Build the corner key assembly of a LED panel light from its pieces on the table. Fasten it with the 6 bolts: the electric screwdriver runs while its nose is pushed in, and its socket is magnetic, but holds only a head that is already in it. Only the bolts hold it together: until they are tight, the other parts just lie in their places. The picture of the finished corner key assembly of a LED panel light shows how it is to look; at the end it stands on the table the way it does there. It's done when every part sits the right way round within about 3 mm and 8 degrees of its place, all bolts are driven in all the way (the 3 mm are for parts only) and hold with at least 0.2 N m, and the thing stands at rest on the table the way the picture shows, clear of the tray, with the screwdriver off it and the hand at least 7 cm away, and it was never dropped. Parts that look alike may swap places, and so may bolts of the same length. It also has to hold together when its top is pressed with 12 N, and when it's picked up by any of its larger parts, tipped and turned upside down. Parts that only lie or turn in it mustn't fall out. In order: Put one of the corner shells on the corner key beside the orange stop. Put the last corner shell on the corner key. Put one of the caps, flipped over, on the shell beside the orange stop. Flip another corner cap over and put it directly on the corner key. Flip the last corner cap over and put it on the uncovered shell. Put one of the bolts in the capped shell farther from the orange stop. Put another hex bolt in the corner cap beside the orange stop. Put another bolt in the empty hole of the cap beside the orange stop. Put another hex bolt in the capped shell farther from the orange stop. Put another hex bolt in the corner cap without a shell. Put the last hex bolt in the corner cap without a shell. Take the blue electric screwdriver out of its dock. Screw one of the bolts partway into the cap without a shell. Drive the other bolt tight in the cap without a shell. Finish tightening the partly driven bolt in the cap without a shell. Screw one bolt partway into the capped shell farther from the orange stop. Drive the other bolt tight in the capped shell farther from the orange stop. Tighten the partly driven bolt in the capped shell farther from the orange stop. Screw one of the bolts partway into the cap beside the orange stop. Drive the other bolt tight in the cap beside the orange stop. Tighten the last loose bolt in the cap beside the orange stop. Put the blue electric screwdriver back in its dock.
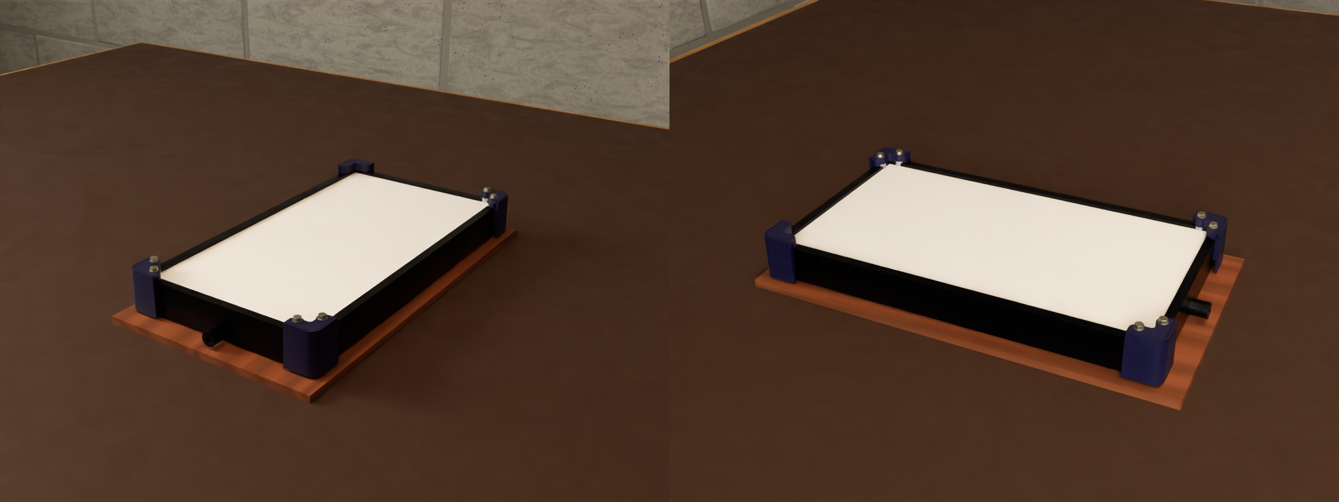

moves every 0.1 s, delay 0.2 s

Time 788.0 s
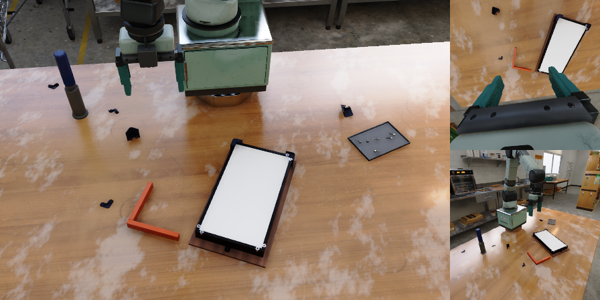C548 R463643422500600500599500510094e482547492

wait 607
R503499500
R507498500499500500500
R515502501498500500490
R526508501497500500500
R536514501496500499479
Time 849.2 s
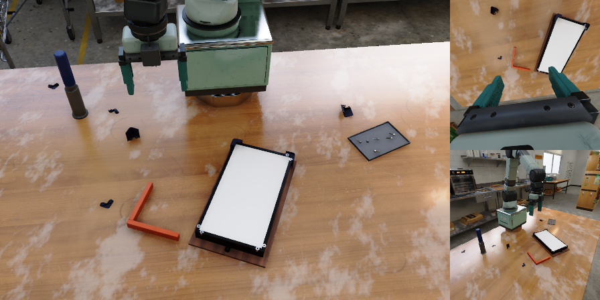C548 R465643422500600499599500510094e482547493

R543519501494501499500
R547522500493501499489
R548523499494500499500
R547523499494500499488
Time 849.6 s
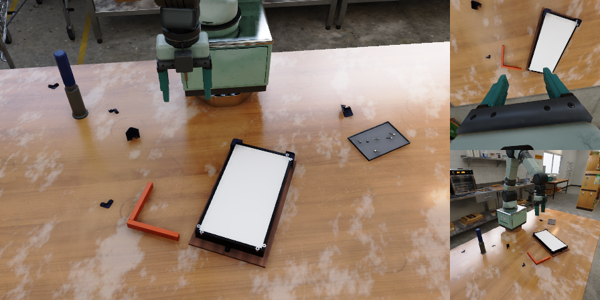C548 R482650422501600491600500509066e486546495

R548523500493500500500
R547522503493500500489
R546521507494501499500
R545521509494501499489
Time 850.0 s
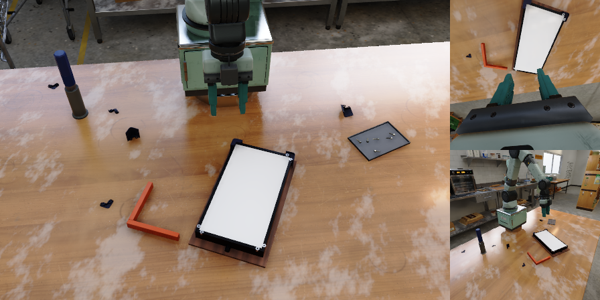C548 R503660422501598482600501509043e491547493

R545521510493500499500
R545522512493500499489
R544522515494500499500
R535518514495500499500
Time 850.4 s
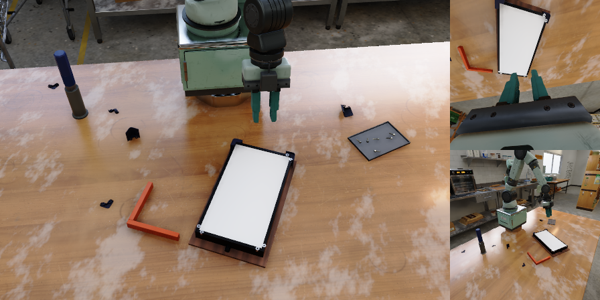C548 R523669426502596473600500508021e501548490

R517508508
R504501502e511501506
Re511501506
hold
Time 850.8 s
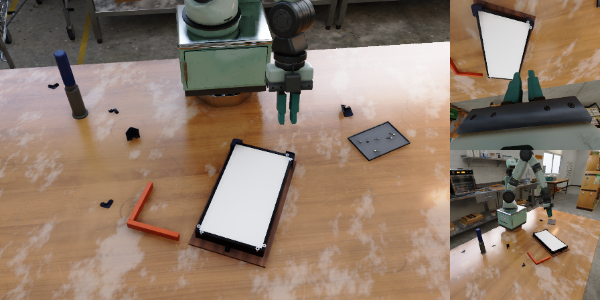C548 R534675431503594467600500508016e515551491

Re508501505
Re511502506
Re511502506
hold
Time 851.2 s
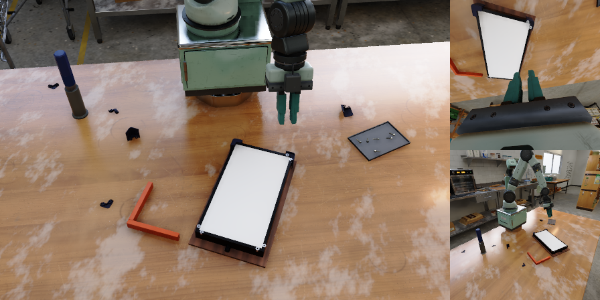C548 R534675431503594467600500508016e519552494

Re510502505
Re513503507
Re513503507
R500500500500500500495e512504506
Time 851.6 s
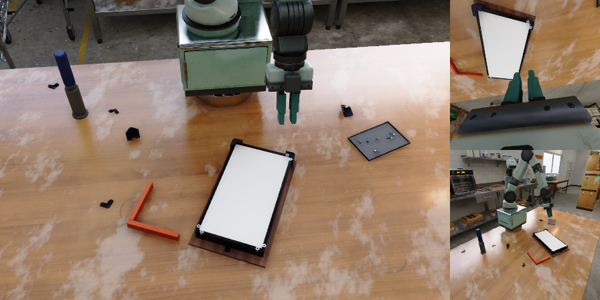C548 R534675431503594467600500508016e523552496

R513507507498501500500
R530516516495501500500
R538521522494500500500
R539522525494500499500
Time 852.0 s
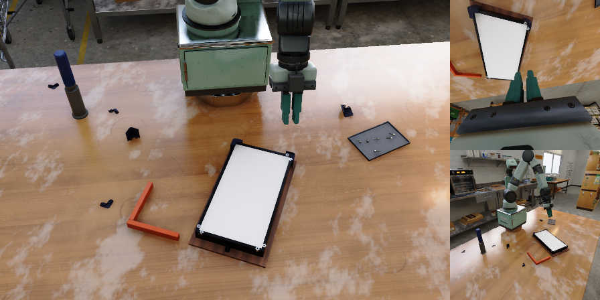C548 R538677433503594465600500507011e529554499

R537522527494500499500
R536522529493500499500
R534522530493500499500
R533522532494501499500e531521527
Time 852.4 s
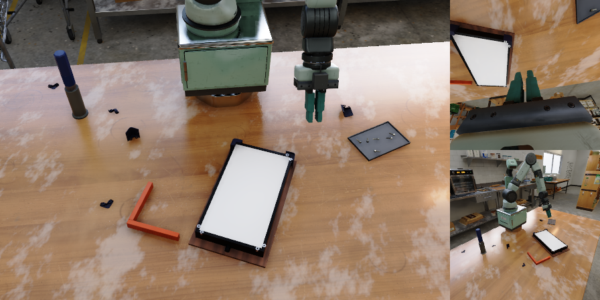C548 R554687444503590456600500507011e541560504

R532522534494501500500
R529522535494500500500
R528521536494500499500e524527543
R526520537494500499500
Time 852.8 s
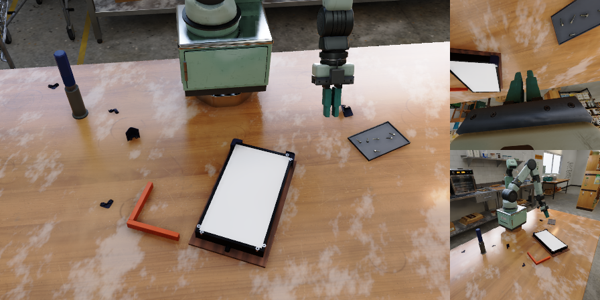C548 R569697459503585448600500506011e555570517

R525521540493500500500e515527542
R522520539493500500500
R519519536495501500500
R517517531496501499500
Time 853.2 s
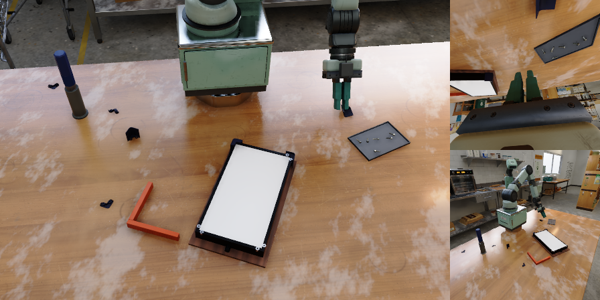C548 R579706475503579439600500506011e564582536

R513515521497500499500
R509513512498500500500
R505509506499500500500
hold
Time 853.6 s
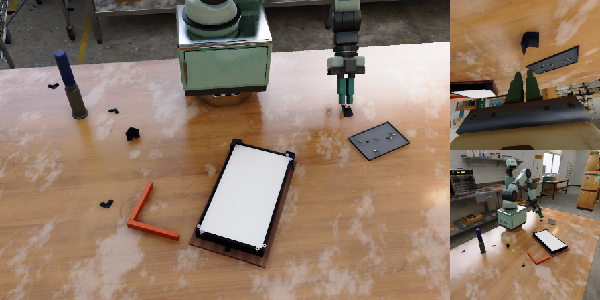C548 R586713487503576435600500505011e567590545

hold
R500500500
hold
hold
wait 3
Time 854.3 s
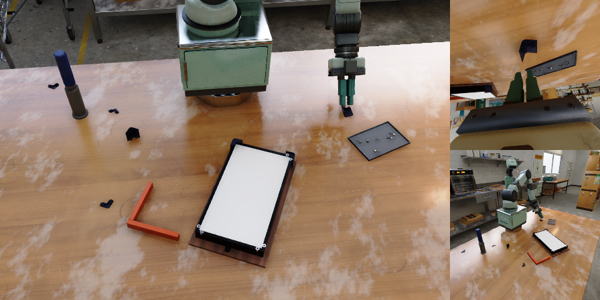C548 R587715488503575434600500505011e568593545

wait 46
R500501501
R500504505
R500507510
R500510514
R500513518
R499514519e501513514
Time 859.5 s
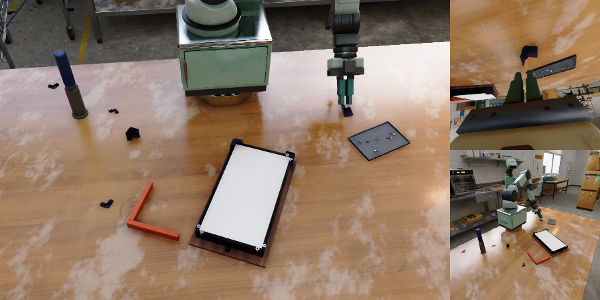C548 R587717491503575434600500505011e569594547

R499514517
R500513514e503511505
R500511508
R500508503
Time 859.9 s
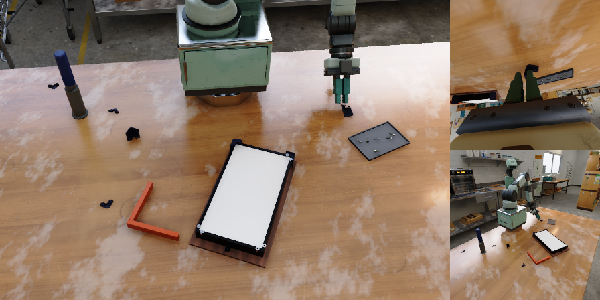C548 R586723498503575434600500505011e569599552

R500505501
hold
hold
R500500500500500500488
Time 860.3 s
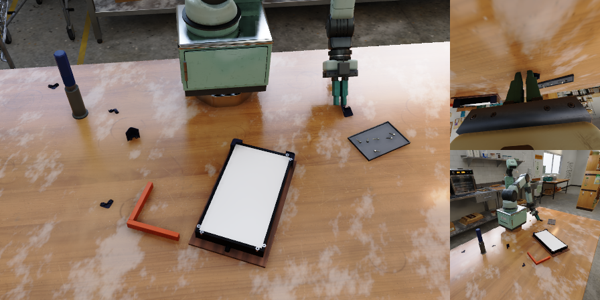C548 R586726500503575434600500505011e571602552

hold
hold
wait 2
R498502499
hold
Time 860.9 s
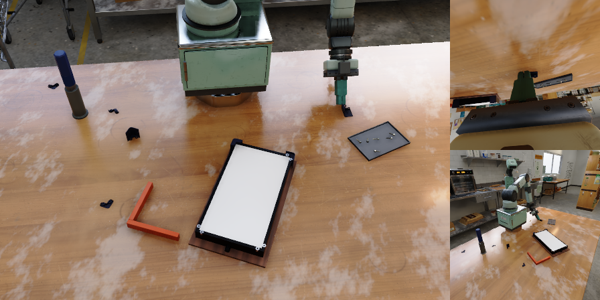C548 R587725500504575434600499505000e570602552

hold
hold
hold
hold
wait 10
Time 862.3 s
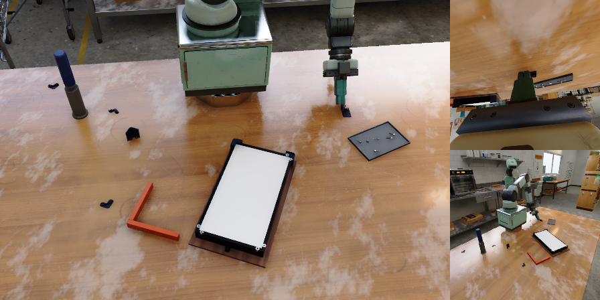C548 R587725500504575434600499505000e570602552

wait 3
R499500500
R500493499
R500484497501499500500
R500475491503498500500
R498472482506496501500
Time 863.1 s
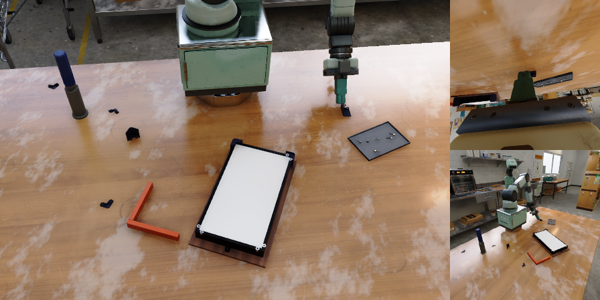C548 R587723500504575434600500505000e570601552

R496472472510493501500
R493475466512491502500
R488477462514490503500
R484479460514489503500
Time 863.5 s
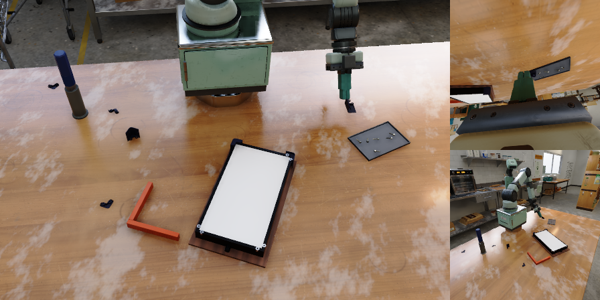C548 R585711490508582444599500514000e566587544

R481483461514489504500
R480486464514489504500
R477487465514489504500
R475488464514489505500
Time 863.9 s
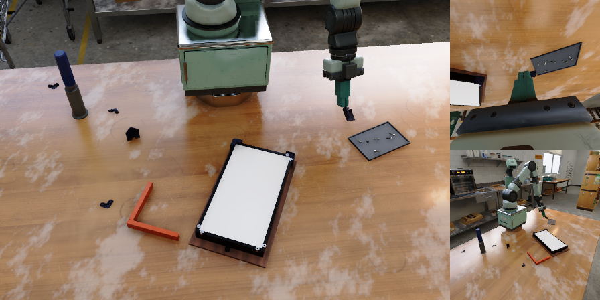C548 R578703474511593464595500530000e558573520

R476490464513489506500
R476492463513489507500
R475493462513490507500
R473494460513489507500
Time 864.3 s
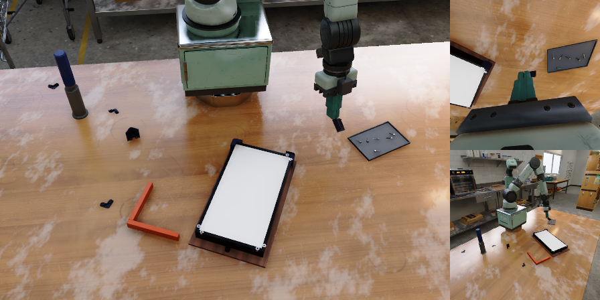C548 R568698458508599485589500546000e548567499

R472495460512489508500
R470495460512489509500e501518472
R469496461511490509500
R467498461510490509500
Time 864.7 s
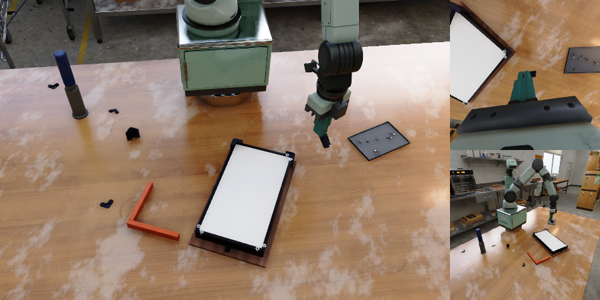C548 R556695440497600505580500560000e545570486

R466500462510490509500
R465502463510490510500
R464502465509490510500
R462502465508490510500
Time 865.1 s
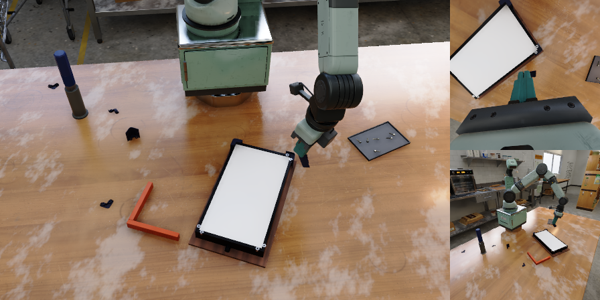C548 R541694423481596519570499571000e544580472

R461503466507491510500
R460504468507491510500e494531475
R457504468507491510500
R457505469506491510500
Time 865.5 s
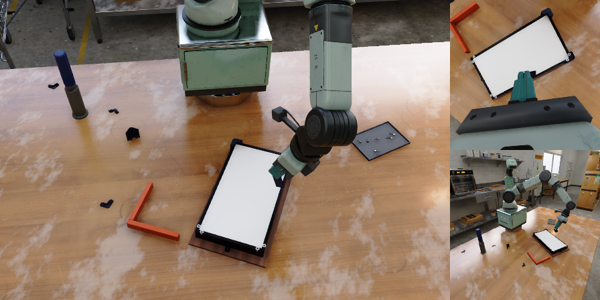C548 R522696406461588528557500582000e541596456

R455507471505491510500
R455510473505492509500
R454511475505492510500
R454512477504492510500
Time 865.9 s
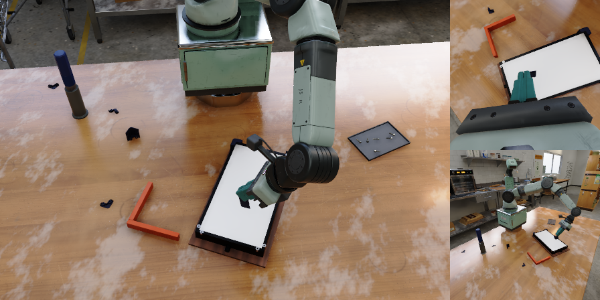C548 R505698395447580529547500588000e536607449

R456513479503492509500e487533487
R459516481503493508500
R467521485502494507500
R476523490501495505500
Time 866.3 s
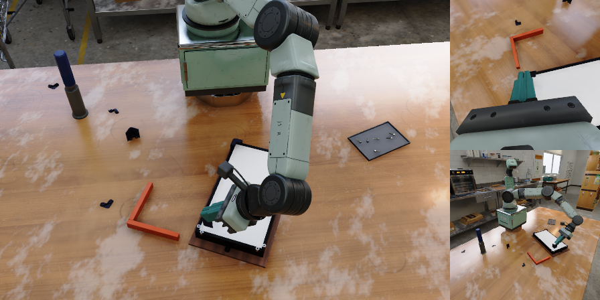C548 R486704385433570527537500593000e529621441

R488521495501497503500
R496517498
R500509500
R500503500
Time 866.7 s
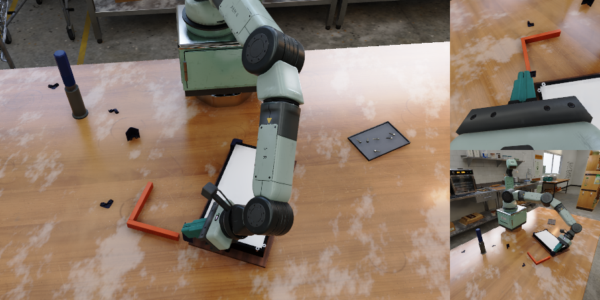C548 R477713381428564525532499595000e523634438

hold
hold
hold
hold
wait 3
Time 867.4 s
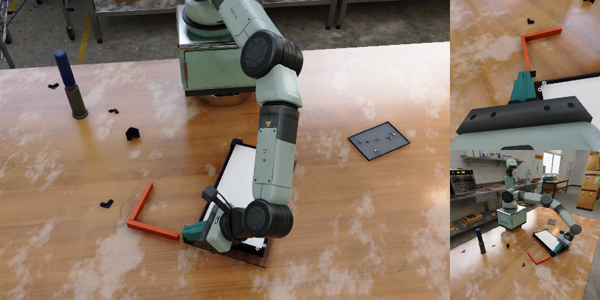C548 R477714381428564525532500595000e523636437

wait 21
R502500501
R506500503500500501500
R510501505501500502500
R511501506501500503500
R510501505
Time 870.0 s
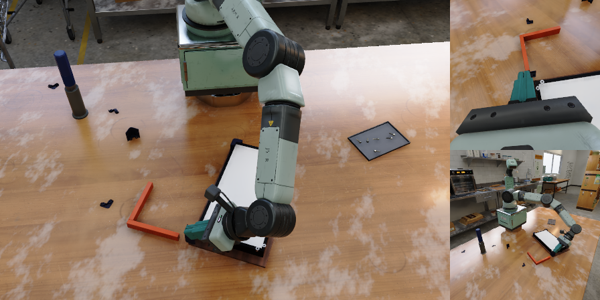C548 R479714382427564525532500595000e524636438

R507501504
R505501503
R504501502
R503501501
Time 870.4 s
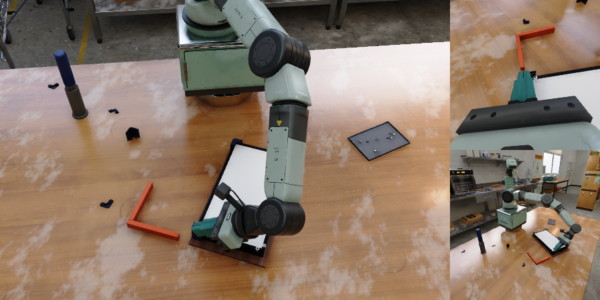C548 R482715384426562525532500595000e527637439

R502502501
hold
R501502501
hold
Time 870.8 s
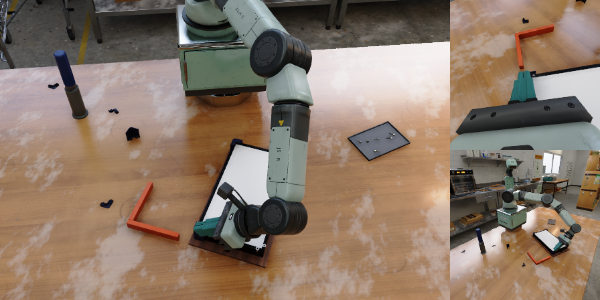C548 R483715384425562525532500595000e528637439

R501502501
hold
hold
hold
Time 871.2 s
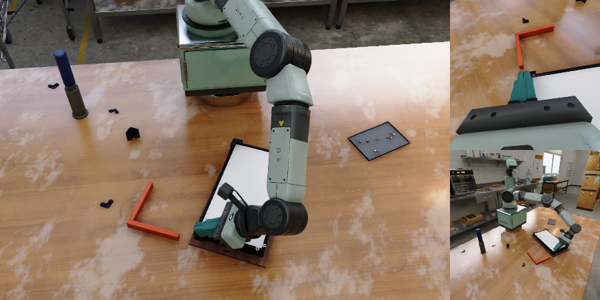C548 R483715384425562525532500595000e528637439

hold
R501501501501501499514
R501501501501501499509
hold
R500501500500500500500
R500499499
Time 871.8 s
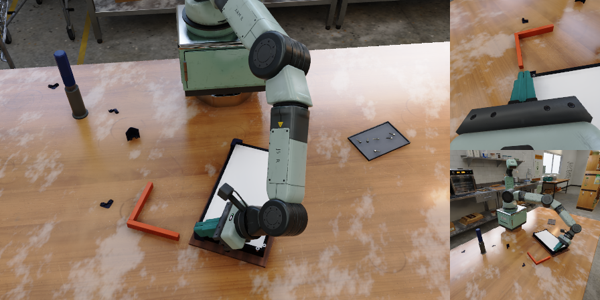C548 R484716384426562526533500595006e527638439

R502493499
R505488498
R514488495
R522490492
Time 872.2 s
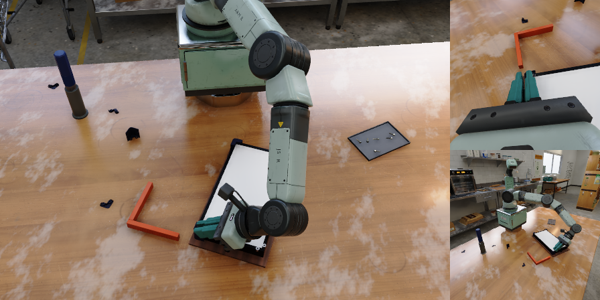C548 R484715384426562526533500595008e527637439

R523493493
R517496495
R509498497
hold
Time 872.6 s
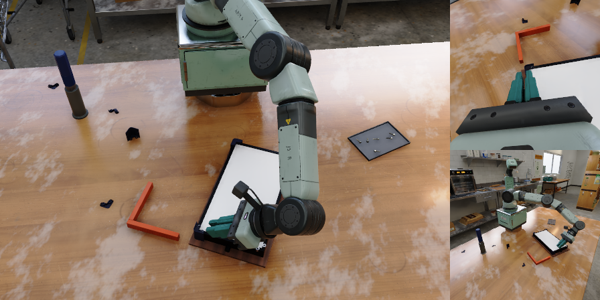C548 R492710382426562526532500595008e527639439

hold
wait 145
R498497501
R495492503500502500500
R488488507500505500500
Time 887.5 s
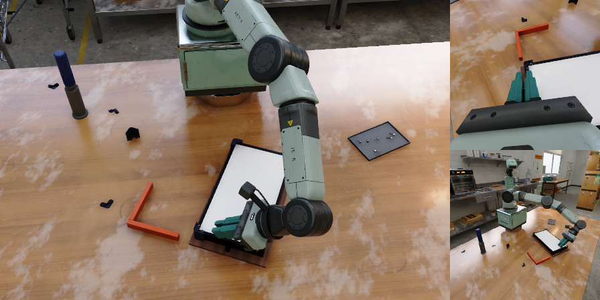C548 R494710381426562526533500595008e527640439

R479487513500509500500
R470488519500512500500
R464490524500515499500
R461491527500517499505e486481495
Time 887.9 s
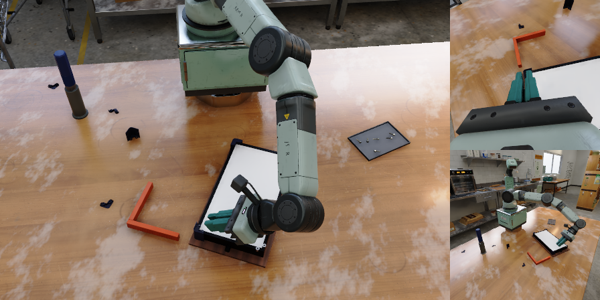C548 R489705384428562531539500592008e527634439

R461492528500518500500
R464494529500518500503
R464495531499519500500
R468496531499518500500
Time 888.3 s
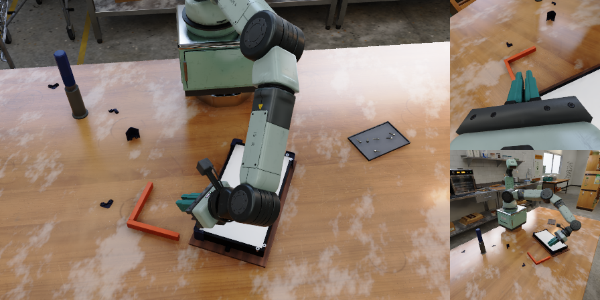C548 R473702395438562547560499580008e521625437

R470496531500518500500
R471496531500518500500
R472498531500518500500
R473500532500518499500
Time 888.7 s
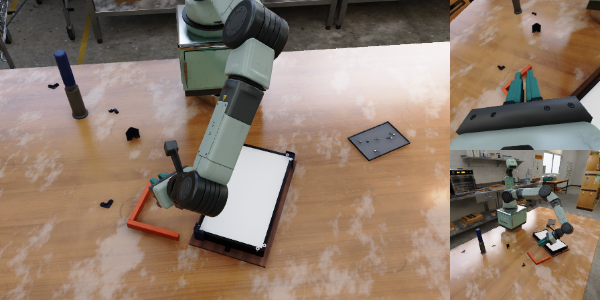C548 R456699410456563564582500557011e509617435

R475502532500518500500e477497497
R478504530500518500500
R479505531500518500500
R480505531500518500500
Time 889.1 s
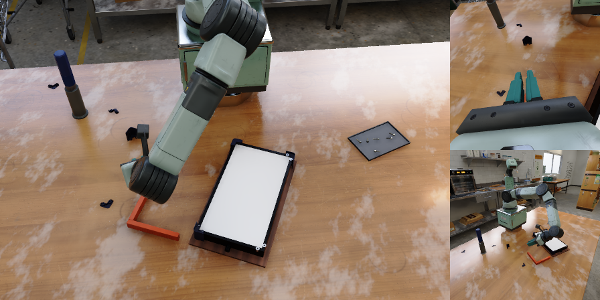C548 R446700422472563572593500536011e502615434

R482505530499518500500
R482506531499518500500
R483508530500518500500e474503500
R484509529500518500500
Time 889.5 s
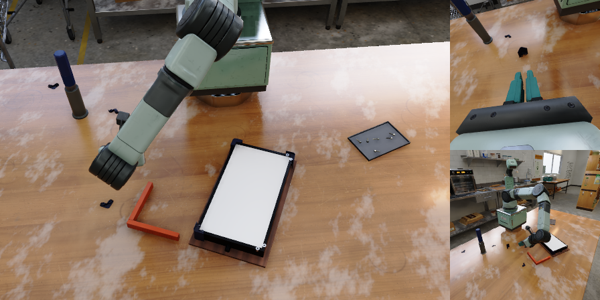C548 R436702438496564577600500506011e487614433

R484510527500518500500
R486511524499516500500
R489514523499514500500
R493515518500510500500
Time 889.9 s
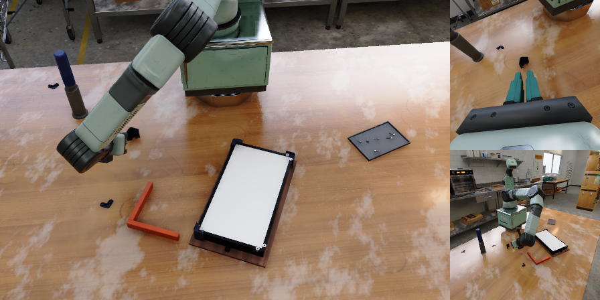C548 R430706448514564576598500482011e477616434

R496514512500506500500
R498511506500503500500
hold
hold
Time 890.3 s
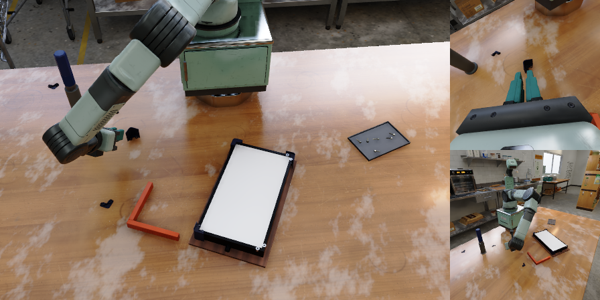C548 R426712456526564572594500467011e468619435

hold
hold
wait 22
R501501503
R503502508
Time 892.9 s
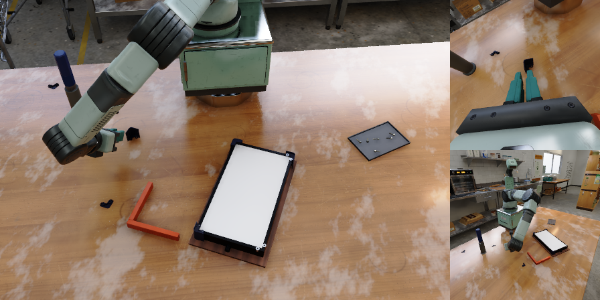C548 R426713457526564572594500466011e468620435

R505504514e506500499
R507507520
R507508520500501501500
R506508517
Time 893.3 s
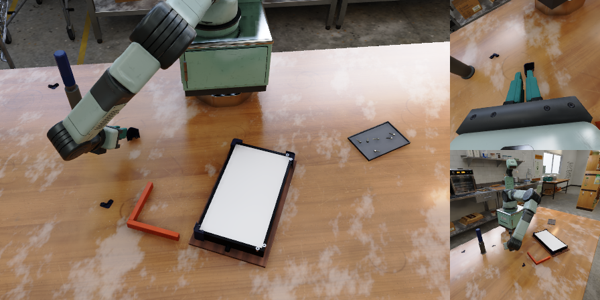C548 R428715461526564572594500466011e469620434

R504507511
R502507505
R500505501
hold
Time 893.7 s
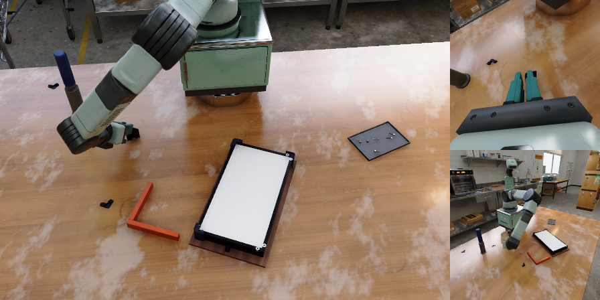C548 R430718468527565572594500465011e470620434

R500500500
R500500500500500500489
R500500500
hold
hold
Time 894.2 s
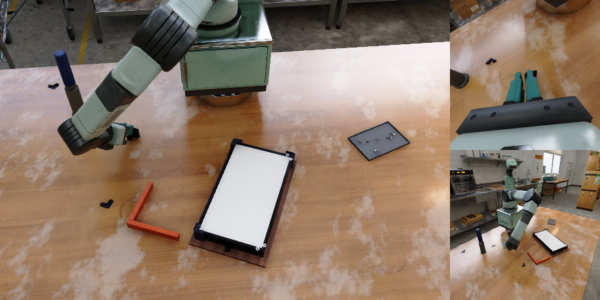C548 R430719468527565572594500465011e469621434

hold
hold
hold
hold
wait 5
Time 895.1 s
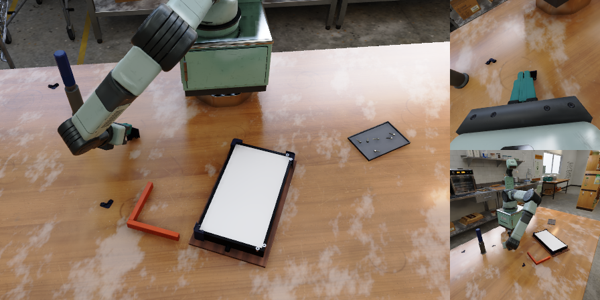C548 R430719468527565572594500465001e469621434

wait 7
R500497500
R500491500
R500487499497498501500
R498488498493497503500
R496491497490496504500
R495494496487494504500
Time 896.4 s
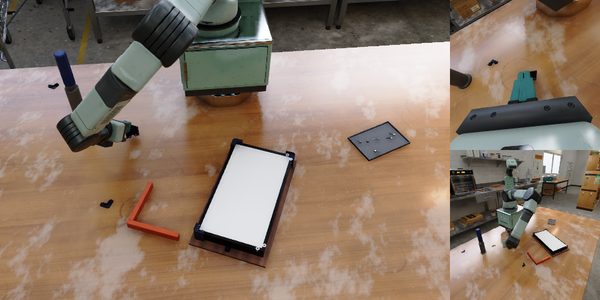C548 R430716468525566571594500466001e470617434

R494496495485493504500
R494498494483492504500
R493499494484492504500e501472510
R493499494484492504500
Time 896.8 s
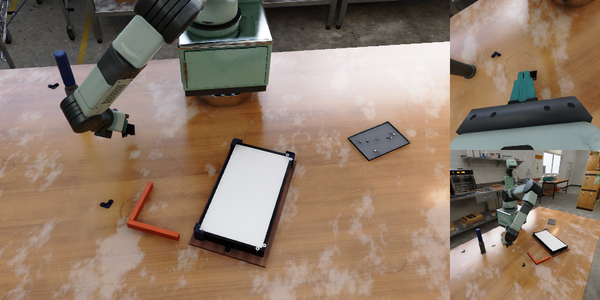C548 R428713466516580559596500474001e473605437

R492499493484491503500
R492499493484490502500
R491499493484489502500
R491499492486488501500
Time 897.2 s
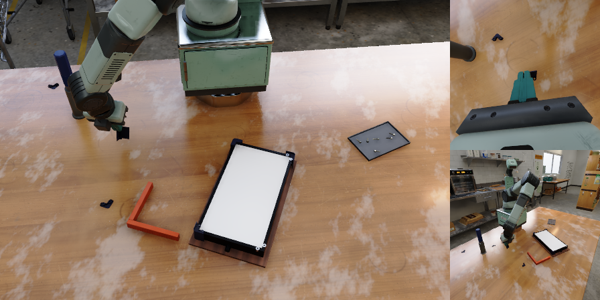C548 R425712463505592539599500486001e471593443

R491499492487487500500
R491500492488486499500
R491500492489485499500
R490500492491484498500
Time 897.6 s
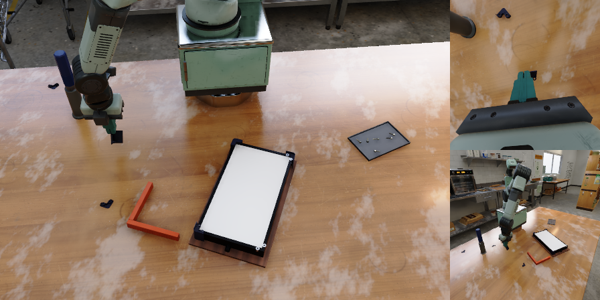C548 R421712460499598518600501504001e460582453

R489501492493483498500
R489502492494483498500
R490503493495482498500
R490503493495482498500
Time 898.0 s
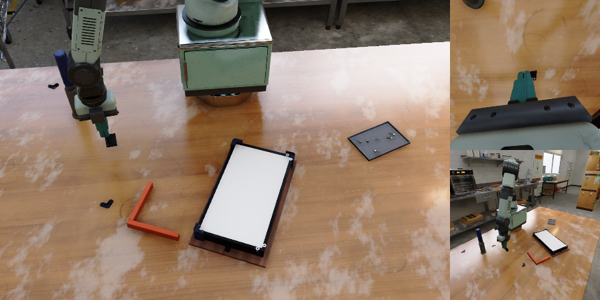C548 R416712456499600503595500531001e445578465

R490504493494483497500
R491505493492483495500
R492505492491484494500e470509525
R494505492491486493500
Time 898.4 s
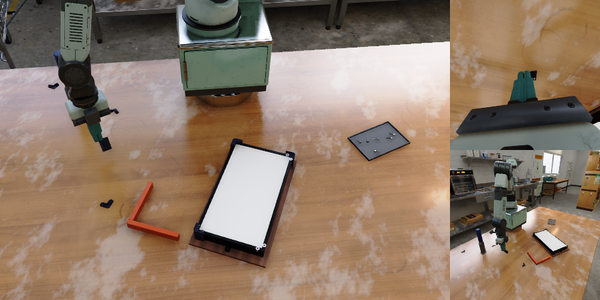C548 R412714453502600496585500552001e437579470

R495505493490487491500
R495504494490488490500
R496504494490490489500
R497505495489491488500
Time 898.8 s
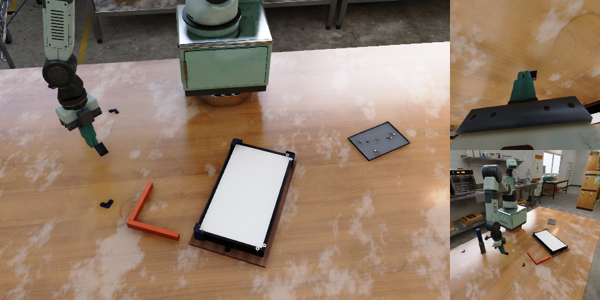C548 R409716450515598484571500570001e424584481

R498505496489491487500
R498505496490491486500
R498506497491492487500
R499508498493494490500
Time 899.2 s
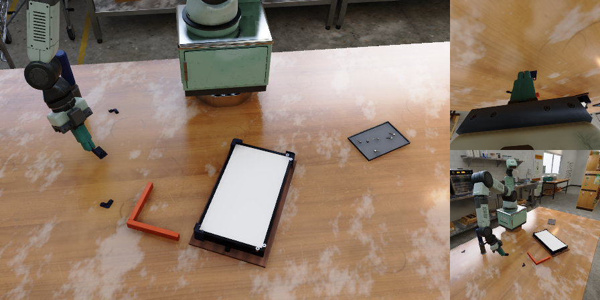C548 R408718448535590473560500580001e413593492

R500510498495496492500
R500513498497498495500
R500513499498499497500
R500509500
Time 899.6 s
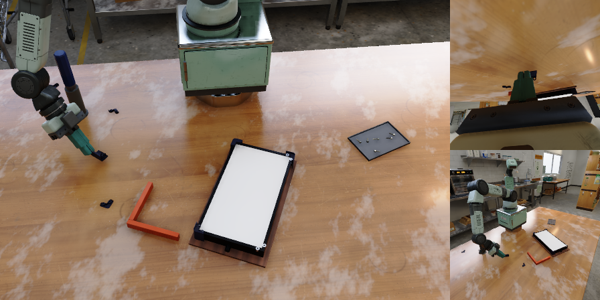C548 R407721447552580469552500586001e406605497

R500505500
hold
hold
hold
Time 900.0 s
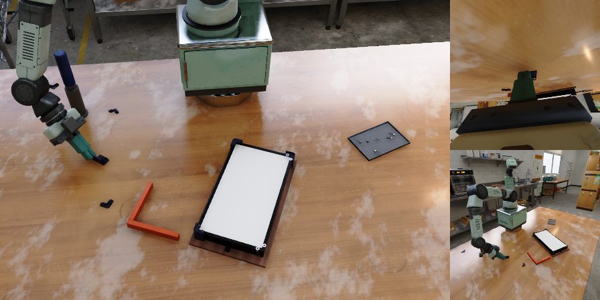C548 R407725446554577468551500586001e404610497

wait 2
R500501500500500500514
R500501500500500500511
hold
R500500500
R500499500
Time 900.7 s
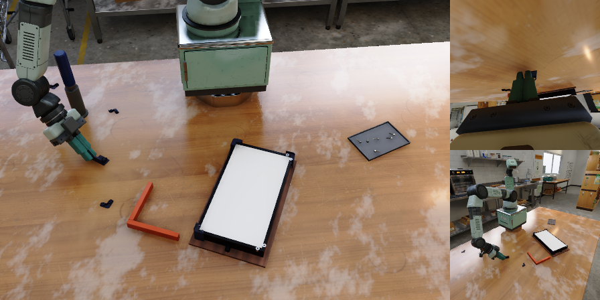C548 R407725446554577468551500586012e404610497

R500494500
R502489499
R507486496
R513485492
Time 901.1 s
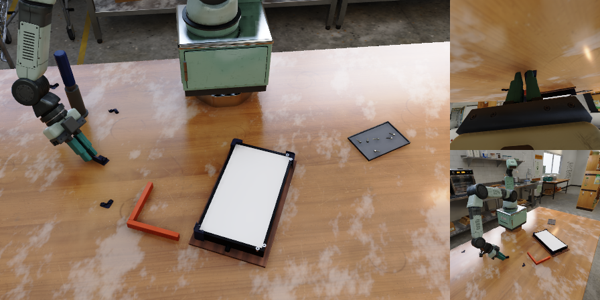C548 R407725446554578468551500586012e404610497

R517485490
R519485490e509482492
R516488492
R512491493
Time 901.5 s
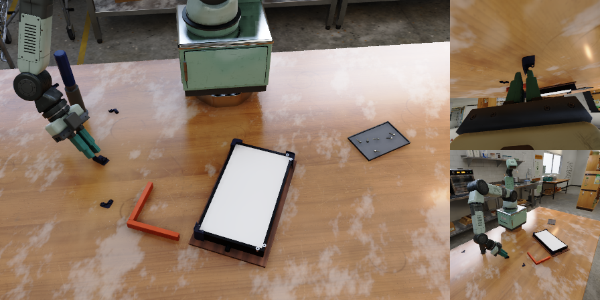C548 R413717443554578468551500586012e408601495

R506495496
hold
hold
hold
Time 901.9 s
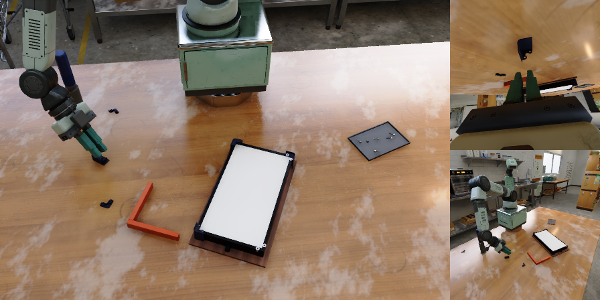C548 R417714441554578468551500586012e409598494

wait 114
R500498500
R500495500501502501500
R499495500502505502500
R498497499502509504500
R497499499503512506500
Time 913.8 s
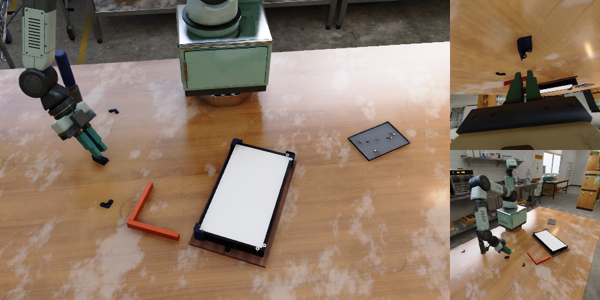C548 R418713441553578468552500585012e410597494

R497501499505515506500
R497501499506516506500
R497501500506516506500
R497501500506516506500
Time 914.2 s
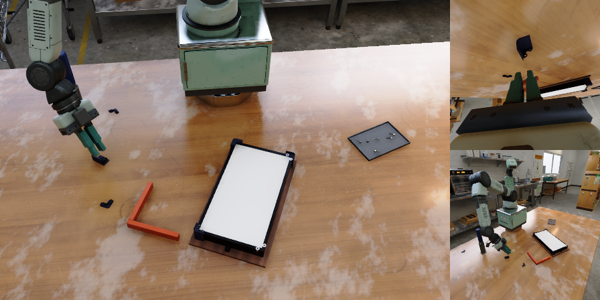C548 R416713440541583463566500575012e412592495

R497501501507517505500
R497501501507517505500
R496501501507517504500
R497501501507517503500
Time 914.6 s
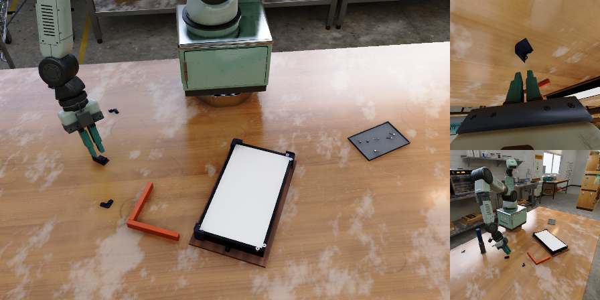C548 R415713440525590464582500557012e416587493

R497500501507517503500
R497500502507517503500
R498501501506517502500
R499501501506517501500
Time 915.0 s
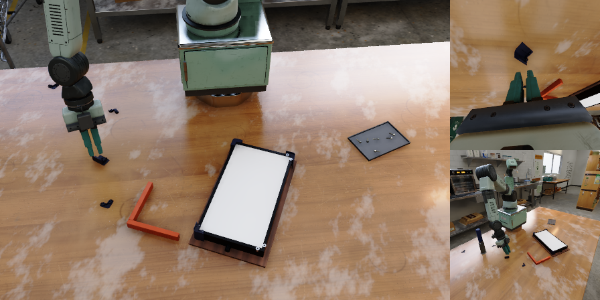C548 R414713441510595469595500530012e423582485

R499501501506518501500
R498500501506518501500
R498500501505518500500
R498500501504518499500
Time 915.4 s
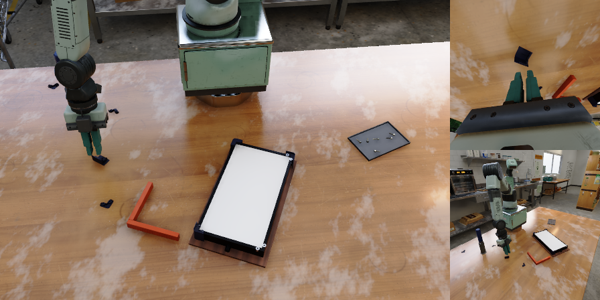C548 R413714441502597476600500507012e429580479

R498501502504518499500
R499500501504518499500
R499500501503518500500
R499500502502518500500e516502485
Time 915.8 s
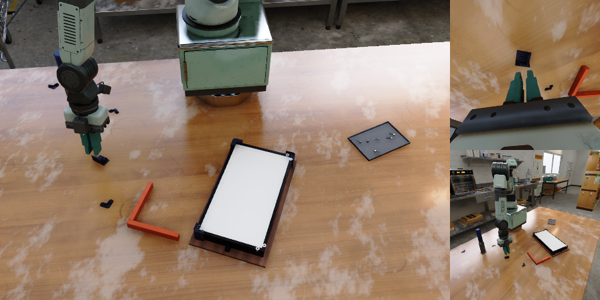C548 R412714442497598483598500479012e437580470

R499501502501518500500
R499501501500518500500
R499500501500518500500
R499500501500518500500
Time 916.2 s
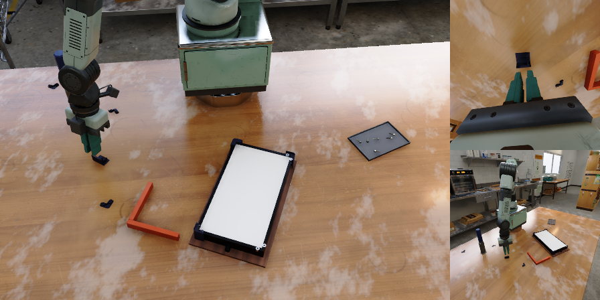C548 R412714442493599487588500453012e444580463

R499500501499519501500
R498500501498519502500
R498500500498518502500
R498500500498518503500
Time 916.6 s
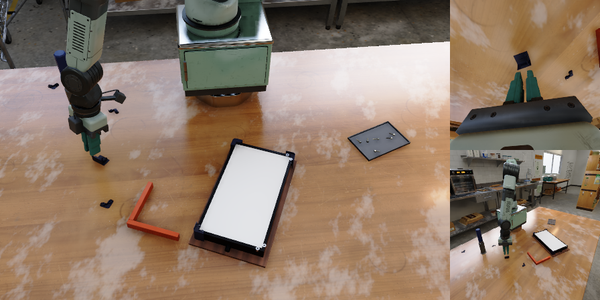C548 R411714443489599489572500430012e447581460

R499500500498518504500
R498500501498517504500e471496526
R498500501498517505500
R497498501497518506500
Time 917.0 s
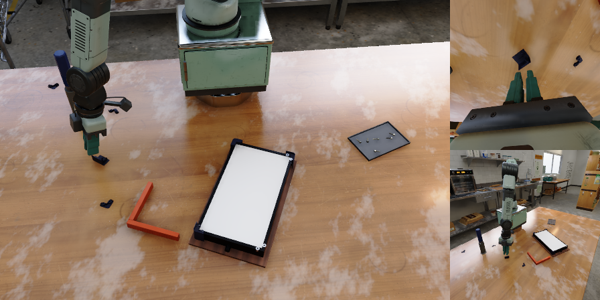C548 R410714443482598490550500413012e446580462

R498499500497517506500
R497499501498517506500
R498499501499517507500e499504497
R498500502499517508500
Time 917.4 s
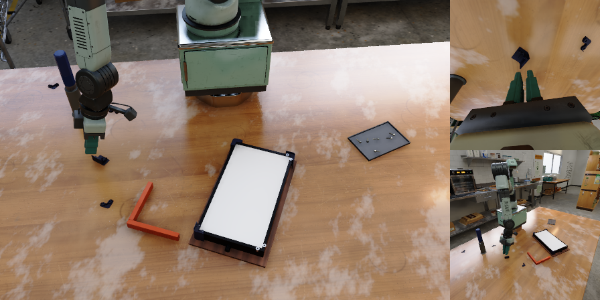C548 R409714444471596492525500403012e436580471

R497500502500517508500
R497499502500517508500
R497499502501516508500
R498499503502516509500
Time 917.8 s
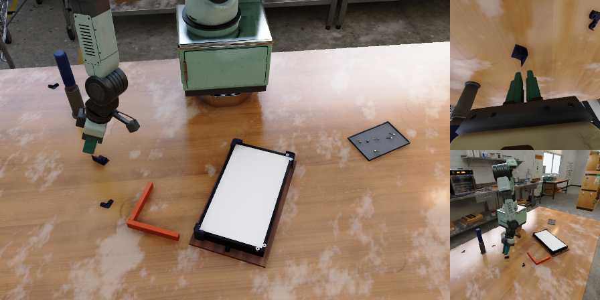C548 R408714444460592500500500400012e436582468

R498499503502516509500
R498499503502517509500
R499499503503517509500
R499499503504515508500e503512489
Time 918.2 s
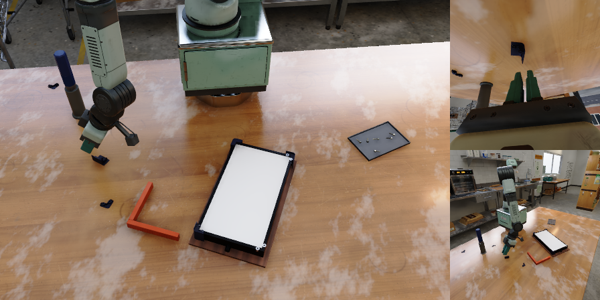C548 R407713445450586513475500403012e440585462

R499499503503513507500
R500501502503511506500
R500505501502507504500
R499507501501504502500
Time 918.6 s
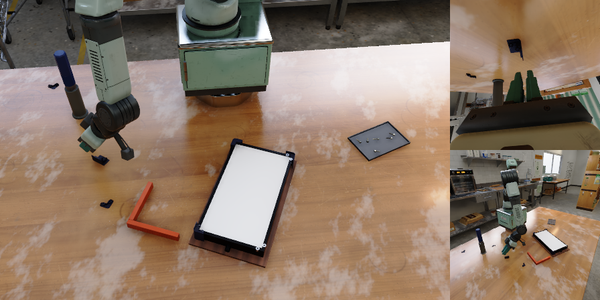C548 R407713447445578529453500412012e442590457

hold
hold
hold
hold
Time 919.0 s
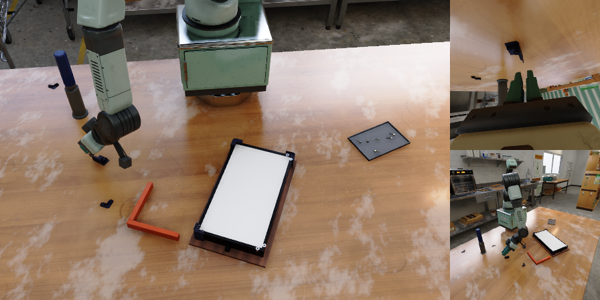C548 R407715447444576535447500415012e442594455

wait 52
R502502498
R506505496
R510508493
R513511490
R515513489
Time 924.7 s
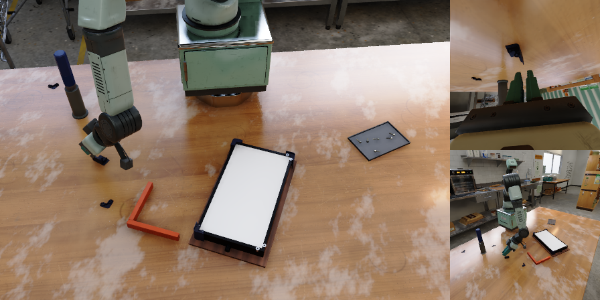C548 R408716446444576534447500415012e443594454

R518515489
R515513492
R510512494
R504510497
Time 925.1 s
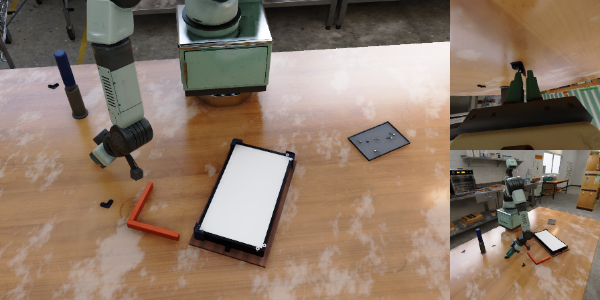C548 R414721442444576535447500415012e445600449

R501507499
R500504499
hold
R500500500
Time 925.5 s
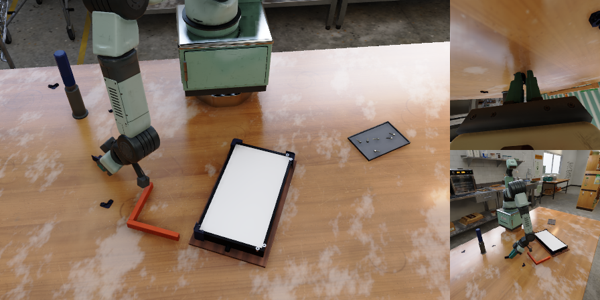C548 R417725440444576535447500415012e447604447

R500500501501500500488
hold
R500500500
hold
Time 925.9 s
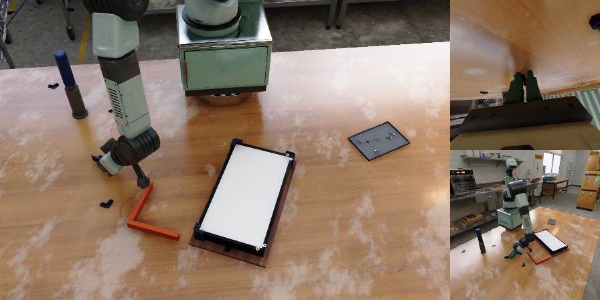C548 R417726440444575535447500415012e447604447

hold
hold
hold
hold
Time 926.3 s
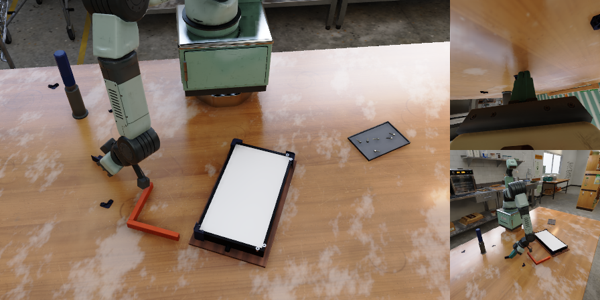C548 R417726440444575535447500415000e447605447

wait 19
R500499500
R500494500
R500486500499500500500
R502479496496500498500
R505474492492500497500
R508474488488499496500
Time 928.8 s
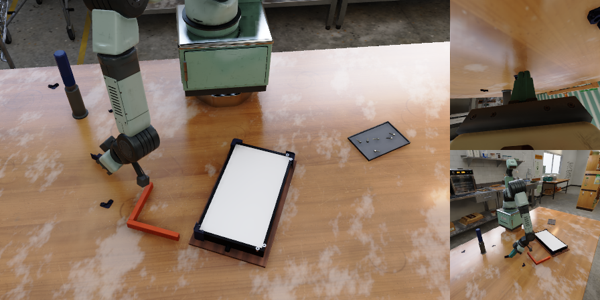C548 R417723440444575535447500415000e447602448

R510476485485498495500
R511480483484497495500
R511483482484497494500
R512485482484496494500e500478518
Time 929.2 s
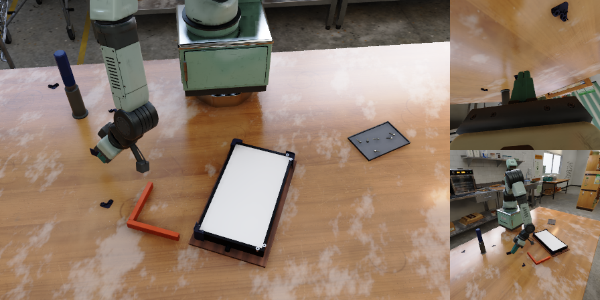C548 R420712435449583520448489415000e448588455

R513486481484495494500
R514487480484495494500
R515488480484494493500
R516488481485493493500
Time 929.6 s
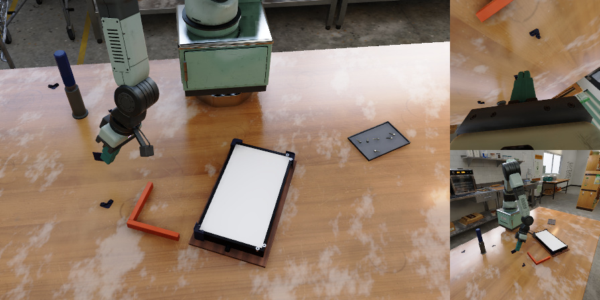C548 R425705427456590496452472417000e449578462

R517487481485493494500
R519487479485493494500
R521487476485492494500
R524487474485491494500
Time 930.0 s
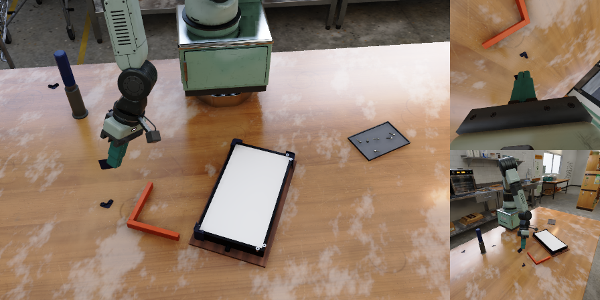C548 R433699419466590471456458421000e447573469

R526487472485490494500
R531487469487490494500
R536487464488490495500
R539490463490491495500e491517491
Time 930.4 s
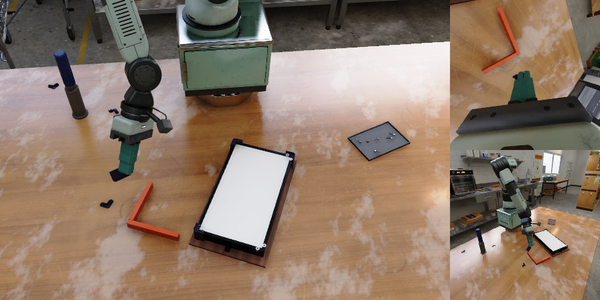C548 R443694408479583448462445426000e438574475

R541494465493491494500
R542498469497491493500
R543500472499491492500
R544502473502491490500
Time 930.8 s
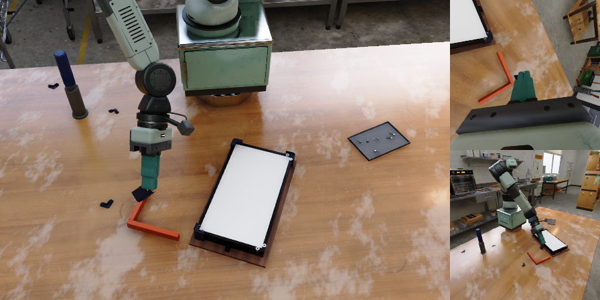C548 R460689392494576435467437430000e435580472

R544504475504491488500
R542506478506491487500
R539508482507492486500
R537509485507493486500
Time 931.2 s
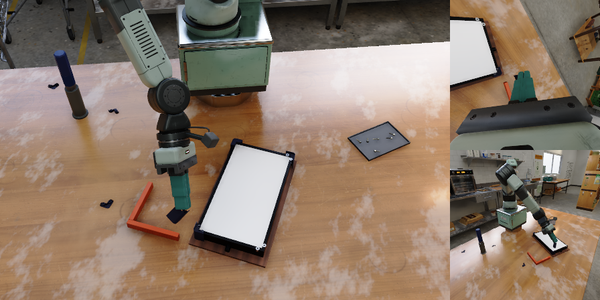C548 R479690380514577438468444424000e440585462

R534509487508493486500
R532509488508494485500
R532509490508495485500
R530511492509495486500
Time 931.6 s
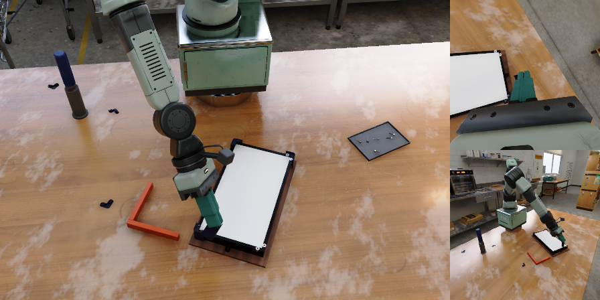C548 R496694373537578450467461414000e450589453

R531512491510495485500
R530515492510497485500
R529518494509498486500
R525523495508498488500
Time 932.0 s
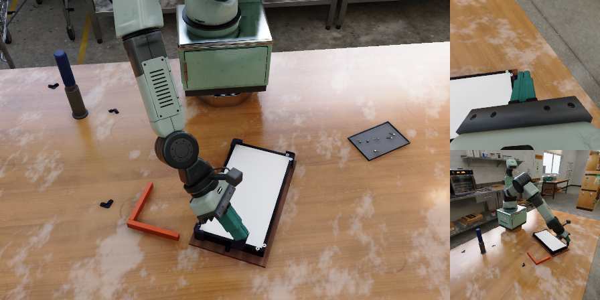C548 R509699369558573464467480408000e458597445

R519527495506499491500
R512525497504499494500
R505521499
R501512499
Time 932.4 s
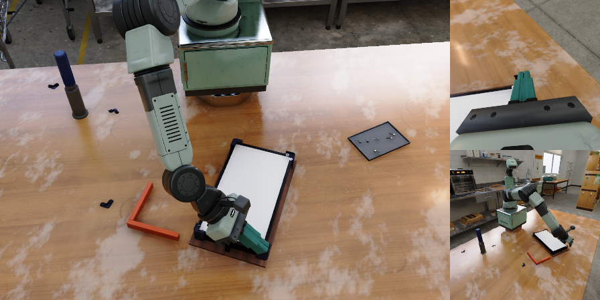C548 R520708367571566474468498405000e462613438

R500504500
hold
hold
hold
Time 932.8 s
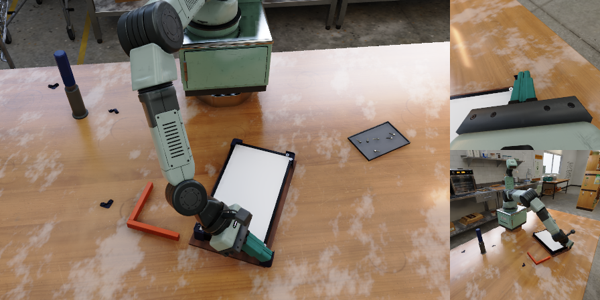C548 R522714367573564476468500405000e463619436

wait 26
R499501502
R498501505
R496501508500500499500
R495501509
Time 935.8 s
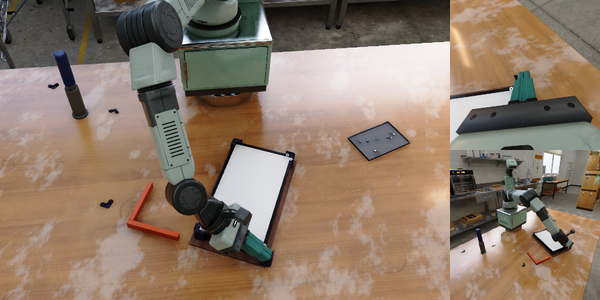C548 R521714367573564476468500405000e462619436

R495501509
R496500507
R497501505
R498501504
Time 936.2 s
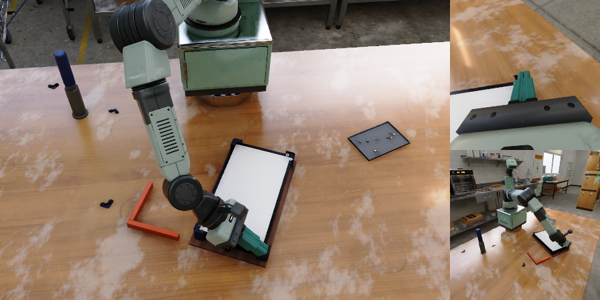C548 R520715371573564476468500405000e459618438

R499501503
R499502501
R499503500
hold
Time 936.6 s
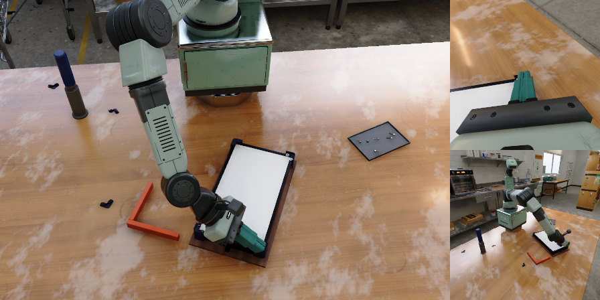C548 R519715372573564476468500405000e457617438

R499502501
hold
hold
hold
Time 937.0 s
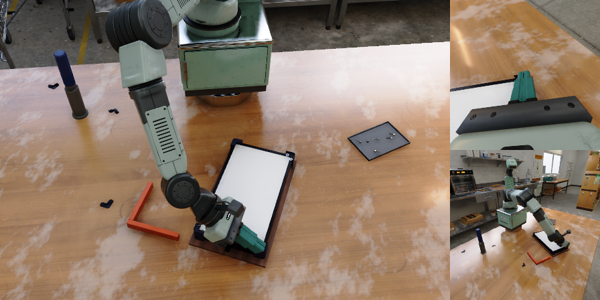C548 R519716372573563476468500405000e457618438

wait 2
R499500501500499500514
R499500501500499500510
hold
R500500500
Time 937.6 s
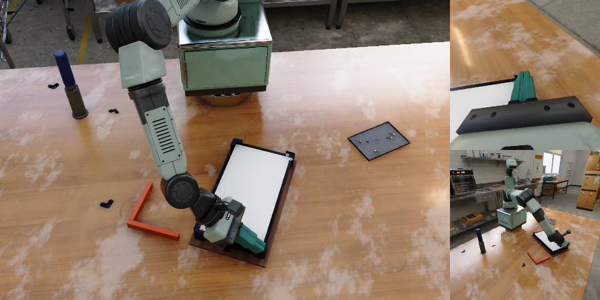C548 R518716372574563476469500405001e457618438

hold
hold
R500499500
R498494501
R495489502
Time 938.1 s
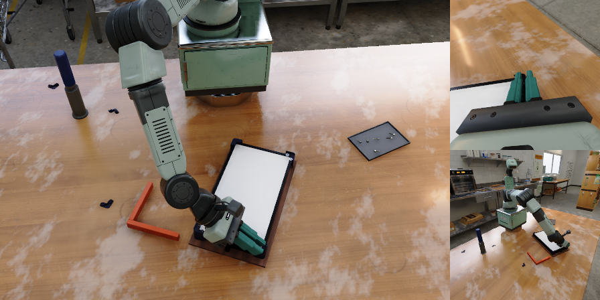C548 R518716372574563476469500405010e457618438

R485488504
R477491508
R477494508
R483495506
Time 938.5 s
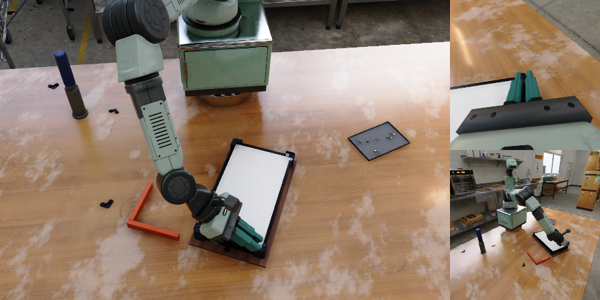C548 R515712373574563476469500405010e455615440

R492497504
hold
R500500500
hold
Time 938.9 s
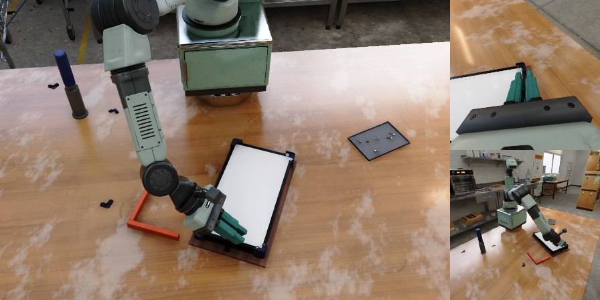C548 R508710376573563476469500405010e451612442

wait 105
R496496502
R491491504500498500506
R483489509500495501500
R475490513500492501500
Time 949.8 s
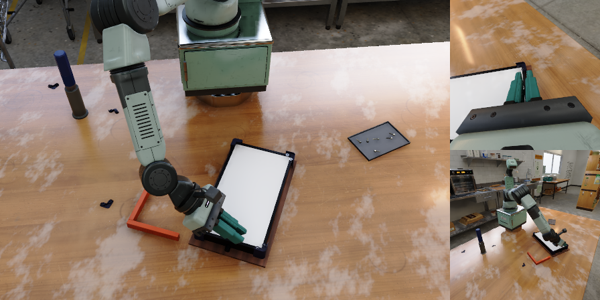C548 R507709376574563476469500405010e450611443

R466491518501490500500
R461491522501488500505
R457493525500487500500
R457495527500486500504
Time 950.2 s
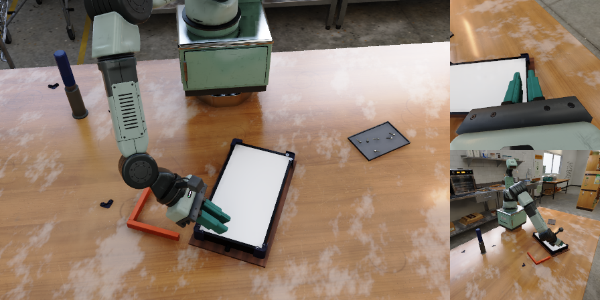C548 R497705382575564484479500402016e447607446

R458496529500486500500
R458496533500485500505
R459497535500485500500
R461498536501485501505
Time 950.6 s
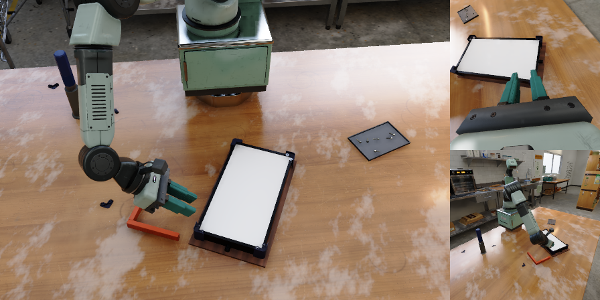C548 R478702393577564499499500400025e440606450

R463499537501485501500
R465499537500485500505
R465500538500484500500
R465501540500483501504e488500511
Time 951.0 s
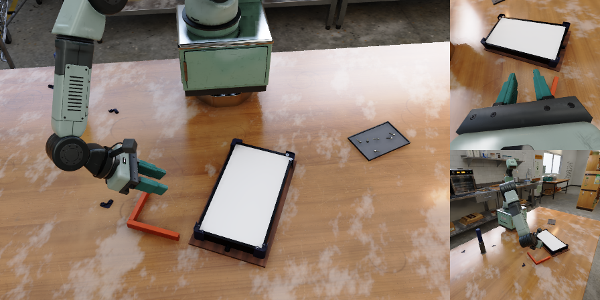C548 R461701409574565516521500402035e435605454

R467503542500483501500
R470504542500483500500
R469505545500483500500
R470505544500483501500
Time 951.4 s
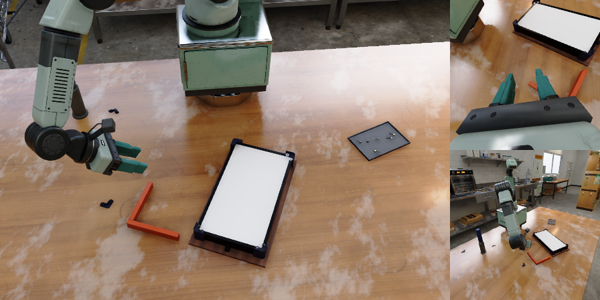C548 R446702426568566533544500410044e429605459

R470506542500482501500
R470507539500481500500
R468508537500481500500
R468508534500482501500
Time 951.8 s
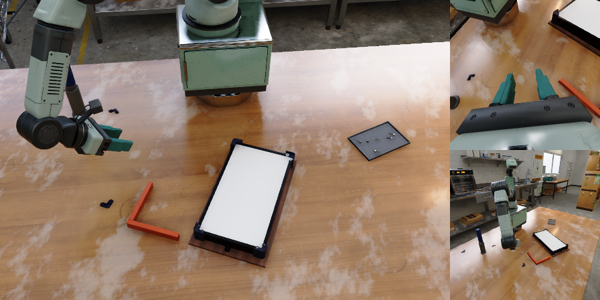C548 R433704445557566549566499424044e426604463

R471509535500482501500
R476510539500482501500e495497507
R481513543500482501500
R486515544500482500500
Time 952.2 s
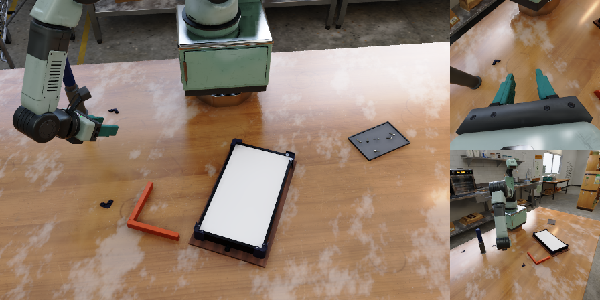C548 R419708461541566562584499445044e424604465

R491516538500484500500
R495516530499488501500
R498516521499492501500
R499515512500495500500
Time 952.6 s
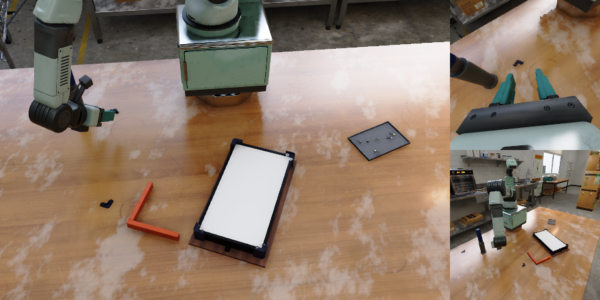C548 R412714479524567571595500468044e423603467

R500509505
hold
R500500500
hold
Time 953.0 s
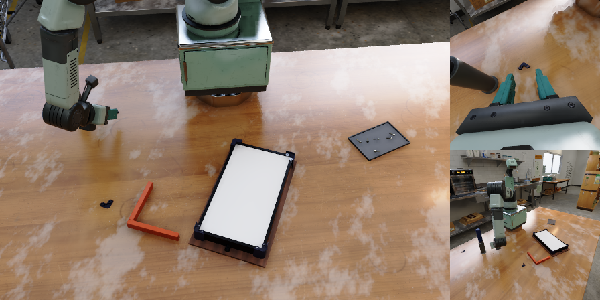C548 R412720485518567572597499476044e422605467

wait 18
R501501504
R502503509
R503505515
R505508521
R505509521500499500500e495502506
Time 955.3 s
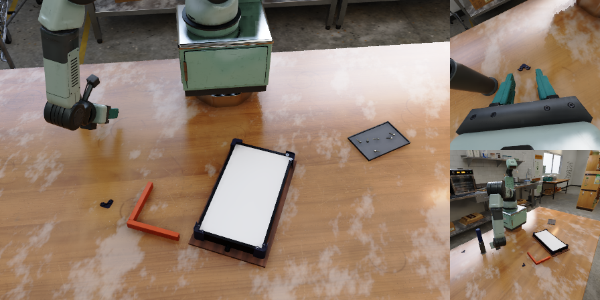C548 R412720487518567572597500476044e422605467

R503508517
R502507510
R501506504
R500504501
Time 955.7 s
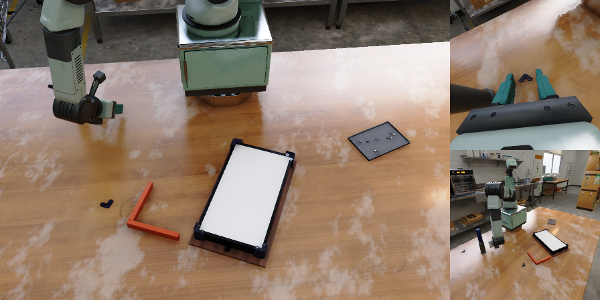C548 R414724496517567572597500477044e420606469

hold
hold
R500500500500500500487
hold
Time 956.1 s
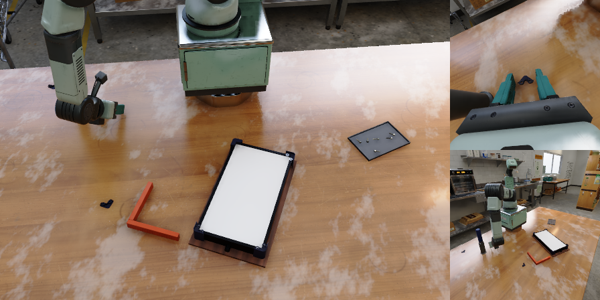C548 R414726497517567572597500477044e420608469

hold
hold
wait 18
R500500500499500500500
R500498500496500501500
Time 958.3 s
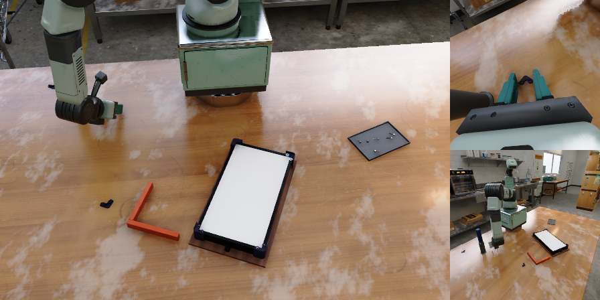C548 R414726497517567572597500477034e420608469

R500495499491500503500
R500493497487500503500
R500491493485500503500
R500488485483500504500
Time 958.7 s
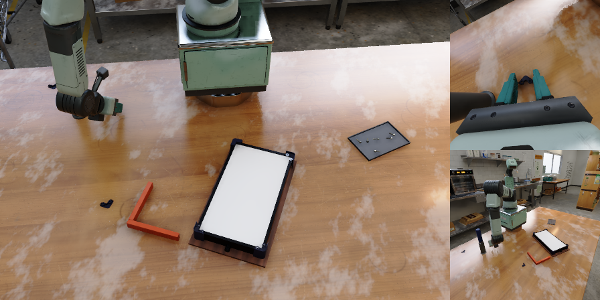C548 R414724496515574566597500477034e420603471

R500486479482500504500
R500485476482500504500
R500485476482501504500
R500485474481500504500
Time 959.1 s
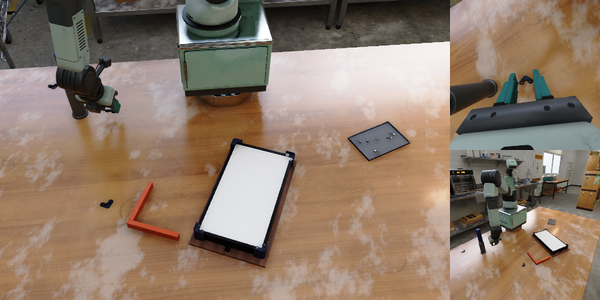C548 R414719489510589545597500477034e422590478

R500486475482500504500
R500485475482500504500
R499488476482500504500
R498499475481500504500
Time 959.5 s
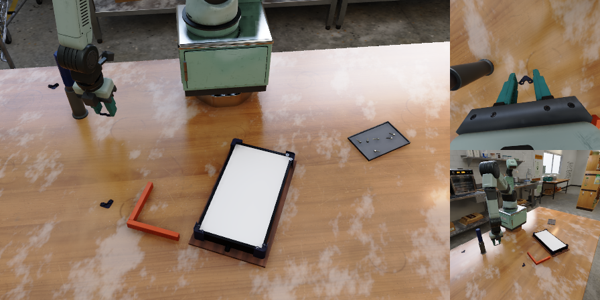C548 R414712478504598519597500477034e426578486

R499509474481500504500
R500514474481500504500
R500515474481500505500
R499516475482500505500
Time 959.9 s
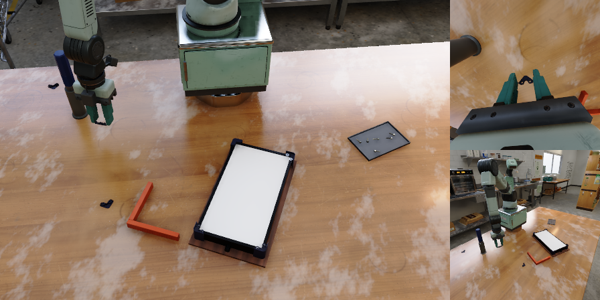C548 R414713467498600491597500477034e426575490

R499515474482500504500
R499515475482500504500e489524488
R499514478484500504500
R500513482487500503500
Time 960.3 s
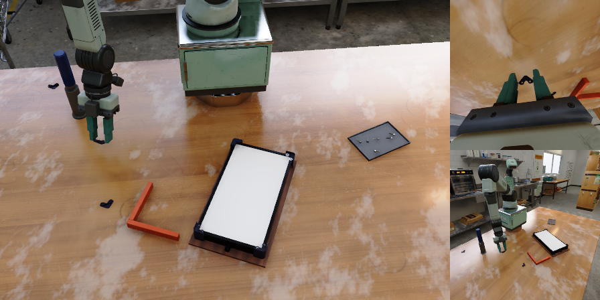C548 R413719456492593464597500477034e423582485

R500512488490500502500
R500510494
R500507499
R500504503502501500500
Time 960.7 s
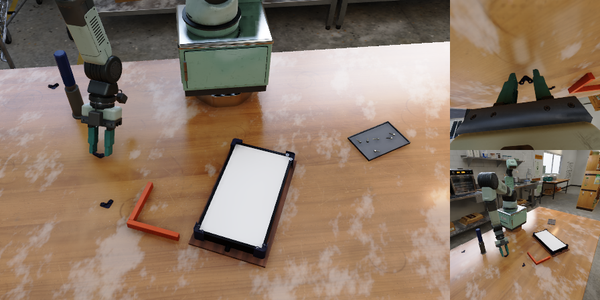C548 R413725449488585449597500477034e418593481

R500502505504501499500
R501501505507500498500
R501502504509500498500
R501502504510500498500
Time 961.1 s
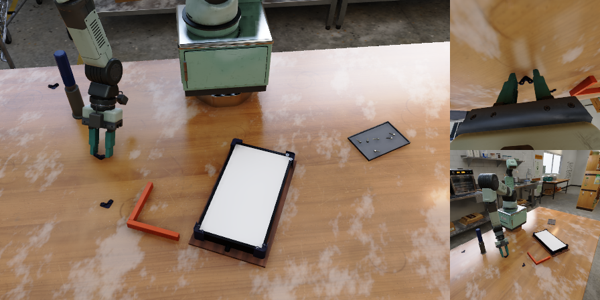C548 R413726450489587452597500477034e418594480

R501502505512500497500
R501503504513500497500
R501503503513500497500
R501503502514500497500
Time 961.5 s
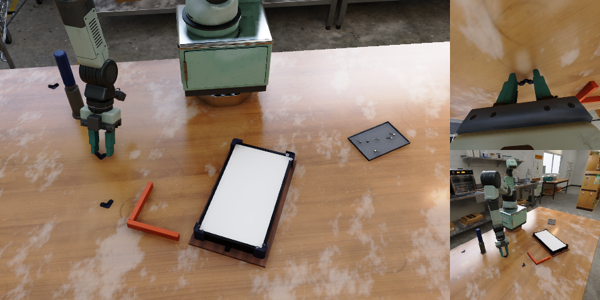C548 R414727452492594466597500477034e421591478

R500502501514500497500
R500502500514500497500
R500502500512500497500
R500502500507500498500
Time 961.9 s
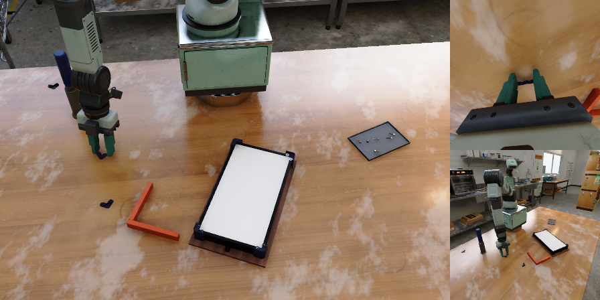C548 R414727453496599486597500477034e425589475

hold
hold
hold
hold
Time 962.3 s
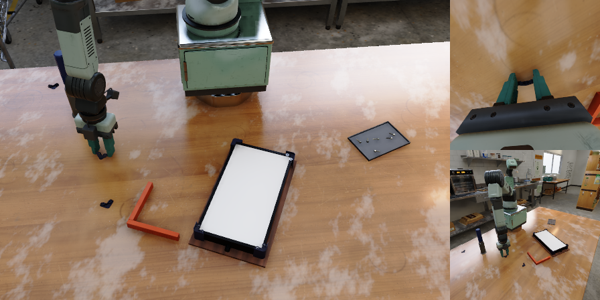C548 R414728453499600495597500477034e425590474

hold
R499501499500500500508
hold
hold
hold
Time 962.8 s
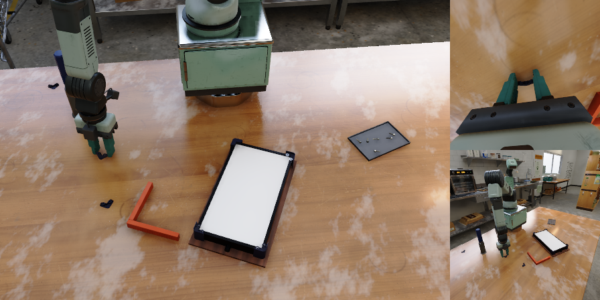C548 R414728453499600495597500477035e425590474

R500497500
R500492499
R499489495
R498490488
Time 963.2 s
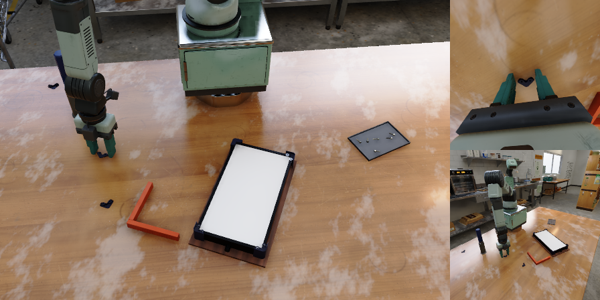C548 R414727453499600495597500477042e425590474

R496493485
R496495486
R497497491
hold
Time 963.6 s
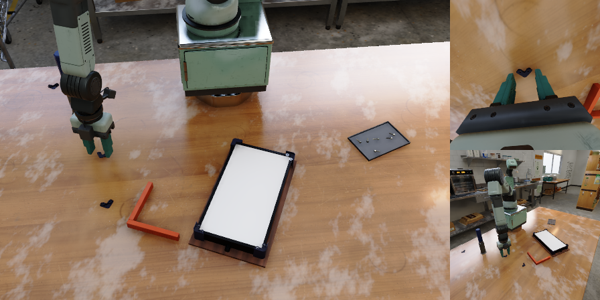C548 R413723449499600495597500477042e426587475

hold
R501500500
hold
hold
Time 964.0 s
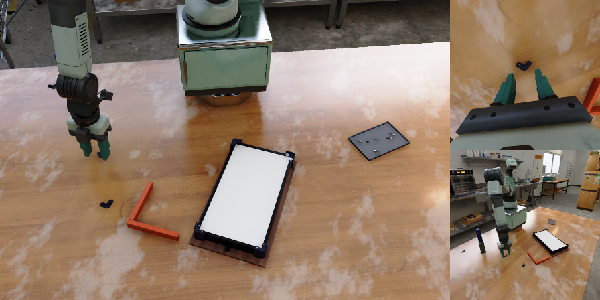C548 R412723446499600495597500477042e426587475

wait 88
R500499500
R500495500500502500500
R499494500500506500503
R498497501500509500500
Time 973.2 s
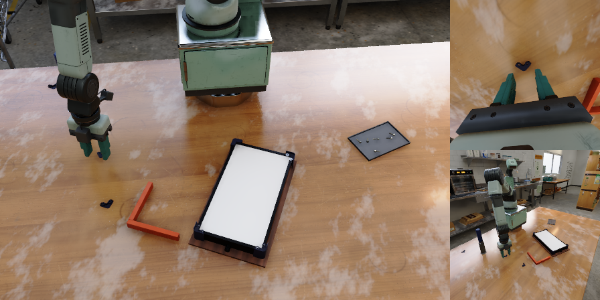C548 R412722446499600495597500477042e426587475

R498499502500512500497
R498499502501515500500
R498500502501517500492
R497500502500518499500
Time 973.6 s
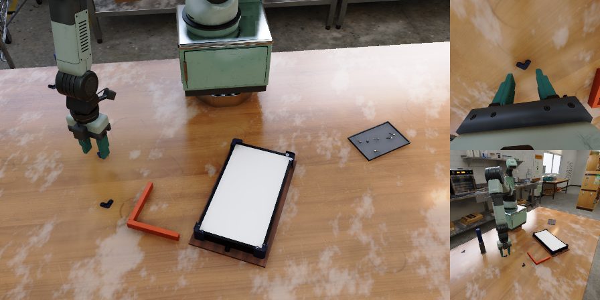C548 R412721447498600495592500462045e427586475

R497500503500518499500
R497500503501518500500
R498500502501518500497
R498499502500518500500
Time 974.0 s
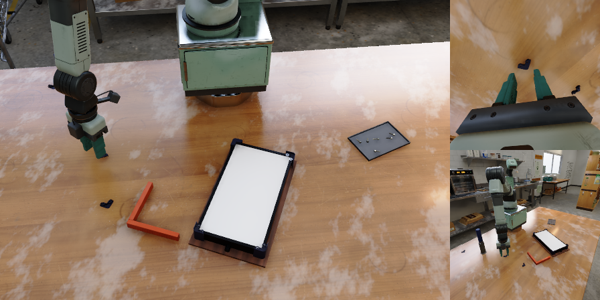C548 R410721448498600497579499438037e428586474

R498499503500518500500
R498499502500518499500
R497499501501517499500
R497499502501517499500
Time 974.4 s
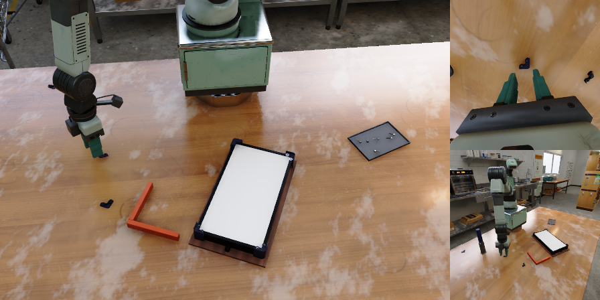C548 R409720449497600498559500419034e430585472

R498500501500518500503
R498500502500518500500
R498500502500518499500
R498499502500517499496
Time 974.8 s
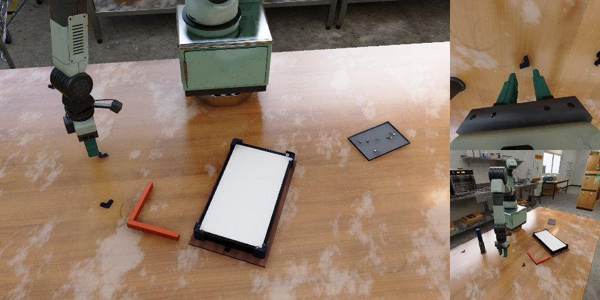C548 R408720450498600499535500406035e431585471

R498499502500517500500
R498500502500518500500
R498500503500518499500
R499500502500518499500
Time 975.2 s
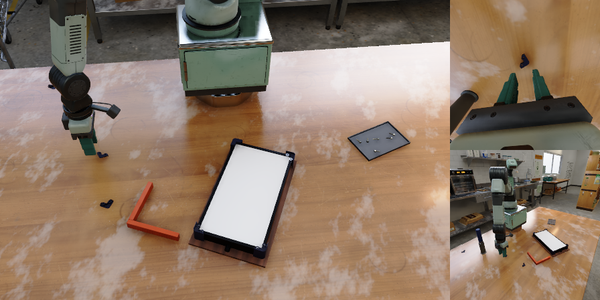C548 R407720451499600499508500400033e431585470

R498500501500516500500
R498501501500514500500
R499503502500511500500
R499506501500508499500
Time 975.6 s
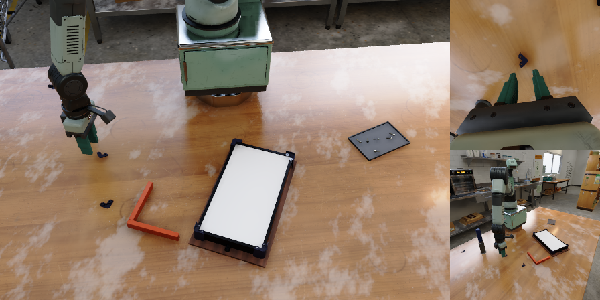C548 R407720451499600500483500402033e432585469

R499506501500504499500
hold
R500501500
hold
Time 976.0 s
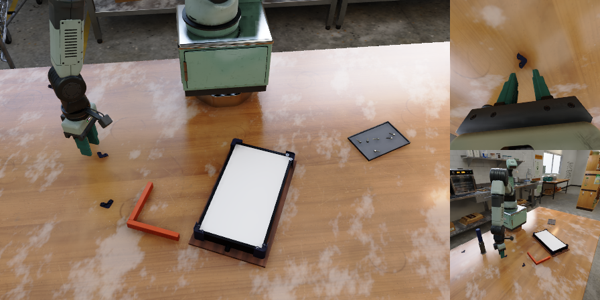C548 R406722452500600500473500404033e431587469

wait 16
R501500499
R506502498
R511505497
R515508496
R515509496
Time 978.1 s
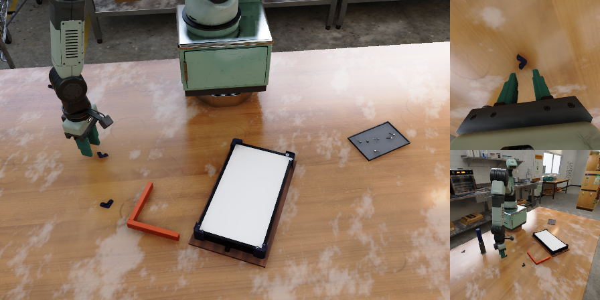C548 R407722452500600500473500404033e431588468

R510509497
R505507498
hold
hold
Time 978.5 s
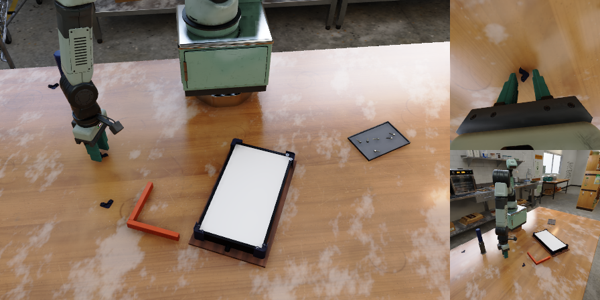C548 R413726450500600500473500404033e433590465

R499500500500501500484
hold
hold
hold
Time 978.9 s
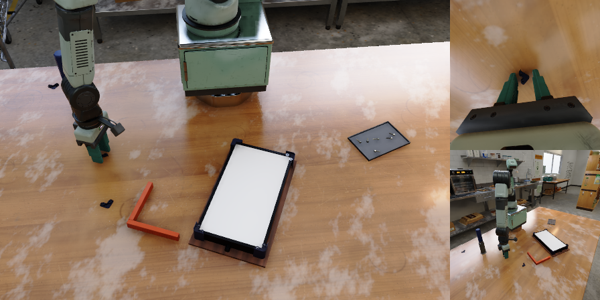C548 R413727450500600500472500404033e433590465

hold
hold
hold
hold
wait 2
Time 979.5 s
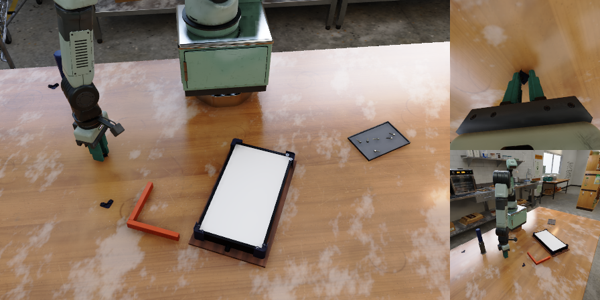C548 R413727450500600500472500404019e433590465

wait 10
R501494499
R502487498
R508483491500503500500
R515485482501507500500
R522489473501510500500
R527493466500513500500
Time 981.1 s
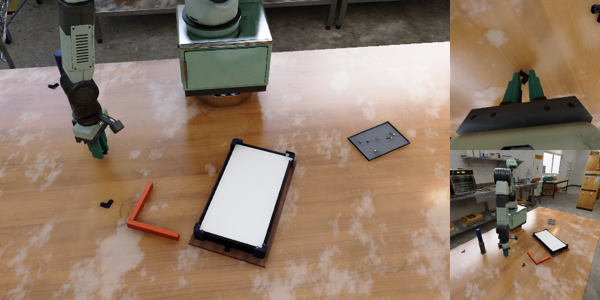C548 R415722448500600500470500405019e436587465

R530495464500514500500e532499479
R532495464500514500500
R533494465500514500500
R533494465500513500500
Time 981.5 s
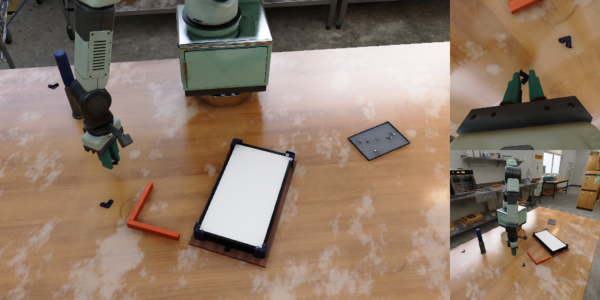C548 R426719435500600500454500411019e449585456

R535494466500513500500
R536494468500513500500
R538494469499513500500
R538494469499513501500
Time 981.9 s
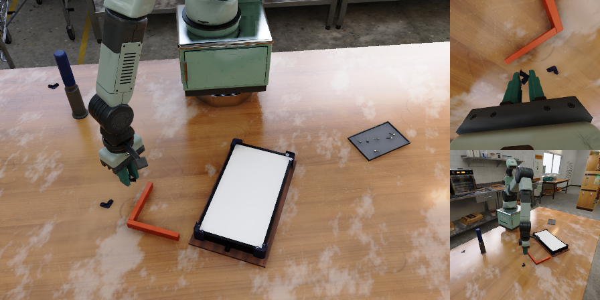C548 R440716419500600500436500423019e466585448

R538494471500512500500
R541494471500512500500
R540494473500511500500
R539494474500511500500
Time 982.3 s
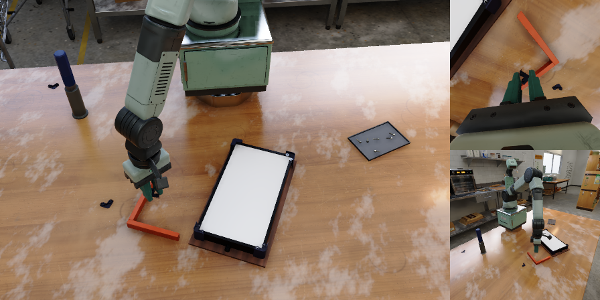C548 R457713406500600500423500437019e483587444

R535496478500510500500
R530497483500508500500
R521501489500506500500
R512504494
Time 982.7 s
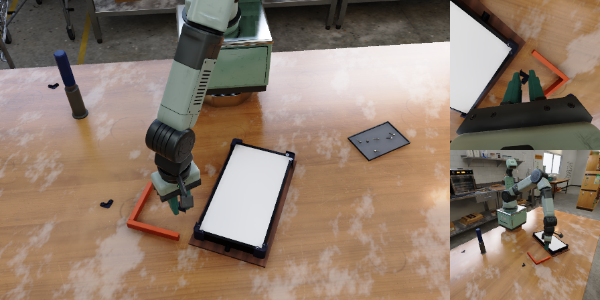C548 R474711395500600500413500450019e499590442

R505504498499501500500
hold
R500500500500500500500
hold
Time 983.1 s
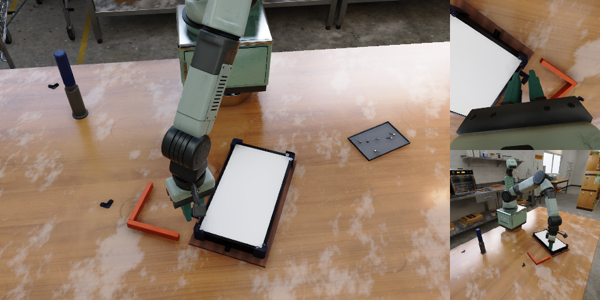C548 R481712392500600499410500455019e504592442

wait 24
R501501498
R503503494500500499500
R505506491501499498500
R507509488501499497500
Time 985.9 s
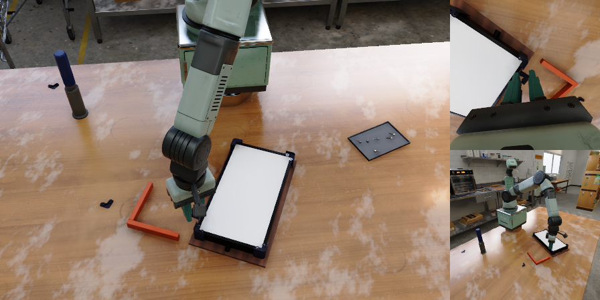C548 R481712392500600500411500455019e504593442

R507510488500499497500
R504509493500499498500
R501506497
R500503499
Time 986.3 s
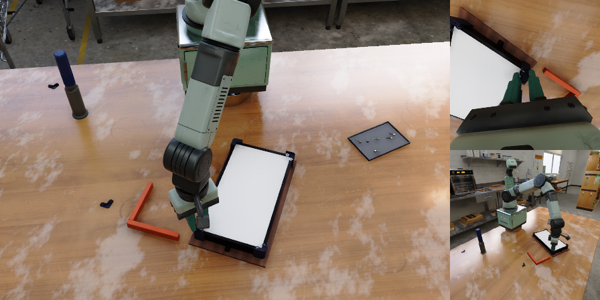C548 R483716387504600501411504454019e502598439

hold
hold
hold
hold
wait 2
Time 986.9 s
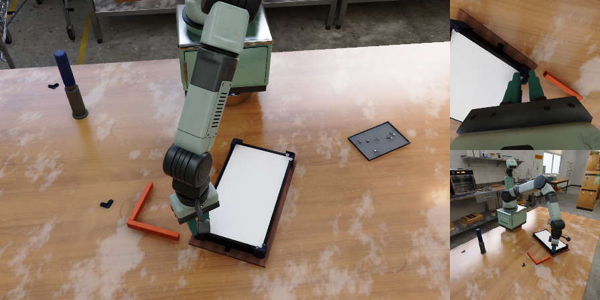C548 R483717386504600501411504454019e502600438

hold
R500500500500500500509
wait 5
R499501500
R499502500
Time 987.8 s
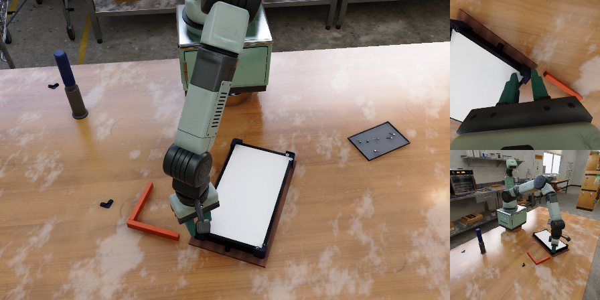C548 R483717386504600501411504454028e502600438

R500503500
R500503500
hold
R499501501
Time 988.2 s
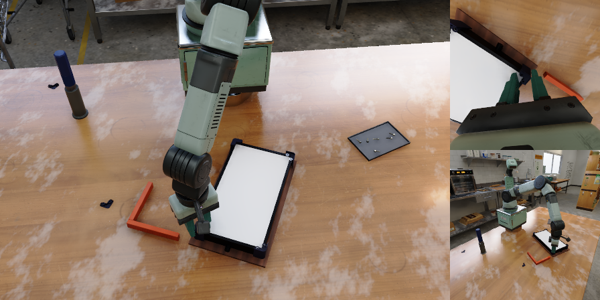C548 R483718386504600501411504454028e502600438

R500501501500500500491
R500500500
hold
hold
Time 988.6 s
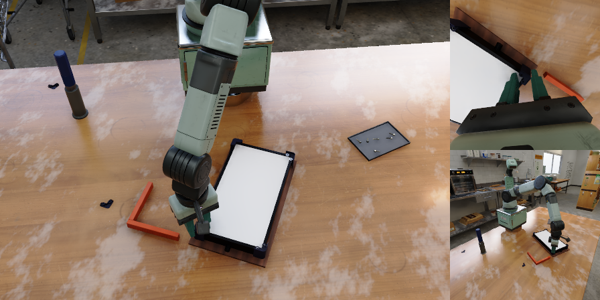C548 R483719387504600501411504454022e502600438

R500500500500500500505
hold
hold
hold
R500499500
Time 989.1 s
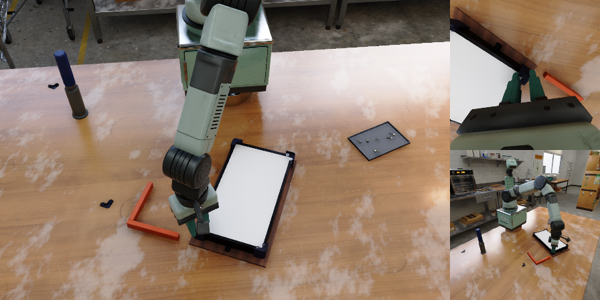C548 R483718387504600501411504454023e502600438

R500496500
R500494500
R500495500
hold
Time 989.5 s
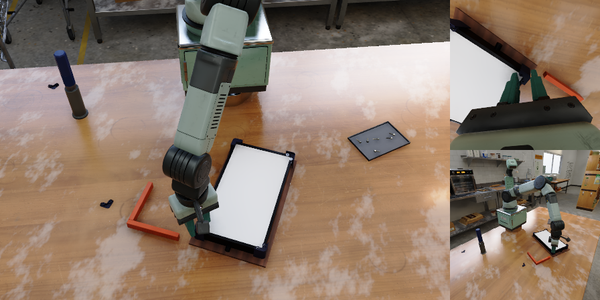C548 R483717387504600501411504454026e502599438

hold
R501500500500500500482
hold
hold
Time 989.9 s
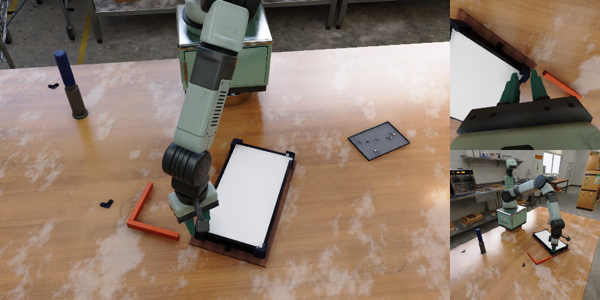C548 R483717387504600501411504454026e502599439

hold
hold
R500502500
R500504500
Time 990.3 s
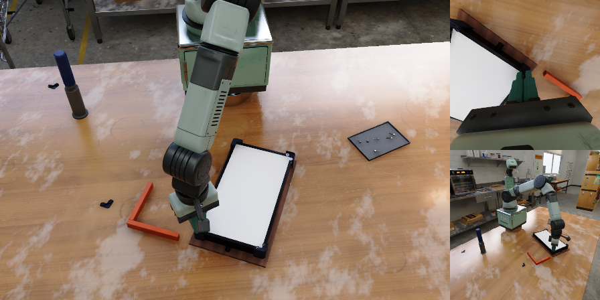C548 R483717387504600501411504454006e502599439

R500504500
hold
hold
R500499500500500500503
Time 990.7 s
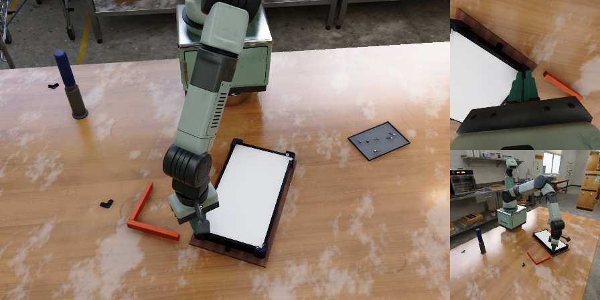C548 R483718387504600501411504454006e502600438

R499495501
R497490505500500500512
R494489510
R492492513500500500506
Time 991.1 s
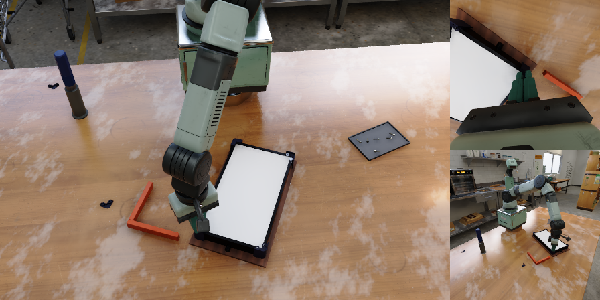C548 R483716387504600501411504454013e502599439

R492494512
R494496509
R497497504
hold
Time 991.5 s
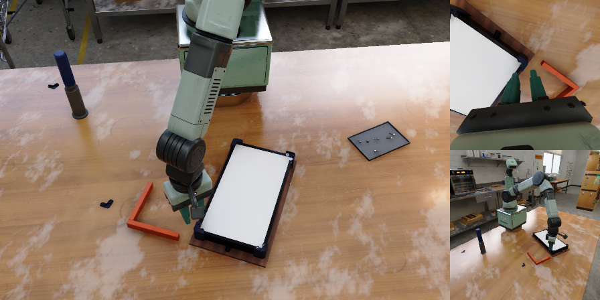C548 R480713392504600500411504454024e500594441

R500500500
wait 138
R500500500500500500504
R497497501499500499500
R492494502498500499505
R483495504495501498500
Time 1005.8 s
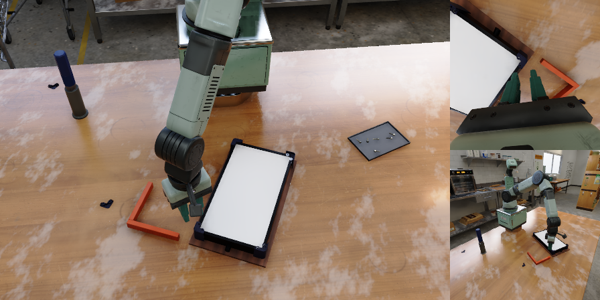C548 R479712393504600500411504454025e499592442

R475498508492501496506e462485507
R468501511489501495500
R463502512487501494506
R460502515486501493500
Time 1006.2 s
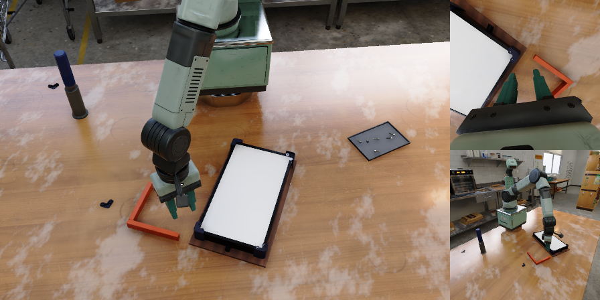C548 R473711395508599493411504454035e490588443

R459502517485502493503e413496531
R460503517485502494500e413504539
R458504518485501494500e413513547
R460504518485501493500e418522555
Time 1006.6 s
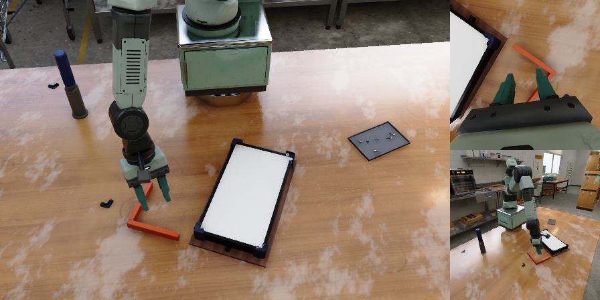C548 R456712401517595473411503455044e458584452

R461505518485501494500
R460505519485501494500
R460506521485501494500
R465507520486501494500
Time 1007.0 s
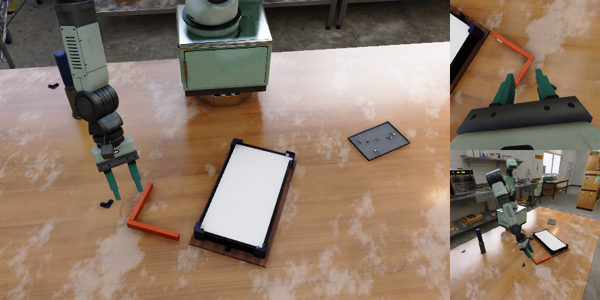C548 R439714408524585453410502457044e422592475

R471508517488501495500
R479509512491500497500
R487511508494500498500
R494508504
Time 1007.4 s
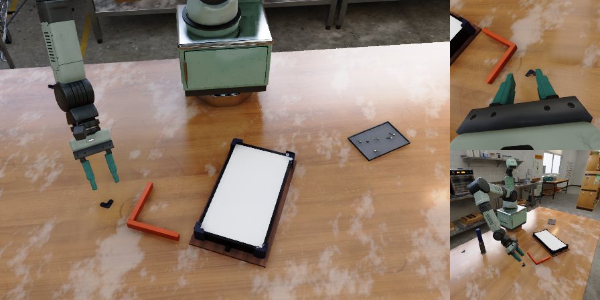C548 R422717417530570435409500458044e405606498

hold
R500501500
hold
hold
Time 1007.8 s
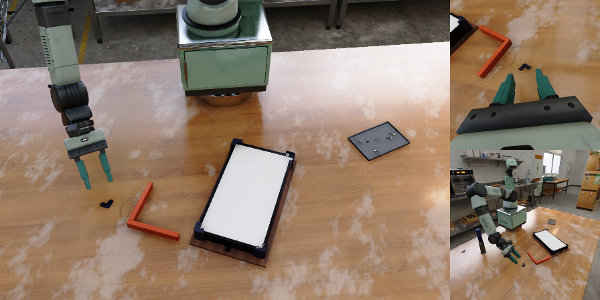C548 R420719419531567433409500458044e404609499

hold
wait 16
R501501497
R503502493
R507505487
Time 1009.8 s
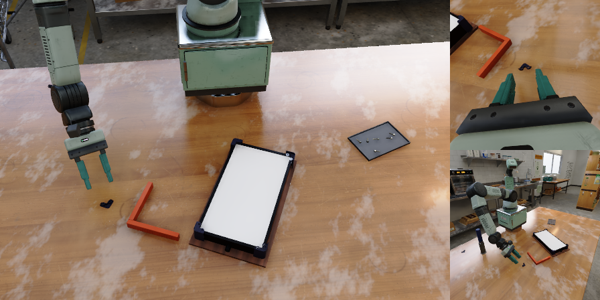C548 R420720419531567433409500458044e404609499

R509507482
R509509481
R507508484
R505507490
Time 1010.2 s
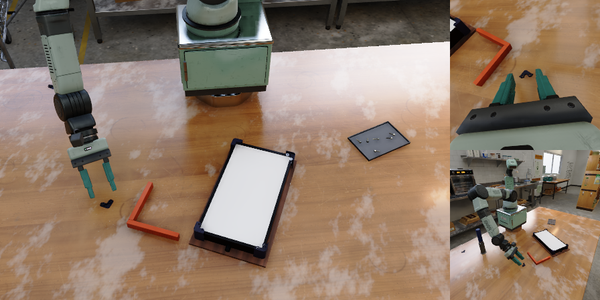C548 R423722412531567433409500458044e404613496

R502506496
R500504499
hold
hold
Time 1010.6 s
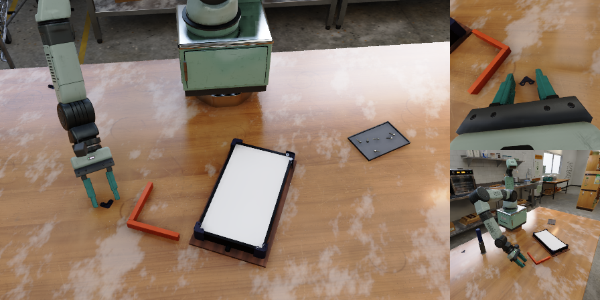C548 R425725409531567433409500458044e404617493

R500500500500499500487
hold
hold
hold
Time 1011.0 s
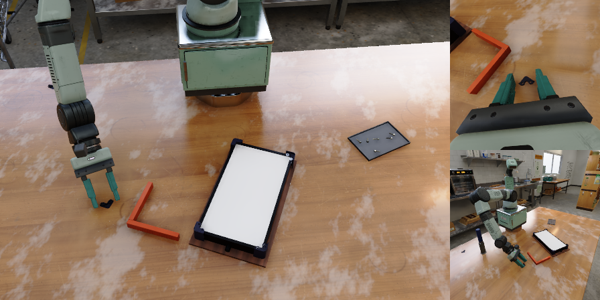C548 R425725409532567433410500457034e404617492

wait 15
R500498500504501502500
R500496500509500504500
R501495501512500505500
R500493504515500506500
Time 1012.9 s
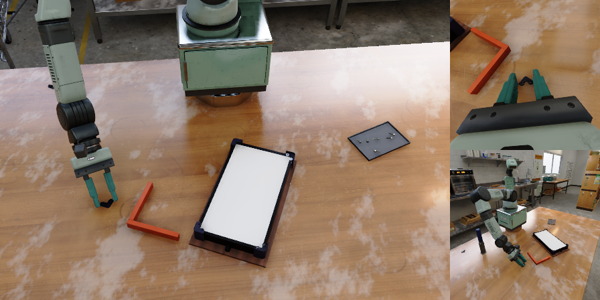C548 R425725409530571436409500458034e405616491

R498491510517500508500
R497489514517500508500
R496490516517500508500
R496489516517500508500
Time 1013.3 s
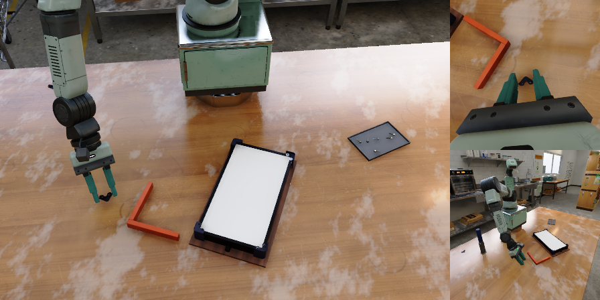C548 R424721412522586453409500458034e418600476

R497488516517500508500
R497488517518499508500
R497489518518499508500
R496492518518500508500
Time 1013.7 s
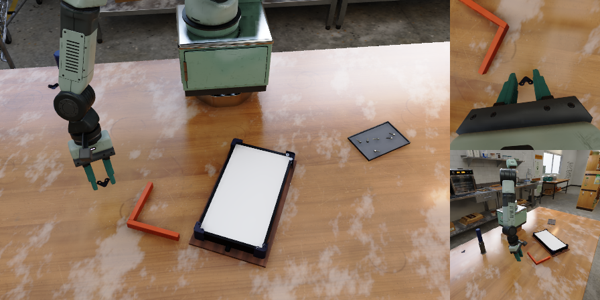C548 R423716419511596476409500458034e440588460

R496500518518500508500
R497507518518500508500
R497512518518500509500
R496513517517500509500
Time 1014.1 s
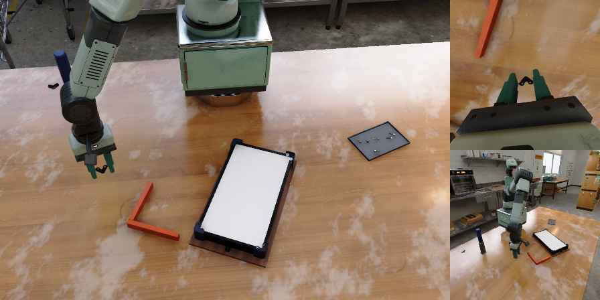C548 R421715426500600502409501458034e462588448

R496512517517500508500
R496511518517500508500
R496512518516499508500
R496512516515500507500
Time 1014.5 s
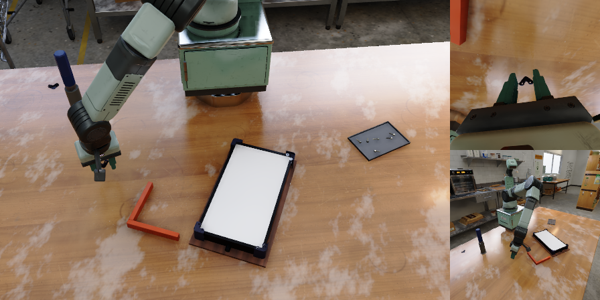C548 R419720434488596527409500458034e476601438

R497511512512500506500
R498510509509500504500
R499509505505500502500
R500506501
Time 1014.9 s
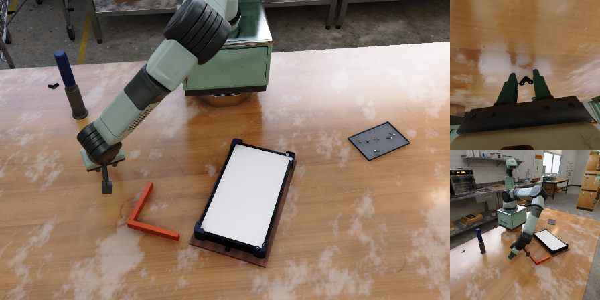C548 R418725440479587545409500458034e486616433

R501503498498500499500
R502502495496500498500
R502502494494499497500
R503502495491499496500
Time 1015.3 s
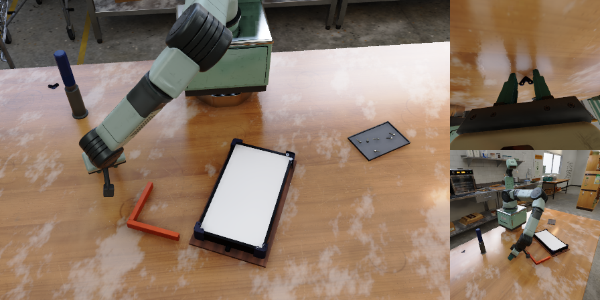C548 R418727440479586547409500458034e486620432

R503502495490500496500
R503502496490500495500
R503503497488500494500
R502503498487500493500
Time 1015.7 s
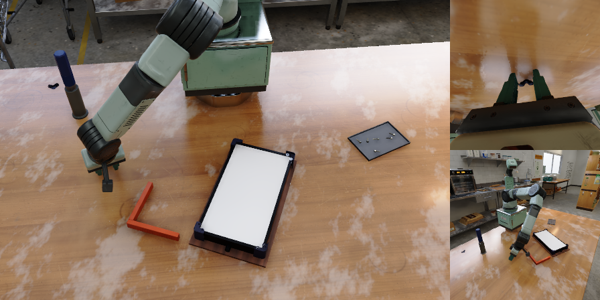C548 R419727439483592536410500457034e482613434

R502503498487501493500
R501503499487501494500
R501502499487500494500
R501501499489500495500
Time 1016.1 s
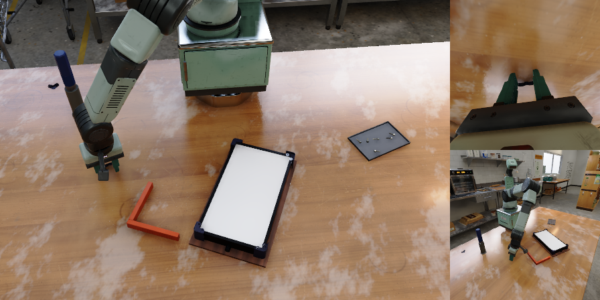C548 R420728437492598518409500458034e469603438

R500500500493500497500
hold
hold
hold
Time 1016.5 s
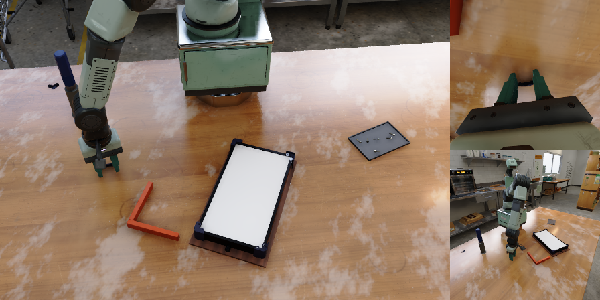C548 R420728437497600504410499457034e455596446

hold
hold
R500500500500500499508
hold
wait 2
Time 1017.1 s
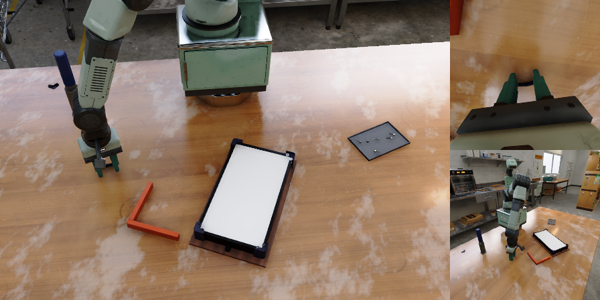C548 R420728437498600504409500457038e455596447

R500498500
R499494501
R498491504
R496491510
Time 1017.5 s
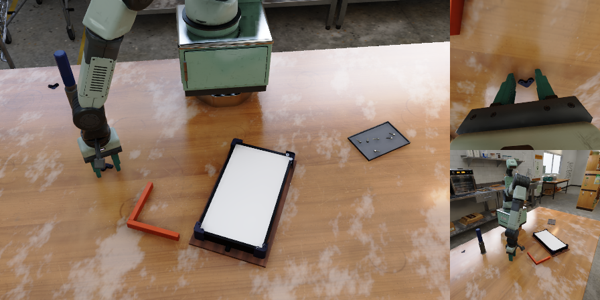C548 R420727437498600504410500457042e454596447

R494492514
R494494513
R495496510
R497499505
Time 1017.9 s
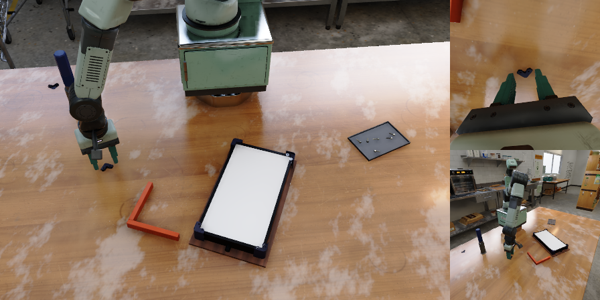C548 R418724442498600504409500457042e453592449

R499500501
R500500500
hold
hold
hold
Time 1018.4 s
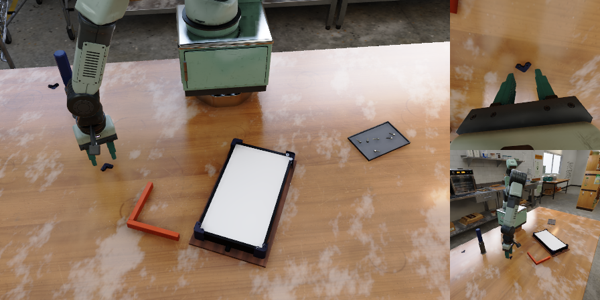C548 R417723443498600504409500457042e451591451

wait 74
R500498500
R500495500500498500500
R499494500500495500503
R499497499500491500500
R499499498500488500497
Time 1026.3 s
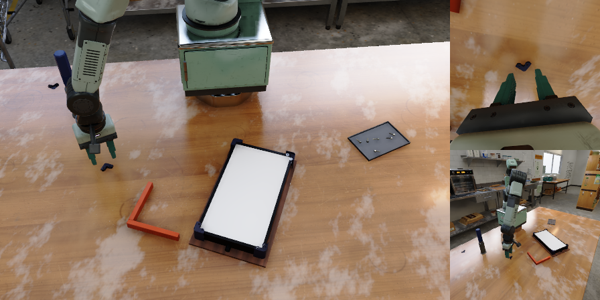C548 R417722443498600504410500455042e452590451

R498499497500485500500
R498499498499483500493
R498499498499482500500
R499499498500482499500
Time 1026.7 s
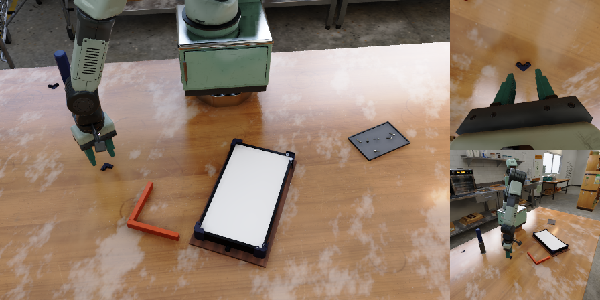C548 R416721443497600504421500439037e451589452

R499500497500483499500
R498500497499483500496
R497499497499483500500
R498499498500482499500
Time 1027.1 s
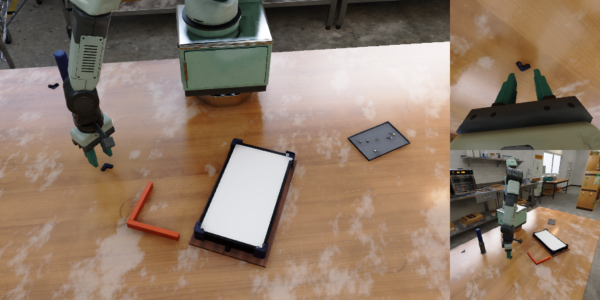C548 R415721441497600502440500420033e448588454

R498499498500482499500
R498500498500483500500
R498500497500483500500
R498500498500482499503
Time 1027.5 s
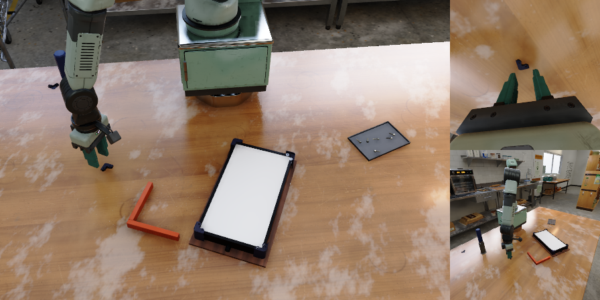C548 R414720441497600501463500407034e445587457

R498499498500482499500
R498499498500483499500
R498499498500483499496
R498500498500483500500
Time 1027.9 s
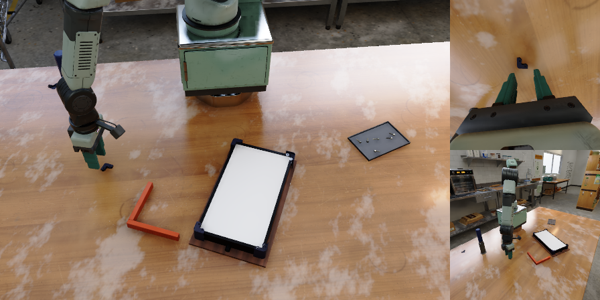C548 R413720440498600500489500401037e443587458

R498500497500482500500
R498500498500483499500
R498500498500483499500
R498500498500484499500
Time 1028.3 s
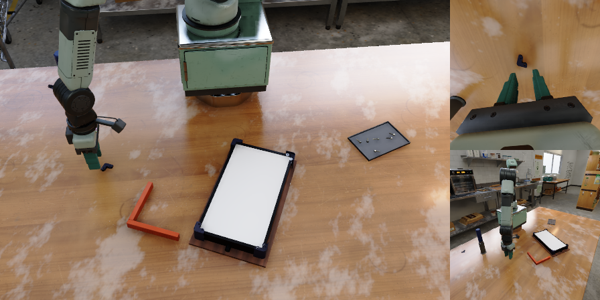C548 R413720438499600500516500401033e441587460

R499500498500486500500
R499502498500489500500
R499506499500493499500
R500507499
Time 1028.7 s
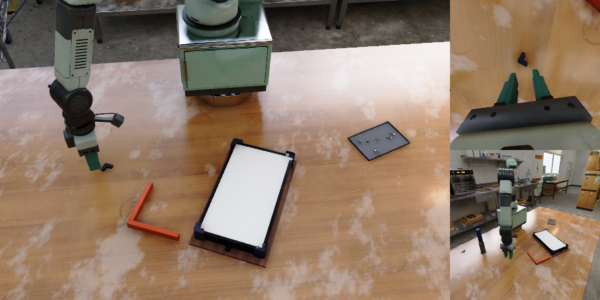C548 R412720438499600500538500408033e438588462

R500504500500499500500
hold
hold
R500500500
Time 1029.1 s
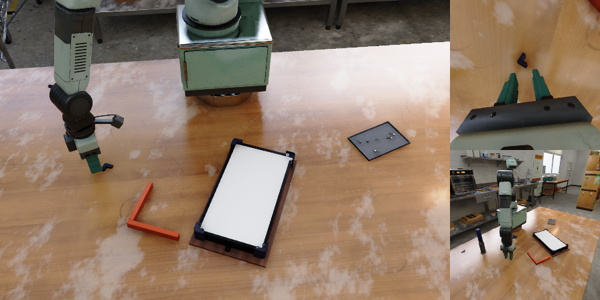C548 R412722437500600500542500409033e437590462

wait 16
R501501501
R505503503
R510505506
R514508507
R514509506
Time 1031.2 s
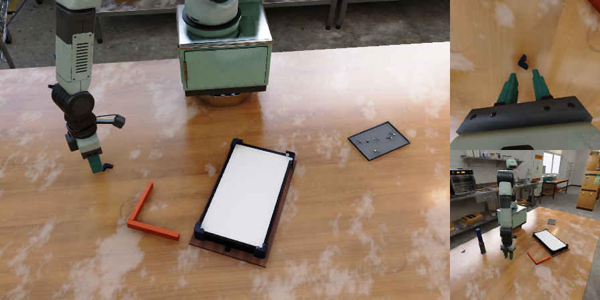C548 R413723438500600500542500409033e437590461

R508508503
R503506501
hold
R500501500
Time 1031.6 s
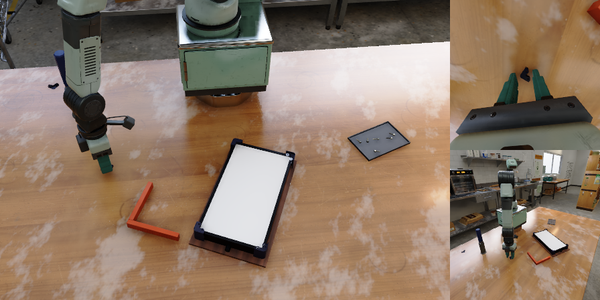C548 R418727440500600500542500409033e437591460

R500500500500500500484
hold
hold
hold
hold
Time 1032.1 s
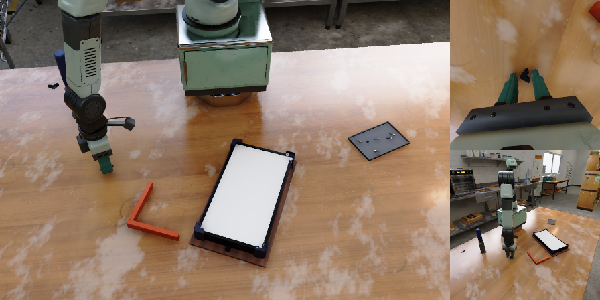C548 R418727440500600500542500409024e437591460

hold
hold
hold
hold
hold
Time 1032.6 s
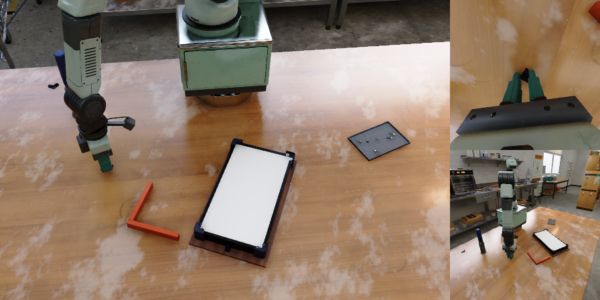C548 R418727440500600500542500409019e437591460

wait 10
R500498500
R501491500
R506484499500502500500
R517482495500505500500
R529484491500509500500
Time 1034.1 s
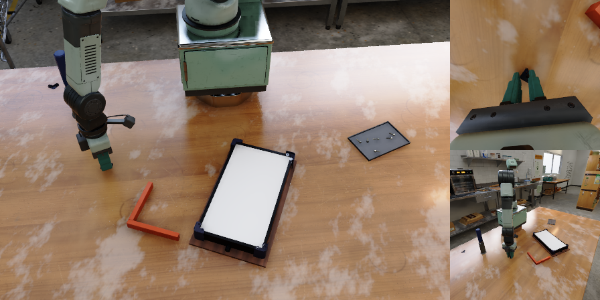C548 R418724440500600500542500409019e438590460

R539488489500512500500
R547490488500515500500
R550493487500516500500
R550495485500517500500
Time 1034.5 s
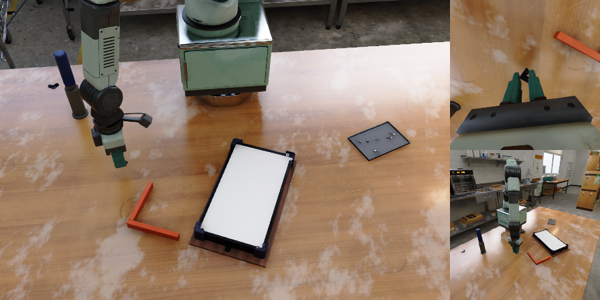C548 R432718437500600500528500404019e448583458

R549495482500517500500
R547494481500517500500
R550494483500518499500
R551494487500518499500
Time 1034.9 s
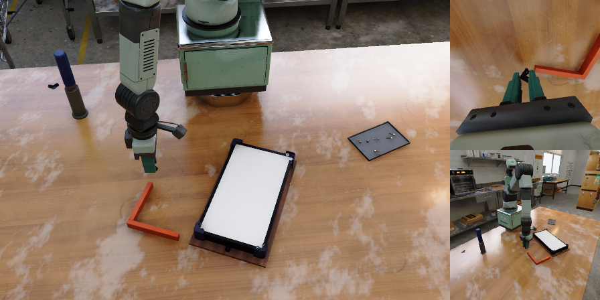C548 R453716430499600500502500400019e466580452

R552495490500517500500
R550496494500517500500
R552496499500518500500
R552495504500518500500
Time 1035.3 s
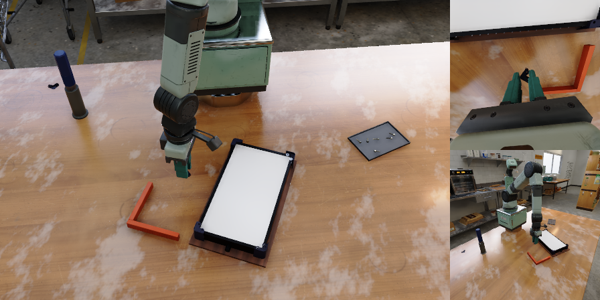C548 R476713424500600500476500403019e487578450

R551495508500517500500e541495512
R551495512500518500500
R549496515500518500500
R549497517500518500500
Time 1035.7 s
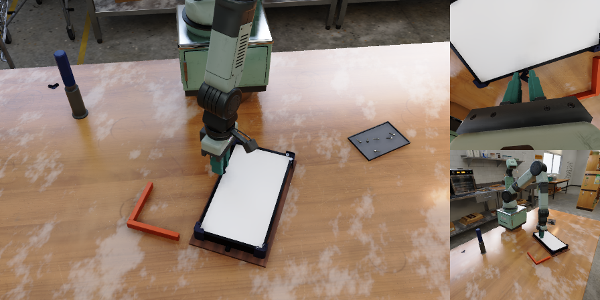C548 R498711427500600500451500413019e507576453

R548498519500518500500
R547497521500518499500
R544497524500518499500
R541499526500518500500
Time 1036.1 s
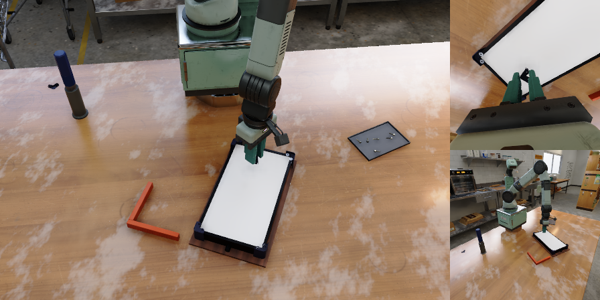C548 R522710436500600500426500432019e529575465

R535501524500516500500
R528504521500513500500
R518506515501508500500
R510507509501505500500
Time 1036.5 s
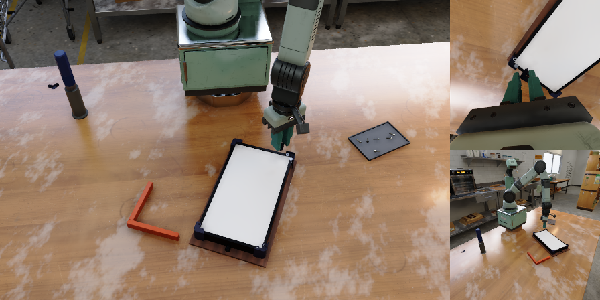C548 R536710445500600499413500450019e539575473

R504504503
hold
hold
hold
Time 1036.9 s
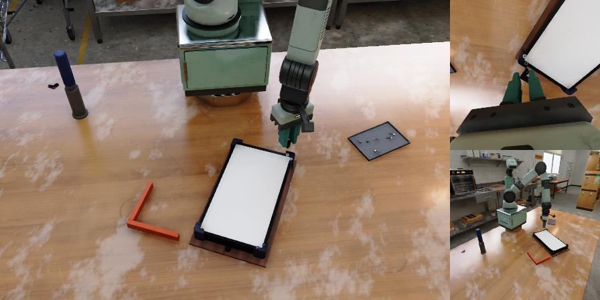C548 R540712449500600500410500456019e544576476

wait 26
R501501499
R502504494
R504506490499500500500
R505508487
R505509488
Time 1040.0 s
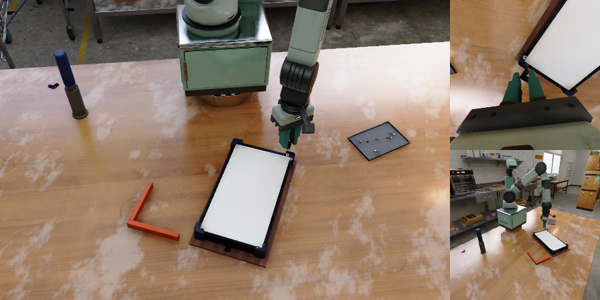C548 R540713448500600500410500455019e544577475

R503509493
R501507498
R501503500
hold
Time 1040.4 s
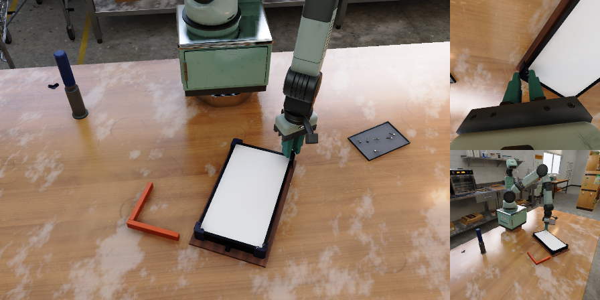C548 R542716443500600500410500456019e546582473

hold
hold
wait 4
R500500500500500500509
hold
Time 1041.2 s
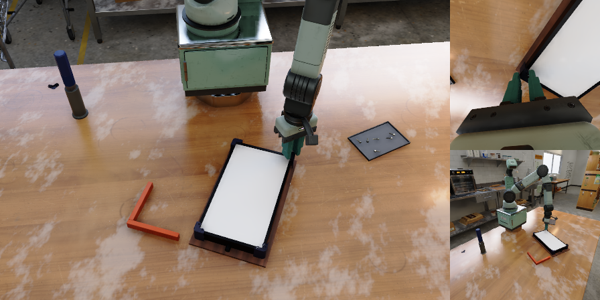C548 R542717443500600499410500456019e546582472

hold
hold
R501501500
R501502499
R501503499
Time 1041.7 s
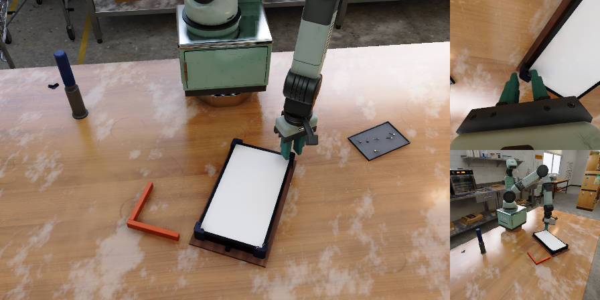C548 R542717443500600499410500456028e546582472

hold
R500502500
R500501500500500500491
hold
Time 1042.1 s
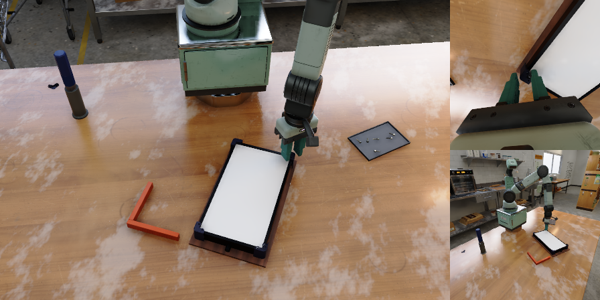C548 R543718443500600499410500456028e546583472

hold
hold
R500500500500500500505
hold
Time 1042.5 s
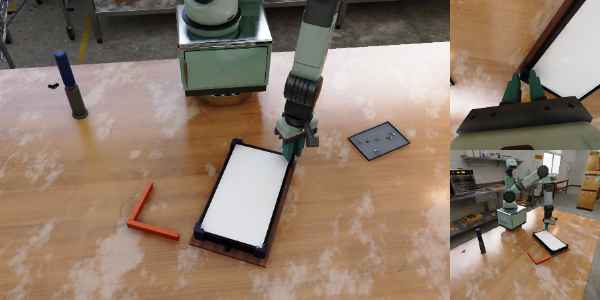C548 R543718443500600499410500456021e546583472

hold
hold
hold
R500498500
R500495500
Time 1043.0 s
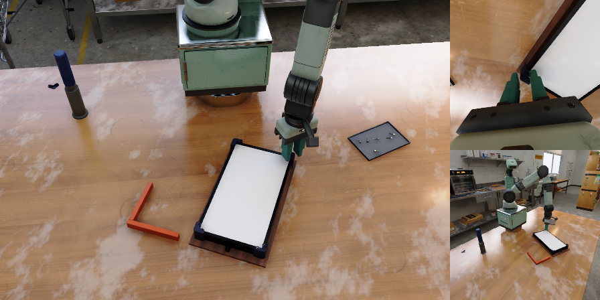C548 R543718443500600499410500456026e546583472

R500494500
hold
R500498499
R500499500500500500482
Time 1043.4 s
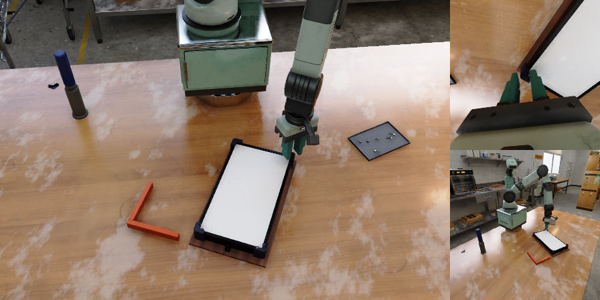C548 R543716443500600499410500456026e547582473

R500500500
hold
hold
hold
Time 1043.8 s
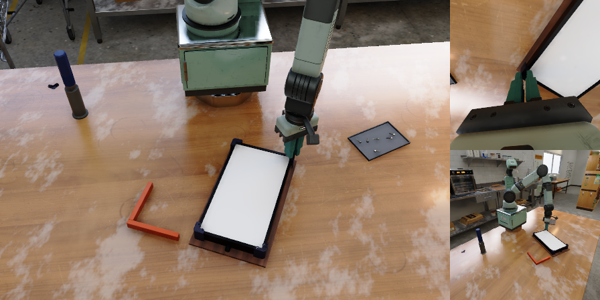C548 R543716443500600499410500456005e547582473

R500501500
R500503500
R500504500
R499503500
hold
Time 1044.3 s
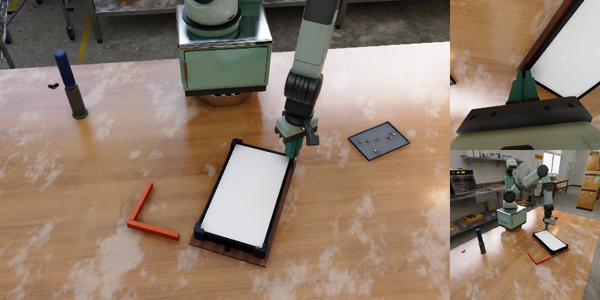C548 R543717443500600499410500455005e547582473

R500500500500500500503
R500497501
R499492502500500500510
R496490506
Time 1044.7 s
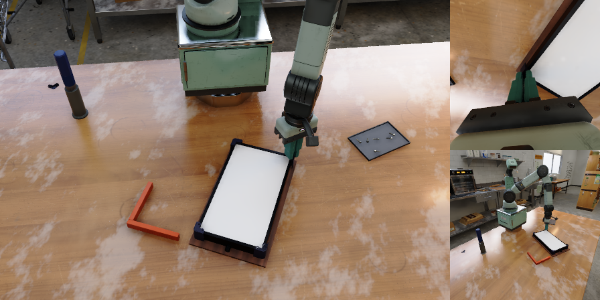C548 R543717443500600499410500455007e546583472

R494490512500500500507
R494492514
R495494511
R497497507
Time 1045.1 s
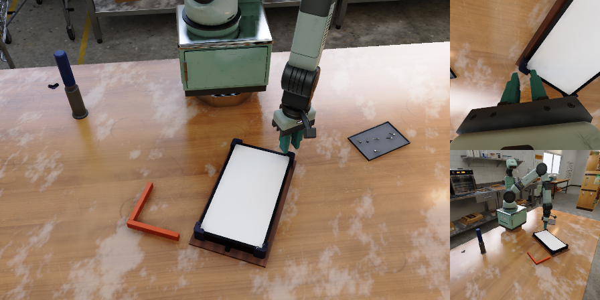C548 R541713446500600499410500456024e545579474

hold
hold
R500500500
hold
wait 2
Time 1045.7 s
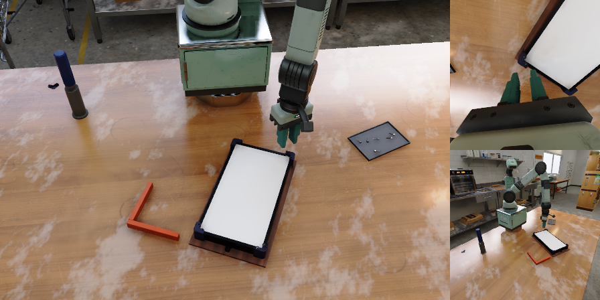C548 R540712449500600499410500456024e543576475

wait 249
R498497498
R495493494
R491491487499500499504
R485491480497500498500
R477491472496501498500
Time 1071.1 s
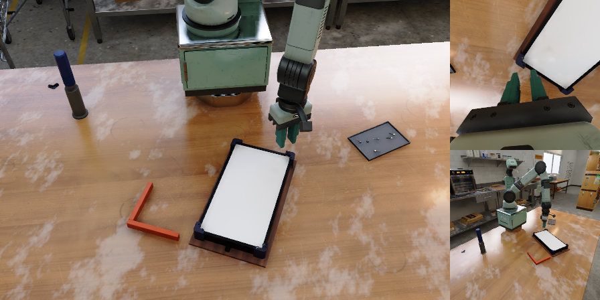C548 R538710447500600499410500455024e543575476

R470493467496501498500
R464494464496501498500
R462495467495501498500
R460495469495501498503
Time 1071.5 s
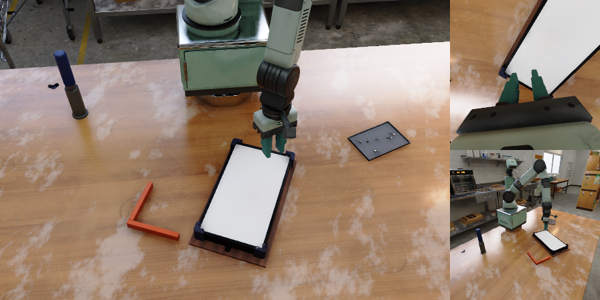C548 R527707434503600494410500456028e533573469

R459496472495501498500
R458497475495501498500
R456497477496501498500
R453497478496501498504
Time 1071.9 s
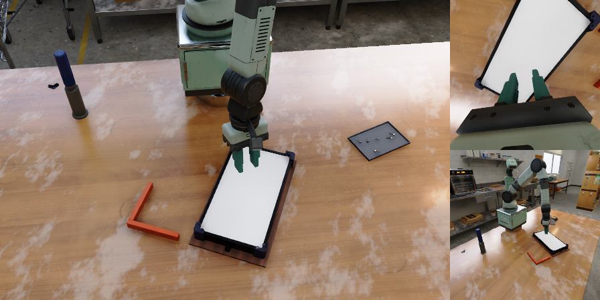C548 R509705421506599486409500458031e515571460

R452499480495501498500
R450499482495501498500e447502494
R449498485496500498500
R449499488496500498503
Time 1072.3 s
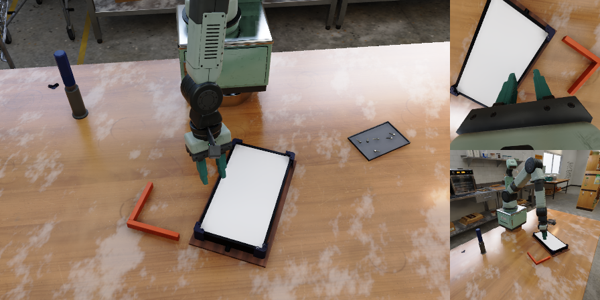C548 R489704412509597480409500459035e495572455

R450500493496501498500
R450500495495501498500
R449500496495501498500
R450500499496501499503
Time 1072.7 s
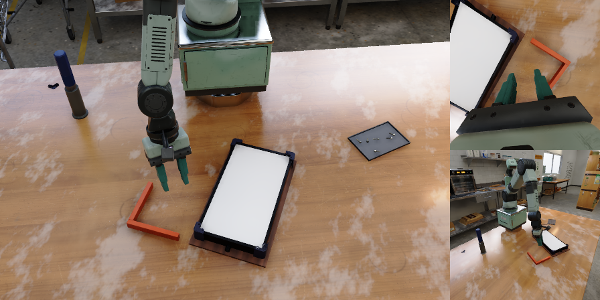C548 R467704407512596474408500460038e475574455

R451499501496501499500
R450499504496501498500
R451500508496501498500
R451500512496501499503
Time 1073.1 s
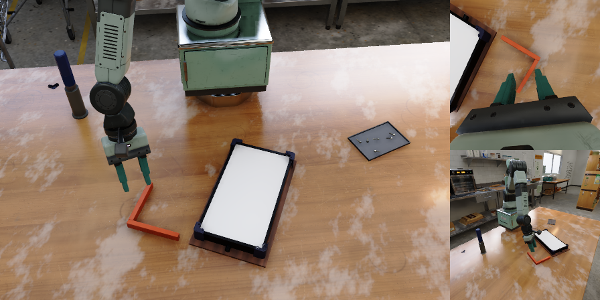C548 R444704407514594467408500461041e459576458

R452500514496501499500
R453502516496501498500
R453503519496501498500
R454503521496501499500
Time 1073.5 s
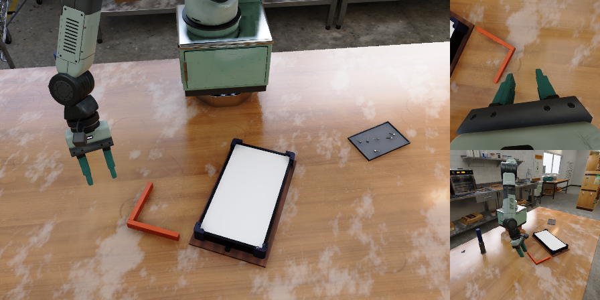C548 R423704412515591462407500462044e445579463

R455503523496501499500
R457502525496500498500
R455503528497501498500
R457503529496501499500
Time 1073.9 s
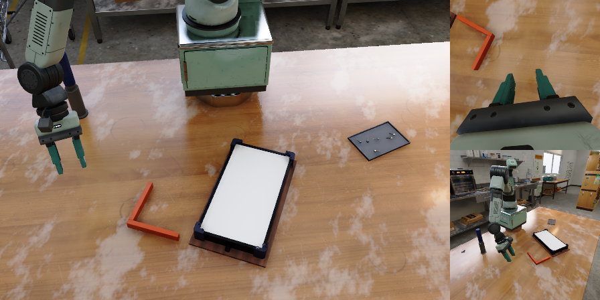C548 R403705422517588456407500463044e433584470

R461503530496501499500
R461502533496501499500
R463502534496501499500
R464502536497501499500
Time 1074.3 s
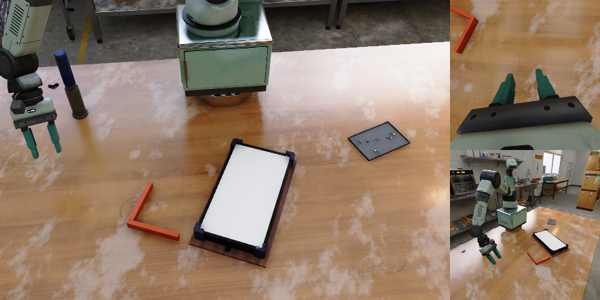C548 R383706436519585450407500464044e419591481

R466502536497500499500
R468503538496500498500
R470503539496501498500
R470503542497501499500
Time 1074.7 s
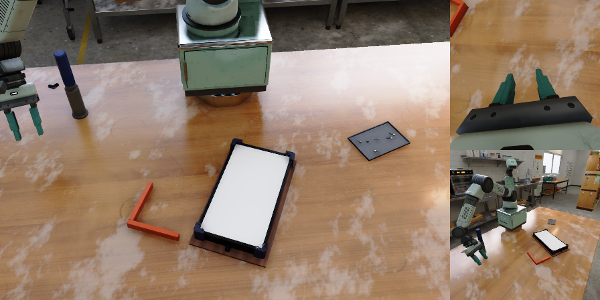C548 R369707450520582447406500465044e412597489

R474503542497501499500
R476504545496501499500
R479504547496501499500
R483506549496501499500
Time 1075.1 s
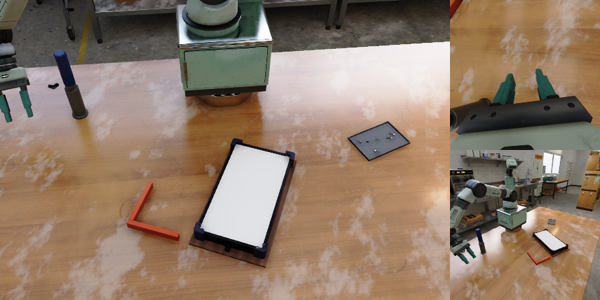C548 R357708469521579442406500466044e405605501

R488507551496501499500
R492506550496501499500
R495505550497500499500
R499505552497500499500
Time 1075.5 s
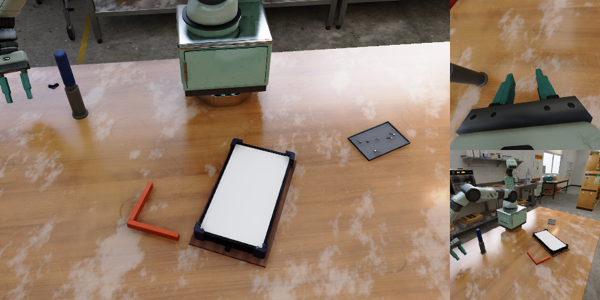C548 R350711490521575437406500467044e400613516

R503505548496501498500
R507506547496501498500
R511507548497501499500
R513509543497500499500
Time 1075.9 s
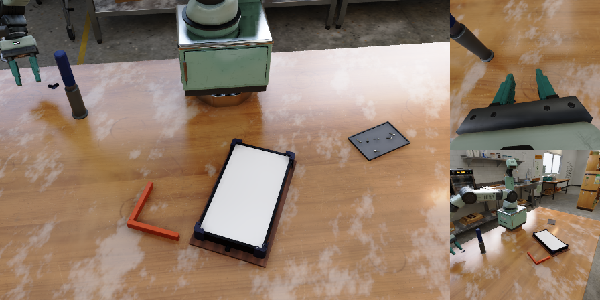C548 R350713512523571433405500468044e399620530

R512510537497500499500
R510511527
R506512518499501500500
R503509509
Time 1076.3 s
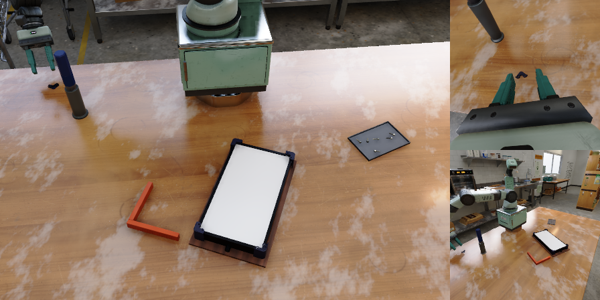C548 R355717530523568430405500469044e400626543

R501504503
hold
hold
hold
R500500500
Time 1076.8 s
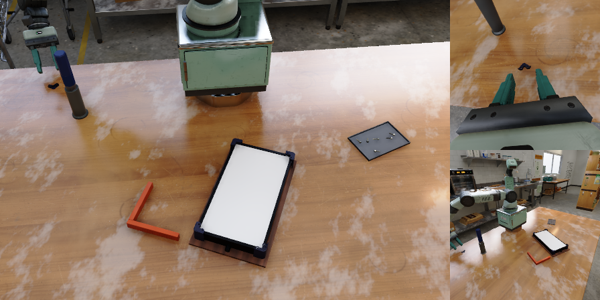C548 R357720533523567429405499469044e401629547

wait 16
R500500499
R502502495
R503504490
R505506484500499500500
R506507480
R507508480
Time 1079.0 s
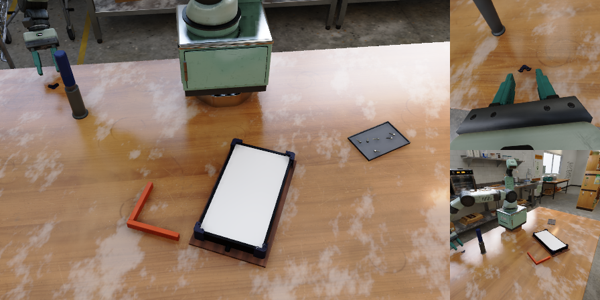C548 R357721531523567429405500469044e400628545

R505508486500500499500
R503507492
R501506497
hold
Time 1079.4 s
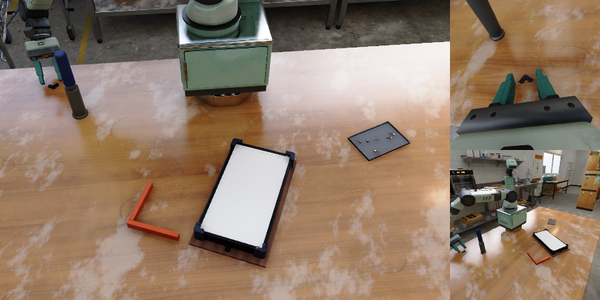C548 R360724524524567430405500468044e399627541

R500501501
R500500501500500500487
hold
hold
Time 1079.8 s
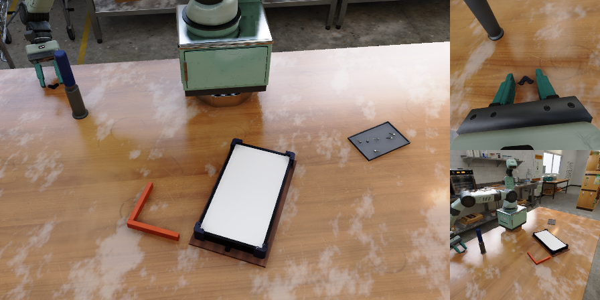C548 R360726523524567430405500468044e399629541

hold
hold
R501500500500500500497
hold
R500500500
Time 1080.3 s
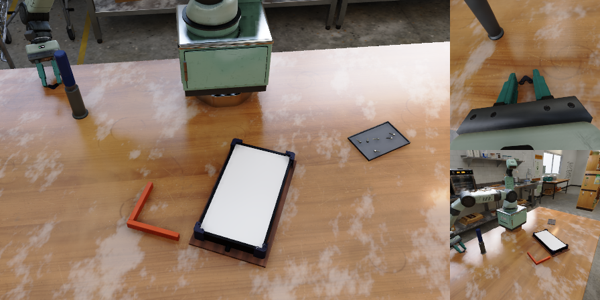C548 R360726523524567430405500468034e399629541

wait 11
R501495500
R502487500501499501500
R506485500504498502500
R513488500508496503500
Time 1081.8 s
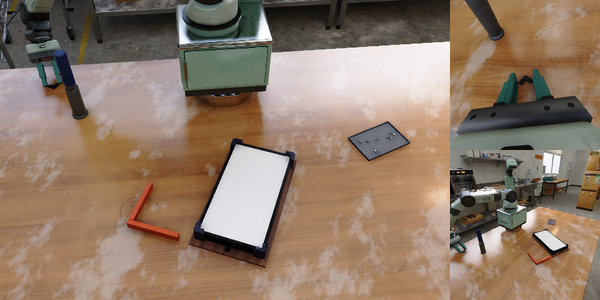C548 R361725523524567429405500468034e399628541

R519493500511494504500
R522496501514492505500
R523498501515492506500
R524499500515492507500
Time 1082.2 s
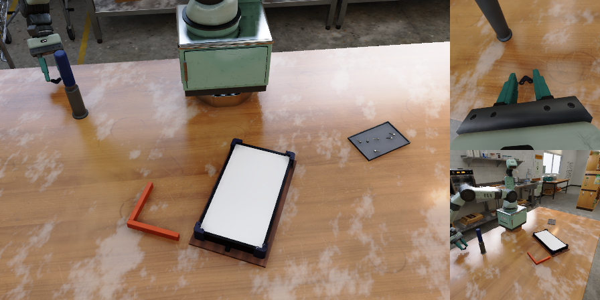C548 R366720523524575438407500463034e400614535

R524499500515492507500
R522499501515491507500
R521500502514491508500
R520501501514492509500
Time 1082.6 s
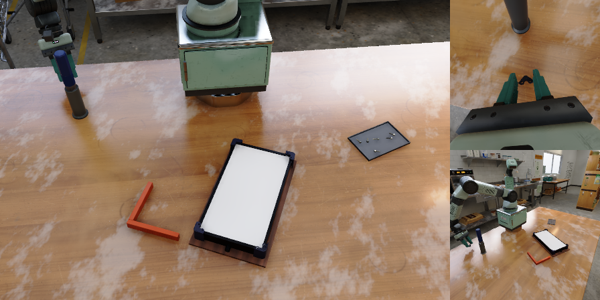C548 R377719523521590462413500451034e405597521

R519500501514492509500
R518499500513492509500
R517500500513491510500
R515501500513492510500
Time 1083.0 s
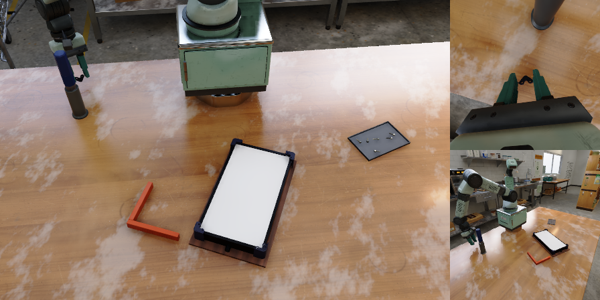C548 R386719524511598484420500440034e410587513

R514501500513492511500
R513502501512492511500
R512502501512492511500
R509502501512492512500
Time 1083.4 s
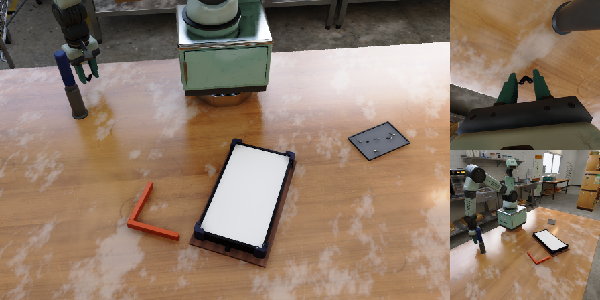C548 R392720524498600502427500432034e413583511

R503502501511492512500
R497502499510492513500
R488502498509492513500
R480503498509493512500
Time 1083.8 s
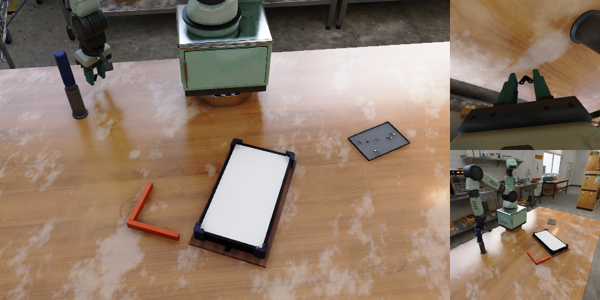C548 R396721524480596518436500423034e413583520

R476503498507494510500
R476504499506494509500
R482506500504496506500
R491508500502498503500e494512500
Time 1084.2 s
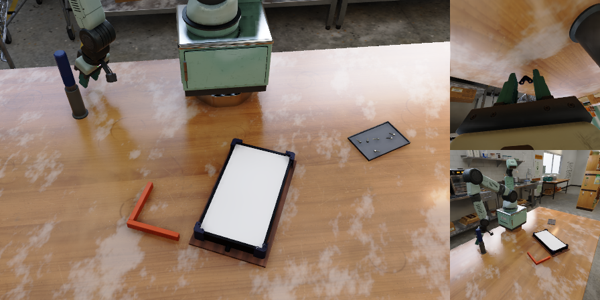C548 R388722523461588526444500417034e409589516

R497508500
R500507500
R502505499
R503503498498500498500
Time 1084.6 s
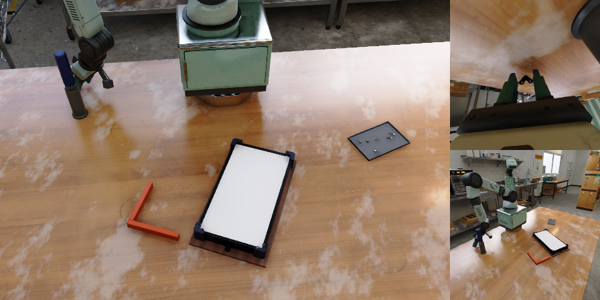C548 R383725523455585528448500415034e407594515

R503502498497500495500
R503501498496500493500
R504502497495500492500
R504503497494500490500
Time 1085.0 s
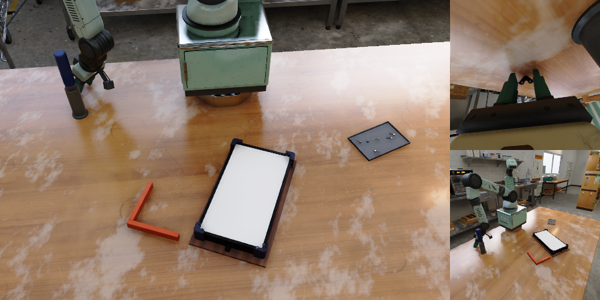C548 R384726523458587526448500415034e406594516

R504503497493500489500
R502504498492500488500
R501504498492500488500
R501503499492500488500
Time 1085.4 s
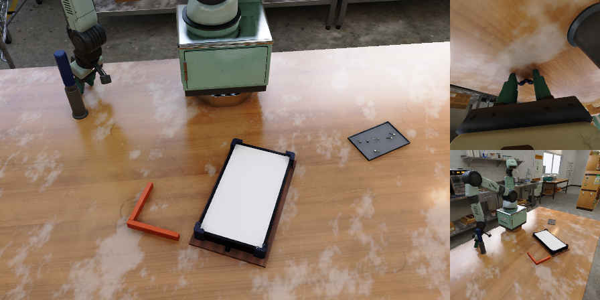C548 R386727522470593519448500415034e408591518

R500503499492500488500
R500503499493500488500
R499502499495500492500
R499501500498500496500
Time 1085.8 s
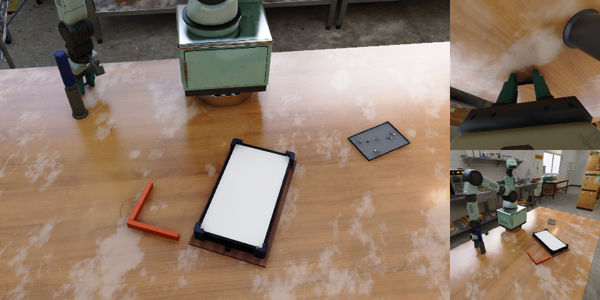C548 R387728521488599507447500415034e409589516

hold
hold
hold
hold
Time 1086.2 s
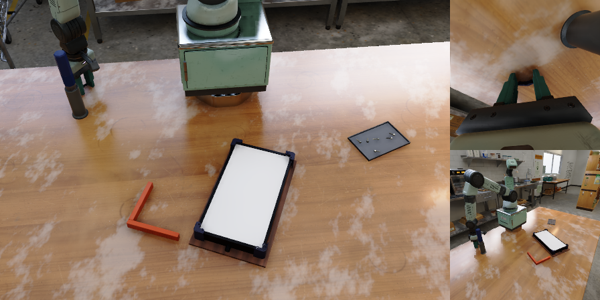C548 R387728521496600503447500415034e409590511

R500500500500500500508
hold
hold
hold
hold
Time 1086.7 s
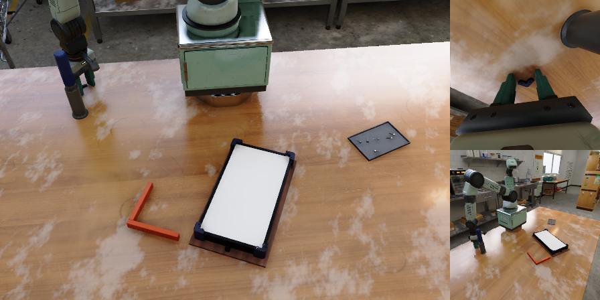C548 R387728521496600503447500415042e409590511

R499495500
R498490501
R493489504
R487491508
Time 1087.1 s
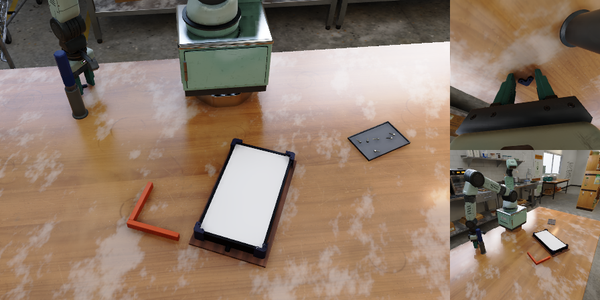C548 R386727521496600503447500415042e409590511

R487494508
R491497506
R495499504
hold
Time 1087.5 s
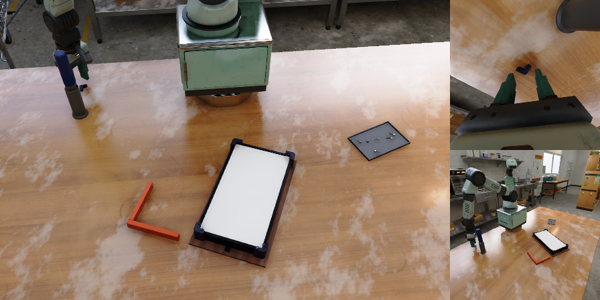C548 R382723524496600503447500415042e411588509

hold
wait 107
R500499500
R500497499500498500500
R500494499500496500503
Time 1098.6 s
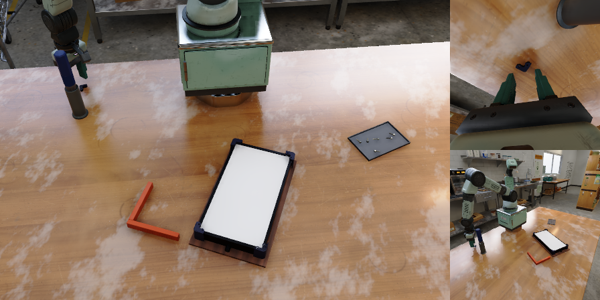C548 R381723524496600503447500415042e410588509

R499495498500492500500
R499497498499489500497
R500498498499486500500
R500499498500483499493
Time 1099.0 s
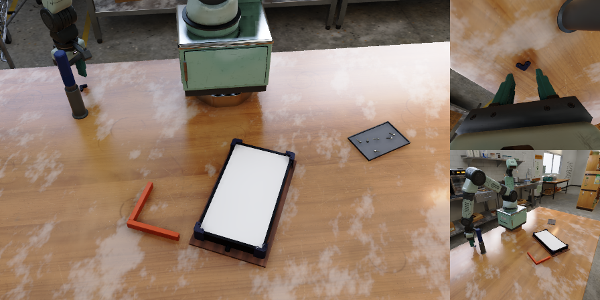C548 R381721524495600503455500411045e411587509

R500500497500482499500
R500500497500482500490
R500499497500482500500
R500499497500482499500
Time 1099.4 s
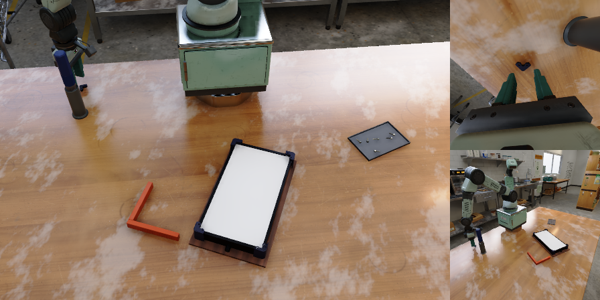C548 R381721523496600501479500402034e411586512

R500500497500482499500
R500500497500482499500
R500499497500482499500
R500499497500482500503
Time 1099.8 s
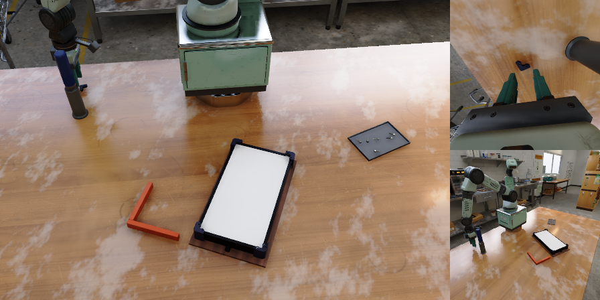C548 R381720521497600500506500400035e411586514

R500500496500482500500
R500500496500481499496
R500500497500482499500
R500500497500482500500
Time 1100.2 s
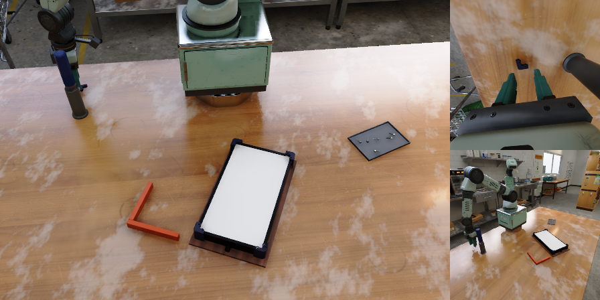C548 R381720520497600499533500406038e411585515

R500499496500482500500
R500499497501482499500
R500499498501482499500
R500500497500482500500
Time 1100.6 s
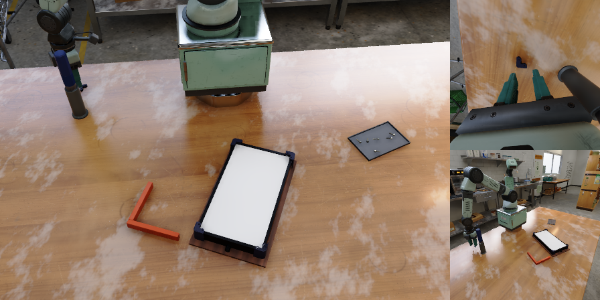C548 R381720518499600499561500421033e411585516

R499500497500482500500
R500500497500483500500e500500497
R500500497501485500500
R500501498501487499500
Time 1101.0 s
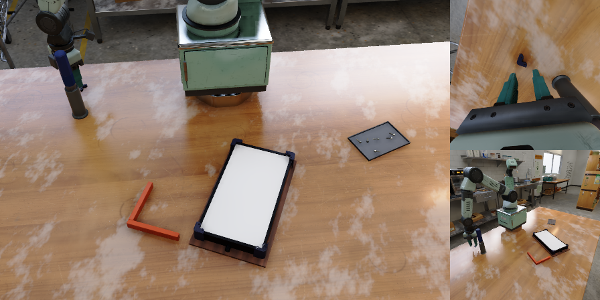C548 R381720517499600499579500438033e411585517

R499504499500490499500
R499507499500494500500
R500506500
hold
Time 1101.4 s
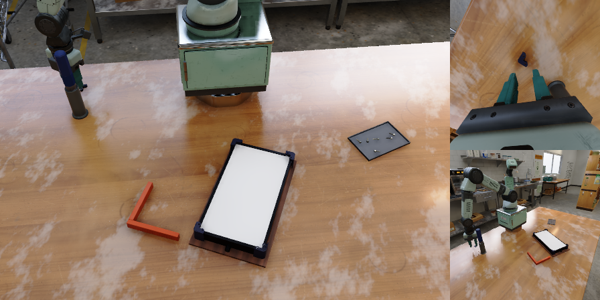C548 R380721516500600500588500453033e411586516

R500500500
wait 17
R501501503
R504503507
R506505511
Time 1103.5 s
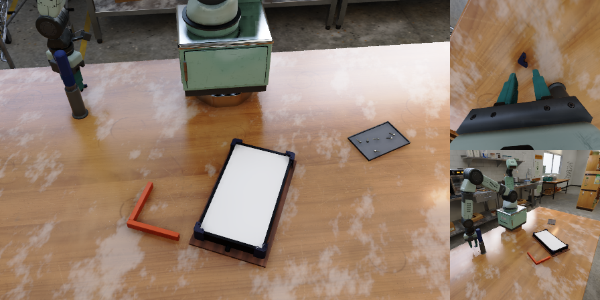C548 R380722516500600500589500454033e410587516

R508508514
R507510512
R503509507
R501506503
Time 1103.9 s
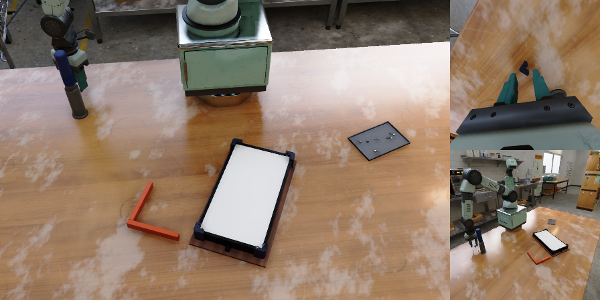C548 R383725521500600500589500454033e409589521

hold
R500501500
R500500500500500500484
R500500500
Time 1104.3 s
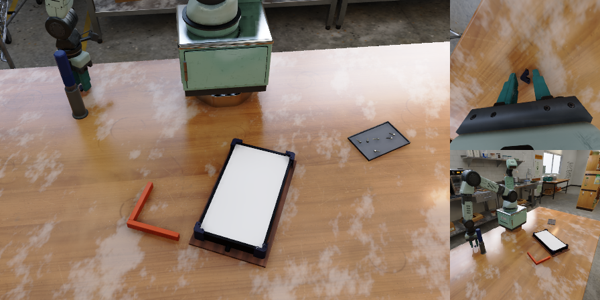C548 R384727523500600500589500454033e408590521

hold
hold
hold
hold
hold
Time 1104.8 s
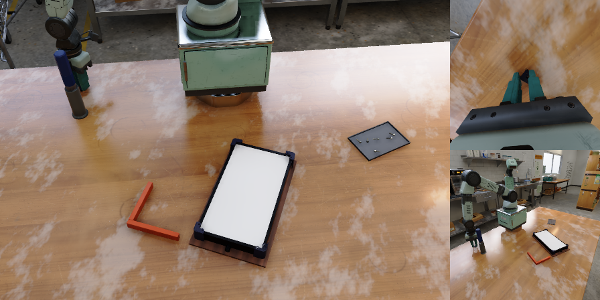C548 R384727523500600500589500454019e408590521

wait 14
R501494499
R502487498
R510483495500498500500
R520484489500495500500
R530487483500492500500
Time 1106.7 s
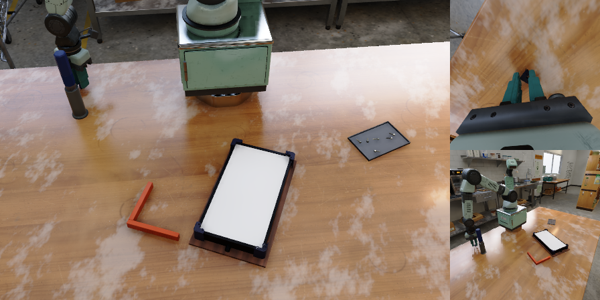C548 R385723522500600500589500454019e409588521

R539491480500491500500
R544494480500490500500
R545494481500488499500
R546494480500486499500
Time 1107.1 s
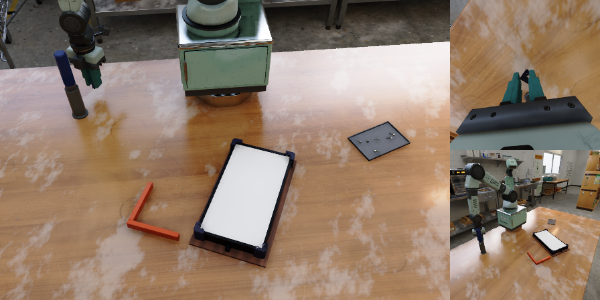C548 R399718515499600500594501465019e415580517

R545494478500485500500
R539494476500484500500
R532493474500483500500
R523493473500482500500
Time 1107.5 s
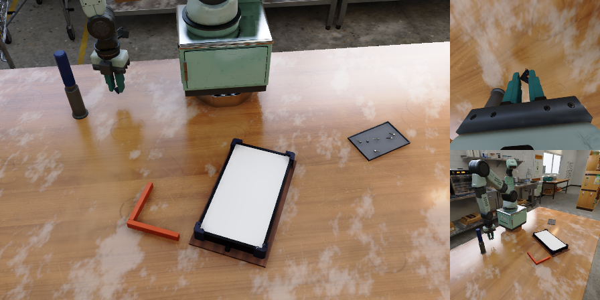C548 R419716506500600500599500486019e419576508

R517495472500482499500
R513495472500482499500
R511495472500482500500
R512496471500482500500
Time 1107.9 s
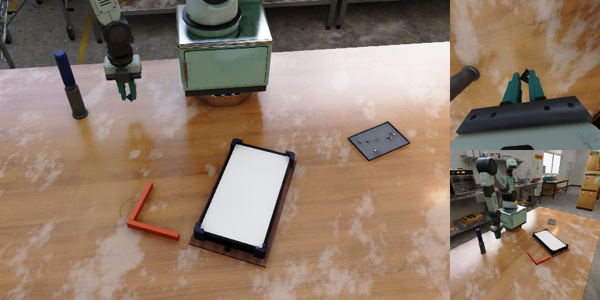C548 R429713494500600500599500513019e426573494

R513497470499482500500
R514497470499481500500
R515496470500481499500
R514496469500482500500
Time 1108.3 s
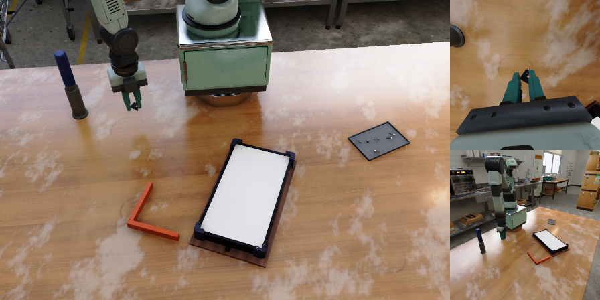C548 R434711481500600500592501539019e434571483

R513497466500482500500
R513497463500482500500
R513497462500482500500
R514497460500482500500
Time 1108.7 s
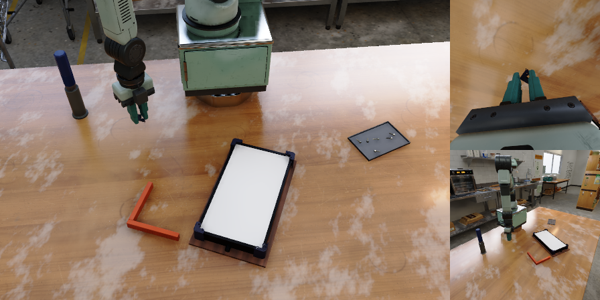C548 R440710467500600500577500563019e444570474

R515497460500482500500
R518498458499482500500
R521498455499483500500
R523498455500483500500
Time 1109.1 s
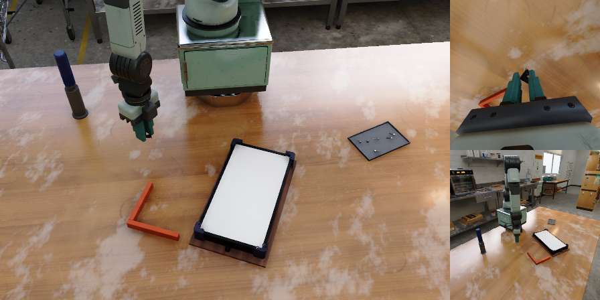C548 R447709449500600500557500582019e454570466

R525498454500483500500e522507483
R527499455500484500500
R529500458500484500500
R530500461500485500500
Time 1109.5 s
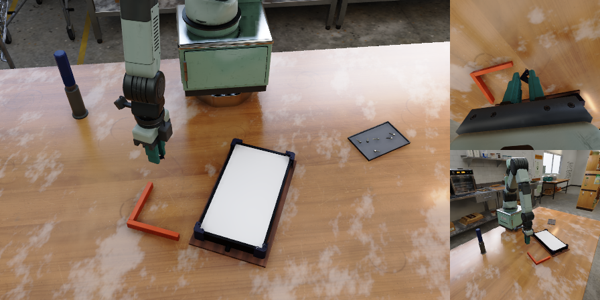C548 R457708429500600500534500594019e463573459

R532500461499485499500
R534499462499486499500
R535499464500486500500
R536499465500486500500
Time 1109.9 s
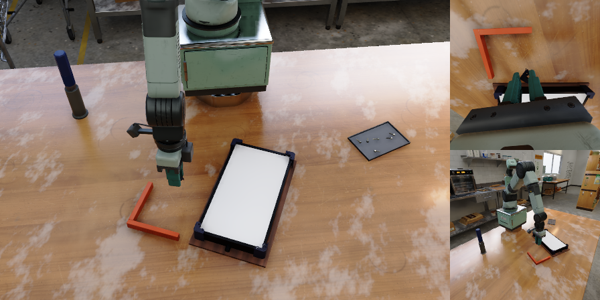C548 R471708412500600500512500599019e471577453

R536500468499487500500
R537500470499487500500
R539500471500487500500e523515488
R542501472500487500500
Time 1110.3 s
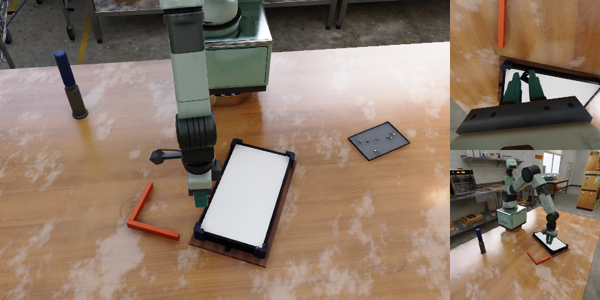C548 R487707398500600500491500600019e479583447

R544501474499488500500
R544501476499488500500
R543502478500488500500
R540504482500490500500
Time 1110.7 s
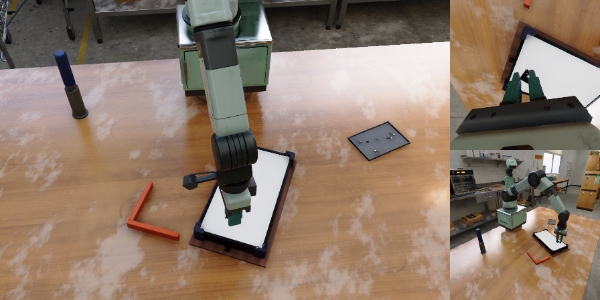C548 R505708386500600500472500596019e489590442

R535504486500492500500
R527506490500493500500
R516508493499496500500
R508507496
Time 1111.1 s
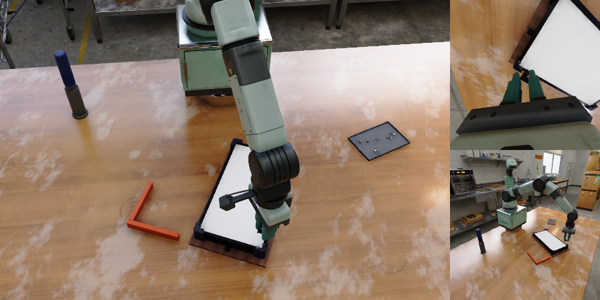C548 R522709379500600500458500591019e498599438

R503503499
R500500500500500499500
R500500500
hold
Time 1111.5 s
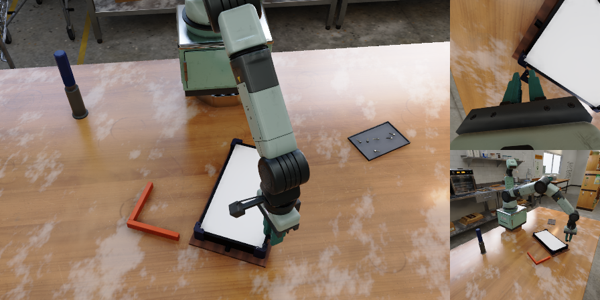C548 R525711377500600500456500590019e501603437

hold
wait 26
R496502498
R491505496
R487509494
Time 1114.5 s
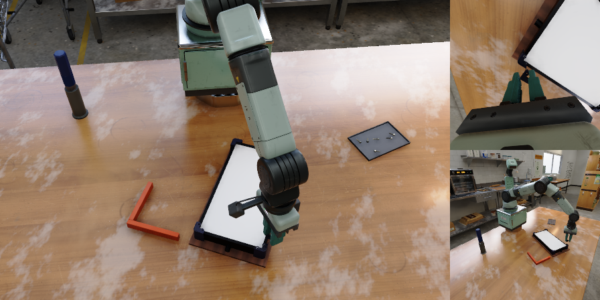C548 R525712377501600500456501590019e501603437

R486511494500500499500
R489510496
R496507498
R500505499
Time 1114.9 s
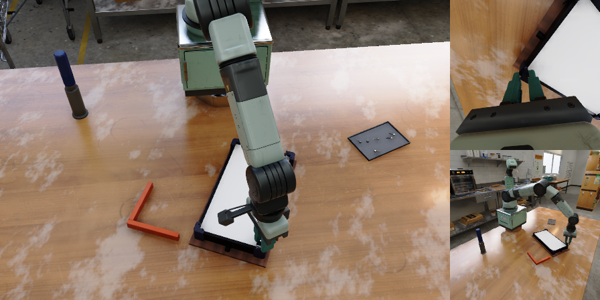C548 R519716375502600500456501590019e498606436

hold
hold
hold
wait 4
R500500500500500500509
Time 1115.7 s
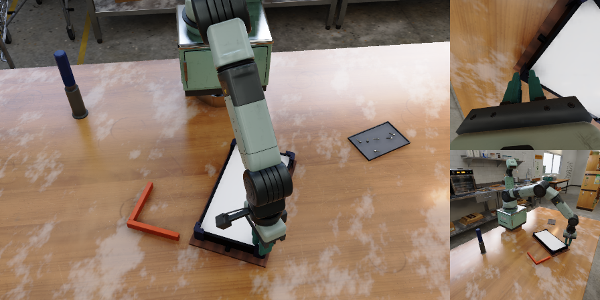C548 R519717374502600500456501590019e497608435

hold
hold
hold
hold
R501502500
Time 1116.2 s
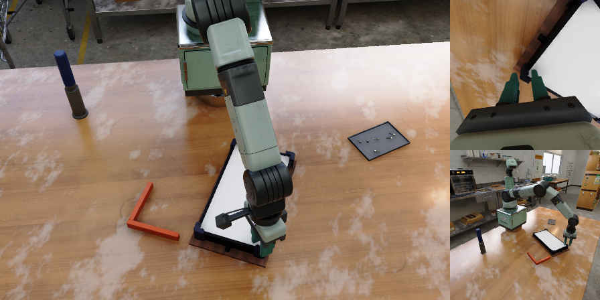C548 R519717374502600500456501590028e497608435

R502504500
R501504500
R500503499
hold
hold
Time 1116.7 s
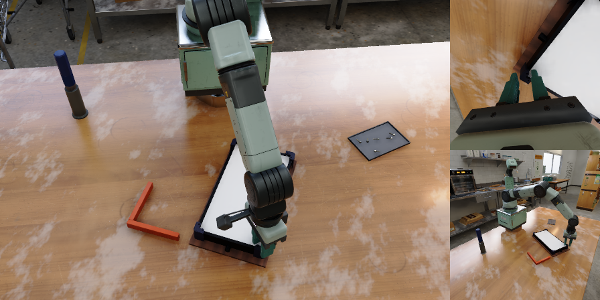C548 R520718374502600500456501590028e497609435

R500500500500500500491
hold
hold
hold
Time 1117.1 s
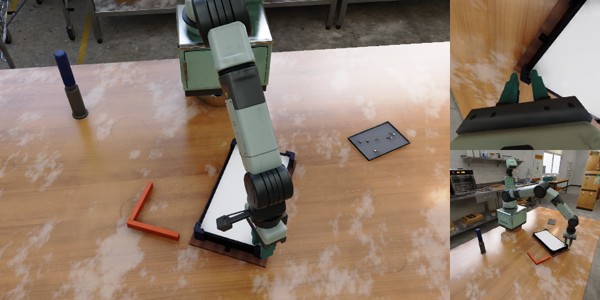C548 R520719374502600500456501590024e497609435

R500500500500500500505
hold
hold
hold
hold
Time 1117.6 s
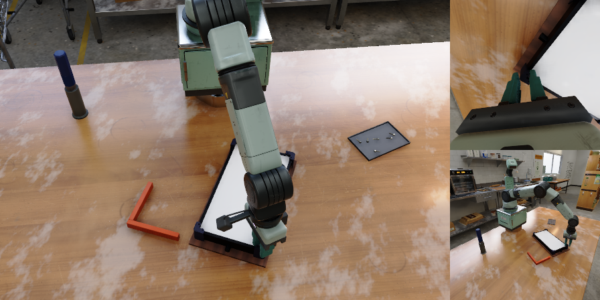C548 R520719374502600500456501590026e497609435

R500497500
R500494500
R500494500
hold
R500499500
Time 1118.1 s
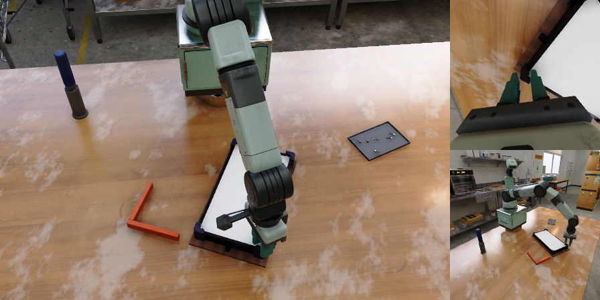C548 R520717374502600500456501590026e497608435

R499499500500500500482
hold
R500500500
hold
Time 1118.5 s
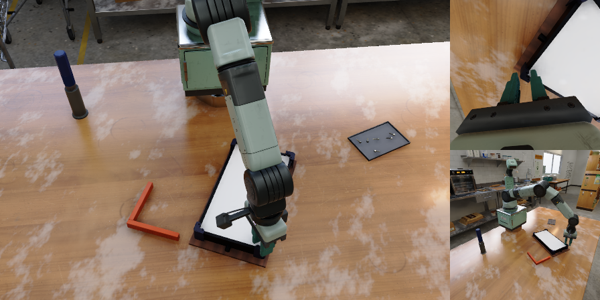C548 R519717374502600500456501590018e497608435

hold
R500502500
R500504500
R500504500
R500502500
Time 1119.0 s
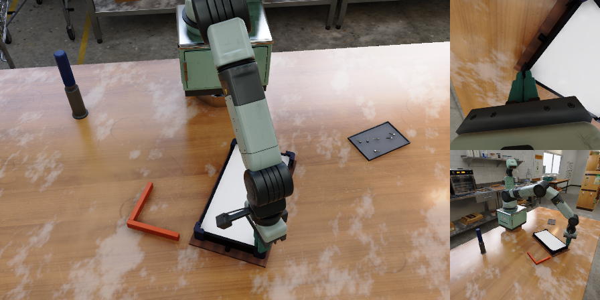C548 R519717374502600500456501590006e497608435

R500502500
R500501500500500500503
R501497501
R502491502500500500511
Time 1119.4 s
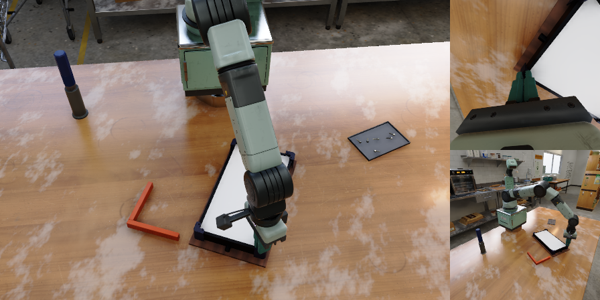C548 R519718374502600500456501590006e497608435

R507488504
R513489506500500500506
R514492506
R511494506
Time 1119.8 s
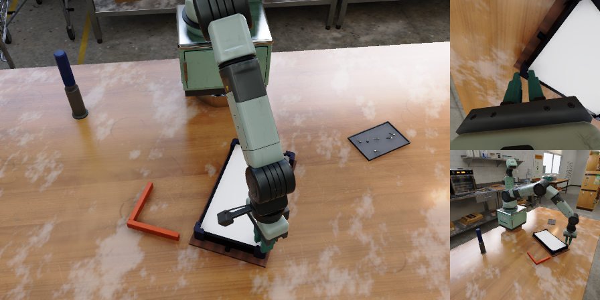C548 R521715375502600500456501590018e498606436

R506498504
hold
hold
hold
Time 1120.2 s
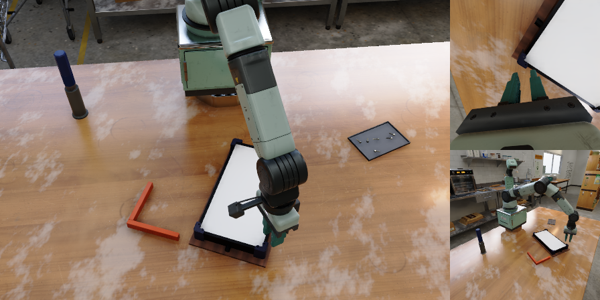C548 R526712377502600499456501590024e500603437

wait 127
R502496502500499499500
R505491504500499499503
R512488508501498498500
R522487514502496496497
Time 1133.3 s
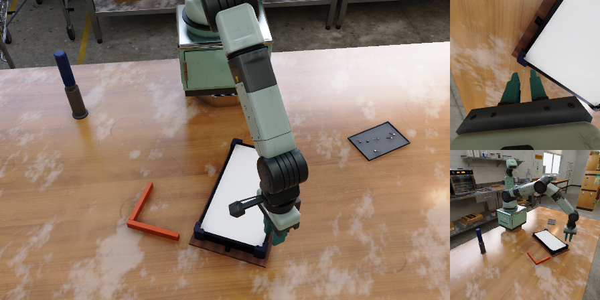C548 R526711378502600500455501589024e500602437

R530488520503494495500
R535490526504492494493
R538492531505491493500
R538493533505491493500
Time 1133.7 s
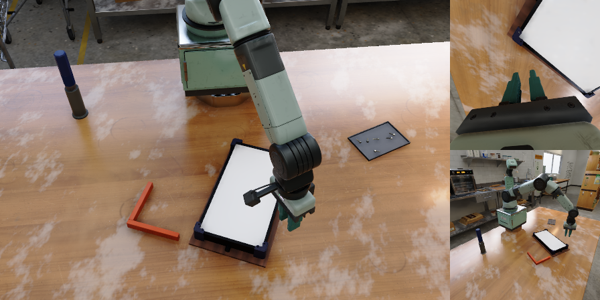C548 R536706385508600503449501586020e501597439

R538494535506491492500
R536494535506491492496
R536494537507491493500
R535495538507491493500
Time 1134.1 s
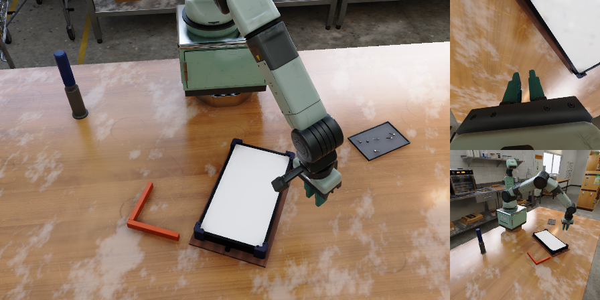C548 R553703400518598513438501579016e502594441

R533496538507490493500
R533498538507490493497
R532499539508490493507
R532500542508490493500
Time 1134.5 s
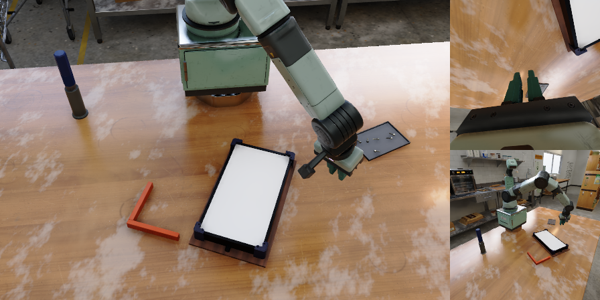C548 R568701416525593525427501569013e504594441

R530501543509490493500e512510498
R529502544509489494500
R527504544509489494500
R526505544509490494500
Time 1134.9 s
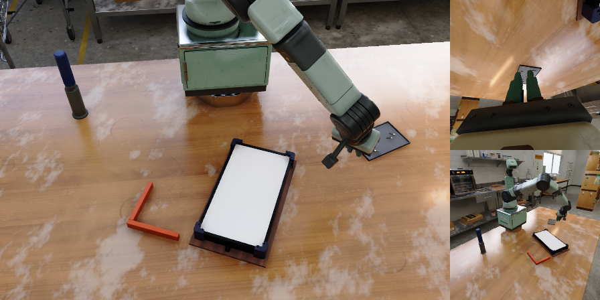C548 R581701435529587541418500557013e508597441

R524508544510490495500
R524509544510489495500
R523510543510489496500
R522511543510490496500
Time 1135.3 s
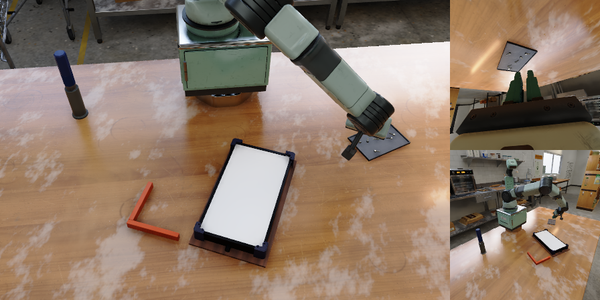C548 R592704454527577557410500543013e515606439

R519512538508492497500
R516514533507492498500
R511514522505495498500
R506515514503497499500
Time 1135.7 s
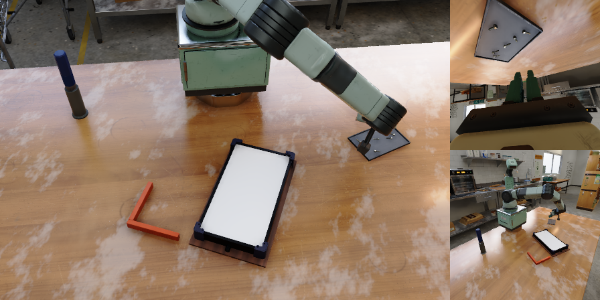C548 R601708472522568570404500529013e524618439

R503510506
R501504502501500500500
R500501499
hold
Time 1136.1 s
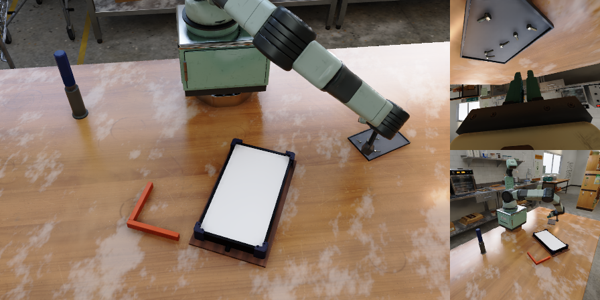C548 R604714477519564574403500525013e529626440

R500500500
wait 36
R500501499
R499503496
R498506493500499500500
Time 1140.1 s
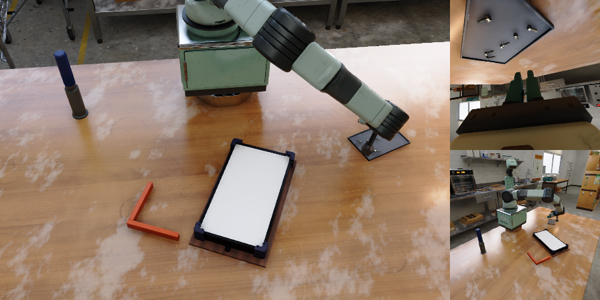C548 R604714477519564574403500525013e528626440

R497510488
R495513484500499500500
R495514482500499500500
R495514483500499500500
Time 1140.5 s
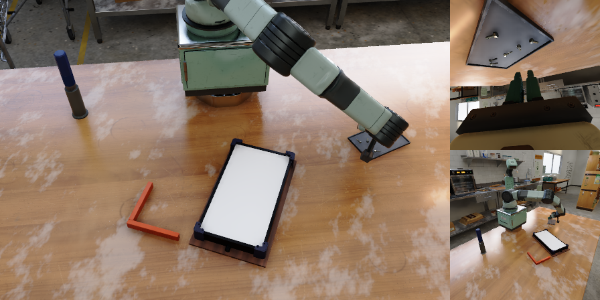C548 R603717473519564574403500524013e528629440

R496512486
R497511491500499500500
R498508495
R499506499
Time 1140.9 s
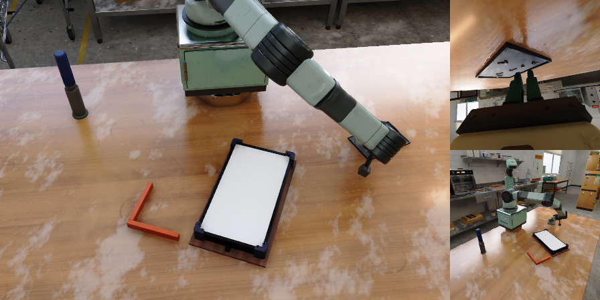C548 R601723466518564575403500523013e528635440

hold
hold
hold
hold
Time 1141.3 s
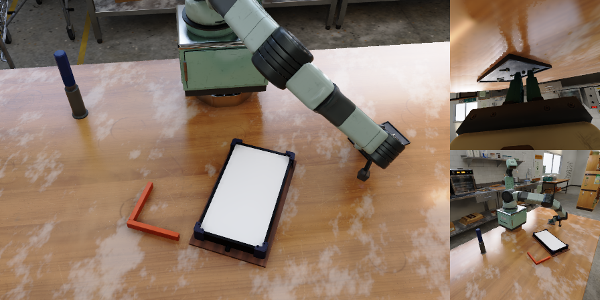C548 R600725466517564575403500522013e529637440

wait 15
R500500500500500500495
hold
hold
R500500500500500500497
hold
hold
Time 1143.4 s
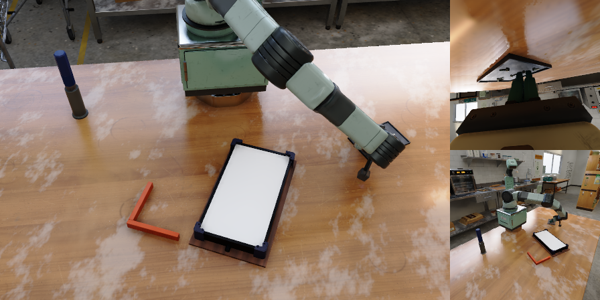C548 R600725466517564575403500523007e529637440

R500497499500500500497
R499490498499500500500
R496485494497500500500
R490486485493501502500
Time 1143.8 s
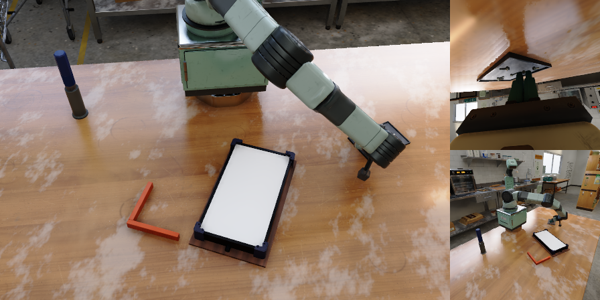C548 R600724465517564575403500522006e528637440

R483488475489501503504
R477490468486501503500
R474494464484501504500
R472496461483501505500
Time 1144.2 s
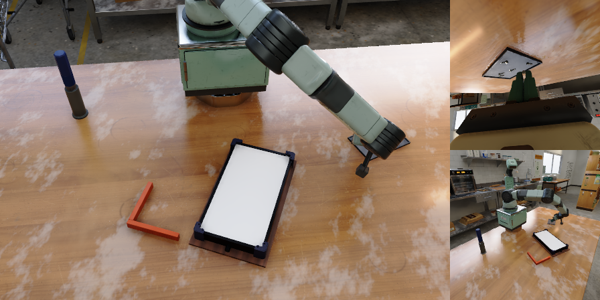C548 R595718457516573566403500524006e525626438

R472497462483501505500
R471497463483501505500
R470496463482501505500
R470496463482501505500
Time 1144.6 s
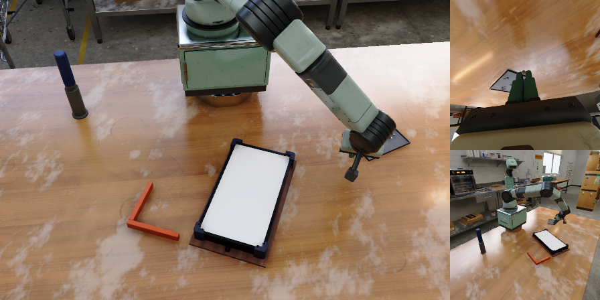C548 R583716441512588545403500525006e520612439

R469496463483501505500
R468497463483501505500
R468497463483501505500
R466496462482501505500
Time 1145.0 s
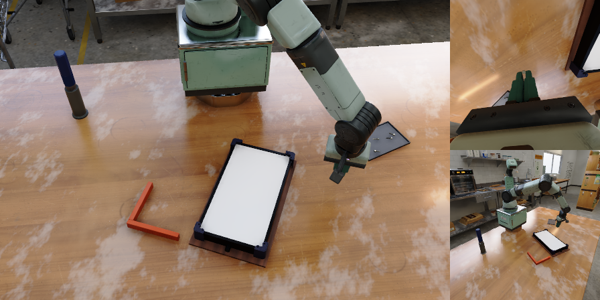C548 R569714424506598520404500527006e517600442

R465496464483501505500
R464496463482501506500
R463497463482501506500
R461496464482501506500
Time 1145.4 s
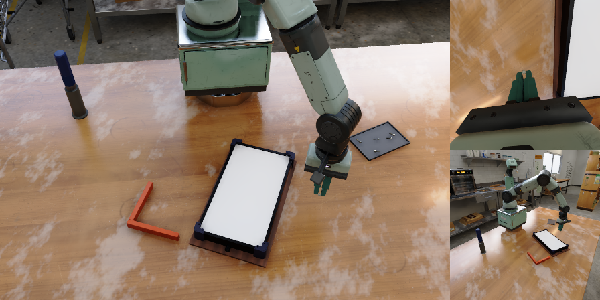C548 R554713408499600494404500529006e517592446

R459496465483502505500
R459496467483502505500
R461497470484501506500
R466499475486501505500
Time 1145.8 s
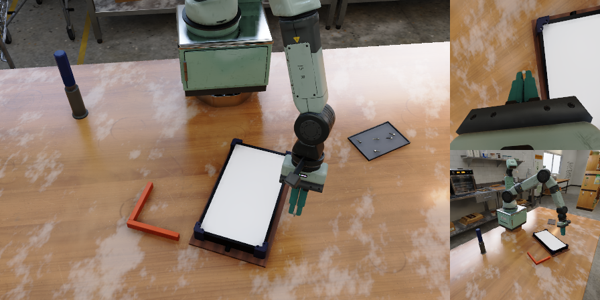C548 R537712392491595469405501531006e523588450

R474502480489501504500
R485507488493500503500
R493509495496500502500
R497506498
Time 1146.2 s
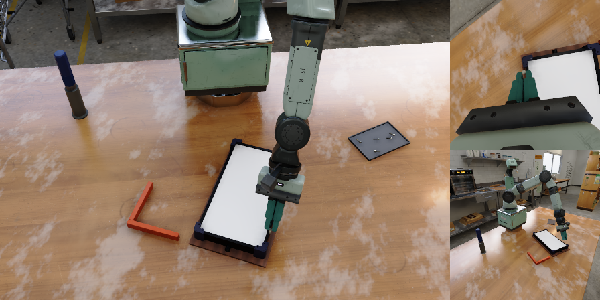C548 R524712383484587453405500532006e537593456

hold
hold
hold
hold
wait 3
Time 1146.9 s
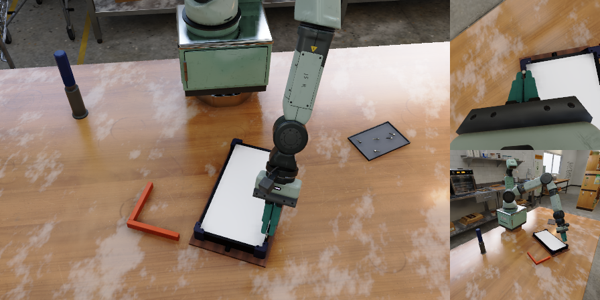C548 R523714382483585450405500532006e543598458

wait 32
R499502498
R497503495
R497504494
R499504494
hold
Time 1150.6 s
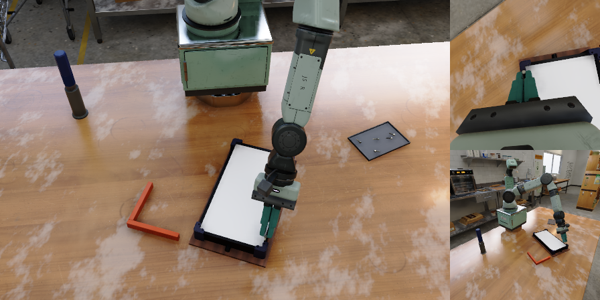C548 R522715380483585451405500532006e542598457

hold
R500500500
hold
hold
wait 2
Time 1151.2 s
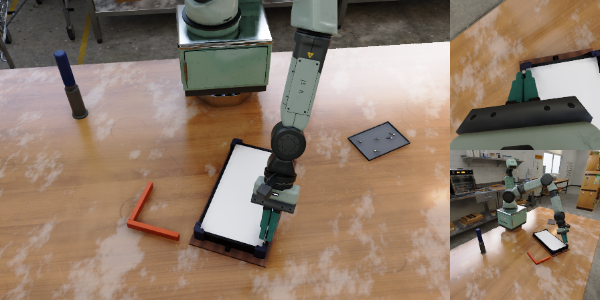C548 R522716379483585450405500532006e541599455

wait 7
R500501500
R500502499
R500502499
R500502500
R500502501
R500502500
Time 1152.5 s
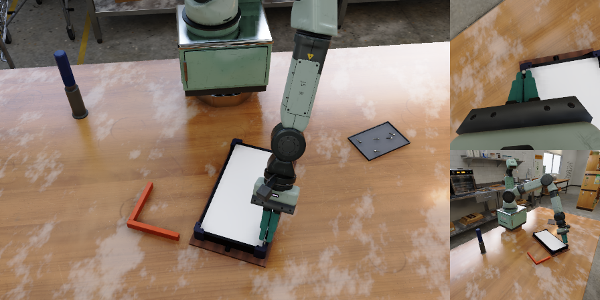C548 R522716379483585450405500532006e541600455

R500503500
R500503500
hold
R500500500500500500515
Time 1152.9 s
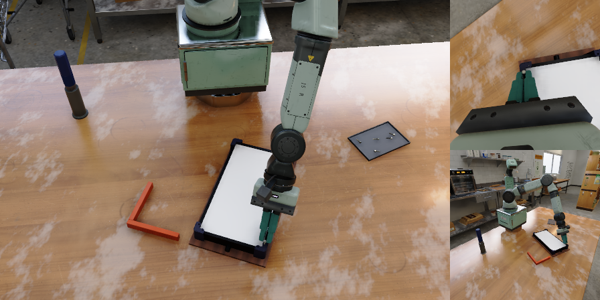C548 R522717379483585451405500532006e542601455

R500500500500500500505
hold
R500500500500500500493
hold
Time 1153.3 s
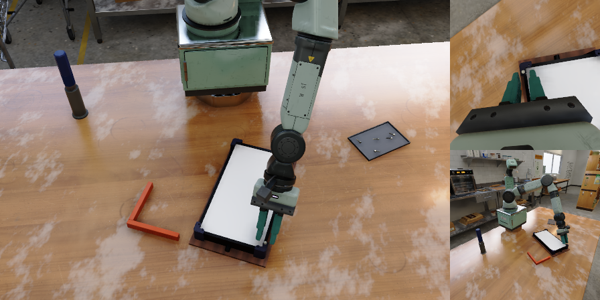C548 R522718379483585450405500532021e542601455

R500500500500500500497
hold
R500498500
R501497500
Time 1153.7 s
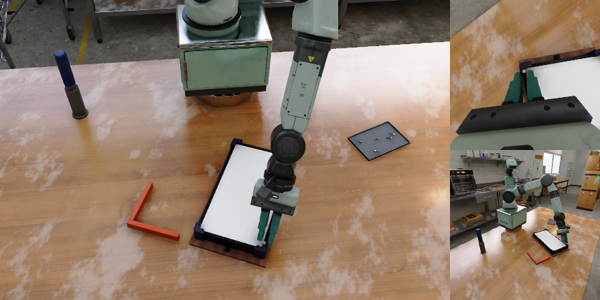C548 R522718379483585450405500532011e542602455

R500495500
R500495501
R500495502
R501495503
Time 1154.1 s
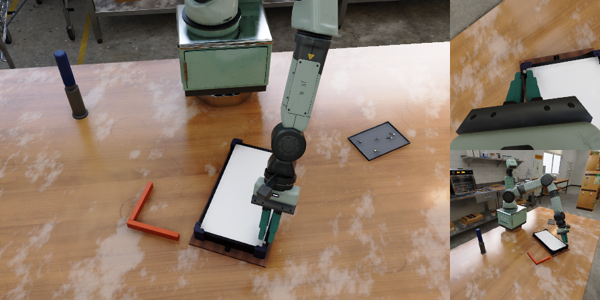C548 R522716379483585450405500532011e542600455

R501496503
R501497504
hold
R501499501
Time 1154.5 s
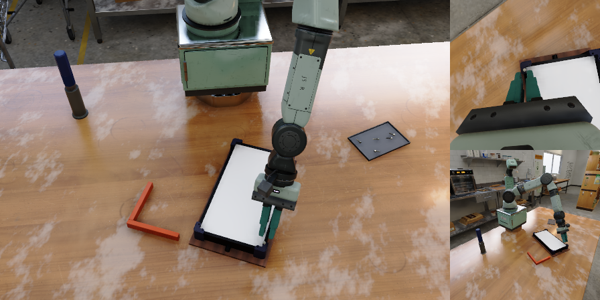C548 R522714380483585450405500532011e542598456

hold
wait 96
R501496501501501499500
R504491502503502499500
R508489505506503498500
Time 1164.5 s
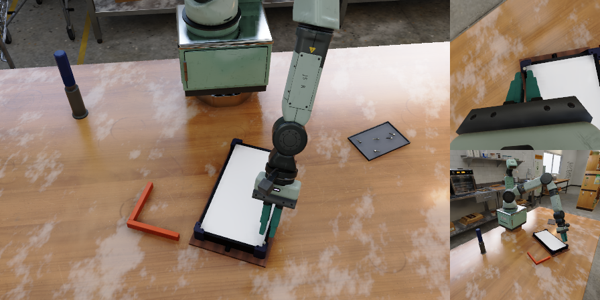C548 R522714381483585450405500532011e542598457

R513490509509504496500e457478486
R519489512512506495500
R524490515514508494500
R526492516514509494500
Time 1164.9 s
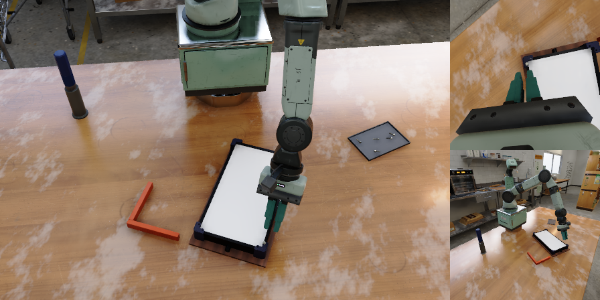C548 R526710383484590458407500536011e529590453

R529494518513510493500
R532494521513511492500
R534494523512511493504
R538495526510513493500
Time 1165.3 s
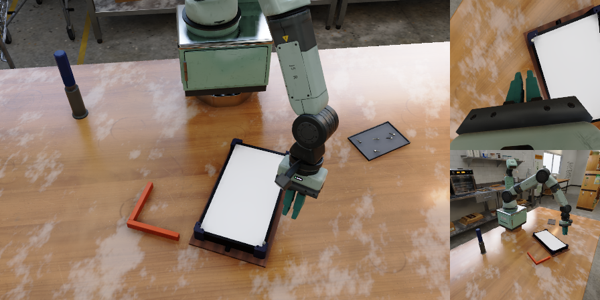C548 R537706390489597479412500548011e516587448

R540496527509514493500
R542496530507515494497
R541497532505516496500
R541498532504516496500
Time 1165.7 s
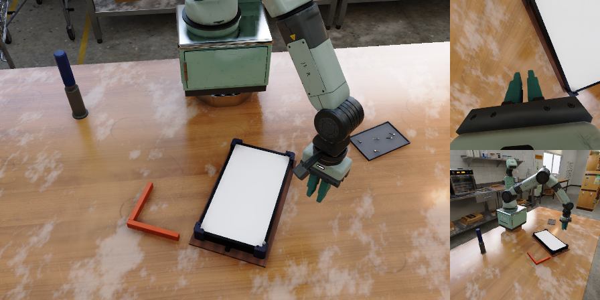C548 R553703401497600496423500564015e517588448

R541499531503516496508
R542501531503516496500
R542503533503516495500
R538504531503515493500
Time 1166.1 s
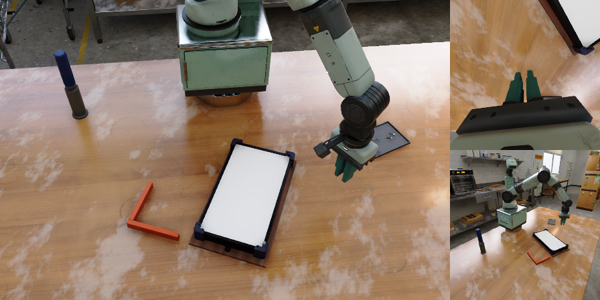C548 R571703415503600502441500581012e525587452

R537504531504515491500
R534504528505513489500
R532505526505512487500
R528506523504511486500
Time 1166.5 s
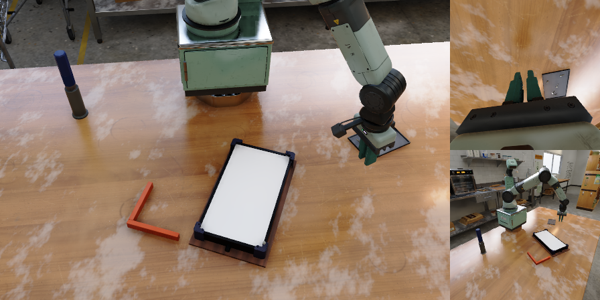C548 R588704429514599505461500592013e533587457

R526506522504510485500
R524505520504509484500
R522504518503508484500
R520504518502507484500
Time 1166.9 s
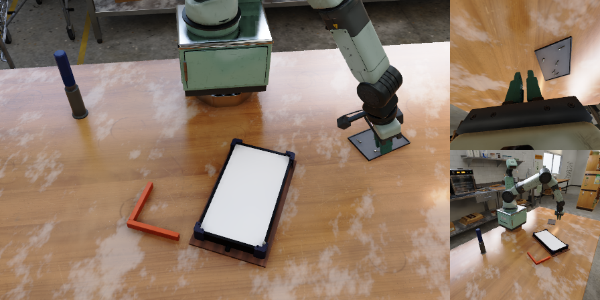C548 R602707441537592508479500598013e531590453

R519504517502507484500
R518505515502507483500
R516506513501506483500
R513506512501505485500
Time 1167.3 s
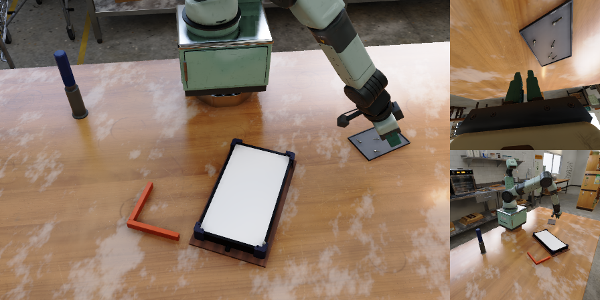C548 R610708448556582506489500599013e527596448

R511506511501504487500
R509508508500503491500e489533487
R505510505500502495500
R502507503500501497500
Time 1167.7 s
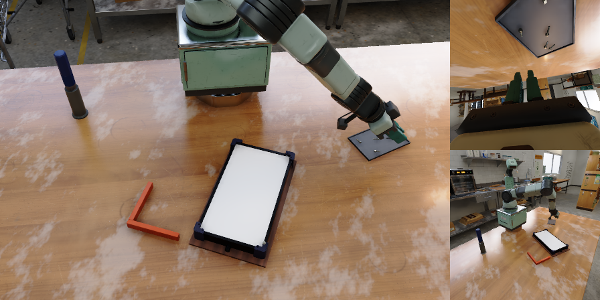C548 R616711453574568502498500600013e519611439

hold
hold
R500501500
hold
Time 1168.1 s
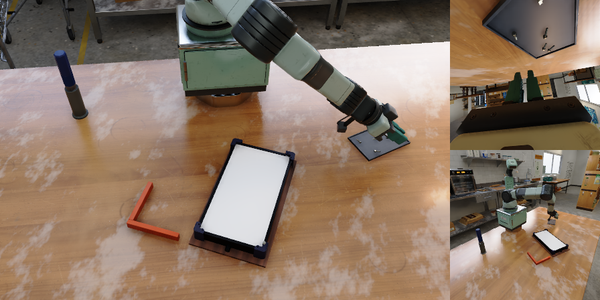C548 R618713454577564500500500600013e518618437

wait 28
R497502500
R493506500
R488510500500499500500
R484512500
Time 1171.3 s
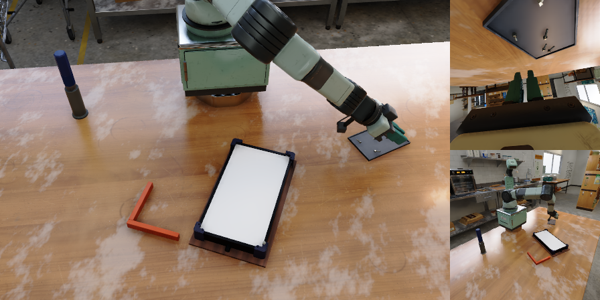C548 R617714454577564500499500600013e517619437

R481514500500499500500
R479515500
R484513499500499500500
R489512499
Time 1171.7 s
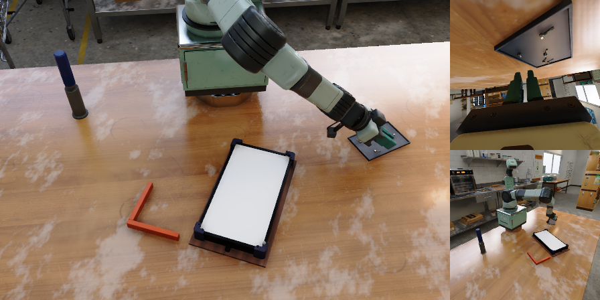C548 R611719454577564501498500600013e512623434

R494509499
R498506500
R500503500
hold
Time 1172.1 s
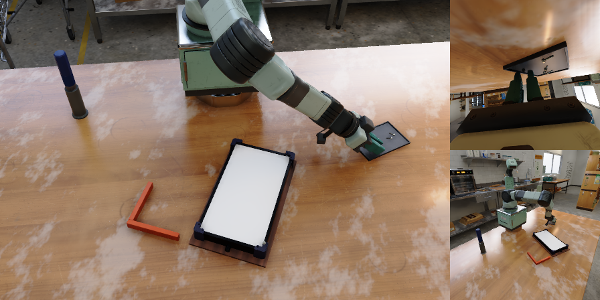C548 R606724454577564502497500600013e507628433

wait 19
R500501500
hold
R500501500500500501495
hold
R500501500501500500495
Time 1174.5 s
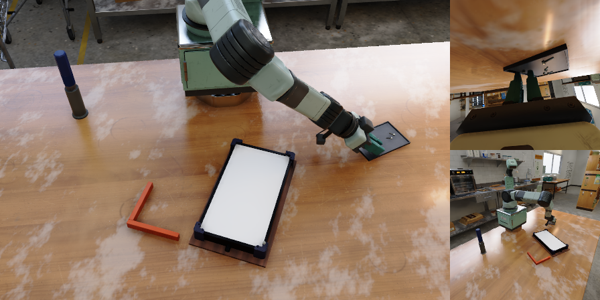C548 R605724454577564502497500600013e507629433

R500501500501500500497
R500501500
hold
R500499500
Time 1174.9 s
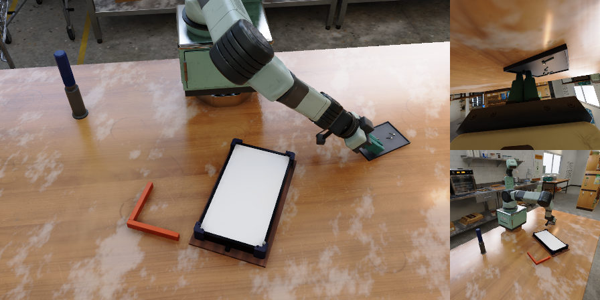C548 R605724454577564502497500600006e507629433

R499492499
R497485495500500502500
R489483487500500506500
R479485479499500510500
R470489471500501513500
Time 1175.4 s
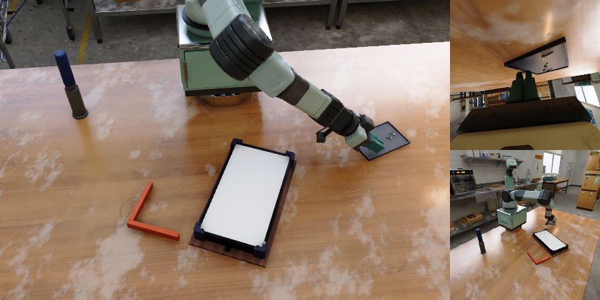C548 R605721453576565502497500600006e507624433

R465492467500501515500
R461493465500501516500
R460494466500501517500
R459494466500501517500
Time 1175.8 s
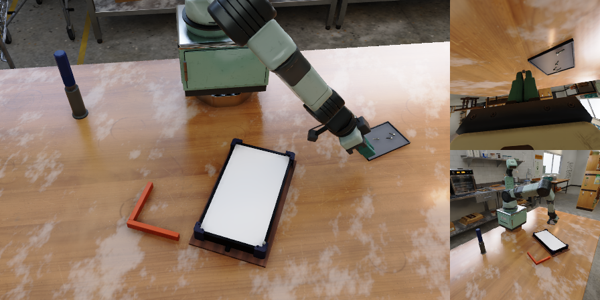C548 R593716442563578501498500600006e507605437

R458494467500501517500
R455495468500501518500
R455496469500501517500
R455497470500501517500
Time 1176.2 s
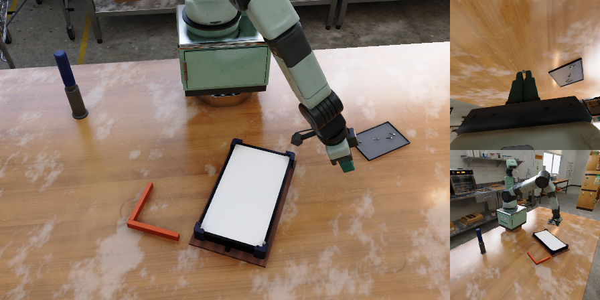C548 R575713427542591500500500600006e509592443

R455498472500501518500
R454498472500501518500
R454497473500501517500
R451497473500501517500
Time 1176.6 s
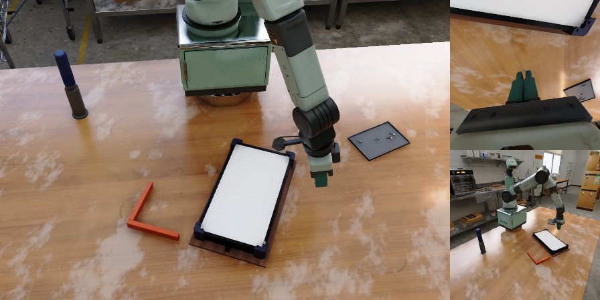C548 R555712414517598500502499600006e513587447

R450497475500501517500
R451498476500501517500e510509498
R450498476501501517500
R450499478501501517500
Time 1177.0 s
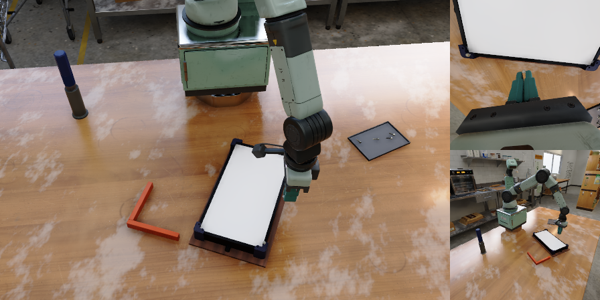C548 R534710402493600500503500600006e516588448

R449499479500501516500
R450500480500501516500
R451502482501501515500
R458504486501500513500
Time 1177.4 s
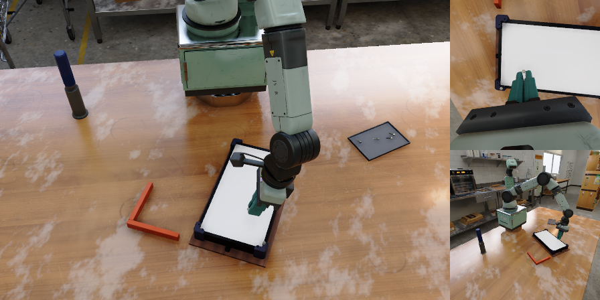C548 R512709392469595502505500600006e518594445

R467506489500500511500
R480510493500500507500
R490512497
hold
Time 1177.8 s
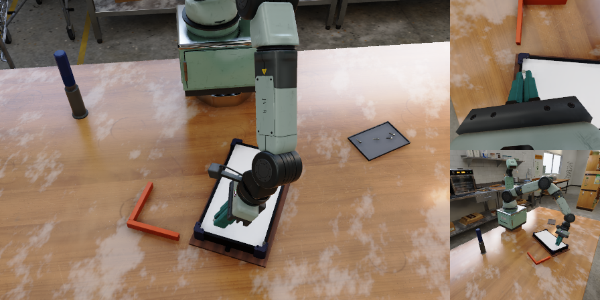C548 R494711386451587503506500600006e518602441

hold
hold
hold
hold
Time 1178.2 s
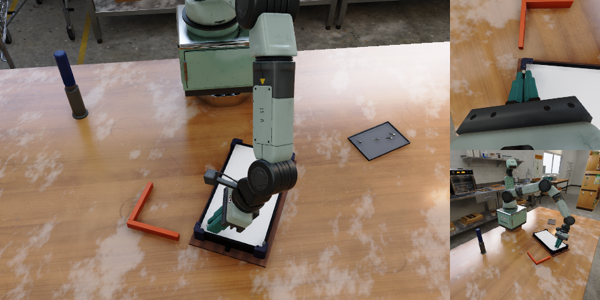C548 R491714385449586503506500600006e518606440

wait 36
R497501500
R494503500
R492504501
R493504501
R495503501
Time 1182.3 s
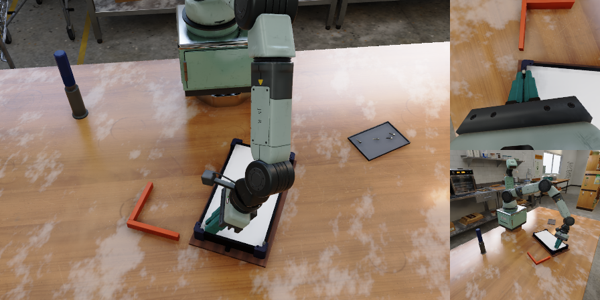C548 R490715385449586503506500600006e517606440

hold
R499500500
hold
hold
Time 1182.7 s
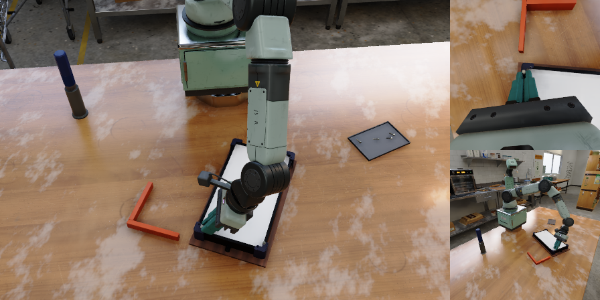C548 R488716385449586503506500600006e517606440

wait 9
R500501500
hold
R500502500
R500502500
R500502500
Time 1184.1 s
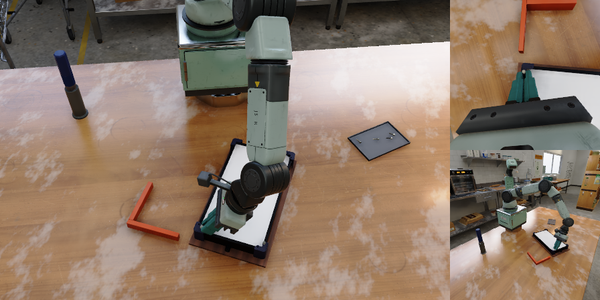C548 R488716385449586503506500600006e517606439

R500502500
R500503500
R500503500
R500502500
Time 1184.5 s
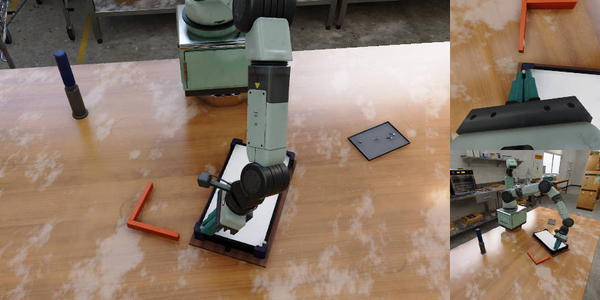C548 R488717385449586503506500600006e517607439

R500501500500500500505
hold
hold
hold
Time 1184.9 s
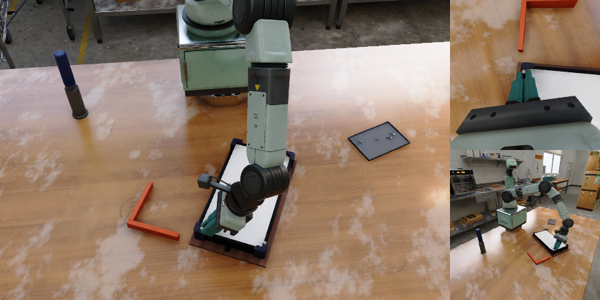C548 R488718385449586503506500600006e517608439

hold
R500498499
R501497499
R501495500
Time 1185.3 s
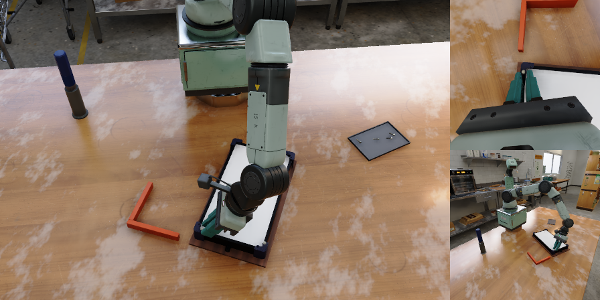C548 R488718385449586503506500600011e517608439

R501494500
R501494500
R503495500
R504496500
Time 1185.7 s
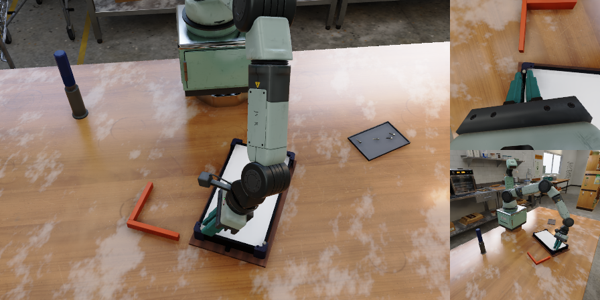C548 R488716385449586503506500600011e517606439

R504497500
R503499500
R502500500
hold
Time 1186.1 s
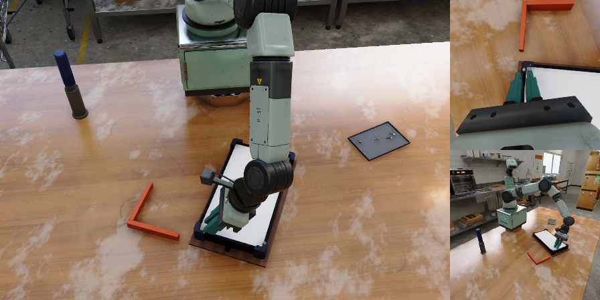C548 R490714385449586503506500600011e517605440

hold
hold
hold
hold
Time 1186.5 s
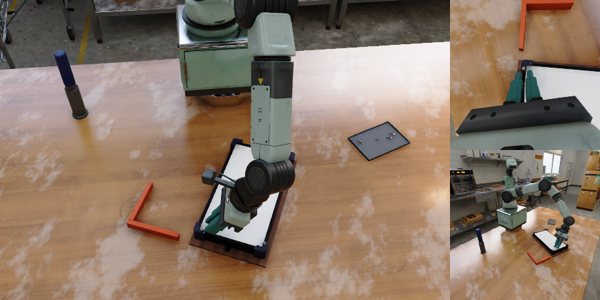C548 R490714385449586503506500600011e517605440

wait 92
R500499500
R503494501500499500500
R507489503500497498500
R515487505500494496500
R522485507500490494500
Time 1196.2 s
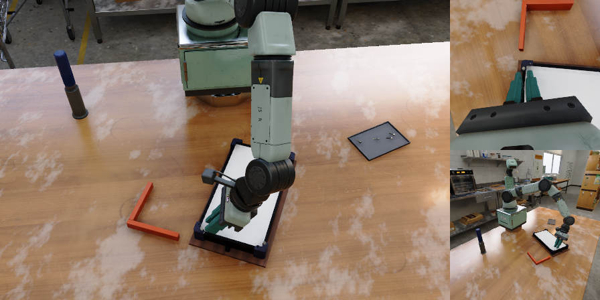C548 R491713385449586503506500600011e518604441

R529487511500487492500
R534489514501486491500
R537492516502485490500
R536493516502484490500
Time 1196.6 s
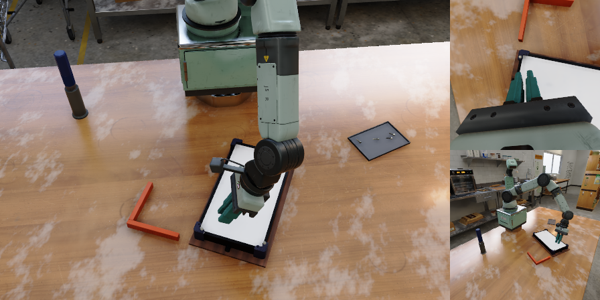C548 R499707388456590496492500600011e518594445

R535494518503484490500
R534494520503484490504e496482510
R533495521504484490500
R533496521505484491500
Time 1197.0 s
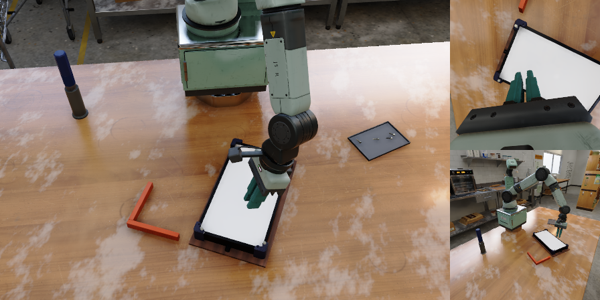C548 R515704396471595491468500595011e517584450

R531497520505485492497
R532497521506484491500
R530497523506484491500
R529496524507484492500
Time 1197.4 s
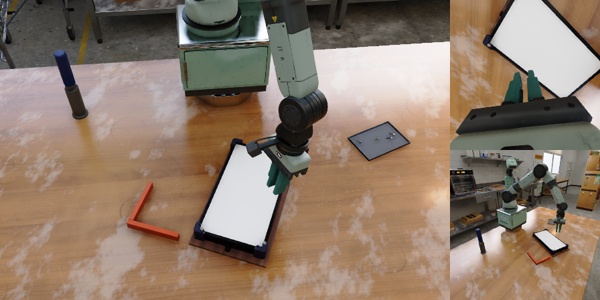C548 R529702405487599492447500585015e514579453

R528497524507485493500
R526498524507485493500
R525500525508484493500
R525501525509484494500
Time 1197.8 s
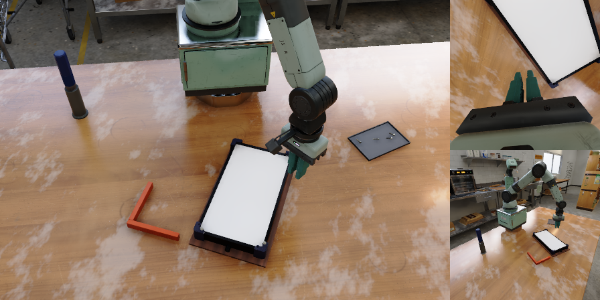C548 R542700415500600500428500569012e509577453

R525501524509484494500
R524500524509485495500
R523501525509484495500
R522502526509484496500
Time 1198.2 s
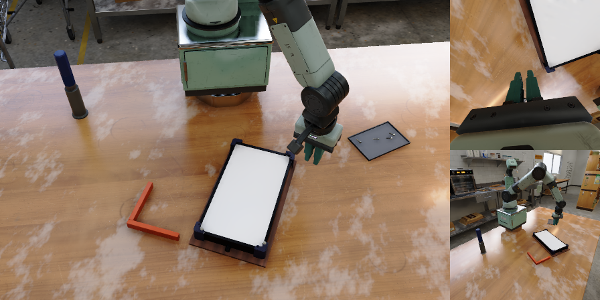C548 R553700426507599513413500550012e506580450

R521503526510484497500
R521502525510484497500
R521502526510484497500
R519503527510484498500
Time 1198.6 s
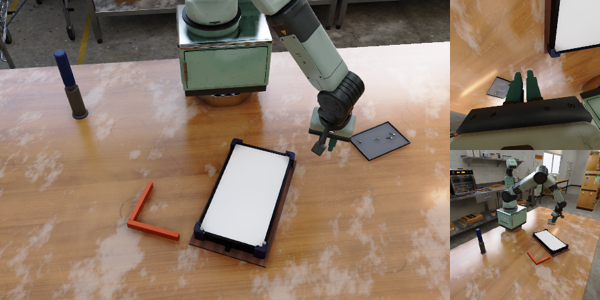C548 R563701437508596528404500528012e507587446

R518504527510484499500
R518504526510484500500
R517505527510484501500
R515505526510485501500
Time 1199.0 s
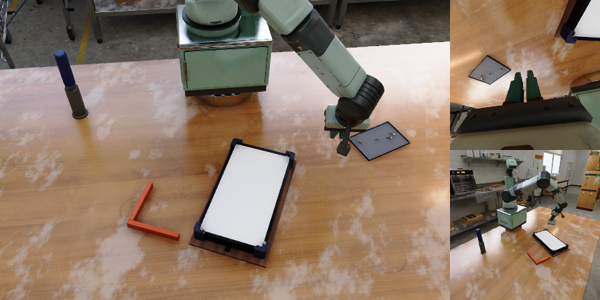C548 R571702449502590543400500504012e512596442

R516505526510485501500
R517506525510485502500
R517508526509484503500
R515510526509484503500
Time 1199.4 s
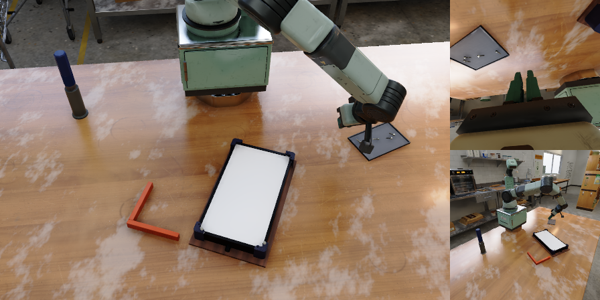C548 R579704462487581557403500477012e525609442

R513512522508486503500
R511514519507488503500
R507514513505492502500
R504514508503496501500
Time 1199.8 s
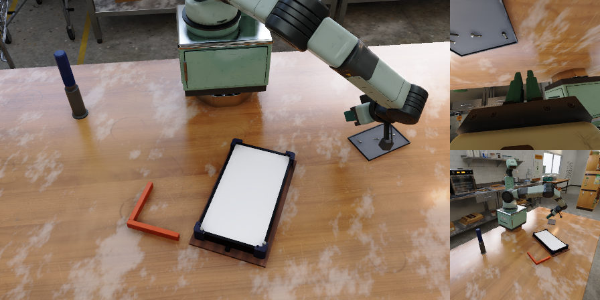C548 R585708471471573562409500458012e536619445

R502509503501498501500
R501503501
hold
hold
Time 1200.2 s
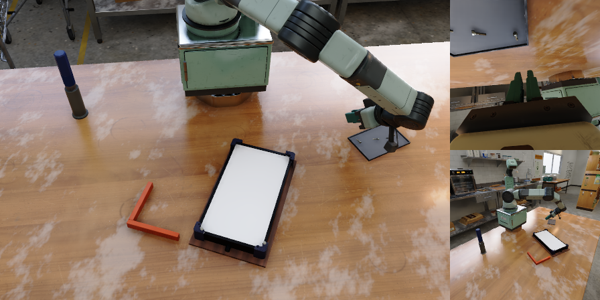C548 R587714475464569563413500450012e542627448

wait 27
R500501499
R502504496
R504507492
R506511489
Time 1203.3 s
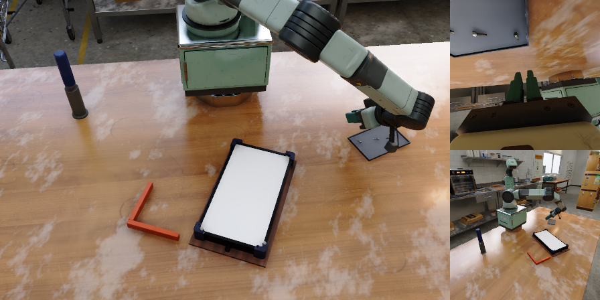C548 R587714475464569562413500450012e542627448

R508513486
R509515484
R509515483
R507513487
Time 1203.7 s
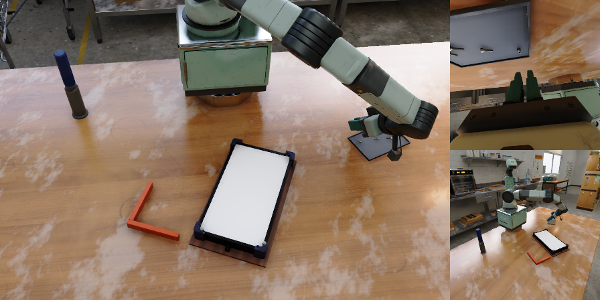C548 R590718470464569562413500450012e545633450

R505511492
R502508496
R501506499
hold
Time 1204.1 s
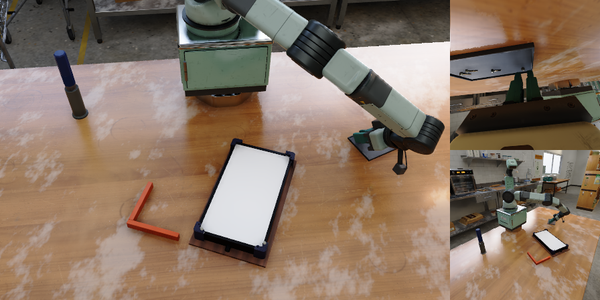C548 R593724465464569562413500450012e549642453

hold
hold
hold
hold
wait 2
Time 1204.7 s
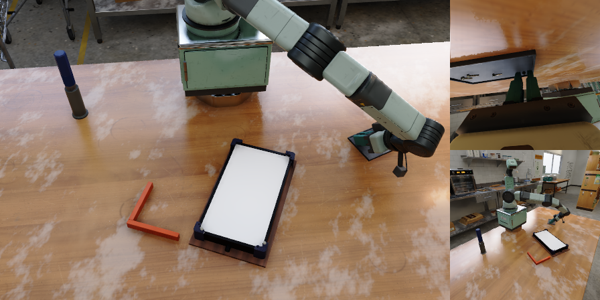C548 R593725464464569562413500450012e549643454

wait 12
R500500500500500500496
hold
R500500500500500500496
R500500500500500500497
hold
hold
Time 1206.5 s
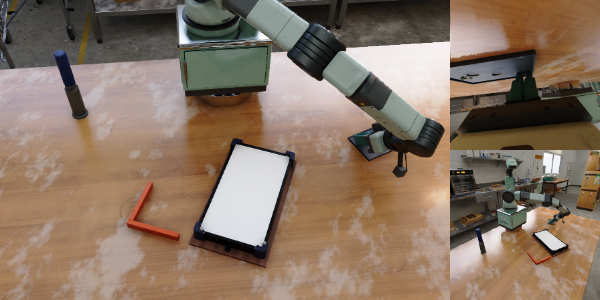C548 R593725464464569562413500450007e549643454

hold
hold
R500498500
R499492499
R497486496498501499500
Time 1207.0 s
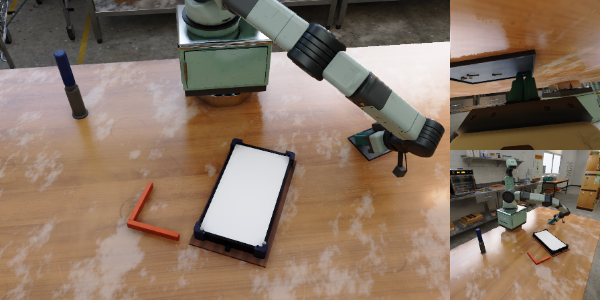C548 R593725464464569562413500450006e549643454

R490484489495504497500
R482484481493506496500
R476488474491509495500
R473492470489510495500
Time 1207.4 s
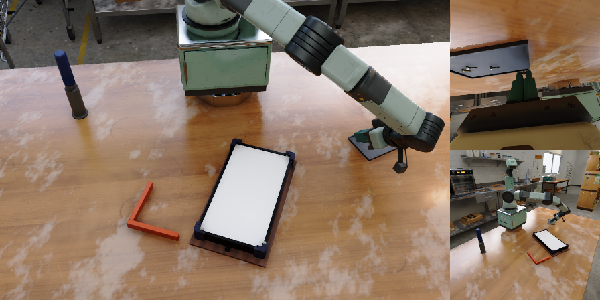C548 R591720462467572561412500452006e545636450

R471493469487510495500
R471494471487511495500
R470495471487511496500
R469495471487511497500
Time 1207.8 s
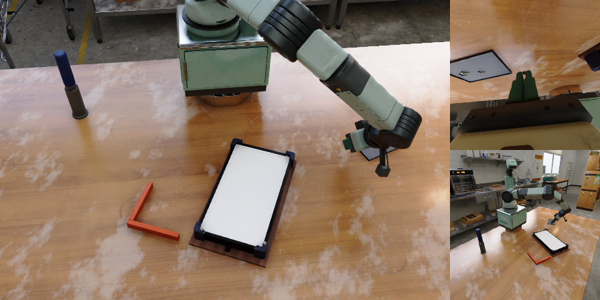C548 R580716450481584552406500465006e529619441

R468495472486511497500
R466495472486511497500
R467495474486510498500
R468496474486510499500
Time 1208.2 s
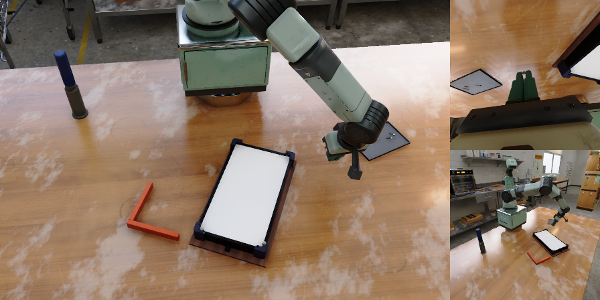C548 R566714437493593536402500482006e514605439

R466496474486511500500
R466496475486511500500
R465496476486511500500
R464495476486511501500
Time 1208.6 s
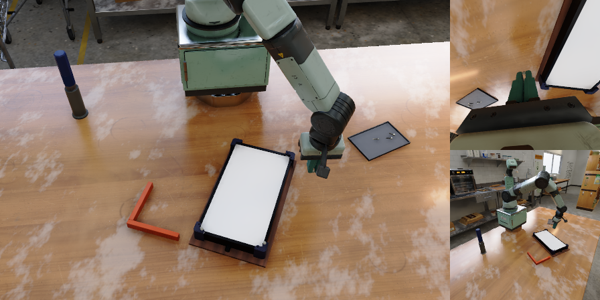C548 R552712426500599516400500498006e505593442

R463497477486511502500
R462498478486511502500
R460498478486511503500
R460498478487511504500
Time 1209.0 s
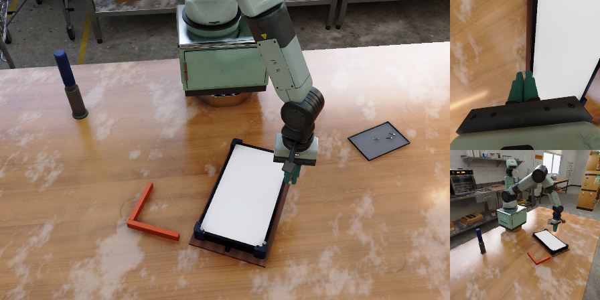C548 R536711415500600495401500515006e504583447

R459498478487511504500
R458498479487510505500
R458500481487510506500
R458500482487511506500e556524512
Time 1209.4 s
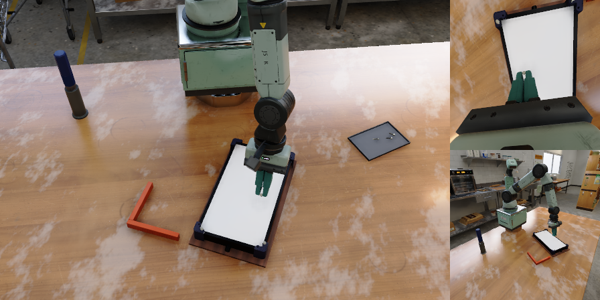C548 R518710406493597475405501531006e513579453

R457499483487511506500
R458500484488510507500
R462503486489509507500
R469506489491507506500
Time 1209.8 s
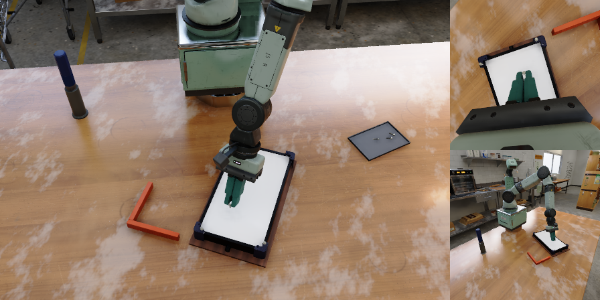C548 R498710397478588459412501547006e538591457

R480511494495504504500
R491512497497502502500
R497507499
hold
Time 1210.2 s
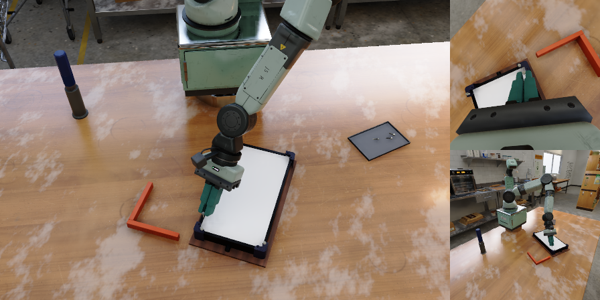C548 R487712393469582452416500555006e544602456

hold
hold
hold
hold
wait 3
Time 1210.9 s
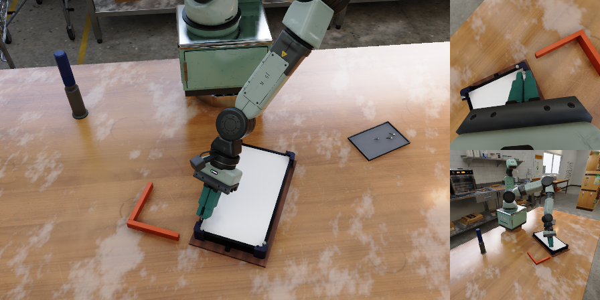C548 R486714393468581451417501555006e546605456

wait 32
R498502498
R497503496
R497504495
R497503496
R498502497
hold
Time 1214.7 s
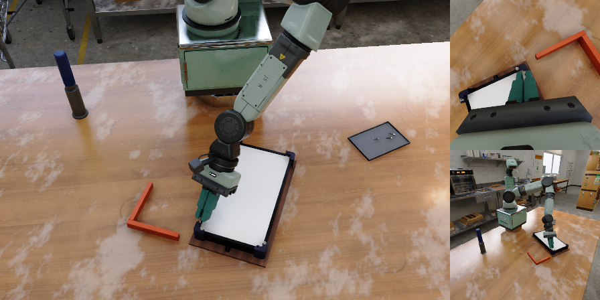C548 R485715391468581451417501555006e545606455

hold
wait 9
R500500501
R499501501
hold
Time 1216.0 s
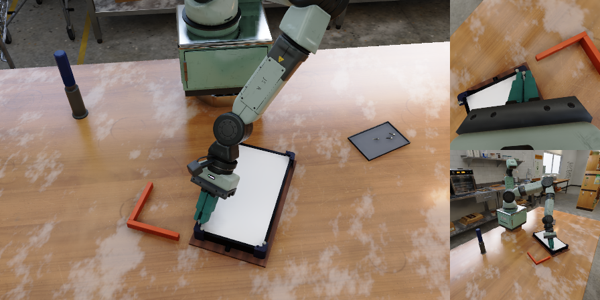C548 R485716391468581451417501555006e545607454

R500501500
R500501500
R500502500
R500502500
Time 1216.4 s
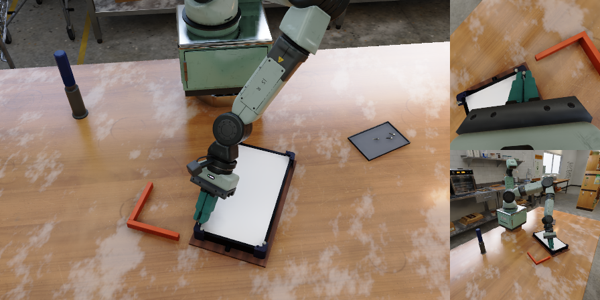C548 R484716391468581451417501555006e545607454

R500502500
R501502500
hold
hold
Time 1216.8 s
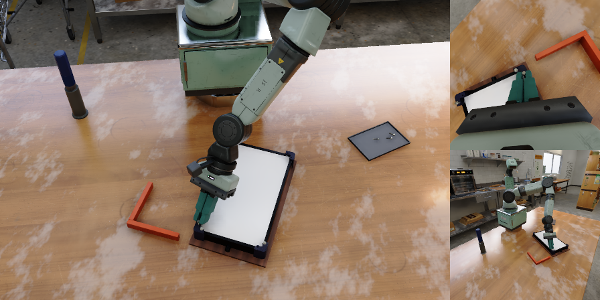C548 R484717391468581451417501555006e545608454

R500500500500500500505
hold
hold
hold
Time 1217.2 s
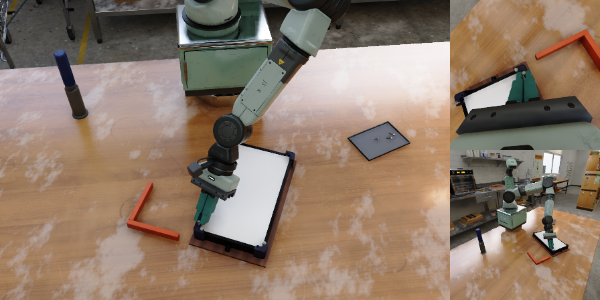C548 R484717391468581451417501555008e545609454

hold
R500499500
R500497500
R500495500
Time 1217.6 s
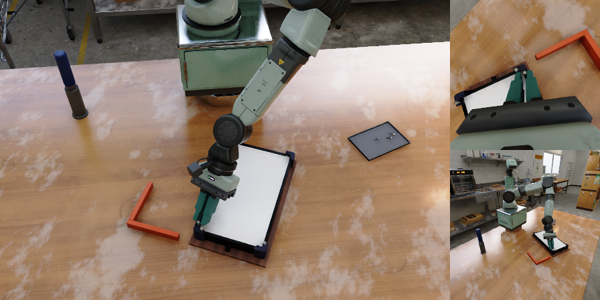C548 R484717391468581451417501555011e545609454

R500494500
R500495501
R501495502
R502496503
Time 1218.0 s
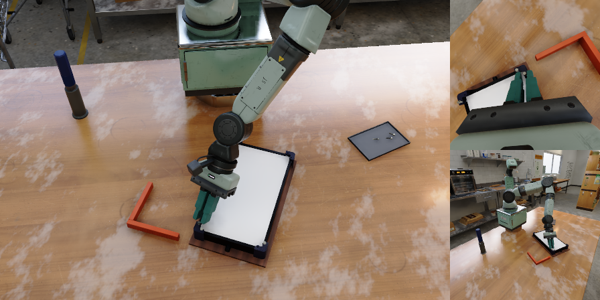C548 R485715391468581451417501555011e545607455

R502497503
R501499502
hold
hold
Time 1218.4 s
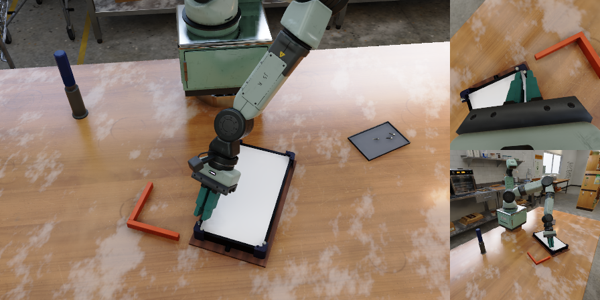C548 R485714392468581451417501555011e545605456

hold
hold
hold
hold
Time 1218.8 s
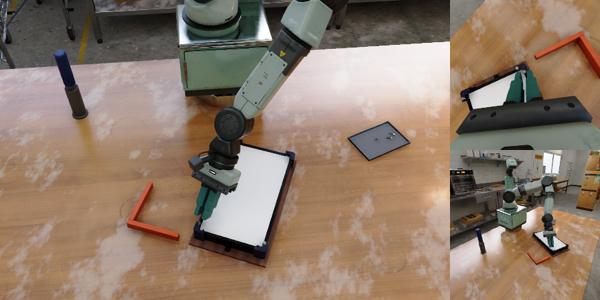C548 R485714392468581451417501555011e545605456

hold
hold
hold
hold
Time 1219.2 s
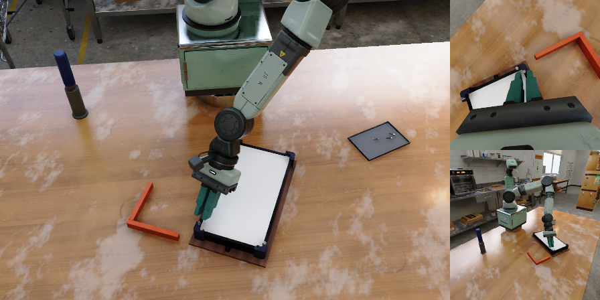C548 R485714392468581451417501555011e545605456

hold
hold
hold
hold
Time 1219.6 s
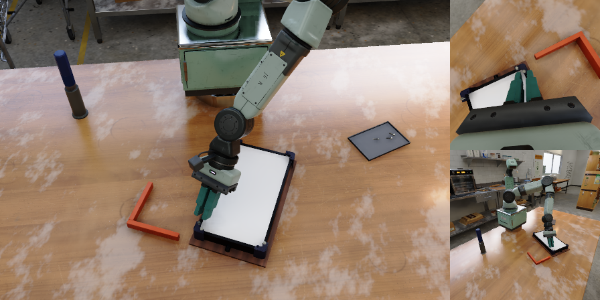C548 R485714392468581451417501555011e545605456

hold
hold
hold
hold
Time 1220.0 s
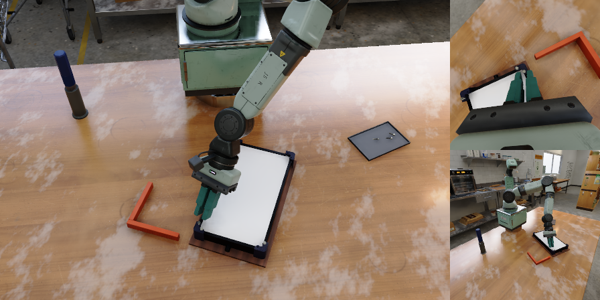C548 R485714392468581451417501555011e545605456

hold
hold
hold
hold
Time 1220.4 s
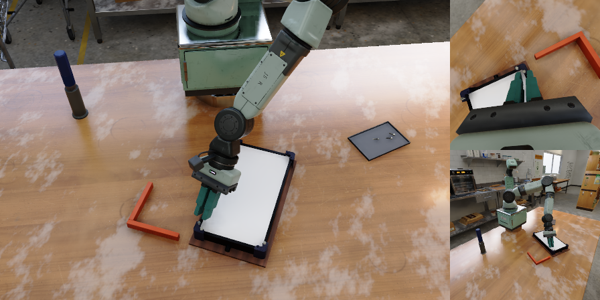C548 R485714392468581451417501555011e545605456

hold
hold
hold
hold
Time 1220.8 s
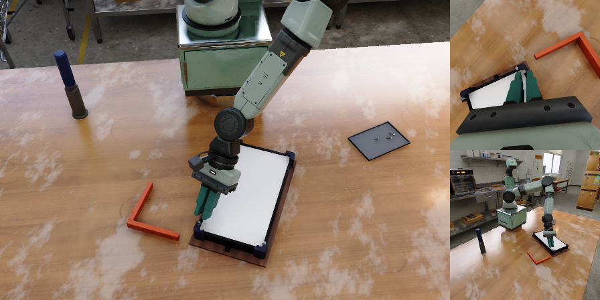C548 R485714392468581451417501555011e545605456

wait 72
R503497501
R507492502501499500504
R515488505502496499500
R525486507503492498500
R535488510504489498500
R544491514505487498500
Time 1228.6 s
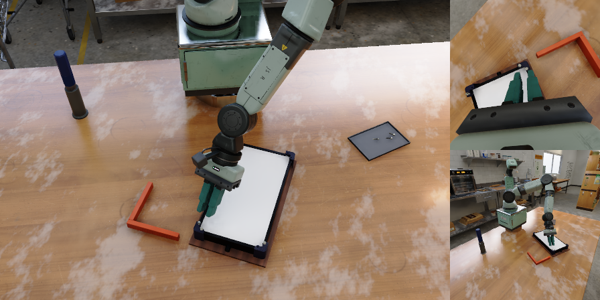C548 R489711393470582452415500553015e545600458

R547494516505486498500
R548495518506485497500
R547497520507484498500
R548497522507484498505
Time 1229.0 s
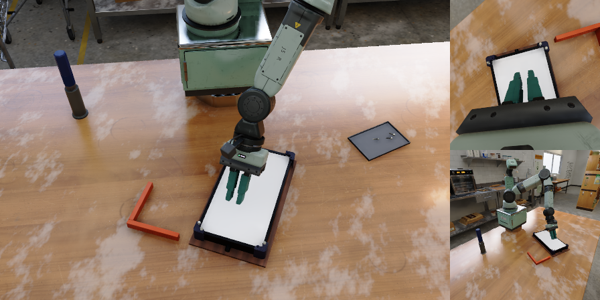C548 R506706399482586452407500536015e547590466

R549498523507484498500
R547500524506484499500
R547501526507483500500
R547502527507483500500
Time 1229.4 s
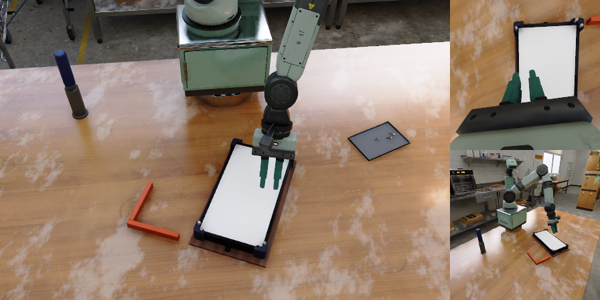C548 R527705409495591459401500513020e545581472

R544501525507484500500
R544502528507484500500
R542502529507484501503
R542504531507483501500
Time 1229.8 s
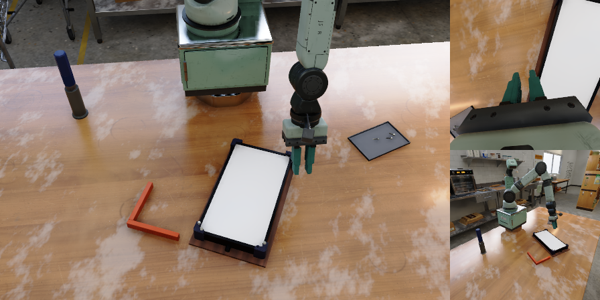C548 R547706420504595468401500488020e540576473

R540505530507483502500e490506485
R541506532507483502495
R539507533506484503500
R538509535506484503500
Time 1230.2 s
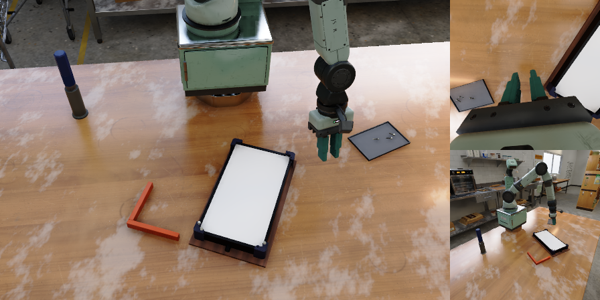C548 R566707433508597479407500463023e533576466

R537510536506484503500
R535511535506485503500
R535512535505485504500
R534513535504485504500
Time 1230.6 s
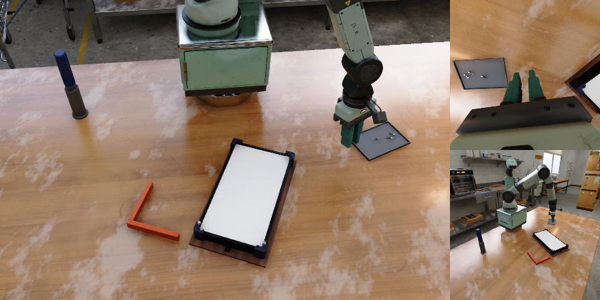C548 R584711450507599491421500439018e538585462

R529514532504487503500
R524516528504489503500
R516516520502492502500
R510515513501495501500
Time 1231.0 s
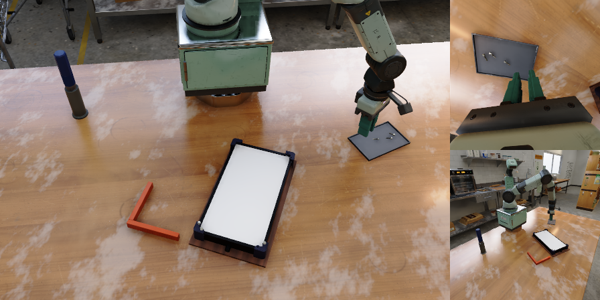C548 R597716464503600498433500425018e545593462

R505510506
R502504502500499500500
hold
hold
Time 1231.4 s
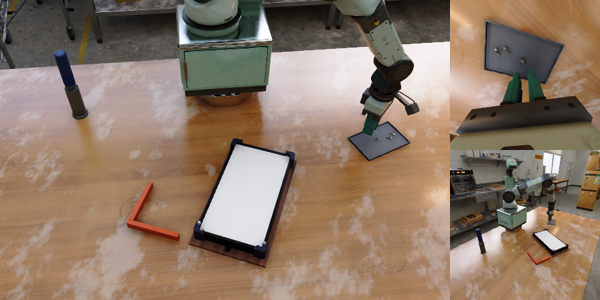C548 R602722470500600500440500420018e551600463

hold
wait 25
R501501499
R505503496
R509505493500499500500
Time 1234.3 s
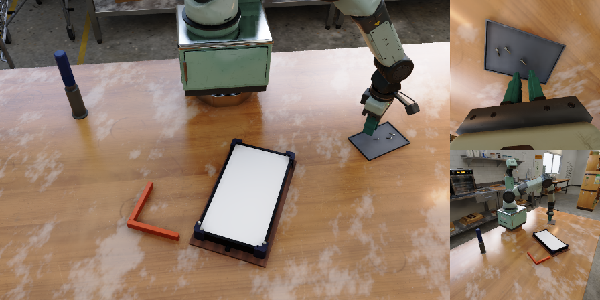C548 R602722470500600500440500420018e551600463

R511508490
R511509490500498500500
R507509494
R503507497
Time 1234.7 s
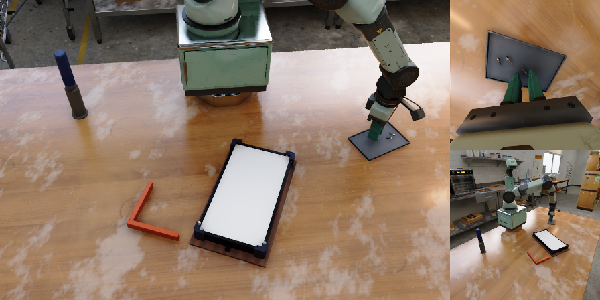C548 R605725467500600500441500419018e552604462

hold
hold
R500500501500500500497
hold
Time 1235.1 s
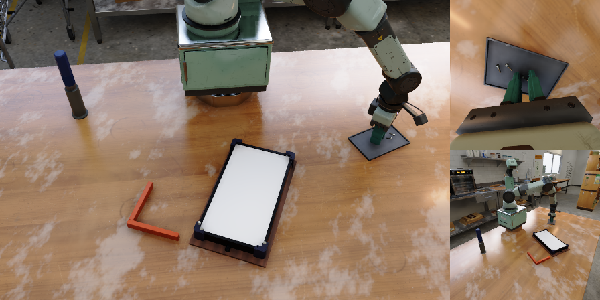C548 R607727466500600500442500418018e553608461

R500500500500500500497
R500500500500500500497
hold
R500500500500500500497
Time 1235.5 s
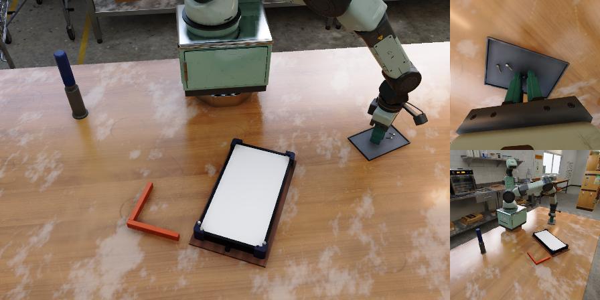C548 R607727466500600500442500418012e553608462

hold
R500500500500500500497
hold
hold
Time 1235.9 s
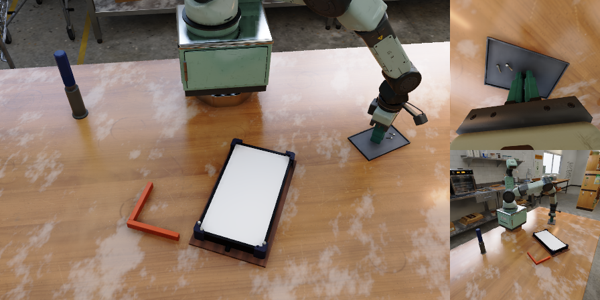C548 R607727466500600500442500418006e553608462

hold
hold
R500500500500500500507
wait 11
R500496500500501500500
R500492500500503500500
R500492500500505500500
R500496500500508500500
R500499500500512500500
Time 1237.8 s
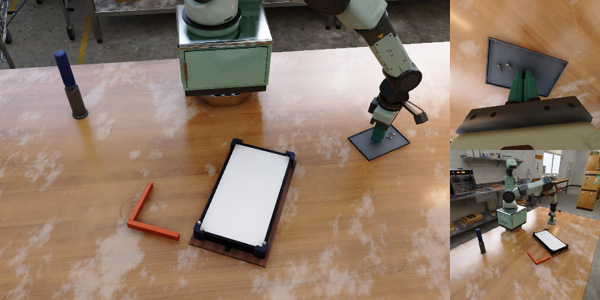C548 R607726466500600500441500420006e552607462

R500500500500515500500
R500500500500516500500
R501500500500517500500
R501499500500517500500
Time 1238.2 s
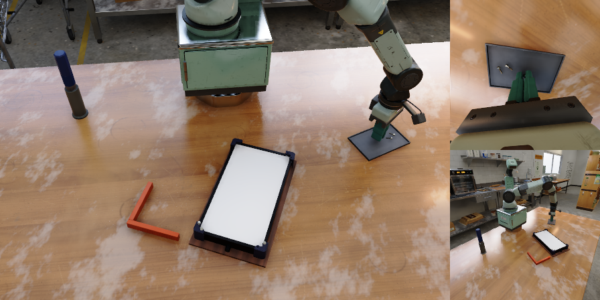C548 R607725466500600500426500433006e553605463

R500499501500517500500
R500500501500517500500
R500500501500517500500
R500500499500517500500
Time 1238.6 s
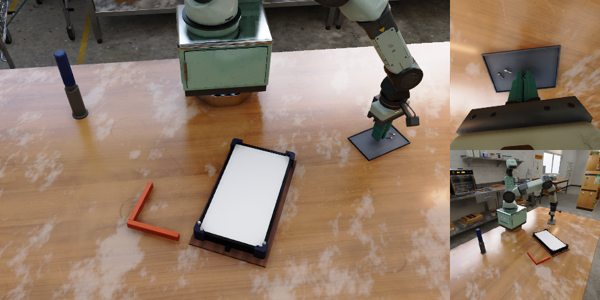C548 R607725466500600500413500451006e554604465

R500501500500517500500
R501500500500517500500
R501500500500517500500
R501500500500517500500
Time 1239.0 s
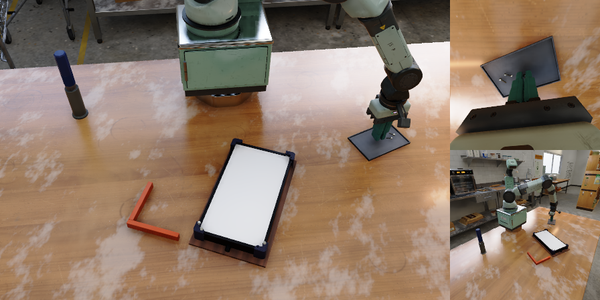C548 R607725466500600500403500476006e556603467

R500500500500515500500
R500500500500512500500
R500502500500510500500
R500505500500507500500
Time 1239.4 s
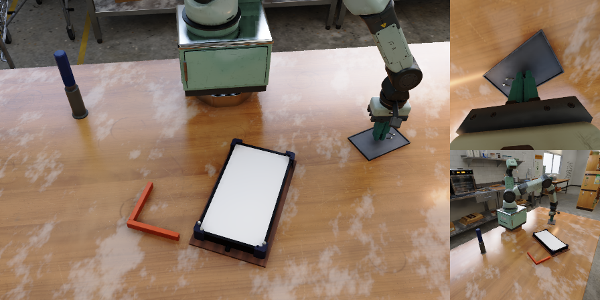C548 R607725466500600500400500503006e557602470

R501508500500504500500
R501507500
hold
hold
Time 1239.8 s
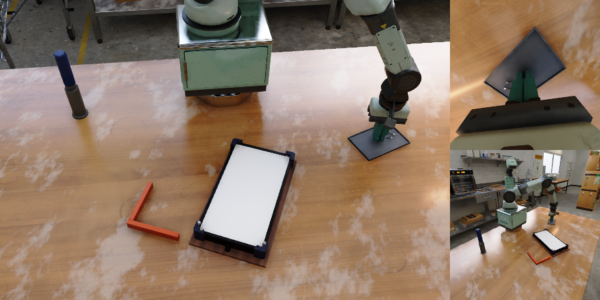C548 R608727466500600500401500512006e558603470

hold
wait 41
R500500500500500500514
R500500500500500500512
hold
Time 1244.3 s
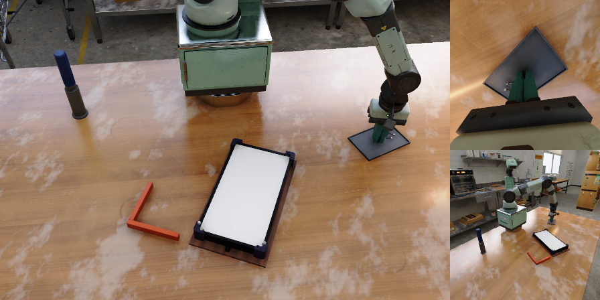C548 R608727466500600500401500512006e558604470

hold
R500499500
R500496500
R500493501501500500500
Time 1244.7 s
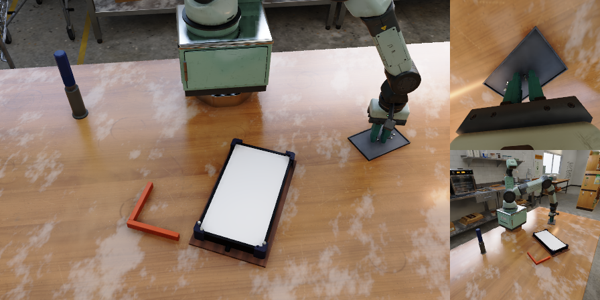C548 R608727466500600500401500512018e558604470

R500490502502500500500
R500487506505500500503
R501484511508500499500
R502484515512500499500
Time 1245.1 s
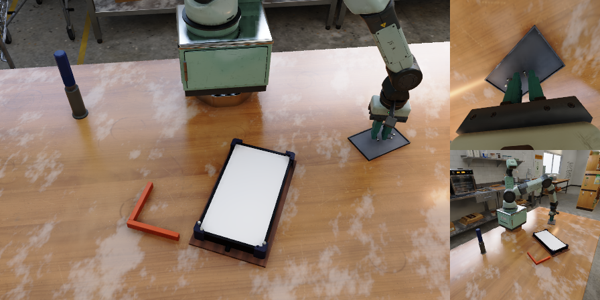C548 R608724467500600502401500512018e557602470

R502486515515500498495
R501489513517500498500
R501492510517500498500
R501494507517500498500
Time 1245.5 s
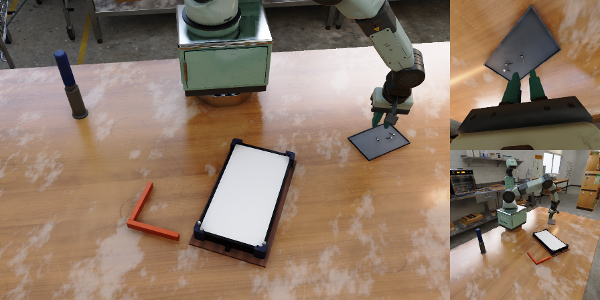C548 R608717473503598521401500512016e551602462

R501495506518500498500
R501496506518500498500
R501496506518500498500
R501495506517501498500
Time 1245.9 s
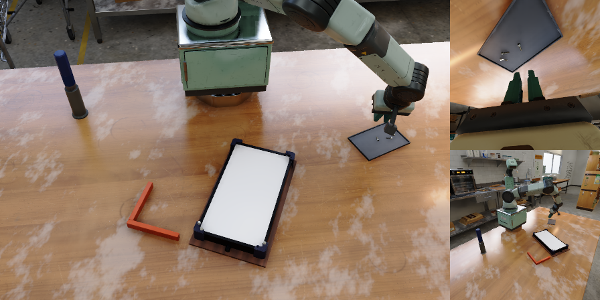C548 R609715476505589545401500512016e543610452

R500495505517501498500
R500496504516500498500
R500497504514500498500
R500500503510500498500
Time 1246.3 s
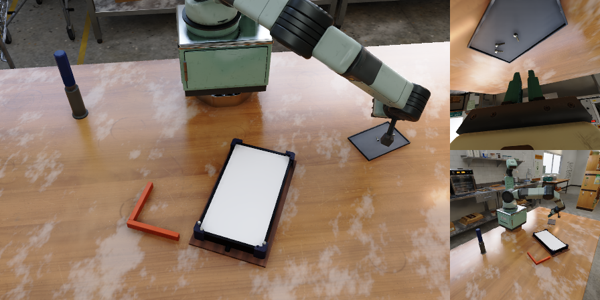C548 R609713478508574566401500512016e537622445

R500505501506500499500
R500506501504500500500
hold
R500501501
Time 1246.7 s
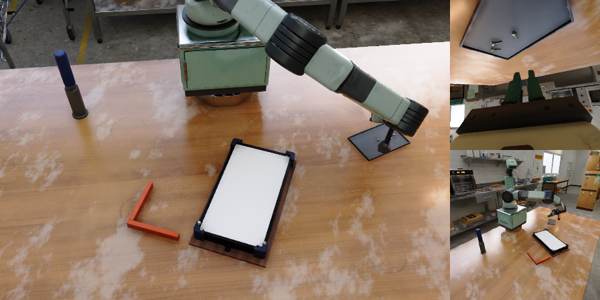C548 R609713479509565576401500512016e535631443

hold
R500500500
hold
hold
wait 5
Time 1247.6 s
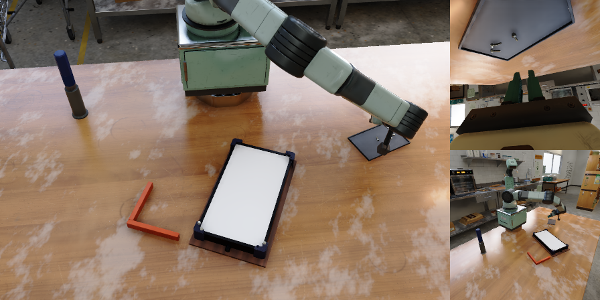C548 R609714479509564576401500512016e535633443

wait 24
R500501499
R500503495500499500500
R499507491500498500500
R498510487500497500500
R498513484500496500500
R498515481500495500500
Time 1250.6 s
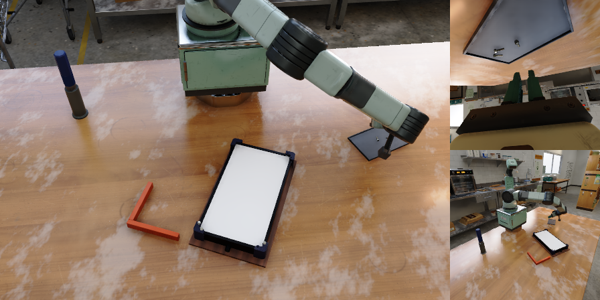C548 R609716476508564576401500510016e536634444

R498515481500496500500
R498513485500497500500
R498511491500498500500
R499508497
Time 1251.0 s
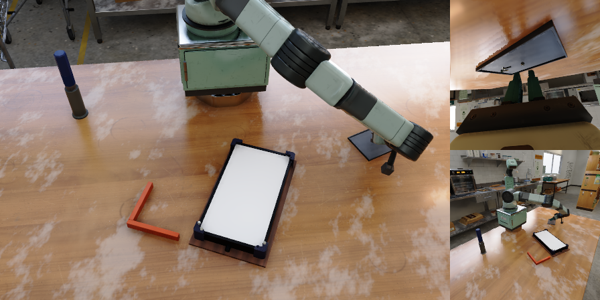C548 R608722468503564577400500504016e539642446

R499505499
hold
R500501500
hold
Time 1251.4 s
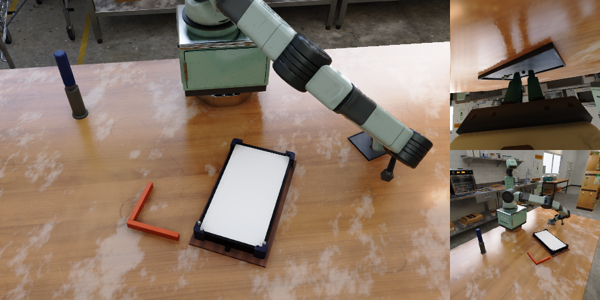C548 R607725467502564577400500503016e541646448

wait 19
R500500500500500500494
hold
R500500500499500500494
R500500500499500500496
R500500499500500500497
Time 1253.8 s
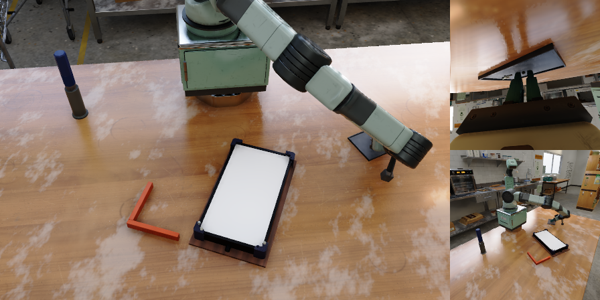C548 R607725467502564577400500503010e541646448

hold
R500500500500500500497
hold
hold
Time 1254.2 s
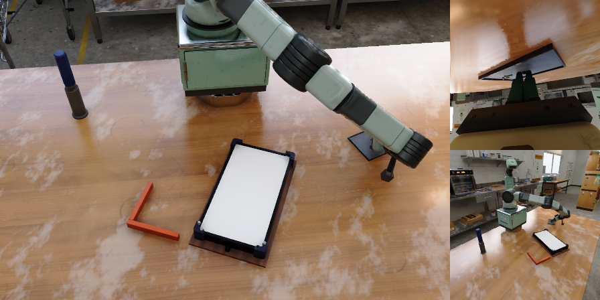C548 R607725467502564577400500503006e541646448

R500494500500500500497
R499486499500501500500
R498483494498506500504
R496486490497510500500
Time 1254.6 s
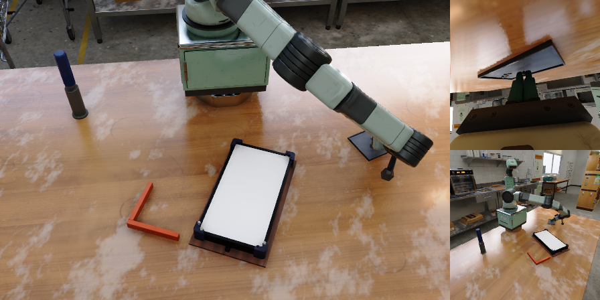C548 R607723467502564577400500503006e541645448

R494491487496514500500
R493494485495516501500
R492495483494517502500
R492496483494517502500
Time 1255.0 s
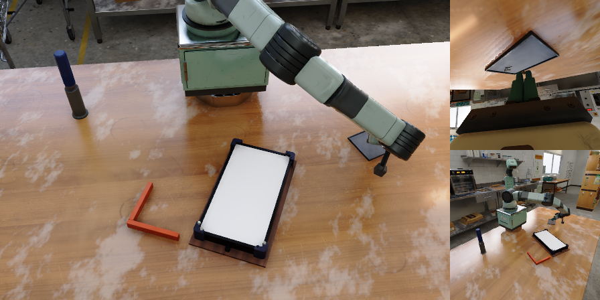C548 R605718461517569570403500523006e530633440

R492496482494518502500
R492496482495518502500
R491496483495517503500
R491497483495517503500
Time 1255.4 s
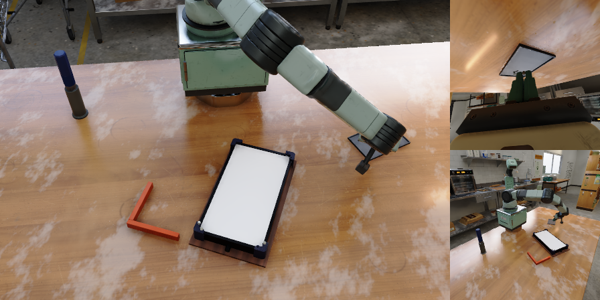C548 R602716455530575559411500545006e522626437

R490497482495518504500
R489498482495518504500
R490498482496517504500
R490498482496517504500
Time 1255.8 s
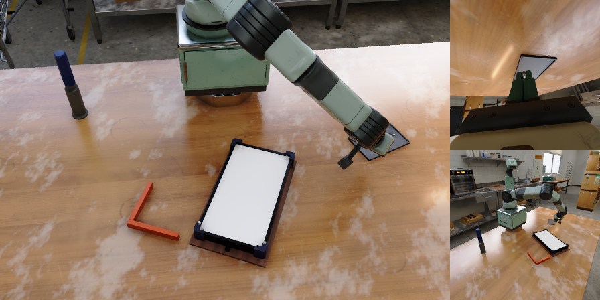C548 R598715447540580544425500567006e515616437

R490497483496517505500
R489497483497518505500
R488498483497518505500
R488498483497517506500
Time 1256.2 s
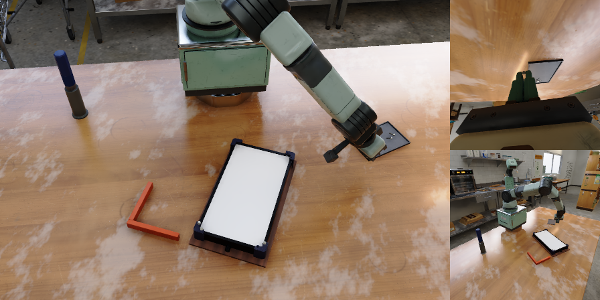C548 R593714439544585529445500584006e513607438

R488497484497517506500
R488497484498518506500
R487498484498518506500
R487498485499517506500
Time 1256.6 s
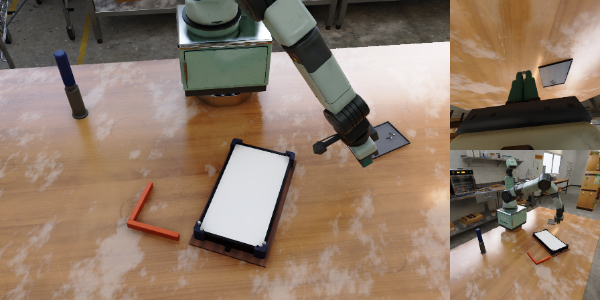C548 R588713432542590513470500595006e515598442

R486498485499517506500
R486498485499517506500
R486498485500517506500
R485498484501518506500
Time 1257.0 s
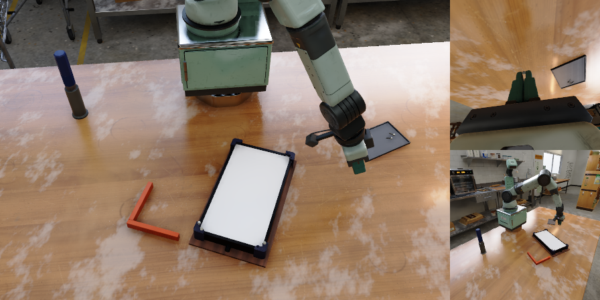C548 R582712425536593502496500600006e520591447

R485498485501518506500
R485498486501517506500
R485498486501517506500
R486499487502517506500
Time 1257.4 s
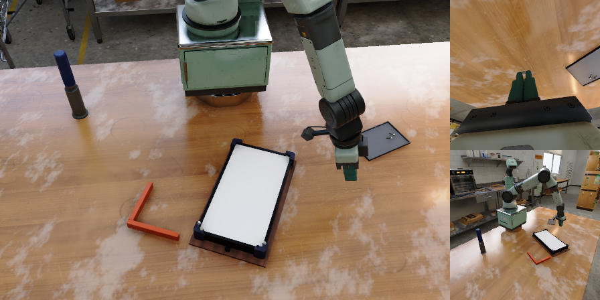C548 R576711419527596494523499597006e525587452

R486500487502517506500
R485499487502517505500
R484499487503518505500
R484499487504518505500
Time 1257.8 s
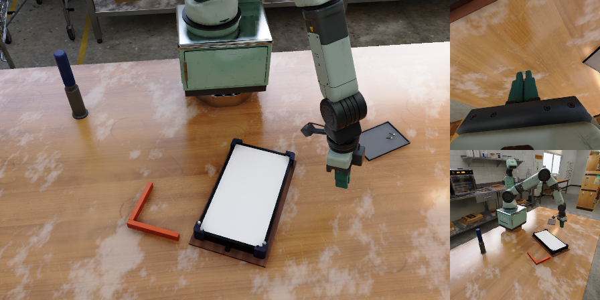C548 R569711413517598491547500588006e531587456

R485499487504517505500
R485499487504517505500
R485500488504517504500
R485500489504517504500
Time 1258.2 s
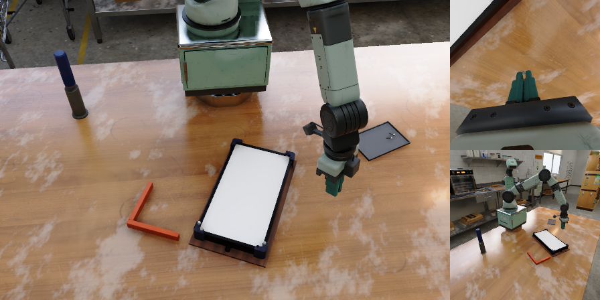C548 R563710407507600494569499573006e535588457

R485499489504517504500
R485499488505518503500e504511496
R484499487505518503500
R484500488505517503500
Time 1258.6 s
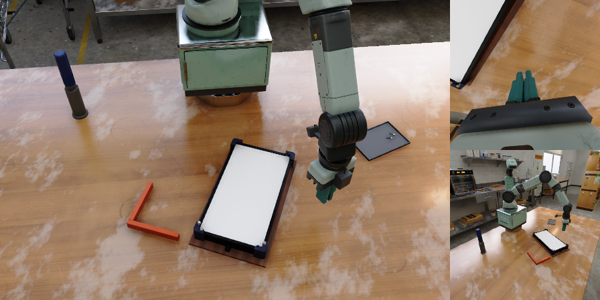C548 R556710402501600499586500552006e537592456

R484500489505517502500
R484500489506518501500
R484500489506518501500
R484500489506517501500
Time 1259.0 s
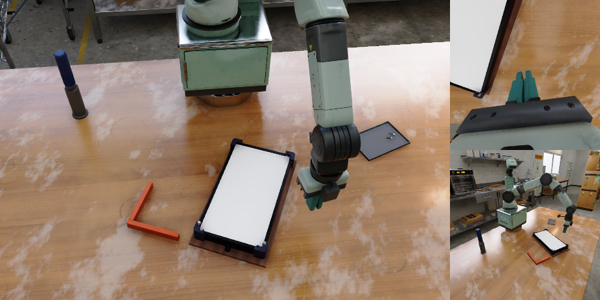C548 R549710397498600507596500527006e537597453

R485499489506517500500
R484500488506518500500
R485500489506518500500
R486500490506517499500
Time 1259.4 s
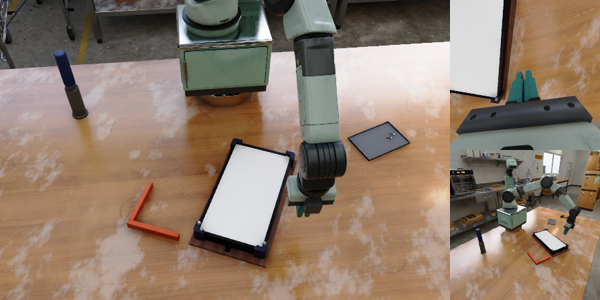C548 R542709392500599517600499501006e532603448

R485499489505517499500
R483499489505517499500
R484499490506517498500
R485500490506518497500
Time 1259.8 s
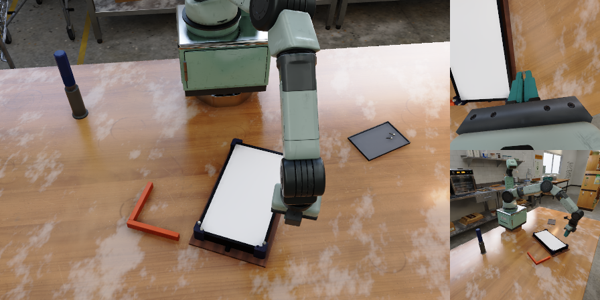C548 R536709387507597525597500475006e526609442

R485500490505518497500
R484501490505518497500
R484500489505517497500
R484500489505517496500
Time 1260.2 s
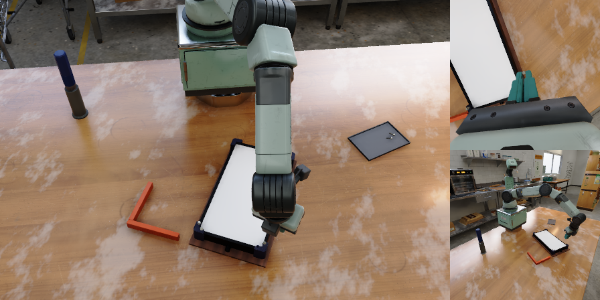C548 R529709383518594530586499450006e517614437

R484500489504517496500
R483501488504518496500
R483501488504518496500
R483502490503517495500
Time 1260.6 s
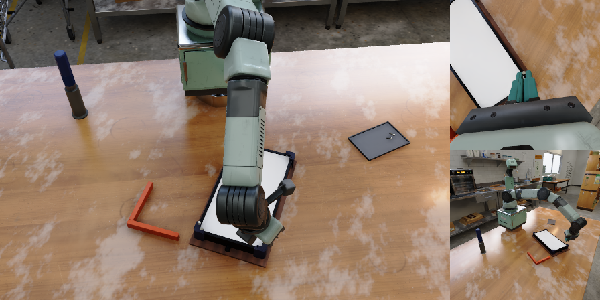C548 R522709378531590530570500429006e507620434

R485503491502515495500
R486504492502513496500
R490508494502510497500
R495512497501506499500
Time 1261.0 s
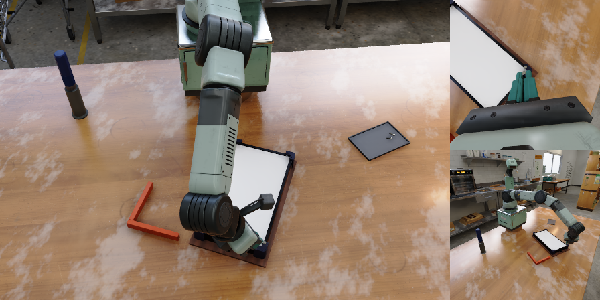C548 R515710373544586525551499414006e498623432

R498509499
R499504499
R500500499500500500500
R500500500
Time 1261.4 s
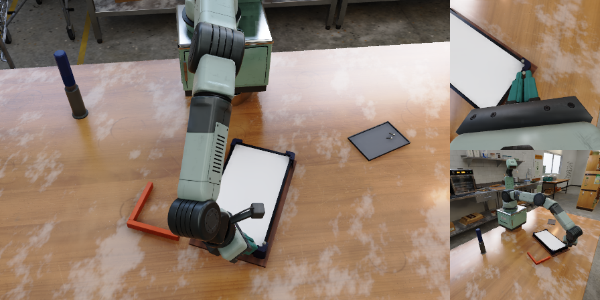C548 R512714372547585523544500410006e494627431

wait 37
R501500500
R503501502
R505503504
R506504503
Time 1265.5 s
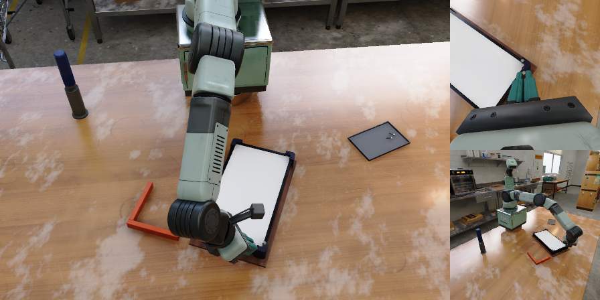C548 R513714372547585523544500410006e494628431

R505505503
hold
R501501501
hold
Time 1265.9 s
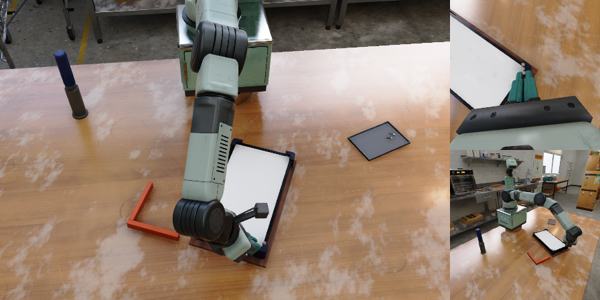C548 R515715373547585523544500410006e496627431

hold
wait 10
R500501499
R500502499
R500502500
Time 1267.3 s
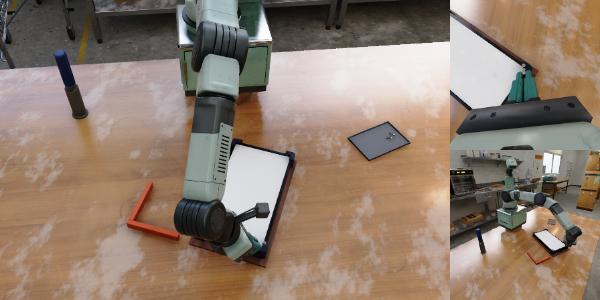C548 R515716374547585523544500410006e496626432

R500501500
R500501500
R500502500
R500502500
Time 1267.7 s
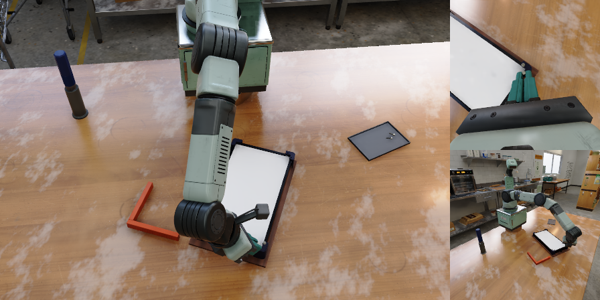C548 R515716374547585523544500410006e496627431

R500502500
hold
R500500500500500500514
R500500500500500500505
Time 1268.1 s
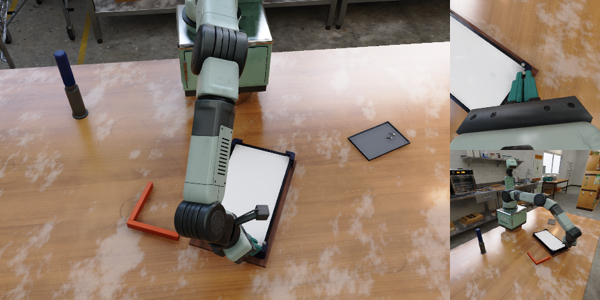C548 R515717374547585523544500410006e496628431

hold
hold
hold
R500498500
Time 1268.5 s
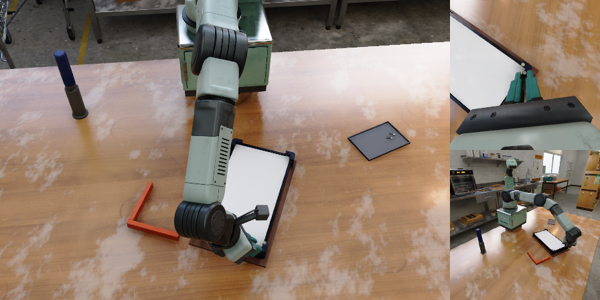C548 R515717374547585523544500410011e496628431

R500496500
R500494500
R500494500
R499494499
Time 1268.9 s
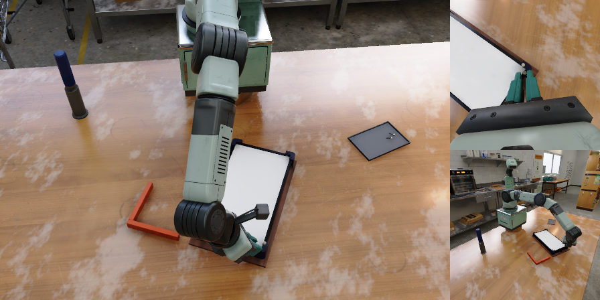C548 R515716374547585523544500410011e496627431

R497495499
R496496499
R496498498
R497499498
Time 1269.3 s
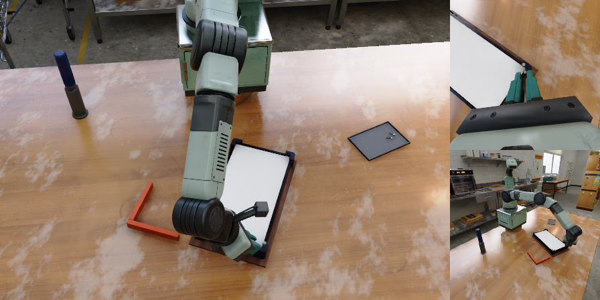C548 R514714373547585523544500410011e495626432

hold
hold
hold
hold
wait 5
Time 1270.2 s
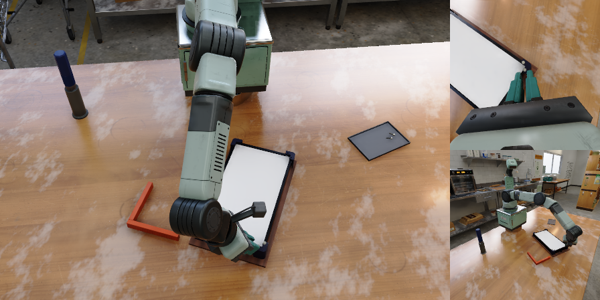C548 R513713373547585523544500410011e495626431

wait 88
R500499501
R503495502
R507490504
R516487508499501502500e519475505
R524487513499501503505
R532489518498501504500
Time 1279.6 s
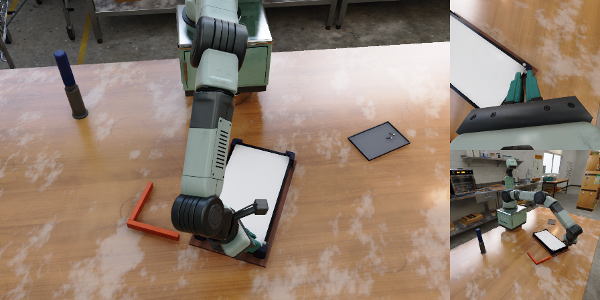C548 R515711374547585523544500410011e496623432

R538492522498502504503
R542494525498502505500
R541495526498502505500
R541496527498502505500
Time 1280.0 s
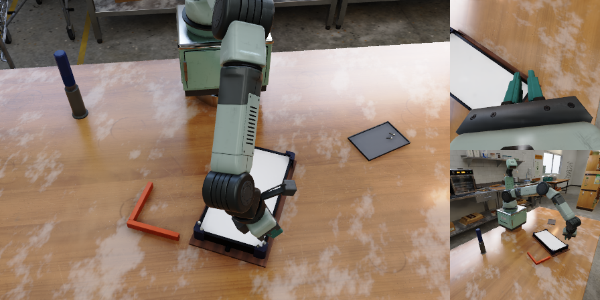C548 R530707383542589519541500409016e512605438

R539497526498502505500
R538498528498502505500e534483523
R538500531498502505503
R536501533498502505500
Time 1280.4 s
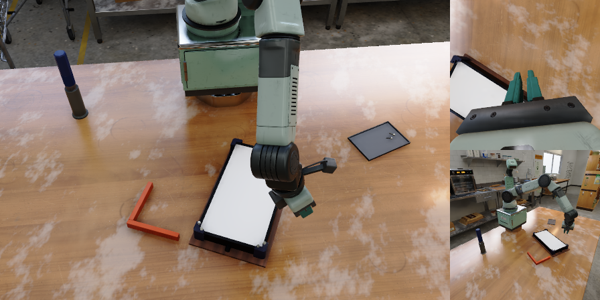C548 R548705394536592515539500408014e526595448

R536501534498502506504
R536502534498502506500
R535502533498502505500
R535503534498502505500
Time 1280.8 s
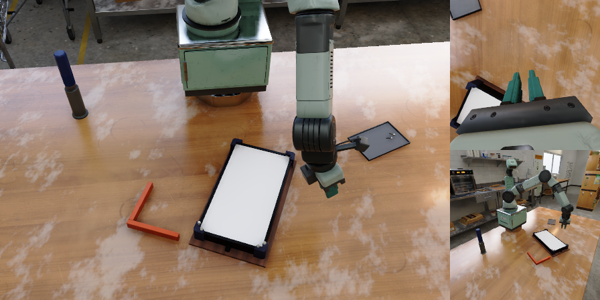C548 R562705407529595511536500407018e536591456

R534503534498502506500
R534504536498502506500
R533505537498502506500
R532507538498502506500
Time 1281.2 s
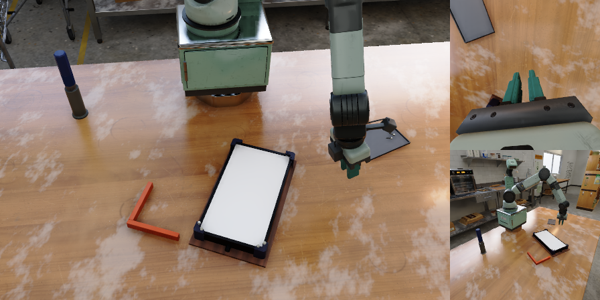C548 R577707422522597507533500406018e548588469

R531508539498502506500
R528509538498502506500
R528511540499502506500
R526512538499503505500
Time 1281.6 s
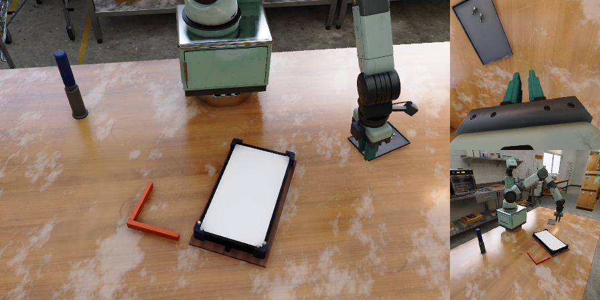C548 R590709438513599504530500405018e560589484

R525513537498502505500
R521515532498501505500
R518517527499501504500e516521528
R512516518500501503500
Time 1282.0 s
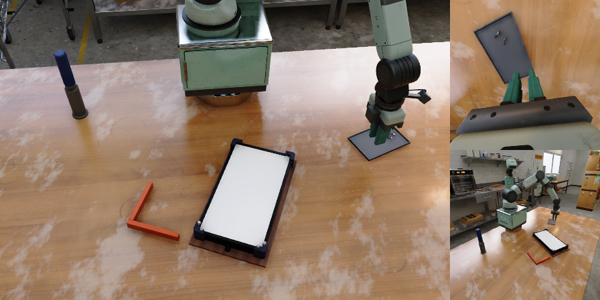C548 R602714455505600501527500404018e570595500

R507515512
R503509505
hold
hold
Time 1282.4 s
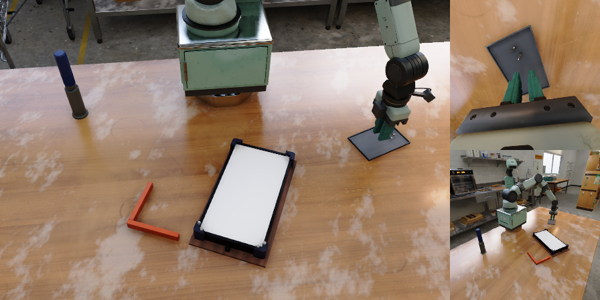C548 R608721464500600500526500403018e575603509

R500500500
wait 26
R504502501
R510505502500499500500
R514507504499498500500
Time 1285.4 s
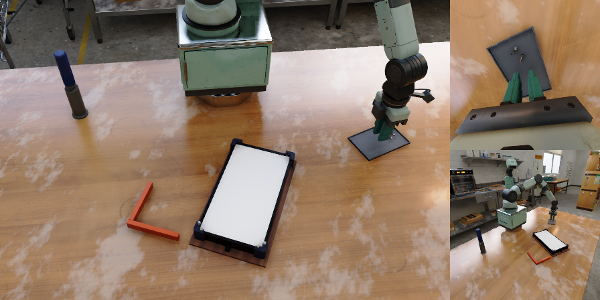C548 R608722464500600500526500403018e575603509

R515508504499498500500
R511509504500498500500
R505509502
R501506500
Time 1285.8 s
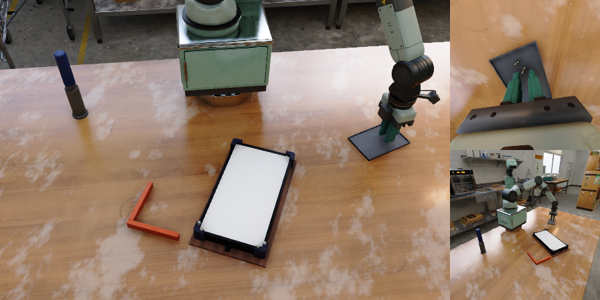C548 R614725466500600500528500404018e577608510

hold
R500500500
R500500500500500500497
hold
R500500500500500500497
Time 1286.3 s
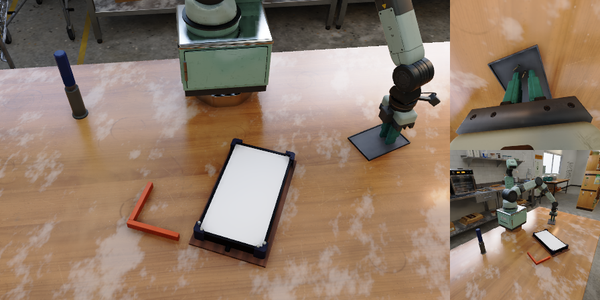C548 R614727466500600500529500404018e577610510

R500500500500500500497
hold
R500500500500500500497
hold
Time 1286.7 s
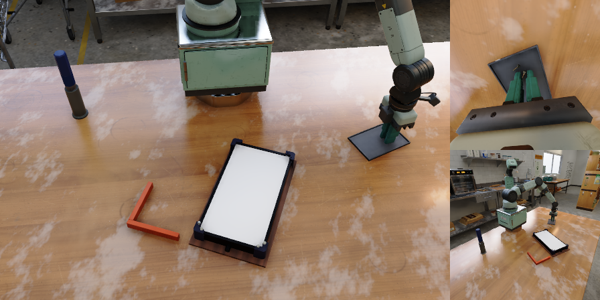C548 R614727466500600500529500404012e577610510

R500500500500500500497
hold
hold
hold
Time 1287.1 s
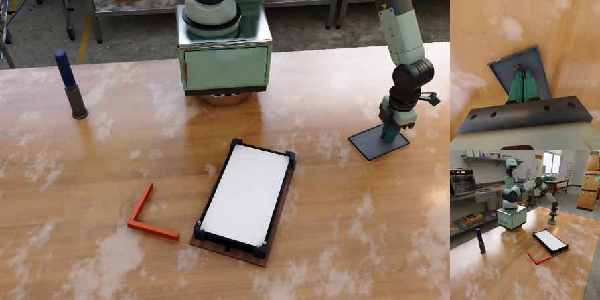C548 R614727466500600500529500404006e577610510

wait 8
R500498500500499500507
R500493500500498500500
R500491500500495500500
R500494500500491500500
R499498500500487500500
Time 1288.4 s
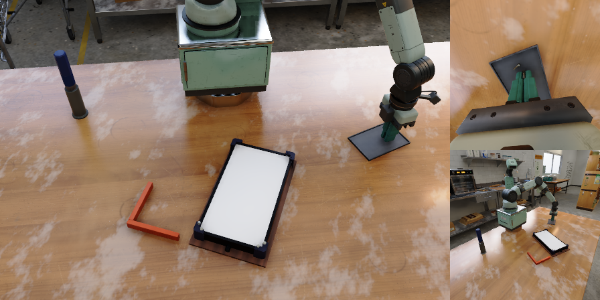C548 R614726466500600500531500405006e577609510

R499500499500484500500
R500500499500483500500
R500500499500482500500
R500500499500481500500
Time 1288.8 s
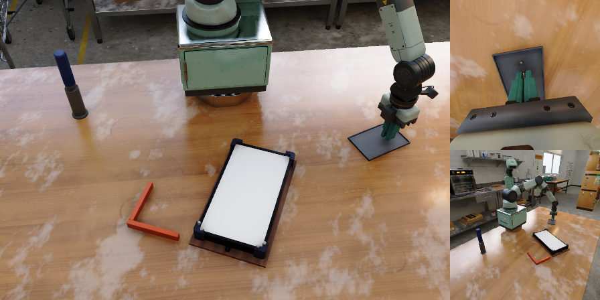C548 R614725466500600500550500413006e576607508

R499500500500481500500
R500500500500482500500
R500500500500482500500
R500500499500481500500
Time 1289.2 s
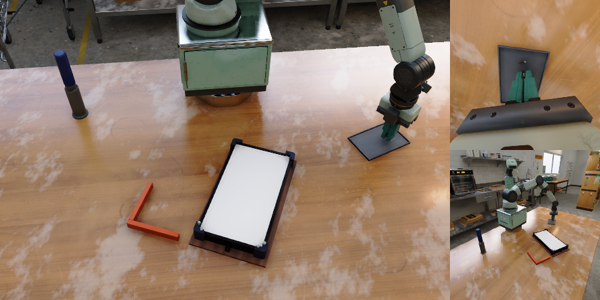C548 R614725466501600500572499431006e575606505

R500500500500481500500
R500500500500481500500
R499500499500482500500
R499500499500482500500
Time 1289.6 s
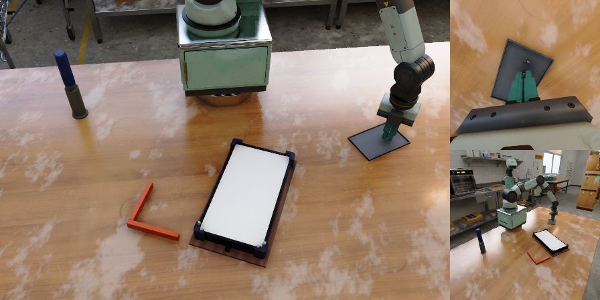C548 R614725466501600500589499454006e574605503

R500500500500481500500
R500500500500481500500
R499500499500482500500
R499500500500481500500
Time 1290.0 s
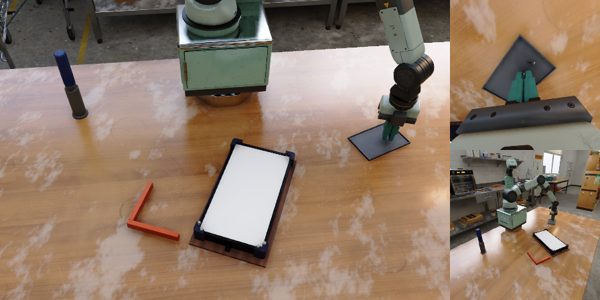C548 R614725465501600500598499481006e573604500

R499500500500481500500
R500500500500482500500
R500500500500481500500
R500499500500482500500
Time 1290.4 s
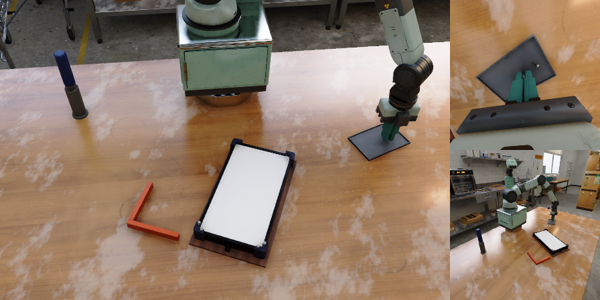C548 R613725465501600500600499509006e572603497

R499499499500482500500
R499500499500481500500
R499501500500481500500
R499500500500482501500
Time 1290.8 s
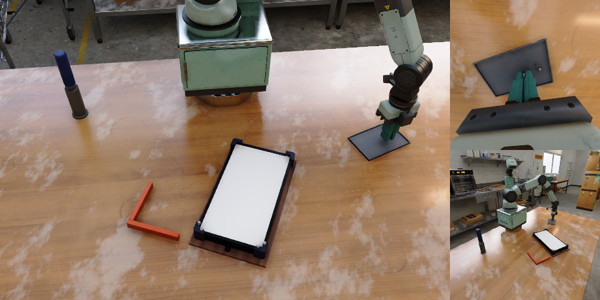C548 R613725465501600500593499537006e571602494

R499500500500483501500
R499500500500485500500
R499501499500487500500
R500504499500490500500
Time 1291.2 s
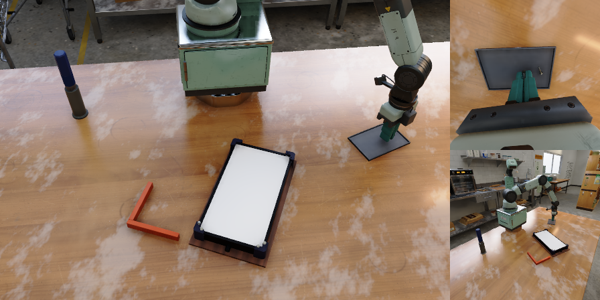C548 R613725465500600500580500560006e570602492

R500508500500494500500
R500508500
R500504500
hold
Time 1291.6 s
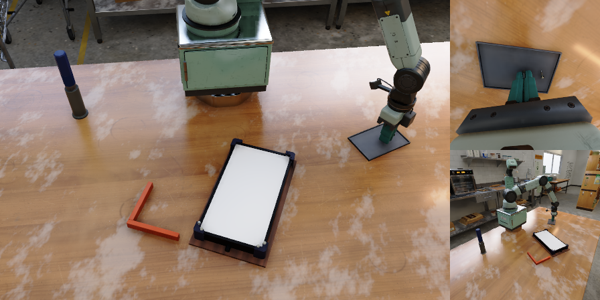C548 R613727465500600500571500570006e569603490

hold
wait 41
R500500500500500500514
R500500500500500500512
hold
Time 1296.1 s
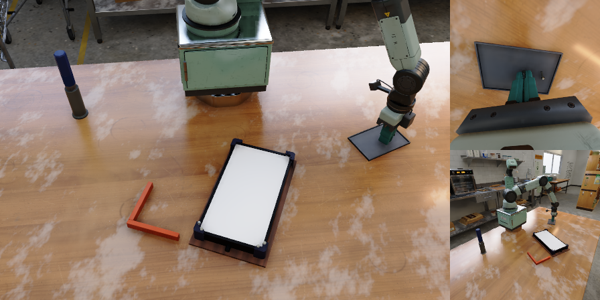C548 R613727465500600500572500570006e570604490

hold
R500499499
R501496499
R501493499e500495504
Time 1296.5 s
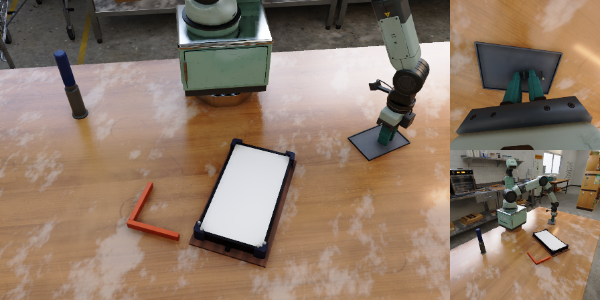C548 R613727465500600500572500570018e570604490

R501491499499500498500
R501491498496499496500
R503492497494500494500
R505493497492500492503
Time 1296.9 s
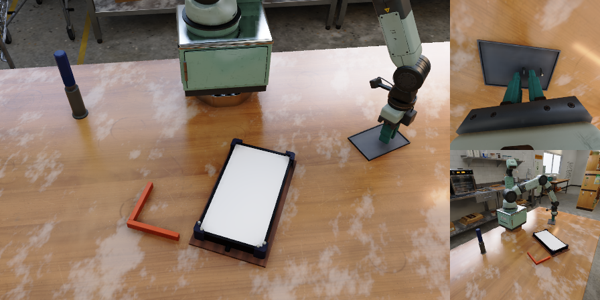C548 R613724464502600499572499570018e569602491

R505493495489500490500
R505493495488500489500
R505492494488500488495
R505492494488500488500
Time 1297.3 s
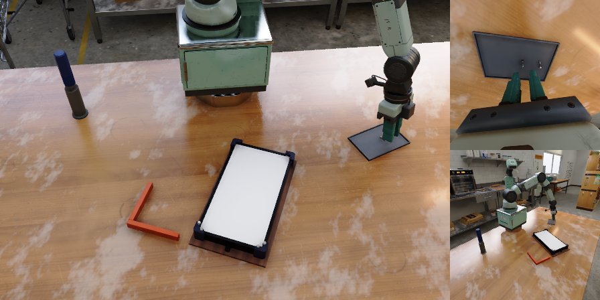C548 R615721462515598485571500570021e569596495

R506492495488500488500
R506492494487500488500
R506491494487500488500
R505491495488500488500
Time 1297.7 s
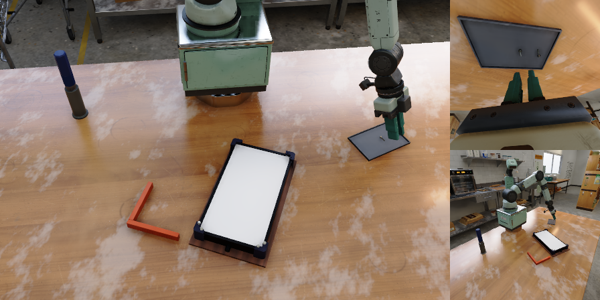C548 R617718460533589468571499570016e569593503

R505492495488500488500
R504492495488500489500
R504493496490500491500
R503497498493500493500
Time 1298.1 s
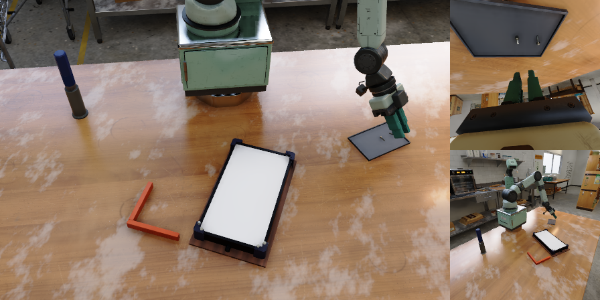C548 R620714458547574453571499570016e572595512

R502503498495500496500
R501505499497500497500
hold
hold
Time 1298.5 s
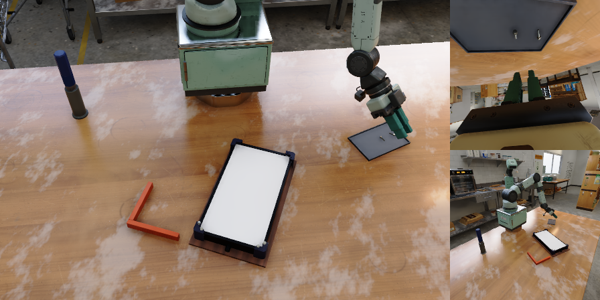C548 R621713456554565446571500570016e575600516

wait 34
R498502502500501500500
R494505504500502500500
R490509508500504500500
R488512512500506500500
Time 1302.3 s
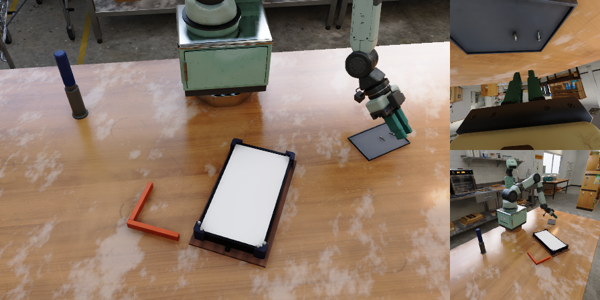C548 R621714457554564445571500570016e575601517

R486514514500506500500
R486515515500506501500
R489514512500505500500
R492512508500504500500
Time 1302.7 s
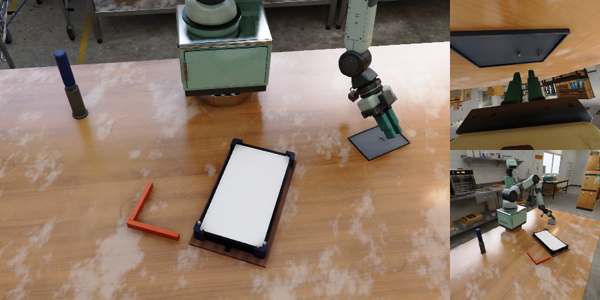C548 R615719462550564442576499565016e577605523

R495510504
R499506502500501500500
R500503500
R500501500
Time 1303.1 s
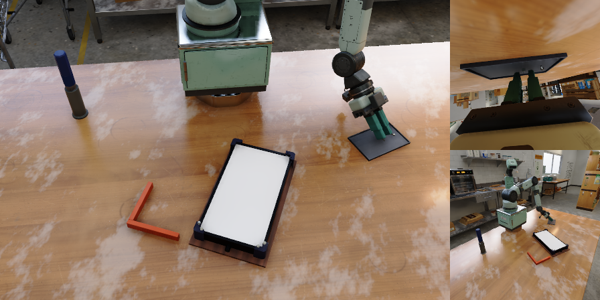C548 R612724465546564439580500560016e578609527

hold
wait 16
R500500500500500500494
hold
R500500500500500500494
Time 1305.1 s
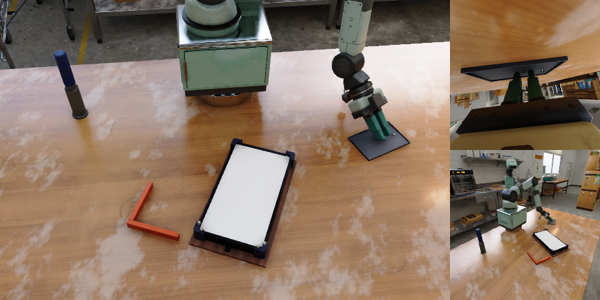C548 R612725465546564439580500560016e578610527

R500500500500500500497
hold
R500500500500500500497
hold
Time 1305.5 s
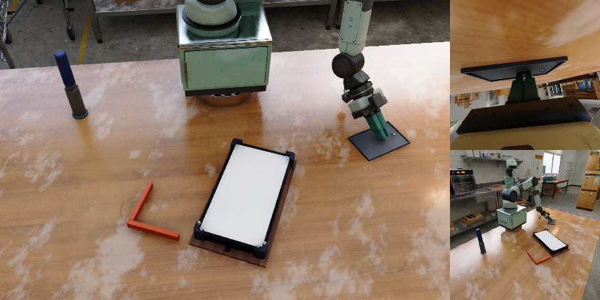C548 R612725465546564439580500560006e578610527

hold
R500499500
R500492500
R499484499501500501500
R494477495504499503500
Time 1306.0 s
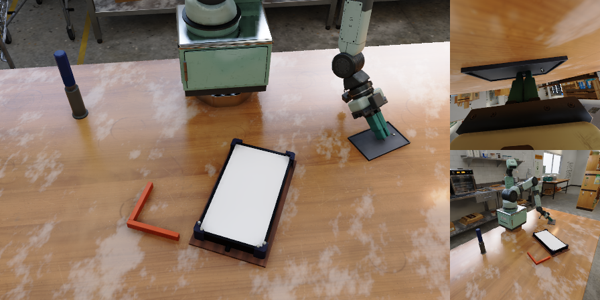C548 R612724465546564439580500560006e578610527

R487473490507498505500
R480475486510497508500
R475478484513496510500
R473481484514496511500
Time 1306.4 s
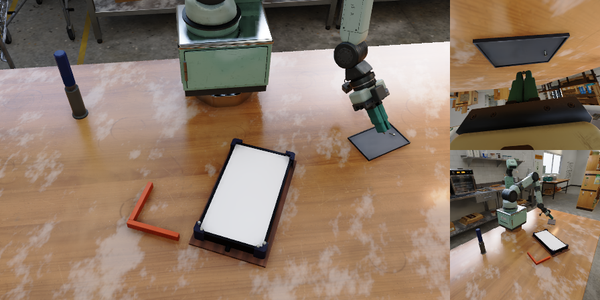C548 R608714463543571445579500561006e574598522

R471482484514496512500
R470486485514495513500
R470489485514495512500
R471491485514495512500
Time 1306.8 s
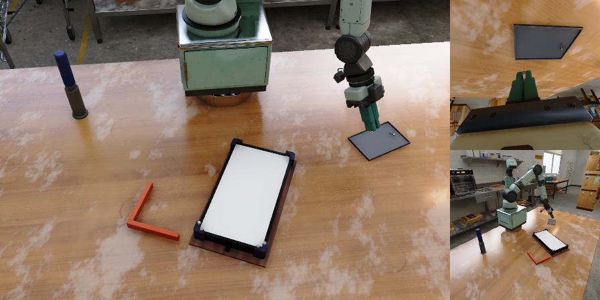C548 R596706456533587463575500566006e561580503

R473493486513496513500
R471493486513496513500
R472495489513496513500
R471498489513496513500
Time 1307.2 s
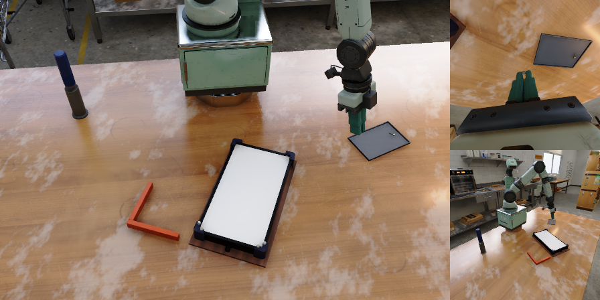C548 R583702449517597483570500571006e547573485

R471500490513495514500
R471501490512495514500
R470502489512496514500
R471504491511496514500
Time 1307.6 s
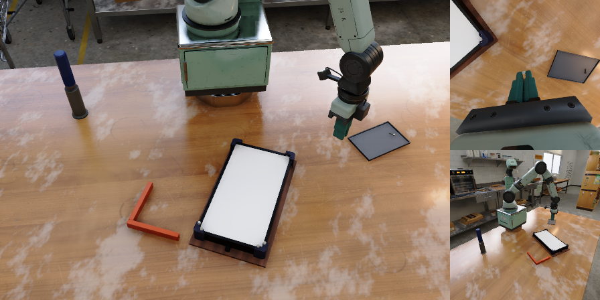C548 R570701445497600503565500576006e538574473

R470505491511496514500
R470508491511496514500
R472511491510496514500
R476516492509496513500
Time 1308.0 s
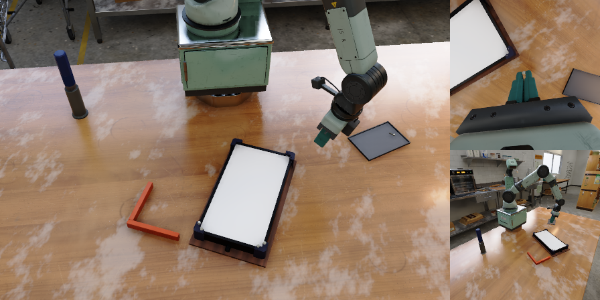C548 R557703440476595519560499580006e537580465

R480519493507497511500
R486520496505498508500
R493517498502499504500
R497511499
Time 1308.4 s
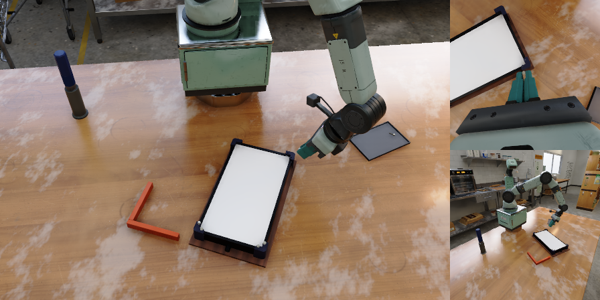C548 R548710437459587528556500583006e540592458

hold
hold
hold
hold
hold
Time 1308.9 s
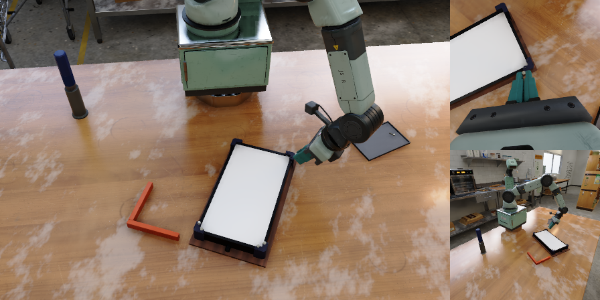C548 R546714437457585529556500583006e541597456

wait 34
R498501502
R496502504
R494504504
R494505504
R496504504
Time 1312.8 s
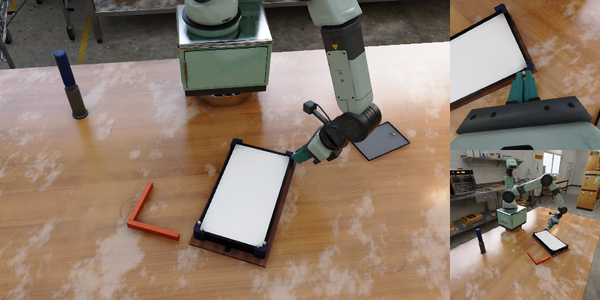C548 R545715438457585529556500583006e541597456

hold
hold
hold
hold
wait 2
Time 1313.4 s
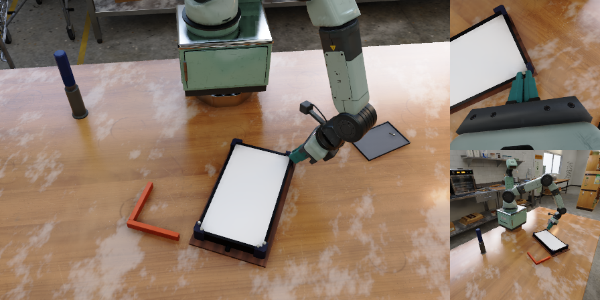C548 R544716439457585529556500583006e541597456

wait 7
R500501500
hold
R500501500
R501501500
R500501500
R500501500
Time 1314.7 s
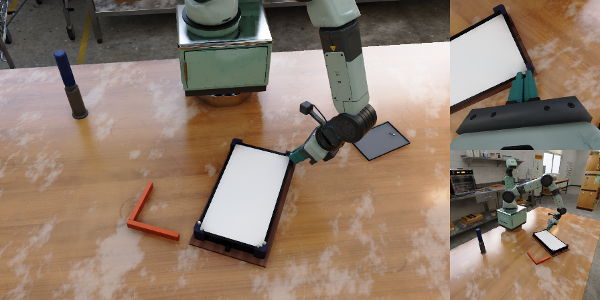C548 R544716439457585529556500583006e541597456

R500502500
R500502500
hold
R500501500
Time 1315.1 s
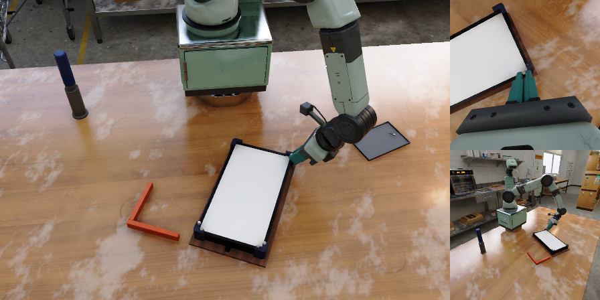C548 R544717439457585529556500583006e541598456

R500501500501500500505
hold
R500500500500500500500
hold
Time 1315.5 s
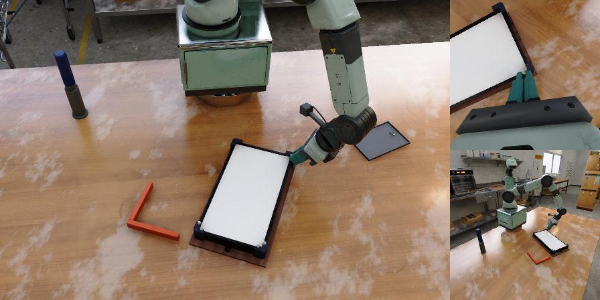C548 R544717439457585529556500583006e541598456

R500499500
R499497500
R500496500
R500495500
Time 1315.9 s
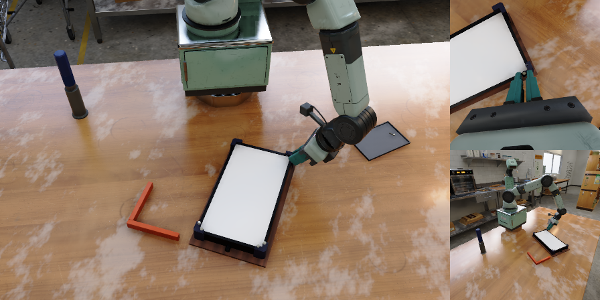C548 R544717439457585529556500583011e541598456

R501495500
R501495499
R502496498
R503497498
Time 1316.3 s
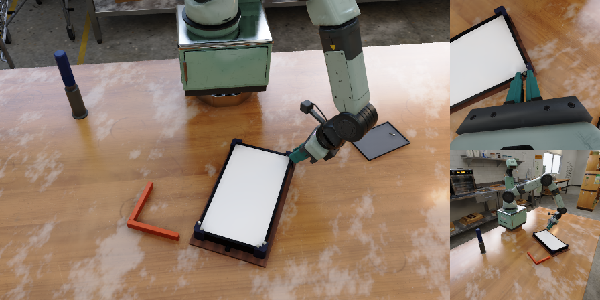C548 R544715439457585529556500583011e541597456

R503498498
hold
hold
hold
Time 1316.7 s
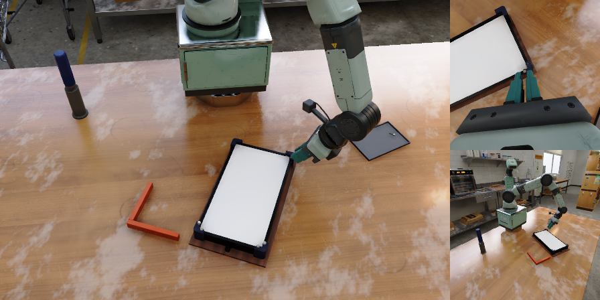C548 R545714438457585529556500583011e541596456

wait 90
R500499500
R502496500500498500500
R505492501499497499505
R512492502498494497500
R518494503498490496500
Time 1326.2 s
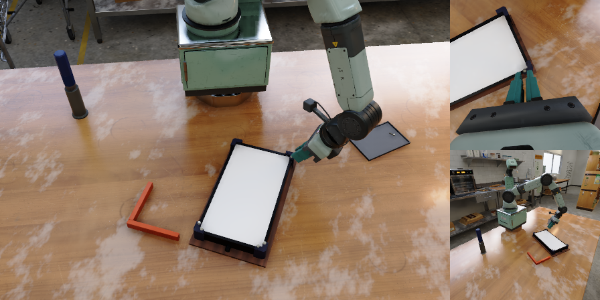C548 R546713438456585528554500584011e541596457

R523496504498486496500
R528498505498484495500
R531499507498483494500
R531500508498483493504
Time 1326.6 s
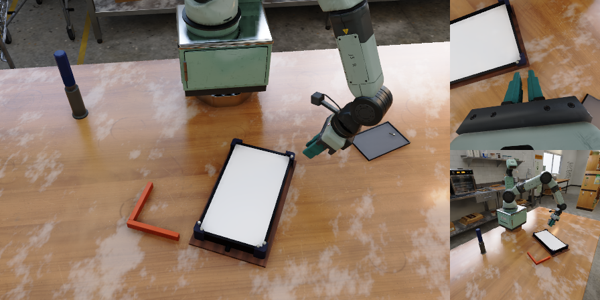C548 R554710440458589519539500592016e543592461

R531502509498483493500
R532503510498483494503
R533502511499483494500
R535502512500482493500
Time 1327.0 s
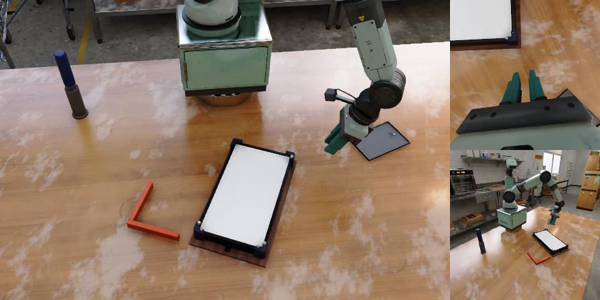C548 R568711443464593506514500599023e548591467

R533503513500483493500
R534505515501483493500
R534505515501483493500
R533505516501483493500
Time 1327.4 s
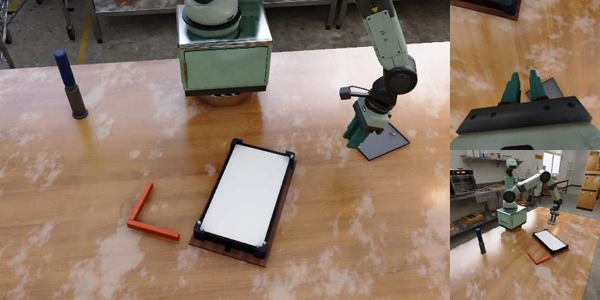C548 R585712450474597496485500599023e553591472

R533505516502483493500
R534506517503483494500
R535506519503482494500
R534506521503483494500
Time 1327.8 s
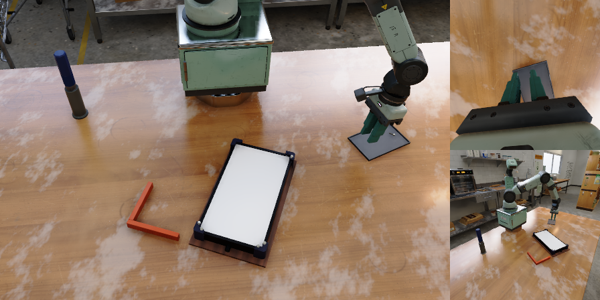C548 R597714456484599494463500593023e556593474

R534506523503483494500
R534506525504483494500
R529506522504485495500
R526508521504487495500
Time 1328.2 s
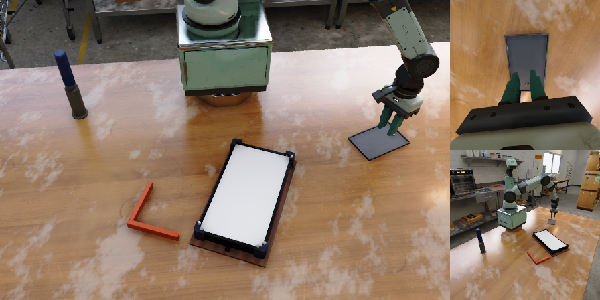C548 R612717466494600496440500580023e560598476

R518511515502491497500
R511512509501494498500
R504509504
R501503501
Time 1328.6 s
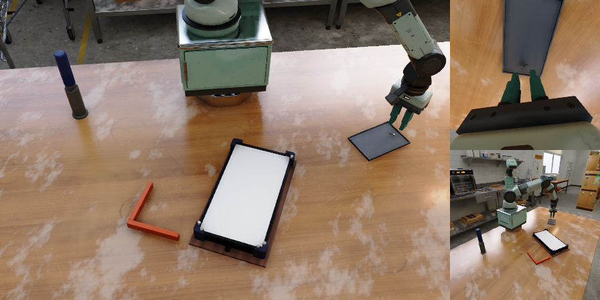C548 R622721474499600499427500568023e563605477

hold
hold
R500500500
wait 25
R497502497500499500500
R494505493500498500500
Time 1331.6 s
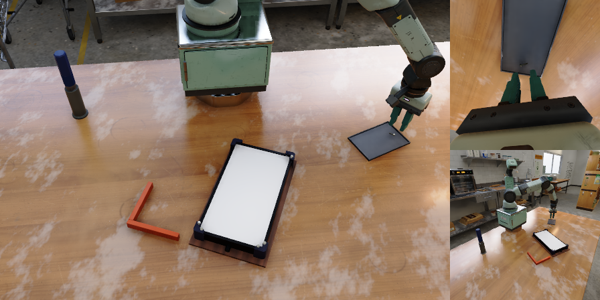C548 R623722474500600500426500567023e564607477

R491508490500497500500
R489509489500497500500
R491509491500498500500
R496508497
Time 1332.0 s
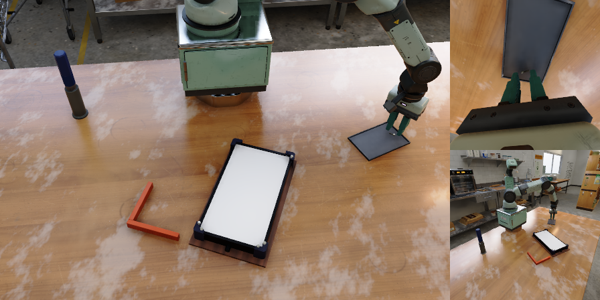C548 R620725471500600500424500565023e563607475

R499505500
hold
hold
R500500500500499500497
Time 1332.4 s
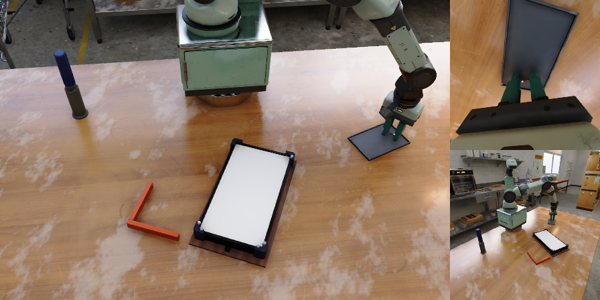C548 R618727470500600500423500564023e563609473

hold
hold
R500500500500501500497
hold
R500500500500500500497
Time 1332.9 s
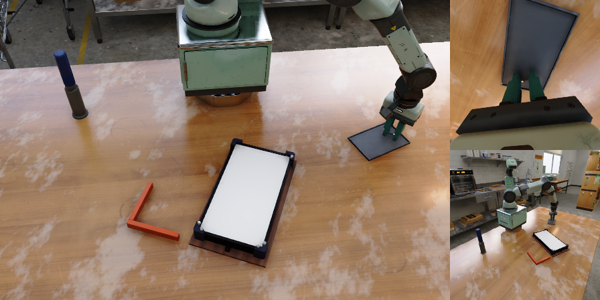C548 R618727470500600500422500563020e563609473

hold
R500500500500500500497
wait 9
R500499500
R500495500500501500500
R500491500500503500500
R500493500500507500500
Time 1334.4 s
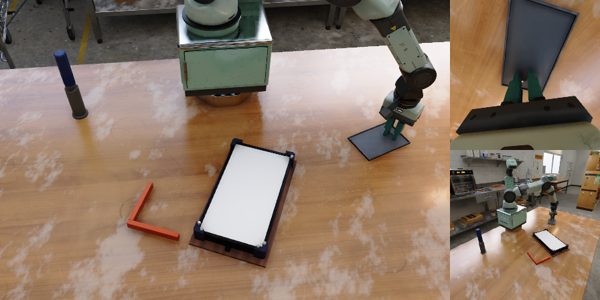C548 R618727469500600500423500564016e563609473

R499497500500511500500
R499500500500514500500
R499500500500516500500
R499500500500518500500
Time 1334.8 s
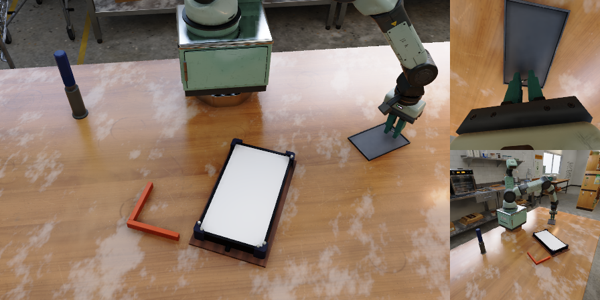C548 R618725469500600500430500571016e562606474

R499500501501518500500
R499500500500518500500
R499499500500518500500
R499500500500519500500
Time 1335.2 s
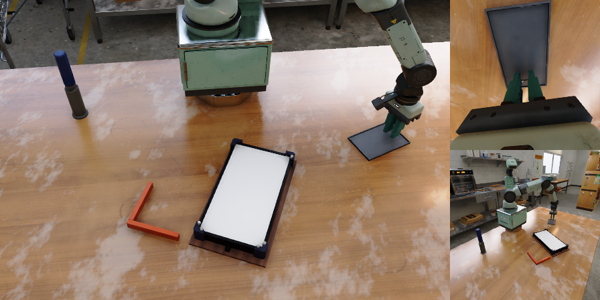C548 R617725470500600500451500587016e563605476

R499500500500519500500
R499500500500518500500
R500500501500517500500
R499500501500518500500
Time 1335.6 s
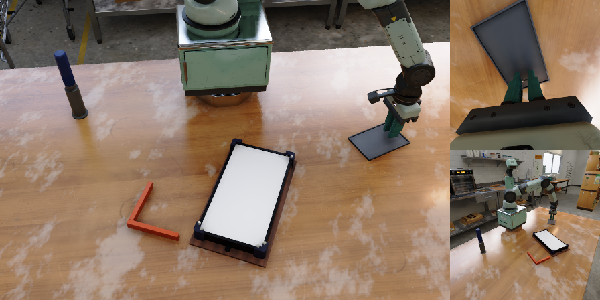C548 R617725470500600500477500597016e564604479

R499500500500519500500
R499500500500519500500
R499500501500518500500
R499500500500518500500
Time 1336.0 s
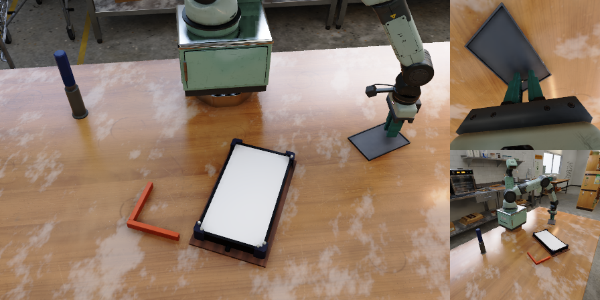C548 R617725470500600500505500600016e565603481

R499500500500518500500
R499499501500517500500
R500499500500518500500
R500500500500519500500
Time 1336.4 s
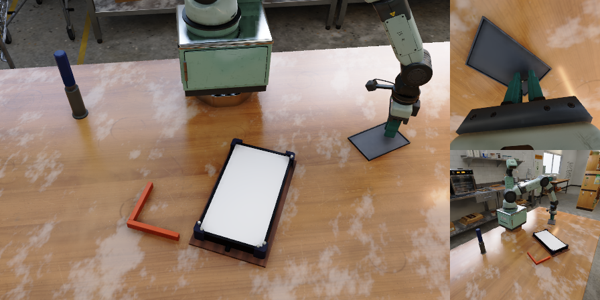C548 R616725470500600500532500595016e566603484

R499500500500518500500
R499500501500518500500
R499501500500518500500
R499501500500518500500
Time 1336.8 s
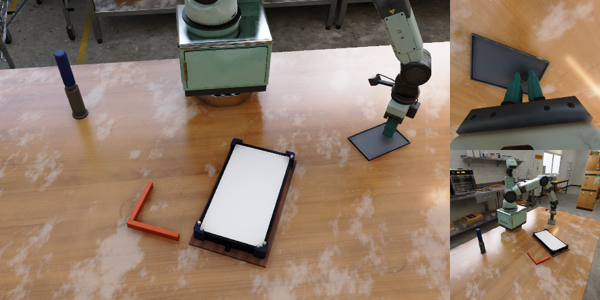C548 R616725470500600500557500582016e567602486

R499500500500518500500
R499499500500517500500
R499500500500518500500
R499500501500518500500
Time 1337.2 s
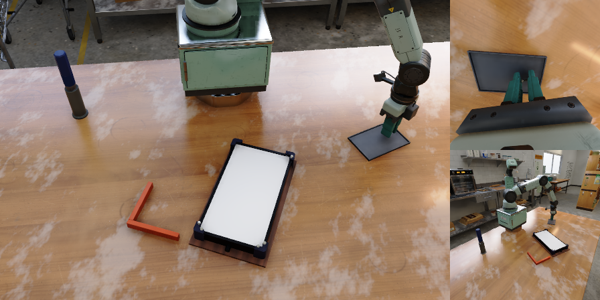C548 R616725470500600500579500561016e569602489

R499501500500517500500
R500501500500513500500
R499502500500510500500
R500505500500507500500
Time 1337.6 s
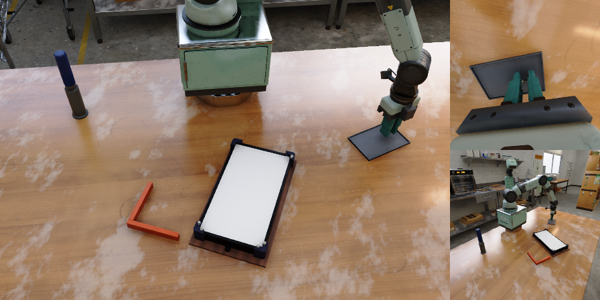C548 R615725470500600500591500541016e569602491

R500509500
R500506500500501500500
R500502500
hold
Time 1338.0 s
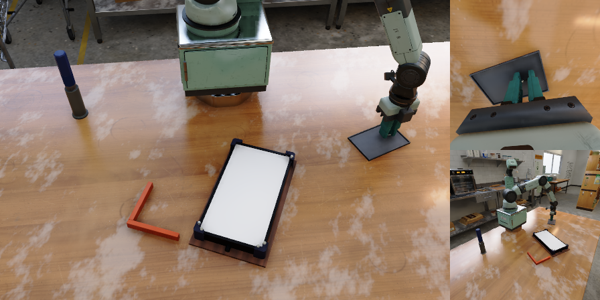C548 R615727470500600500595500531016e570604492

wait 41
R500500500500500500507
hold
hold
hold
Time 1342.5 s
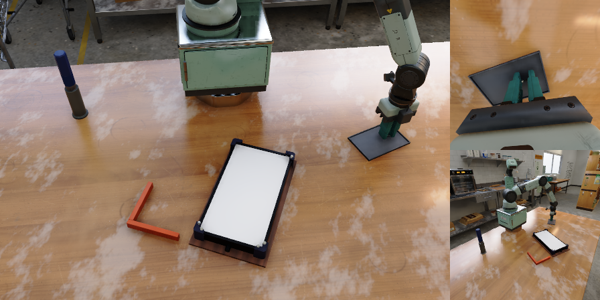C548 R615727470500600500595500531019e571604492

hold
R500498500
R501496500
R501493500500499500500
R501491500499497499500
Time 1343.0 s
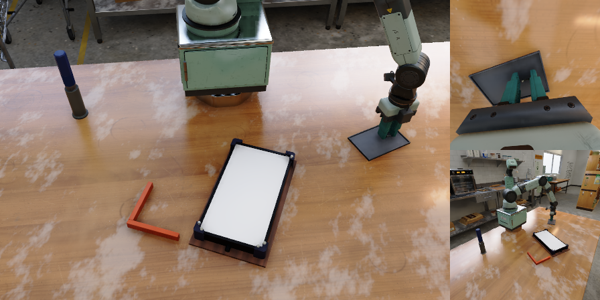C548 R615727470500600500595500531023e570603492

R501492499497494499500
R502494499495491498503
R503496499493487497500
R504496499492485496497
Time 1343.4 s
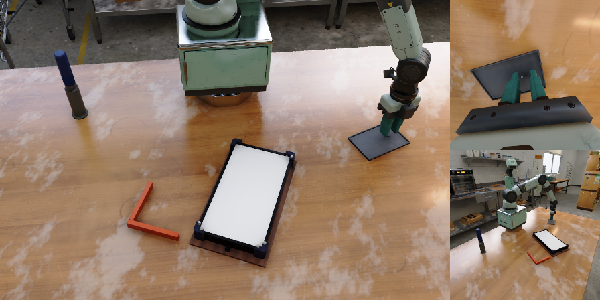C548 R616724470502600497593500537023e570601493

R503496498492484496500
R503496499493484496493
R505496499493484495500
R505496499493484494500
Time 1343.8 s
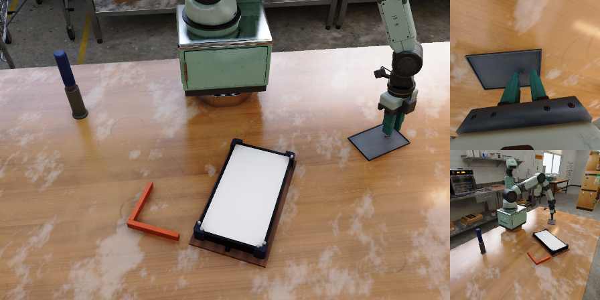C548 R617722469509599487582500557019e570598497

R505495500493484493500
R505495500494484493497
R505495500495484493507
R505496500495484493500
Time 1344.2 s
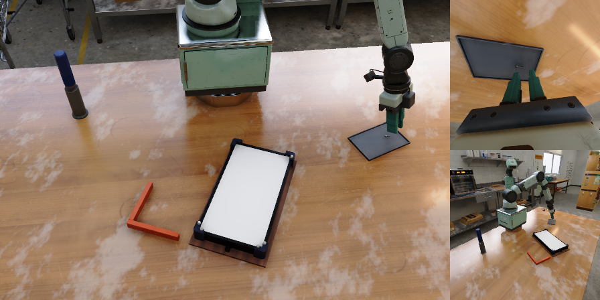C548 R619720469523596481566500575016e569594500

R506496500495484493500
R505496500495484492500
R505496500496484492500
R505496501497484492500
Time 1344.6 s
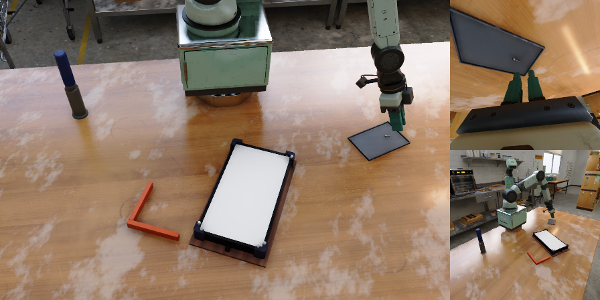C548 R622718469537591481546500589016e568592499

R505495502498485491500
R505495502498484491500
R505496502498484491500
R504497502499484491500e493504479
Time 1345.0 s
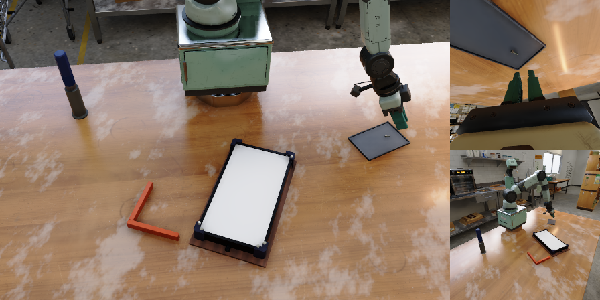C548 R624716470553584488523500597016e565591493

R505496503500484491500
R505495503500484491500
R504495503501484491500
R503495503502485491500
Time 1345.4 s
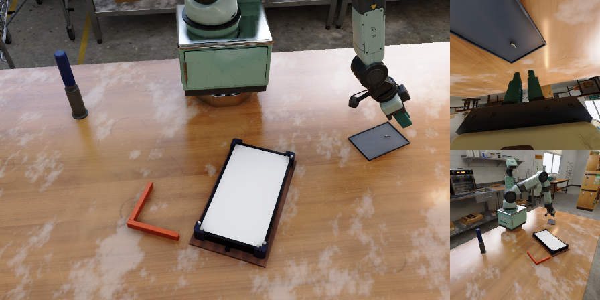C548 R626714471565576501499500600016e562593484

R503496502502486492500
R503497502501487493500
R502501502501491495500
R500506501501495497500
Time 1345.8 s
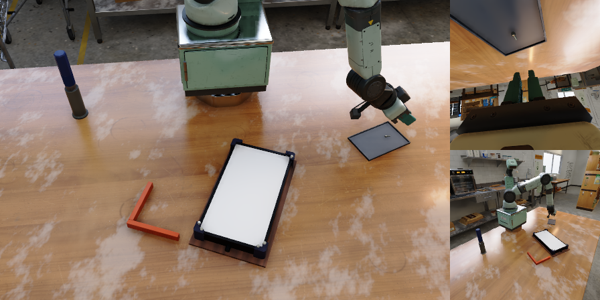C548 R627712472572567517477500597016e557597473

R500505500501497498500
hold
R500500500500500500500
hold
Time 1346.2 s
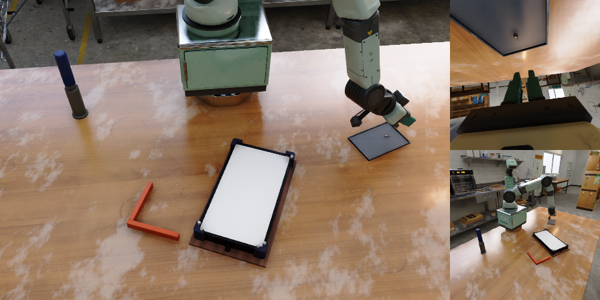C548 R628714472573564524469500595016e556601469

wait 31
R498502499
R495504498
R490508497
R485511496
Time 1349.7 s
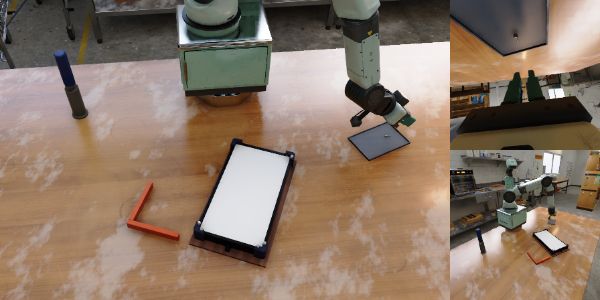C548 R627714472573564524469500595016e556601469

R482514495500499500500
R481515495
R484514495e500510495
R489512497
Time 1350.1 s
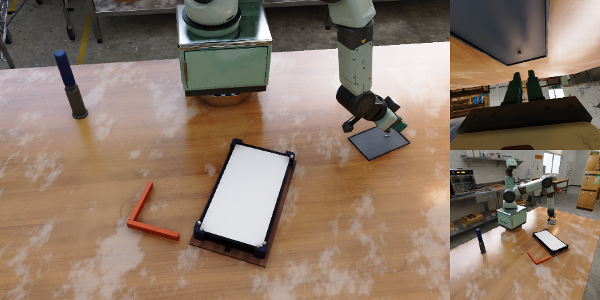C548 R622718471573564524469500595016e555603466

R494509498
R498507499
R500504500
hold
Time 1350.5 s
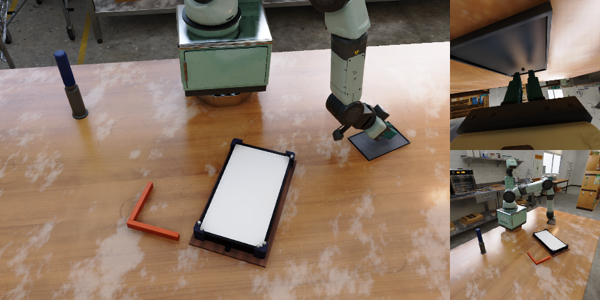C548 R616724469573564524469500595016e555608464

R500500500
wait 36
R500500500500500500493
hold
hold
R500500500500500500497
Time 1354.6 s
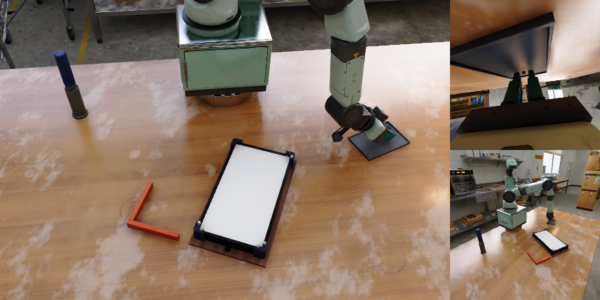C548 R616725469573564524469500595016e555608464

hold
R500500500500500500497
hold
hold
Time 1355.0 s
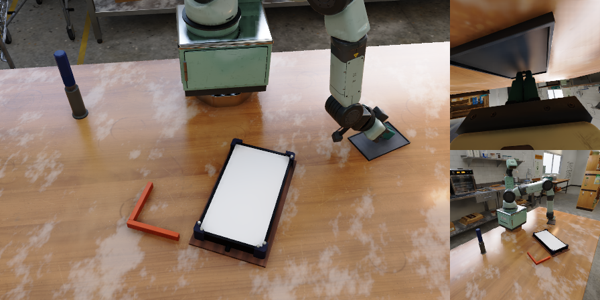C548 R616725469573564524469500595006e555608464

R500498500
R500491500
R498482499499499501500
R493474496497497501500
R486469493495495502500
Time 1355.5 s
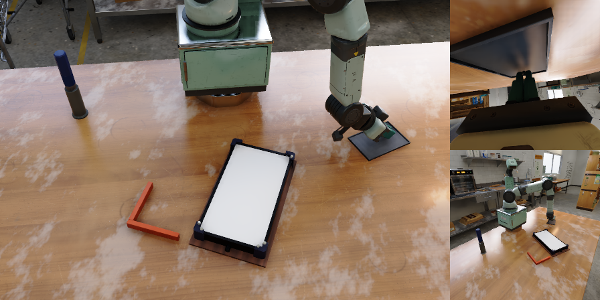C548 R616723469573564524469500595006e554607464

R477468490492493504500
R471469488488491505500
R468474487486490506500
R469479488485491507500
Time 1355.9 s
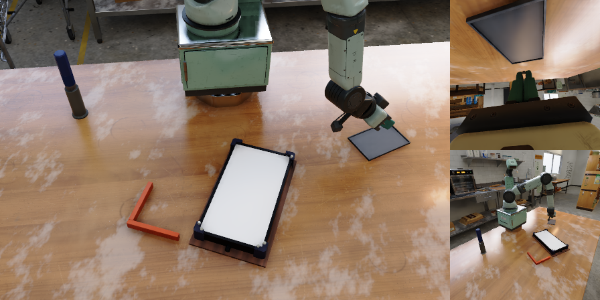C548 R610711466569568524462506592006e549593466

R470483487485492508500
R471486488485493508500e492475520
R470488488484494509500
R470490489484495510500
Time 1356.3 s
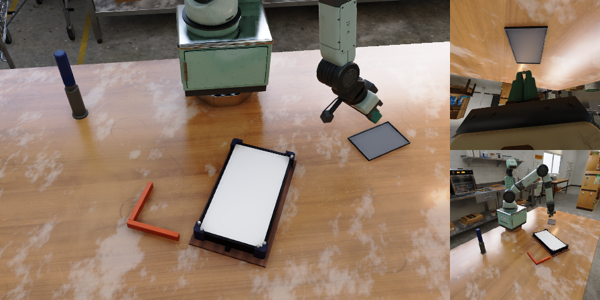C548 R597701461559579516449521583006e543578473

R472492491485496510500
R473493492486496511500
R473496491486497513500
R473498492486497513500
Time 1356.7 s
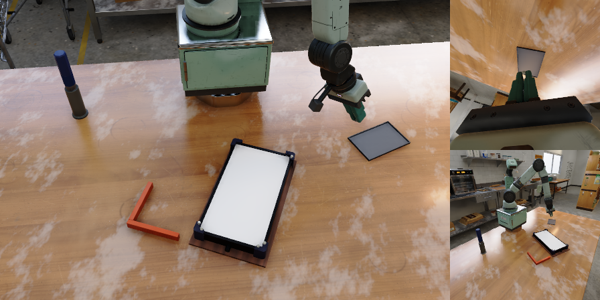C548 R584696456547588500439532573006e540569482

R474499494487497514500
R475499494488497514500
R474501494489496514500
R474504494490496515500
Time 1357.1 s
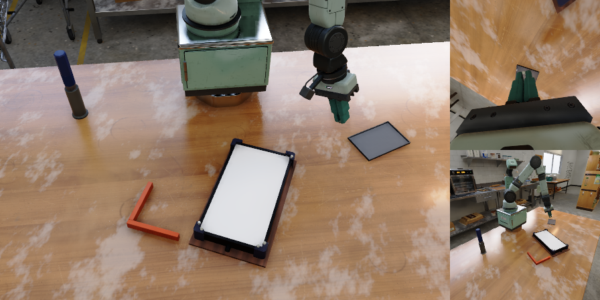C548 R572695453530594484429533563006e541564491

R475506494490496516500
R476507494490495516500
R476509496491494515500
R475511498492493515500
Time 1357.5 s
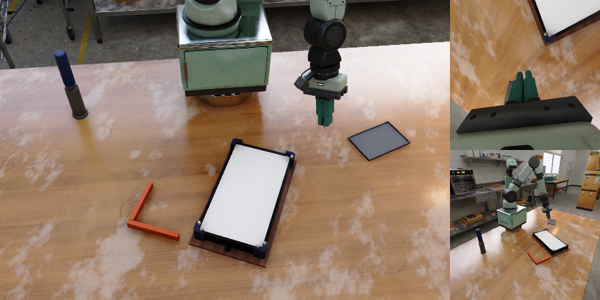C548 R561696450510595470419525553006e548566501

R474515499493492515500
R475518500493492514500
R477523501494493513500
R483526501495494510500
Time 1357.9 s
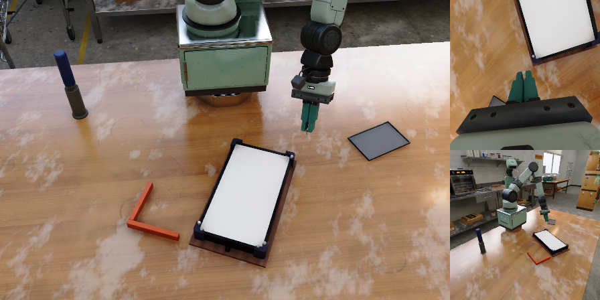C548 R550701449493591458410512541006e563579516

R489524500497496506500e521551523
R495518500
R498510500500499501500
hold
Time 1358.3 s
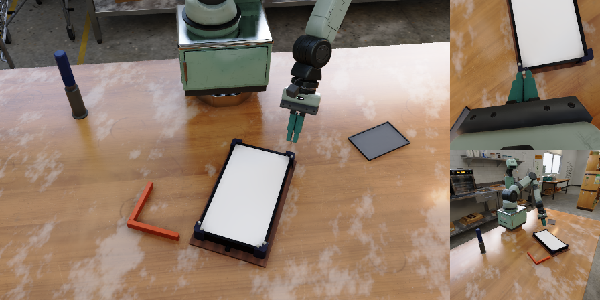C548 R542712449483585451405500532006e577606530

hold
hold
hold
hold
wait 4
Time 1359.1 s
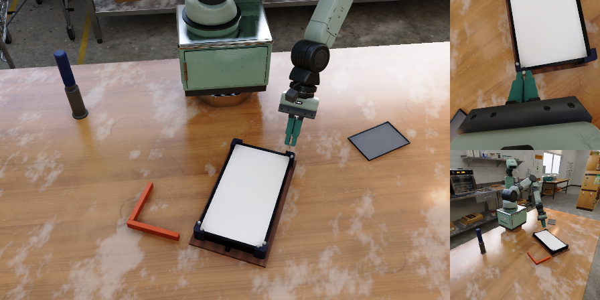C548 R542714449483585451405500532006e577607530

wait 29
R499501499
R498502496
R498503494
R499503494
R499503496
hold
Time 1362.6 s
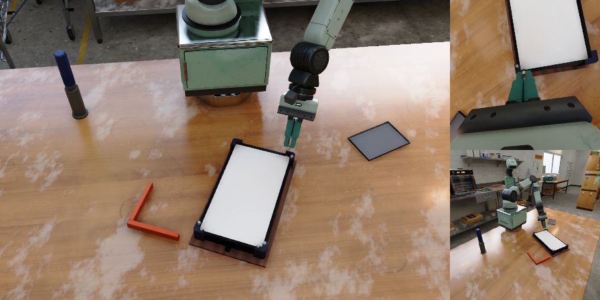C548 R541715447483585451405500532006e577608529

hold
hold
hold
hold
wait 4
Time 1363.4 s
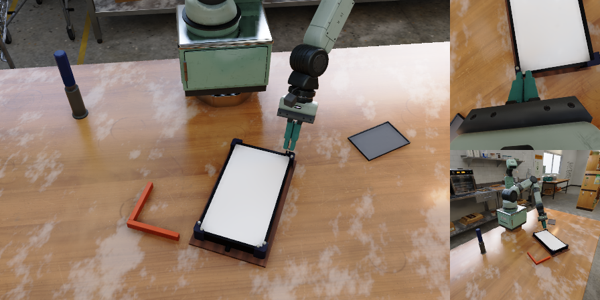C548 R541715446483585451405500532006e578610528

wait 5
R500501500
R500502500
R500502500
R500502500
R500503500
R500503500
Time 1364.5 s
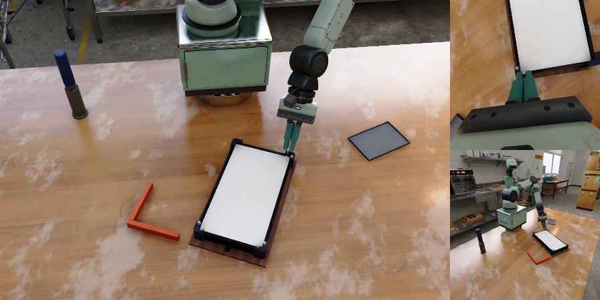C548 R541716446483585451405500532006e578610528

R500502500
R500502500
hold
R500500500500500500505
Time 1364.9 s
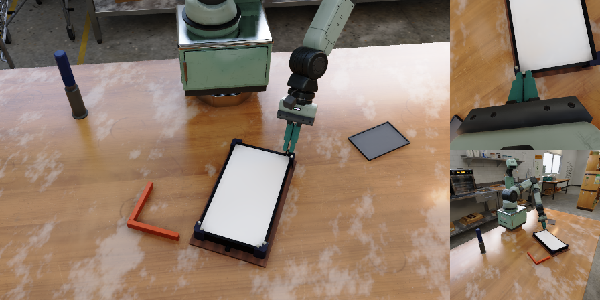C548 R541717446483585451405500532006e578612529

hold
hold
hold
R500499500
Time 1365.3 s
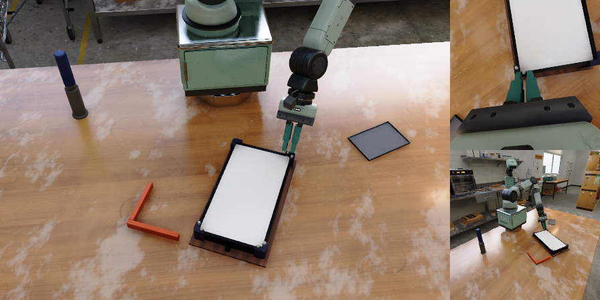C548 R541717446483585451405500532011e578612529

R500497500
R501495501
R501495501
R500495501
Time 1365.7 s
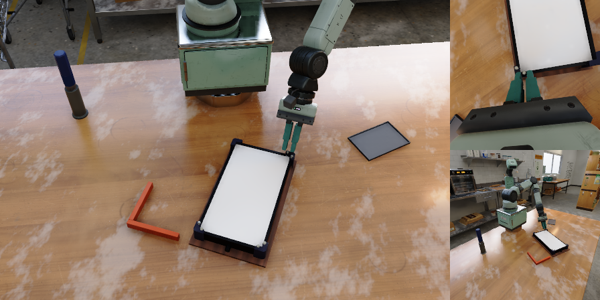C548 R541716446483585451405500532011e578611528

R500495502
R501496503
R501497504
R501498503
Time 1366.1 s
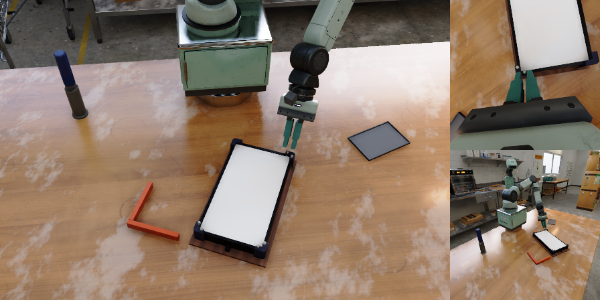C548 R541714447483585451405500532011e577608529

R501499502
hold
hold
hold
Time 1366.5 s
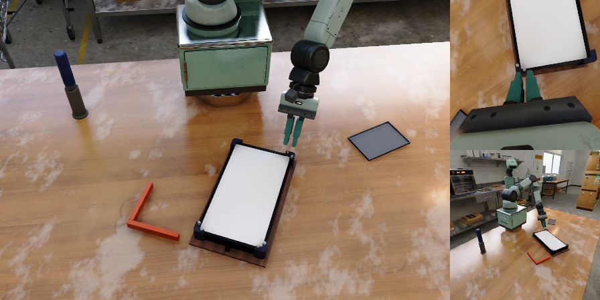C548 R542714448483585451405500532011e577606530

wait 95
R499497499
R497492498500502500500
R491488494501504499504
R482487488502508499500
R474488483503512499505
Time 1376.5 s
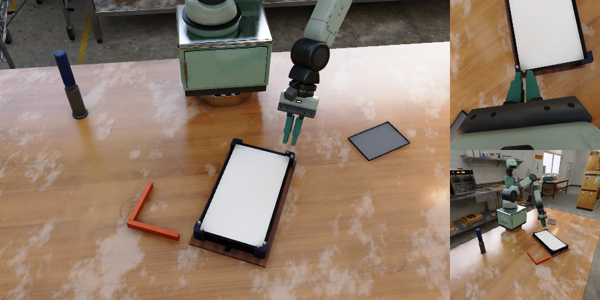C548 R541711448483586451406500534011e576604529

R466488479503515498500
R459487478503516498505
R456487480504517498500
R457488483504517497505
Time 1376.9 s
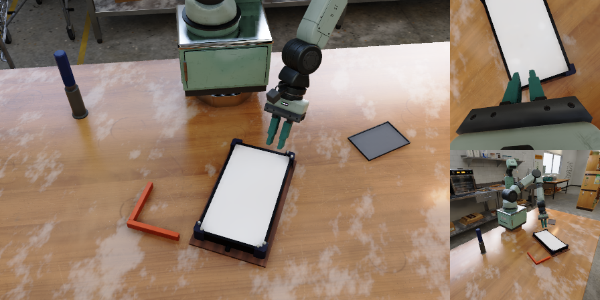C548 R528706440476588459414501551025e571593511

R459489485503516497500
R460489487503516498505
R459488490503516497500
R454486491502516497504
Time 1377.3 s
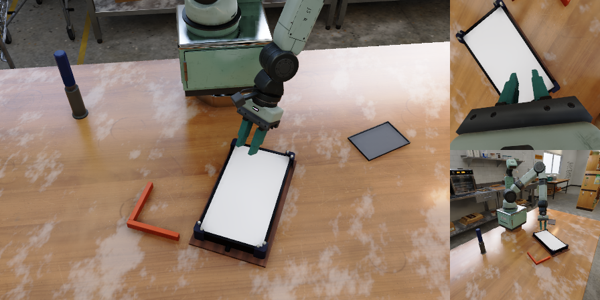C548 R508700432470591472431500572035e543573479

R452488494503517497500
R452490498503517496505
R451489501502518496500
R452489503502517496505
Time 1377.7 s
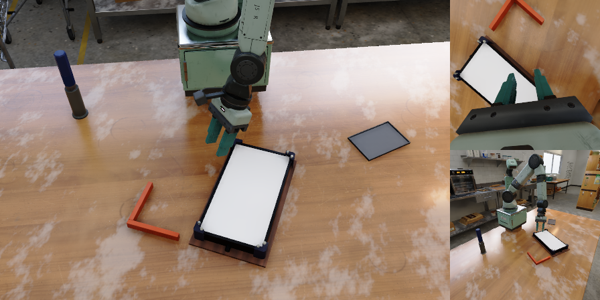C548 R490695429469593481449500586044e518565469

R451488504502517496500
R449487506501518496500
R451487508501518496500
R454488511501517496500
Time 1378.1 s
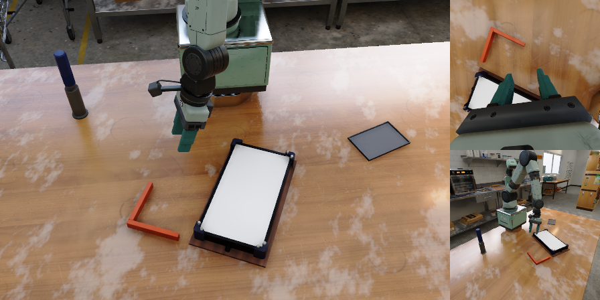C548 R469690430472595492472500596049e494560468

R455488514500517496500
R455487516500517496504
R455488518500516496500
R456488521500516496500
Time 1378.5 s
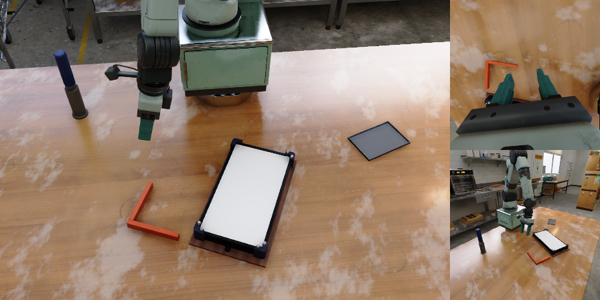C548 R448684435476597499498501600049e475557474

R457488525500517495497
R460488526499516496500
R461488528499516496500
R464488529499516496500
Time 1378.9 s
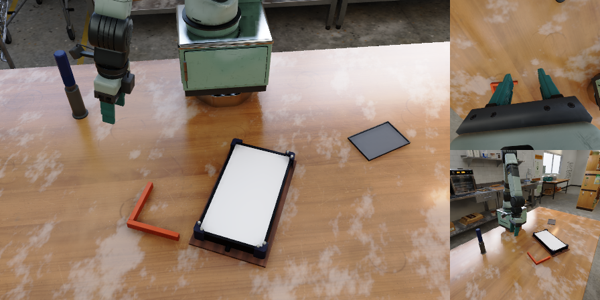C548 R429679445484599504523500597050e463555483

R465489532498517496500
R467489534498516497500
R470489536498516497500
R472489539498517497500
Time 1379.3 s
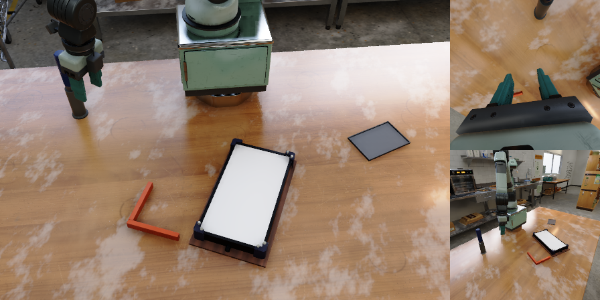C548 R413674458491599504547500588050e455553493

R475490541498516497500
R476490539498515497500
R476490537498515497500
R478492531498513498500
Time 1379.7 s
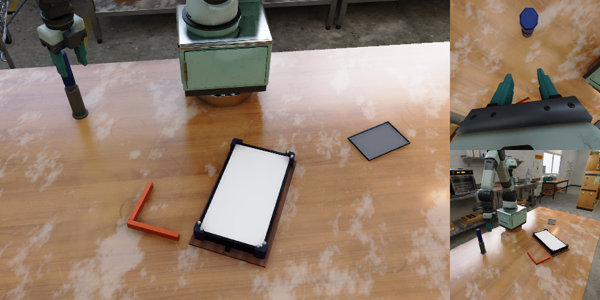C548 R402669475496600503566500575050e452552503

R484498521498508499500
R491504512499505499500
R495504506
R498502502
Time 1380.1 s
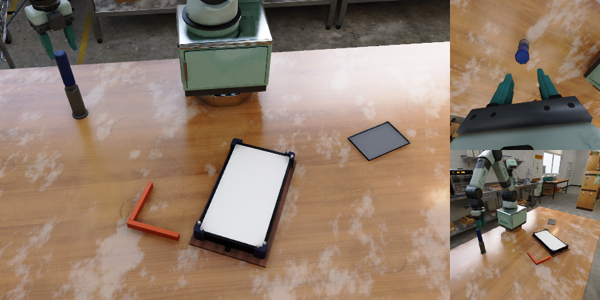C548 R393667487500600500578500563050e449552509

hold
hold
hold
hold
hold
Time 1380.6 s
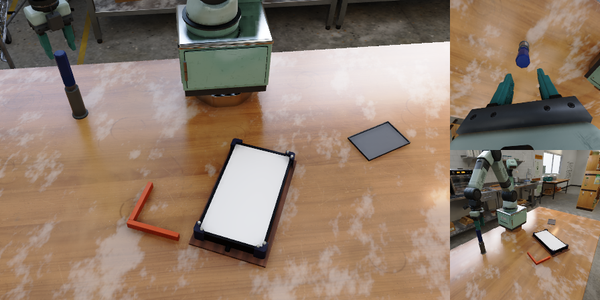C548 R393668488500600500578500562050e447553509

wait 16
R500500501
R497501504
R494504508
R492510511500501500500
R491516512
R493524509
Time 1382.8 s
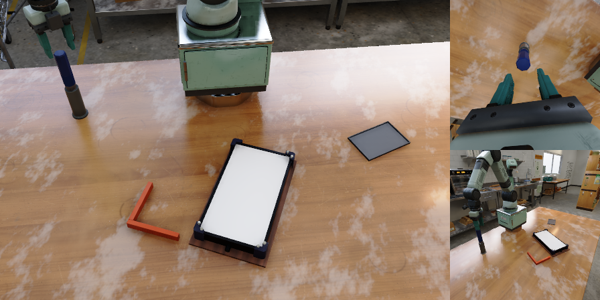C548 R391669490500600500579500562050e445554510

R497530504
R500528501
R500521500
R500513500
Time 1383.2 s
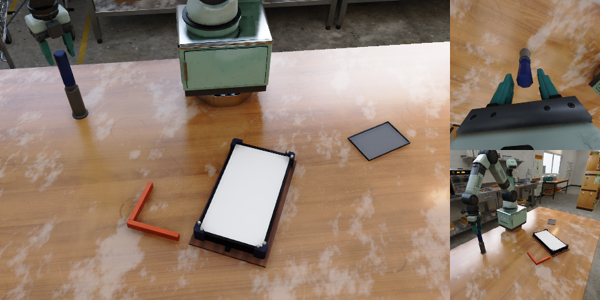C548 R388679493500600500579500561050e439558510

R500508500
R500504500
hold
hold
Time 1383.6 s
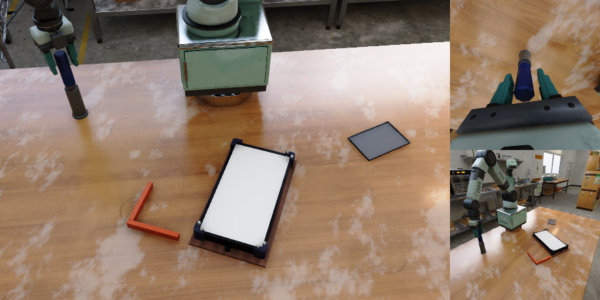C548 R389685493500600500579500561050e435561508

R500500500500500500460
R500500500500500500460
R500500500500500500460
R500500500500500500470
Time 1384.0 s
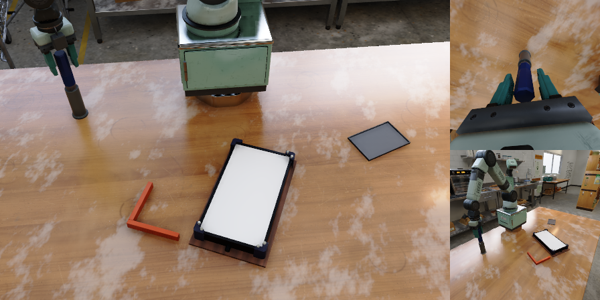C548 R389686493500600500579500561044e434561508

hold
hold
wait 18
R500497500
R500488500
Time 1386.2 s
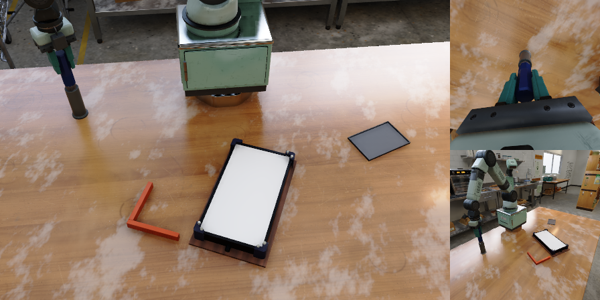C548 R388686493499600500579501561030e434561508

R500477499
R500467499
R501461500
R501459501
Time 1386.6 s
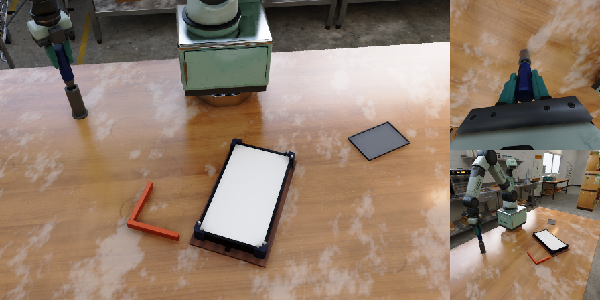C548 R389679493500600500579500561030e437559509

R500461501
R500469500
R502478496
R510483486
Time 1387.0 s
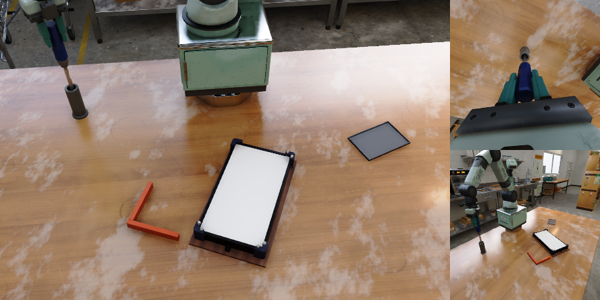C548 R389662493500600500579500562030e448552512

R518485476
R524489466
R527493460
R529496457
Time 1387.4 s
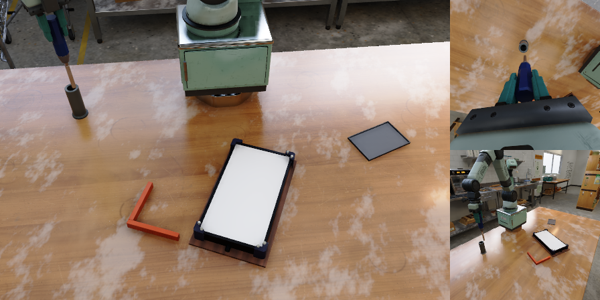C548 R394655486500600500579500561030e455549512

R530497456
R530498456
R531499458
R533499459
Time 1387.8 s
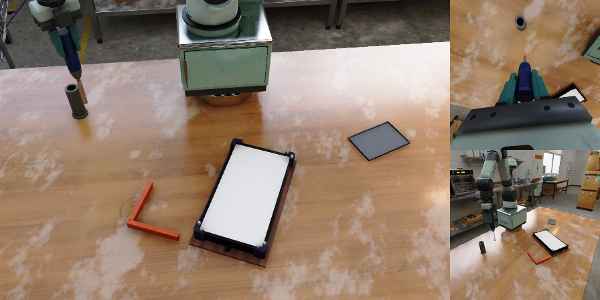C548 R407654467500600500579500561030e460548507

R535500462
R536500464
R537499467
R539498469
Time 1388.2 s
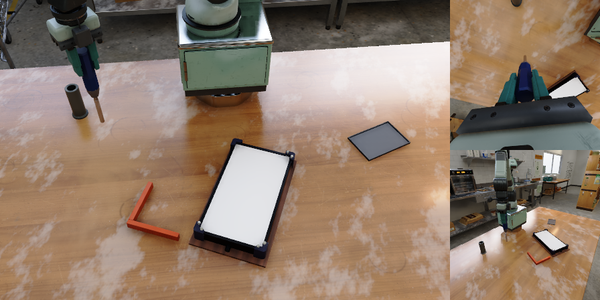C548 R422654450500600500579500561030e464548501

R542499472
R544499475
R544499477
R546501478
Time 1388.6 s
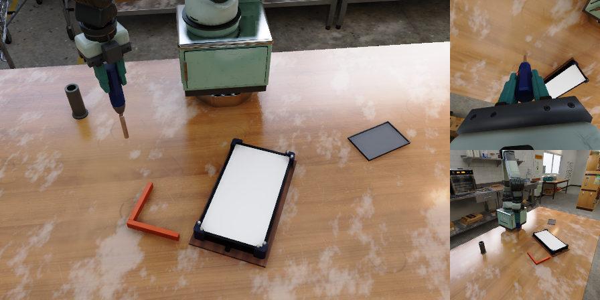C548 R440654437500600500579500561030e468548497

R548504480
R550505483
R550504486
R549504491
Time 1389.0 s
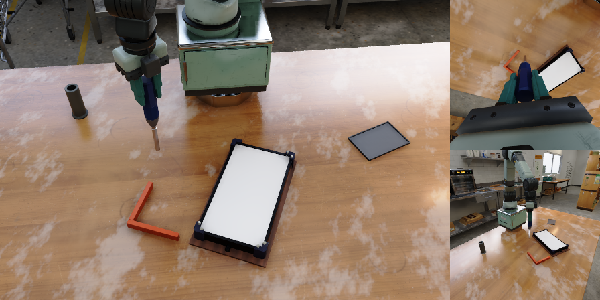C548 R461655428500600500579500561030e473548493

R551504494
R552504498
R551504501
R550506504
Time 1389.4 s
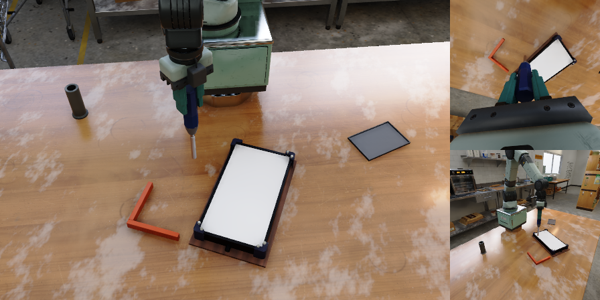C548 R483658424500600500579500561030e479549489

R551507507
R551507509
R551506511
R550507514
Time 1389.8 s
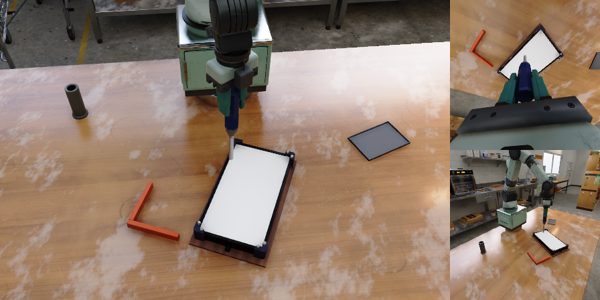C548 R505661426500600500579500561030e486549487

R548508517
R546508520
R543508522
R536510521
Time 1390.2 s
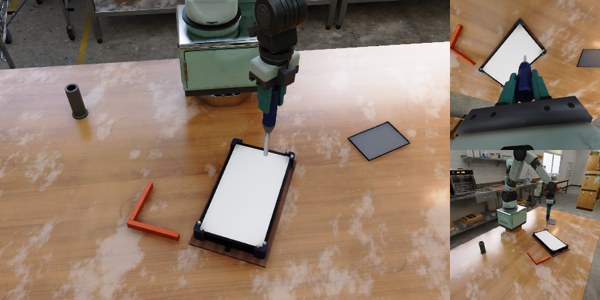C548 R526664433500600500579500561030e494550485

R527513518
R518516512
R509514505
R504508501
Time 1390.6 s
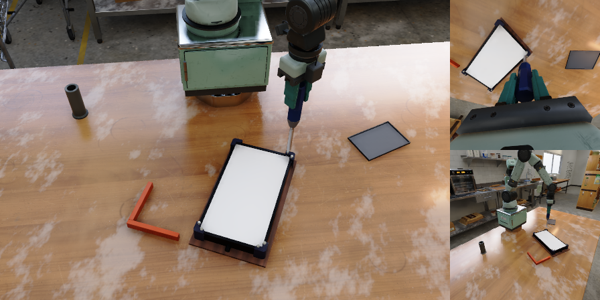C548 R541670442500600500579500561030e502551483

hold
hold
hold
hold
hold
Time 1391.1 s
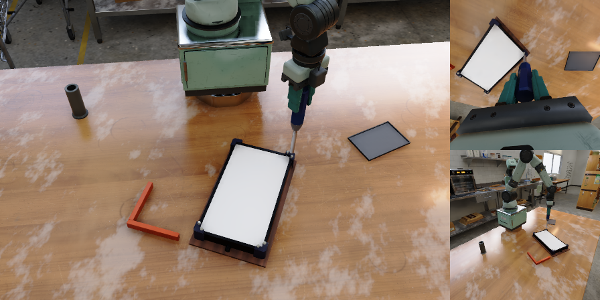C548 R542673442500600500579500561030e504553481

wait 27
R498499502
R496500503
R495500504
R495500504
R497501503
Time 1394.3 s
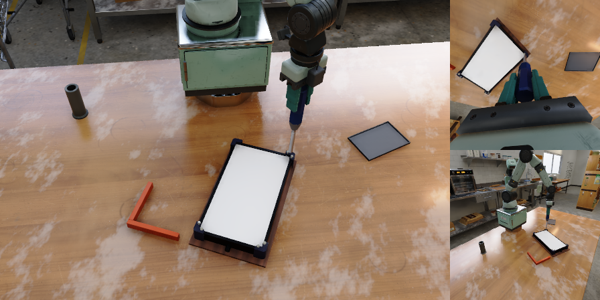C548 R541673443500600500579500561030e504553481

R499501501
R500501500
R500501500
hold
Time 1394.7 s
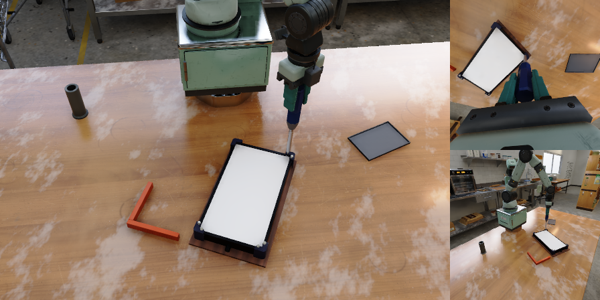C548 R540674444500600500579500561030e503552482

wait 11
R500500500
R500502500
R500503500
R500504500
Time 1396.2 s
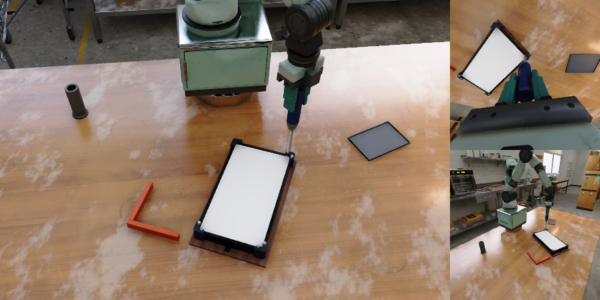C548 R540674444500600500579500561030e504553481

R500506500
hold
hold
R500503500
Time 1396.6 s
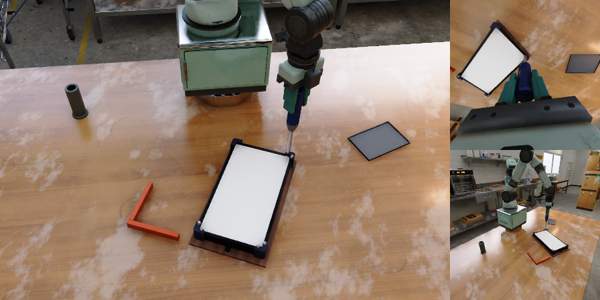C548 R540675444500600500579500561030e504553481

hold
hold
hold
hold
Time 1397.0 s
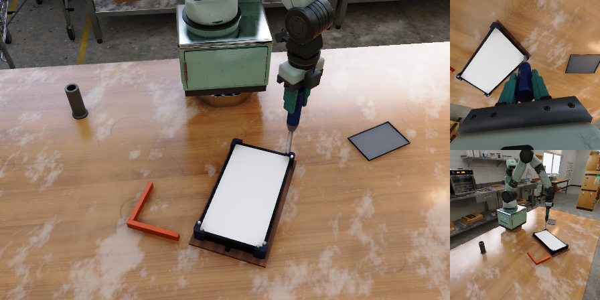C548 R540676444500600500579500561030e504553480

hold
hold
hold
hold
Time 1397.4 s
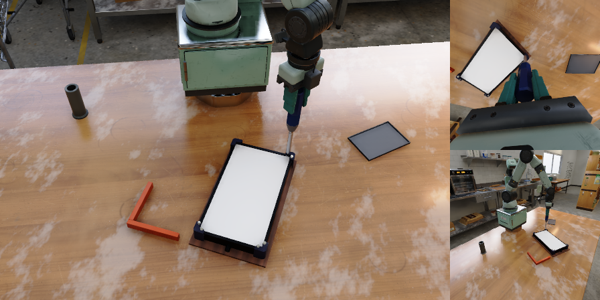C548 R540676444500600501579499561030e504553480

hold
hold
hold
hold
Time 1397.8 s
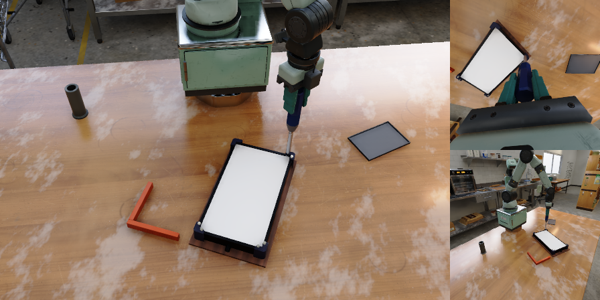C548 R540676444500600501579499561030e504553480

hold
hold
hold
hold
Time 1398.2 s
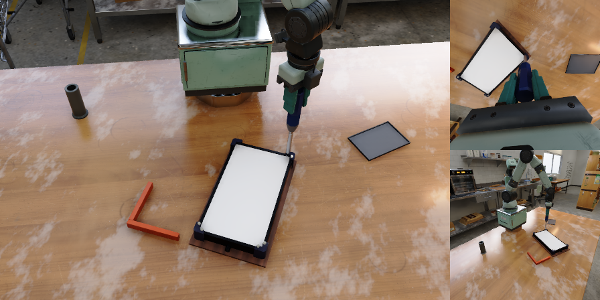C548 R540676444500600501579500561030e504553480

hold
hold
hold
hold
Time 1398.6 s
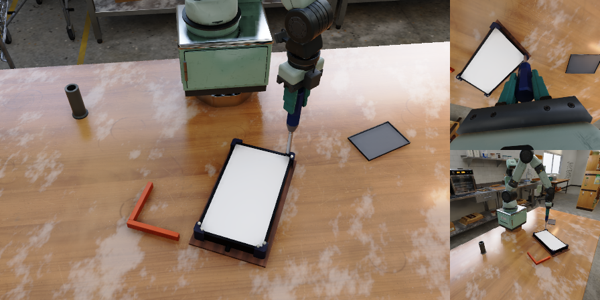C548 R540676444500600501579499561030e504553480

hold
hold
hold
hold
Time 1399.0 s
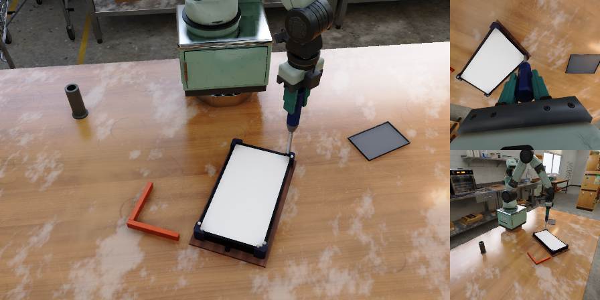C548 R540676444500600501579499561030e504553480

hold
hold
hold
hold
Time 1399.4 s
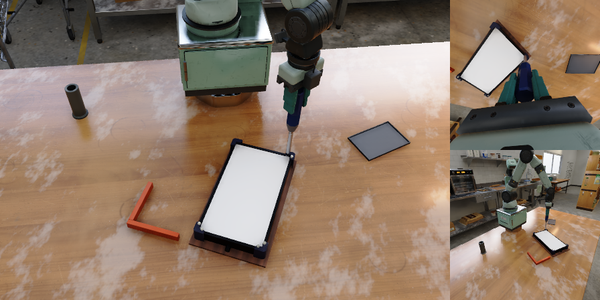C548 R540676444500600501579499561030e504553480

hold
hold
hold
hold
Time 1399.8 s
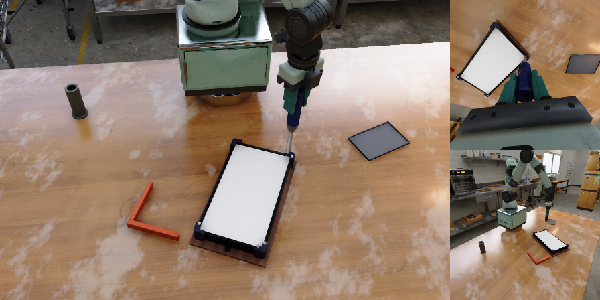C548 R540676444500600501579499561030e504553480

hold
hold
hold
hold
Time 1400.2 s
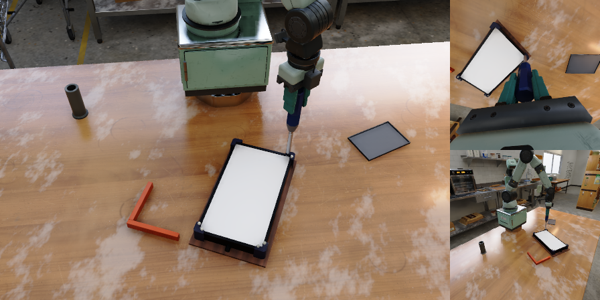C548 R540676444500600501579499561030e504553480

hold
hold
hold
hold
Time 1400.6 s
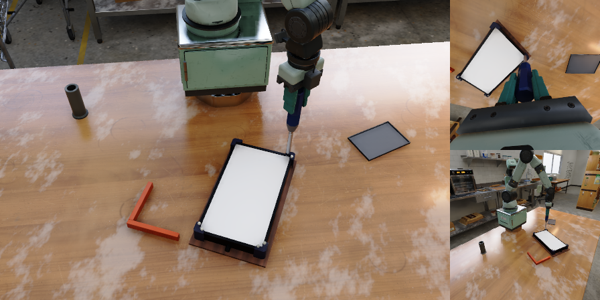C548 R540676444500600501579499561030e504553480

hold
hold
hold
hold
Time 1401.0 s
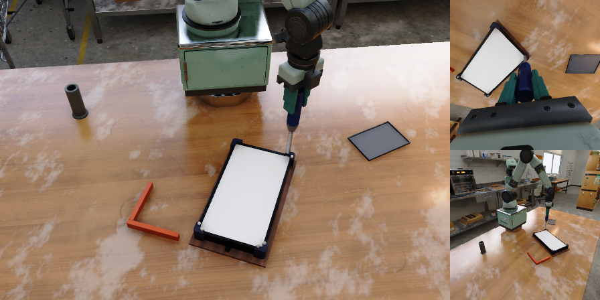C548 R540676444500600501579499561030e504553480

hold
hold
hold
hold
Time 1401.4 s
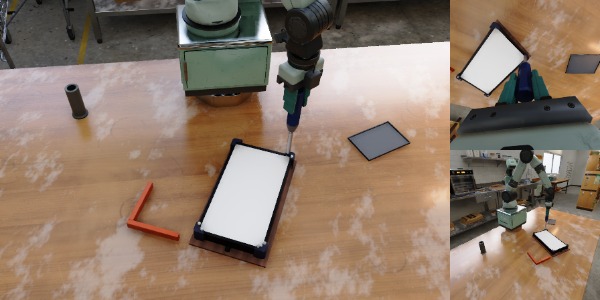C548 R540676444500600501579499561030e504553480

hold
hold
hold
hold
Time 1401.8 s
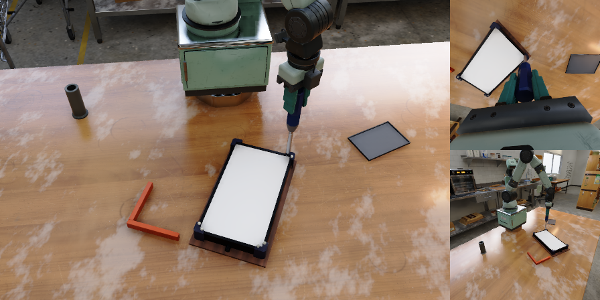C548 R540676444500600501579499561030e504553480

hold
hold
hold
hold
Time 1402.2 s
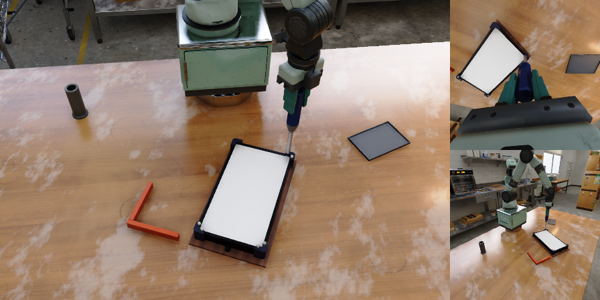C548 R540676444500600501579499561030e504553480

hold
hold
hold
hold
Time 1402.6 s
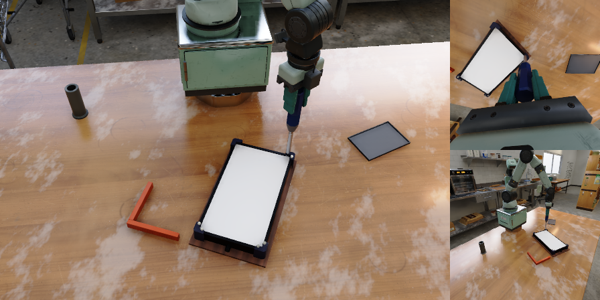C548 R540676444500600501579499561030e504553480

hold
hold
hold
hold
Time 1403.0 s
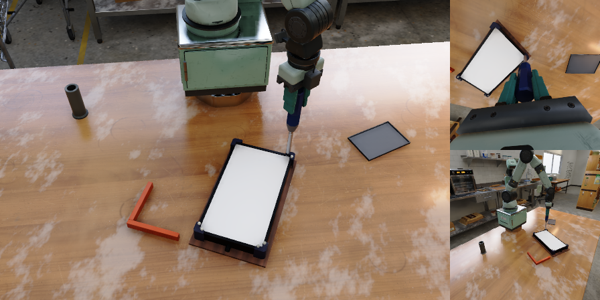C548 R540676444500600501579499561030e504553480

hold
hold
hold
hold
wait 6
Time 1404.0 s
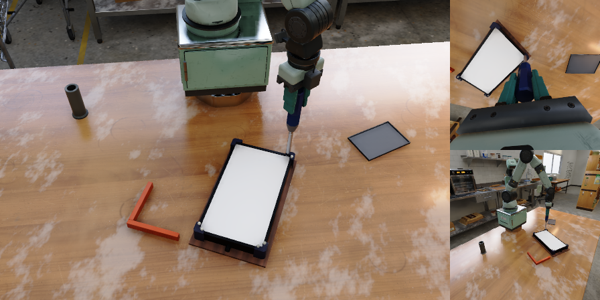C548 R540676444500600501579499561030e504553480

hold
hold
R501501500499500501500
R504500501499500503500
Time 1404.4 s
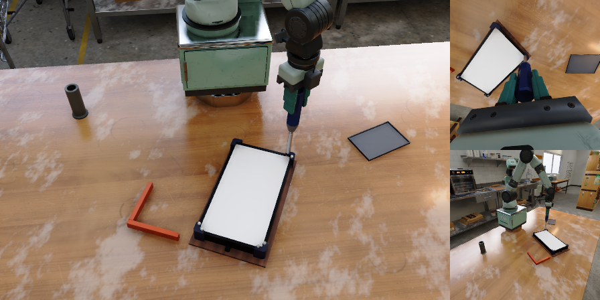C548 R540676444500600501579500561030e504553480

R509500501499500506500
R514501501499500510500
R516502501499500511500
R516503501498500511500
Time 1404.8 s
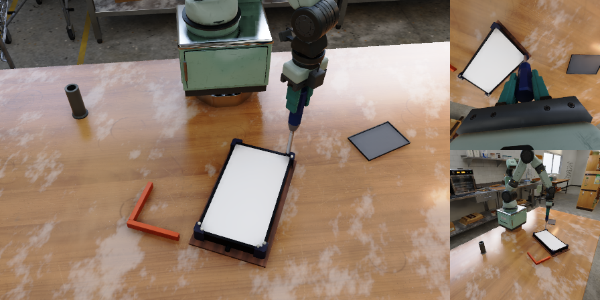C548 R542675444495600500579504561030e507554481

R516503501498500511500e524512493
R516504501499500511500
R515504501499499511500
R514504502499499511500
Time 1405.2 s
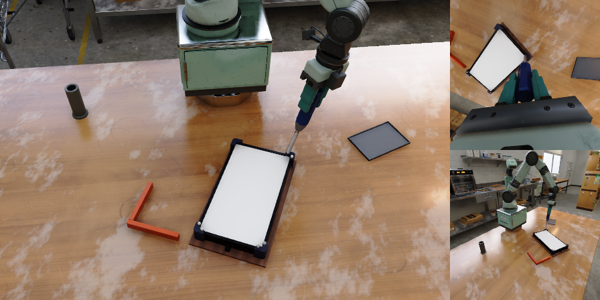C548 R549676445478598498577519561030e518558479

R512503502499500509500
R508501501499500506500
R505497500499500504500
R502493500
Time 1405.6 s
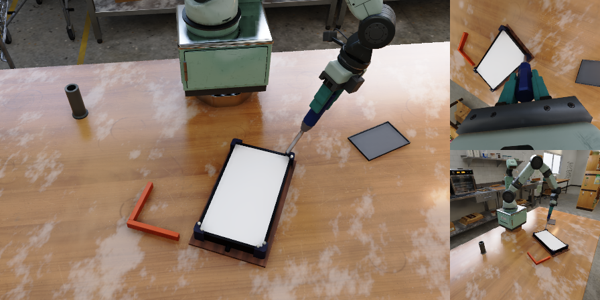C548 R555678446463593496573531561030e529564477

R500492500500500499500
R497492498501500497500
R494492496501499494500
R492492495501499492500
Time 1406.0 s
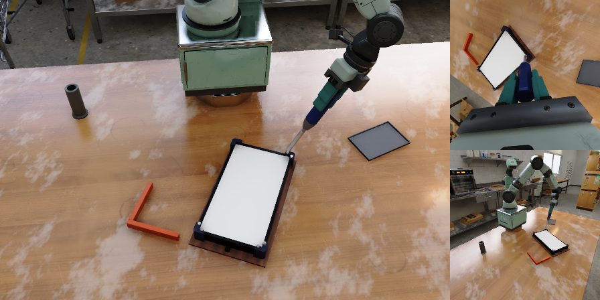C548 R556676446461592496572534561030e530565478

R490492494501498491500
R488493493502498489500
R486494492502499488500
R486495492501499487500
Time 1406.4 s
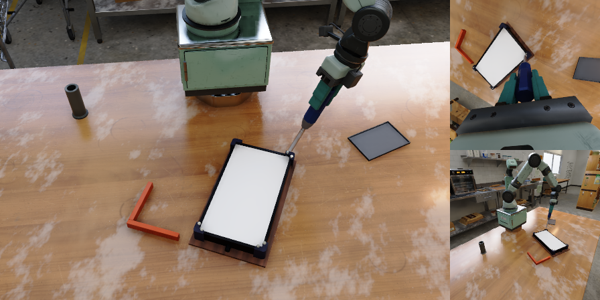C548 R553673444471596497574524563030e522560479

R487497493501499489500
R488499493502500490500
R491501495501500492500
R493502496500500494500
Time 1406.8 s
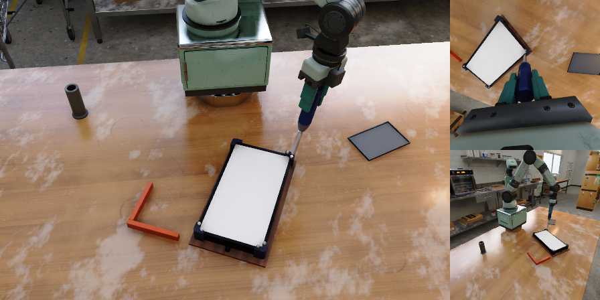C548 R547671440490599498576509564030e510555480

R496501498500500496500
R498500499
hold
hold
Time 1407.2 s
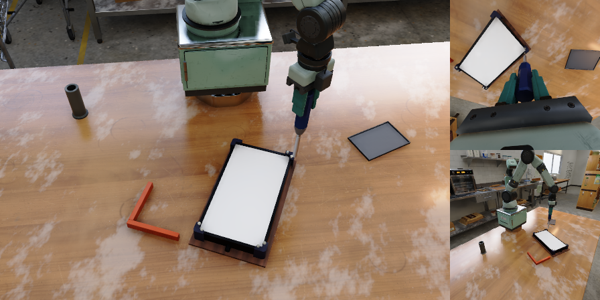C548 R544672439500600500577501564030e505554479

hold
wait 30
R499500502
R497501504
R496501504501500499500
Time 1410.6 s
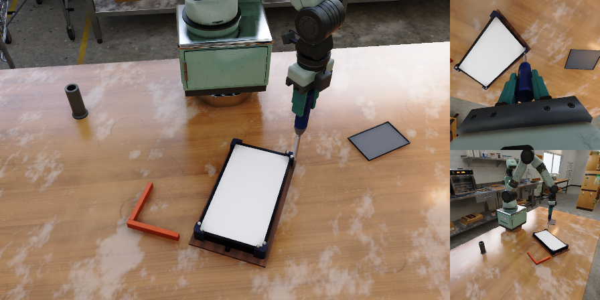C548 R544672439500600499577501564030e505554479

R496501504
R498501503
R499502501
hold
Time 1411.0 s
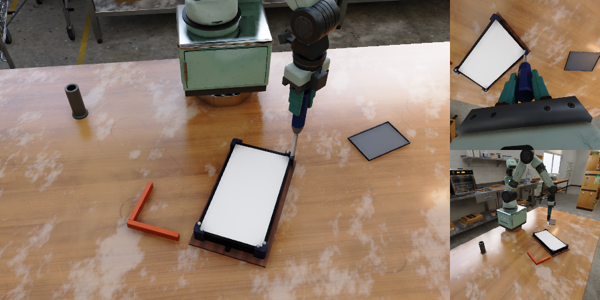C548 R542673440501600500577499564030e504554479

R500501500
hold
hold
hold
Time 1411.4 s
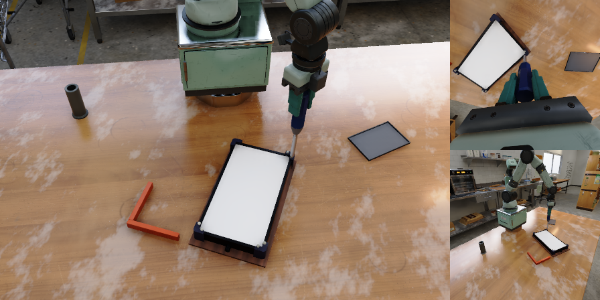C548 R542674440501600500577499564030e504554479

hold
hold
hold
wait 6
R499499499
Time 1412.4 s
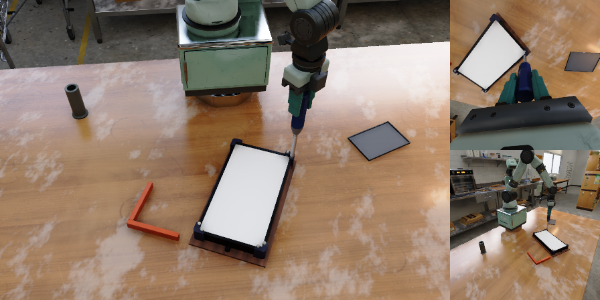C548 R542674440501600500577499564030e504554479

hold
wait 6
R499500500
hold
R500499500
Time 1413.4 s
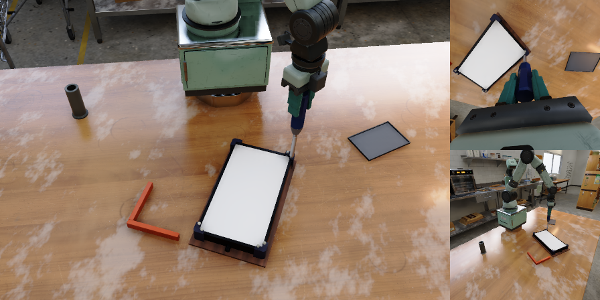C548 R542674440501600500577499564030e504554479

hold
hold
hold
hold
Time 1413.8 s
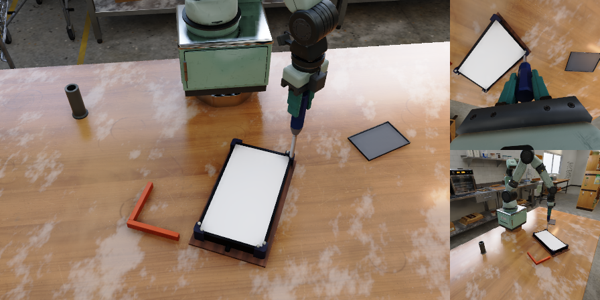C548 R542674440501600500577499564030e504554478

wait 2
R500501500
R500503500
R500505500
R500504500
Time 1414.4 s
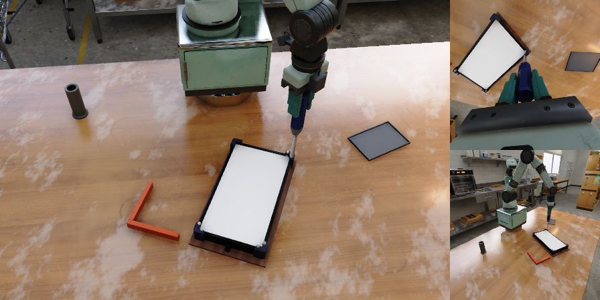C548 R542675440501600500577499564030e504554478

R500503500
R500503500499500500500
hold
R500503500
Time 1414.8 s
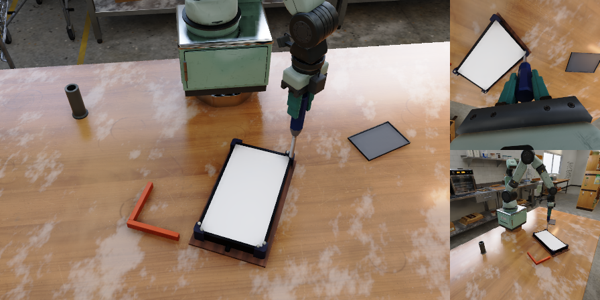C548 R542676440500600501577499564030e504555478

R500504500
hold
hold
hold
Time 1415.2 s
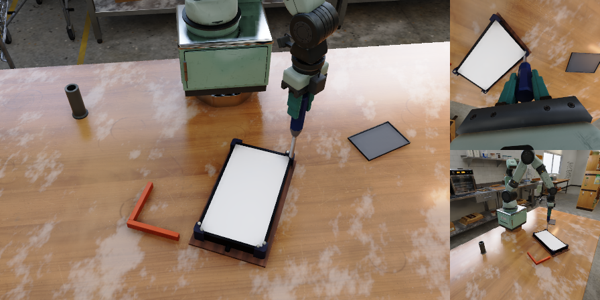C548 R542676440500600501577500564030e505555477

R500504499
hold
hold
hold
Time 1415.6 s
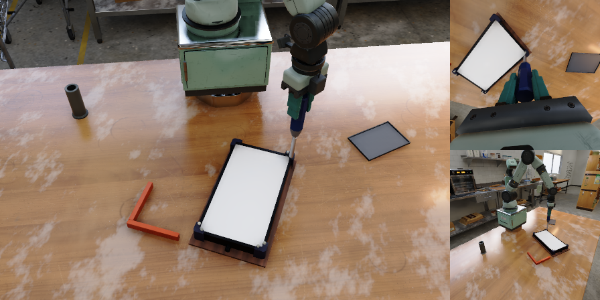C548 R542676440500600501576500564030e505555477

R500504500
hold
hold
hold
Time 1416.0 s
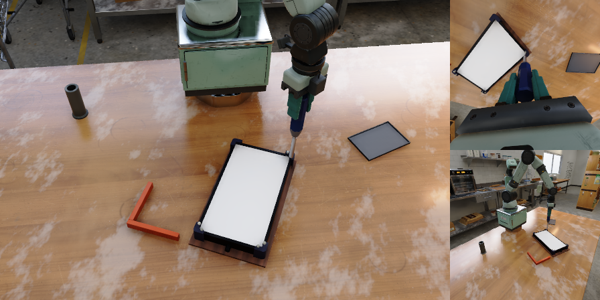C548 R542676440500600501576500564030e505555477

hold
hold
R500504500
hold
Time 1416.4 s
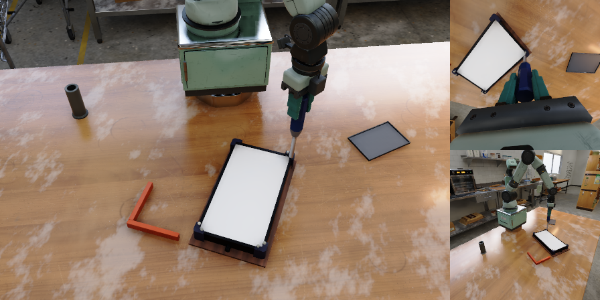C548 R542676440500600501576500564030e505555477

hold
hold
hold
R499504500
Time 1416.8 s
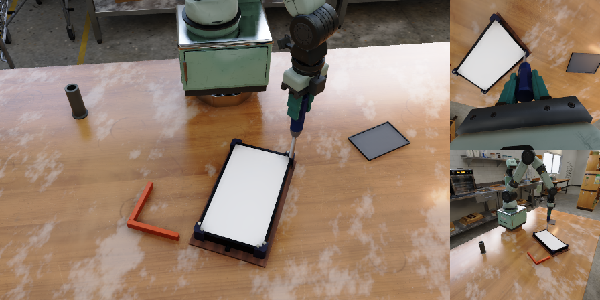C548 R542677440500600501576500564030e505555477

hold
hold
hold
R500504500
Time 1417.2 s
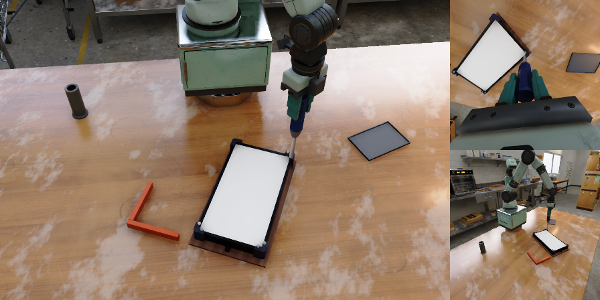C548 R542677440500600501576499564030e505555477

hold
hold
hold
hold
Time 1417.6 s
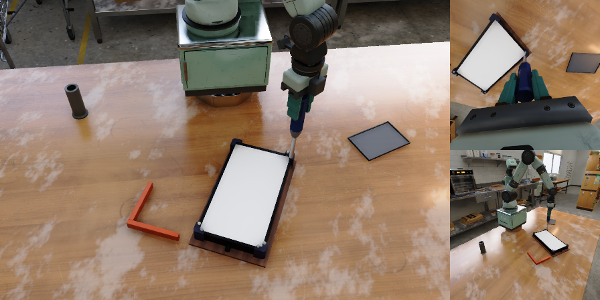C548 R542677440500600501577500564030e505556477

hold
R500504500
hold
hold
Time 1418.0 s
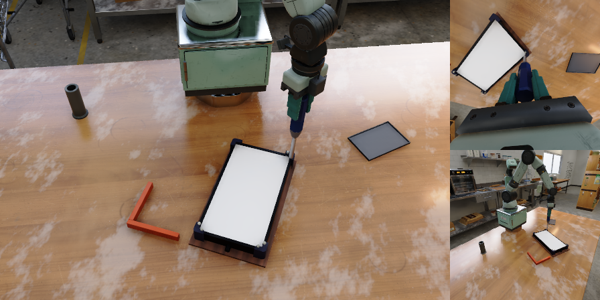C548 R542677440500600501577500564030e505556477

hold
hold
hold
hold
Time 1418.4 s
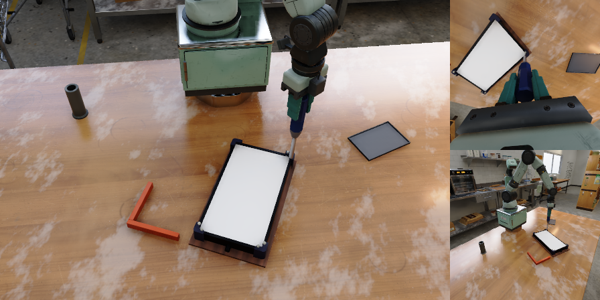C548 R542677440500600501577500564030e505556477

R500504499
hold
hold
hold
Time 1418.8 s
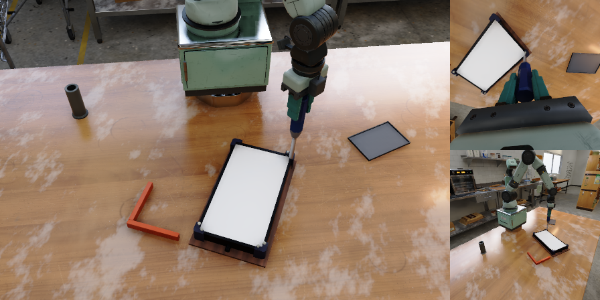C548 R542677440500600501576500564030e505556477

hold
hold
hold
R499504500
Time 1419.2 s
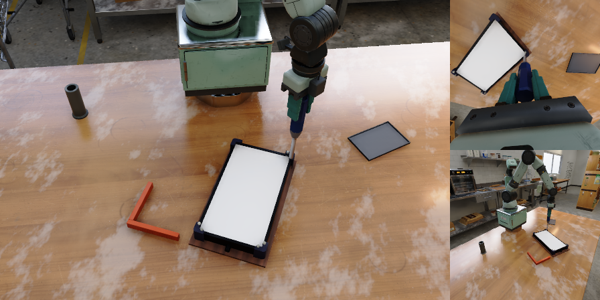C548 R542677440500600501576499565030e505556476

hold
hold
R500503500
hold
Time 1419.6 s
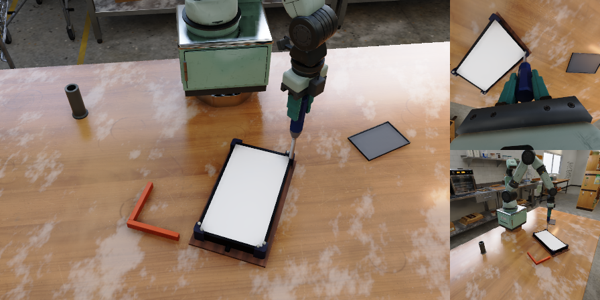C548 R542677440500600501576499564030e505556476

hold
hold
hold
hold
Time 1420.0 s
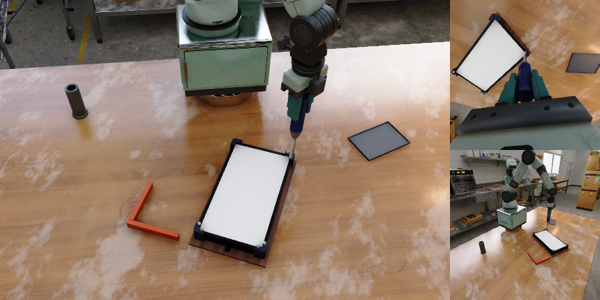C548 R542677440500600501576500564030e505556477

Re515499507
hold
hold
hold
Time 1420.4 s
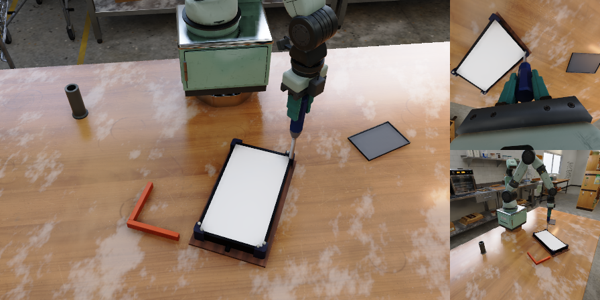C548 R542677440500600501576499564030e507555478

hold
hold
hold
hold
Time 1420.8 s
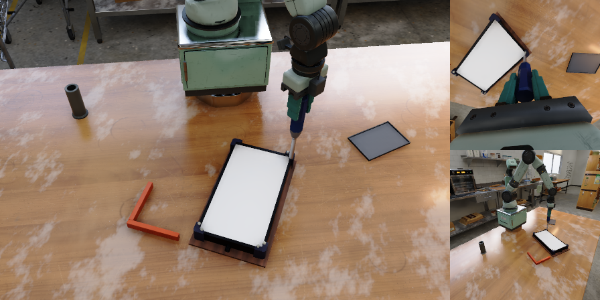C548 R542677440500600501576500564030e509555479

hold
hold
hold
hold
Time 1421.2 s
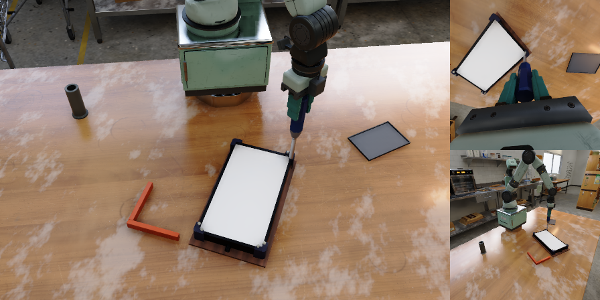C548 R542677440500600501576500564030e509555479

hold
hold
hold
hold
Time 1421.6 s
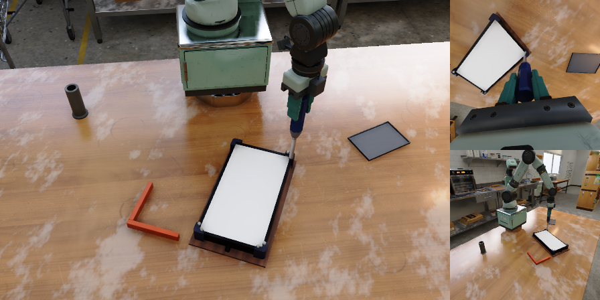C548 R542677440500600501576500564030e509555479

hold
hold
hold
hold
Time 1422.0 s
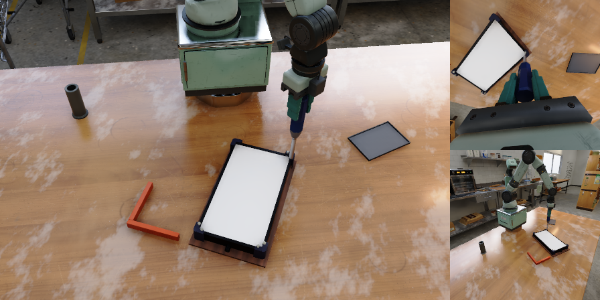C548 R542677440500600501576500564030e509555479

hold
hold
hold
hold
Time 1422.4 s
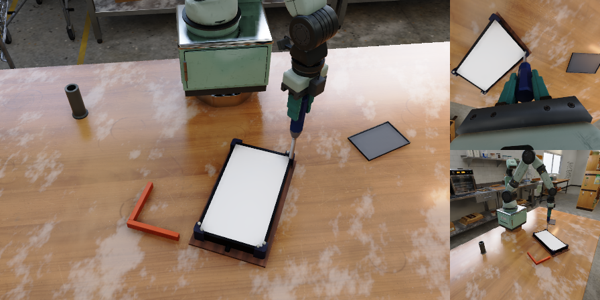C548 R542677440500600501576500564030e509555479

hold
hold
hold
hold
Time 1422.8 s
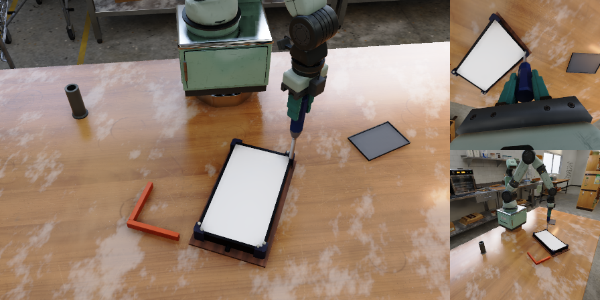C548 R542677440500600501576500564030e509555479

hold
hold
hold
hold
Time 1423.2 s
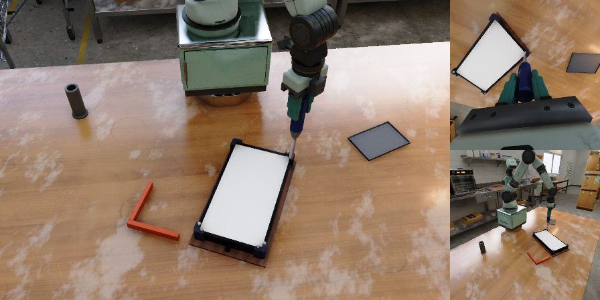C548 R542677440500600501576500564030e509555479

hold
hold
hold
hold
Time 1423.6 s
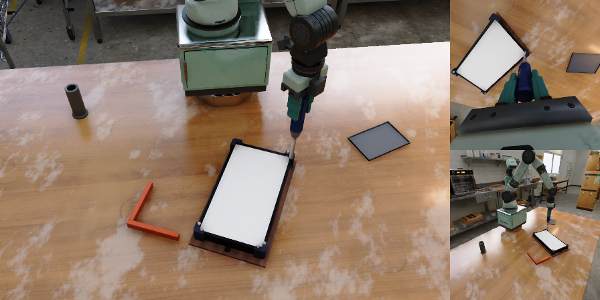C548 R542677440500600501576500564030e509555479

hold
hold
hold
hold
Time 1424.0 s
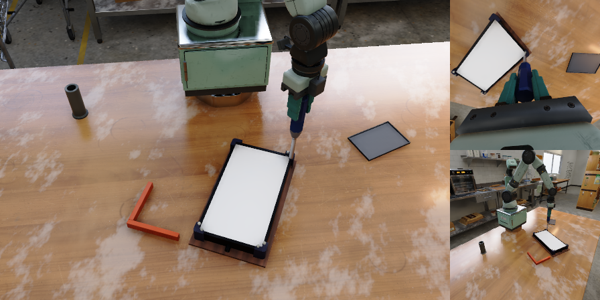C548 R542677440500600501576500564030e509555479

hold
hold
hold
hold
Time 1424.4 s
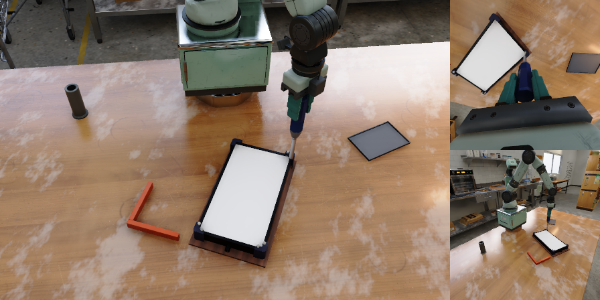C548 R542677440500600501576500564030e509555479

hold
hold
hold
hold
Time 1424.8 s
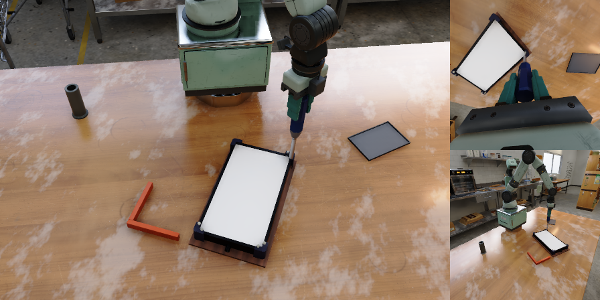C548 R542677440500600501576500564030e509555479

hold
hold
hold
hold
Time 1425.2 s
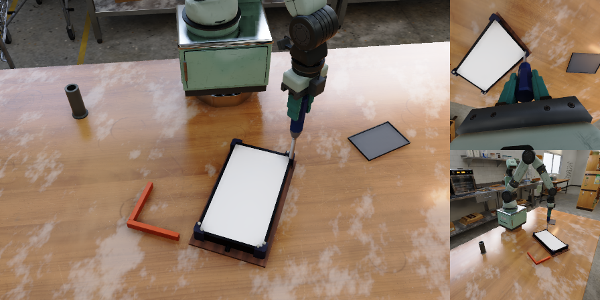C548 R542677440500600501576500564030e509555479

R501501501499500501500
R504498503497500502500
R507499506495500505500
R511500508494500508500
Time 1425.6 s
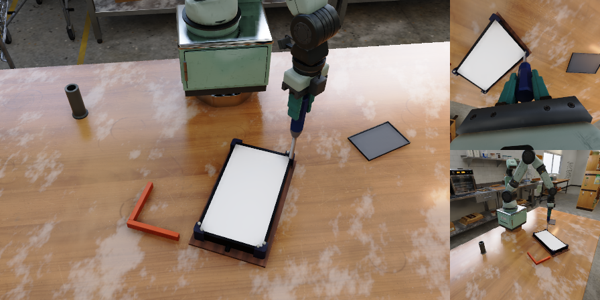C548 R542677441499600500577501564030e509555479

R512501509494500509500
R513502509493500509500
R513503509493499509500
R513503509494500509500
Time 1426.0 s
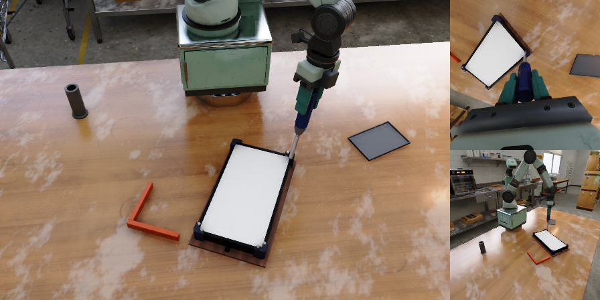C548 R547677444487599491576516564030e517555484

R513504509494500509500
R513505509493500509500
R511504507495500507500
R507502505497500504500
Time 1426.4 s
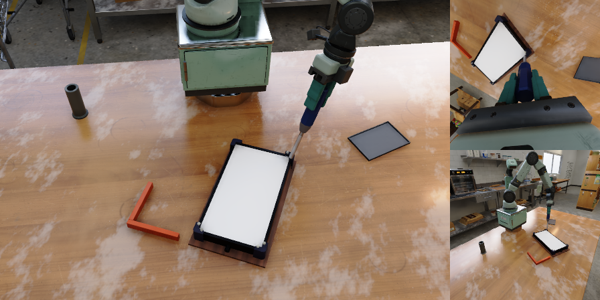C548 R553678448473594480572533561030e529557490

R504497503498500502500
R502493501
R498490498502499498500
R495489497503499496500
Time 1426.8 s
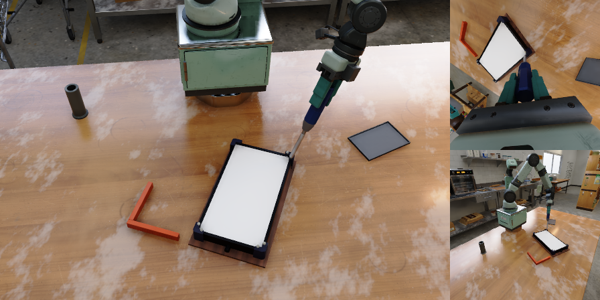C548 R555678450467591476570540559030e535559493

R491489495504500494500
R488489493506500492500
R485491492508500489500
R483493491509500488500
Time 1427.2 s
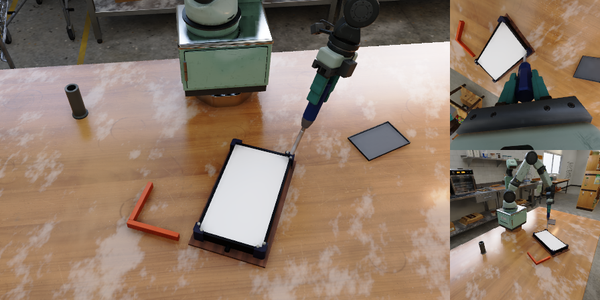C548 R552674448476596482573529562030e525555491

R484495491508499488500
R485497491507499489500
R487500492506500491500
R490501493505500494500
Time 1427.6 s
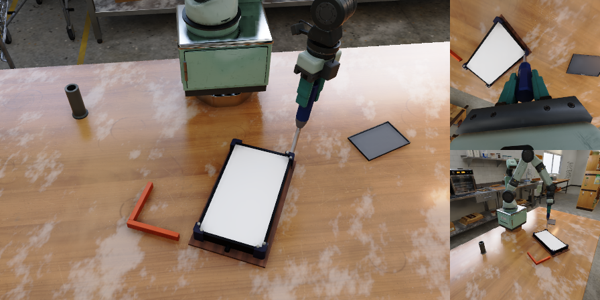C548 R546672445492599493575510565029e515552488

R494501496503500496500
hold
R499499500
hold
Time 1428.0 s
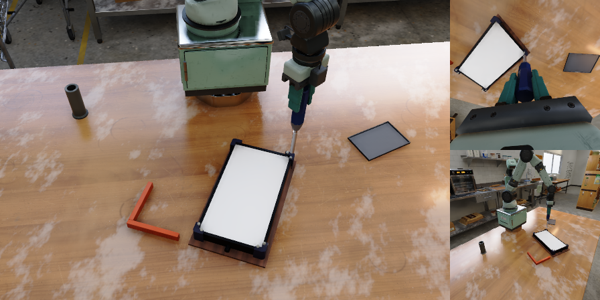C548 R542672442501600499576500565030e508552484

R500499500
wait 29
R498500501
R496502504
R495503505
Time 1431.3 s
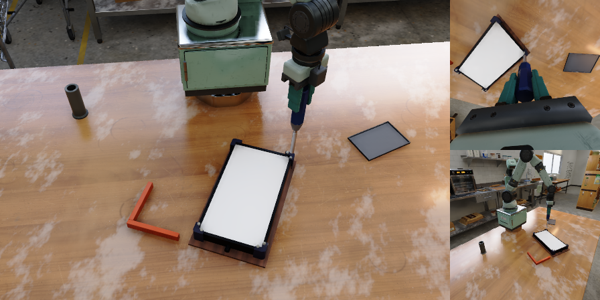C548 R542672442501600499576500565030e508552484

R495503505
R496502504
R498502502
hold
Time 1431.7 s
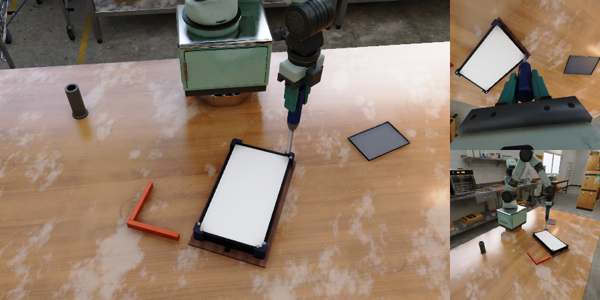C548 R540674444501600499576500565030e508552485

R500501500
R500501500
hold
hold
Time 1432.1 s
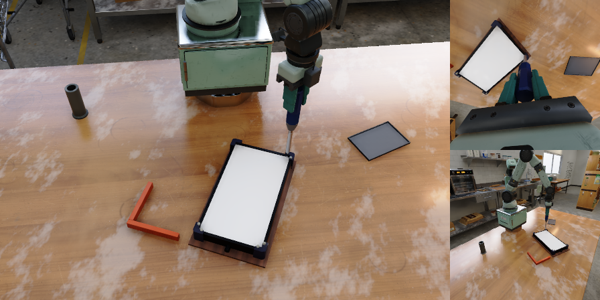C548 R540675444501600499576500565030e508552484

hold
hold
hold
hold
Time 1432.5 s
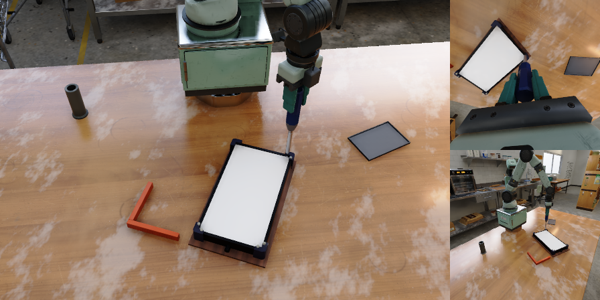C548 R540675444501600499576500565030e508552484

hold
hold
hold
hold
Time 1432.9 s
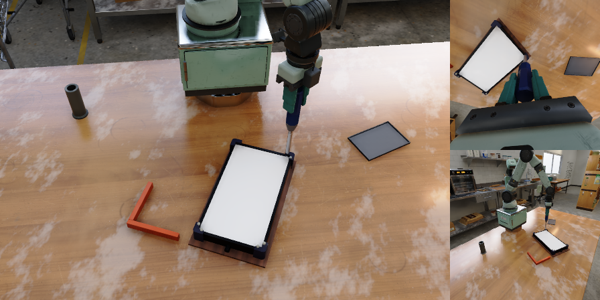C548 R540675444501600499576500565030e508552484

hold
R500499500
R500502500
R500504500
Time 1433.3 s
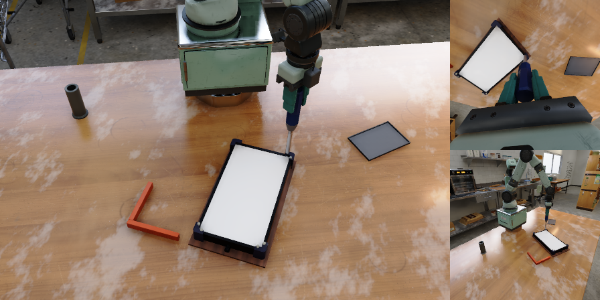C548 R540675444501600499576500565030e508552484

R500505500
R500505500
hold
hold
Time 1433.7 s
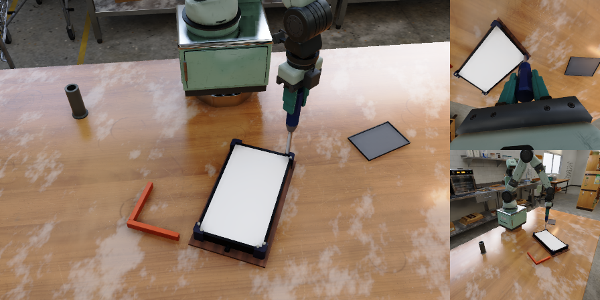C548 R540676444500600500576500565030e508553483

hold
hold
R500504500
hold
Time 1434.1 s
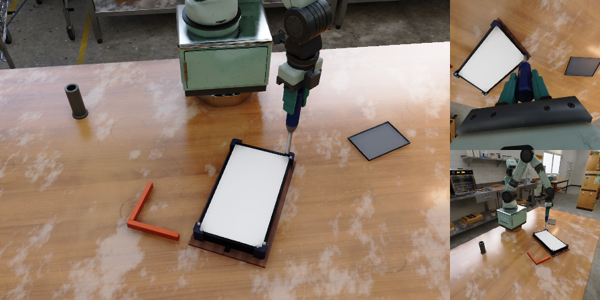C548 R540676444500600500576500565030e508553483

hold
hold
R499504501
hold
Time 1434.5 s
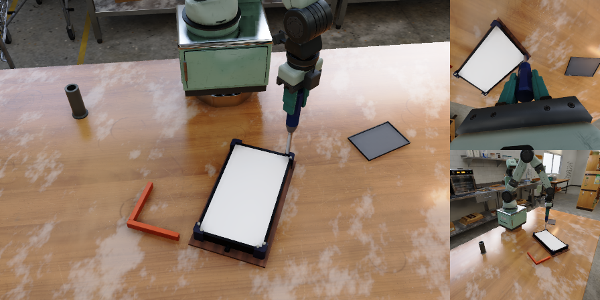C548 R540676444500600500576500565030e508553483

hold
R500504500
hold
hold
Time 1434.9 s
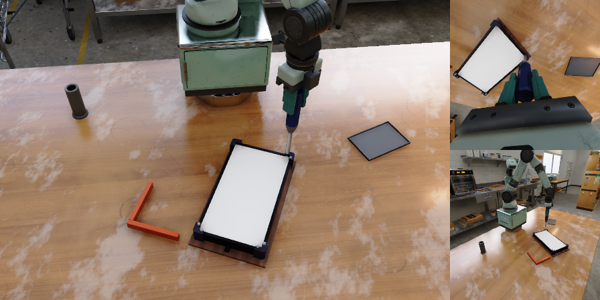C548 R540677444501600500576500565030e508553483

hold
hold
hold
hold
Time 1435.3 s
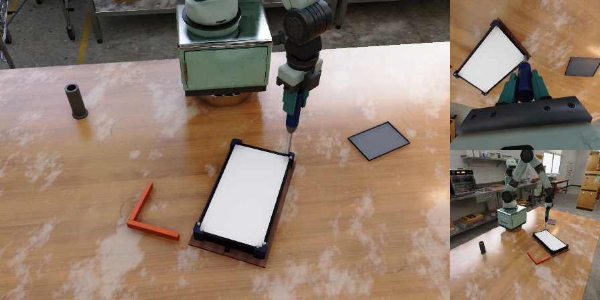C548 R540677444500600500576500565030e508553483

R500504500
hold
hold
hold
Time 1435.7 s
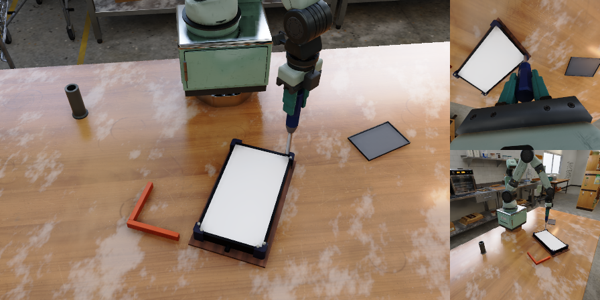C548 R540677444500600500576500565030e509553483

R499504501
hold
hold
R500504500
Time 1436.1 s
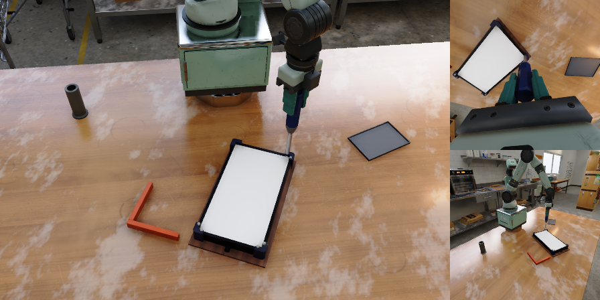C548 R540677444500600500576500565030e509553483

hold
hold
hold
hold
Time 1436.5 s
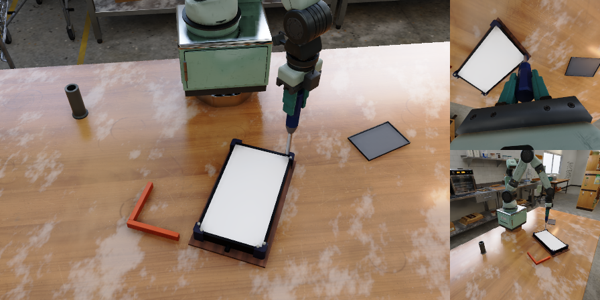C548 R540677444500600500576500565030e509553482

hold
hold
R500504500
hold
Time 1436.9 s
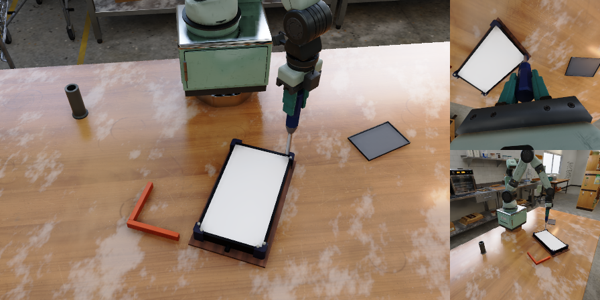C548 R540677444500600500576500565030e509553482

hold
R499504501
hold
hold
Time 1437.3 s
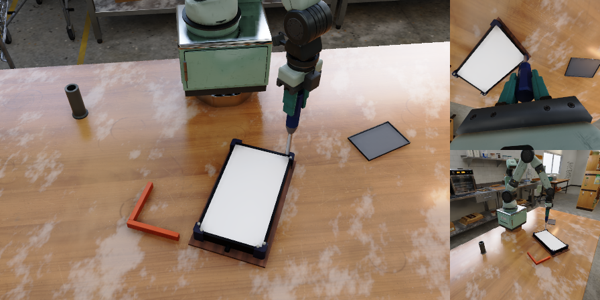C548 R540677444500600500575500566030e509553482

hold
hold
hold
hold
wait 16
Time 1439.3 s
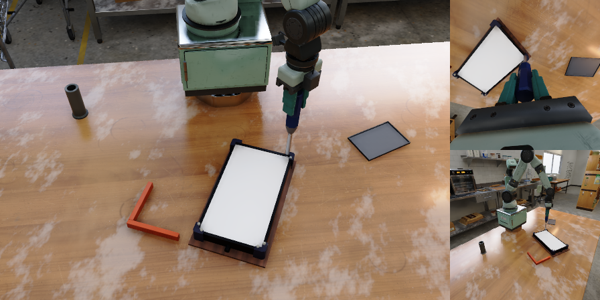C548 R540677444500600500576500565030e509553482

hold
hold
hold
hold
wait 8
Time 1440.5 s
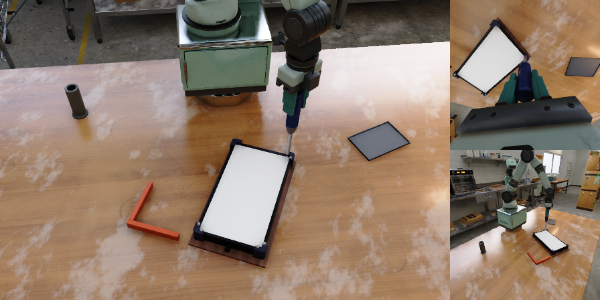C548 R540677444500600500576500565030e509553482

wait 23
R499502499501500500500
R498499496503500499500
R496499492505500497500
R494501489508500496500
R494502486510500495500
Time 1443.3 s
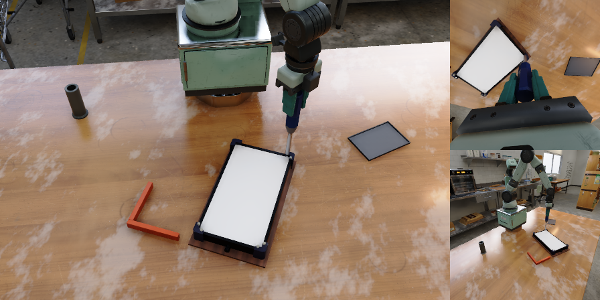C548 R539676443502600503576497565030e508554481

R494502485510500495500
R494503485510501496500
R493504486509501495500
R493504486509500495500
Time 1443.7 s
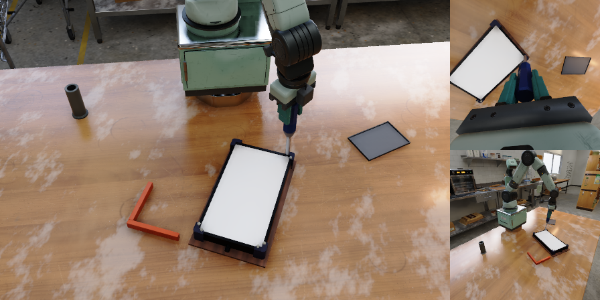C548 R536677437508598518575482564030e502558472

R493505486510500496500
R494504487508500496500
R495501491505500497500
R497496495503500499500
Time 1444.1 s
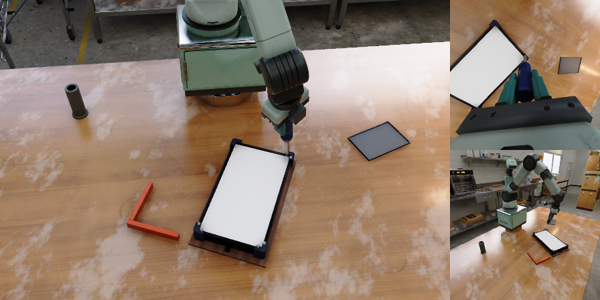C548 R534679431515593533573467559030e496565462

R499493499
R500490496499500500500
R499489489498500501500
R496486481497501502500
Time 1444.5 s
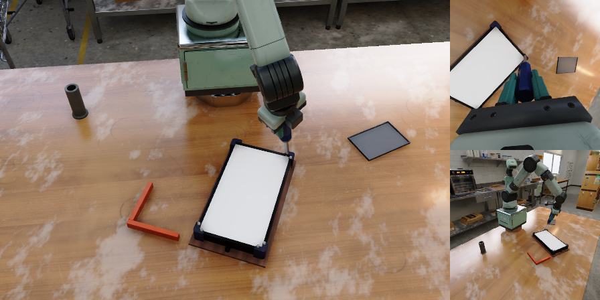C548 R533677429517592536573464558030e494568459

R494482476495501502500
R494484470494501503500
R493489464493501503500
R492493460492501504500
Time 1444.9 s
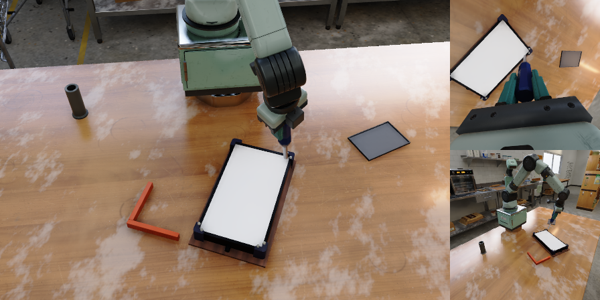C548 R531671420515594530574469560030e495566461

R492494460492501504500
R492496461492501504500
R492496459492501504500
R493496460492501503500
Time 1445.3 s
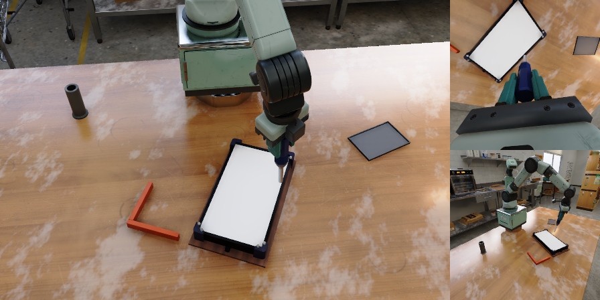C548 R527668403509598519577481561030e496569458

R494497461492500503500
R494502464493500503500
R494509468493500503500
R495512474494500503500
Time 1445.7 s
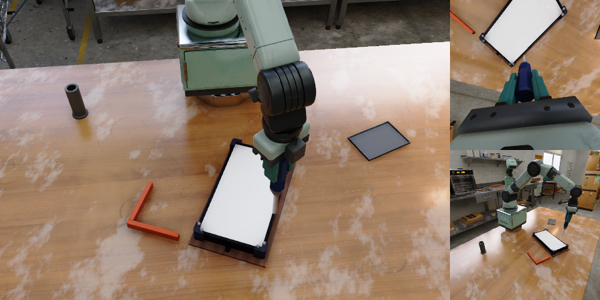C548 R525667386504600508578492562030e498575453

R496511480496500502500
R498506488498500501500
R499502495
R500500499499500500500
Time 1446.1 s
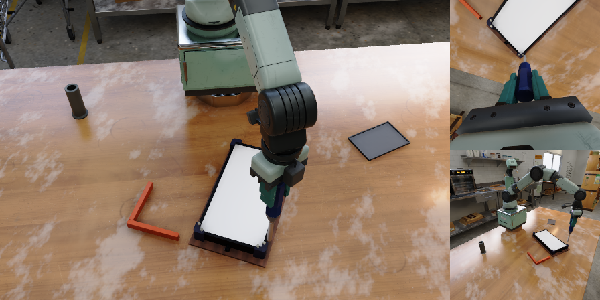C548 R522672375501600501578499563030e500582448

hold
hold
hold
hold
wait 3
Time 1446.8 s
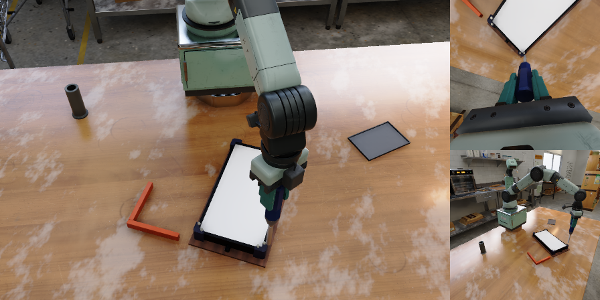C548 R522672375500600500578500563030e501583447

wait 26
R499499501
R498500503
R496501505
R495502505
R496502503
R498502501
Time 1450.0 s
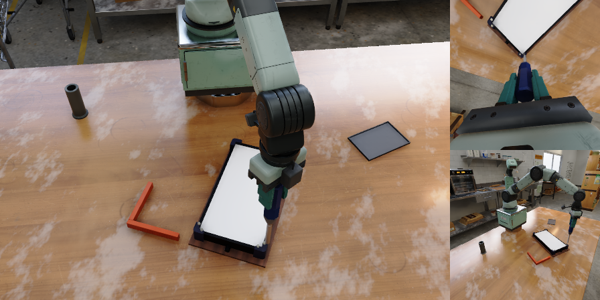C548 R521673376500600500578500563030e500582448

R499502500
R500502500
hold
hold
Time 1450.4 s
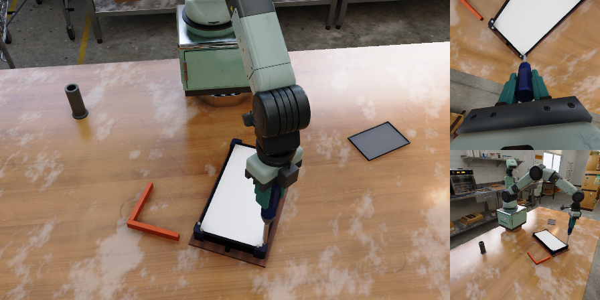C548 R520674377500600500578500563030e499581448

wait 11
R500500500
R500502500
R500504500
R500506500
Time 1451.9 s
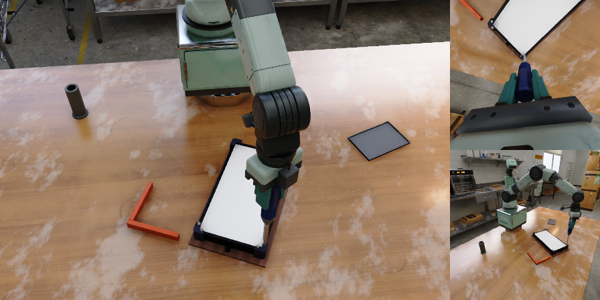C548 R520674377500600500578500563030e499581448

R500507500
R500506500
hold
hold
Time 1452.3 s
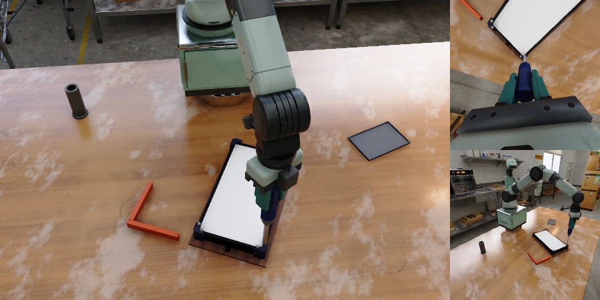C548 R520675376500600500578500563030e500582447

hold
hold
hold
hold
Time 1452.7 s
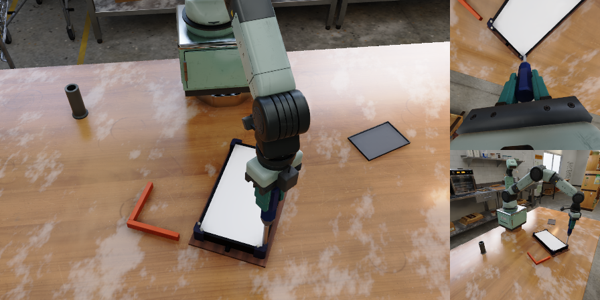C548 R521676377500600500578499563030e500582447

hold
hold
hold
hold
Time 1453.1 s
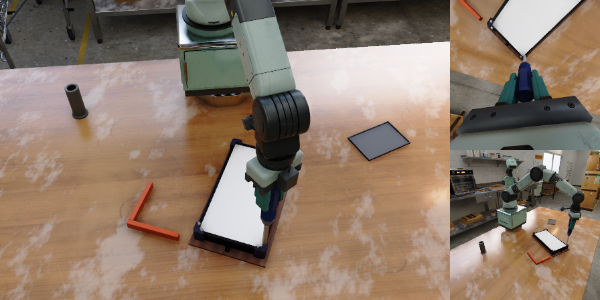C548 R521676377500600500578499563030e500582447

hold
hold
hold
hold
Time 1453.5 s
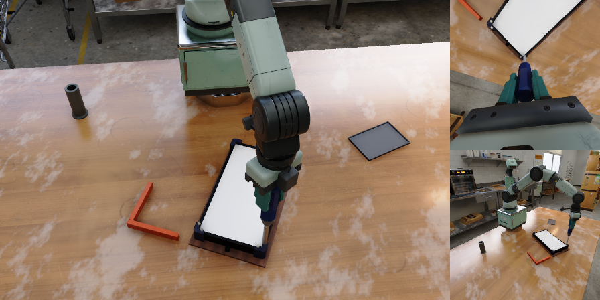C548 R521676377500600500578499563030e500582447

hold
hold
hold
hold
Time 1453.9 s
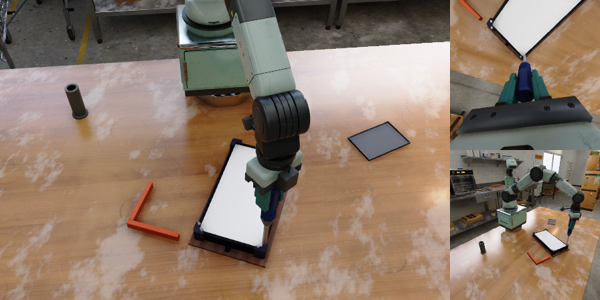C548 R521676377500600500578499563030e500582447

hold
hold
hold
hold
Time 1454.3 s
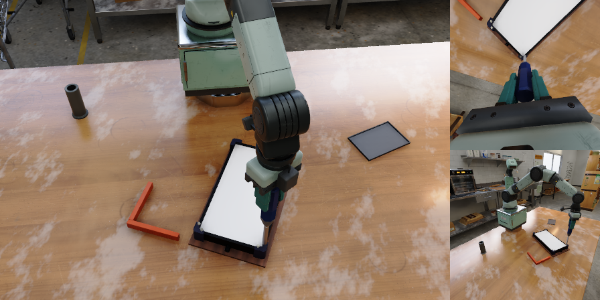C548 R521676377500600500578500563030e500582447

hold
hold
hold
hold
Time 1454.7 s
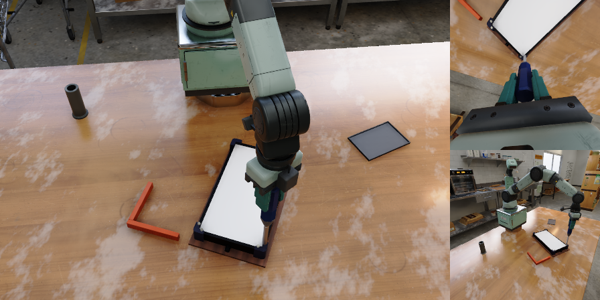C548 R521676377500600500578500563030e500582447

hold
hold
hold
hold
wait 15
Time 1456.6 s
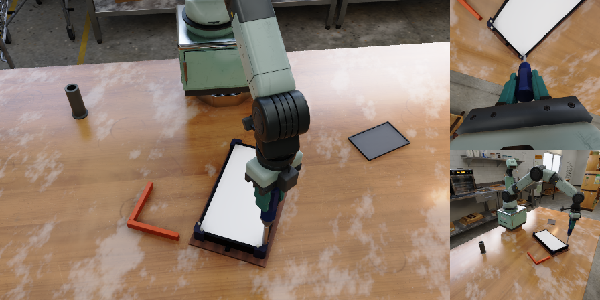C548 R521676377500600500578500563030e500582447

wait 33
R498502501499500499500
R496502501498500497500
R492501503497500495500
R488501505496500492500
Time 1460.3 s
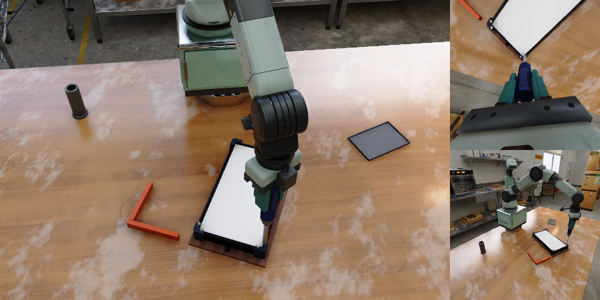C548 R520676377502600500578499563030e499582447

R485502506495500490500
R485503506494500490500
R486503506494500490500
R486503505495500491500
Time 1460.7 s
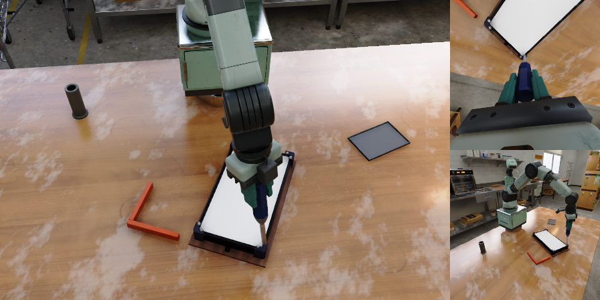C548 R514676379515599494577492563030e490577450

R486504505495501490500
R486505505495501490500
R489503504495500492500
R493500502496500495500
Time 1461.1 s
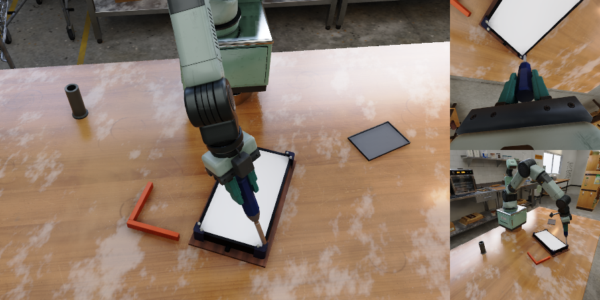C548 R508678382530594487576484563030e477575453

R496496501498500497500
R498493500
R500493499500500501500
R504493497501500503500
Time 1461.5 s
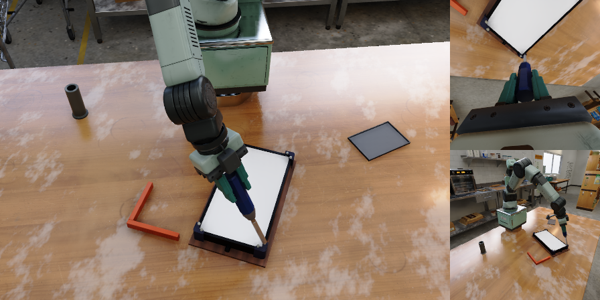C548 R505677383537591484574481564030e468575455

R507492495502499505500
R509492494503499507500
R511493492504499509500
R513494490504499511500
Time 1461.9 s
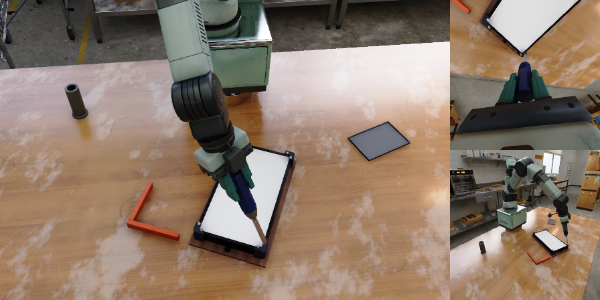C548 R507675382532594486575484565030e472573455

R514495488505499511500
R516495488505499511500
R513497489504499511500
R512499491503499510500
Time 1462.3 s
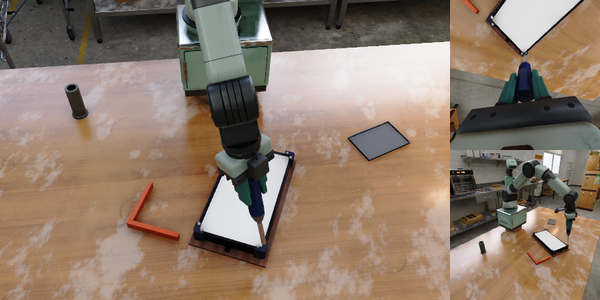C548 R513672377516599494576492565030e485576452

R510500493503500508500
R508501495502500506500
R504502497501500504500
hold
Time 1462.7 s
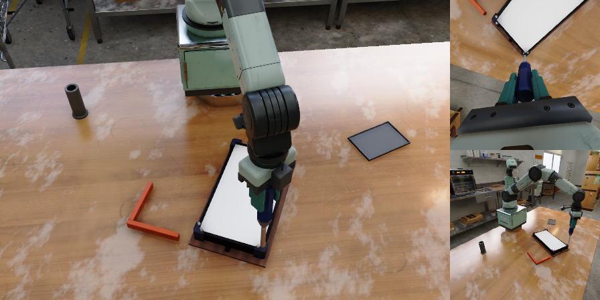C548 R518672374502600499576499565030e496582447

hold
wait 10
R500499500501500500500
hold
hold
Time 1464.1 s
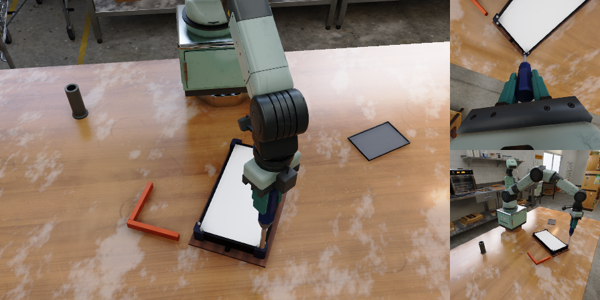C548 R519673373500600499576501565030e499584446

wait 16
R499499501
R497500502
R495501504
R495501505
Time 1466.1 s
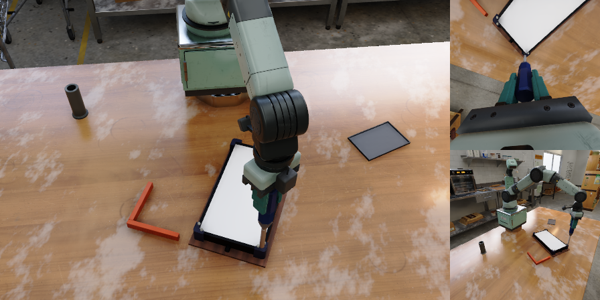C548 R519673373500600500576500565030e498584446

hold
R499500501
R499501500
R499502500
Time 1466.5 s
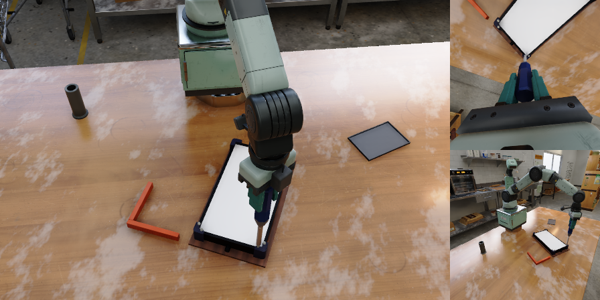C548 R517673375500600500576500565030e498582447

hold
hold
hold
hold
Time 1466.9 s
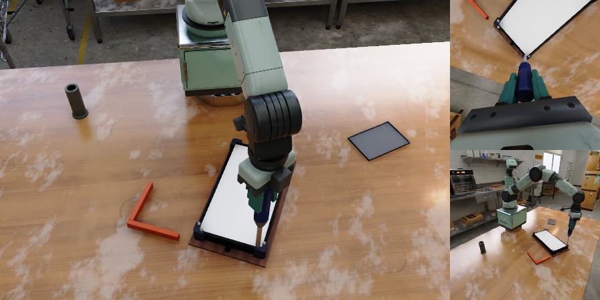C548 R517674375500600500576500565030e497583447

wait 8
R500500500
R500503500
R500506500
R499507501
hold
R499505501
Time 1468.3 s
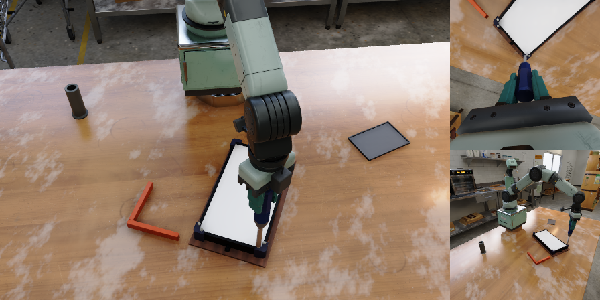C548 R517675374500600500576500565030e497583447

hold
R499506502
hold
hold
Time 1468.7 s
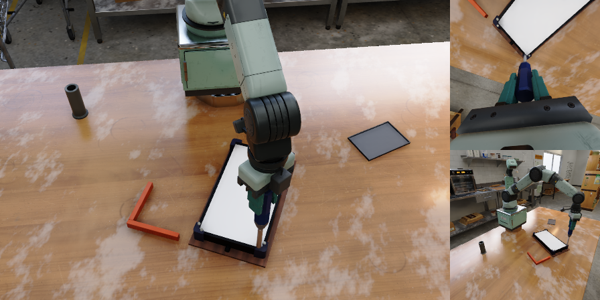C548 R517675374501600499576500565030e497583446

hold
R499506501
hold
hold
hold
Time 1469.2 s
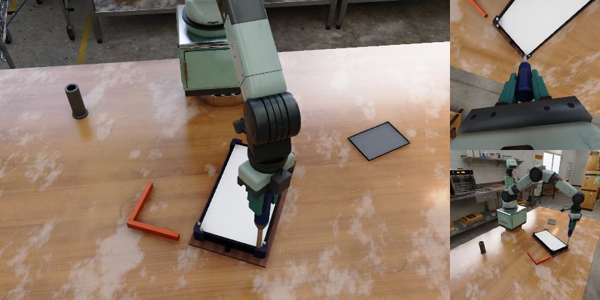C548 R517676374501600499576500565030e497583446

R499506502
hold
hold
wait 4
R499506502
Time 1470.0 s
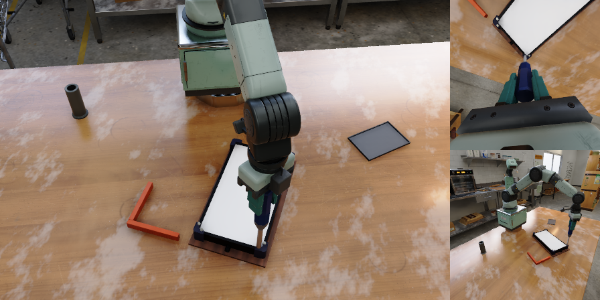C548 R517676374501600499576500565030e497583446

hold
hold
hold
hold
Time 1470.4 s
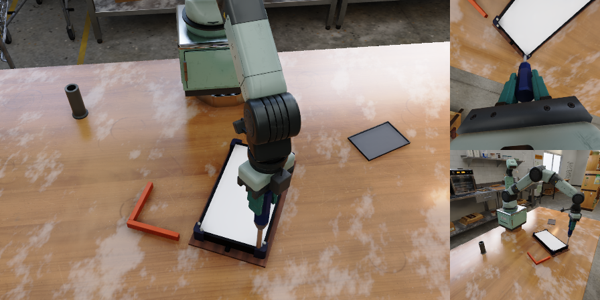C548 R517676374501600499576500565030e497583446

hold
hold
hold
hold
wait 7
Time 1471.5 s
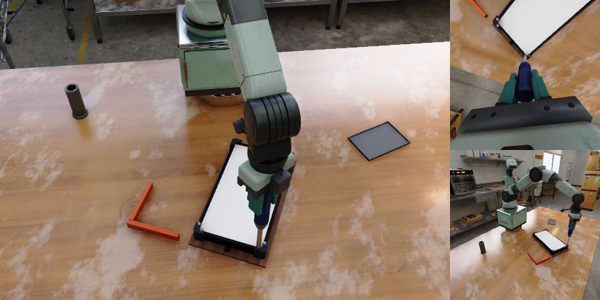C548 R517676374501600499576500565030e497583446

hold
hold
hold
hold
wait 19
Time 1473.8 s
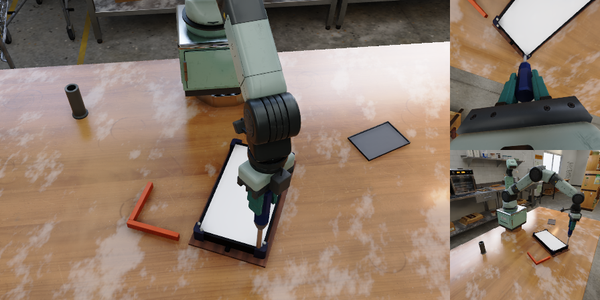C548 R517676374500600499576500565030e497583446

Re506503499
hold
R500505501
R500503501
R500501502
R499500502
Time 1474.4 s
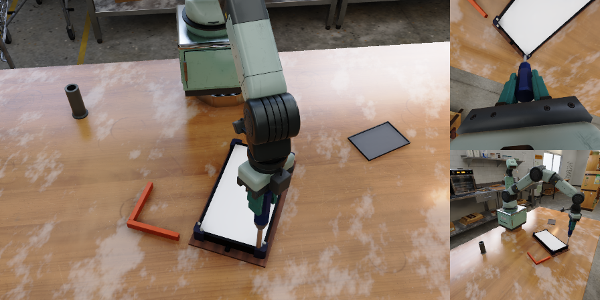C548 R517676374501600499576500565030e499583447

R499501503
R499502504
hold
hold
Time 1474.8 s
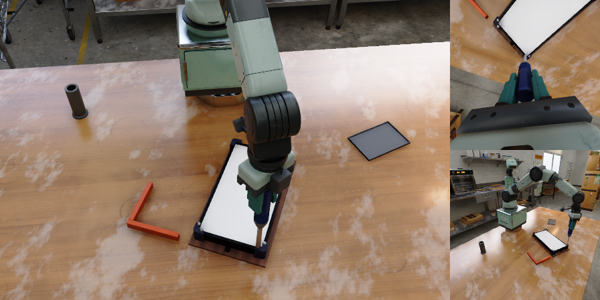C548 R517675375500600500576500565030e499583447

hold
hold
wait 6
R500504502
R500505502
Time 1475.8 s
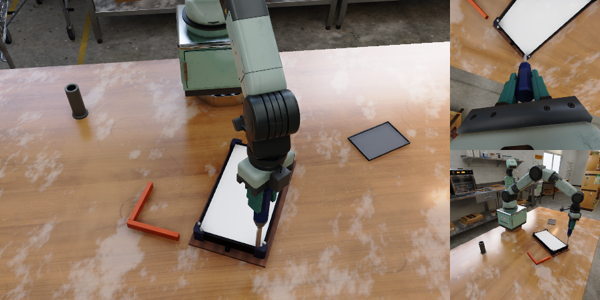C548 R517675375500600499576500565030e498582447

R500505502
R500505502
hold
R499505502
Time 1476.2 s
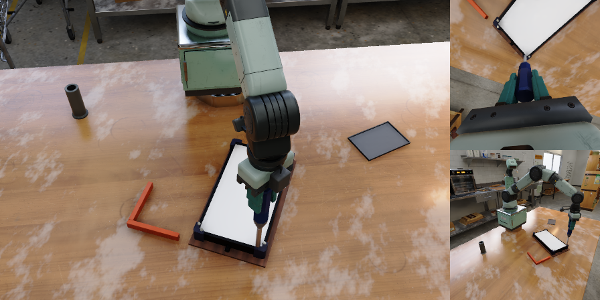C548 R517676375500600499576500565030e498582447

hold
R500506502
hold
R500505502
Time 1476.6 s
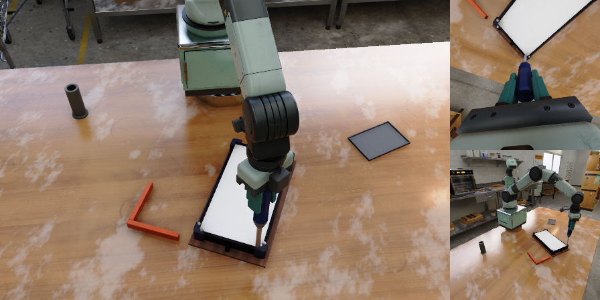C548 R517676375501600499576500565030e498582447

hold
hold
R500506502
hold
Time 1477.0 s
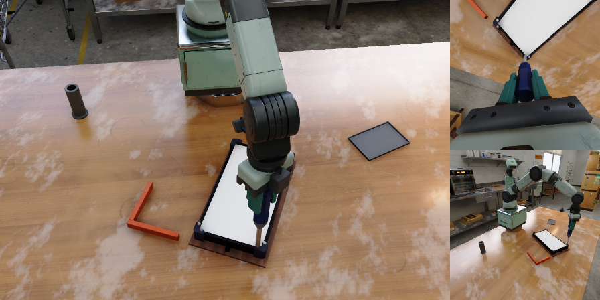C548 R517676375500600499576500565030e498582447

hold
R499505502501500500500
R499506502
hold
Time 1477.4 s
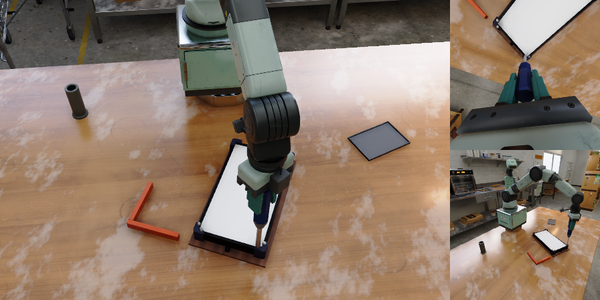C548 R517676375500600499576500565030e499582447

hold
hold
hold
hold
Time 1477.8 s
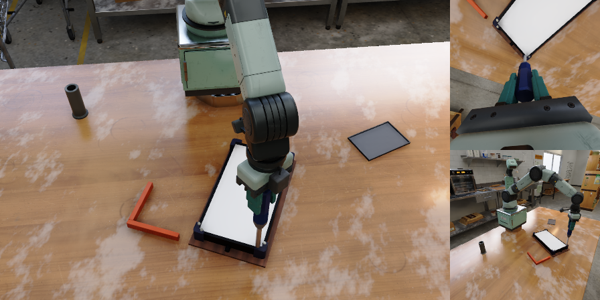C548 R517676375501600499576500565030e498582447

hold
R500506502
hold
hold
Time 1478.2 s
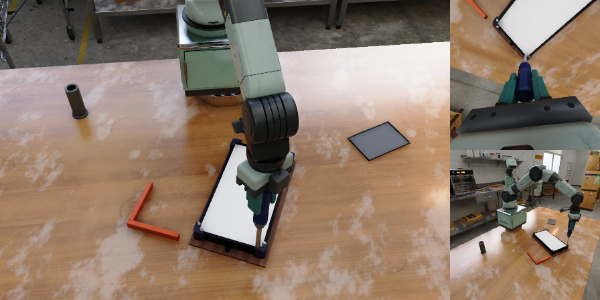C548 R517677375501600499576500565030e498582447

hold
hold
hold
R500506502
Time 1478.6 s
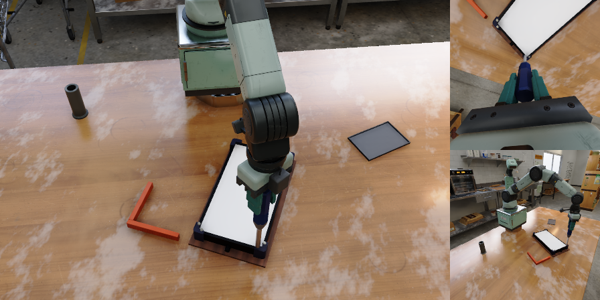C548 R517677375501600499576500565030e498582447

hold
hold
hold
hold
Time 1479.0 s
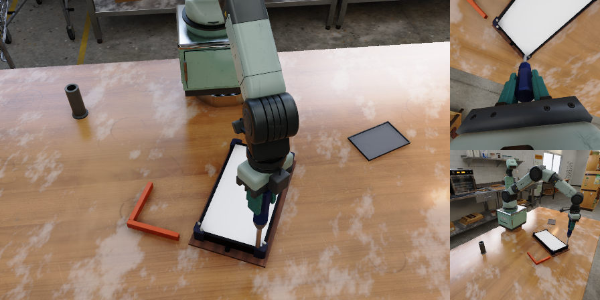C548 R517677375501600499576500565030e498582447

hold
R500506502
hold
hold
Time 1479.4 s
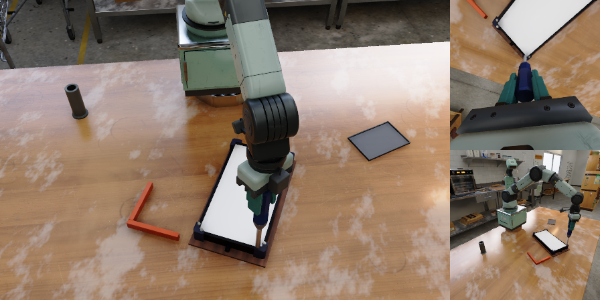C548 R517677375501600499576500565030e498582447

hold
hold
R500506502
hold
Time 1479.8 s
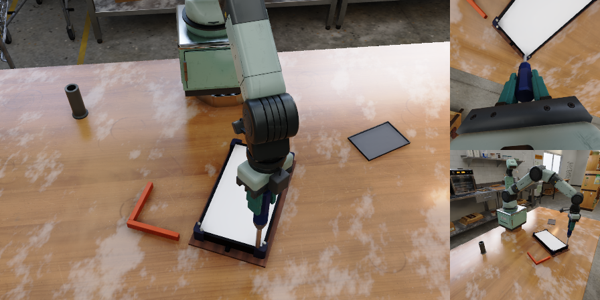C548 R517677375501600499576500565030e498582447

hold
hold
R500506501
hold
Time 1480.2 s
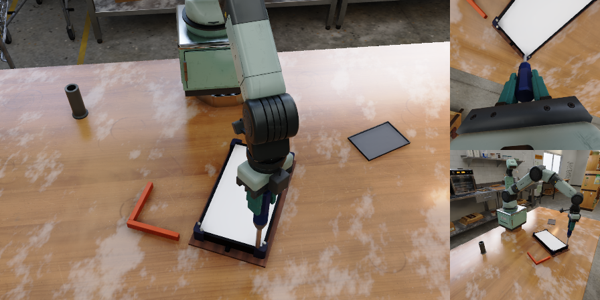C548 R517677375501600499576500565030e498582447

R500506502
hold
hold
hold
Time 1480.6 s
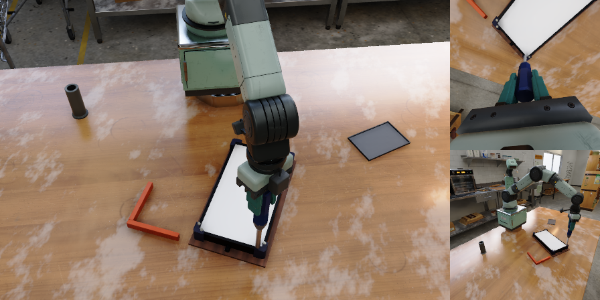C548 R517677375501600499576500565030e498583447

hold
hold
hold
hold
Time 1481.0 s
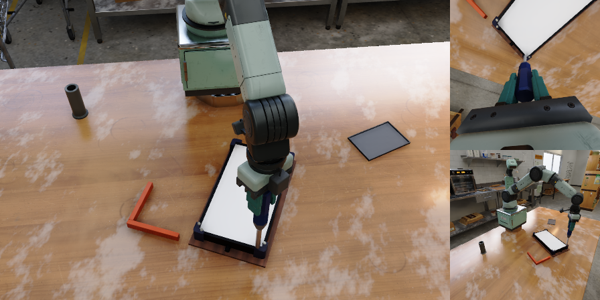C548 R517677375501600499576500565030e498583447

hold
R500506502
hold
hold
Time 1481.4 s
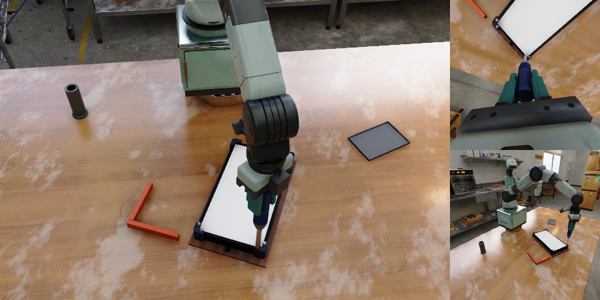C548 R517677375501600499576500565030e498583447

hold
hold
hold
hold
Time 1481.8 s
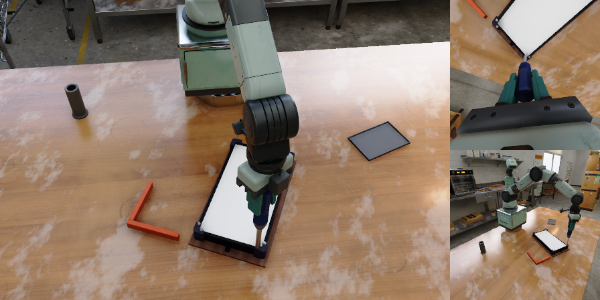C548 R517677375500600499576500565030e498583447

hold
hold
hold
hold
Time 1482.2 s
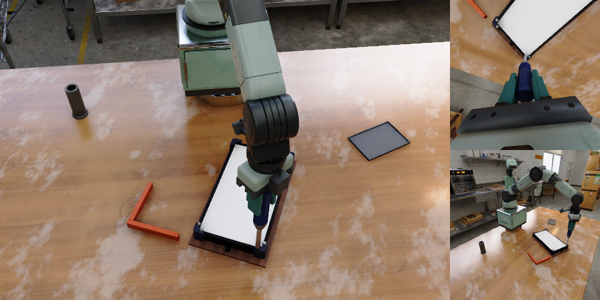C548 R517677375500600499576500565030e498583447

hold
hold
hold
hold
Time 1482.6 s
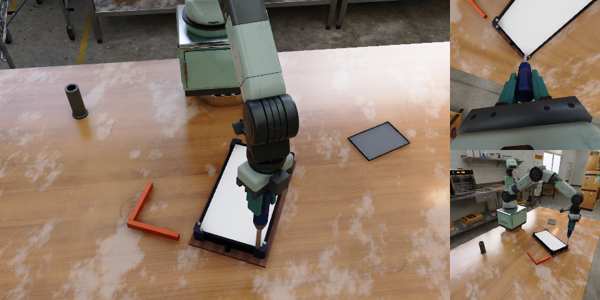C548 R517677375500600499576500565030e498583447

hold
hold
hold
hold
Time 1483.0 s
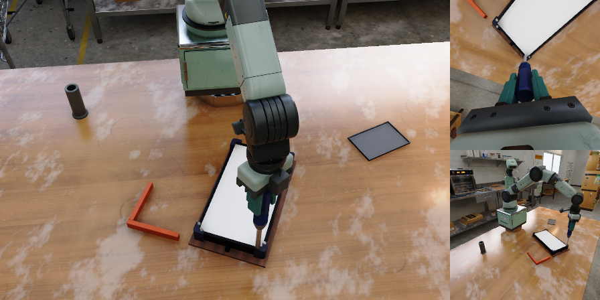C548 R517677375500600499576500565030e498583447

hold
hold
hold
hold
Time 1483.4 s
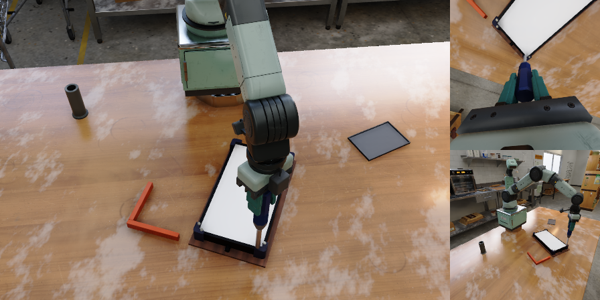C548 R517677375500600499576500565030e498583447

hold
hold
hold
hold
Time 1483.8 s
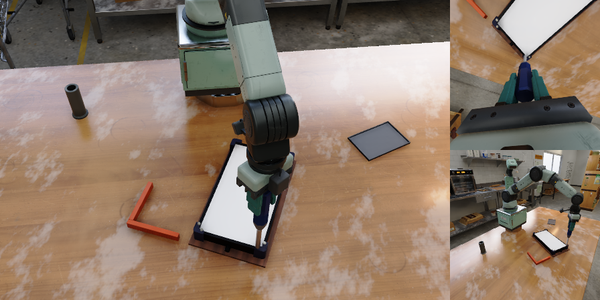C548 R517677375500600499576500565030e498583447

hold
hold
hold
hold
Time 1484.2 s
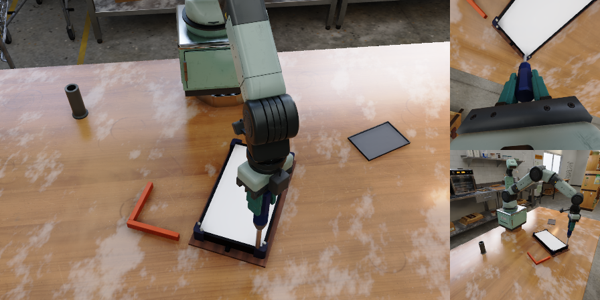C548 R517677375500600499576500565030e498583447

hold
hold
hold
hold
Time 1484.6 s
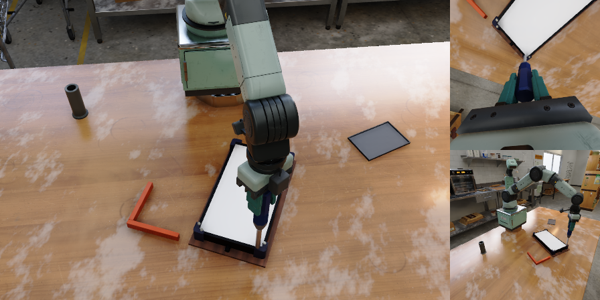C548 R517677375500600499576500565030e498583447

hold
hold
hold
hold
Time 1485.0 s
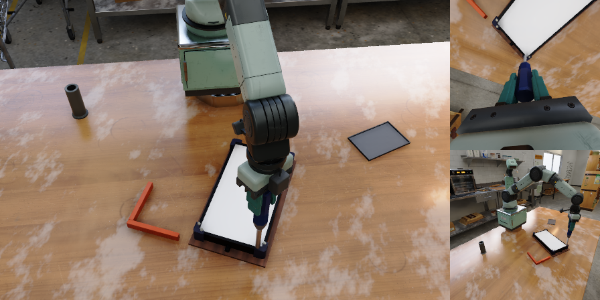C548 R517677375500600499576500565030e498583447

hold
hold
hold
hold
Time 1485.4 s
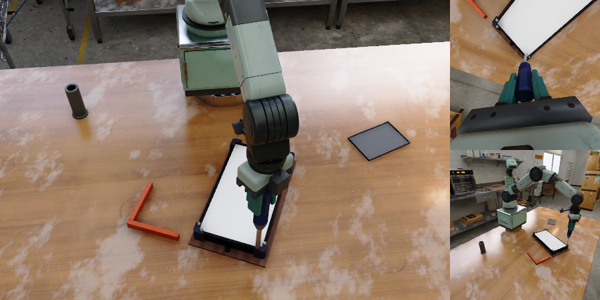C548 R517677375500600499576500565030e498583447

hold
hold
hold
hold
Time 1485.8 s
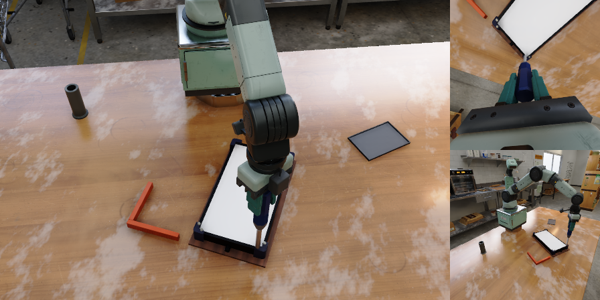C548 R517677375500600499576500565030e498583447

hold
hold
hold
hold
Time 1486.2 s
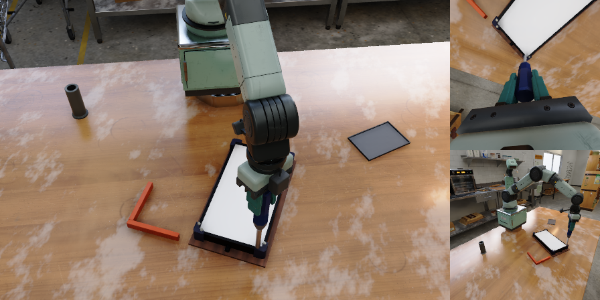C548 R517677375500600499576500565030e498583447

hold
hold
hold
hold
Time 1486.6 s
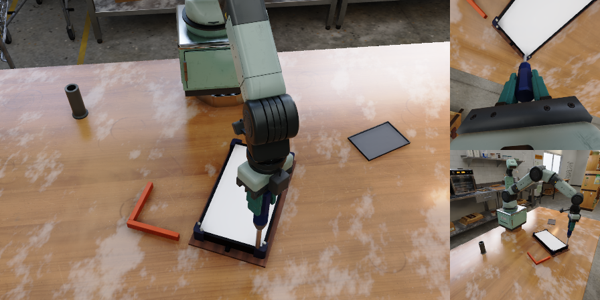C548 R517677375500600499576500565030e498583447

hold
hold
hold
hold
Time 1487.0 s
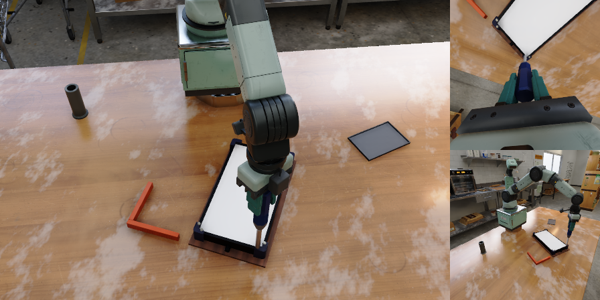C548 R517677375500600499576500565030e498583447

hold
hold
hold
hold
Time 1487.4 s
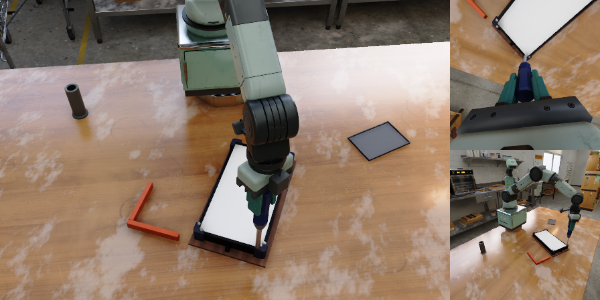C548 R517677375500600499576500565030e498583447

hold
hold
hold
hold
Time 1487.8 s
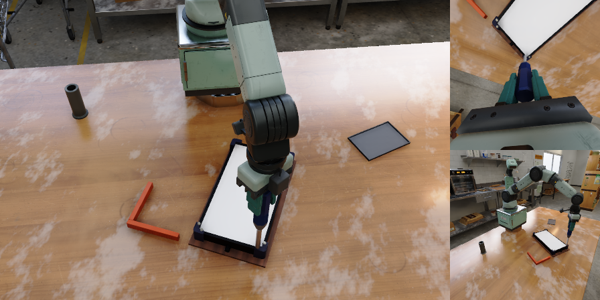C548 R517677375500600499576500565030e498583447

R499505502
R498502504500500499500
R495500507497500498500
R493501510495500496500
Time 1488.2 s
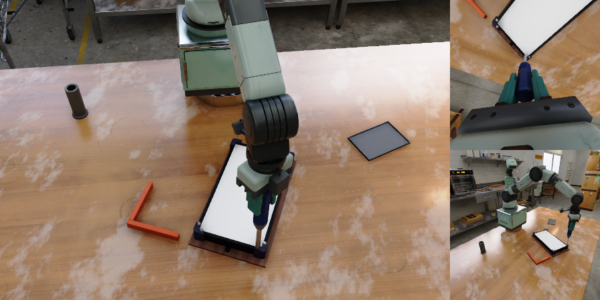C548 R516677375501600499576500565030e498583447

R491502512493500495500
R491503514492500494500
R491503514492500494500
R491504514492500494500
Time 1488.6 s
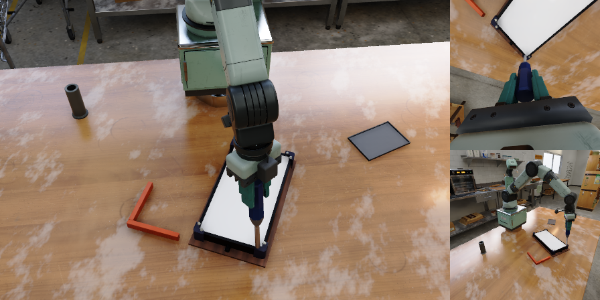C548 R513677380508599488576501565030e493575452

R491505514492500494500
R491506513492500494500
R491505512493500495500
R493503509495500496500
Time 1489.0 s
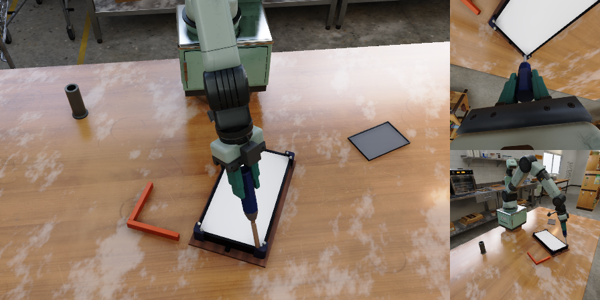C548 R509678386519595474576503565030e484568458

R496500506497500498500
R498495503
R501492501501500501500
R504491497502500501500
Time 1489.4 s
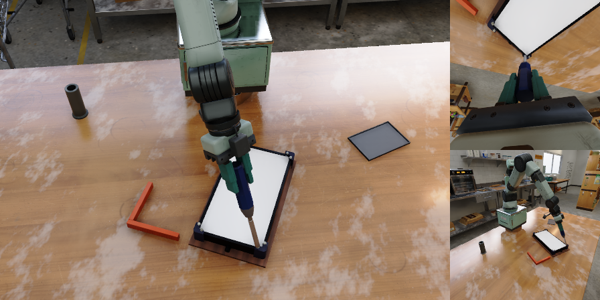C548 R507679389524591467576503564030e476567461

R506490494504500502500
R509489492506500504500
R511490490507500505500
R515491487508500506500
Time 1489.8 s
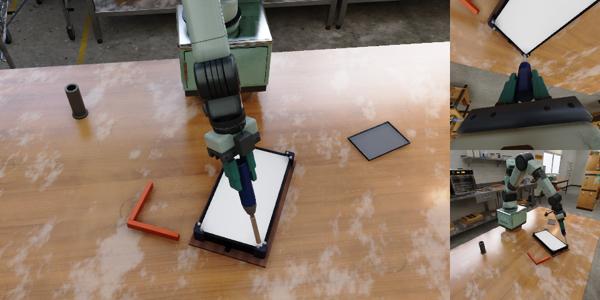C548 R509676387521593471576502565030e479565462

R516493485510501507500
R516494485510501508500
R516495485510500508500
R515497486509500507500
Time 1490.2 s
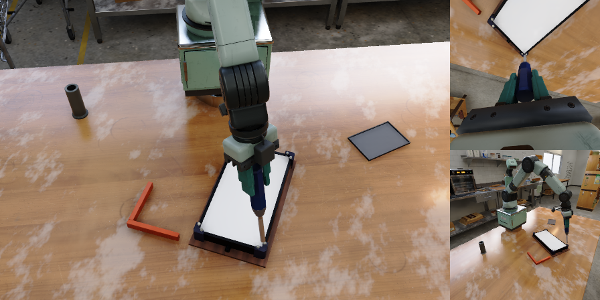C548 R515672382512598485576501565030e490569458

R513500488507500505500
R511502491506500504500
R507502494504500503500
R503501497
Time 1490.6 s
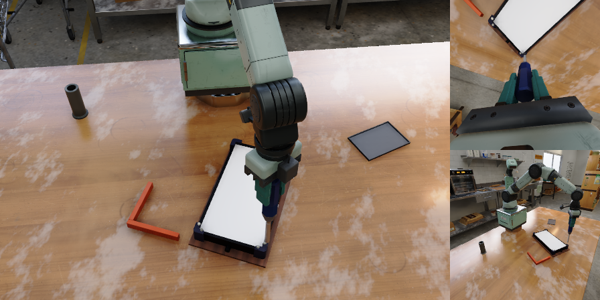C548 R521672376502600498576500565030e499578450

hold
R500499499500500500500
hold
hold
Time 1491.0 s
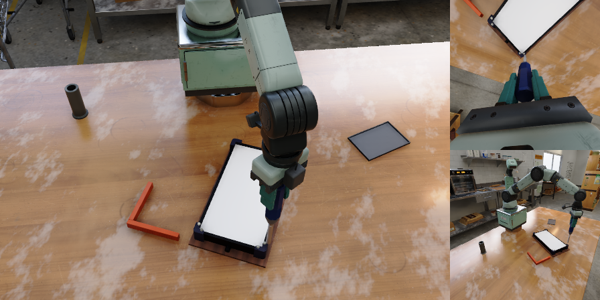C548 R523672375500600501576500565030e502583447

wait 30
R499500501
R498501502
R497503502
R496503502
R496503502
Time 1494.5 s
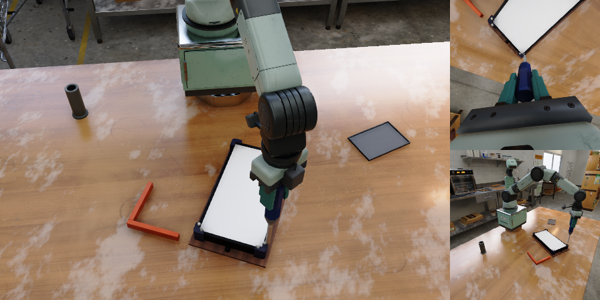C548 R522673376500600501576500565030e501583447

R497502501
R499502501
R500502501
R500501500
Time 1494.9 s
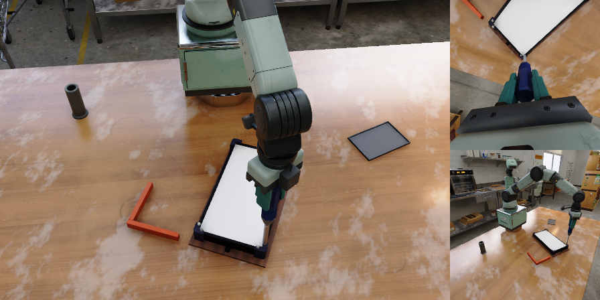C548 R521675376500600501576500565030e501582447

R500501500
hold
hold
hold
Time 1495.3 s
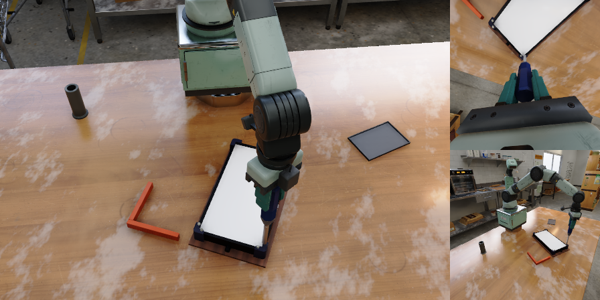C548 R521675376500600501576500565030e501582447

hold
hold
hold
hold
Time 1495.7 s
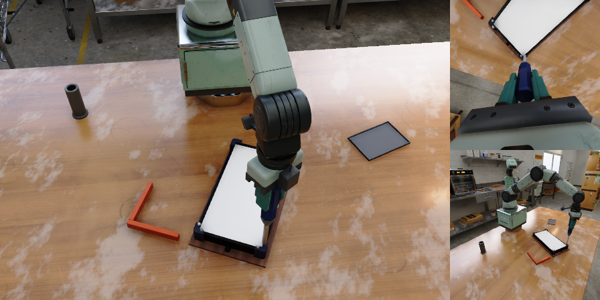C548 R521675376500600501576500565030e501582447

hold
hold
hold
R500502500
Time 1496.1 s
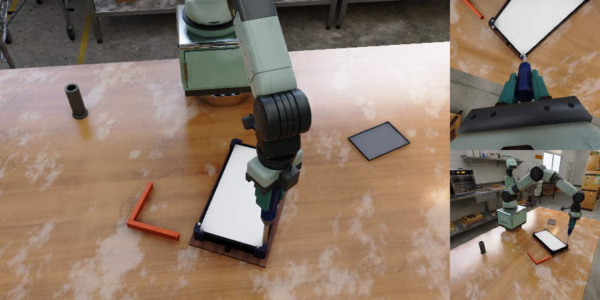C548 R521675376500600501576500565030e501582447

R500503500
R500504500
R500504500
hold
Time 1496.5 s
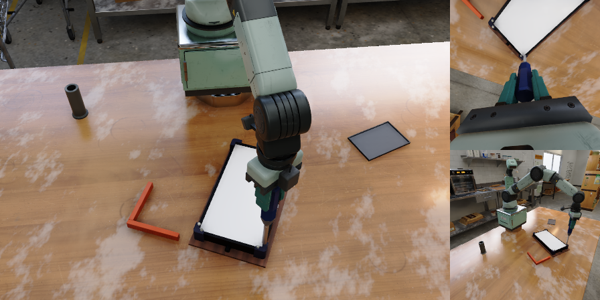C548 R521675376500600501576500565030e501582447

R500504500
hold
R500504500
hold
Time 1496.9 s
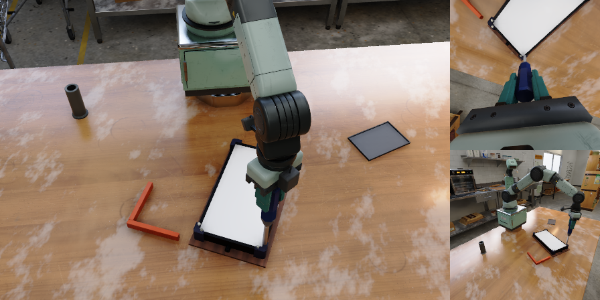C548 R521676376500600501576499565030e501583447

R500504500
R500505500
hold
hold
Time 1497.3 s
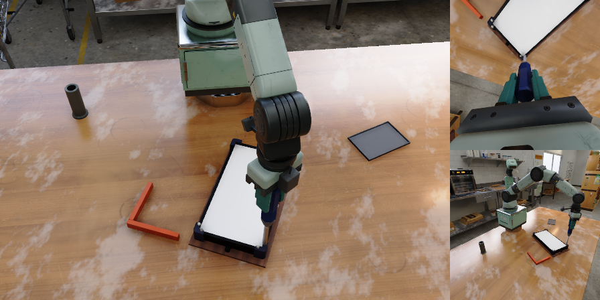C548 R521676376500600501576499565030e501583447

hold
R499505501
hold
R500505500
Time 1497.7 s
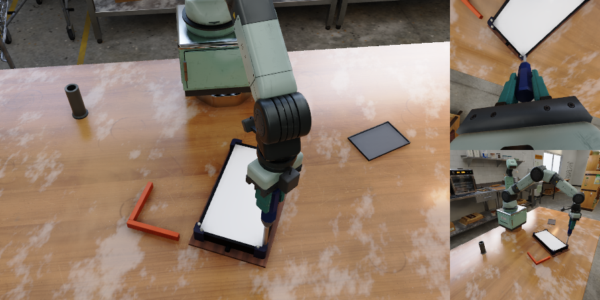C548 R521676376500600501576499565030e501583447

hold
hold
hold
hold
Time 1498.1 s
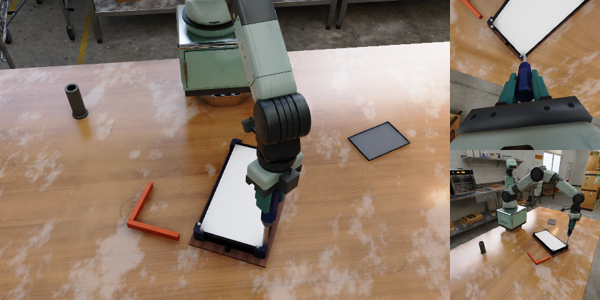C548 R521677376500600501576499565030e501583447

R499505500
hold
R500505501
R500505501
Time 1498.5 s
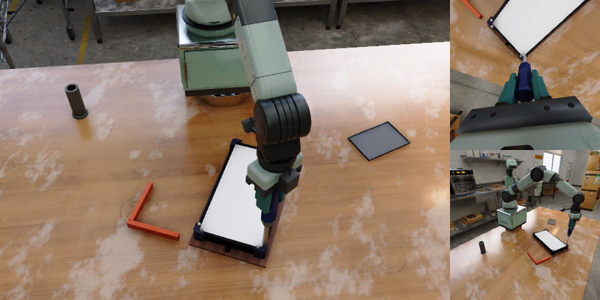C548 R521677376500600501576499565030e501583447

hold
hold
R500505500
R500506500
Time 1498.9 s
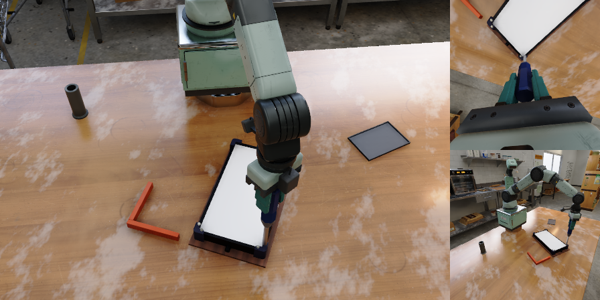C548 R521677376500600501576500565030e501583447

hold
hold
hold
hold
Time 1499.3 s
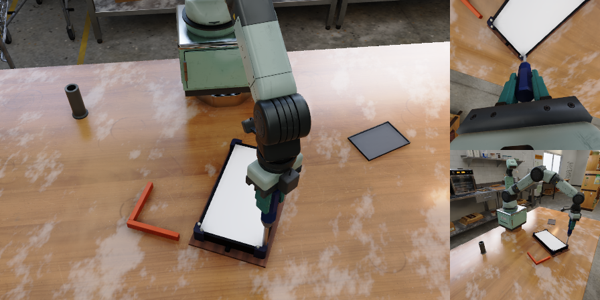C548 R521677376500600501576499565030e501583447

hold
hold
hold
hold
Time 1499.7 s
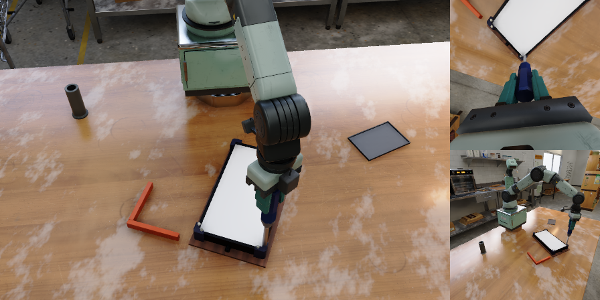C548 R521677376500600501576499565030e501584447

hold
hold
hold
hold
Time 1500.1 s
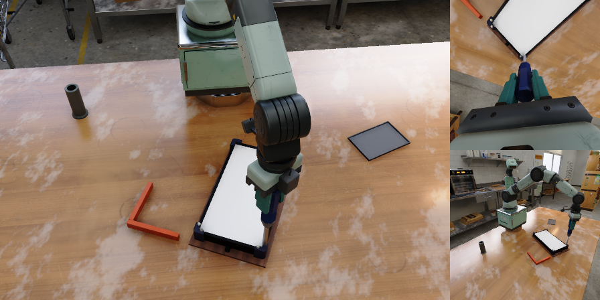C548 R521677376500600501576499565030e501583447

hold
hold
hold
hold
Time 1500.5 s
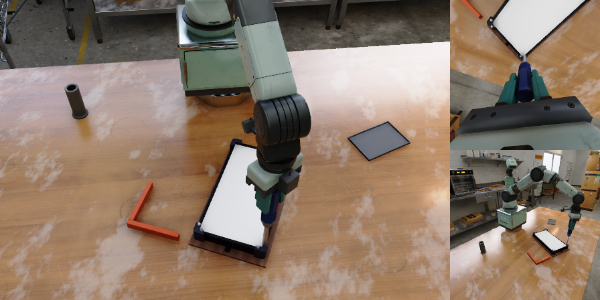C548 R521677376500600501576499565030e501583447

hold
hold
hold
hold
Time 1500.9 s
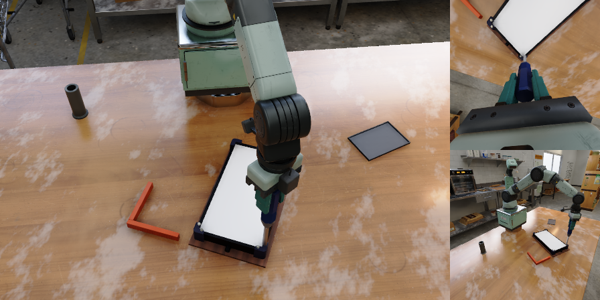C548 R521677376500600501576499565030e501583447

hold
hold
hold
hold
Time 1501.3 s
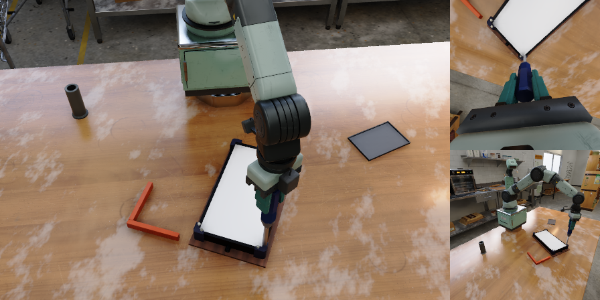C548 R521677376500600501576499565030e501583447

hold
hold
hold
hold
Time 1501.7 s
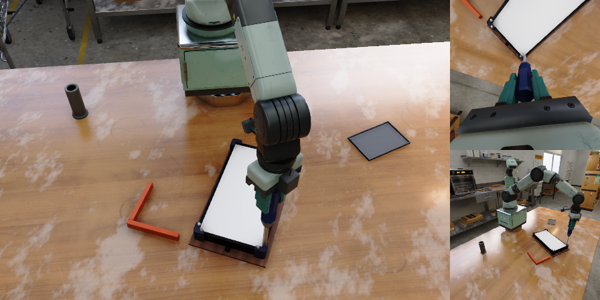C548 R521677376500600501576499565030e501583447

hold
hold
hold
hold
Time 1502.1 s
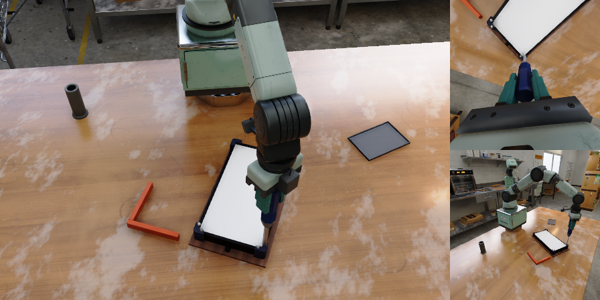C548 R521677376500600501576499565030e501583447

hold
hold
hold
hold
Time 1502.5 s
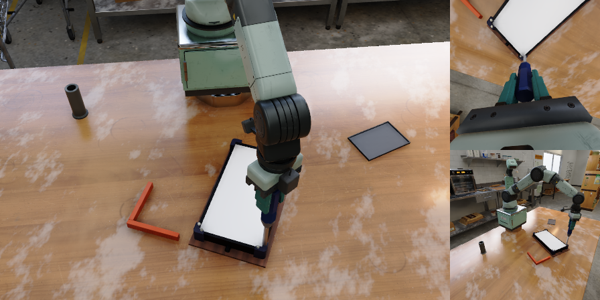C548 R521677376500600501576499565030e501583447

hold
hold
hold
hold
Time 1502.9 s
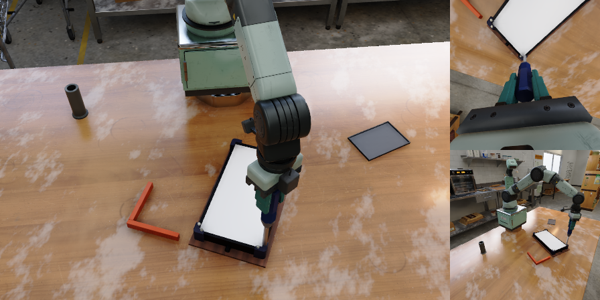C548 R521677376500600501576499565030e501583447

hold
hold
hold
hold
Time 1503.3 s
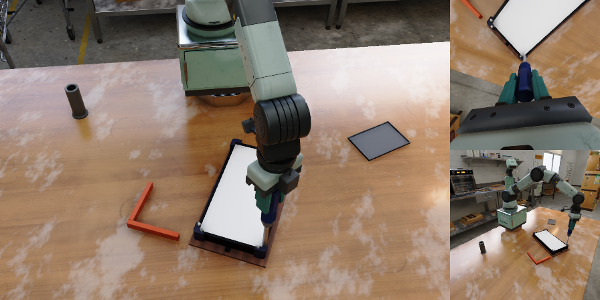C548 R521677376500600501576499565030e501583447

hold
hold
hold
hold
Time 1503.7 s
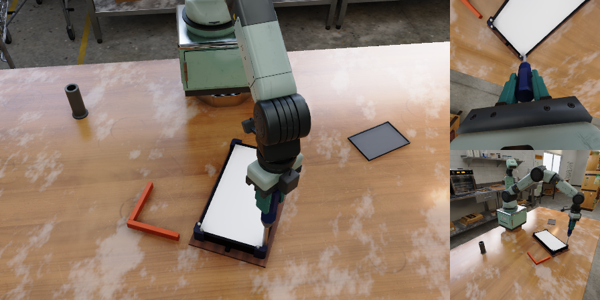C548 R521677376500600501576499565030e501583447

hold
hold
hold
hold
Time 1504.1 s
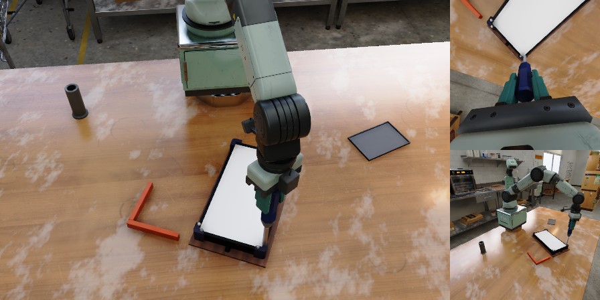C548 R521677376500600501576499565030e501583447

hold
hold
hold
hold
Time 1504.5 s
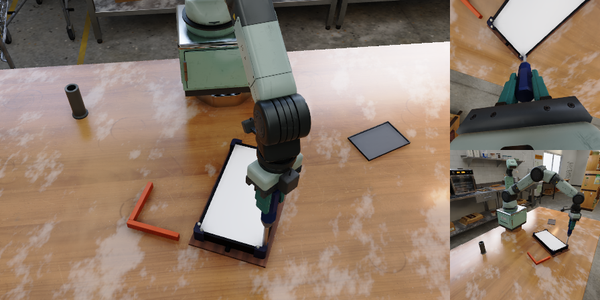C548 R521677376500600501576499565030e501583447

hold
hold
hold
hold
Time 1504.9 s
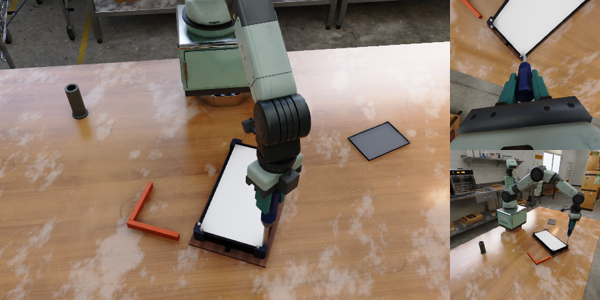C548 R521677376500600501576499565030e501583447

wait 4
R499504501
R497502502499500498500
R494500503499500496500
R490500504497500494500
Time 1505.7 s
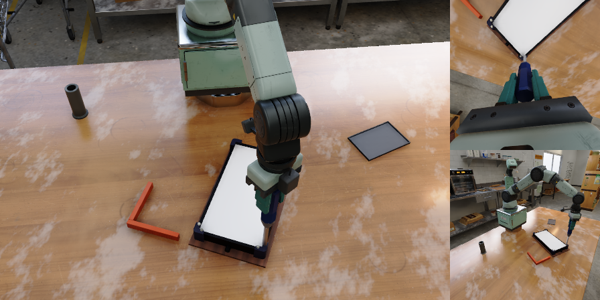C548 R521677376500600501576500565030e501583447

R487501506496500491500
R485502507496501490500
R485502507496500490500
R485502507495500490500
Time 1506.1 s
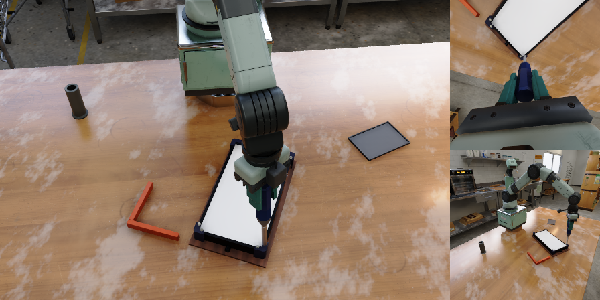C548 R517677378510599496576495565030e493579449

R485504506496500490500
R486504506496500490500
R487504506496500491500
R490502505497500493500
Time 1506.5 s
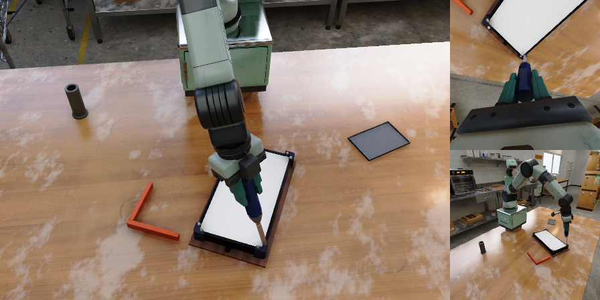C548 R510678381526596489574487566030e480575453

R493498503498500496500
R496494501
R498492500
R496488500501500501500
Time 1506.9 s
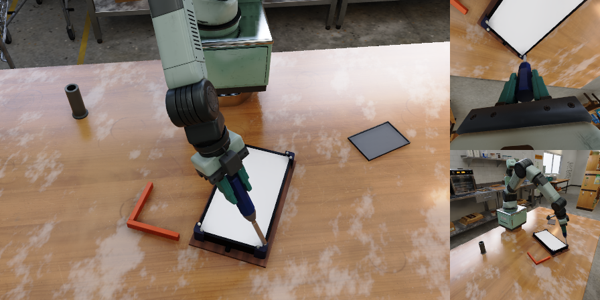C548 R506679383536592485573482566030e469575455

R492486501502499503500
R488485501502499506500
R486485500503499508500
R483487499504499510500
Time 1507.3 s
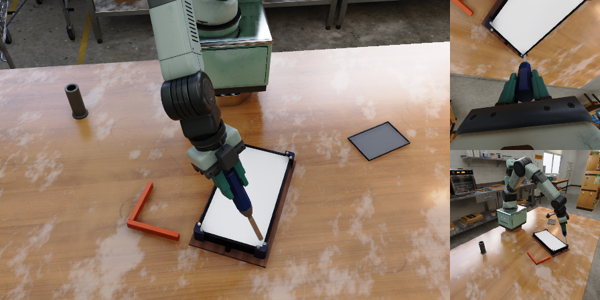C548 R504674383535593486573483566030e470573457

R482492500504499511500
R481495500504499511500
R481497500504499511500
R483500500504500511500
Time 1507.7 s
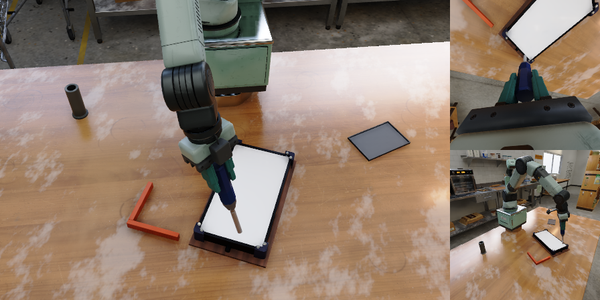C548 R496670383521598492574490567030e476570458

R487504500504500509500
R489507500503500507500
R492508500502500505500
R496505500
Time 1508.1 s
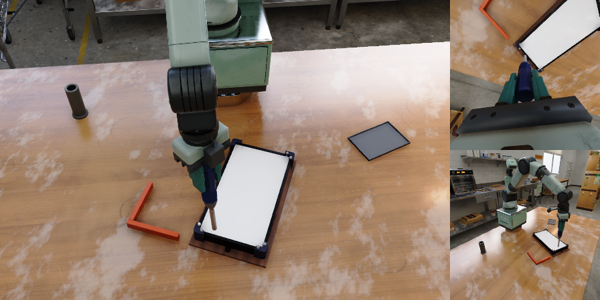C548 R489670383505600498574497567030e480572456

R499501500
hold
hold
hold
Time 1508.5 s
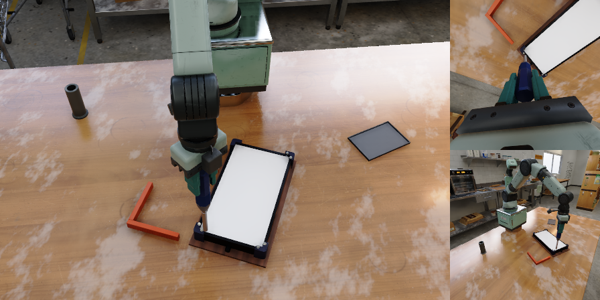C548 R487672383501600500574500567030e481573454

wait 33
R499500501
R497501502
R495502503
R495502504
R496502503
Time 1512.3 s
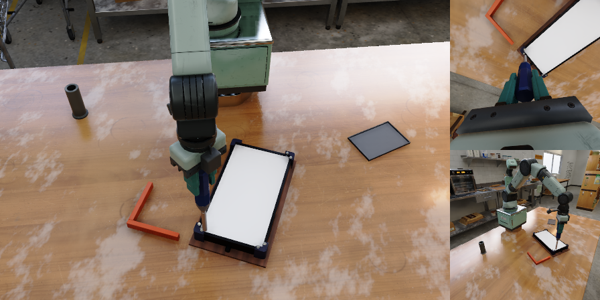C548 R486673384501600500574500567030e481573454

R497501501
R499501501
R500501500
hold
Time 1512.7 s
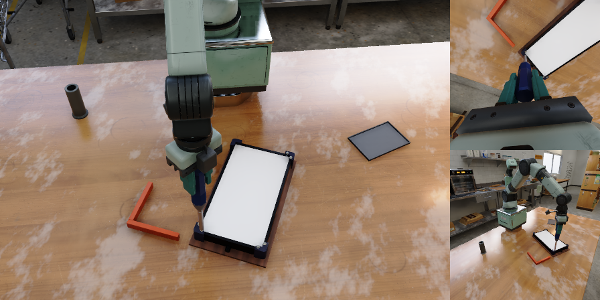C548 R485674385501600500574500567030e480573455

hold
hold
hold
hold
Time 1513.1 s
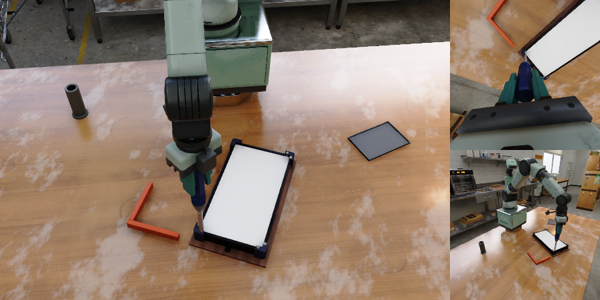C548 R485674385501600500574500567030e480573454

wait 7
R500500500
R500502500
R500504501
R499506501501500501500
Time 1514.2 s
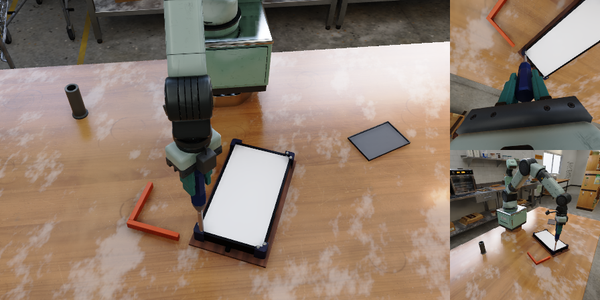C548 R485674385501600500574500567030e480573454

R499507501
R499506501
hold
hold
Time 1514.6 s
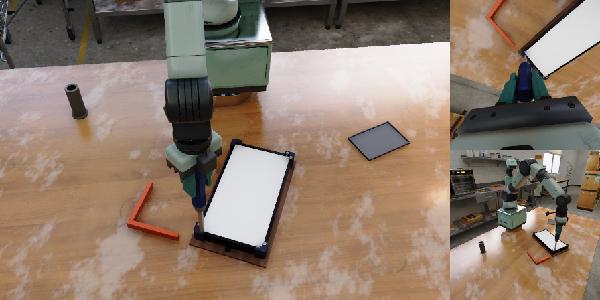C548 R485675385501600500574500567030e480573454

hold
hold
hold
hold
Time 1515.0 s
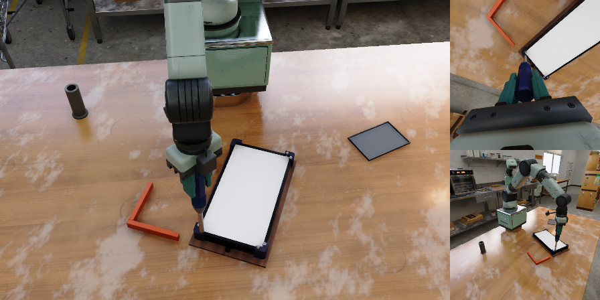C548 R485676384501600499574500567030e480573454

hold
hold
hold
hold
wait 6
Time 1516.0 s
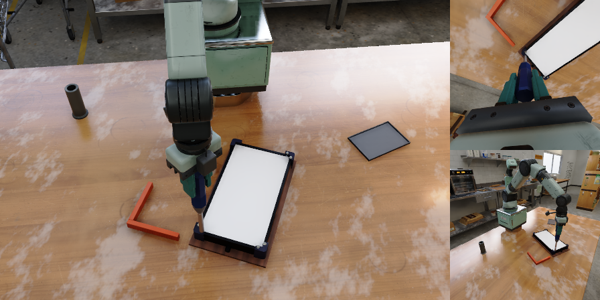C548 R485676384501600499574500567030e480573454

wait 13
R500503502
R500502502
R500501502
R499500502
R499500503
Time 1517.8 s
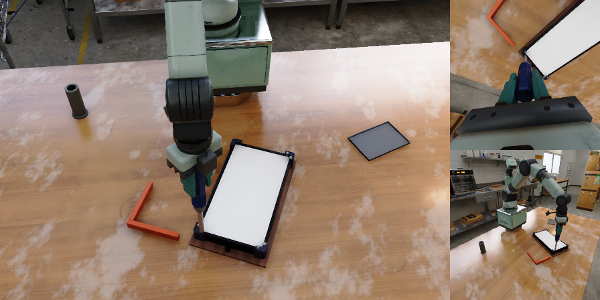C548 R485675385501600499574500567030e480573454

R499501505
R499501505
hold
hold
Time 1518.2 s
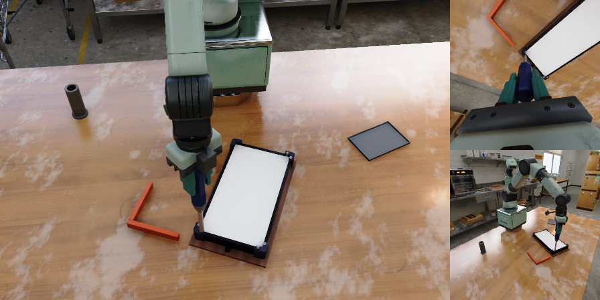C548 R485675386500600499574500567030e480572455

hold
hold
hold
hold
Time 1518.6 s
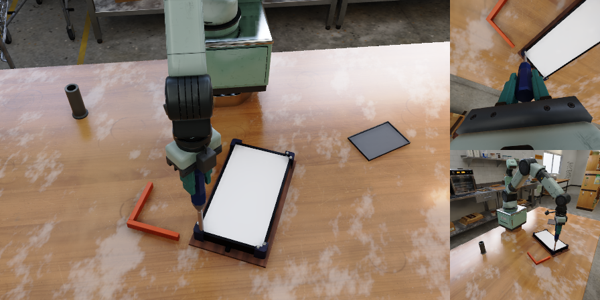C548 R485675386501600500574500567030e480572455

hold
hold
R500501501
R500503501
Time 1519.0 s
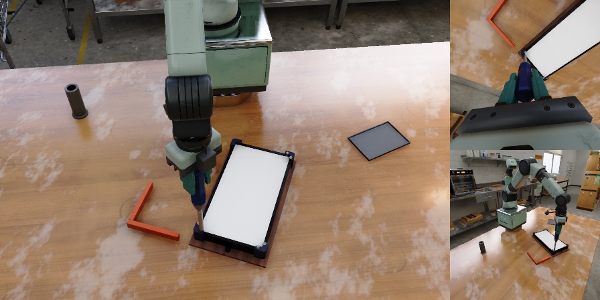C548 R485675386501600500574500567030e480572455

R500504501
R500505501
R500505501
hold
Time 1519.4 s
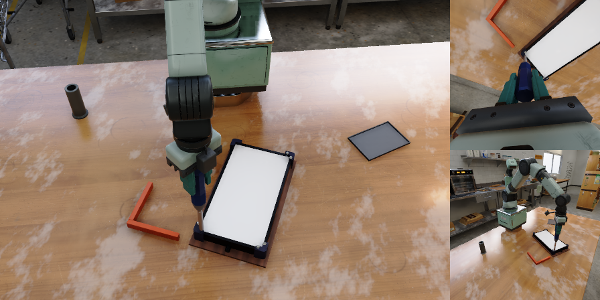C548 R485675386500600499574500567030e480573455

hold
hold
hold
hold
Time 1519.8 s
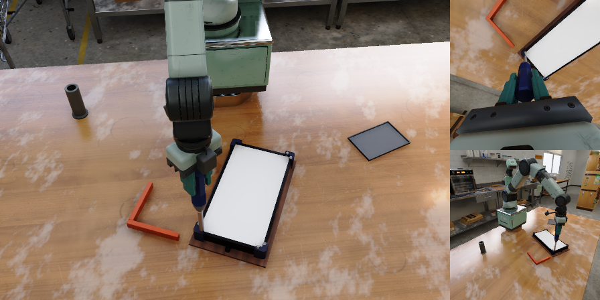C548 R485676386501600499574500567030e480573455

hold
hold
hold
hold
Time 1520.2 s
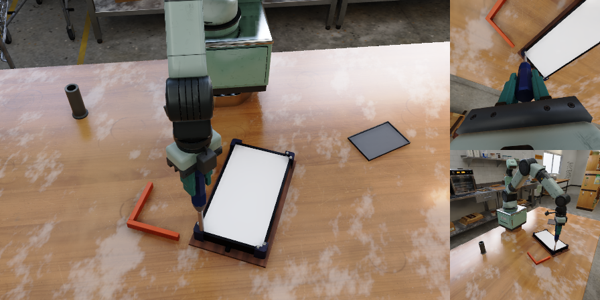C548 R485676386501600499574500567030e480573455

hold
hold
hold
hold
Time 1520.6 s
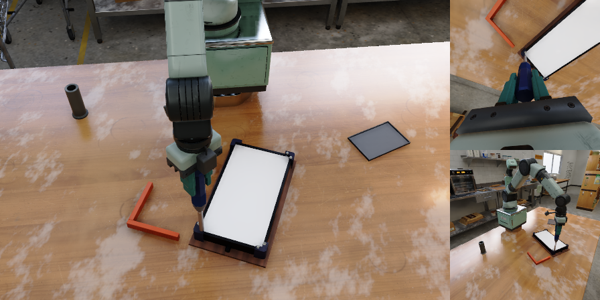C548 R485676386501600499574500567030e480573455

hold
hold
hold
hold
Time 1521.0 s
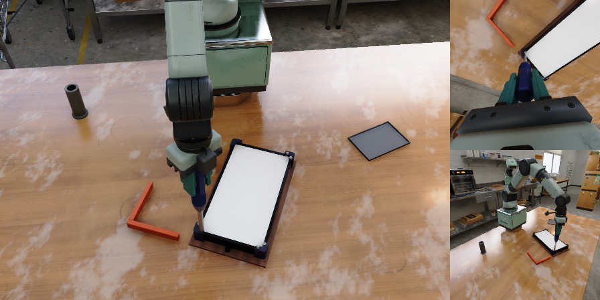C548 R485676386501600499574500567030e480573455

hold
hold
hold
hold
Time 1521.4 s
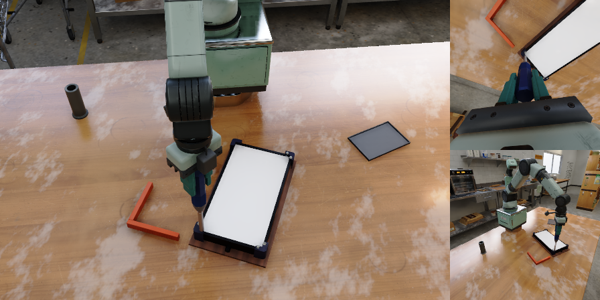C548 R485676386501600499574500567030e480573455

hold
hold
hold
hold
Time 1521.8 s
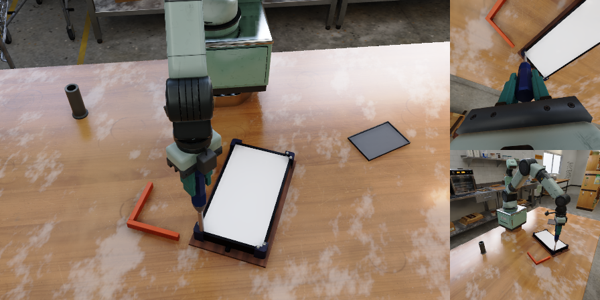C548 R485676386501600499574500567030e480573454

hold
hold
hold
hold
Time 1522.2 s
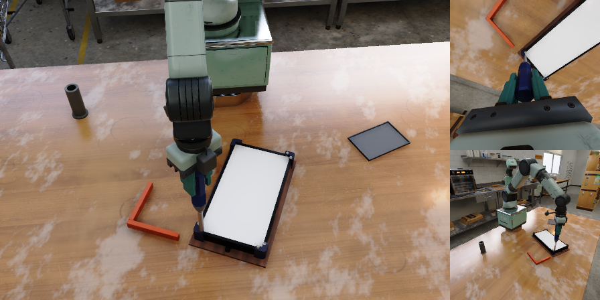C548 R485676386501600499574500567030e480573454

hold
hold
hold
hold
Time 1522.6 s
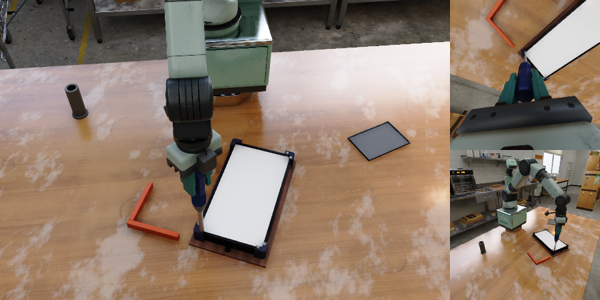C548 R485676386501600499574500567030e480573454

hold
hold
hold
hold
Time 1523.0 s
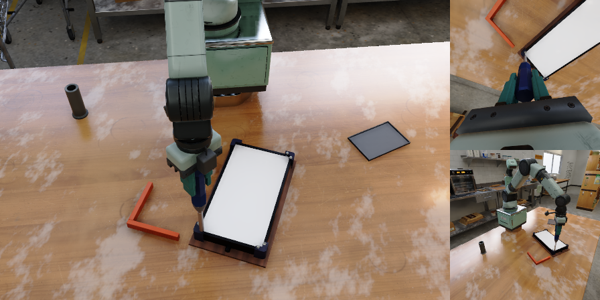C548 R485676386501600499574500567030e480573454

hold
hold
hold
hold
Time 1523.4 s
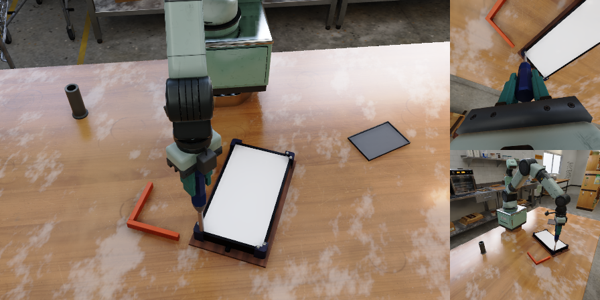C548 R485676386501600499574500567030e480573454

hold
hold
hold
hold
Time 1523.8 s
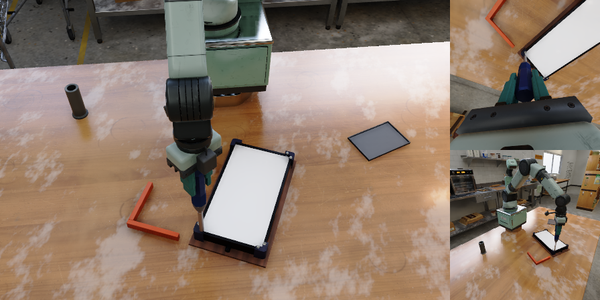C548 R485676386501600499574500567030e480573454

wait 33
R501502502501500501500
R503502503500500502500
R506501505498500504500
R510501508496500507500
R513502510495500509500
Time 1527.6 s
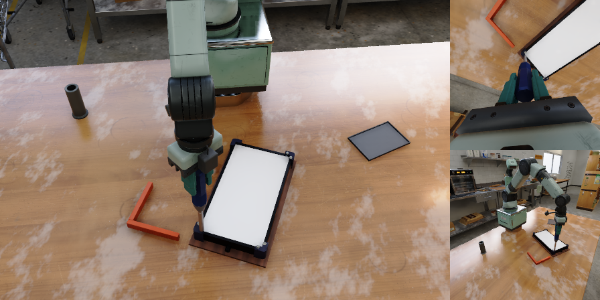C548 R485676386499600498574502567030e481572455

R514503510495500509500
R513503509495500509500
R513504509495500509500
R512504509495500509500
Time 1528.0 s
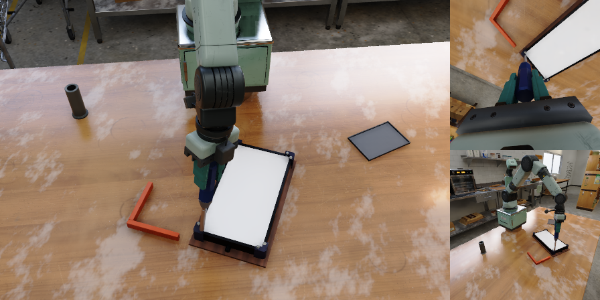C548 R490676390487599489573517566030e491567459

R512505510495500509500
R510504509495501508500
R507502507497501506500
R505499504499500504500
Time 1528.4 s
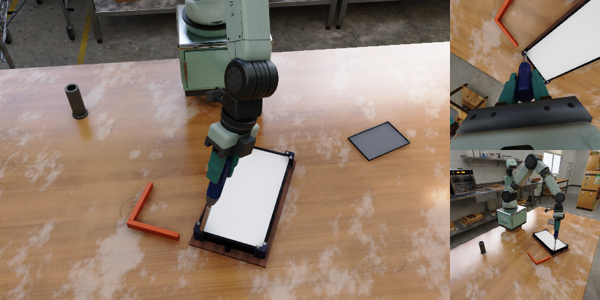C548 R496678394473594480569533564030e505565463

R502495502500500502500
R499492500501501500500
R497491497502500497500
R494492495504499495500
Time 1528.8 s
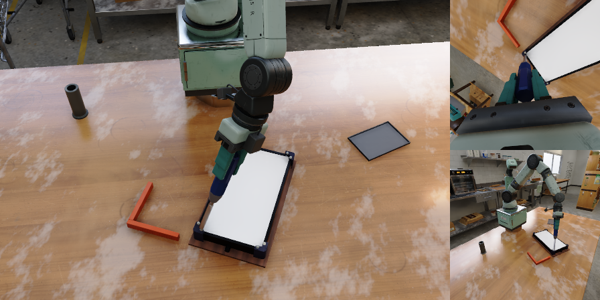C548 R498678396467592477567540562030e511565466

R489492494505500492500
R486492493507500490500
R484493491508499489500
R484495489508499488500
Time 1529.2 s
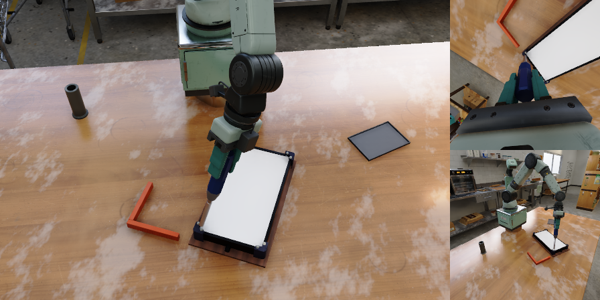C548 R495675394474595482570531564030e502564464

R483496489508500488500
R486498490507500490500
R489500493505500493500
R492501496503500495500
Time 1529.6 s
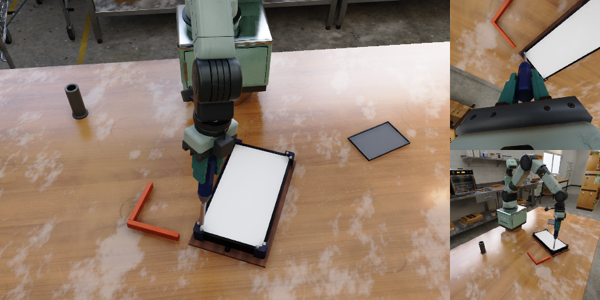C548 R488672390492600494573510568030e487567460

R496500498
hold
R500499500500500500500
hold
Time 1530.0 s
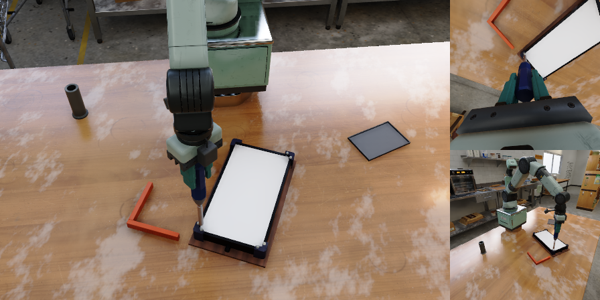C548 R485673388500600500573500568030e481570457

hold
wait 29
R497500502
R494502505
R495502505
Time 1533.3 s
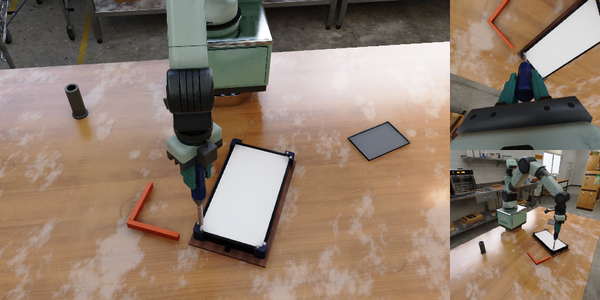C548 R485673388500600500573500568030e481570457

R498502502
hold
R500501500
hold
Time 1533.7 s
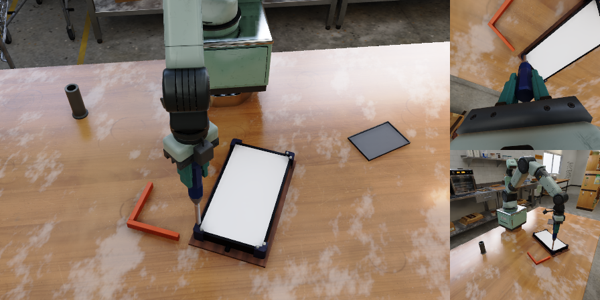C548 R483674389500600500573500568030e480570457

hold
hold
hold
hold
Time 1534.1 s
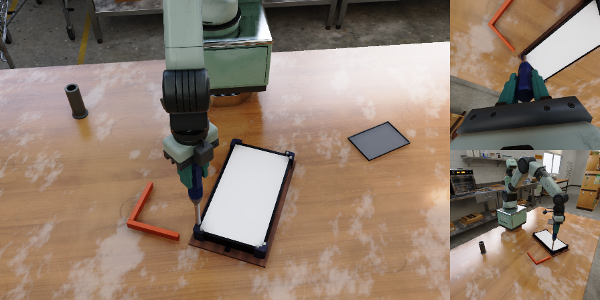C548 R483674389500600500573500568030e480570457

hold
hold
hold
hold
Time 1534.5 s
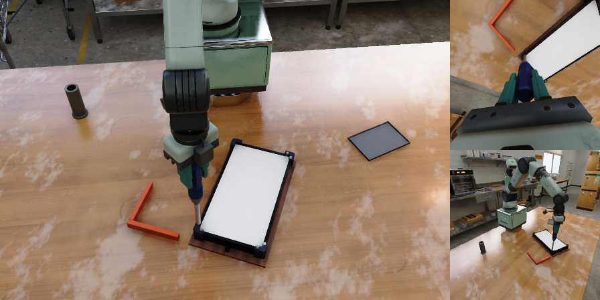C548 R483674389500600500573500568030e480570457

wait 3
R500501500
R500503500
R500504500
R500504500
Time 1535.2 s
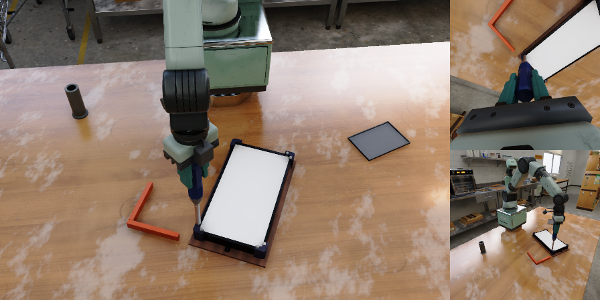C548 R483674389500600500573500568030e480570457

hold
R500504500
hold
R500503499
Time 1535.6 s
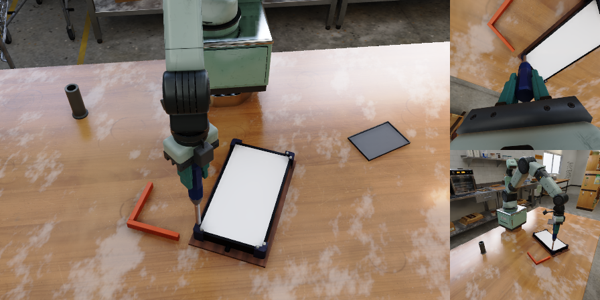C548 R483675389500600500573500568030e480570457

R500504500
R500504500
hold
R500504500
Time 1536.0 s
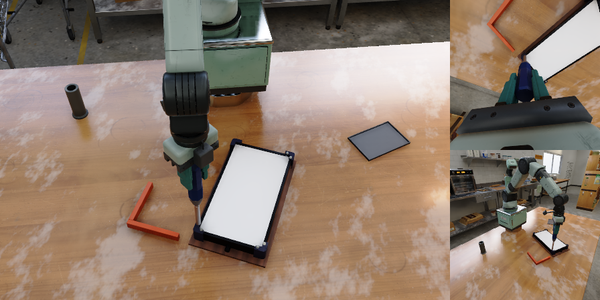C548 R483675389500600500573500568030e480571456

hold
R500504500
R500504500
R500505500
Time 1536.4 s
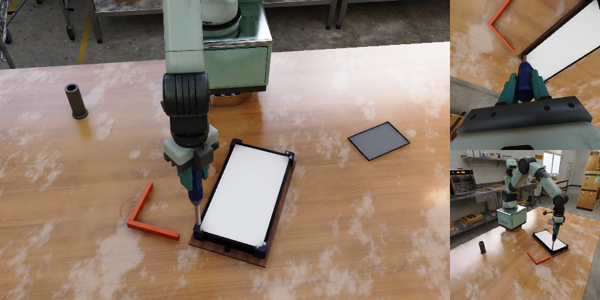C548 R483676389500600500573500568030e480571456

hold
hold
hold
hold
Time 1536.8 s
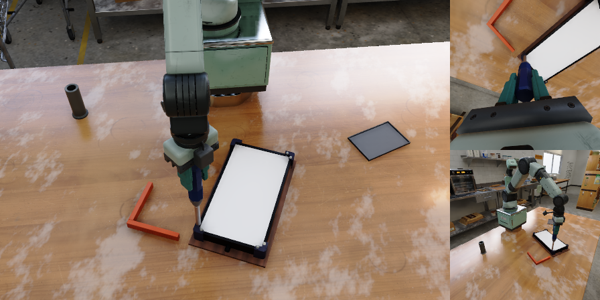C548 R483676389500600500573500568030e480571456

R500505500
hold
hold
hold
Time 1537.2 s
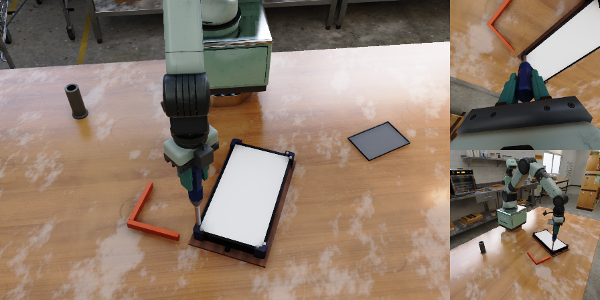C548 R483676389500600500573500568030e480571456

hold
hold
hold
R500505500
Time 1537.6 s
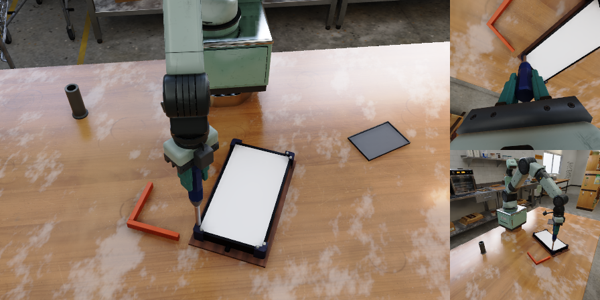C548 R483676389500600500573500568030e480571456

hold
hold
hold
hold
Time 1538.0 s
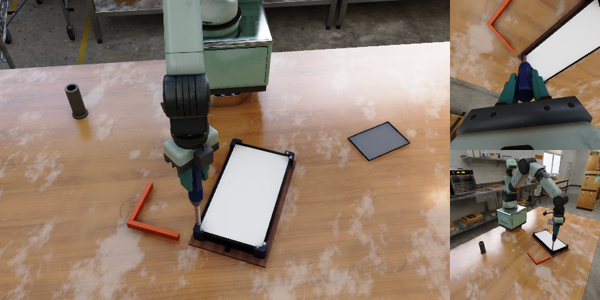C548 R483676389500600500573500568030e480571456

hold
hold
hold
R500505500
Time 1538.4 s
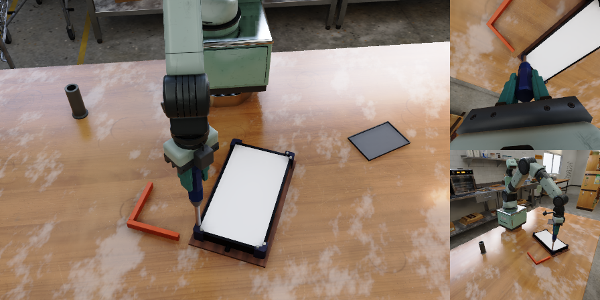C548 R483676389500600500573500568030e480571456

hold
hold
hold
hold
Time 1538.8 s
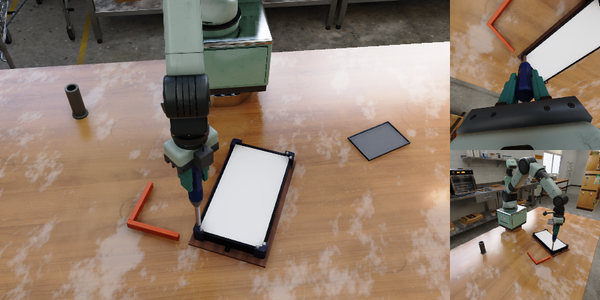C548 R483677389500600500573500568030e480571456

hold
hold
hold
hold
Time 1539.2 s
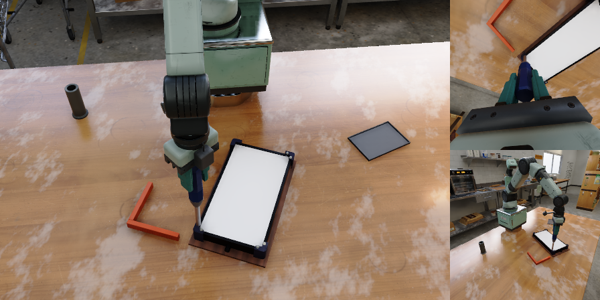C548 R483677389500600500573500568030e480571456

hold
hold
R500505500
hold
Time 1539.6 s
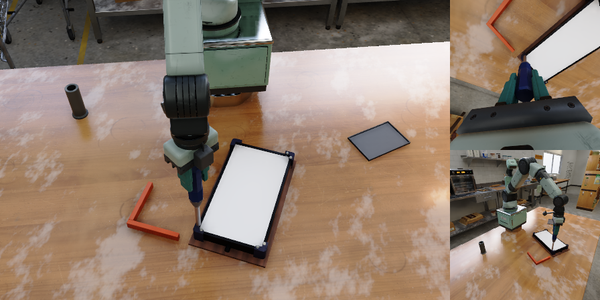C548 R483677389500600500573500568030e480571456

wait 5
R500504500
hold
R500505500
hold
hold
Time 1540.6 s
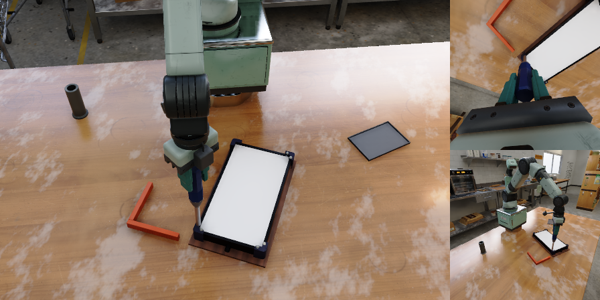C548 R483677389500600500573500568030e480571456

hold
hold
hold
hold
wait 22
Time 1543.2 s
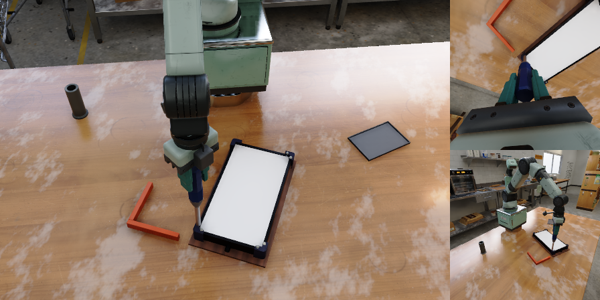C548 R483677389500600500573500568030e480571456

hold
hold
hold
hold
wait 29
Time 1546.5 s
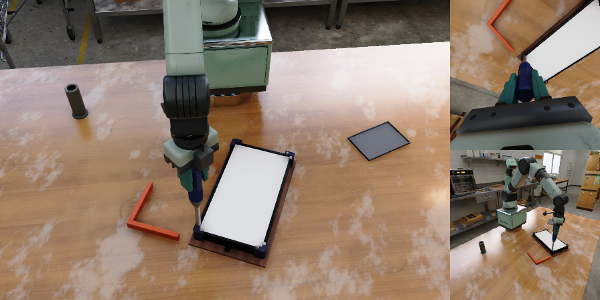C548 R483677389500600500573500568030e480571456

hold
hold
hold
hold
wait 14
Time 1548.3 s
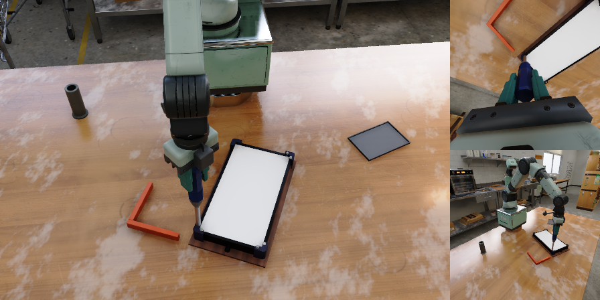C548 R483677389500600500573500568030e480571456

hold
hold
hold
hold
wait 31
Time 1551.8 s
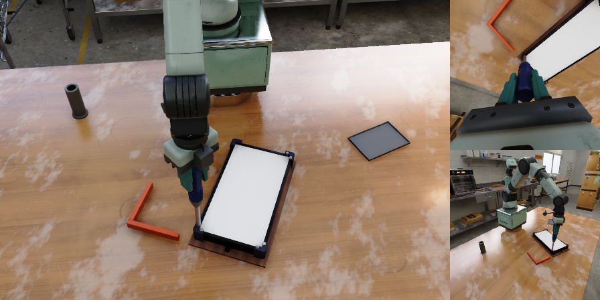C548 R483677389500600500573500568030e480571456

hold
hold
hold
hold
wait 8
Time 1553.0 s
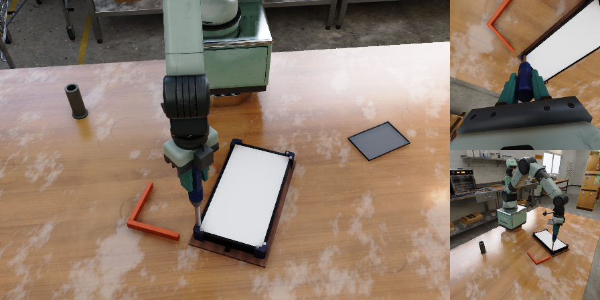C548 R483677389500600500573500568030e480571456

hold
hold
hold
hold
hold
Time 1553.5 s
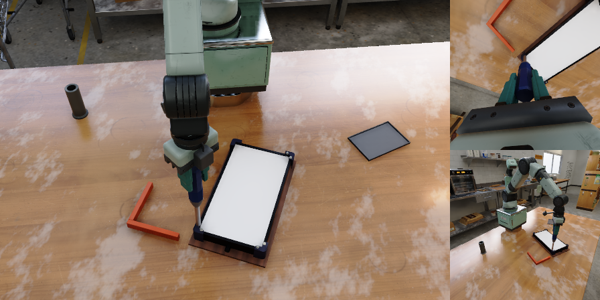C548 R483677389500600500573500568030e480571456

hold
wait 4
R503502501499500502500
R506499502499500504500
R511500502499500508500
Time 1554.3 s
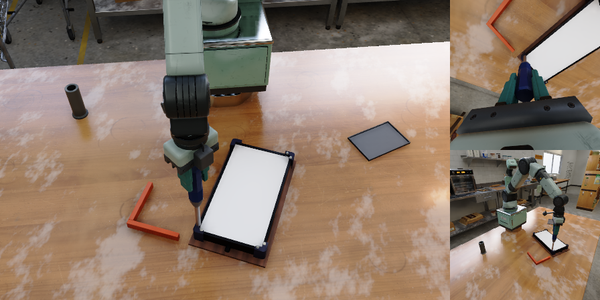C548 R483677389500600500573500568030e480571456

R514502502499500510500
R516503502499500511500
R515503501499500511500
R515504501499500511500
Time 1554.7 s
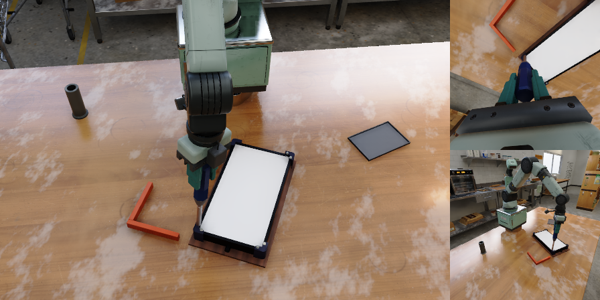C548 R487676390489599499573509568030e488570456

R515504501499500511500
R515505502499500512500
R514506502499500511500
R511504502499500508500
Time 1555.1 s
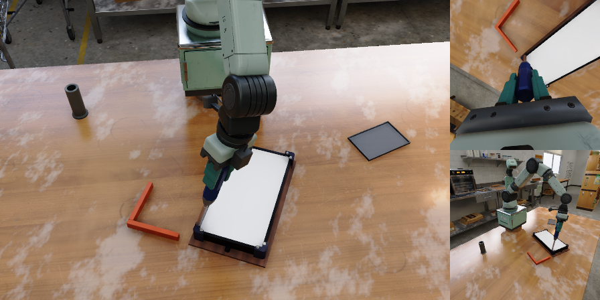C548 R494677390472596497570522568030e501571456

R507500501500500505500
R503496500500500503500
R501492499
R498490498500500498500
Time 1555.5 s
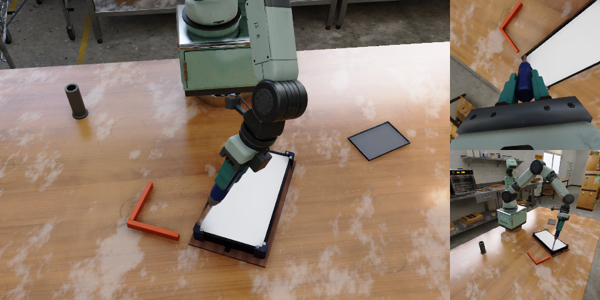C548 R499679391461592496567532568030e510574456

R496490497500499495500
R494491496501499493500
R491492495501499492500
R489493494501498490500
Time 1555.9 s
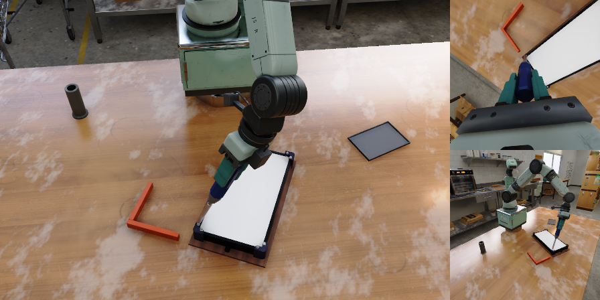C548 R499675390463593496567530568030e508572457

R487494494501498488500
R486495493502499487500
R486496492502499488500
R488498493501499489500
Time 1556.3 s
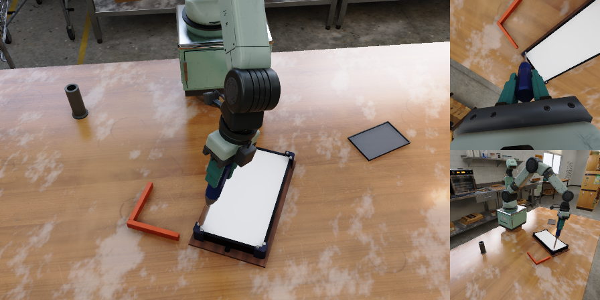C548 R493672388480598497570516570030e494570456

R490499494500500490500
R492501495500500493500
R493502496501500495500
R497501498501500497500
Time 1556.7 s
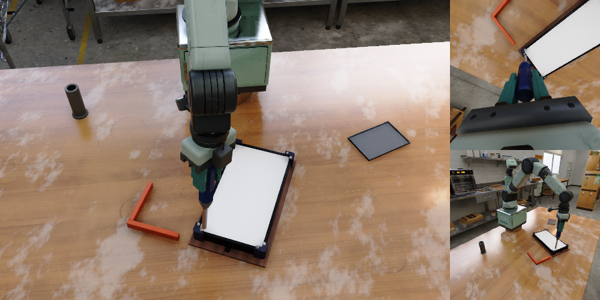C548 R489672385495600499570504571030e486571455

hold
R500499500
hold
hold
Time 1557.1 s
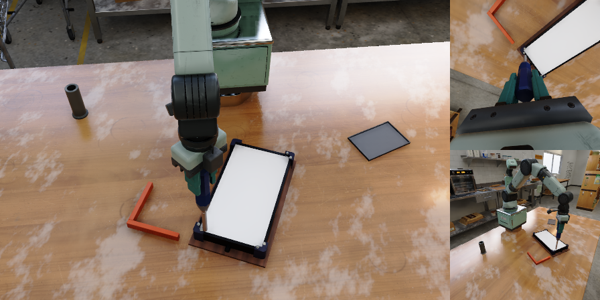C548 R487672384500600500570500571030e483573454

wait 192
R498500503
R496501506
R494502508
R493502508
R493502509
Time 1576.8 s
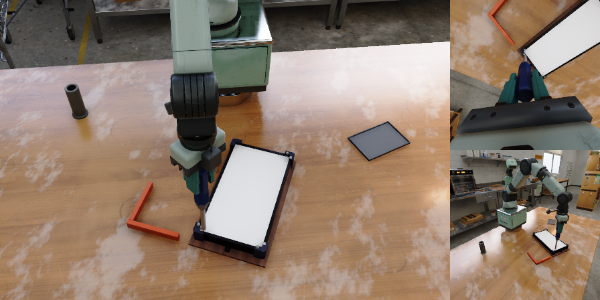C548 R486673385500600500570500571030e482572455

R494501508
R496501506
R499501502
hold
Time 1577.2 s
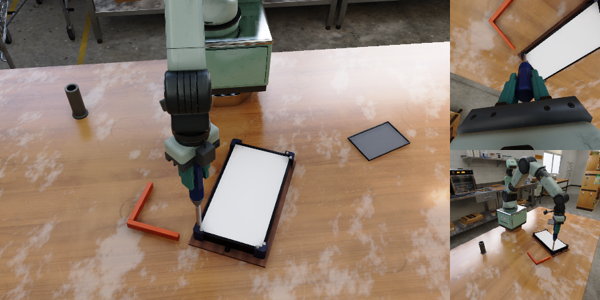C548 R483674389500600500570500571030e481570457

R501501500
hold
R500500500
hold
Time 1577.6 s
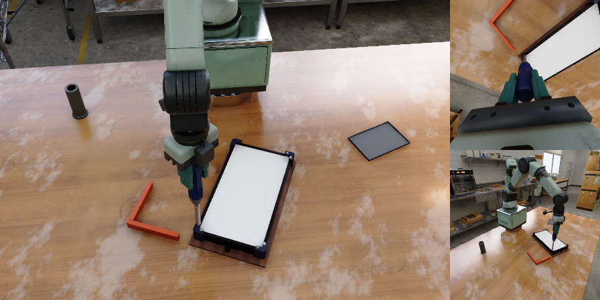C548 R483675389500600500570500571030e481570457

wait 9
R500500500
R500502500
R500505500
R500505500
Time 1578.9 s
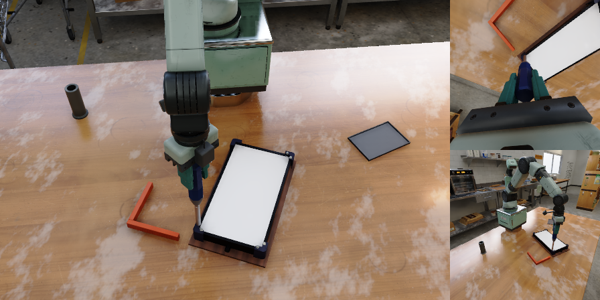C548 R483675389500600500570500571030e481570457

R500506500
hold
hold
R500504500
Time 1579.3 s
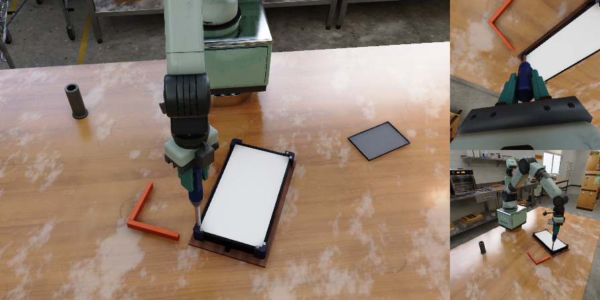C548 R483677389500600500570500571030e481571456

R500505500
hold
hold
R500505501
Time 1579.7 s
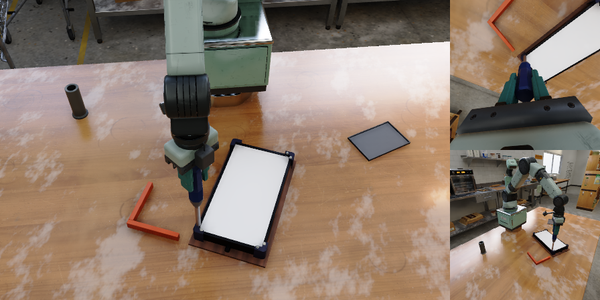C548 R483677389500600500570500571030e481571456

hold
hold
hold
R500505500
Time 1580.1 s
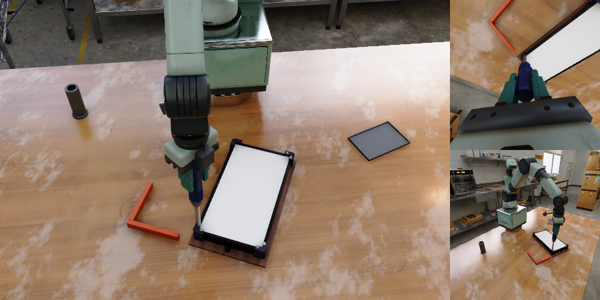C548 R483677389500600500570500571030e481571456

hold
hold
hold
R500505501
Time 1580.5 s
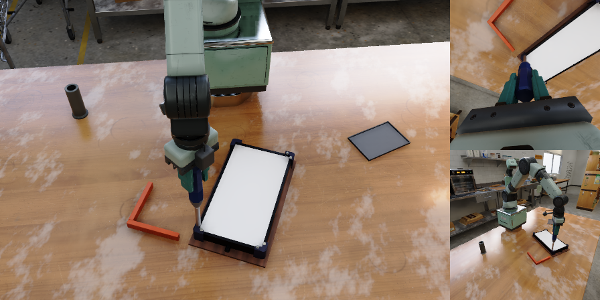C548 R483677389500600500570500571030e481571456

hold
hold
hold
hold
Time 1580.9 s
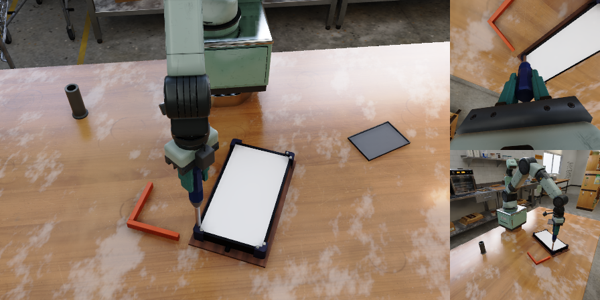C548 R483677389500600500570500571030e480571456

R500506500
hold
R500505501
hold
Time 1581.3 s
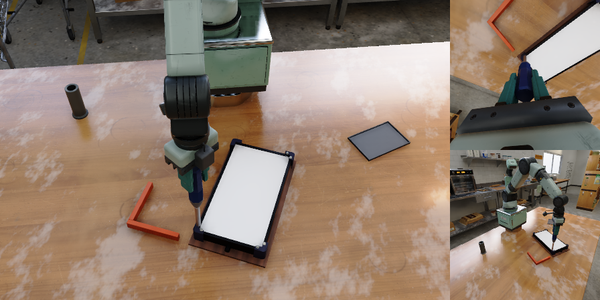C548 R483677389500600500570500571030e480572456

hold
hold
hold
hold
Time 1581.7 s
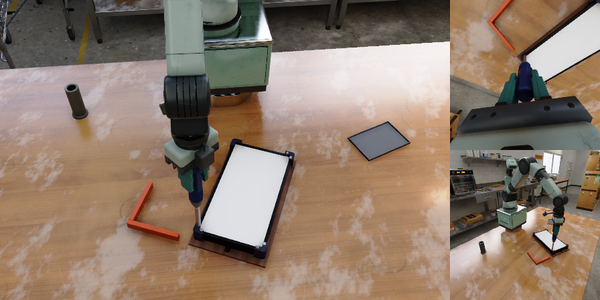C548 R483677389500600500570500571030e481571456

hold
hold
hold
R500506500
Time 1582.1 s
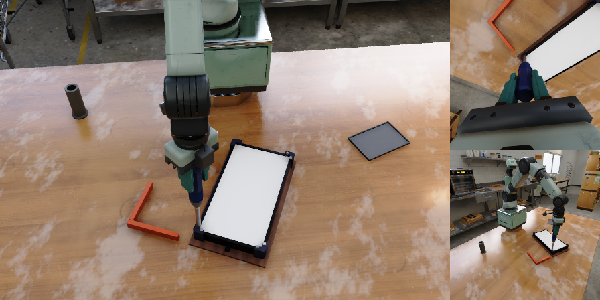C548 R483677389500600500570500571030e481571456

hold
hold
hold
hold
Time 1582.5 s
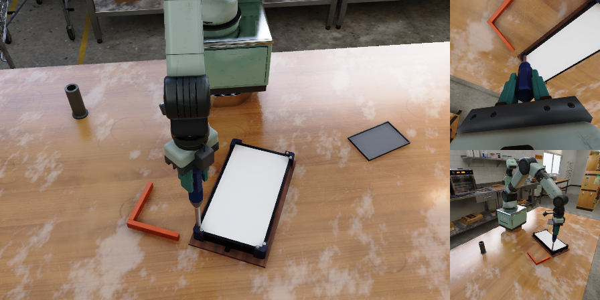C548 R483677389500600500570500571030e480572456

hold
hold
hold
hold
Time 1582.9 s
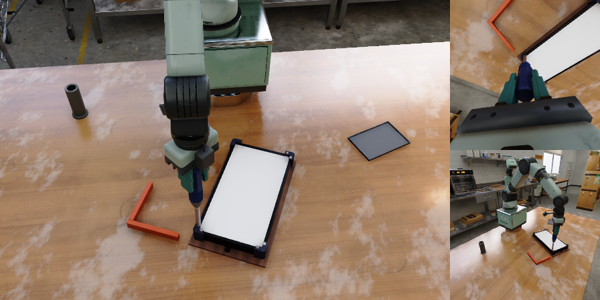C548 R483677389500600500570500571030e481572456

hold
hold
hold
hold
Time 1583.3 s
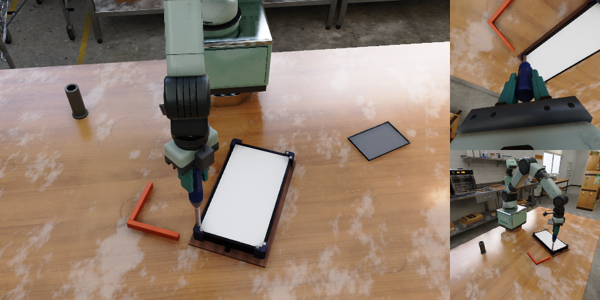C548 R483677389500600500570500571030e481572456

hold
hold
hold
hold
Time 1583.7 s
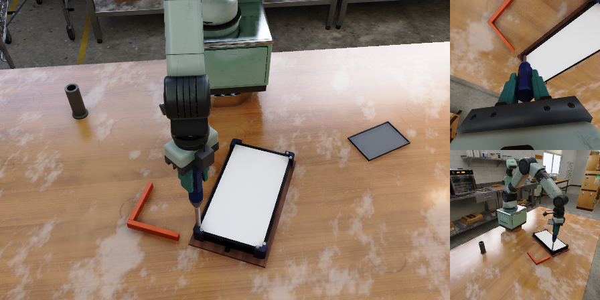C548 R483677389500600500570500571030e481572456

hold
hold
hold
hold
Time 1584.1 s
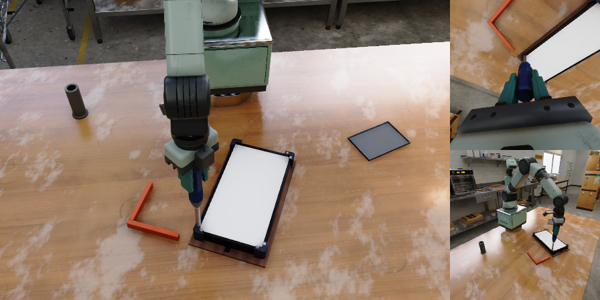C548 R483677389500600500570500571030e481572456

hold
hold
hold
hold
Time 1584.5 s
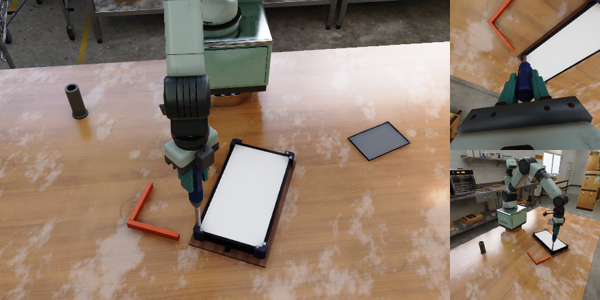C548 R483677389500600500570500571030e481572456

hold
hold
hold
hold
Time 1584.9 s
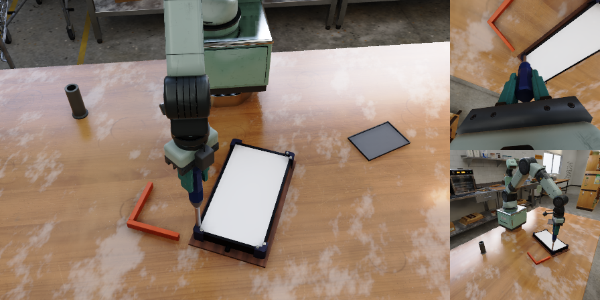C548 R483677389500600500570500571030e481572456

hold
hold
hold
hold
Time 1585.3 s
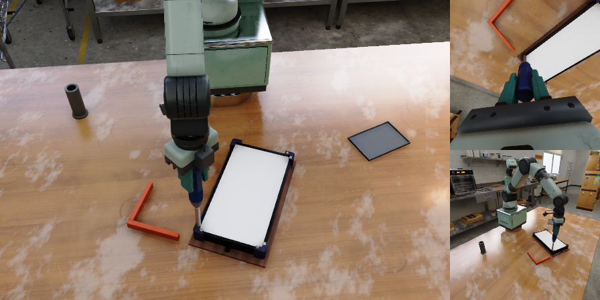C548 R483677389500600500570500571030e481572456

hold
hold
hold
hold
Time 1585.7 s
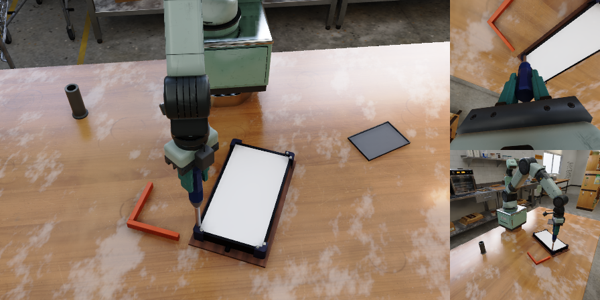C548 R483677389500600500570500571030e481572456

hold
hold
hold
hold
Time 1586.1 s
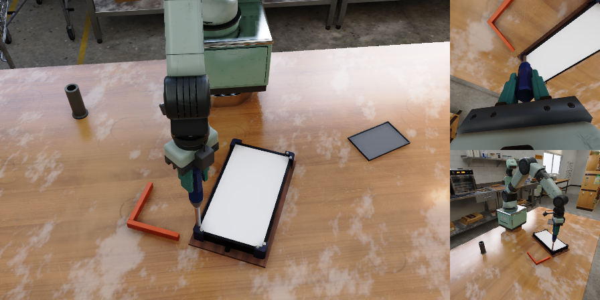C548 R483677389500600500570500571030e481572456

hold
hold
hold
hold
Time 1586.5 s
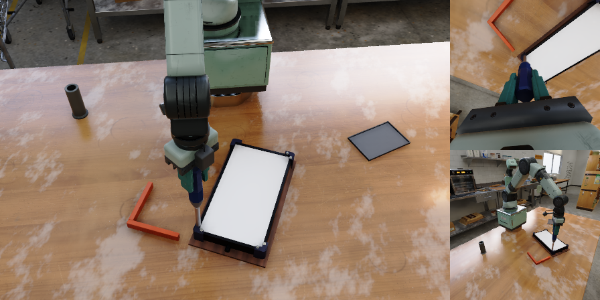C548 R483677389500600500570500571030e481572456

hold
hold
hold
hold
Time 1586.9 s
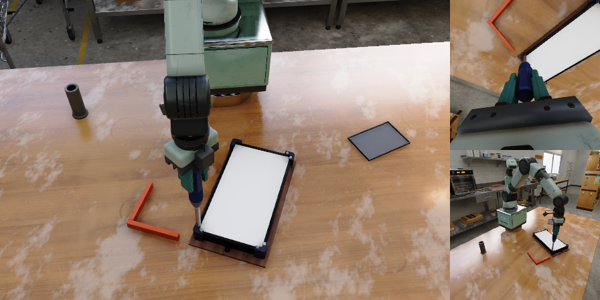C548 R483677389500600500570500571030e481572456

hold
hold
hold
hold
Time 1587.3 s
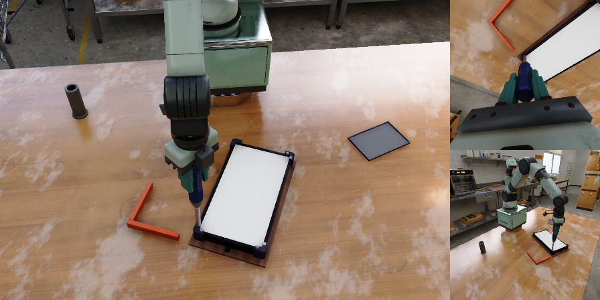C548 R483677389500600500570500571030e481572456

hold
hold
hold
hold
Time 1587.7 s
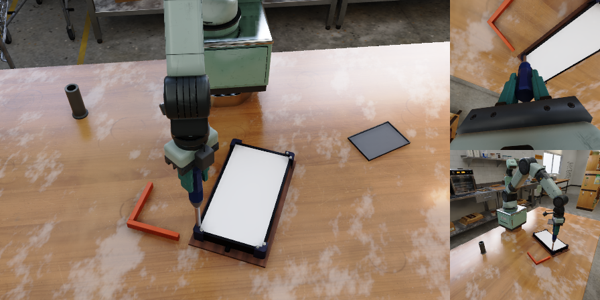C548 R483677389500600500570500571030e481572456

R501504501
R504502501499500502500
R508500501499500505500
R512501502499500508500
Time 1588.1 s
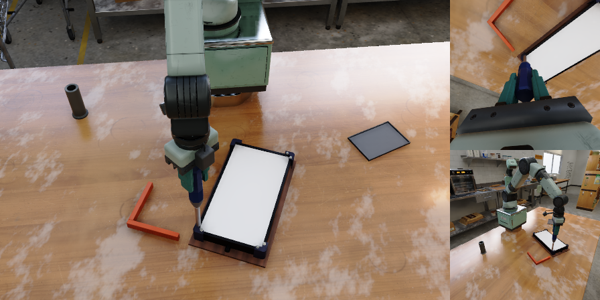C548 R483677389499600500571501571030e481571456

R515502502498500510500
R516503502498500511500
R516504502499500511500
R516505502499500511500
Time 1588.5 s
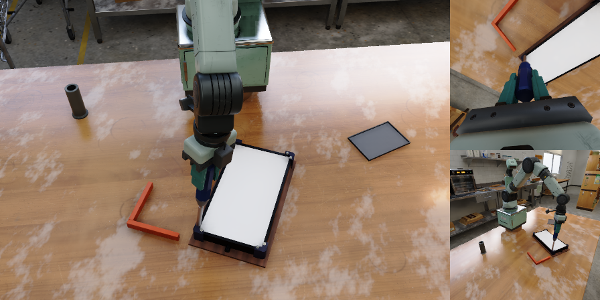C548 R489677390485599498570512571030e490570456

R516505502499500511500
R515506501499500511500
R513505501499500509500
R509503501499500506500
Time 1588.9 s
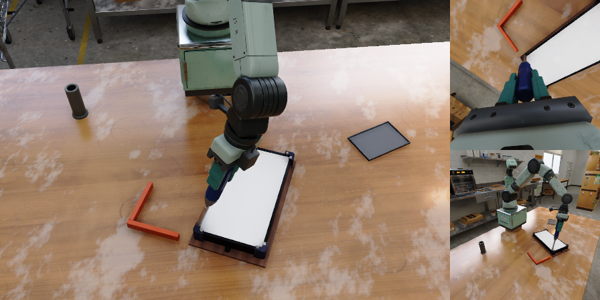C548 R496678391468595496566525570030e503572456

R505500501499499504500
R502495501
R500491500500500499500
R497490498501500497500
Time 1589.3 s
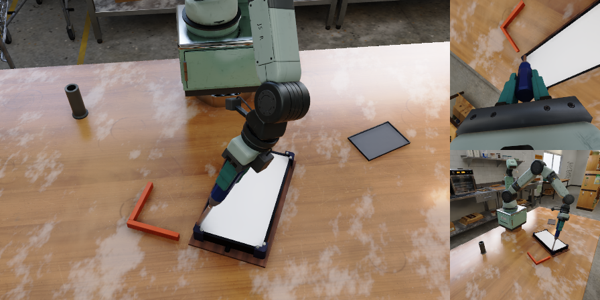C548 R500679391460591495563532571030e511574456

R494490497501499495500
R493490496501498493500
R491491495501498491500
R488491493501499489500
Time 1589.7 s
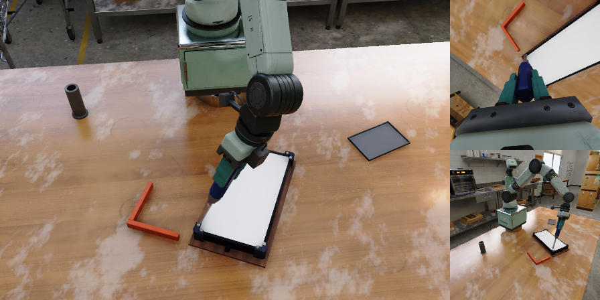C548 R498675390465594496564527571030e507572457

R486493492501499487500
R486495492501499487500
R486496493501499488500
R488498494502499489500
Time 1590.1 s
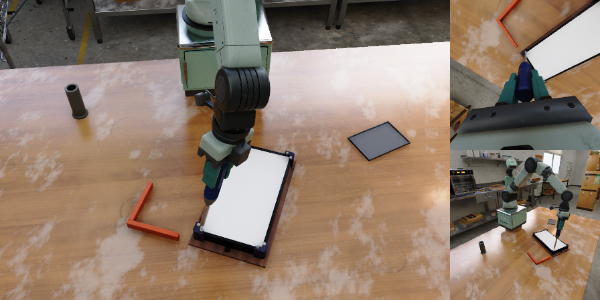C548 R493672387482598497567514573030e496570457

R490501495501499491500
R492502495501500493500
R495502497500500496500
R498501499500500498500
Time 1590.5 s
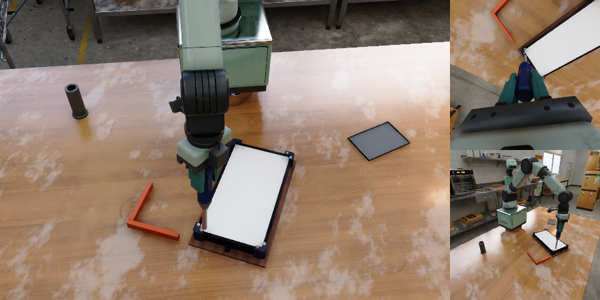C548 R488672385498600499567503574030e485571455

hold
hold
hold
hold
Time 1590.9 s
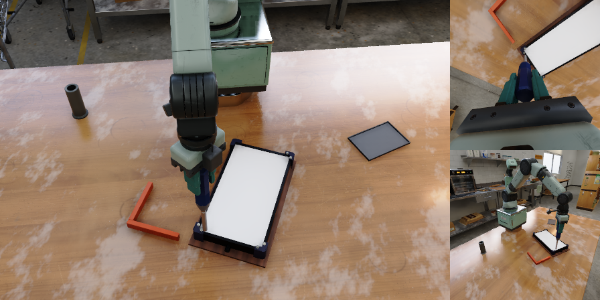C548 R487673384501600499567500574030e482572455

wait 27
R499499501
R497501502
R495502503
R494502503
R496502502
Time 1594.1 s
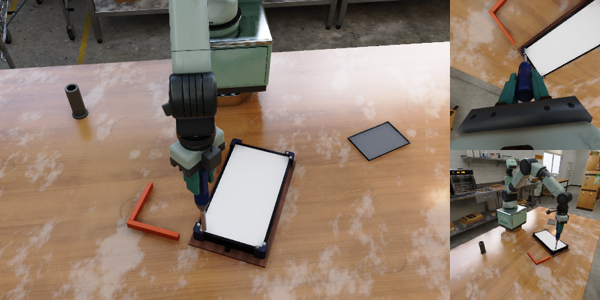C548 R486673385501600499567500574030e482572455

R498502501
R499502500
R500501500
R500501500
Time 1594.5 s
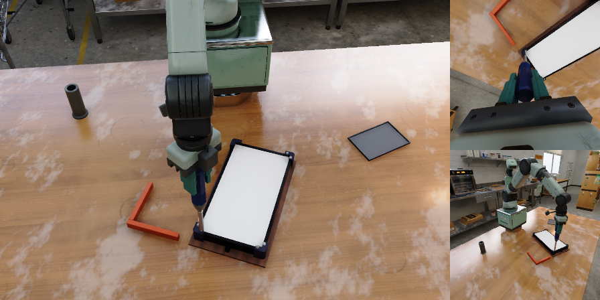C548 R485674385501600499567500574030e481572455

hold
R500499500
hold
hold
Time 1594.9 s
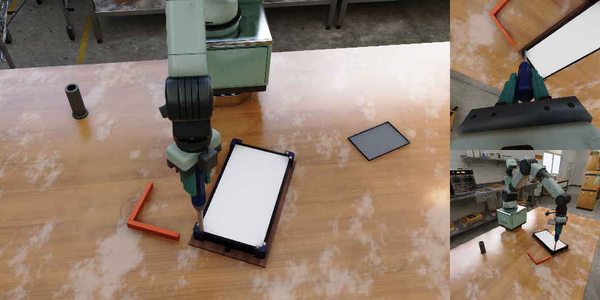C548 R485675385501600499567500574030e481573455

hold
hold
hold
hold
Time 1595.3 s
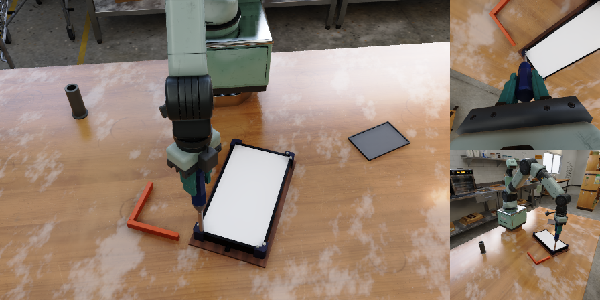C548 R485675385501600499567500574030e481572455

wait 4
R500501500
R500504500
R500506500
R500506500
hold
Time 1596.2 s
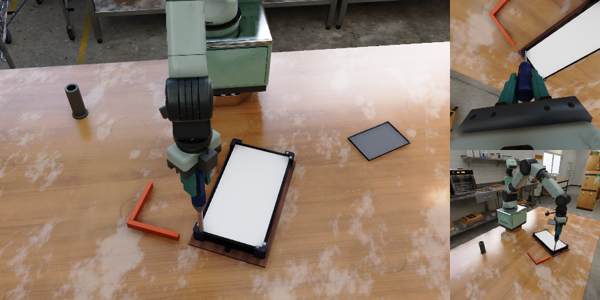C548 R485676385501600500567500574030e481573454

R500504500
hold
R500505500
hold
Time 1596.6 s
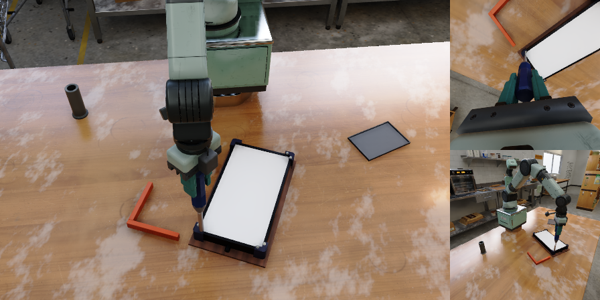C548 R485676385501600500567500574030e481573454

hold
hold
R500505500
hold
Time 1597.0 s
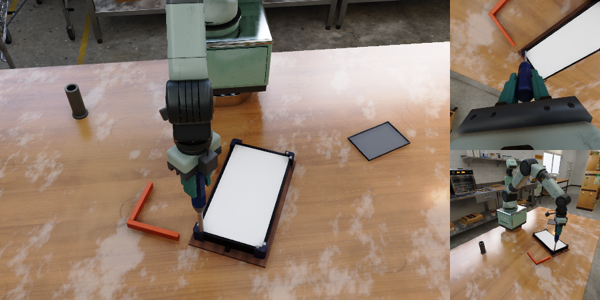C548 R485676385501600500567500574030e481573454

hold
hold
R500505500
hold
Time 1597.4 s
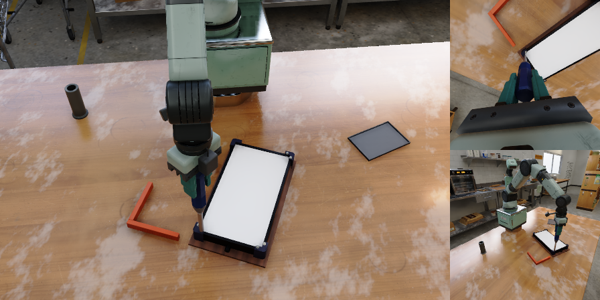C548 R485677385501600500567500574030e481574454

hold
hold
R500505500
hold
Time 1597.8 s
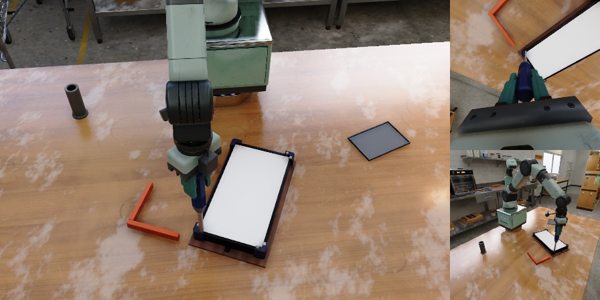C548 R485677385501600500567500574030e481574454

hold
R500505500
hold
hold
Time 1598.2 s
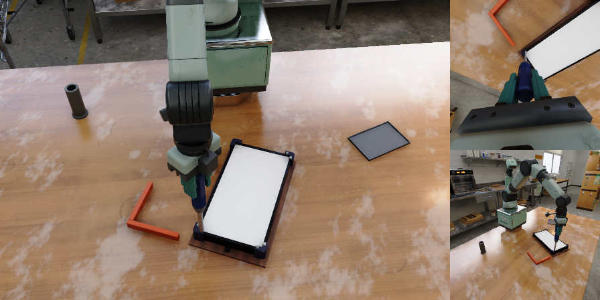C548 R485677385501600500567500574030e481574454

R500505500
hold
hold
R500505500
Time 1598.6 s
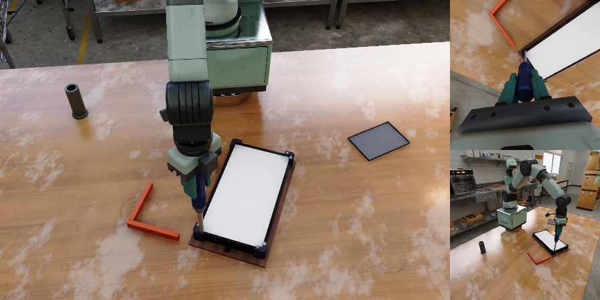C548 R485677385501600500567500574030e481574453

hold
hold
hold
R500506500
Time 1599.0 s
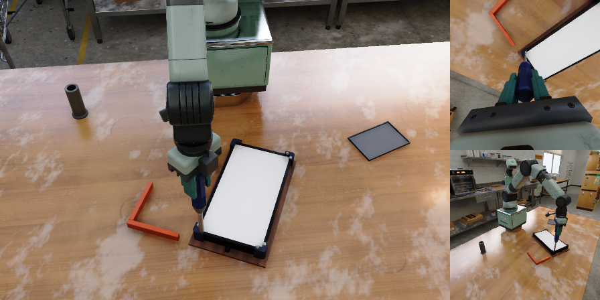C548 R485677385500600500567500574030e481574453

hold
R500505501
hold
hold
R500505500
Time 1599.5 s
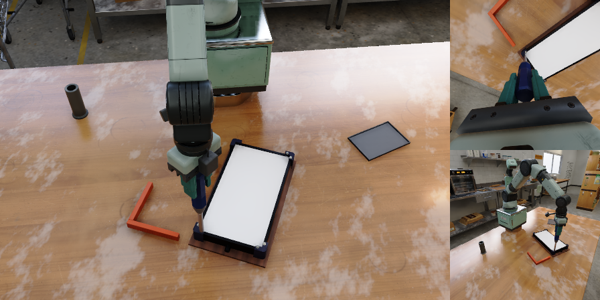C548 R485677385500600500567500574030e481574454

hold
hold
hold
hold
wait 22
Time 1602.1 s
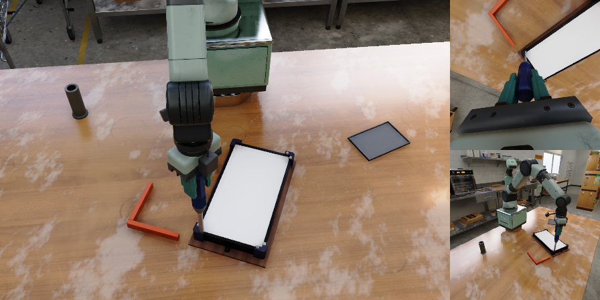C548 R485677385500600500567500574030e481574454

hold
hold
hold
hold
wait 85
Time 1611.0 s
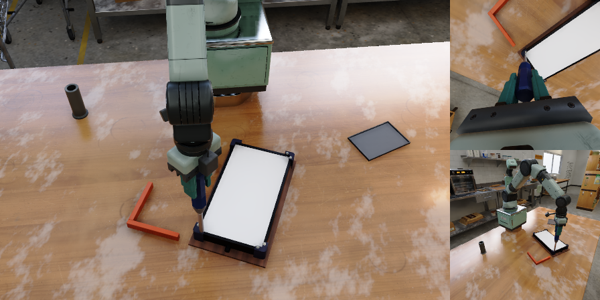C548 R485677385500600500567500574030e481574454

hold
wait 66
R497503500500500498500
R494500500500500496500
R489501499500500492500
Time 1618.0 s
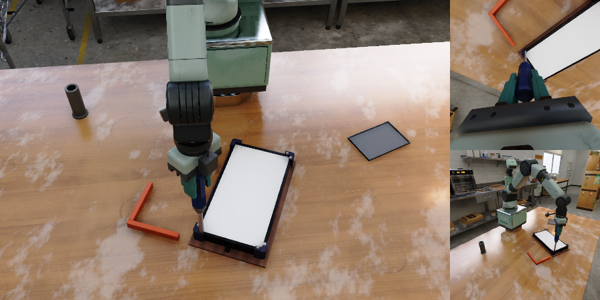C548 R485677385501600500567500574030e481574454

R486503498500500490500
R484504498500500489500
R484504499500500489500
R484504499501500489500
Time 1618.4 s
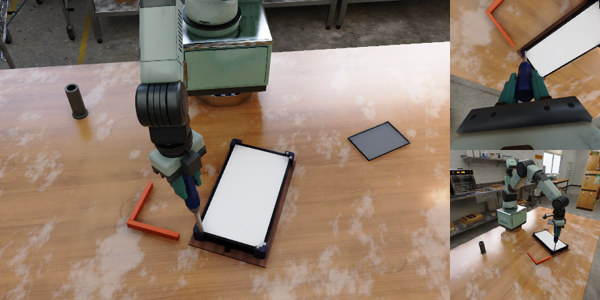C548 R479677385513599501566490574030e473575454

R485505498501500490500
R485506498501500489500
R485505499500501490500
R489503499500500492500
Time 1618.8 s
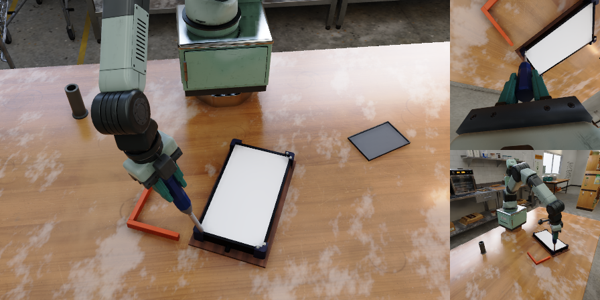C548 R472678384530595503563477574030e461581453

R493500499500500495500
R497495499
R498491499500500499500
R499486500
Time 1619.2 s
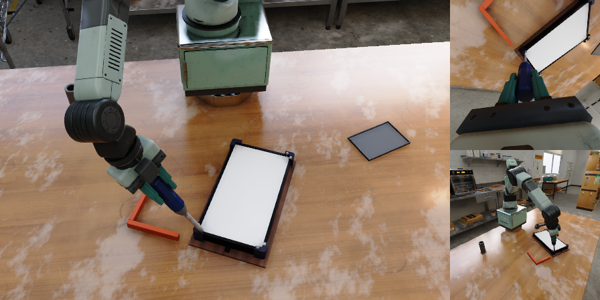C548 R468679384540591503561470574030e454586453

R496483502
R487484509500501501500
R477486516
R468489523500501502500
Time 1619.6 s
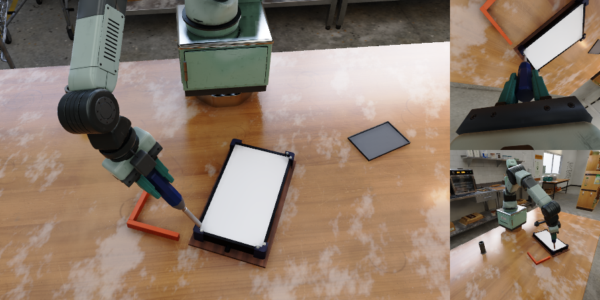C548 R467673384540591503561470574030e454584454

R462492528500501503500
R460493531499501504500
R461493533499501504500
R462493535500501504500
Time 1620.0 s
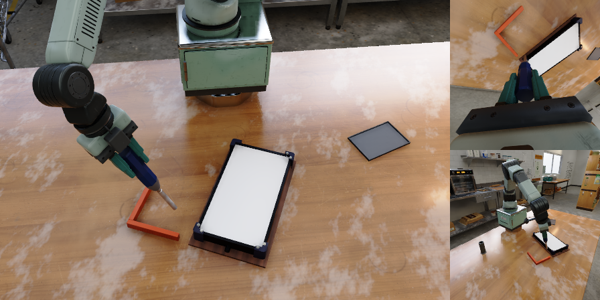C548 R452669395537593502563473573030e449577462

R464493536500501503500
R465492537500502503500
R467490537500502504500
R468490538500501504500
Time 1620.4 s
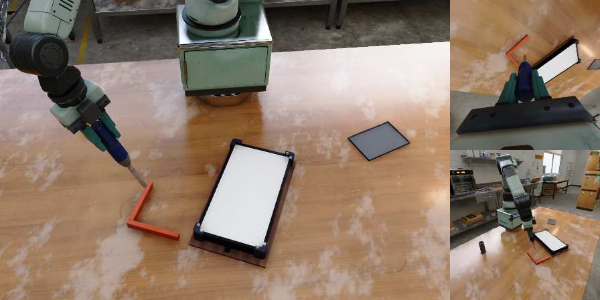C548 R436666410531595500566478572030e445570473

R469490539500501504500
R471491540500502504500
R472492543500502505500
R474492543500502505500
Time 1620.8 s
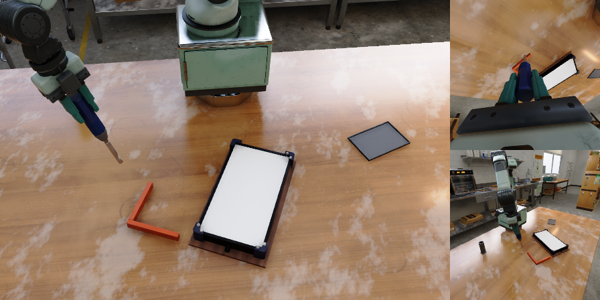C548 R422662427525597499569482570030e445563484

R474491543500502504500
R474491544500502504500
R475491543500502505500
R476492545501502505500
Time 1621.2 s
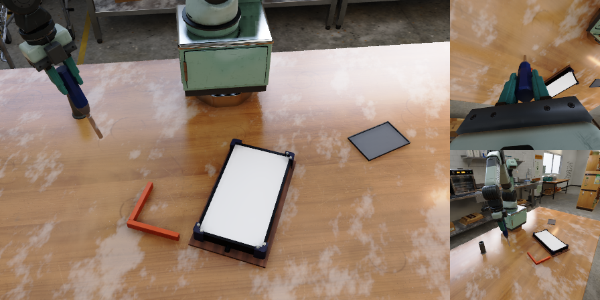C548 R410659445519598498572488568030e446557495

R478492546501502505500
R479492547500502505500
R480492546500502505500
R480493546501503505500
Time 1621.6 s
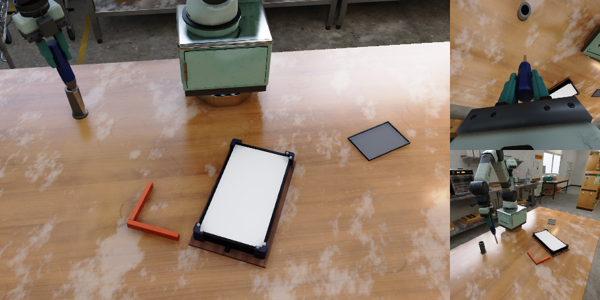C548 R399656468510600498575494565030e450552506

R481493544501503505500
R484494540500502504500
R487497533500501503500
R491503522501501503500
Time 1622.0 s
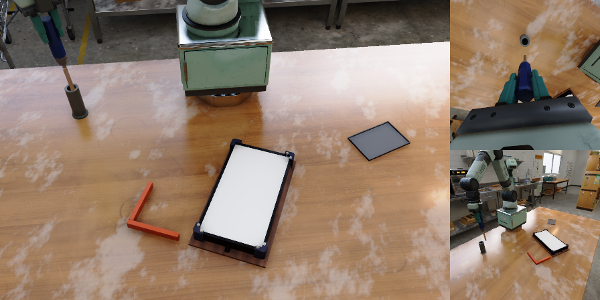C548 R391653487503600498578499563030e453550513

R495508512
hold
R500501501
hold
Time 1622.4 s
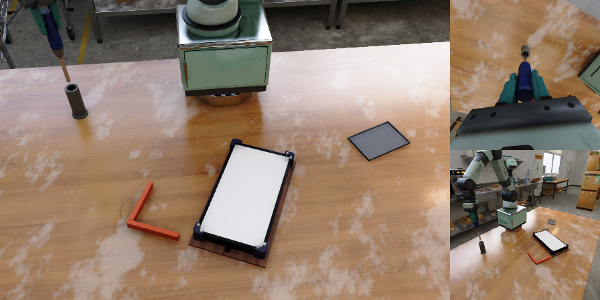C548 R388655493500600499579501562030e452550514

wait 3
R500501500
R500504500
R500506500
R500507499
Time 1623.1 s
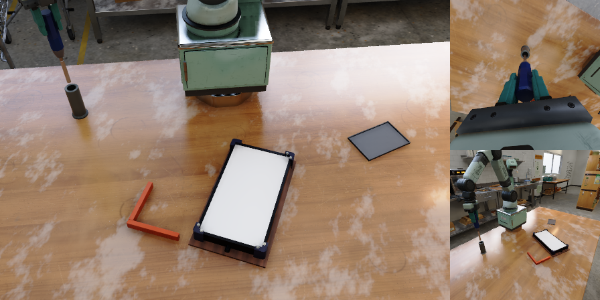C548 R388656493500600499579501562030e452550514

R500509500
R501514500
R501521500
R500528500
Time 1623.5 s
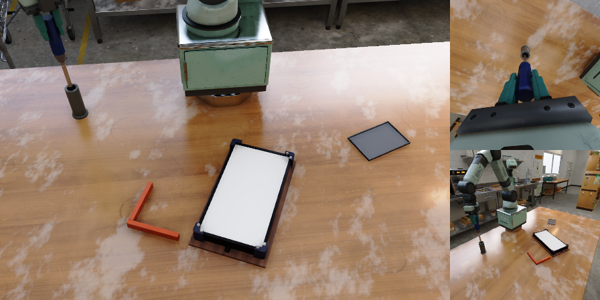C548 R388660493500600499579501562030e450551514

R500533500
R501536500
R501533500
R501527499
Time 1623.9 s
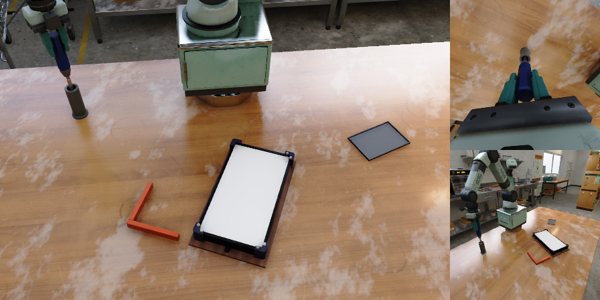C548 R388674493500600499579501562030e443555512

R501520499
R500512499
R500507500
hold
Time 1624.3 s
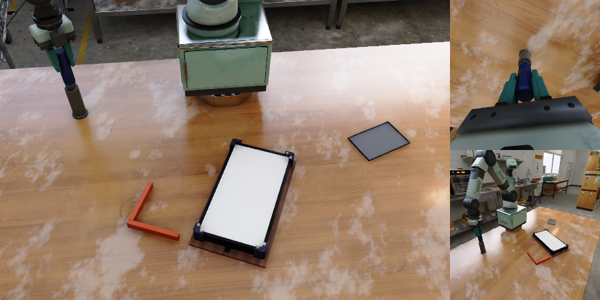C548 R389685493500600499579501562030e435560510

hold
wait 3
R501503499500501500520
hold
hold
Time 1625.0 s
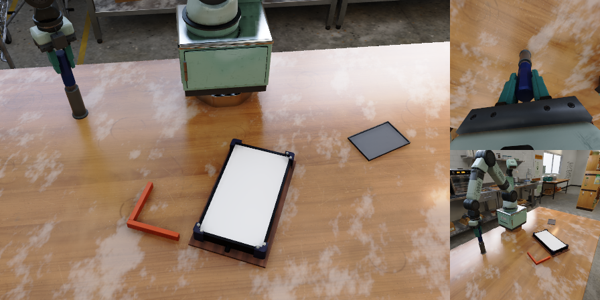C548 R388685493499600499579501562030e434561509

R500500501
hold
R500493500
R500486500
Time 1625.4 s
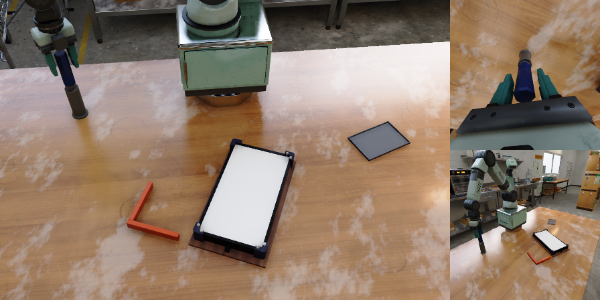C548 R389686493499600499579501561050e434561509

R499479500
R500473500
R500470500
R500469500
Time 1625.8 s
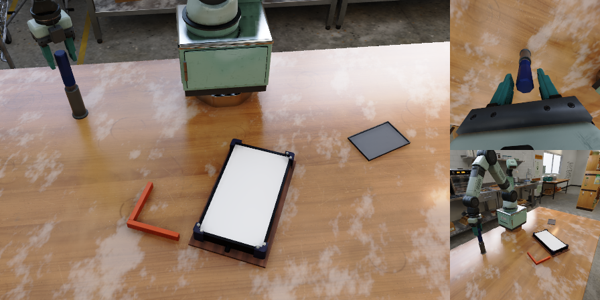C548 R388679493499600499579501561050e438558510

R500473500
R500479500
R500488500
hold
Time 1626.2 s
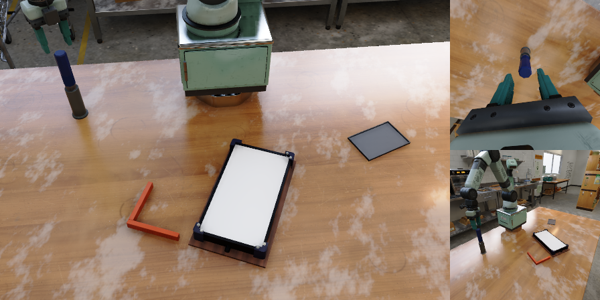C548 R389667493499600499579501561050e446553512

R500500500
hold
hold
hold
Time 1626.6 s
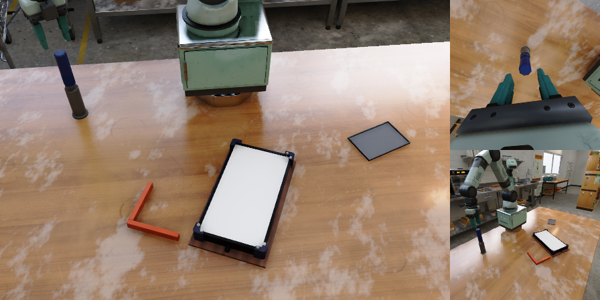C548 R389665493499600499579501561050e447552513

hold
hold
hold
hold
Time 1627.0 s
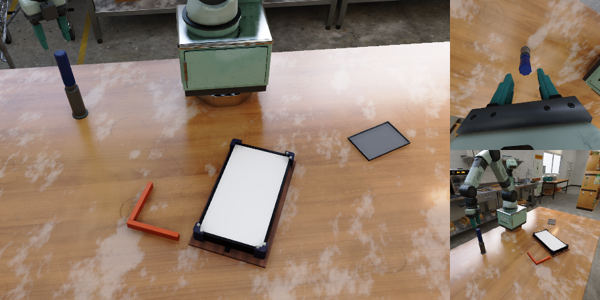C548 R389665493499600499579501561050e447552513

hold
hold
hold
hold
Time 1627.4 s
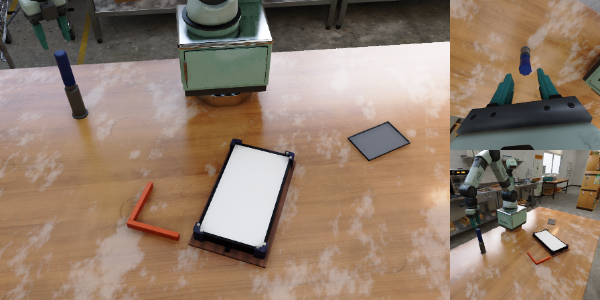C548 R389665493499600499579501561050e447552513

done
